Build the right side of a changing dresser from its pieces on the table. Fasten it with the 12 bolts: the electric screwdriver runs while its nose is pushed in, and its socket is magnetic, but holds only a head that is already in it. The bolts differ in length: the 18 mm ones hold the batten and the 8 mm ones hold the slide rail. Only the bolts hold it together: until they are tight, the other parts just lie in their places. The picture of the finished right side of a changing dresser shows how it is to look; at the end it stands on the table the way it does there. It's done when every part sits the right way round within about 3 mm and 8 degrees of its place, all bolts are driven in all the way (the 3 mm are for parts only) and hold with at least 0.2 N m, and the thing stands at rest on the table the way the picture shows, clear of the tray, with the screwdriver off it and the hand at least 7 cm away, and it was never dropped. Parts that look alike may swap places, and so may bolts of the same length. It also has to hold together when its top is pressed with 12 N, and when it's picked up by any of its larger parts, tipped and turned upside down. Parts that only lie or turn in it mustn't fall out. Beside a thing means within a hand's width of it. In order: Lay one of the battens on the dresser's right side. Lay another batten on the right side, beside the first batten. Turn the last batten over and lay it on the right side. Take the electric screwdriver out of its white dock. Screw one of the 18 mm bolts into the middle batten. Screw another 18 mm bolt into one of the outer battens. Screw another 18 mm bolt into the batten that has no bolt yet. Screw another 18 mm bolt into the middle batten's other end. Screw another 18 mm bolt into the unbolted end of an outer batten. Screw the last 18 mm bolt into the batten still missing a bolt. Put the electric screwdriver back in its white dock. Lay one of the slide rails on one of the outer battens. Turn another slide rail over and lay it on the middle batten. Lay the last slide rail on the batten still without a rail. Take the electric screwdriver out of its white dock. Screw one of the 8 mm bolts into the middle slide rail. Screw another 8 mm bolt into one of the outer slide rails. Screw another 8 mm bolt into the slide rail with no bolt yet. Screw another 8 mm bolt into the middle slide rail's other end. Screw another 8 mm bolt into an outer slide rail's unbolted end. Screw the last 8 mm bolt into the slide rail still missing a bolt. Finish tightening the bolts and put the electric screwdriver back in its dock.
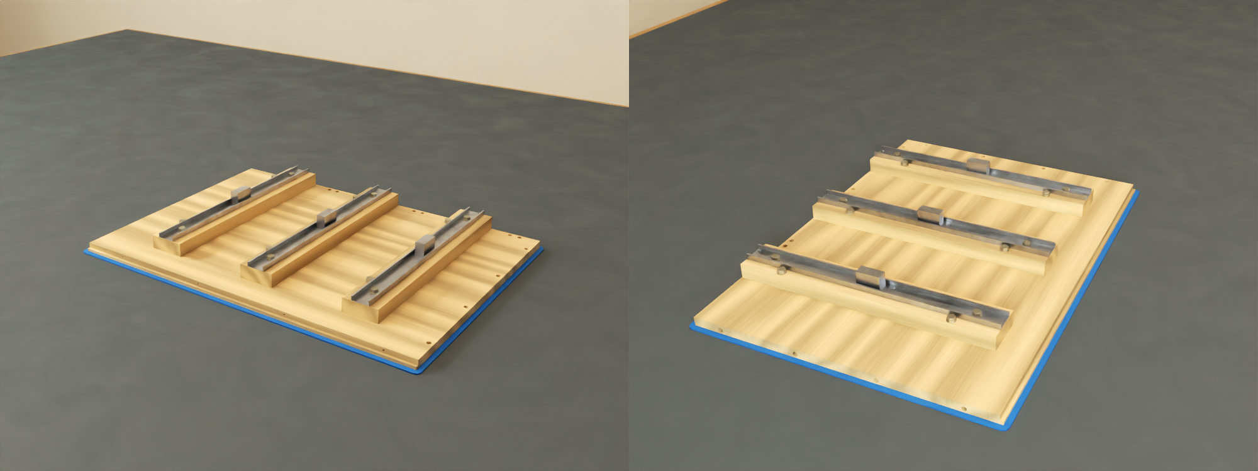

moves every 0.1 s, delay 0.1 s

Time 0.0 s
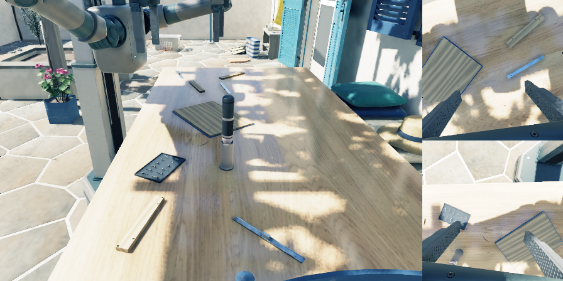C528 R449550509500600500517500598128e369501486 L508561617500600501517499598128e512525696

R499499501 L499499501
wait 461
R499495502 L499496502
R499488502e502489500 L499489502e500491499
R499479501e502480500 L499480501e500481499
R499471501e501471499 L499471501e501472499
R498467501e501466499 L499466501e501467499
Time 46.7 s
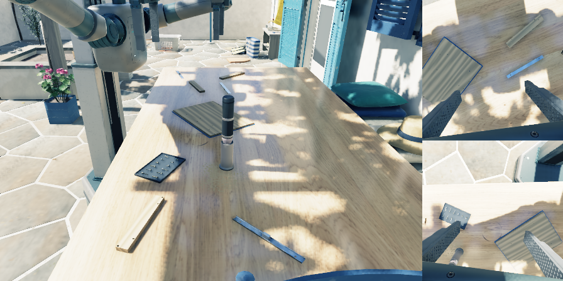C528 R449545509500600500517500598128e369496487 L508556617500600501517500598128e512519696

R499462501e502462499 L499462501e501464499
R499460501e502459498 L499460501e501461499
R499460502e502459497 L499461502e502462499
R499464502e502461496 L499464502e503465499
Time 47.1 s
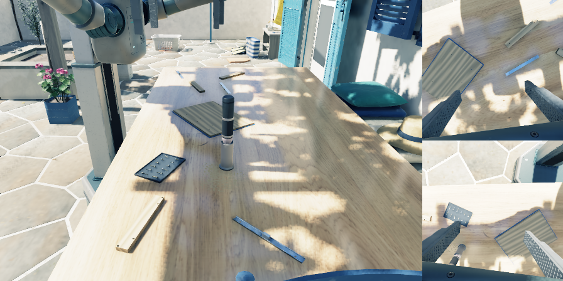C528 R449532509500600500517500598128e369484488 L508543617500600501517499599128e512506696

R499470502e502467494 L499470502e504471499
R499478501e502474493 L499478501e504478499
R499487501e502483493 L499487501
hold
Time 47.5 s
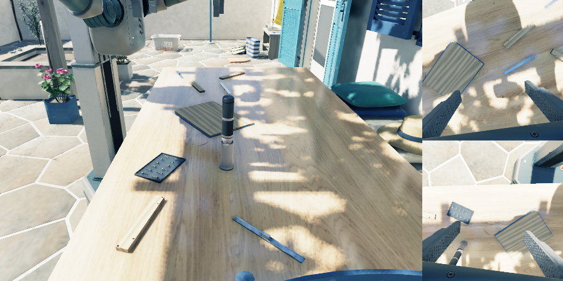C528 R449523509500600500517500598128e369475487 L508534617500600501517500599128e512497696

hold
hold
hold
hold
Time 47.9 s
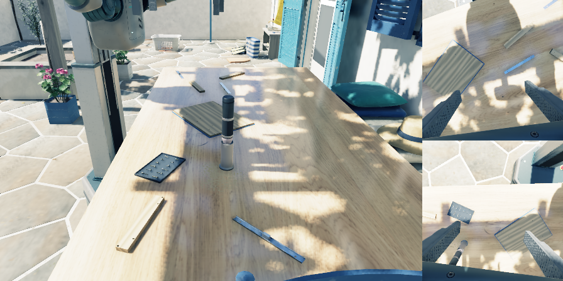C528 R449522509500600500517500598128e369474486 L508533617500600501517499598128e512497696

hold
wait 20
R499499502501502499500
R498500503502503499500
R498502505503505499500
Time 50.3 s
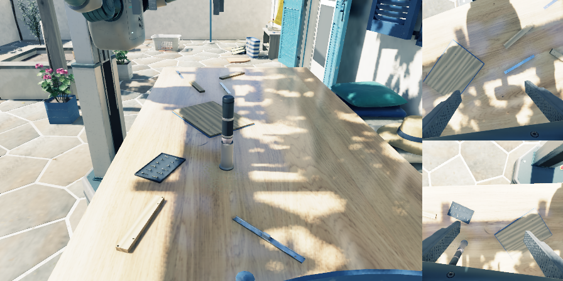C528 R449522509501600501518499598128e369475486 L508533617500600501517499598128e512497696

R498503506503507498500
R498504508504509498500e499514493
R498505509506510498500
R498506511507512498500
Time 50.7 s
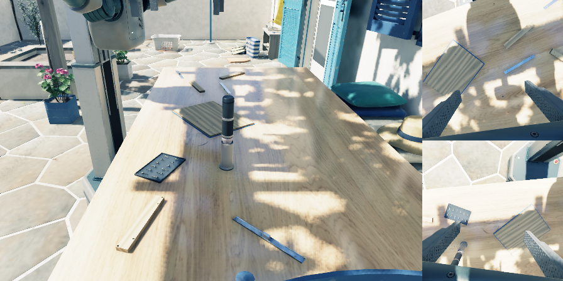C528 R449523511503600505527494596128e368479484 L508533617500600501517500598128e512496696

R499507512509513498500e498523491
R499506514510515498500
R500507516511516498500e500530489
R500507518511517499500e502532489
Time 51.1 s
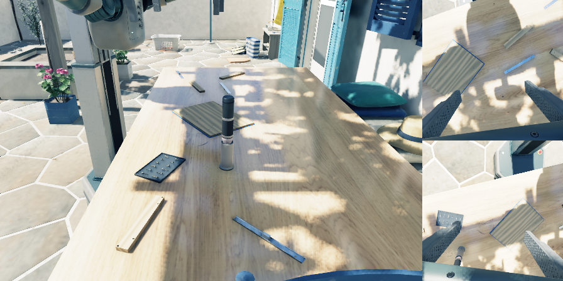C528 R449526514507599515542483589128e367488481 L508533617500600501517499598128e512496696

R501507521512517499500
R501507524514517500500e506536490
R502506526515518501500e508538490
R502505528516518503500
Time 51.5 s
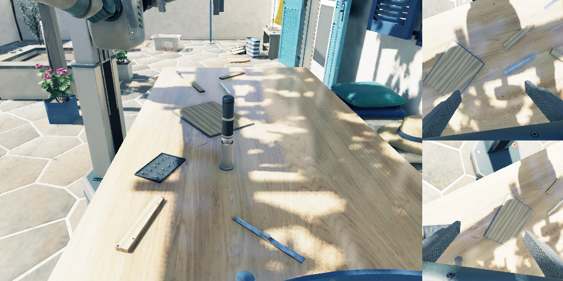C528 R449529520512596526557472578128e367497478 L508533617500600501517499598128e512496696

R503503530517518504500e515540491
R503502533517518505500e518542492 Le501504497
R504500535517518506500
R503499538518517508500e526542495
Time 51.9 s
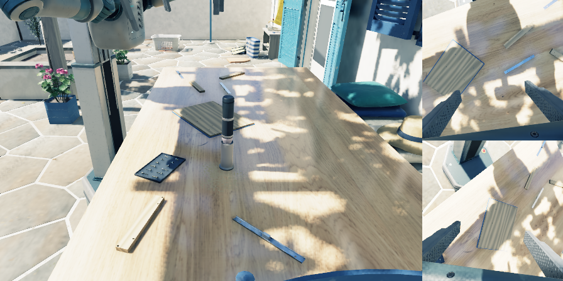C528 R451530531516589543575461553128e373514474 L508533617500600501517499598128e512497696

R503496539518516510500e530542496
R503497541518513511500e536543498
R507501539515509510500e543541500
R511506540512504509500
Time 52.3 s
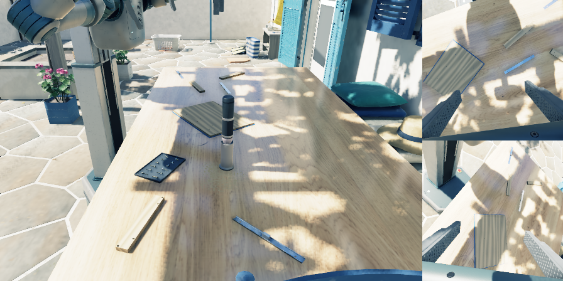C528 R452530544515580558588462530128e384528474 L508533617500600501517499598128e512497696

R514508541509501508500
R515505544507498507500
R514503547505497507500
R511502550503496507500
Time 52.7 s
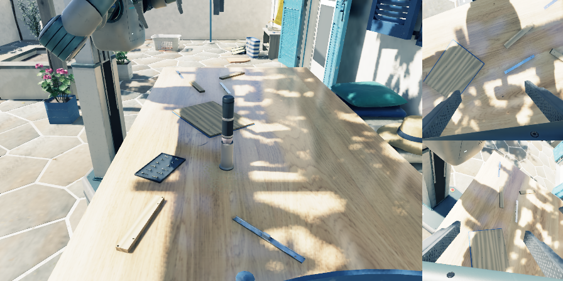C528 R457533558508575566591468525128e405538476 L508533617500600501517499598128e512498696

R509500552501496507500
R506499552499496507500
R504497552496495506500e567494526
R501497552494495506500
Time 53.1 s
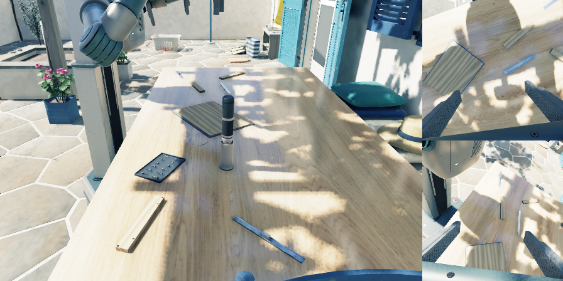C528 R461533576498575566593477529128e429540483 L508533617500600501517499598128e512497696

R497497551493495505500e562480530
R495499549491496504500
R492499546490496503500e555471533
R491499543488497502500
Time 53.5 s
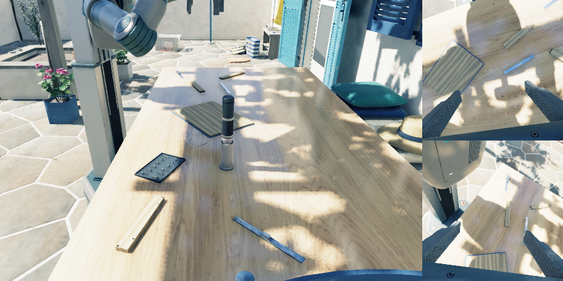C528 R460533593489581558592486537128e451532495 L508533617500600501517499598128e512497696

R489501540487498502500e545463537
R488503537486498501500
R487504533486499499500e535460537
R487507529486499498500
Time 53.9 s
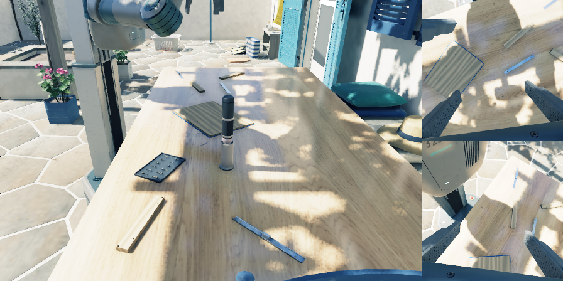C528 R457533606485589544591495541128e467518508 L508533617500600501517499598128e512497696

R489506525486500497500e525459536
R489505521486501497500
R489507518486501497500e518461534
R489508515487502497500
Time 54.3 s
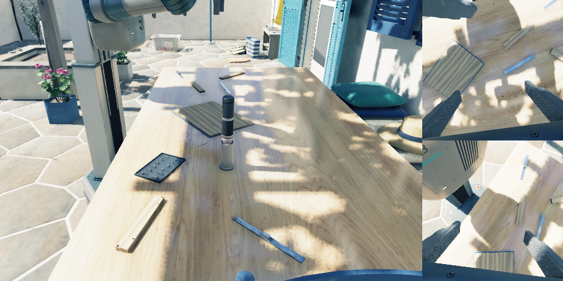C528 R453536614488595528591499541128e475503522 L508533617500600501517499598128e512497696

R492508512488502496500e511467531
R493508509489502495500
R494507507490502495500e506472526
R494506505491502496500
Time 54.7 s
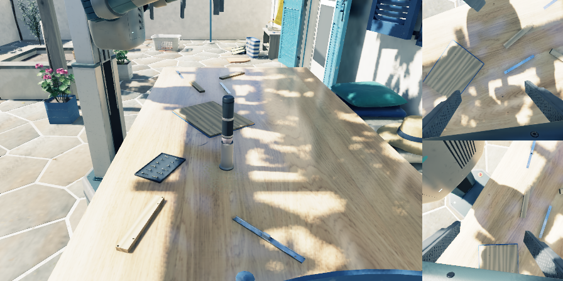C528 R451539618493599513592501539128e479492533 L508533618500600501517499598128e512497696

R495505504492502497500e502479520
R496505503493502497500
R497504502494501497500
R497502502496501497500
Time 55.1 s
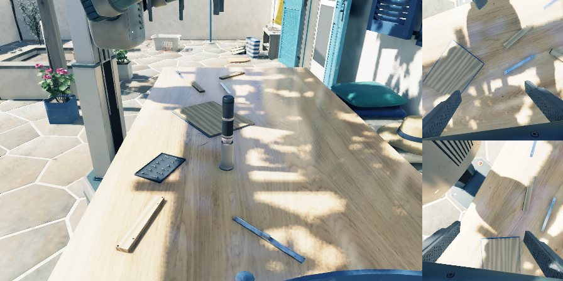C528 R449541620498600504593501537128e479485540 L508533618500600501517499598128e512497696

R498501501497501498500
hold
hold
hold
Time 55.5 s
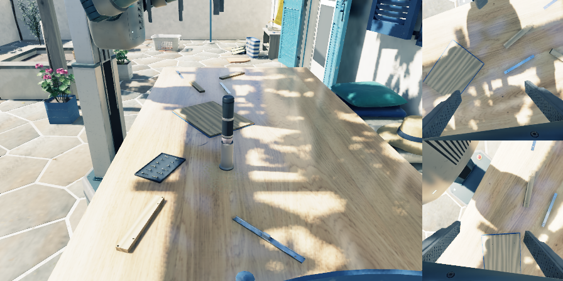C528 R449542620500600500593500536128e480483542 L508533618500600501517500598128e512497696

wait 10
R499501501500500500460 L500499501
R500504503500500500460 L502498502e499497503
R503509506500500500460 L506497505e498493507
R507518511500500500460e508513508 L513495509e496486513
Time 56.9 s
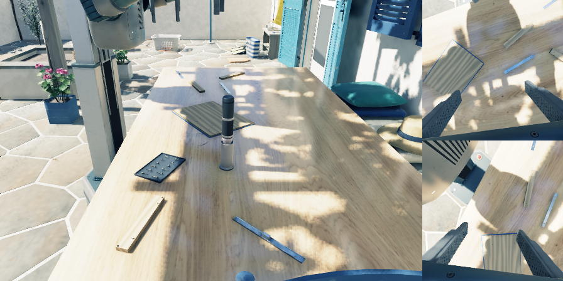C528 R449543621500600500593500536088e480484543 L509533618500600501517499599128e512496697

R511526516500500500468 L520494514e495482518
R514536521 L525493520e493477524
R517542525 L526493524e491474528
R518546526 L523494528e488472531
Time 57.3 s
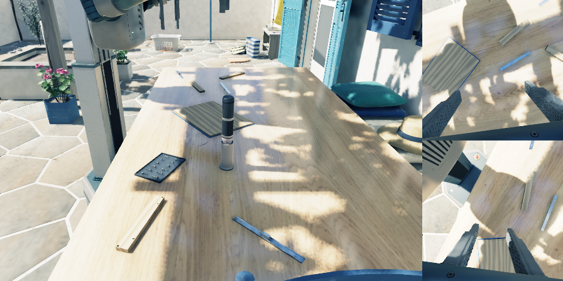C528 R454554627499600500593501536056e485491549 L517531624499600501517499598128e510488704

R519547526500500499500 L517495531e487473533
R517547527 L509498536e487479537
R517546528 L501500540
R517546528 L494503545
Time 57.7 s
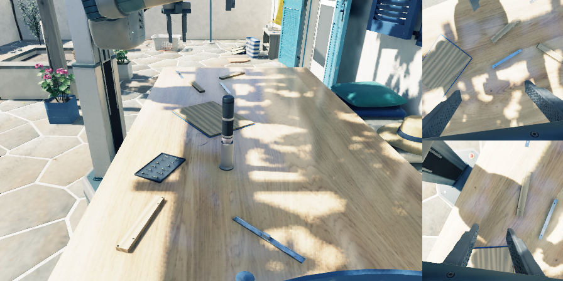C528 R461571636499600499593501536056e491504558 L522530636500600500517500598128e505480717

R518546528 L489504548
R520547527 L485505547e489507546
R520547528 L483505542
R521547528 L485503531
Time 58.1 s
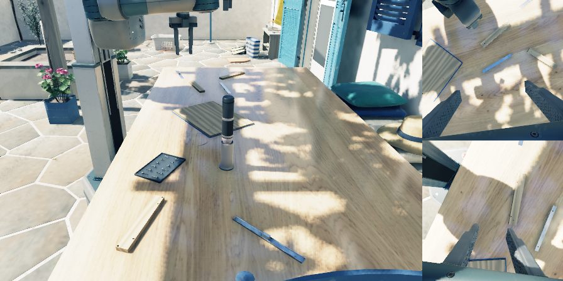C528 R468588646499600499593501536056e493517566 L518532652500600500517500598128e502482733

R522546528 L489502519
R523546528 L494500509
R522545527
R519541524 L499499500
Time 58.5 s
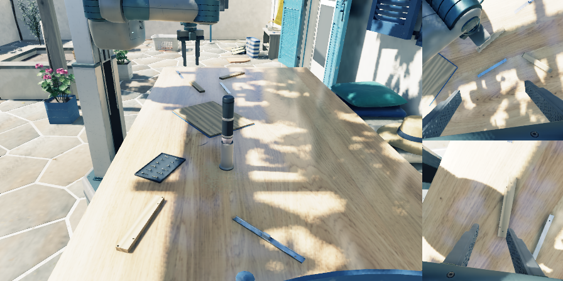C528 R476604656499600499593501536056e494529574 L515533657500600500517500598128e500483738

R515534520
R510524515
R506515510
hold
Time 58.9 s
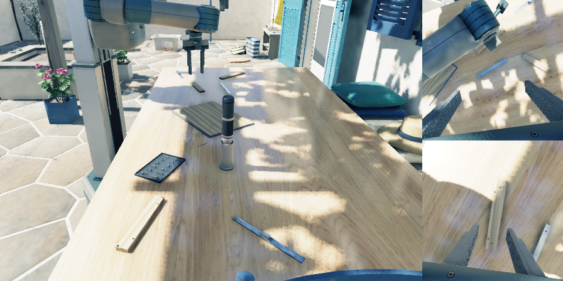C528 R480614662499600499593501536056e494535580 L515533657500600500517500599128e500483738

hold
R499500500
hold
hold
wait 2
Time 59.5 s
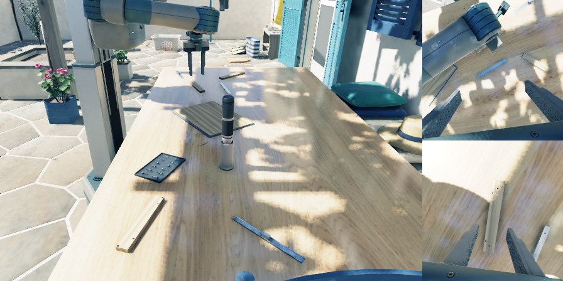C528 R480615663500600500593500536056e494536580 L515533657500600500517500599128e500483738

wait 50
R499501500
R499505500
R499512500
R499520499
R499526498
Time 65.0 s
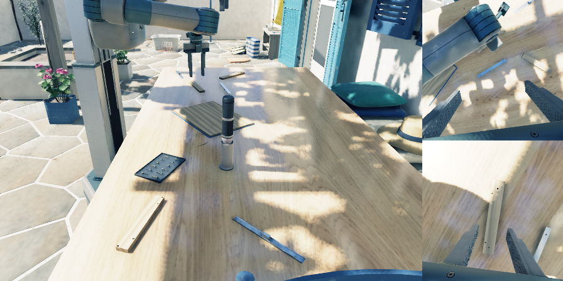C528 R480619663500600500593500536056e493538580 L515533657500600500517500599128e500483738

R499530497
R499529498
R499526499500499500500
R499519500
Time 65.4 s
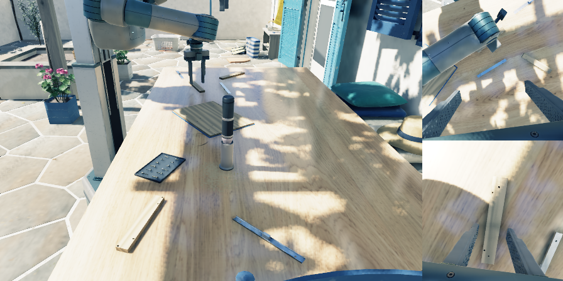C528 R480629662500600500593501536056e492545580 L516533657500600500517500599128e500483738

R499513500
R499507500
hold
R499500499
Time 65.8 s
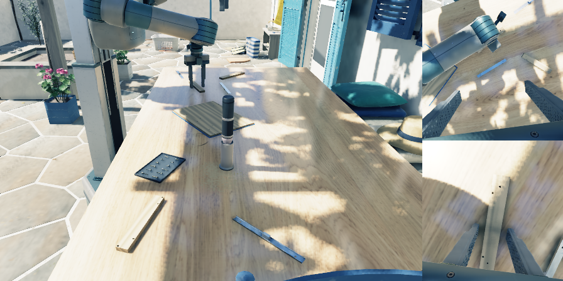C528 R480633663500600499593501537056e492547581 L515533657500600500517500599128e500483738

hold
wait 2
R499499500500500500460
R499499500500500500460
R499499500500500500460
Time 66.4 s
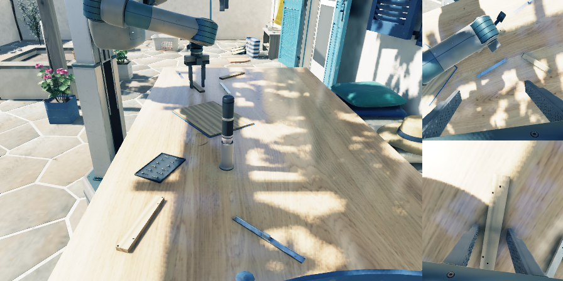C528 R481633662500600500593501537038e492547581 L515533657500600500517500599128e500483738

R499499499500500499490
R499499499500500500490
R499499499500500500490
R499499499
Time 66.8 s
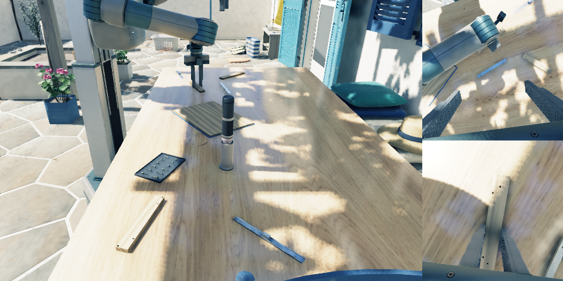C528 R481633662500600499593500537029e492547581 L516533657500600500517500599128e500483738

hold
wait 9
R499497499
R498493499
R498485499
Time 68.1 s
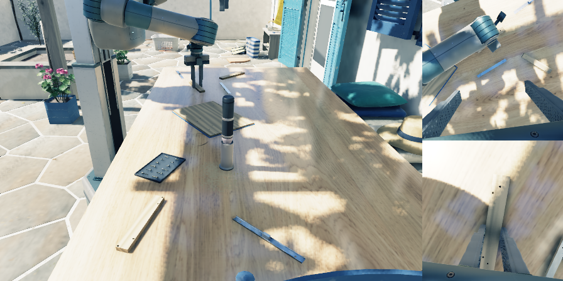C528 R481632662500600499593501537029e492547581 L516533657500600500517500599128e500483738

R498475500
R499466498500501500500
R500461494500503500500e505473493
R501463485500506500500
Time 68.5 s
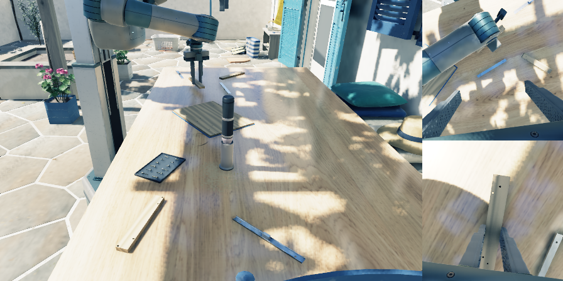C528 R480625662500600500593500537029e493543580 L516533657500600500517500599128e500483738

R502471474500511500500
R503482462500517500500
R503492451499522500500
R504497445499525500500
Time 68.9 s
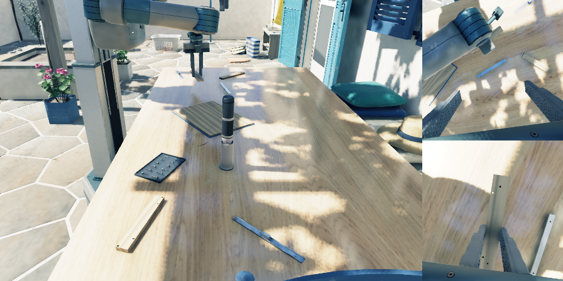C528 R481615653500600500597500522029e493535568 L515533657500600500517500599128e500483738

R505500441500527500500
R504500440500527500500
R504500440500528500500
R503500440499527500500
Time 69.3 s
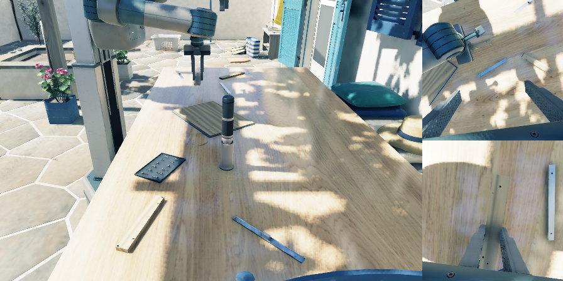C528 R483615635500600500600500494029e490536552 L516533657500600500517500599128e500483738

R504500439499528501500
R503501438499527501500e471498440
R503501438500528500500
R503501439500527500500
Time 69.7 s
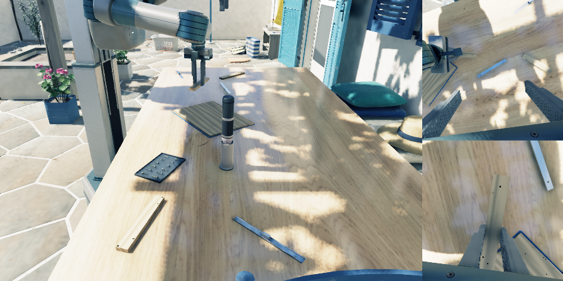C528 R485615615499600500592501462029e481536531 L515533657500600500517500599128e500483738

R503500439500528500500
R504500441499527500500
R504500443499526500500e462495456
R504504450499522500500
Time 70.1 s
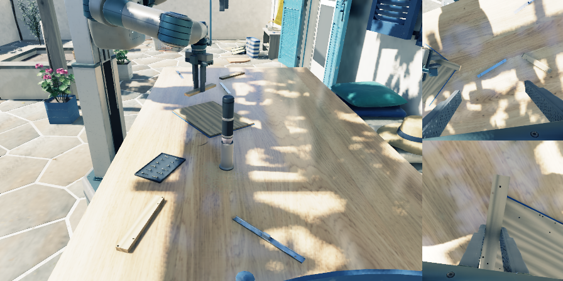C528 R486615591499600500572501431029e465535508 L515533657500600500517500599128e500483738

R504509460499518500500
R502516473499512500500
R501521486
R500524495500503499500
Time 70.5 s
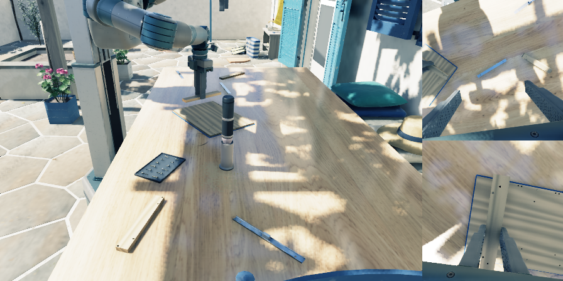C528 R488619578499600500556501417029e457537501 L515533657500600500517500599128e500483738

R499523499
R499518500
R499513500
R499507501500500500500
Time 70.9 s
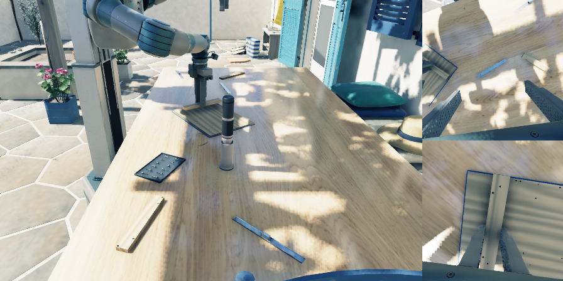C528 R488627577499600500555500417029e456541501 L515533657500600500517500599128e500483738

hold
R499500500
hold
hold
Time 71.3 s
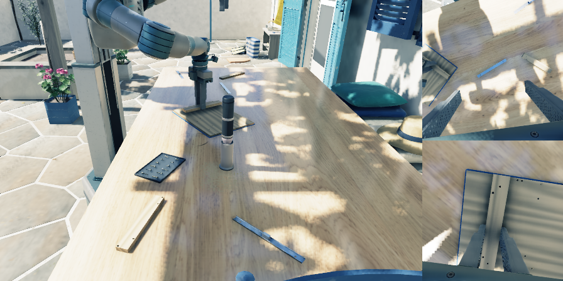C528 R488628577499600500555500417029e456542501 L515533657500600500517500599128e500483738

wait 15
R499500501
R499501501
R500502502
R500503502
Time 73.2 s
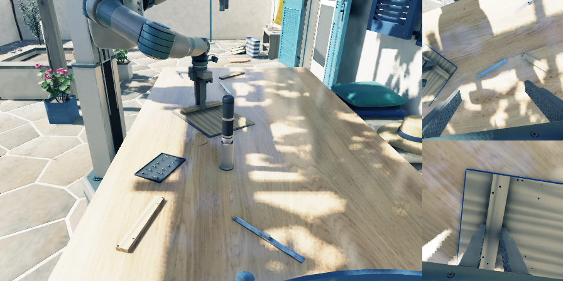C528 R488629577499600500555500417029e456542501 L515533657500600500517500599128e500483738

R500503502500499500500
R499503501
R499502500
R499502500
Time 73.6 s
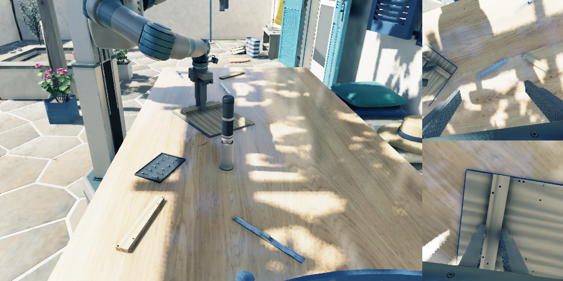C528 R488630577499600500556500417029e456543501 L515533657500600500517500599128e500483738

R499502499
hold
R499502500
hold
hold
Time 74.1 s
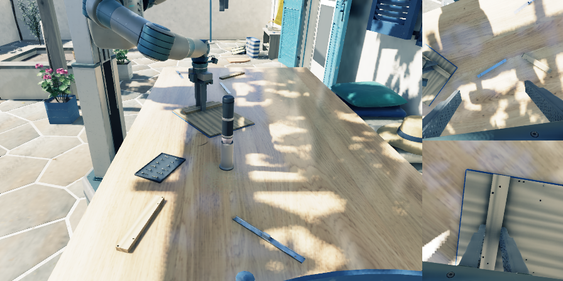C528 R488631577500600501556500417029e456543501 L515533657500600500517500599128e500483738

hold
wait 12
R499501500
hold
hold
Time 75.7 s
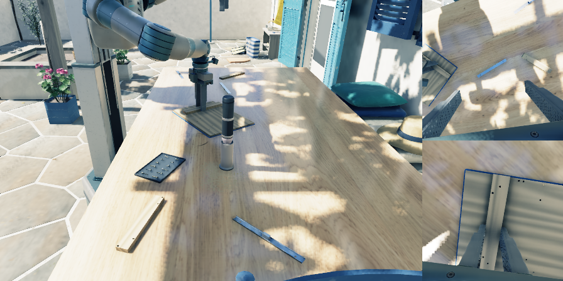C528 R488631577499600500555500417029e456543502 L515533657500600500517500599128e500483738

hold
R499501500500500500500
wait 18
R499501500500500499515
hold
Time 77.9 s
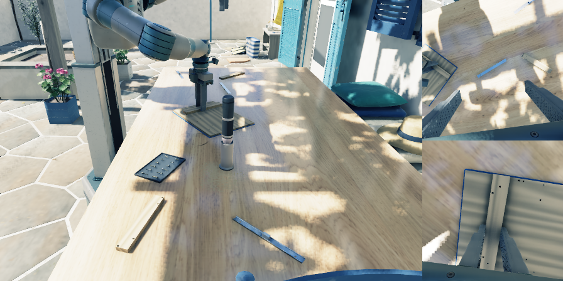C528 R488631577499600500555500417034e456543502 L515533657500600500517500599128e500483738

hold
R499499501500500500500
hold
hold
hold
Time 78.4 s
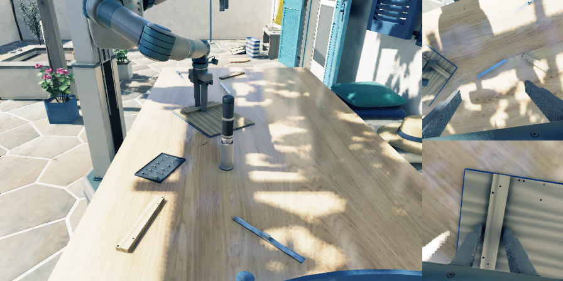C528 R488631577499600500555500417044e456544502 L515533657500600500517500599128e500483738

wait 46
R499497500
R500493499e502494499
R500485499
R499479500
R499473501
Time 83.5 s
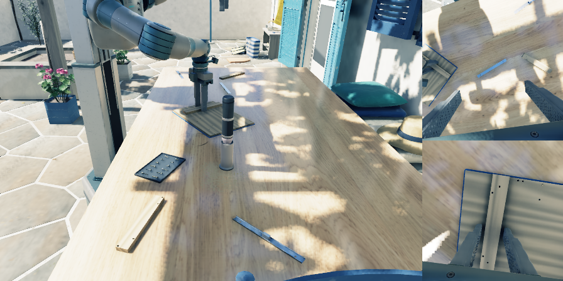C528 R488629577499600500555500417044e457541501 L515533657499600500517500599128e500483738

R499473500
R499477500
R499484500
R499491501
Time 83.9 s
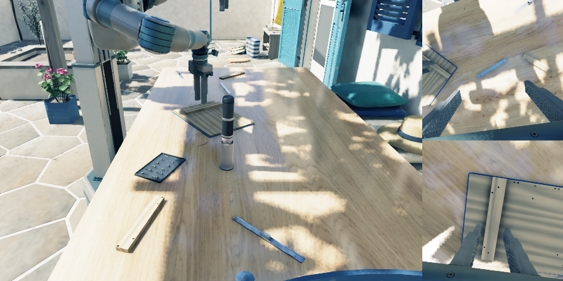C528 R488620577499600500555500417044e457537500 L515533657500600500517500599128e500483738

R499496501
hold
hold
hold
hold
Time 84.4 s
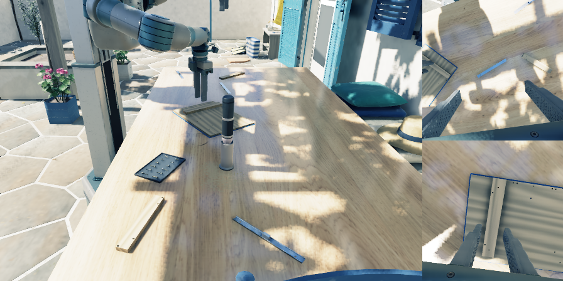C528 R488619577499600500555500417044e457536500 L515533657500600500517500599128e500483738

B501496500
B502484500
B504467500
B506454500
B507450499
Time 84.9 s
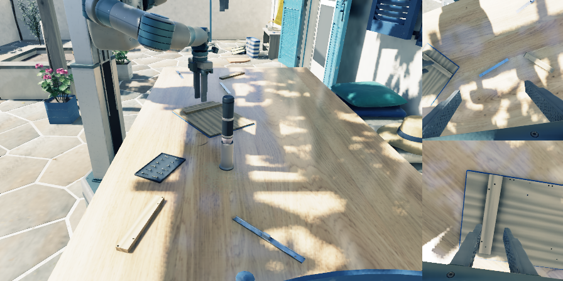C528 R488618570499600499555500417044e456536489 L515533650499600500517501599128e499483727

B506454499
B505466500
B502484500
hold
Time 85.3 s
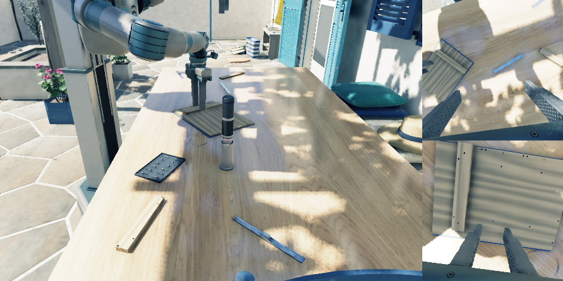C528 R487619550499600501555501417044e456536474 L514533629500600501517499598128e499483712

hold
hold
hold
hold
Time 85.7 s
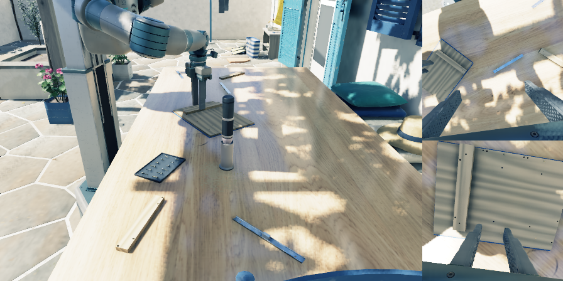C528 R487618552499600499555500417044e455536475 L514533633500600500517500598128e499483713

hold
hold
hold
hold
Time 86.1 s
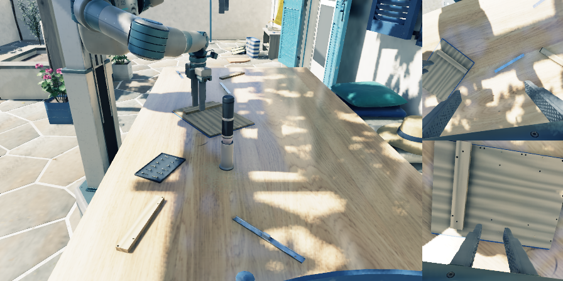C528 R487619551499600500555500416044e455536474 L514533631500600501518500598128e499483712

hold
hold
hold
L499500501500500500460
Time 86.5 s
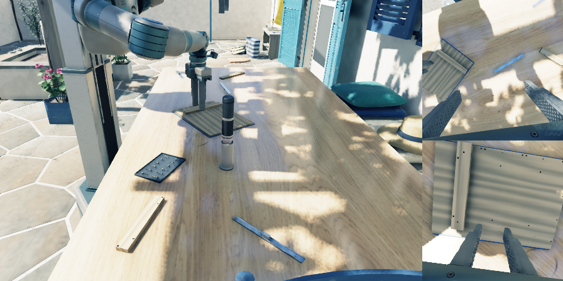C528 R487619551499600500555500417044e455536474 L514533631500600500517500598128e499483712

L499502505500499500460
L500506509500498500460
L502513517500495500460
L504521525500493500468
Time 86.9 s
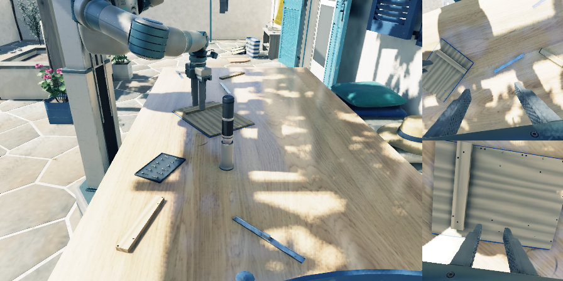C528 R487619551499600500555500417044e455536474 L515534633499600501516500599088e498485715

L506528534500490500500
L508533541500489500500
L509537544500488500500e486525539
L509540545500488500500
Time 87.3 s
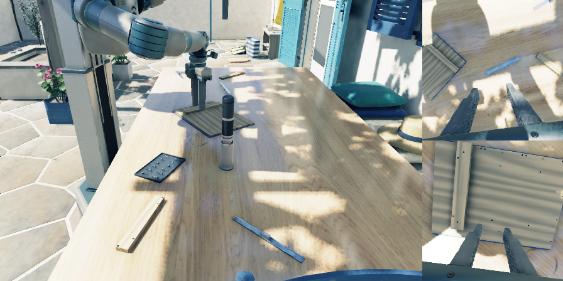C528 R487619551499600500555500417044e455536474 L517544644499600500504500600056e495493727

L508540545500488499500
L508539545500487499500
L507538545500487499500
L507538545500487500500
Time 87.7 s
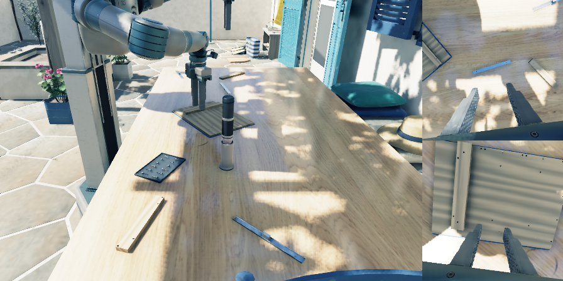C528 R487619551499600500555500417044e455536474 L521558660500600500489500599056e488502740

L507538545501488500500e479522529
L508537544501488500500
L509538544500488500500
L509538544500487500500
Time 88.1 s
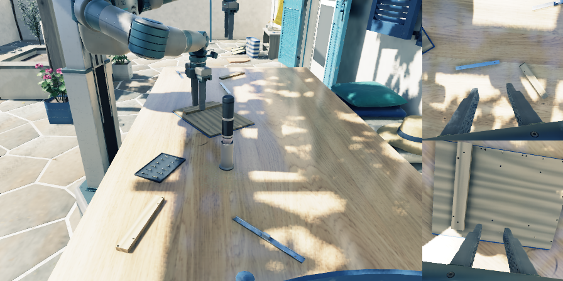C528 R487619551499600500555500417044e455536474 L523572676499600500475499597056e480510750

L510539544500487500500
L510538544501488499500
L511538543500488499500e482514516
L510539542500488499500
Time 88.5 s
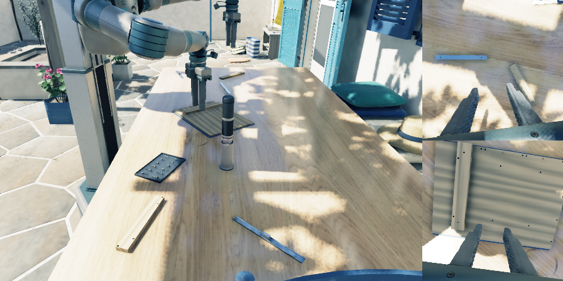C528 R487619552499600500555500416044e455536474 L527586691499600500460500592056e473517758

L509539543500487499500
L508540543501488499500
L509539543501488499500
L509538541501488499500
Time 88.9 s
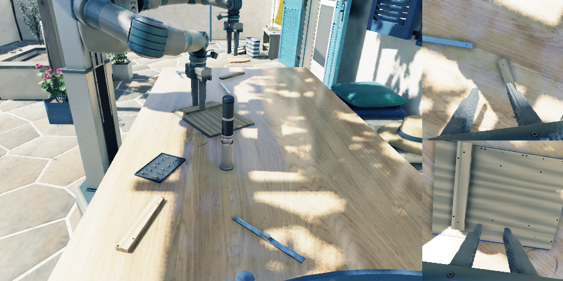C528 R487619552499600500555500416044e455536475 L531600706499600500447500585056e467521762

L508535538500488499500
L507530533500490499500
L505522525500493500500
L503514517500495500500
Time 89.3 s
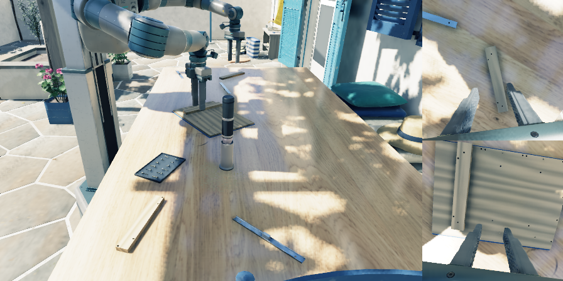C528 R487619552499600500555500417044e455535475 L534612719500600500436500577056e464525764

L501506508
hold
L499499500
hold
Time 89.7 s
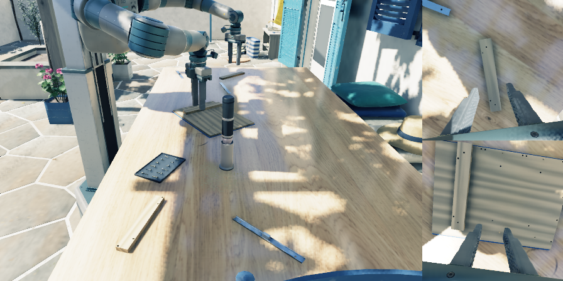C528 R487619552499600500555500417044e455535475 L535615722499600499434500575056e463525764

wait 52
L499500499
L499503499
L498507499
L499515498
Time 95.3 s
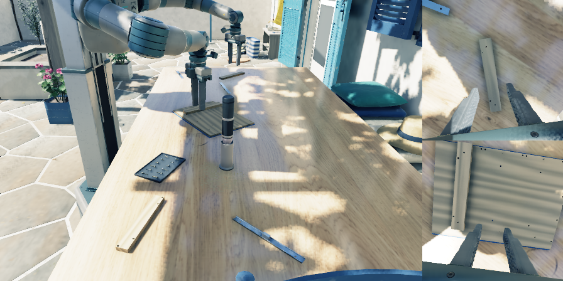C528 R487619552499600500555500417044e455535475 L535616722499600500434500575056e464526764

L499521498
L499528497
L499530498
L499528498501500499500
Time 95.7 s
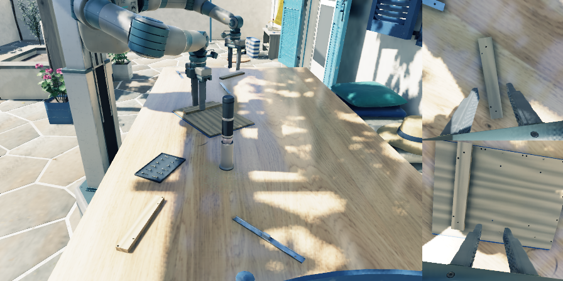C528 R487619552499600500555500416044e455535475 L535625722499600500434500575056e466529763

L498523499
L498516499
L498510500
hold
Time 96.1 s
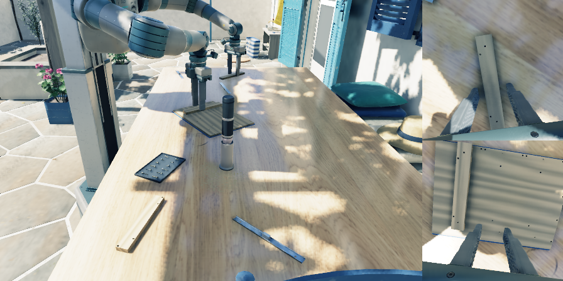C528 R487619552499600500555500417044e455535475 L534632722500600500434499575056e467531761

hold
hold
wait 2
L499499499500500500460
L499499499500500500460
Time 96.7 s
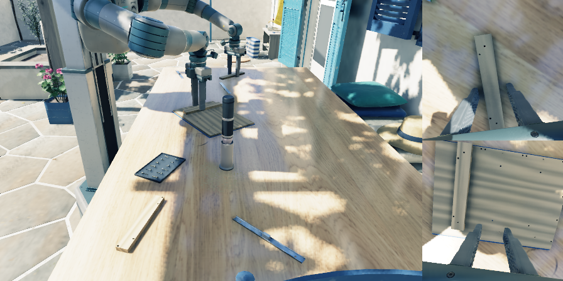C528 R487619552499600500555500416044e455535475 L534633722500600500434500575041e467532762

L499499499500500500460
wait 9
R499499498 L500497500
R497498494 L500493499
R496496485 L500485499
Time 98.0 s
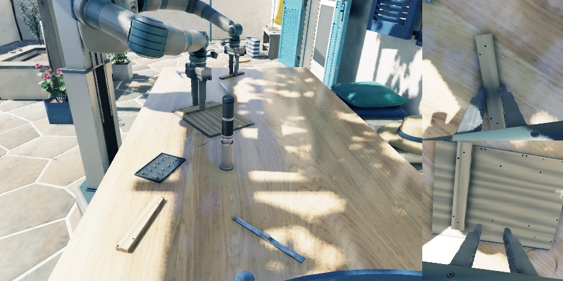C528 R487619551499600500555500417044e455535474 L534633722500600500434499575029e467532762

R494493474 L499475499
R492490462 L499465498
R490489452 L499459493500498500500
R489488446 L498459486500493500500
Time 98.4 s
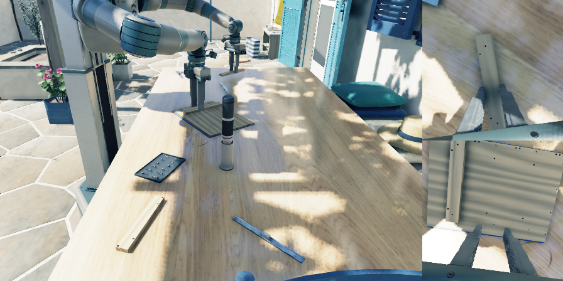C528 R485616542499600500555500417044e445533466 L534624721500600500434500575029e465528763

R489487442e451484470 L495467475500487500500e507489496
R490486444 L492478463500480501500
R490487448 L488488450500474501500
R492490457 L486495443500470501500
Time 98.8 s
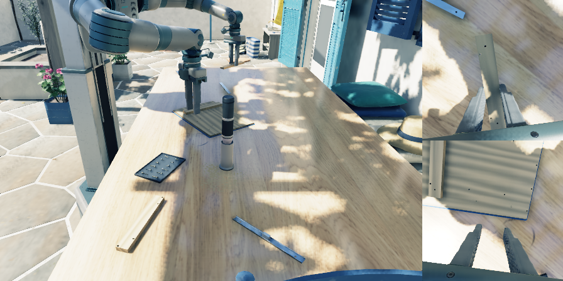C528 R482612523499600500555500417044e428528457 L533614712500600500422500563029e468526761

R493492469 L486499439500469500500
R495494481 L487500439500468500500
L487500438499468500500e531504474
Re500499500 L486500438499468500500
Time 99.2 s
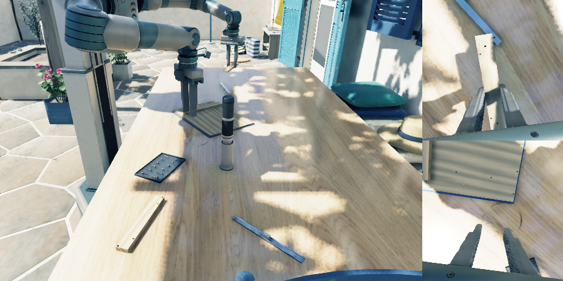C528 R480609512499600500555500417044e420526454 L529614691499600501404499529029e477527754

L486500438499468500500
L487499438500467500500
L486500438500467500500
R499500500 L485499438500467500500
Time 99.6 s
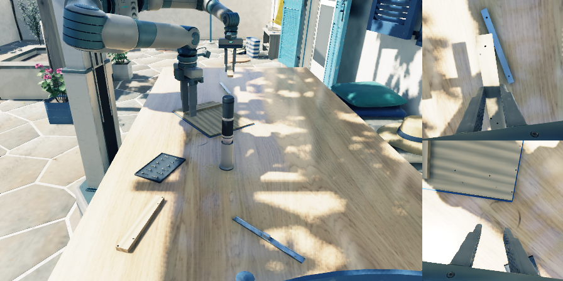C528 R480609512499600500555500417044e420526454 L525614673499600501400499496029e486528745

L485498439499468499500
L485497439499468499500
L485498439499467500500
L485500439499467500500
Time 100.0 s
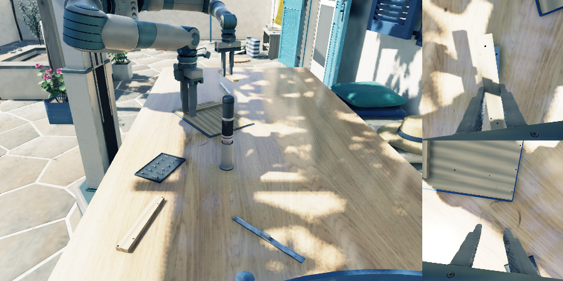C528 R480609512499600500555500417044e420526454 L520614651500600501409500458029e497531731

L486500439499467500500
L486501440500468500500e523509445
L487500440500468500500
L487500440500468500500
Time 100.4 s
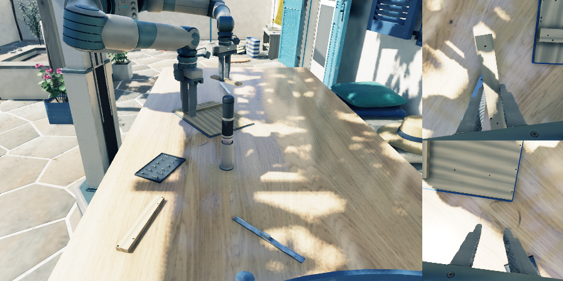C528 R480610512499600500555500417044e420526454 L516614630499600500432500426029e505535713

L487500440500468499500
L486501441499467499500
L485500440499467499500
L485500440499467500500
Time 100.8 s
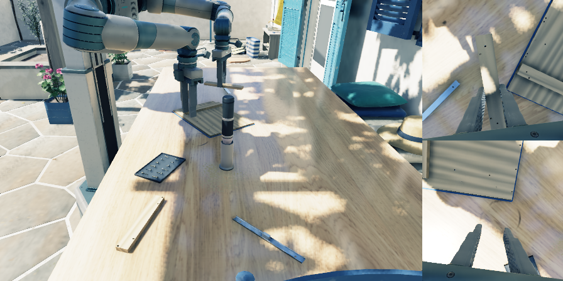C528 R480610512499600500555500417044e420526454 L511614606500600500470500405029e512540688

L485500440500468500500
L487500441500468500500e500507438
L488499440500468499500
L488498440499468499500
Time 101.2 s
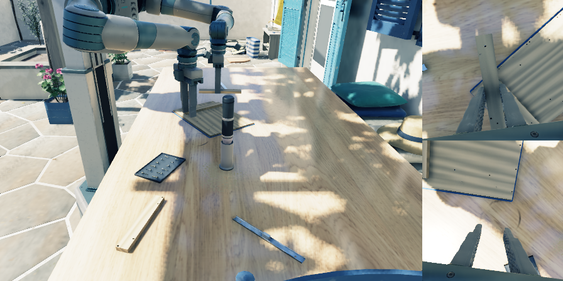C528 R480610512499600500555500417044e420527454 L506615585499600501509501400029e512543666

L488498441499469499500
L488501446499471499500
L489507456499476500500
L492514468499482500500
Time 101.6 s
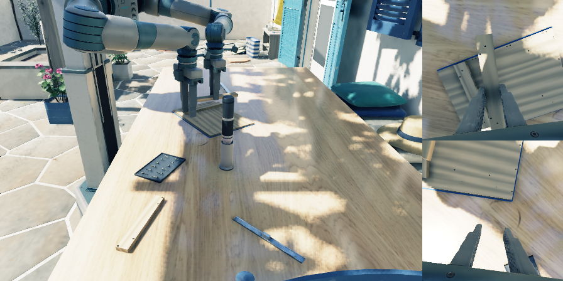C528 R479610512499600500555500417044e421527454 L503615565500600501544501410029e508545647

L495521482
L498525491500495499500
L499526497
L499522498
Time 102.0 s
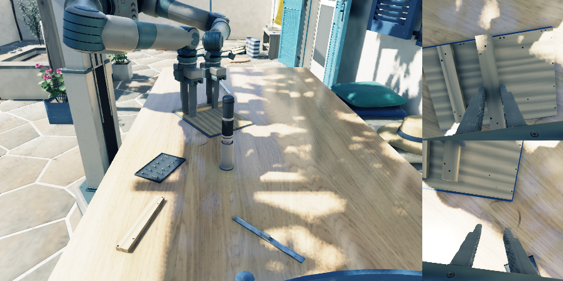C528 R480610512499600500555500417044e421527454 L501623558499600501555501416029e506550642

L500516500
L499509501
L500503501
hold
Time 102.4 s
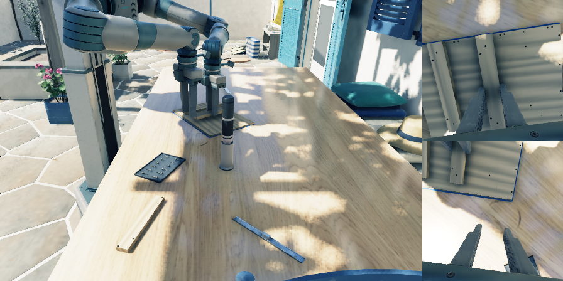C528 R480610512499600500555500417044e421527454 L501628557500600501555501417029e505553642

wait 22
L499500502
L499501502
L499503503499500500500
L499503503
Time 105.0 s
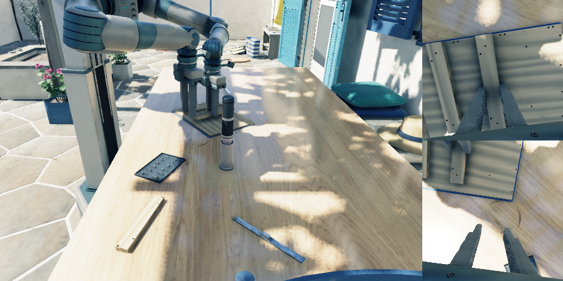C528 R480610512499600500555500417044e421527454 L501629557500600500555500417029e505553642

L499504504
L499503503
L499503502
hold
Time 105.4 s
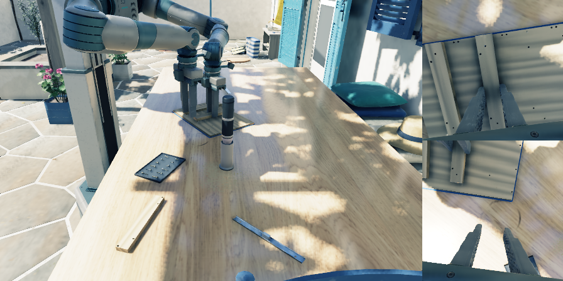C528 R480610512499600500555500417044e421527454 L501630558500600500555500417029e505554643

L499501501
hold
L499500501
L499500501
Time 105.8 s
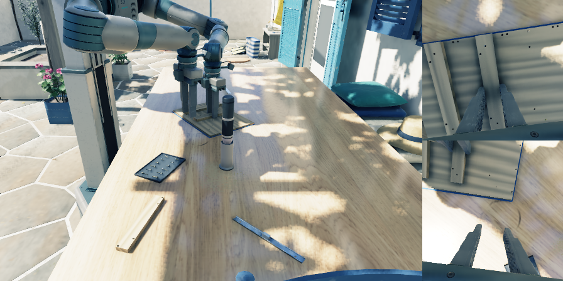C528 R479610512499600500555500417044e421527454 L501631558500600500555500417029e505554643

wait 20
L499500501500500500515
hold
hold
hold
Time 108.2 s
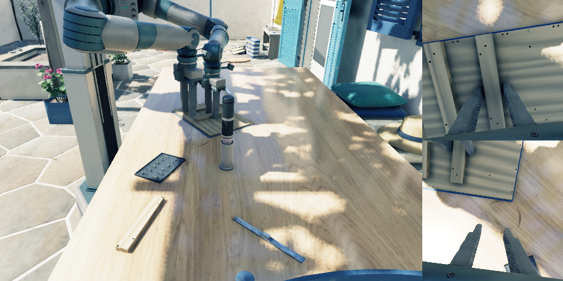C528 R480610512499600500555500417044e421527454 L501631558500600500555500417044e504555643

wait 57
R499499498500501500512 L499497501
R498499494500504500500 L499493501
R496499485500510500500 L499485500
R493499474500516500500 L499476500
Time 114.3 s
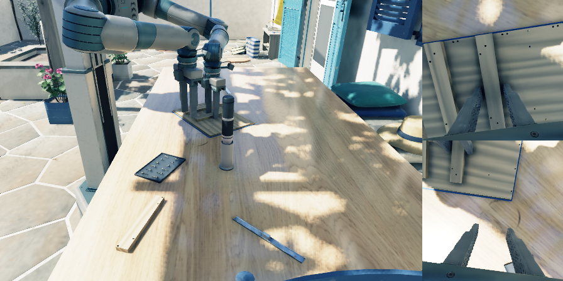C528 R479610511499600500553500415056e419526453 L501630558500600500555500417044e505554643

R491500461500523500500 L499469500
R488501451500528500500e462495491 L500466500
R487502445499532500500 L500469501
R487502442499534500500 L499477501
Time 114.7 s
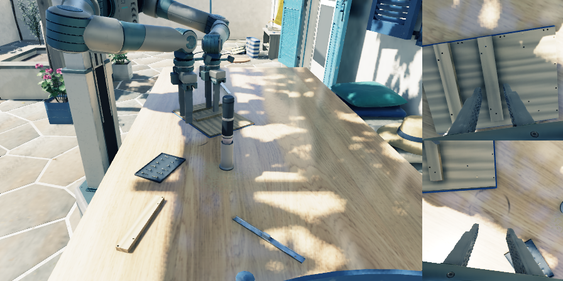C528 R476610497499600501527501404056e406525450 L501620558500600500555500417044e506547643

R488502441499534499500 L498487502
R489500440499534499500 L499493501
R488500440499534500500
R488500441499534500500
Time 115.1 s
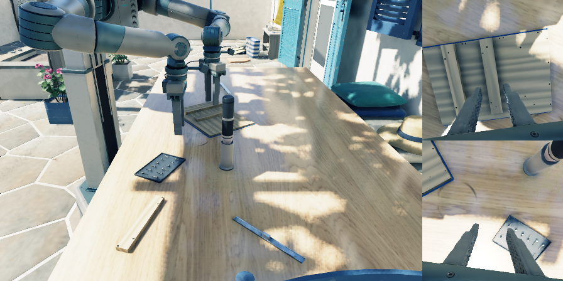C528 R472611476499600501487500401056e393524448 L501615558500600500555500417044e507545643

R488501441499534500500
R489502441499533500500
R488503441499533500500
R488502442499533499500
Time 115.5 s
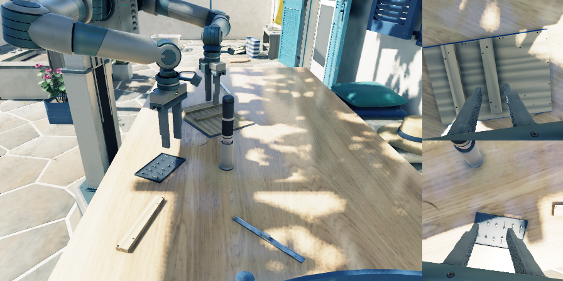C528 R469612455499600501448500414056e386523448 L501615558500600500555500417044e507545643

R487501442499534499500
R487500441499534499500
R487501441499534500500
R487501441499534500500
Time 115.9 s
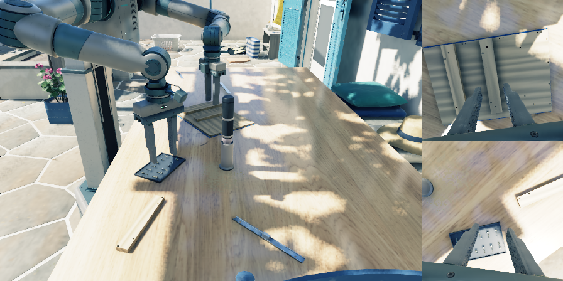C528 R465613434500600501418501442056e383523448 L501615558500600500555500417044e507545643

R487501442499534500500
R487501443499534500500
R487501442499533500500
R487501442499533500500
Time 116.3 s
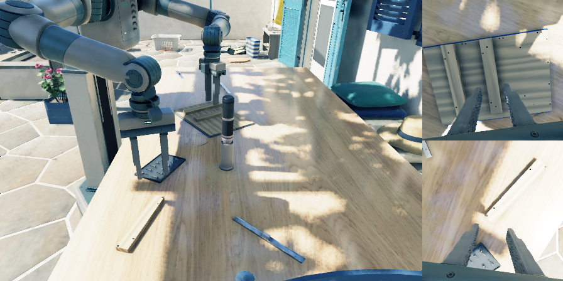C528 R460614414500600501402500480056e386524448 L501615558500600500555500417044e507545643

R488501444499532500500
R489501450499529500500
R492500461499523500500e529505502
R494499474498516500500
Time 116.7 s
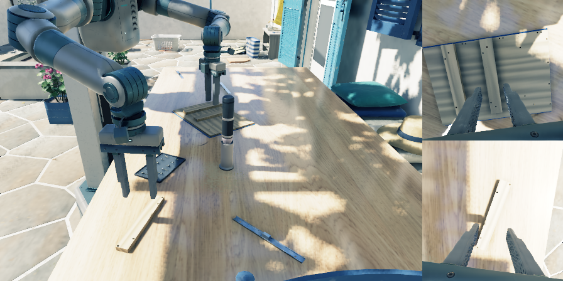C528 R457615395500600502402500517056e394527448 L501615558500600500555500417044e507545643

R497497485498510500500
R498497493
hold
R499499501
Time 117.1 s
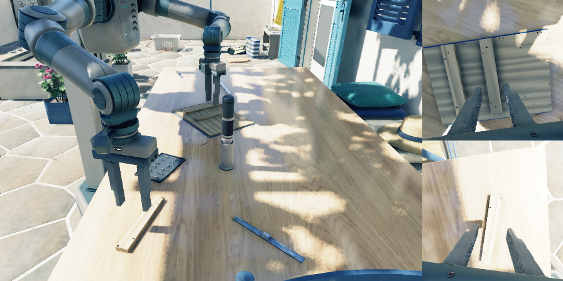C528 R456615389501600501404500529056e397527448 L501615558500600500555500417044e507546643

hold
hold
hold
hold
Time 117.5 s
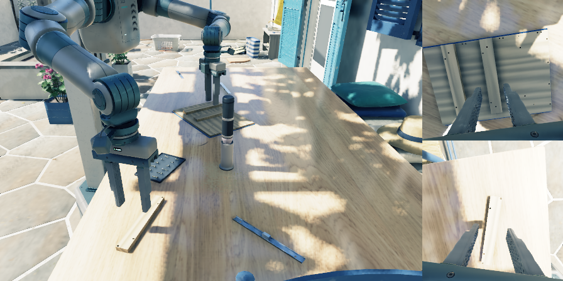C528 R456615389500600500404500529056e397527448 L501615558500600500555500417044e507546643

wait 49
R499499502
R500502502
R500507502
R500515503
R500522504
R500528505
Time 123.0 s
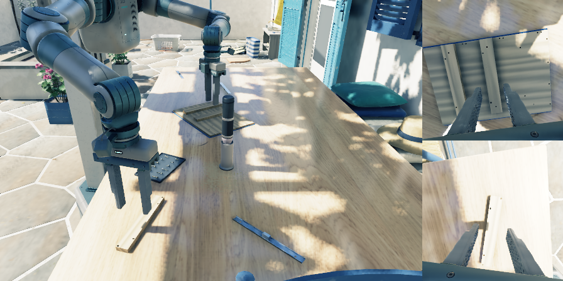C528 R456619389500600500404500529056e398528449 L501615558500600500555500417044e507546643

R499529505
R499527504
R499522503
R500516503
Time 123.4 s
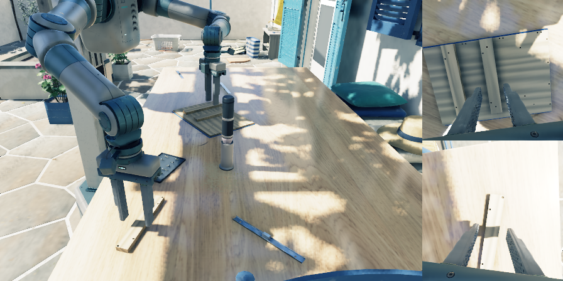C528 R456629390500600500404500529056e401532449 L501615558500600500555500417044e507546643

R500509502
hold
hold
R499499502
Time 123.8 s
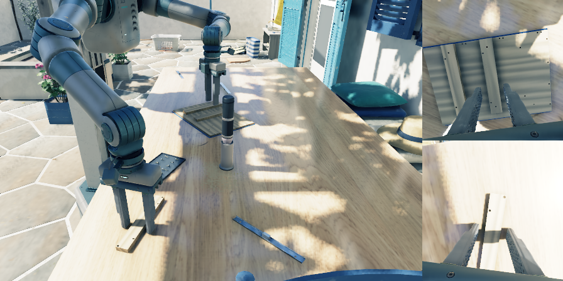C528 R456633390500600500404500529056e402534450 L501615558500600500555500417044e507546643

hold
hold
R499498501500500500460
R499498501500500500460
R499498501500500500460
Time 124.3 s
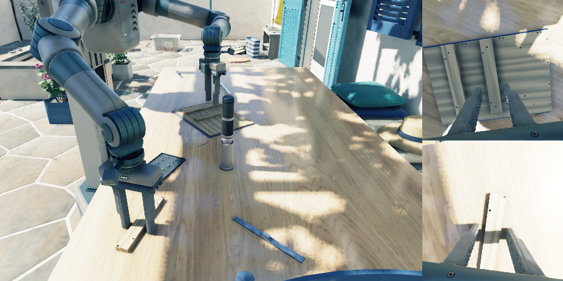C528 R456633390500600500404500529032e402534450 L501615558500600500555500417044e507546643

R499498502500500500490
R499498502500500500490
R499498502500500500490
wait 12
R499496502
R499491502
R499481501
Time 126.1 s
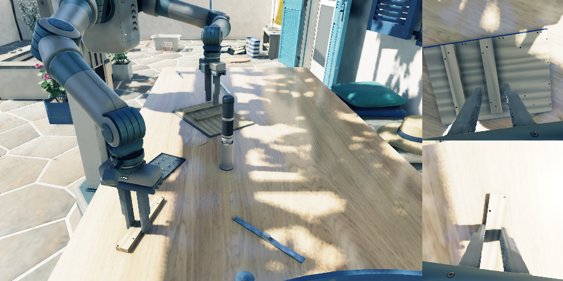C528 R456633391500600500404500529029e402534450 L501615558500600500555500417044e507546643

R500469501
R500458502500499500500
R500452505501498500500
R501453513503493499500
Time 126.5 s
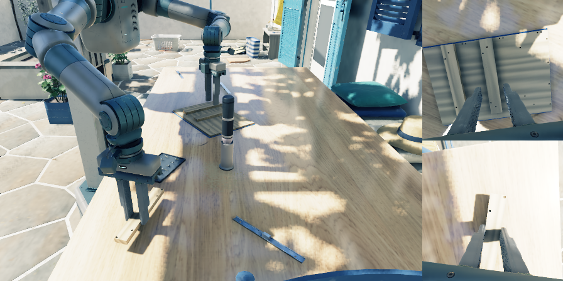C528 R457622391500600500404500528029e397528449 L501615558500600500555500417044e507546643

R504460524505487499500
R508470538508479498500
R511480552510473496500
R512487561512468494500
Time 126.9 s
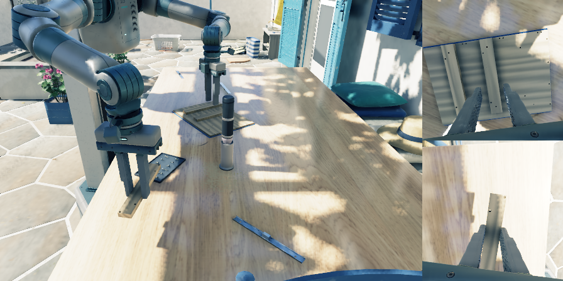C528 R458610399501600506401501511029e391525448 L501615558500600500555500417044e507546643

R514490566513466493500
R514492567514465491500
R516492567514465490500
R515493567513465488500
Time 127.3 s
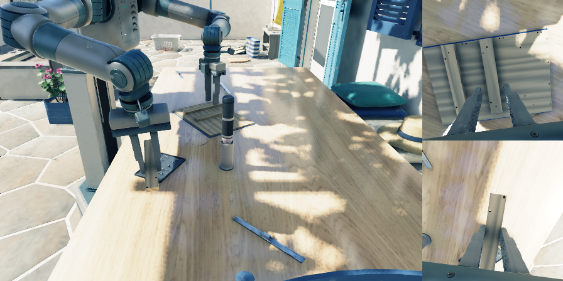C528 R463606421504598522405510472029e387524448 L501615558500600500555500417044e507546643

R515492567513465487500
R514492566512466485500 L499499502499502500512
R514492566513467484500 L500498505497505500500
R514491566512468482500 L501496509494512500500
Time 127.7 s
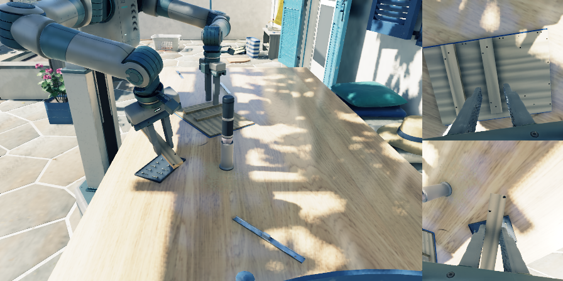C528 R469604443507593537427530439029e385524448 L501615558500600499554500416056e507546644

R515492568512468481500e506500500 L502494513490520501500
R516490568511469480500 L504492518485528500500
R517489567511469479500 L505490522481534499500
R516489565511470477500 L506489525479538496500
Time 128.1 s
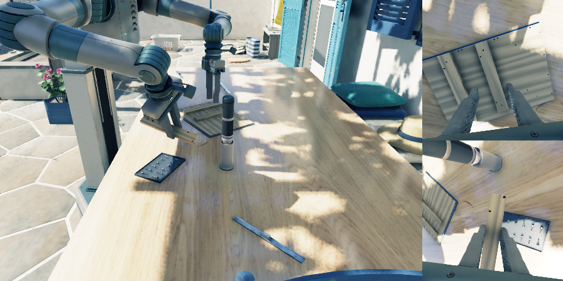C528 R474601466509585552463551423029e386524448 L502614562498599487532488406056e510547659

R516489565511471476500 L506488526478540493500
R514490565511472475500 L505487526477540491500
R513490564511473474500 L504488526477539489500
R513489564510475473500e513505501 L505487526476538486500
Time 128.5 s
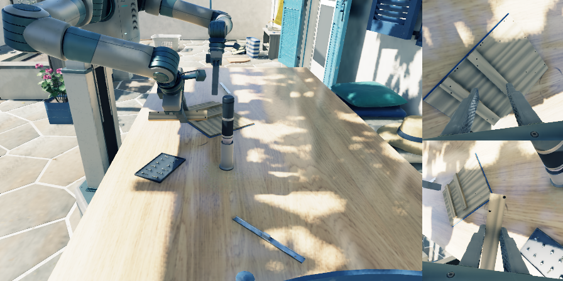C528 R479598488511575566507565425029e389526448 L504610571494593463484463409056e509550684

R513489564510476472500 L505487526476537484500
R514489565509477470500 L505487526476535482500
R514489565509478469500 L505487526475534479500
R515489563509480469500e522513502 L505487526475532477500
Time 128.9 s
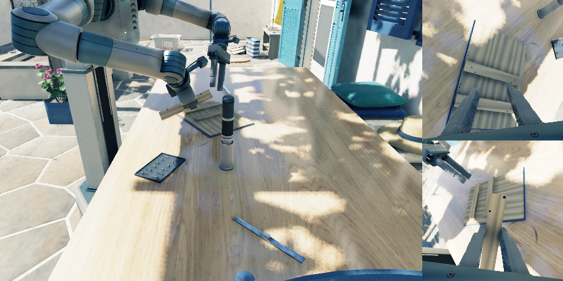C528 R484595509513563577550563440029e394529448 L506606580490581442441448438056e503553706

R514489561509481470500 L505487526475529476500
R514490558508483470500 L505487525476527476500
R513489557508484470500 L505485524476525475500
R513490556508485469500 L504485524476523473500e465528535
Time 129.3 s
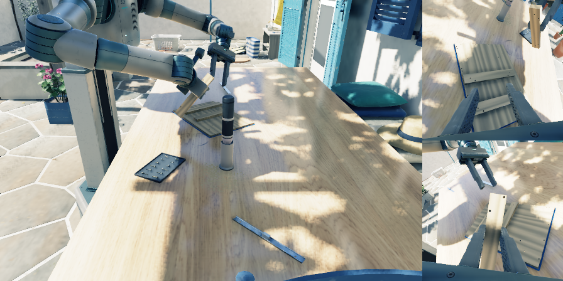C528 R489591530515549586581543461029e402534450 L508601588487564424412457479056e494559723

R512490556508487469500 L504486525476521472500
R512490556507488469500 L504487525476519472500
R512490557507489469500 L505487525475517471500
R513490557507490468500 L505487525475515469500
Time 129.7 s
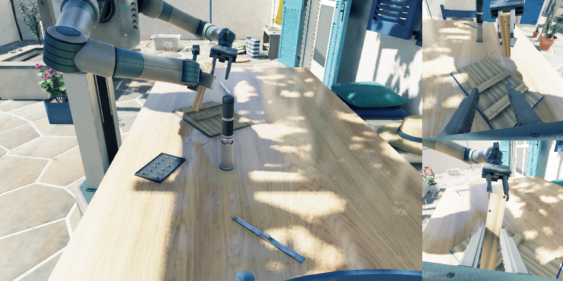C528 R494588550516535592597513478029e410542453 L510596596484546412401487511056e482569733

R513489559507491467500 L506486526474513467500
R513489561508492465500e529540521 L505485528473512465500
R513488562508493464500 L505484527473510465500
R513487561508495463500 L505485526473507465500
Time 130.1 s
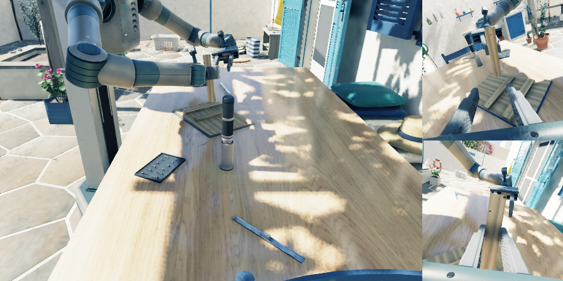C528 R499585570517520596596475489029e420556459 L512592606483523404408531523056e468581737

R513488557507497465500 L504487518477505470500
R511490552507498467500 L501490508481503475500
R509493541505499474500 L497491494487501483500
R506495529504500482500 L494494481
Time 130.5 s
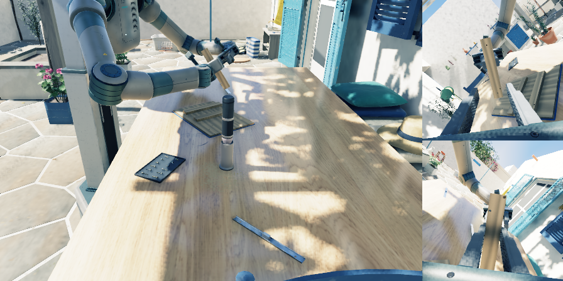C528 R503581590517505598578439489029e427572470 L513587612483503402427566515056e461592733

R503497516502500489500 L493496475497500496500
R500498508 L493498473
L494499478
L496499484
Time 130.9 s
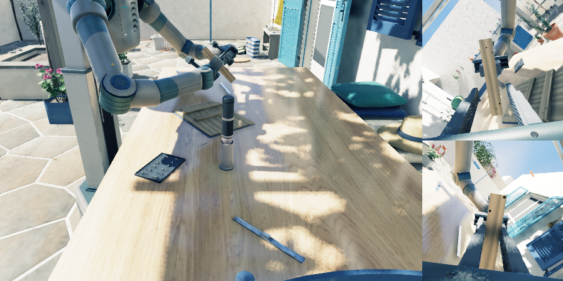C528 R505581596517500598570429488029e429576474 L512587603483500402430571512056e462595728

L498499492
hold
L499499499
hold
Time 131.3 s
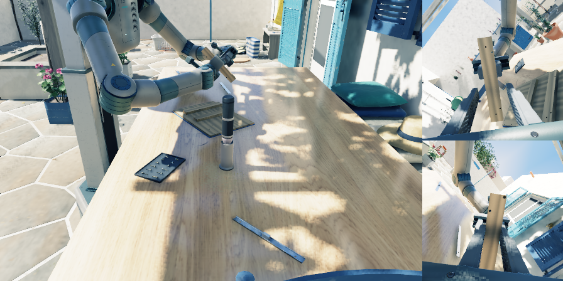C528 R505581596517500598570429488029e429576474 L511587600483500402430571512056e462595726

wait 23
L499499498
L498499496
L498499492
L498498490499500500500
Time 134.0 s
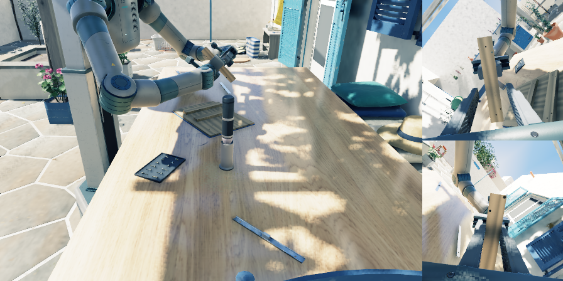C528 R505581596517500598570429488029e429576474 L511587599483500402430571512056e463596726

L498498488
L497499488
L497500488
L497500490
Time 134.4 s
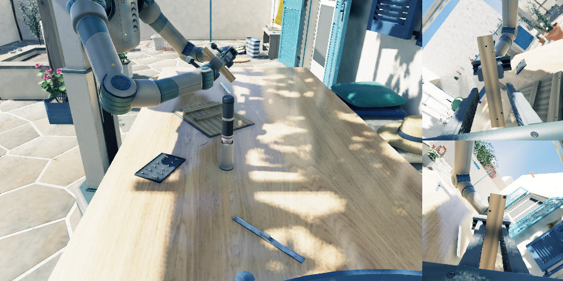C528 R505581596517500598570429488029e429576474 L510586595483499402430571512056e464597723

L498500493
hold
L499499499
hold
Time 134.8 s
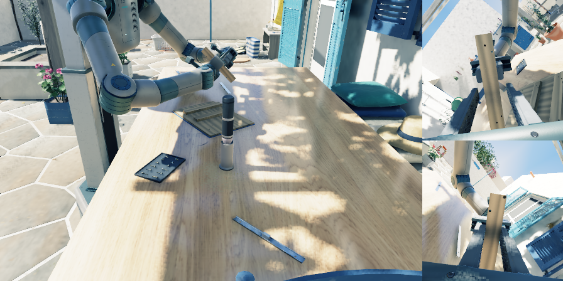C528 R505581596517500598570429488029e429576474 L510587593483499402430571512056e464597721

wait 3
L499499500500500500460
L499499500500500500460
L499499500500500500462
hold
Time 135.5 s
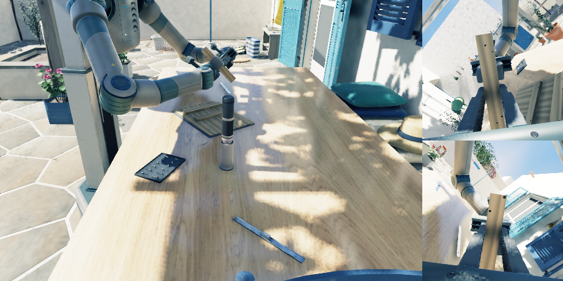C528 R505581596517500598570429488029e428576474 L510586593483499402430571512029e464597721

hold
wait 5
R499499500500500500527
hold
hold
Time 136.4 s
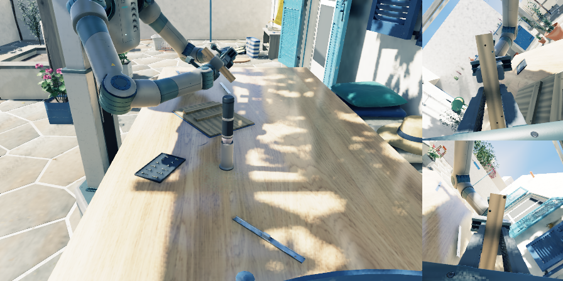C528 R505581596517500598570429488056e429576474 L510587593483499402430571512029e464597721

hold
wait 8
R499499497
R498500493
R497500484e492495492
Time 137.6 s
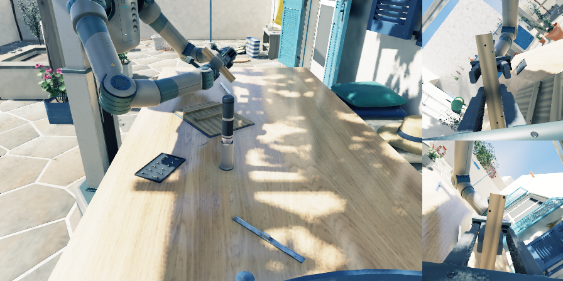C528 R505581595517500598570429488056e428576473 L510587593483499402430571512029e464597721

R495500475
R492499465 L499499500
R489499459 L499500498502500499500
R485499454 L499504491507500498500
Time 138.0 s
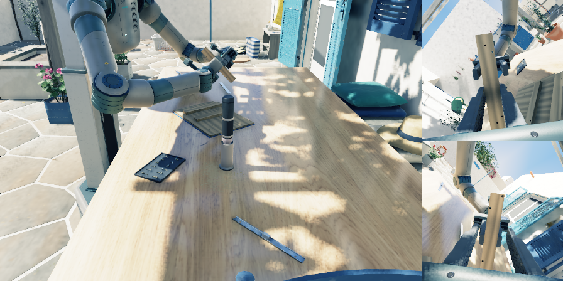C528 R503581584518500598570429488056e421573469 L510587593483500402430571512029e465597721

R482498452e468485481 L500508483513500497500
R476498450 L501515471521500496500
R472498450 L503520463528500495500
R470499449 L504523458534500493500
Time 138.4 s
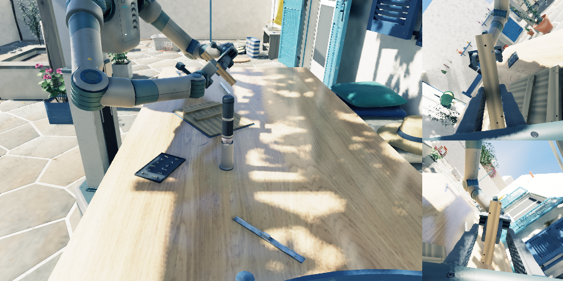C528 R495580567518500598570429488056e409567461 L511591584483521404433569527029e476588719

R470500449 L506524458537500493500
R470500449e466475483 L507524459538500492500
R470500450 L507524460537500492500
R471499451 L508524460537500492500
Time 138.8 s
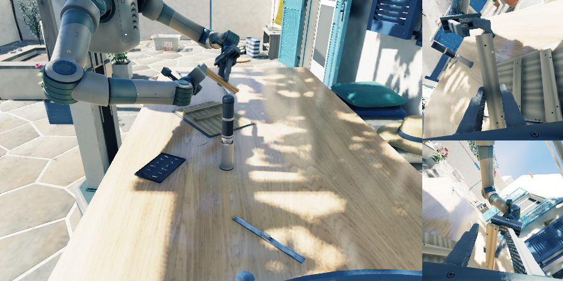C528 R485581549518500598570429488056e395559455 L513601569485561422439556556029e498571702

R471499451 L507522461537499492500
R473499455 L508521462538499492500
R475498461 L508520463538500492500
R481498472 L507519464537500493500
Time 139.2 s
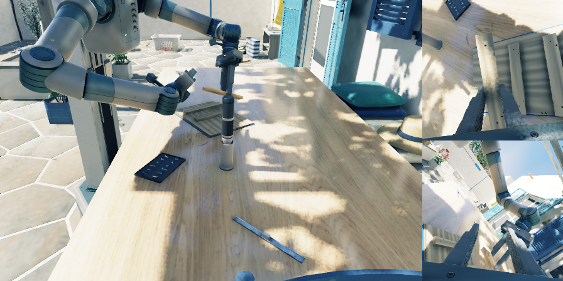C528 R476581532518500598570429487056e386550452 L516609555492590457443531576029e509554668

R487498482 L506519466535500493500
R493498491 L504519471530500494500
L503521477523501495500
R498499501 L501524486515501496500
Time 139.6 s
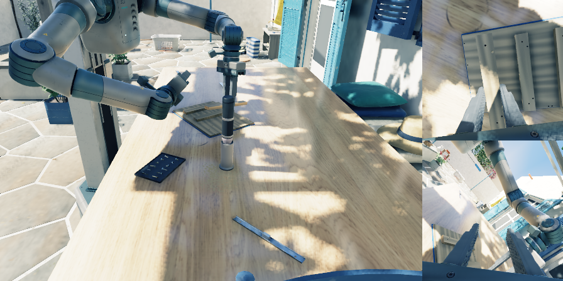C528 R473581527518500598570429488056e383546451 L518616544498600493444504583029e504544633

L500526494
L499527499502500499500
L498524501
L498518500
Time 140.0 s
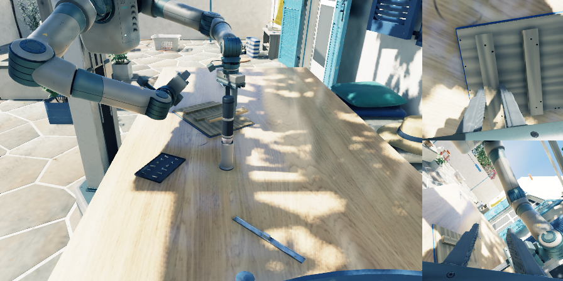C528 R473581527517500598570429488056e383546451 L519625542500600500445500583029e499547625

L497512500500500500500
L498506501
hold
hold
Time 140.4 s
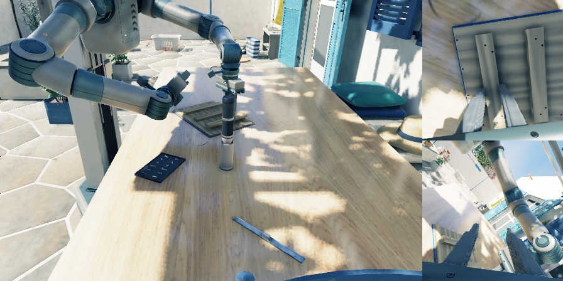C528 R473581527517500598570429488056e383547451 L518629542500600500445500583029e499549624

hold
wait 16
L500499501
L500500501
L500501501
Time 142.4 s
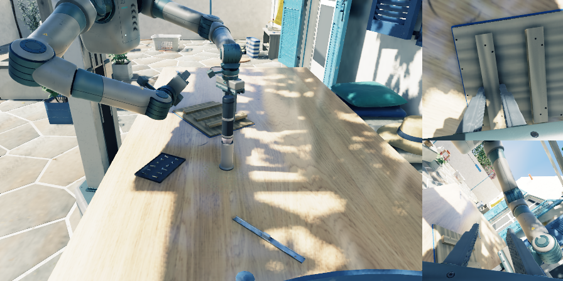C528 R473581527517500598570429488056e383547451 L518629542500600500445500583029e499549624

L499503501499500501500
L499503502
L499503502
L500502502
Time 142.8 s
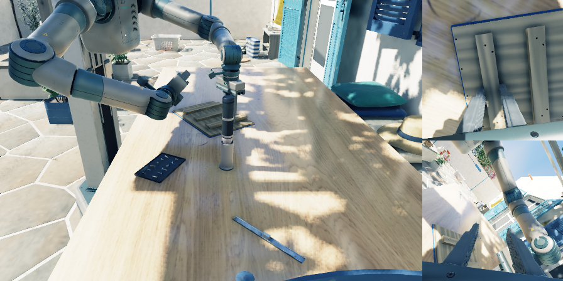C528 R473581527517500598570429488056e383547451 L518630542499600500445500583029e498550625

L499502501
hold
L499501501
hold
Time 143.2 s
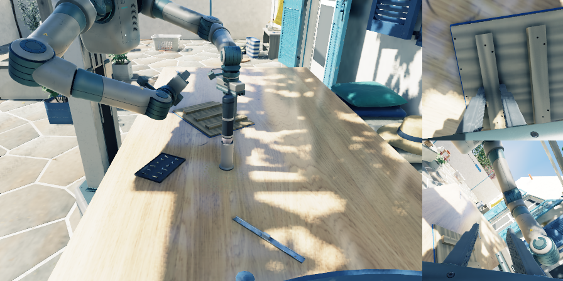C528 R473581527517500598570429488056e383546451 L518631542499600500445500583029e498550625

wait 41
L499501502
hold
hold
hold
hold
hold
hold
hold
hold
hold
hold
hold
hold
hold
hold
hold
hold
hold
hold
L498501502500500500515
hold
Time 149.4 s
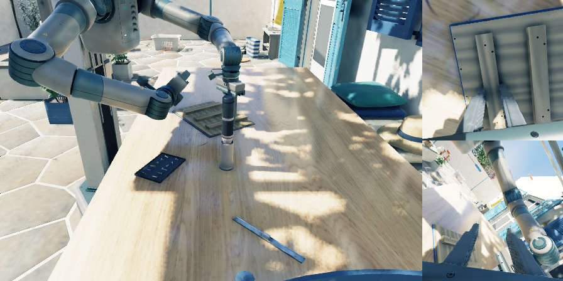C528 R473581527517500598570429488056e383547451 L519631542500600500445500583029e498550624

hold
hold
L499498501
hold
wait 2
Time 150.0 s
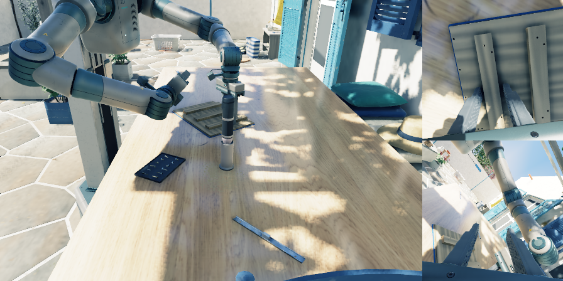C528 R473581527517500598570429488056e383546451 L518631542500600500445500583044e498550625

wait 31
L500496501
L500491501
L501480501
L501468502
L504458504500497500500
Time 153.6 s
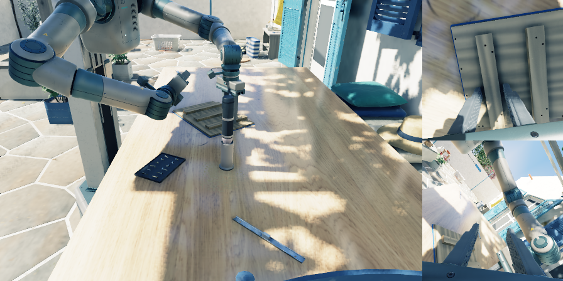C528 R473581527517500598570429488056e383547451 L519628542500600500445500583044e500547625

L509452507500494500500
L516451512500490501500
L525451515500486501500
L530451518500482500520
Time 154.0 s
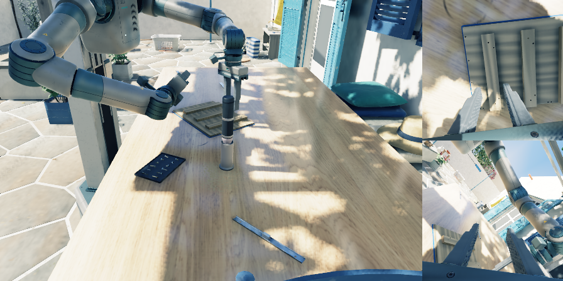C528 R473581527517500598570429488056e383547451 L523612545500600500438500579044e503538629

L532451520500480500500
L533450521500479500500
L533450520501479500500
L533450520501479500500
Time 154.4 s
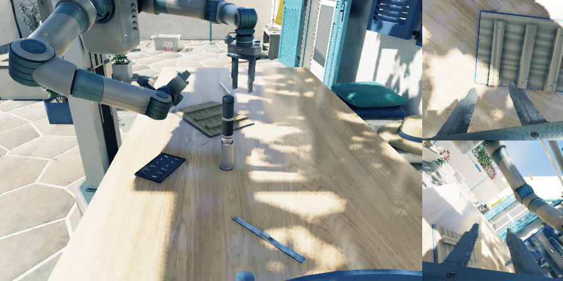C528 R473581527517500598570429488056e383547451 L532597550499600500424500564064e506530632

L533451520500479500500
L534450521500480500500
L536450521500480499500
L535453520501481499500
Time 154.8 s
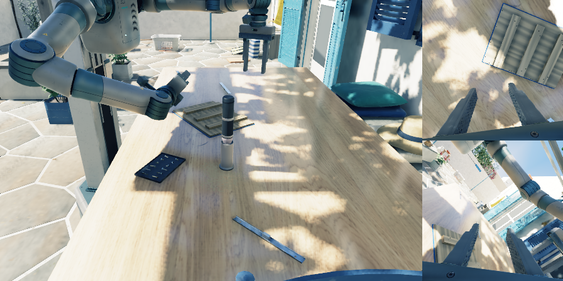C528 R473581527517500598570429488056e383546451 L546578558499600500409499541064e507517633

L531458518500482499500
L524466514500485500500
L516475511500489499500
L508484507
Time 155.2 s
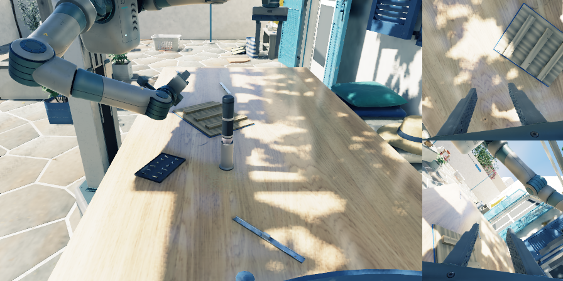C528 R473581527517500598570429488056e383546451 L557564563499600500402499521064e504509629

L503492505500497499500
hold
L499499502
hold
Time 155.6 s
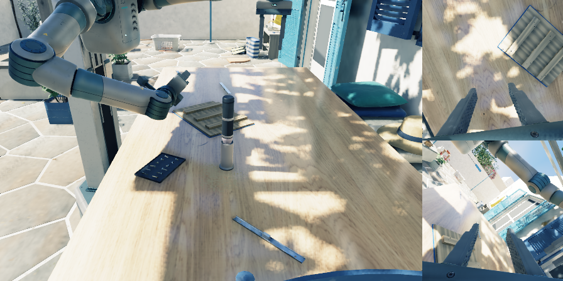C528 R473581527517500598570429488056e383546451 L559561564499600500401500517064e504507629

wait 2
B499497500
B498490500
B496482500
B493474500
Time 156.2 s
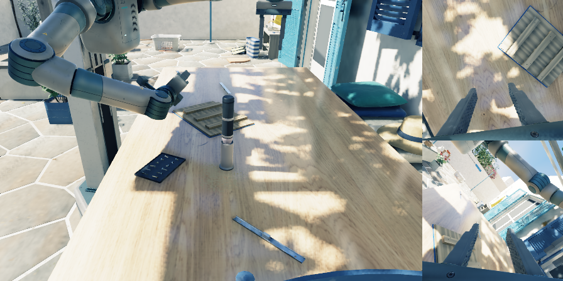C528 R472580525517500598570429488056e382546447 L558562562499600499401500517064e502507625

B491466500
B490459501
B489453501
B487448501
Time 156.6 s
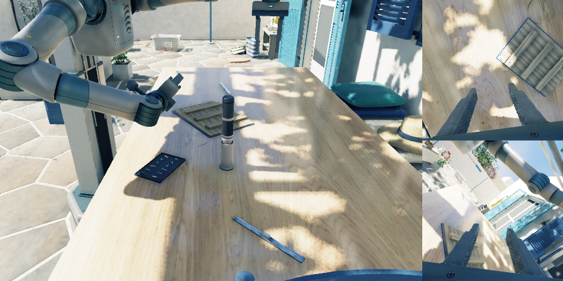C528 R466581511517500599570429488056e375546432 L551561548500600500401500517064e495507610

B486443500
B485439500
B484436500
B484434501
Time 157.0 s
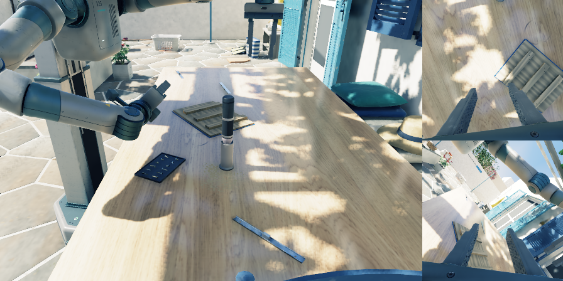C528 R456581488517500599570429488056e365546409 L542562526500600500401500517064e485507587

B484433501
B484433500
B483435500
B484437500
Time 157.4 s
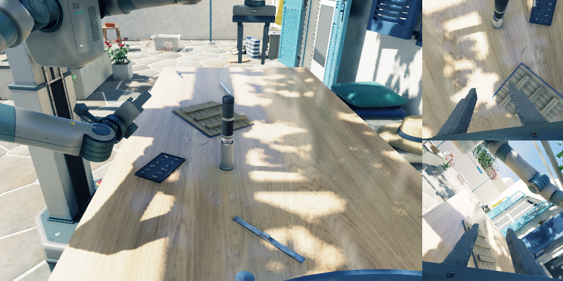C528 R445581462517500599570429488056e354546383 L530562500500600500401500517064e474507561

B485440501
B486444501
B487450500
B489455500
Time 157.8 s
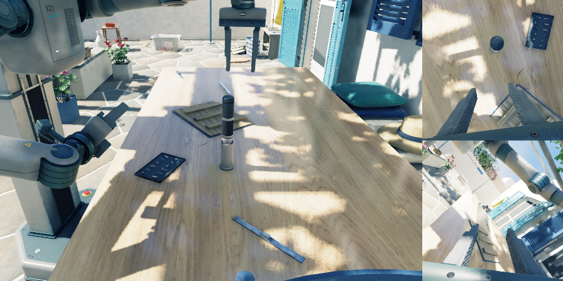C528 R435581440517500599570429488056e345546361 L520562477500600500401500516064e464507540

B491461500
L499499503500500500500 B492468501
B494476500
B496484500
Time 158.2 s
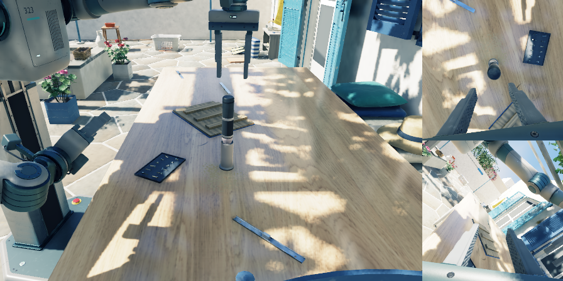C528 R428581425517500599570429488056e339546348 L514562463500600500401500516064e458507526

B498492500
hold
hold
hold
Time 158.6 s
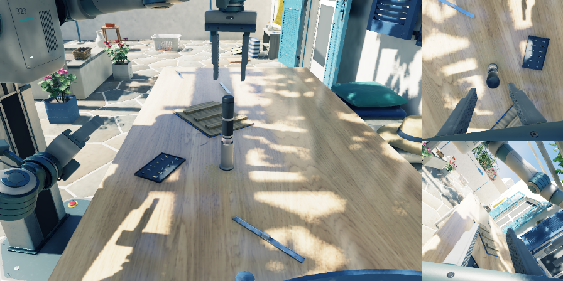C528 R427581423517500599570429488056e338546346 L513562460500600500401500516064e457507524

hold
hold
hold
hold
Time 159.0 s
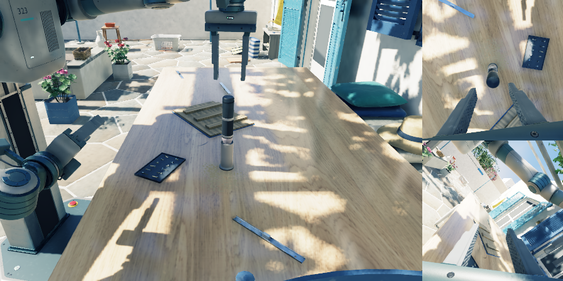C528 R427581423517500599570429488056e338546346 L513562460500600500401500516064e457507524

hold
hold
hold
hold
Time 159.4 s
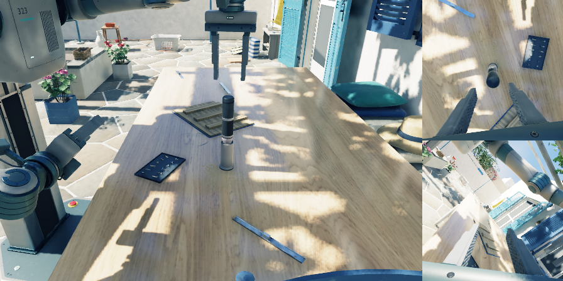C528 R427581423517500599570429488056e338546346 L513562460500600500401500516064e457507524

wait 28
L498501502
L498503502
L498508501
L498513501
L497520501499501500500
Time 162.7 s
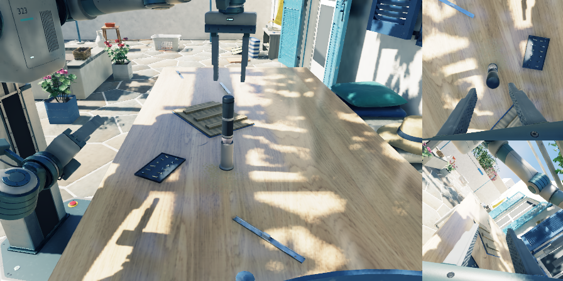C528 R427581423517500599570429488056e338546346 L513563460500600500401500516064e457509524

L497527501
L497534502
L498539502
L498544502
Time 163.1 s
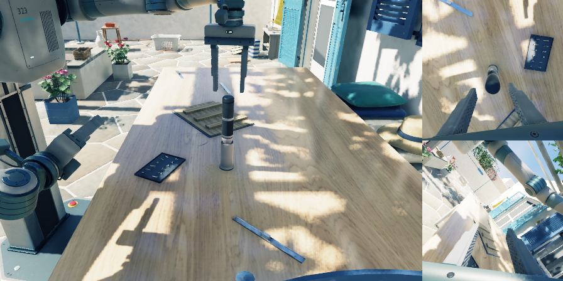C528 R427581423517500599570429488056e338546346 L512573460500600499401500517064e459516527

L499546501
L498546501
L498544501
L498535501
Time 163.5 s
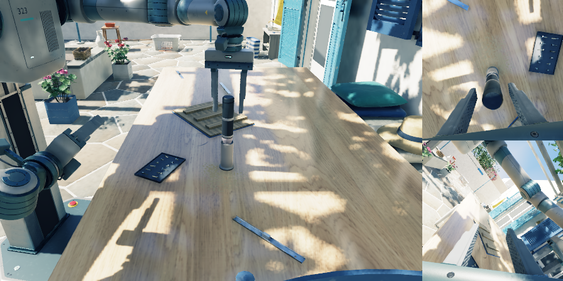C528 R427581423517500599570429488056e338546346 L512589460499600500401499517064e460525528

L498525502
L498513502
L498505502
L498500502500500500500
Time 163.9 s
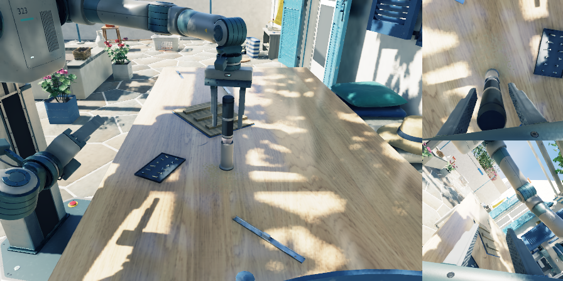C528 R427581423517500599570429488056e338546346 L512598460500600499401500517064e459529528

hold
hold
L499499501
L499499501500500500460
L499499501500500500460
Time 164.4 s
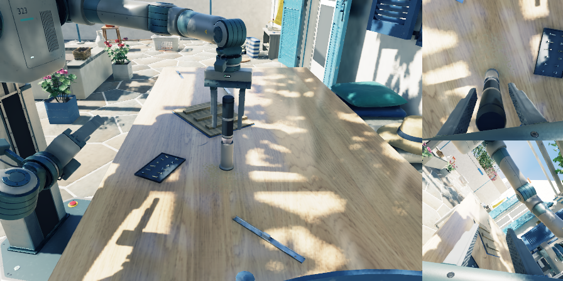C528 R427581423517500599570429488056e338546346 L512598460499600500401499517064e459529528

L498499501500500500460
L497499502500500500490
L497499502500500500490
L497499502500500500490
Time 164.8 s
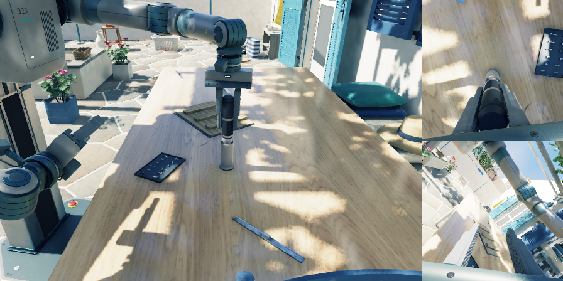C528 R427581423517500599570429488056e338546346 L512598460500600500401500517035e459529528

L497499502500500501500
hold
hold
hold
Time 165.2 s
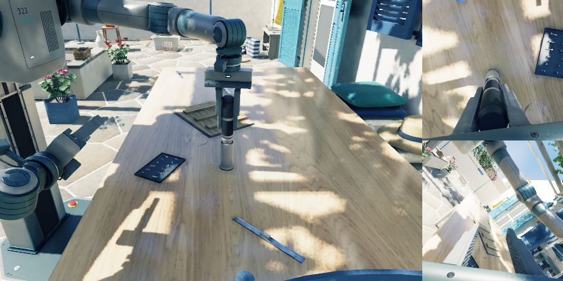C528 R427581423517500599570429488056e338546346 L512598460500600500401500517035e459529528

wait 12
L497497502
L498496502
L498492502
L498487501
L498480501
L498474501500500499500
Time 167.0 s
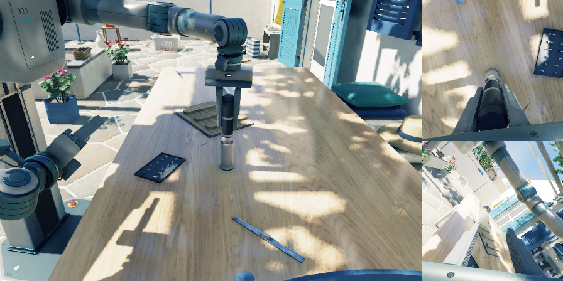C528 R427581423517500599570429488056e338546346 L512596460499600500401499517035e459527527

L498467502
L498461503
L499454504
L499450503
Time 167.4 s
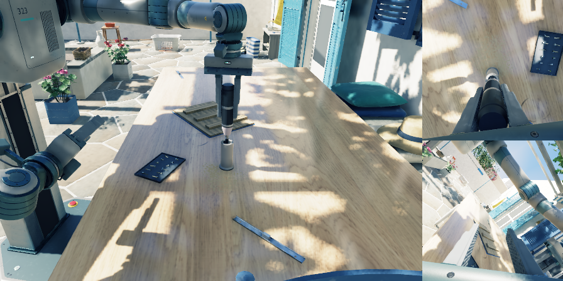C528 R427581423517500599570429488056e338546346 L512586460500600500401500517035e460520529

L499449502
L498451501
L497459501
L498469501
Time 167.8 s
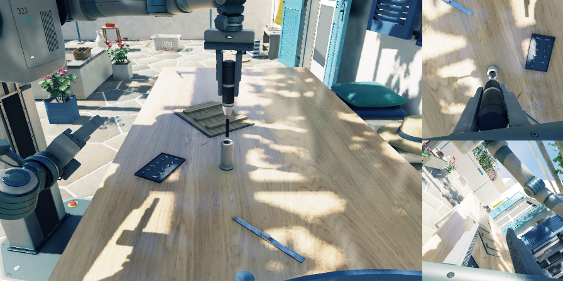C528 R427581423517500599570429488056e338546346 L512569460500600500401500517035e459511527

L498482501
L498491501
hold
L498497502
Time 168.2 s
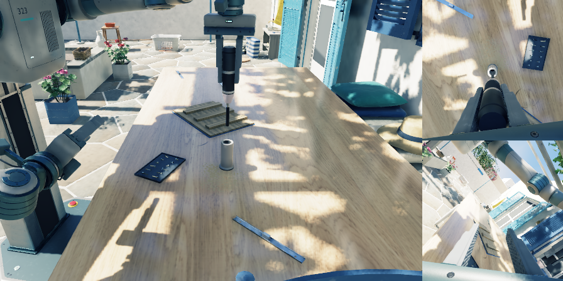C528 R427581423517500599570429488056e338546346 L512563460500600500401500517035e458508525

hold
hold
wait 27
R499499501500500500460
R500500502498500501460 L496498504
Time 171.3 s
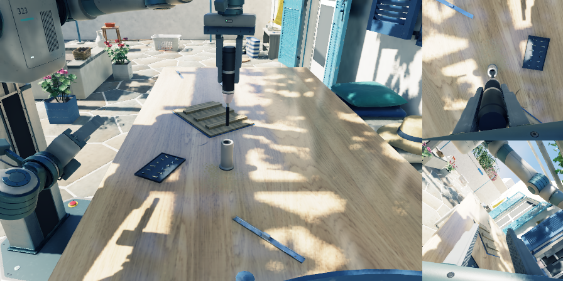C528 R427581423517500599570429488038e338546346 L512563460500600500401500517035e458508525

R502501504496500503471 L493498507500498500500
R505505508491500506500 L486498514500496500500
R510509513486501510500 L478498521500493500500
R514514518479502515500 L470499530500490500500
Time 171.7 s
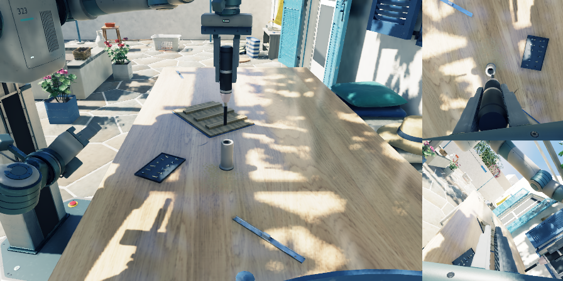C528 R429583425516509598574433494008e339545346 L509563463501600500401501513035e461509534

R518517521474503518500 L463500536500487501500
R520519522471505520500 L458501541500486501500
R522519520470507520500 L456500543500485501500e509502557
R523519519470509520500 L455500543500485501500
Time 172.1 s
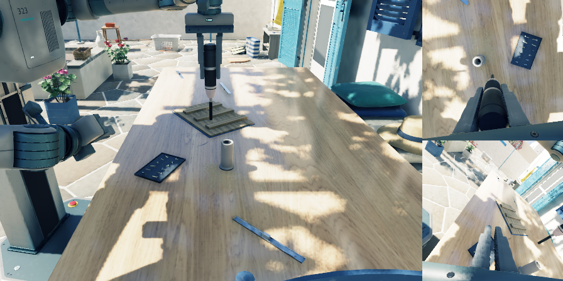C528 R436589432514543589588453509008e346544346 L496564476501600500400501497035e466511555

R523520518469510519500 L455499543500485502500e503497551
R523521518469511518500 L455499542500485502500
R522521518468512517500 L456500541500485501500
R522520517468514516500 L458502538500486501500
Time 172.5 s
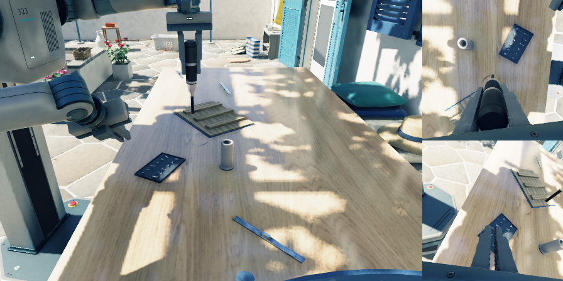C528 R443597438510574566597478511008e365546349 L481565490501600500402501479035e467511573

R522517516467515514500 L462501535500488501500
R522515515467516512500 L470500529500490501500
R523513515467516511500e583496542 L478499521501493501500
R521512513469516509500 L487499513
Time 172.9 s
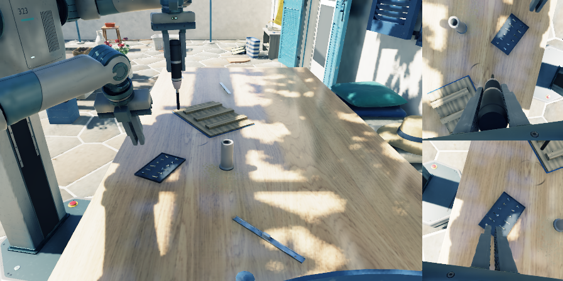C528 R451603444504595532600496499008e391547360 L470566500500600500406500467035e466511584

R518510512472514507500 L493499506
R513508509478511504500
R508505507484508502500
R504502504491505501500
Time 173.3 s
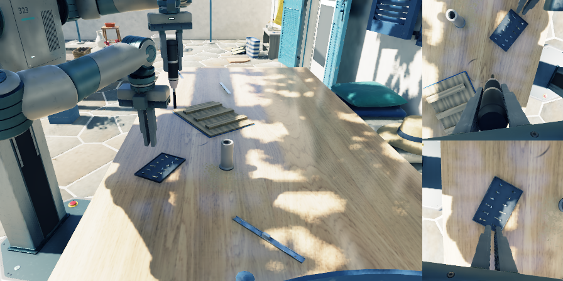C528 R457606447500600503599500485008e411545373 L468566502500600501406500466035e466511585

hold
hold
hold
hold
hold
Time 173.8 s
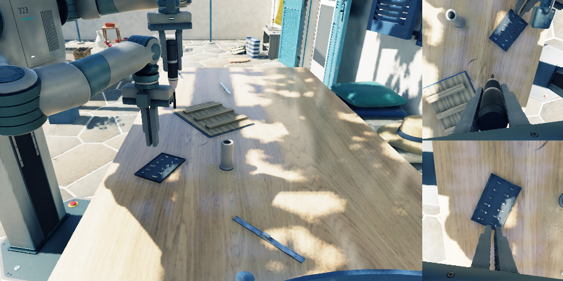C528 R457607447500600500598500483008e413545375 L468566502500600501406500466035e466511585

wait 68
R499500501500501500500
R499500501500505500500
R500502501500512500500
R500504501500522500500
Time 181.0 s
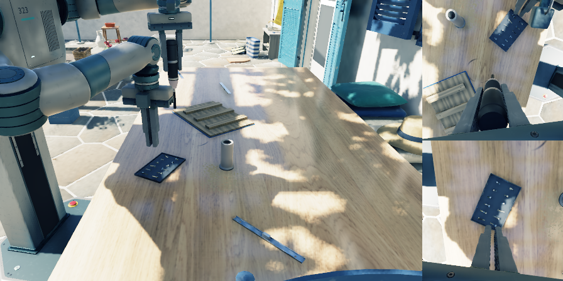C528 R458607447500600500597500477008e413545376 L468566502500600501406500466035e466511585

R500507501500533500500
R500509502500542500500
R500510502500548500500
R501511503499551500500
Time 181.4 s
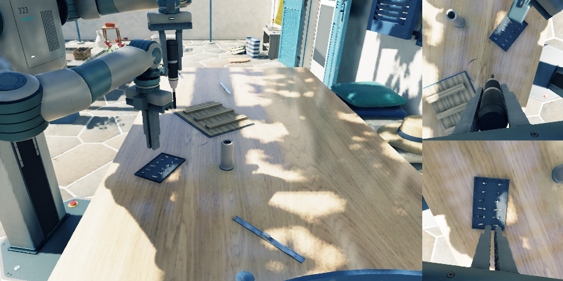C528 R458610448499600500578501437008e413549376 L468566502500600501406500466035e466511585

R500512503499552500500
R500511503500553500500
R500511503500552499500
R499510503500552499500e499514505
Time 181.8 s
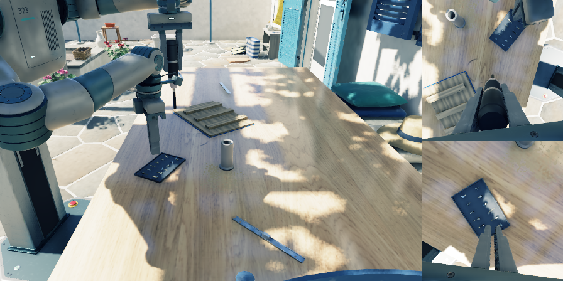C528 R458614449499600501525501403008e412555378 L468566502500600501406500466035e466511585

R499511503500551500500
R500512503500547500500
R500515502500539500500
R500518501499528500500
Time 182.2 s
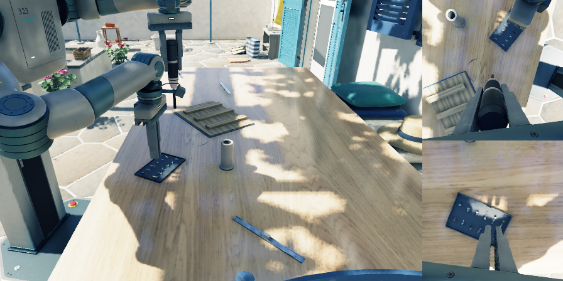C528 R458619450499600501469501405008e411560380 L468566502500600501406500466035e466512585

R499521500499518500500
R499521501
R499519501
R499514501
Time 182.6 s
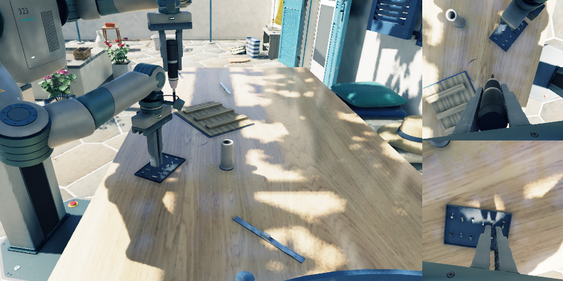C528 R458626450499600500455500411008e410564381 L468566502500600501406500466035e466512585

R499509501
R499504501
hold
hold
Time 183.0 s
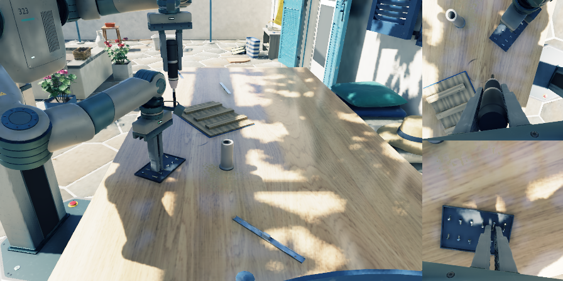C528 R458629450499600500455500411008e409566381 L468566502500600501406500466035e466512585

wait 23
R499501501500501500500
R499503501500503500500
R499504500
R499505500
R499505500
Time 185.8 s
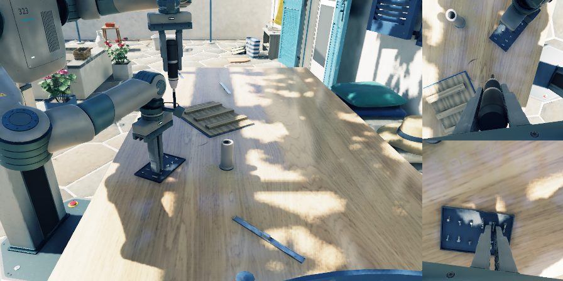C528 R458630450499600500453500412008e409567381 L468566502500600501406500466035e466512585

R499505500
R499504500
hold
R499502500
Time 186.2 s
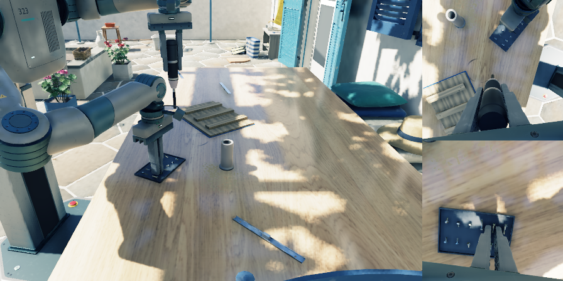C528 R458632450499600500453500412008e408567381 L468566502500600501406500466035e466512585

R499502500
R499502501
R499499501
hold
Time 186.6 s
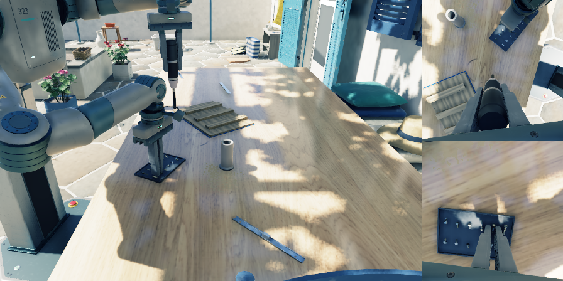C528 R458632450499600500453500412008e408567382 L468566502500600501406500466035e466512585

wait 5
R499499500
hold
hold
hold
R499499500500500500492
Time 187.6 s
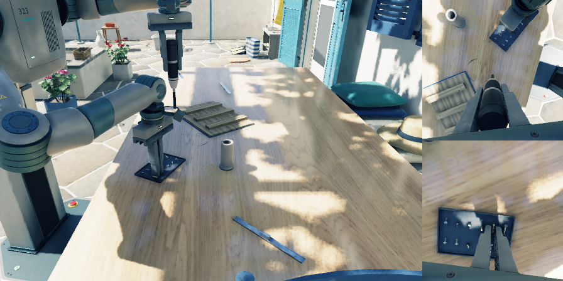C528 R458632450499600500453500412008e408567381 L468566502500600501406500466035e466512585

hold
R499499501
hold
hold
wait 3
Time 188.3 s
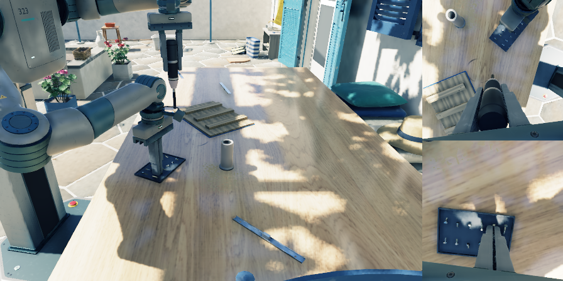C528 R458632450499600500453500412002e408567382 L468566502500600501406500466035e466512585

hold
R499498500 L499498500
R499496500 L498499496
R500491500 L497500489
R500484500 L494502477
R500477500501500499500 L492504466
R500473502502498499500 L491507459
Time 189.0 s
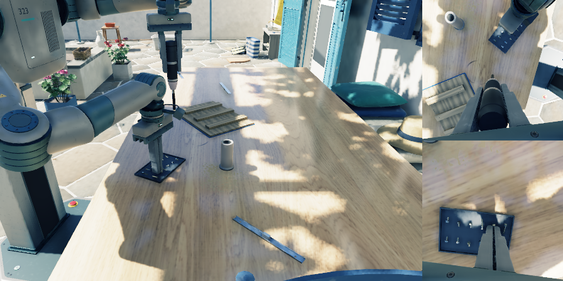C528 R459629450499600500453500412002e409566381 L467567497500600501406500466035e467512578

R500472504504495498500 L492508459
R501476509508490496500 L494509468
R502482513512484493500 L495509479
R503490518517477490500 L497508490
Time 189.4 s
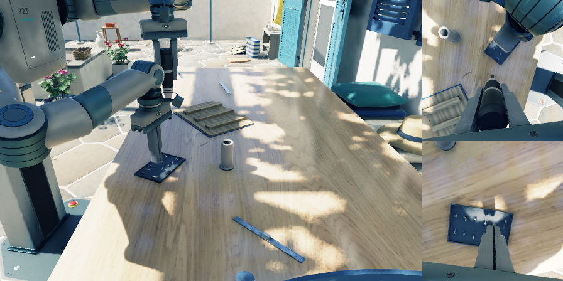C528 R459621451502600507459507409002e408563378 L465571483500600501406500466035e467514566

R504496522520472486500 L498506497
R504499523521471483500 L499504500
R504499523521471480500
R505499523521471477500 L498500501
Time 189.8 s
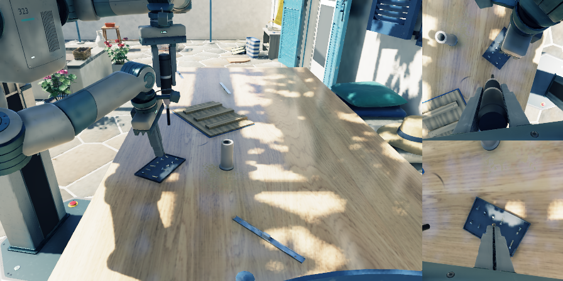C528 R461619458512594531493532406002e398566371 L465573482500600501406500466035e467515566

R505499522520472475500
R505499522519473473500
R504498521518475471500
R504497521518477469500
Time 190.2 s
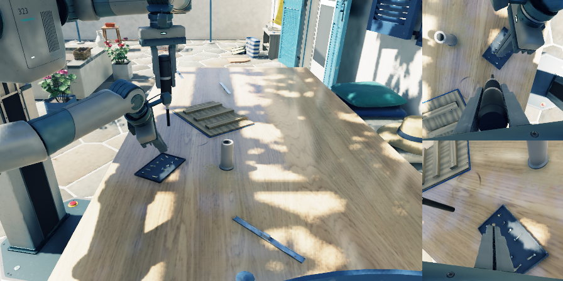C528 R462619465522579558535548420002e386571367 L465574482500600501406500466035e467515566

R503497520517479467500
R504496520516482466500
R504496519515484466500
R504495518514486466500e470548524
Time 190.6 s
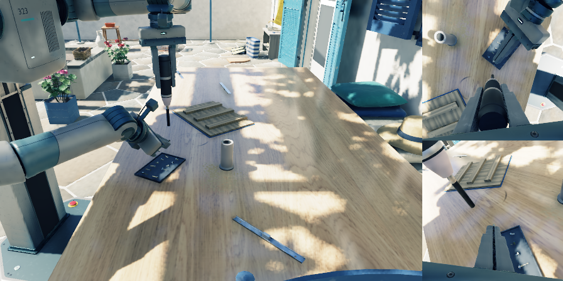C528 R464618472531554578571541443002e376579367 L465574482500600501406500466035e467515566

R503495517513488465500e465564540
R501496516512491466500
R501496514511494468500
R501497511508496475500
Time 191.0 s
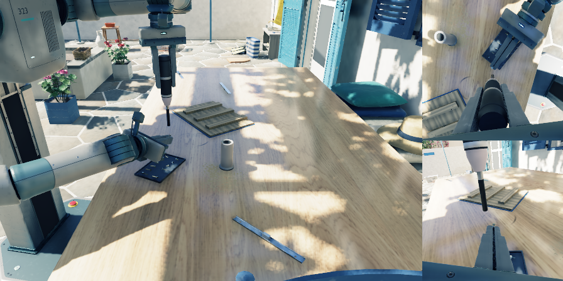C528 R465617478536527589590516459002e364598380 L465574482500600501406500466035e467515566

R501498508506497483500
R500498505503499490500
hold
hold
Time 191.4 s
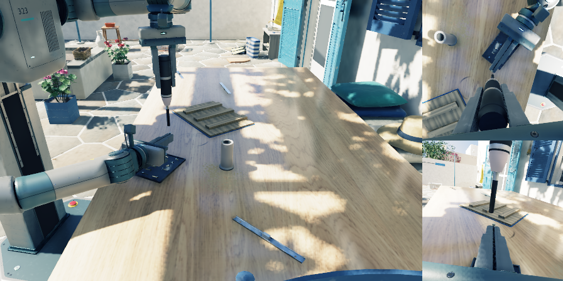C528 R466617480538514592593501462002e361605387 L465574482500600501406500466035e467515565

hold
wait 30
L500499500
L500501499
L500504497
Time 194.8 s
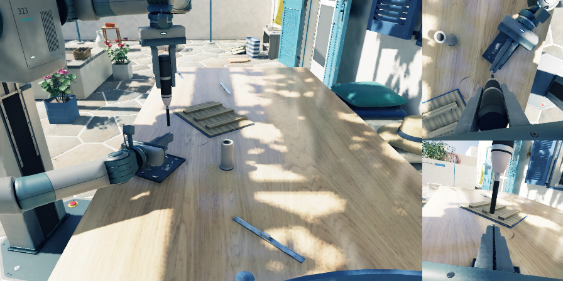C528 R466616480538513592592500462002e361605387 L465574481500600501406500466035e467516565

L501506496
L501507495
L501506496
L500504498
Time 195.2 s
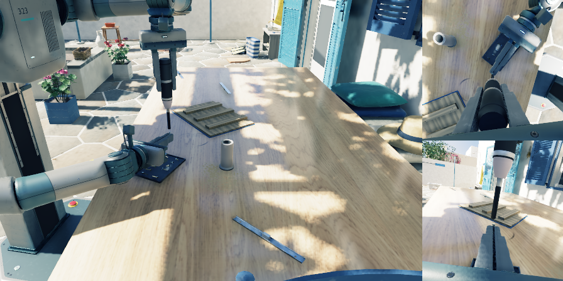C528 R466617480538513592592500462002e361605387 L465577480500600501406500466035e467517563

L500503500
L499502501
L499501502
L498500502
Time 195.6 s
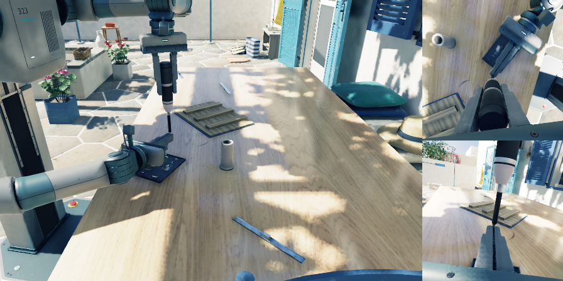C528 R466617480538514592592500462002e361605387 L466579479500600501406500466035e467518563

L499500502500504500500
L499500502500511500500
L499499502500519500500
L499499502500523500500
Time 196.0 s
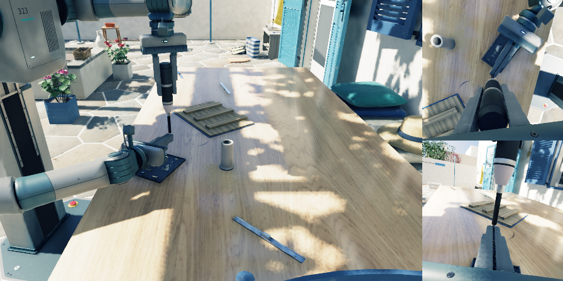C528 R466617480538514592592500462002e361605386 L466579479500600501404500473035e467518564

L499499502500525500500
L499499501500525500500
L499499501500525500500
L500499501500525500500
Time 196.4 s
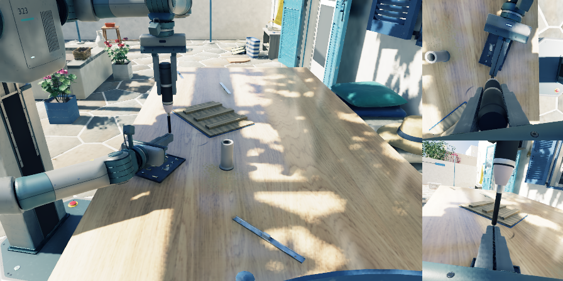C528 R466617480538514592592500462002e361605386 L466579479500600501400500503035e467519564

L500499501500525500500
L499498502500525500500
L499498502499524499500
L498498502499524499500
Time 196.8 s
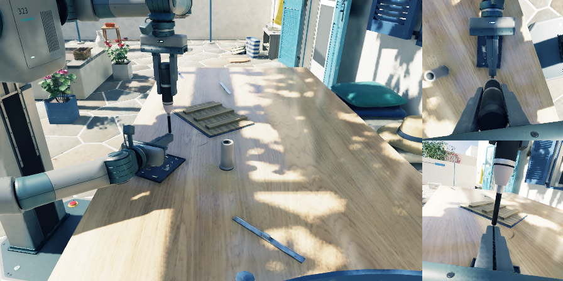C528 R466616480538513592592500462002e361605387 L466579479500600501405499532035e467519564

L499498501500524500500
L499498500500525500500
L500498500500525500500
L500498500500525499500
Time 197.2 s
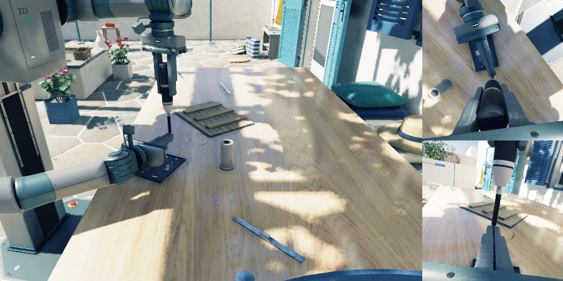C528 R466616480538513592592500462001e361605387 L466579479500600500419499559035e467519564

L500498501500517499500
L499498502500501499500
R499499501500499500500 L499498502499485499500
L499498502499477499500
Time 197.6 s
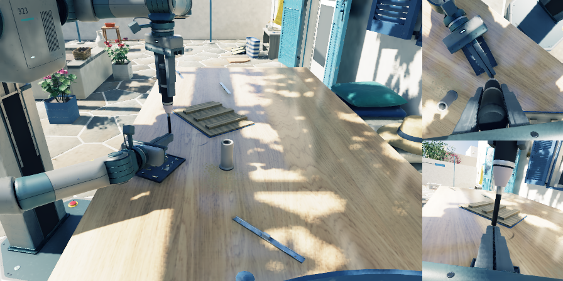C528 R466617480538513592592500462002e361605387 L466579479500600501428499570035e467520564

L499498501500482500500
L499498501500498500500
L499498501500510499500
L499498501500511499500
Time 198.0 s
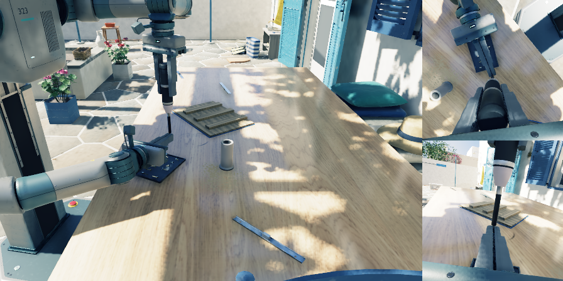C528 R466617480537513592593500463001e362605387 L466579479500600500419500558035e467520564

hold
hold
L499498501
hold
hold
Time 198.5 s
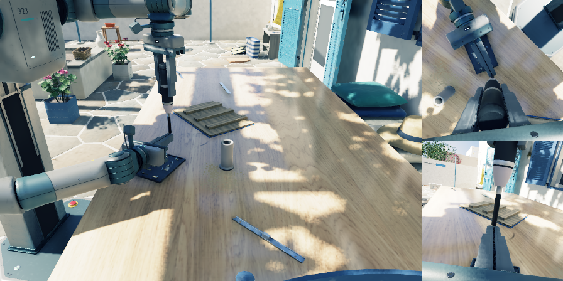C528 R466617480537513592593500462002e362605387 L466579479500600500423500564035e467520564

hold
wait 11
R499499501500500500514
R499499501500500500508
hold
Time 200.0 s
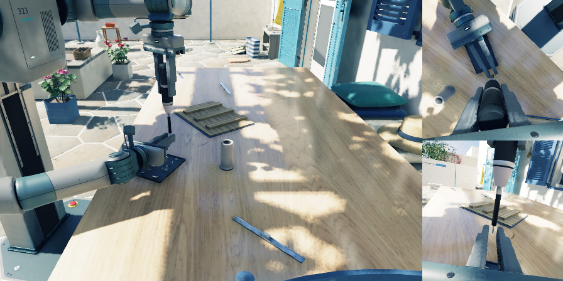C528 R466617480537513592593500463010e362605387 L466579479500600501423500564035e467520564

hold
hold
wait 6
R498499499
R497499497
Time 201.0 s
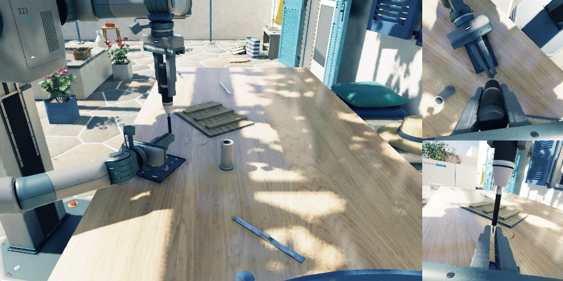C528 R466617480537513592593500463009e361605387 L466579479500600500423500564035e467519564

R495499493 L499496501
R494500490499500501500 L499494501
R492500487498500503500 L499490501
R492500486497501508500 L500488503
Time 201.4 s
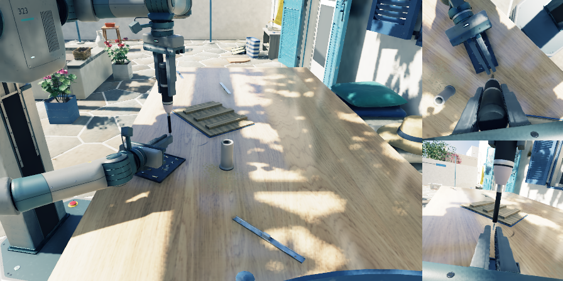C528 R464617476537515592593501462009e360604384 L466578479500600501423500564035e467519564

R492501488495503515500 L502487507
R493502490492505523500 L506488514
R493503493490507528500 L512491523
R494502494488508531500 L516495531
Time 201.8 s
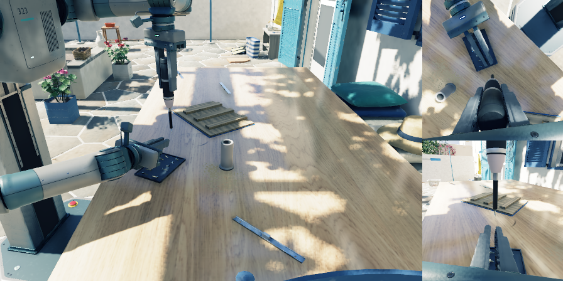C528 R462618472536530588588519457009e362593374 L468575483501600500423500564035e467517567

R494502494488510532500 L519500538500500501500
R494501494488512532500 L520502542
R493502493487515532500 L523503546
R493501493486517531500 L525503548
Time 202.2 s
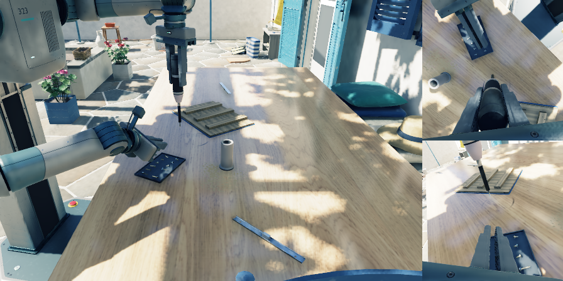C528 R460619470531555578570543442009e371581367 L475576496500600500423500564035e467518580

R493501492484520531500 L527502552
R492500492483522531500 L529502555
R492500491482525530500 L530501557
R491500490482526528500 L530501558
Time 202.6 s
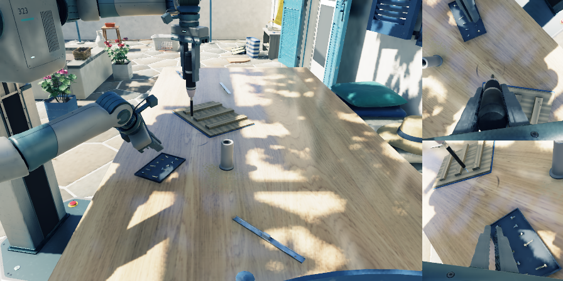C528 R457619467523578558535549420009e383575368 L485577515499600500423499564035e464520596

R491500490481528526500 L529501556e487500540
R491499490480529524500e547491525 L529502554
R491498490479530522500e550486526 L528503553e487501533
R491499490478531520500 L526506554
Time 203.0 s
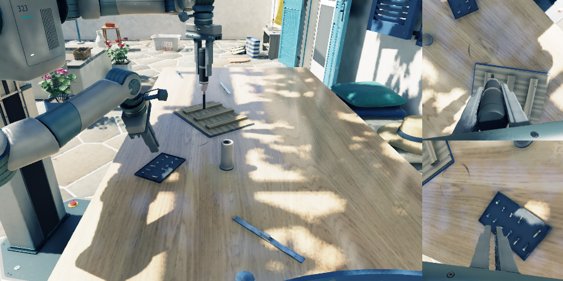C528 R455620464513594531492532406009e397572375 L495579534499600500423499564035e459521610

R492498490479529517500 L527503554
R491501492481526513500e537491528 L526502554
R492507494485519509500e528488520 L527502554
R494513496489513506500 L528502554
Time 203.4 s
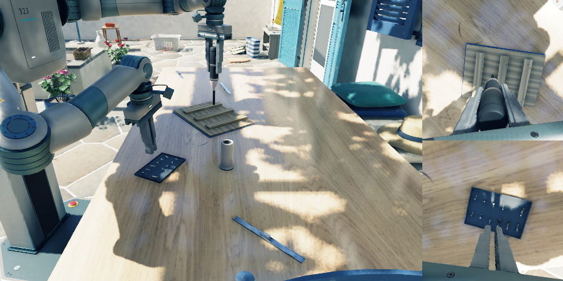C528 R452620461502600506458507409009e410568384 L505581553499600500423499564035e454522620

R497518497494507503500e509497509 L527503551
R497520499 L523505545
R498517499 L517507534
R499512499500500500500 L511509522
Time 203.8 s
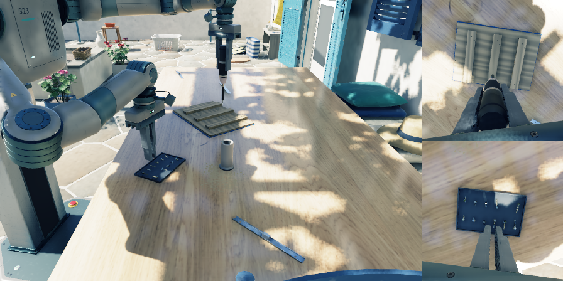C528 R452627460500600501453500412009e411568386 L514583569499600500423500564035e451522626

R499506499 L506509511
L503509504
L501507500
L499504499
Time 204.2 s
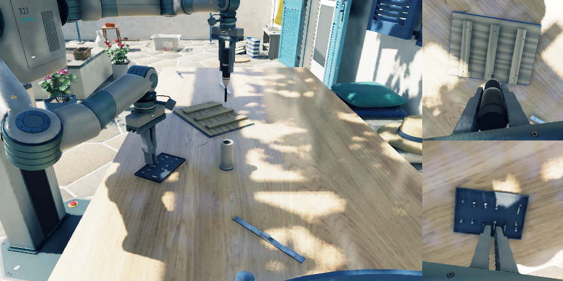C528 R452628460499600500453500412009e411569386 L516587572499600500423499564035e450524626

L499501499
hold
hold
hold
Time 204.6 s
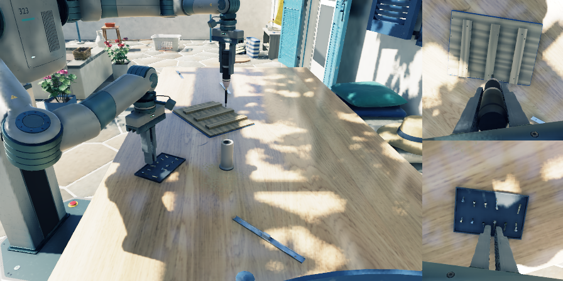C528 R452628460500600500453500412009e411569386 L516588572500600500423500564035e450525626

hold
hold
hold
hold
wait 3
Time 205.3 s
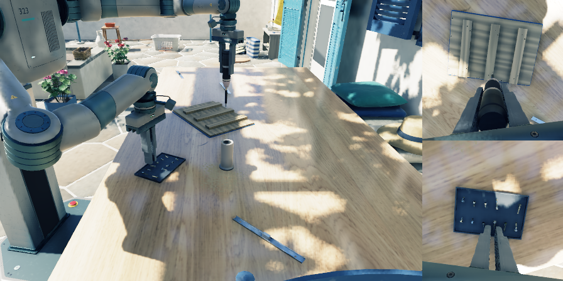C528 R452628460500600500453500412009e411569386 L516588572499600500423499564035e450525626

hold
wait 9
L498498499
hold
L497500498
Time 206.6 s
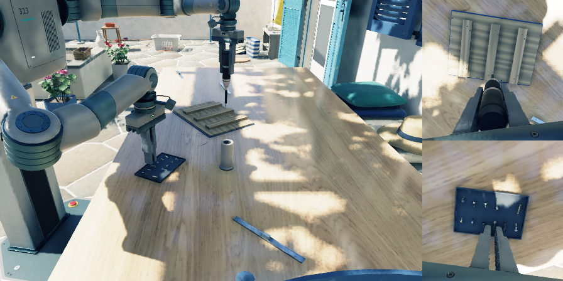C528 R452628460500600500453500412009e411569386 L516588572500600500423500564035e450525626

L497501498
L497502497
L497502497
L497501497
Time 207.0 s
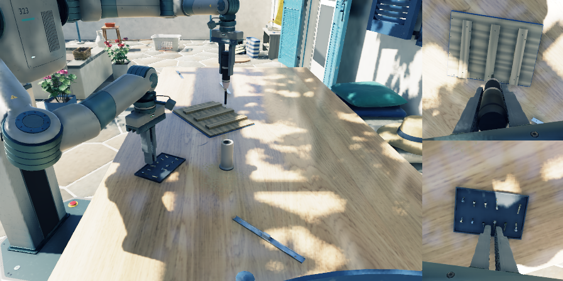C528 R452628460500600500453500412009e411569386 L516589572500600500423499564035e450525626

L497501498
hold
L499499499
L499499499
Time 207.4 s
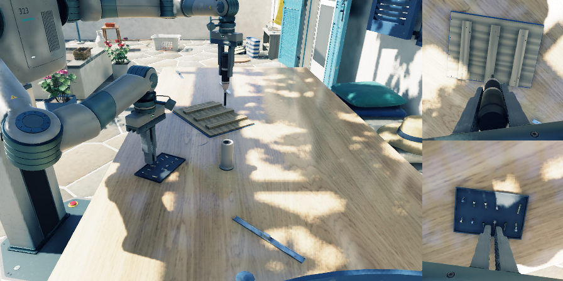C528 R452628460500600500453500412009e411569386 L515590571499600500423499564035e450526626

L499500499
hold
hold
L499498500
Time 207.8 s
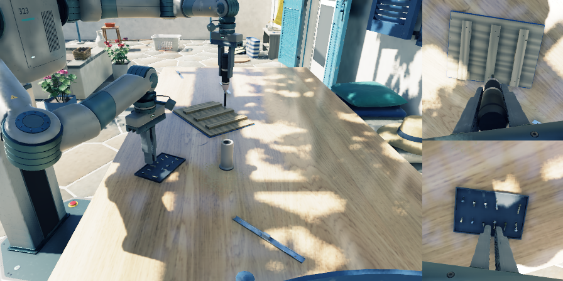C528 R452628460500600500453500412009e411569386 L515591571499600500423499564035e450526626

L499499500
L498501500
L498502500
L498503500
L499503499
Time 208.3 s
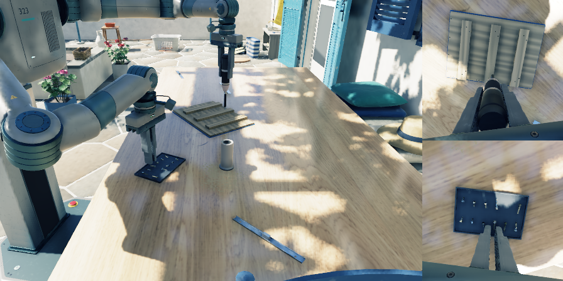C528 R452628460500600500453500412009e411569386 L515592571500600500423500564035e450527627

L499503499
L499502499
L499503499
hold
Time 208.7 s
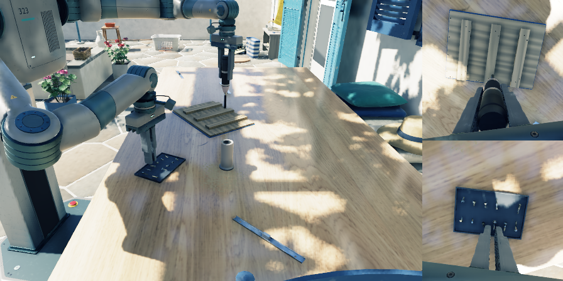C528 R452628460500600500453500412009e411569386 L515593571500600500423500564035e450527626

L499498500
hold
hold
hold
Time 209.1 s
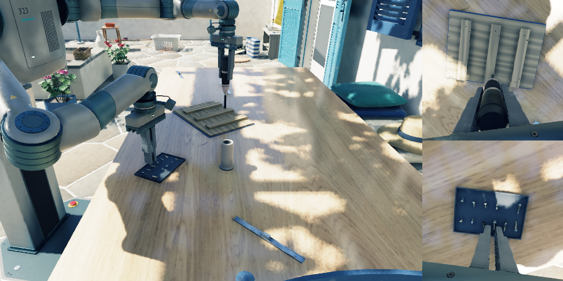C528 R452628460500600501453500412009e411569386 L515593571499600500423499564035e450527626

hold
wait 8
L499501500
L499502500
L499504500
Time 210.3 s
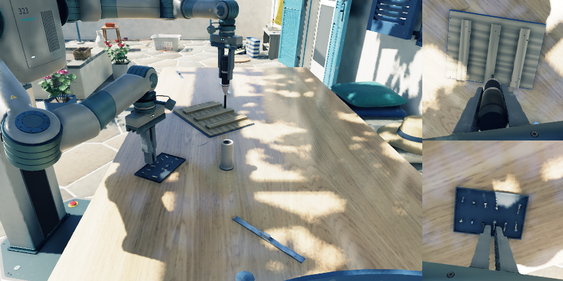C528 R452628460500600501453500412009e411569386 L515593571499600500423500564035e450527626

L499504500
L499505500
hold
L499504500
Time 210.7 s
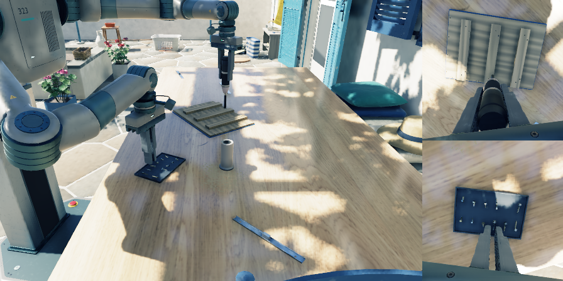C528 R452628460500600501453500412009e411569386 L515594571499600500423500564035e450528626

hold
hold
hold
hold
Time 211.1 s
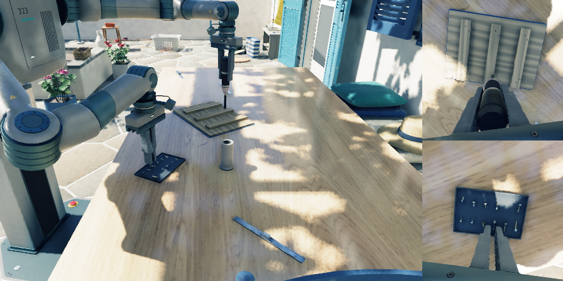C528 R452628460500600501453500412009e411569386 L515594571499600500423500564035e450528626

L499504500
hold
hold
hold
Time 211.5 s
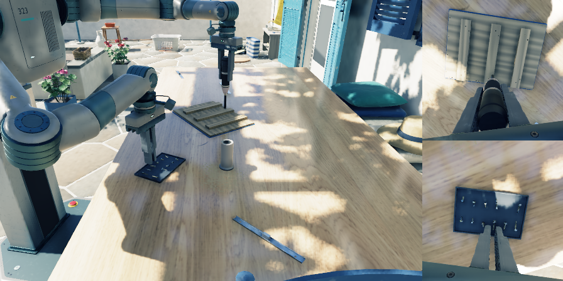C528 R452628460500600501453500412009e411569386 L515595571499600500423499564035e450528626

hold
hold
L498504500
hold
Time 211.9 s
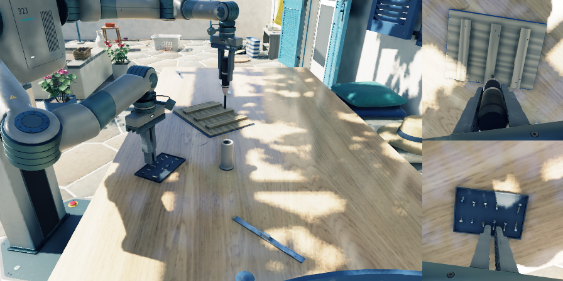C528 R452628460500600501453500412009e411569386 L515595571499600500423499564035e450528626

hold
hold
L499504500
hold
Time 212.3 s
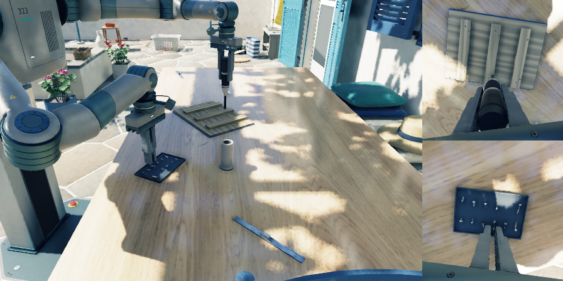C528 R452628460500600501453500412009e411569386 L515595571500600500423500564035e450528626

hold
hold
hold
hold
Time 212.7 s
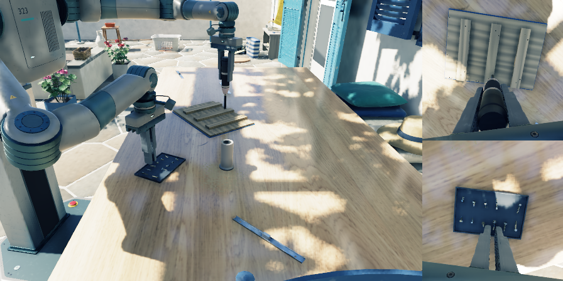C528 R452628460500600501453500412009e411569386 L515595571500600500423500564035e450528626

hold
hold
hold
hold
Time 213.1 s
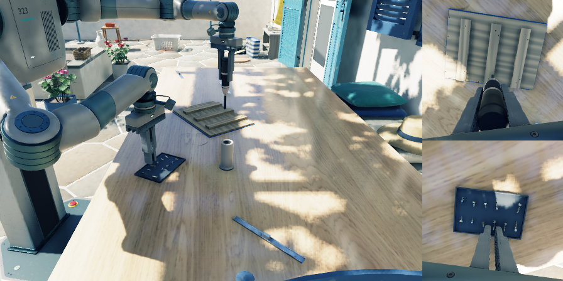C528 R452628460500600501453500412009e411569386 L515595571500600500423500564035e450528626

L499503500
hold
L499504500
hold
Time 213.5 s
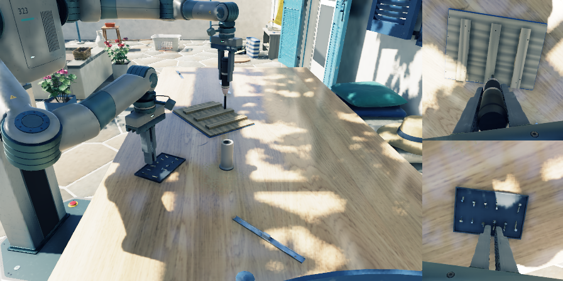C528 R452628460500600501453500412009e411569386 L515595571500600500423500564035e450528626

hold
hold
L499504500
hold
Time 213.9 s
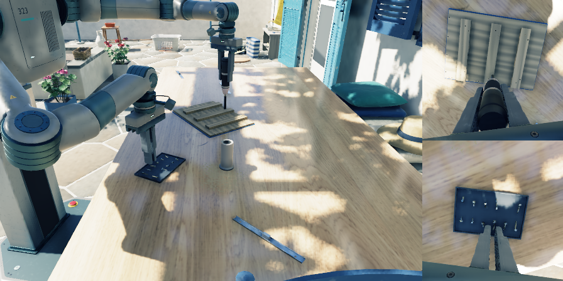C528 R452628460500600501453500412009e411569386 L515595571500600500423500564035e450528626

hold
L499504500
hold
hold
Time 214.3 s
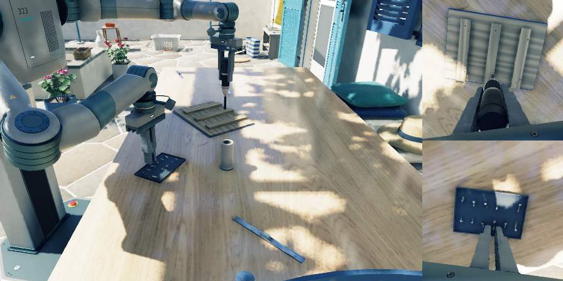C528 R452628460500600501453500412009e411569386 L515595571499600500423499564035e450528626

L499504500
hold
L498504500
hold
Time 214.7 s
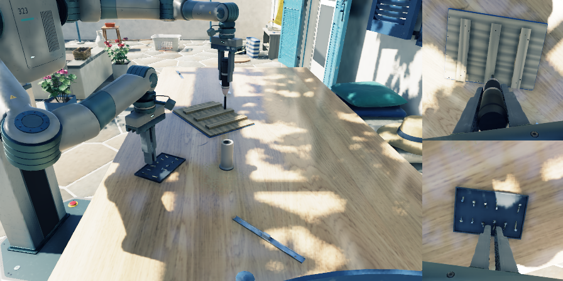C528 R452628460500600501453500412009e411569386 L515596571499600500423499564035e450529626

hold
hold
hold
L499504500
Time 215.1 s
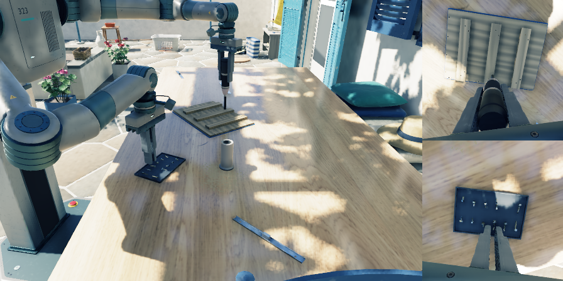C528 R452628460500600501453500412009e411569386 L515596571500600500423500564035e450529626

hold
hold
hold
hold
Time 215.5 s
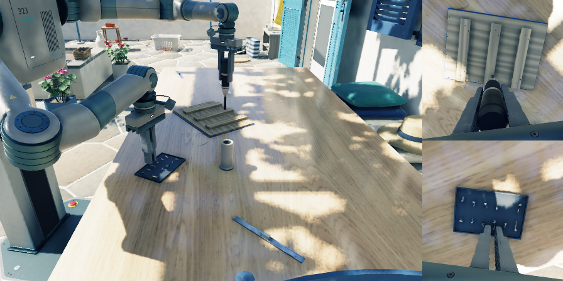C528 R452628460500600501453500412009e411569386 L515596571500600500423500564035e450529626

hold
hold
hold
hold
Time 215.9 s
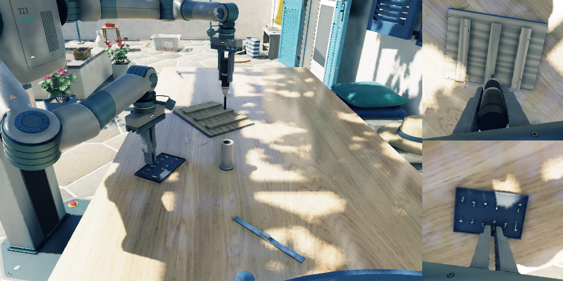C528 R452628460500600501453500412009e411569386 L515596571500600500423500564035e450529626

hold
hold
hold
hold
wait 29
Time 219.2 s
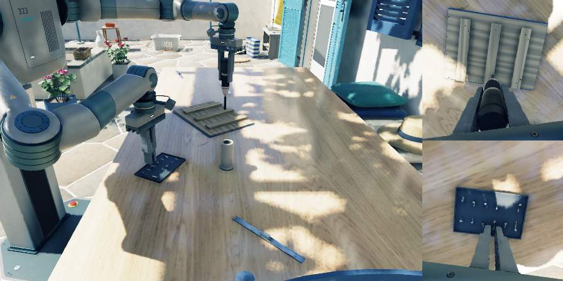C528 R452628460500600501453500412009e411569386 L515596571500600500423500564035e450529626

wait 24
R499502499
R500505499
R500507498
R500507499
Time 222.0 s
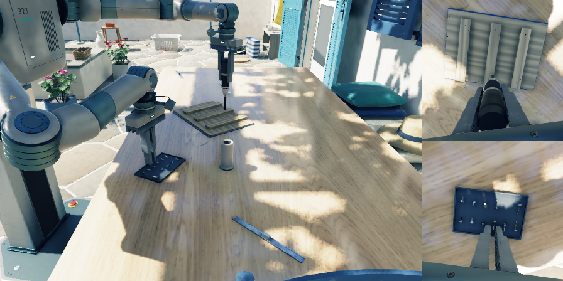C528 R452629460500600501453500412009e411570386 L515596571500600500423500564035e450529626

R499507499
R499506499
R499504499
R500502500
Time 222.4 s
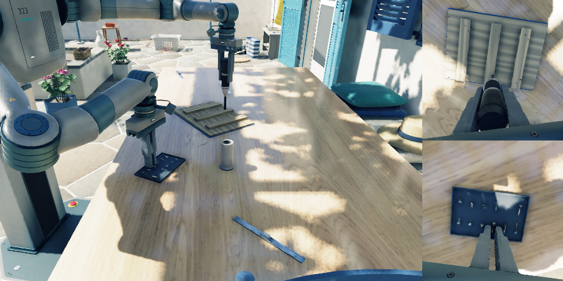C528 R452632459500600501453500412009e410571386 L515596571500600500423500564035e450529626

hold
hold
hold
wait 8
R499500500500500500491
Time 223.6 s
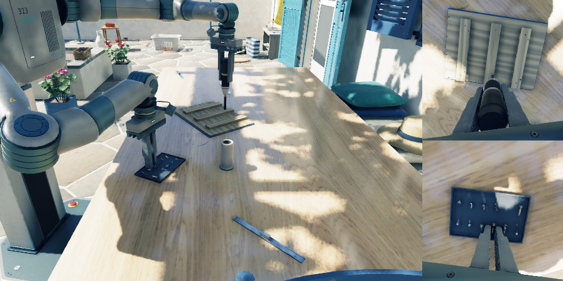C528 R452632459500600501453500412009e410571386 L515596571500600500423500564035e450529626

hold
hold
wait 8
R499498500 L499500500
R500495500 L499495500
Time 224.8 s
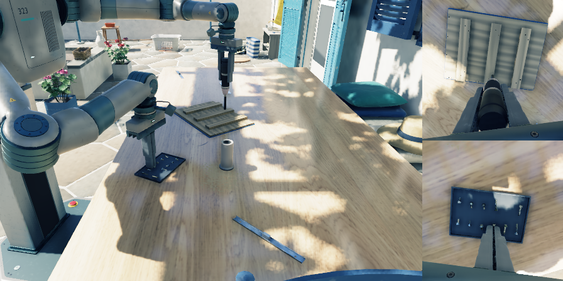C528 R452632459500600500453500412002e410571386 L515596571500600500423500564035e450529626

R500489500 L499485499
R499483500 L498473499
R498477501501499499500 L495463494
R498472501502497499500 L490460484
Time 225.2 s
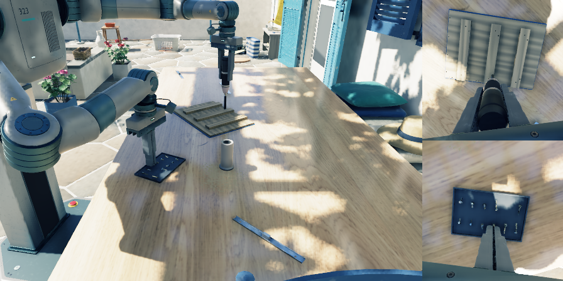C528 R452629460500600501453500412002e411569385 L515591571499600500423499564035e450526626

R500473503505493498500 L483469472
R504478505510487495500 L478479459
R506487509515481492500 L473486451
R507494512519475488500 L470489446
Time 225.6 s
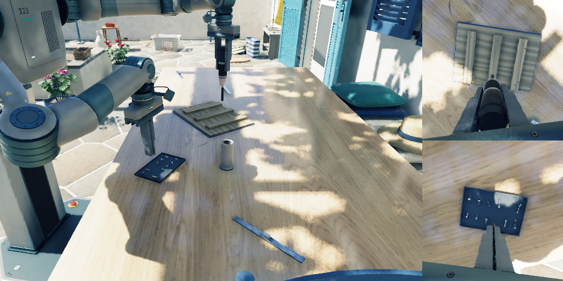C528 R452620461503600508462508408002e409566381 L510582561500600500423500564035e453522622

R508498513521472484500 L468490444
R508499515522470481500 L469491445
R509499515521470478500 L469491445
R509499516520471476500 L469490446e515494467
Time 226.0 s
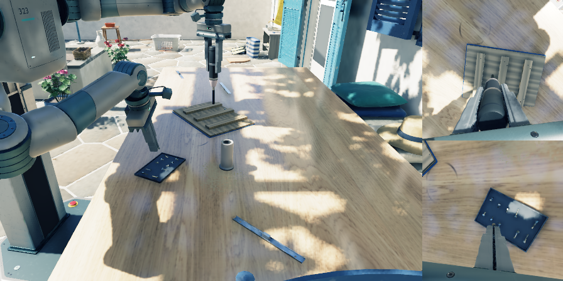C528 R455620466513593534498535406002e397568373 L500579542500600501423499564035e458522613

R509498515520473474500 L469490445
R508498515519475472500 L469490446
R508497514518476470500 L469491445
R508497515517477468500 L469491445
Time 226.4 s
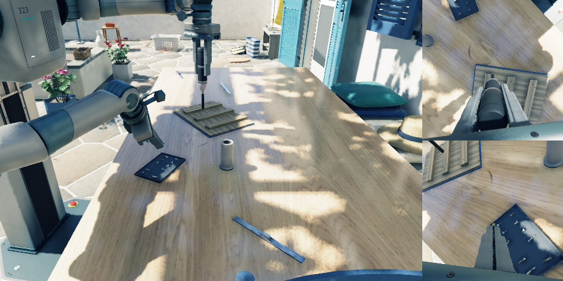C528 R459619471524576560540549422002e384572367 L489576523500600501423499564035e463520601

R509496513516480468500 L470491447
R508497513515483468500 L471491451
R507497511514486469500e476531509 L473491454
R507496511513488468500e471547522 L473491455
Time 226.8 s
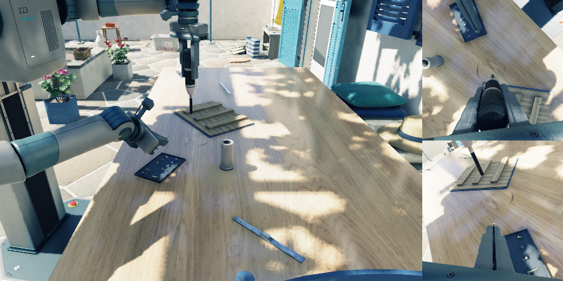C528 R462618476531552579573540445002e376579367 L479574505500600501423499564035e466518586

R507496510512490468500e466561536 L474491455
R506496509511492468500 L475492456
R505496508510494470500 L477495459
R503497507508496476500 L481498468
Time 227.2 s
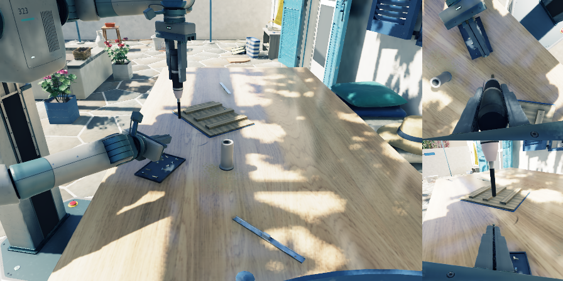C528 R464617478536528589590516459002e365597379 L471571489500600501423499564035e467516571

R502497506506498483500 L486501478
R501498504503499490500 L492504489
L496505496
L498504500
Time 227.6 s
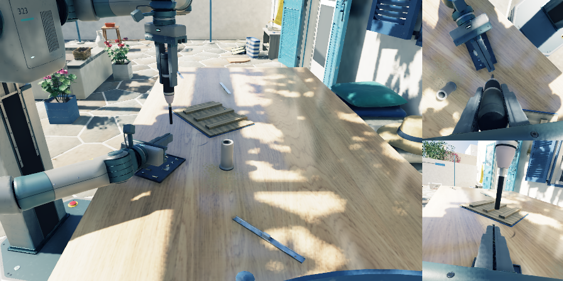C528 R465617480537514592593501462002e362604385 L467573481500600501423499564035e467517565

L499502501
hold
hold
hold
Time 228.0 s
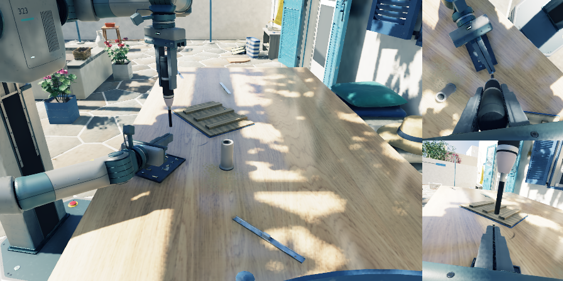C528 R466617480537514592593500462002e362604385 L467574481500600501423499564035e467518565

hold
hold
L499498501500500499500
hold
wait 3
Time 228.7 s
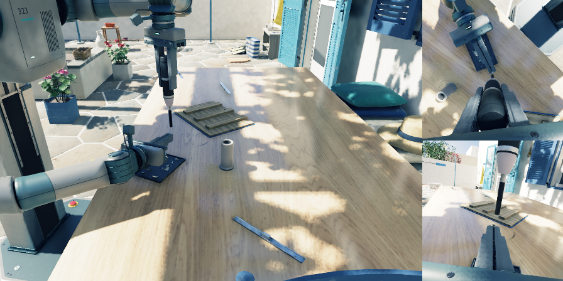C528 R466617480537514592593500462002e362604385 L467574481500600501423500564035e467518565

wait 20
L498499501
L498500501
L497503500
L496504499
L495506498
L496507498
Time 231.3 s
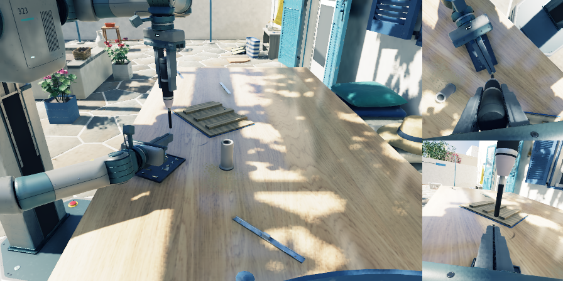C528 R466617480537514592593500462002e362604385 L466576480500600501423500564035e467519564

L497506499
R499498501 L498505500
L499502501
L499501501
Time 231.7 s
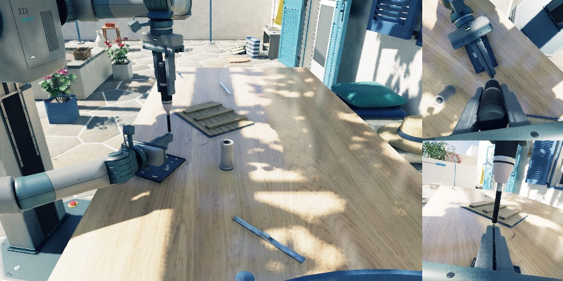C528 R465617480537514592593500462002e362604385 L465578479500600501423500564035e467520563

L500500501
L500501501
R500498501 L500501502500493500500
R500498501501500499500 L500500502500485500500
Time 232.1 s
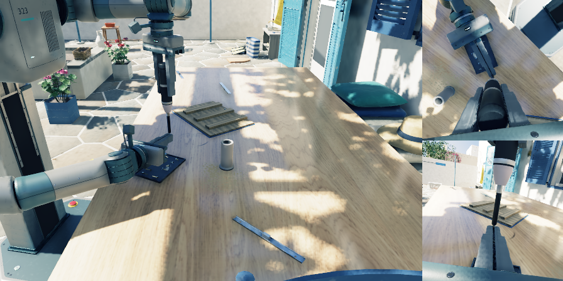C528 R465617480537514592593500462002e362604385 L465579479500600501423499564035e467521563

L499500502499478500500
L498500502499476500500
L498499501500475500500e500498500
L499499501500475500500
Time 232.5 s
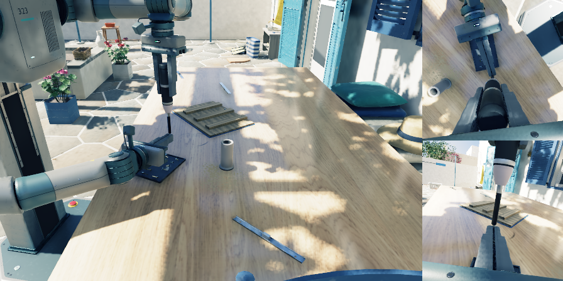C528 R466617480537514592593500462002e362604386 L465579480500600500410500543035e467521564

L499499501500475500500
L499500501500475500500
L499500502500475500500
L499500502500476500500
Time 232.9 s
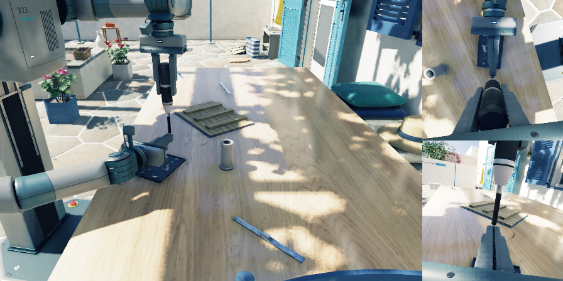C528 R466617480537514592593500462002e362604386 L465579480500600500401500514035e467520564

R499497501 L498500502500476500500
L498500501500475500500
L498499501500475500500
L499499500500475500500
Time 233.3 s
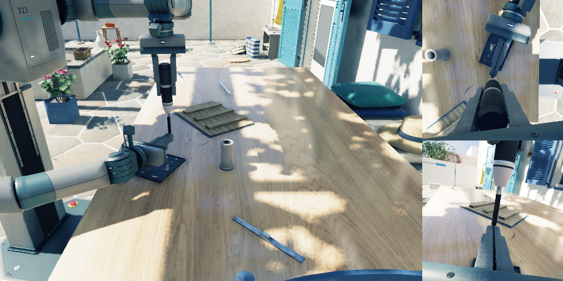C528 R466617480537514592593500462001e362604386 L465579480500600500401500484035e467520564

L499499501500475500500
L499499501500476500500
L499499502500489500500
L499499502500506500500
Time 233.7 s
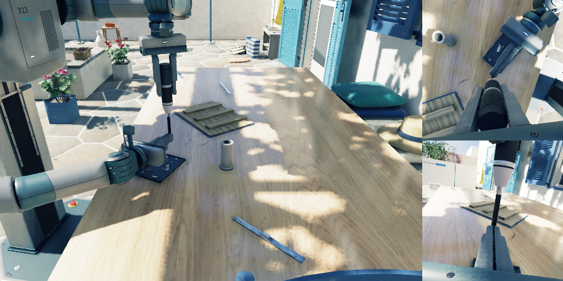C528 R466617480537514592593500462002e362604386 L465579479500600500410500456035e467520564

L499500502500520500500
L499500501500524500500
L499499501500512500500
L499499501500495500500
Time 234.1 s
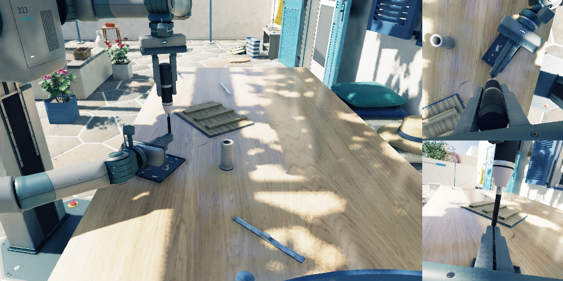C528 R466617480537514592593500462001e362604386 L465580480500600500403500475035e467520564

L499499501500488500500
hold
hold
hold
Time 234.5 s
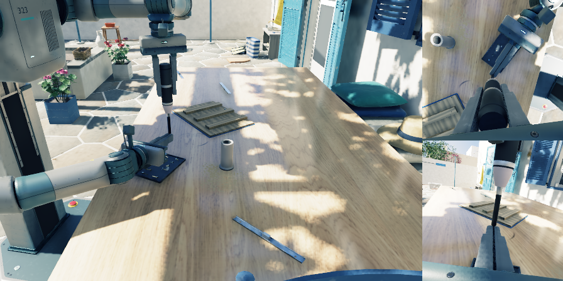C528 R466617480537514592593500462002e362604386 L465579480500600500406500466035e467520564

hold
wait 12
R499498501501500500514
R499499501500500500508
hold
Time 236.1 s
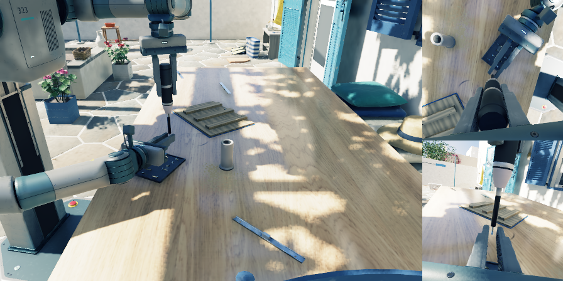C528 R466616480537513592593500462016e362604386 L465580480500600501406500466035e467521564

hold
R499499501500500500497
hold
R499499501500500500503
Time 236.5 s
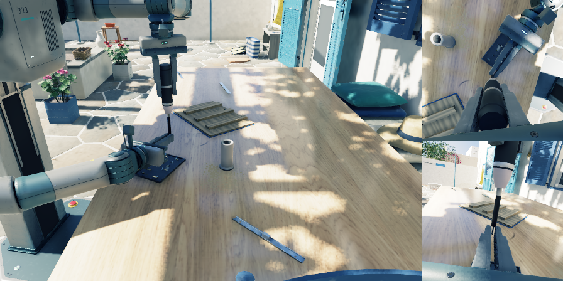C528 R466617480537513592593500462006e362604386 L465580480500600500406500466035e467521564

hold
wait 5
R499499500
R498499499
R497499496 L499497501
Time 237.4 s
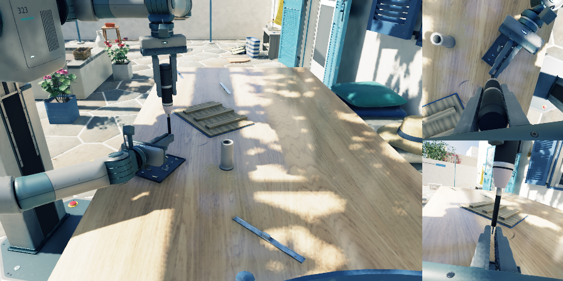C528 R466617480537513592593500462009e361604386 L465580480500600500406500466035e467521564

R495499492 L499495501
R494500488499500501500 L499492501
R493501486498500504500 L499489501
R492501486496501510500 L500488504
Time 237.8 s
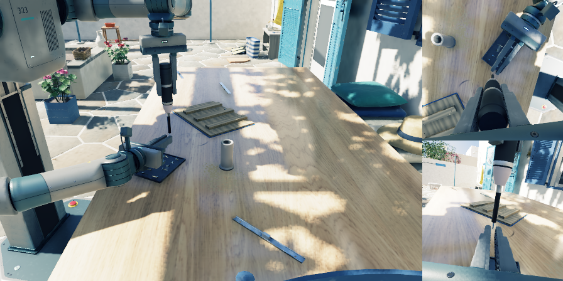C528 R464617476537515592593501462009e359602383 L465578479500600500406500466035e467520564

R492501486494503517500 L501487508
R492502488492505524500 L504490518
R493502490490507528500e522454461 L507492527
R492502491489509531500 L511496536
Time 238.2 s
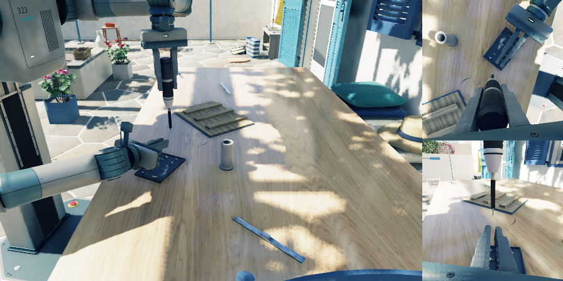C528 R461618471536531588588521457009e362591372 L467575484500600500406500466035e468518568

R492501491488511531500 L513498543
R491501491487512532500 L514499548
R491501491486515532500 L515500552
R491501489485517532500 L516501555
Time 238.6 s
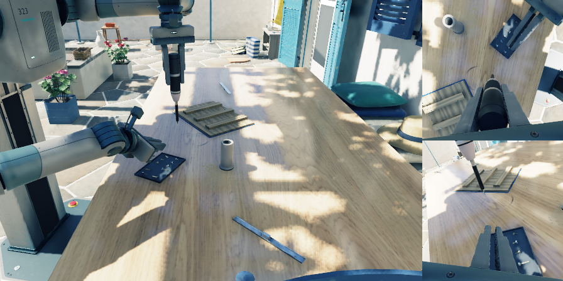C528 R459619468531556577569543441009e371577364 L472575499500600500406500466035e466519583

R491501488484520531500 L518502558e489501552
R491501488484523531500e532489508 L518501559
R491500488482525529500 L519500560e485500551
R490501487481527528500e540498515 L518502560
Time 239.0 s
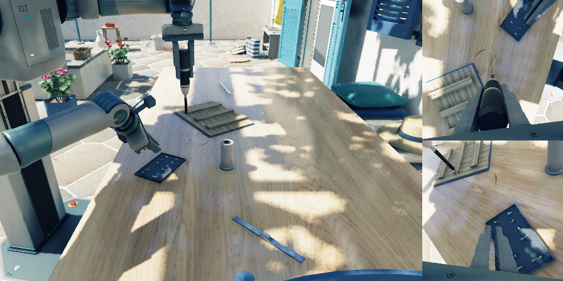C528 R456620464523579557533548419009e381571365 L478577519500600500406500466035e462520602

R491498487480528526500 L520501560e481501547
R489500487480529524500e545496522 L519503560
R490497487479530521500e546490523 L519502560e479501543
R488499486478530519500 L517503559
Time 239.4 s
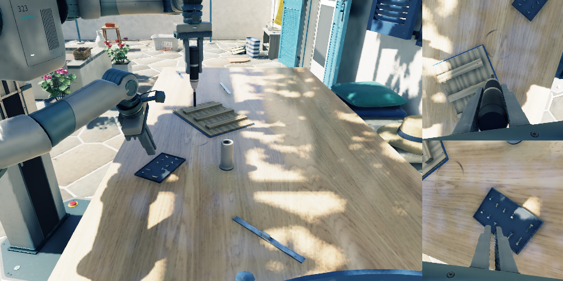C528 R453620459512595530490531405009e395569371 L485578540500600500406500466035e455522619

R490498487479528515500 L517501558
R490502489481525512500 L517501558
R492509492486518509500 L517502559
R495515494490512506500 L518502559
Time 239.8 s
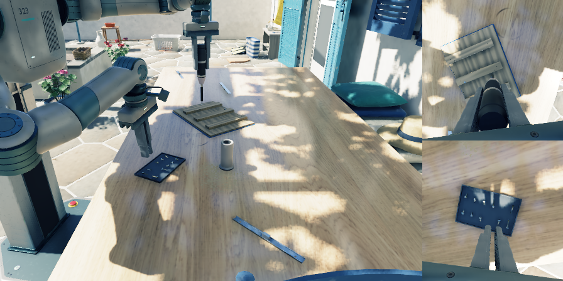C528 R450620455502600505458506409009e406567379 L492579560500600500406500466035e447522632

R497519496495506503500e505505508 L519502559
R497519499 L519502559
R498515500 L517502555e483499519
R498510500 L514503549
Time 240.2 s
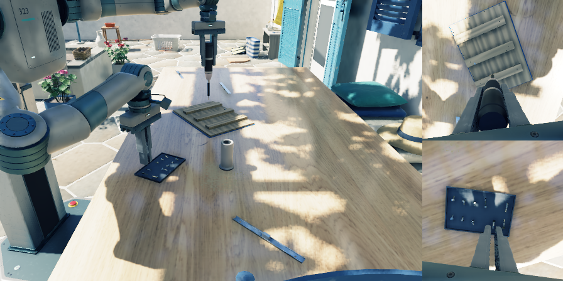C528 R449627454500600501453500412009e407569381 L499581581499600500406499466035e439523641

R499505500 L511506536
R498503499500500500500 L507510523
L504510511
L501510504
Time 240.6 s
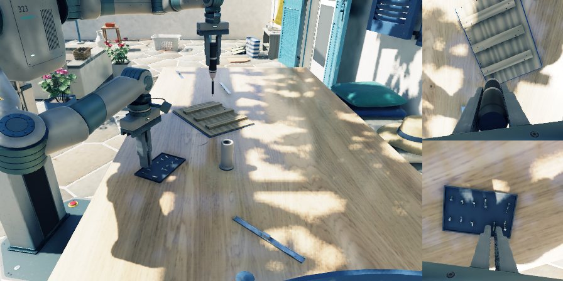C528 R449628455499600501453500412009e406569381 L502585591500600500406500466035e436524645

L499507500
L498505499
hold
hold
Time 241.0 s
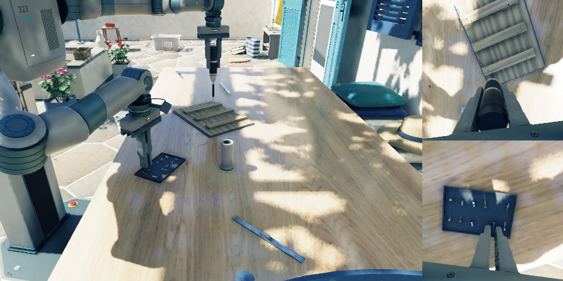C528 R449628454500600501453500412009e406569381 L502588592500600500406500466035e435525645

hold
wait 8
L499497499
hold
hold
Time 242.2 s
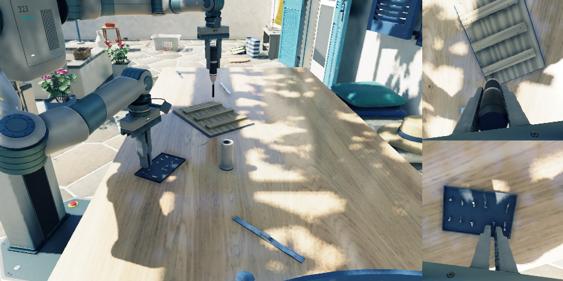C528 R449628454500600501453500412009e406569381 L502588592500600500406500466035e435525645

hold
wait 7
L499498499
L499499498
L499500498
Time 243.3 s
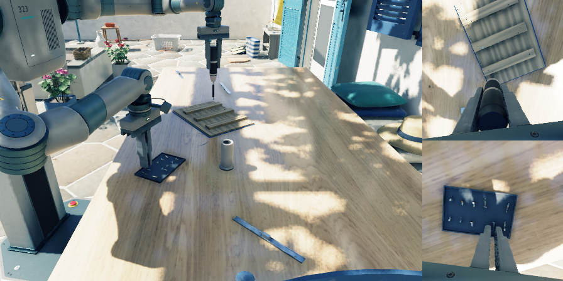C528 R449628454500600501453500412009e406569381 L502588592500600500406500466035e436525645

L499502497
L499503496
L499503495
L499502496
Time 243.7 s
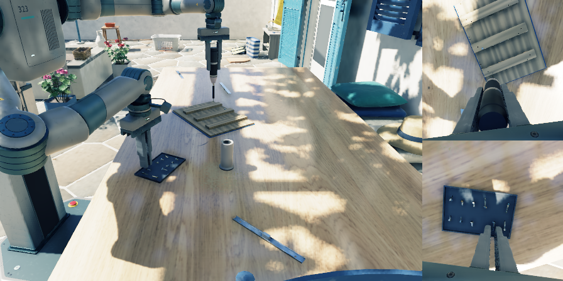C528 R449628454500600501453500412009e406569381 L502590591500600500406500466035e436526644

L498501497
L498500499
L498500499
L499500500
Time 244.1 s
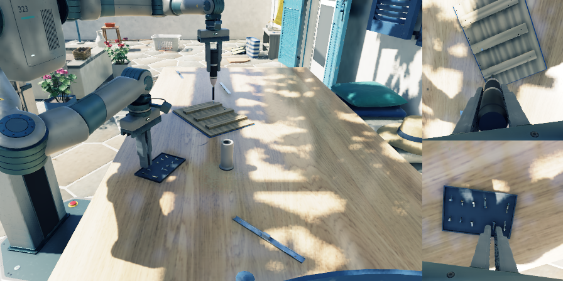C528 R449628454500600501453500412009e406569381 L502591590500600500406500466035e436526644

hold
L499499499
L499499499
L499499499
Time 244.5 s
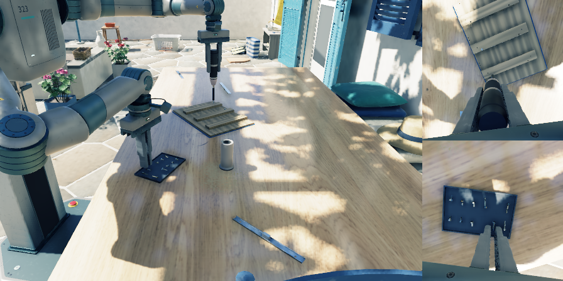C528 R449628454500600501453500412009e406569381 L502591590500600500406500466035e436526644

L499500499
L499501499
L499502499
L499502499
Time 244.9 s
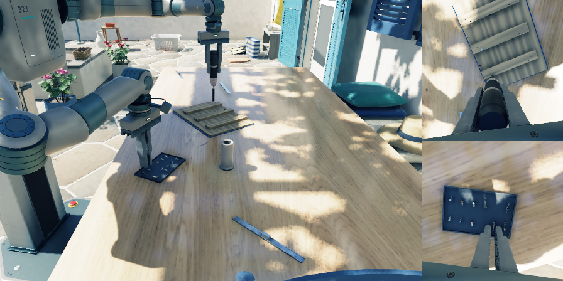C528 R449628454500600501453500412009e406569381 L503593590500600500406500466035e436527644

L499502499
L499502500
L499503500
L499504500
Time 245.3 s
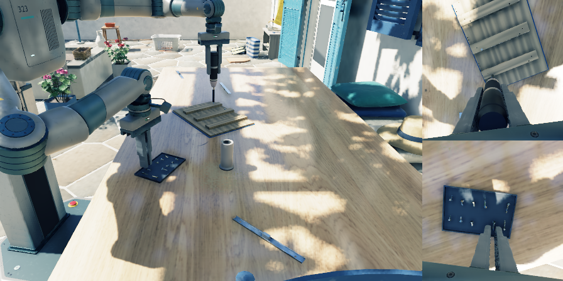C528 R449628454500600501453500412009e406569381 L503593590500600500406500466035e436527644

L499498499
hold
hold
hold
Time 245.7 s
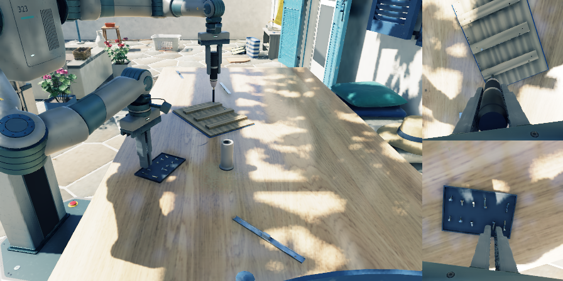C528 R449629454499600501453500412009e406569381 L503593590500600500406500466035e436527643

hold
L499498500
hold
hold
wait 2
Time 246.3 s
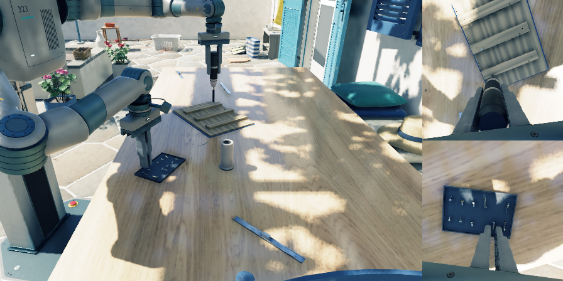C528 R449628454500600501453500412009e406569381 L503593590500600500406500466035e436527644

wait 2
L499499499
L498500499
L498502499
L498504500
L499504500
L499504500
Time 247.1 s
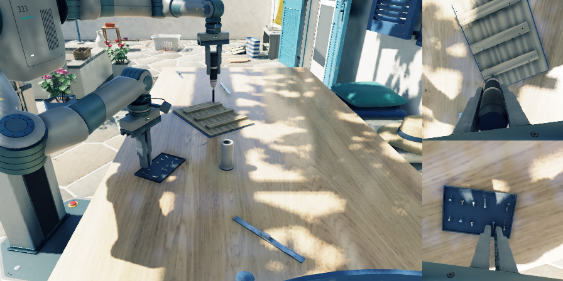C528 R449628454500600501453500412009e406569381 L502594590500600500406500466035e436528644

L499504500
hold
hold
L499503499
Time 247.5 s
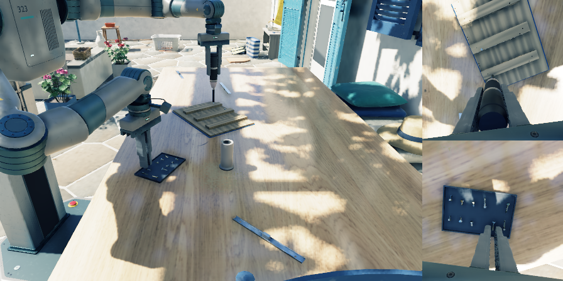C528 R449628454500600501453500412009e406569381 L502594590500600500406500466035e436528644

hold
L498503499
hold
L499503500
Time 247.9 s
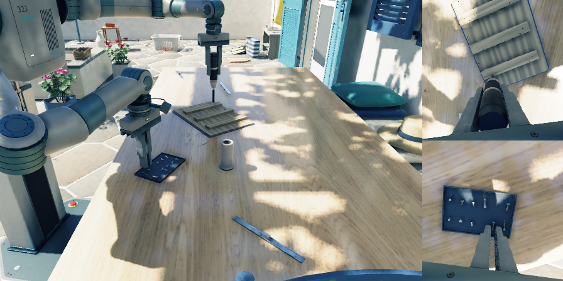C528 R449628454500600501453500412009e406569381 L502594590500600501406500466035e436528644

L499503500
hold
L499503499
hold
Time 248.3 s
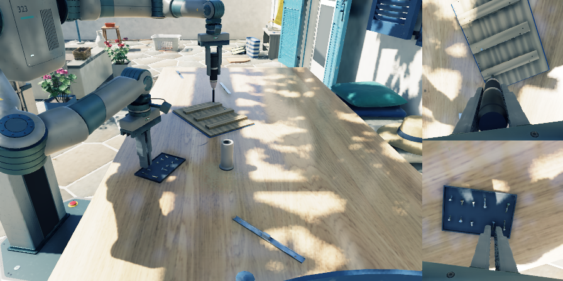C528 R449628454500600501453500412009e406569381 L502594590500600500406500466035e436528644

hold
hold
hold
L498503500
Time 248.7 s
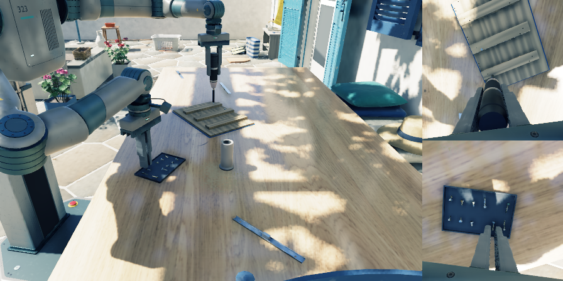C528 R449628454500600501453500412009e406569381 L503595590500600500406500466035e436528643

hold
L499503500
L499503500
hold
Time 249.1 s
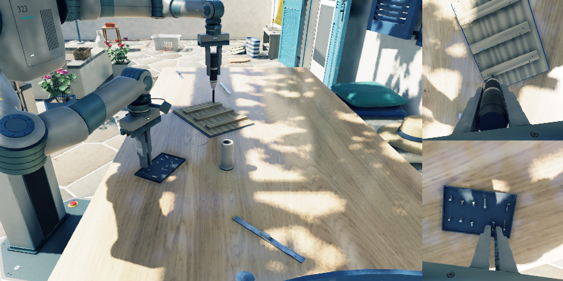C528 R449628454500600501453500412009e406569381 L502595590500600500406500466035e436528644

hold
hold
L498503499
hold
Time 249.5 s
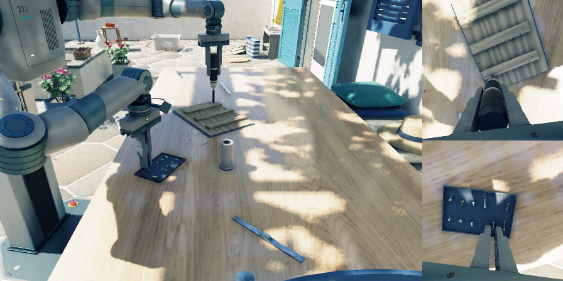C528 R449628454500600501453500412009e406569381 L502595590500600500406500466035e436528644

hold
L499504500
hold
hold
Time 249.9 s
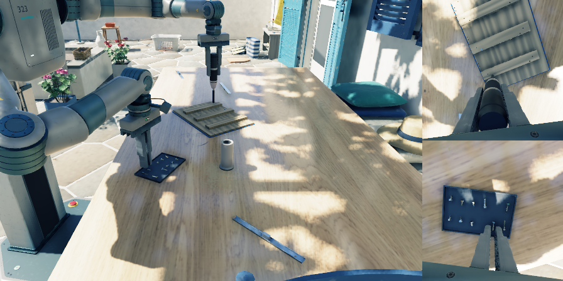C528 R449628454500600501453500412009e406569381 L502595590500600500406500466035e436528644

hold
hold
hold
L498503499
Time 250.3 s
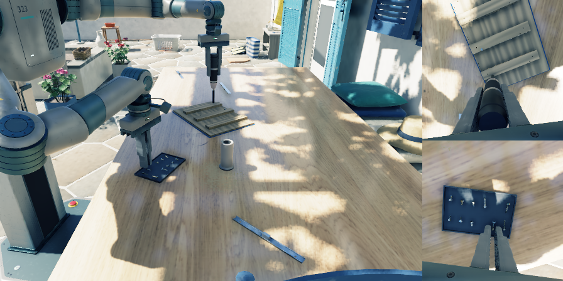C528 R449628454500600501453500412009e406569381 L502595590500600500406500466035e436528644

hold
hold
hold
L499503500
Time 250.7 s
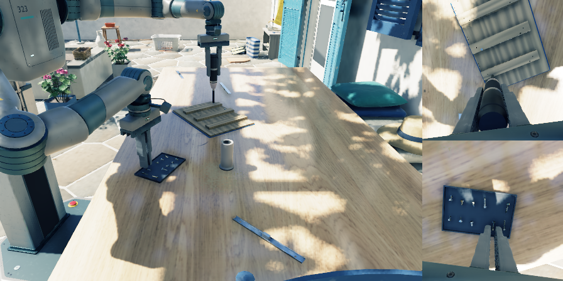C528 R449628454500600501453500412009e406569381 L502595590500600500406500466035e436528644

hold
hold
hold
L498503499
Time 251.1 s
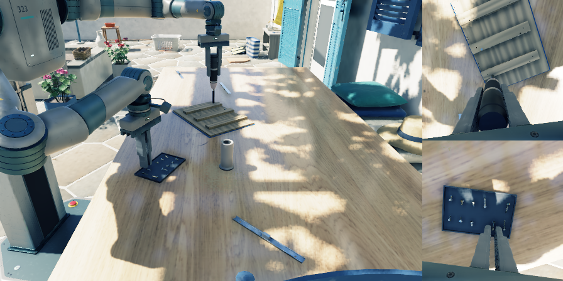C528 R449628454500600501453500412009e406569381 L502595590500600500406500466035e436528644

hold
hold
L498503500
hold
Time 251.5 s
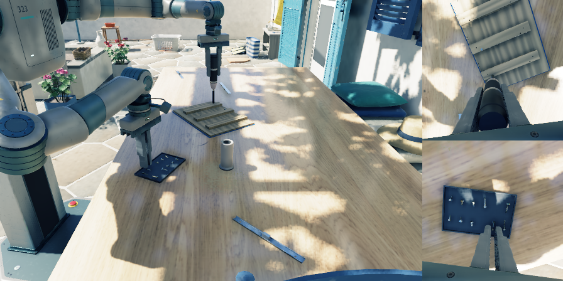C528 R449628454500600501453500412009e406569381 L502596590500600500406500466035e436528644

L499503500
hold
hold
L498503499
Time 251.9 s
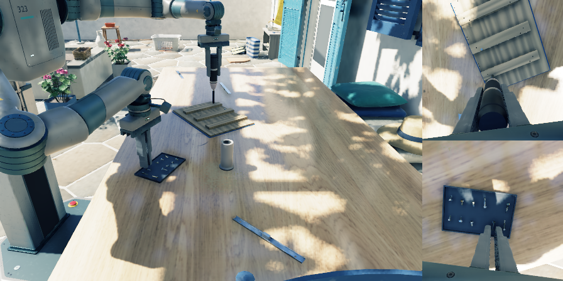C528 R449628454500600501453500412009e406569381 L502596590500600500406500466035e436528644

hold
hold
hold
hold
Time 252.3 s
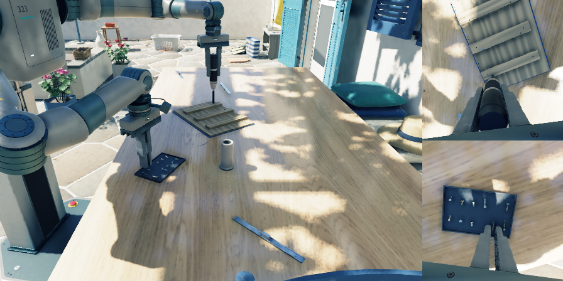C528 R449628454500600501453500412009e406569381 L502596590500600500406500465035e436528644

hold
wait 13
L498501500
L498499500
L498498500
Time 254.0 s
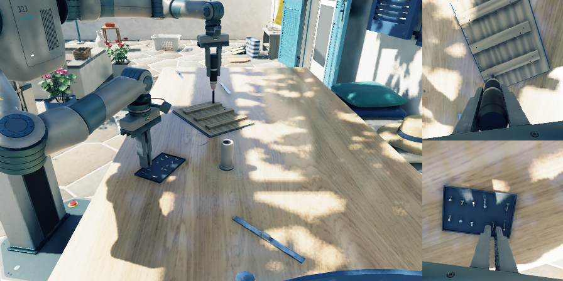C528 R449628454500600501453500412009e406569381 L502595590500600500406500466035e436528644

L499498500
hold
hold
L498502499
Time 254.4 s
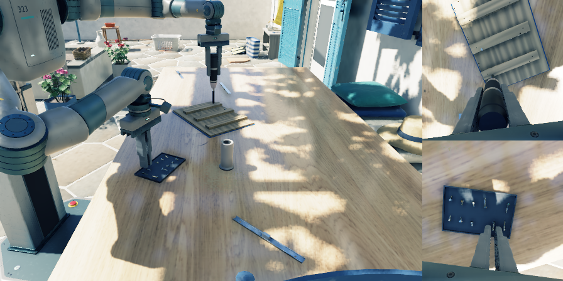C528 R449628454500600501453500412009e406569381 L502595590500600500406500466035e436528644

L498503499
L499505499
L499505500
L499505500
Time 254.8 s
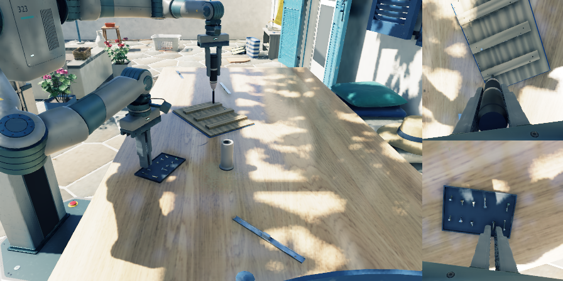C528 R449628454500600501453500412009e406569381 L502596590500600500406500465035e436529644

hold
L499504500
hold
hold
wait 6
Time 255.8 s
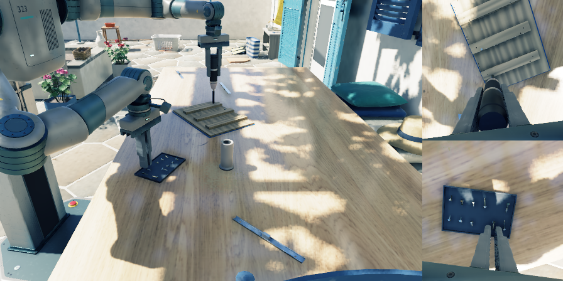C528 R449628454500600501453500412009e406569381 L502596590500600500406500466035e436529644

hold
hold
hold
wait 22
R499501500
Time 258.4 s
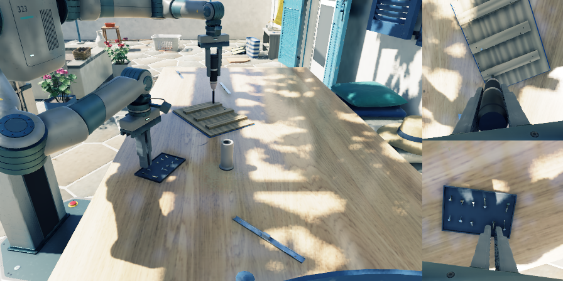C528 R449628454500600501453500412009e406569381 L502596590500600500406500466035e436529644

R499504500
R499507500
R500508500
R500507500
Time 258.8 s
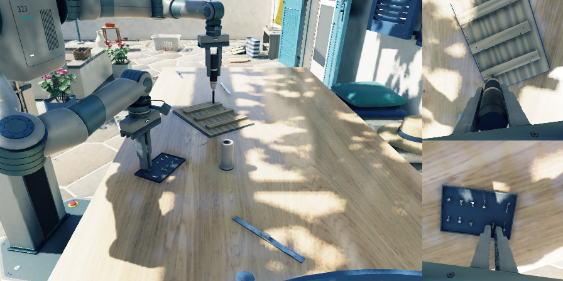C528 R449630454500600501453500412009e406570382 L502596590500600500406500466035e436529644

R500505500
R499504500
hold
R499502500
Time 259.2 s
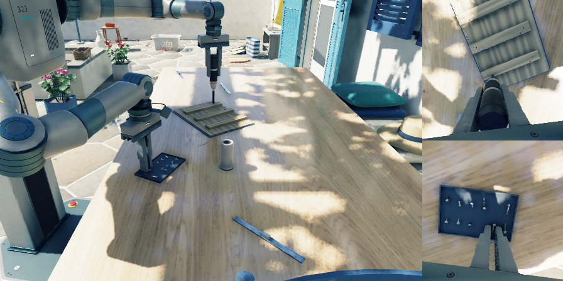C528 R449632454500600501453500412009e405571382 L502596590500600500406500466035e436529644

hold
hold
hold
hold
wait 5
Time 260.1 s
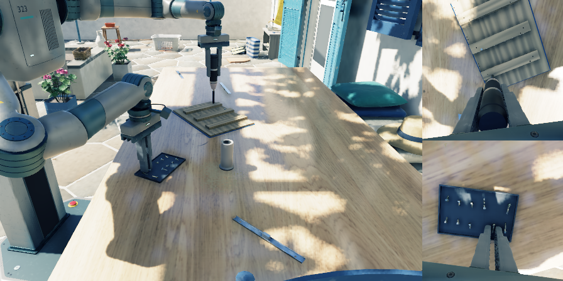C528 R449632454500600501453500412009e405571382 L502596590500600500406500466035e436529644

hold
R500499500500500500491
hold
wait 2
R499500500
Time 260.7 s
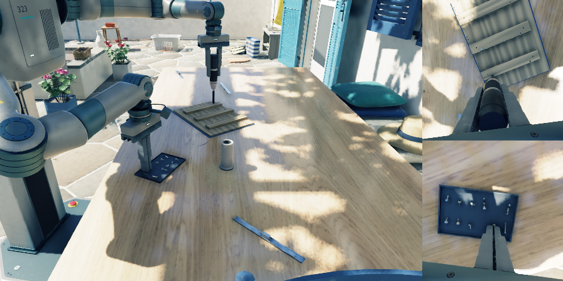C528 R449632454500600501453500412002e405571382 L502596590500600500406500466035e436529644

hold
hold
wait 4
R499498500 L499501500
R500495499 L499495500
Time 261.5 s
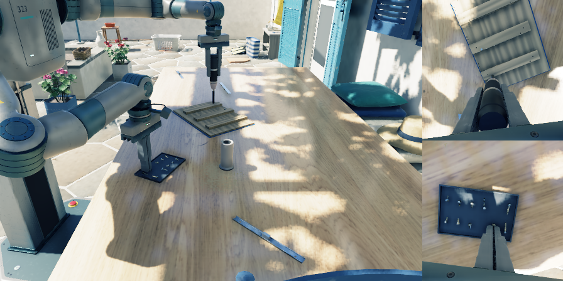C528 R449632454500600501453500412002e405571382 L502596590500600500406500466035e436529644

R500489500 L499484499
R500482500 L498471498
R499475501501499500500 L496461492
R499471502502497499500 L493459482
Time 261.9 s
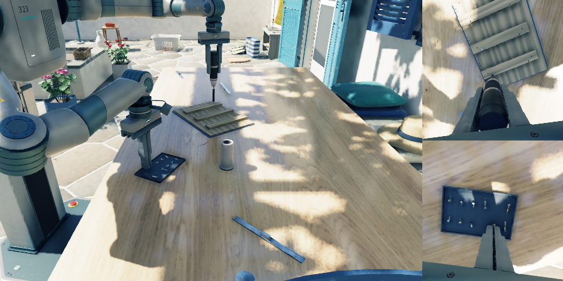C528 R449627455500600501453501411002e406569381 L502589590500600500406500466035e436526644

R501473504505493497500 L489468469
R504480508510487495500 L485478456
R507488511515481492500 L482486447
R508494514519475489500 L479489442e522495474
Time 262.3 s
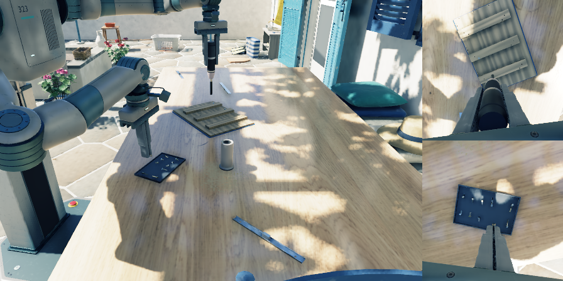C528 R451620457504599511466511407002e405566378 L498580577500600500406500466035e441523639

R510498516521472484500 L477490440
R510499518522471481500 L476491439
R511500518521471478500 L476493440
R511499518521472476500 L476493440
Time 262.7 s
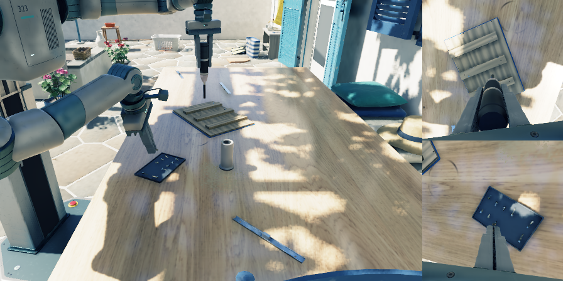C528 R454620463515591538503538407002e393568371 L491578556500600501406500466035e449522629

R511499517520473474500 L477492441
R510498517519474472500 L478492440
R510497517518476470500 L479492440e523495454
R509497517517477468500e473514495 L479492440
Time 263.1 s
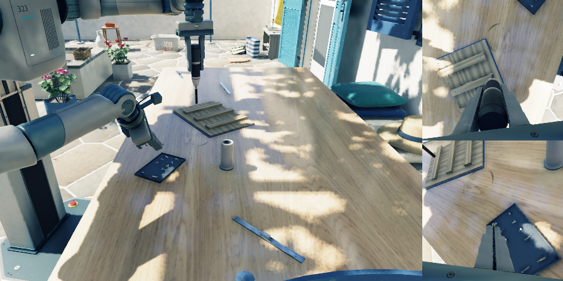C528 R458619469525574563545549425002e382572366 L483576535500600501406500466035e457521615

R509497517516480468500 L480491443
R509496515515483468500 L480489447
R508498515514486469500e476533514 L480492450
R508497514513488468500e471551527 L481492450
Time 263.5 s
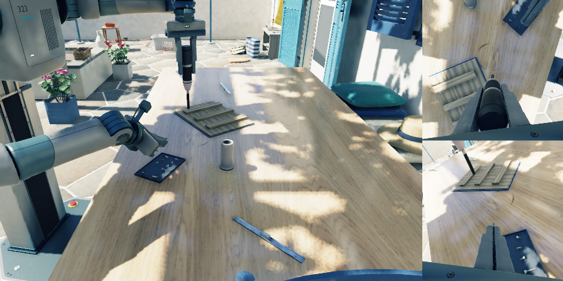C528 R462618475532549581576538447002e374578367 L477574516500600501406500466035e463518599

R508496514512490466500e467564541 L481492448
R507496512512492467500 L480492445
R506496511511494470500 L479492443
R505496508508496477500 L480492446
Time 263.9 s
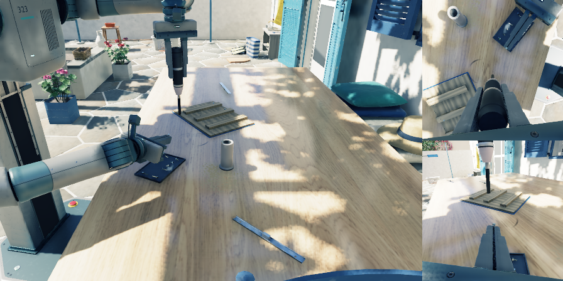C528 R465617479536524590591512460002e364598380 L470571497500600501406500466035e467516580

R503497507505498483500 L482494452
L486499464
R500498503501500496500 L490502476
L494505488
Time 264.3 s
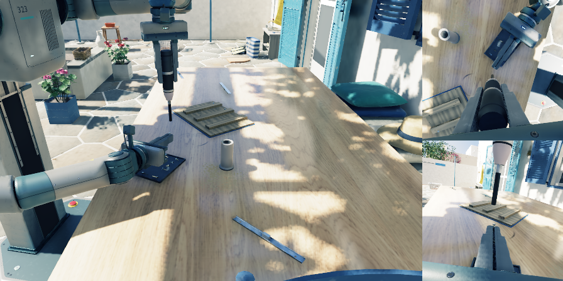C528 R466617480538514592593500462002e361604386 L465571482500600501406500466035e467516566

R499499502 L498506495
L499505499
L500503501
hold
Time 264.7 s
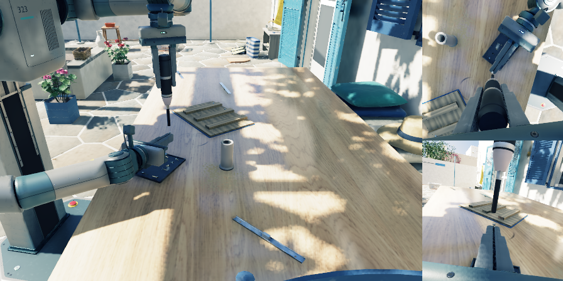C528 R466617480538514592592500462002e361604387 L465574481500600501406500466035e467517565

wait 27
L499498501
L499499500
L499500500
L499503499
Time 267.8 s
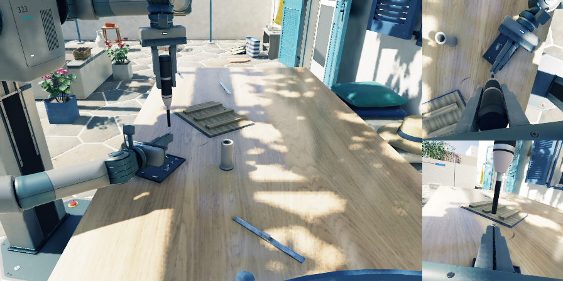C528 R466617480538514592593500462002e361604387 L465574481500600500406500466035e467517565

L499506498
L499507497
L500507497
L500505498
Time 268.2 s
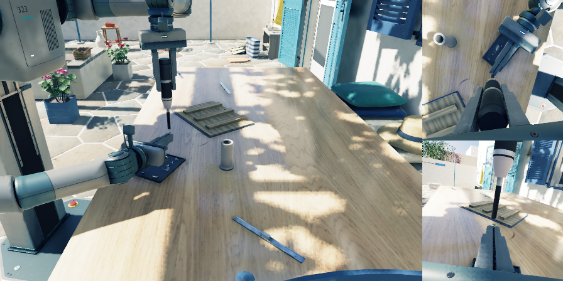C528 R466617480538514592593500462002e361604387 L465577480500600500406500466035e467519564

L500504500
L499502501500500500500
L499501502
L499500502
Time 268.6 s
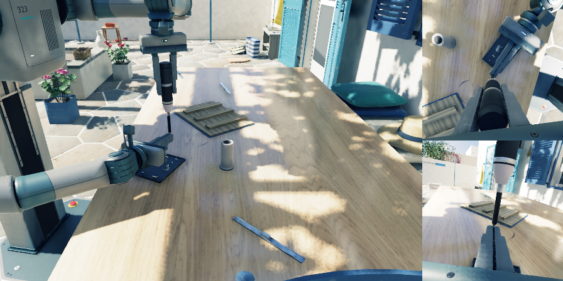C528 R466617480538514592593500462002e361604387 L466579479500600501406500466035e467520563

L499500502500501500500
L499500502500508500500
L499499502500516500500
L499499501500522500500
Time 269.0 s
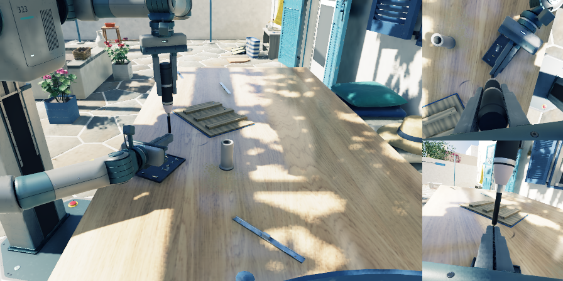C528 R466617480538514592593500462002e361604386 L466579479500600500404500471035e467520564

R499497501501500499500 L499499501500525500500
L499499500500525500500
L499499500500525500500
L499499501499525500500
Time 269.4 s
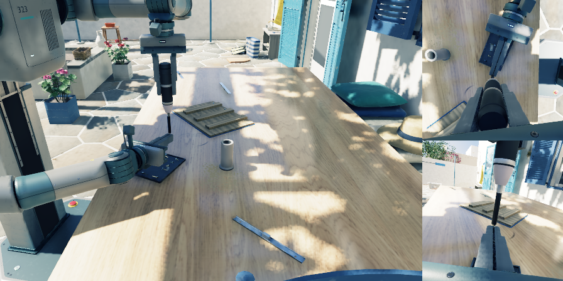C528 R466617480538514592592500462002e361604387 L466579479500600501400500499035e467520563

L499499502499525500500
L499498502499525500500
L499498502500525500500
L499498501500525500500
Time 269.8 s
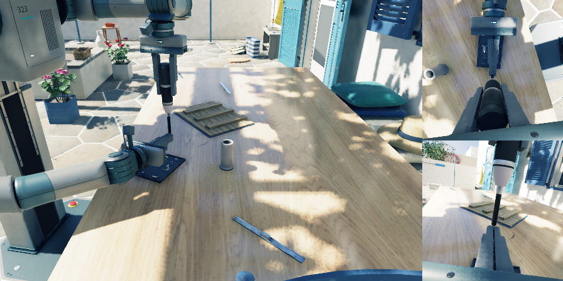C528 R466617480538513592592500462001e361604387 L466579480500600500404500529035e467521564

L498498501500524500500
L499498501500524500500
L499498501500525500500
L500498501500525500500
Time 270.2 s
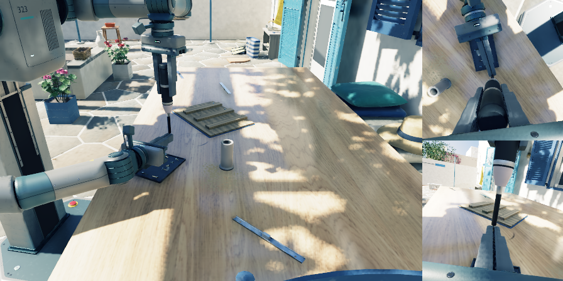C528 R466617480538513592592500462001e361604387 L465579479500600501417499556035e467521564

L500498502500522500500
L499498502500507500500
L499498502500491499500
L498499502500479499500
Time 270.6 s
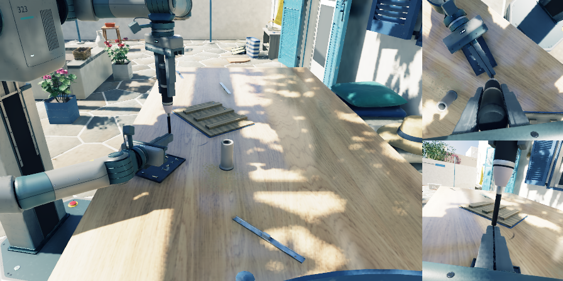C528 R466617480538513592592500462002e361604387 L466579480499600501430499571035e467521564

L498499501500478499500
L499499501500491500500
L499498501500506500500
L500498501500512500500
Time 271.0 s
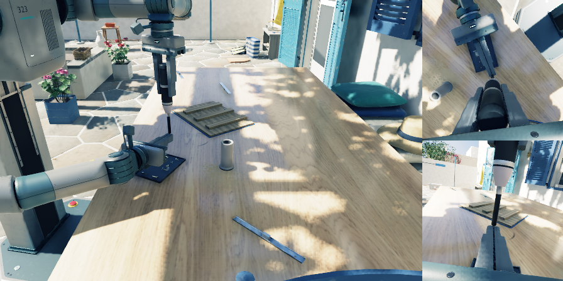C528 R466617480538513592593500462001e361604387 L465579480500600501418500557035e467521564

L499498501
hold
hold
hold
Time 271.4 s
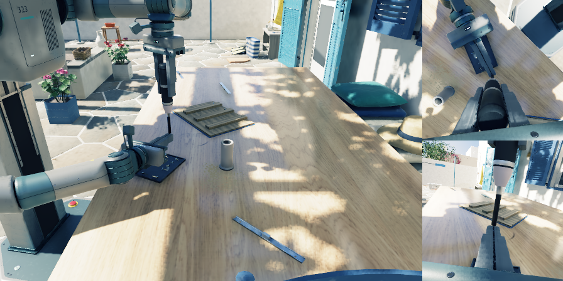C528 R466617480538513592593500462002e361604387 L465579479500600501423500564035e467521564

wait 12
R499499501500500500514
R499499501500500500508
hold
hold
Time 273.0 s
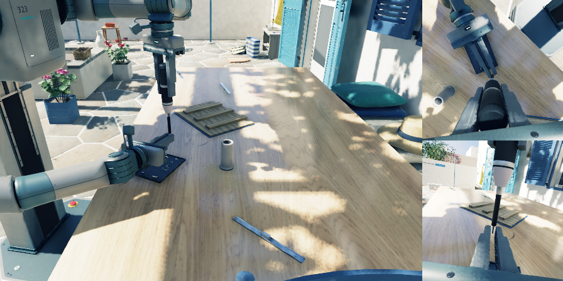C528 R466617480538513592593500462009e361604387 L465579479500600501423500564035e467521564

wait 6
R499499500
R499499499499499500500
R498500496
R496500493 L499496501
R494500489499500499500 L499494501
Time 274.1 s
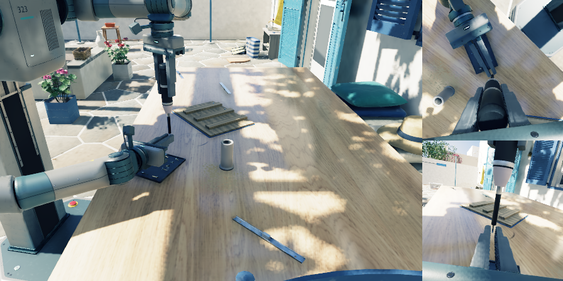C528 R465617479537514592593500463009e361604386 L465579479500600501423500564035e467521564

R494500486496500498500 L499491501
R495500484491499495500 L500488503
R497501485483497492500 L503487506
R499502486475494488503 L509488512
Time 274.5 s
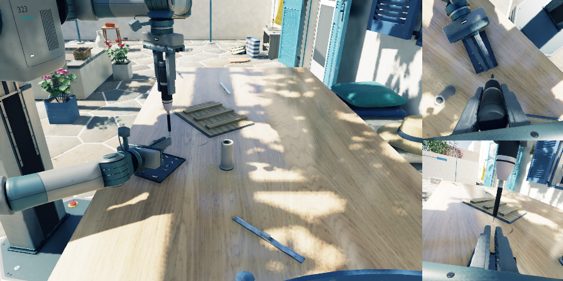C528 R464617473537520591593492464009e360600381 L466576480500600501423500564035e467519564

R500503488468491485503 L517491521
R501503488463488484496e530465477 L525495530
R501503488462485484500 L531498539
R501502487461483485500 L536501544
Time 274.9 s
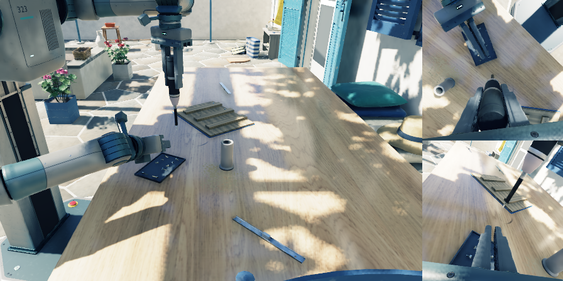C528 R464619469532549581592464485006e368588373 L473575488500600501423500564035e467518572

R501502486462480486500 L539502547
R502500485463478488500 L540502547
R502500484464475491500 L540502547
R501499485465474493500 L539502547
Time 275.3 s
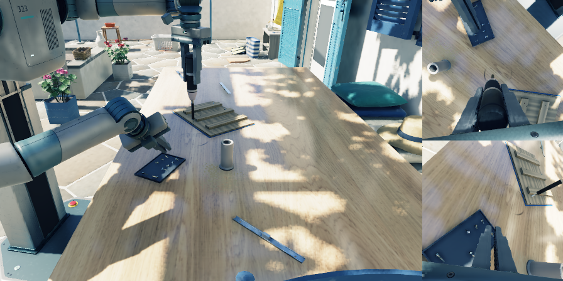C528 R465620464524576560584453527006e382578371 L487576504500600500423499564035e466519586

R500498485465472495500 L539503548
R500498485466470497500 L539503548
R500497484467469500500 L540504548
R500498484469469502500 L541505548
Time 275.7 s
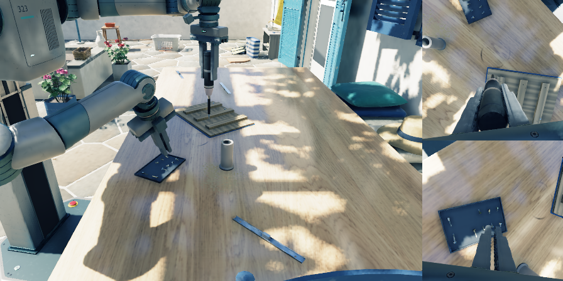C528 R465620458512594531564469570006e400569376 L501578521500600500423500564035e464520596

R500499484473471504500 L541505548
R500503487477474505500 L541504548
R500509490483481505500 L540504548
R499515494489488503500 L537505546
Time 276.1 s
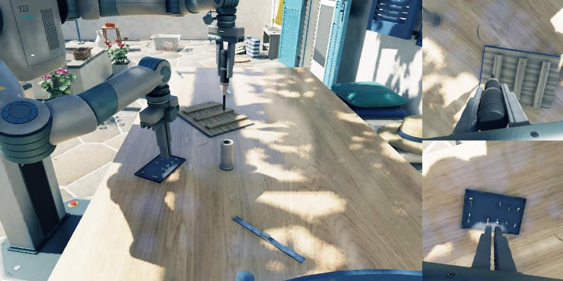C528 R466621454502600505538495592006e413562384 L516581537499600500423499564035e462521603

R499518497494494502500 L533505542
R499519499 L528505535
R499515500 L521506525
R498510500 L513508516
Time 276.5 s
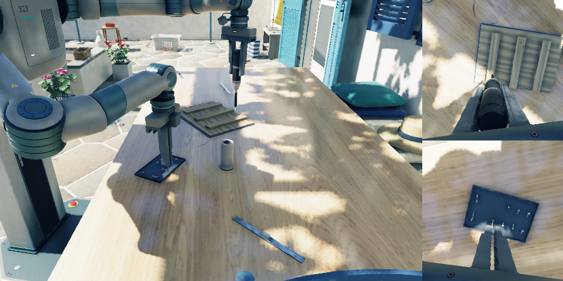C528 R466627453500600499534501594006e414563386 L527583551499600500423500564035e461522605

R498504500 L505509507
L501508503
L499505500
R499499500 L499502499
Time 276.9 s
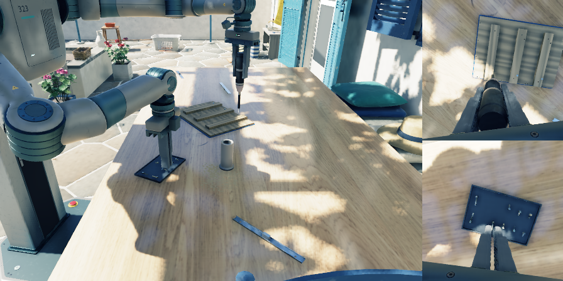C528 R466628453500600499534501594006e414564386 L529587553500600500423500564035e461524605

hold
hold
L498498500
hold
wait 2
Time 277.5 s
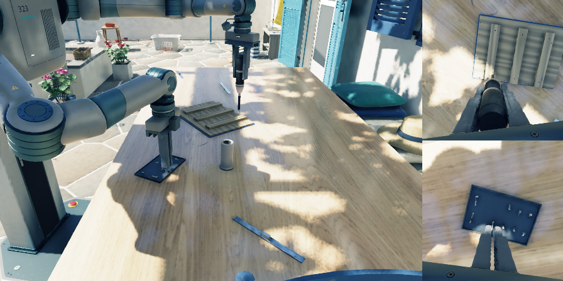C528 R466628453500600499534501594006e414564386 L529588553500600500423500564035e461524605

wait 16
L498499499
L498500498
L497501498
L496502498
L496502498
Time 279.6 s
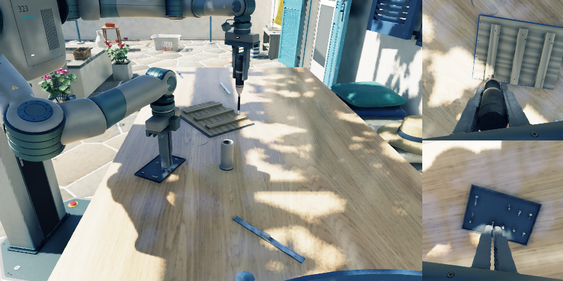C528 R466628453500600499534501594006e414564386 L529589552500600500423500564035e461525605

L497502498
L498500498
L499500498
L499499499
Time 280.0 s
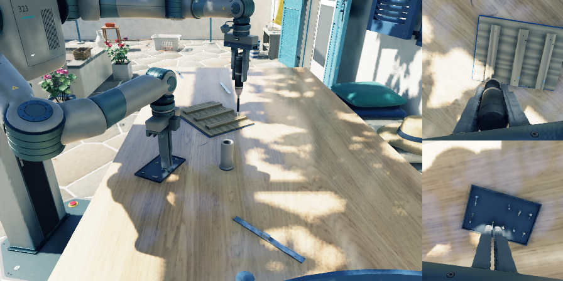C528 R466628453500600499534501594006e414564386 L528590552500600500423500564035e461525605

L499499500
L498499500
L498500500
hold
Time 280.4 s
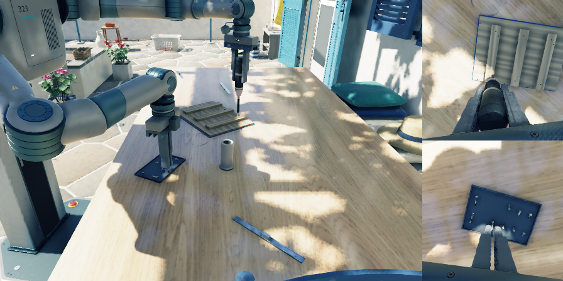C528 R466628453500600499534501594006e414564386 L528590551500600500423500564035e461525605

hold
L499501500
L499503500
L499505500
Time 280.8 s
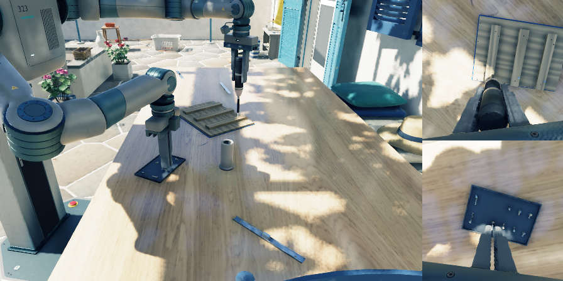C528 R466628453500600499534501594006e414564386 L528591551500600500423500564035e461526605

L499497500
hold
hold
hold
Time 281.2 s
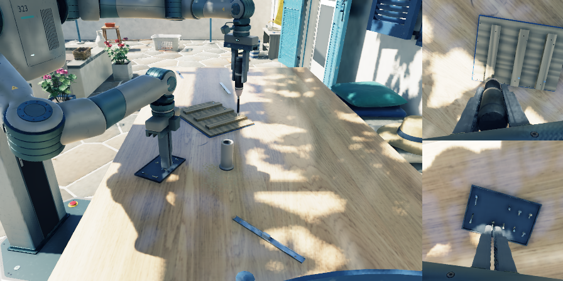C528 R466629453500600499534501594006e414564386 L528591551500600501423500564035e461525605

hold
L498498500
hold
hold
hold
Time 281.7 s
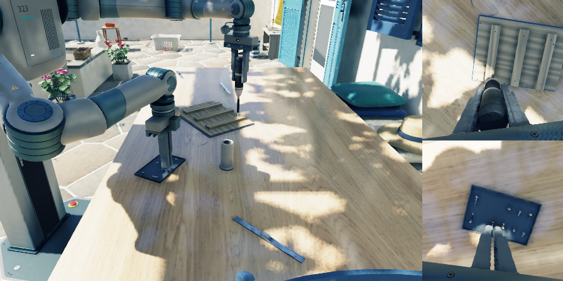C528 R466628453500600499534501594006e414564386 L528590551500600500423500564035e461525605

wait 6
L498499500
hold
L497499500
hold
L497500501
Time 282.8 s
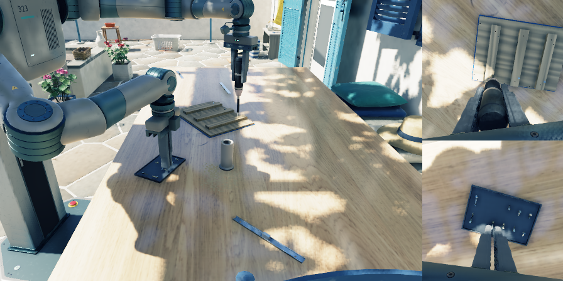C528 R466628453500600499534501594006e414564386 L528590551500600500423500564035e461526605

hold
L498500500
L499500500
L500501499
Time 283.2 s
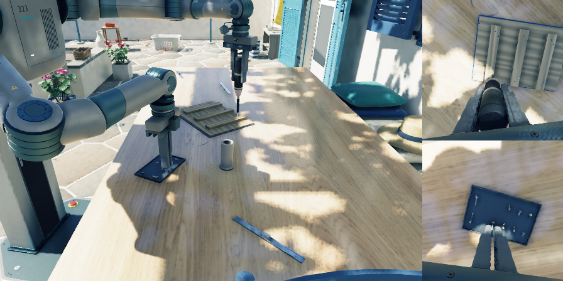C528 R466628453500600499534501594006e414564386 L528591552501600500423500564035e461526606

hold
hold
L499502500
L498503500
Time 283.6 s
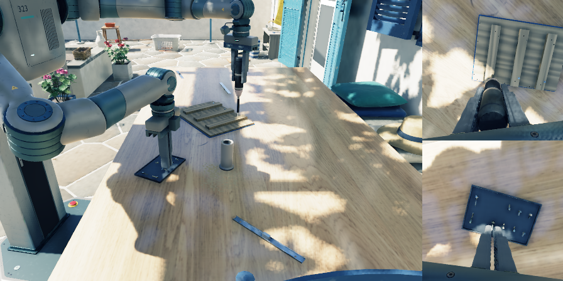C528 R466628453500600500534501594006e414564386 L528591551500600501423500564035e461526605

L498505500
L499497500
hold
hold
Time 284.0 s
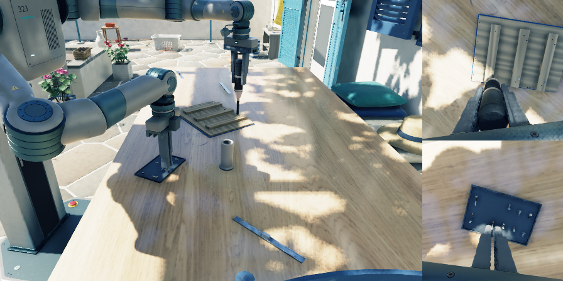C528 R466629453500600499534501594006e414564386 L528592552500600500423499564035e461526605

hold
L498497500
hold
hold
hold
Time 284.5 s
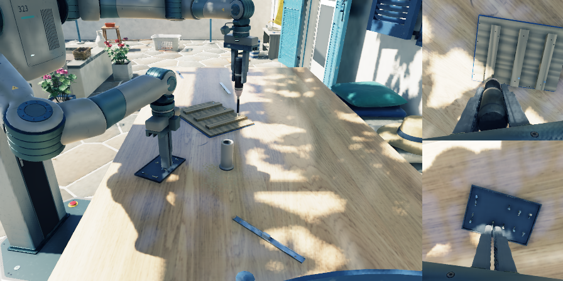C528 R466628453500600499534501594006e414564386 L528591552500600500423500564035e461526605

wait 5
L499497499
L500498499
hold
L499498499
hold
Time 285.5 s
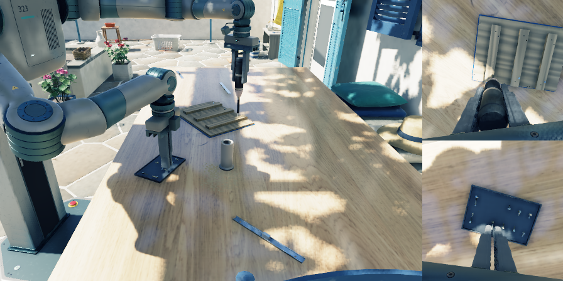C528 R466628453500600499534501594006e414564386 L528591551500600501423499564035e461526604

L498498498
hold
L499498499
L499498500
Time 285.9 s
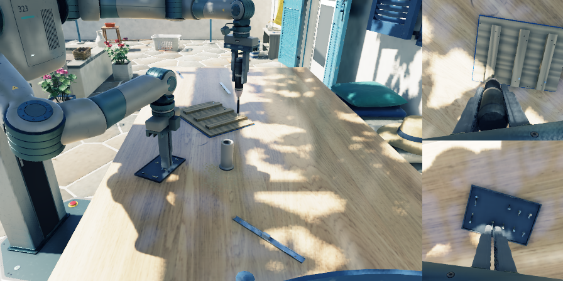C528 R466628453500600499534501594006e414564386 L528591551500600501423499564035e461526604

L499498501
L499498501
L499499501
hold
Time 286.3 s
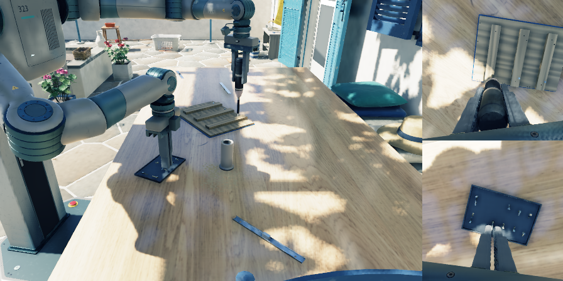C528 R466628453500600499534501594006e414564386 L528592551500600500423499564035e461526604

L499500500
L499501500
L499503499
L499504499
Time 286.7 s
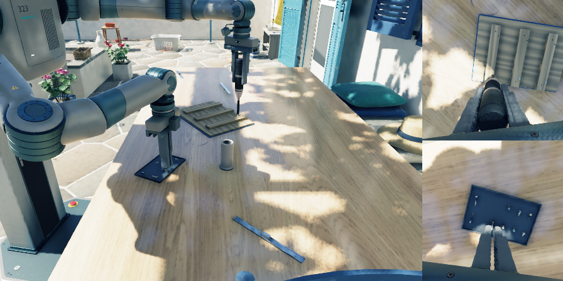C528 R466628453500600499534501594006e414564386 L528593551500600500423499564035e461527604

L499504499
L499503500
hold
L499497500
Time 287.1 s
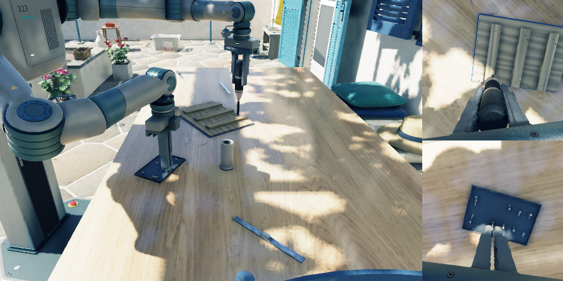C528 R466628453500600499534501594006e414564386 L528594551500600501423499564035e461527604

hold
hold
hold
hold
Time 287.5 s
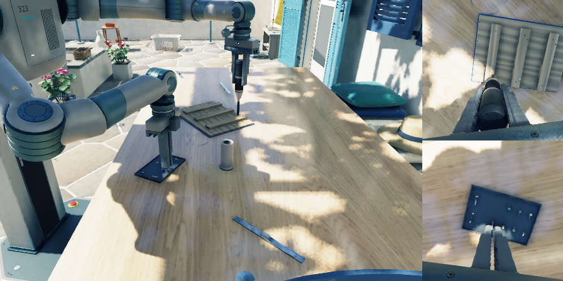C528 R466628453500600499534501594006e414564386 L528593551500600501423499564035e461527604

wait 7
L499499500
L499501500
L498502500
L498504500
hold
L499504500
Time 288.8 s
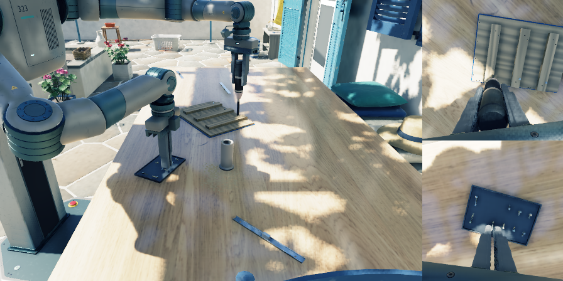C528 R466628453500600499534501594006e414564386 L528594551500600501423499564035e461527604

hold
hold
L499503500
L500503500
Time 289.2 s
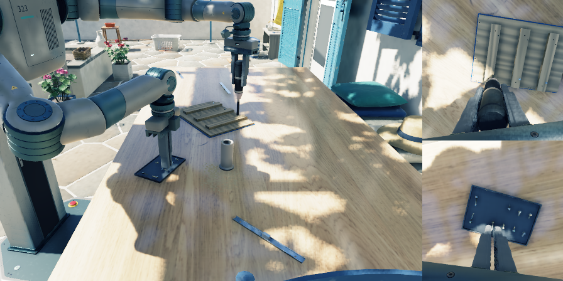C528 R466628453500600500534501594006e414564386 L528594551500600501423499564035e461527604

hold
hold
hold
L499503500
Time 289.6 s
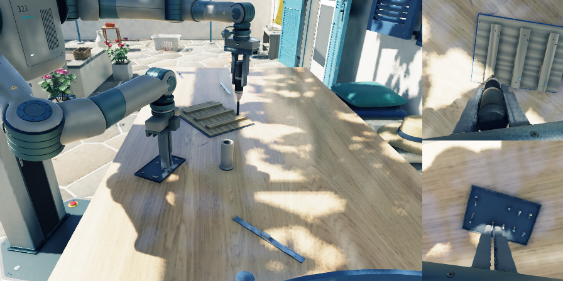C528 R466628453500600500534501594006e414564386 L528594551499600501423499564035e461527604

L500503500
hold
L500503500
hold
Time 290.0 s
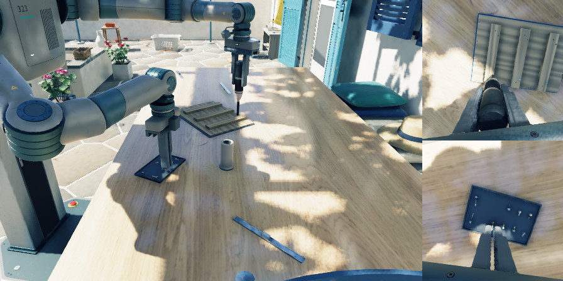C528 R466628453500600500534501594006e414564386 L528594551499600501423499564035e461527603

hold
L499503500
hold
hold
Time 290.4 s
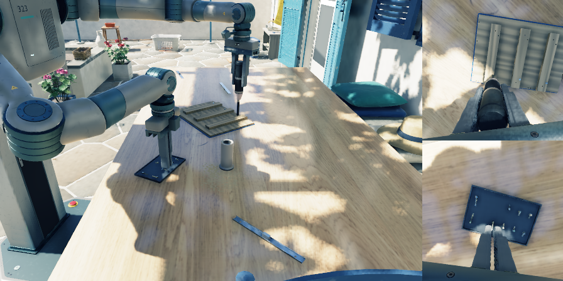C528 R466628453500600500534501594006e414564386 L528594551499600501423499564035e461528604

L500503500
hold
hold
L499503500
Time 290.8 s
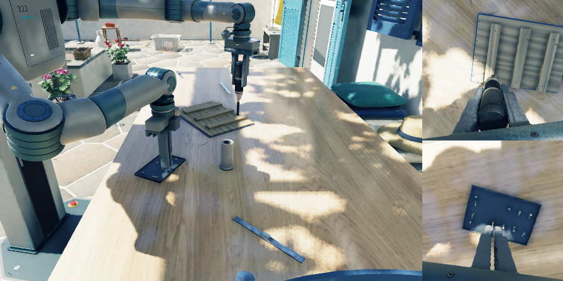C528 R466628453500600500534501594006e414564386 L528595551499600501423499564035e461528603

hold
L499503500
hold
hold
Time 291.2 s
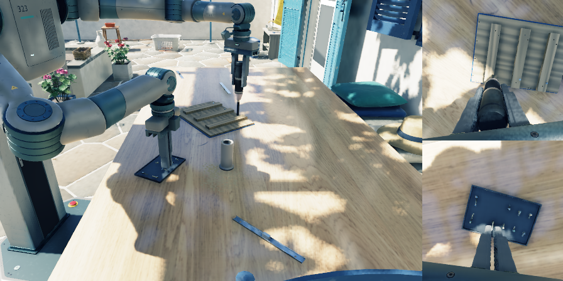C528 R466628453500600500534501594006e414564386 L528595551499600501423499564035e461528604

hold
hold
L499503500
hold
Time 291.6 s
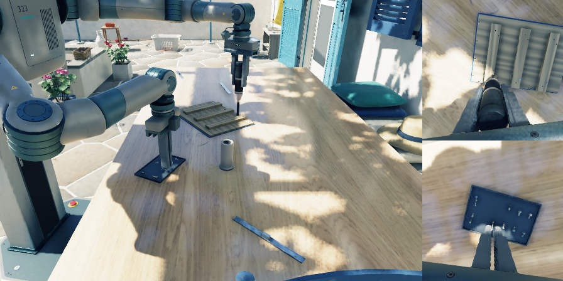C528 R466628453500600500534501594006e414564386 L528595551499600501423499564035e461528604

hold
hold
hold
hold
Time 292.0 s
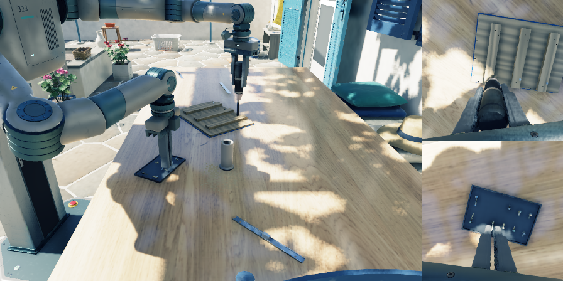C528 R466628453500600500534501594006e414564386 L528595551499600501423499564035e461528604

hold
hold
hold
hold
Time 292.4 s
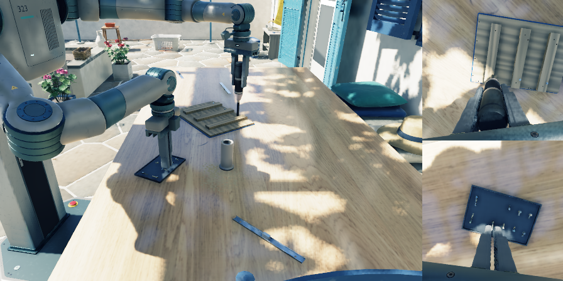C528 R466628453500600500534501594006e414564386 L528595551499600501423499564035e461528604

L500503500
hold
hold
hold
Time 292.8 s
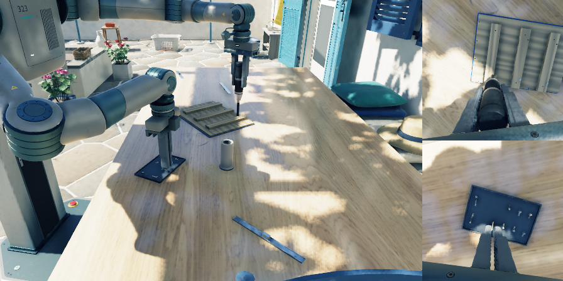C528 R466628453500600499534501594006e414564386 L528595551499600501423499564035e461528604

hold
L499502500
hold
hold
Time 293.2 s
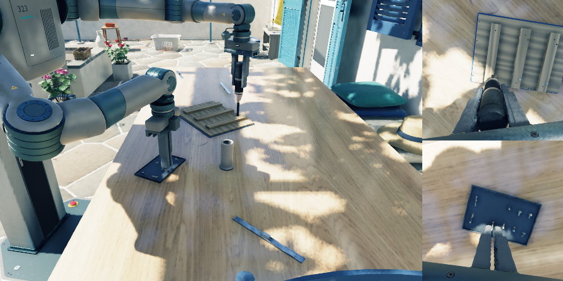C528 R466628453500600499534501594006e414564386 L528595551499600501423499564035e461528604

hold
hold
hold
L499502500
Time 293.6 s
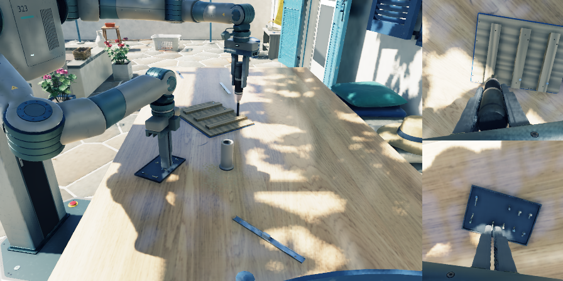C528 R466628453500600499534501594006e414564386 L528595551499600501423499564035e461528604

hold
hold
hold
hold
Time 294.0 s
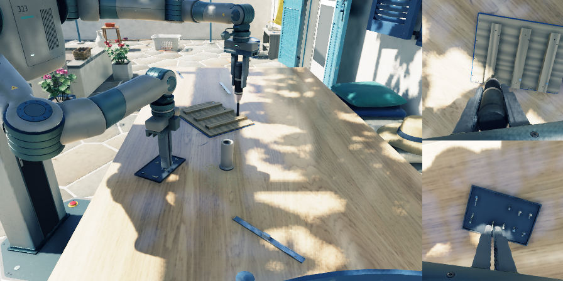C528 R466628453500600499534501594006e414564386 L528595551500600501423499564035e461528604

hold
hold
hold
hold
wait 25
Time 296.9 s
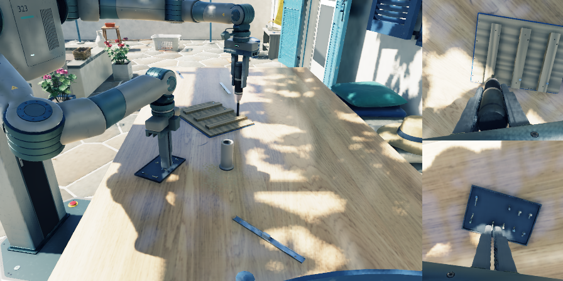C528 R466628453500600499534501594006e414564386 L528595551500600501423499564035e461528604

hold
hold
hold
hold
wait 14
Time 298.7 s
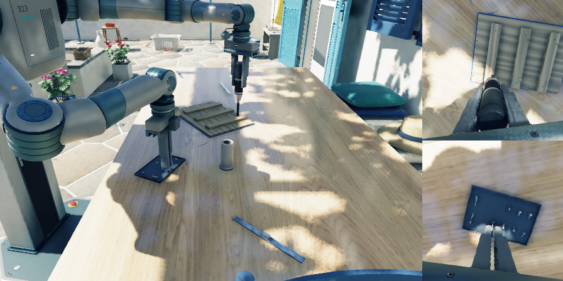C528 R466628453500600499534501594006e414564386 L528595551500600501423499564035e461528604

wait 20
R499501500
R499503499500501500500
R498505499
R498506499
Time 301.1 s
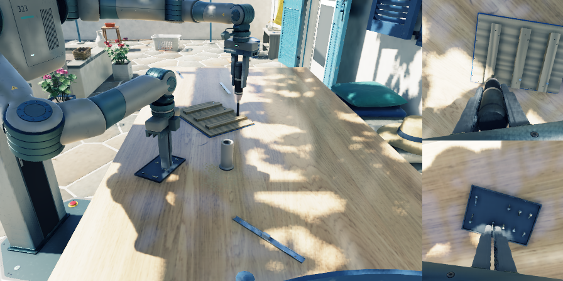C528 R466629453500600499534501594006e413564386 L528595551500600501423499564035e461528604

R499506499500501500500
R499506500
R500504500
R499503500
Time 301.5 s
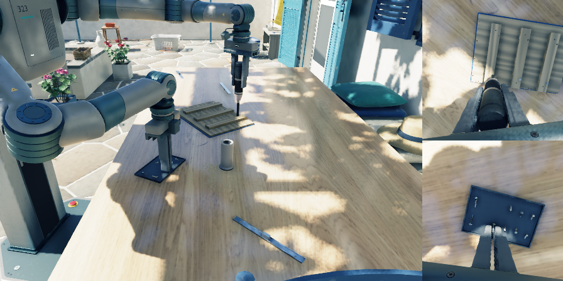C528 R465631453500600499535501594006e413565386 L528595551500600501423499564035e461528604

R499502500
R499503500
R499503500
R500502500
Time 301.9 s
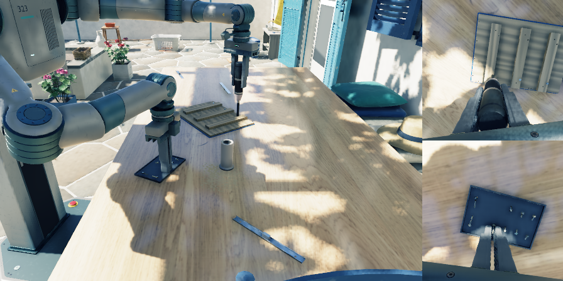C528 R465632453500600499535501594006e413566386 L528595551500600501423499564035e461528604

R499499500 L499498500
hold
hold
hold
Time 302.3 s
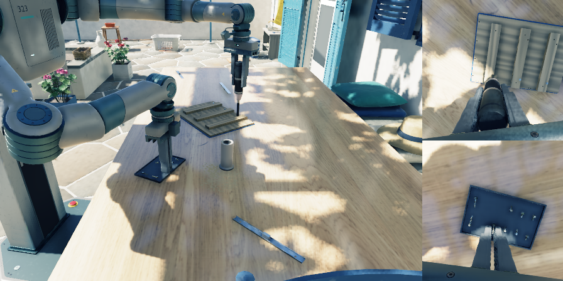C528 R465632453500600499535501594006e413566386 L528595551499600501423499564035e461528604

hold
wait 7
R500500500500500500494
hold
hold
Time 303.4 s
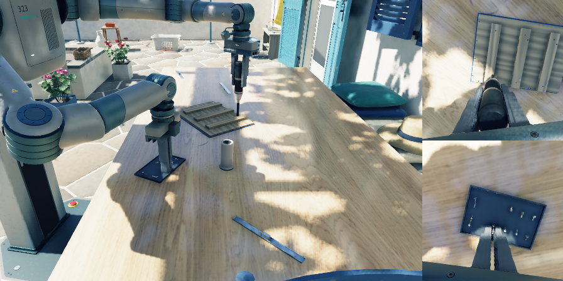C528 R465632453500600499535501594001e413566386 L528595551500600501423499564035e461528604

R499499500
hold
hold
hold
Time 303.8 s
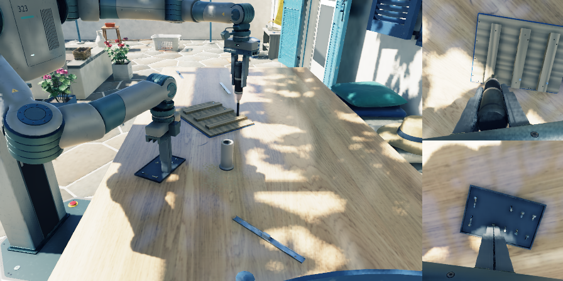C528 R466632453500600499535501594001e413566386 L528595551500600501423499564035e461528604

hold
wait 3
R499498500 L499497500
R499494500 L499492500
R499487500 L499483499
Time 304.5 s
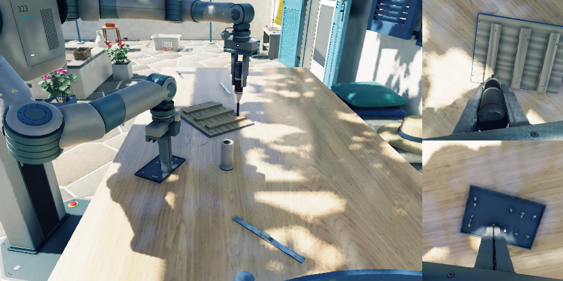C528 R465632453500600499535501594002e413566386 L528595551500600501423499564035e461528604

R499479500 L498471498
R498472502502502499500 L493464493
R498470504504504498500 L485466486
R499474507509510497500 L477472475
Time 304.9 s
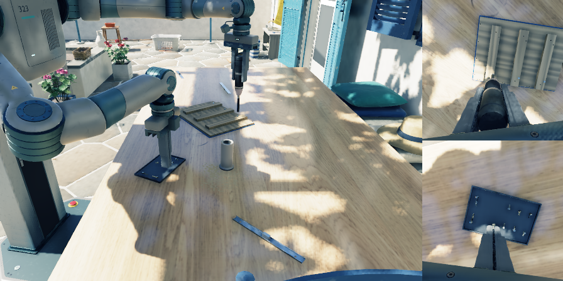C528 R465625453500600501536499593002e413562385 L527587550500600500423500564035e461523605

R500482511514517496500 L469480465
R500490515521524496500 L463485457
R500496519526528496500 L459488453
R501499520530530497500 L457488451
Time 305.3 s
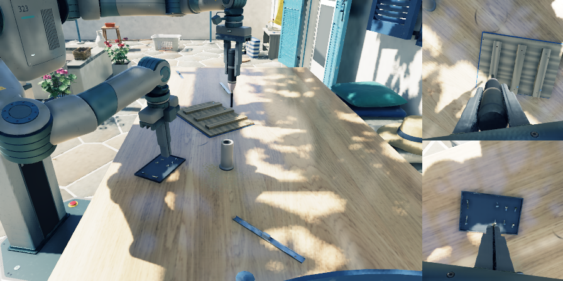C528 R466619457506598517554482582002e406565379 L517580538501600501423500564035e462521603

R501500521532530499500 L457488451
R501499522533530502500 L457489452
R500498522534529504500 L457491452
R500497522535527507500 L457492452
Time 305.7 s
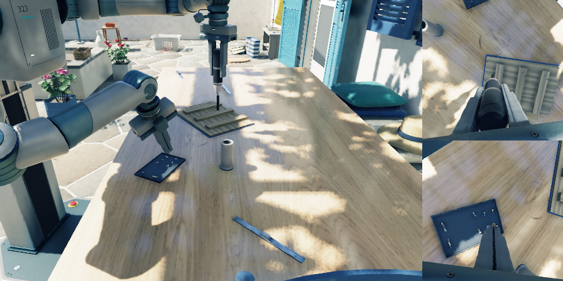C528 R466619464518586548578458546002e391575374 L502577521501600501423500564035e464520595

R499496521536525508500 L456492453
R499496520537523510500 L456490454
R498496520538521512500 L457489454
R498496519538518514500 L458488454
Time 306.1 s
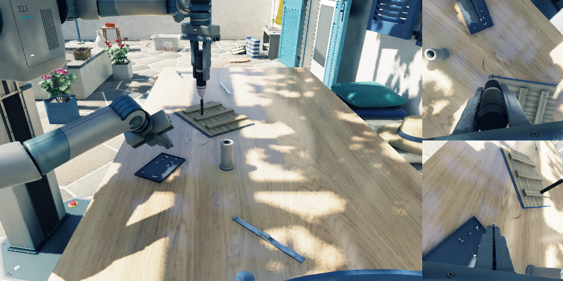C528 R466619472528562573590457501002e376586374 L488575505500600501423500564035e466519584

R499495518539516516500 L458488454
R499495517537513516500 L460490457
R499495515534510515500 L462492461
R498496512527507512500 L469496470
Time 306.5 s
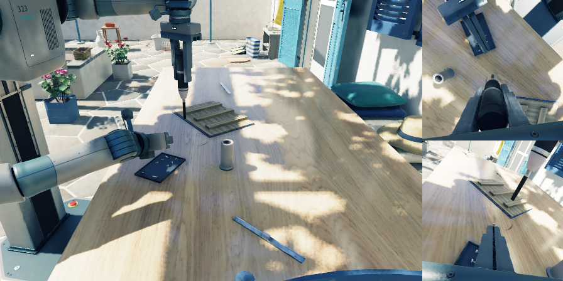C528 R466617477534531589594483470002e365598381 L474571489500600501423500564035e468517571

R498497509519504508500 L478500479
R499497506511502505500 L487504488
R499498504505501502500 L494506494
L498506498
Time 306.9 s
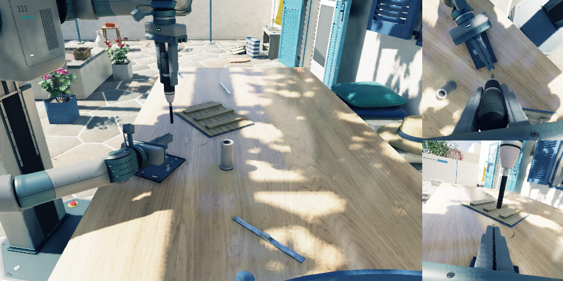C528 R466616480537514592593499463002e362604387 L467572481500600501423500564035e467518565

L499504501
R499499501
L499499502
hold
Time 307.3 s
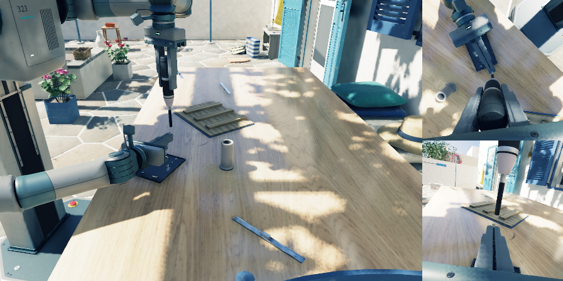C528 R466616480537514592593500463002e361604387 L467574481500600501423500564035e468519565

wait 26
L499499501
L498500500
L497502499
L496504498
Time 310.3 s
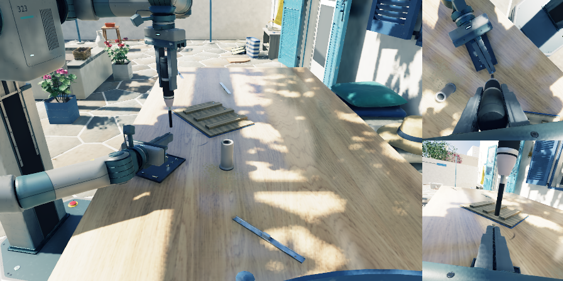C528 R466617480537514592593500463002e361604387 L466575481500600501423500564035e467519564

L496506498
L496507498
R499498501 L497506499
L498504499
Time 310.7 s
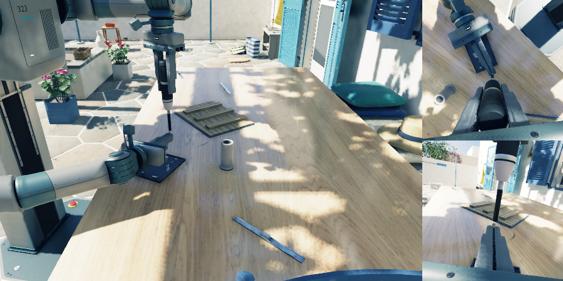C528 R466616480537514592593500463002e361604387 L465578480500600501423499564035e467521563

L499502500
L499501500
L499501501
L499501501499499500500
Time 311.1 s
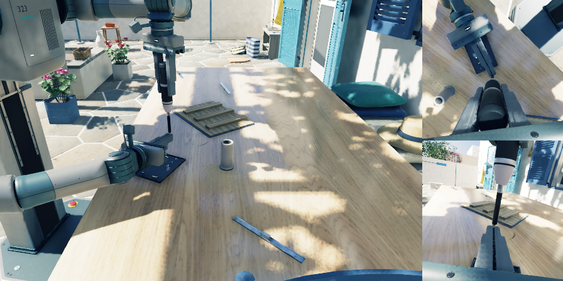C528 R465617480537514592593500463002e361604387 L465579479500600501423499564035e467522563

L500501502499493500500
L500500502499485500500
L499500502500478500500
L499500501500475499500
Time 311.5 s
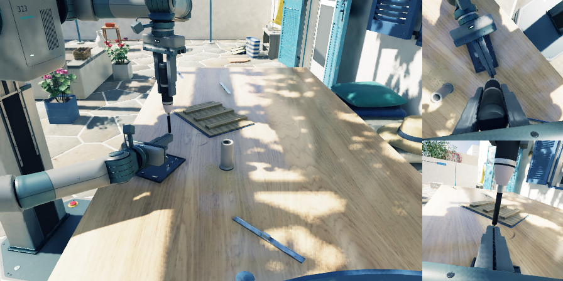C528 R465617480537514592593500463001e361604387 L466579480499600500415499553035e467522564

L498500501500475499500
L499500501500475499500
L499500501499475500500
L500501501499474500500
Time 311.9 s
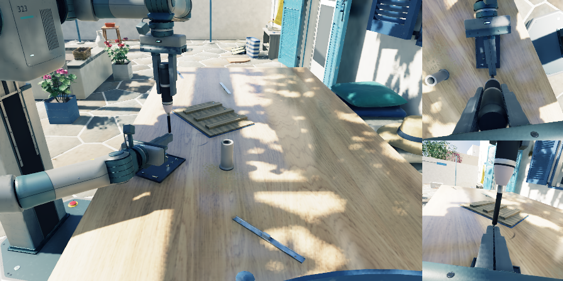C528 R465617480537514592593500463001e361604387 L465579479500600501403500525035e467522563

L500501501499474500500
L499500502500475500500
L498500501500475500500
L499499501500475499500
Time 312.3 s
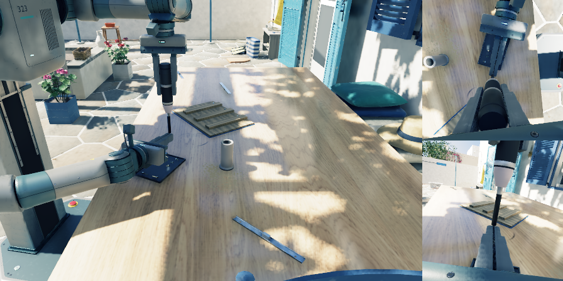C528 R466617480537514592593500463001e361604387 L466579479499600501400499495035e467522563

L499499501500475499500
L499499501500475499500
L500499501500475500500
L500499501500477500500
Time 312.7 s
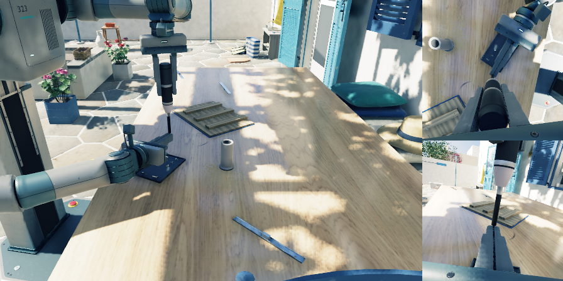C528 R466616480537514592593500463002e361604387 L466579479500600501406500466035e467522563

L500499501499490500500
R499499501501500500500 L499499502499507499500
L498499502499520499500
L498499501500523499500
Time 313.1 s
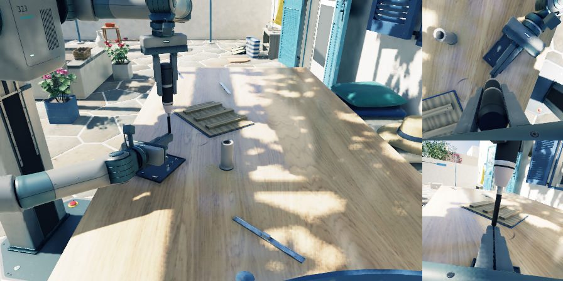C528 R466617480537514592593500463002e361604387 L466579480499600500406500465035e467523564

R499498501 L499499501500511499500
L499498501500495500500
L499498501500488500500
hold
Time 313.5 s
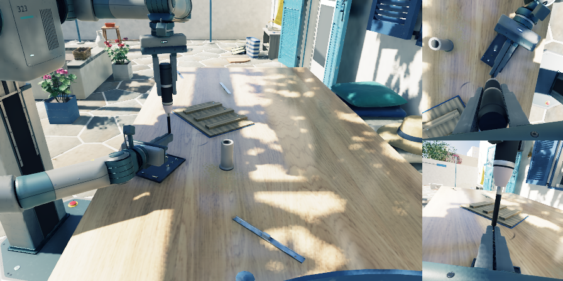C528 R466616480537513592593500463002e361604387 L465579479500600500405500468035e467523563

L499499501
hold
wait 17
R499498501500500499514
R499499501500500499508
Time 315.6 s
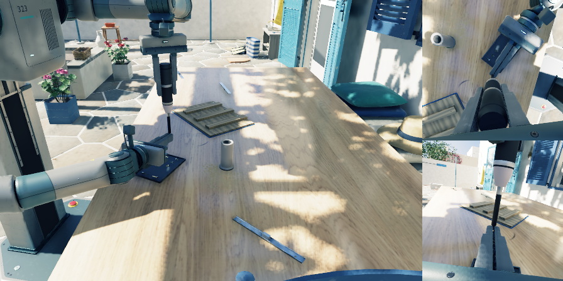C528 R466616480537513592593500463002e361604387 L465579479500600501406500466035e467523563

hold
hold
hold
hold
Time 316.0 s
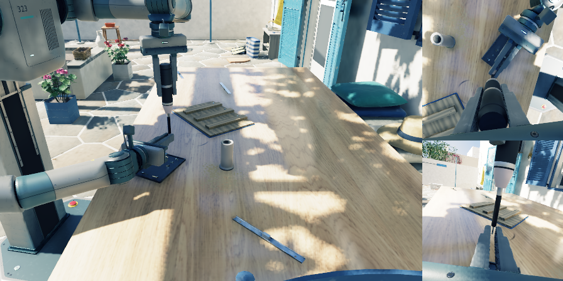C528 R466617480537513592593500463009e361604387 L465579479500600501406500466035e467523563

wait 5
R499499500
R498499499
R497500495 L499497501
R495500491 L499495501
R493500487498500499500 L499493501
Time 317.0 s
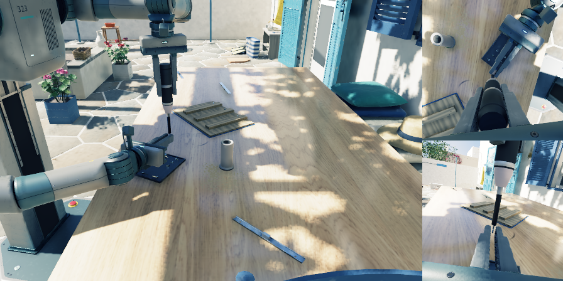C528 R465617478537513592593500463009e360604387 L465579479500600501406500466035e467523563

R492500484494499498500 L499490501
R492501483487498495500 L500488505
R492502483480496491500 L502487510
R492503484472493487500 L506490522
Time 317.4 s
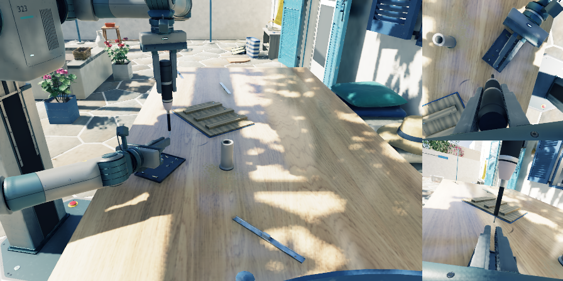C528 R462617472536523590593490465009e359599380 L466576480500600501406500466035e467521564

R492502485466490485500e518465470 L509494534
R492502485463487484500 L512498546
R492502484462485485500 L514501555
R492503483462482486500 L516503560
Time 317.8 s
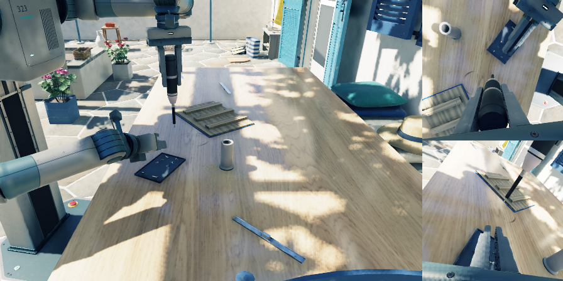C528 R460619467531552579592463488009e365587370 L470575494500600500406500466035e467521578

R492502482463480488500 L517504561
R491501481463477490500 L517504561
R491500480464475492500 L517505561e486502555
R490499480465473494500 L517505562
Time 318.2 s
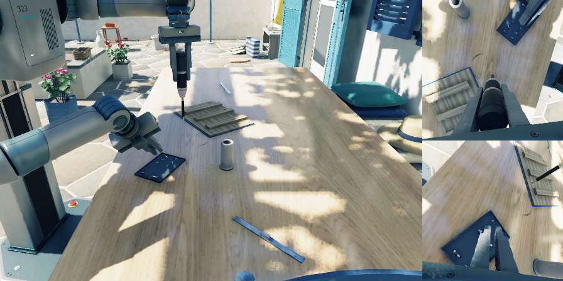C528 R457620460523579557584454530009e377577367 L476578515500600500406500466035e463523598

R489499480466472496500 L517505563
R488498480467471499500 L517504563
R488497480468469501500 L517504562
R489498481470470503500 L516505559
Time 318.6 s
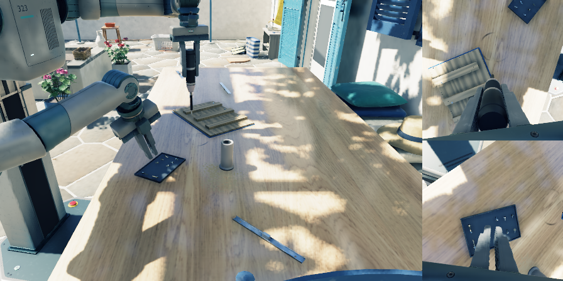C528 R454619453511595528564472571009e392569370 L482580536499600500406500466035e456524616

R491501482474472505500 L515506554
R493506486480478506500 L512508543
R495512490486484505500 L508510530
R496517495491491503500 L504511517
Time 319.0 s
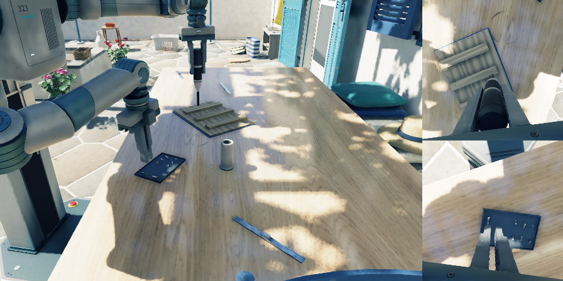C528 R452621448501600503541496591009e403564376 L487583553499600500406499466035e449525628

R497520497 L501510507
R498517499 L500507502
R498513499500500500500 L500505499
hold
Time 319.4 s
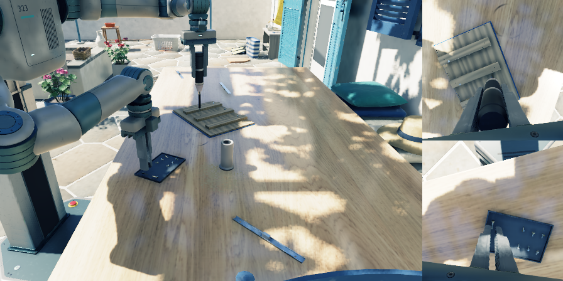C528 R451627447500600499538501592009e403566378 L488587555500600500406500466035e448527629

R498503500
hold
hold
hold
hold
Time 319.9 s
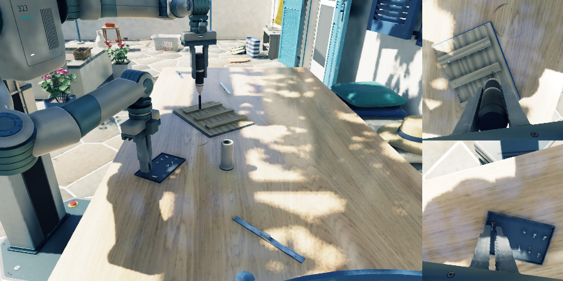C528 R451628447500600500538500592009e403567378 L488588554500600500406500466035e448527629

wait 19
L499498499
L499499499
L499500498
L499502497
L499503497
L500504497
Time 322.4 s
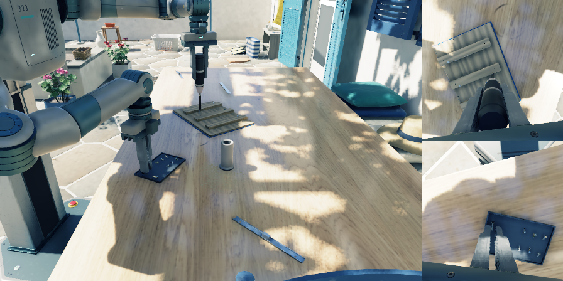C528 R451628447500600500538500592009e403567377 L488589554500600500406500466035e449528628

L500503498
hold
L499500499
L499500500
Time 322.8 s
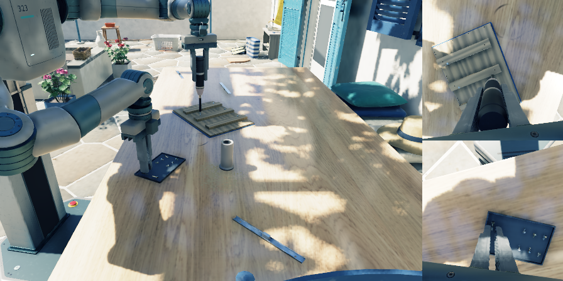C528 R451628447500600500538500592009e403567377 L488590553499600500406500466035e449529628

L499500500
L499500500
L499500500
hold
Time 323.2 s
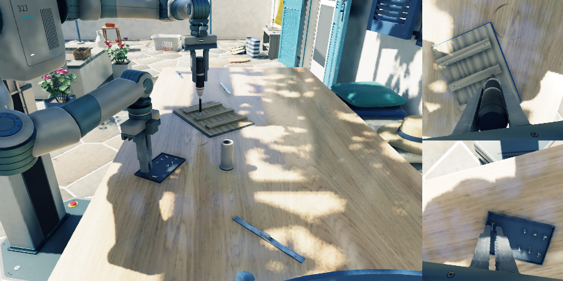C528 R451628447500600500538500592009e403567377 L489591553499600500406500466035e449529628

L499499500
L499500500
L498502500
L498503500
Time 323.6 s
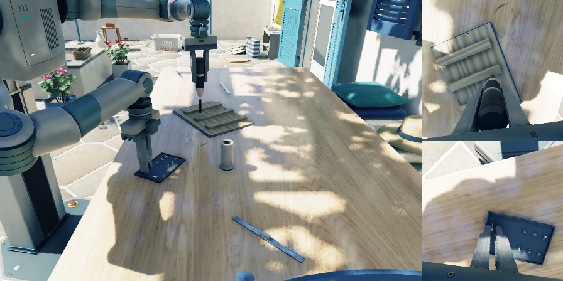C528 R451628447500600500538500592009e403567377 L489592553499600500406499466035e449530628

L498503500
L499503500
L499503500
L499503500
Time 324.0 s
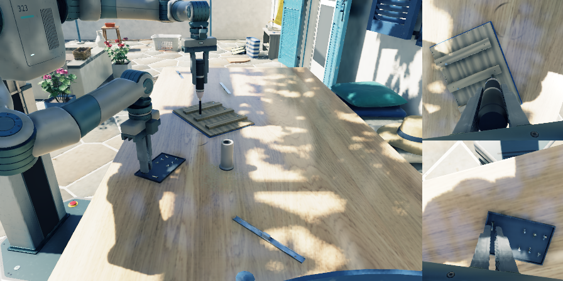C528 R451628447500600500538500592009e403567377 L488593553500600500406500466035e449530628

L499504500
L499498500
hold
hold
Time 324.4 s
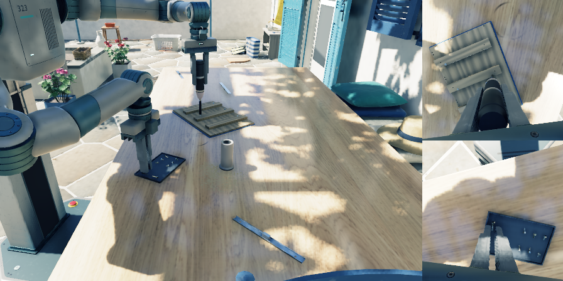C528 R451628447500600500538500592009e403567378 L488593553499600500406500466035e449530628

hold
hold
hold
hold
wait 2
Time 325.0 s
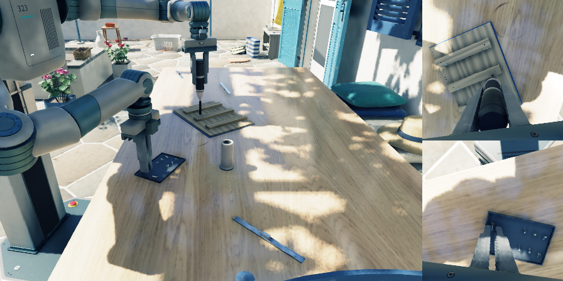C528 R451628447500600500538500592009e403567378 L488593553500600500406500466035e449530628

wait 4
L499501500
L499502500
L499504500
L499504500
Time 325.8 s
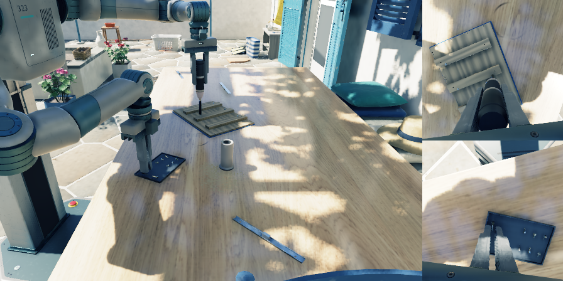C528 R451628447500600500538500592009e403567377 L488594553500600500406500466035e449531628

L499504500
hold
L499503500
hold
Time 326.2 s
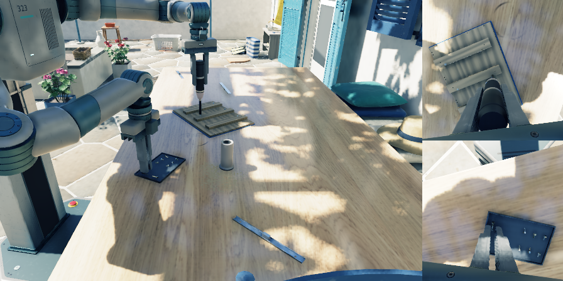C528 R451628447500600500538500592009e403567378 L488594553500600500406500466035e449531628

hold
L499503500
hold
hold
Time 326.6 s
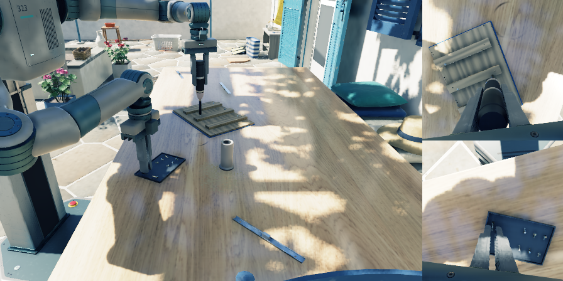C528 R451628447500600500538500592009e403567378 L488594553500600500406500466035e449531628

L499503500
hold
hold
hold
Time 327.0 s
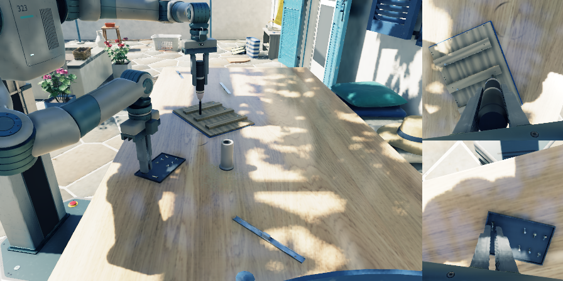C528 R451628447500600500538500592009e403567378 L488594553499600500406500466035e449531628

hold
L499503500
hold
hold
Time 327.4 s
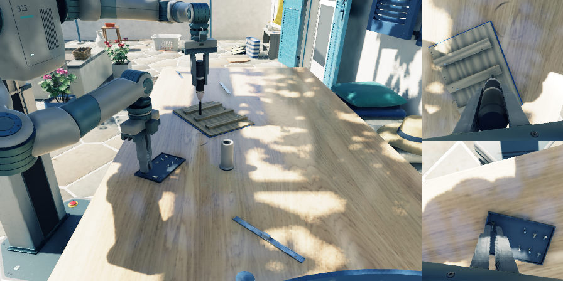C528 R451628447500600500538500592009e403567378 L488595553499600500406500466035e449531628

L499503500
hold
L499503500
hold
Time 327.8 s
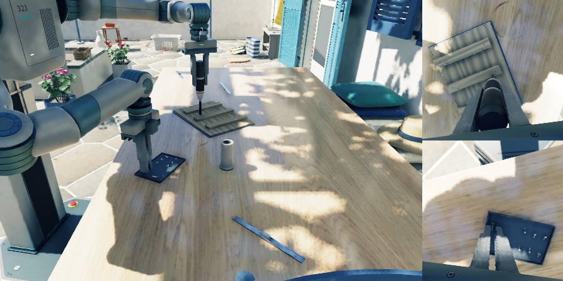C528 R451628447500600500538500592009e403567378 L488595553499600500406500466035e449531628

L499503500
hold
L499503500
hold
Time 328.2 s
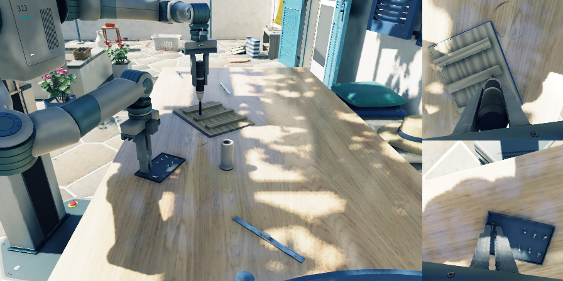C528 R451628447500600500538500592009e403567378 L488595553499600500406500466035e449531628

hold
L499503500
hold
hold
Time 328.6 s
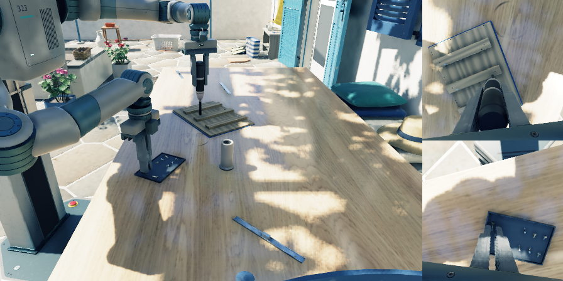C528 R451628447500600500538500592009e403567378 L488595553499600500406500466035e449531628

L499503500
hold
hold
L499503500
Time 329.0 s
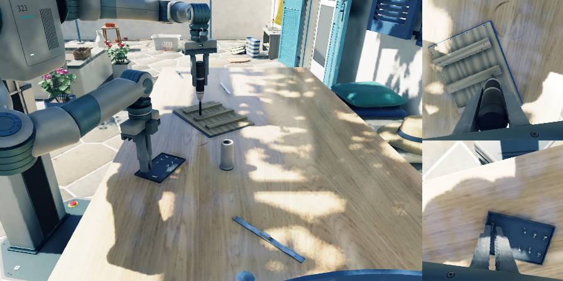C528 R451628447500600500538500592009e403567378 L488595553499600500406500466035e449531628

hold
hold
L499503500
hold
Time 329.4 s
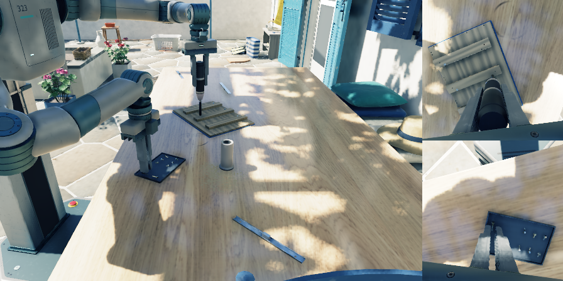C528 R451628447500600500538500592009e403567378 L488595553499600500406500466035e449531628

L499503501
hold
hold
L499503500
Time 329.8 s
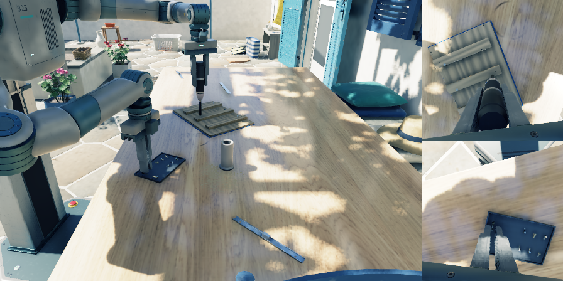C528 R451628447500600500538500592009e403567378 L488595553499600500406500466035e449532628

hold
hold
L498503500
hold
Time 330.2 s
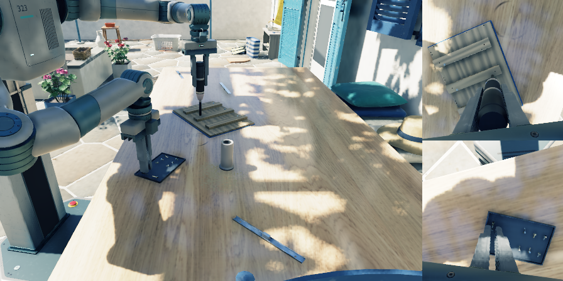C528 R451628447500600500538500592009e403567378 L488595553499600500406500466035e449532628

hold
L499503500
hold
L499503501
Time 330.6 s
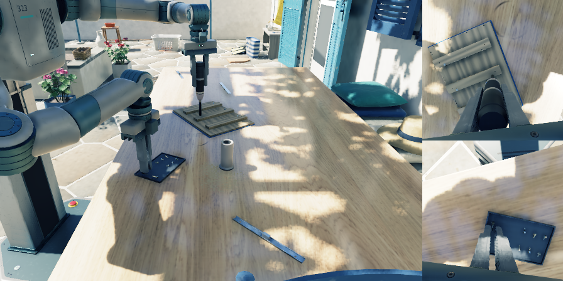C528 R451628447500600500538500592009e403567378 L488596553500600500406500466035e449532628

hold
L499503500
L499503500
hold
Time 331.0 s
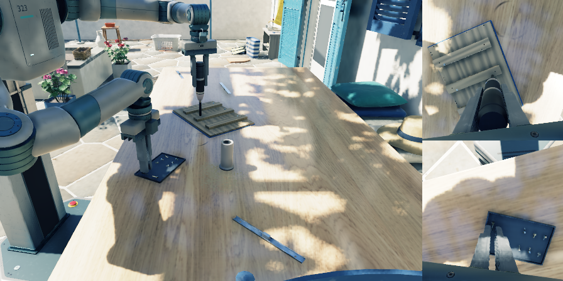C528 R451628447500600500538500592009e403567378 L488596553500600500406500465035e449532628

hold
hold
hold
hold
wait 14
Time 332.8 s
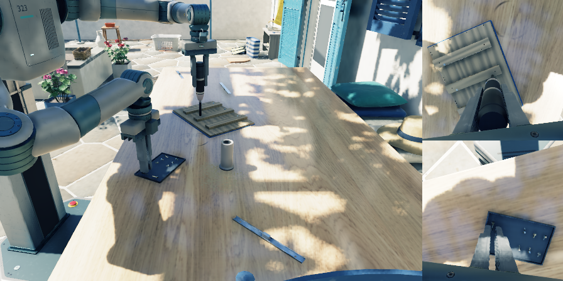C528 R451628447500600500538500592009e403567378 L488596553499600500406500466035e449532628

hold
hold
hold
hold
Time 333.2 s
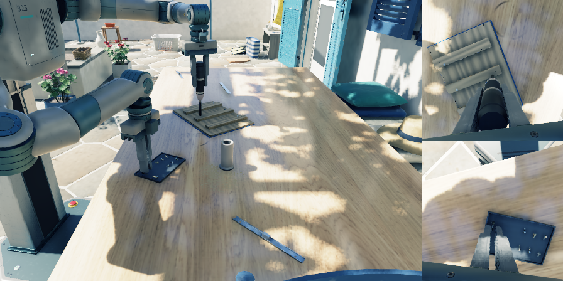C528 R451628447500600500538500592009e403567378 L488596553499600500406500466035e449532628

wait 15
R497500499
R493500498
R489501496
R486502494
R485504493500501500500
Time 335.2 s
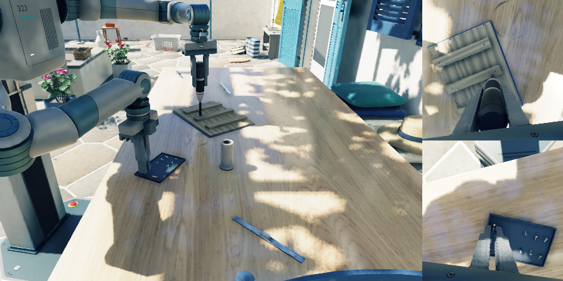C528 R449629446500600500538500592009e401567376 L488596553499600500406500466035e449532628

R486505494
R491506497
R496505500
R500503503
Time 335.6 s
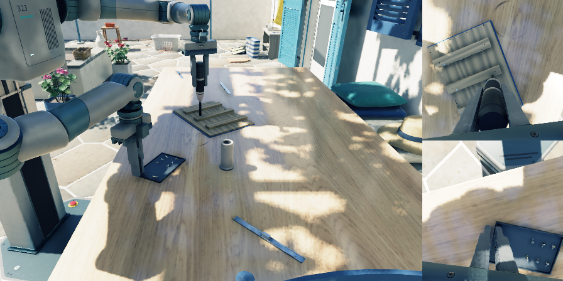C528 R445630445500600500539500592009e398568374 L488596553500600500406500466035e449532628

R501501505
R502500507
R502499507
R502499506
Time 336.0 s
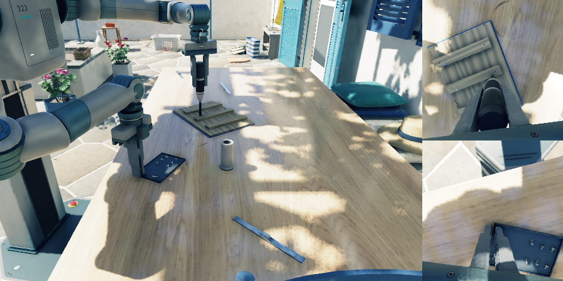C528 R445631446500600500539500592009e399568376 L488596553499600500406500466035e449532628

R502500505
R501500503
hold
R499497501
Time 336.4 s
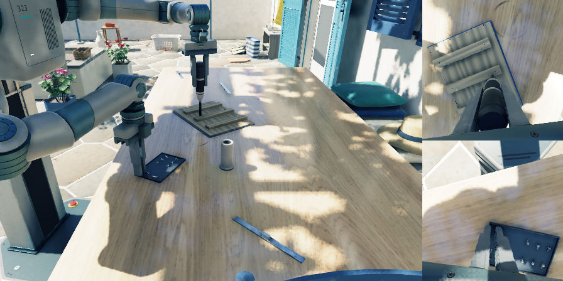C528 R446631448500600500539500592009e400569377 L488596553499600500406500466035e449532628

R499496500
R500494500500503500500
R502493500500507500500
R505493501500515500500
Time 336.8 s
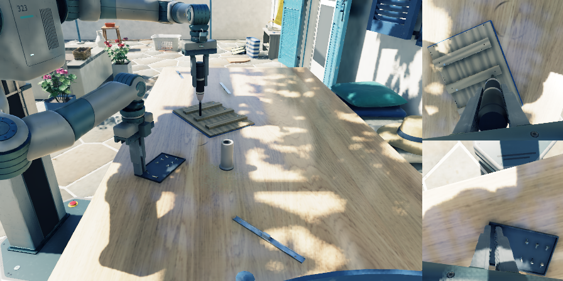C528 R446630448500600500540500591009e401568377 L488596553499600500406500466035e449532628

R509495501500523500500
R511497501500529500500
R512498501500531500503
R509499500500526500503
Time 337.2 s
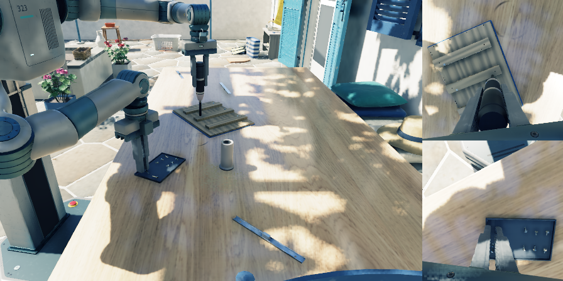C528 R449629448500600500564500577011e402570379 L488596553499600500406500466035e449532628

R507499500500519500496
R504499500500510499500
hold
hold
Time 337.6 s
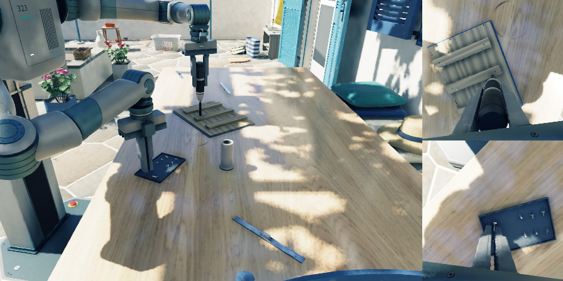C528 R452628448500600500579500562006e403571380 L488596553499600500406500466035e449532628

R499499500500500500500
hold
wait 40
R500502501500499500500
R500505501500497500500
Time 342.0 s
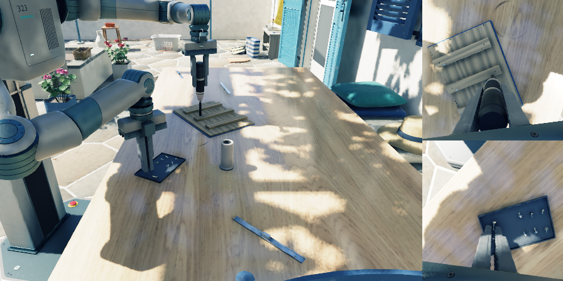C528 R452628448500600500579500561006e403571380 L488596553499600500406500466035e449532628

R500508501500496500500
R500508501
R499507500
R499506500
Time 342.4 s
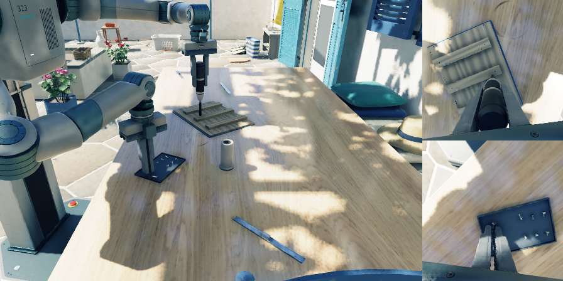C528 R452631449500600500577500564006e402572380 L488596553499600500406500466035e449532628

hold
R499502500
hold
hold
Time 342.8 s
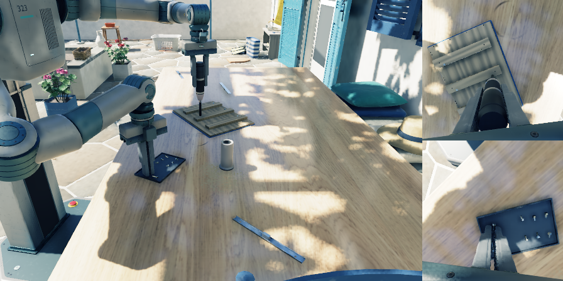C528 R452632448500600500577500564006e402572380 L488596553499600500406500466035e449532628

R500500500
hold
hold
hold
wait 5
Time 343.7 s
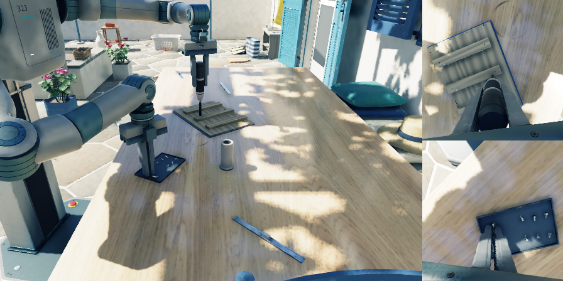C528 R452632448500600500577500564006e402572380 L488596553499600500406500466035e449532628

R499500500500500500494
hold
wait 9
R500497500 L499499500
R500494499 L499493501
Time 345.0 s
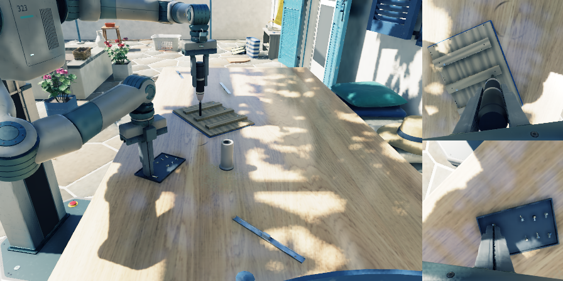C528 R452632448500600500577500564002e402572380 L488596553499600500406500466035e449532628

R500487500 L499482500
R499480500 L499471499
R499474502501501499500 L496461491
R500471503503503499500 L492462482
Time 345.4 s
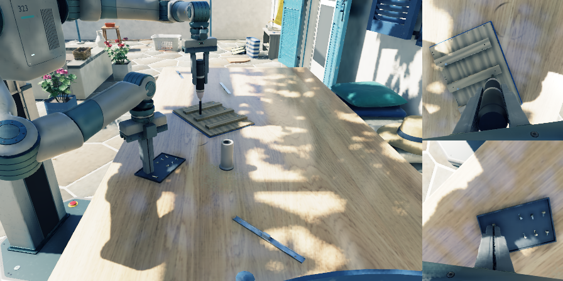C528 R452628449500600500577500564002e403570380 L489590553499600500406500466035e449528627

R502475507508506497500 L488470469
R505481511513510496500 L486478459
R507490517520515494500 L484484450
R509496522526519494500 L482487445
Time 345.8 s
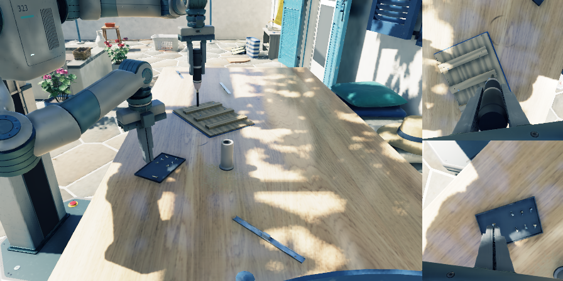C528 R453620451504599510581492557002e400569377 L485580542500600500406500466035e455525618

R510499525530521494500e460525488 L480488442
R511499526532522496500 L479487441e520492451
R510498526533521497500 L479487442
R510498525533521499500 L479488443
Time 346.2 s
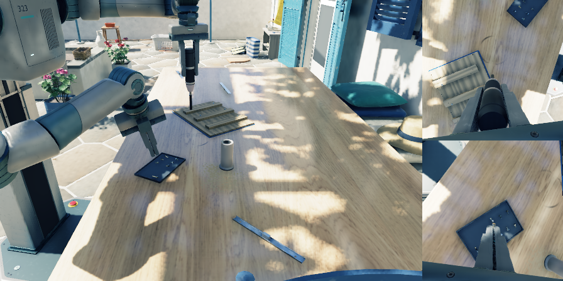C528 R457620460515590541591472529002e387577373 L479577522500600501406500466035e462522602

R510498524534520500500 L479490443
R510497524535518502500 L480490443e511482448
R510496524536516504500 L481489445e508477449
R509496524536515505500e468536516 L481488446
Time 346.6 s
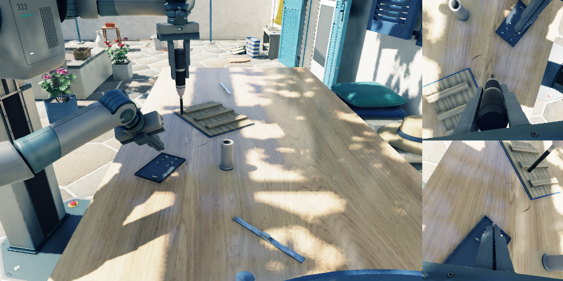C528 R461619468526568568595469495002e373587374 L472574502499600501406500466035e466517583

R509495523536513506500 L482489451
R509494522536512507500 L484490457
R507496519533509507500 L487497470
R507496517530507507500 L492501481
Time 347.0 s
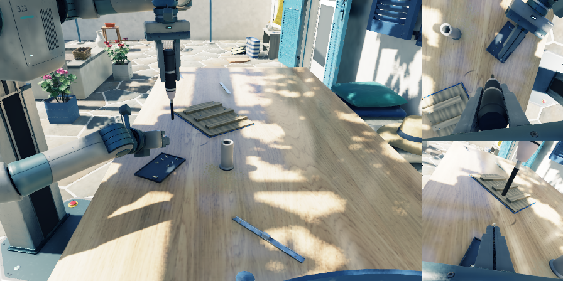C528 R464618476534537587594484470002e364599382 L466571485500600501406500466035e467513568

R505496513523505505500 L496504491
R503497510516503503500 L498505497
R501497506509501502500 L499504500
L499502500
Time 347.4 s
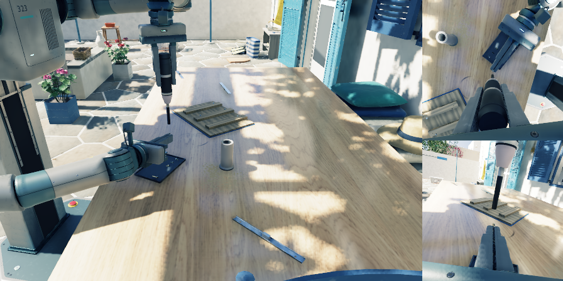C528 R466617480537515592593499463002e360607391 L465573482500600501406500466035e467514565

R499499501501500500500
hold
hold
hold
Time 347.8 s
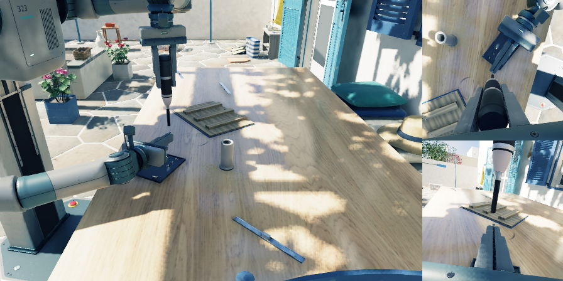C528 R466617480537513592593500463002e360607391 L465573481500600501406500466035e467515565

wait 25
L499500500
L499502499
L500505498
L500506497
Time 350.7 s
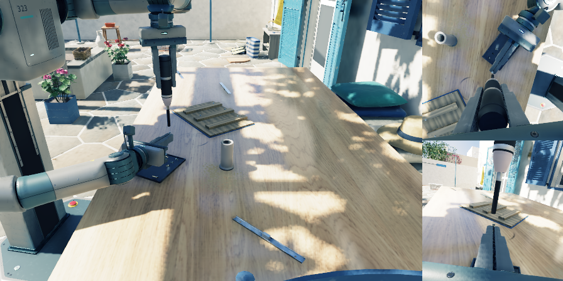C528 R466617480537513592593500463002e360607391 L465574481500600501406500466035e467515565

L500508497
L500507498
R499498501 L500506499
L500503500
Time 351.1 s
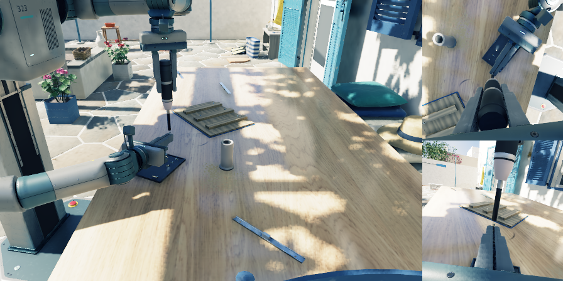C528 R466617480537513592593500463002e360607391 L466578479500600501406500466035e467517564

L499502501
L499501501
L499501501
L499501501500503500500
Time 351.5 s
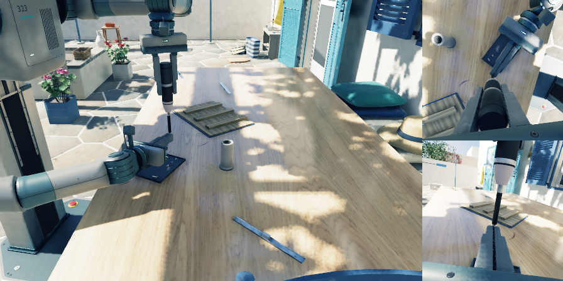C528 R466617480537514592593500463002e360607391 L466579479500600501406500466035e467518563

L499500502499511500500
L499500502499518500500
L499500502499523499500
L499500501500525499500
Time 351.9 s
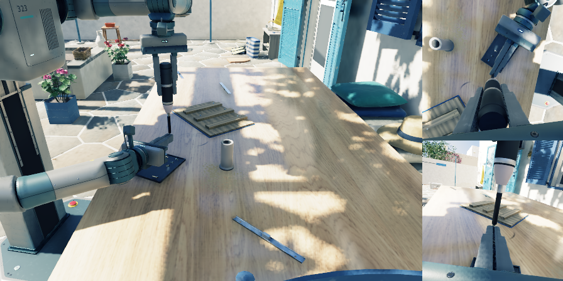C528 R466617480537514592593500463002e360607391 L466579479499600500402499479035e467518564

L499500501500525499500
L500500500500525500500
L500500501500525500500
L500500501500525500500
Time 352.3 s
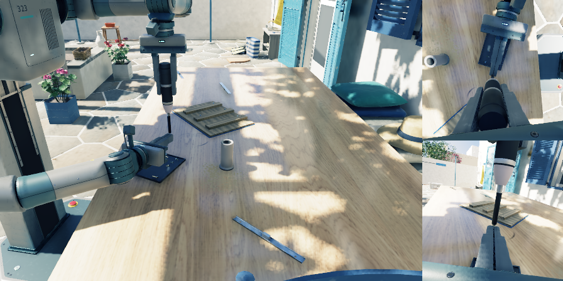C528 R466617480537514592593500463001e360607391 L466579479500600501400499509035e467518564

L499500502499525499500
L499499502499525499500
L498499501499525499500
L499499500500524500500
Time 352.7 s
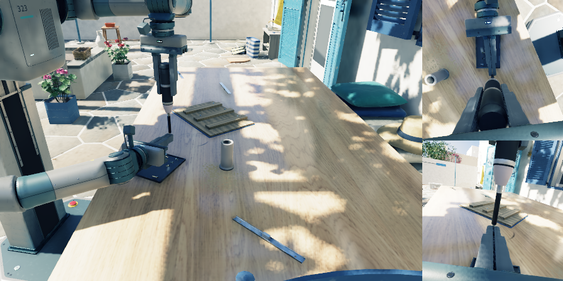C528 R466617480537514592593500462001e360607391 L466579479500600500406500535035e467518564

L499500500500524500500
L500500500499525500500
L500500501499525500500
L500499502499519499500
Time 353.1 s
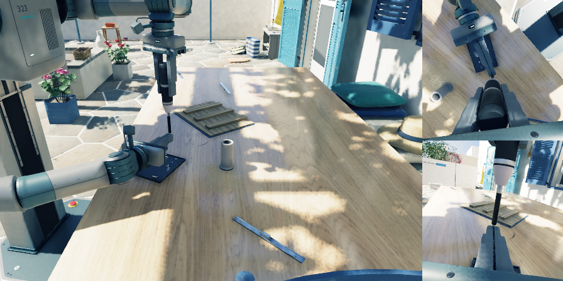C528 R466617480537514592593500463002e360607391 L466579479500600501423499564035e467518564

L499499502499503499500
L499500501499487499500
L498500501500477499500
L499500500500480499500
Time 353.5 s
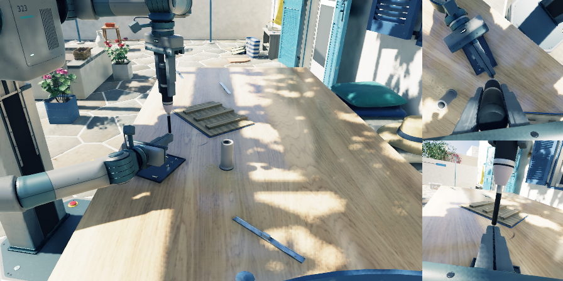C528 R466617480537514592593500463002e360607391 L466579480500600501424499565035e467519564

L499500501499496499500
L499500501499509500500
L499500501499511500500
hold
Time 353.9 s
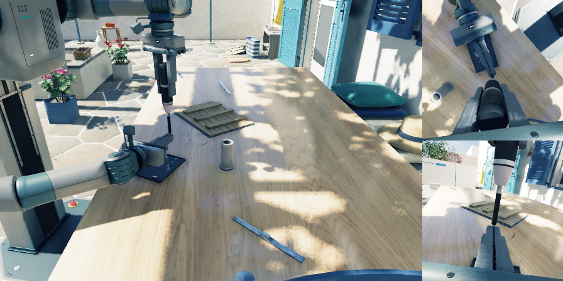C528 R466617480537514592593500463001e360607391 L466579480500600501421500562035e467519564

hold
hold
hold
hold
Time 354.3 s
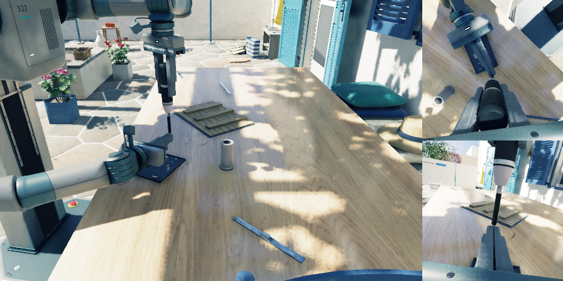C528 R466617480537514592593500463000e360607391 L466579479500600501423499564035e467519564

hold
hold
hold
hold
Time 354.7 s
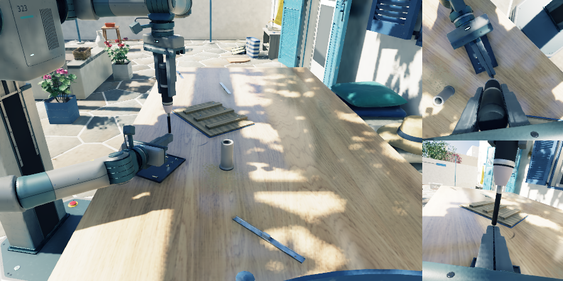C528 R466617480537514592593500463002e360607391 L466579479500600501423499564035e467519564

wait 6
L499499501499496500500
L500499501499488500500
L500499501499480500500
L499499501500476499500
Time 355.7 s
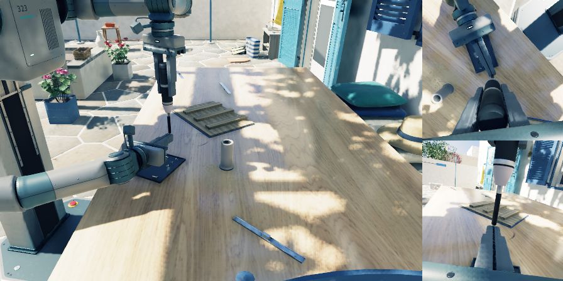C528 R466617480537514592593500463002e360607391 L466579479499600501416499555035e467519564

L499499501500475499500
L499498501500476499500
R499499501 L499498501499476500500
L500499501499475500500
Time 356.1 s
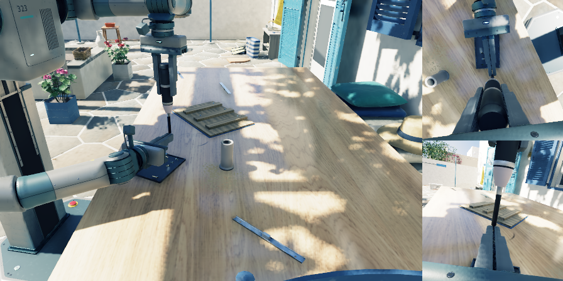C528 R466616480537513592593500463002e360607391 L466579479500600501404499528035e467519564

L499499502499475500500
L499498502500475499500
L498498501500475499500
L498498501500475500500
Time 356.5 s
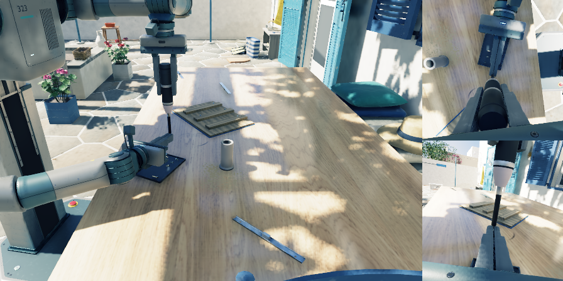C528 R466616480537513592593500463001e360607391 L466579480500600500400500498035e467519564

L499498501500475500500
L499498500500475500500
L500498500500475500500
L500498501500476500500
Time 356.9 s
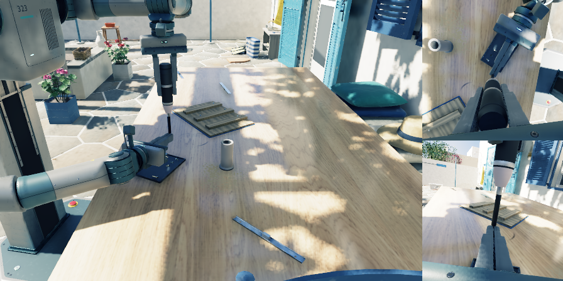C528 R466616480537513592593500463001e360607391 L466579479500600501405500468035e467519563

hold
L499498502499501499500
L498498502500516499500
L498498501500524499500
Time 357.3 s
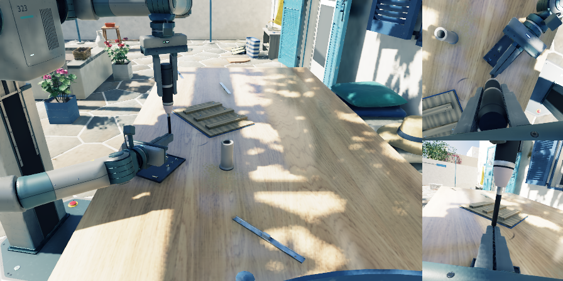C528 R466617480537513592593500463002e360607391 L466579479500600500407500463035e467519564

hold
L499499501500500500500
L500499501500489500500
hold
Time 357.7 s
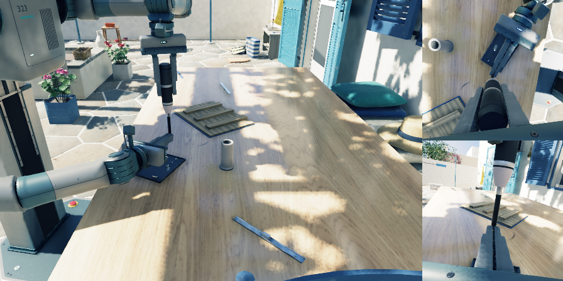C528 R466617480537513592593500463002e360607391 L466579479500600501405500470035e467519564

hold
hold
hold
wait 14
R499499501500500500514
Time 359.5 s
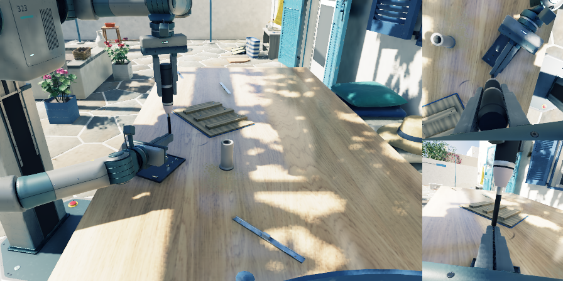C528 R466617480537513592593500463002e360607391 L466579479500600501406500466035e467519563

R499499501500500500508
hold
hold
hold
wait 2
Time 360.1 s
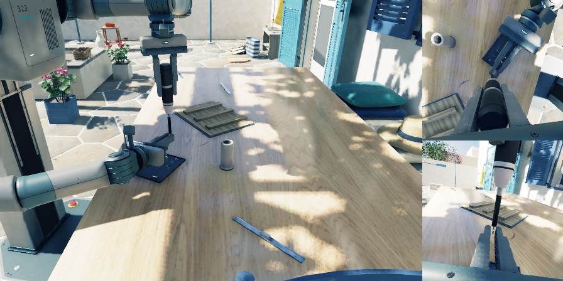C528 R466617480537513592593500463009e360607391 L466580479500600501406500466035e467519563

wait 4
R498499499
R497500496 L499497502
R496501492 L498495502
R494501489499500501500 L498493502
R493501486499500504500 L499490501
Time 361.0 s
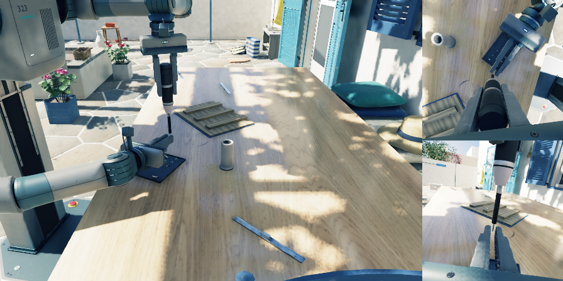C528 R465617477537514592593501462009e358606390 L466579480500600501406500466035e467518564

R492501484497501509500 L499488503
R493502484494503516500 L500487507
R494501484491505524500 L501489516
R495501485489508531500 L502492528
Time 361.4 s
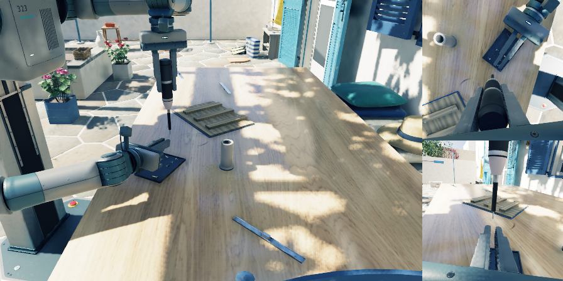C528 R462618472536525590590514460009e358599381 L466576481500600501406500466035e467516565

R496501485488510534500e528447457 L504496540
R496501484487512535500e535439458 L504499550
R496501482486515535500 L505501557
R495501481485517535500 L505503561
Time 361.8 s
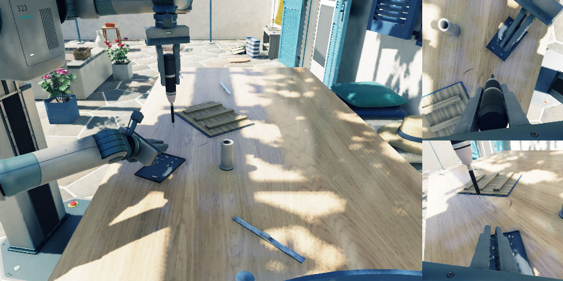C528 R461619466532552579573540444009e368580367 L468575497500600500406500466035e467517581

R494501481484520534500 L505504562
R494500481483523533500 L505504562
R495500481482525531500 L506504562
R495500481482527529500 L506503562
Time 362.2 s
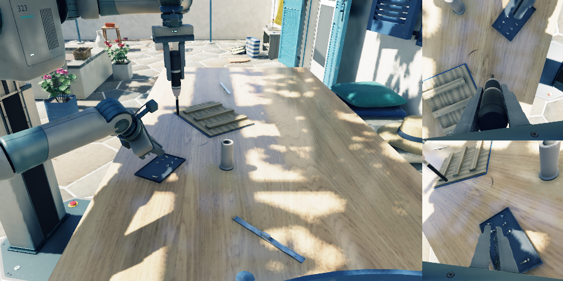C528 R459619459524577559536549421009e378571365 L470577518500600500406500466035e462519602

R495499481481528527500 L506503562
R493499480480529525500 L506504562
R493498481480530523500 L506504561e472502553
R493498480479530520500e541489520 L505504561
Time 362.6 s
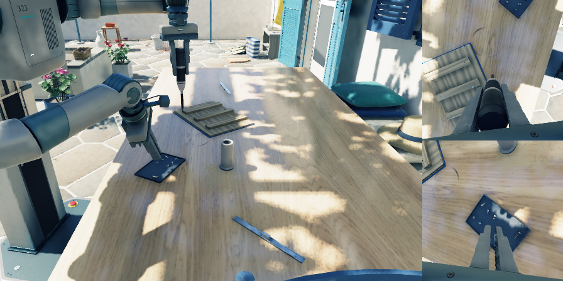C528 R458619452514593533493534406009e391567369 L472579539500600500406500466035e453521621

R494498481479530518500 L505503561e468500548
R494502482480527514500e536498522 L504504561
R495505486483522510500 L506502559e466499542
R495513490488515507500e517508515 L504504554
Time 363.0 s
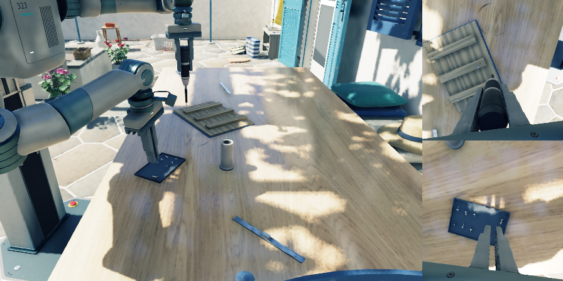C528 R456620446503600508458508410009e401565376 L474582560500600500406500466035e442522638

R497515493492509504500 L504504545500499500500e473499529
R497520497 L501508531
R498517499 L501508518
R499514500 L499509507
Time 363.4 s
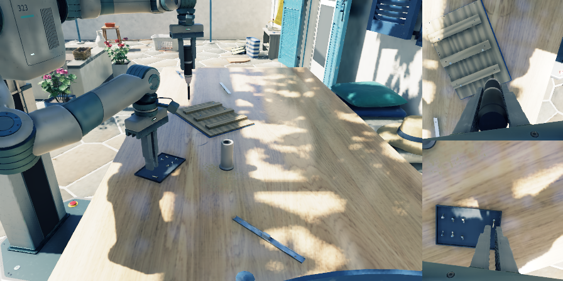C528 R456626445499600500451500413009e403567378 L476584573500600500406500466035e433522647

R500508500 L499509502
L499506500
R499501500 L498503499
L498500499
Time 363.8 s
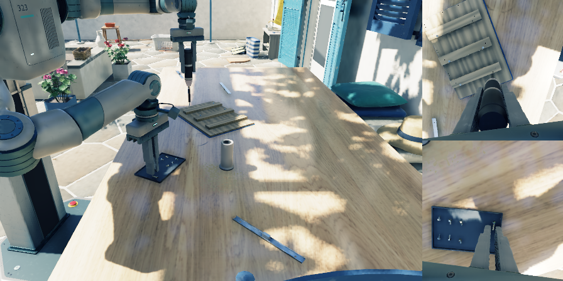C528 R456628445499600501451500413009e403568379 L476588574500600500406500465035e433524647

hold
hold
R499499499500501500500
hold
hold
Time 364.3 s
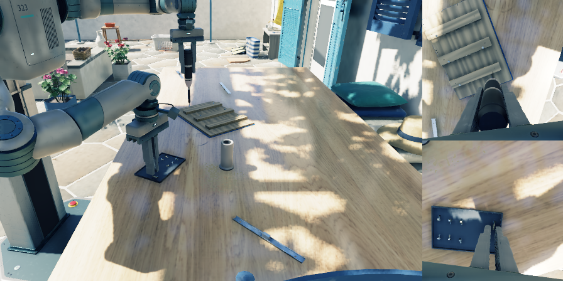C528 R456628445499600501451500413009e403569379 L475588574500600500406500465035e433524647

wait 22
L499498499
L499499498
L500501497
L499502496
L499503496
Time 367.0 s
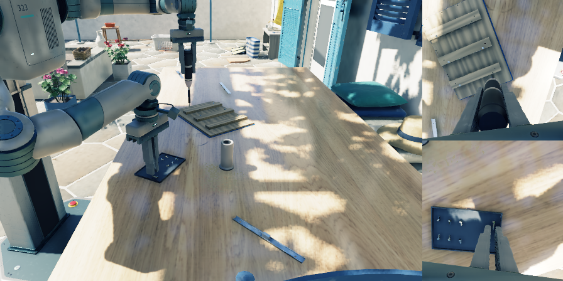C528 R456628445499600500450500413009e403569379 L476588573500600500406500465035e433524647

L499502497
L499501498
L499500499
L499500499
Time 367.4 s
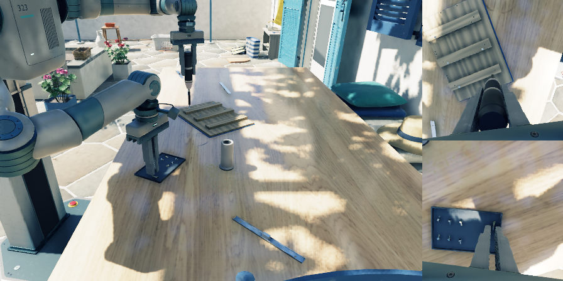C528 R456628445499600500450500413009e403569379 L476590572500600500406500465035e434525646

L499500499
L499500499
hold
L498499500
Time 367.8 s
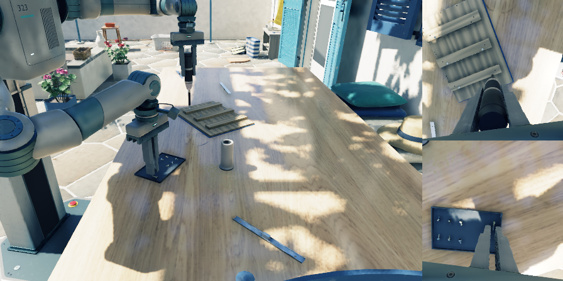C528 R456628445499600500450500413009e403569379 L476591572500600500406500465035e434525646

L498499500
L498500500
L499501500
L499502499
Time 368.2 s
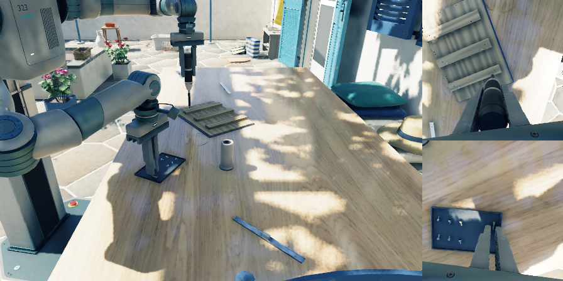C528 R456628445499600500450500413009e403569379 L476591572500600500406500465035e434526646

L499503499
L499503499
L499503500
L499503500
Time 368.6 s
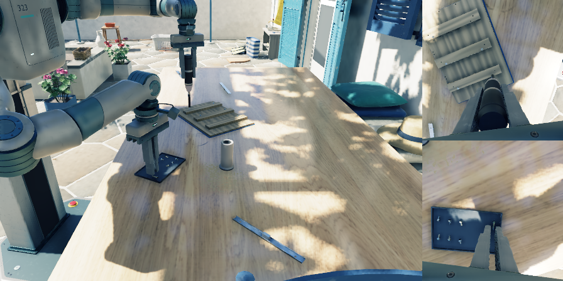C528 R456628445499600500450500413009e403569379 L476593572500600500406500465035e434526646

hold
L499498500
L499497500
hold
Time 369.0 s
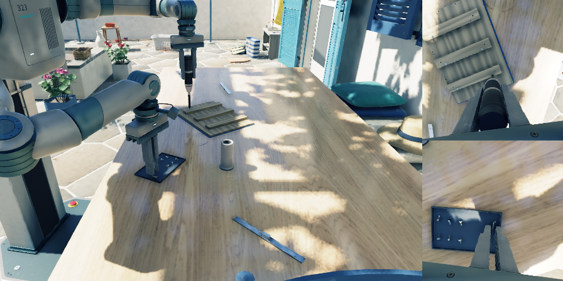C528 R456628445499600501450500413009e403569379 L476593572500600500406500465035e434526646

hold
hold
hold
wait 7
L498500499
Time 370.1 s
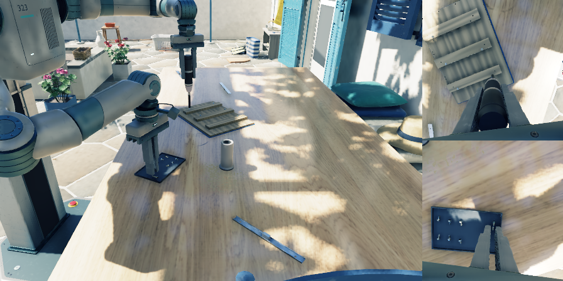C528 R456628445499600501450500413009e403569379 L476593572500600500406500465035e433526646

L498501499
L498503500
L499504500
L499504501
L499504500
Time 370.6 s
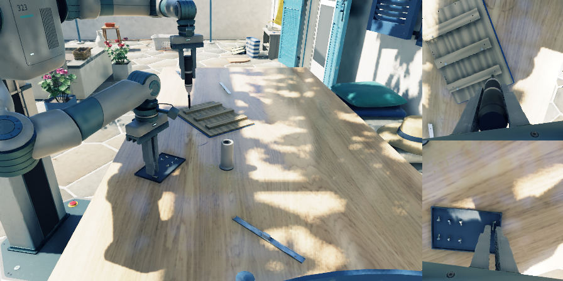C528 R456628445499600501450500413009e403568379 L476594572500600500406500465035e433527646

hold
L499503500
hold
hold
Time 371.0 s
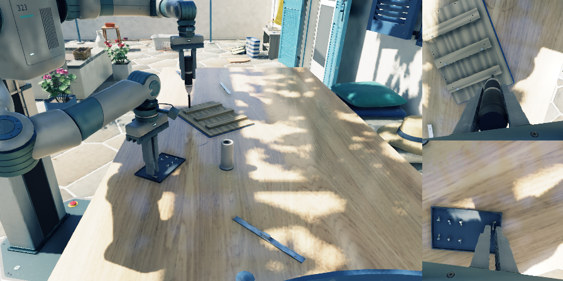C528 R456628445499600501450500413009e403569379 L476594572500600500406500466035e434527646

hold
hold
hold
hold
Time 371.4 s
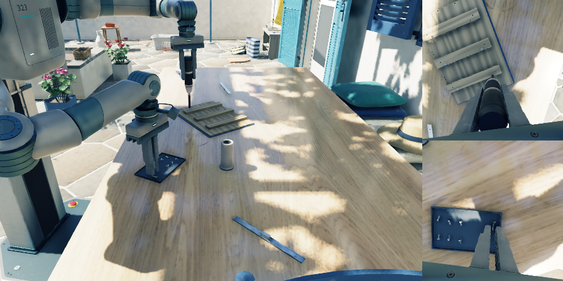C528 R456628445499600501450500413009e403569379 L476594572500600500406500465035e434527646

L499503500
hold
hold
hold
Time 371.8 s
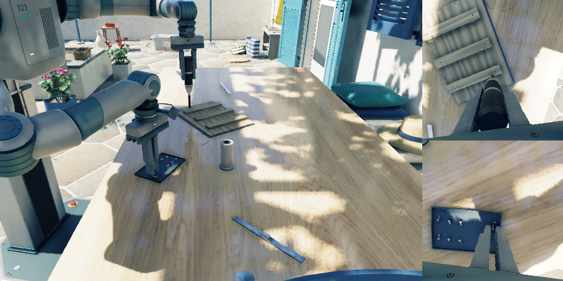C528 R456628445499600501450500413009e403569379 L476594572500600500406500465035e434527646

hold
hold
hold
L498502500
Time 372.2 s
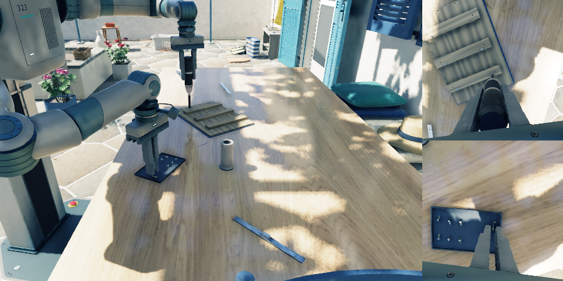C528 R456628445499600501450500413009e403569379 L476595572500600500406500465035e434527646

hold
hold
L499502500
hold
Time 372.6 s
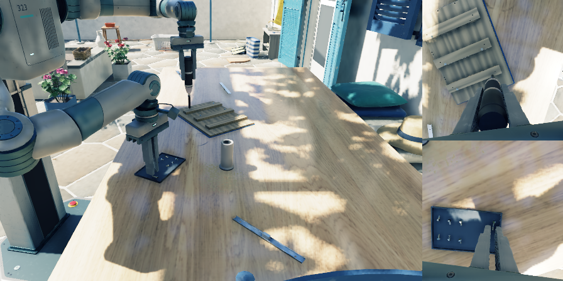C528 R456628445499600501450500413009e403569379 L476595572500600500406500465035e434527646

hold
L499503500
hold
hold
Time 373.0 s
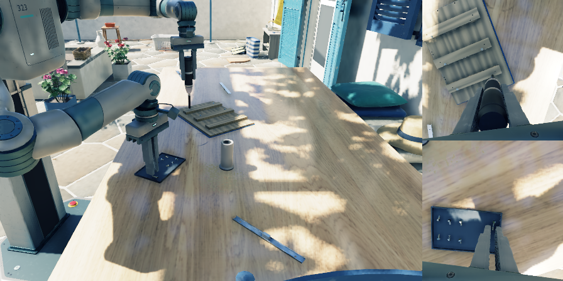C528 R456628445499600501450500413009e403569379 L476595572500600500406500465035e434527646

hold
hold
hold
hold
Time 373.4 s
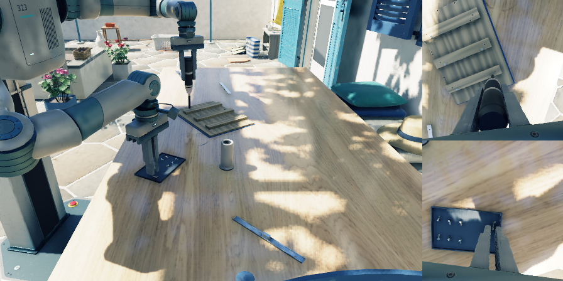C528 R456628445499600501450500413009e403569379 L476595572500600500406500465035e434527646

L499502500
hold
hold
L499502500
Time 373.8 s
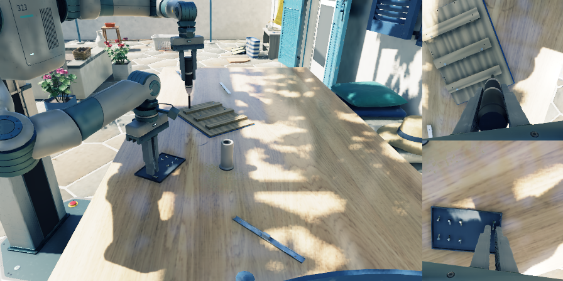C528 R456628445499600501450500413009e403569379 L476595572500600500406500465035e434527646

L499503500
hold
L499503500
hold
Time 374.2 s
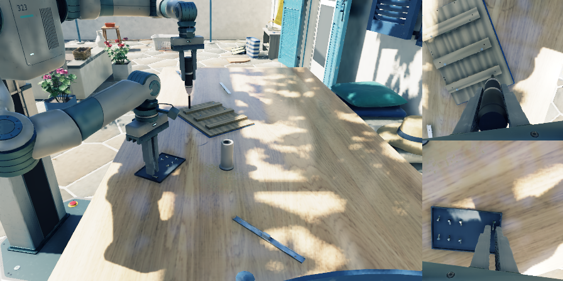C528 R456628445499600501450500413009e403569379 L476595572500600500406500465035e434527646

L499503500
hold
hold
hold
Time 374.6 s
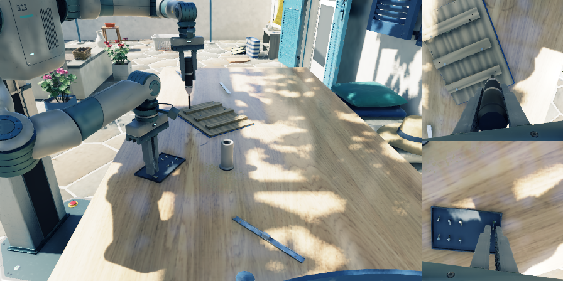C528 R456628445499600501450500413009e403569379 L476595572500600500406500466035e434527646

L499503500
hold
hold
hold
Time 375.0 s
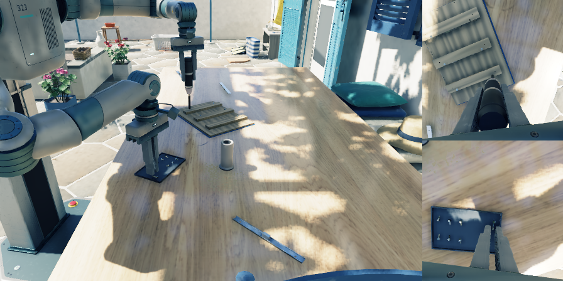C528 R456628445499600501450500413009e403569379 L476596572500600500406500466035e434528646

hold
hold
hold
hold
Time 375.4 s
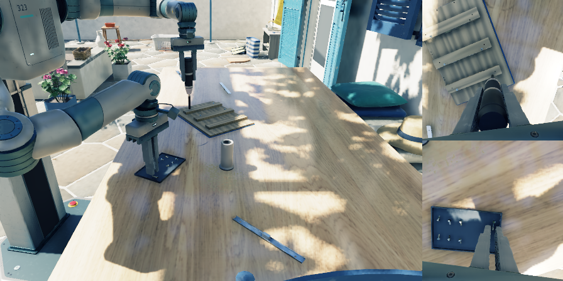C528 R456628445499600501450500413009e403569379 L476596572500600500406500466035e434528646

hold
hold
hold
hold
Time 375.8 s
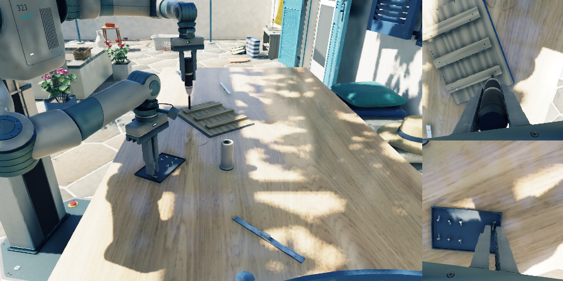C528 R456628445499600501450500413009e403569379 L476596572500600500406500465035e434528646

hold
hold
hold
hold
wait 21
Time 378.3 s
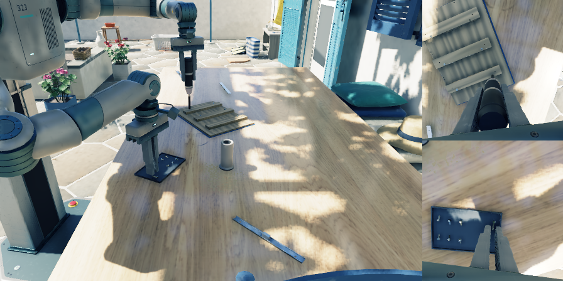C528 R456628445499600501450500413009e403569379 L476596572500600500406500465035e434528646

hold
hold
hold
hold
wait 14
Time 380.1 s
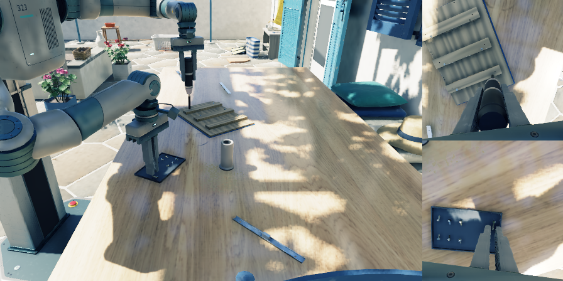C528 R456628445499600501450500413009e403569379 L476596572500600500406500466035e434528646

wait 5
R500500497
R502501493
R503502488
R504503484
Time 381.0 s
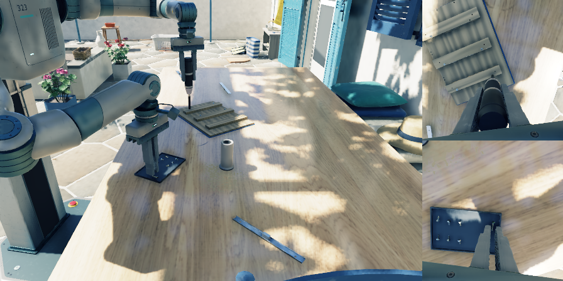C528 R456629443499600501450500413009e402568378 L476596572500600500406500466035e434528646

R503504484
R502504487
R502504493
R502504498
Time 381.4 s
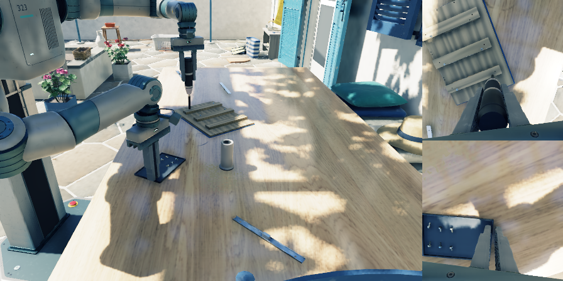C528 R457630438499600501450500413009e400568376 L476596572500600500406500466035e434528646

R502503502
R502501505
R503500506
R503499506
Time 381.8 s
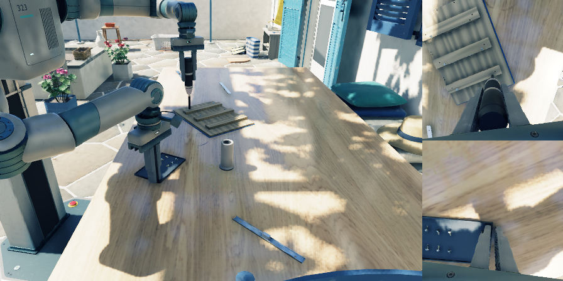C528 R458631439499600501450500413009e401568377 L476596572500600500406500466035e434528646

R503499506
R502499505
hold
hold
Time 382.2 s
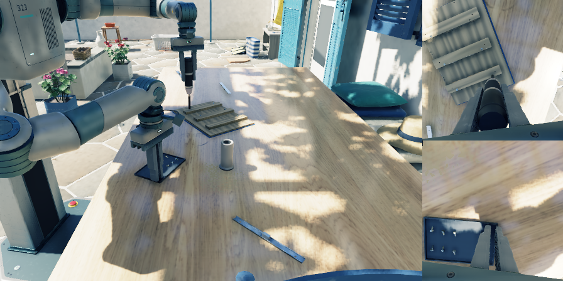C528 R460631441499600501450500413009e403569378 L476596572500600500406500466035e434528646

R499498500
R499496500
R498493501500497500500
R497492502500492500500
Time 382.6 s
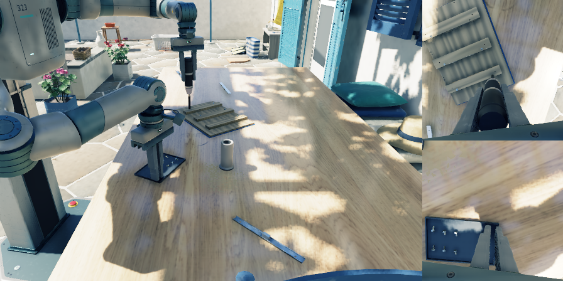C528 R459631441499600501450500413009e403568378 L476596572500600500406500466035e434528646

R495493505500483500500
R494495508500476500500
R493497510500470500500
R493498510500470500503
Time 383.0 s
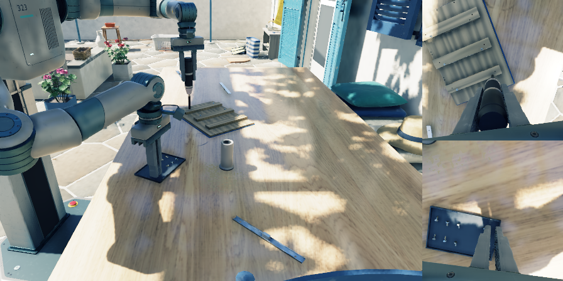C528 R458629443499600500465500406009e403567378 L476596572500600500406500466035e434528646

R494499509500475500503
R495499506500483500496
R498499503500491500500
R499499501
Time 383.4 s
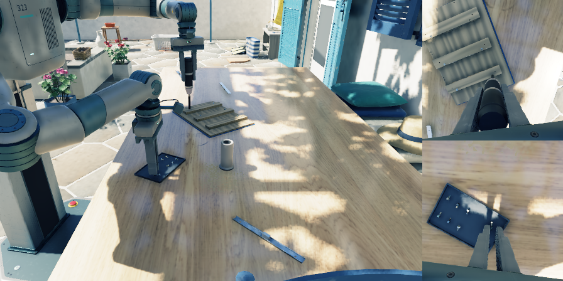C528 R456628446499600500497500400006e405565379 L476596572500600500406500466035e434528646

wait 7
R499499500
hold
hold
hold
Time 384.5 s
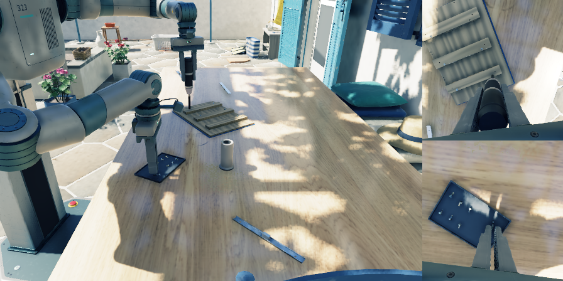C528 R456628446499600500498500400006e405565379 L476596572500600500406500466035e434528646

hold
hold
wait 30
R500502500500498500500
R500506500500496500500
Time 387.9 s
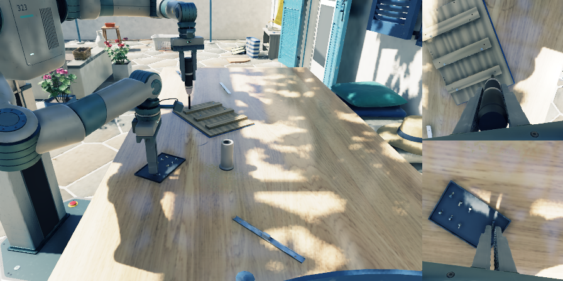C528 R456628446499600500498500400006e405565379 L476596572500600500406500466035e434528646

R500508501
R500508501
R500507501
R500505500
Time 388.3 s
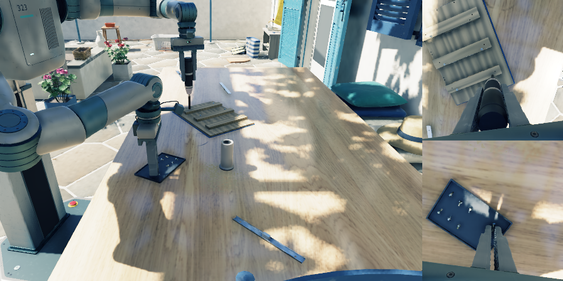C528 R457631446499600500502500400006e405566379 L476596572500600500406500466035e434528646

R499504499
hold
hold
hold
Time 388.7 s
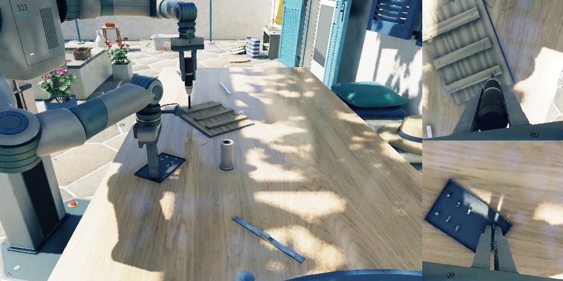C528 R457632446499600500502500400007e405567379 L476596572500600500406500466035e434528646

hold
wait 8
R499500500500500500494
hold
hold
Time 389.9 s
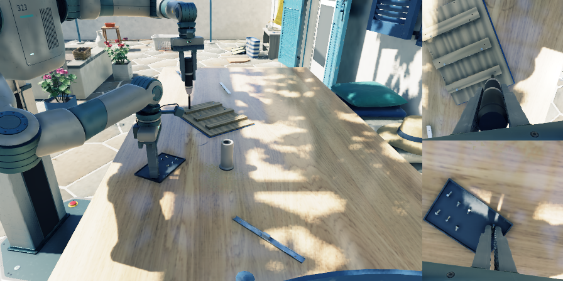C528 R457632446499600500502500400002e405567379 L476596572500600500406500466035e434528646

hold
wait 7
R499498500 L499499500
R499495500 L499493500
R500488500 L499483499
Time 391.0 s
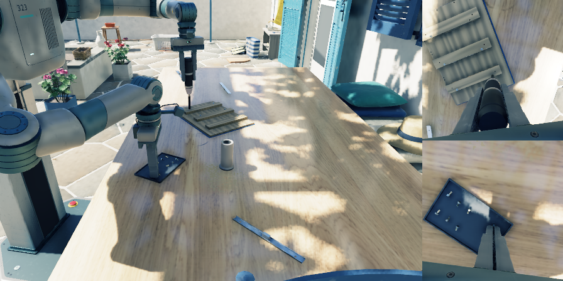C528 R456632446499600500502500400002e405567379 L476595572500600500406500466035e434527646

R500481500 L498472498
R499475500501499499500 L498462491
R499472501503497499500 L496462481
R500475505507494497500 L495469467
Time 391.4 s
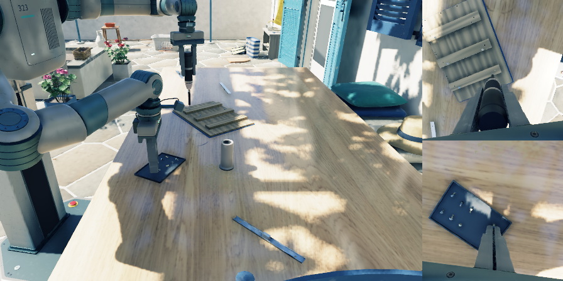C528 R457626446500600500502500400002e406564378 L476587571500600500406500465035e435524645

R503480511512489495500 L494477454
R504488517518484491500 L492485445e534493460
R505494522522480487500 L491488440
R506498525525478483500 L491490438
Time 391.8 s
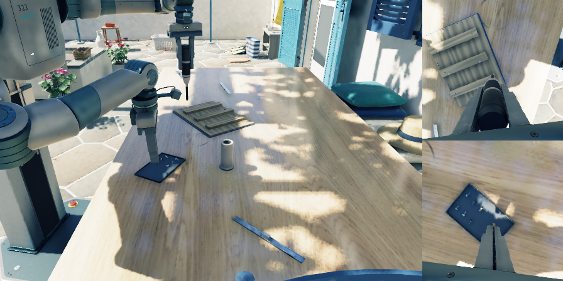C528 R458620451505599516517514403002e400562373 L474579556500600500406500465035e446521632

R506500527526478480500 L490491437
R507499528525478478500 L492490437e532495445
R506498527525479476500 L493490438
R506498527524479474500 L492491438
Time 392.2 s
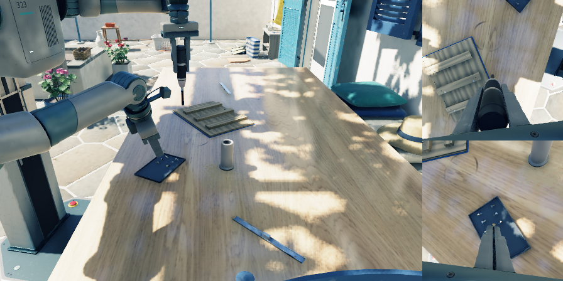C528 R460620460518587546547534418002e387568367 L471577534500600501406500465035e457520614

R506496527524481473500 L491491437
R506496526522483471500 L491491437
R505496525521485470500 L491490440
R505497524520487470500e471537516 L491490442
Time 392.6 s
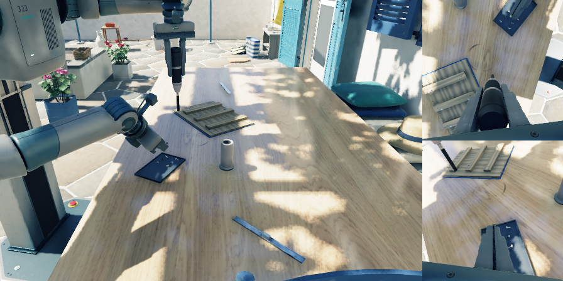C528 R463619469528563573574533442002e376576367 L469574512500600501406500465035e465518593

R506496524520489469500e467555532 L491490443
R505496522519492470500e465565545 L491492445
R504496518517494471500 L493493449
R503496514514497476500 L494495458
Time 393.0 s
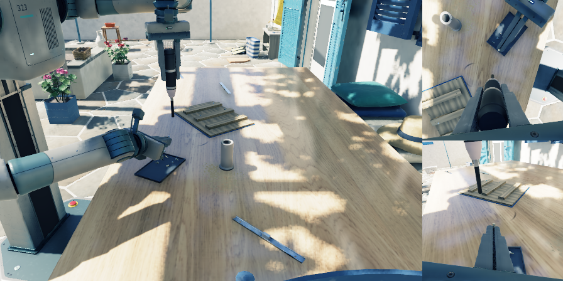C528 R465618477535532588590515459002e365595379 L466572492499600501406500465035e467515573

R502496511510498482500 L496498469
R500497509506499489500 L497502482
L498504492
R499499503 L499504498
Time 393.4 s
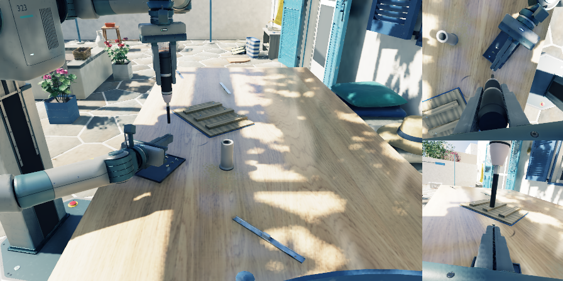C528 R466617480537514592593501462002e361603387 L465572481500600501406500466035e467516565

R499500501500500499500 L499503501
hold
hold
hold
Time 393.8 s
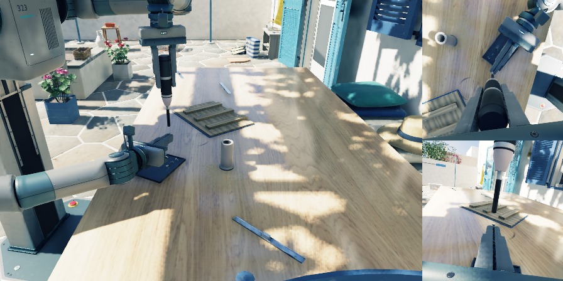C528 R466617480537513592593500462002e361604388 L465574481500600500406500466035e467516565

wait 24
L499498501
L499499500
L500502499
L500505499
L500507498
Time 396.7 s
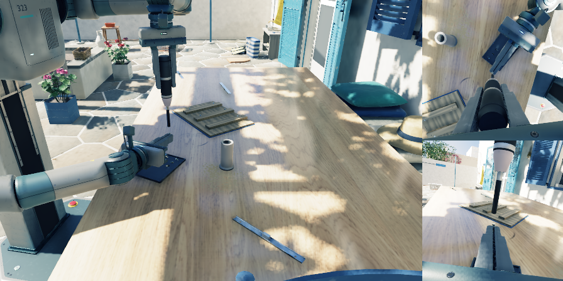C528 R466617480537513592593500462002e361604388 L465574480500600500406500465035e467517564

L500508498
L500507498
R500498501 L500505499
L499503500
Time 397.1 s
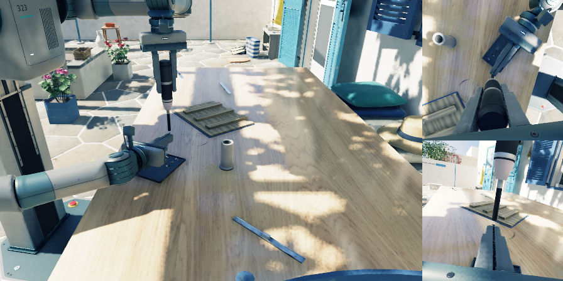C528 R466617480537513592593500462002e361604388 L466578479500600500406500465035e467519564

L499501501
L498501501
L499500501
L499500501500504500500
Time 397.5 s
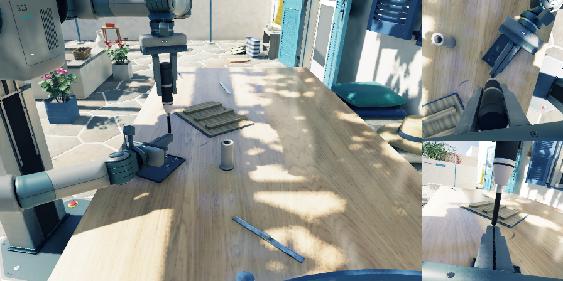C528 R466617480537514592593500462002e361604388 L466579479500600500406500465035e467520564

R499498501 L499500501500511500500
L499499501500519500500
L498499501500523500500
L498499501500525500500
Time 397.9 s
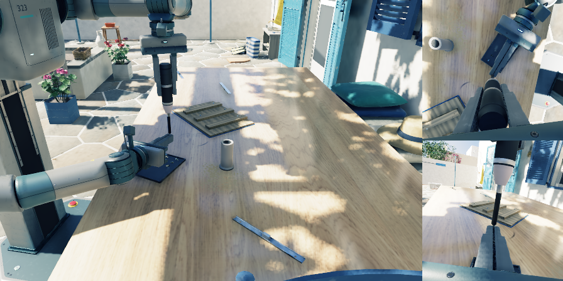C528 R466617480537514592593500462002e361604387 L466579479500600501402500479035e467520563

L498499501500525500500
L499499501500525500500
L500499501499525500500
L500498501499525501500
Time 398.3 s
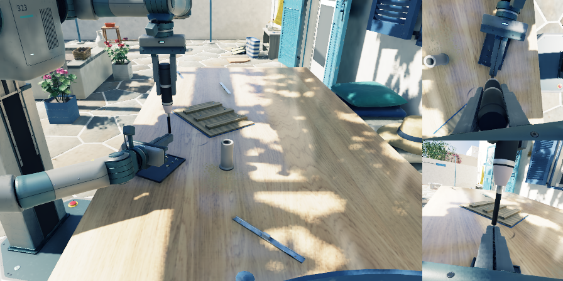C528 R466617480537514592593500462002e361604388 L465579479500600501400500509035e467520563

L499498502499525500500
L499498502500525500500
L498498501500524500500
L499498501500524500500
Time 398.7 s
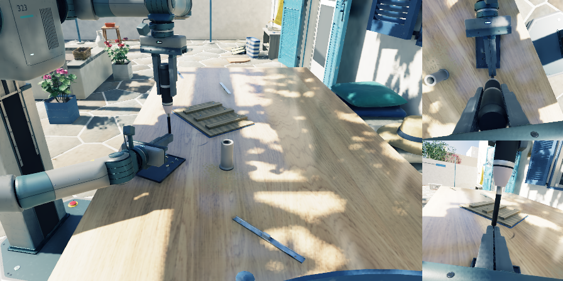C528 R466617480537513592593500462001e361604388 L465579479500600501408500539035e467520564

L499498501500524500500
L499498501499525500500
L499498501500525500500
L499498501500518500500
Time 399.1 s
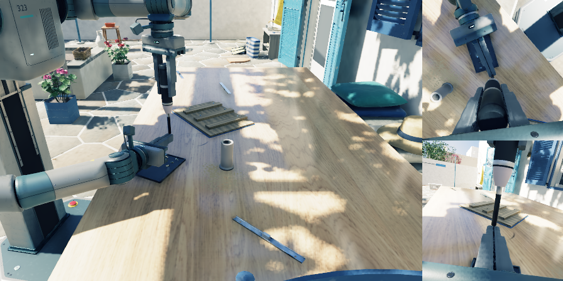C528 R466617480537513592593500462001e361604388 L465579479500600500423500564035e467520564

L499498501500503500500
L499498502499487500500
L498498502499477500500
L498498501500481500500
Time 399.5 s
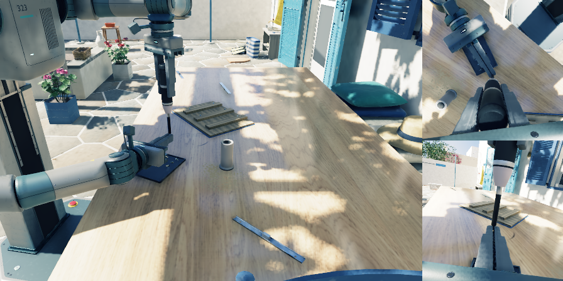C528 R466617480537513592593500462002e361604388 L465580479500600500424500565035e467520564

L499498501500496500500
L499498501500509500500
L499498501500511500500
hold
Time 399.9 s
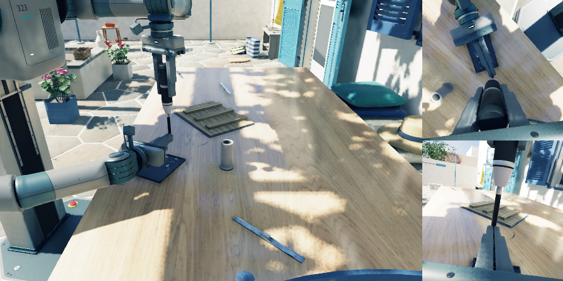C528 R466617480537513592593500462001e361604388 L465580479500600500421500562035e467520564

hold
hold
hold
hold
hold
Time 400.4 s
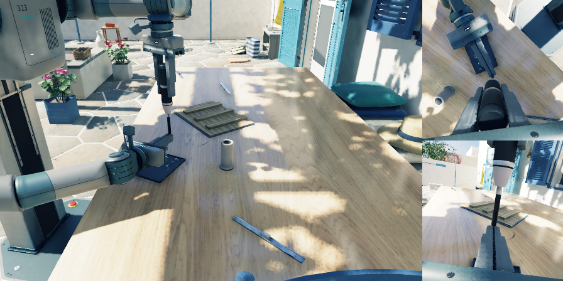C528 R466617480537513592593500462002e361604388 L465580479500600501423500564035e467520564

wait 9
R499499501500500500514
R499499501500500500508
hold
hold
hold
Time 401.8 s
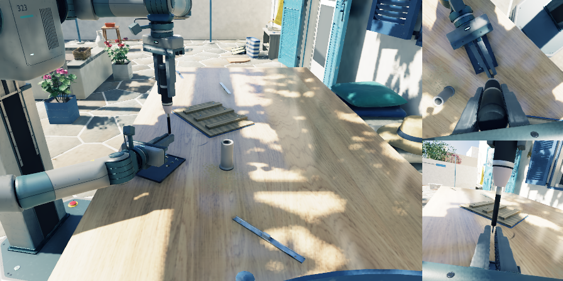C528 R466617480537513592593500462009e361604388 L465580479500600501423500564035e467520564

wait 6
R498499499
R497499497
R496500493 L499496501
R496499490499500500500 L499494501
R495499486498500501500 L499490501
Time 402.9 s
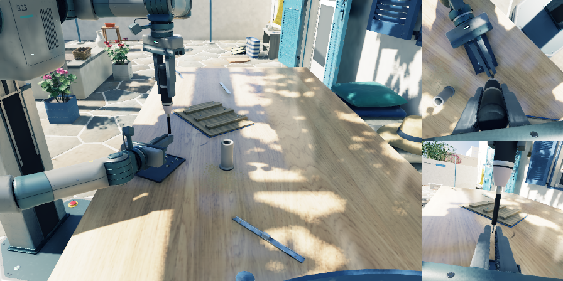C528 R465617478537513592593500462009e360603387 L465579479500600501423500564035e467520564

R494497483495500502500 L500488503
R494495478490500504500 L503486507
R494491475484499506500 L508488515
R495487471478499509500 L515492526
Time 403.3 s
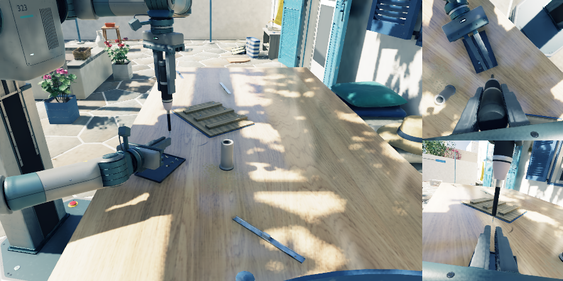C528 R463617473537519591593501462009e359599382 L466576480500600501423500564035e467518564

R494484469473499511500 L522498537
R494482466470500512500 L528503546
R493482466470500512500 L532506552
R493484468473500511500 L534506554
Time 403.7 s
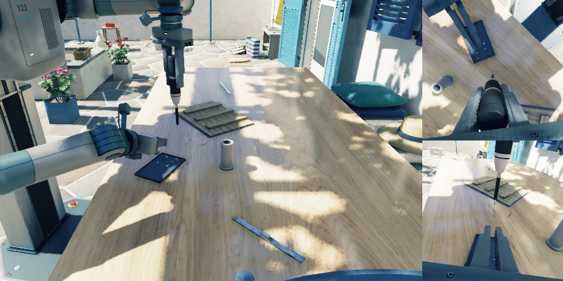C528 R461611461531553579593500463009e368575363 L474576493500600500423500564035e467519579

R494487473478500509500 L534505555
R496490480484500506500 L534504554
R497493488490500504500 L534504553
R498496495495500502500 L534504552e490501536
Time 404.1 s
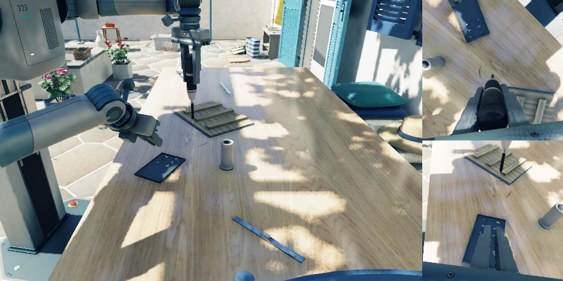C528 R460607451525573563593500463009e374566360 L486579511500600500423500564035e464520595

Re504500502 L533504550
L530504547e491501529
Re503507501 L524507541
L517507530
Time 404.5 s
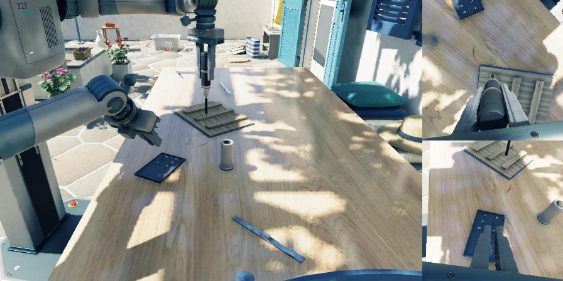C528 R460607451524575561593500462009e375567360 L497581528500600500423500564035e461521606

L510509519
L504512509
L501510503
L501506501
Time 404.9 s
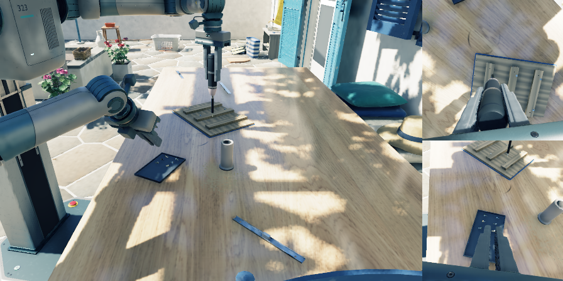C528 R460607451524575561593500462009e375566360 L501585535500600500423500564035e460522609

R499499500 L500503501
L499500501
hold
hold
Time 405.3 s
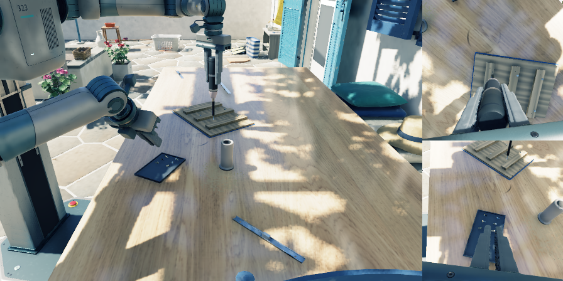C528 R460607451524575561593500463009e375566360 L502587535500600500423500564035e460523609

hold
L499498500
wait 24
L498499500
L497500500
L497502499
L497503498
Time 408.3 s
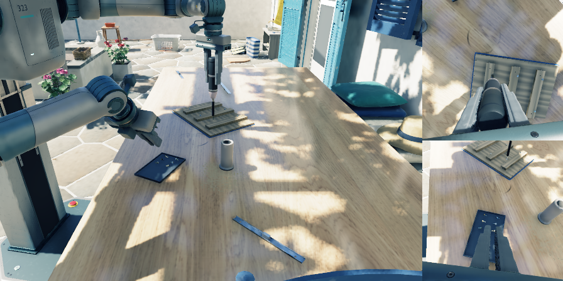C528 R460607451524575561593500463009e374566360 L501587535500600501423500564035e460523609

L497504498
L497503498
L498502499
hold
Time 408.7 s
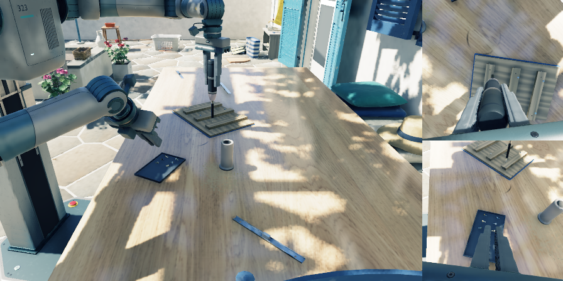C528 R460607451524575561593500463009e374566360 L501589534500600501423500564035e460525608

L499500501
L499500501
L499500501
L499500501
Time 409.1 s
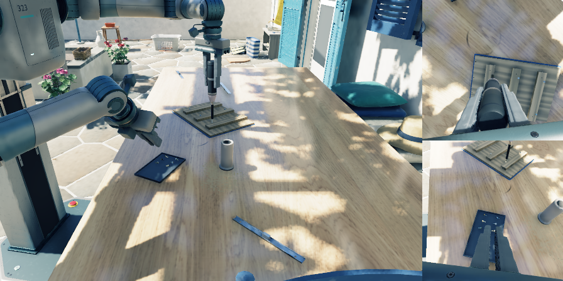C528 R460607451524575561593500463009e374566360 L501590534500600501423500564035e460525608

hold
L499499501
L499500500
L499501500
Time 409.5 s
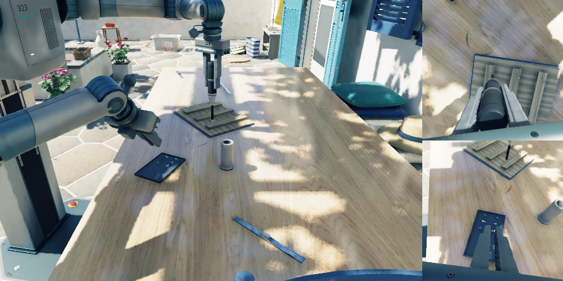C528 R460607451524575561593500463009e374566360 L501591534500600500423500564035e460525608

L499502500
L499503500
L499503501
L499504501
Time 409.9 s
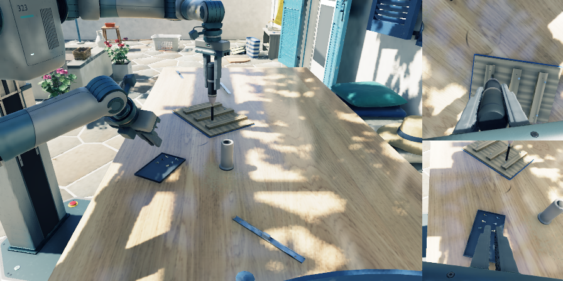C528 R460607451524575561593500463009e374566360 L501592534500600501423500564035e460526608

L499503501
L499502501
hold
hold
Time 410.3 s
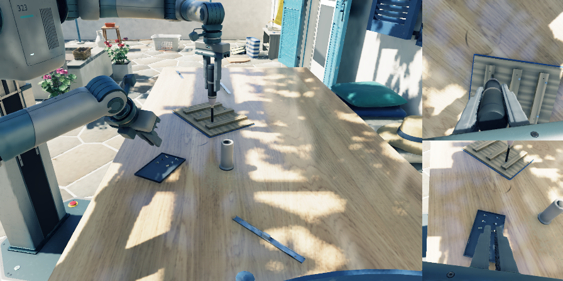C528 R460607451524575561593500463009e374566360 L501593534500600500423500564035e460527608

hold
L499498501
hold
hold
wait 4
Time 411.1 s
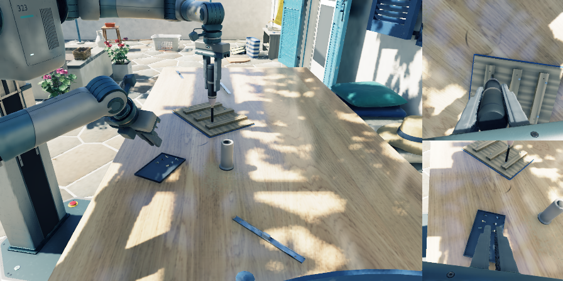C528 R460607451524575561593500463009e375566360 L501593534500600500423500564035e459527609

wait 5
L499499500
L499500500
L499502500
L499504501
L499505501
L499505501
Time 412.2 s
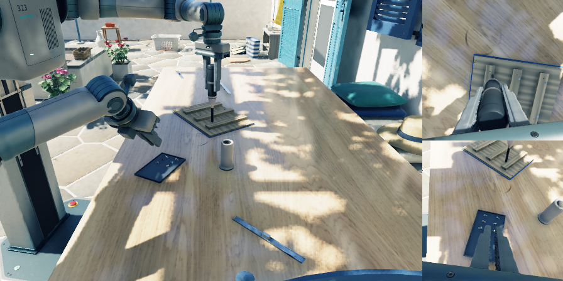C528 R460607451524575561593500463009e375566360 L501594534500600501423500564035e460527608

hold
L499504500
hold
hold
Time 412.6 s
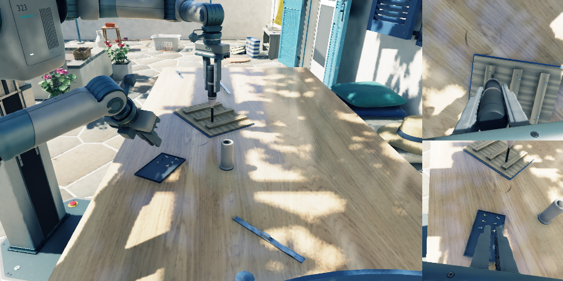C528 R460607451524575561593500463009e375566360 L501594534500600501423500564035e460527608

hold
hold
hold
hold
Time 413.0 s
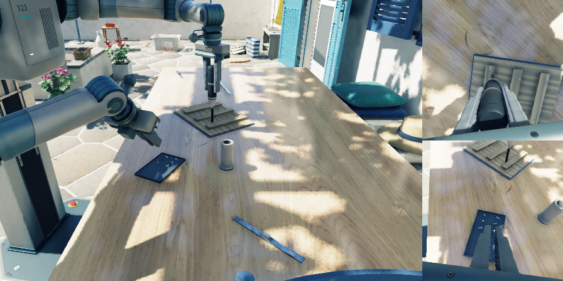C528 R460607451524575561593500463009e375566360 L501594534500600501423500564035e460527608

L499503501
hold
hold
hold
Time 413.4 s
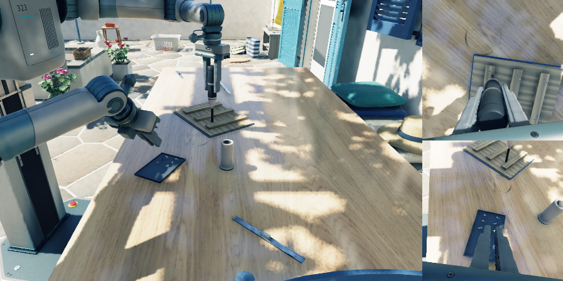C528 R460607451524575561593500463009e375566360 L501594534500600501423500564035e460527608

L498503501
hold
hold
L499503501
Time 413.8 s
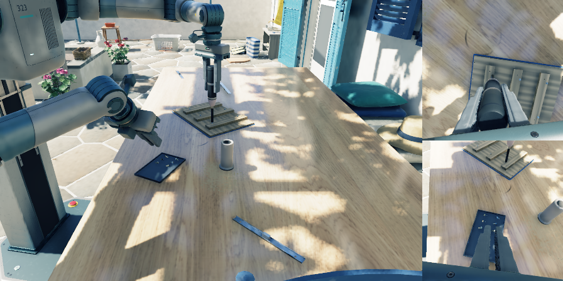C528 R460607451524575561593500463009e375566360 L501595534500600501423500564035e460527608

hold
hold
L499503501
hold
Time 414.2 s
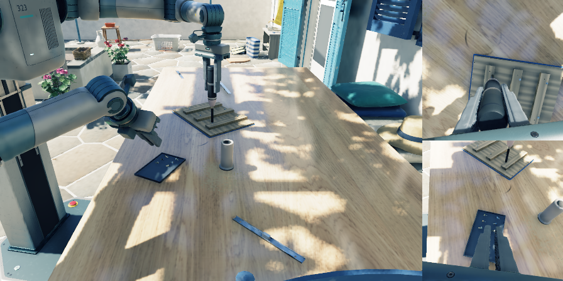C528 R460607451524575561593500463009e375566360 L501595534500600501423500564035e460527608

hold
L499503501
hold
hold
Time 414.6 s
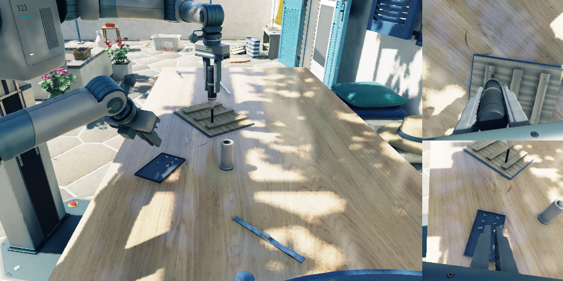C528 R460607451524575561593500463009e375566360 L501595534500600501423500564035e460528608

L499503500
L499504500
hold
L499503501
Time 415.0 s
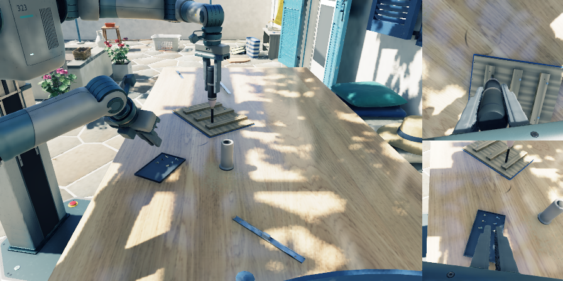C528 R460607451524575561593500463009e375566360 L501595534500600501423500564035e460528608

hold
L499503501
hold
hold
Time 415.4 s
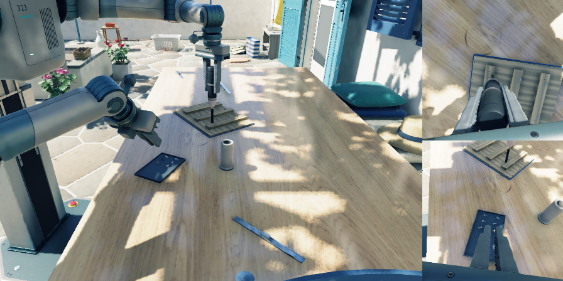C528 R460607451524575561593500463009e375566360 L501595534500600501423500564035e460528608

L499504501
hold
hold
hold
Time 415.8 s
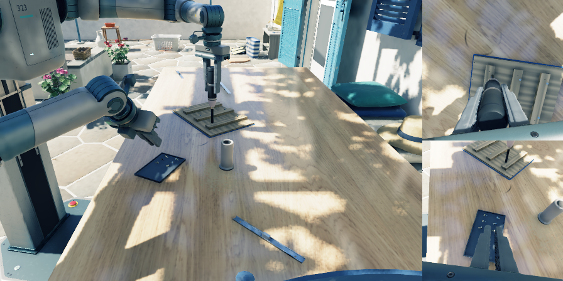C528 R460607451524575561593500463009e375566360 L501595534500600501423500564035e460528608

hold
L498503500
hold
hold
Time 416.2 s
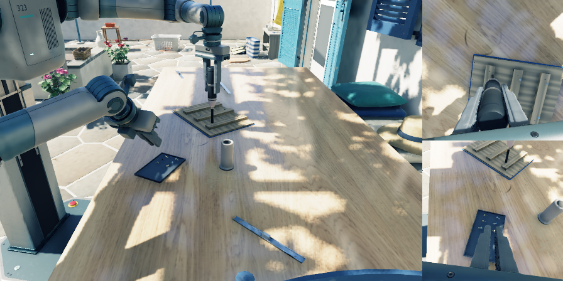C528 R460607451524575561593500463009e375566360 L501596534500600501423500564035e460528608

L499503501
hold
hold
L499503501
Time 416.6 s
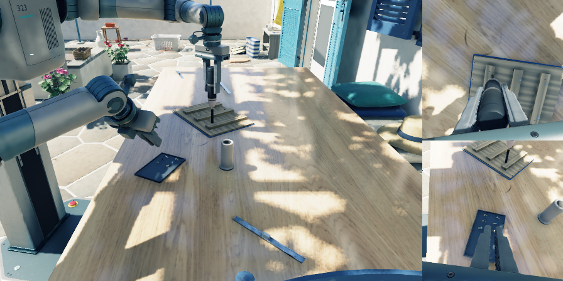C528 R460607451524575561593500463009e375566360 L501596534500600501423500564035e460528608

hold
L499503501
L499504501
hold
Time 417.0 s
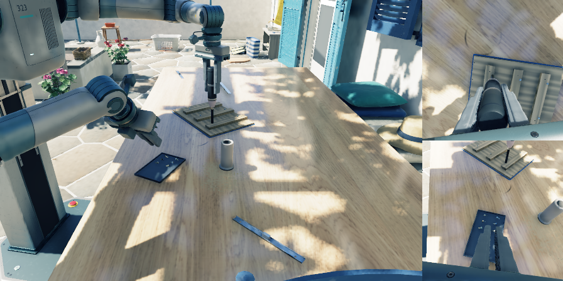C528 R460607451524575561593500463009e375566360 L501596534500600501423500564035e460528608

hold
hold
hold
hold
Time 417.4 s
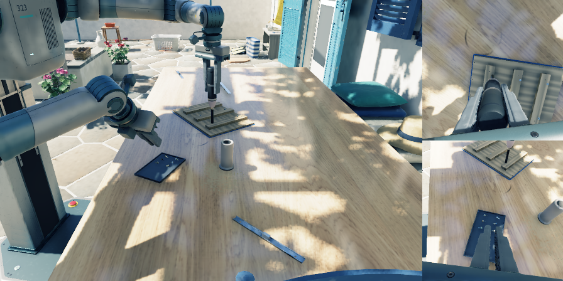C528 R460607451524575561593500463009e375566360 L501596534500600501423500564035e459528608

hold
hold
hold
hold
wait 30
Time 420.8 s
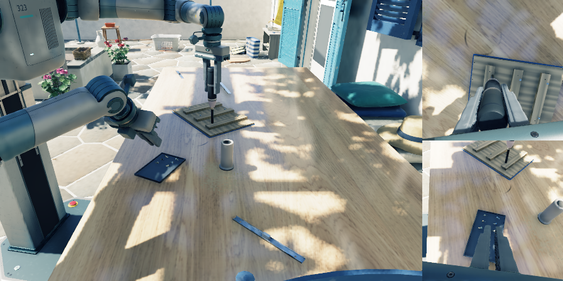C528 R460607451524575561593500463009e375566360 L501596534500600501423500564035e460528608

hold
hold
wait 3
L499500501
L499494500
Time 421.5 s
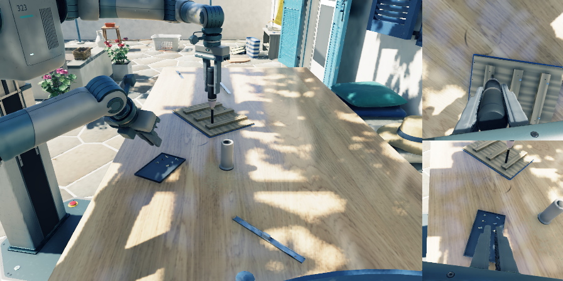C528 R460607451524575561593500463009e375566360 L501596534500600501423500564035e460528608

L499484500
L499473499
L500463493499498500500
L501460485499496500500
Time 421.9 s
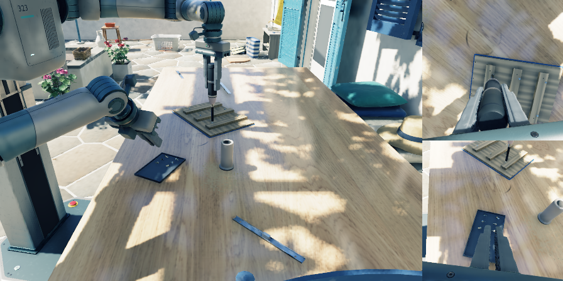C528 R460607451524575561593500463009e375566360 L501589533500600500423500564035e460525608

L503465473500493500500
L506471463500491500500
L507476453500489500500
L508479448500487500500
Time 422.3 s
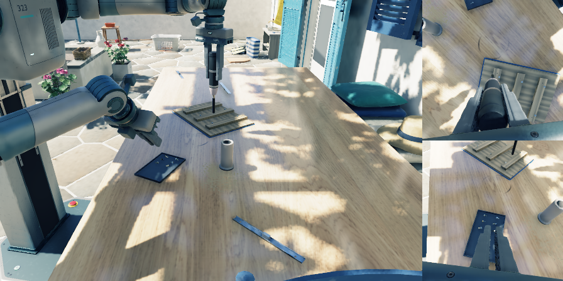C528 R460607451524575561593500462009e375566360 L503579522499600500417499556035e464519597

L508480446500486499500
L508481445500486499500
L508483445500486499500
L509485445500487499500
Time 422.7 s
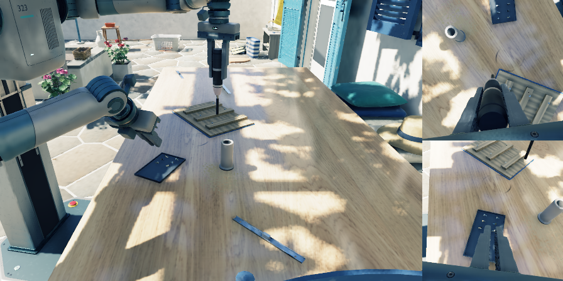C528 R460607451524575561593500463009e375566360 L506573502499600501409499541035e467515577

L509484445499487499500
L508484446499487499500
L507484451499487499500
L506485458500489499500
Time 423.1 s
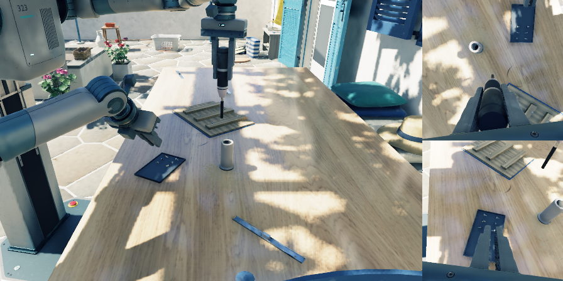C528 R460607450524575561593500462009e375566360 L510568483499600500403499526035e467512556

L505488469500491499500
L503491479500494499500
L502494489
hold
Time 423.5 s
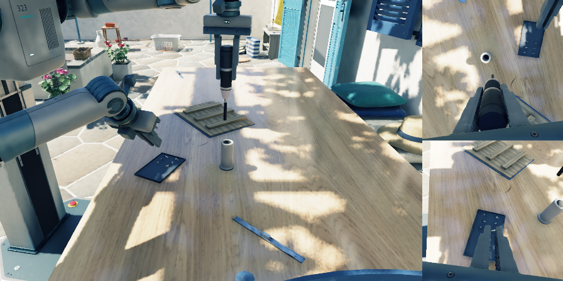C528 R460607450524575561593500463009e375566360 L511565474499600501402499518035e464509544

hold
hold
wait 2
B500498500
B502490499
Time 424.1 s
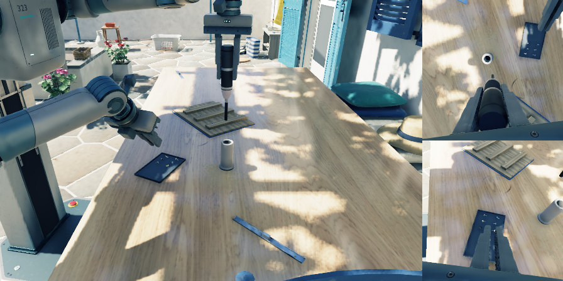C528 R460607450524575561593500463009e374566360 L512565473500600501402500518035e464509543

B504478499
B506469498
B505471498
B503483499
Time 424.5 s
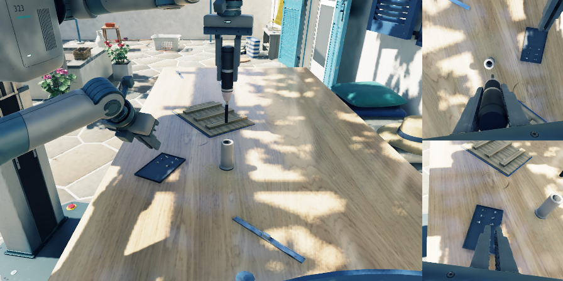C528 R460607441525575561593500462009e374566349 L512565464500600500402500518035e464509532

hold
hold
hold
hold
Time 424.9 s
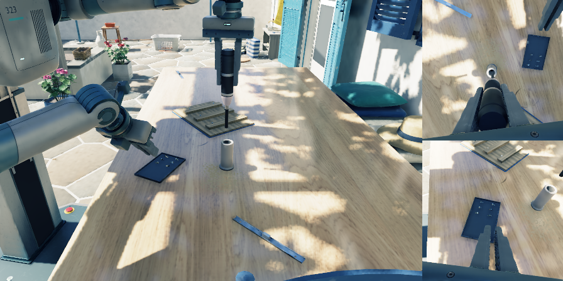C528 R459606439525575561593500462009e374566348 L512565462500600500402500518035e465509532

hold
hold
hold
hold
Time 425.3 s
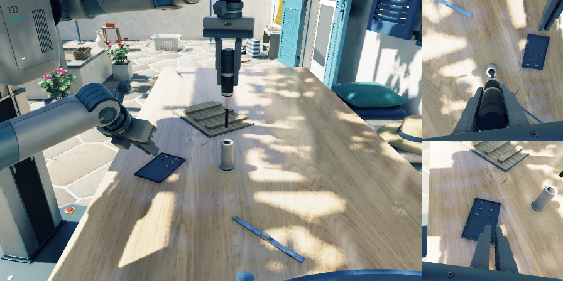C528 R459607437525575561592500462009e374566348 L511565460500600501402500518035e464509531

hold
hold
hold
hold
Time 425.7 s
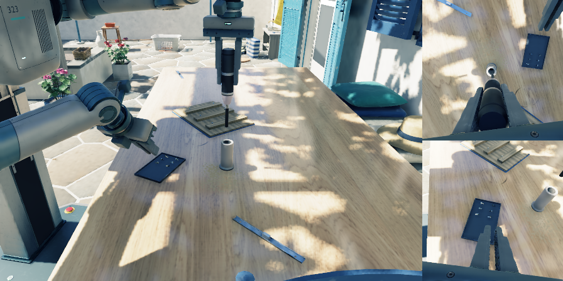C528 R459607438525575561593500462009e374566348 L512565461500600500402500518035e464509531

hold
hold
hold
hold
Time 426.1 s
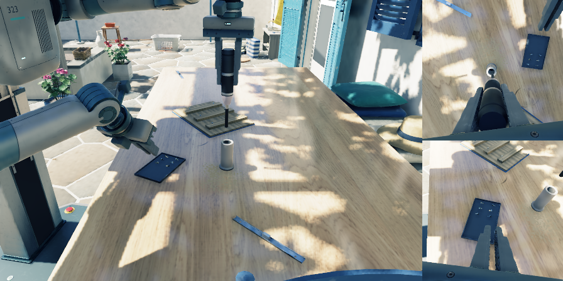C528 R459607438525575561593500462009e374566348 L512565461500600501402500518035e464509531

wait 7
L499498502
L499500501
L499503501
L499508500
L500513499
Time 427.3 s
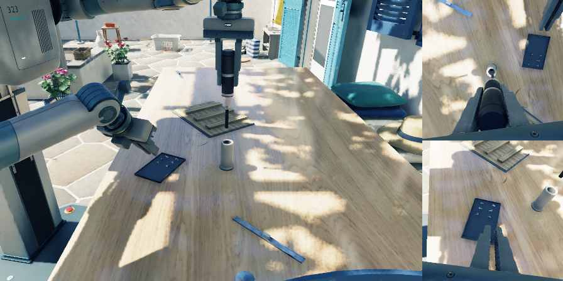C528 R459607438525575561593500462009e374566348 L512567461500600501402500518035e464510531

L500520498
L500526498
L500532500
L499535501
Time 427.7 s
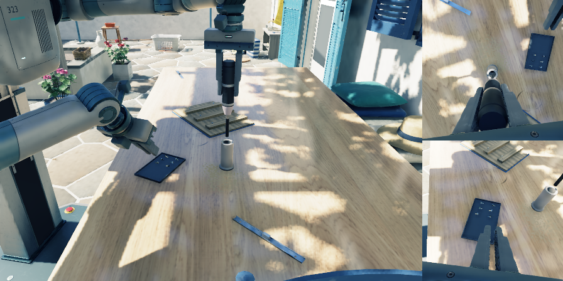C528 R459607438525575561593500462009e374566348 L512575459500600501402500518035e465515530

L499538502
L499537502
L499536502
L499531501
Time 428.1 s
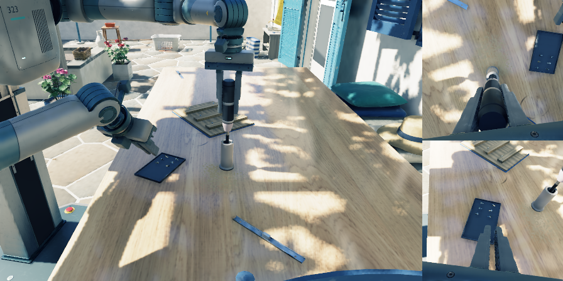C528 R459607438525575561593500462009e374566348 L512589460500600501402500518035e465522531

L498524501
L498515500
L498509500
L499505500
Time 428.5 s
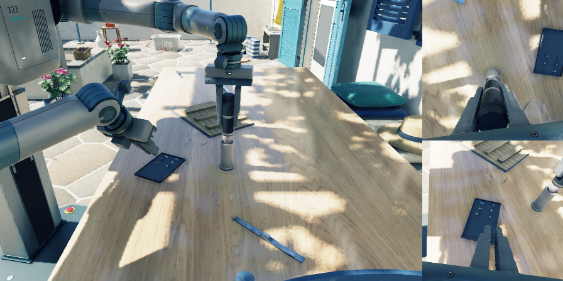C528 R459607438525575561593500462009e374566348 L512597459500600501402500518035e464527530

L499503501
L498501501
hold
hold
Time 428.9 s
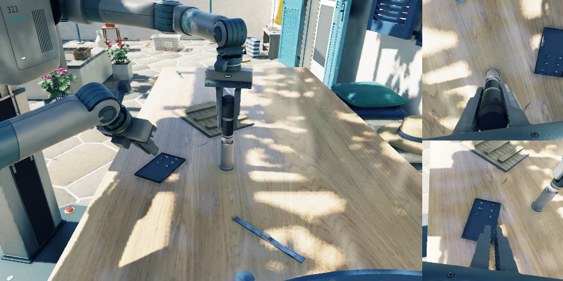C528 R459607438525575561593500462009e374566348 L512598460500600501402500518035e464527530

L499498500499499500500
hold
hold
L499499500499500500529
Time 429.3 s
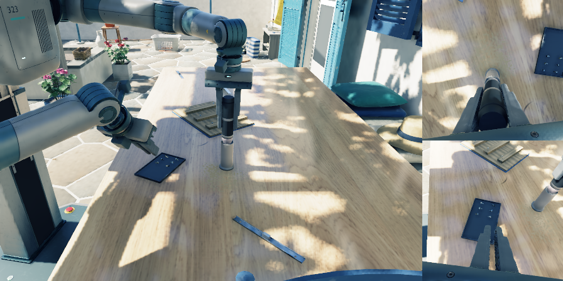C528 R459607438525575561593500462009e374566348 L512598460500600501401499517035e464527530

hold
hold
hold
hold
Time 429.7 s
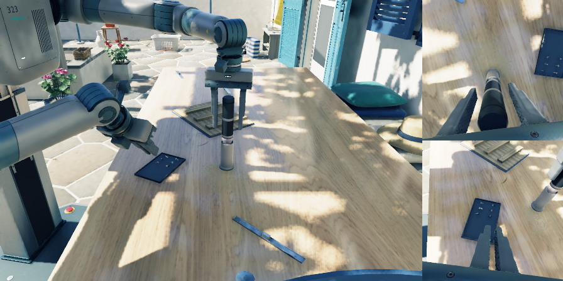C528 R459607438525575561593500462009e374566348 L512598459500600501402499517064e464528530

hold
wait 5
L498498502
L499493502
L499486502
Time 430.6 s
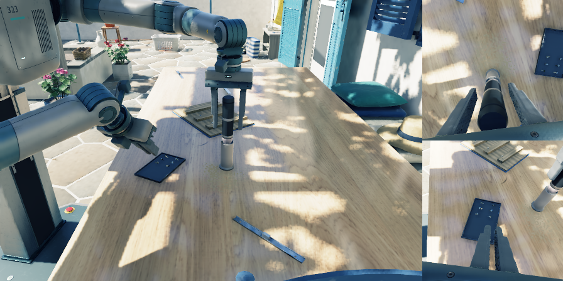C528 R459607438525575561593500462009e374566348 L512598459500600500402499517064e464527530

L499474502
L499464502
L499453502
L499448502
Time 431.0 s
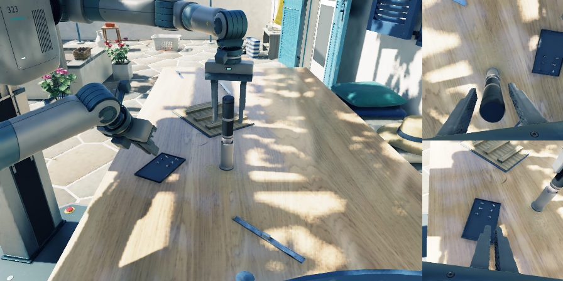C528 R459607438525575561593500462009e374566348 L512589460500600500402500517064e465521531

L498445502
L498446502
L498451501
L498459501
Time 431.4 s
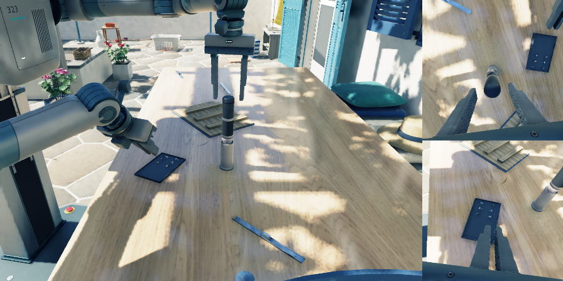C528 R459607438525575561593500462009e374566348 L512571460500600500402500517064e464511530

L499470501
L499480501
hold
L499496502
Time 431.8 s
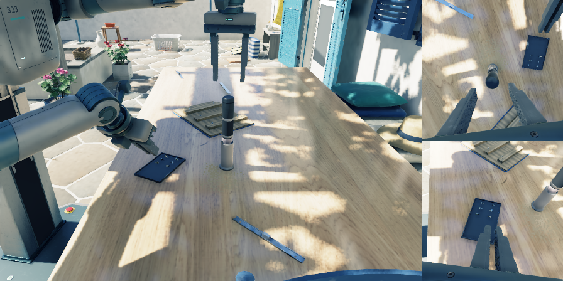C528 R459607438525575561593500462009e374566348 L512561460500600500402500517064e463506529

hold
hold
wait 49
R500499499500502501531
R501499495499504504500
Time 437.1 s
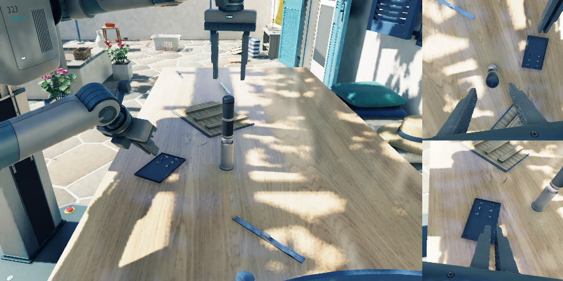C528 R459607438525575561592501462011e374566348 L512561460500600500402499517064e463506529

R503500487498510510500
R506501477497517516500
R510502467496526522500
R512503458495532526500
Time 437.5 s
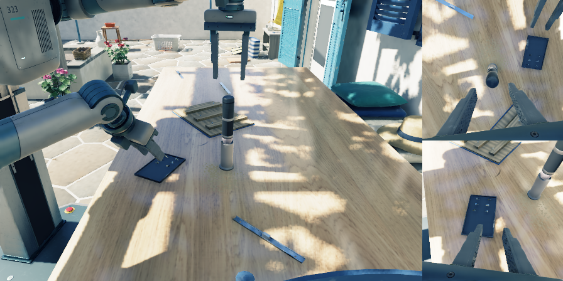C528 R461607431522581555583514446040e376564348 L512561460500600500402499517064e463506529

R514502453494537527500
R514502451493540527500
R513502450492542525500
R512502450491543524500
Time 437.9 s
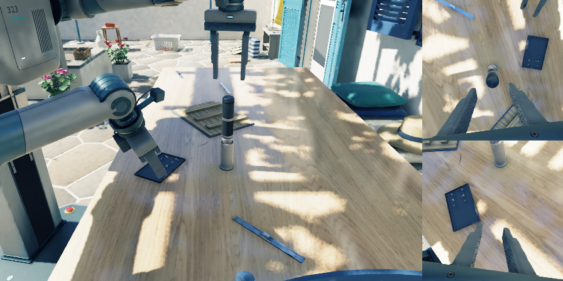C528 R466608414516590540542530415040e381559348 L512561460500600500402499517064e463506529

R511502449490544522500
R511502449489544520500
R512502449487545517500
R513502450487545515500
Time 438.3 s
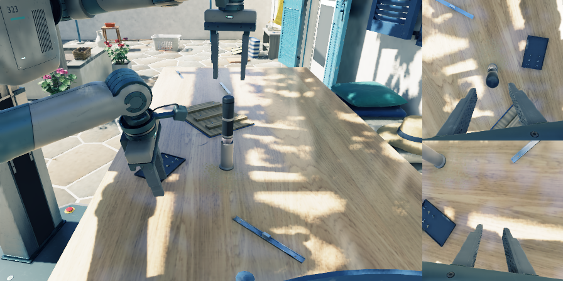C528 R471610396508597522486523404040e387555349 L512561460500600500402499517064e463506529

R512501453487544512500
R511500457487540510500
R508499466489533507500
R505499476491523504500
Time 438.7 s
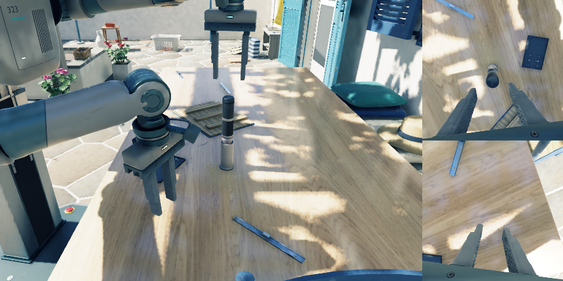C528 R475610381501600506440505420040e393553352 L512561460500600500402499517064e463506529

R502499486494514502500
hold
hold
hold
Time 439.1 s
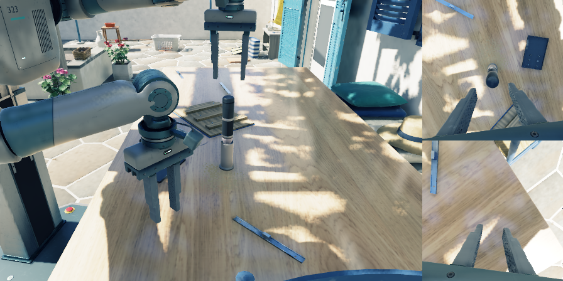C528 R476610377500600501430500429040e395552352 L512561460500600500402499517064e463506529

hold
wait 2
B503503500
B511511500
B522521500
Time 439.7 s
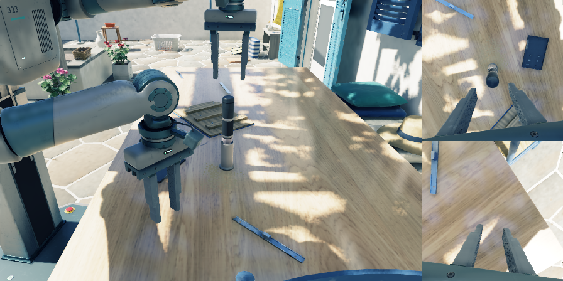C528 R476610377500600501430500428040e397552354 L513561460500600501402500517064e465506530

B532530500
B539537500
L501500503 B544542500
B546545499
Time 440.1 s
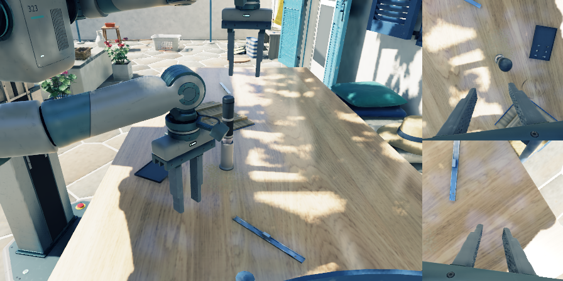C528 R493611388500600500430500428040e414552366 L529561471499600500402499517064e483506542

B546544499
B543541499
B537536500
B529529500
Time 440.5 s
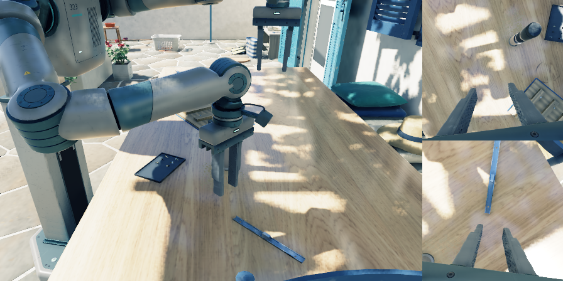C528 R513610402500600500430500428040e434552379 L550561485499600500402499518064e503506555

B520519500
L496497500 B510509500
hold
R498499499
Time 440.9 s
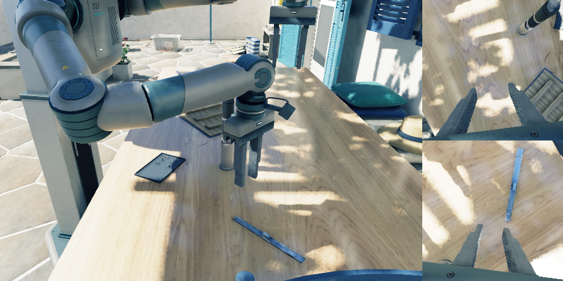C528 R522610408499600500430500428040e440552383 L559561491499600500402499518064e510506559

hold
hold
hold
hold
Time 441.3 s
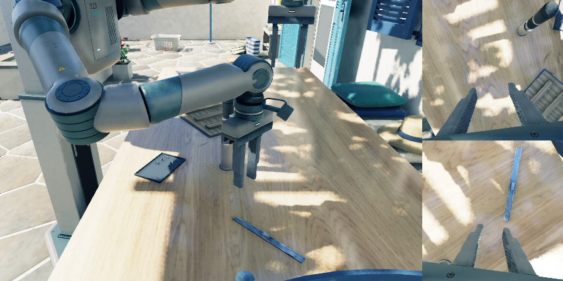C528 R521610407500600501430500428040e440552383 L558561490500600500402499518064e509506559

hold
hold
hold
hold
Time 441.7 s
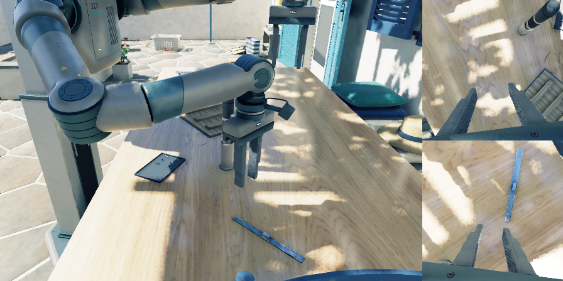C528 R521610407500600500430500428040e440552383 L558561490500600500402499518064e509506559

hold
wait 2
R500499497
R501500492
R504501484
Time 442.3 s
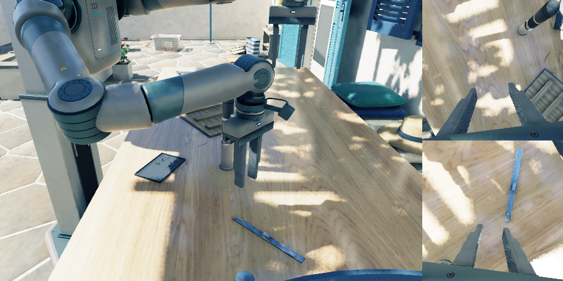C528 R521610407500600500430500428040e440552383 L558561490500600500402499518064e509506559

R508503476
R511505466
R513507460
R513507460
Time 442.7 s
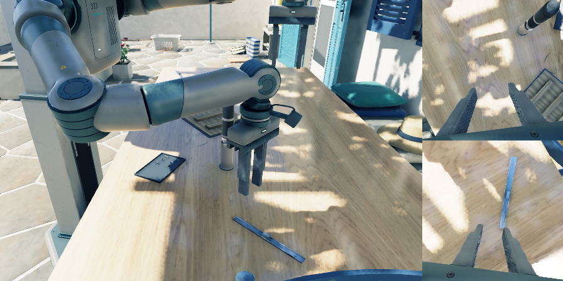C528 R525612398499600501430500428040e441551383 L558561490500600500402499518064e509506559

R511506466
R508503475
R504501484
R502500492
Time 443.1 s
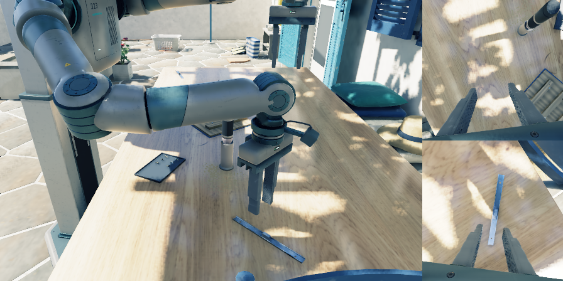C528 R528615386499600501430500429040e443550384 L558561490500600500402499518064e509506559

hold
R500499500
hold
hold
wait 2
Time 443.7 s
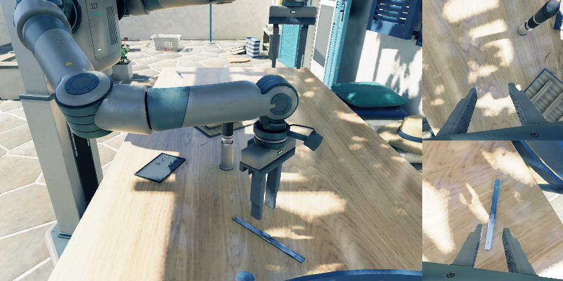C528 R529615384500600500430500428040e443550384 L558561490500600500402499518064e509506559

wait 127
R499501501
R499506502
R499514503
R499522504
R499527504
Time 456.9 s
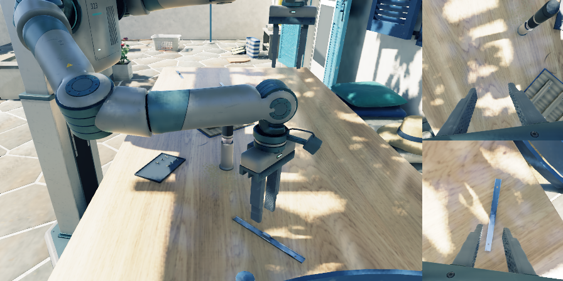C528 R529618385500600500430500428040e443551384 L558561490500600500402499518064e509506559

R499529504
R499526503
R498522503
R499515502
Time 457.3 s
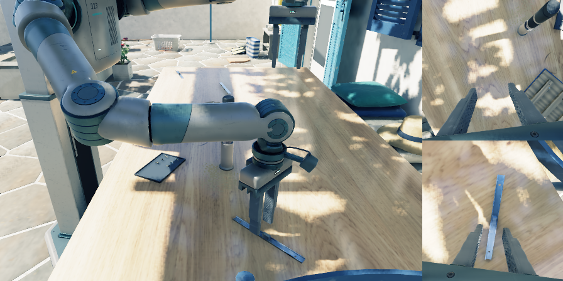C528 R529629386500600501430500429040e444556387 L558561490500600500402499518064e509506559

R499509502
R499504501
hold
hold
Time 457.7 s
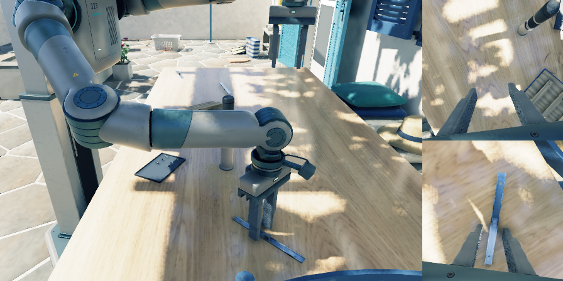C528 R529632386500600500430500429040e444557387 L558561490500600500402499518064e509506559

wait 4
R499500501
R499501501
R499502501
R499501501
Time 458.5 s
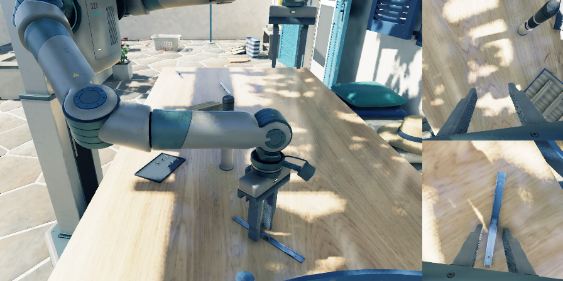C528 R529633386500600500430500429040e444557387 L558561490500600500402499518064e509506559

R499501501
R499501501
R499502501
hold
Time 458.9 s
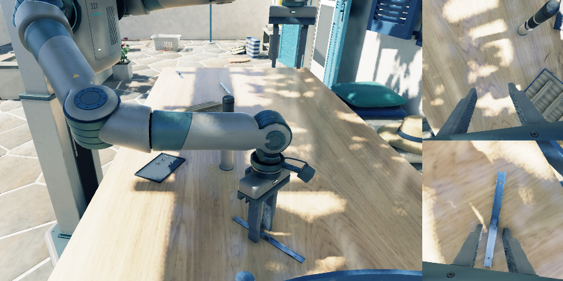C528 R529633386500600500430500429040e444558387 L558561490500600500402499518064e509506559

R499499501
hold
hold
hold
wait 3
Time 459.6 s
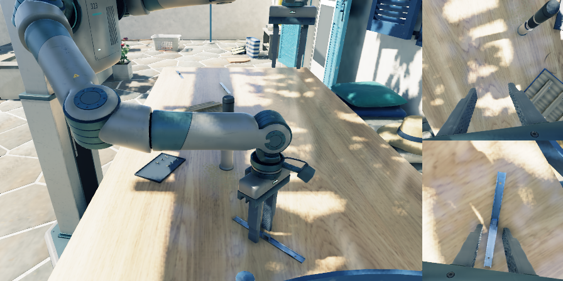C528 R529633386500600500430500428040e444558387 L558561490500600500402499518064e509506559

hold
hold
hold
hold
hold
R499498501
R499497501500500500460
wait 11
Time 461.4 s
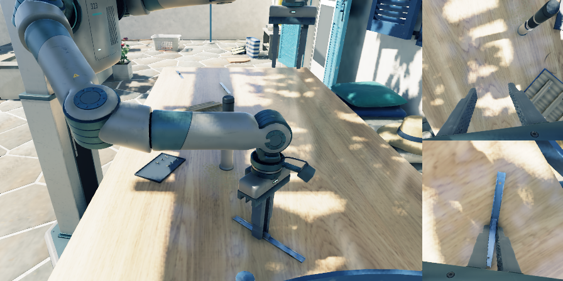C528 R529633386500600500430500428014e444557387 L558561490500600500402499518064e509506559

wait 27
R499495501 L499499505
R499491501 L500499511
R499482501 L502499521
R499474502 L503499532
R500467505500498500500 L506498543
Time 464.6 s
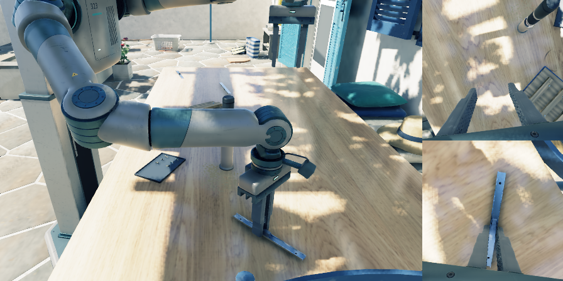C528 R529628386500600500430500428014e443556386 L559561495500600501402500518064e511506565

R501464508500495500500 L508498552
R505466515500489500500 L509497557
R508472522500482500500 L509498559
R513479533500474500500 L509498559
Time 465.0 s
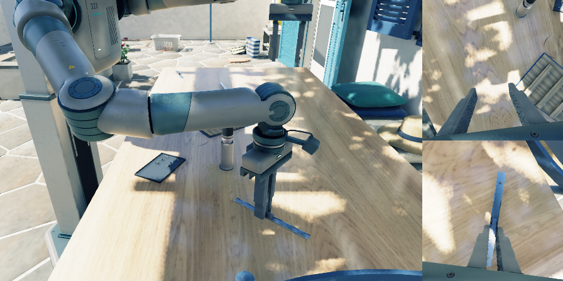C528 R530617390500600500439500421014e445551385 L562560514500600500402500518064e513507582

R516485542500467500500 L509499558
R519490551500460500500 L509499558
R521493555500455500500 L509500558
R524496558500453500500 L508500555
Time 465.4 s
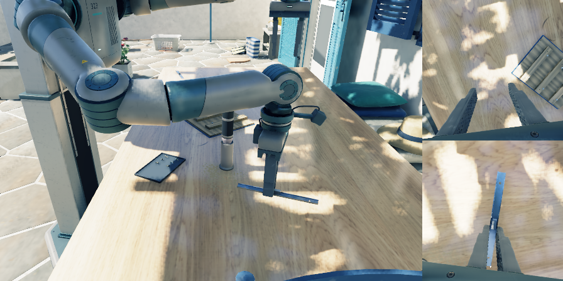C528 R537614405500600500479500402014e452550391 L566560533500600500402500518064e513508599

R526497559500452500500 L507500548
R526498559500452500500 L505499537
R525498559500452499500 L503499525
R525499559501452499500 L501499514
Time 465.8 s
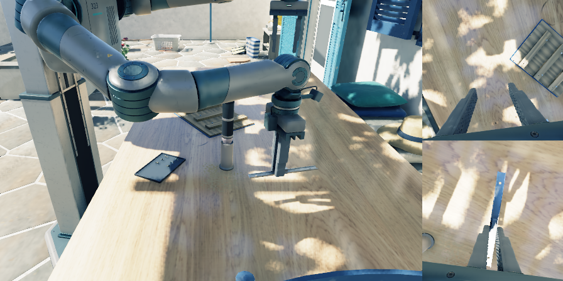C528 R546613426499600500536500407014e464548402 L568560547500600500402500518064e511508609

R525499559501452499500
R523499559500452500500
R520499558500452500500
R516499557500453499500
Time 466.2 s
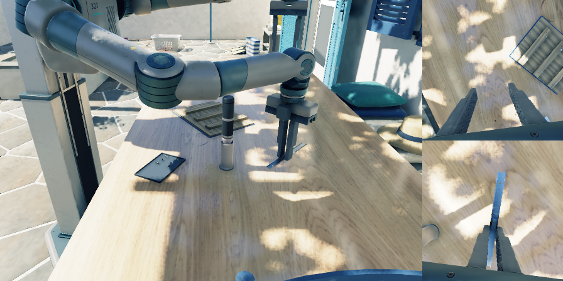C528 R554613446499600500581501442014e474546416 L569561549499600500402499518064e511508610

R511499556500453499500
R504497556500453499500
R497496556500453500500
R489496557500454500500
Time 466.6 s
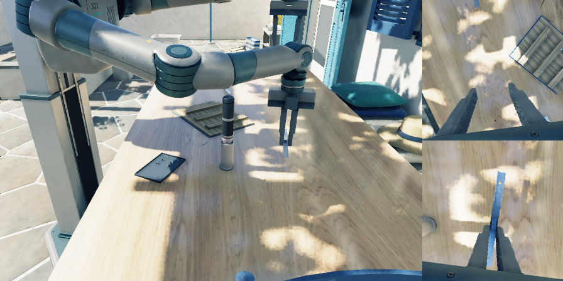C528 R557613465500600500600500495014e481545427 L569561549499600500402499518064e511508610

R483496558501454500500
R477497557501455500500e507504521
R473497555501455501500
R470498554500455501500
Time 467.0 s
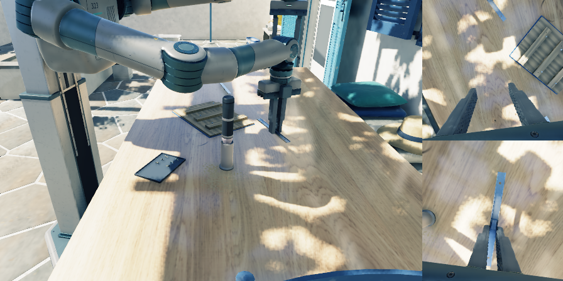C528 R551612485500600500588500548014e483545433 L569560549499600500402499518064e511508610

R468499555500455501500
R469499556500455500500
R470499556500455500500
R470499556500455500500
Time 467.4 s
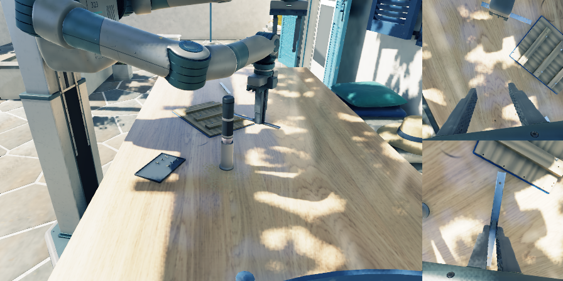C528 R541612504500600500550500587014e485545440 L569561549499600500402499518064e511508610

R470499555500455501500
R469498555501456501500e508502533
R469498554501456501500
R470499553501456500500
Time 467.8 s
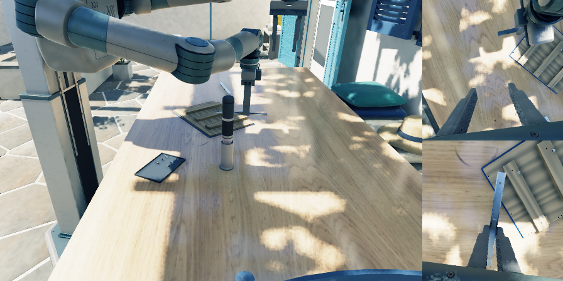C528 R530612524500600500498500600014e488545450 L569561549499600500402499518064e511508610

R472500551500457500500
R475505545500463500500
R479509537500470500500
R486517525500481500500
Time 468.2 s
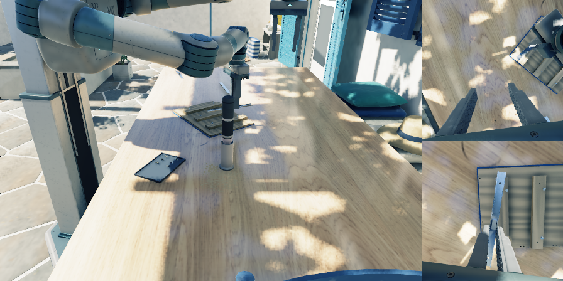C528 R522614540500600499454500589014e489545462 L569560549499600500402499518064e511508610

R492522514501489500500
R496525505
R498524501
R498518500
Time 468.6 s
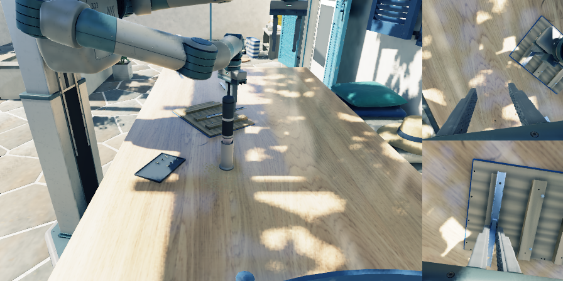C528 R520622544500600500445500584014e488549465 L569561549499600500402499518064e511508610

R498513499
hold
hold
hold
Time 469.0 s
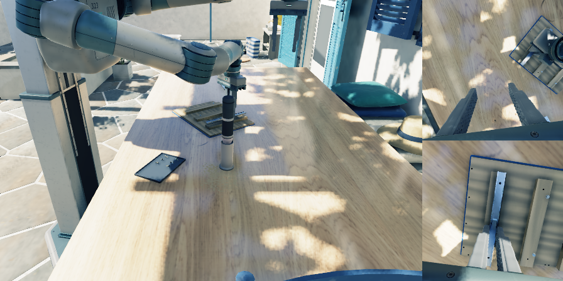C528 R520626544500600500445500584014e488551465 L569561549499600500402499518064e511508610

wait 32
R499500499
hold
R499501499
R499502497
R500503496
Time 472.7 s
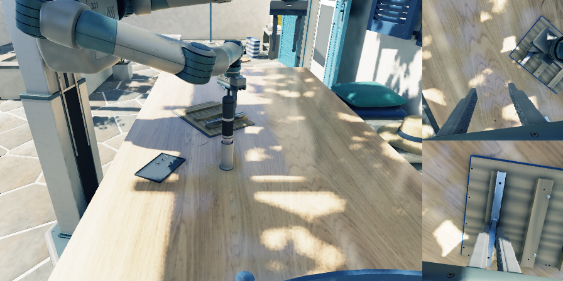C528 R520626544500600500445500584014e488551465 L569561549499600500402499518064e511508610

R500503496500499499500
R500502497
R499502498
R499501499500500500500
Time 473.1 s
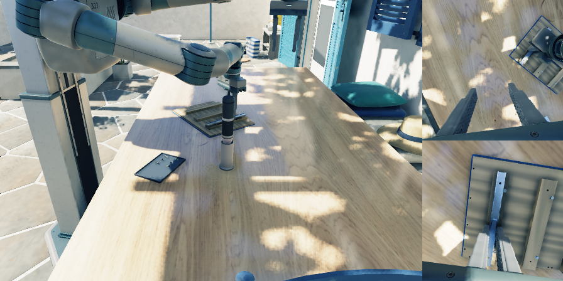C528 R520627543501600500445500583014e488552464 L569561549499600500402499518064e511508610

R499501499
R499501499
R499501499
R499501499
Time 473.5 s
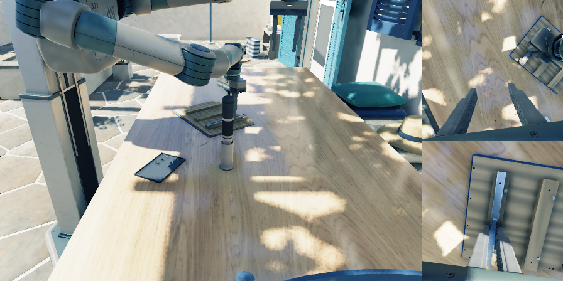C528 R520628543500600500445500583014e487552465 L569561549499600500402499518064e511508610

hold
hold
hold
hold
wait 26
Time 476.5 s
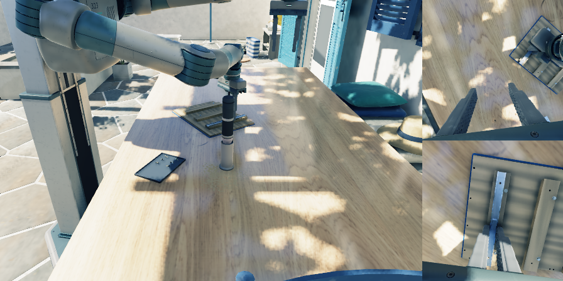C528 R520628543501600500445500583014e487552464 L569561549499600500402499518064e511508610

hold
hold
hold
hold
hold
hold
R498501499
R498502499
hold
hold
R498502500
hold
hold
R497502501
hold
hold
R497502501
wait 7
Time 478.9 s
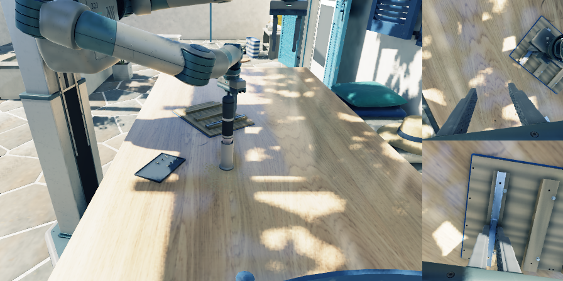C528 R520628543501600500445501583014e487552465 L569560549499600500402499518064e511508610

hold
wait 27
R498501500500500500514
hold
hold
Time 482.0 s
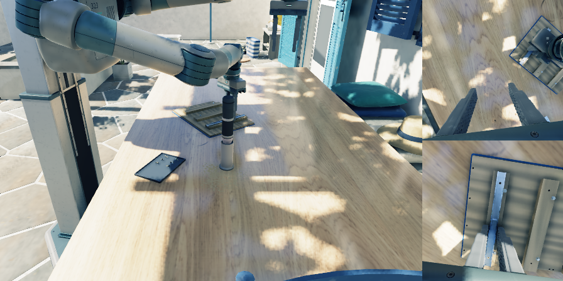C528 R520628543501600500445501583028e487552465 L569561549499600500402499518064e511508610

R498501500
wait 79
R498499500
R498496500
R498489500e500499500
R499481500
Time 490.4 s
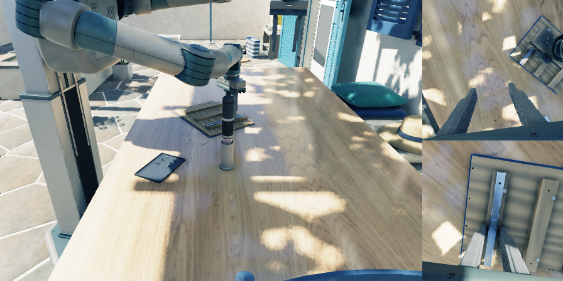C528 R520628543501600500445501583028e488552465 L569561549499600500402499518064e511508610

R499475499
R499472499
R499475499
R500481500
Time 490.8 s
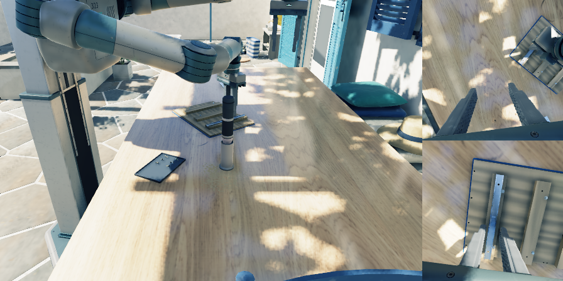C528 R520620543501600500445501583028e489548464 L569560549499600500402499518064e511508610

R499490499
R499495499
hold
hold
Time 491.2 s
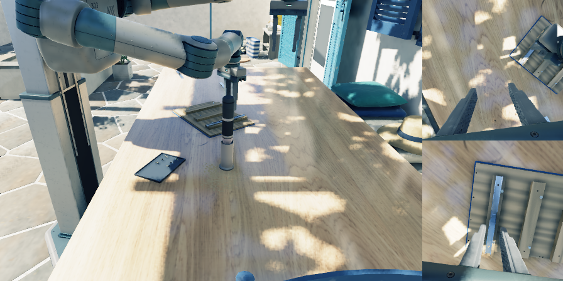C528 R520617543501600500445501583028e489546464 L569561549499600500402499518064e511508610

hold
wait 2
B496505500
B489514500
R498498501500500500500 B480525500
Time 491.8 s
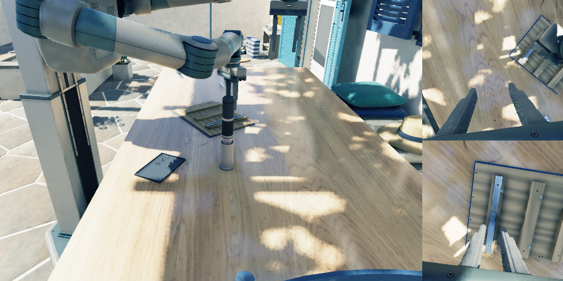C528 R519617545500600500445500583028e488546466 L568561551499600501402499518064e509508612

B473534501
B466542501
R499499502 B462548501
B459551501
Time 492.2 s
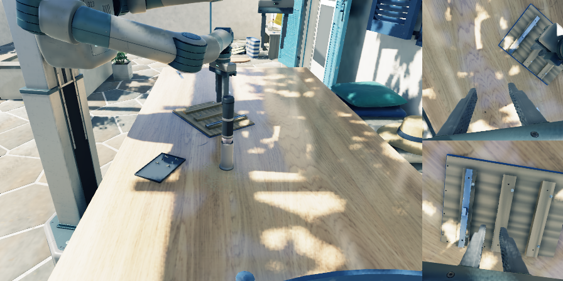C528 R508616565500600500445500583028e478546485 L557560571500600500402499517064e499508631

B459551501
B460549501
B464545501
B469539501
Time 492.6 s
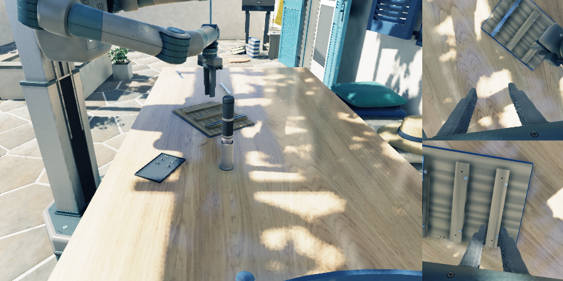C528 R496616588500600500444501583028e465546508 L544560594500600500401500517064e486508654

B476530500
B484520500
hold
hold
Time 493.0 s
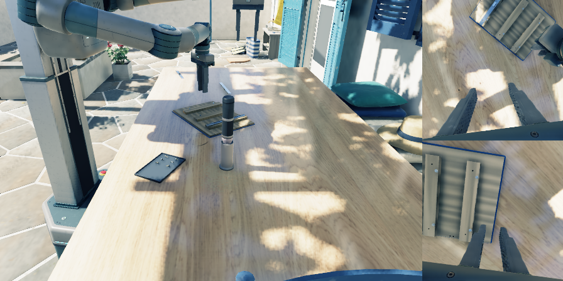C528 R490616599501600500444501583028e460546518 L539560605500600500401500517064e481508664

hold
hold
hold
hold
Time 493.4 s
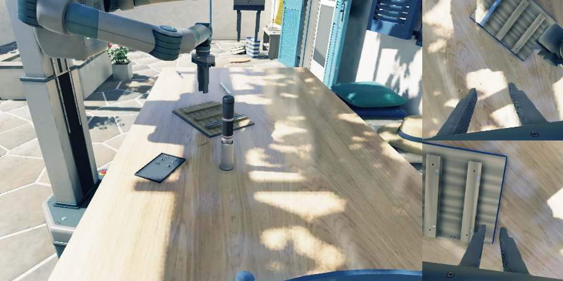C528 R491617598500600500444500583028e460546518 L539561604499600500401499517064e481508664

hold
hold
hold
hold
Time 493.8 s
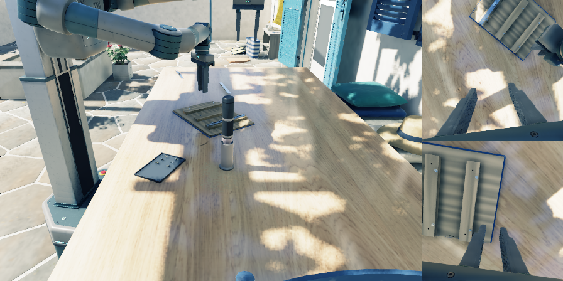C528 R490617598500600500444500583028e460546518 L539561604499600500401499517064e481508664

hold
hold
hold
L498500500500500500476
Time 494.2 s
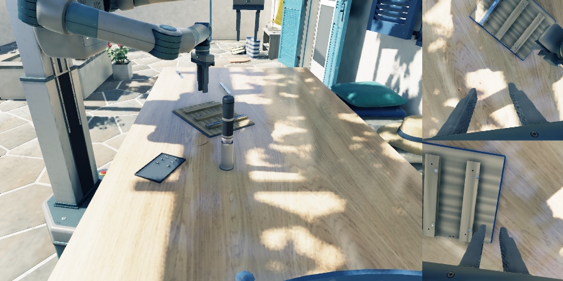C528 R490617598500600500444500583028e460546518 L539561604499600500401499517064e481508664

L497503502500499500500
L495508507500498500500
L491516514500496500500
L488525522500495500500
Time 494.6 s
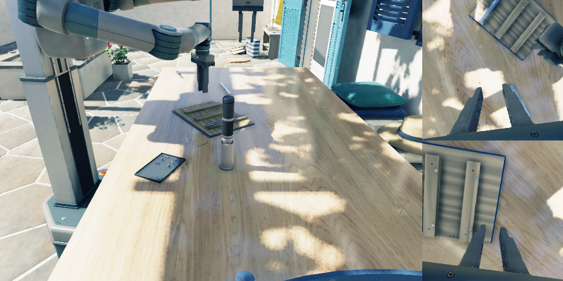C528 R490617598500600500444500583028e460546518 L538563606499600500401499515040e480510667

L486533529500493500500
L485539533500492500500
L484542536500491500500
L483544537500490500500
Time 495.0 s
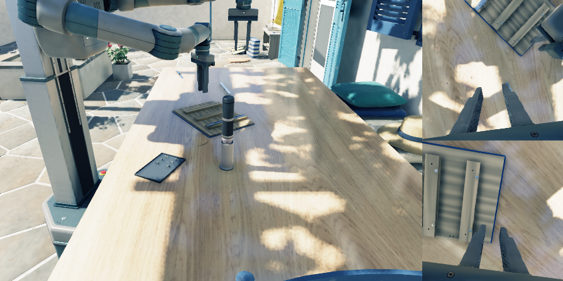C528 R490617598500600500444500583028e460546518 L534576617500600500400500506040e477517680

L482544537500490500500
L482544536500490500500
L482545536500491500500
L482545536500491500500
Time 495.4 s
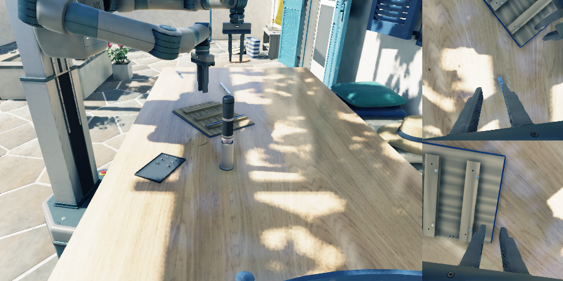C528 R490616598500600500444500583028e460546518 L528592630500600500400500494040e470526693

L481544537500491500500
L480543536500491500500
L481539534500491500500
L484534530500492500500
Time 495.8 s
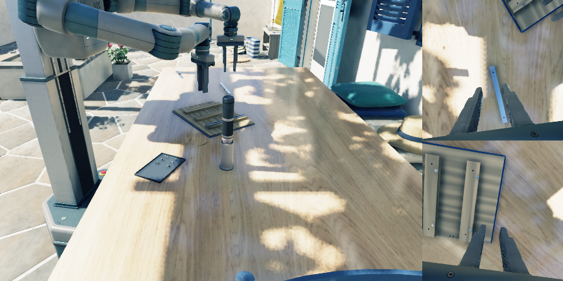C528 R490617598500600500444500583028e460546518 L522608643500600500401500483040e463533704

L489524522500495500500
L494516514500497500500
L497507507
L498502502500499500500
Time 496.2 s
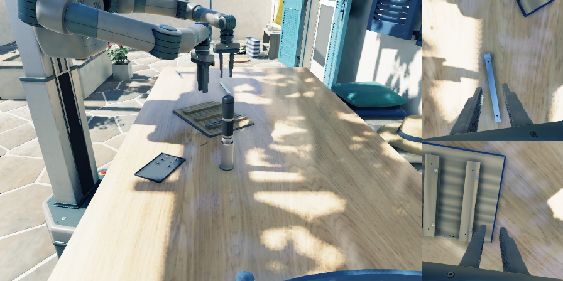C528 R490617598500600500444500583028e460546518 L519615649500600500402500478040e459535708

hold
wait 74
L499499500
L499502500
L499506500
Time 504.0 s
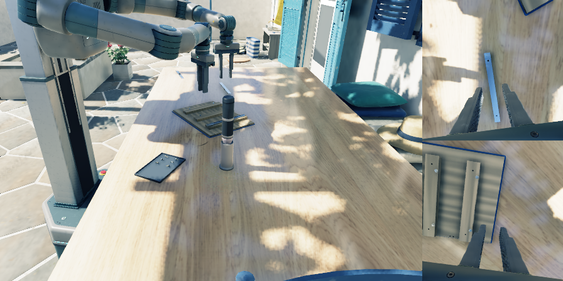C528 R490617598500600500444500583028e460546518 L519615650500600500402500478040e458536709

L500513499
L501520499
L501526499
L501528499
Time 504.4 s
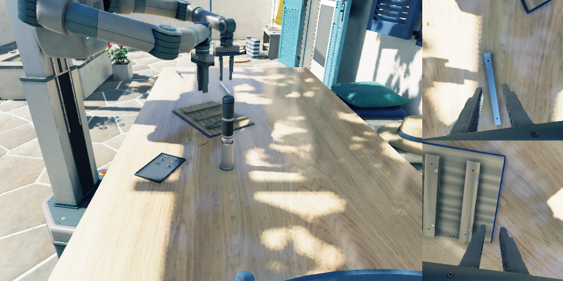C528 R490617598500600500444500583028e460546518 L519620650499600500402499478040e459539707

L500527500e503510493
L500523500
L499517501
L499511500
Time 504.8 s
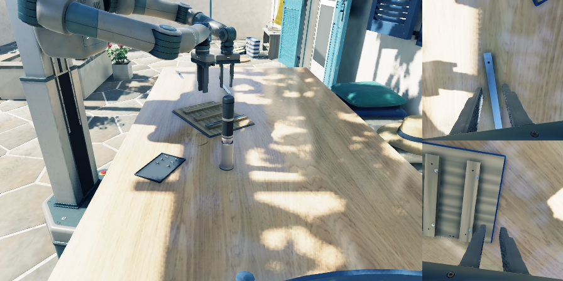C528 R490616598500600500444500583028e460546518 L520630650499600500403499478040e459542706

L499505500
hold
hold
hold
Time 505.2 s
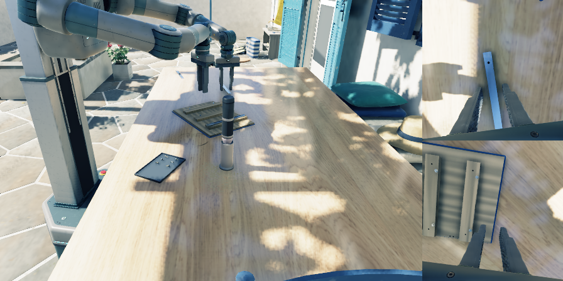C528 R490617598500600500444500583028e460546518 L520632650500600500402500478040e459542706

hold
hold
L499499500500500500460
hold
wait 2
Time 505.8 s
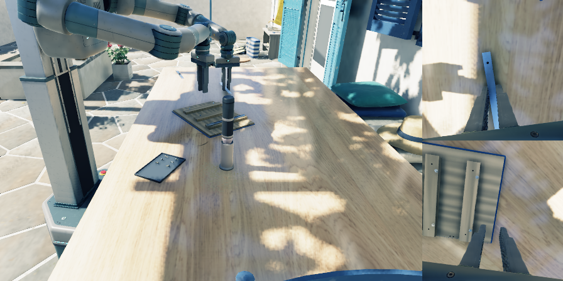C528 R490617598500600500444500583028e460546518 L520632650500600500402499478014e459542706

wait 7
R499499498501501500512 L499497499
R498498496503504499500 L499493499
R496496491507510499500 L499484499
R494493486512517499500 L498473500
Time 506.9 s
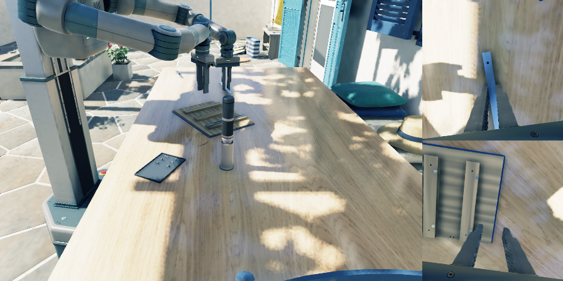C528 R490616597501600503448498585040e460547515 L520631650500600500402500478014e459542706

R493491480517525500500 L498462499
R492489476521530502500 L497454497499501501500
R492487473524534504500 L495451489495501501500
R491486471526535506500 L490455479490503502500
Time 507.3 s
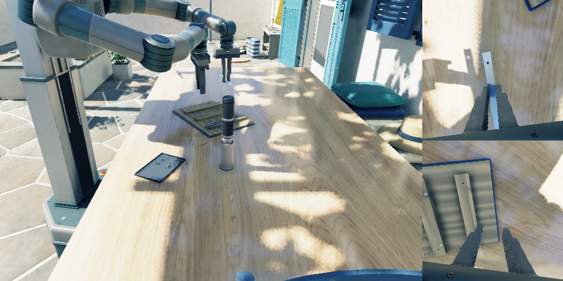C528 R488613589505597524479477595040e454554494 L519617649499600498402499479014e458536708

R490485470527535509500 L484463467484504503500
R490485469528534511500 L477473455478506503500
R490484468529533514500 L474479446474506503500
R491485468529531516500 L472482441471507503500
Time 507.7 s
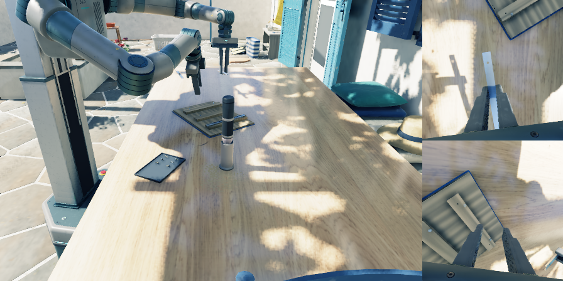C528 R485608579510585552522447582040e438565471 L513606635496597476401492485014e455535712

R491484469529529519500 L472481439469507503500e491514506
R492484469530527521500 L472481438469507503500
R492483469530525523500 L472480438468506502500
R491483468530523524500 L472478439468506501500
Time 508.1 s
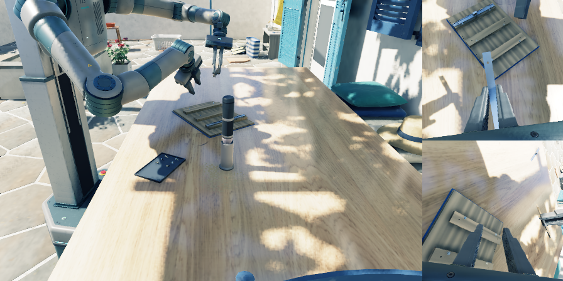C528 R482602568513566574559435547040e418574455 L504600614490582444401486498014e452540714

R491483468530521526500 L471477439468505500500
R491482467531519527500 L471477439468505500500
R492482467532517529500 L471477440468505500500
R491482467532514530500 L472476441468504499500
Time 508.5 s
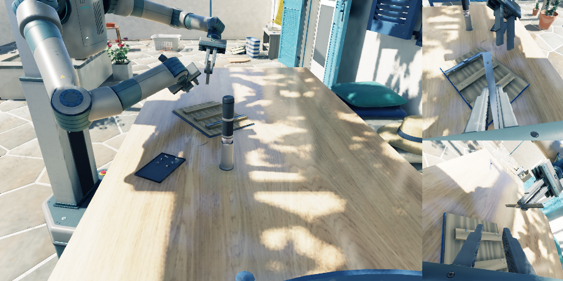C528 R479596557516540590585448508040e400579446 L494592593485556419401487509014e449551713

R491482468531511530500 L473476442468503499500
R491481470530508530500 L472475442468502498500e491552478
R492483476528505527500 L474476445469502498500
R495485487523503522500 L476478451472501498500
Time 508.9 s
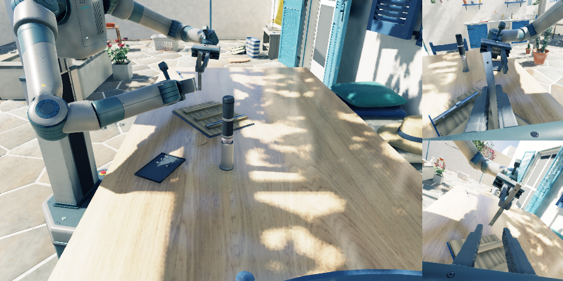C528 R476591546517513598597484485040e387585444 L485584573483524404402494517014e446568707

R498490501517501515500 L480482460477500499500
R501494516510501508500 L485487473483500499500
R502497525505500504500 L490491485490500500500
R503498527 L495495494495500500500
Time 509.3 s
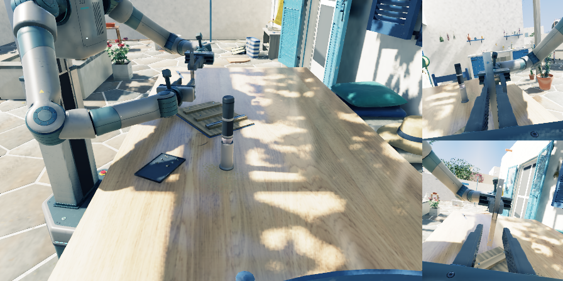C528 R476588549518500598598500482040e386590448 L479579562482502402402499518014e442582698

R503498523
R502499517
R500499511
hold
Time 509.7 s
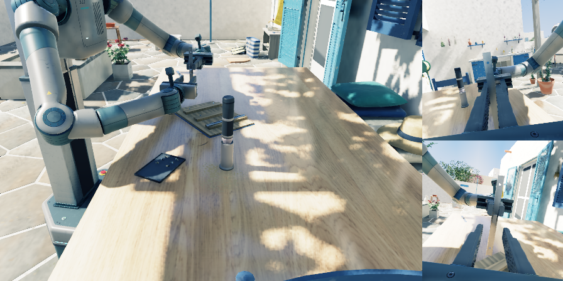C528 R477588555517500598598500483040e389591451 L479578562482500402402499518014e442583698

R499499502
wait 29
R500499501
R500499502
R501499504
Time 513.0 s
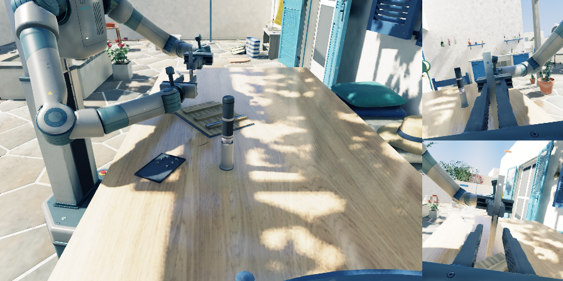C528 R478588556517500598598500483040e390591451 L479578562482500402402499518014e442583698

R501498507
R502498510
R502498513500499500500
R503498514
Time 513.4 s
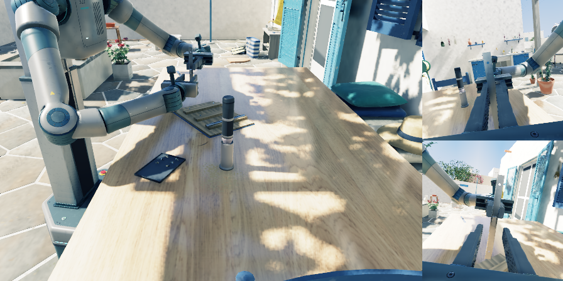C528 R479588559517500599599500483040e392592453 L479578562482500402402499518014e442583698

R502499513
R501499511
R500499508
R500499505
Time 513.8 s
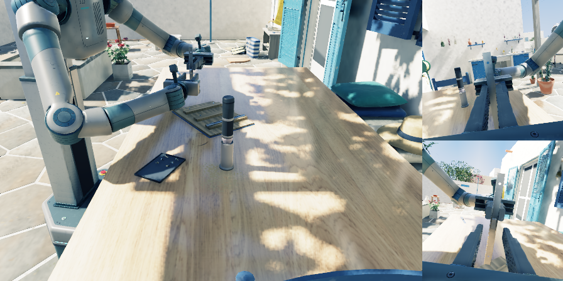C528 R479588563517500599599500483040e394593455 L479578562482500402402499518014e442583698

hold
hold
hold
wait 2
R499499500500500500460
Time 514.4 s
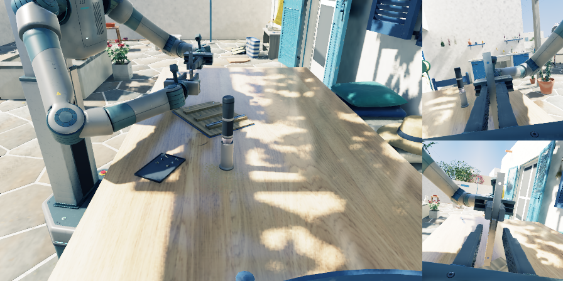C528 R480588563517500599599501483040e394593455 L479578562482500402402499518014e442583698

hold
hold
hold
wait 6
L499499500500500500526
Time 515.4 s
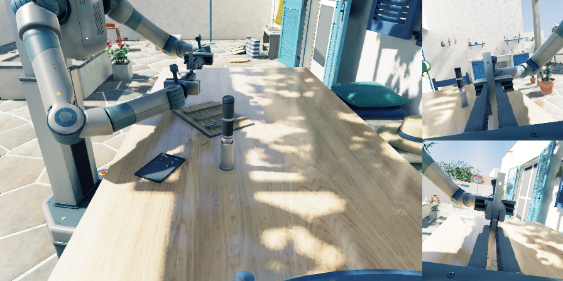C528 R480588563516500599599500484014e394593455 L479578562483500402402499517014e442583698

hold
hold
L499499500
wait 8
L499499503
L499500507
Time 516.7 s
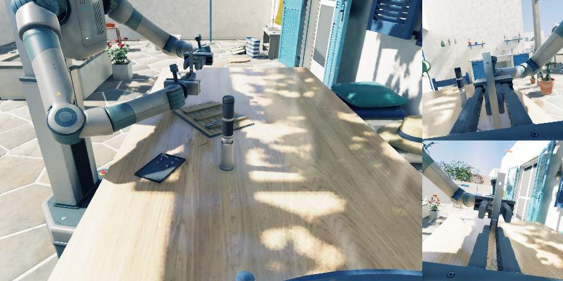C528 R480588563517500599599501483014e394593455 L479578562483500402402499517040e442583698

L501500517
L503500526
L504499536
R499499501499500501500 L505498542
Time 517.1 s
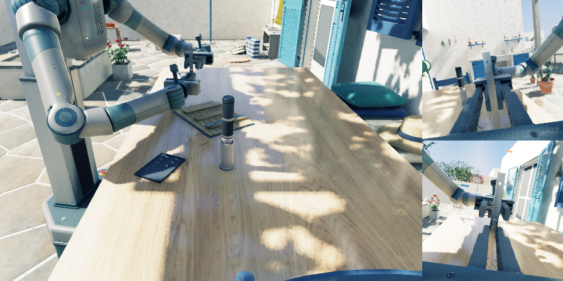C528 R480588563517500599599501483014e394593455 L480579568483500402402499517040e439581703

R501501500496500503500 L506498547
R503504500492500506500 L507499549e486487524
R507509500485501511500 L508499547
R510514500479502516500 L507498543
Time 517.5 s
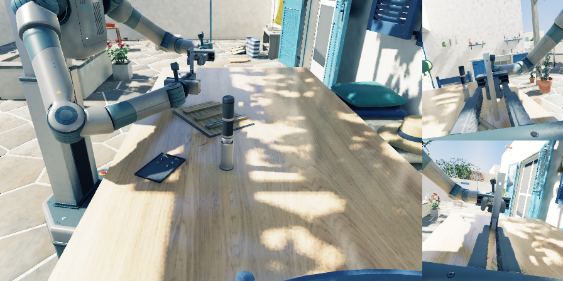C528 R480589564516506598599504483014e398588452 L482578584483500401401499517040e433577712

R512517499474504519500 L505498533
R513519497471505521500 L504498523
R514520496469507521500 L501499512
R515520494469508521500
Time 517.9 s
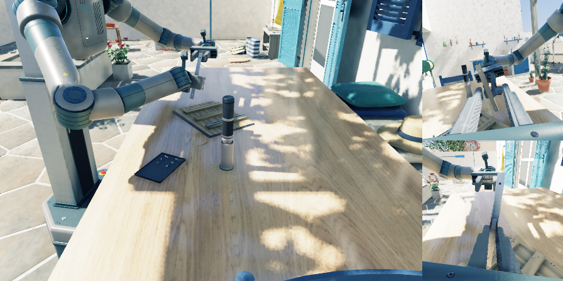C528 R485595564515539591595520476014e413568446 L485578595483500402402499517040e430575716

R515519494468510520500
R516518493468511519500 L499499500
R515517493468513517500
R515517493467514516500
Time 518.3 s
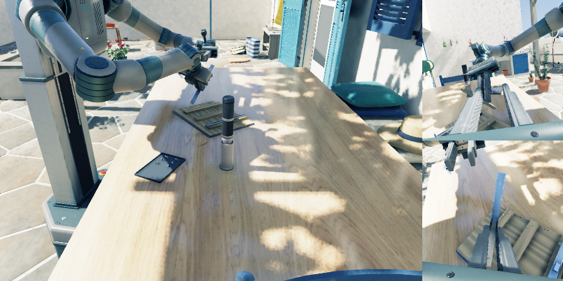C528 R490602562511572568585529456014e430552452 L485578596483500402402499517040e430574716

R515516492467516514500
R515515492467516513500
R514515492468516511500
R513514492469516510500
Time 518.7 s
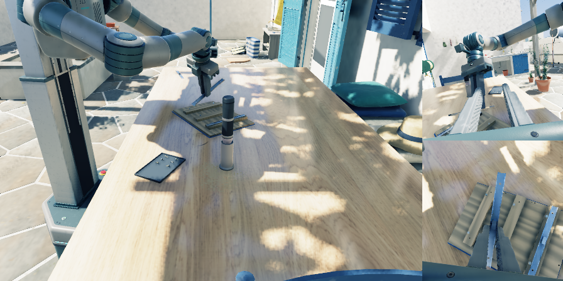C528 R496608559506594534570521432014e446540468 L485578596483500402402499517040e430574716

R510515493473514507500
R507517495479511505500
R503522497486507502500
R501525498493504501500
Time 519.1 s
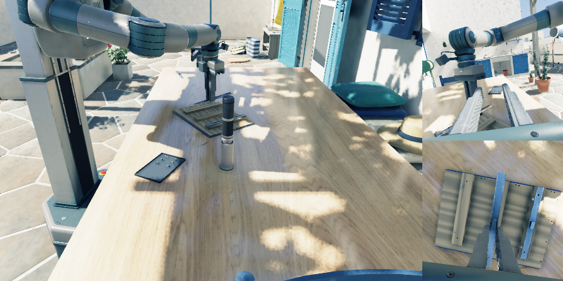C528 R500614557500600504557503418014e455536484 L485578596483500402402499517040e430574716

R499526499
R498524499
R498519500
R498513501
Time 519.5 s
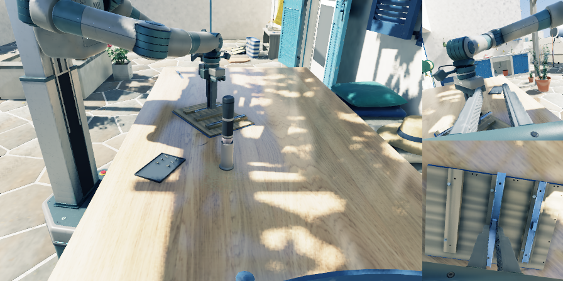C528 R500623557499600500555500416014e455541487 L485578596483500402402499517040e430574716

R499507501
hold
hold
hold
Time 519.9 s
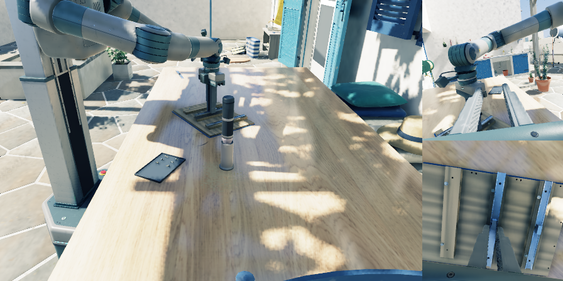C528 R500626557499600500555500416014e455542487 L485578596483500402402499517040e430574716

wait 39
R499500499
R499501498
R499502498
R499502498
R499502499
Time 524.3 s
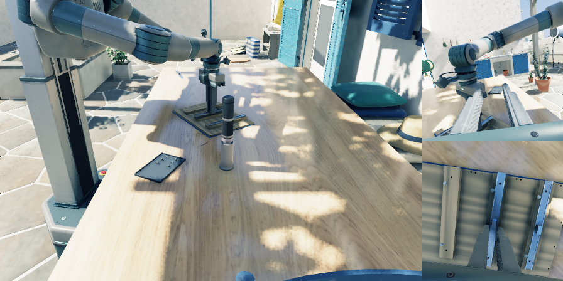C528 R500626557499600500555500416014e455543487 L485578596483500402402499517040e430574716

R499502499
R499502499
R499502499
R499502499
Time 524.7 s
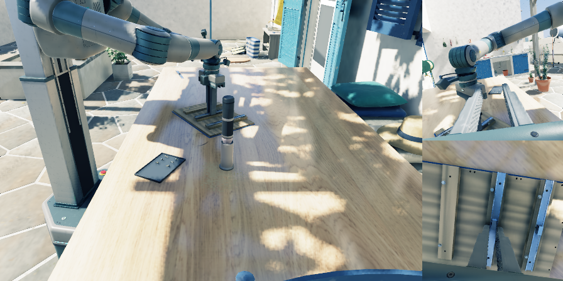C528 R500628557499600500555500416014e455543487 L485578596483500402402499517040e430574716

hold
hold
R498500499
hold
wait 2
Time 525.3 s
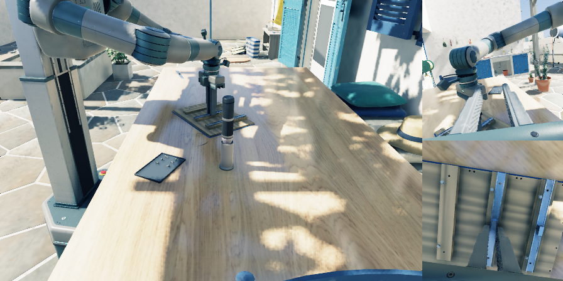C528 R500628557500600500555500416014e454544487 L485578596483500402402499517040e430574716

hold
hold
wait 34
R500501500
hold
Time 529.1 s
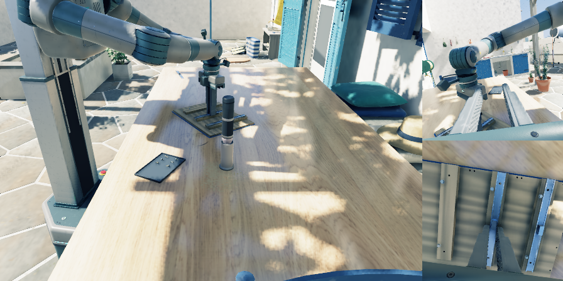C528 R500628557499600500555500416014e455544487 L485578596483500402402499517040e430574716

hold
R499501500
R498500501
hold
R498501502
hold
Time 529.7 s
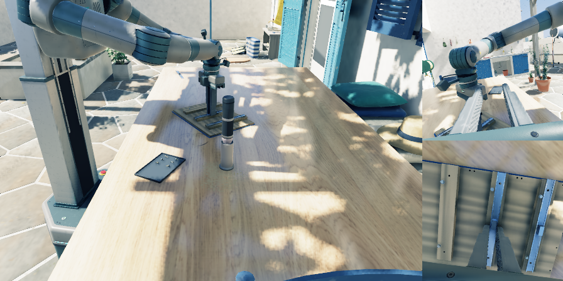C528 R500628557499600499555500416014e455544487 L485578596483500402402499517040e430574716

R498501502
hold
hold
hold
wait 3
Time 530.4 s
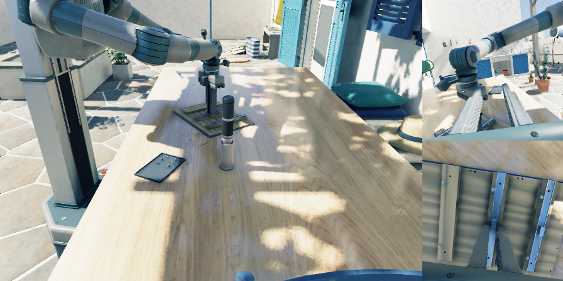C528 R500628557499600499555500416014e455544488 L485578596483500402402499517040e430574716

hold
hold
hold
hold
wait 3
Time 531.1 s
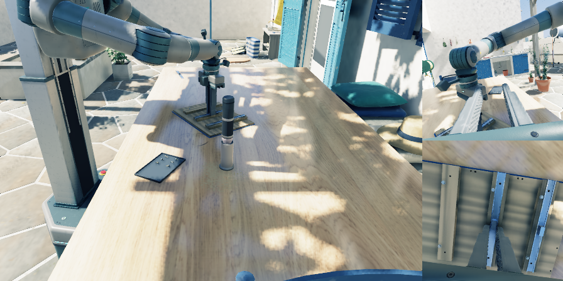C528 R500628557500600499555500416014e455544488 L485578596483500402402499517040e430574716

hold
hold
hold
hold
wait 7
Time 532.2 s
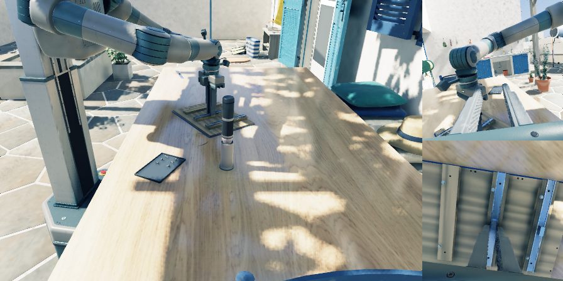C528 R500628557500600499555500416014e455544488 L485578596483500402402499517040e430574716

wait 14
R499500500
R499500500501500500514
hold
hold
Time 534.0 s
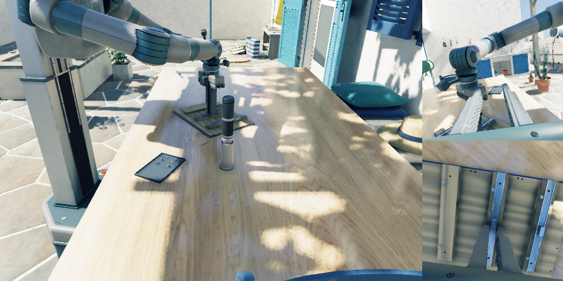C528 R500628558499600500555500416028e455544488 L485578596483500402402499517040e430574716

R499499499500500500500
hold
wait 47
R499498499 L498500501
R499496499 L497501505503500504500
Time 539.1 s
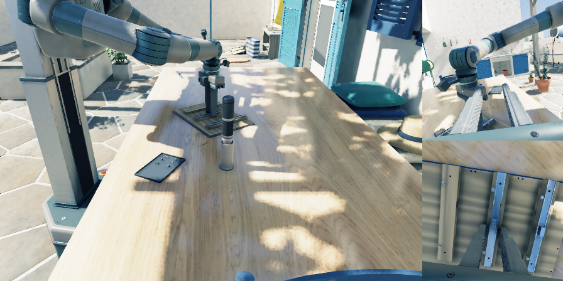C528 R500628557499600500555500416028e455544488 L485578596483500402402499517040e430574716

R499491499 L495504512506500509500
R499483500 L492508523512499518500
R499476500 L489512534518498526500
R499471500 L486514544523495534500
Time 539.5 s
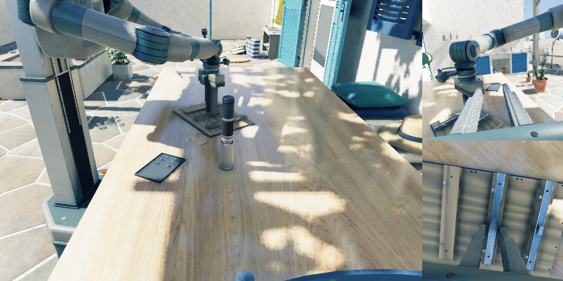C528 R500625557499600500555500416028e455541487 L483580601483506402403484516040e428567722

R499472500 L484515551526493538500
R499478499 L483516553527490540500
R499486498 L483517554527488540500
R499493498 L483518555527485539500
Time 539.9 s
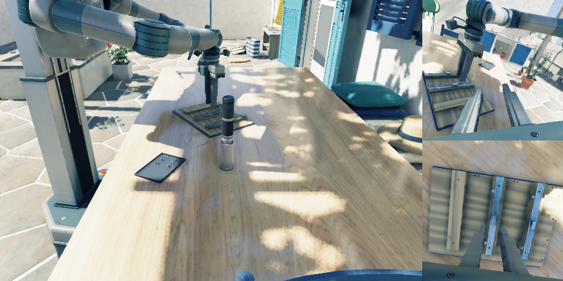C528 R500617558499600500555500416028e455537486 L478586619484528405419441496040e421548734

R499496499 L484518556527482538500
L484517557527480537500
L483516557526478536500
L483516557526475534500
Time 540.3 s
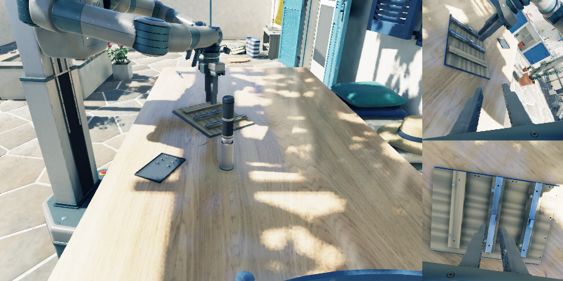C528 R500615557499600500555500416028e456537486 L473592638485550415458419460040e413534741

L483516557526473532500
L484516557526471531500
L485516558526469530500
L486515558526466528500
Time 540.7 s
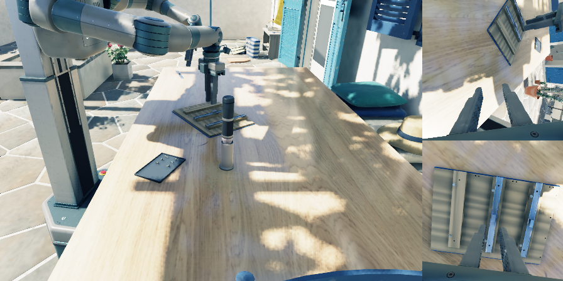C528 R500615557499600500555500417028e456537486 L468598659488569429507429430040e403523745

L486514558525464525500
L485514557525463523500
L485514557524462521500
L486514558524460519500
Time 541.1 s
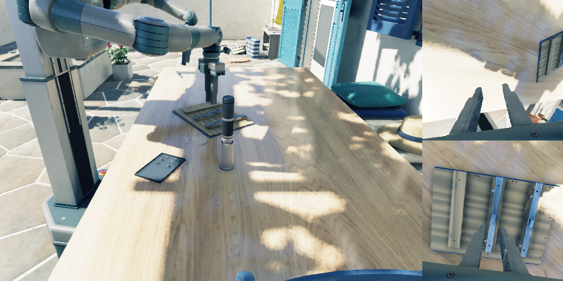C528 R500615557499600500555500417028e456537486 L463604679491584447557461428040e396514746

L485513559523459516500e482481502
L484512560523457513500
L483510560522457511500
L483511560522456508500
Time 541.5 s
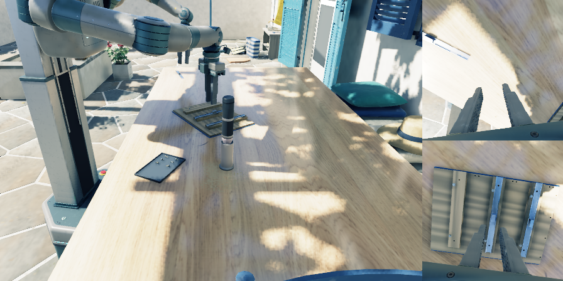C528 R500615557499600500555500416028e455536486 L458609700495595468591491459040e389506747

L484511558521456506500
L486510553520459503500
L487509545517464501500
L491507532512474500500
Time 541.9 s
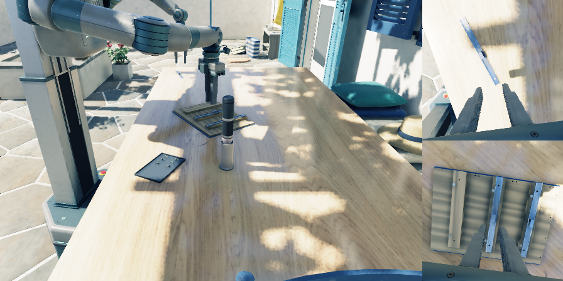C528 R500615557499600500555500417028e455536486 L453613720499600491600502508040e385499746

L493504520508483500500
L496502510
L498500503502497500500
L499499500
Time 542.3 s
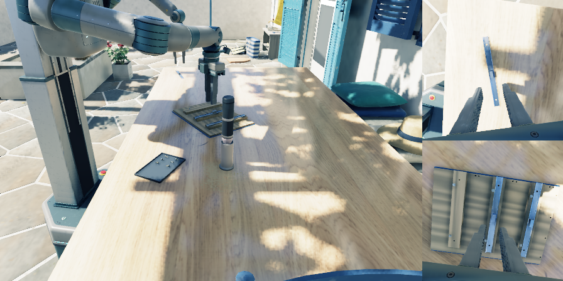C528 R500615557499600500555500416028e455536486 L451615727499600500596501528040e384498746

hold
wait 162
L499501499
L499505499
L499514500
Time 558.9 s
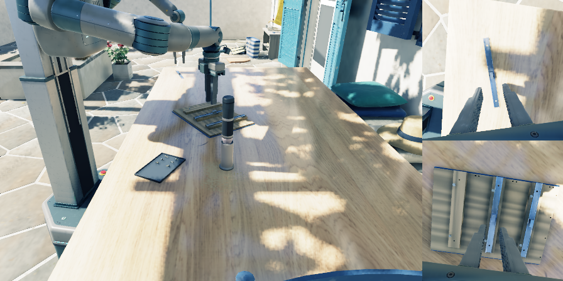C528 R500615557499600500555500416028e455536486 L451615727500600500596501528040e384498746

L500521500
L500527500
L500530499
L499527499
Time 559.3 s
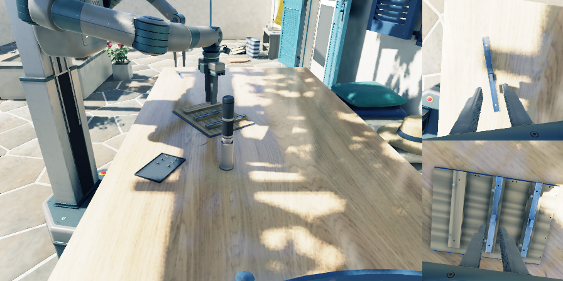C528 R500615557499600500555500416028e455536486 L451623727499600500596501528040e388503747

L499523499
L499515500501499499500
L499510500
L499505499
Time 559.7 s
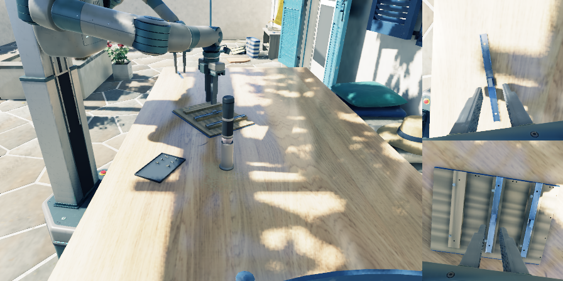C528 R500615557499600500555500416028e455536486 L451631727500600500596500529040e391507747

hold
hold
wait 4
L498499500
L498500500
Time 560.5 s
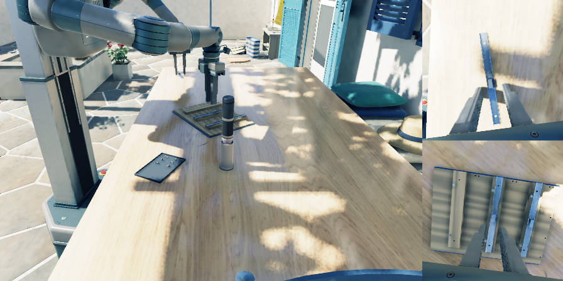C528 R500615557499600500555500416028e455536486 L451632727500600500596500529040e391507747

L498501500
L499502500
L499502499
L499502499
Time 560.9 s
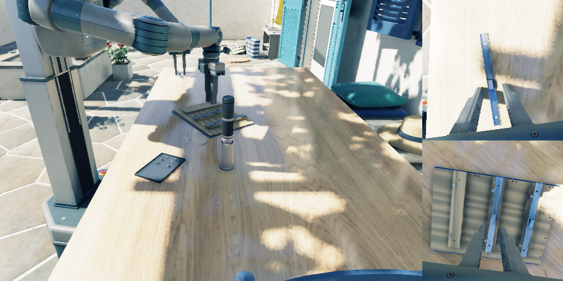C528 R500615557499600500555500416028e455536486 L451633727500600500596500529040e391508747

L499501499
L499501499
hold
L499499499
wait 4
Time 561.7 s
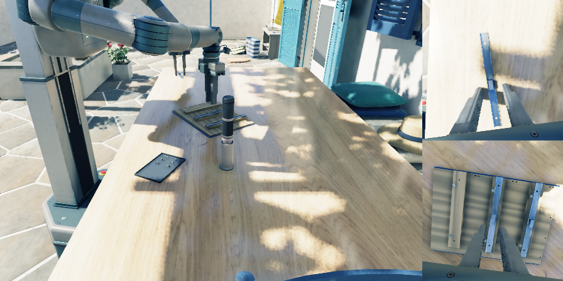C528 R500615557499600500555500416028e455536486 L451633727500600500596500529040e391508747

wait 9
L499498499500500500460
hold
hold
hold
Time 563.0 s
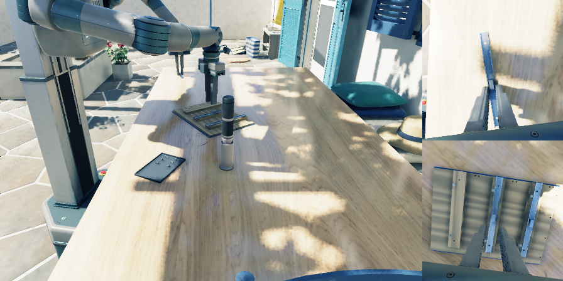C528 R500615557499600500555500416028e455536486 L451633727500600500596500529014e391508747

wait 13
R499499499 L499498500
R498498495 L500495500
R497498488 L500489500
R495496476 L500479499
R493495465 L499470498500501500500
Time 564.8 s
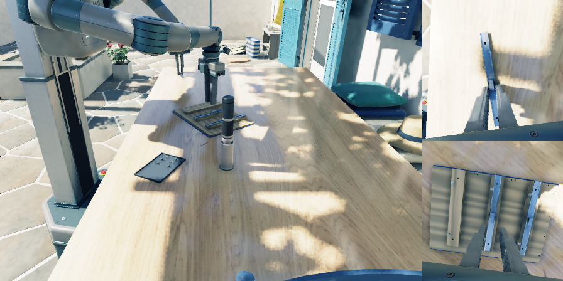C528 R499615554499600500555500417028e454536483 L451630727500600500596500529014e390506747

R491492455 L500463494500503500500
R490491449 L502461490500508500500
R489490445 L505466480500517500500
R489491445 L508474470500526500500
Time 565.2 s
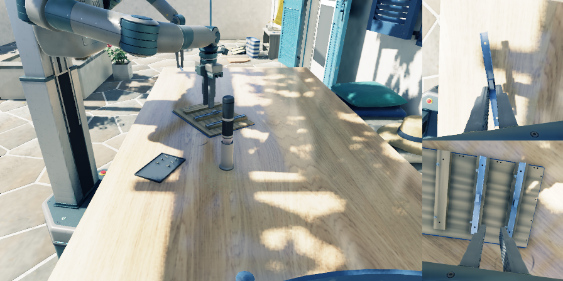C528 R496612538500600500555500416028e448534469 L452618724500600501598500521014e387500746

R489491448 L511485456500537500500
R490492454 L513492447500544501500
R492493465 L515496442500549500500
R494495476 L516498440499551500500
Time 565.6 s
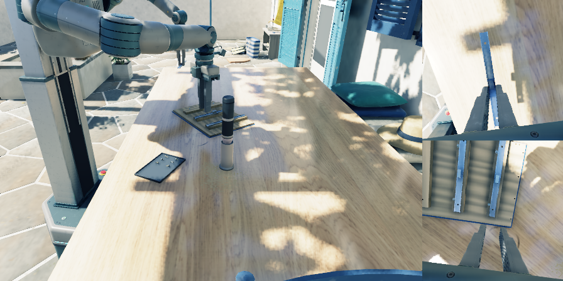C528 R493610521500600500555500417028e439532456 L457614708500600501596500472014e392507747

L516499440499551500500
R498498494 L516499441499551500500
L516499441500551500500
L516499441500551500500
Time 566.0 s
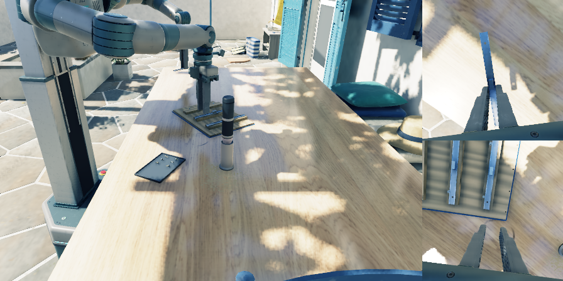C528 R493609518499600500555500417028e438531454 L463614687500600500562500421014e404523745

L517499440500551500500e547551478
L517499440500551500500
L517498441500552499500
L516498442499552499500
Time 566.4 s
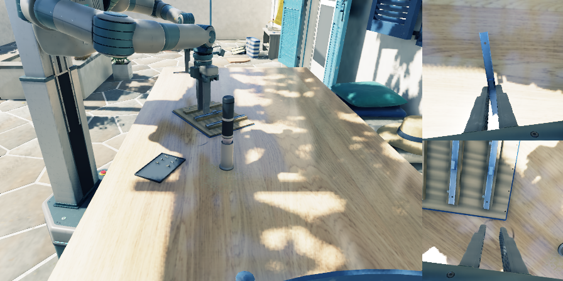C528 R493609518499600500555500416028e438530454 L469614667499600500505500400014e421540736

L516498443499551499500
L516498443500551500500e551530460
L516498442500551500500
L517497441500551500500
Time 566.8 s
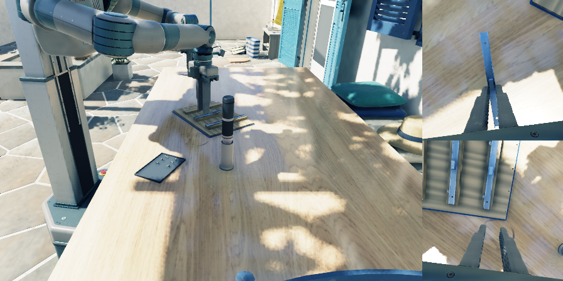C528 R492609518499600500555500416028e438531454 L475614647500600500445500416014e437551723

L517496439500551500500
L516497439500551499500
L515497439499552499500
L514498440499552499500
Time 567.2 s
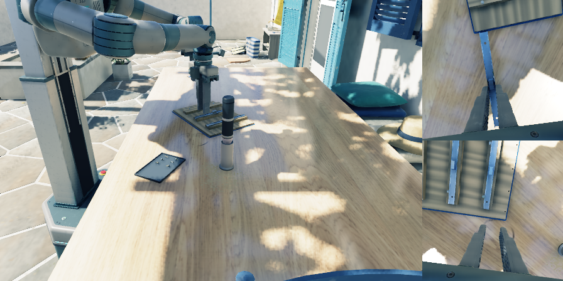C528 R493609518499600500555500416028e438531454 L481613626499600500407500463014e453556706

L515498440499552500500
L516497440500551499500
L517497441500551499500
L517496442500551499500
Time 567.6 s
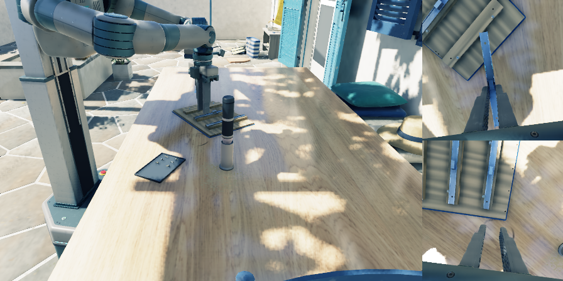C528 R493609518499600500555500416028e438531454 L487613606499600500403499525014e466557687

L517498444499550500500
L517500447499547500500
L514506455499539499500
L510512466499530499500
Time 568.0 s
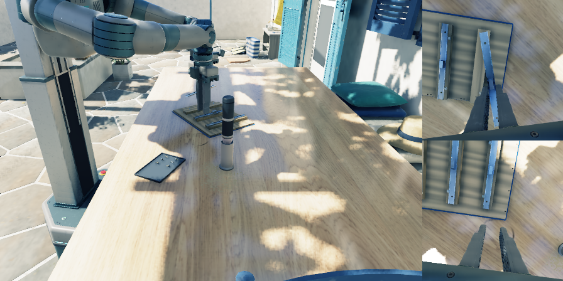C528 R493609518499600500555500417028e438531454 L493613587499600500431499573014e474554669

L504519479499518499500
R499499501 L501523490500509499500
L499524496
L499523499500501500500
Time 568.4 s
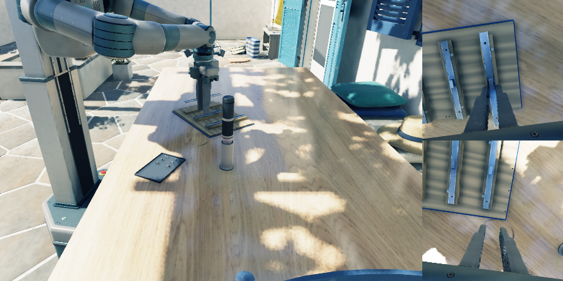C528 R493609518499600500555500416028e438531454 L494621581500600501444499583014e474557664

L499517500
L499511500
L499505501
hold
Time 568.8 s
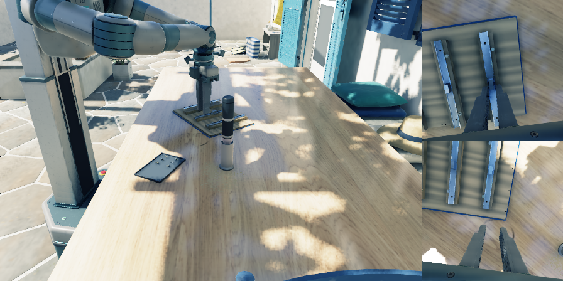C528 R493609518499600500555500416028e438531454 L494626581499600500445499583014e473559663

hold
L499499500
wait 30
L499500500
L499501500500501500500
L499502500
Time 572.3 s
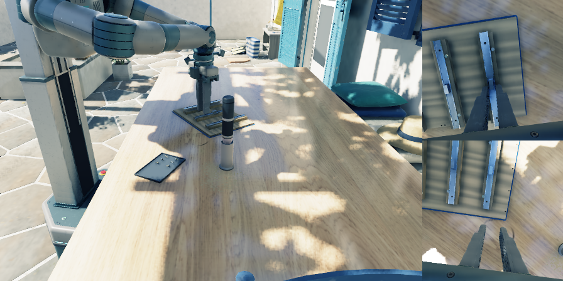C528 R493609518499600500555500416028e438531454 L494626581499600500445499583014e473559663

L500503500
L500503500
L500503500
L499502500
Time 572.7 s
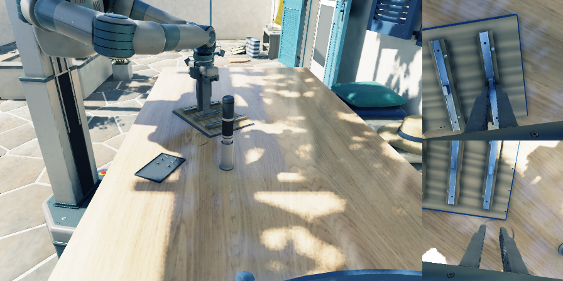C528 R493609518499600500555500416028e438531454 L494628581499600500445499584014e473560663

L499502500
hold
L499501501
L499501501
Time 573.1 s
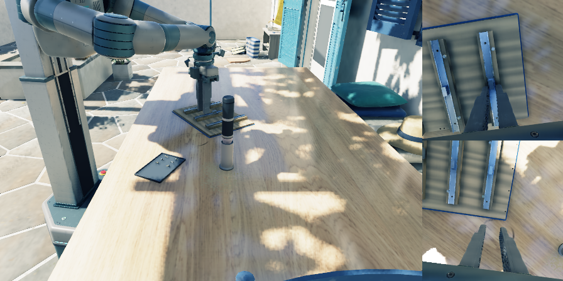C528 R493609518499600500555500416028e438531454 L494628581499600500445499584014e473560663

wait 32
L499501501
hold
hold
hold
hold
L498501502
hold
L498501503
L497501504
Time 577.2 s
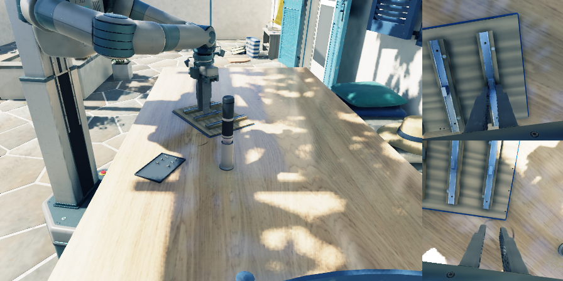C528 R493609518499600500555500416028e438531454 L494629581500600500445500584014e473560663

hold
hold
hold
hold
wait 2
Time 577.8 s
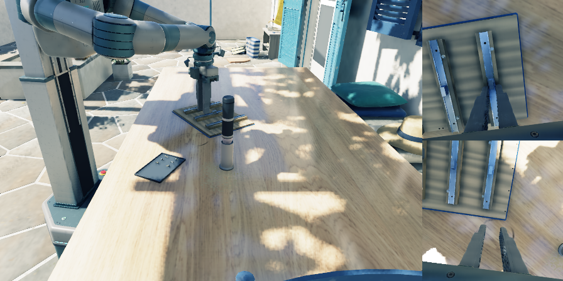C528 R493609518499600500555500416028e438531454 L494629581500600500445500584014e473561664

hold
hold
hold
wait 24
L498500501500500501514
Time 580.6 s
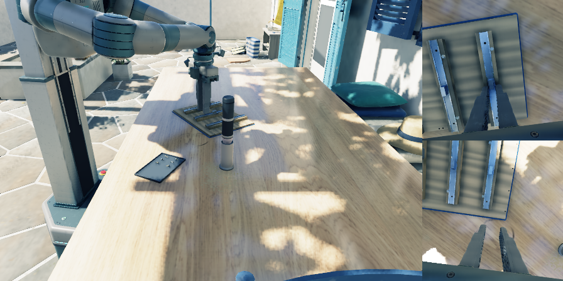C528 R493609518499600500555500416028e438531454 L494629581500600500445500584014e473561664

hold
hold
hold
hold
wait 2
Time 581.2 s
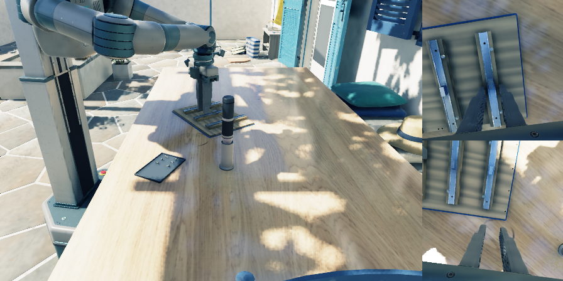C528 R493609518499600500555500416028e438531454 L494629582499600500445500584028e473561664

hold
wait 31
R496499501500500500481 L499498500
R491499503 L499494500
R481498506 L499486500
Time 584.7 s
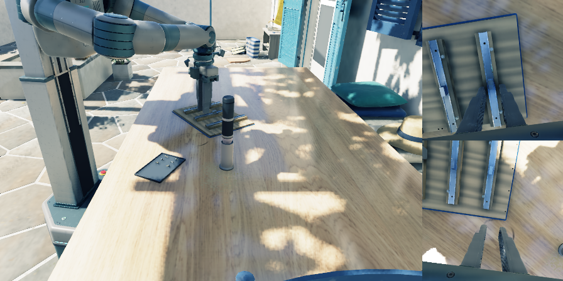C528 R492609518499600500555500417008e438531454 L494629582499600500445499584028e473560664

R469497510 L499475500
R456495513e492498490 L501466497500498499500
R445495515 L503461493500496500500
R442494516 L506458485500492500500
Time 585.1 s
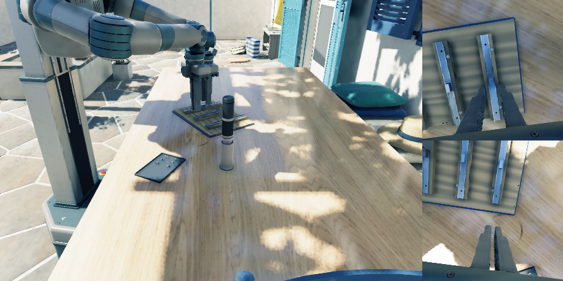C528 R481608522500600500555500416008e435531450 L494620581499600500444500583028e475556663

R444494516 L509456477500488500500
R454494514 L511455470500485500536
R467496510 L513455466500483500500e515464463
R480498506 L514456465501482500500
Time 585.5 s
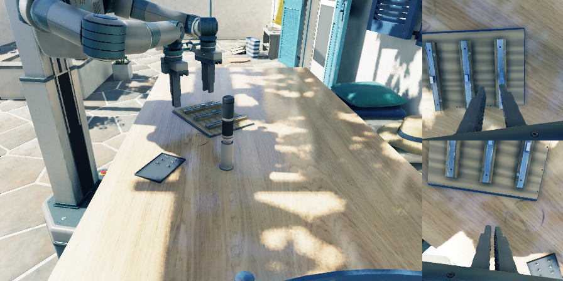C528 R463606527500600500555500417008e433531448 L497605573499600500433500574052e479548654

R490499503 L515457464500482500500e511460460
L514458464500482500500e509459461
L515457464500481499500
L515456464500481499500
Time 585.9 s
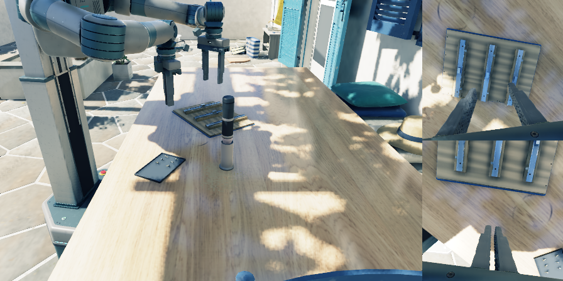C528 R460606527499600500555500416008e432531448 L503591560499600500418499558064e483533640

L514456463500481499500
L514456463499482499500e499462456
L514456463500482499500e496456455
L514458465500483499500
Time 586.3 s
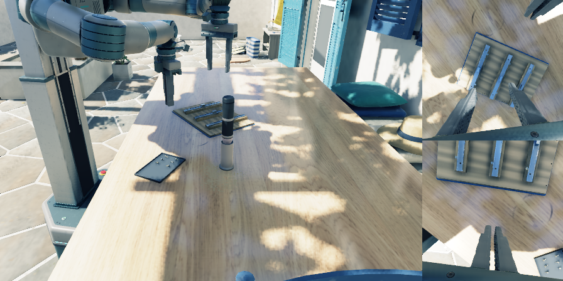C528 R460606527499600500555500416008e432530448 L508576547499600500407499538064e483520625

L512464469500484499500
L509472475499488499500
L507480483499491499500
L504487491
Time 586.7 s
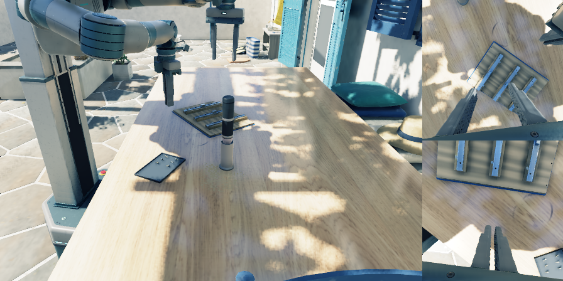C528 R460606527499600500555500416008e432530448 L513564536499600501402499521064e480511613

hold
hold
hold
hold
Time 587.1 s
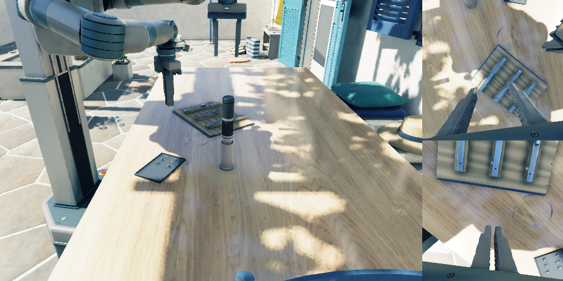C528 R460606527499600500555500417008e432530449 L514562534500600500402499518064e480510611

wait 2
B500497500
B502490500
B504478500
B505466499
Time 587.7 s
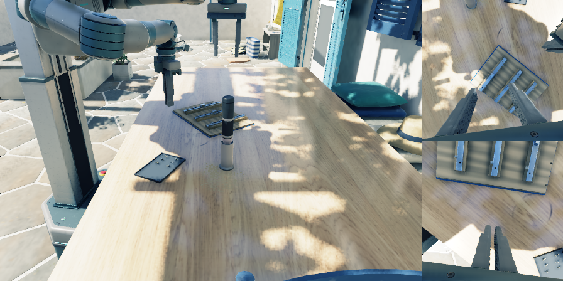C528 R460606526499600499555500417008e432530444 L514562533500600500402500518064e480510607

B506455499
B508446499
B510439499
B510435499
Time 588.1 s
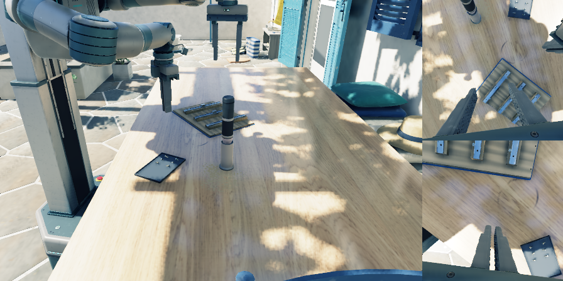C528 R459606505499600500555500416008e431530423 L513562512500600500402500518064e479510585

B510433499
B510433499
B510435499
B509440499
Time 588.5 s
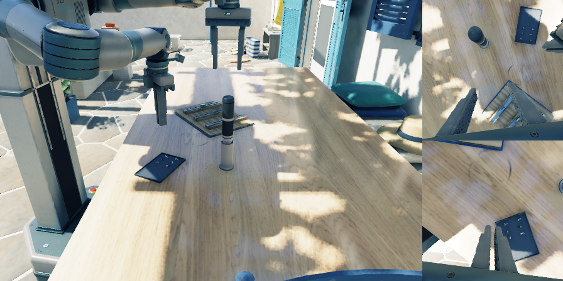C528 R459606477499600500555500416008e430530394 L512562483500600500402500519064e479510557

B508447499
B507455499
B506465499
B504477499
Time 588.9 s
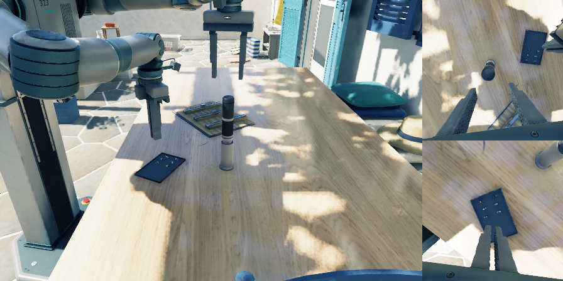C528 R458606455499600500554501416008e430530375 L512562461500600500402500519064e479510538

B501489499
hold
hold
hold
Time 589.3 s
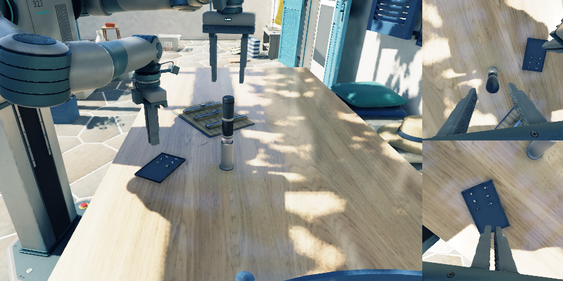C528 R457606451499600500554500416008e429530372 L511562457500600500402500519064e478510535

hold
hold
hold
hold
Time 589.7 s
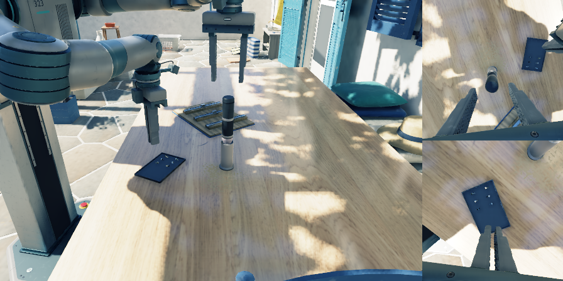C528 R458606450499600500554500416008e429530372 L511562457500600500402500519064e478510534

hold
hold
hold
hold
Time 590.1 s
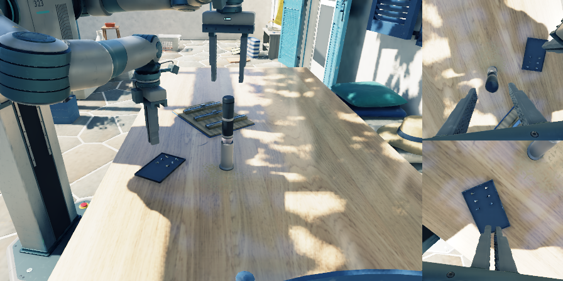C528 R458606451499600500554500416008e429530372 L511562457500600500402500519064e478510534

hold
hold
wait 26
L499500502
L500503503
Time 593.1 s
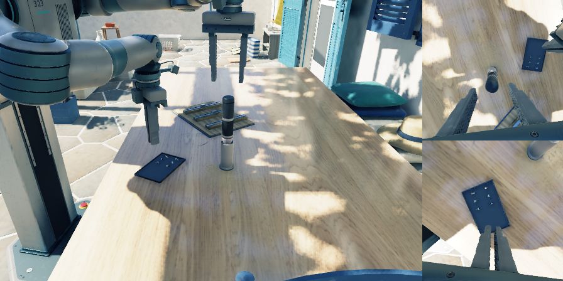C528 R458606451499600500554500416008e429530372 L511562457500600500402500519064e478510534

L501508504
L502513505500499500500
L502519506501499501500
L501524506
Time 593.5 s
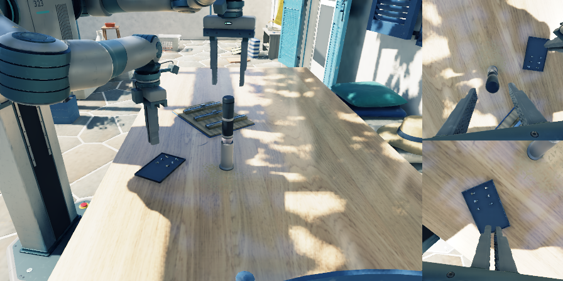C528 R458606451499600500554500416008e429530372 L512566458499600500402499518064e479512535

L500532505
L499539503
L499544503
L499546503
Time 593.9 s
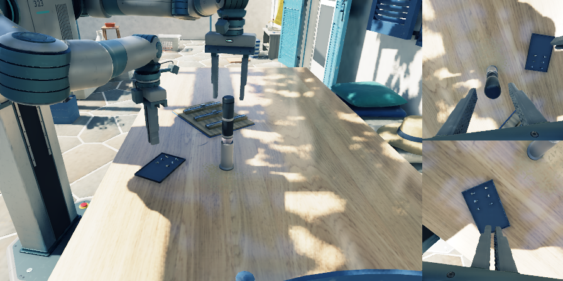C528 R458606451499600500554500416008e429530372 L512579459499600501402498518064e479520536

L500545503
L500543502
L500535502
L499525501
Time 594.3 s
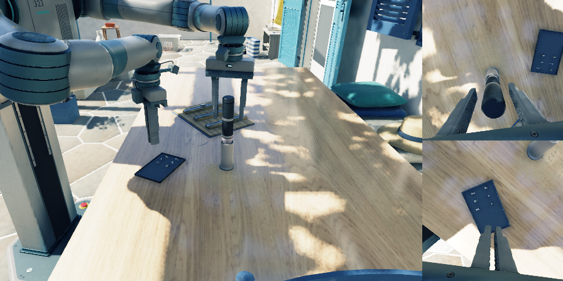C528 R458606451499600500554500416008e429530372 L513594459499600501402498518064e478528537

L498514502
hold
hold
hold
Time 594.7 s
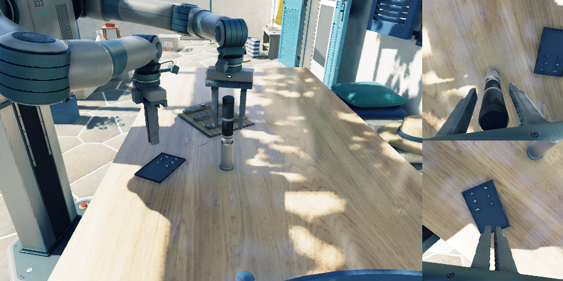C528 R458606451499600500554500416008e429530372 L512598460499600501402499518064e478530537

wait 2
L499499501500499500460
L499499501500499500460
L499499501500500500460
L499499501500500500466
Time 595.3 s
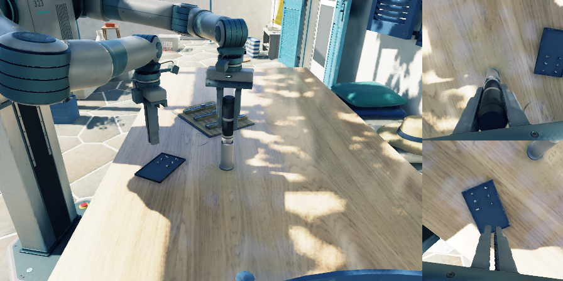C528 R458606451499600500554500416008e429530372 L512598460499600501402498517035e478530537

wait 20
L499498501
L499496502499500499500
L499492502
L499487502
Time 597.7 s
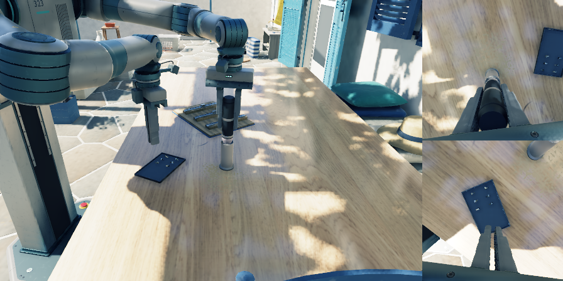C528 R458606450499600500554500416008e429530372 L512598460499600501402499517035e478530537

L499481501
L498475501499500500500
L499467500
L499459501
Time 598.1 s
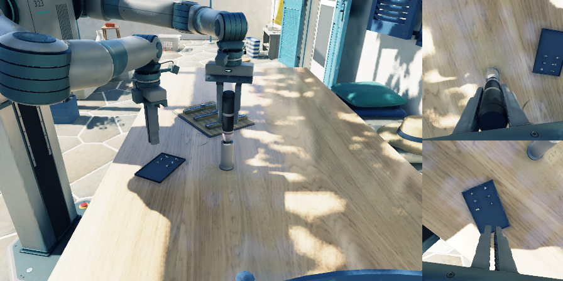C528 R458606451499600500554500416008e429530372 L512592460499600500402499517035e479526538

L498452501
L498448501
L497448501
L498451501
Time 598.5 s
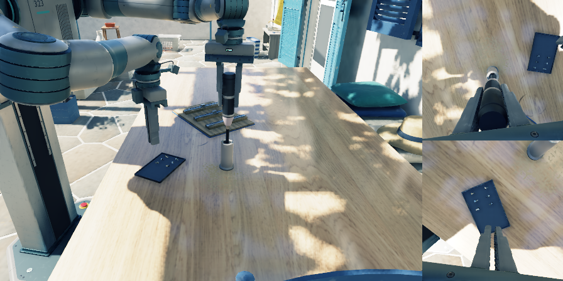C528 R458606451499600500554500416008e429530372 L512576460499600500402499517035e479517538

L498460501
L499471502
L499484502
hold
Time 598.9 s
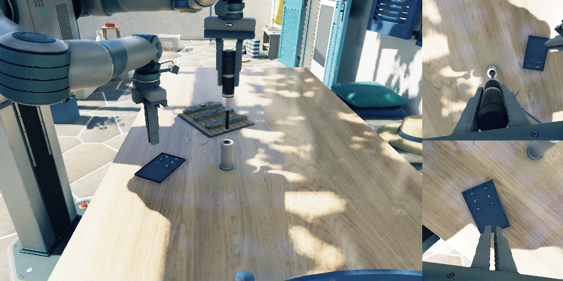C528 R458606450499600500554500416008e429530372 L512564460499600500402499517035e479510537

hold
hold
hold
hold
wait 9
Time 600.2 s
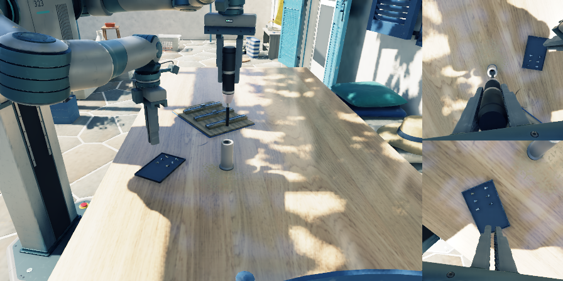C528 R458606451499600500554500416008e429530372 L512563460499600500402499517035e479510537

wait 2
B498500500
B489501501
B474502501
B463502502
B463502502
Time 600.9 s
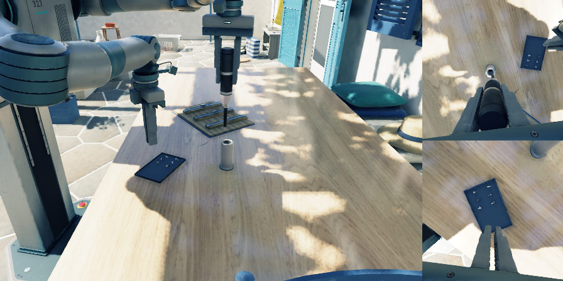C528 R452607452498600500554501416008e421530374 L507564461498600500401498517035e470510540

B474502502
hold
hold
L506503500
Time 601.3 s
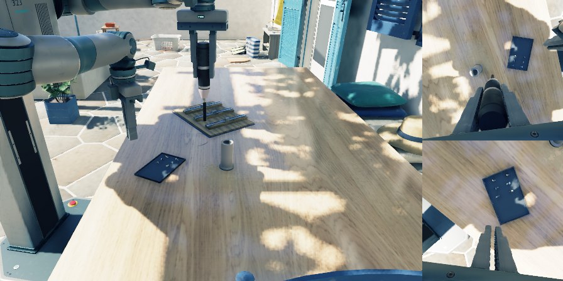C528 R442606455500600500555500416008e415530376 L496562465500600500401500517035e463510541

hold
hold
hold
hold
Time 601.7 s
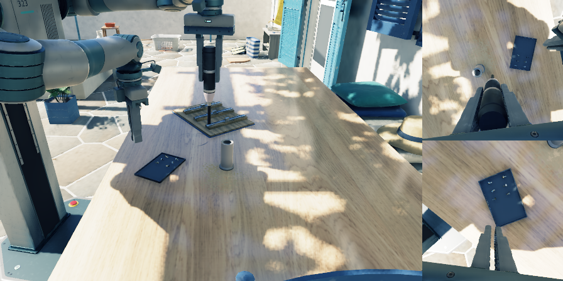C528 R443606455499600500555500416008e415530376 L498563464499600500401499517035e464510542

hold
L501500500500500500500
hold
hold
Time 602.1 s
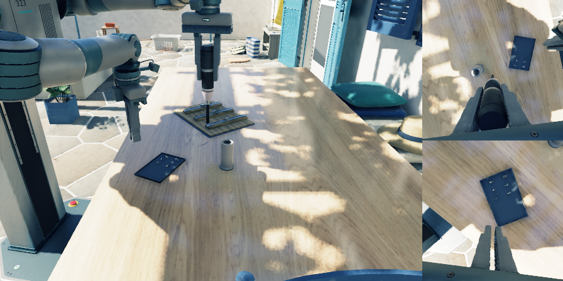C528 R443607455499600500555500416008e415530376 L498563464499600500401499517035e464510542

hold
hold
hold
hold
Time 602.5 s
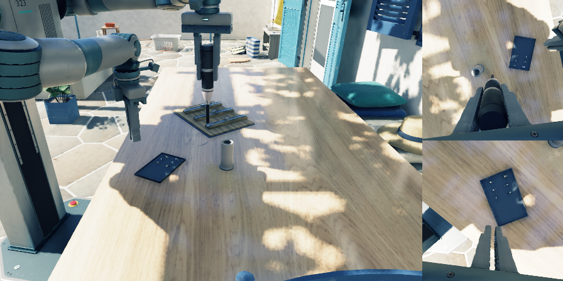C528 R443606455499600500555500416008e415530376 L498563464500600500401500517035e464510542

hold
hold
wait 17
R500500501500502500500 L497498503
R503502502500506500500 L495498506500498500500
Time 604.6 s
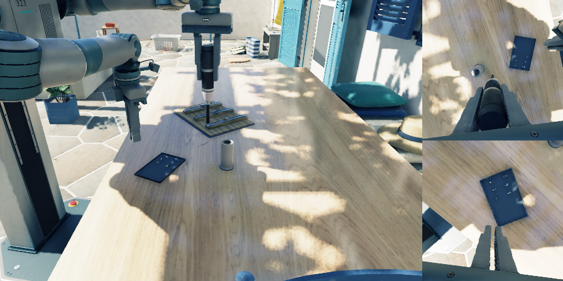C528 R443606455499600500554500416008e415530376 L497563464500600500401500517035e464510542

R509505504500514500500 L490498512500496500500
R517509507500525500500 L484498521500492500500
R524514509499536500500 L478499530500489500500e507497537
R529518511499545499500 L472500538500486500500
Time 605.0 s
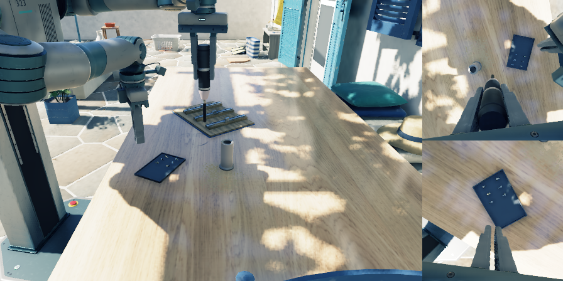C528 R448610457499600500531501405008e417533379 L493563470500600500400500509035e466511550

R531521512499548499500 L467502543500484501500e506497550
R530523512500546499500 L462504545500482501500
R526524510500538499500 L462504546500482501500
R518525507500527499500 L462502546500482501500
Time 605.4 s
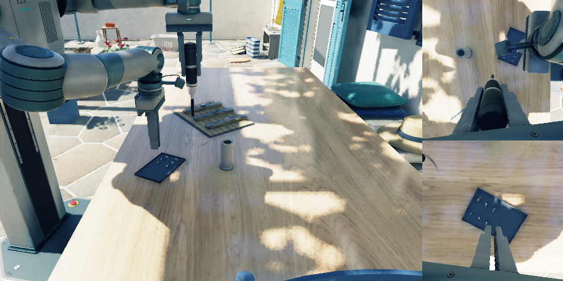C528 R459618460498600500478500403008e421540386 L482565485501600500401501489035e468511568

R511525505500517498500 L465500545500483501500
R505523503 L469499541500485501500
R502519501 L475499533501488501500
R500514500 L481499523501491501500
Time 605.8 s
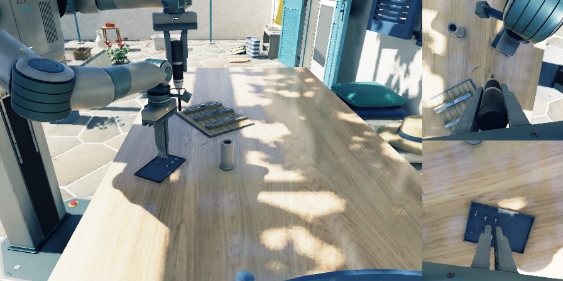C528 R462626462499600500463500407008e421545388 L471566499500600499404500471035e467512583

R500508499 L488499513501494501500
R500503499500500500500 L494499506
R499500500 L497498502500499500500
hold
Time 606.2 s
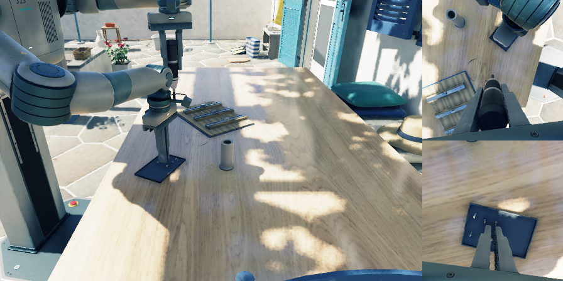C528 R462628461500600500463500407008e421547389 L468566502500600500406500466035e466512586

hold
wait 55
R499500500
R499503498500498500500
R499506497500497500500
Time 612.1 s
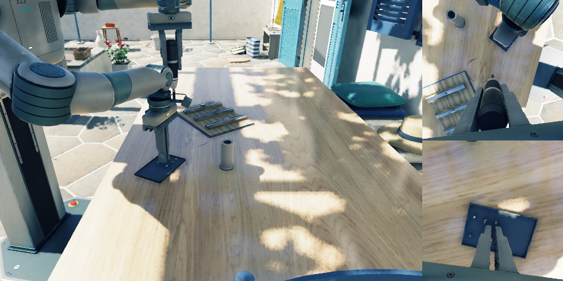C528 R462628461500600500463500407008e421547389 L468566502500600500406500466035e466512586

R499508496
R499508498
R499506499
R499505500
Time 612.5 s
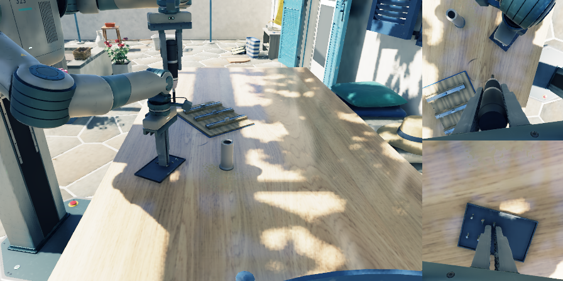C528 R462631460499600500466500406008e420548388 L468566502500600500406500466035e466512586

R500503500 L499498501
hold
hold
R499500500
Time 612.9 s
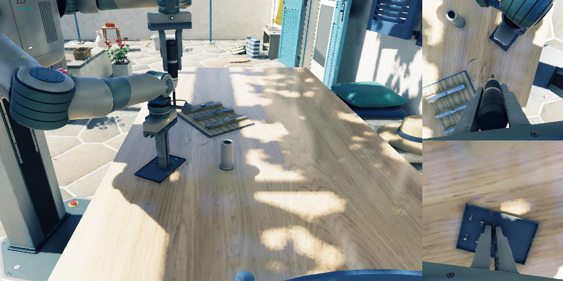C528 R462632460500600500466500406008e420549388 L468566502500600500406500466035e466512586

hold
hold
L499498500
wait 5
R499500500500500500503
R499500500500500500503
R499500500500500500496
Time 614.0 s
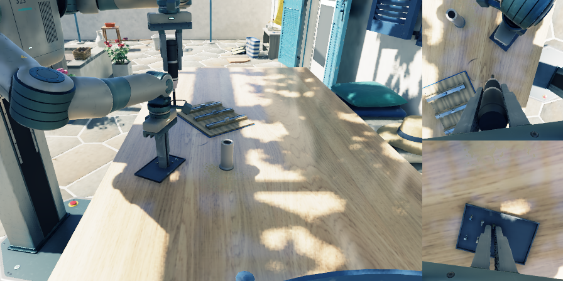C528 R462632460500600500466500406011e420549388 L468566502500600500406500466035e466512586

hold
hold
hold
R499500500500500500495
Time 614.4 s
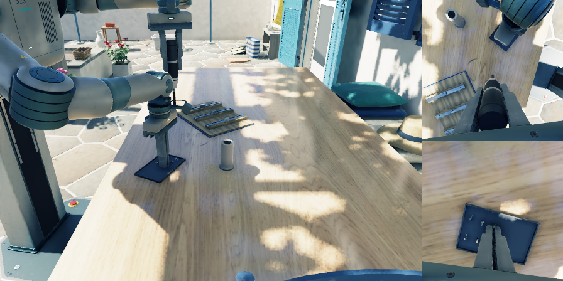C528 R462632460500600500466500406003e420549388 L468566502500600500406500466035e466512586

hold
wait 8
R499498500
R499494500
R499487500
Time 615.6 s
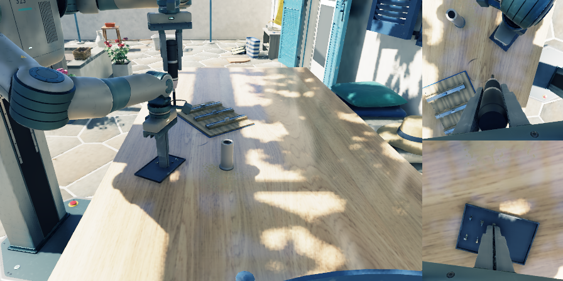C528 R462632460500600500466500406002e420549388 L468566502500600500406500466035e466512586

R500479500
R500473501501498499500
R500471503503496499500
R500475505507491497500 L498498497
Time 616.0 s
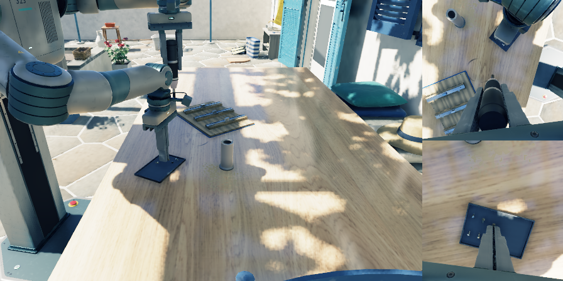C528 R462624460501600502467502405002e420545387 L468566502500600500406500466035e466512586

R501480508511485494500 L498499492
R501489512516478490500 L496502480
R501495515520473487500 L495504469
R501499516521470483500 L494507460
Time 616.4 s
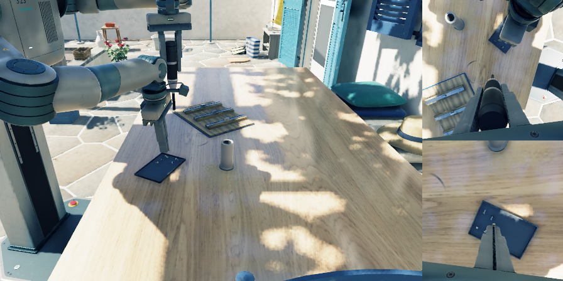C528 R463620464508598519491519402002e414544379 L467567497500600500406500466035e467513580

R502499517521469480500e465512473 L494507457
R502498517521470477500 L494508463
R503497517520471475500 L495508474
R502497517519472473500 L497508487
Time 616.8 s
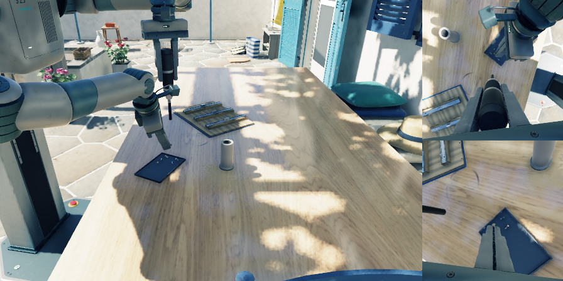C528 R464619469519586547533539414002e401549370 L466571483500600501406500466035e468514567

R502497517518474471500 L498506496
R501497516517477471500 L499504500
R501497514515481472500 L499502501
R501496512514484473500
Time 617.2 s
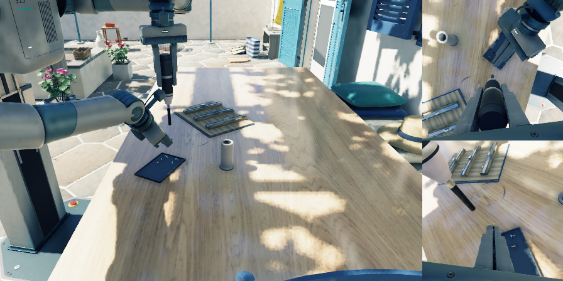C528 R465619474527569567565539434002e393553367 L466573482500600500406500466035e468515566

R501496512512486473500 L499499501
R501496512511487473500e471543508
R501496512510488472500
R500496511510489472500
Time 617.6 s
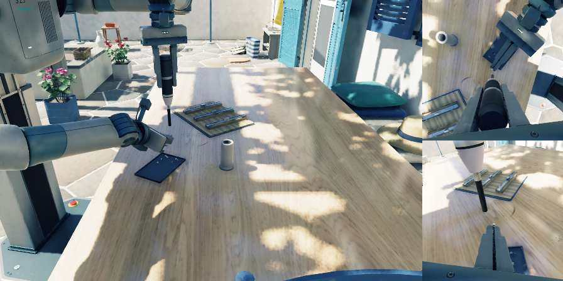C528 R466618478533546582586520454002e382567367 L466574482500600500406500466035e468516566

R500496509509492475500
R499497507507495481500
R499497505505497488500
R499498503502499494500
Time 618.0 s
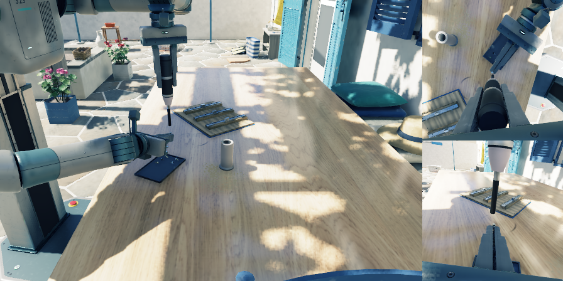C528 R466617480536530588592502462002e373580373 L466573482500600500406500466035e468516566

hold
R499499501500500499500
hold
R499499501
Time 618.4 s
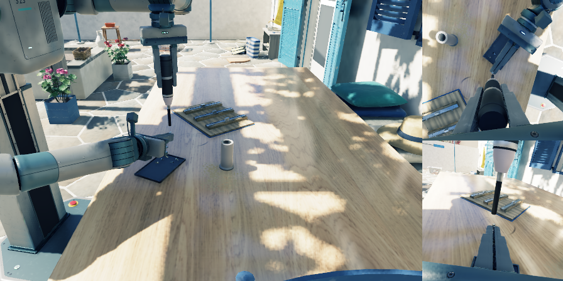C528 R466617480536528589593500462002e372582374 L466573482500600500406500466035e468516566

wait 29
L499498501
L499500501
L499501500
L499504499
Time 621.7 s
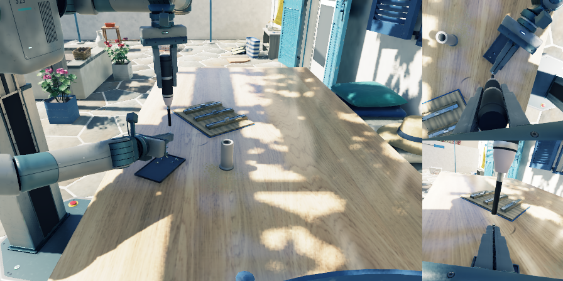C528 R466617481536528589593500462002e372582374 L466574482500600500406500466035e468516566

L500506498
L500508498
L500508499
R499498501 L499506500
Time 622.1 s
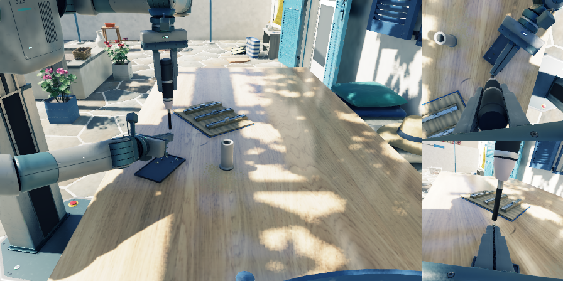C528 R466617481536528589593500462002e372582374 L466577481500600500406500466035e467518565

L499503501
L499502501
L499501501
L499501501
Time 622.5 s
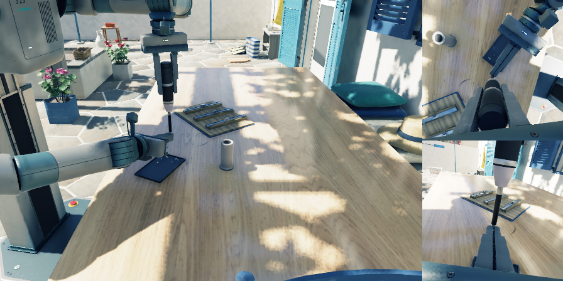C528 R466617481536529589593500462002e372581374 L466579481500600500406500466035e467519565

L499500501500502500500
L499500501500510500500
L499499502500518500500
L499499502500523499500
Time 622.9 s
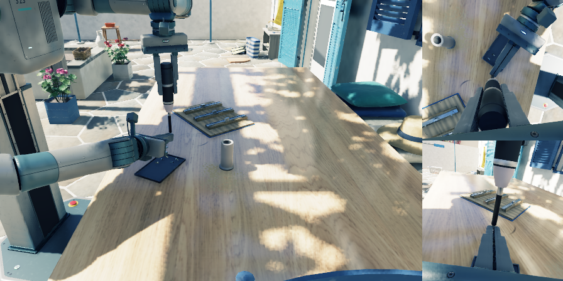C528 R466617481536529589593500462002e372581374 L466579480500600500403500475035e467519565

L499499502499525500500
L499499501500525500500
L499499501500525500500
L499499500500525499500
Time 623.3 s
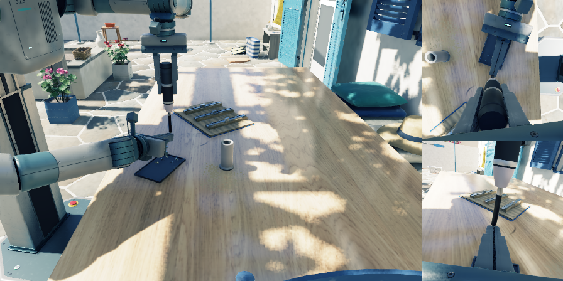C528 R466616481536528589593500462002e372581374 L466579481500600500400500505035e467519565

L499499501500525500500
L500498502500524500500
L500498502500524500500
L499498502500525500500
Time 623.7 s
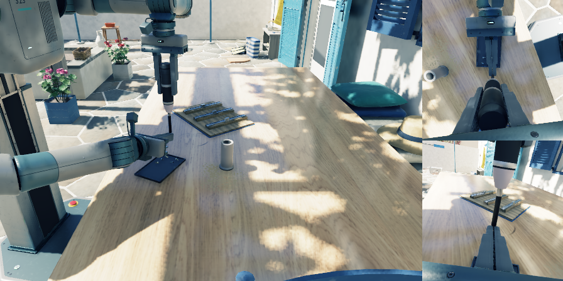C528 R466617481536528589593500462001e372581374 L466579481499600500406499534035e467519565

L498498501500525499500
L498498501500525499500
L499498501500525500500
L500498501500525500500
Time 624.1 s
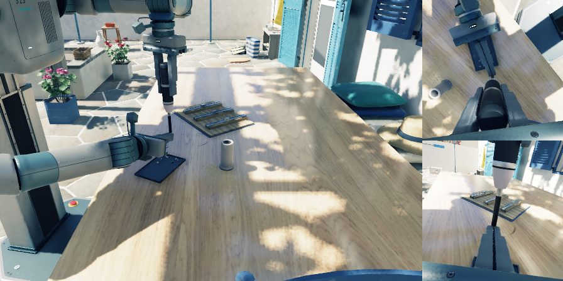C528 R466617481536528589593500462001e372581374 L466579481500600500421500561035e467519565

L501498502500519500500
L500498502500504499500
R499499501 L499498502500488499500
L498498501500478499500
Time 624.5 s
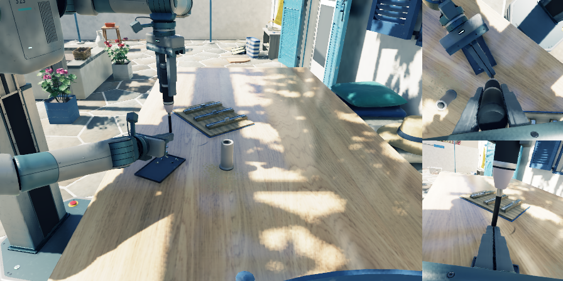C528 R466617481536528589593500462002e372581374 L466579481499600500427500568035e467519566

L498498501500480499500
L499498501500495500500
L500498501500508500500
L500498501500511500500
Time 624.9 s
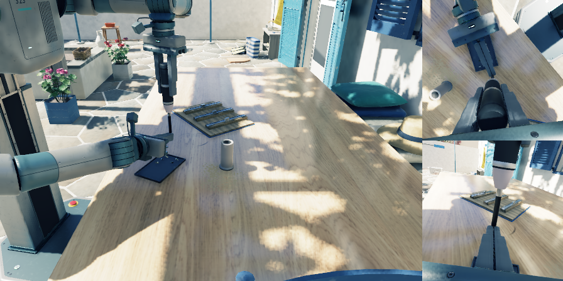C528 R466617481536528589593500462001e372582374 L466579481500600500420500560035e467519566

hold
hold
hold
hold
hold
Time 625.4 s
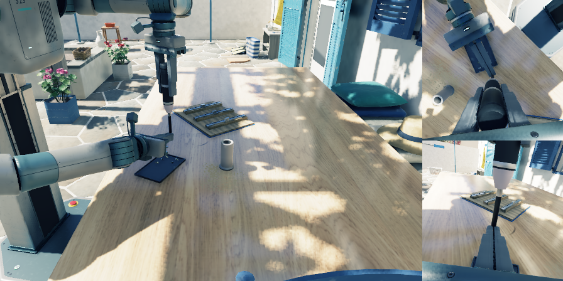C528 R466617480536528589593500462001e372582374 L466579481499600500423499564035e467519565

hold
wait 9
R499499501500500500514
R499500501500500500508
hold
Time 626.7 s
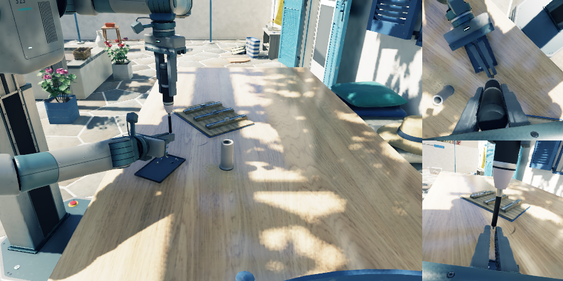C528 R466617481536528589593500462008e372582374 L466579481500600500423500564035e467519565

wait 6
R499499500
R498499499
R497499495 L499497502
R495499492 L499496502
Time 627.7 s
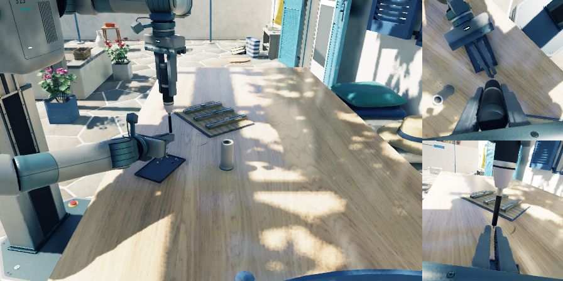C528 R466617480536528589593500462008e371582374 L466579481500600500423500564035e467519565

R494500488498500499500 L499493502
R493501487496499498500 L498489501
R494502487490497495500 L500487503
R495504490483494491500 L502487507
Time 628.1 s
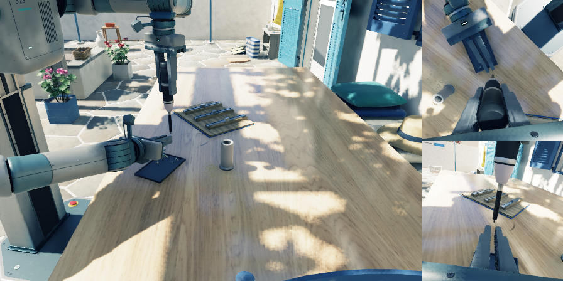C528 R464617476536530588593498463008e369579371 L466577481500600500423500564035e467517566

R497506494476491488500 L509490517
R498508496470487486500 L515493527
R499509498466484485500 L522497539
R500509497464481485500 L526500548
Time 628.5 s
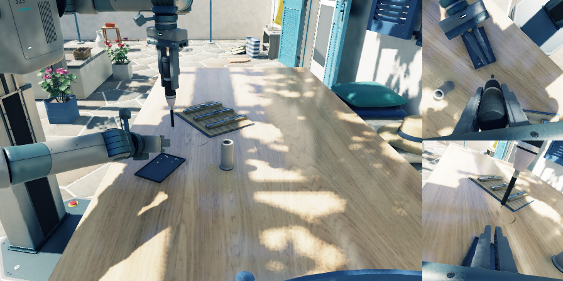C528 R463620473532549581594476477008e378568366 L470575487500600500423500564035e467516573

R500509496464479486500 L529502553
R500508494465477487500 L530503554
R499508495466475489500 L531503553
R499508494467474491500 L531503553
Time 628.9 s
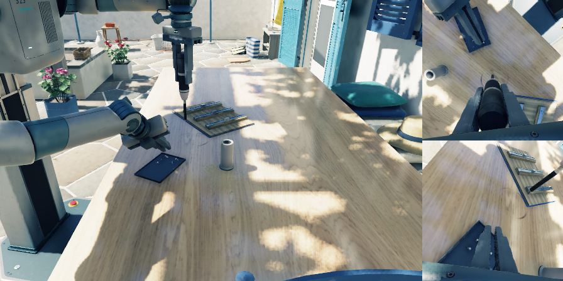C528 R463623472525575562589458516008e391560369 L480576504500600500423500564035e465517590

R499507495468472494500 L531503553
R499506495469470496500 L531504553
R498506495469469499500 L531505553
R498505494470468501500 L532506552
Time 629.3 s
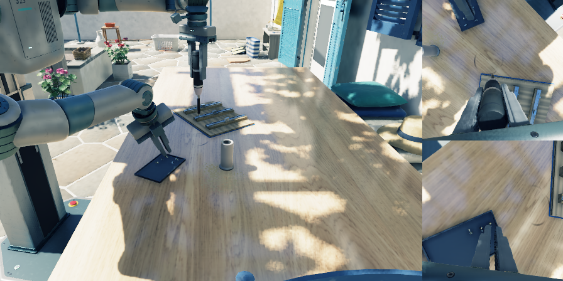C528 R463626470515592536573465559008e407554377 L491578522499600500423500564035e462519604

R498504494473470503500 L532506552
R498503494476472504500 L531505552
R498502495482478504500 L530504553
R498501496487484504500 L529503553
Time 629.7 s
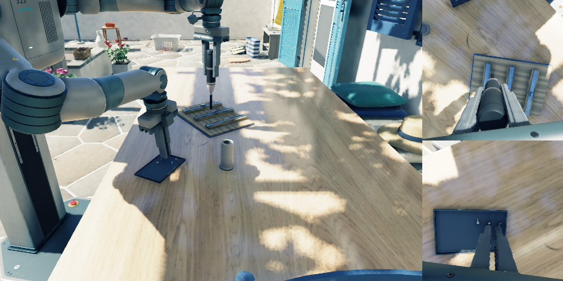C528 R463628468504600509547490588008e421547389 L502581541499600500423500564035e457520614

R498500498493491503500 L529504553
L530503552
R499499499499499500500 L529504549
R499499499 L526505544e496499508
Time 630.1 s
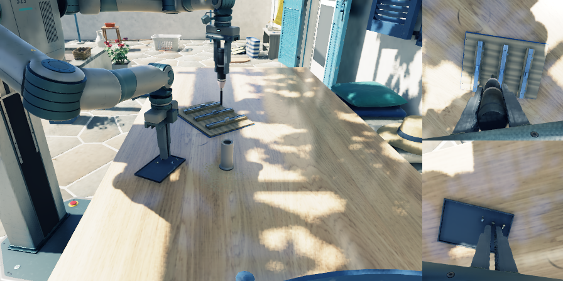C528 R463628467500600500537500593008e424546393 L513583559499600499423500564035e454520621

L519507534
L512508524
L506508513
L502509505
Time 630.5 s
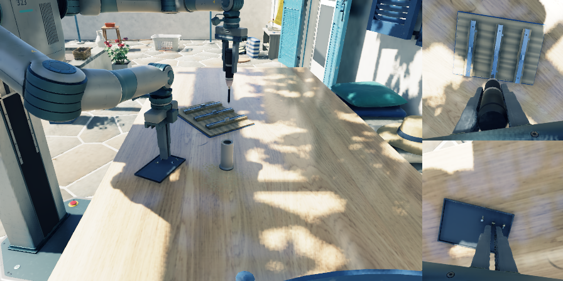C528 R463628467500600500537500593008e424546393 L520586571499600499423500564035e452521624

L499508501
L499505499
hold
L499499499
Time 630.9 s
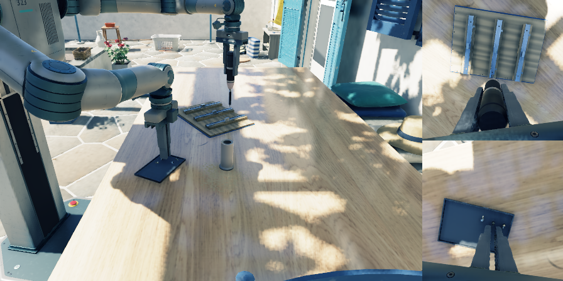C528 R463628467500600500537500593008e424546393 L521590572500600500423500564035e452522624

hold
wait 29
L498498498
L497499498
L497501497
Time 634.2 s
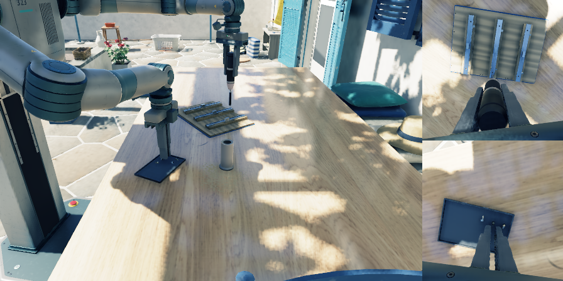C528 R463628467500600500537500593008e424546393 L520590572500600500423500564035e452522623

L496502497
L496502497
L496502497
L497501498
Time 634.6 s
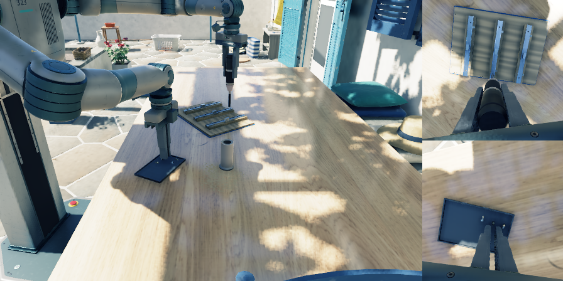C528 R463628467500600500537500593008e424546393 L520592571500600500423500564035e452523624

hold
L498500499
hold
L499499499
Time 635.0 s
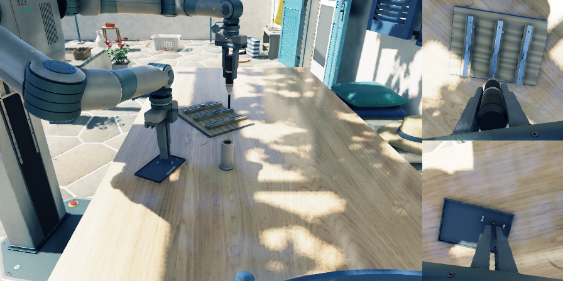C528 R463628467500600500537500593008e424546393 L519593571500600500423500564035e452524624

L499499499
L499500499
L498501499
L498501499
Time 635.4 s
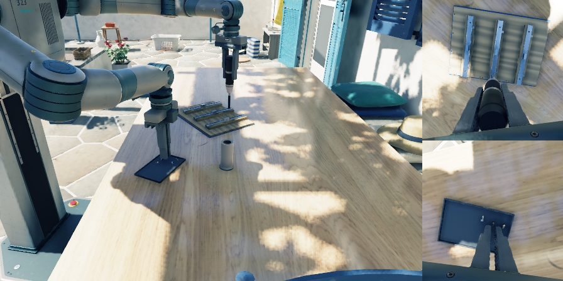C528 R463628467500600500537500593008e424546393 L520594571500600500423500564035e452524623

L498497499
hold
L499497500
hold
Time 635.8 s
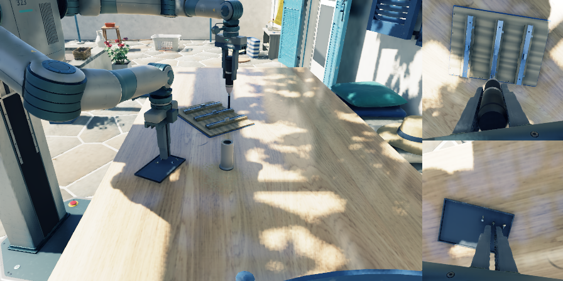C528 R463629467500600500537500593008e424546393 L519594570500600500423500564035e452524623

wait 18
L498498499
L497498498
hold
hold
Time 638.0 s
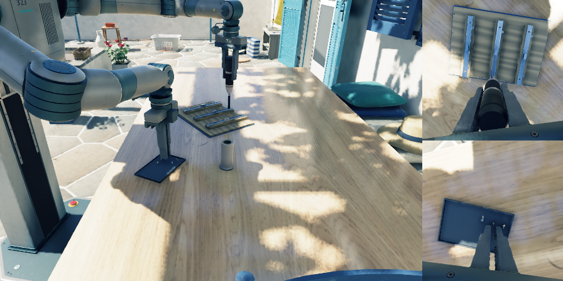C528 R463628467500600500537500593008e424546393 L519594570500600500423500564035e452524624

hold
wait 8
L499497500
hold
hold
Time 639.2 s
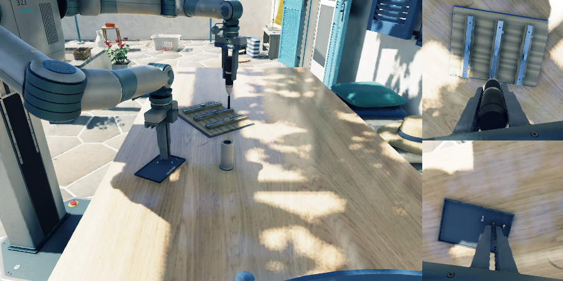C528 R463628467500600500537500593008e424546393 L519594570500600500423500564035e452524624

hold
hold
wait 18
L499497498
hold
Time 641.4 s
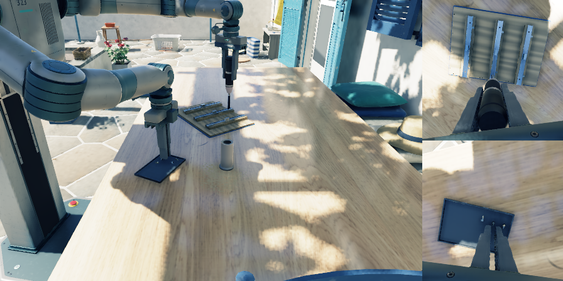C528 R463628467500600500537500593008e424546393 L519594570500600500423500564035e452524624

hold
L498497498
L498498498
hold
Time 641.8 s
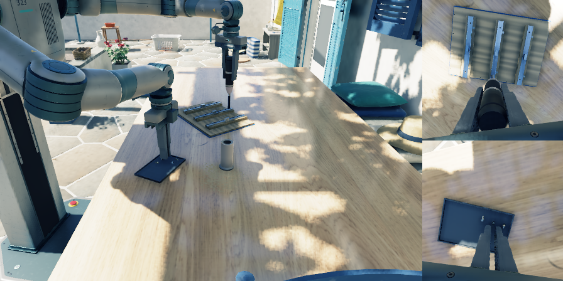C528 R463628467500600500537500593008e424546393 L519594570500600500423500564035e452524623

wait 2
L499499500
hold
L499498501
hold
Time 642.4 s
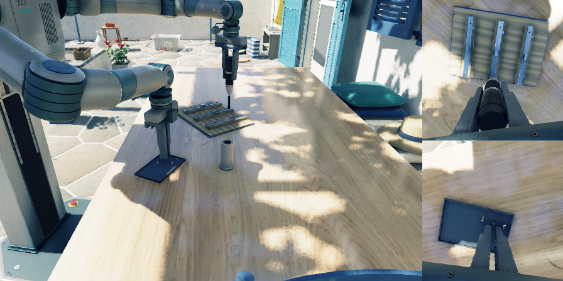C528 R463628467500600500537500593008e424546393 L519594570500600500423500564035e452524623

hold
hold
hold
hold
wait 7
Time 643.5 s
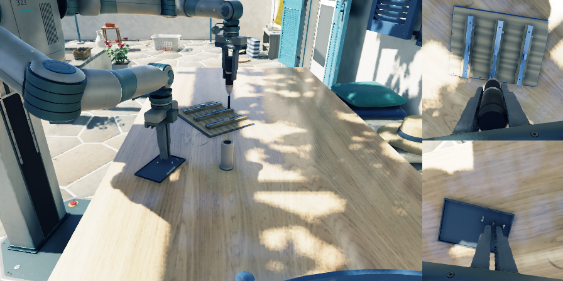C528 R463628467500600500537500593008e424546393 L519594570499600500423500564035e452524623

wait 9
L498498499
L498499499
L498501499
L498502499
L498504499
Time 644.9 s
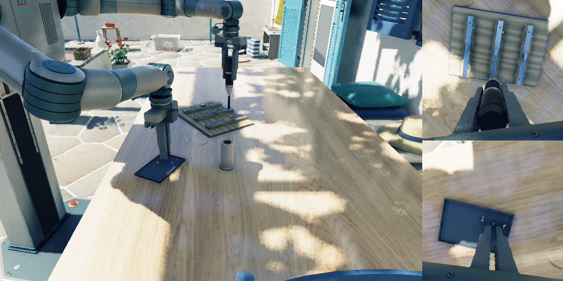C528 R463628467500600500537500593008e424546393 L519594570500600500423500564035e452524623

hold
L499503500
L499503500
hold
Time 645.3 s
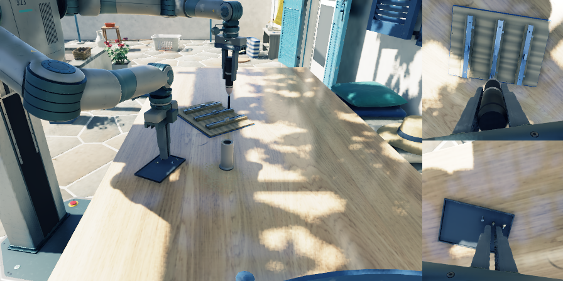C528 R463628467500600500537500593008e424546393 L519594570500600500423500564035e452524623

hold
L499503499
hold
hold
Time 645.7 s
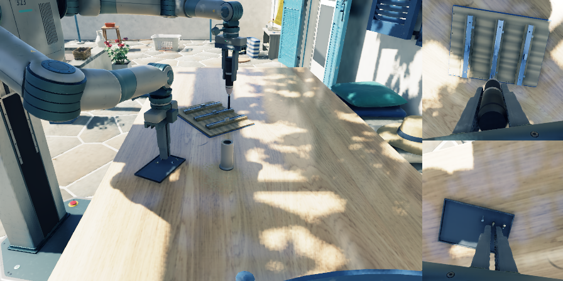C528 R463628467500600500537500593008e424547393 L519595570500600500423500564035e452525623

hold
hold
L499503500
hold
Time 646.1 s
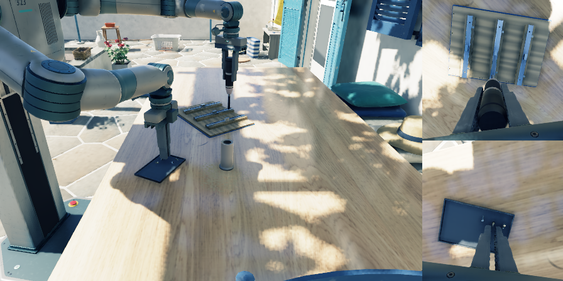C528 R463628467500600500537500593008e424547393 L519595570500600500423499564035e452525623

hold
hold
hold
hold
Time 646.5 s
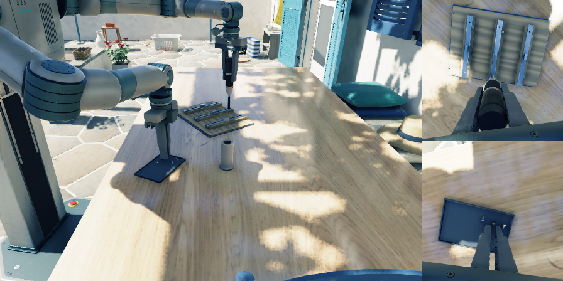C528 R463628467500600500537500593008e424547393 L519595570499600500423499564035e452525623

hold
hold
hold
L498503500
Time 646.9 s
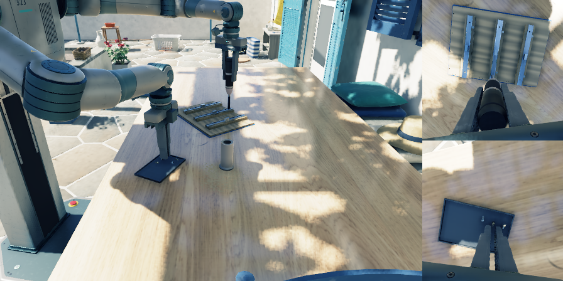C528 R463628467500600500537500593008e424546393 L519595570499600500423499564035e452525623

hold
hold
L499503500
hold
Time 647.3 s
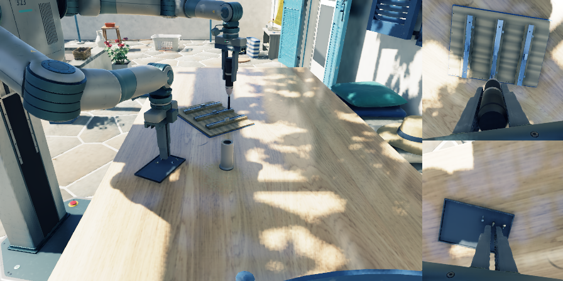C528 R463628467500600500537500593008e424546393 L519595570500600500423500564035e452525623

hold
hold
hold
hold
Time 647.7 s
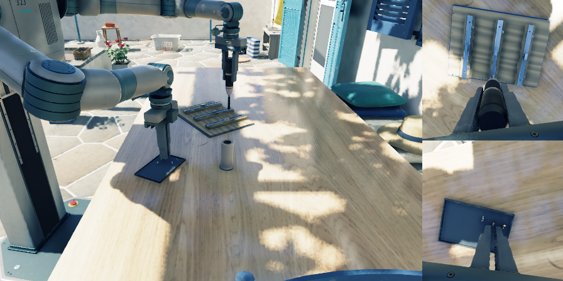C528 R463628467500600500537500593008e424546393 L519595570500600500423500564035e452525623

hold
hold
hold
hold
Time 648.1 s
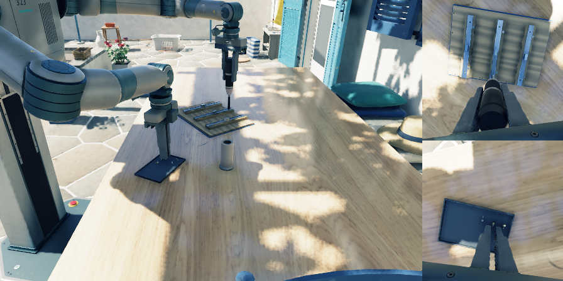C528 R463628467500600500537500593008e424546393 L519595570500600500423500564035e452525623

hold
hold
hold
hold
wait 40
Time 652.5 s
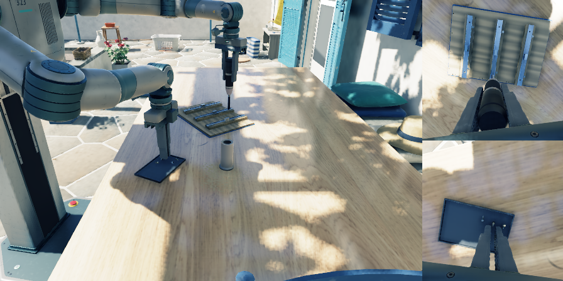C528 R463628467500600500537500593008e424546393 L519595570500600500423500564035e452525623

hold
hold
hold
R499501500
R499504500
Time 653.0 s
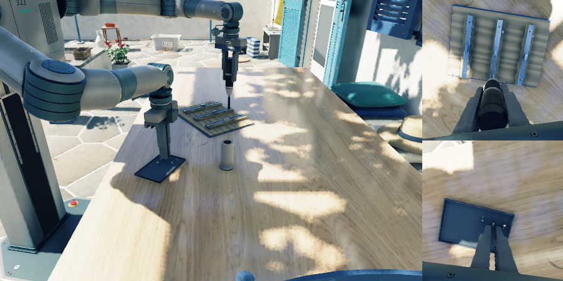C528 R463628467500600500537500593008e424547393 L519595570500600500423500564035e452525623

R499507500
R500508500
R500507500
R500506500
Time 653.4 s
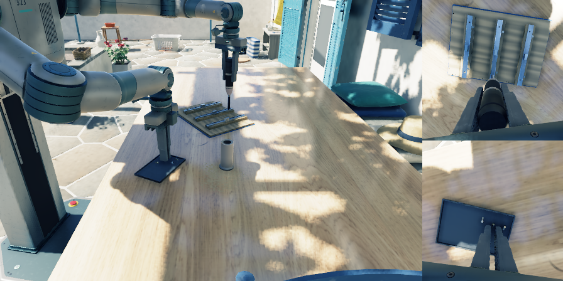C528 R463631467500600500537500593008e424548393 L519595570500600500423500564035e452525623

R499504499
hold
R499501499
hold
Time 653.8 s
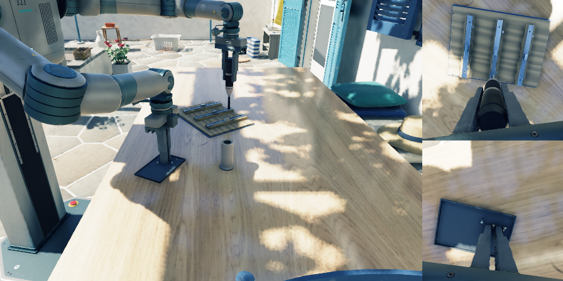C528 R463632467500600500537500593008e423549393 L519595570500600500423500564035e452525623

hold
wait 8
R499499500500500500503
R499499500500500500503
R499500500500500500495
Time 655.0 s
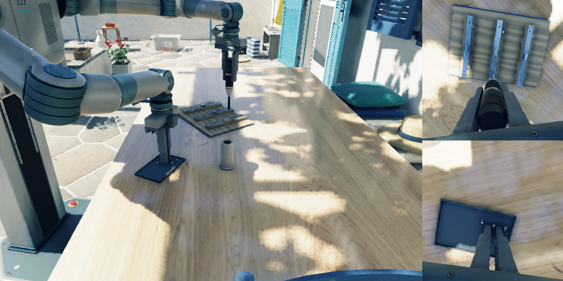C528 R463632467500600500537500593011e424549393 L519595570500600500423500564035e452525623

hold
hold
hold
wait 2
R499499500500500500495
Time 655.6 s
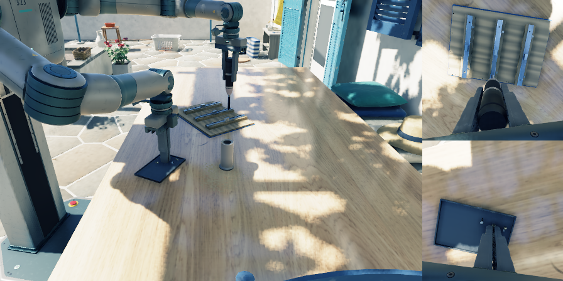C528 R463632467500600500537500593003e424549393 L519595570500600500423500564035e452525623

hold
hold
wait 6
L498501500
R499496499 L498496500
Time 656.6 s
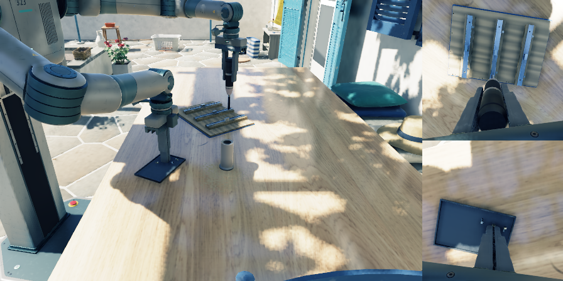C528 R463632467500600500537500593002e424549393 L519595570500600500423500564035e452525623

R499492499 L498489500
R499484500 L498477500
R499477500501501500500 L497466497
R499471501502503499500 L492460488
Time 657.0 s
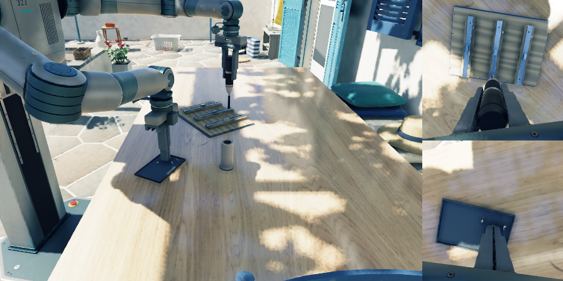C528 R463628468500600500537500593002e424546392 L519590570499600500423500564035e452522624

R499470501504506498500 L486465477
R500476503509512497500 L479474463
R501484506515518496500 L473481454
R501492508521525496500 L468487448
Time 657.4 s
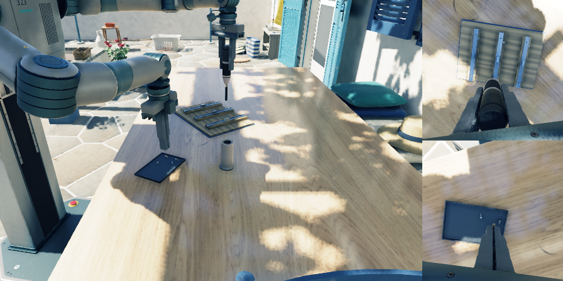C528 R463620469504600509548490587002e421544387 L513580560500600500423500564035e454518621

R501497510525529497500 L466489445
R501498511528531498500 L466490445
R501499511529531500500 L467490445
R501499510531530502500 L467491446
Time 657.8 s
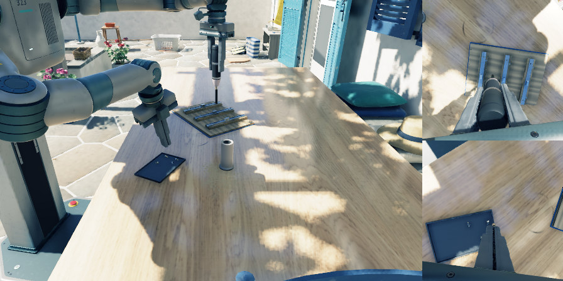C528 R464619472514592536574466558002e408553377 L502578541500600500423500564035e458518614

R501499510532529505500 L466491446e514495467
R502498510533528507500e456527482 L466491446
R502496511533526509500 L465490447
R502495511534524510500 L466490447
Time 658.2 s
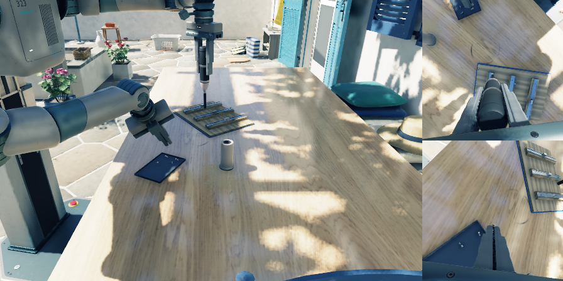C528 R465618476524575562590459514002e393562370 L491575522500600500423500564035e462515602

R501497510535522512500 L467491447
R501497509535521514500 L468491447
R502496508535518515500 L469490447
R501495507532515514500 L468491447
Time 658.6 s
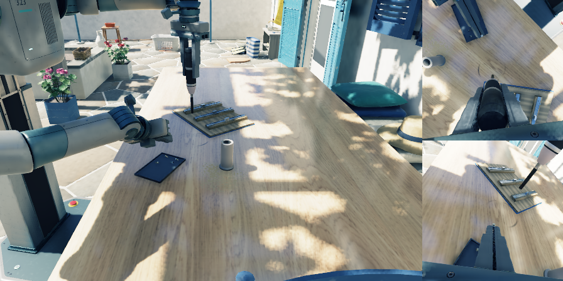C528 R465618479532550581595477477002e380572369 L480572504500600500423500564035e466514587

R501496506528512513500 L468492448
R500496505521508510500 L470493453
R500497504514505507500 L474494460
R499498503507502503500 L481498471
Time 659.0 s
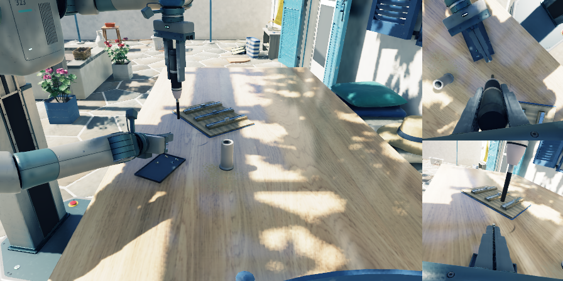C528 R466617480536530588593498463002e372582373 L470570486500600501423500564035e468513571

L487501482
R499499502 L493504492
L497505498
L498504501
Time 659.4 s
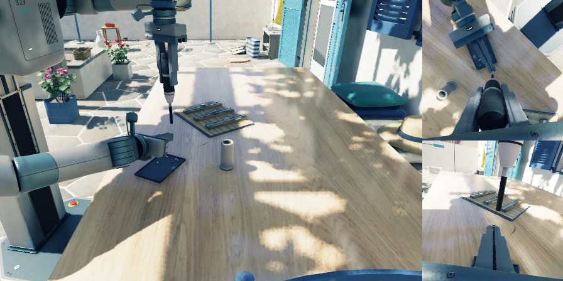C528 R466617481536529589592500462002e372583374 L467572481500600500423500564035e468513566

L499502501
L499500501
hold
hold
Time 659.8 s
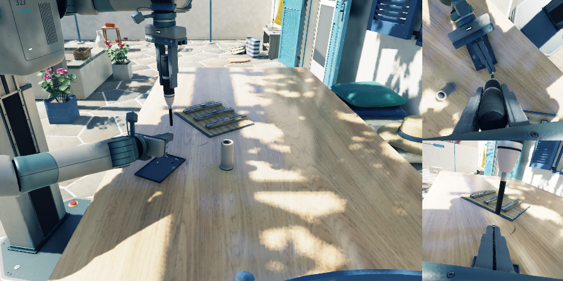C528 R466617481536529589593500462002e371583374 L467573481500600500423500564035e468514566

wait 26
L498499501
L498500501
L497503500
L497505499
L496507499
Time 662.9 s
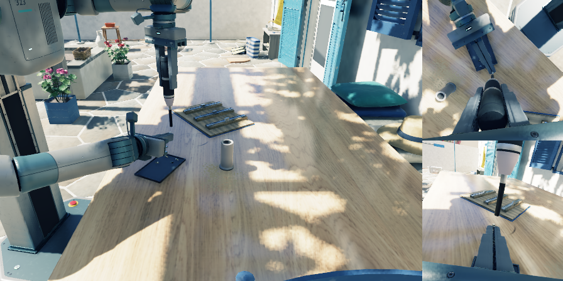C528 R466617481536529589593500462002e372583374 L466575481500600500423500564035e468515566

L496508499
L497507500
R499498501 L498505501
L499503501
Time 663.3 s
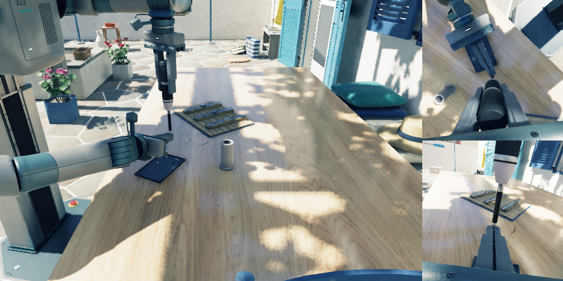C528 R466617481536529589593500462002e372583374 L466578480500600500423500564035e468517565

L499502501
hold
L500500501
L499500501500495500500
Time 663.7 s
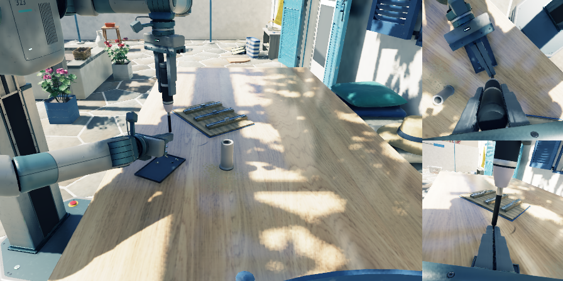C528 R466617480536529589593500462002e372583374 L466579480499600500423499564035e467518565

L499500502500487500500
L499499502500480499500
L499499501500476499500
L499499501500475500500
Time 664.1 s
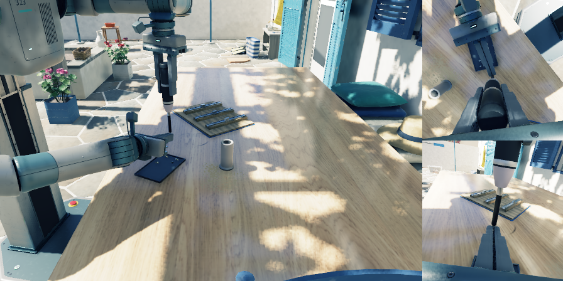C528 R466617480536529589593500462002e372582374 L466579481500600500412500548035e468518565

R499498501501500499500 L499499501500475500500
L499499501499476500500
L499499501499475499500
L499499502500475500500
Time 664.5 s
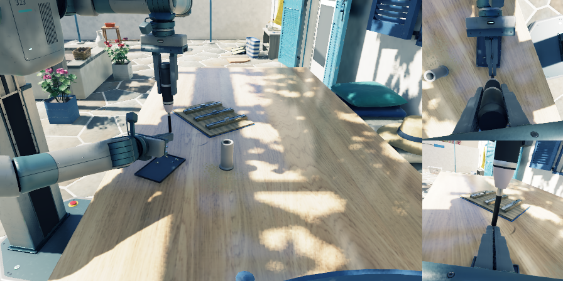C528 R466617480536528589593500462002e371583374 L466579480500600500402500520035e467518565

L499498502500475500500
L499498502500475500500
L499498501500475500500
L499498500500476500500
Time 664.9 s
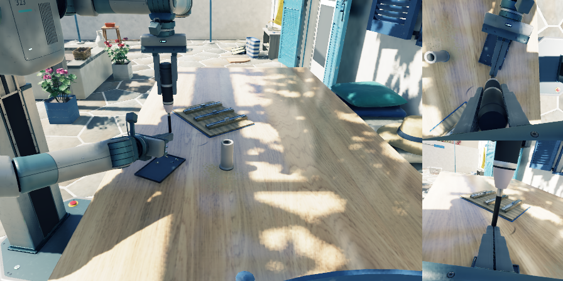C528 R466617481536528589593500462001e371583374 L466579481500600500401500489035e467518566

L499498500500476500500
L499498500500476499500
L499498501500475500500
L499498502500486500500
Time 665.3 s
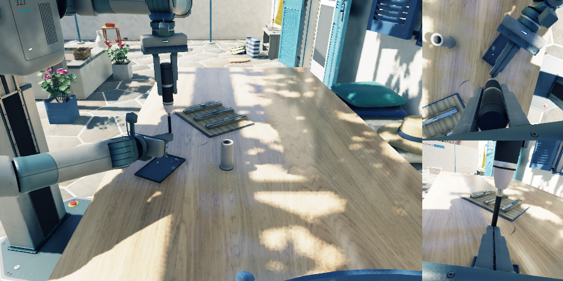C528 R466617480536528589593500462001e371583374 L466579480500600500408500461035e467519565

L499498502500502500500
L499498502500517499500
L499498501500524500500
L499498501500515500500
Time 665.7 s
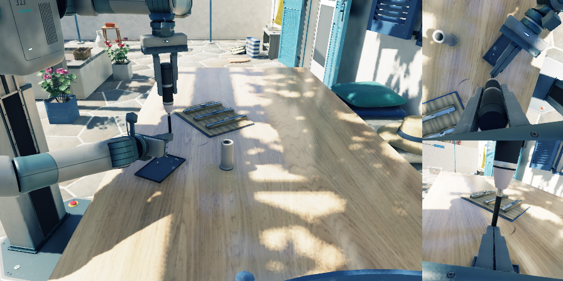C528 R466617481536528589593500462001e371583374 L466579480500600500404500471035e467519565

L499498501500499500500
L499498501500489500500
L499498501500490500500
hold
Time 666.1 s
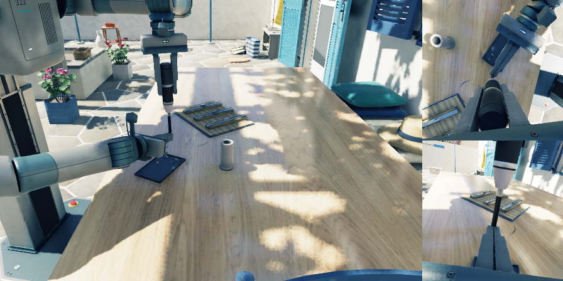C528 R466617480536528589593500462001e371583374 L466579480499600500406500467035e467519565

hold
hold
hold
hold
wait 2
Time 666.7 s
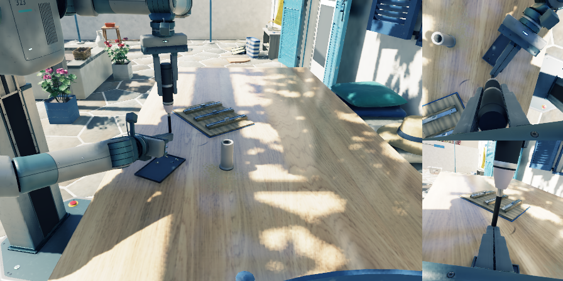C528 R466617480536528589593500462001e371583374 L466579480500600500406500466035e467519565

hold
hold
hold
hold
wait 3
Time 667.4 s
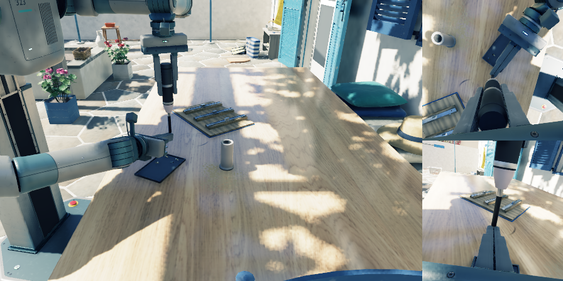C528 R466617480536528589593500462001e371583374 L466579480500600500406500466035e467519565

hold
R499499501500500500514
R499499501500500500509
hold
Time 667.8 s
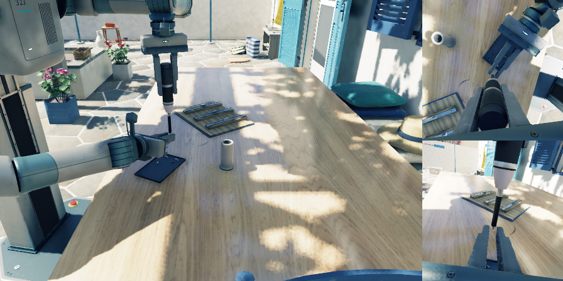C528 R466617480536528589593500462009e371583374 L466579480500600500406500466035e467519565

hold
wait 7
R499499499
R498499497
R496499492 L499496501
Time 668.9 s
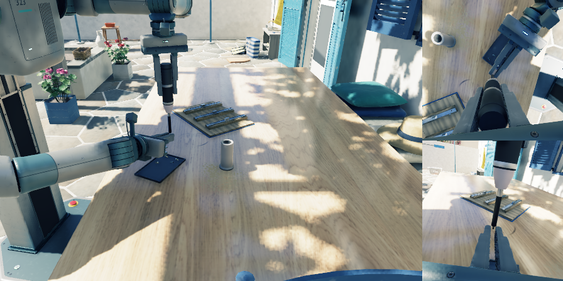C528 R466617480536528589593500462009e371583374 L466579480500600500406500466035e467519565

R494499489499500501500 L499494501
R494500486498501504500 L499490501
R494502486497502509500 L499488503
R496505488495505516500 L501486507
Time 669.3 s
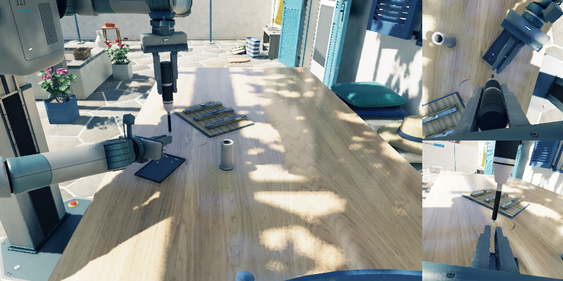C528 R464617475536531588592503461009e369580371 L466577480500600500406500466035e467517565

R497507492493507522500 L503488514
R499507495491510526500 L507491522
R500507497490511528500 L509495528
R501507497489513528500 L512498534
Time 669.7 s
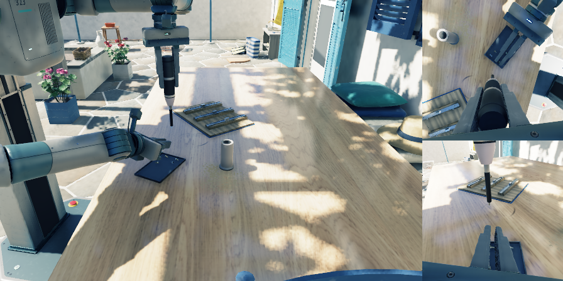C528 R463620473533549581584525451009e378567365 L468574486500600500406500466035e468516571

R501507497489514527500 L512500538
R500506497488516527500e526489507 L514501543
R501507496487519528500 L516502549
R501507496485523530500 L518502555
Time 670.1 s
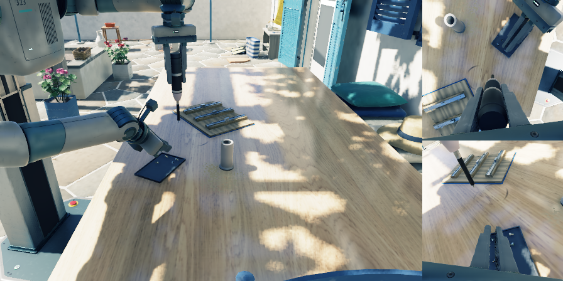C528 R464623472527569567562541433009e387561366 L473575500500600500406500466035e466517585

R502507495483527530500 L520503559
R502507495482529529500 L521504560
R501507494481530526500 L521504559
R500507493480531524500 L521503558
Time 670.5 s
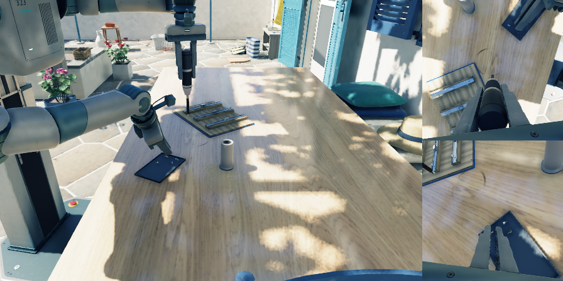C528 R465625470518588544522540411009e400559374 L481577520499600500406499466035e462519603

R499506492479532522500 L521503558
R500505493479533520500 L521504558
R500504493479531516500 L520504559e480500541
R499503495481528513500 L519504559
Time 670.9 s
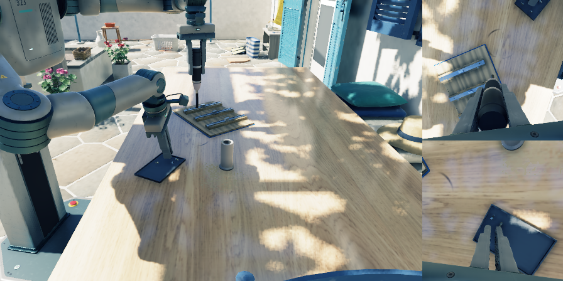C528 R465628467507598516478517404009e414558386 L488579541499600500406499466035e455520619

R498502495485521509500 L518502559
R498500497490514505500 L518502559
R499500498494507502500 L519503558
R499500499497503501500 L520504558
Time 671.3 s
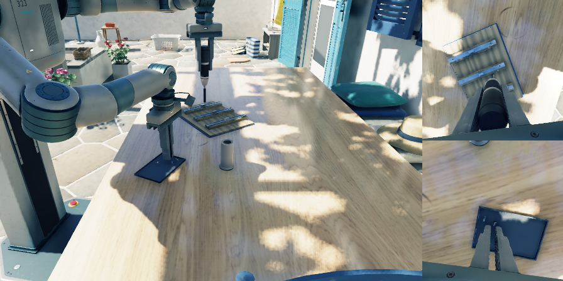C528 R465628466500600501458501409009e420557393 L495581561499600500406499466035e447520632

L521504558
L521504557e483499521
Re500497501 L519504553
L516505546
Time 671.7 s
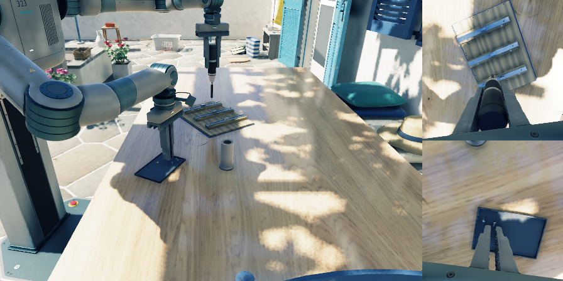C528 R465629466499600500457499410009e421557394 L503584581499600499406499466035e441520640

L511506535
L507509523
R499499499 L503509512
L501509504
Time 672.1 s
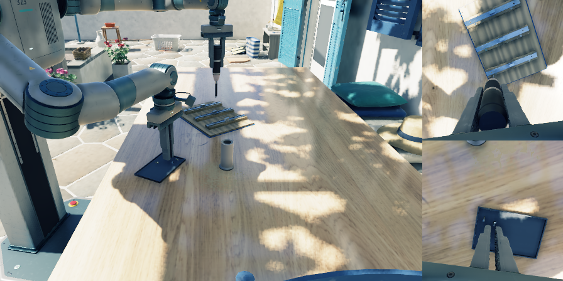C528 R465629466499600500457499409009e420556394 L506587592499600500406499466035e438520643

L499506500
L498504498
hold
hold
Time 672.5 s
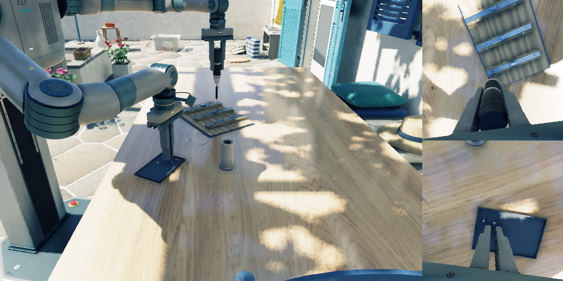C528 R465628466499600500457500409009e420556394 L506590592499600500406499466035e438521643

hold
hold
hold
hold
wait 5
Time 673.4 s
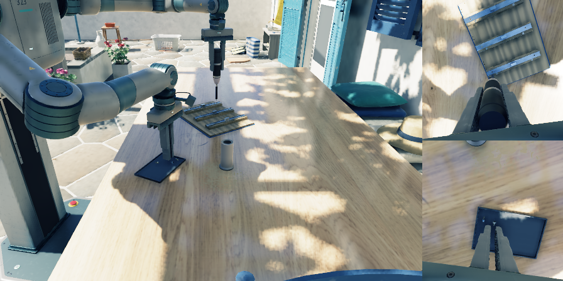C528 R465628466499600500457500409009e420556394 L506590592499600500406499466035e438521643

hold
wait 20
L499498499
L499499498
L500501496
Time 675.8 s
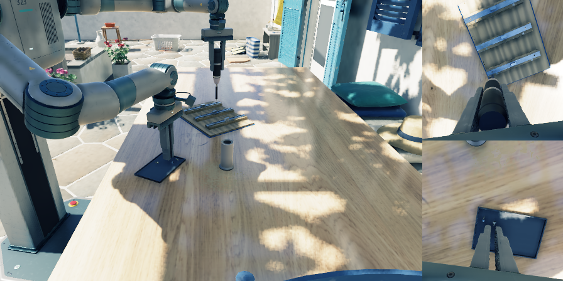C528 R465628466499600500457500409009e420556394 L506590592499600500406499466035e438521643

L501502495
L501502495
L501502495
L500501496500500499500
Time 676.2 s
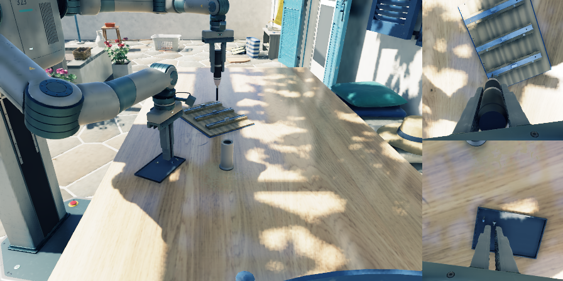C528 R465628466499600500457500409009e420556394 L507592590499600500406499466035e439522641

L499501497
hold
L498499499
L499499499
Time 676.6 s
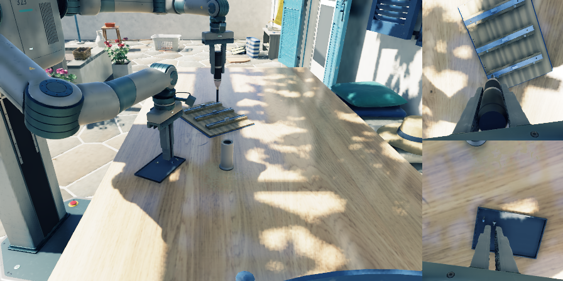C528 R465628466499600500457500409009e420556394 L507593590500600500406500466035e439523641

hold
L499499500
L499499500
L498501499
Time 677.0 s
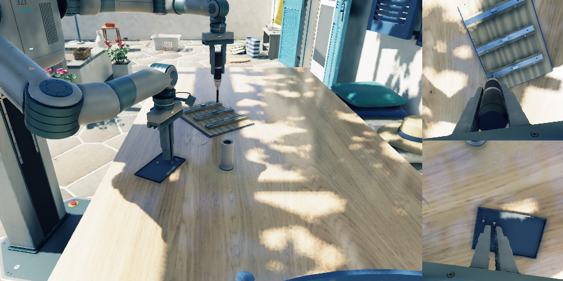C528 R465628466499600500457500409009e420556394 L507593590500600500406500466035e439523641

L498501499
L499497499
hold
hold
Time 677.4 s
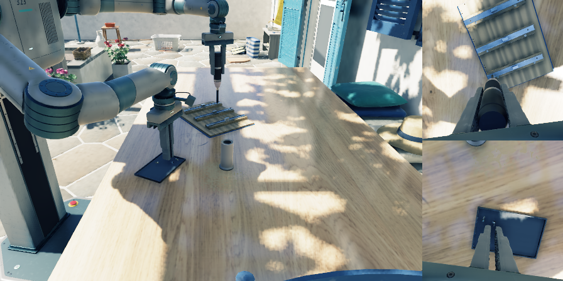C528 R465628466499600500457500409009e420556394 L507594590500600500406500466035e439523641

hold
L498497499
hold
hold
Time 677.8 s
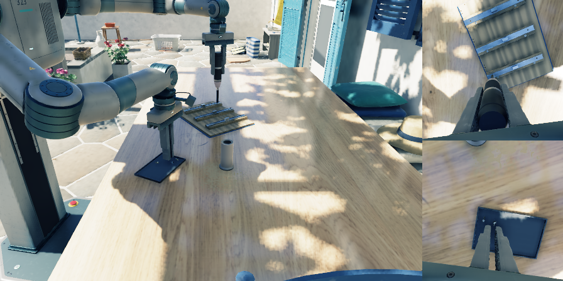C528 R465628466499600500457500409009e420556394 L507594590500600500406500466035e439523641

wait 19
L499498498
hold
L498498498
hold
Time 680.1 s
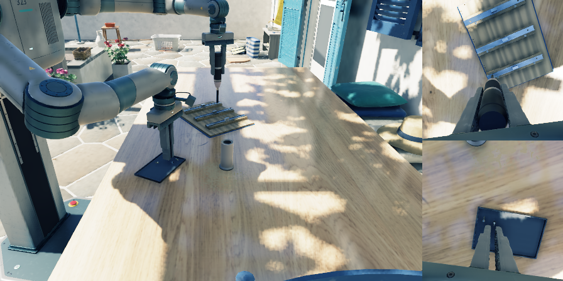C528 R465628466499600500457500409009e420556394 L507594589500600500406500466035e439523641

hold
L497498499
hold
L498498499
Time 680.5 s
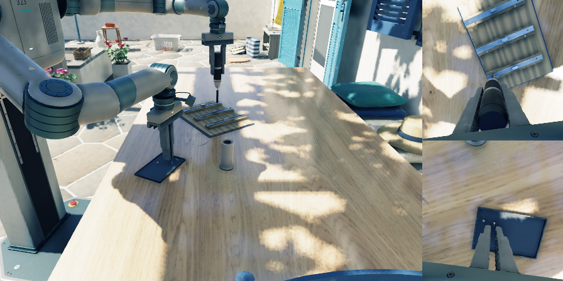C528 R465628466499600500457500409009e420556394 L507594589500600500406500466035e439523642

hold
L500498499
hold
hold
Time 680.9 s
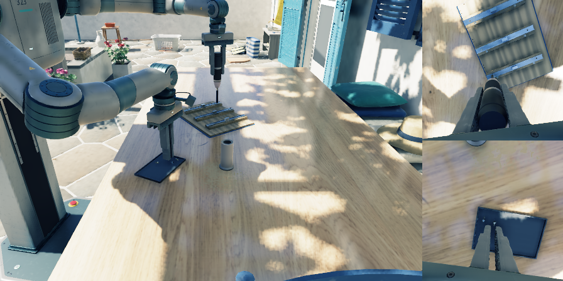C528 R465628466499600500457500409009e420556394 L507594589500600500406500466035e439523641

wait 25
L499499499
L499500499
L499501500
L499503500
L499504500
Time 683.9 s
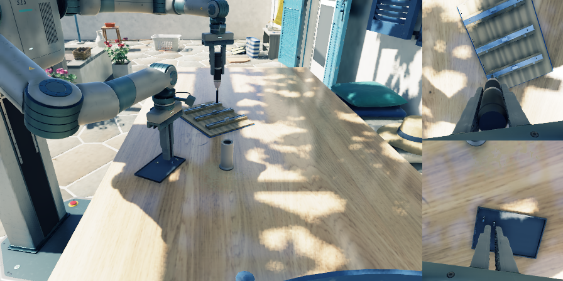C528 R465628466500600500457500409009e420556394 L507594589500600500406500466035e439523641

L499504500
hold
L499503499
hold
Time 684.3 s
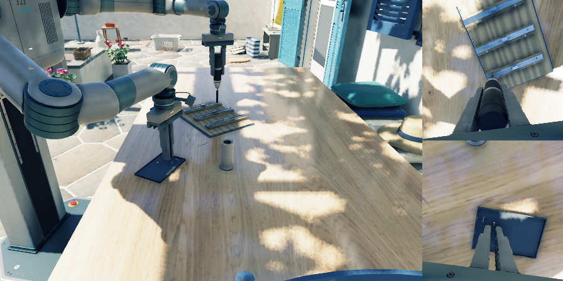C528 R465628466500600500457500409009e420556394 L507595589500600500406500466035e439524641

hold
L499503500
hold
hold
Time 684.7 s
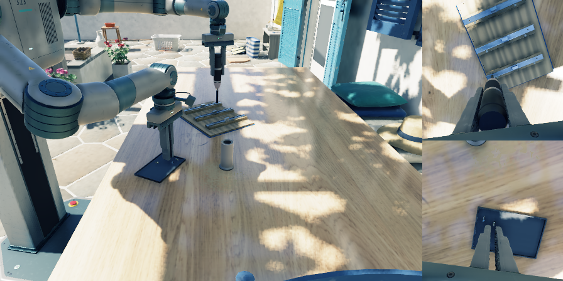C528 R465628466500600500457500409009e420556394 L507595589500600500406500466035e439524641

hold
hold
hold
hold
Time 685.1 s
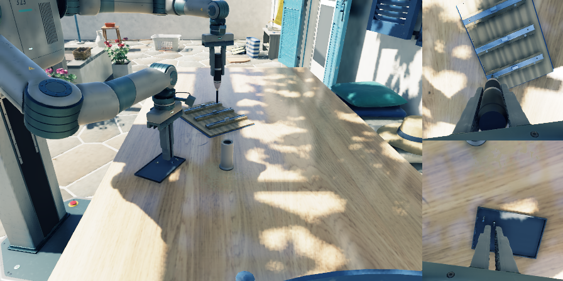C528 R465628466500600500457500409009e420556394 L507595589500600500406500466035e439524641

hold
hold
hold
L499503499
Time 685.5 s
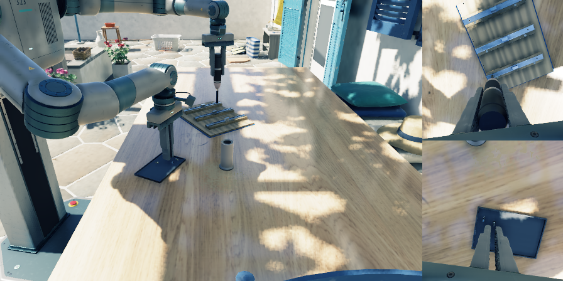C528 R465628466500600500457500409009e420556394 L507595589500600500406500466035e439524641

hold
hold
L499503500
hold
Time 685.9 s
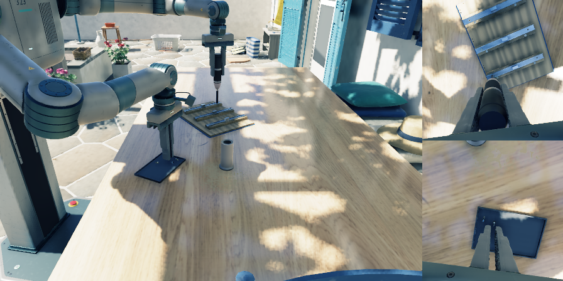C528 R465628466500600500457500409009e420556394 L507595589500600500406500466035e439524641

L499503500
hold
hold
hold
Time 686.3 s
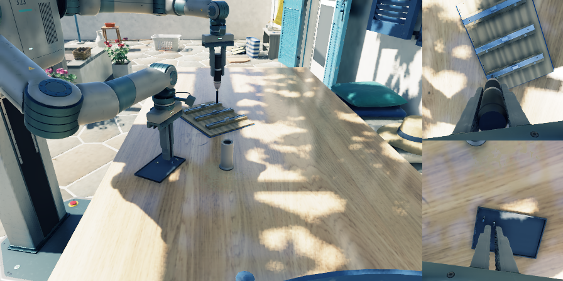C528 R465628466500600500457500409009e420556394 L507595589500600500406500466035e439524641

hold
hold
hold
hold
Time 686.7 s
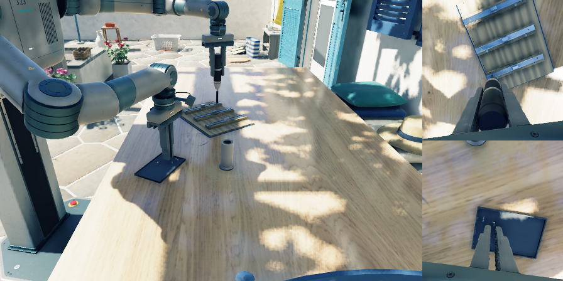C528 R465628466500600500457500409009e420556394 L507595589500600500406500465035e439524641

hold
hold
hold
hold
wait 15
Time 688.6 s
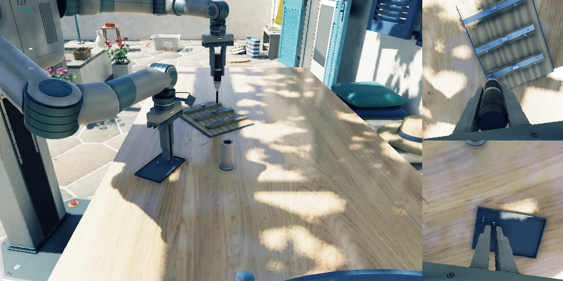C528 R465628466500600500457500409009e420556394 L507595589500600500406500466035e439524641

hold
hold
hold
hold
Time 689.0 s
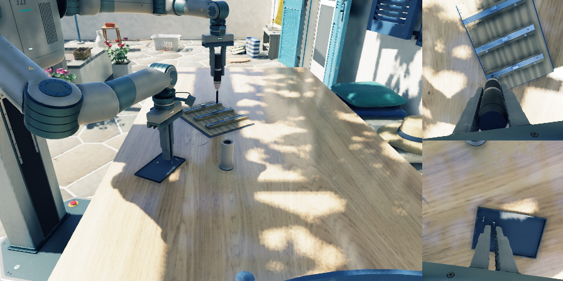C528 R465628466500600500457500409009e420556394 L507595589500600500406500466035e439524641

hold
hold
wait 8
R499501499500501500500
R499504499500502500500
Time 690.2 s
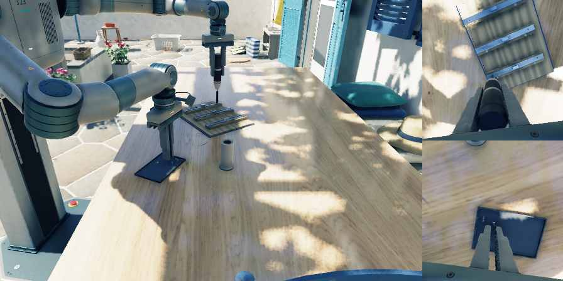C528 R465628466500600500457500409009e420556394 L507595589500600500406500466035e439524641

R499507499500503500500
R500508500
R500507500
R500506500
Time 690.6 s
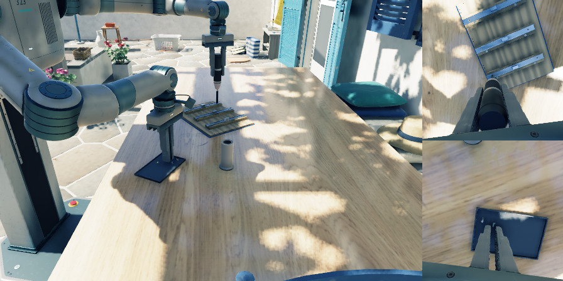C528 R465631466499600500455499411009e420558394 L507595589500600500406500466035e439524641

R500504500
R500503500
hold
R499500499
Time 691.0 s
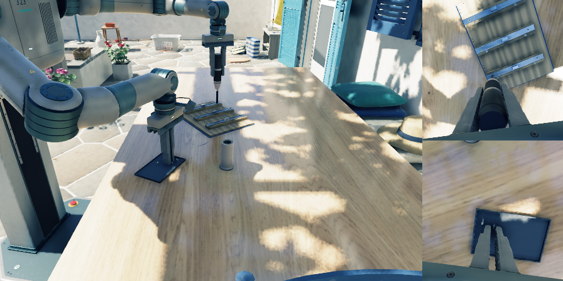C528 R465632466499600500455499411009e420559395 L507595589500600500406500466035e439524641

R499500499
hold
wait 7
R499500499500500500497
hold
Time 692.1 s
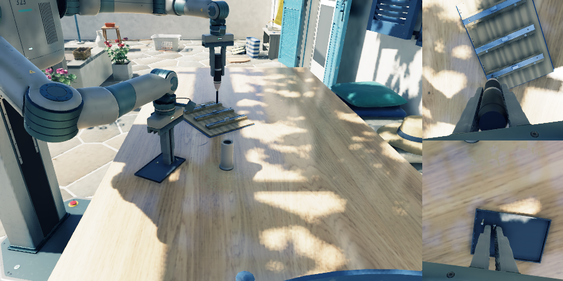C528 R465632466500600500455500411007e420559395 L507595589500600500406500466035e439524641

hold
hold
hold
hold
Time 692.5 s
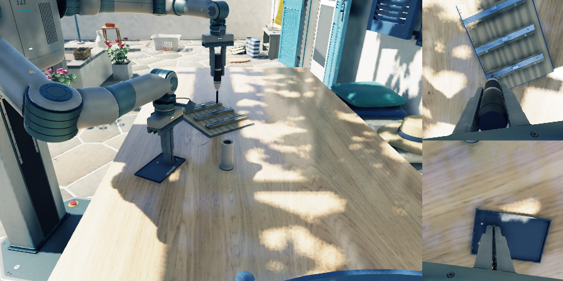C528 R465632466500600500455500411003e420559394 L507595589500600500406500466035e439524641

R499500500500500500495
hold
hold
hold
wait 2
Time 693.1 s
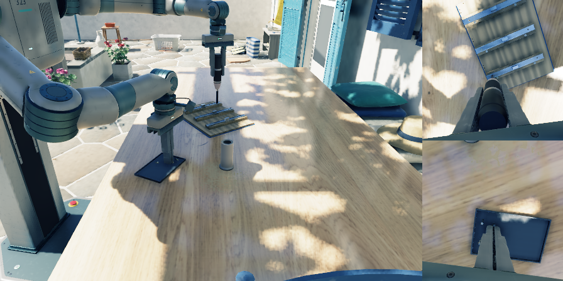C528 R465632466500600500455500411002e420559395 L507595589500600500406500466035e439524641

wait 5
R499499499 L499501499
R499496499 L499496500
R499491499 L499488499
R500482500 L499475498
R500475500501499500500 L498464494
R499470500502497499500 L494460484
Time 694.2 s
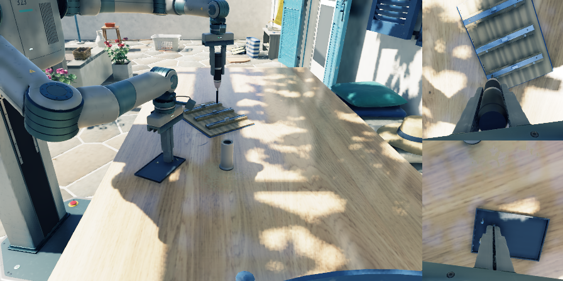C528 R465629466500600500455500411002e420556394 L507591589500600500406500466035e439522641

R498472501505493498500 L488467473
R499478504509487495500 L484477460
R500485506514480492500 L480484451
R500492509518473488500 L478488445
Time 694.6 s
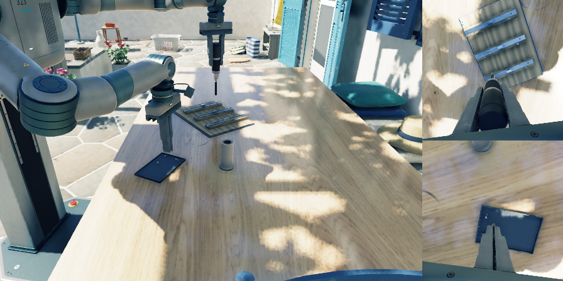C528 R465620467503600507465507407002e418553389 L503581580500600500406500466035e442519638

R500497510521469485500 L477489443e520496475
R500499512521468481500e463511468 L476491442
R500499512521468478500 L475492442e522497469
R500497512520469476500e460509473 L475492441
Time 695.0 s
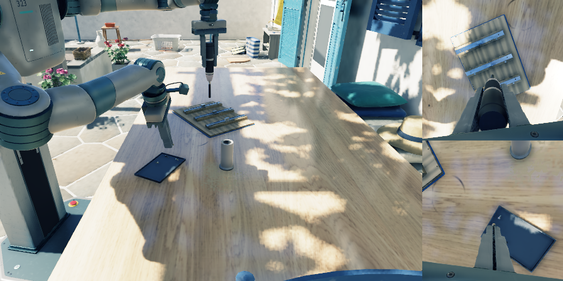C528 R466619471513594533503532405002e406557378 L496578560500600500406500466035e449517629

R498499512519469474500 L475493441e523503462
R499497511518471471500e460511480 L475491440
R498498511517474469500 L475492442
R499496510516477469500 L477490444
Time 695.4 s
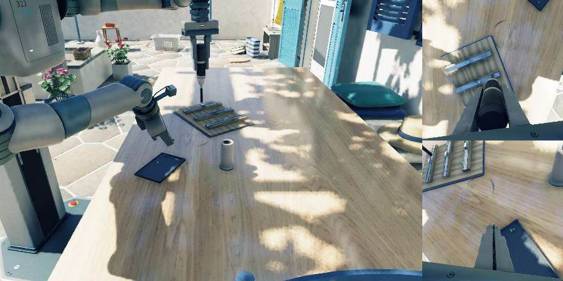C528 R466619475523578559548543424002e393561370 L488576540500600500406500466035e456516616

R499497509514480470500 L478493448
R500497508513482470500 L480493452
R500496508511485471500 L481493455
R499496507511487471500e470538510 L482492455
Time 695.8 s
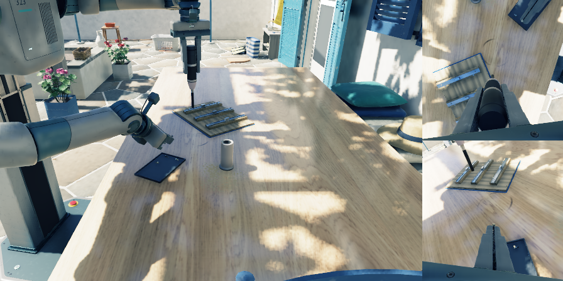C528 R466618478531556577578532446002e383567368 L481574522500600500406500466035e462515602

R499496507510489471500 L481492451
R499496507509490472500 L479492447
R499496505507493477500 L477492443
R499497504505496483500 L476492443
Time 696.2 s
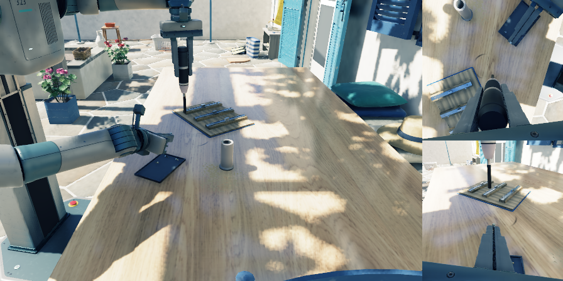C528 R466617480535535587591509460002e373581373 L474572504500600500406500466035e466514586

L477493447
L479495455
L484499467
L489502479
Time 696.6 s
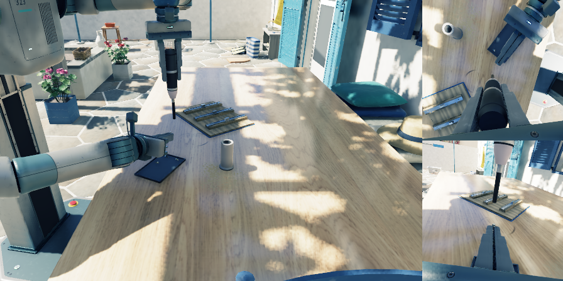C528 R466616480537528589592500462002e370585375 L467571486500600501406500466035e468512569

L494504490
L497505497
L499504500
L499502501
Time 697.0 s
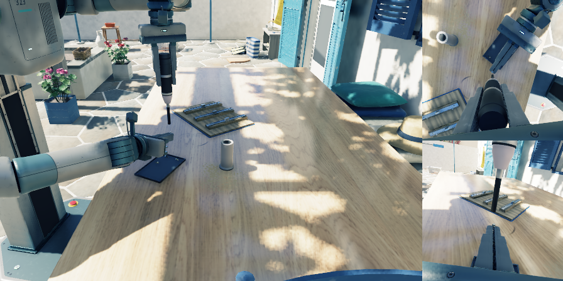C528 R466616480537529589592500462002e370585375 L465573482500600500406500466035e468514566

hold
hold
hold
hold
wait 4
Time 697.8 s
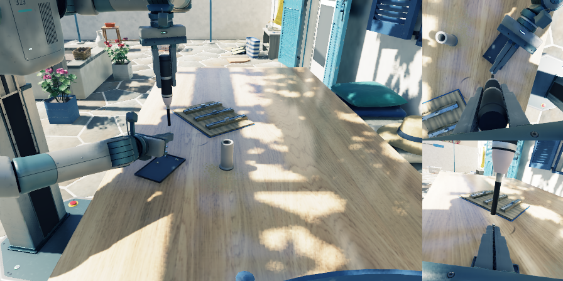C528 R466616480537529589592500462002e370585375 L465573482500600500406500466035e468514566

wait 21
L499498501
L499499501
L500500500
L500503499
L500505498
L500507497
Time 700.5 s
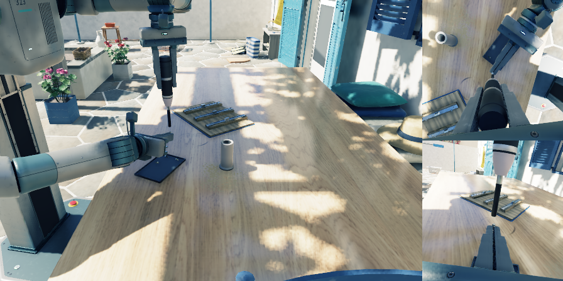C528 R466616480537529589592500462002e370585375 L465574481500600500406500466035e468515566

L501507498
L500506499
L500504500
L499503501
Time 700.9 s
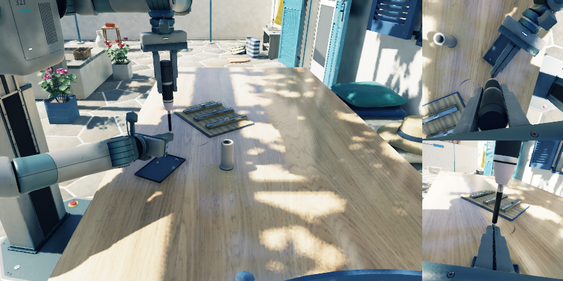C528 R466616480537529589592500462002e370585375 L466578480500600500406500466035e468517565

L499502501
hold
R499498501 L499500501500501500500
L499499501500508500500
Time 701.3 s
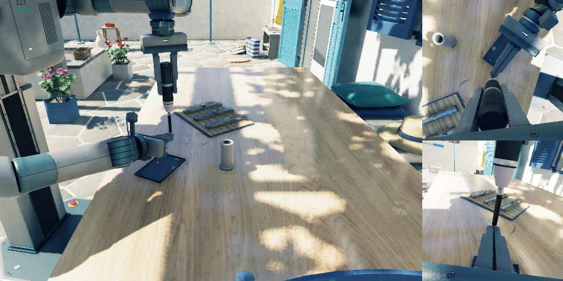C528 R466617480537529588592500462002e370584375 L466579480500600500406500466035e467517565

L500499502500516500500
L499499502500522500500
L499499502500524500500
L499499502500525500500
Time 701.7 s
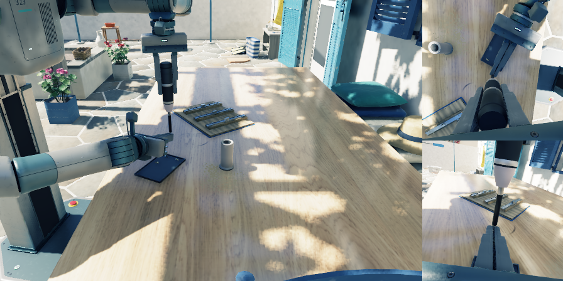C528 R466617480536529588592500462002e370584375 L466578480500600500401500488035e467517565

L499499501500525500500
R499498500501500499500 L500499501500525500500
L500499501500525500500
L499499502500525500500
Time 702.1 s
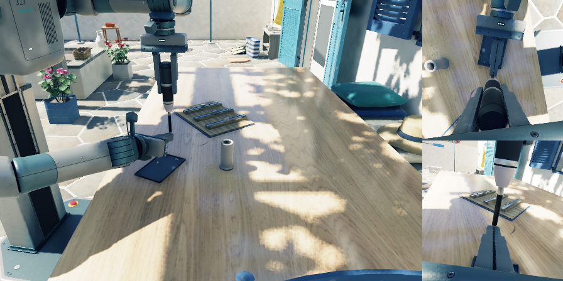C528 R466617480537528589592500462001e370585375 L466578480499600500402499518035e468517565

L498499502500525499500
L498499502500525499500
L498499501500525500500
L499499501500524500500
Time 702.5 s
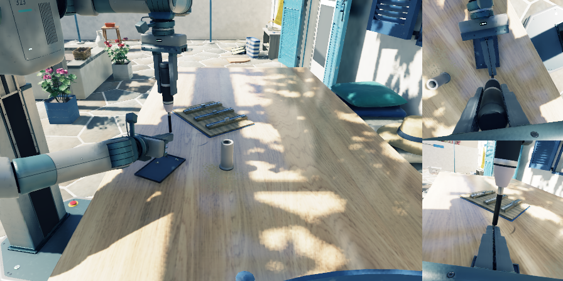C528 R466617480537528589592500462002e370585375 L466578480500600500412500547035e468517565

L499499500500524500500
L499499501500524500500
L499499502500522500500
L499499502500508500500
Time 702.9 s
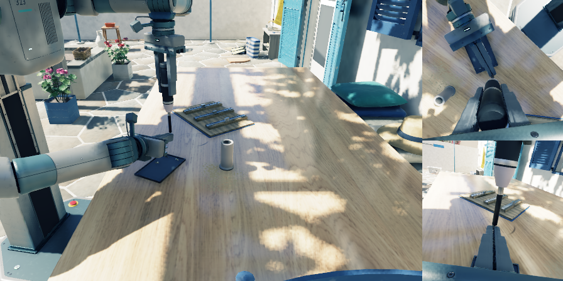C528 R466617480537528589592500462002e370585375 L466579480500600500429500570035e468517565

L499499502500491500500
L499499501501479500500
L498499501500478500500
L498499501500492500500
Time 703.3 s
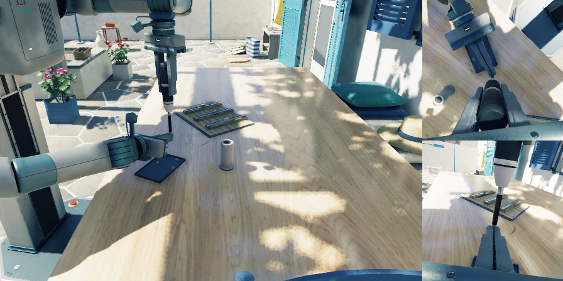C528 R466617480537528589592500462002e370585375 L466579480500600500419500558035e468517565

L499499501500507500500
L499499501500512500500
hold
hold
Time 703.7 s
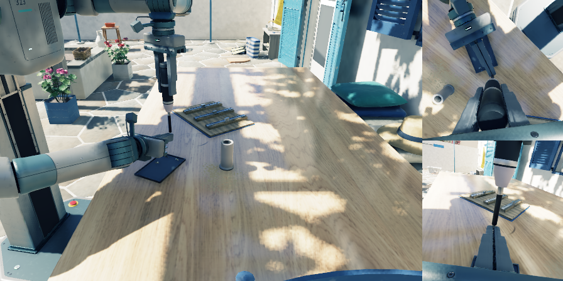C528 R466617480537528589592500462002e370585375 L466579480500600500423500564035e467517565

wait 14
L499498501
L499497501
L499496502
L499496502
hold
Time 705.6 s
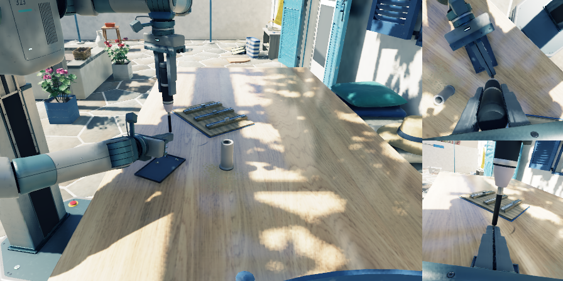C528 R466616480537528589592500462002e370585375 L466578480500600500423500564035e468517565

hold
R499499501 L499499501
L499500501
hold
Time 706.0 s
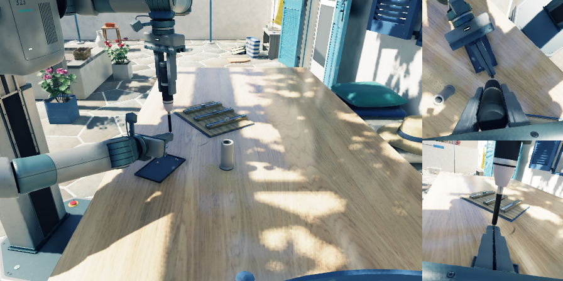C528 R466616480537528589592500462002e370585375 L466578480500600500423500564035e468517565

L499500501500497500500
L499499501500490500500
L499499502500482500500
L499499502500477500500
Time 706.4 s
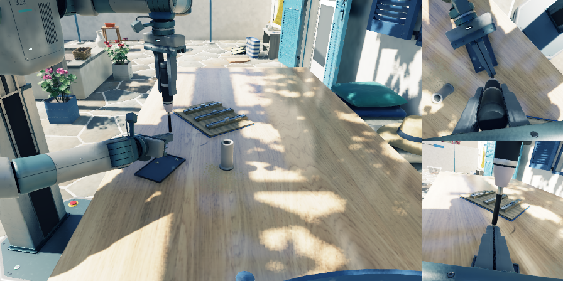C528 R466617480537528589592500462002e370585375 L466578480500600500417499557035e468517565

L499499502500476500500
L499499501500475500500
L499499500500475499500
L499499500500475499500
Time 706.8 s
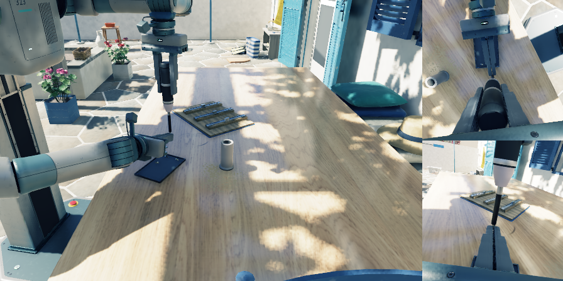C528 R466617480537528589592500462002e370585375 L466578480499600500404499530035e467517565

L499499501500475499500
L499499502500475500500
L499499503500475500500
L499499502500476500500
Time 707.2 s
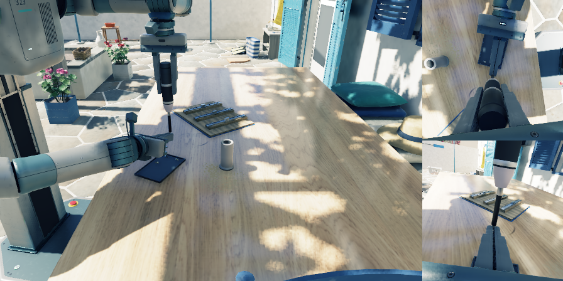C528 R466616480537528589592500462002e370585375 L466579480500600500400500500035e467518565

L499498501500476500500
L499498501500476500500
L499498500500475500500
L500498501500475500500
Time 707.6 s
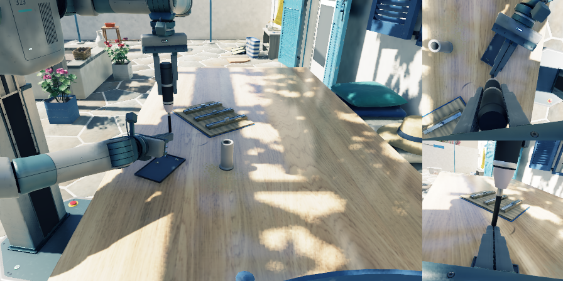C528 R466616480537528589592500462001e370585375 L466579480500600500404500471035e467518565

L500498502500480500500
L499498502500496500500
L499498502500512499500
L498498501501522499500
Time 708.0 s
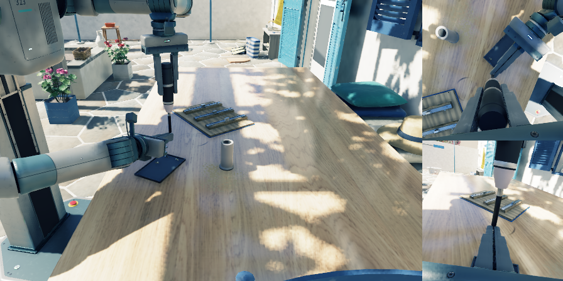C528 R466616480537528589592500462002e370585375 L466579480499600500408499461035e467518565

L498498501501520499500
L499498501501505500500
L500498501500492500500
L500498502500488500500
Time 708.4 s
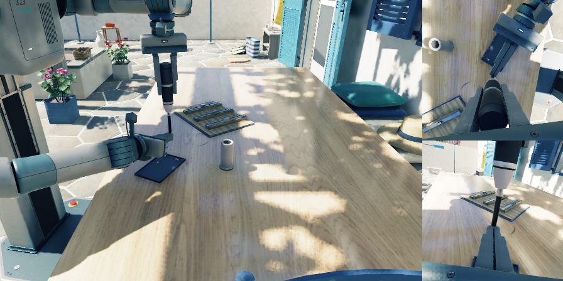C528 R466616480537528589592500462001e370585375 L466579480500600500404500471035e467518565

hold
hold
L499498501
hold
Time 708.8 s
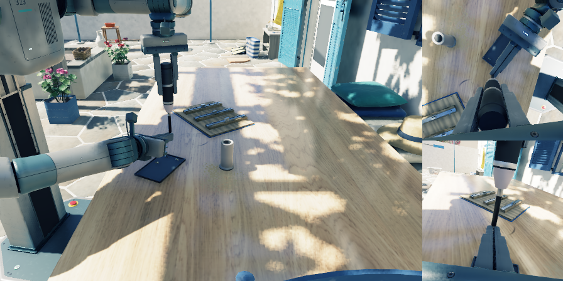C528 R466616480537528589592500462002e370585375 L466579480500600500406500465035e467518565

hold
hold
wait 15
R499499501499500500514
R499499501499500500508
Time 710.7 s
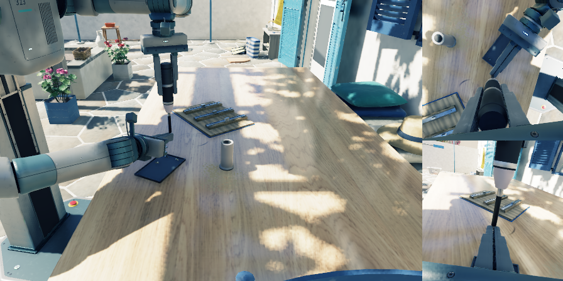C528 R466616480537528589592500462003e370585375 L466579480500600500406500465035e467518565

hold
hold
hold
hold
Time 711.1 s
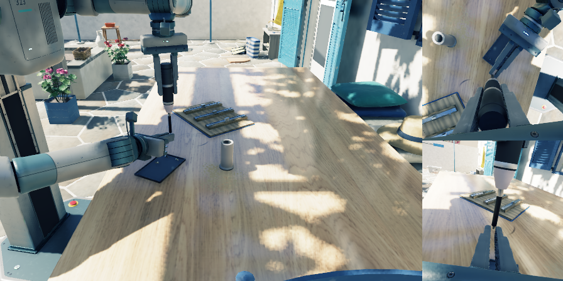C528 R466616480537529589592500462009e370584375 L466579480500600500406500465035e467518565

hold
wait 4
R499499500
R498499497
R496499493 L499497501
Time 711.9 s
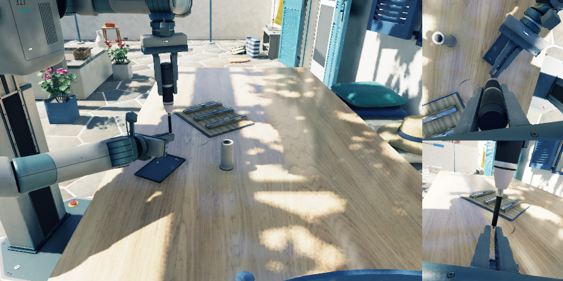C528 R466616480537529589592500462009e370584375 L466579480500600500406500465035e467518565

R494500489 L499495501
R494500488498500501500 L499491501
R494501488494500503500 L500488502
R495502492487500507500 L503487506
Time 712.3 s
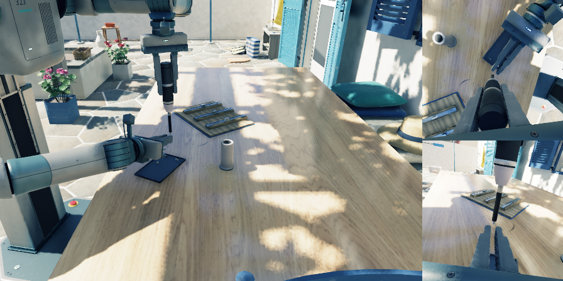C528 R464617476537530588592500462009e368582372 L466578480500600500406500465035e467517565

R496503495481500510500 L507488511
R497503499477500512500 L514492518
R498503499474501513507 L520495525
R499503499471502514500 L528499533
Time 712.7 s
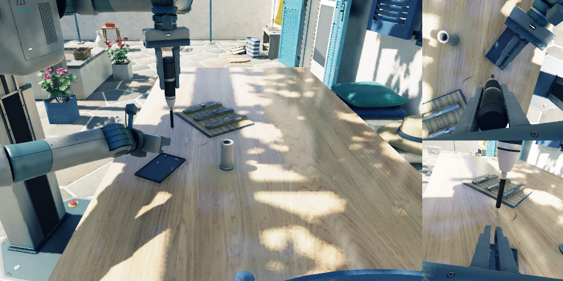C528 R463618474532552579592502462014e379568366 L469575484500600500406500466035e468516570

R499503499469502515500 L534501540
R500502499467503515500 L539504545
R499501498466503516500 L541505547
R498500497466503515500 L541506547
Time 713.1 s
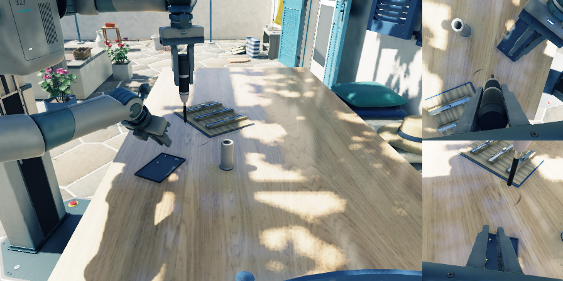C528 R463620474522581554591504458016e398560373 L481576497500600500406500466035e467517582

R497499497466503515500 L540506547
R497499497468503514500 L540505547
R497500498471503513500 L540504548
R496507498477502510500 L541504548
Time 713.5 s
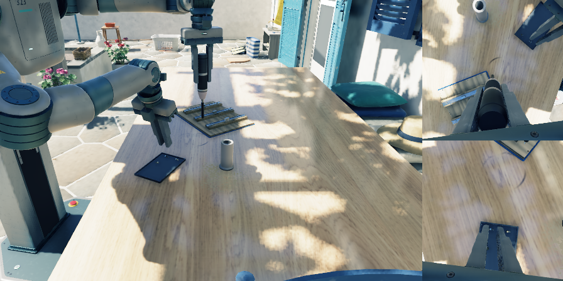C528 R463620473508598518589502454016e418553388 L496579513499600500406499466035e465518594

R496513500484501507500 L540504547
R496518500 L540503546
R498519500 L540503546
R498517499499500500500 L540503546
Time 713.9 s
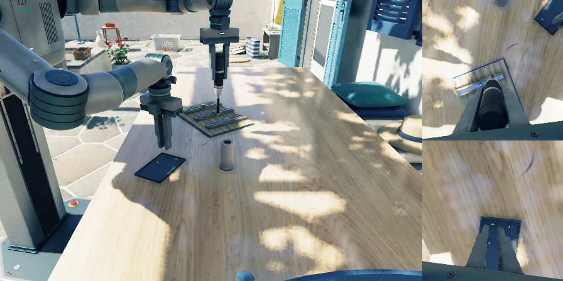C528 R462623473500600501588500452016e424552396 L509581528499600500406499466035e463519600

R498512500 L541503546
R498506500 L539504544
R499502500500500500500 L535506540
L526508531
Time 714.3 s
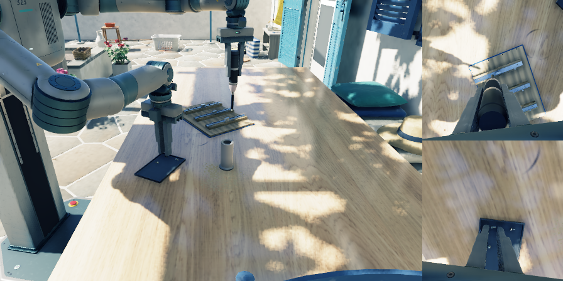C528 R462629472500600500588500452016e423555397 L525583546499600500406499466035e462519603

L517509521
L509510510
L503509503
L500507500
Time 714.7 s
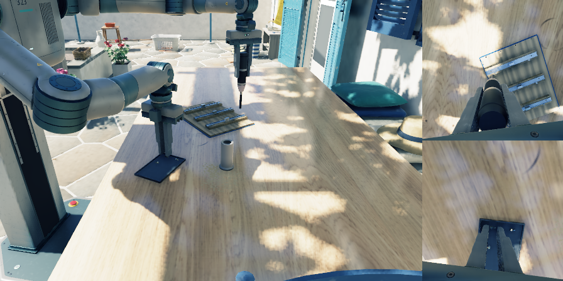C528 R462629472500600500588500452016e423555397 L531587553500600500406500465035e462521603

L499504499
L499501499
hold
hold
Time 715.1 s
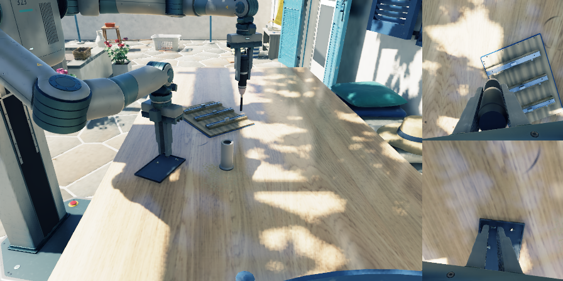C528 R462629472500600500588500452016e423555397 L532589553500600500406500465035e462522603

hold
hold
hold
hold
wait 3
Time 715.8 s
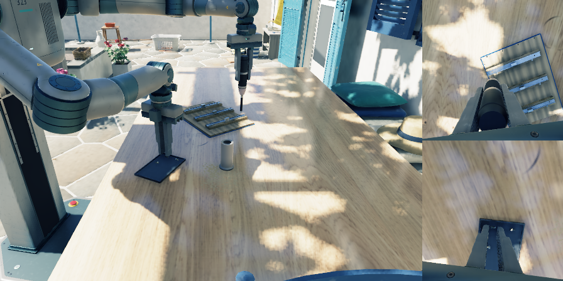C528 R462629472500600500588500452016e423555397 L532590553500600500406500465035e462522603

hold
hold
hold
hold
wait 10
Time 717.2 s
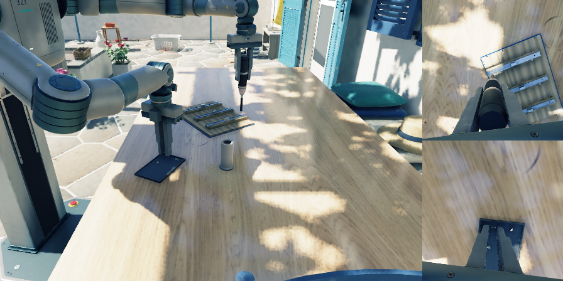C528 R462629472500600500588500452016e423555397 L532589553500600500406500465035e462522603

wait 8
L499498499
L500499498
L500501496
L500502496
L500503495
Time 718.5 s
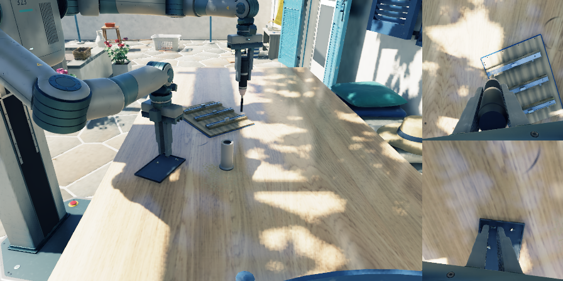C528 R462629472500600500588500452016e423555397 L532590552500600500406500465035e462522602

L500503496
L499503496
hold
L498500499
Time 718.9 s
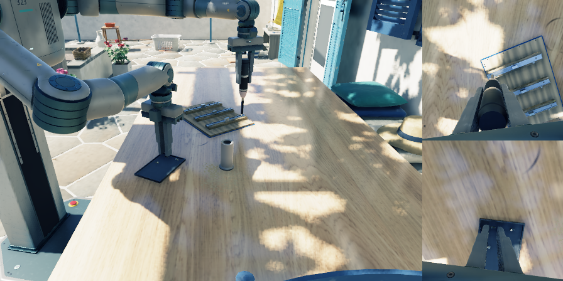C528 R462629472500600500588500452016e423555397 L532592551500600500406500465035e462523601

L499499500
L498499500
L499499500
L498499499
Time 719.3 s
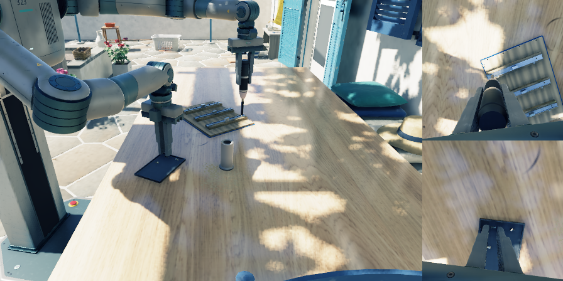C528 R462629472500600500588500452016e423555397 L532593551500600500406500466035e462524601

L498500499
L498500499
L499501500
L499501500
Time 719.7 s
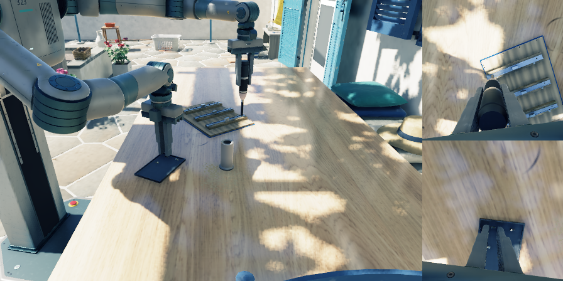C528 R462629472500600500588500452016e423555397 L532594551500600500406500466035e462524600

L499502500
L499498500
hold
L499497500
hold
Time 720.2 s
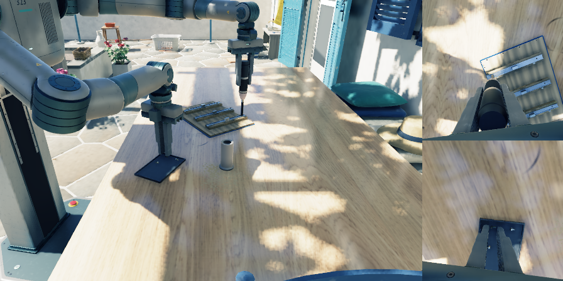C528 R462629472500600500588500452016e423555397 L532594551499600500406499466035e462524600

hold
hold
hold
hold
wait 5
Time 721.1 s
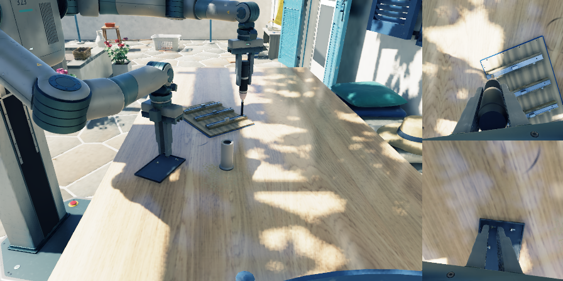C528 R462629472500600500588500452016e423555397 L532594551499600500406499465035e462524600

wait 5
L499499500
L499501500
L499502500
L499503500
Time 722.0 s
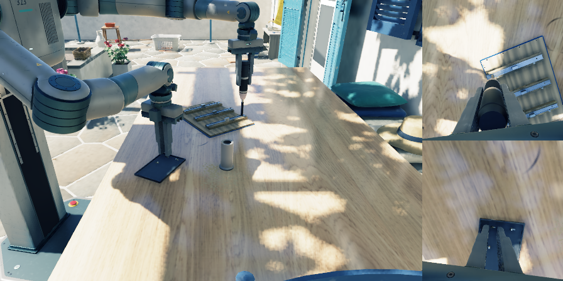C528 R462629472500600500588500452016e423555397 L532594551499600500406499465035e462524600

L499504500
L499505500
hold
hold
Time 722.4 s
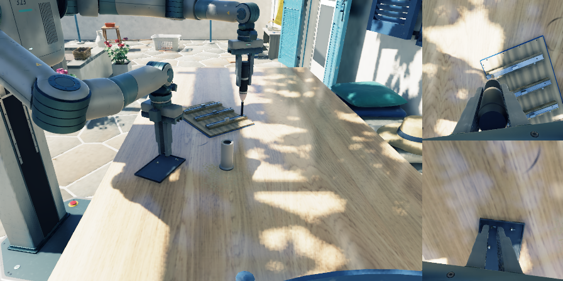C528 R462629472500600500588500452016e423555397 L532595551499600500406499465035e463525600

hold
L499503500
hold
L499504500
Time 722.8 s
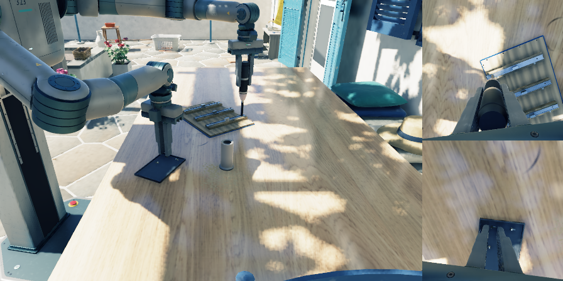C528 R462629472500600500588500452016e423555397 L532595551499600500406499465035e463525600

hold
hold
hold
hold
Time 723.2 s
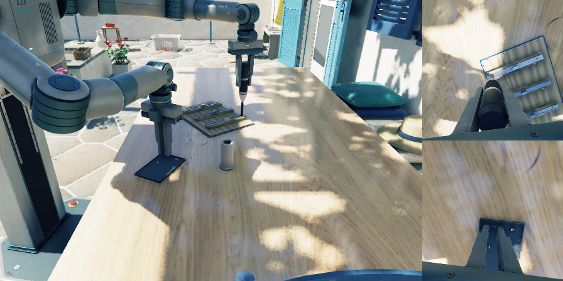C528 R462629472500600500588500452016e423555397 L532595551499600500406499465035e463525600

L498503500
hold
hold
L499503500
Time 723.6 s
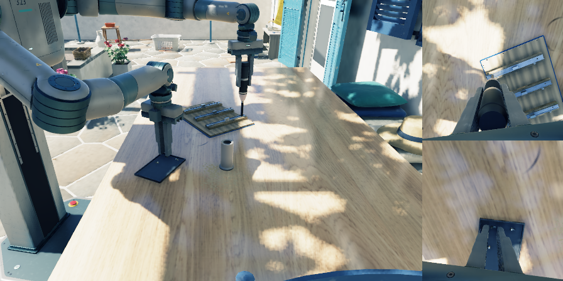C528 R462629472500600500588500452016e423555397 L532595551500600500406500465035e462525600

hold
hold
hold
L499504500
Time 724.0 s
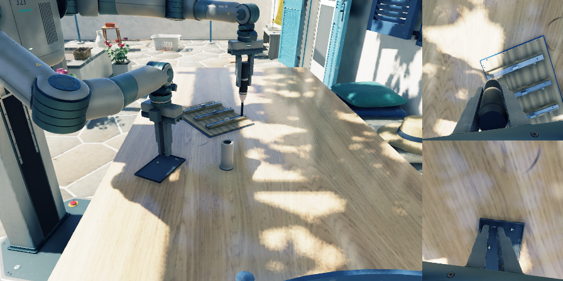C528 R462629472500600500588500452016e423555397 L532595551499600500406499465035e463525600

hold
hold
hold
hold
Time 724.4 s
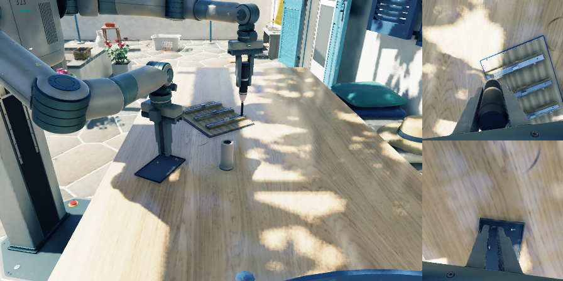C528 R462629472500600500588500452016e423555397 L532595551499600500406499465035e463525600

hold
hold
hold
hold
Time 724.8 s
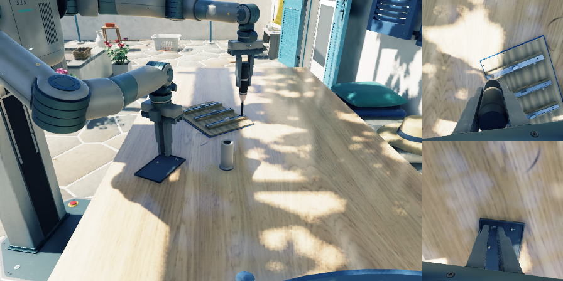C528 R462629472500600500588500452016e423555397 L532595551499600500406499465035e463525600

hold
hold
hold
hold
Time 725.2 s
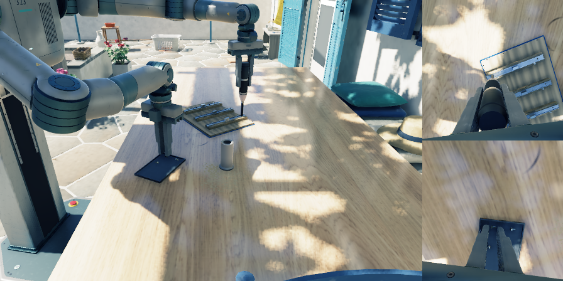C528 R462629472500600500588500452016e423555397 L532595551499600500406499465035e463525600

hold
hold
hold
hold
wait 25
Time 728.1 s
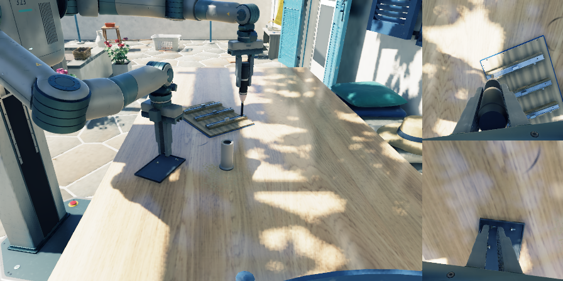C528 R462629472500600500588500452016e423555397 L532595551499600500406499465035e463525600

hold
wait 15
R499501500
R500503500
R500505500
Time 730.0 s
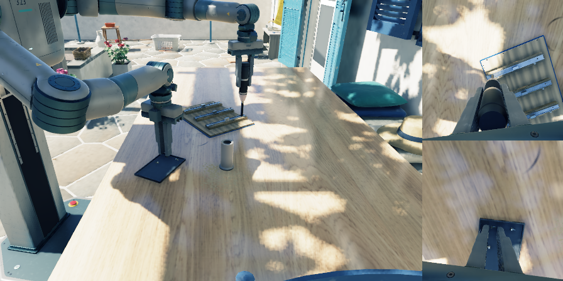C528 R462629472500600500588500452016e423555397 L532595551499600500406499465035e463525600

R500505500
R499505500
R499504500
R499504500
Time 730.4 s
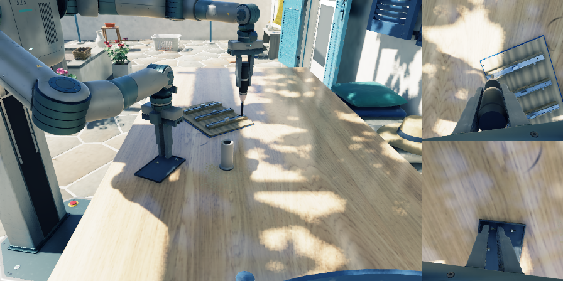C528 R462631472500600500588500452016e423556397 L532595551499600500406499465035e463525600

R500503500
R500503500
R500502500
R499502500
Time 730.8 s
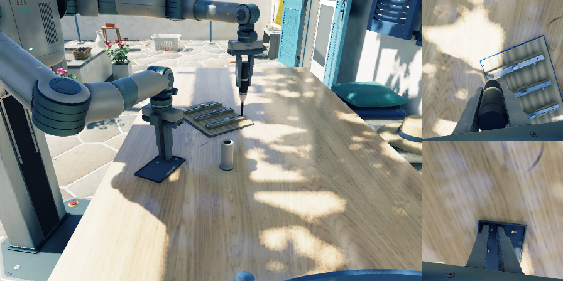C528 R462632472500600500588500452016e423557398 L532595551499600500406499465035e463525600

R499502500
R499502500
R499499500 L499498500
hold
hold
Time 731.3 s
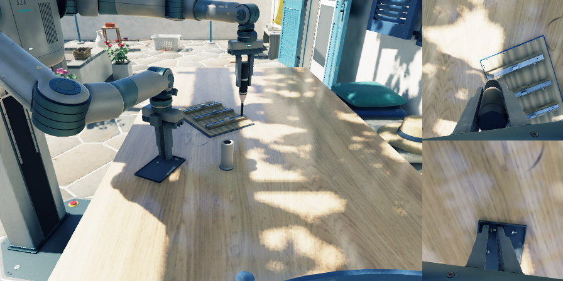C528 R462632472500600500588500452016e423557398 L532595551499600500406499465035e463525600

hold
hold
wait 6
R500500500500500500493
hold
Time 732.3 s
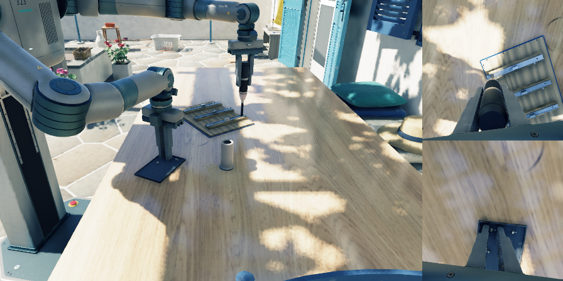C528 R462632472500600500588500452016e423557398 L532595551499600500406499465035e463525600

hold
R499499500
R499499500500500500497
R499499500500500500506
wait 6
R499498499
R499496499
R499494499
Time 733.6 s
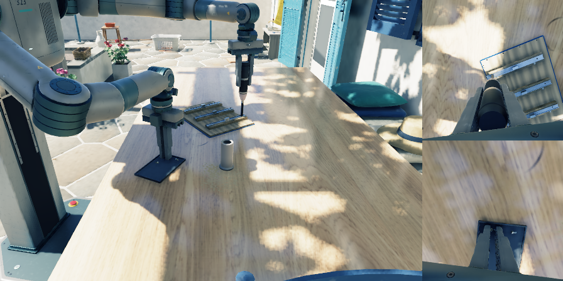C528 R462632472500600500588500452011e423557397 L532595551499600500406499465035e463525600

R498494498
R496495497
R495497496
R495499495
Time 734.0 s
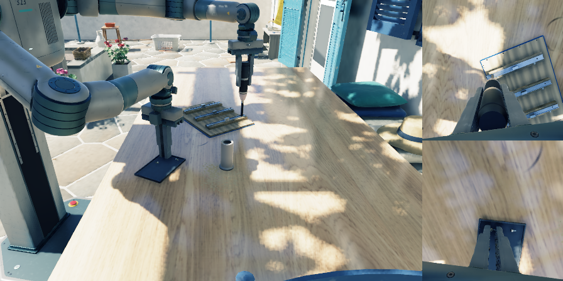C528 R461631472500600500588500452011e422556396 L532595551499600500406499465035e463525600

R497502496
R498505497
R499505499
R499504500
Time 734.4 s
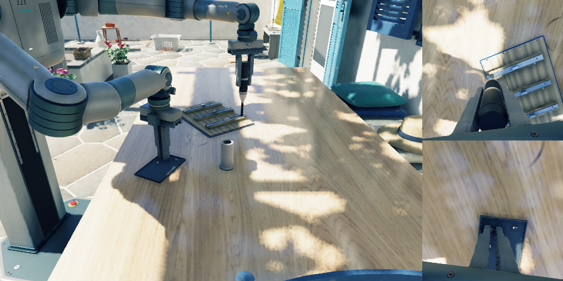C528 R460632470500600500588500452011e422556396 L532595551499600500406499465035e463525600

hold
hold
hold
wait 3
R499499500500500500515
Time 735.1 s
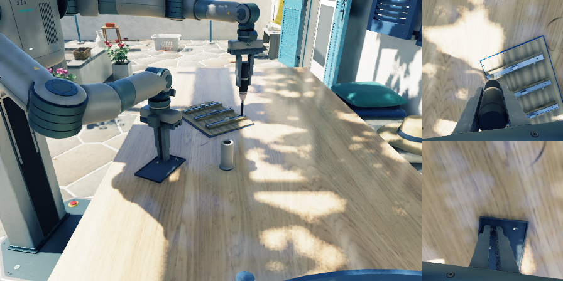C528 R460632471500600500588500452011e422557396 L532595551499600500406499465035e463525600

R499499500500500500505
hold
hold
hold
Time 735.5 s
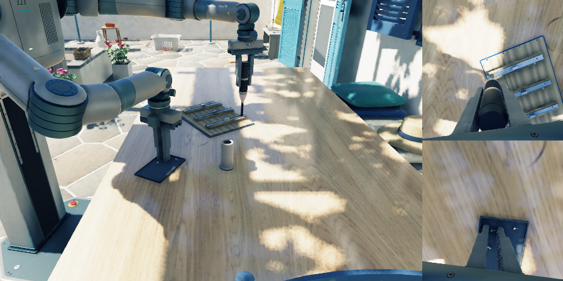C528 R460632471500600500588500452016e422557396 L532595551499600500406499465035e463525600

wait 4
R499498499
R499496499
R499493499500499500500
R500492500500496500500
R500491500500490500500
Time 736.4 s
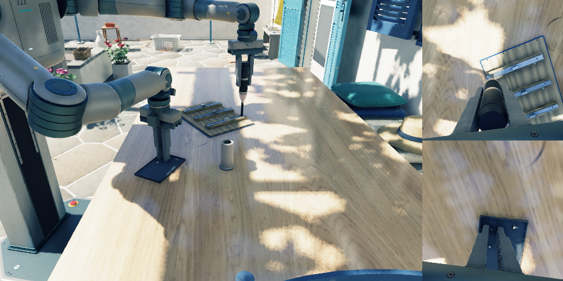C528 R460631470500600500588500453016e422556395 L532595551499600500406499465035e463525600

R500493500500481500500
R501495500500470500500
R502497499500461500494
R502499499500455500500
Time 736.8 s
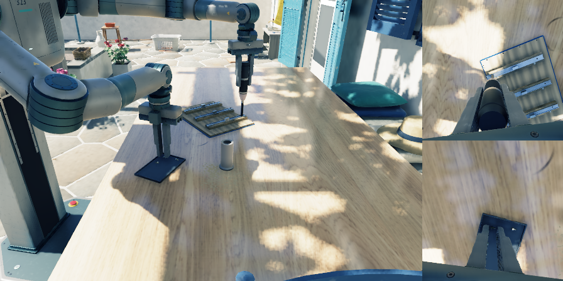C528 R461629470500600500597500476013e423553395 L532595551499600500406499465035e463525600

R503499499500452500500
R502499499500451500500
R503498500500450500500
R503498500500450500500
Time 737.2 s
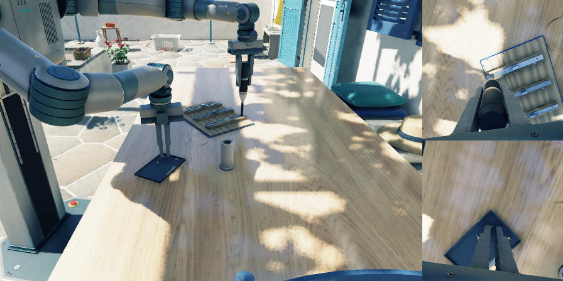C528 R462629470500600500595500533009e425548395 L532595551499600500406499465035e463525600

R502498500501453500500
R502498499500458500500
R502499500500465500500
R501499500500475500500
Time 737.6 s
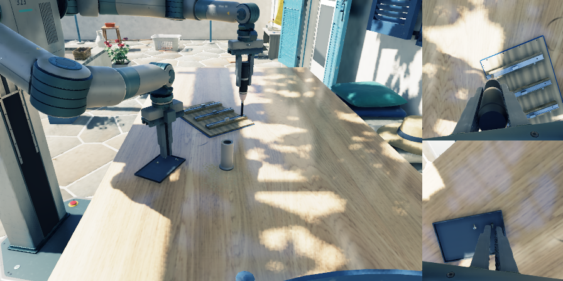C528 R463629470500600500563500577009e426544395 L532595551499600500406499465035e463525600

R500499500500485500500
R499499500500493500500
hold
hold
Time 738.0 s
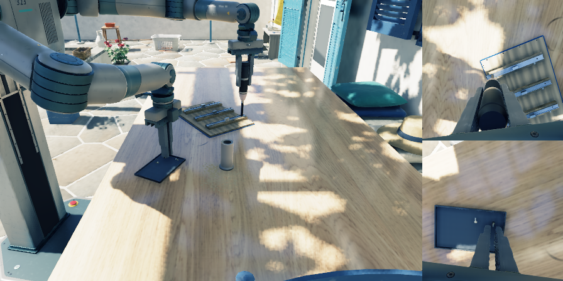C528 R464629470500600500548500588009e427544396 L532595551499600500406499465035e463525600

hold
hold
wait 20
R499501500
R500504499500499500500
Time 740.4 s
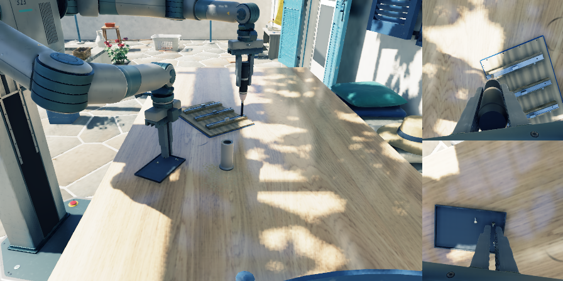C528 R464629470500600500548500588009e427544396 L532595551499600500406499465035e463525600

R500507499
R500508499
R499507499
R500505499
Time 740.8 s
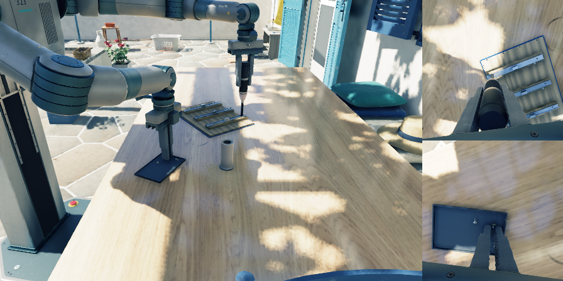C528 R464631470500600500547500588009e427545396 L532595551499600500406499465035e463525600

R500503500
R500502500
R499501500
hold
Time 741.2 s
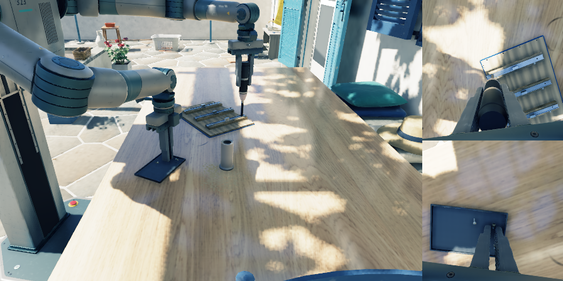C528 R464632470500600500547500588009e427546396 L532595551499600500406499465035e463525600

hold
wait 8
R499500500500500500503
R499500500500500500503
R499500500500500500495
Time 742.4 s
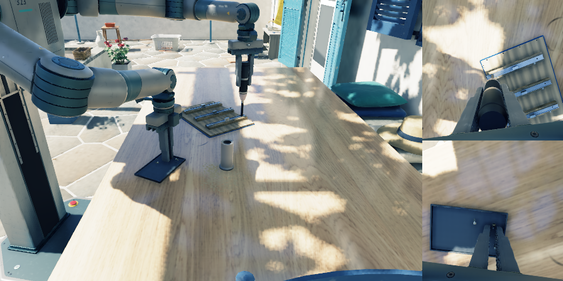C528 R464632470500600500547500588012e426546396 L532595551499600500406499465035e463525600

hold
hold
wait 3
R499500500500500500495
hold
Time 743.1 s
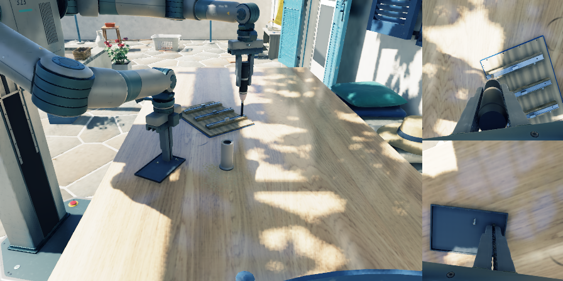C528 R464632470500600500547500588002e427546396 L532595551499600500406499465035e463525600

hold
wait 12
R499498500 L499498500
R499496500 L499494500
R499490500 L499486499
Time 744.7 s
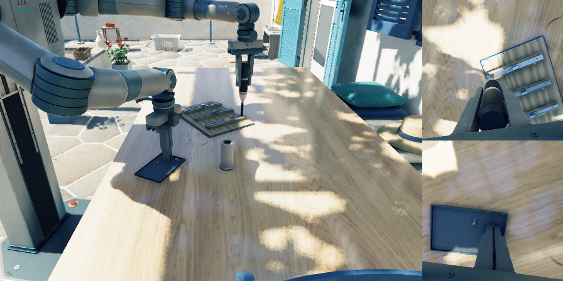C528 R464632470500600500547500588002e427546396 L532595551499600500406499466035e462524600

R499482500 L499474499
R499474500501501499500 L495465495
R499470500503503499500 L487466489
R500473501506507498500 L478473480
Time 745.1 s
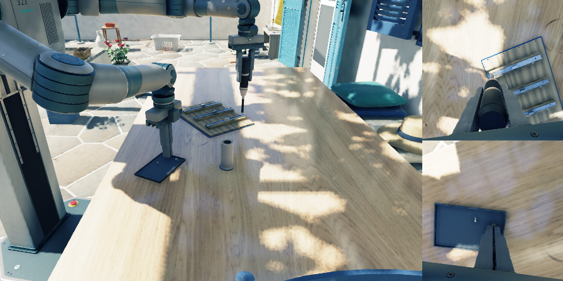C528 R464626470501600500548499588002e427542394 L532587550500600500406500465035e463520601

R501479503511512497500 L470479472
R500487506516519496500 L464485464
R500493507522525496500 L459488460
R500496508526528496500 L457489457
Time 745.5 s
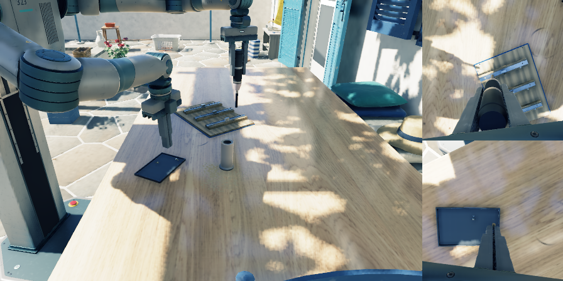C528 R465620472505599513561486578002e420543386 L522581541500600500406500465035e462518602

R500499509529529498500 L456489457
R500499509530529500500e455527468 L456489457
R501499509531528502500 L456490458
R502498509532527504500 L456491457
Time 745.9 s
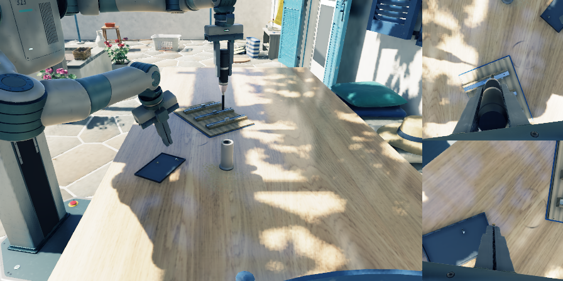C528 R465619475516590541583465544002e405552375 L508578526500600500406501465035e464517598

R501498509533526506500 L456491457
R501497508534524508500 L456491456
R500496508534522510500 L457491457
R500496508535520512500 L457492458
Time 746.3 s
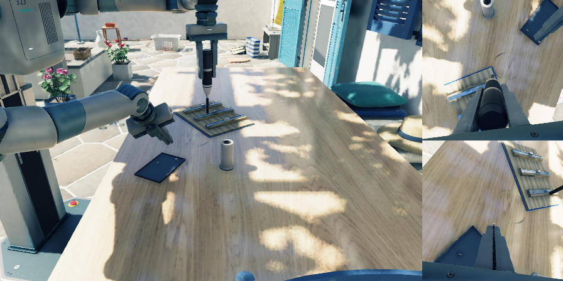C528 R465619478526570566593463502002e390562369 L493575511500600500406500465035e466517589

R500495507535518513500 L456491459
R500496506533516513500 L455490458
R500496505530513512500 L456489457
R500496504525510510500 L459491459
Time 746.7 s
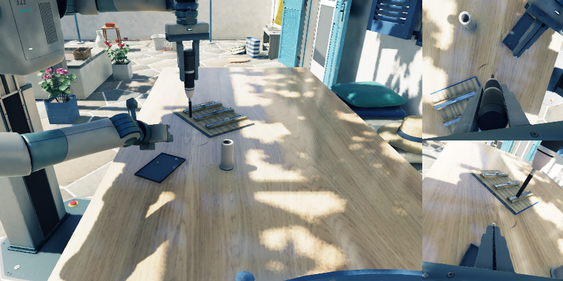C528 R466618480533544583594484471002e378573369 L478573496500600501406500465035e467516577

R499497503518506507500 L464494464
R499497503511503504500 L472498473
R499498502505501502500 L482501482
L490504491
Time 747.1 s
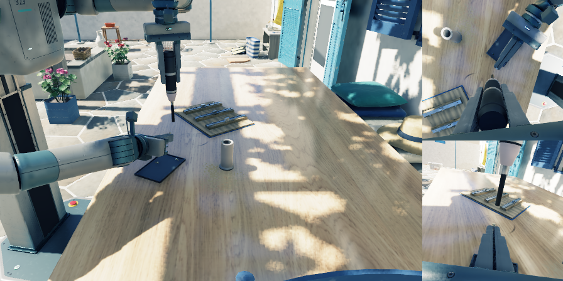C528 R466617480536529589593499462002e373581373 L466572483500600501406500465035e468515567

L496505498
L499504501
L499503502
hold
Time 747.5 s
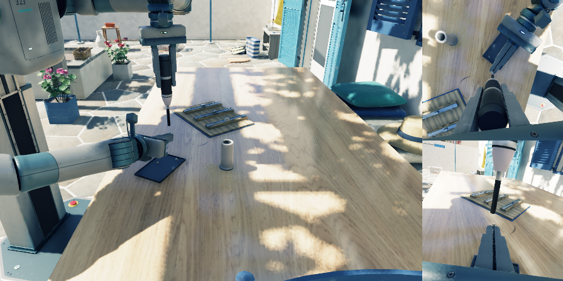C528 R466617480536528589593500462002e372581373 L465574482500600500406500465035e468517566

R499499501 L499500501
hold
hold
hold
hold
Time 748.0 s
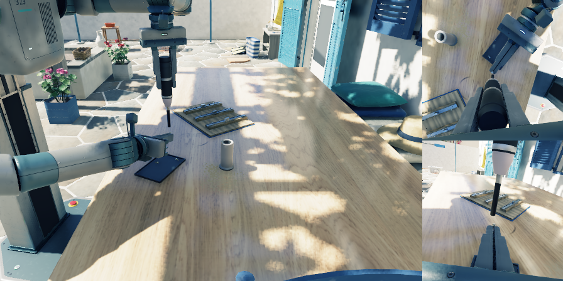C528 R466617480536528589593500463002e372581373 L465574482500600500406500465035e468517566

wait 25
L499499501
L499500500
L500503499
L501505498
L501506498
L500506498
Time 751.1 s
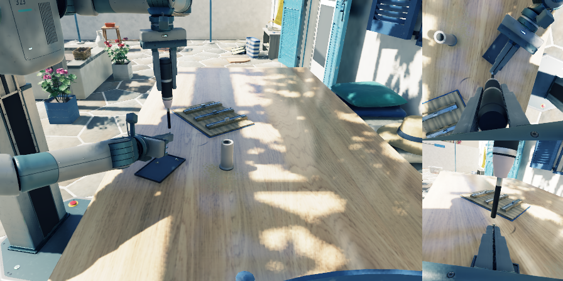C528 R466617480536528589593500463002e372581373 L465576481500600500406500465035e467518565

L499504499
L499503499
L499502500
hold
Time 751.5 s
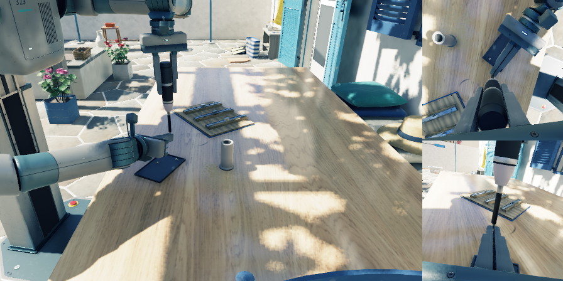C528 R466617480536528589593500463002e372581373 L466579480500600500406500465035e467519564

L499500501
L499500501499503500500
L499500501499511500500
L499500502499518500500
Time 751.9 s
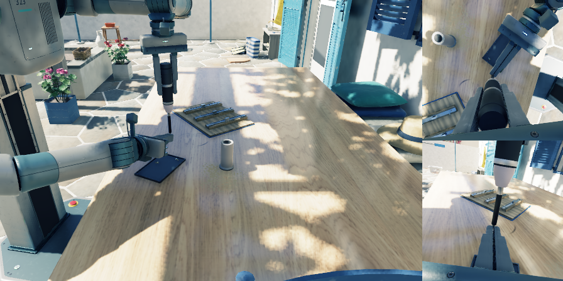C528 R466617480536529589593500462002e373581373 L466579480500600500406500467035e467520565

L499500502500523500500
L499500502500525500500
L499500501500525500500
L499500501500525500500
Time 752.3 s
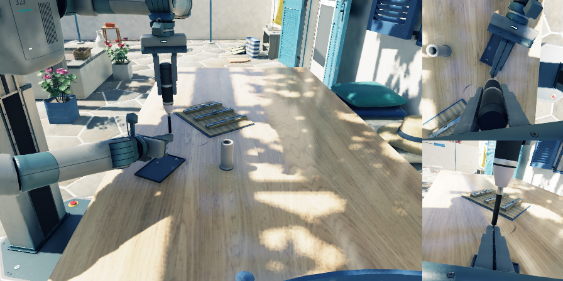C528 R466617480536529589593500462002e373581373 L466579480500600500400500494035e467519565

L499499501500525500500
L500499501500525500500
R499497501 L499499502500525500500
L499499502500524500500
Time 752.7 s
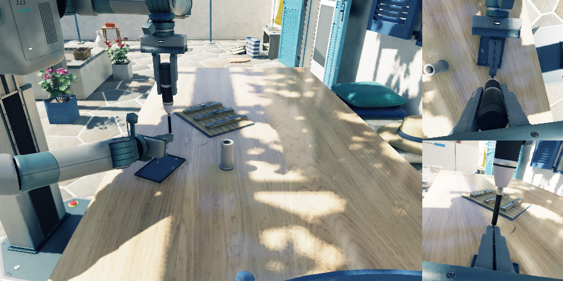C528 R466617480536529589593500462002e373581373 L466579480500600500403500524035e467519565

L499498502500524500500
L499498501500525500500
L499498501500525500500
L499498501500525499500
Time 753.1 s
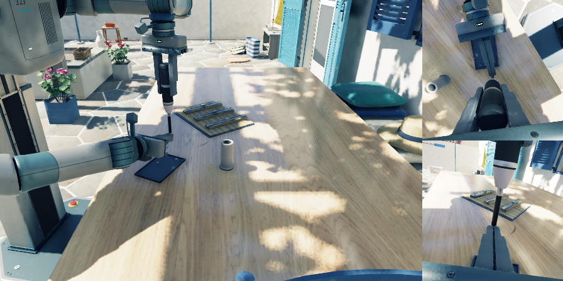C528 R466617480536529589593500462001e373581373 L466579480499600500414499551035e467519565

L499498501500525499500
L500498502500519500500
L500499502500504500500
L500499502500488500500
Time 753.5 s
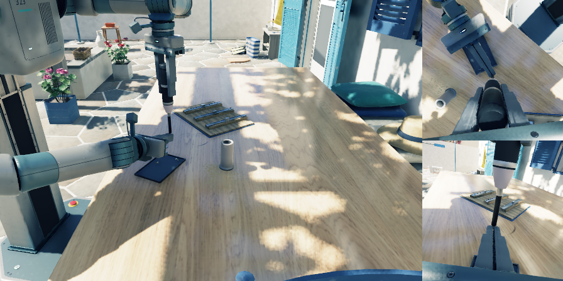C528 R466617480536529589593500462002e373581373 L466579480499600500431499572035e467519565

L499499502500478499500
L498498501500480499500
L499498501500495499500
L499498501500508500500
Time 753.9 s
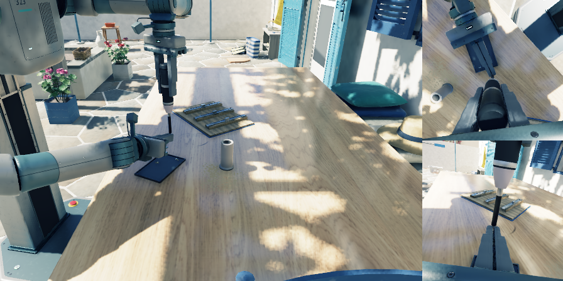C528 R466617480536529589593500463002e373581373 L466579480500600500417500556035e467519565

L500499501500511500500
hold
hold
L499498501
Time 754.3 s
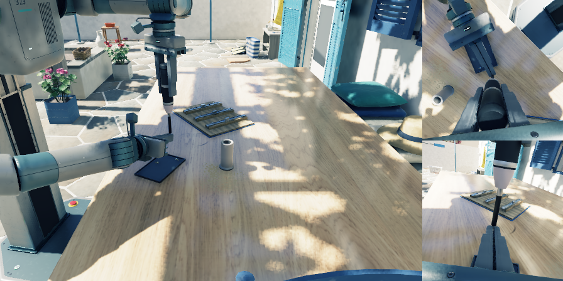C528 R466617480536529589593500462002e373581373 L466579480499600500423499564035e467519565

hold
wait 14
R499499501500500500515
R499499501500500500508
hold
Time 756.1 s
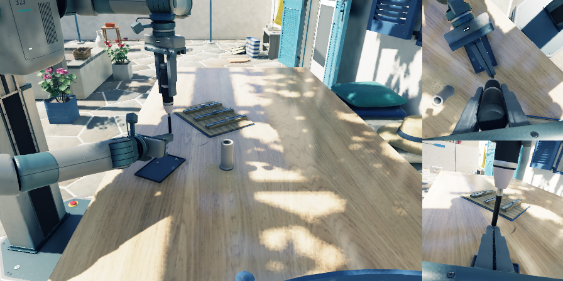C528 R466617480536529589593500462016e373581373 L466579480499600500423499564035e467519565

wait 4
L499498501
hold
hold
hold
R499499500
R498498498
R497499494 L499497501
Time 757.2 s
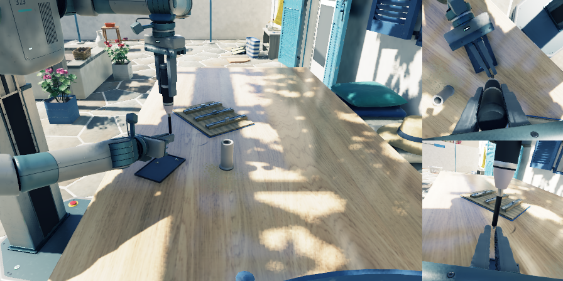C528 R466617480536529589593500462009e372581373 L466580480500600500423500564035e467519565

R495499491 L499495501
R494501488498500499500 L498492501
R493501486495499497500 L498489501
R494502486488497494500 L500487505
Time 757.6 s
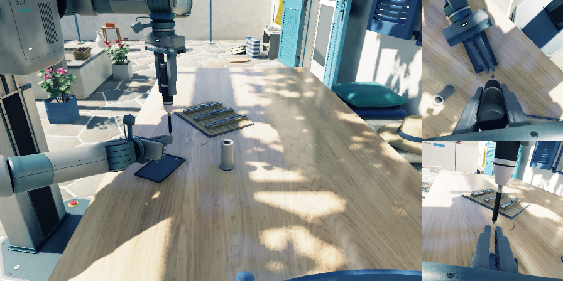C528 R464617476536530588593498462009e370580371 L466578480500600500423500564035e467518565

R495501489481493490500 L502487509
R496501492473489487500 L506491520
R496502495468486484505 L509495531
R496502494465483484500 L513500544
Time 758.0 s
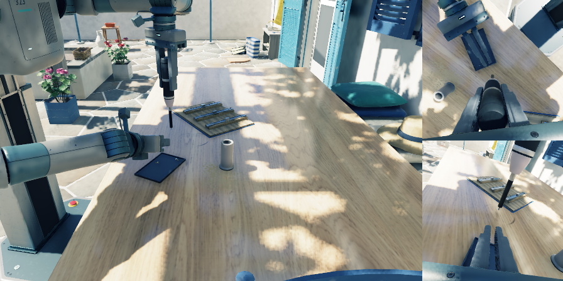C528 R463618472533548581594476476014e376568365 L468575485500600500423500564035e468517570

R496502494465480484500 L515504553
R497501493465478486497 L517506558
R496502493465476488500 L518507559
R497501492466474490507 L518506559e489502554
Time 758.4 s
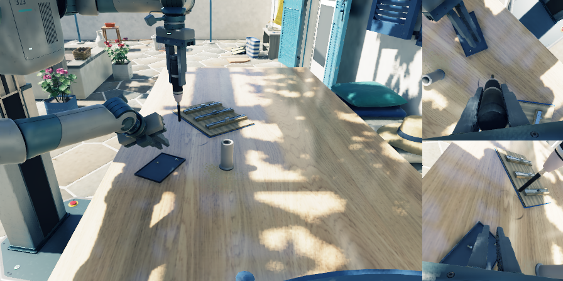C528 R462619470525573563589457514011e387559365 L474578504500600500423500564035e466519589

R496500492466472492500e547473517 L518506560
R496499492468471494500 L518506560
R495498492468469496500 L518505560
R495499491470468499500 L518507560
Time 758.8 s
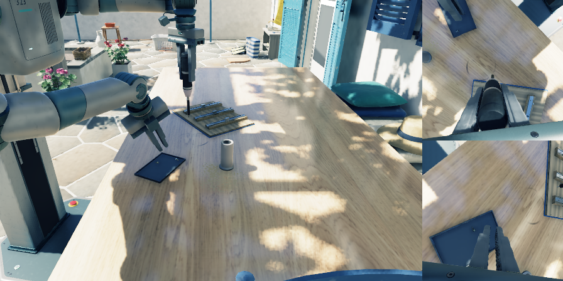C528 R460620467515591538573464558011e403550371 L480580525500600500423500564035e460519607

R495498491471467501500 L518507559
R495500491474469504500 L517507555
R495502493477473505500 L515507548
R496508494483480505500 L511508536
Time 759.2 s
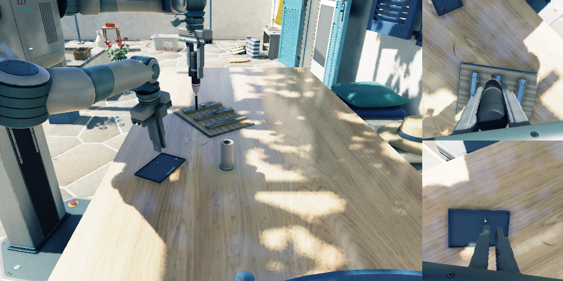C528 R459620464504599510545489589011e417542382 L487584544499600499423500564035e453521622

R497514496489486503500 L507510524
R497519497494492502500 L503510513
R497521498 L500509505
R498517499 L499507500
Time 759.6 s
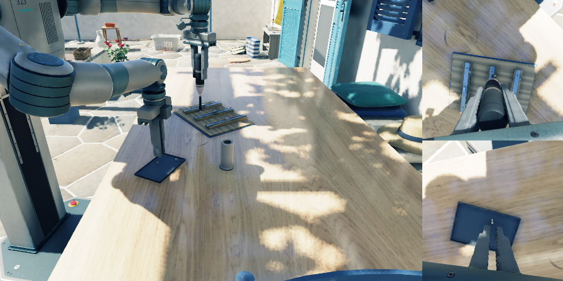C528 R459626463500600500533500594011e421543388 L489588551499600500423500564035e450523627

R499511500 L498504499
R499505500 L498502499
hold
hold
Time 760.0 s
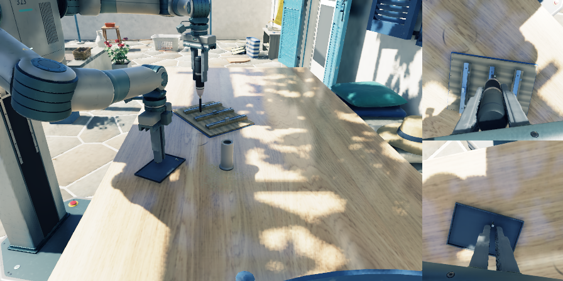C528 R459629463500600500533500594011e421545388 L489590551499600500423500564035e450524627

L499497499
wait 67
R499497500
R499493499 L498495499
R499485500 L498491500
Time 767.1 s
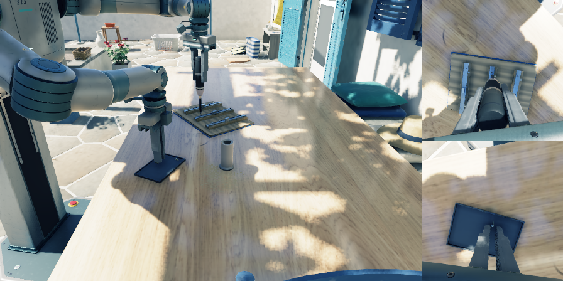C528 R459629463500600500533500594011e421544388 L489590551499600500423500564035e450524627

R499476501 L498484500
R501470506500497500500 L499479503
R504470513500493500500 L502476508
R507475522500486500500 L505474516
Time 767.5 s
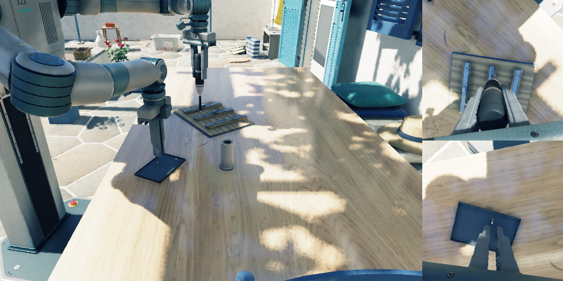C528 R459621464500600500532500595011e423540388 L488585551500600500423500564035e450521627

R511482533500478500500 L509472525
R514489542500472500521 L512471532
R517494550500467500500 L514471538
R518497554500465500500 L515472540
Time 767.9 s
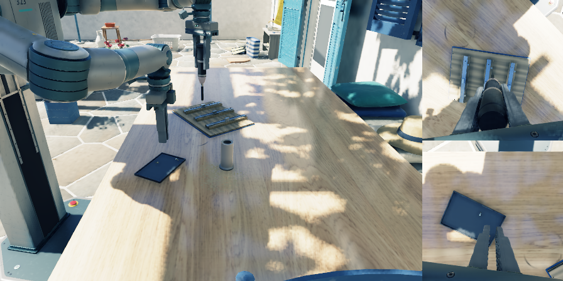C528 R463615476500600500506500600032e431537400 L492576560499600500423500564035e447517633

R519498555500464500500 L513475538
R518498552500466499500 L510478531e491489511
R516498546501469499500 L507484521
R512498537501475499500 L503489512
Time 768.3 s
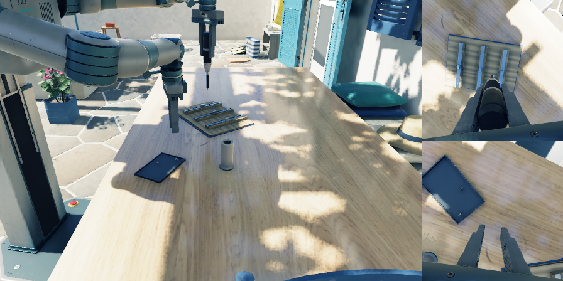C528 R470615495499600500464500593032e440536418 L497569573499600499423500564035e443513638

R509497526501482500500 L501493504
R505498516501489499500 L499496501
R502498507
hold
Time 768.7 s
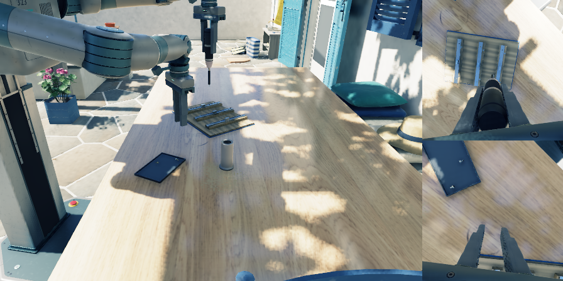C528 R473614504499600501445499584032e442535425 L498567575499600500423500564035e442513638

R499499500500500500500
R499499499
hold
hold
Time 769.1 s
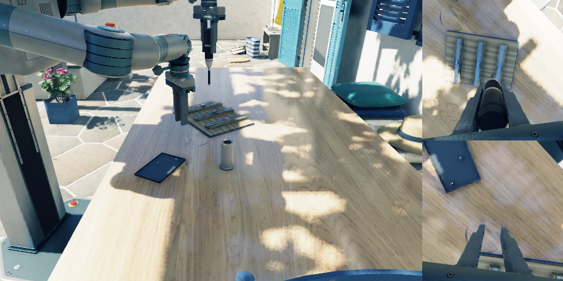C528 R473614504499600501445499583032e442535426 L498567575499600500423500564035e442513638

hold
B501505500
B503517500
B505531500
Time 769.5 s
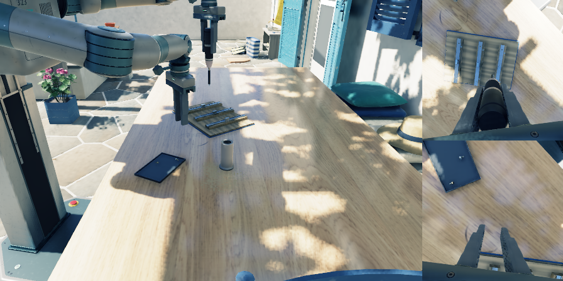C528 R474614506500600501445499583032e443535428 L498566576500600500423500564035e443513641

B507544500
B509553501
B510558501
B510559501
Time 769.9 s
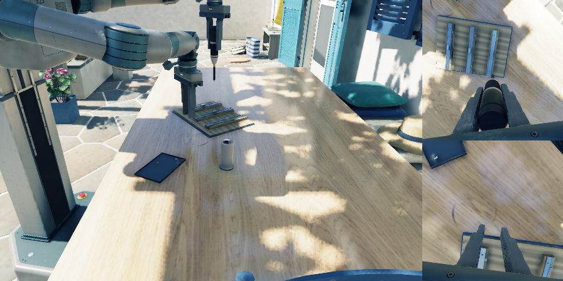C528 R481614527499600501445499583032e450535448 L506567598499600500423500564035e450513660

B509557501
B508551501
B507541500
B505529500
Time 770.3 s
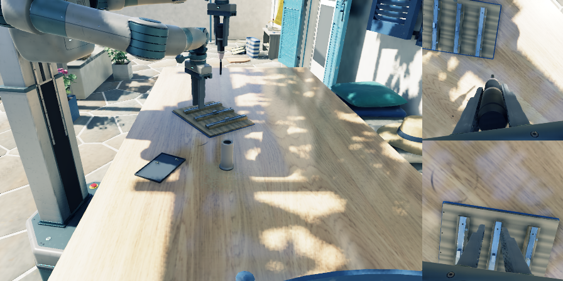C528 R488614548499600500444499583032e457535468 L512567619499600499423500564035e457513681

B503515500
hold
hold
hold
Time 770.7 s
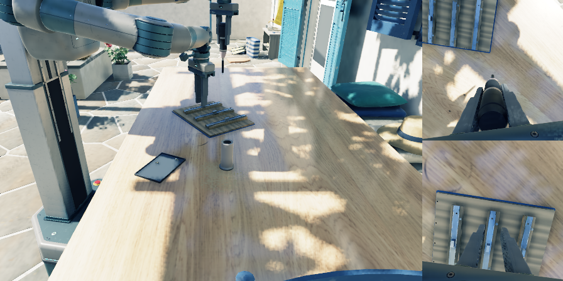C528 R490614550499600501445499583032e458535471 L514567621499600500423500564035e458513684

hold
hold
hold
hold
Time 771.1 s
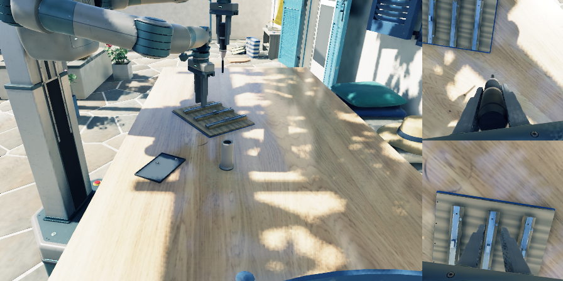C528 R490614551499600500444499583032e458535472 L514567622499600500423500564035e458513685

hold
hold
hold
hold
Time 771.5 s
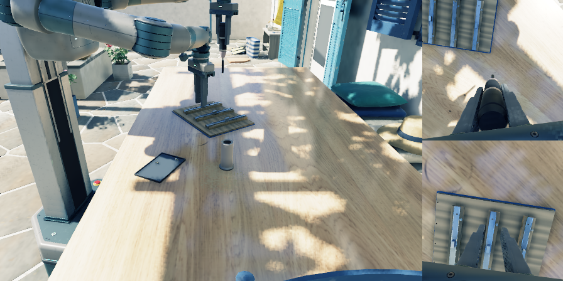C528 R490614551499600501445499583032e458535472 L514567621499600500423500564035e458513684

hold
hold
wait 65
R499501499
R498504500
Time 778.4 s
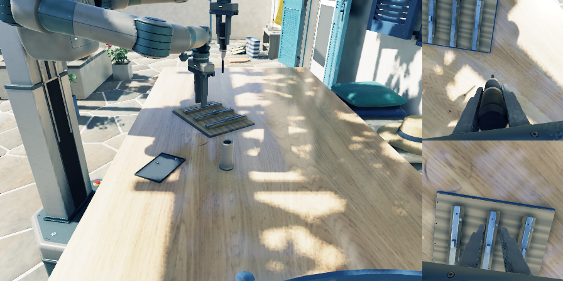C528 R490614551499600501445499583032e458535472 L514567621499600500423500564035e458513684

R498510500
R498518501
R498524501
R498527501
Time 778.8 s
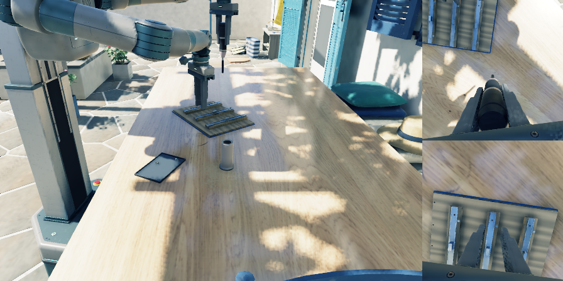C528 R489620551499600500445499583032e458538473 L514567621499600500423500564035e458513684

R499524501500500499500
R500518500
R500511500
R499506500
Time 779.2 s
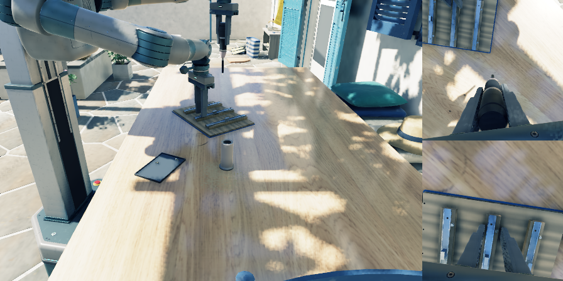C528 R490627551500600500445500583032e457542474 L514567621499600500423500564035e458513684

hold
R498501500
hold
hold
hold
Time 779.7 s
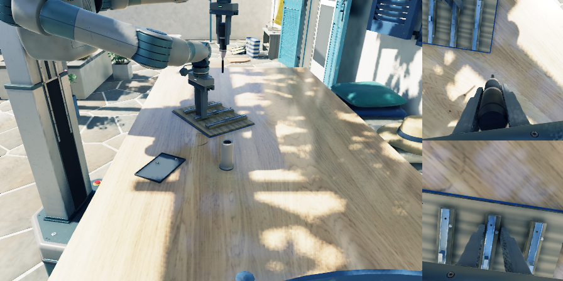C528 R489628552500600500445500583032e457543474 L514567621499600500423500564035e458513684

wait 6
R499499499500501500490
hold
hold
hold
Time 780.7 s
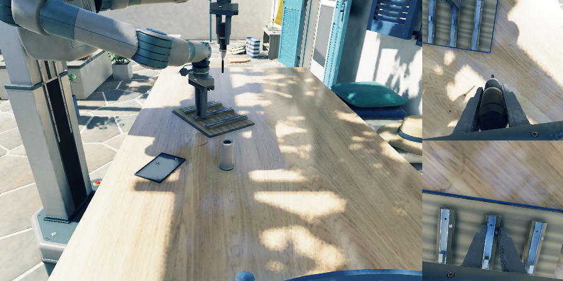C528 R490628552500600500445500584024e457543474 L514567621499600500423500564035e458513684

hold
hold
hold
hold
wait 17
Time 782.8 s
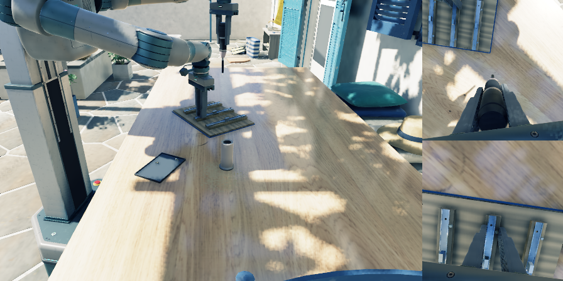C528 R490628551500600500445500584023e457543474 L514567621499600500423500564035e458513684

hold
hold
hold
hold
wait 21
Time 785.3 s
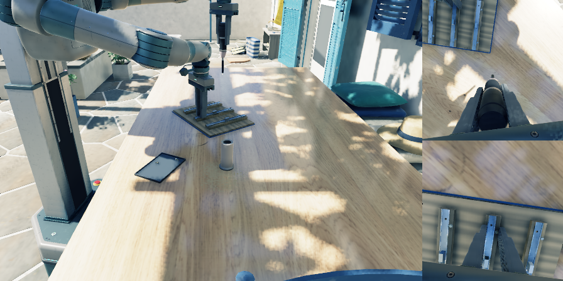C528 R490628551500600500445500584023e457543474 L514567621499600500423500564035e458513684

hold
hold
hold
hold
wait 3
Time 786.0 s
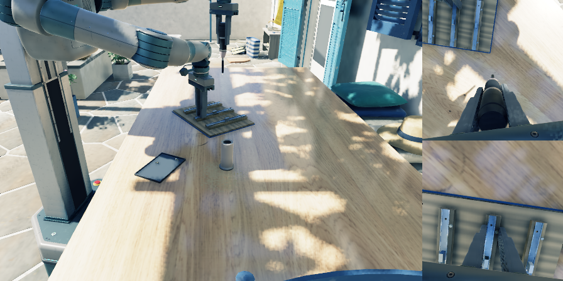C528 R490628551500600500445500584023e457543474 L514567621499600500423500564035e458513684

hold
hold
hold
R499499500500500500497
R499499500500500500507
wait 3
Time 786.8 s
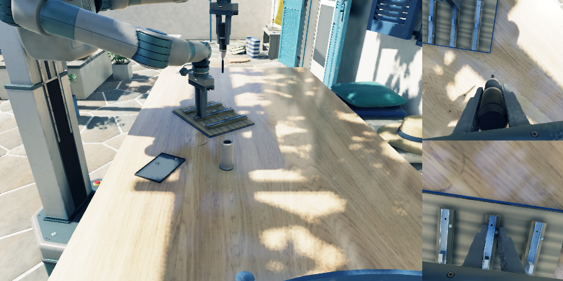C528 R490628552500600500445500584022e457543475 L514567621499600500423500564035e458513684

hold
hold
hold
hold
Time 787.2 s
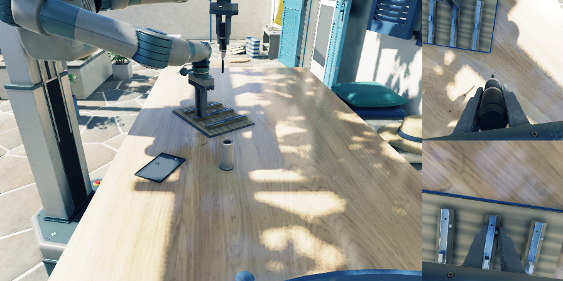C528 R490628552500600500445500584022e457543475 L514567621499600500423500564035e458513684

hold
hold
hold
hold
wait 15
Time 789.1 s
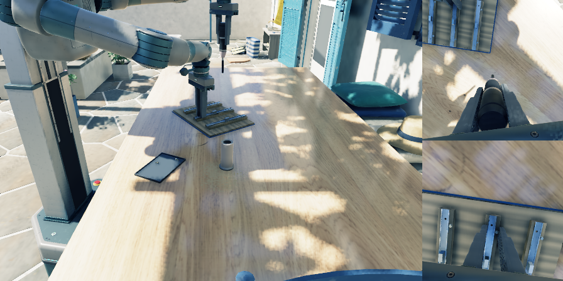C528 R490628552500600500445500584022e457543475 L514567621499600500423500564035e458513684

hold
hold
hold
hold
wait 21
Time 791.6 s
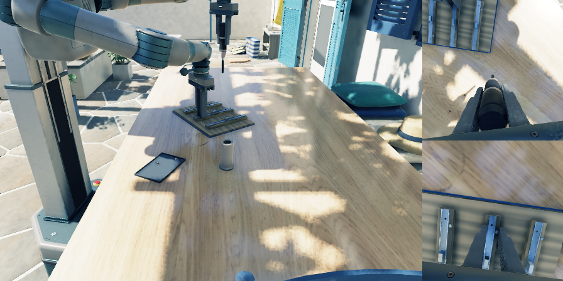C528 R490628552500600500445500584022e457543475 L514567621499600500423500564035e458513684

hold
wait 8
R499499499500500499515
R499499499500500499510
hold
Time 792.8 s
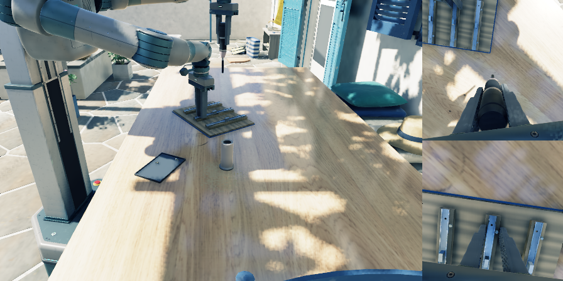C528 R490628552500600500445500584032e457543475 L514567621499600500423500564035e458513684

hold
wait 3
R499496499
R498492499
R498486500
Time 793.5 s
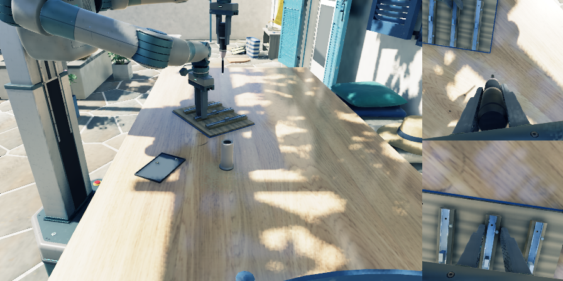C528 R490628552500600500445500584032e457542474 L514567621499600500423500564035e458513684

R497482502
R494481506
R490483512
R484488520
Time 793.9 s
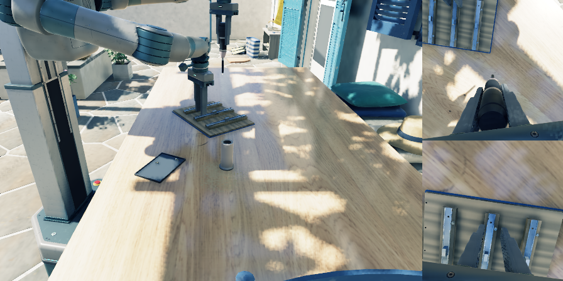C528 R489622553501600500445500584032e458539475 L514567621499600500423500564035e458513684

R481493528
R478496533
R477499534
R478501530
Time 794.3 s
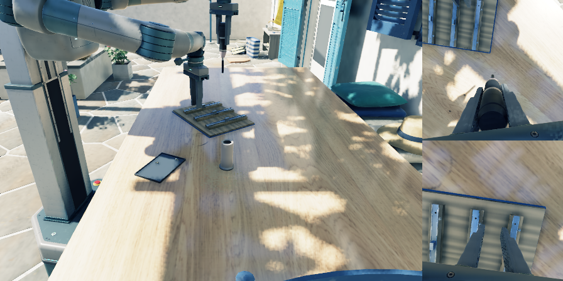C528 R483620563500600500445500584032e460539483 L514567621499600500423500564035e458513684

R482504523
R488506514
R494508506
R497507502
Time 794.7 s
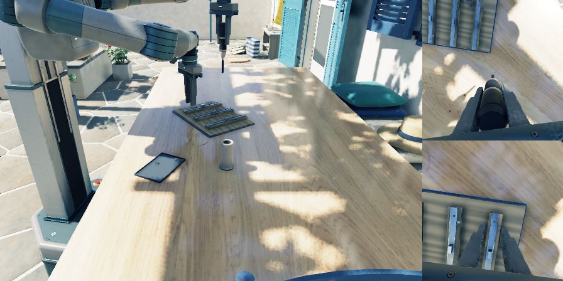C528 R477622570500600500445501584032e460541488 L514567621499600500423500564035e458513684

R499505500
hold
hold
hold
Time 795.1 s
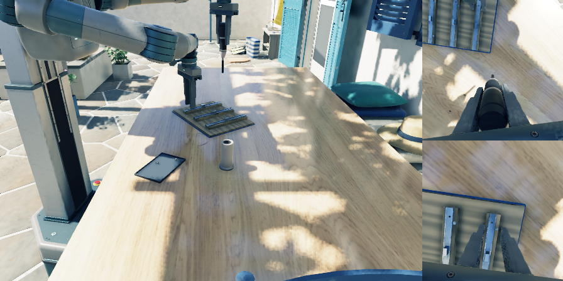C528 R477624571500600500445500584032e459542489 L514567621499600500423500564035e458513684

hold
hold
hold
hold
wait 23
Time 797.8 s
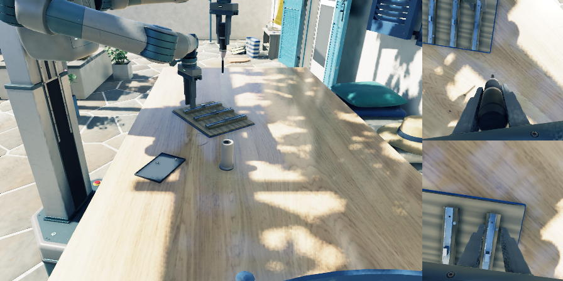C528 R477624571500600500445500584032e459542489 L514567621499600500423500564035e458513684

hold
hold
hold
hold
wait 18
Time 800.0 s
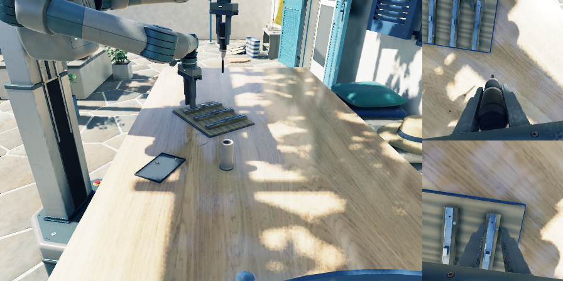C528 R477624571500600500445500584032e459542489 L514567621499600500423500564035e458513684

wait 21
R499500499
R499501499
R499503499
R498505500
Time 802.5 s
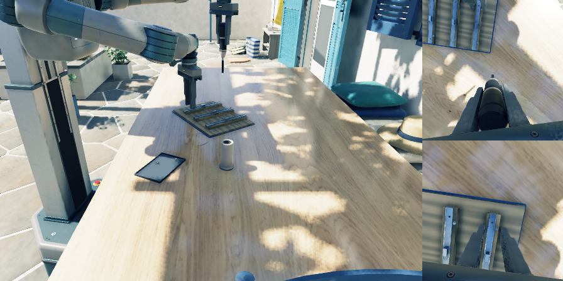C528 R477624571500600500445500584032e459543489 L514567621499600500423500564035e458513684

R498507500
R498507500
R499506499
R499504499
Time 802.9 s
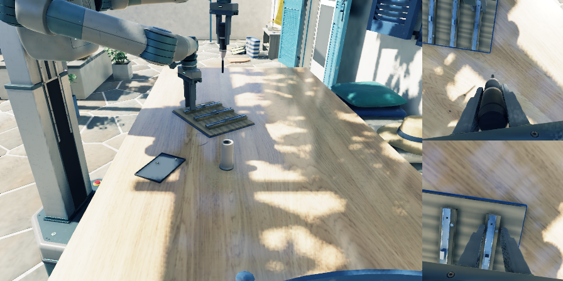C528 R477627571500600500445500584032e459544489 L514567621499600500423500564035e458513684

R498503499
hold
hold
hold
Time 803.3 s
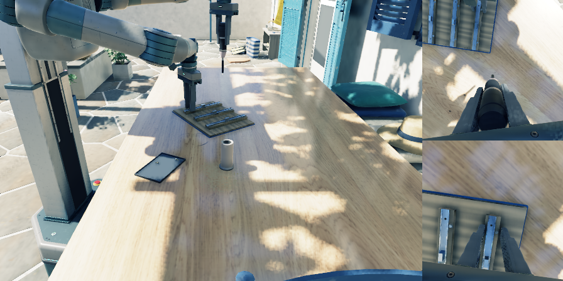C528 R477628571500600500445500584032e459545489 L514567621499600500423500564035e458513684

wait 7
R499499500500500500488
hold
R499499500
hold
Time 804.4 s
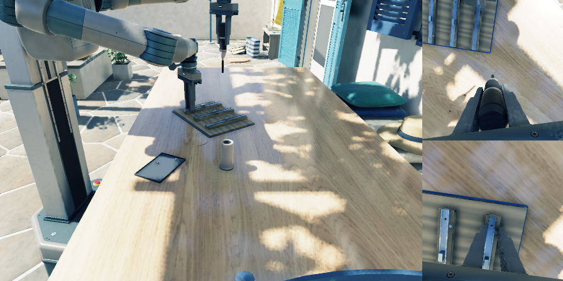C528 R477628571500600500445500584022e459545489 L514567621499600500423500564035e458513684

hold
hold
hold
hold
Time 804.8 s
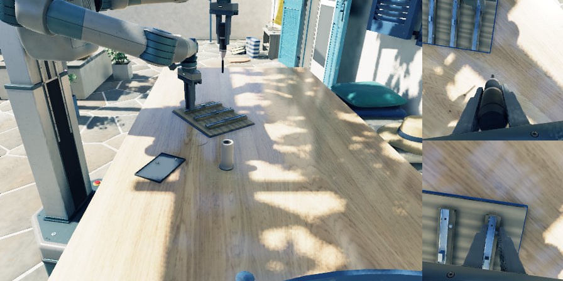C528 R477628571500600500445500584022e459545489 L514567621499600500423500564035e458513684

hold
hold
hold
hold
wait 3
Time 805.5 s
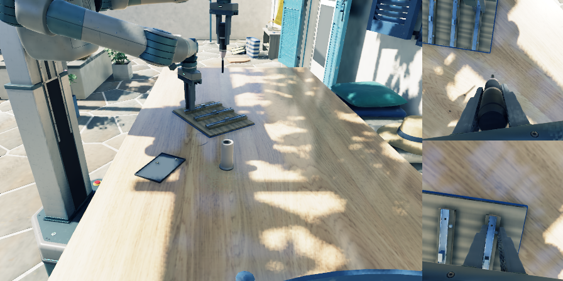C528 R477628571500600500445500584022e459545489 L514567621499600500423500564035e458513684

hold
hold
hold
hold
hold
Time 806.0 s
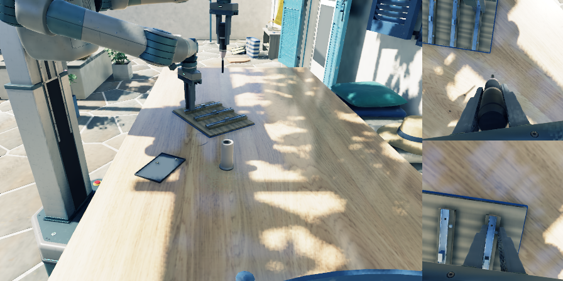C528 R477628571500600500445500584022e459545489 L514567621499600500423500564035e458513684

hold
hold
hold
hold
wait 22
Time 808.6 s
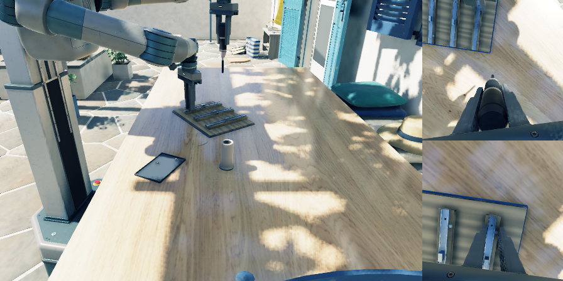C528 R477628571500600500445500584022e459545489 L514567621499600500423500564035e458513684

hold
hold
hold
hold
hold
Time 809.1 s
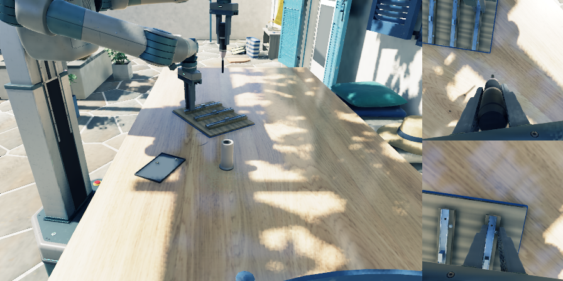C528 R477628571500600500445500584022e459545489 L514567621499600500423500564035e458513684

hold
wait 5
R499499499500500500510
hold
hold
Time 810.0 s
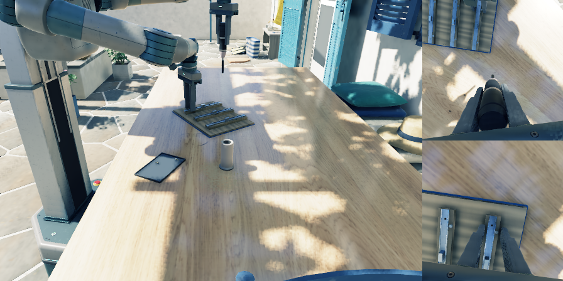C528 R477628571500600500445500584032e459545489 L514567621499600500423500564035e458513684

hold
hold
hold
R499497499
R499493499
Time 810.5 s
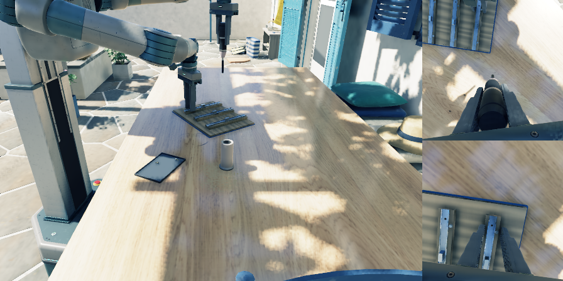C528 R477628571500600500445500584032e459545489 L514567621499600500423500564035e458513684

R499486499
R499477500
R499471497 L498498497
R499469490 L496499494
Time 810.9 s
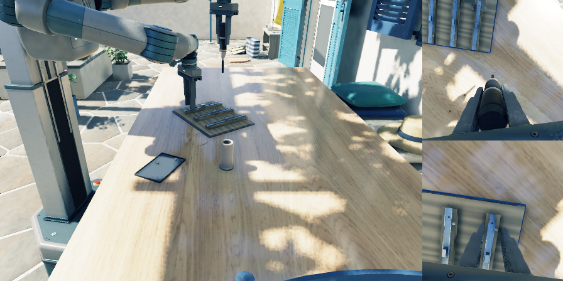C528 R477622571500600500445500584032e460541488 L514567621499600500423500564035e458513684

R499473478 L493502487
R498479464 L488506478
R497485451 L484510468
R498490442 L481514459
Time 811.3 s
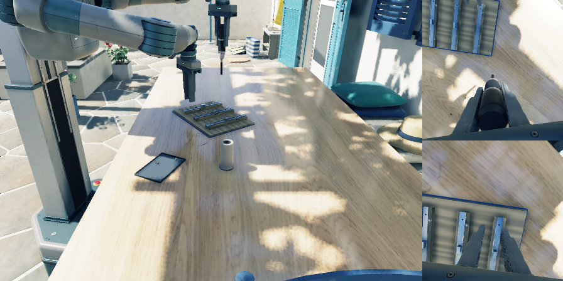C528 R477614560500600500445500584032e459536478 L511570615500600500423500564035e460514682

R499494438 L481515456500501500500
R500497437500500500500 L482514458
R500497436 L486512466
R498496436 L489508476
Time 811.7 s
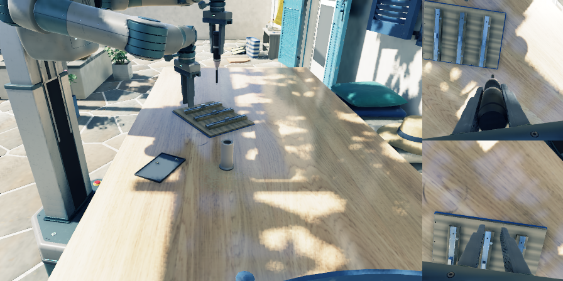C528 R477613539501600500445500584032e454533458 L505575601500600500424500564035e465517675

R497495438 L493504485
R497496443
R498497452
R499498465
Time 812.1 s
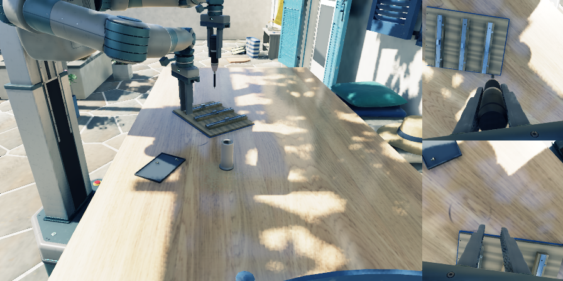C528 R477612519501600500445500584032e446531440 L504577597500600500424500565035e466518673

R499499479
R499499490
hold
hold
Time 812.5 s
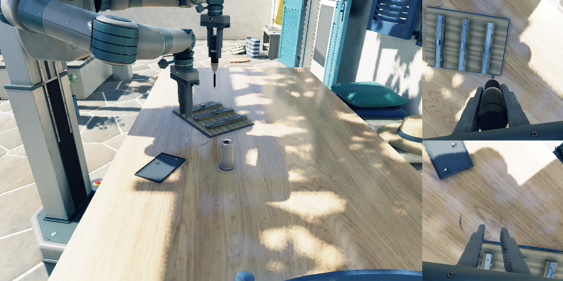C528 R477611513500600500445500584032e443531436 L504577598500600500424500565035e466518673

hold
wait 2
B499497500
B498487500
B496472500
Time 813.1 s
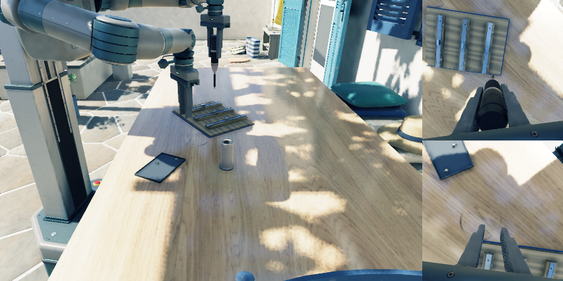C528 R476611513500600500445500584032e443531435 L504577597499600500424500565035e466518672

B494458500
B492447499
B490440499
B490438499
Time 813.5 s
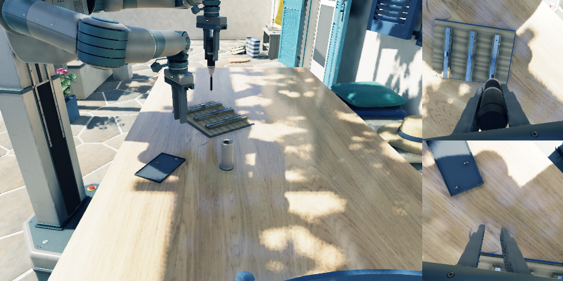C528 R471611495500600500445500584032e435530414 L498577579500600500424500565035e460518651

B491441499
B492447499
B493456500
B495468500
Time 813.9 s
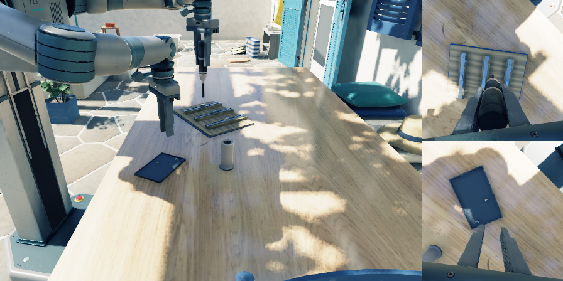C528 R463611472500600500446500584032e428531393 L490577556500600500424500565035e452518630

B497483499
hold
hold
hold
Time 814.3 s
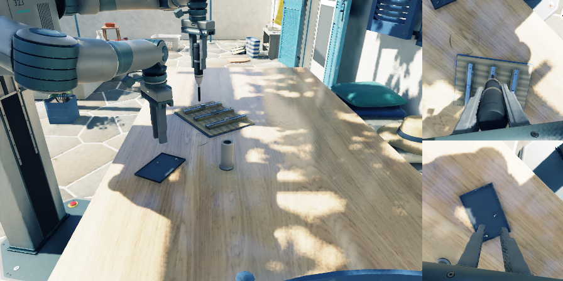C528 R460611466500600500446500584032e427531389 L488577549500600500424500565035e451518626

hold
hold
hold
hold
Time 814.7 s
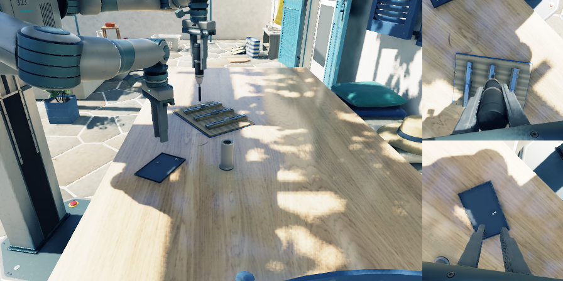C528 R460611466500600500446500584032e427530389 L488577550500600500424500565035e451518626

hold
hold
hold
hold
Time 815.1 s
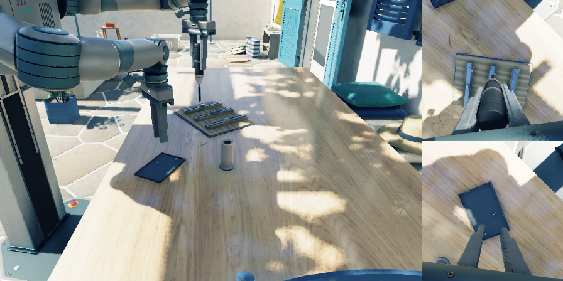C528 R460611466500600500446500584032e427531389 L488577550500600500424500565035e451518626

hold
hold
hold
hold
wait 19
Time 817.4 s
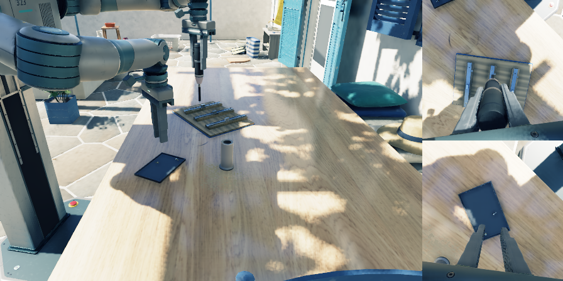C528 R460611466500600500446500584032e427531389 L488577550500600500424500565035e451518626

hold
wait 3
R499499500500500500479
R499500499500503500500 L499499500
R498501499500508500500 L498501500
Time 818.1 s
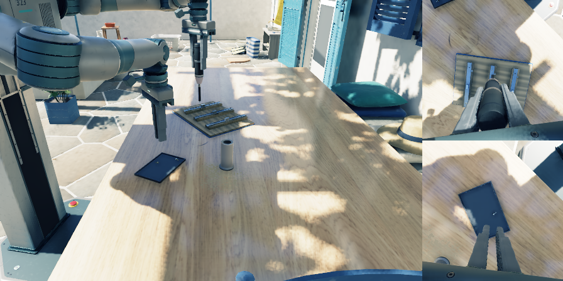C528 R461611466500600500446500584011e427531389 L488577550500600500424500565035e451518626

R497504497500518500500 L498505500
R496507496500528500500 L499509499
R496510494500539500500 L500513499500499500500
R496512494500546499500 L500515500
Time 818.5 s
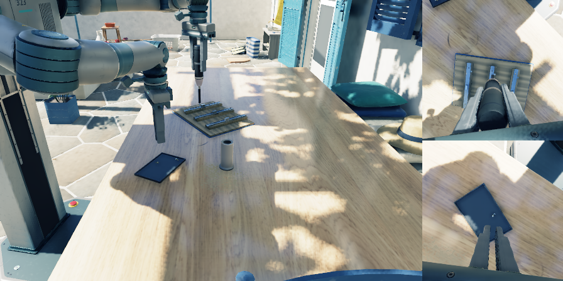C528 R460614465500600500473500596011e426533388 L488581550500600500424500565035e451520626

R496514493500546499500 L499516500
R496516493500542499500 L498515500
R497518495501532500500 L498513499
R497521497501522500500 L499510500
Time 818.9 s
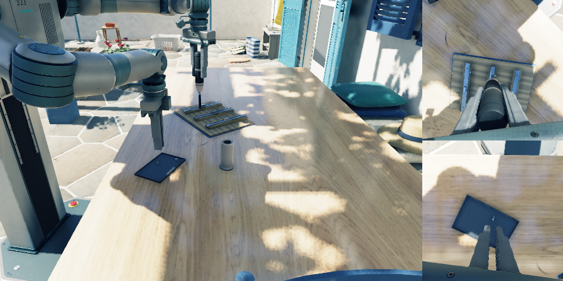C528 R459619463500600500523500597011e423539387 L488587550500600500423500564035e450523626

R498522498500512500500 L499507500
R498521498 L499505500
R499516499
R499511500
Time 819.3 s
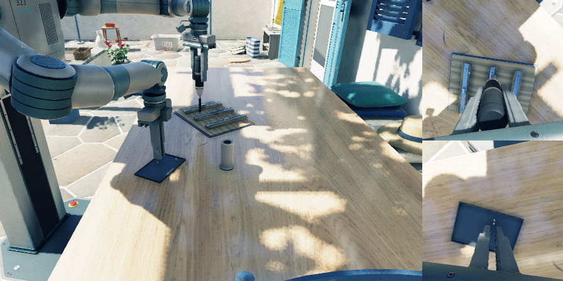C528 R459627462500600499534501594011e422544387 L488589550499600500423500564035e450524626

R499505500
hold
hold
hold
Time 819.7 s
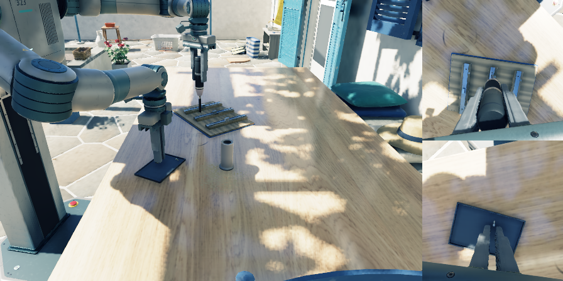C528 R459628462500600499533501594011e422545388 L488589550499600500423500564035e450524626

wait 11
L499498499
hold
hold
hold
hold
hold
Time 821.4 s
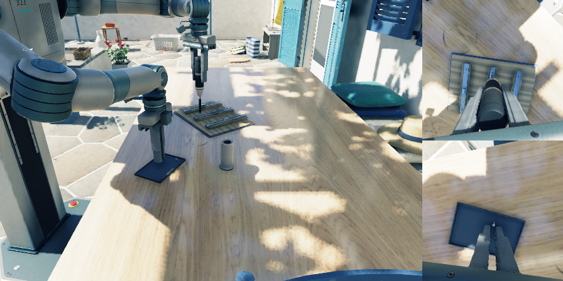C528 R459628462500600499533501594011e422545388 L488590550499600500423500564035e450524626

hold
hold
hold
hold
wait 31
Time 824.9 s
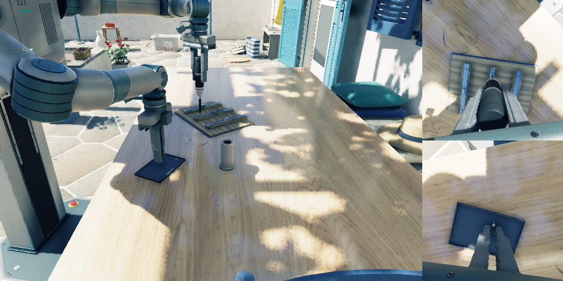C528 R459628462500600499533501594011e422545388 L488590550499600500423500564035e450524626

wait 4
L498498499
L498500498
L497502498
L496504498
L496504497
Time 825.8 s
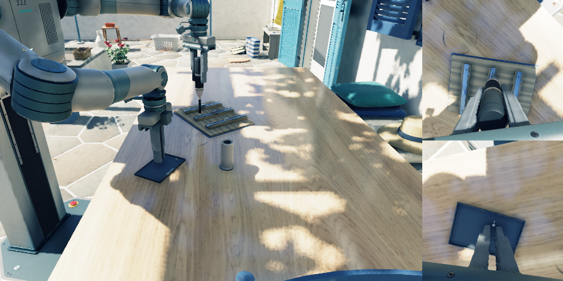C528 R459628462500600499533501594011e422545388 L488591550499600500423500564035e450525626

L496503497
L497501497
L498500498
L499500499
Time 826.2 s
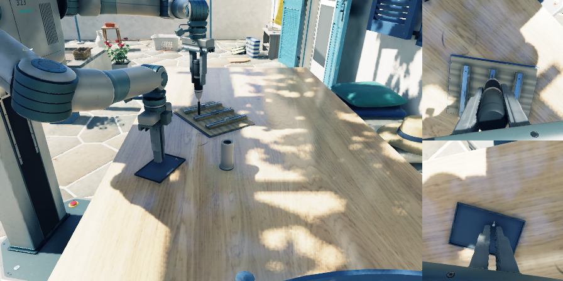C528 R459628462500600499533501594011e422545388 L487592549499600500423500564035e450526626

L499500500
L499500500
L499500500
hold
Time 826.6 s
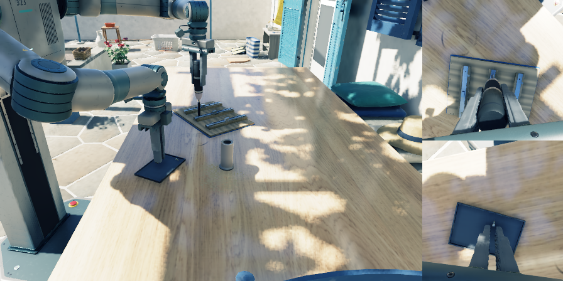C528 R459628462500600499533501594011e422545388 L487593549499600500423500564035e450526626

L499500499
L499501499
L499502499
L499498500
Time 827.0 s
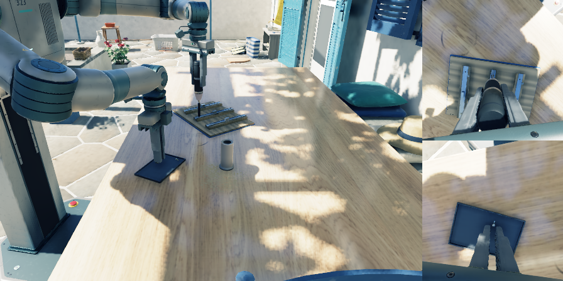C528 R459628462500600499533501594011e422545388 L487594549499600500423500564035e451527625

hold
hold
hold
hold
hold
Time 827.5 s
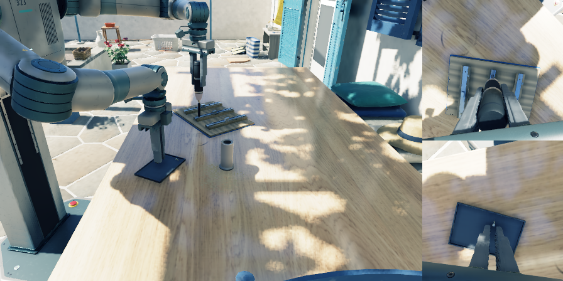C528 R459628462500600499533501594011e422545388 L487594549499600500423500564035e450527626

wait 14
L498498499
hold
hold
L498499500
hold
L498499501
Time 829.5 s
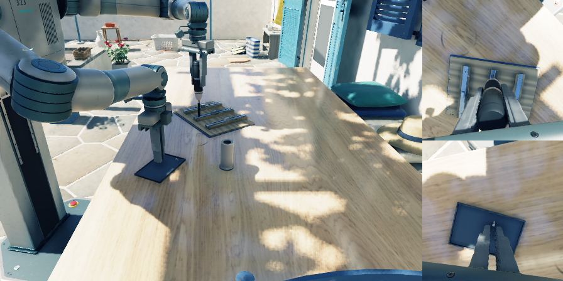C528 R459628462500600499533501594011e422545388 L487594549500600500423500564035e450527626

hold
L498499501
hold
hold
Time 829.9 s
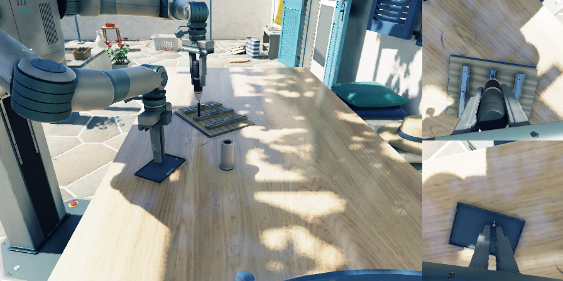C528 R459628462500600499533501594011e422545388 L487594549500600500423500564035e450527626

L499499499
hold
hold
hold
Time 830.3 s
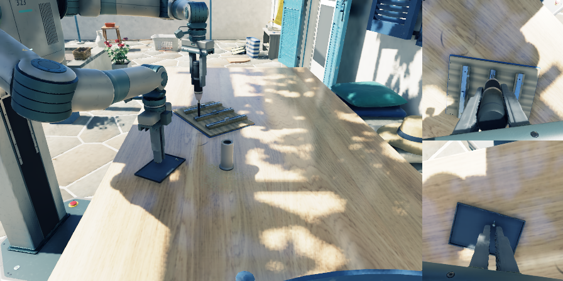C528 R459628462500600499533501594011e422545388 L487594549500600500423500564035e450527626

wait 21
L499501500
L499502500
L499504500
L499504500
L500504500
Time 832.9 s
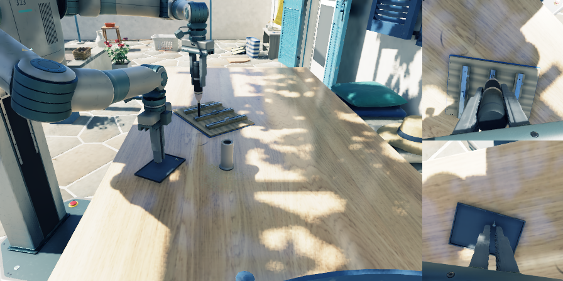C528 R459628462500600499533500594011e422545388 L487594549500600500423500564035e450527626

hold
hold
L499503500
hold
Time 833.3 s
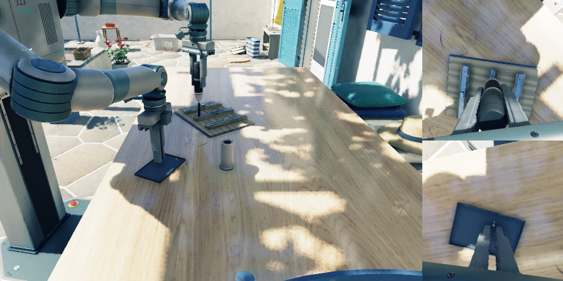C528 R459628462500600499533500594011e422545388 L487595549499600500423499564035e450527626

L498503500
hold
hold
L499503500
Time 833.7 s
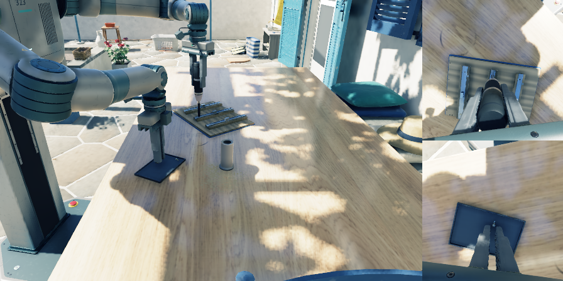C528 R459628462500600499533500594011e422545388 L487595549500600500423500564035e450527626

hold
L498503500
L498503499
hold
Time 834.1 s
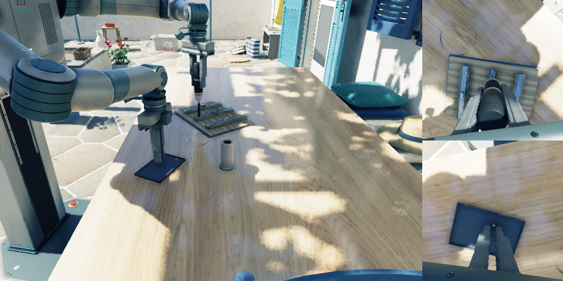C528 R459628462500600499533500594011e422545388 L487595549500600500423500564035e450527626

L499503500
L499503500
hold
hold
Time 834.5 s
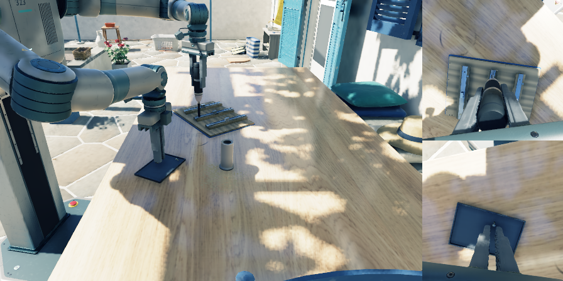C528 R459628462500600499533500594011e422545388 L487595549500600500423500564035e450528626

hold
L498503500
hold
hold
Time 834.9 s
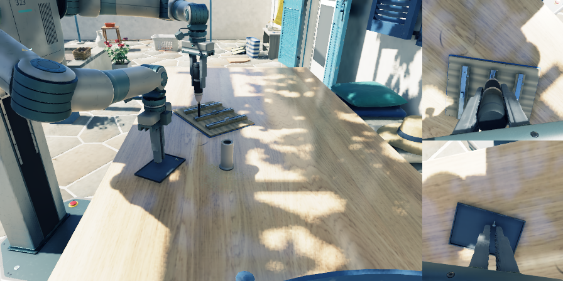C528 R459628462500600499533500594011e422545388 L487595549500600500423500564035e450528626

hold
hold
hold
L499503499
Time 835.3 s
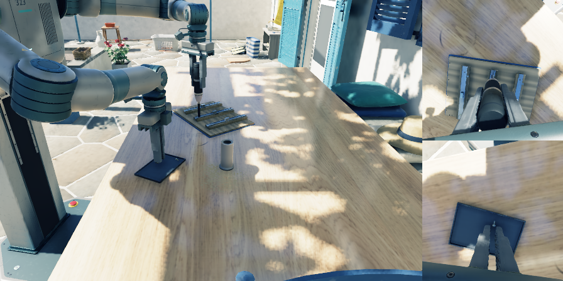C528 R459628462500600499533500594011e422545388 L487595549500600500423500564035e450528626

hold
hold
hold
hold
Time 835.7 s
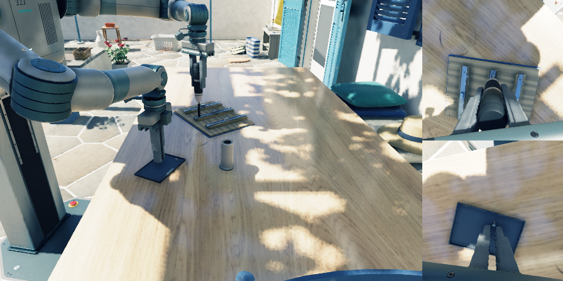C528 R459628462500600499533500594011e422545388 L487595549500600500423499564035e450528625

hold
hold
hold
hold
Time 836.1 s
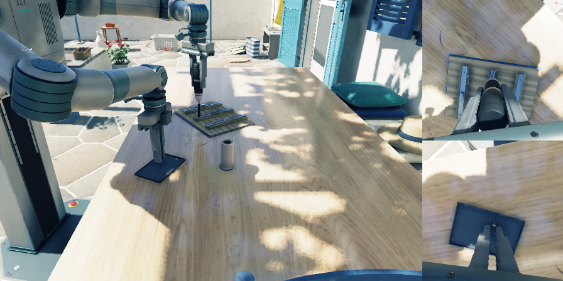C528 R459628462500600499533500594011e422545388 L487595549500600500423500564035e450528626

hold
hold
hold
hold
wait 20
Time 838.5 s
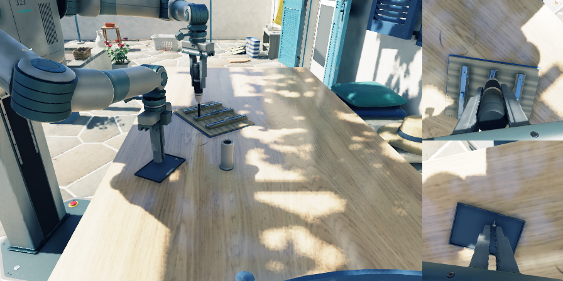C528 R459628462500600499533500594011e422545388 L487595549500600500423500564035e450528625

hold
hold
hold
hold
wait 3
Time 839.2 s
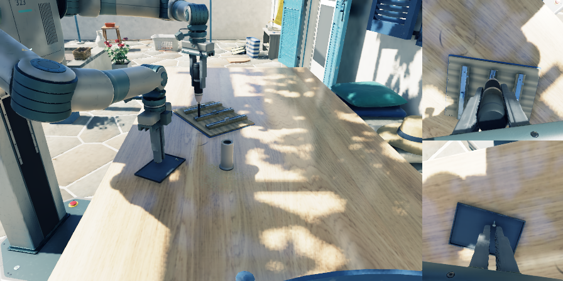C528 R459628462500600499533500594011e422545388 L487595549500600500423500564035e450528625

hold
hold
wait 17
R499501500
R499503500
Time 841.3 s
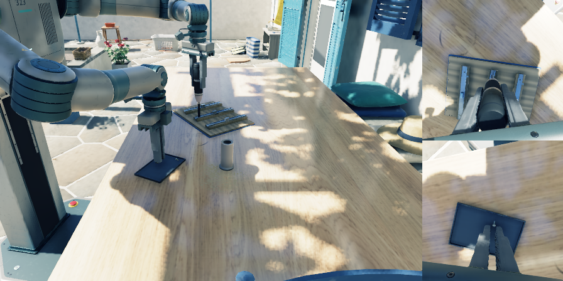C528 R459628462500600499533500594011e422545388 L487595549500600500423500564035e450528625

R499505501
R499505501
R499505501
R499506501
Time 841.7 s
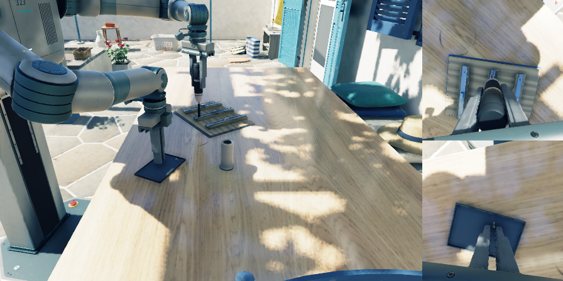C528 R459630463500600499533500594011e422546388 L487595549500600500423499564035e450528625

R499505500
R499504500
R500503499
R500503499
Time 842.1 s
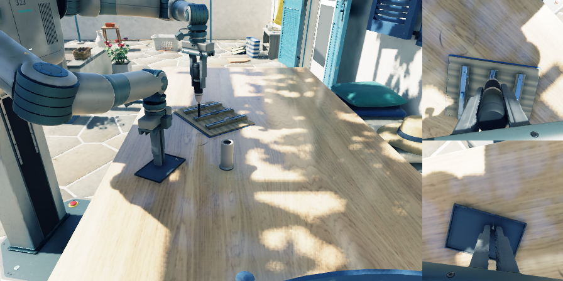C528 R458632463500600499533501594011e422547389 L487595549500600500423500564035e450528625

hold
R499502500
R499499500 L499498500500500500500
hold
hold
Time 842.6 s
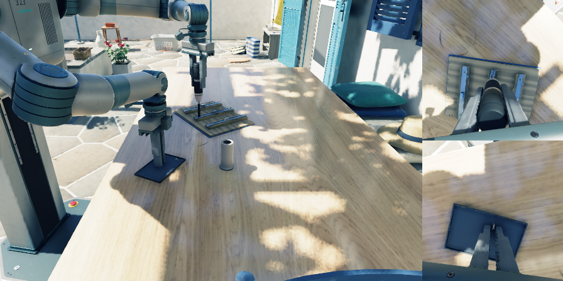C528 R458632463500600499533500594011e421547389 L487595549500600500423500564035e450527625

hold
hold
hold
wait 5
R499500500500500500496
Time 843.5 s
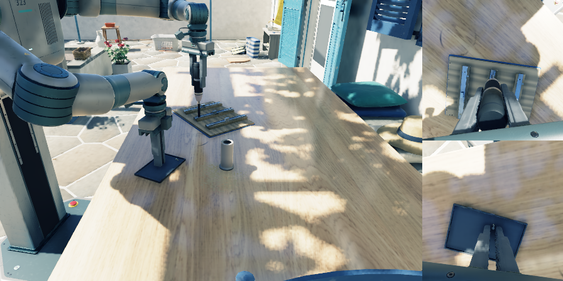C528 R458632463500600499533500594011e422547389 L487595549500600500423500564035e450527626

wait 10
R499499500
R499498499
R500495499
R500493499
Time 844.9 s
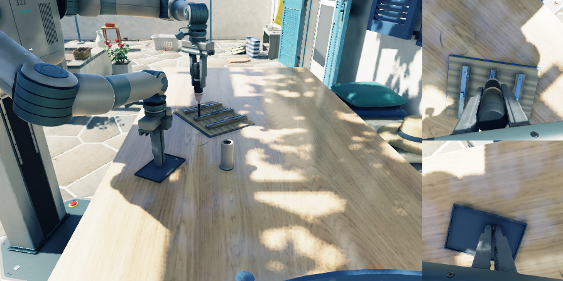C528 R458632463500600499533501594006e422547388 L487595549500600500423500564035e450527626

R502492498
R503494497
R505497495
R505500495
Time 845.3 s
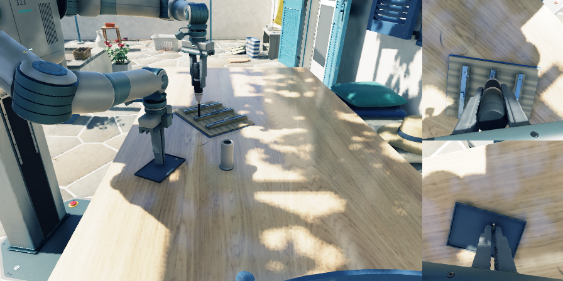C528 R459630462500600499533501594006e422546388 L487595549500600500423500564035e450527626

R504503496
R502505498
R501506500
hold
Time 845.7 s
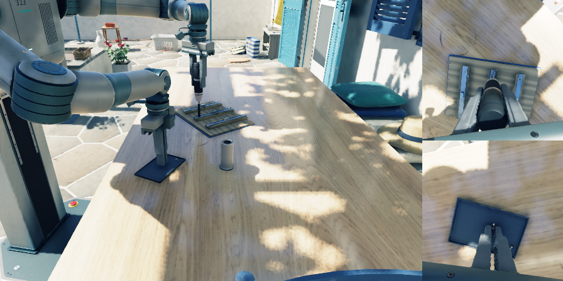C528 R461631461500600499533501594006e421546388 L487595549500600500423500564035e450527626

R500502501
R499500500
hold
hold
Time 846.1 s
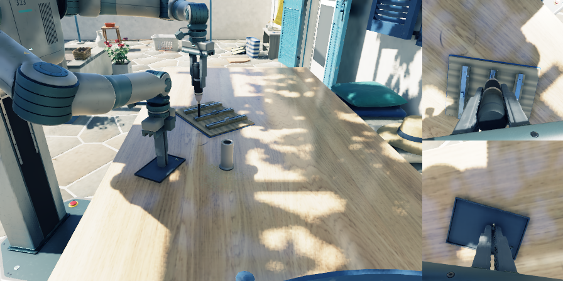C528 R461632461500600499533501594006e422547388 L487595549500600500423500564035e450527626

hold
hold
R499499500500500500505
hold
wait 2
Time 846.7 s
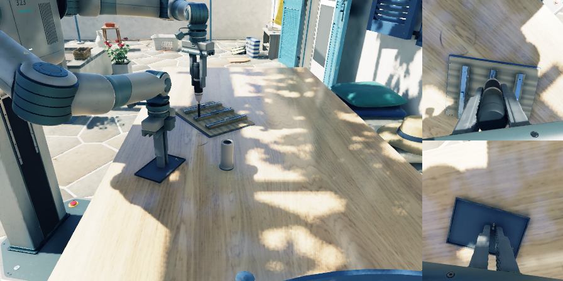C528 R461632461500600499533501594011e422547388 L487595549500600500423500564035e450527626

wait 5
R500498500
R500496500
R500493500500501500500
R499492500500504500500
R498492499500511500500
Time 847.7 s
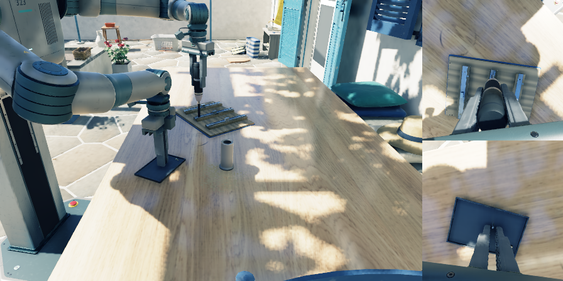C528 R461631461500600499535501594011e422546388 L487595549500600500423500564035e450527626

R497493500500520500500
R497495500500530500500
R497497501500539499503
R497499501500545499500
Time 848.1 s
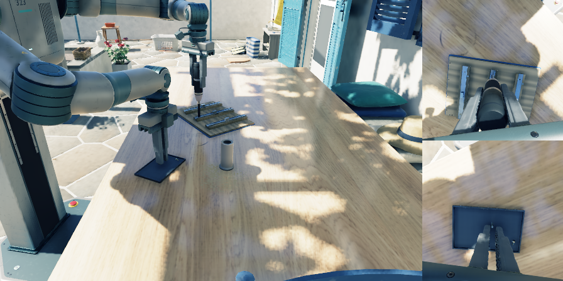C528 R461629461500600499562501579014e421547388 L487595549500600500423500564035e450527626

R496499501500549500495
R496499501500550500500
R496499501500551500500
R496499501500551500500
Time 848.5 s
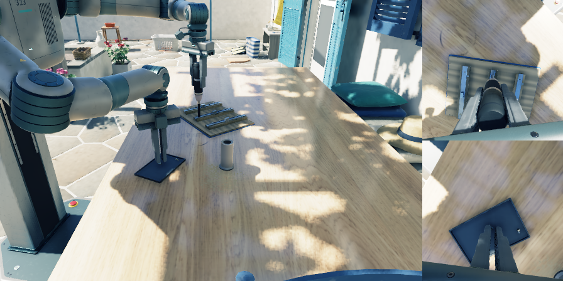C528 R460629461499600499595501530009e419551388 L487595549500600500423500564035e450527626

R496499501500551500500
R496500501500550500500
R496500501500550499500
R496500501500550499500
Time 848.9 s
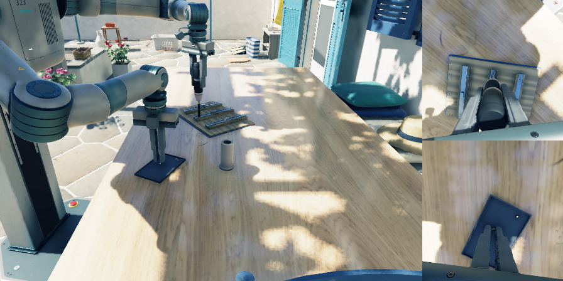C528 R458629462499600500596501470009e417556388 L487595549500600500423500564035e450527626

R496500501500551500500
R496499501500551500500
R496499501500551500500
R496499501500551500500
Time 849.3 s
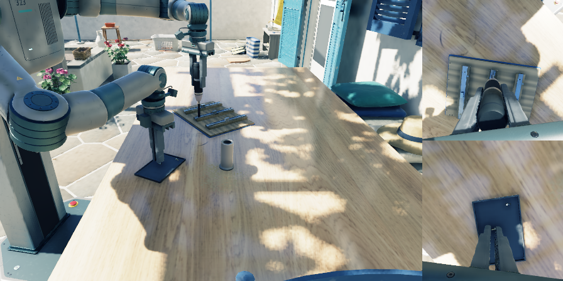C528 R457629462499600500561501421009e415562389 L487595549500600500423500564035e450527626

R496499501500551500500
R496499501500550500500
R496499501499548500500
R497499501499544500500
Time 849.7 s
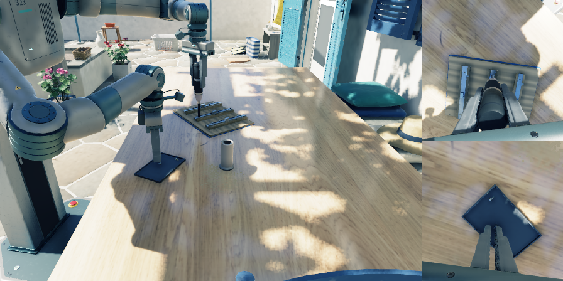C528 R456629463499600501505501400009e412567390 L487595549500600500423500564035e450527626

R498499500499537500500e497509504
R498499500500527500500
R498499500500516500500
R498500500500508500500
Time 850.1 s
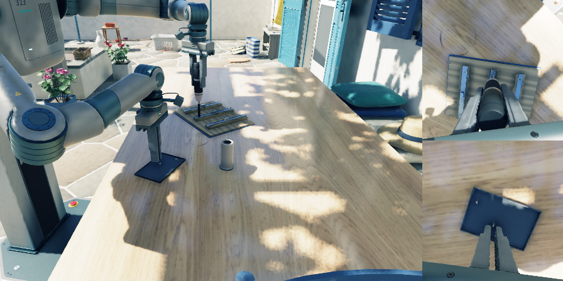C528 R455629463499600501469500405009e411570391 L487595549500600500423500564035e450527626

hold
hold
hold
hold
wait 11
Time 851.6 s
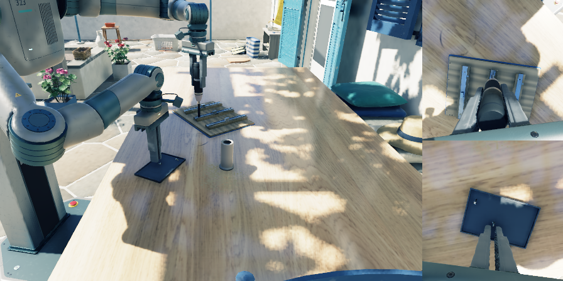C528 R455629463499600501467500406009e411570391 L487595549500600500423500564035e450527626

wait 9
R499500500
R500503500500501499500
R500505500
R499507500
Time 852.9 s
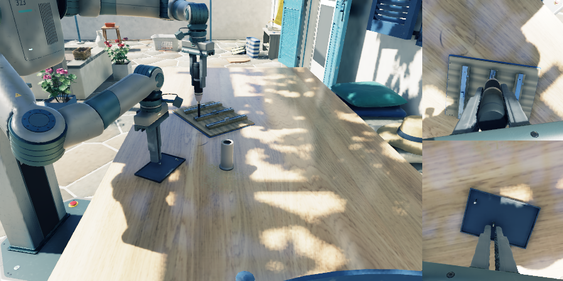C528 R455629463500600501466500406009e410571392 L487595549500600500423500564035e450527626

R499506500
R499506500
R499504499
R499503499
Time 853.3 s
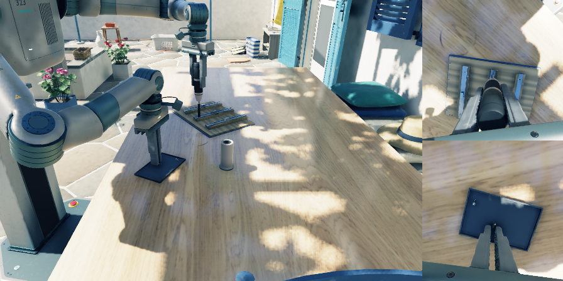C528 R455632463500600500466500406009e410572392 L487595549500600500423500564035e450527626

hold
hold
hold
hold
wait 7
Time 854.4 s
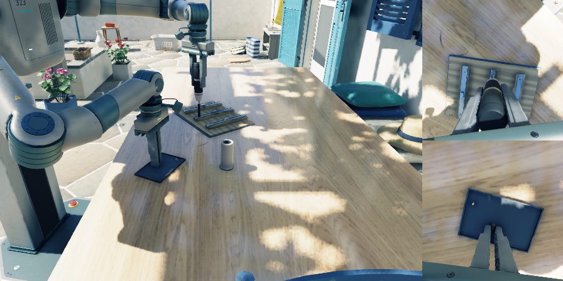C528 R455632463500600501466500406009e409572392 L487595549500600500423500564035e450527626

R499499500500500500503
R499499500500500500503
R499500500500500500495
hold
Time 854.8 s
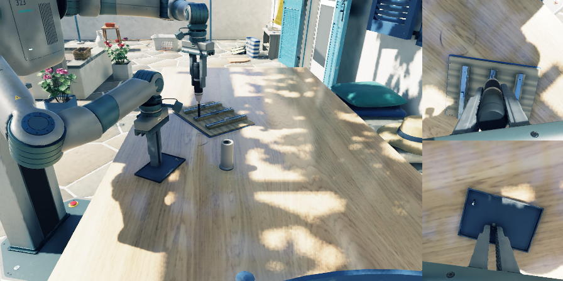C528 R455632463500600500466500406006e410572392 L487595549500600500423500564035e450527626

hold
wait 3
R500499500500500500495
hold
hold
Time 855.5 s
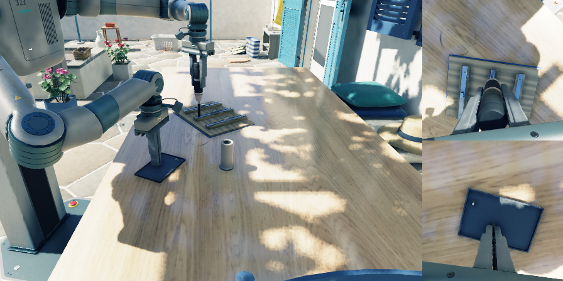C528 R455632463500600500466500406002e410572392 L487595549500600500423500564035e450527626

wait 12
L499499500
R499496500 L499495500
R499492500 L499488499
R499484500 L499477497
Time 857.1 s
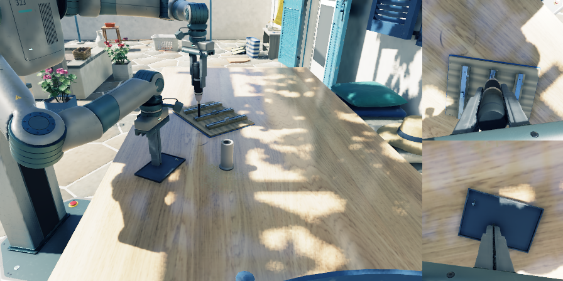C528 R456632463500600500466500406002e410572392 L487595549500600500423500564035e450527626

R499477500 L498465493
R499471500502498499500 L495464485
R500472501505494498500 L491468475
R502477504509488496500 L488476461
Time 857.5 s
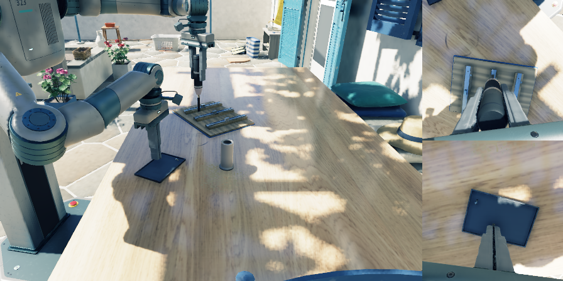C528 R456624463501600501467502406002e411568390 L487585546500600500423500564035e453522623

R504484507513481493500 L485481450
R505491511518475489500 L482486443
R506496512521471485500 L481487441
R507498514522470482500 L481488440
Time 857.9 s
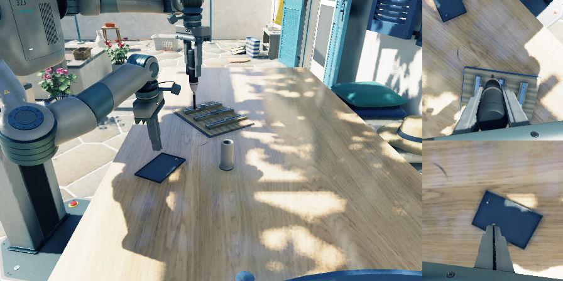C528 R457619466507598518490519402002e405567383 L482579529500600501423499564035e460520608

R507498514521470479500 L482488440e518493447
R507498515521471476500e461509476 L482489441
R507498515520472474500 L482488441
R508496514519473472500 L482486441
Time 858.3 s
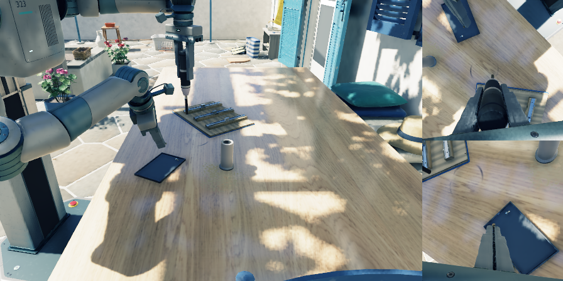C528 R460619471518587546532539414002e392570374 L476576509499600501423499564035e466517589

R507497513518475470500 L481488443
R507497513517477468500 L483490449
R507496513516479468500 L486492457
R506496512514482469500 L489496470
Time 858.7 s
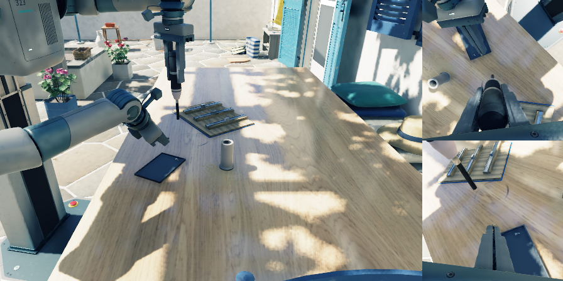C528 R463618475528566570569537438002e381574370 L470572489499600501423499564035e468515571

R506496510513485470500 L492499481
R506496509512488470500 L495502491
R505496509511490471500 L497504496
R504496507509493475500 L498504500
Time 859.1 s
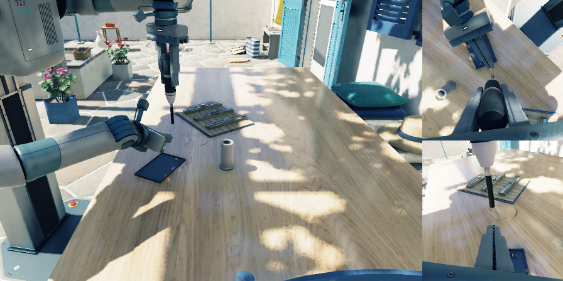C528 R465617479533543584588517457002e373582373 L468573482500600501423499564035e468515566

R502497506506495481500 L499502501
R501497504504498488500 L499500501
L499499501
hold
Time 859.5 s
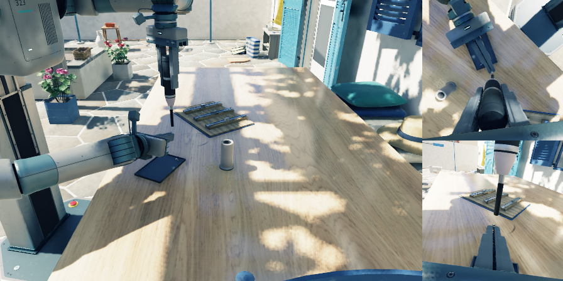C528 R466616480536529589593501462002e369589378 L468574482500600500423499564035e468516566

hold
R499499501
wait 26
L498499501
L497500500
L496503498
L496505497
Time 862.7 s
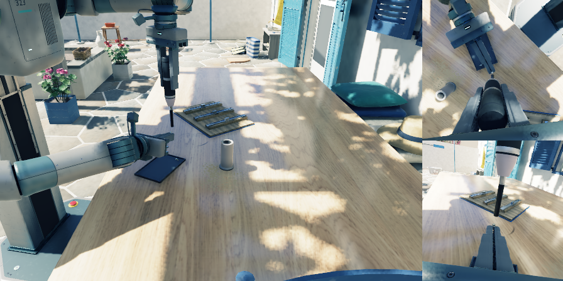C528 R466616480536528589593500462002e369589378 L467575481500600500423499564035e468516565

L496506497
L497505497
L498504499
R499498501 L499503500
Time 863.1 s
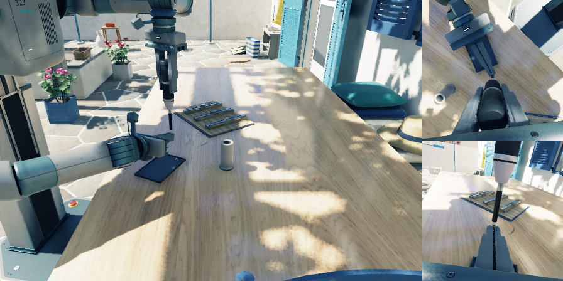C528 R466616480536528589592500462002e369589378 L466577480500600501423499564035e468518564

L499502501
L499501501
L499500501
L499501501499497500500
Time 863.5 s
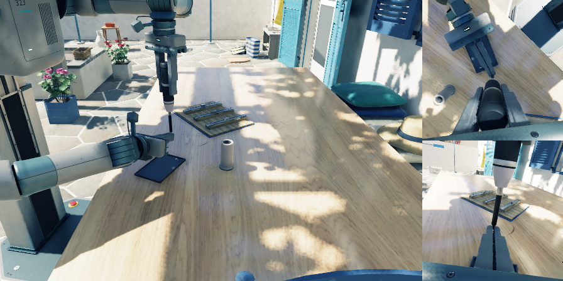C528 R466616480536529589592500462002e369589377 L466578480500600501423499564035e468519564

L499500502499489500500
L498500502499481499500
L498500502500477499500
L498500501500475500500
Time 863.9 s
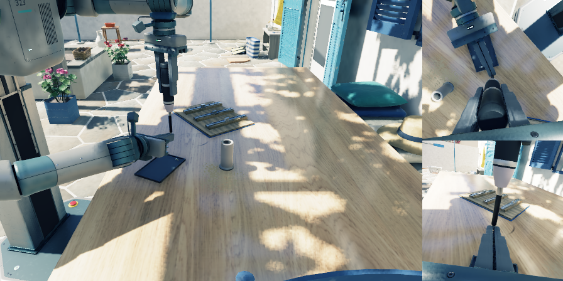C528 R466616480536529589593500462002e369589377 L466578480500600500415500553035e468519565

L499500501500475500500
L499500501500475500500
L500499501500476500500
L500499502500475500500
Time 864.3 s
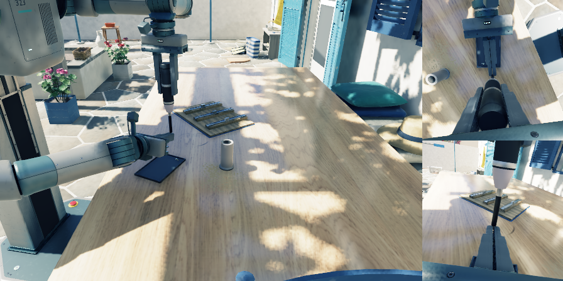C528 R466616480536529589593500462001e369589378 L466579480500600500403500525035e468519564

L500499502500475500500
L499499502500475500500
L498499501500475500500
L498499501500475500500
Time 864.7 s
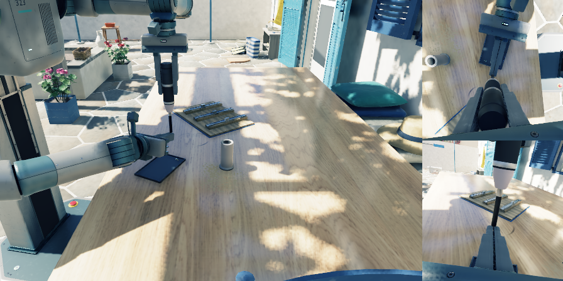C528 R466616480536529589593500462002e369589378 L467579480500600500400500495035e468520565

L499499501500475500500
L499499501500476500500
L500499501500476500500
L499499502500482500500
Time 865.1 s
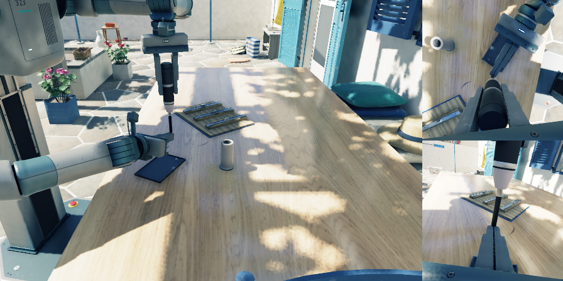C528 R466616480536529589593500462001e369589378 L467579480500600500406500466035e468520564

L499499502500497500500
L498499502500513500500
L498499502500523500500
L499499501500519500500
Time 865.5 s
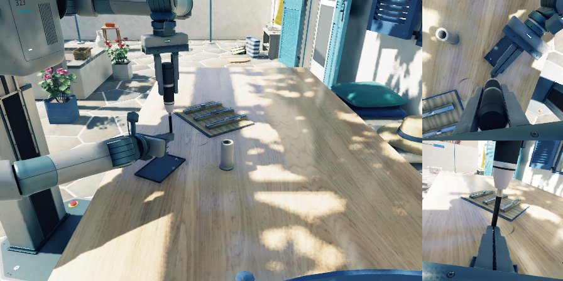C528 R466616480536529589593500462002e369589378 L467579480500600500406500465035e468520565

L499499501500504500500
L500499501500491500500
L499499502500489500500
hold
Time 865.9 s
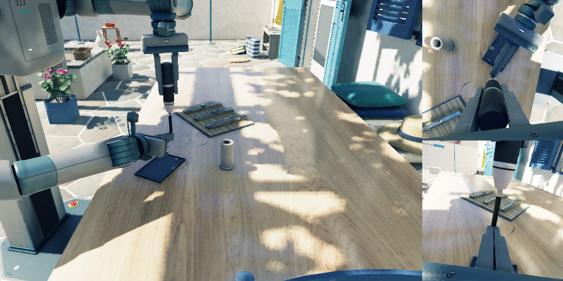C528 R466616480536529589593500462001e369589378 L467579480500600500405500469035e468520565

hold
hold
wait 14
R499499501500500499514
R499499501500500499508
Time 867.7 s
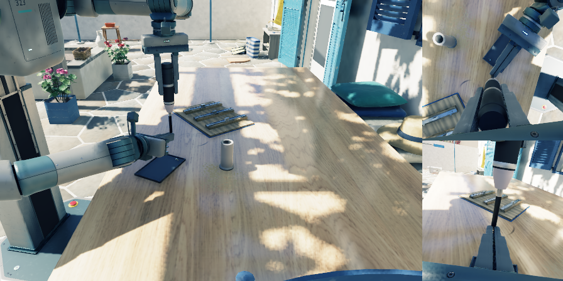C528 R466616480536529589593500462002e369589378 L467579480500600500406500466035e468520565

L499498501
hold
R499500501500500500497 L499497501
hold
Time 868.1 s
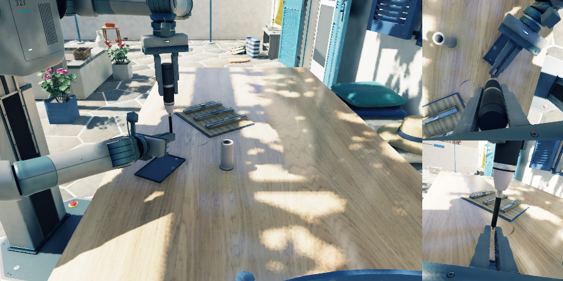C528 R466616480536528589593500462003e368589378 L467579480500600500406500466035e468520565

R499499501500500500507
L499498501
hold
hold
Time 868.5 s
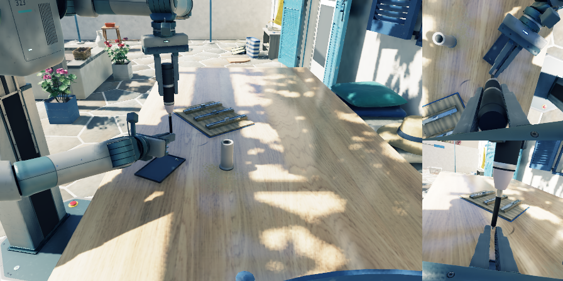C528 R466616480536528589593500462009e368589378 L467579480500600500406500466035e468520565

hold
R498499499
R497500497 L499497501
R495500492 L499496501
R494500489498500501500 L499494501
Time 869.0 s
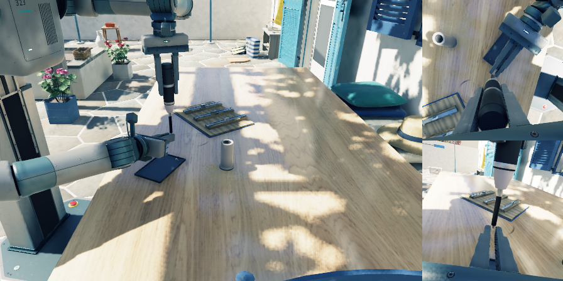C528 R466616479536528589593500462009e367589377 L467579480500600500406500466035e468520565

R495500487496500502500 L498491501
R496501488492500505500 L498488502
R499503490486500508500 L498487506
R501503493480501511500 L500489514
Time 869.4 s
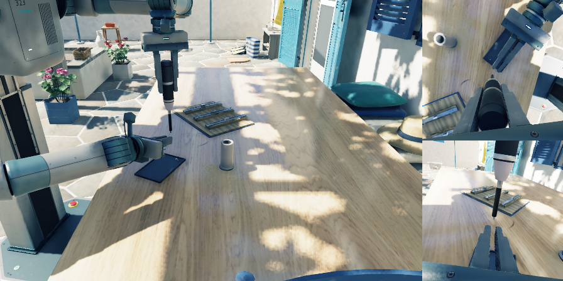C528 R464617474535537586593501462009e369583372 L466576481500600500406500466035e468518565

R504503495474501514500 L501492525
R506503496470502516507 L502497537
R508503495467503517500 L503502548
R508503495466504517500 L504505555
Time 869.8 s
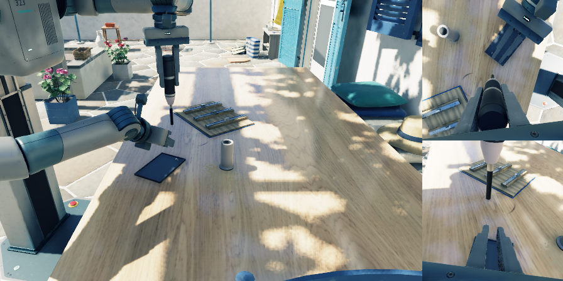C528 R466619473527568568591505460016e385570370 L467575491500600500406500466035e468518576

R507502494466505517500 L504505558
R507501493466505516500 L504504559
R506499492466505516500 L503505559
R506499493467504515500 L503505560
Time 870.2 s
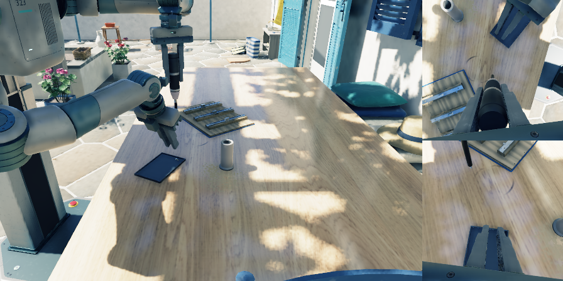C528 R469620470514593535588505453016e407562380 L469578511500600499406500466035e464520596

R505501493470504514500 L504506561
R503506495476503511500 L505504561
R501512496483502508500 L505503561
R499516498489501505500 L505502561
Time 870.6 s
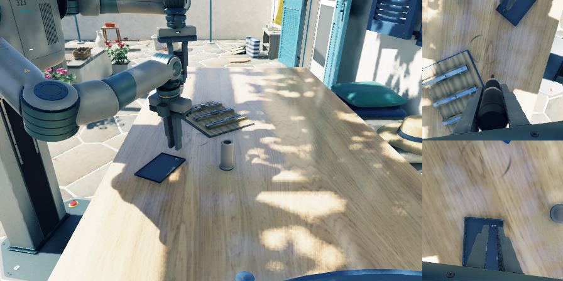C528 R471622468501600505585501448016e422556395 L471580532500600499406500466035e457522616

R499519499 L504503560
R498518499 L505504560
R499514499 L504505561
R499508499 L503506558
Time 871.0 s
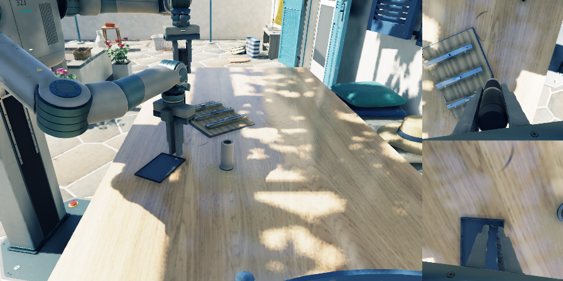C528 R471628468499600500585501448016e423558398 L473582554500600499406499466035e445523634

L502507550e470499535
L501508539
L501509526
L500510514
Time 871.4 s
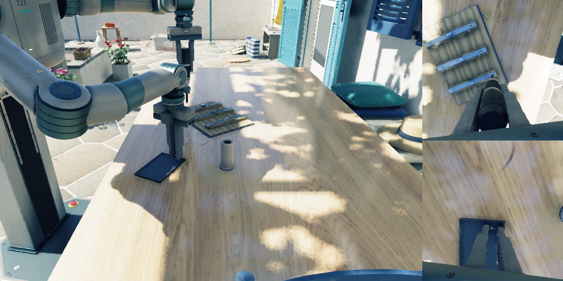C528 R471629468499600500585501448016e423559398 L474586569500600499406499466035e435523645

L499510505
L498508500
L498504499
L498501498
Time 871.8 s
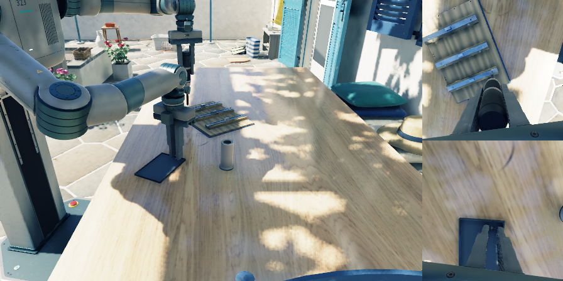C528 R471629468499600500585501448016e423559398 L474589570499600500406499466035e434525646

L498500499
hold
L499498499
hold
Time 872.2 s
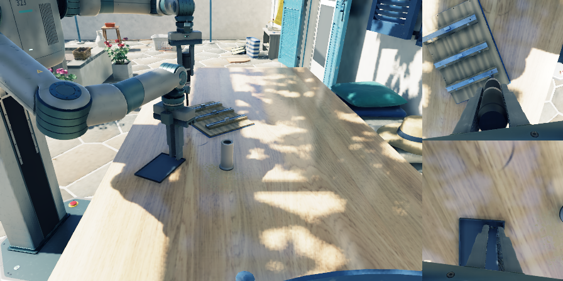C528 R471629468499600500585501448016e423559398 L474590570500600500406499466035e434525646

hold
hold
hold
hold
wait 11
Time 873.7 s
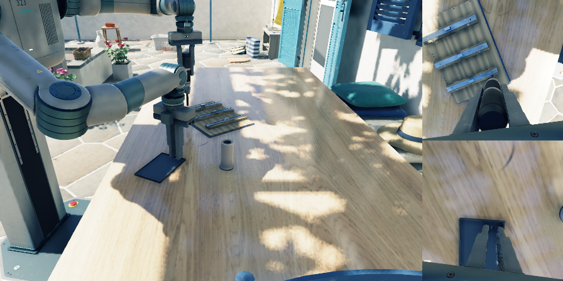C528 R471629468499600500585501448016e423559398 L474590570500600500406499466035e434525645

hold
hold
hold
hold
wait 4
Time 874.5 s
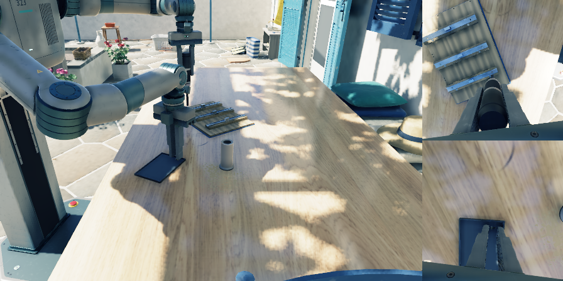C528 R471629468499600500585501448016e423559398 L474590570500600500406499466035e434525646

hold
hold
hold
hold
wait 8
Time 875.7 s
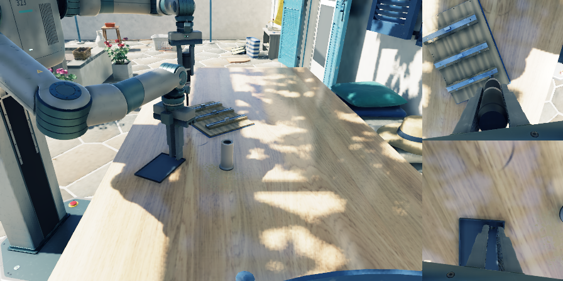C528 R471629468499600500585501448016e423559398 L474590570500600500406499466035e434525646

hold
L499499498
L500500497
L500502496
L501503495
L500503495
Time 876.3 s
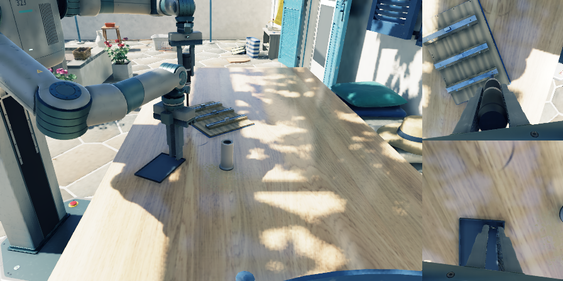C528 R471629468499600500585501448016e423559398 L474591570500600500406499466035e435525645

L500502495
L500501497
L499500498
L499500499
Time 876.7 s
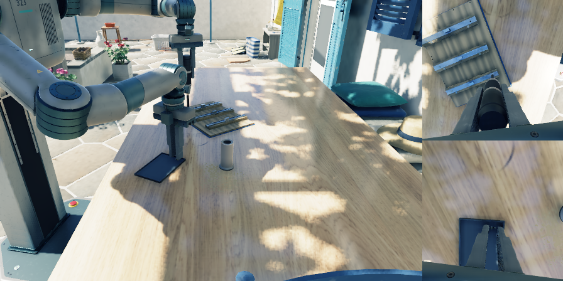C528 R471629468499600500585501448016e423559398 L475592568499600500406499466035e436526644

hold
L499499499
L499499499
L499500499
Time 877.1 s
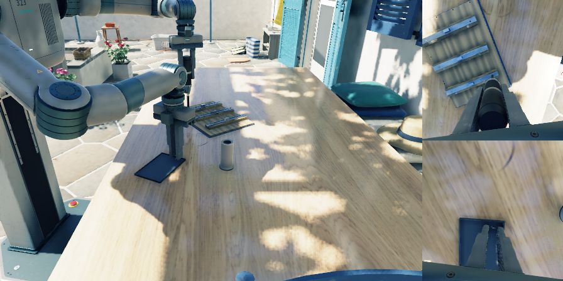C528 R471629468499600500585501448016e423559398 L475593568500600500406499466035e436526644

L499500499
L499501499
L499501499
L499498499
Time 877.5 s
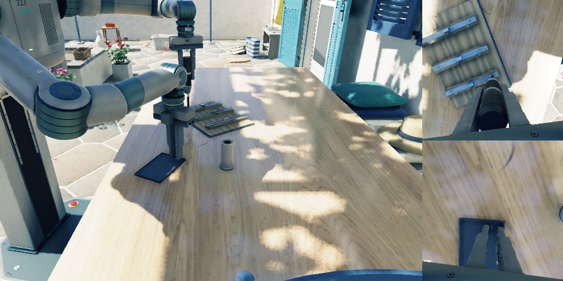C528 R471629468499600500585501448016e423559398 L475594568499600500406499466035e436527644

hold
hold
hold
hold
hold
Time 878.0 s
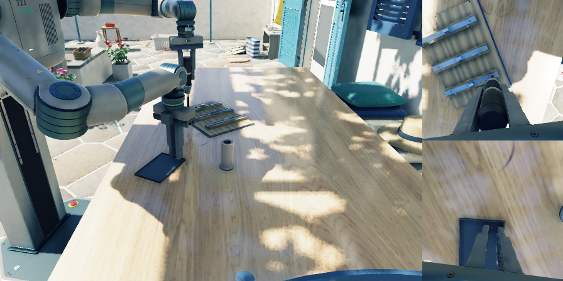C528 R471629468499600500585501448016e423559398 L475594568499600500406499466035e436527644

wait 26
L498499499
L498501500
L498502500
L499504500
L499504500
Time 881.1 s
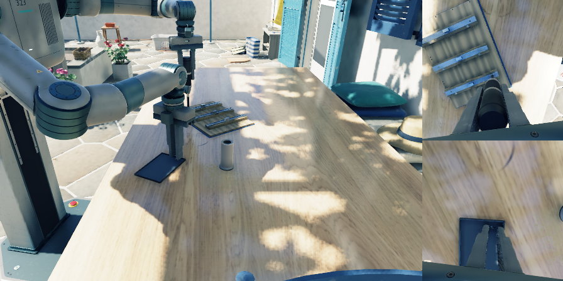C528 R471629468499600500585501448016e423559398 L475594568500600500406500466035e435527644

L499505500
hold
hold
L499503499
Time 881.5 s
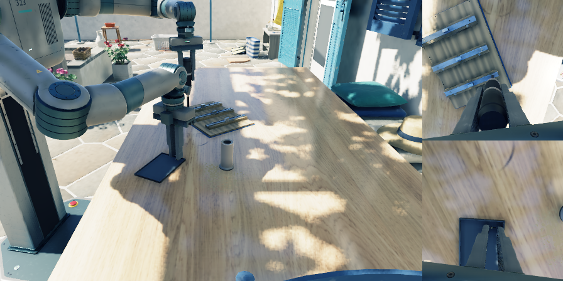C528 R471629468499600500585501448016e423559398 L475595568499600500406499466035e435527644

hold
hold
L499503499
hold
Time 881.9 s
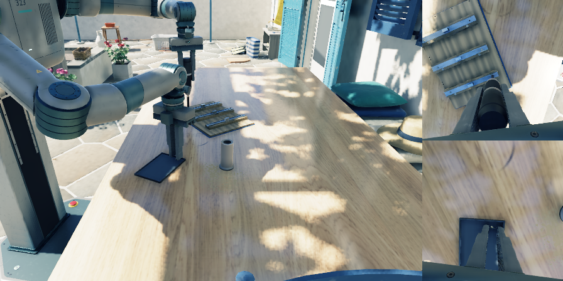C528 R471629468499600500585501448016e423559398 L475595568499600500406499466035e436527644

hold
hold
hold
hold
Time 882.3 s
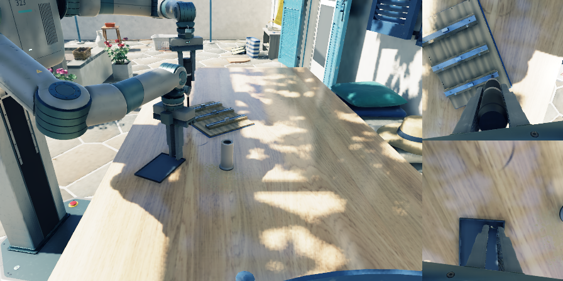C528 R471629468499600500585501448016e423559398 L475595568499600500406499466035e436527644

L499503499
hold
hold
L498503500
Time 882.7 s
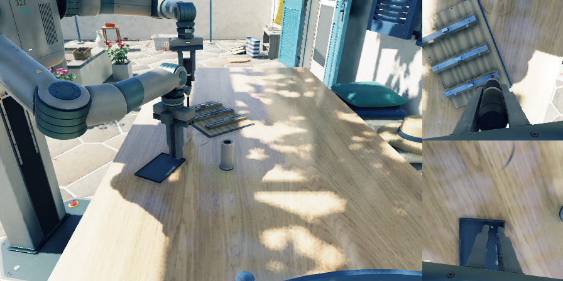C528 R471629468499600500585501448016e423559398 L475595568499600500406499466035e436528643

hold
L499503500
hold
hold
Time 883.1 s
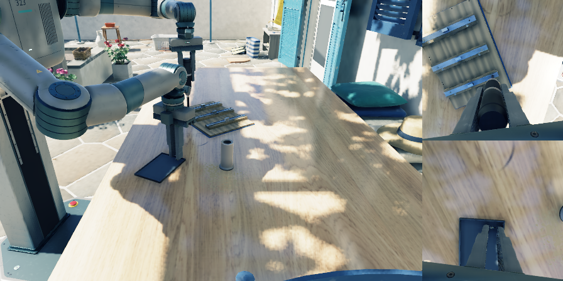C528 R471629468499600500585501448016e423559398 L475595568499600500406499466035e436528644

hold
L498503499
hold
hold
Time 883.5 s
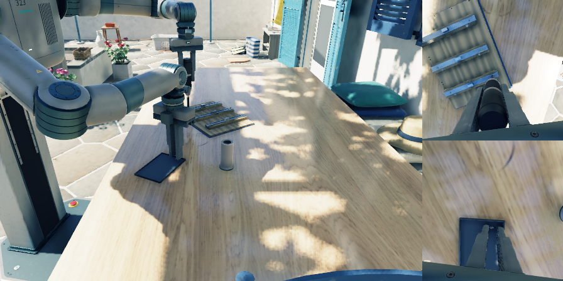C528 R471629468499600500585501448016e423559398 L475595568499600500406499466035e436528644

hold
hold
hold
hold
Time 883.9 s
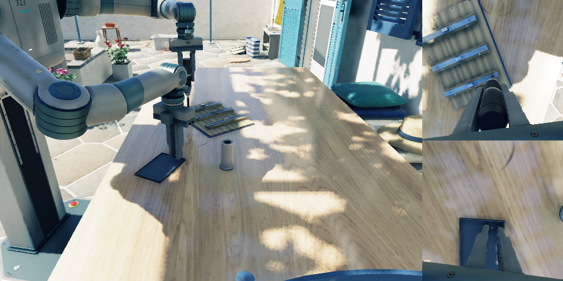C528 R471629468499600500585501448016e423559398 L475596568500600500406500465035e436528644

hold
hold
hold
hold
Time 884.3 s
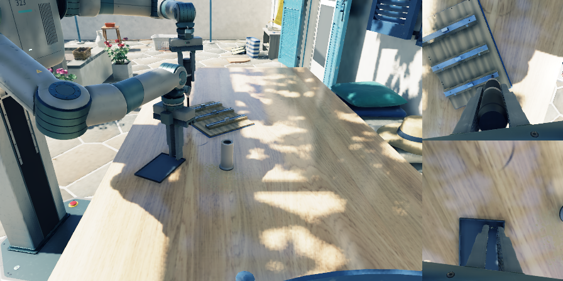C528 R471629468499600500585501448016e423559398 L475596568500600500406500466035e436528644

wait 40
R499501499
R499503499
R499505499
R499505499
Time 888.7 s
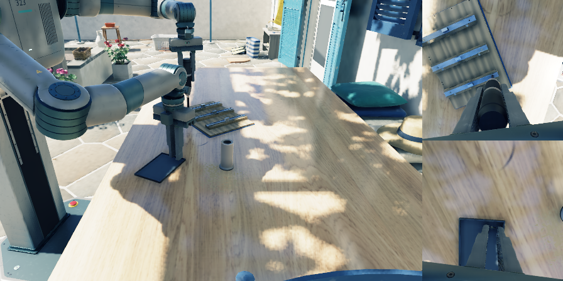C528 R471630468499600500585501448016e423559398 L475596568500600500406500466035e436528644

R499505499
R499505499
R499504499
R499503500
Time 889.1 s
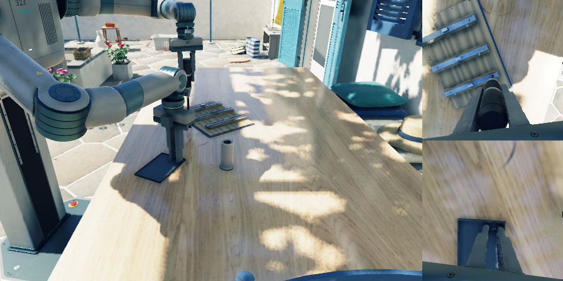C528 R471632467499600500585501448016e422560398 L475596568500600500406500466035e436528644

R499503500
R499503500
R499502499
R499499500 L499498499
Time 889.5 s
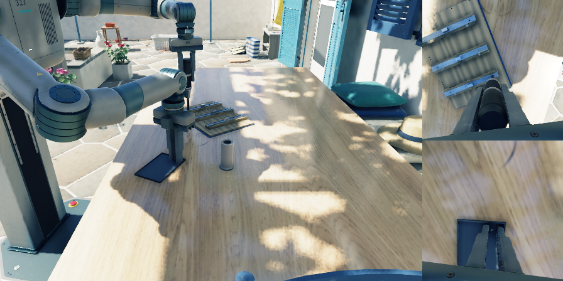C528 R471632468499600500585501448016e422561399 L475595568500600500406500466035e436528644

R499499499
hold
hold
hold
hold
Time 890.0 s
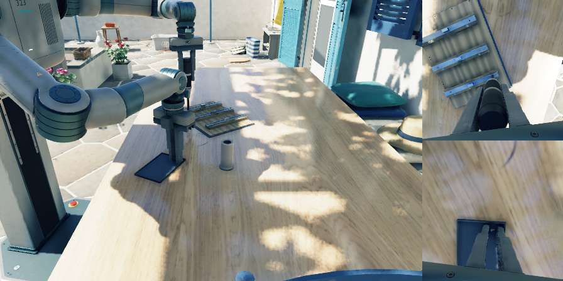C528 R471632467499600500585501448016e422561398 L475595568499600500406500466035e436527644

hold
hold
hold
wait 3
R499500500500500500492
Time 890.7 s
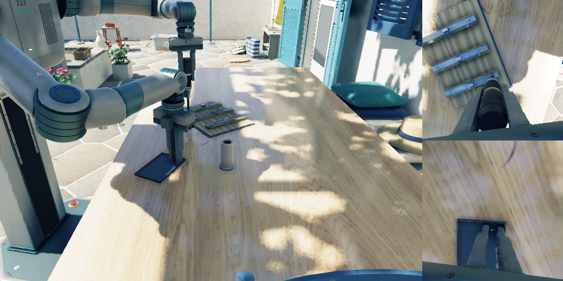C528 R471632467499600500585501448016e422560398 L475595568499600500406500466035e436527644

hold
hold
R499499499
hold
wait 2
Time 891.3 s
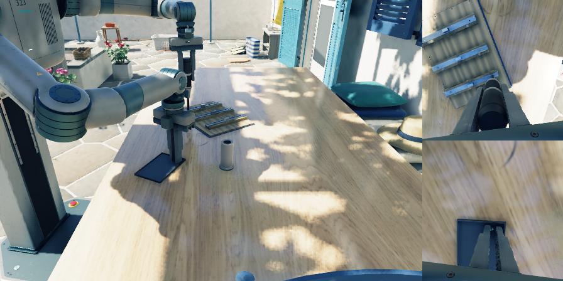C528 R471632467499600500585501448011e422560398 L475595568499600500406500466035e436527644

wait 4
R499498499
R499496499
R498494500
R497493500
R495494499
R493496498
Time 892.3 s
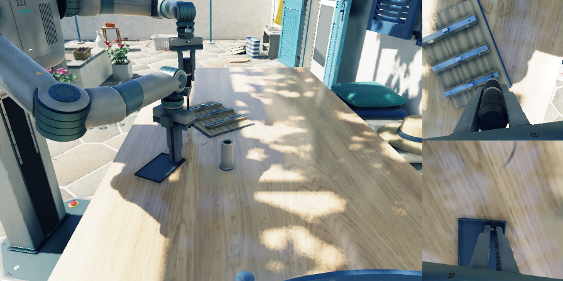C528 R470631467499600500585501448011e422560398 L475595568499600500406500466035e436527644

R491499498
R491501499
R493504499
R496505499
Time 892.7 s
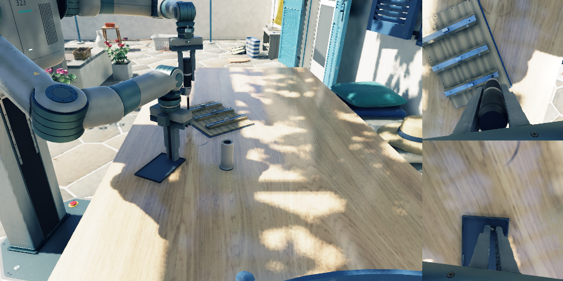C528 R468630467499600500585501448011e421560397 L475595568500600500406500466035e436527644

R498505500
hold
R499501500
hold
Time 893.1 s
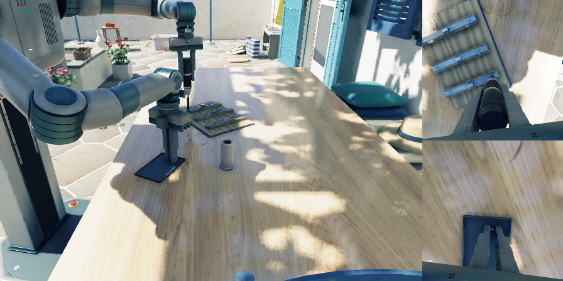C528 R467632467499600500585501448011e421561397 L475595568499600500406499466035e436527644

hold
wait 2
R499499500500500500505
hold
hold
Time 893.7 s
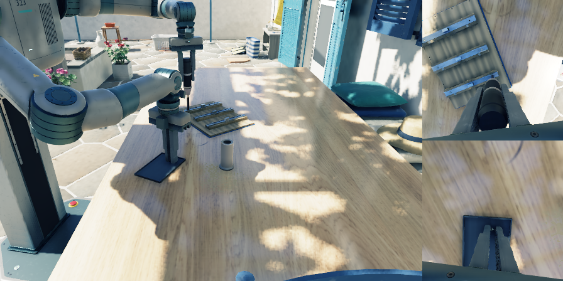C528 R467632467499600500585501448016e421561397 L475595568499600500406500466035e436527644

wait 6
R499498499
R500497499
R500495499
R500493500500499499500
R499492500500494499500
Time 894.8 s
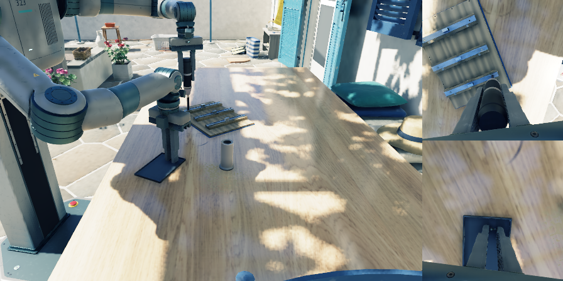C528 R468631467499600500585501448016e421560397 L475595568499600500406500466035e436527644

R499492500500487500500
R500494499500477500500
R501496499500467500494
R502497499500459500500
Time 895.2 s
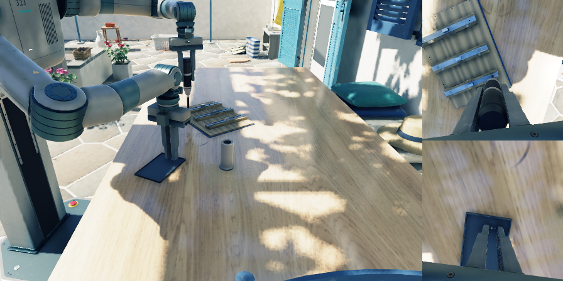C528 R468629467499600499593500464015e422558396 L475595568500600500406500466035e436527644

R502498499500454500500
R503499499500452500500
R503499498500451500500
R503499498500450501500
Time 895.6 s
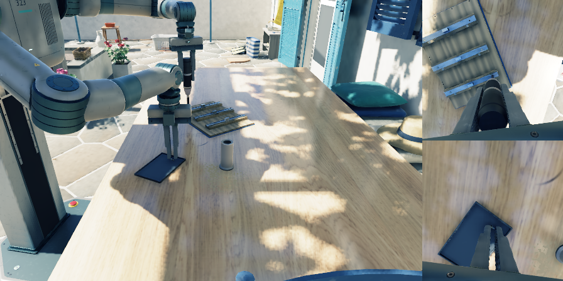C528 R469629467500600499598500518009e424553396 L475595568499600500406500466035e436527644

R503498499500450501500
R503498499500454500500
R502499499500459500500
R502499499501469500500
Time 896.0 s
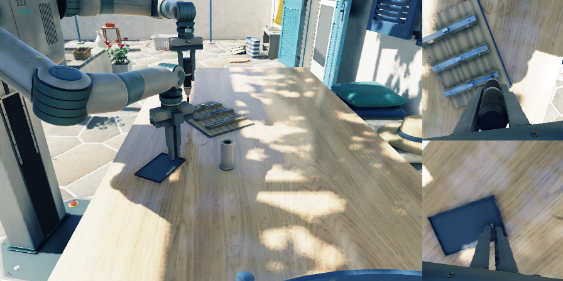C528 R470628467500600499573501569009e426549396 L475595568499600500406499466035e436527644

R500499499500478500500
R500499499500488500500
hold
hold
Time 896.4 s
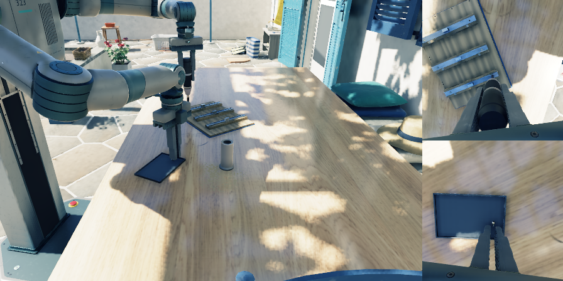C528 R471629467500600499553501585009e426548396 L475595568499600500406500466035e436527644

hold
hold
hold
hold
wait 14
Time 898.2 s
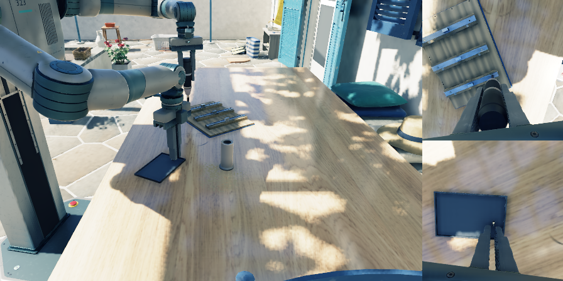C528 R471629467500600499553501585009e426548396 L475595568499600500406500466035e436527644

hold
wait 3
R499502500
R498505500501499500500
R498508499
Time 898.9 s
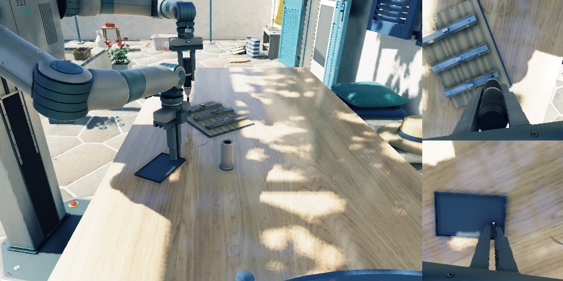C528 R471629467500600499553501585009e426548396 L475595568499600500406500466035e436527644

R499508498
R499507498
R499505499
R499503500
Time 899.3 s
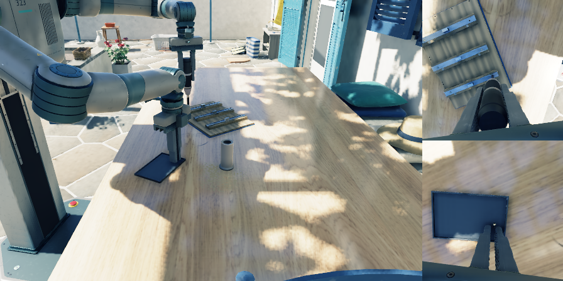C528 R471632466500600500552500585009e426549396 L475595568499600500406500466035e436527644

R499502500
hold
hold
hold
hold
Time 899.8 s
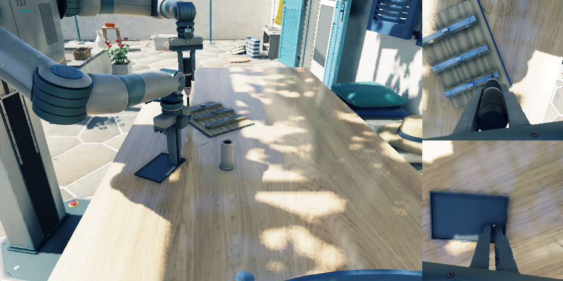C528 R471632466500600500552500585009e426550396 L475595568500600500406500466035e436527644

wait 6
R499500499500500500503
R499500499500500500503
R499500500500500500496
hold
hold
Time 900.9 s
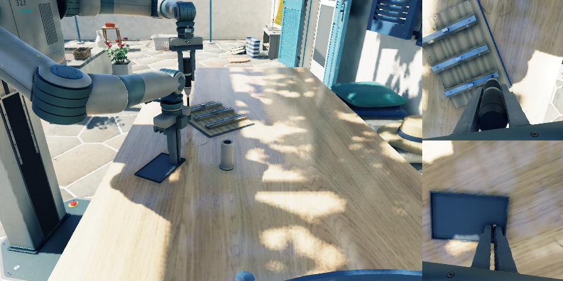C528 R471632466500600500552500585003e426550396 L475595568500600500406500466035e436527644

hold
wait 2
R499500499500500500495
hold
hold
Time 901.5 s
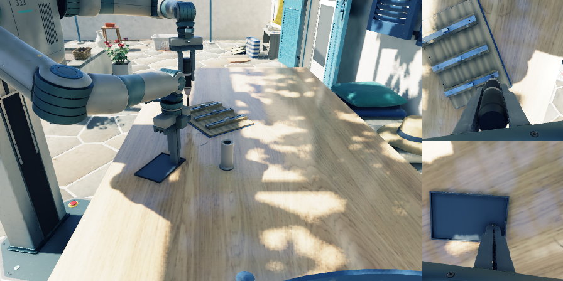C528 R471632466500600500552500586002e426550396 L475595568499600500406499466035e436527644

R499500499
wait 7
L499500500
R499497499 L499496500
R499492500 L499491500
R500483500 L499481499
R500474501 L498470496
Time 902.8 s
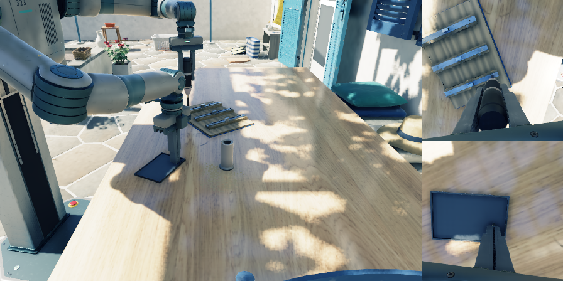C528 R471631466500600500552500585002e426549396 L475594568499600499406499466035e436527644

R499470501502503499500 L496466488
R498470502506507498500 L496469477
R497478504512514496500 L495475465
R497486506518520495500 L494481454
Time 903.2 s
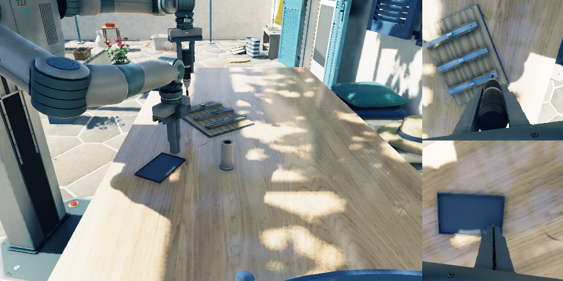C528 R471622467502600503556497583002e425545392 L474584564500600500406500466035e440523640

R496494509525526495500 L493485445
R496497511529529496500 L493487441e535496452
R496498512532530499500 L493488439
R496498513533530501500 L493489439
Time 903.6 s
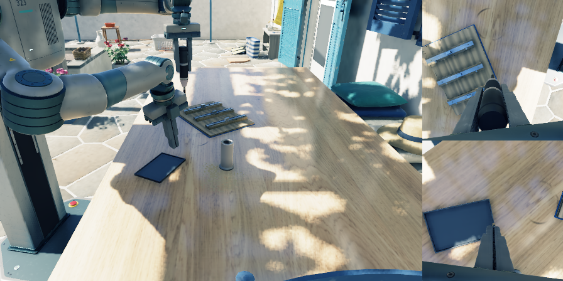C528 R470620470512595529577473557002e411554380 L472579546499600500406500466035e452522624

R496497513534529503500 L493489439
R495497513535528505500 L493490439
R495496513536526507500 L493490440
R495496512538524510500 L492489440
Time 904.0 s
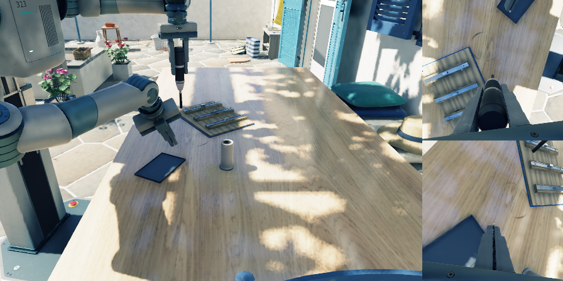C528 R469619475523578558592463514002e394565371 L470576524499600500406499466035e461521605

R495495511538522512500 L492489440
R496495510538519513500 L491490440
R496494509536516513500 L492490440
R497495507532513512500 L493490442
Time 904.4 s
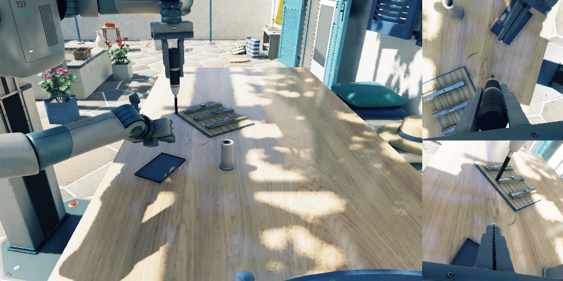C528 R467617479531550581595479476002e380576370 L468573503499600501406500466035e467519584

R497496506524509510500 L495491448
R497497505517506507500 L495494457
L496498470
L496502481
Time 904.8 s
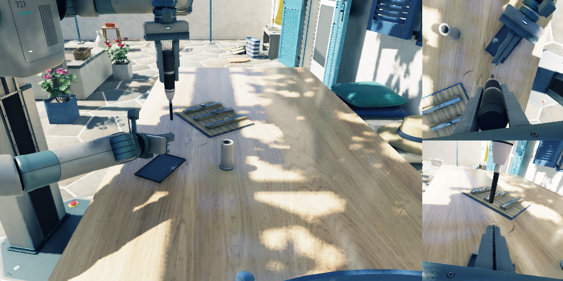C528 R466616480536530588593499463002e372585374 L466571485499600501406500466035e468517568

L498504491
L498505497
L499504500
L498502501
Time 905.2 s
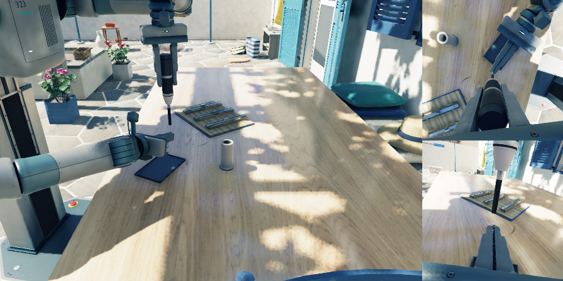C528 R466616480536529589593500462002e372585374 L466573481500600500406500466035e468519565

hold
L499499502
hold
hold
hold
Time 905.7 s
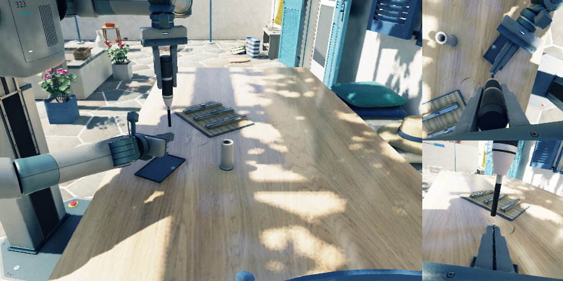C528 R466616480536529589593500462002e372585374 L466574482500600500406500466035e468519566

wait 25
L499498501
L499499501
L499501500
L500503499
L500505499
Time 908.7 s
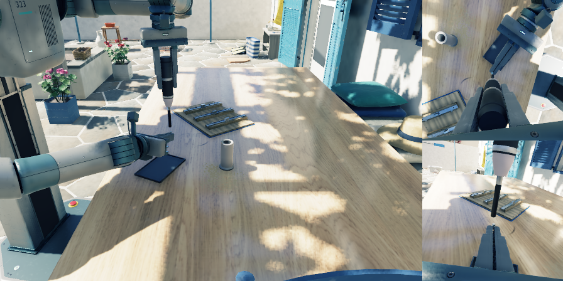C528 R466616480536529589593500462002e372585374 L466575481500600500406500466035e468520565

L501506498
L500506499
R499498501 L500504499
L499503500
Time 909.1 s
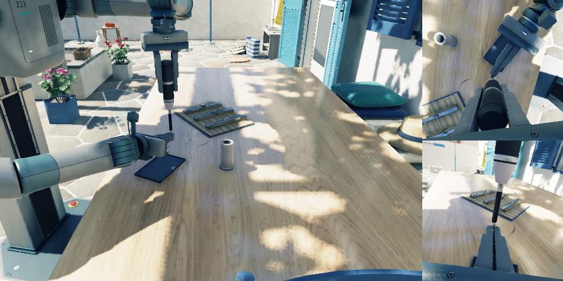C528 R466616480536529589593500462002e372585374 L467578480500600500406500466035e468521565

L499501501
L499501501
L499500502
L499500502500503499500
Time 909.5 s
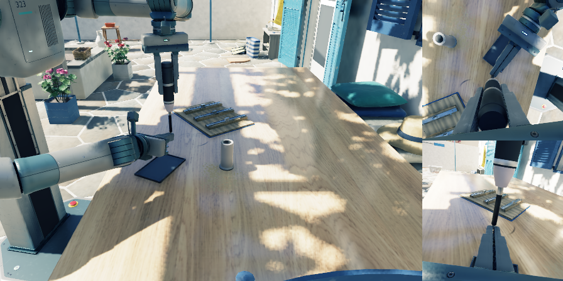C528 R466617480536529589593500462002e372585374 L467578480499600500406499466035e468522565

L498500501500510499500
R499498501501500499500 L498500501500518500500
L499500501500523500500
L499500501500525500500
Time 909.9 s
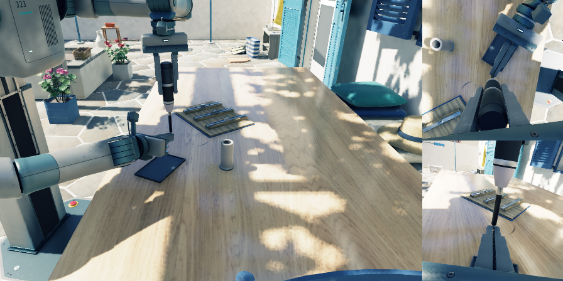C528 R466617480536529589593500462002e372585374 L466579480500600500402500483035e468522565

R500497501 L499499501500525500500
L499499501500525500500
L499499501500525500500
L500499502500525500500
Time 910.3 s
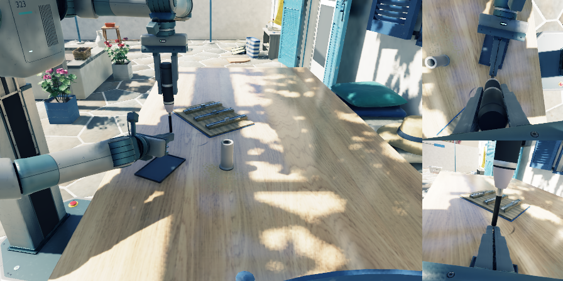C528 R466616480536529589593500462001e372585374 L466579480500600500401500513035e468521565

L499499502500525500500
L499499502500525500500
L498499501500525500500
L498499501500525500500
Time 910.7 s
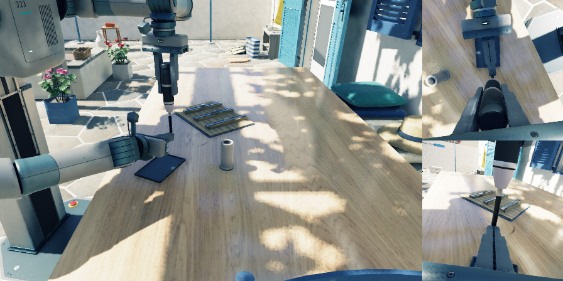C528 R466616480536529589593500462002e372585374 L466579480500600500409500542035e468521565

L498499500500524500500
L499499501500524500500
L499499501500524500500
R499498501 L499499502500518500500
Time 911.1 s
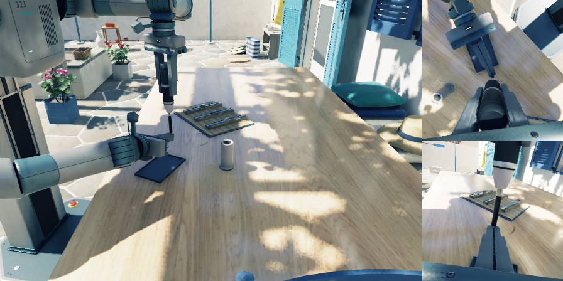C528 R466616480536529589593500462001e372585374 L466579480500600500425500567035e468521565

L499499502500503500500
L498499502500487500500
L498499502500477500500
L499499501500481500500
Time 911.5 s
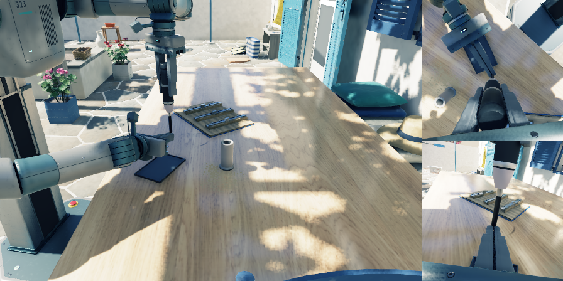C528 R466616480536529589593500463001e372585374 L466579480500600500422500562035e468521565

L499499501500497500500
L500499501500509500500
L499499501500511500500
hold
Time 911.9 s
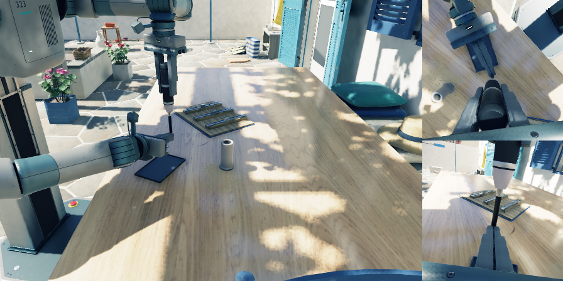C528 R466616480536529589593500462001e372585374 L466579480500600500422500563035e468521565

hold
hold
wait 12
R499499501500500500514
R499499501500500500508
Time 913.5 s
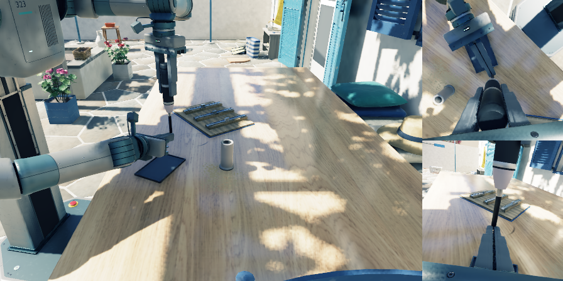C528 R466616480536529589593500462004e372585374 L466579480500600500423500564035e468521565

hold
hold
hold
hold
hold
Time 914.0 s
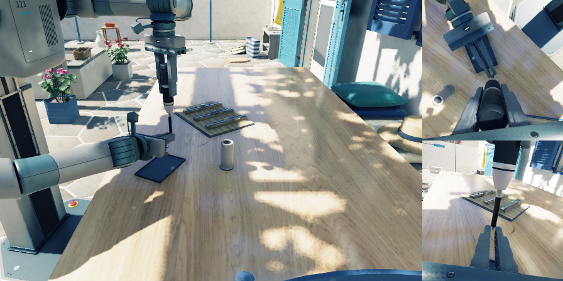C528 R466616480536529589593500462009e372585374 L466579480500600500423500564035e468521565

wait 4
R499499499
R498499497
R496500493 L499497502
R493499489499500500500 L499495502
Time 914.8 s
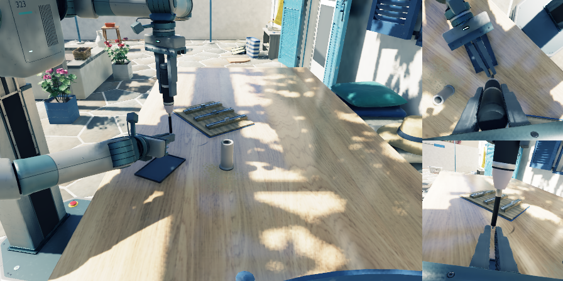C528 R466617479536529589593500462009e371585373 L466579480500600500423500564035e468521565

R492498484497500501500 L499491502
R491496479493500503500 L499489502
R492492474487500505500 L501487505
R493487469481499508500 L505488510
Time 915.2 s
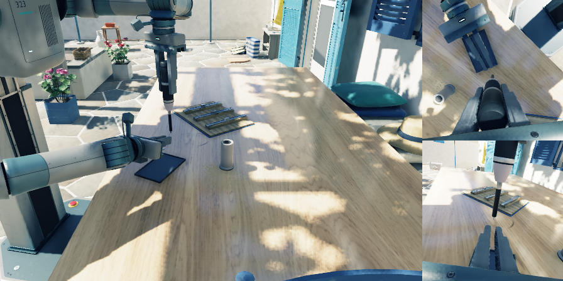C528 R463616472535536586593500462009e369578367 L466577481500600500423500564035e468520565

R494483463474499511500 L513492520
R494480459470499513500 L521497530
R495480459469500512500 L528503540
R496481464473500511500 L531506546
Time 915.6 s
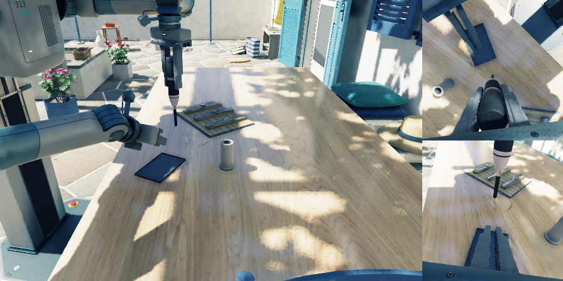C528 R461610459528565570593500463009e377558358 L473576489500600500423500564035e468519574

R496486473479500508500 L532507550
R496490482486500506500 L533507552
L534508552
R498497497 L534509552
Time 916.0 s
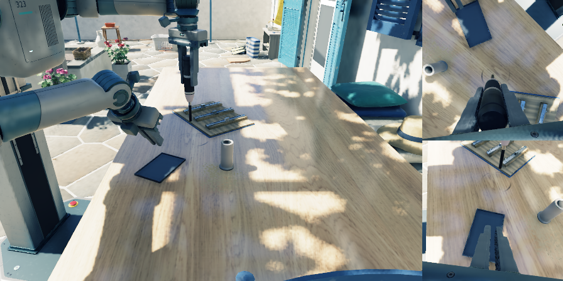C528 R461606450523580556593500462009e381550357 L484579507500600500423500564035e466521589

L533509551
L532508549
L529508545
L524508538
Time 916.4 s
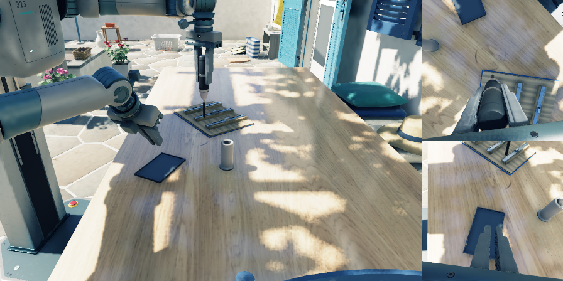C528 R460606450522580555593500463009e381550357 L496583523499600500423500564035e462523602

L516510528
L510511518
L504511508
L501509503
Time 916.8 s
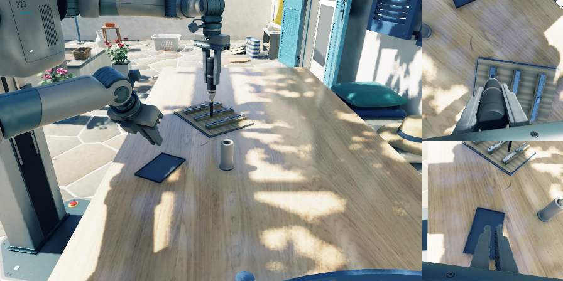C528 R460606450522580555593500463009e381550357 L501587531500600500423500564035e461525606

L499506501
L498504500
hold
hold
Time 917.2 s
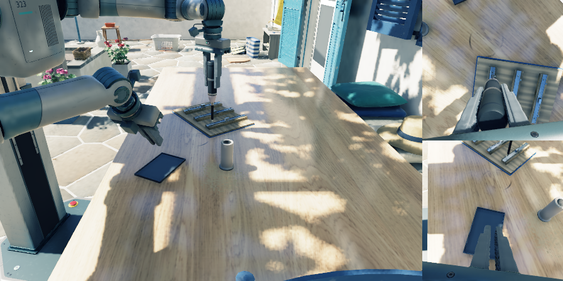C528 R460606450522580556593500463009e381550357 L501590531500600500423500564035e460526606

L499498501
hold
hold
hold
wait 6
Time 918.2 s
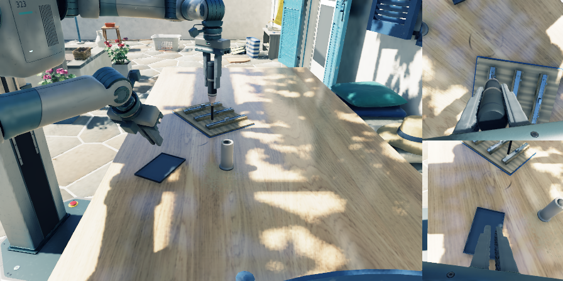C528 R460606450522580556593500463009e381550357 L501590531500600500423500564035e460526606

hold
hold
hold
hold
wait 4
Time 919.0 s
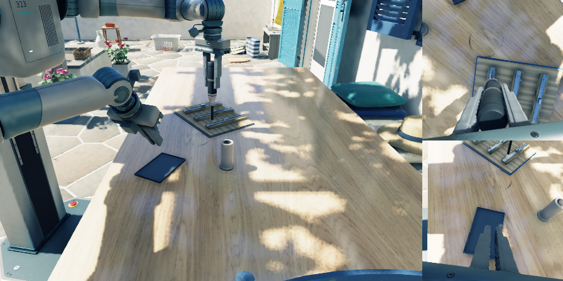C528 R460606450522580556593500463009e381550357 L501590531500600500423500564035e460526606

hold
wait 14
L498499500
L498500499
L497502498
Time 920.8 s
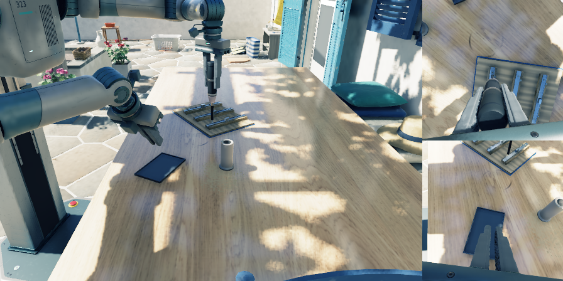C528 R460606450522580556593500463009e381550357 L501590531500600500423500564035e460527606

L497503498
L497503498
L497502498
L497501499
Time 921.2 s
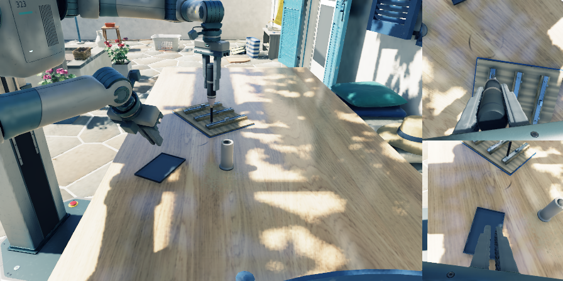C528 R460606450522580556593500463009e381550357 L500592530500600500423500564035e460528606

L498501499
hold
L499500500
hold
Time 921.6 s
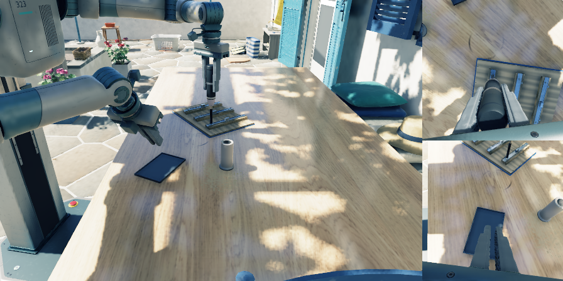C528 R460606450522580556593500463009e381550357 L500593530500600500423500564035e461528606

hold
L499500500
L499501500
L499502500
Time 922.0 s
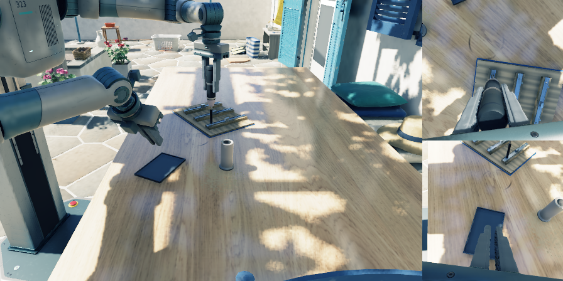C528 R460606450522580556593500463009e381550357 L500593530500600500423500564035e461529605

L499502501
L499502501
L499498501
hold
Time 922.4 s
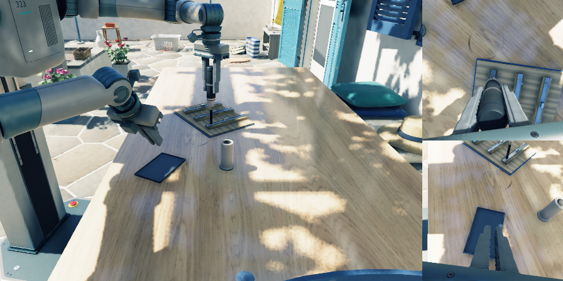C528 R460606450522580556593500463009e381550357 L500594530500600500423500564035e460529605

hold
hold
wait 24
L498498500
hold
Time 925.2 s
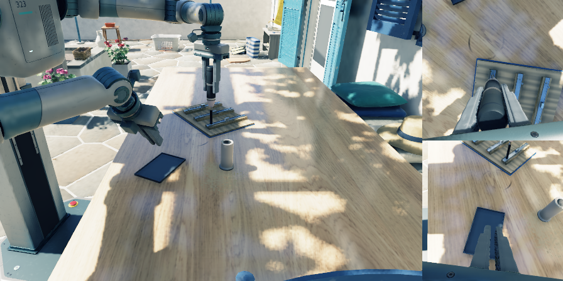C528 R460606450522580556593500463009e381550357 L500594530500600500423500564035e460529605

hold
hold
L498498500
hold
hold
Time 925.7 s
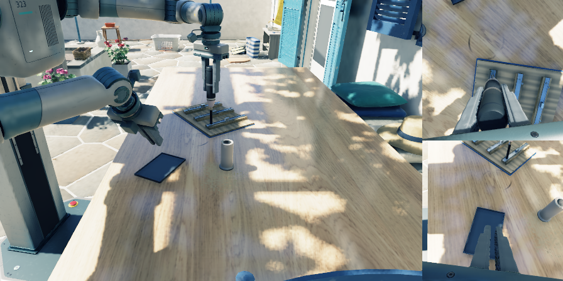C528 R460606450522580556593500463009e381550357 L500594530500600500423500564035e460529605

hold
L499499501
hold
hold
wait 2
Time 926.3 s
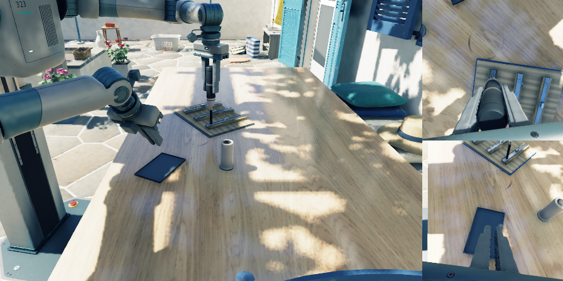C528 R460606450522580556593500463009e381550357 L500594530500600500423500564035e460529606

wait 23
L499500500
hold
L499502500
L498503501
L498504501
L499504501
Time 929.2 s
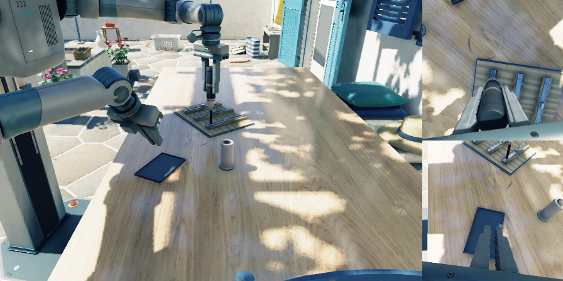C528 R460606450522580556593500463009e381550357 L500594530500600500423500564035e460529605

L499504501
hold
hold
hold
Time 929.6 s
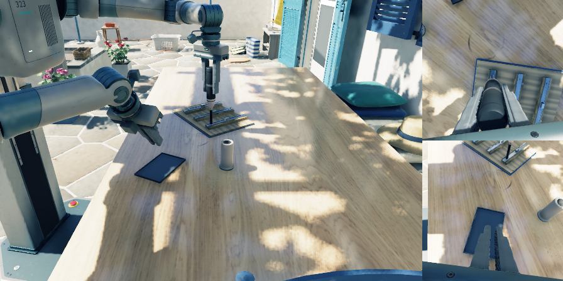C528 R460606450522580556593500463009e381550357 L500595530500600500423500564035e460529605

L499503501
hold
hold
L499503501
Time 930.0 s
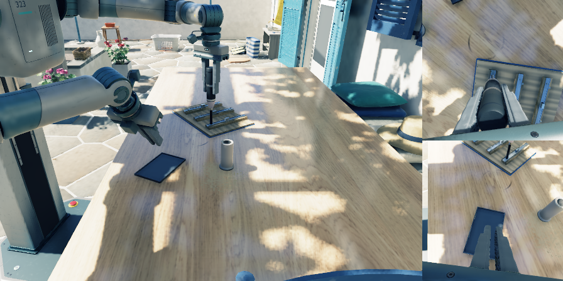C528 R460606450522580556593500463009e381550357 L500595530500600500423500564035e460529605

hold
hold
L499503501
hold
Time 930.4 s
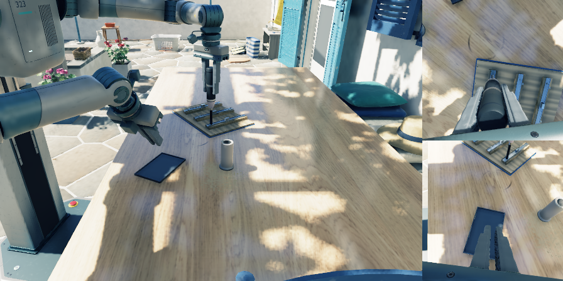C528 R460606450522580556593500463009e381550357 L500595530500600500423500564035e460529605

L499503501
hold
L499503501
hold
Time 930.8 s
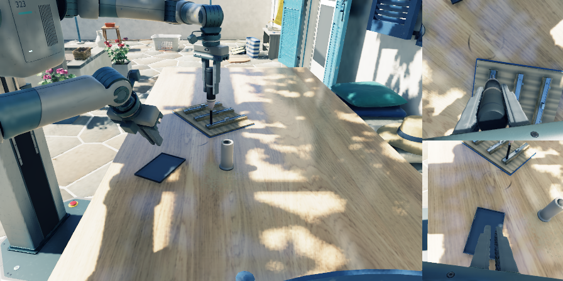C528 R460606450522580556593500463009e381550357 L500595530500600500423500564035e460529605

hold
L499503501
hold
L498504501
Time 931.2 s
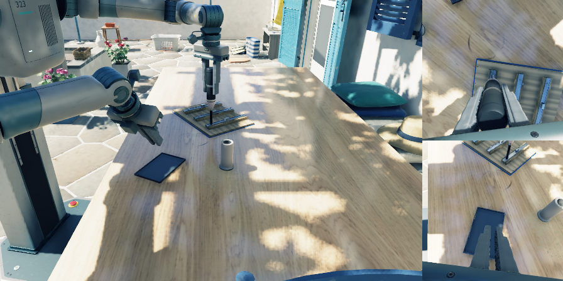C528 R460606450522580556593500463009e381550357 L500595530500600500423500564035e460529605

hold
hold
hold
L499504501
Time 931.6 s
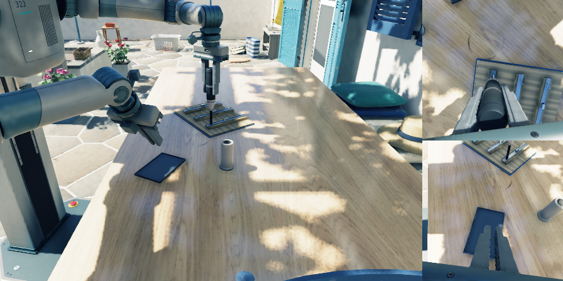C528 R460606450522580556593500463009e381550357 L500595530500600500423500564035e460530605

hold
hold
hold
hold
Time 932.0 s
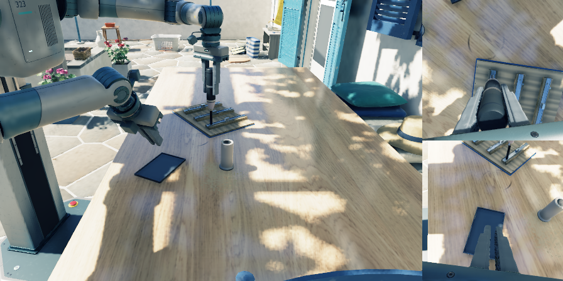C528 R460606450522580556593500463009e381550357 L500596530500600500423500564035e460530605

hold
hold
hold
hold
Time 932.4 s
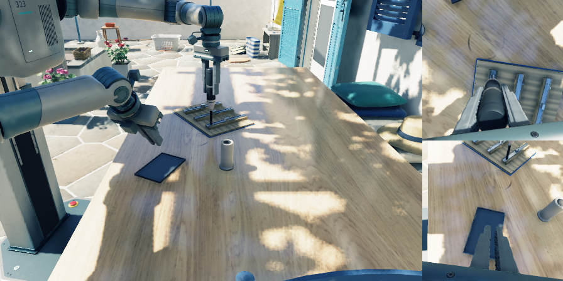C528 R460606450522580556593500463009e381550357 L500596530500600500423500564035e460530605

hold
hold
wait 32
L499501501
L499496501
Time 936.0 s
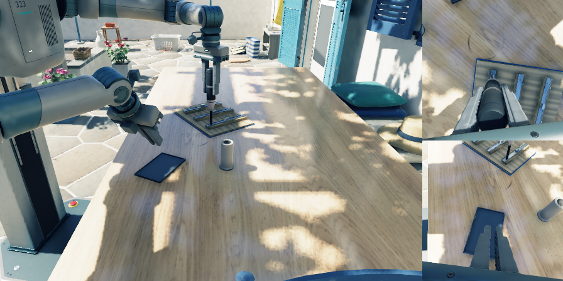C528 R460606450522580556593500463009e381550357 L500596530500600500423500564035e460530605

L499489501
L499478502
L500468505
L505463512
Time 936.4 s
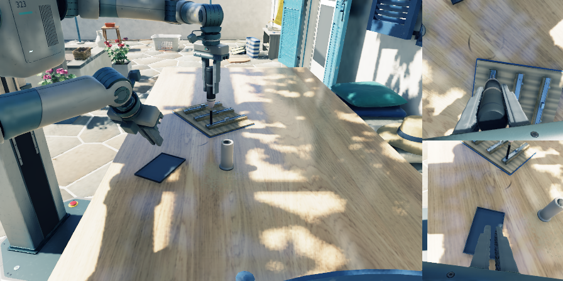C528 R461606450522580556593500463009e381550357 L500592530499600500423500564035e461527606

L510470522
L518482534
L523491544
L525497551
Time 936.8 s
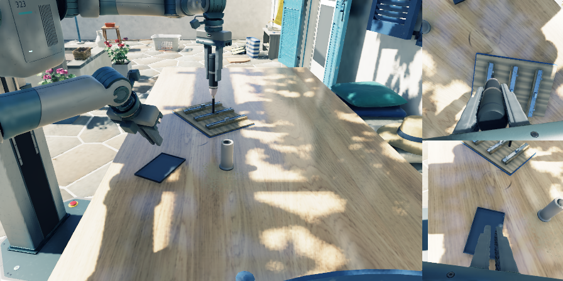C528 R460606450522580556593500463009e381550357 L504583538500600500423500564035e459523611

L525499554
L525501556
L524503556
L523504550
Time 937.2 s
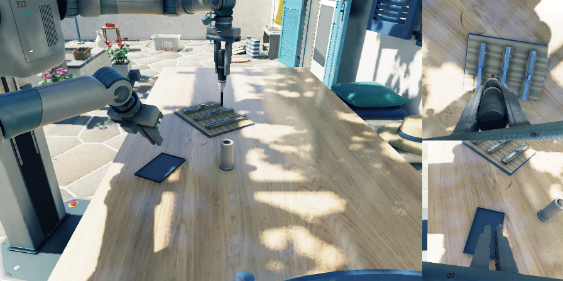C528 R460606451522580556593500463009e381550357 L513583556499600499423500564035e455523620

L519504542
L514505529
L508507518
L503509508
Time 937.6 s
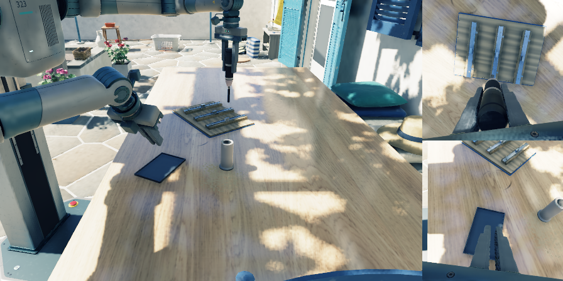C528 R461606451522580555593500463009e381550357 L519585569499600500423500564035e453523623

L500509503
L498506501
L498503501
hold
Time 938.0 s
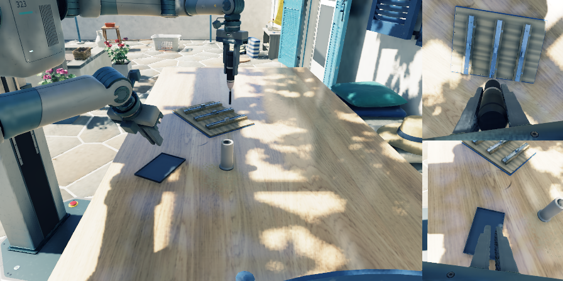C528 R461606451522580555593500463009e381550357 L520589572500600500423500564035e452525623

L499499500
hold
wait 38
L498499500
L498500499
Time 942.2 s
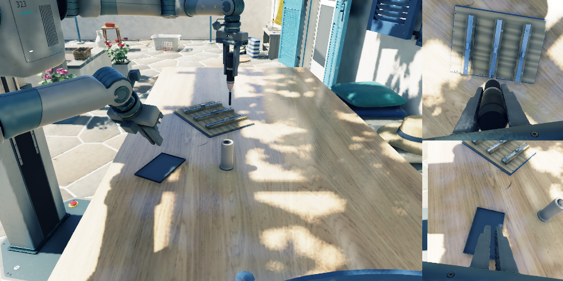C528 R461606451522580555593500463009e381550357 L520590572500600500423500564035e452525623

L497502498
L497503497
L496505497
L496505497
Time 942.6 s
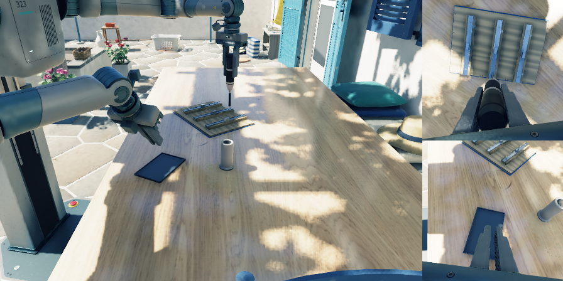C528 R461606451522580555593500463009e381550357 L520591571500600500423500564035e452526623

L497503498500501500500
L498502498
hold
L498501499
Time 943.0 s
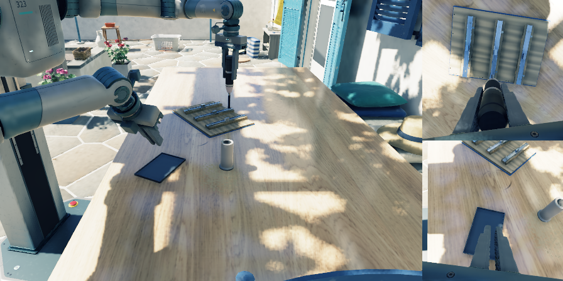C528 R460606451522580555593500463009e381550357 L519593570500600500424500565035e452527623

L498500500
L498500500
L499500501
L499500500500497500500
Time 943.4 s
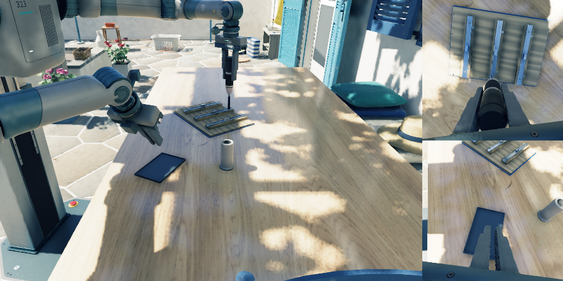C528 R460606451522580555593500463009e381550357 L519594570500600500424500565035e452527623

L499499500500489500500
L499498500500481500500
L499498500500476500500
L499498500500475500500
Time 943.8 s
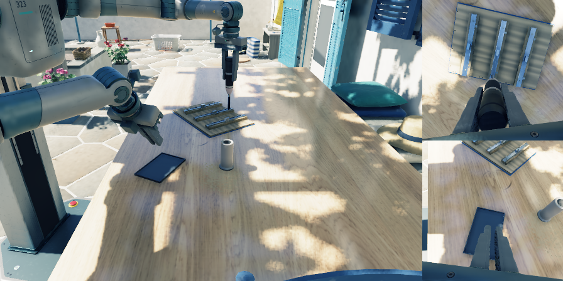C528 R460606451522580555593500463009e381550357 L519595570500600500415500553035e452528623

L498498500500475500500
L499498500500475500500
L499498500500475500500
L499498500500475500500
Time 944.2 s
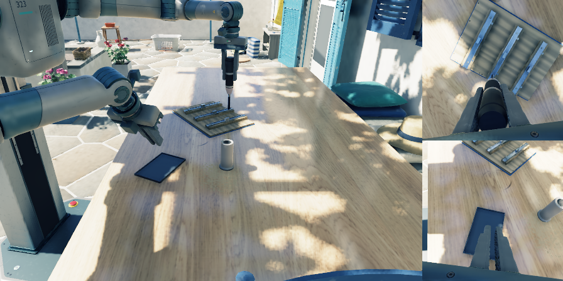C528 R460606451522580555593500463009e381550357 L519595570500600500403500525035e452528623

L499498501500476500500
L498498501500476500500
L498498500500475500500
L498498500500475500500e502498498
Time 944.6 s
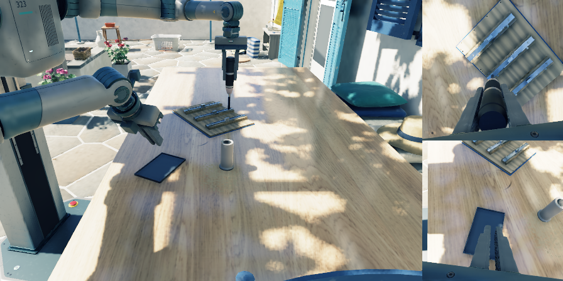C528 R461606451522580556593500463009e381550357 L520595570500600499400500496035e452529623

L499498499500475500500
L499498499500475500500
L499498499500475500500
L499498500500482500500
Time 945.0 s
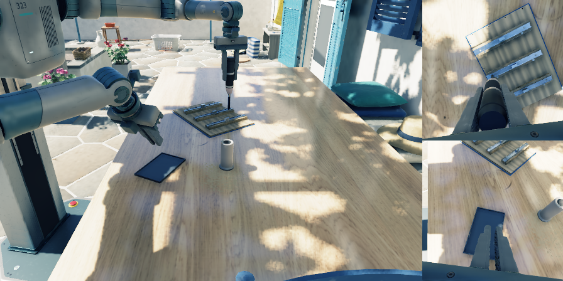C528 R461606451522580555593500463009e382550357 L520595570500600500406500466035e452528623

L499498500500498500500
L499498500500513500500
L498499500500523500500
L498499500500519500500
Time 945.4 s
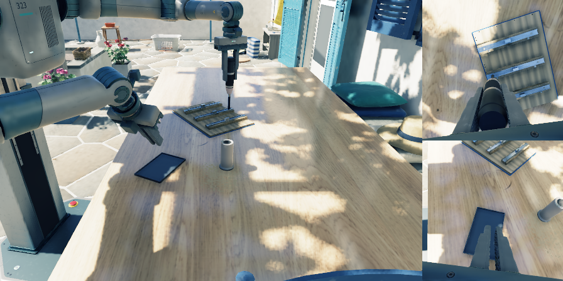C528 R460606451522580555593500463009e381550357 L520595570500600500406500465035e452528623

L498499500500504500500
L499499500500491500500
L499499500500489500500
hold
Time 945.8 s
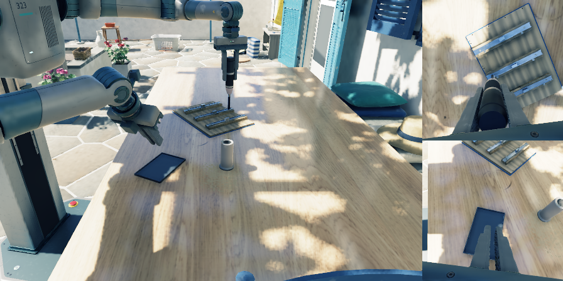C528 R460606451522580555593500463009e381550357 L519595570500600500405500469035e452528623

hold
hold
hold
hold
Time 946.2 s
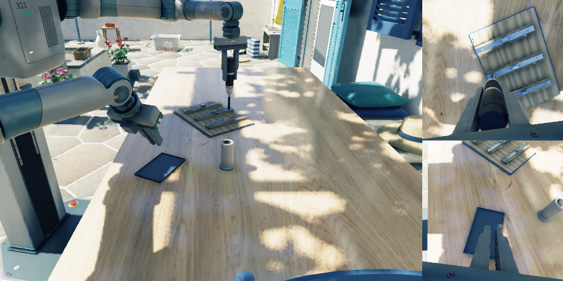C528 R460606451522580555593500463009e381550357 L519595570500600500406500466035e452528623

hold
L499500500
hold
L499501500
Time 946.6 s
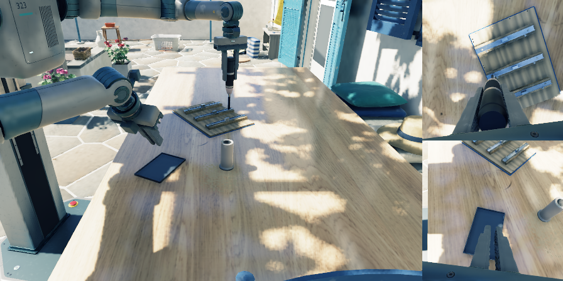C528 R460606451522580556593500463009e382550357 L519595570500600500406500466035e452528623

L499502500
L499503500
hold
L499503500
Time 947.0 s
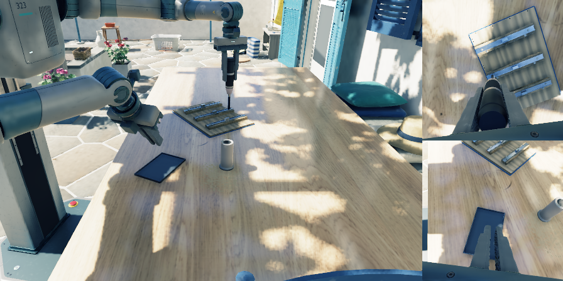C528 R460606451522580556593500463009e382550357 L519595570500600500406500466035e452529623

L499503500
hold
L499503500
L499504500
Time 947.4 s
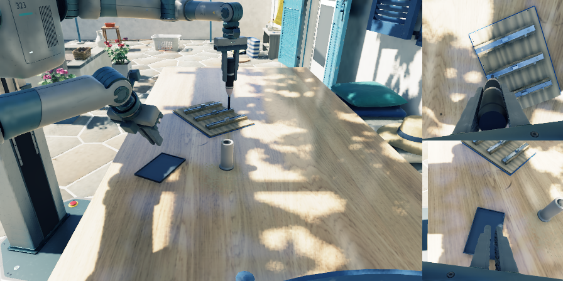C528 R460606451522580556593500463009e382550357 L519595570500600500406500466035e452529623

L499505501
hold
hold
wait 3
L498504500
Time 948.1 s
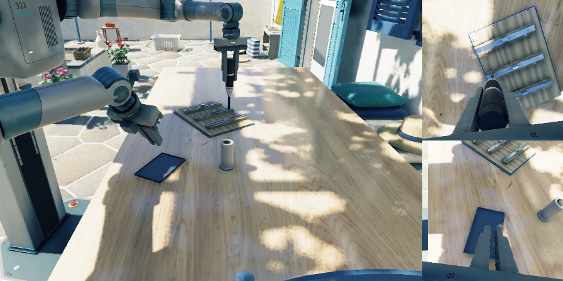C528 R460606450522580556593500463009e382550357 L519596570500600500406500466035e452529623

hold
hold
hold
hold
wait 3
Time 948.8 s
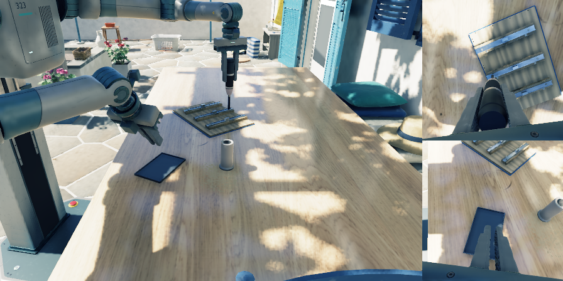C528 R460606451522580556593500463009e382550357 L519596570500600500406500466035e452529623

hold
L499502501
L499497500
L499487501
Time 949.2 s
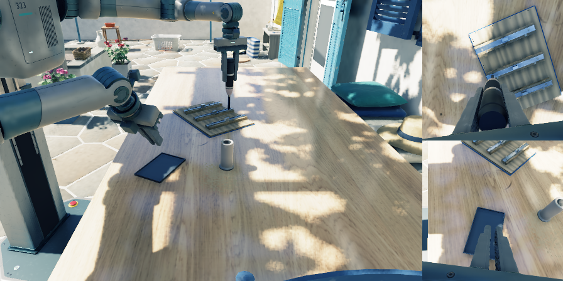C528 R460606450522580556593500463009e382550357 L519595570500600500406500466035e452529623

L499475502
L496467507
L492464514
L485472524
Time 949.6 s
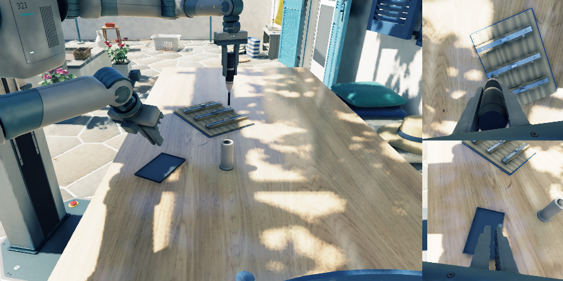C528 R461606451522580556593500463009e381550357 L519587572500600500406500466035e451525625

L478485535
L474495540
L473503542
L477507536
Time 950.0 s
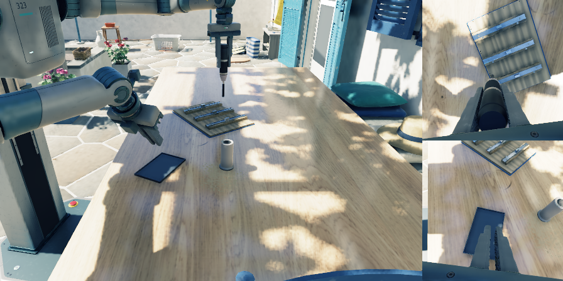C528 R460606451522580556593500463009e381550357 L511584585500600500406500466035e443524636

L483509526
L489510515
L495510506
L497508500
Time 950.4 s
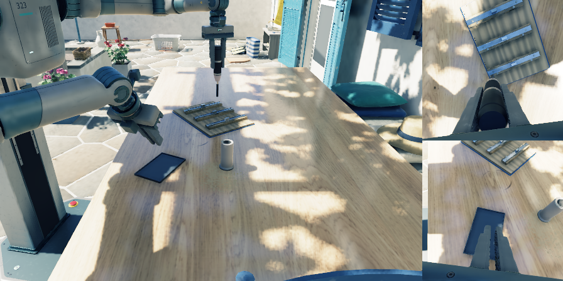C528 R460606451522580555593500463009e382550357 L507588592500600500406500466035e438525642

L498505499
L498502499
hold
hold
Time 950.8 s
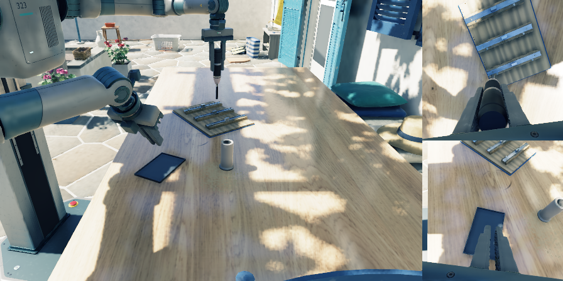C528 R461606451522580555593500463009e382550357 L506590592500600500406500466035e438526642

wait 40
L499498499
L499498498
L499500497
L499502496
L500504496
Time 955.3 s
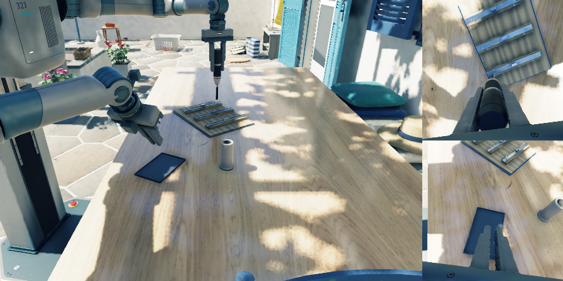C528 R461606451522580555593500463009e382550357 L507591591500600500406500466035e438526642

L500504495
L500504496
L500503497
L499502499
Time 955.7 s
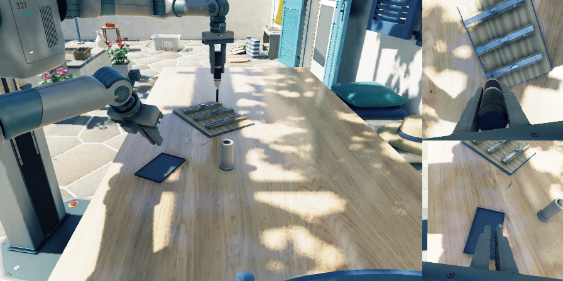C528 R461606451522580555593500463009e382550357 L507593590500600500406500466035e439527641

hold
L498500500
L499500500
L499500500
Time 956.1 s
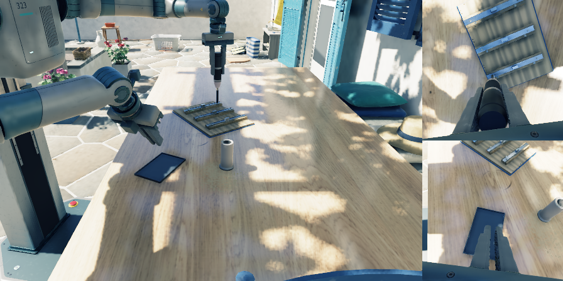C528 R460606451522580555593500463009e382550357 L507594589500600500406500466035e439528641

L499500500
L499500500500506499500
L499500500500514499500
L499500500500521500500
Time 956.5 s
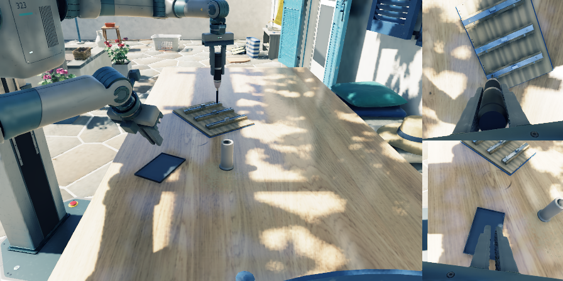C528 R460606451522580555593500463009e382550357 L507594589500600500404500472035e439528641

L499500500500524500500e502497498
L499500500500525500500
L499499499500525500500
L499499499500524499500
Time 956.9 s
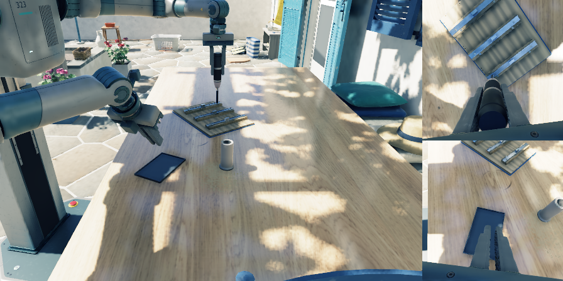C528 R460606451522580556593500463009e382550357 L507594589500600500400500501035e439527641

L499499499500524500500
L499500500500525500500
L499500500500525500500
L499500500500525500500
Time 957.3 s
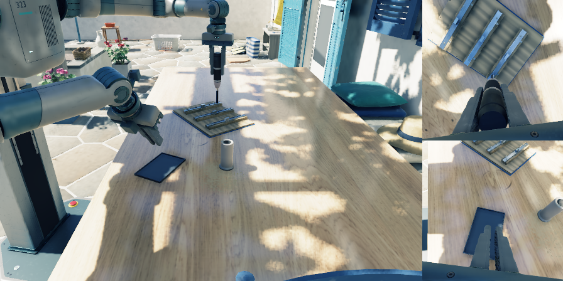C528 R460606451522580555593500463009e382550357 L507594589499600500405499531035e439527641

L499500500499525500500
L499500500499525500500
L499500500500524500500
L499500499500524500500
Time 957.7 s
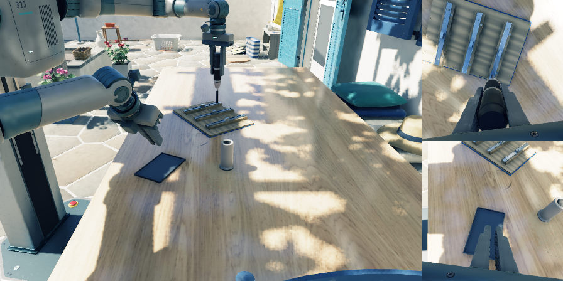C528 R461606451522580555593500463009e382550357 L507595589499600500418499558035e439527641

L499498500500524500500
L499498500500513499500
L499498500500496499500
L499498500500482500500
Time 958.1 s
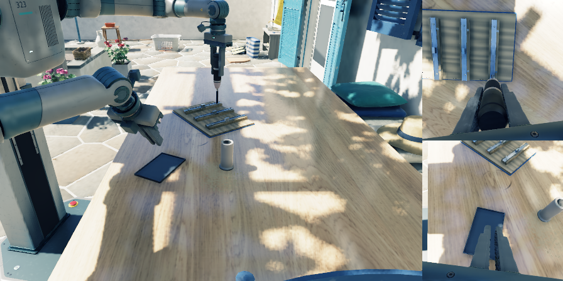C528 R460606451522580555593500463009e381550357 L507595589500600500429500571035e439527641

L499499500500476500500
L499498500500486500500
L499498499500503499500
L499498499500511500500
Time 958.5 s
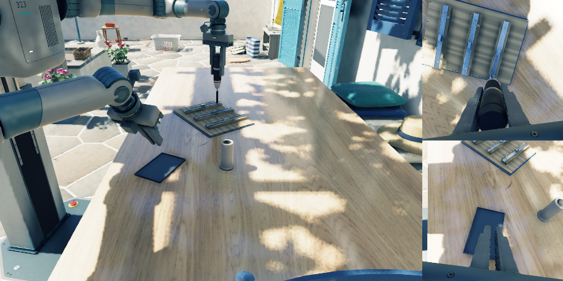C528 R461606451522580555593500463009e381550357 L507595589499600500418500558035e439527641

L499498499500510500500
hold
hold
L499498500
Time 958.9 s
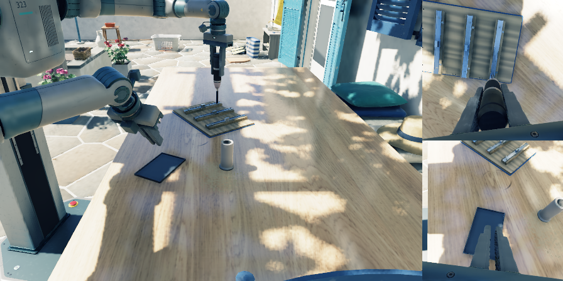C528 R461606451522580555593500463009e381550357 L507595589499600500423499564035e439527641

hold
hold
L499499500
L499500500
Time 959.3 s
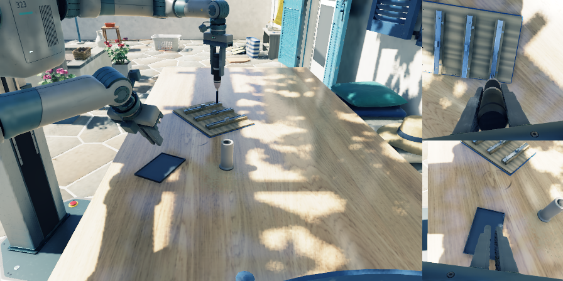C528 R460606451522580555593500463009e381550357 L507595589499600500424499564035e439527641

L498501500
hold
L498502500
L499502500
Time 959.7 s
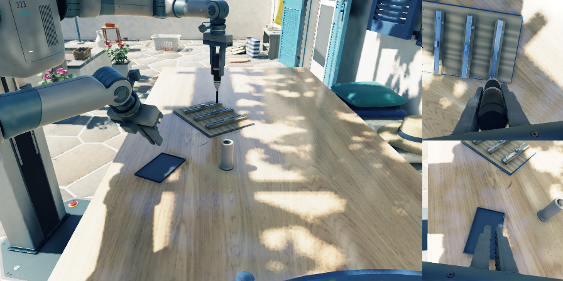C528 R460606451522580555593500463009e381550357 L507595589500600500424500564035e439527641

L499503500
hold
L499503499
L499503499
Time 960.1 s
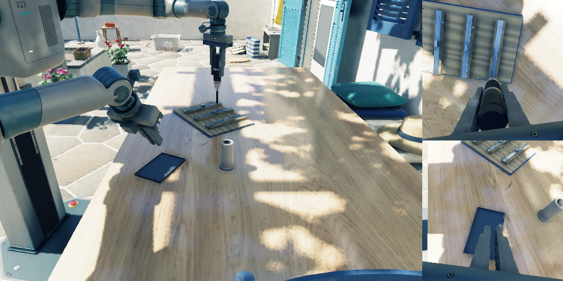C528 R460606451522580555593500463009e382550357 L507595589500600500423500564035e439528641

L499504499
L499504500
L499504500
hold
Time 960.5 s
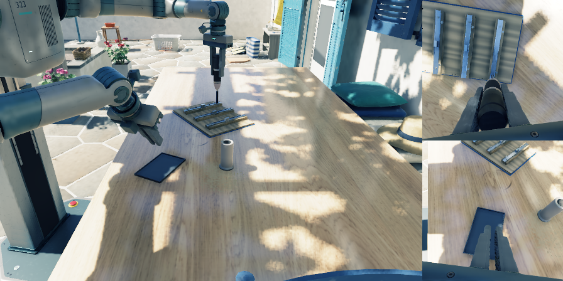C528 R460606451522580556593500463009e382550357 L507596589499600500423499564035e439528641

hold
hold
hold
hold
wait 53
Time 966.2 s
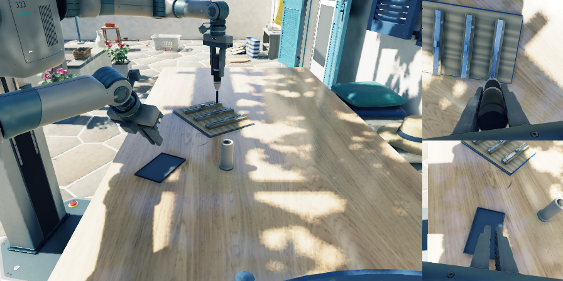C528 R460606451522580556593500463009e382550357 L507596589499600501423499564035e439528641

hold
hold
hold
hold
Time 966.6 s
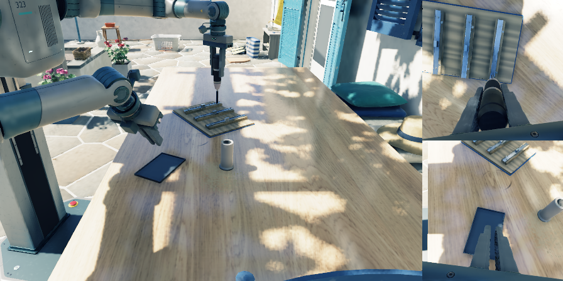C528 R460606451522580556593500463009e382550357 L507596589499600501423499564035e439528641

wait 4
L499501500
L499497500e501496500
L499487500
L499475499
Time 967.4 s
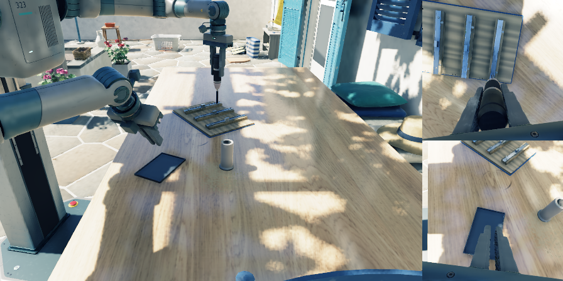C528 R460606451522580555593500463009e382551357 L507594589499600500424499564035e439527641

L499465494500499499500
L499460486500498499500
L499466474500497500500
L500474462500495500500
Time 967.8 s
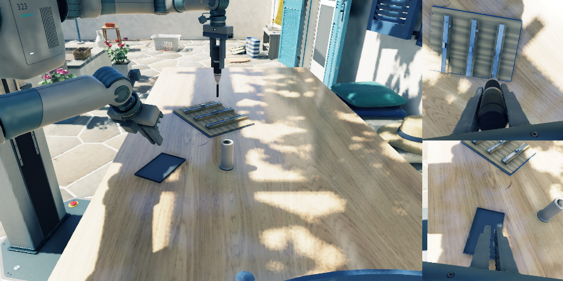C528 R460606451522580555593500463009e382551357 L507583586500600500422500563035e441522639

L501482452500494500500
L502485446500493500500
L501487443500493500500
L501488442499492500500
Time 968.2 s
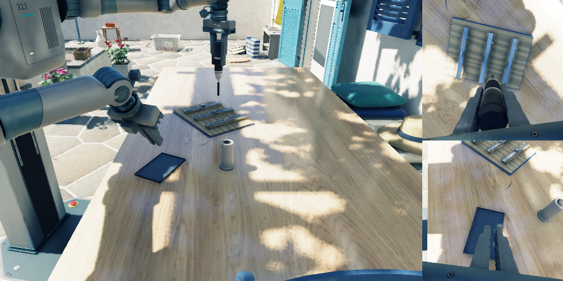C528 R461606451522580555593500463009e382551357 L508578568499600500418499557035e449521629

L500490442499492500500
L500489441499493499500
L500489440500493499500
L501488440500493499500
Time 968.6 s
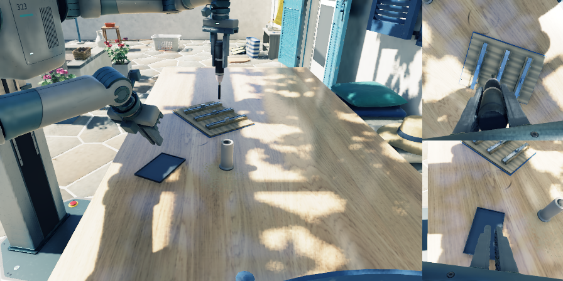C528 R461606451522580555593500463009e382551357 L508575548500600500413500549035e457520615

L501489441500492500500
L500488441500492500500
L500488441499492500500
L501488442499493499500
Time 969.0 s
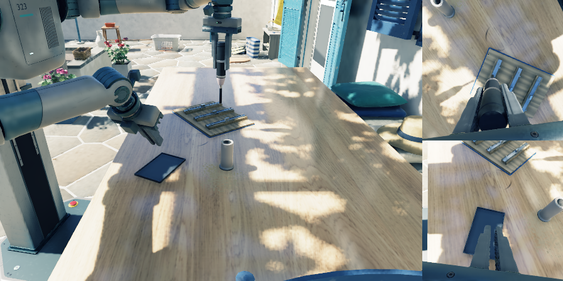C528 R461606450522580555593500463009e382551357 L509572527499600500408499540035e464518598

L502489443499493499500
L502488443500493499500
L501488443500492500500
L500488442500492500500
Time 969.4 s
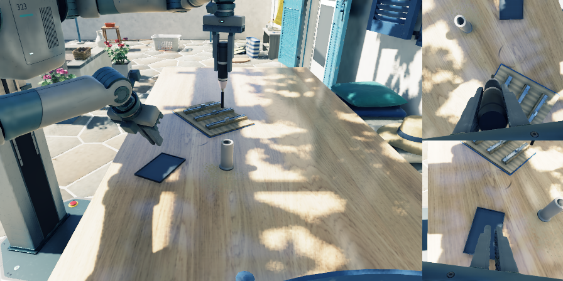C528 R460606450522580555593500463009e382551357 L510568507499600500405499532035e467515579

L500489441500492499500
L501490442500493499500
L502491444499493499500
L502492450499494499500
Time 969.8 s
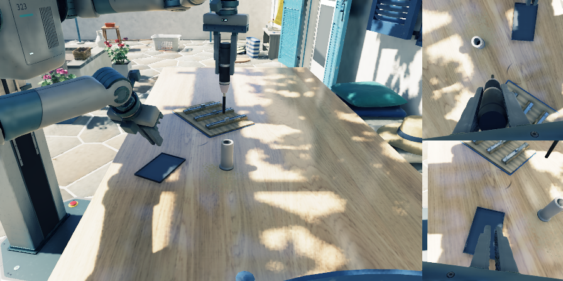C528 R460606450522580556593500463009e382551357 L511566486499600500403499523035e467512558

L501493459499495499500
L500494471500496499500
L499495483
hold
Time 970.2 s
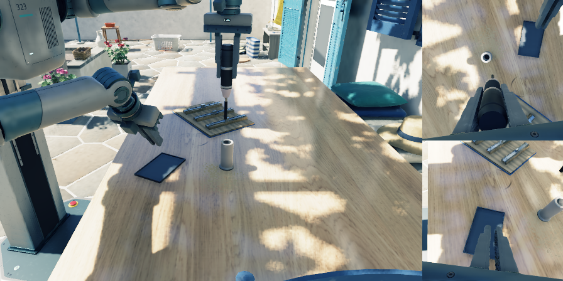C528 R460606450522580556593500463009e382551357 L512564474499600500402499518035e465510544

hold
hold
hold
hold
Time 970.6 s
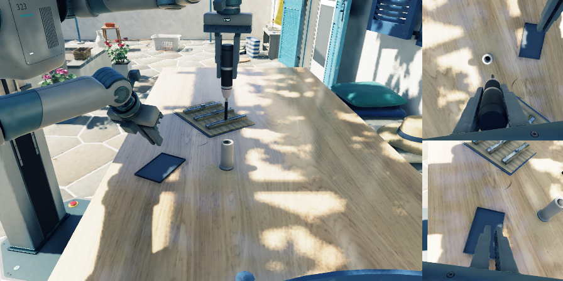C528 R460606450522580556593500463009e382551357 L512564473500600500402500518035e465510544

hold
B502492500
B504479500
B507469501
B506469501
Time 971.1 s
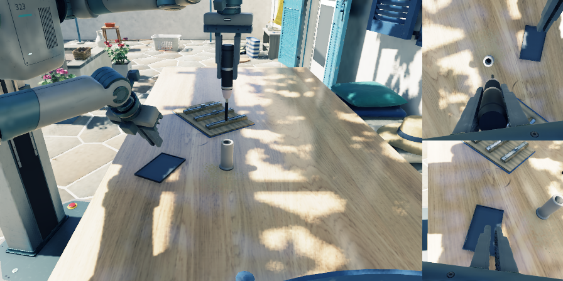C528 R461606444522580555593500463009e382551350 L512564467500600500402500518035e465510537

B504480500
hold
hold
hold
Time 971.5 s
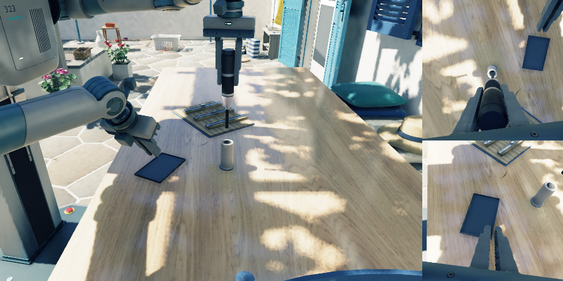C528 R461606438522580556593500463009e382551345 L512564461500600501402500518035e465510532

hold
hold
hold
hold
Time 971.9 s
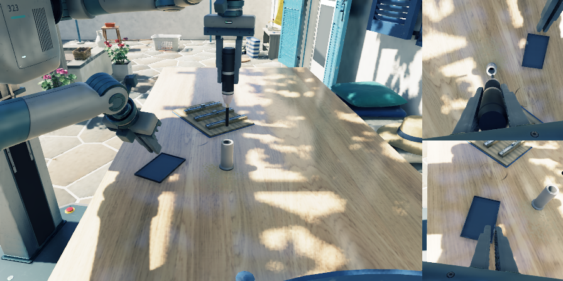C528 R461606438522580556593500463009e382551345 L512564460500600500402500518035e465510531

hold
hold
hold
hold
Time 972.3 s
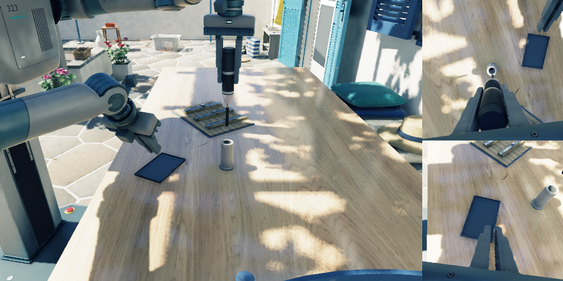C528 R461606439522580556593500463009e382551345 L512564462500600500402500518035e465510532

hold
hold
hold
L499497503
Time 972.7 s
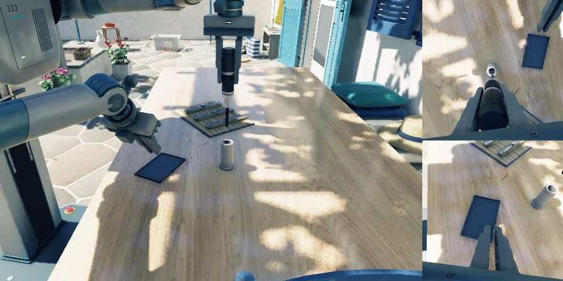C528 R461606438522580556593500463009e382551345 L512564461500600500402500518035e465510532

hold
hold
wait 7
L499499501
L499502501
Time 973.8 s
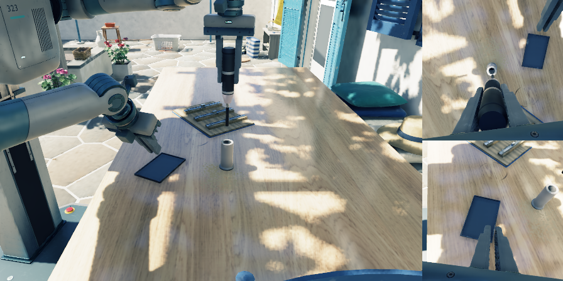C528 R461606438522580556593500463009e382551345 L512564461500600500402500518035e465510532

L499507500
L499512498
L500518497
L500523497
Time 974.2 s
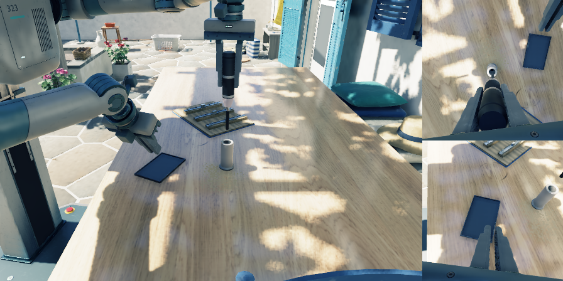C528 R461606438522580556593500463009e382551345 L512568460500600500402500518035e465512531

L500529498
L499533500
L499536501
L498538502
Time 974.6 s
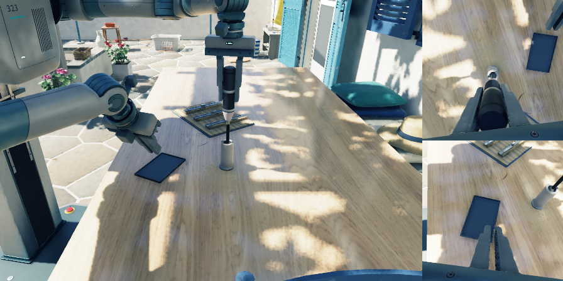C528 R461606438522580556593500463009e382551345 L513580459500600500402500518035e465519531

L497538502
L498535502
L499527502
L499519502
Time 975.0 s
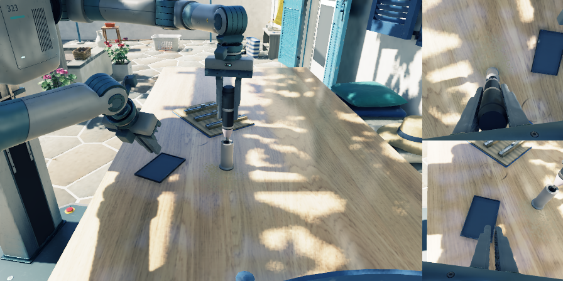C528 R461606438522580556593500463009e382551345 L512593460500600500402500518035e465526531

L498512501
L498508501
L499504501
L499501501
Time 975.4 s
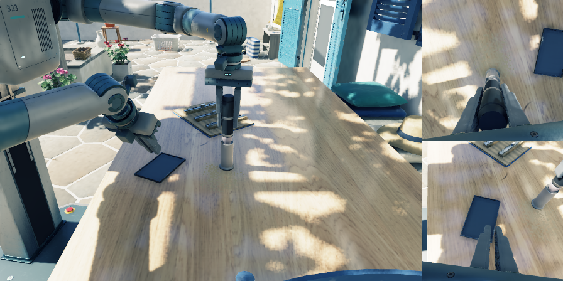C528 R461606438522580556593500463009e382551345 L512598460500600500402500518035e465528531

hold
L498499501
hold
hold
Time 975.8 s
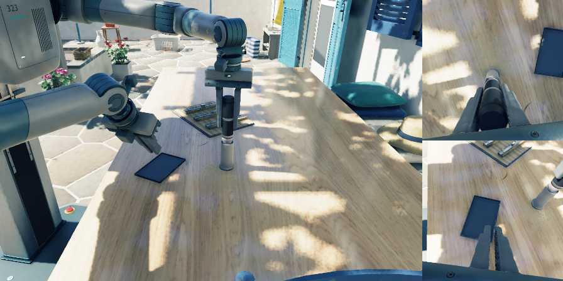C528 R461606438522580556593500463009e382551345 L512598460500600500402500518035e465529531

hold
hold
L499499501499500500529
hold
hold
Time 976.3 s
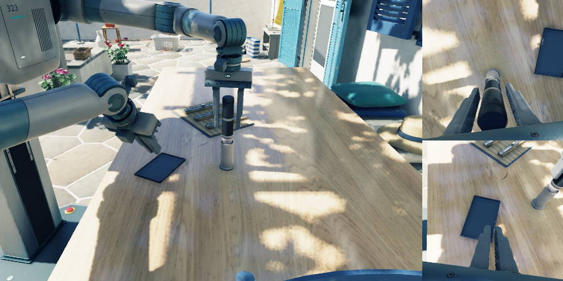C528 R461606438522580556593500463009e382551345 L512598459500600500402500518064e465529531

hold
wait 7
L499496501
L498491501
L499481501
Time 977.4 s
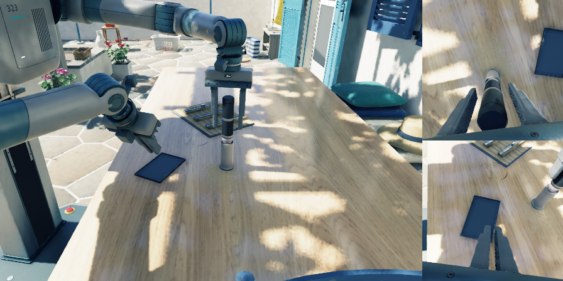C528 R461606438522580556593500463009e382551345 L512598460500600500402500518064e465528531

L499471501
L500460501
L499453501
L498446502
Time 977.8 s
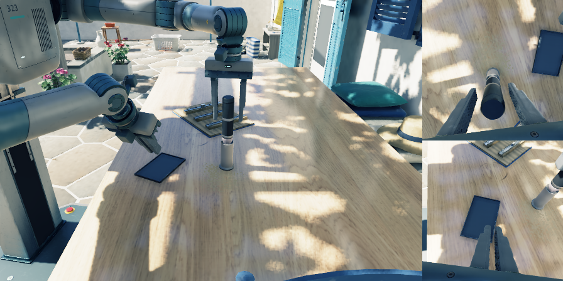C528 R461606438522580556593500463009e382551345 L513588460500600500402500518064e465522531

L497444502
L497446502
L498452501
L498462501
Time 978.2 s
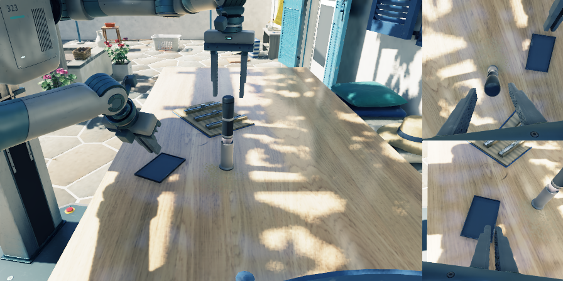C528 R461606438522580556593500463009e382551345 L512569460500600500402500518064e465511531

L499474501
L499485501
hold
L499497501
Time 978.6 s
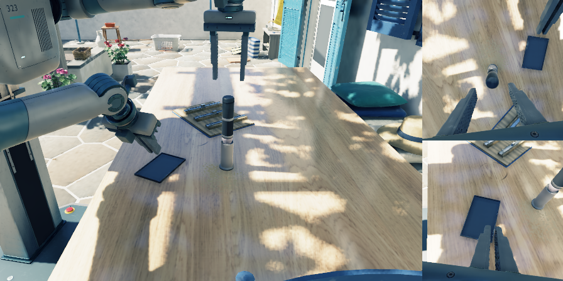C528 R461606438522580556593500463009e382551345 L512561460500600500402500518064e464507529

hold
hold
hold
hold
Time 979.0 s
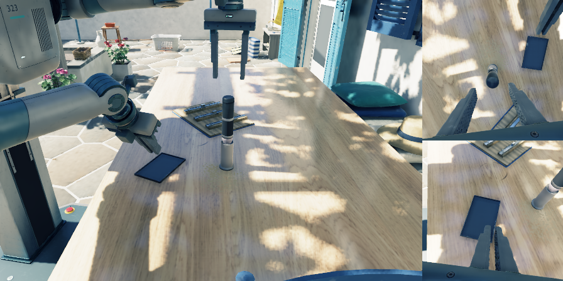C528 R461606438522580556593500463009e382551345 L512560459500600500402500518064e464507529

hold
hold
hold
hold
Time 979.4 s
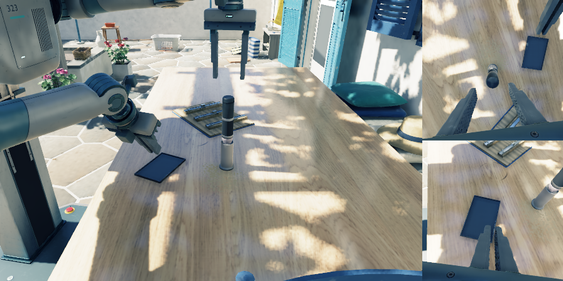C528 R461606438522580556593500463009e382551345 L512560459500600500402500518064e464507529

done
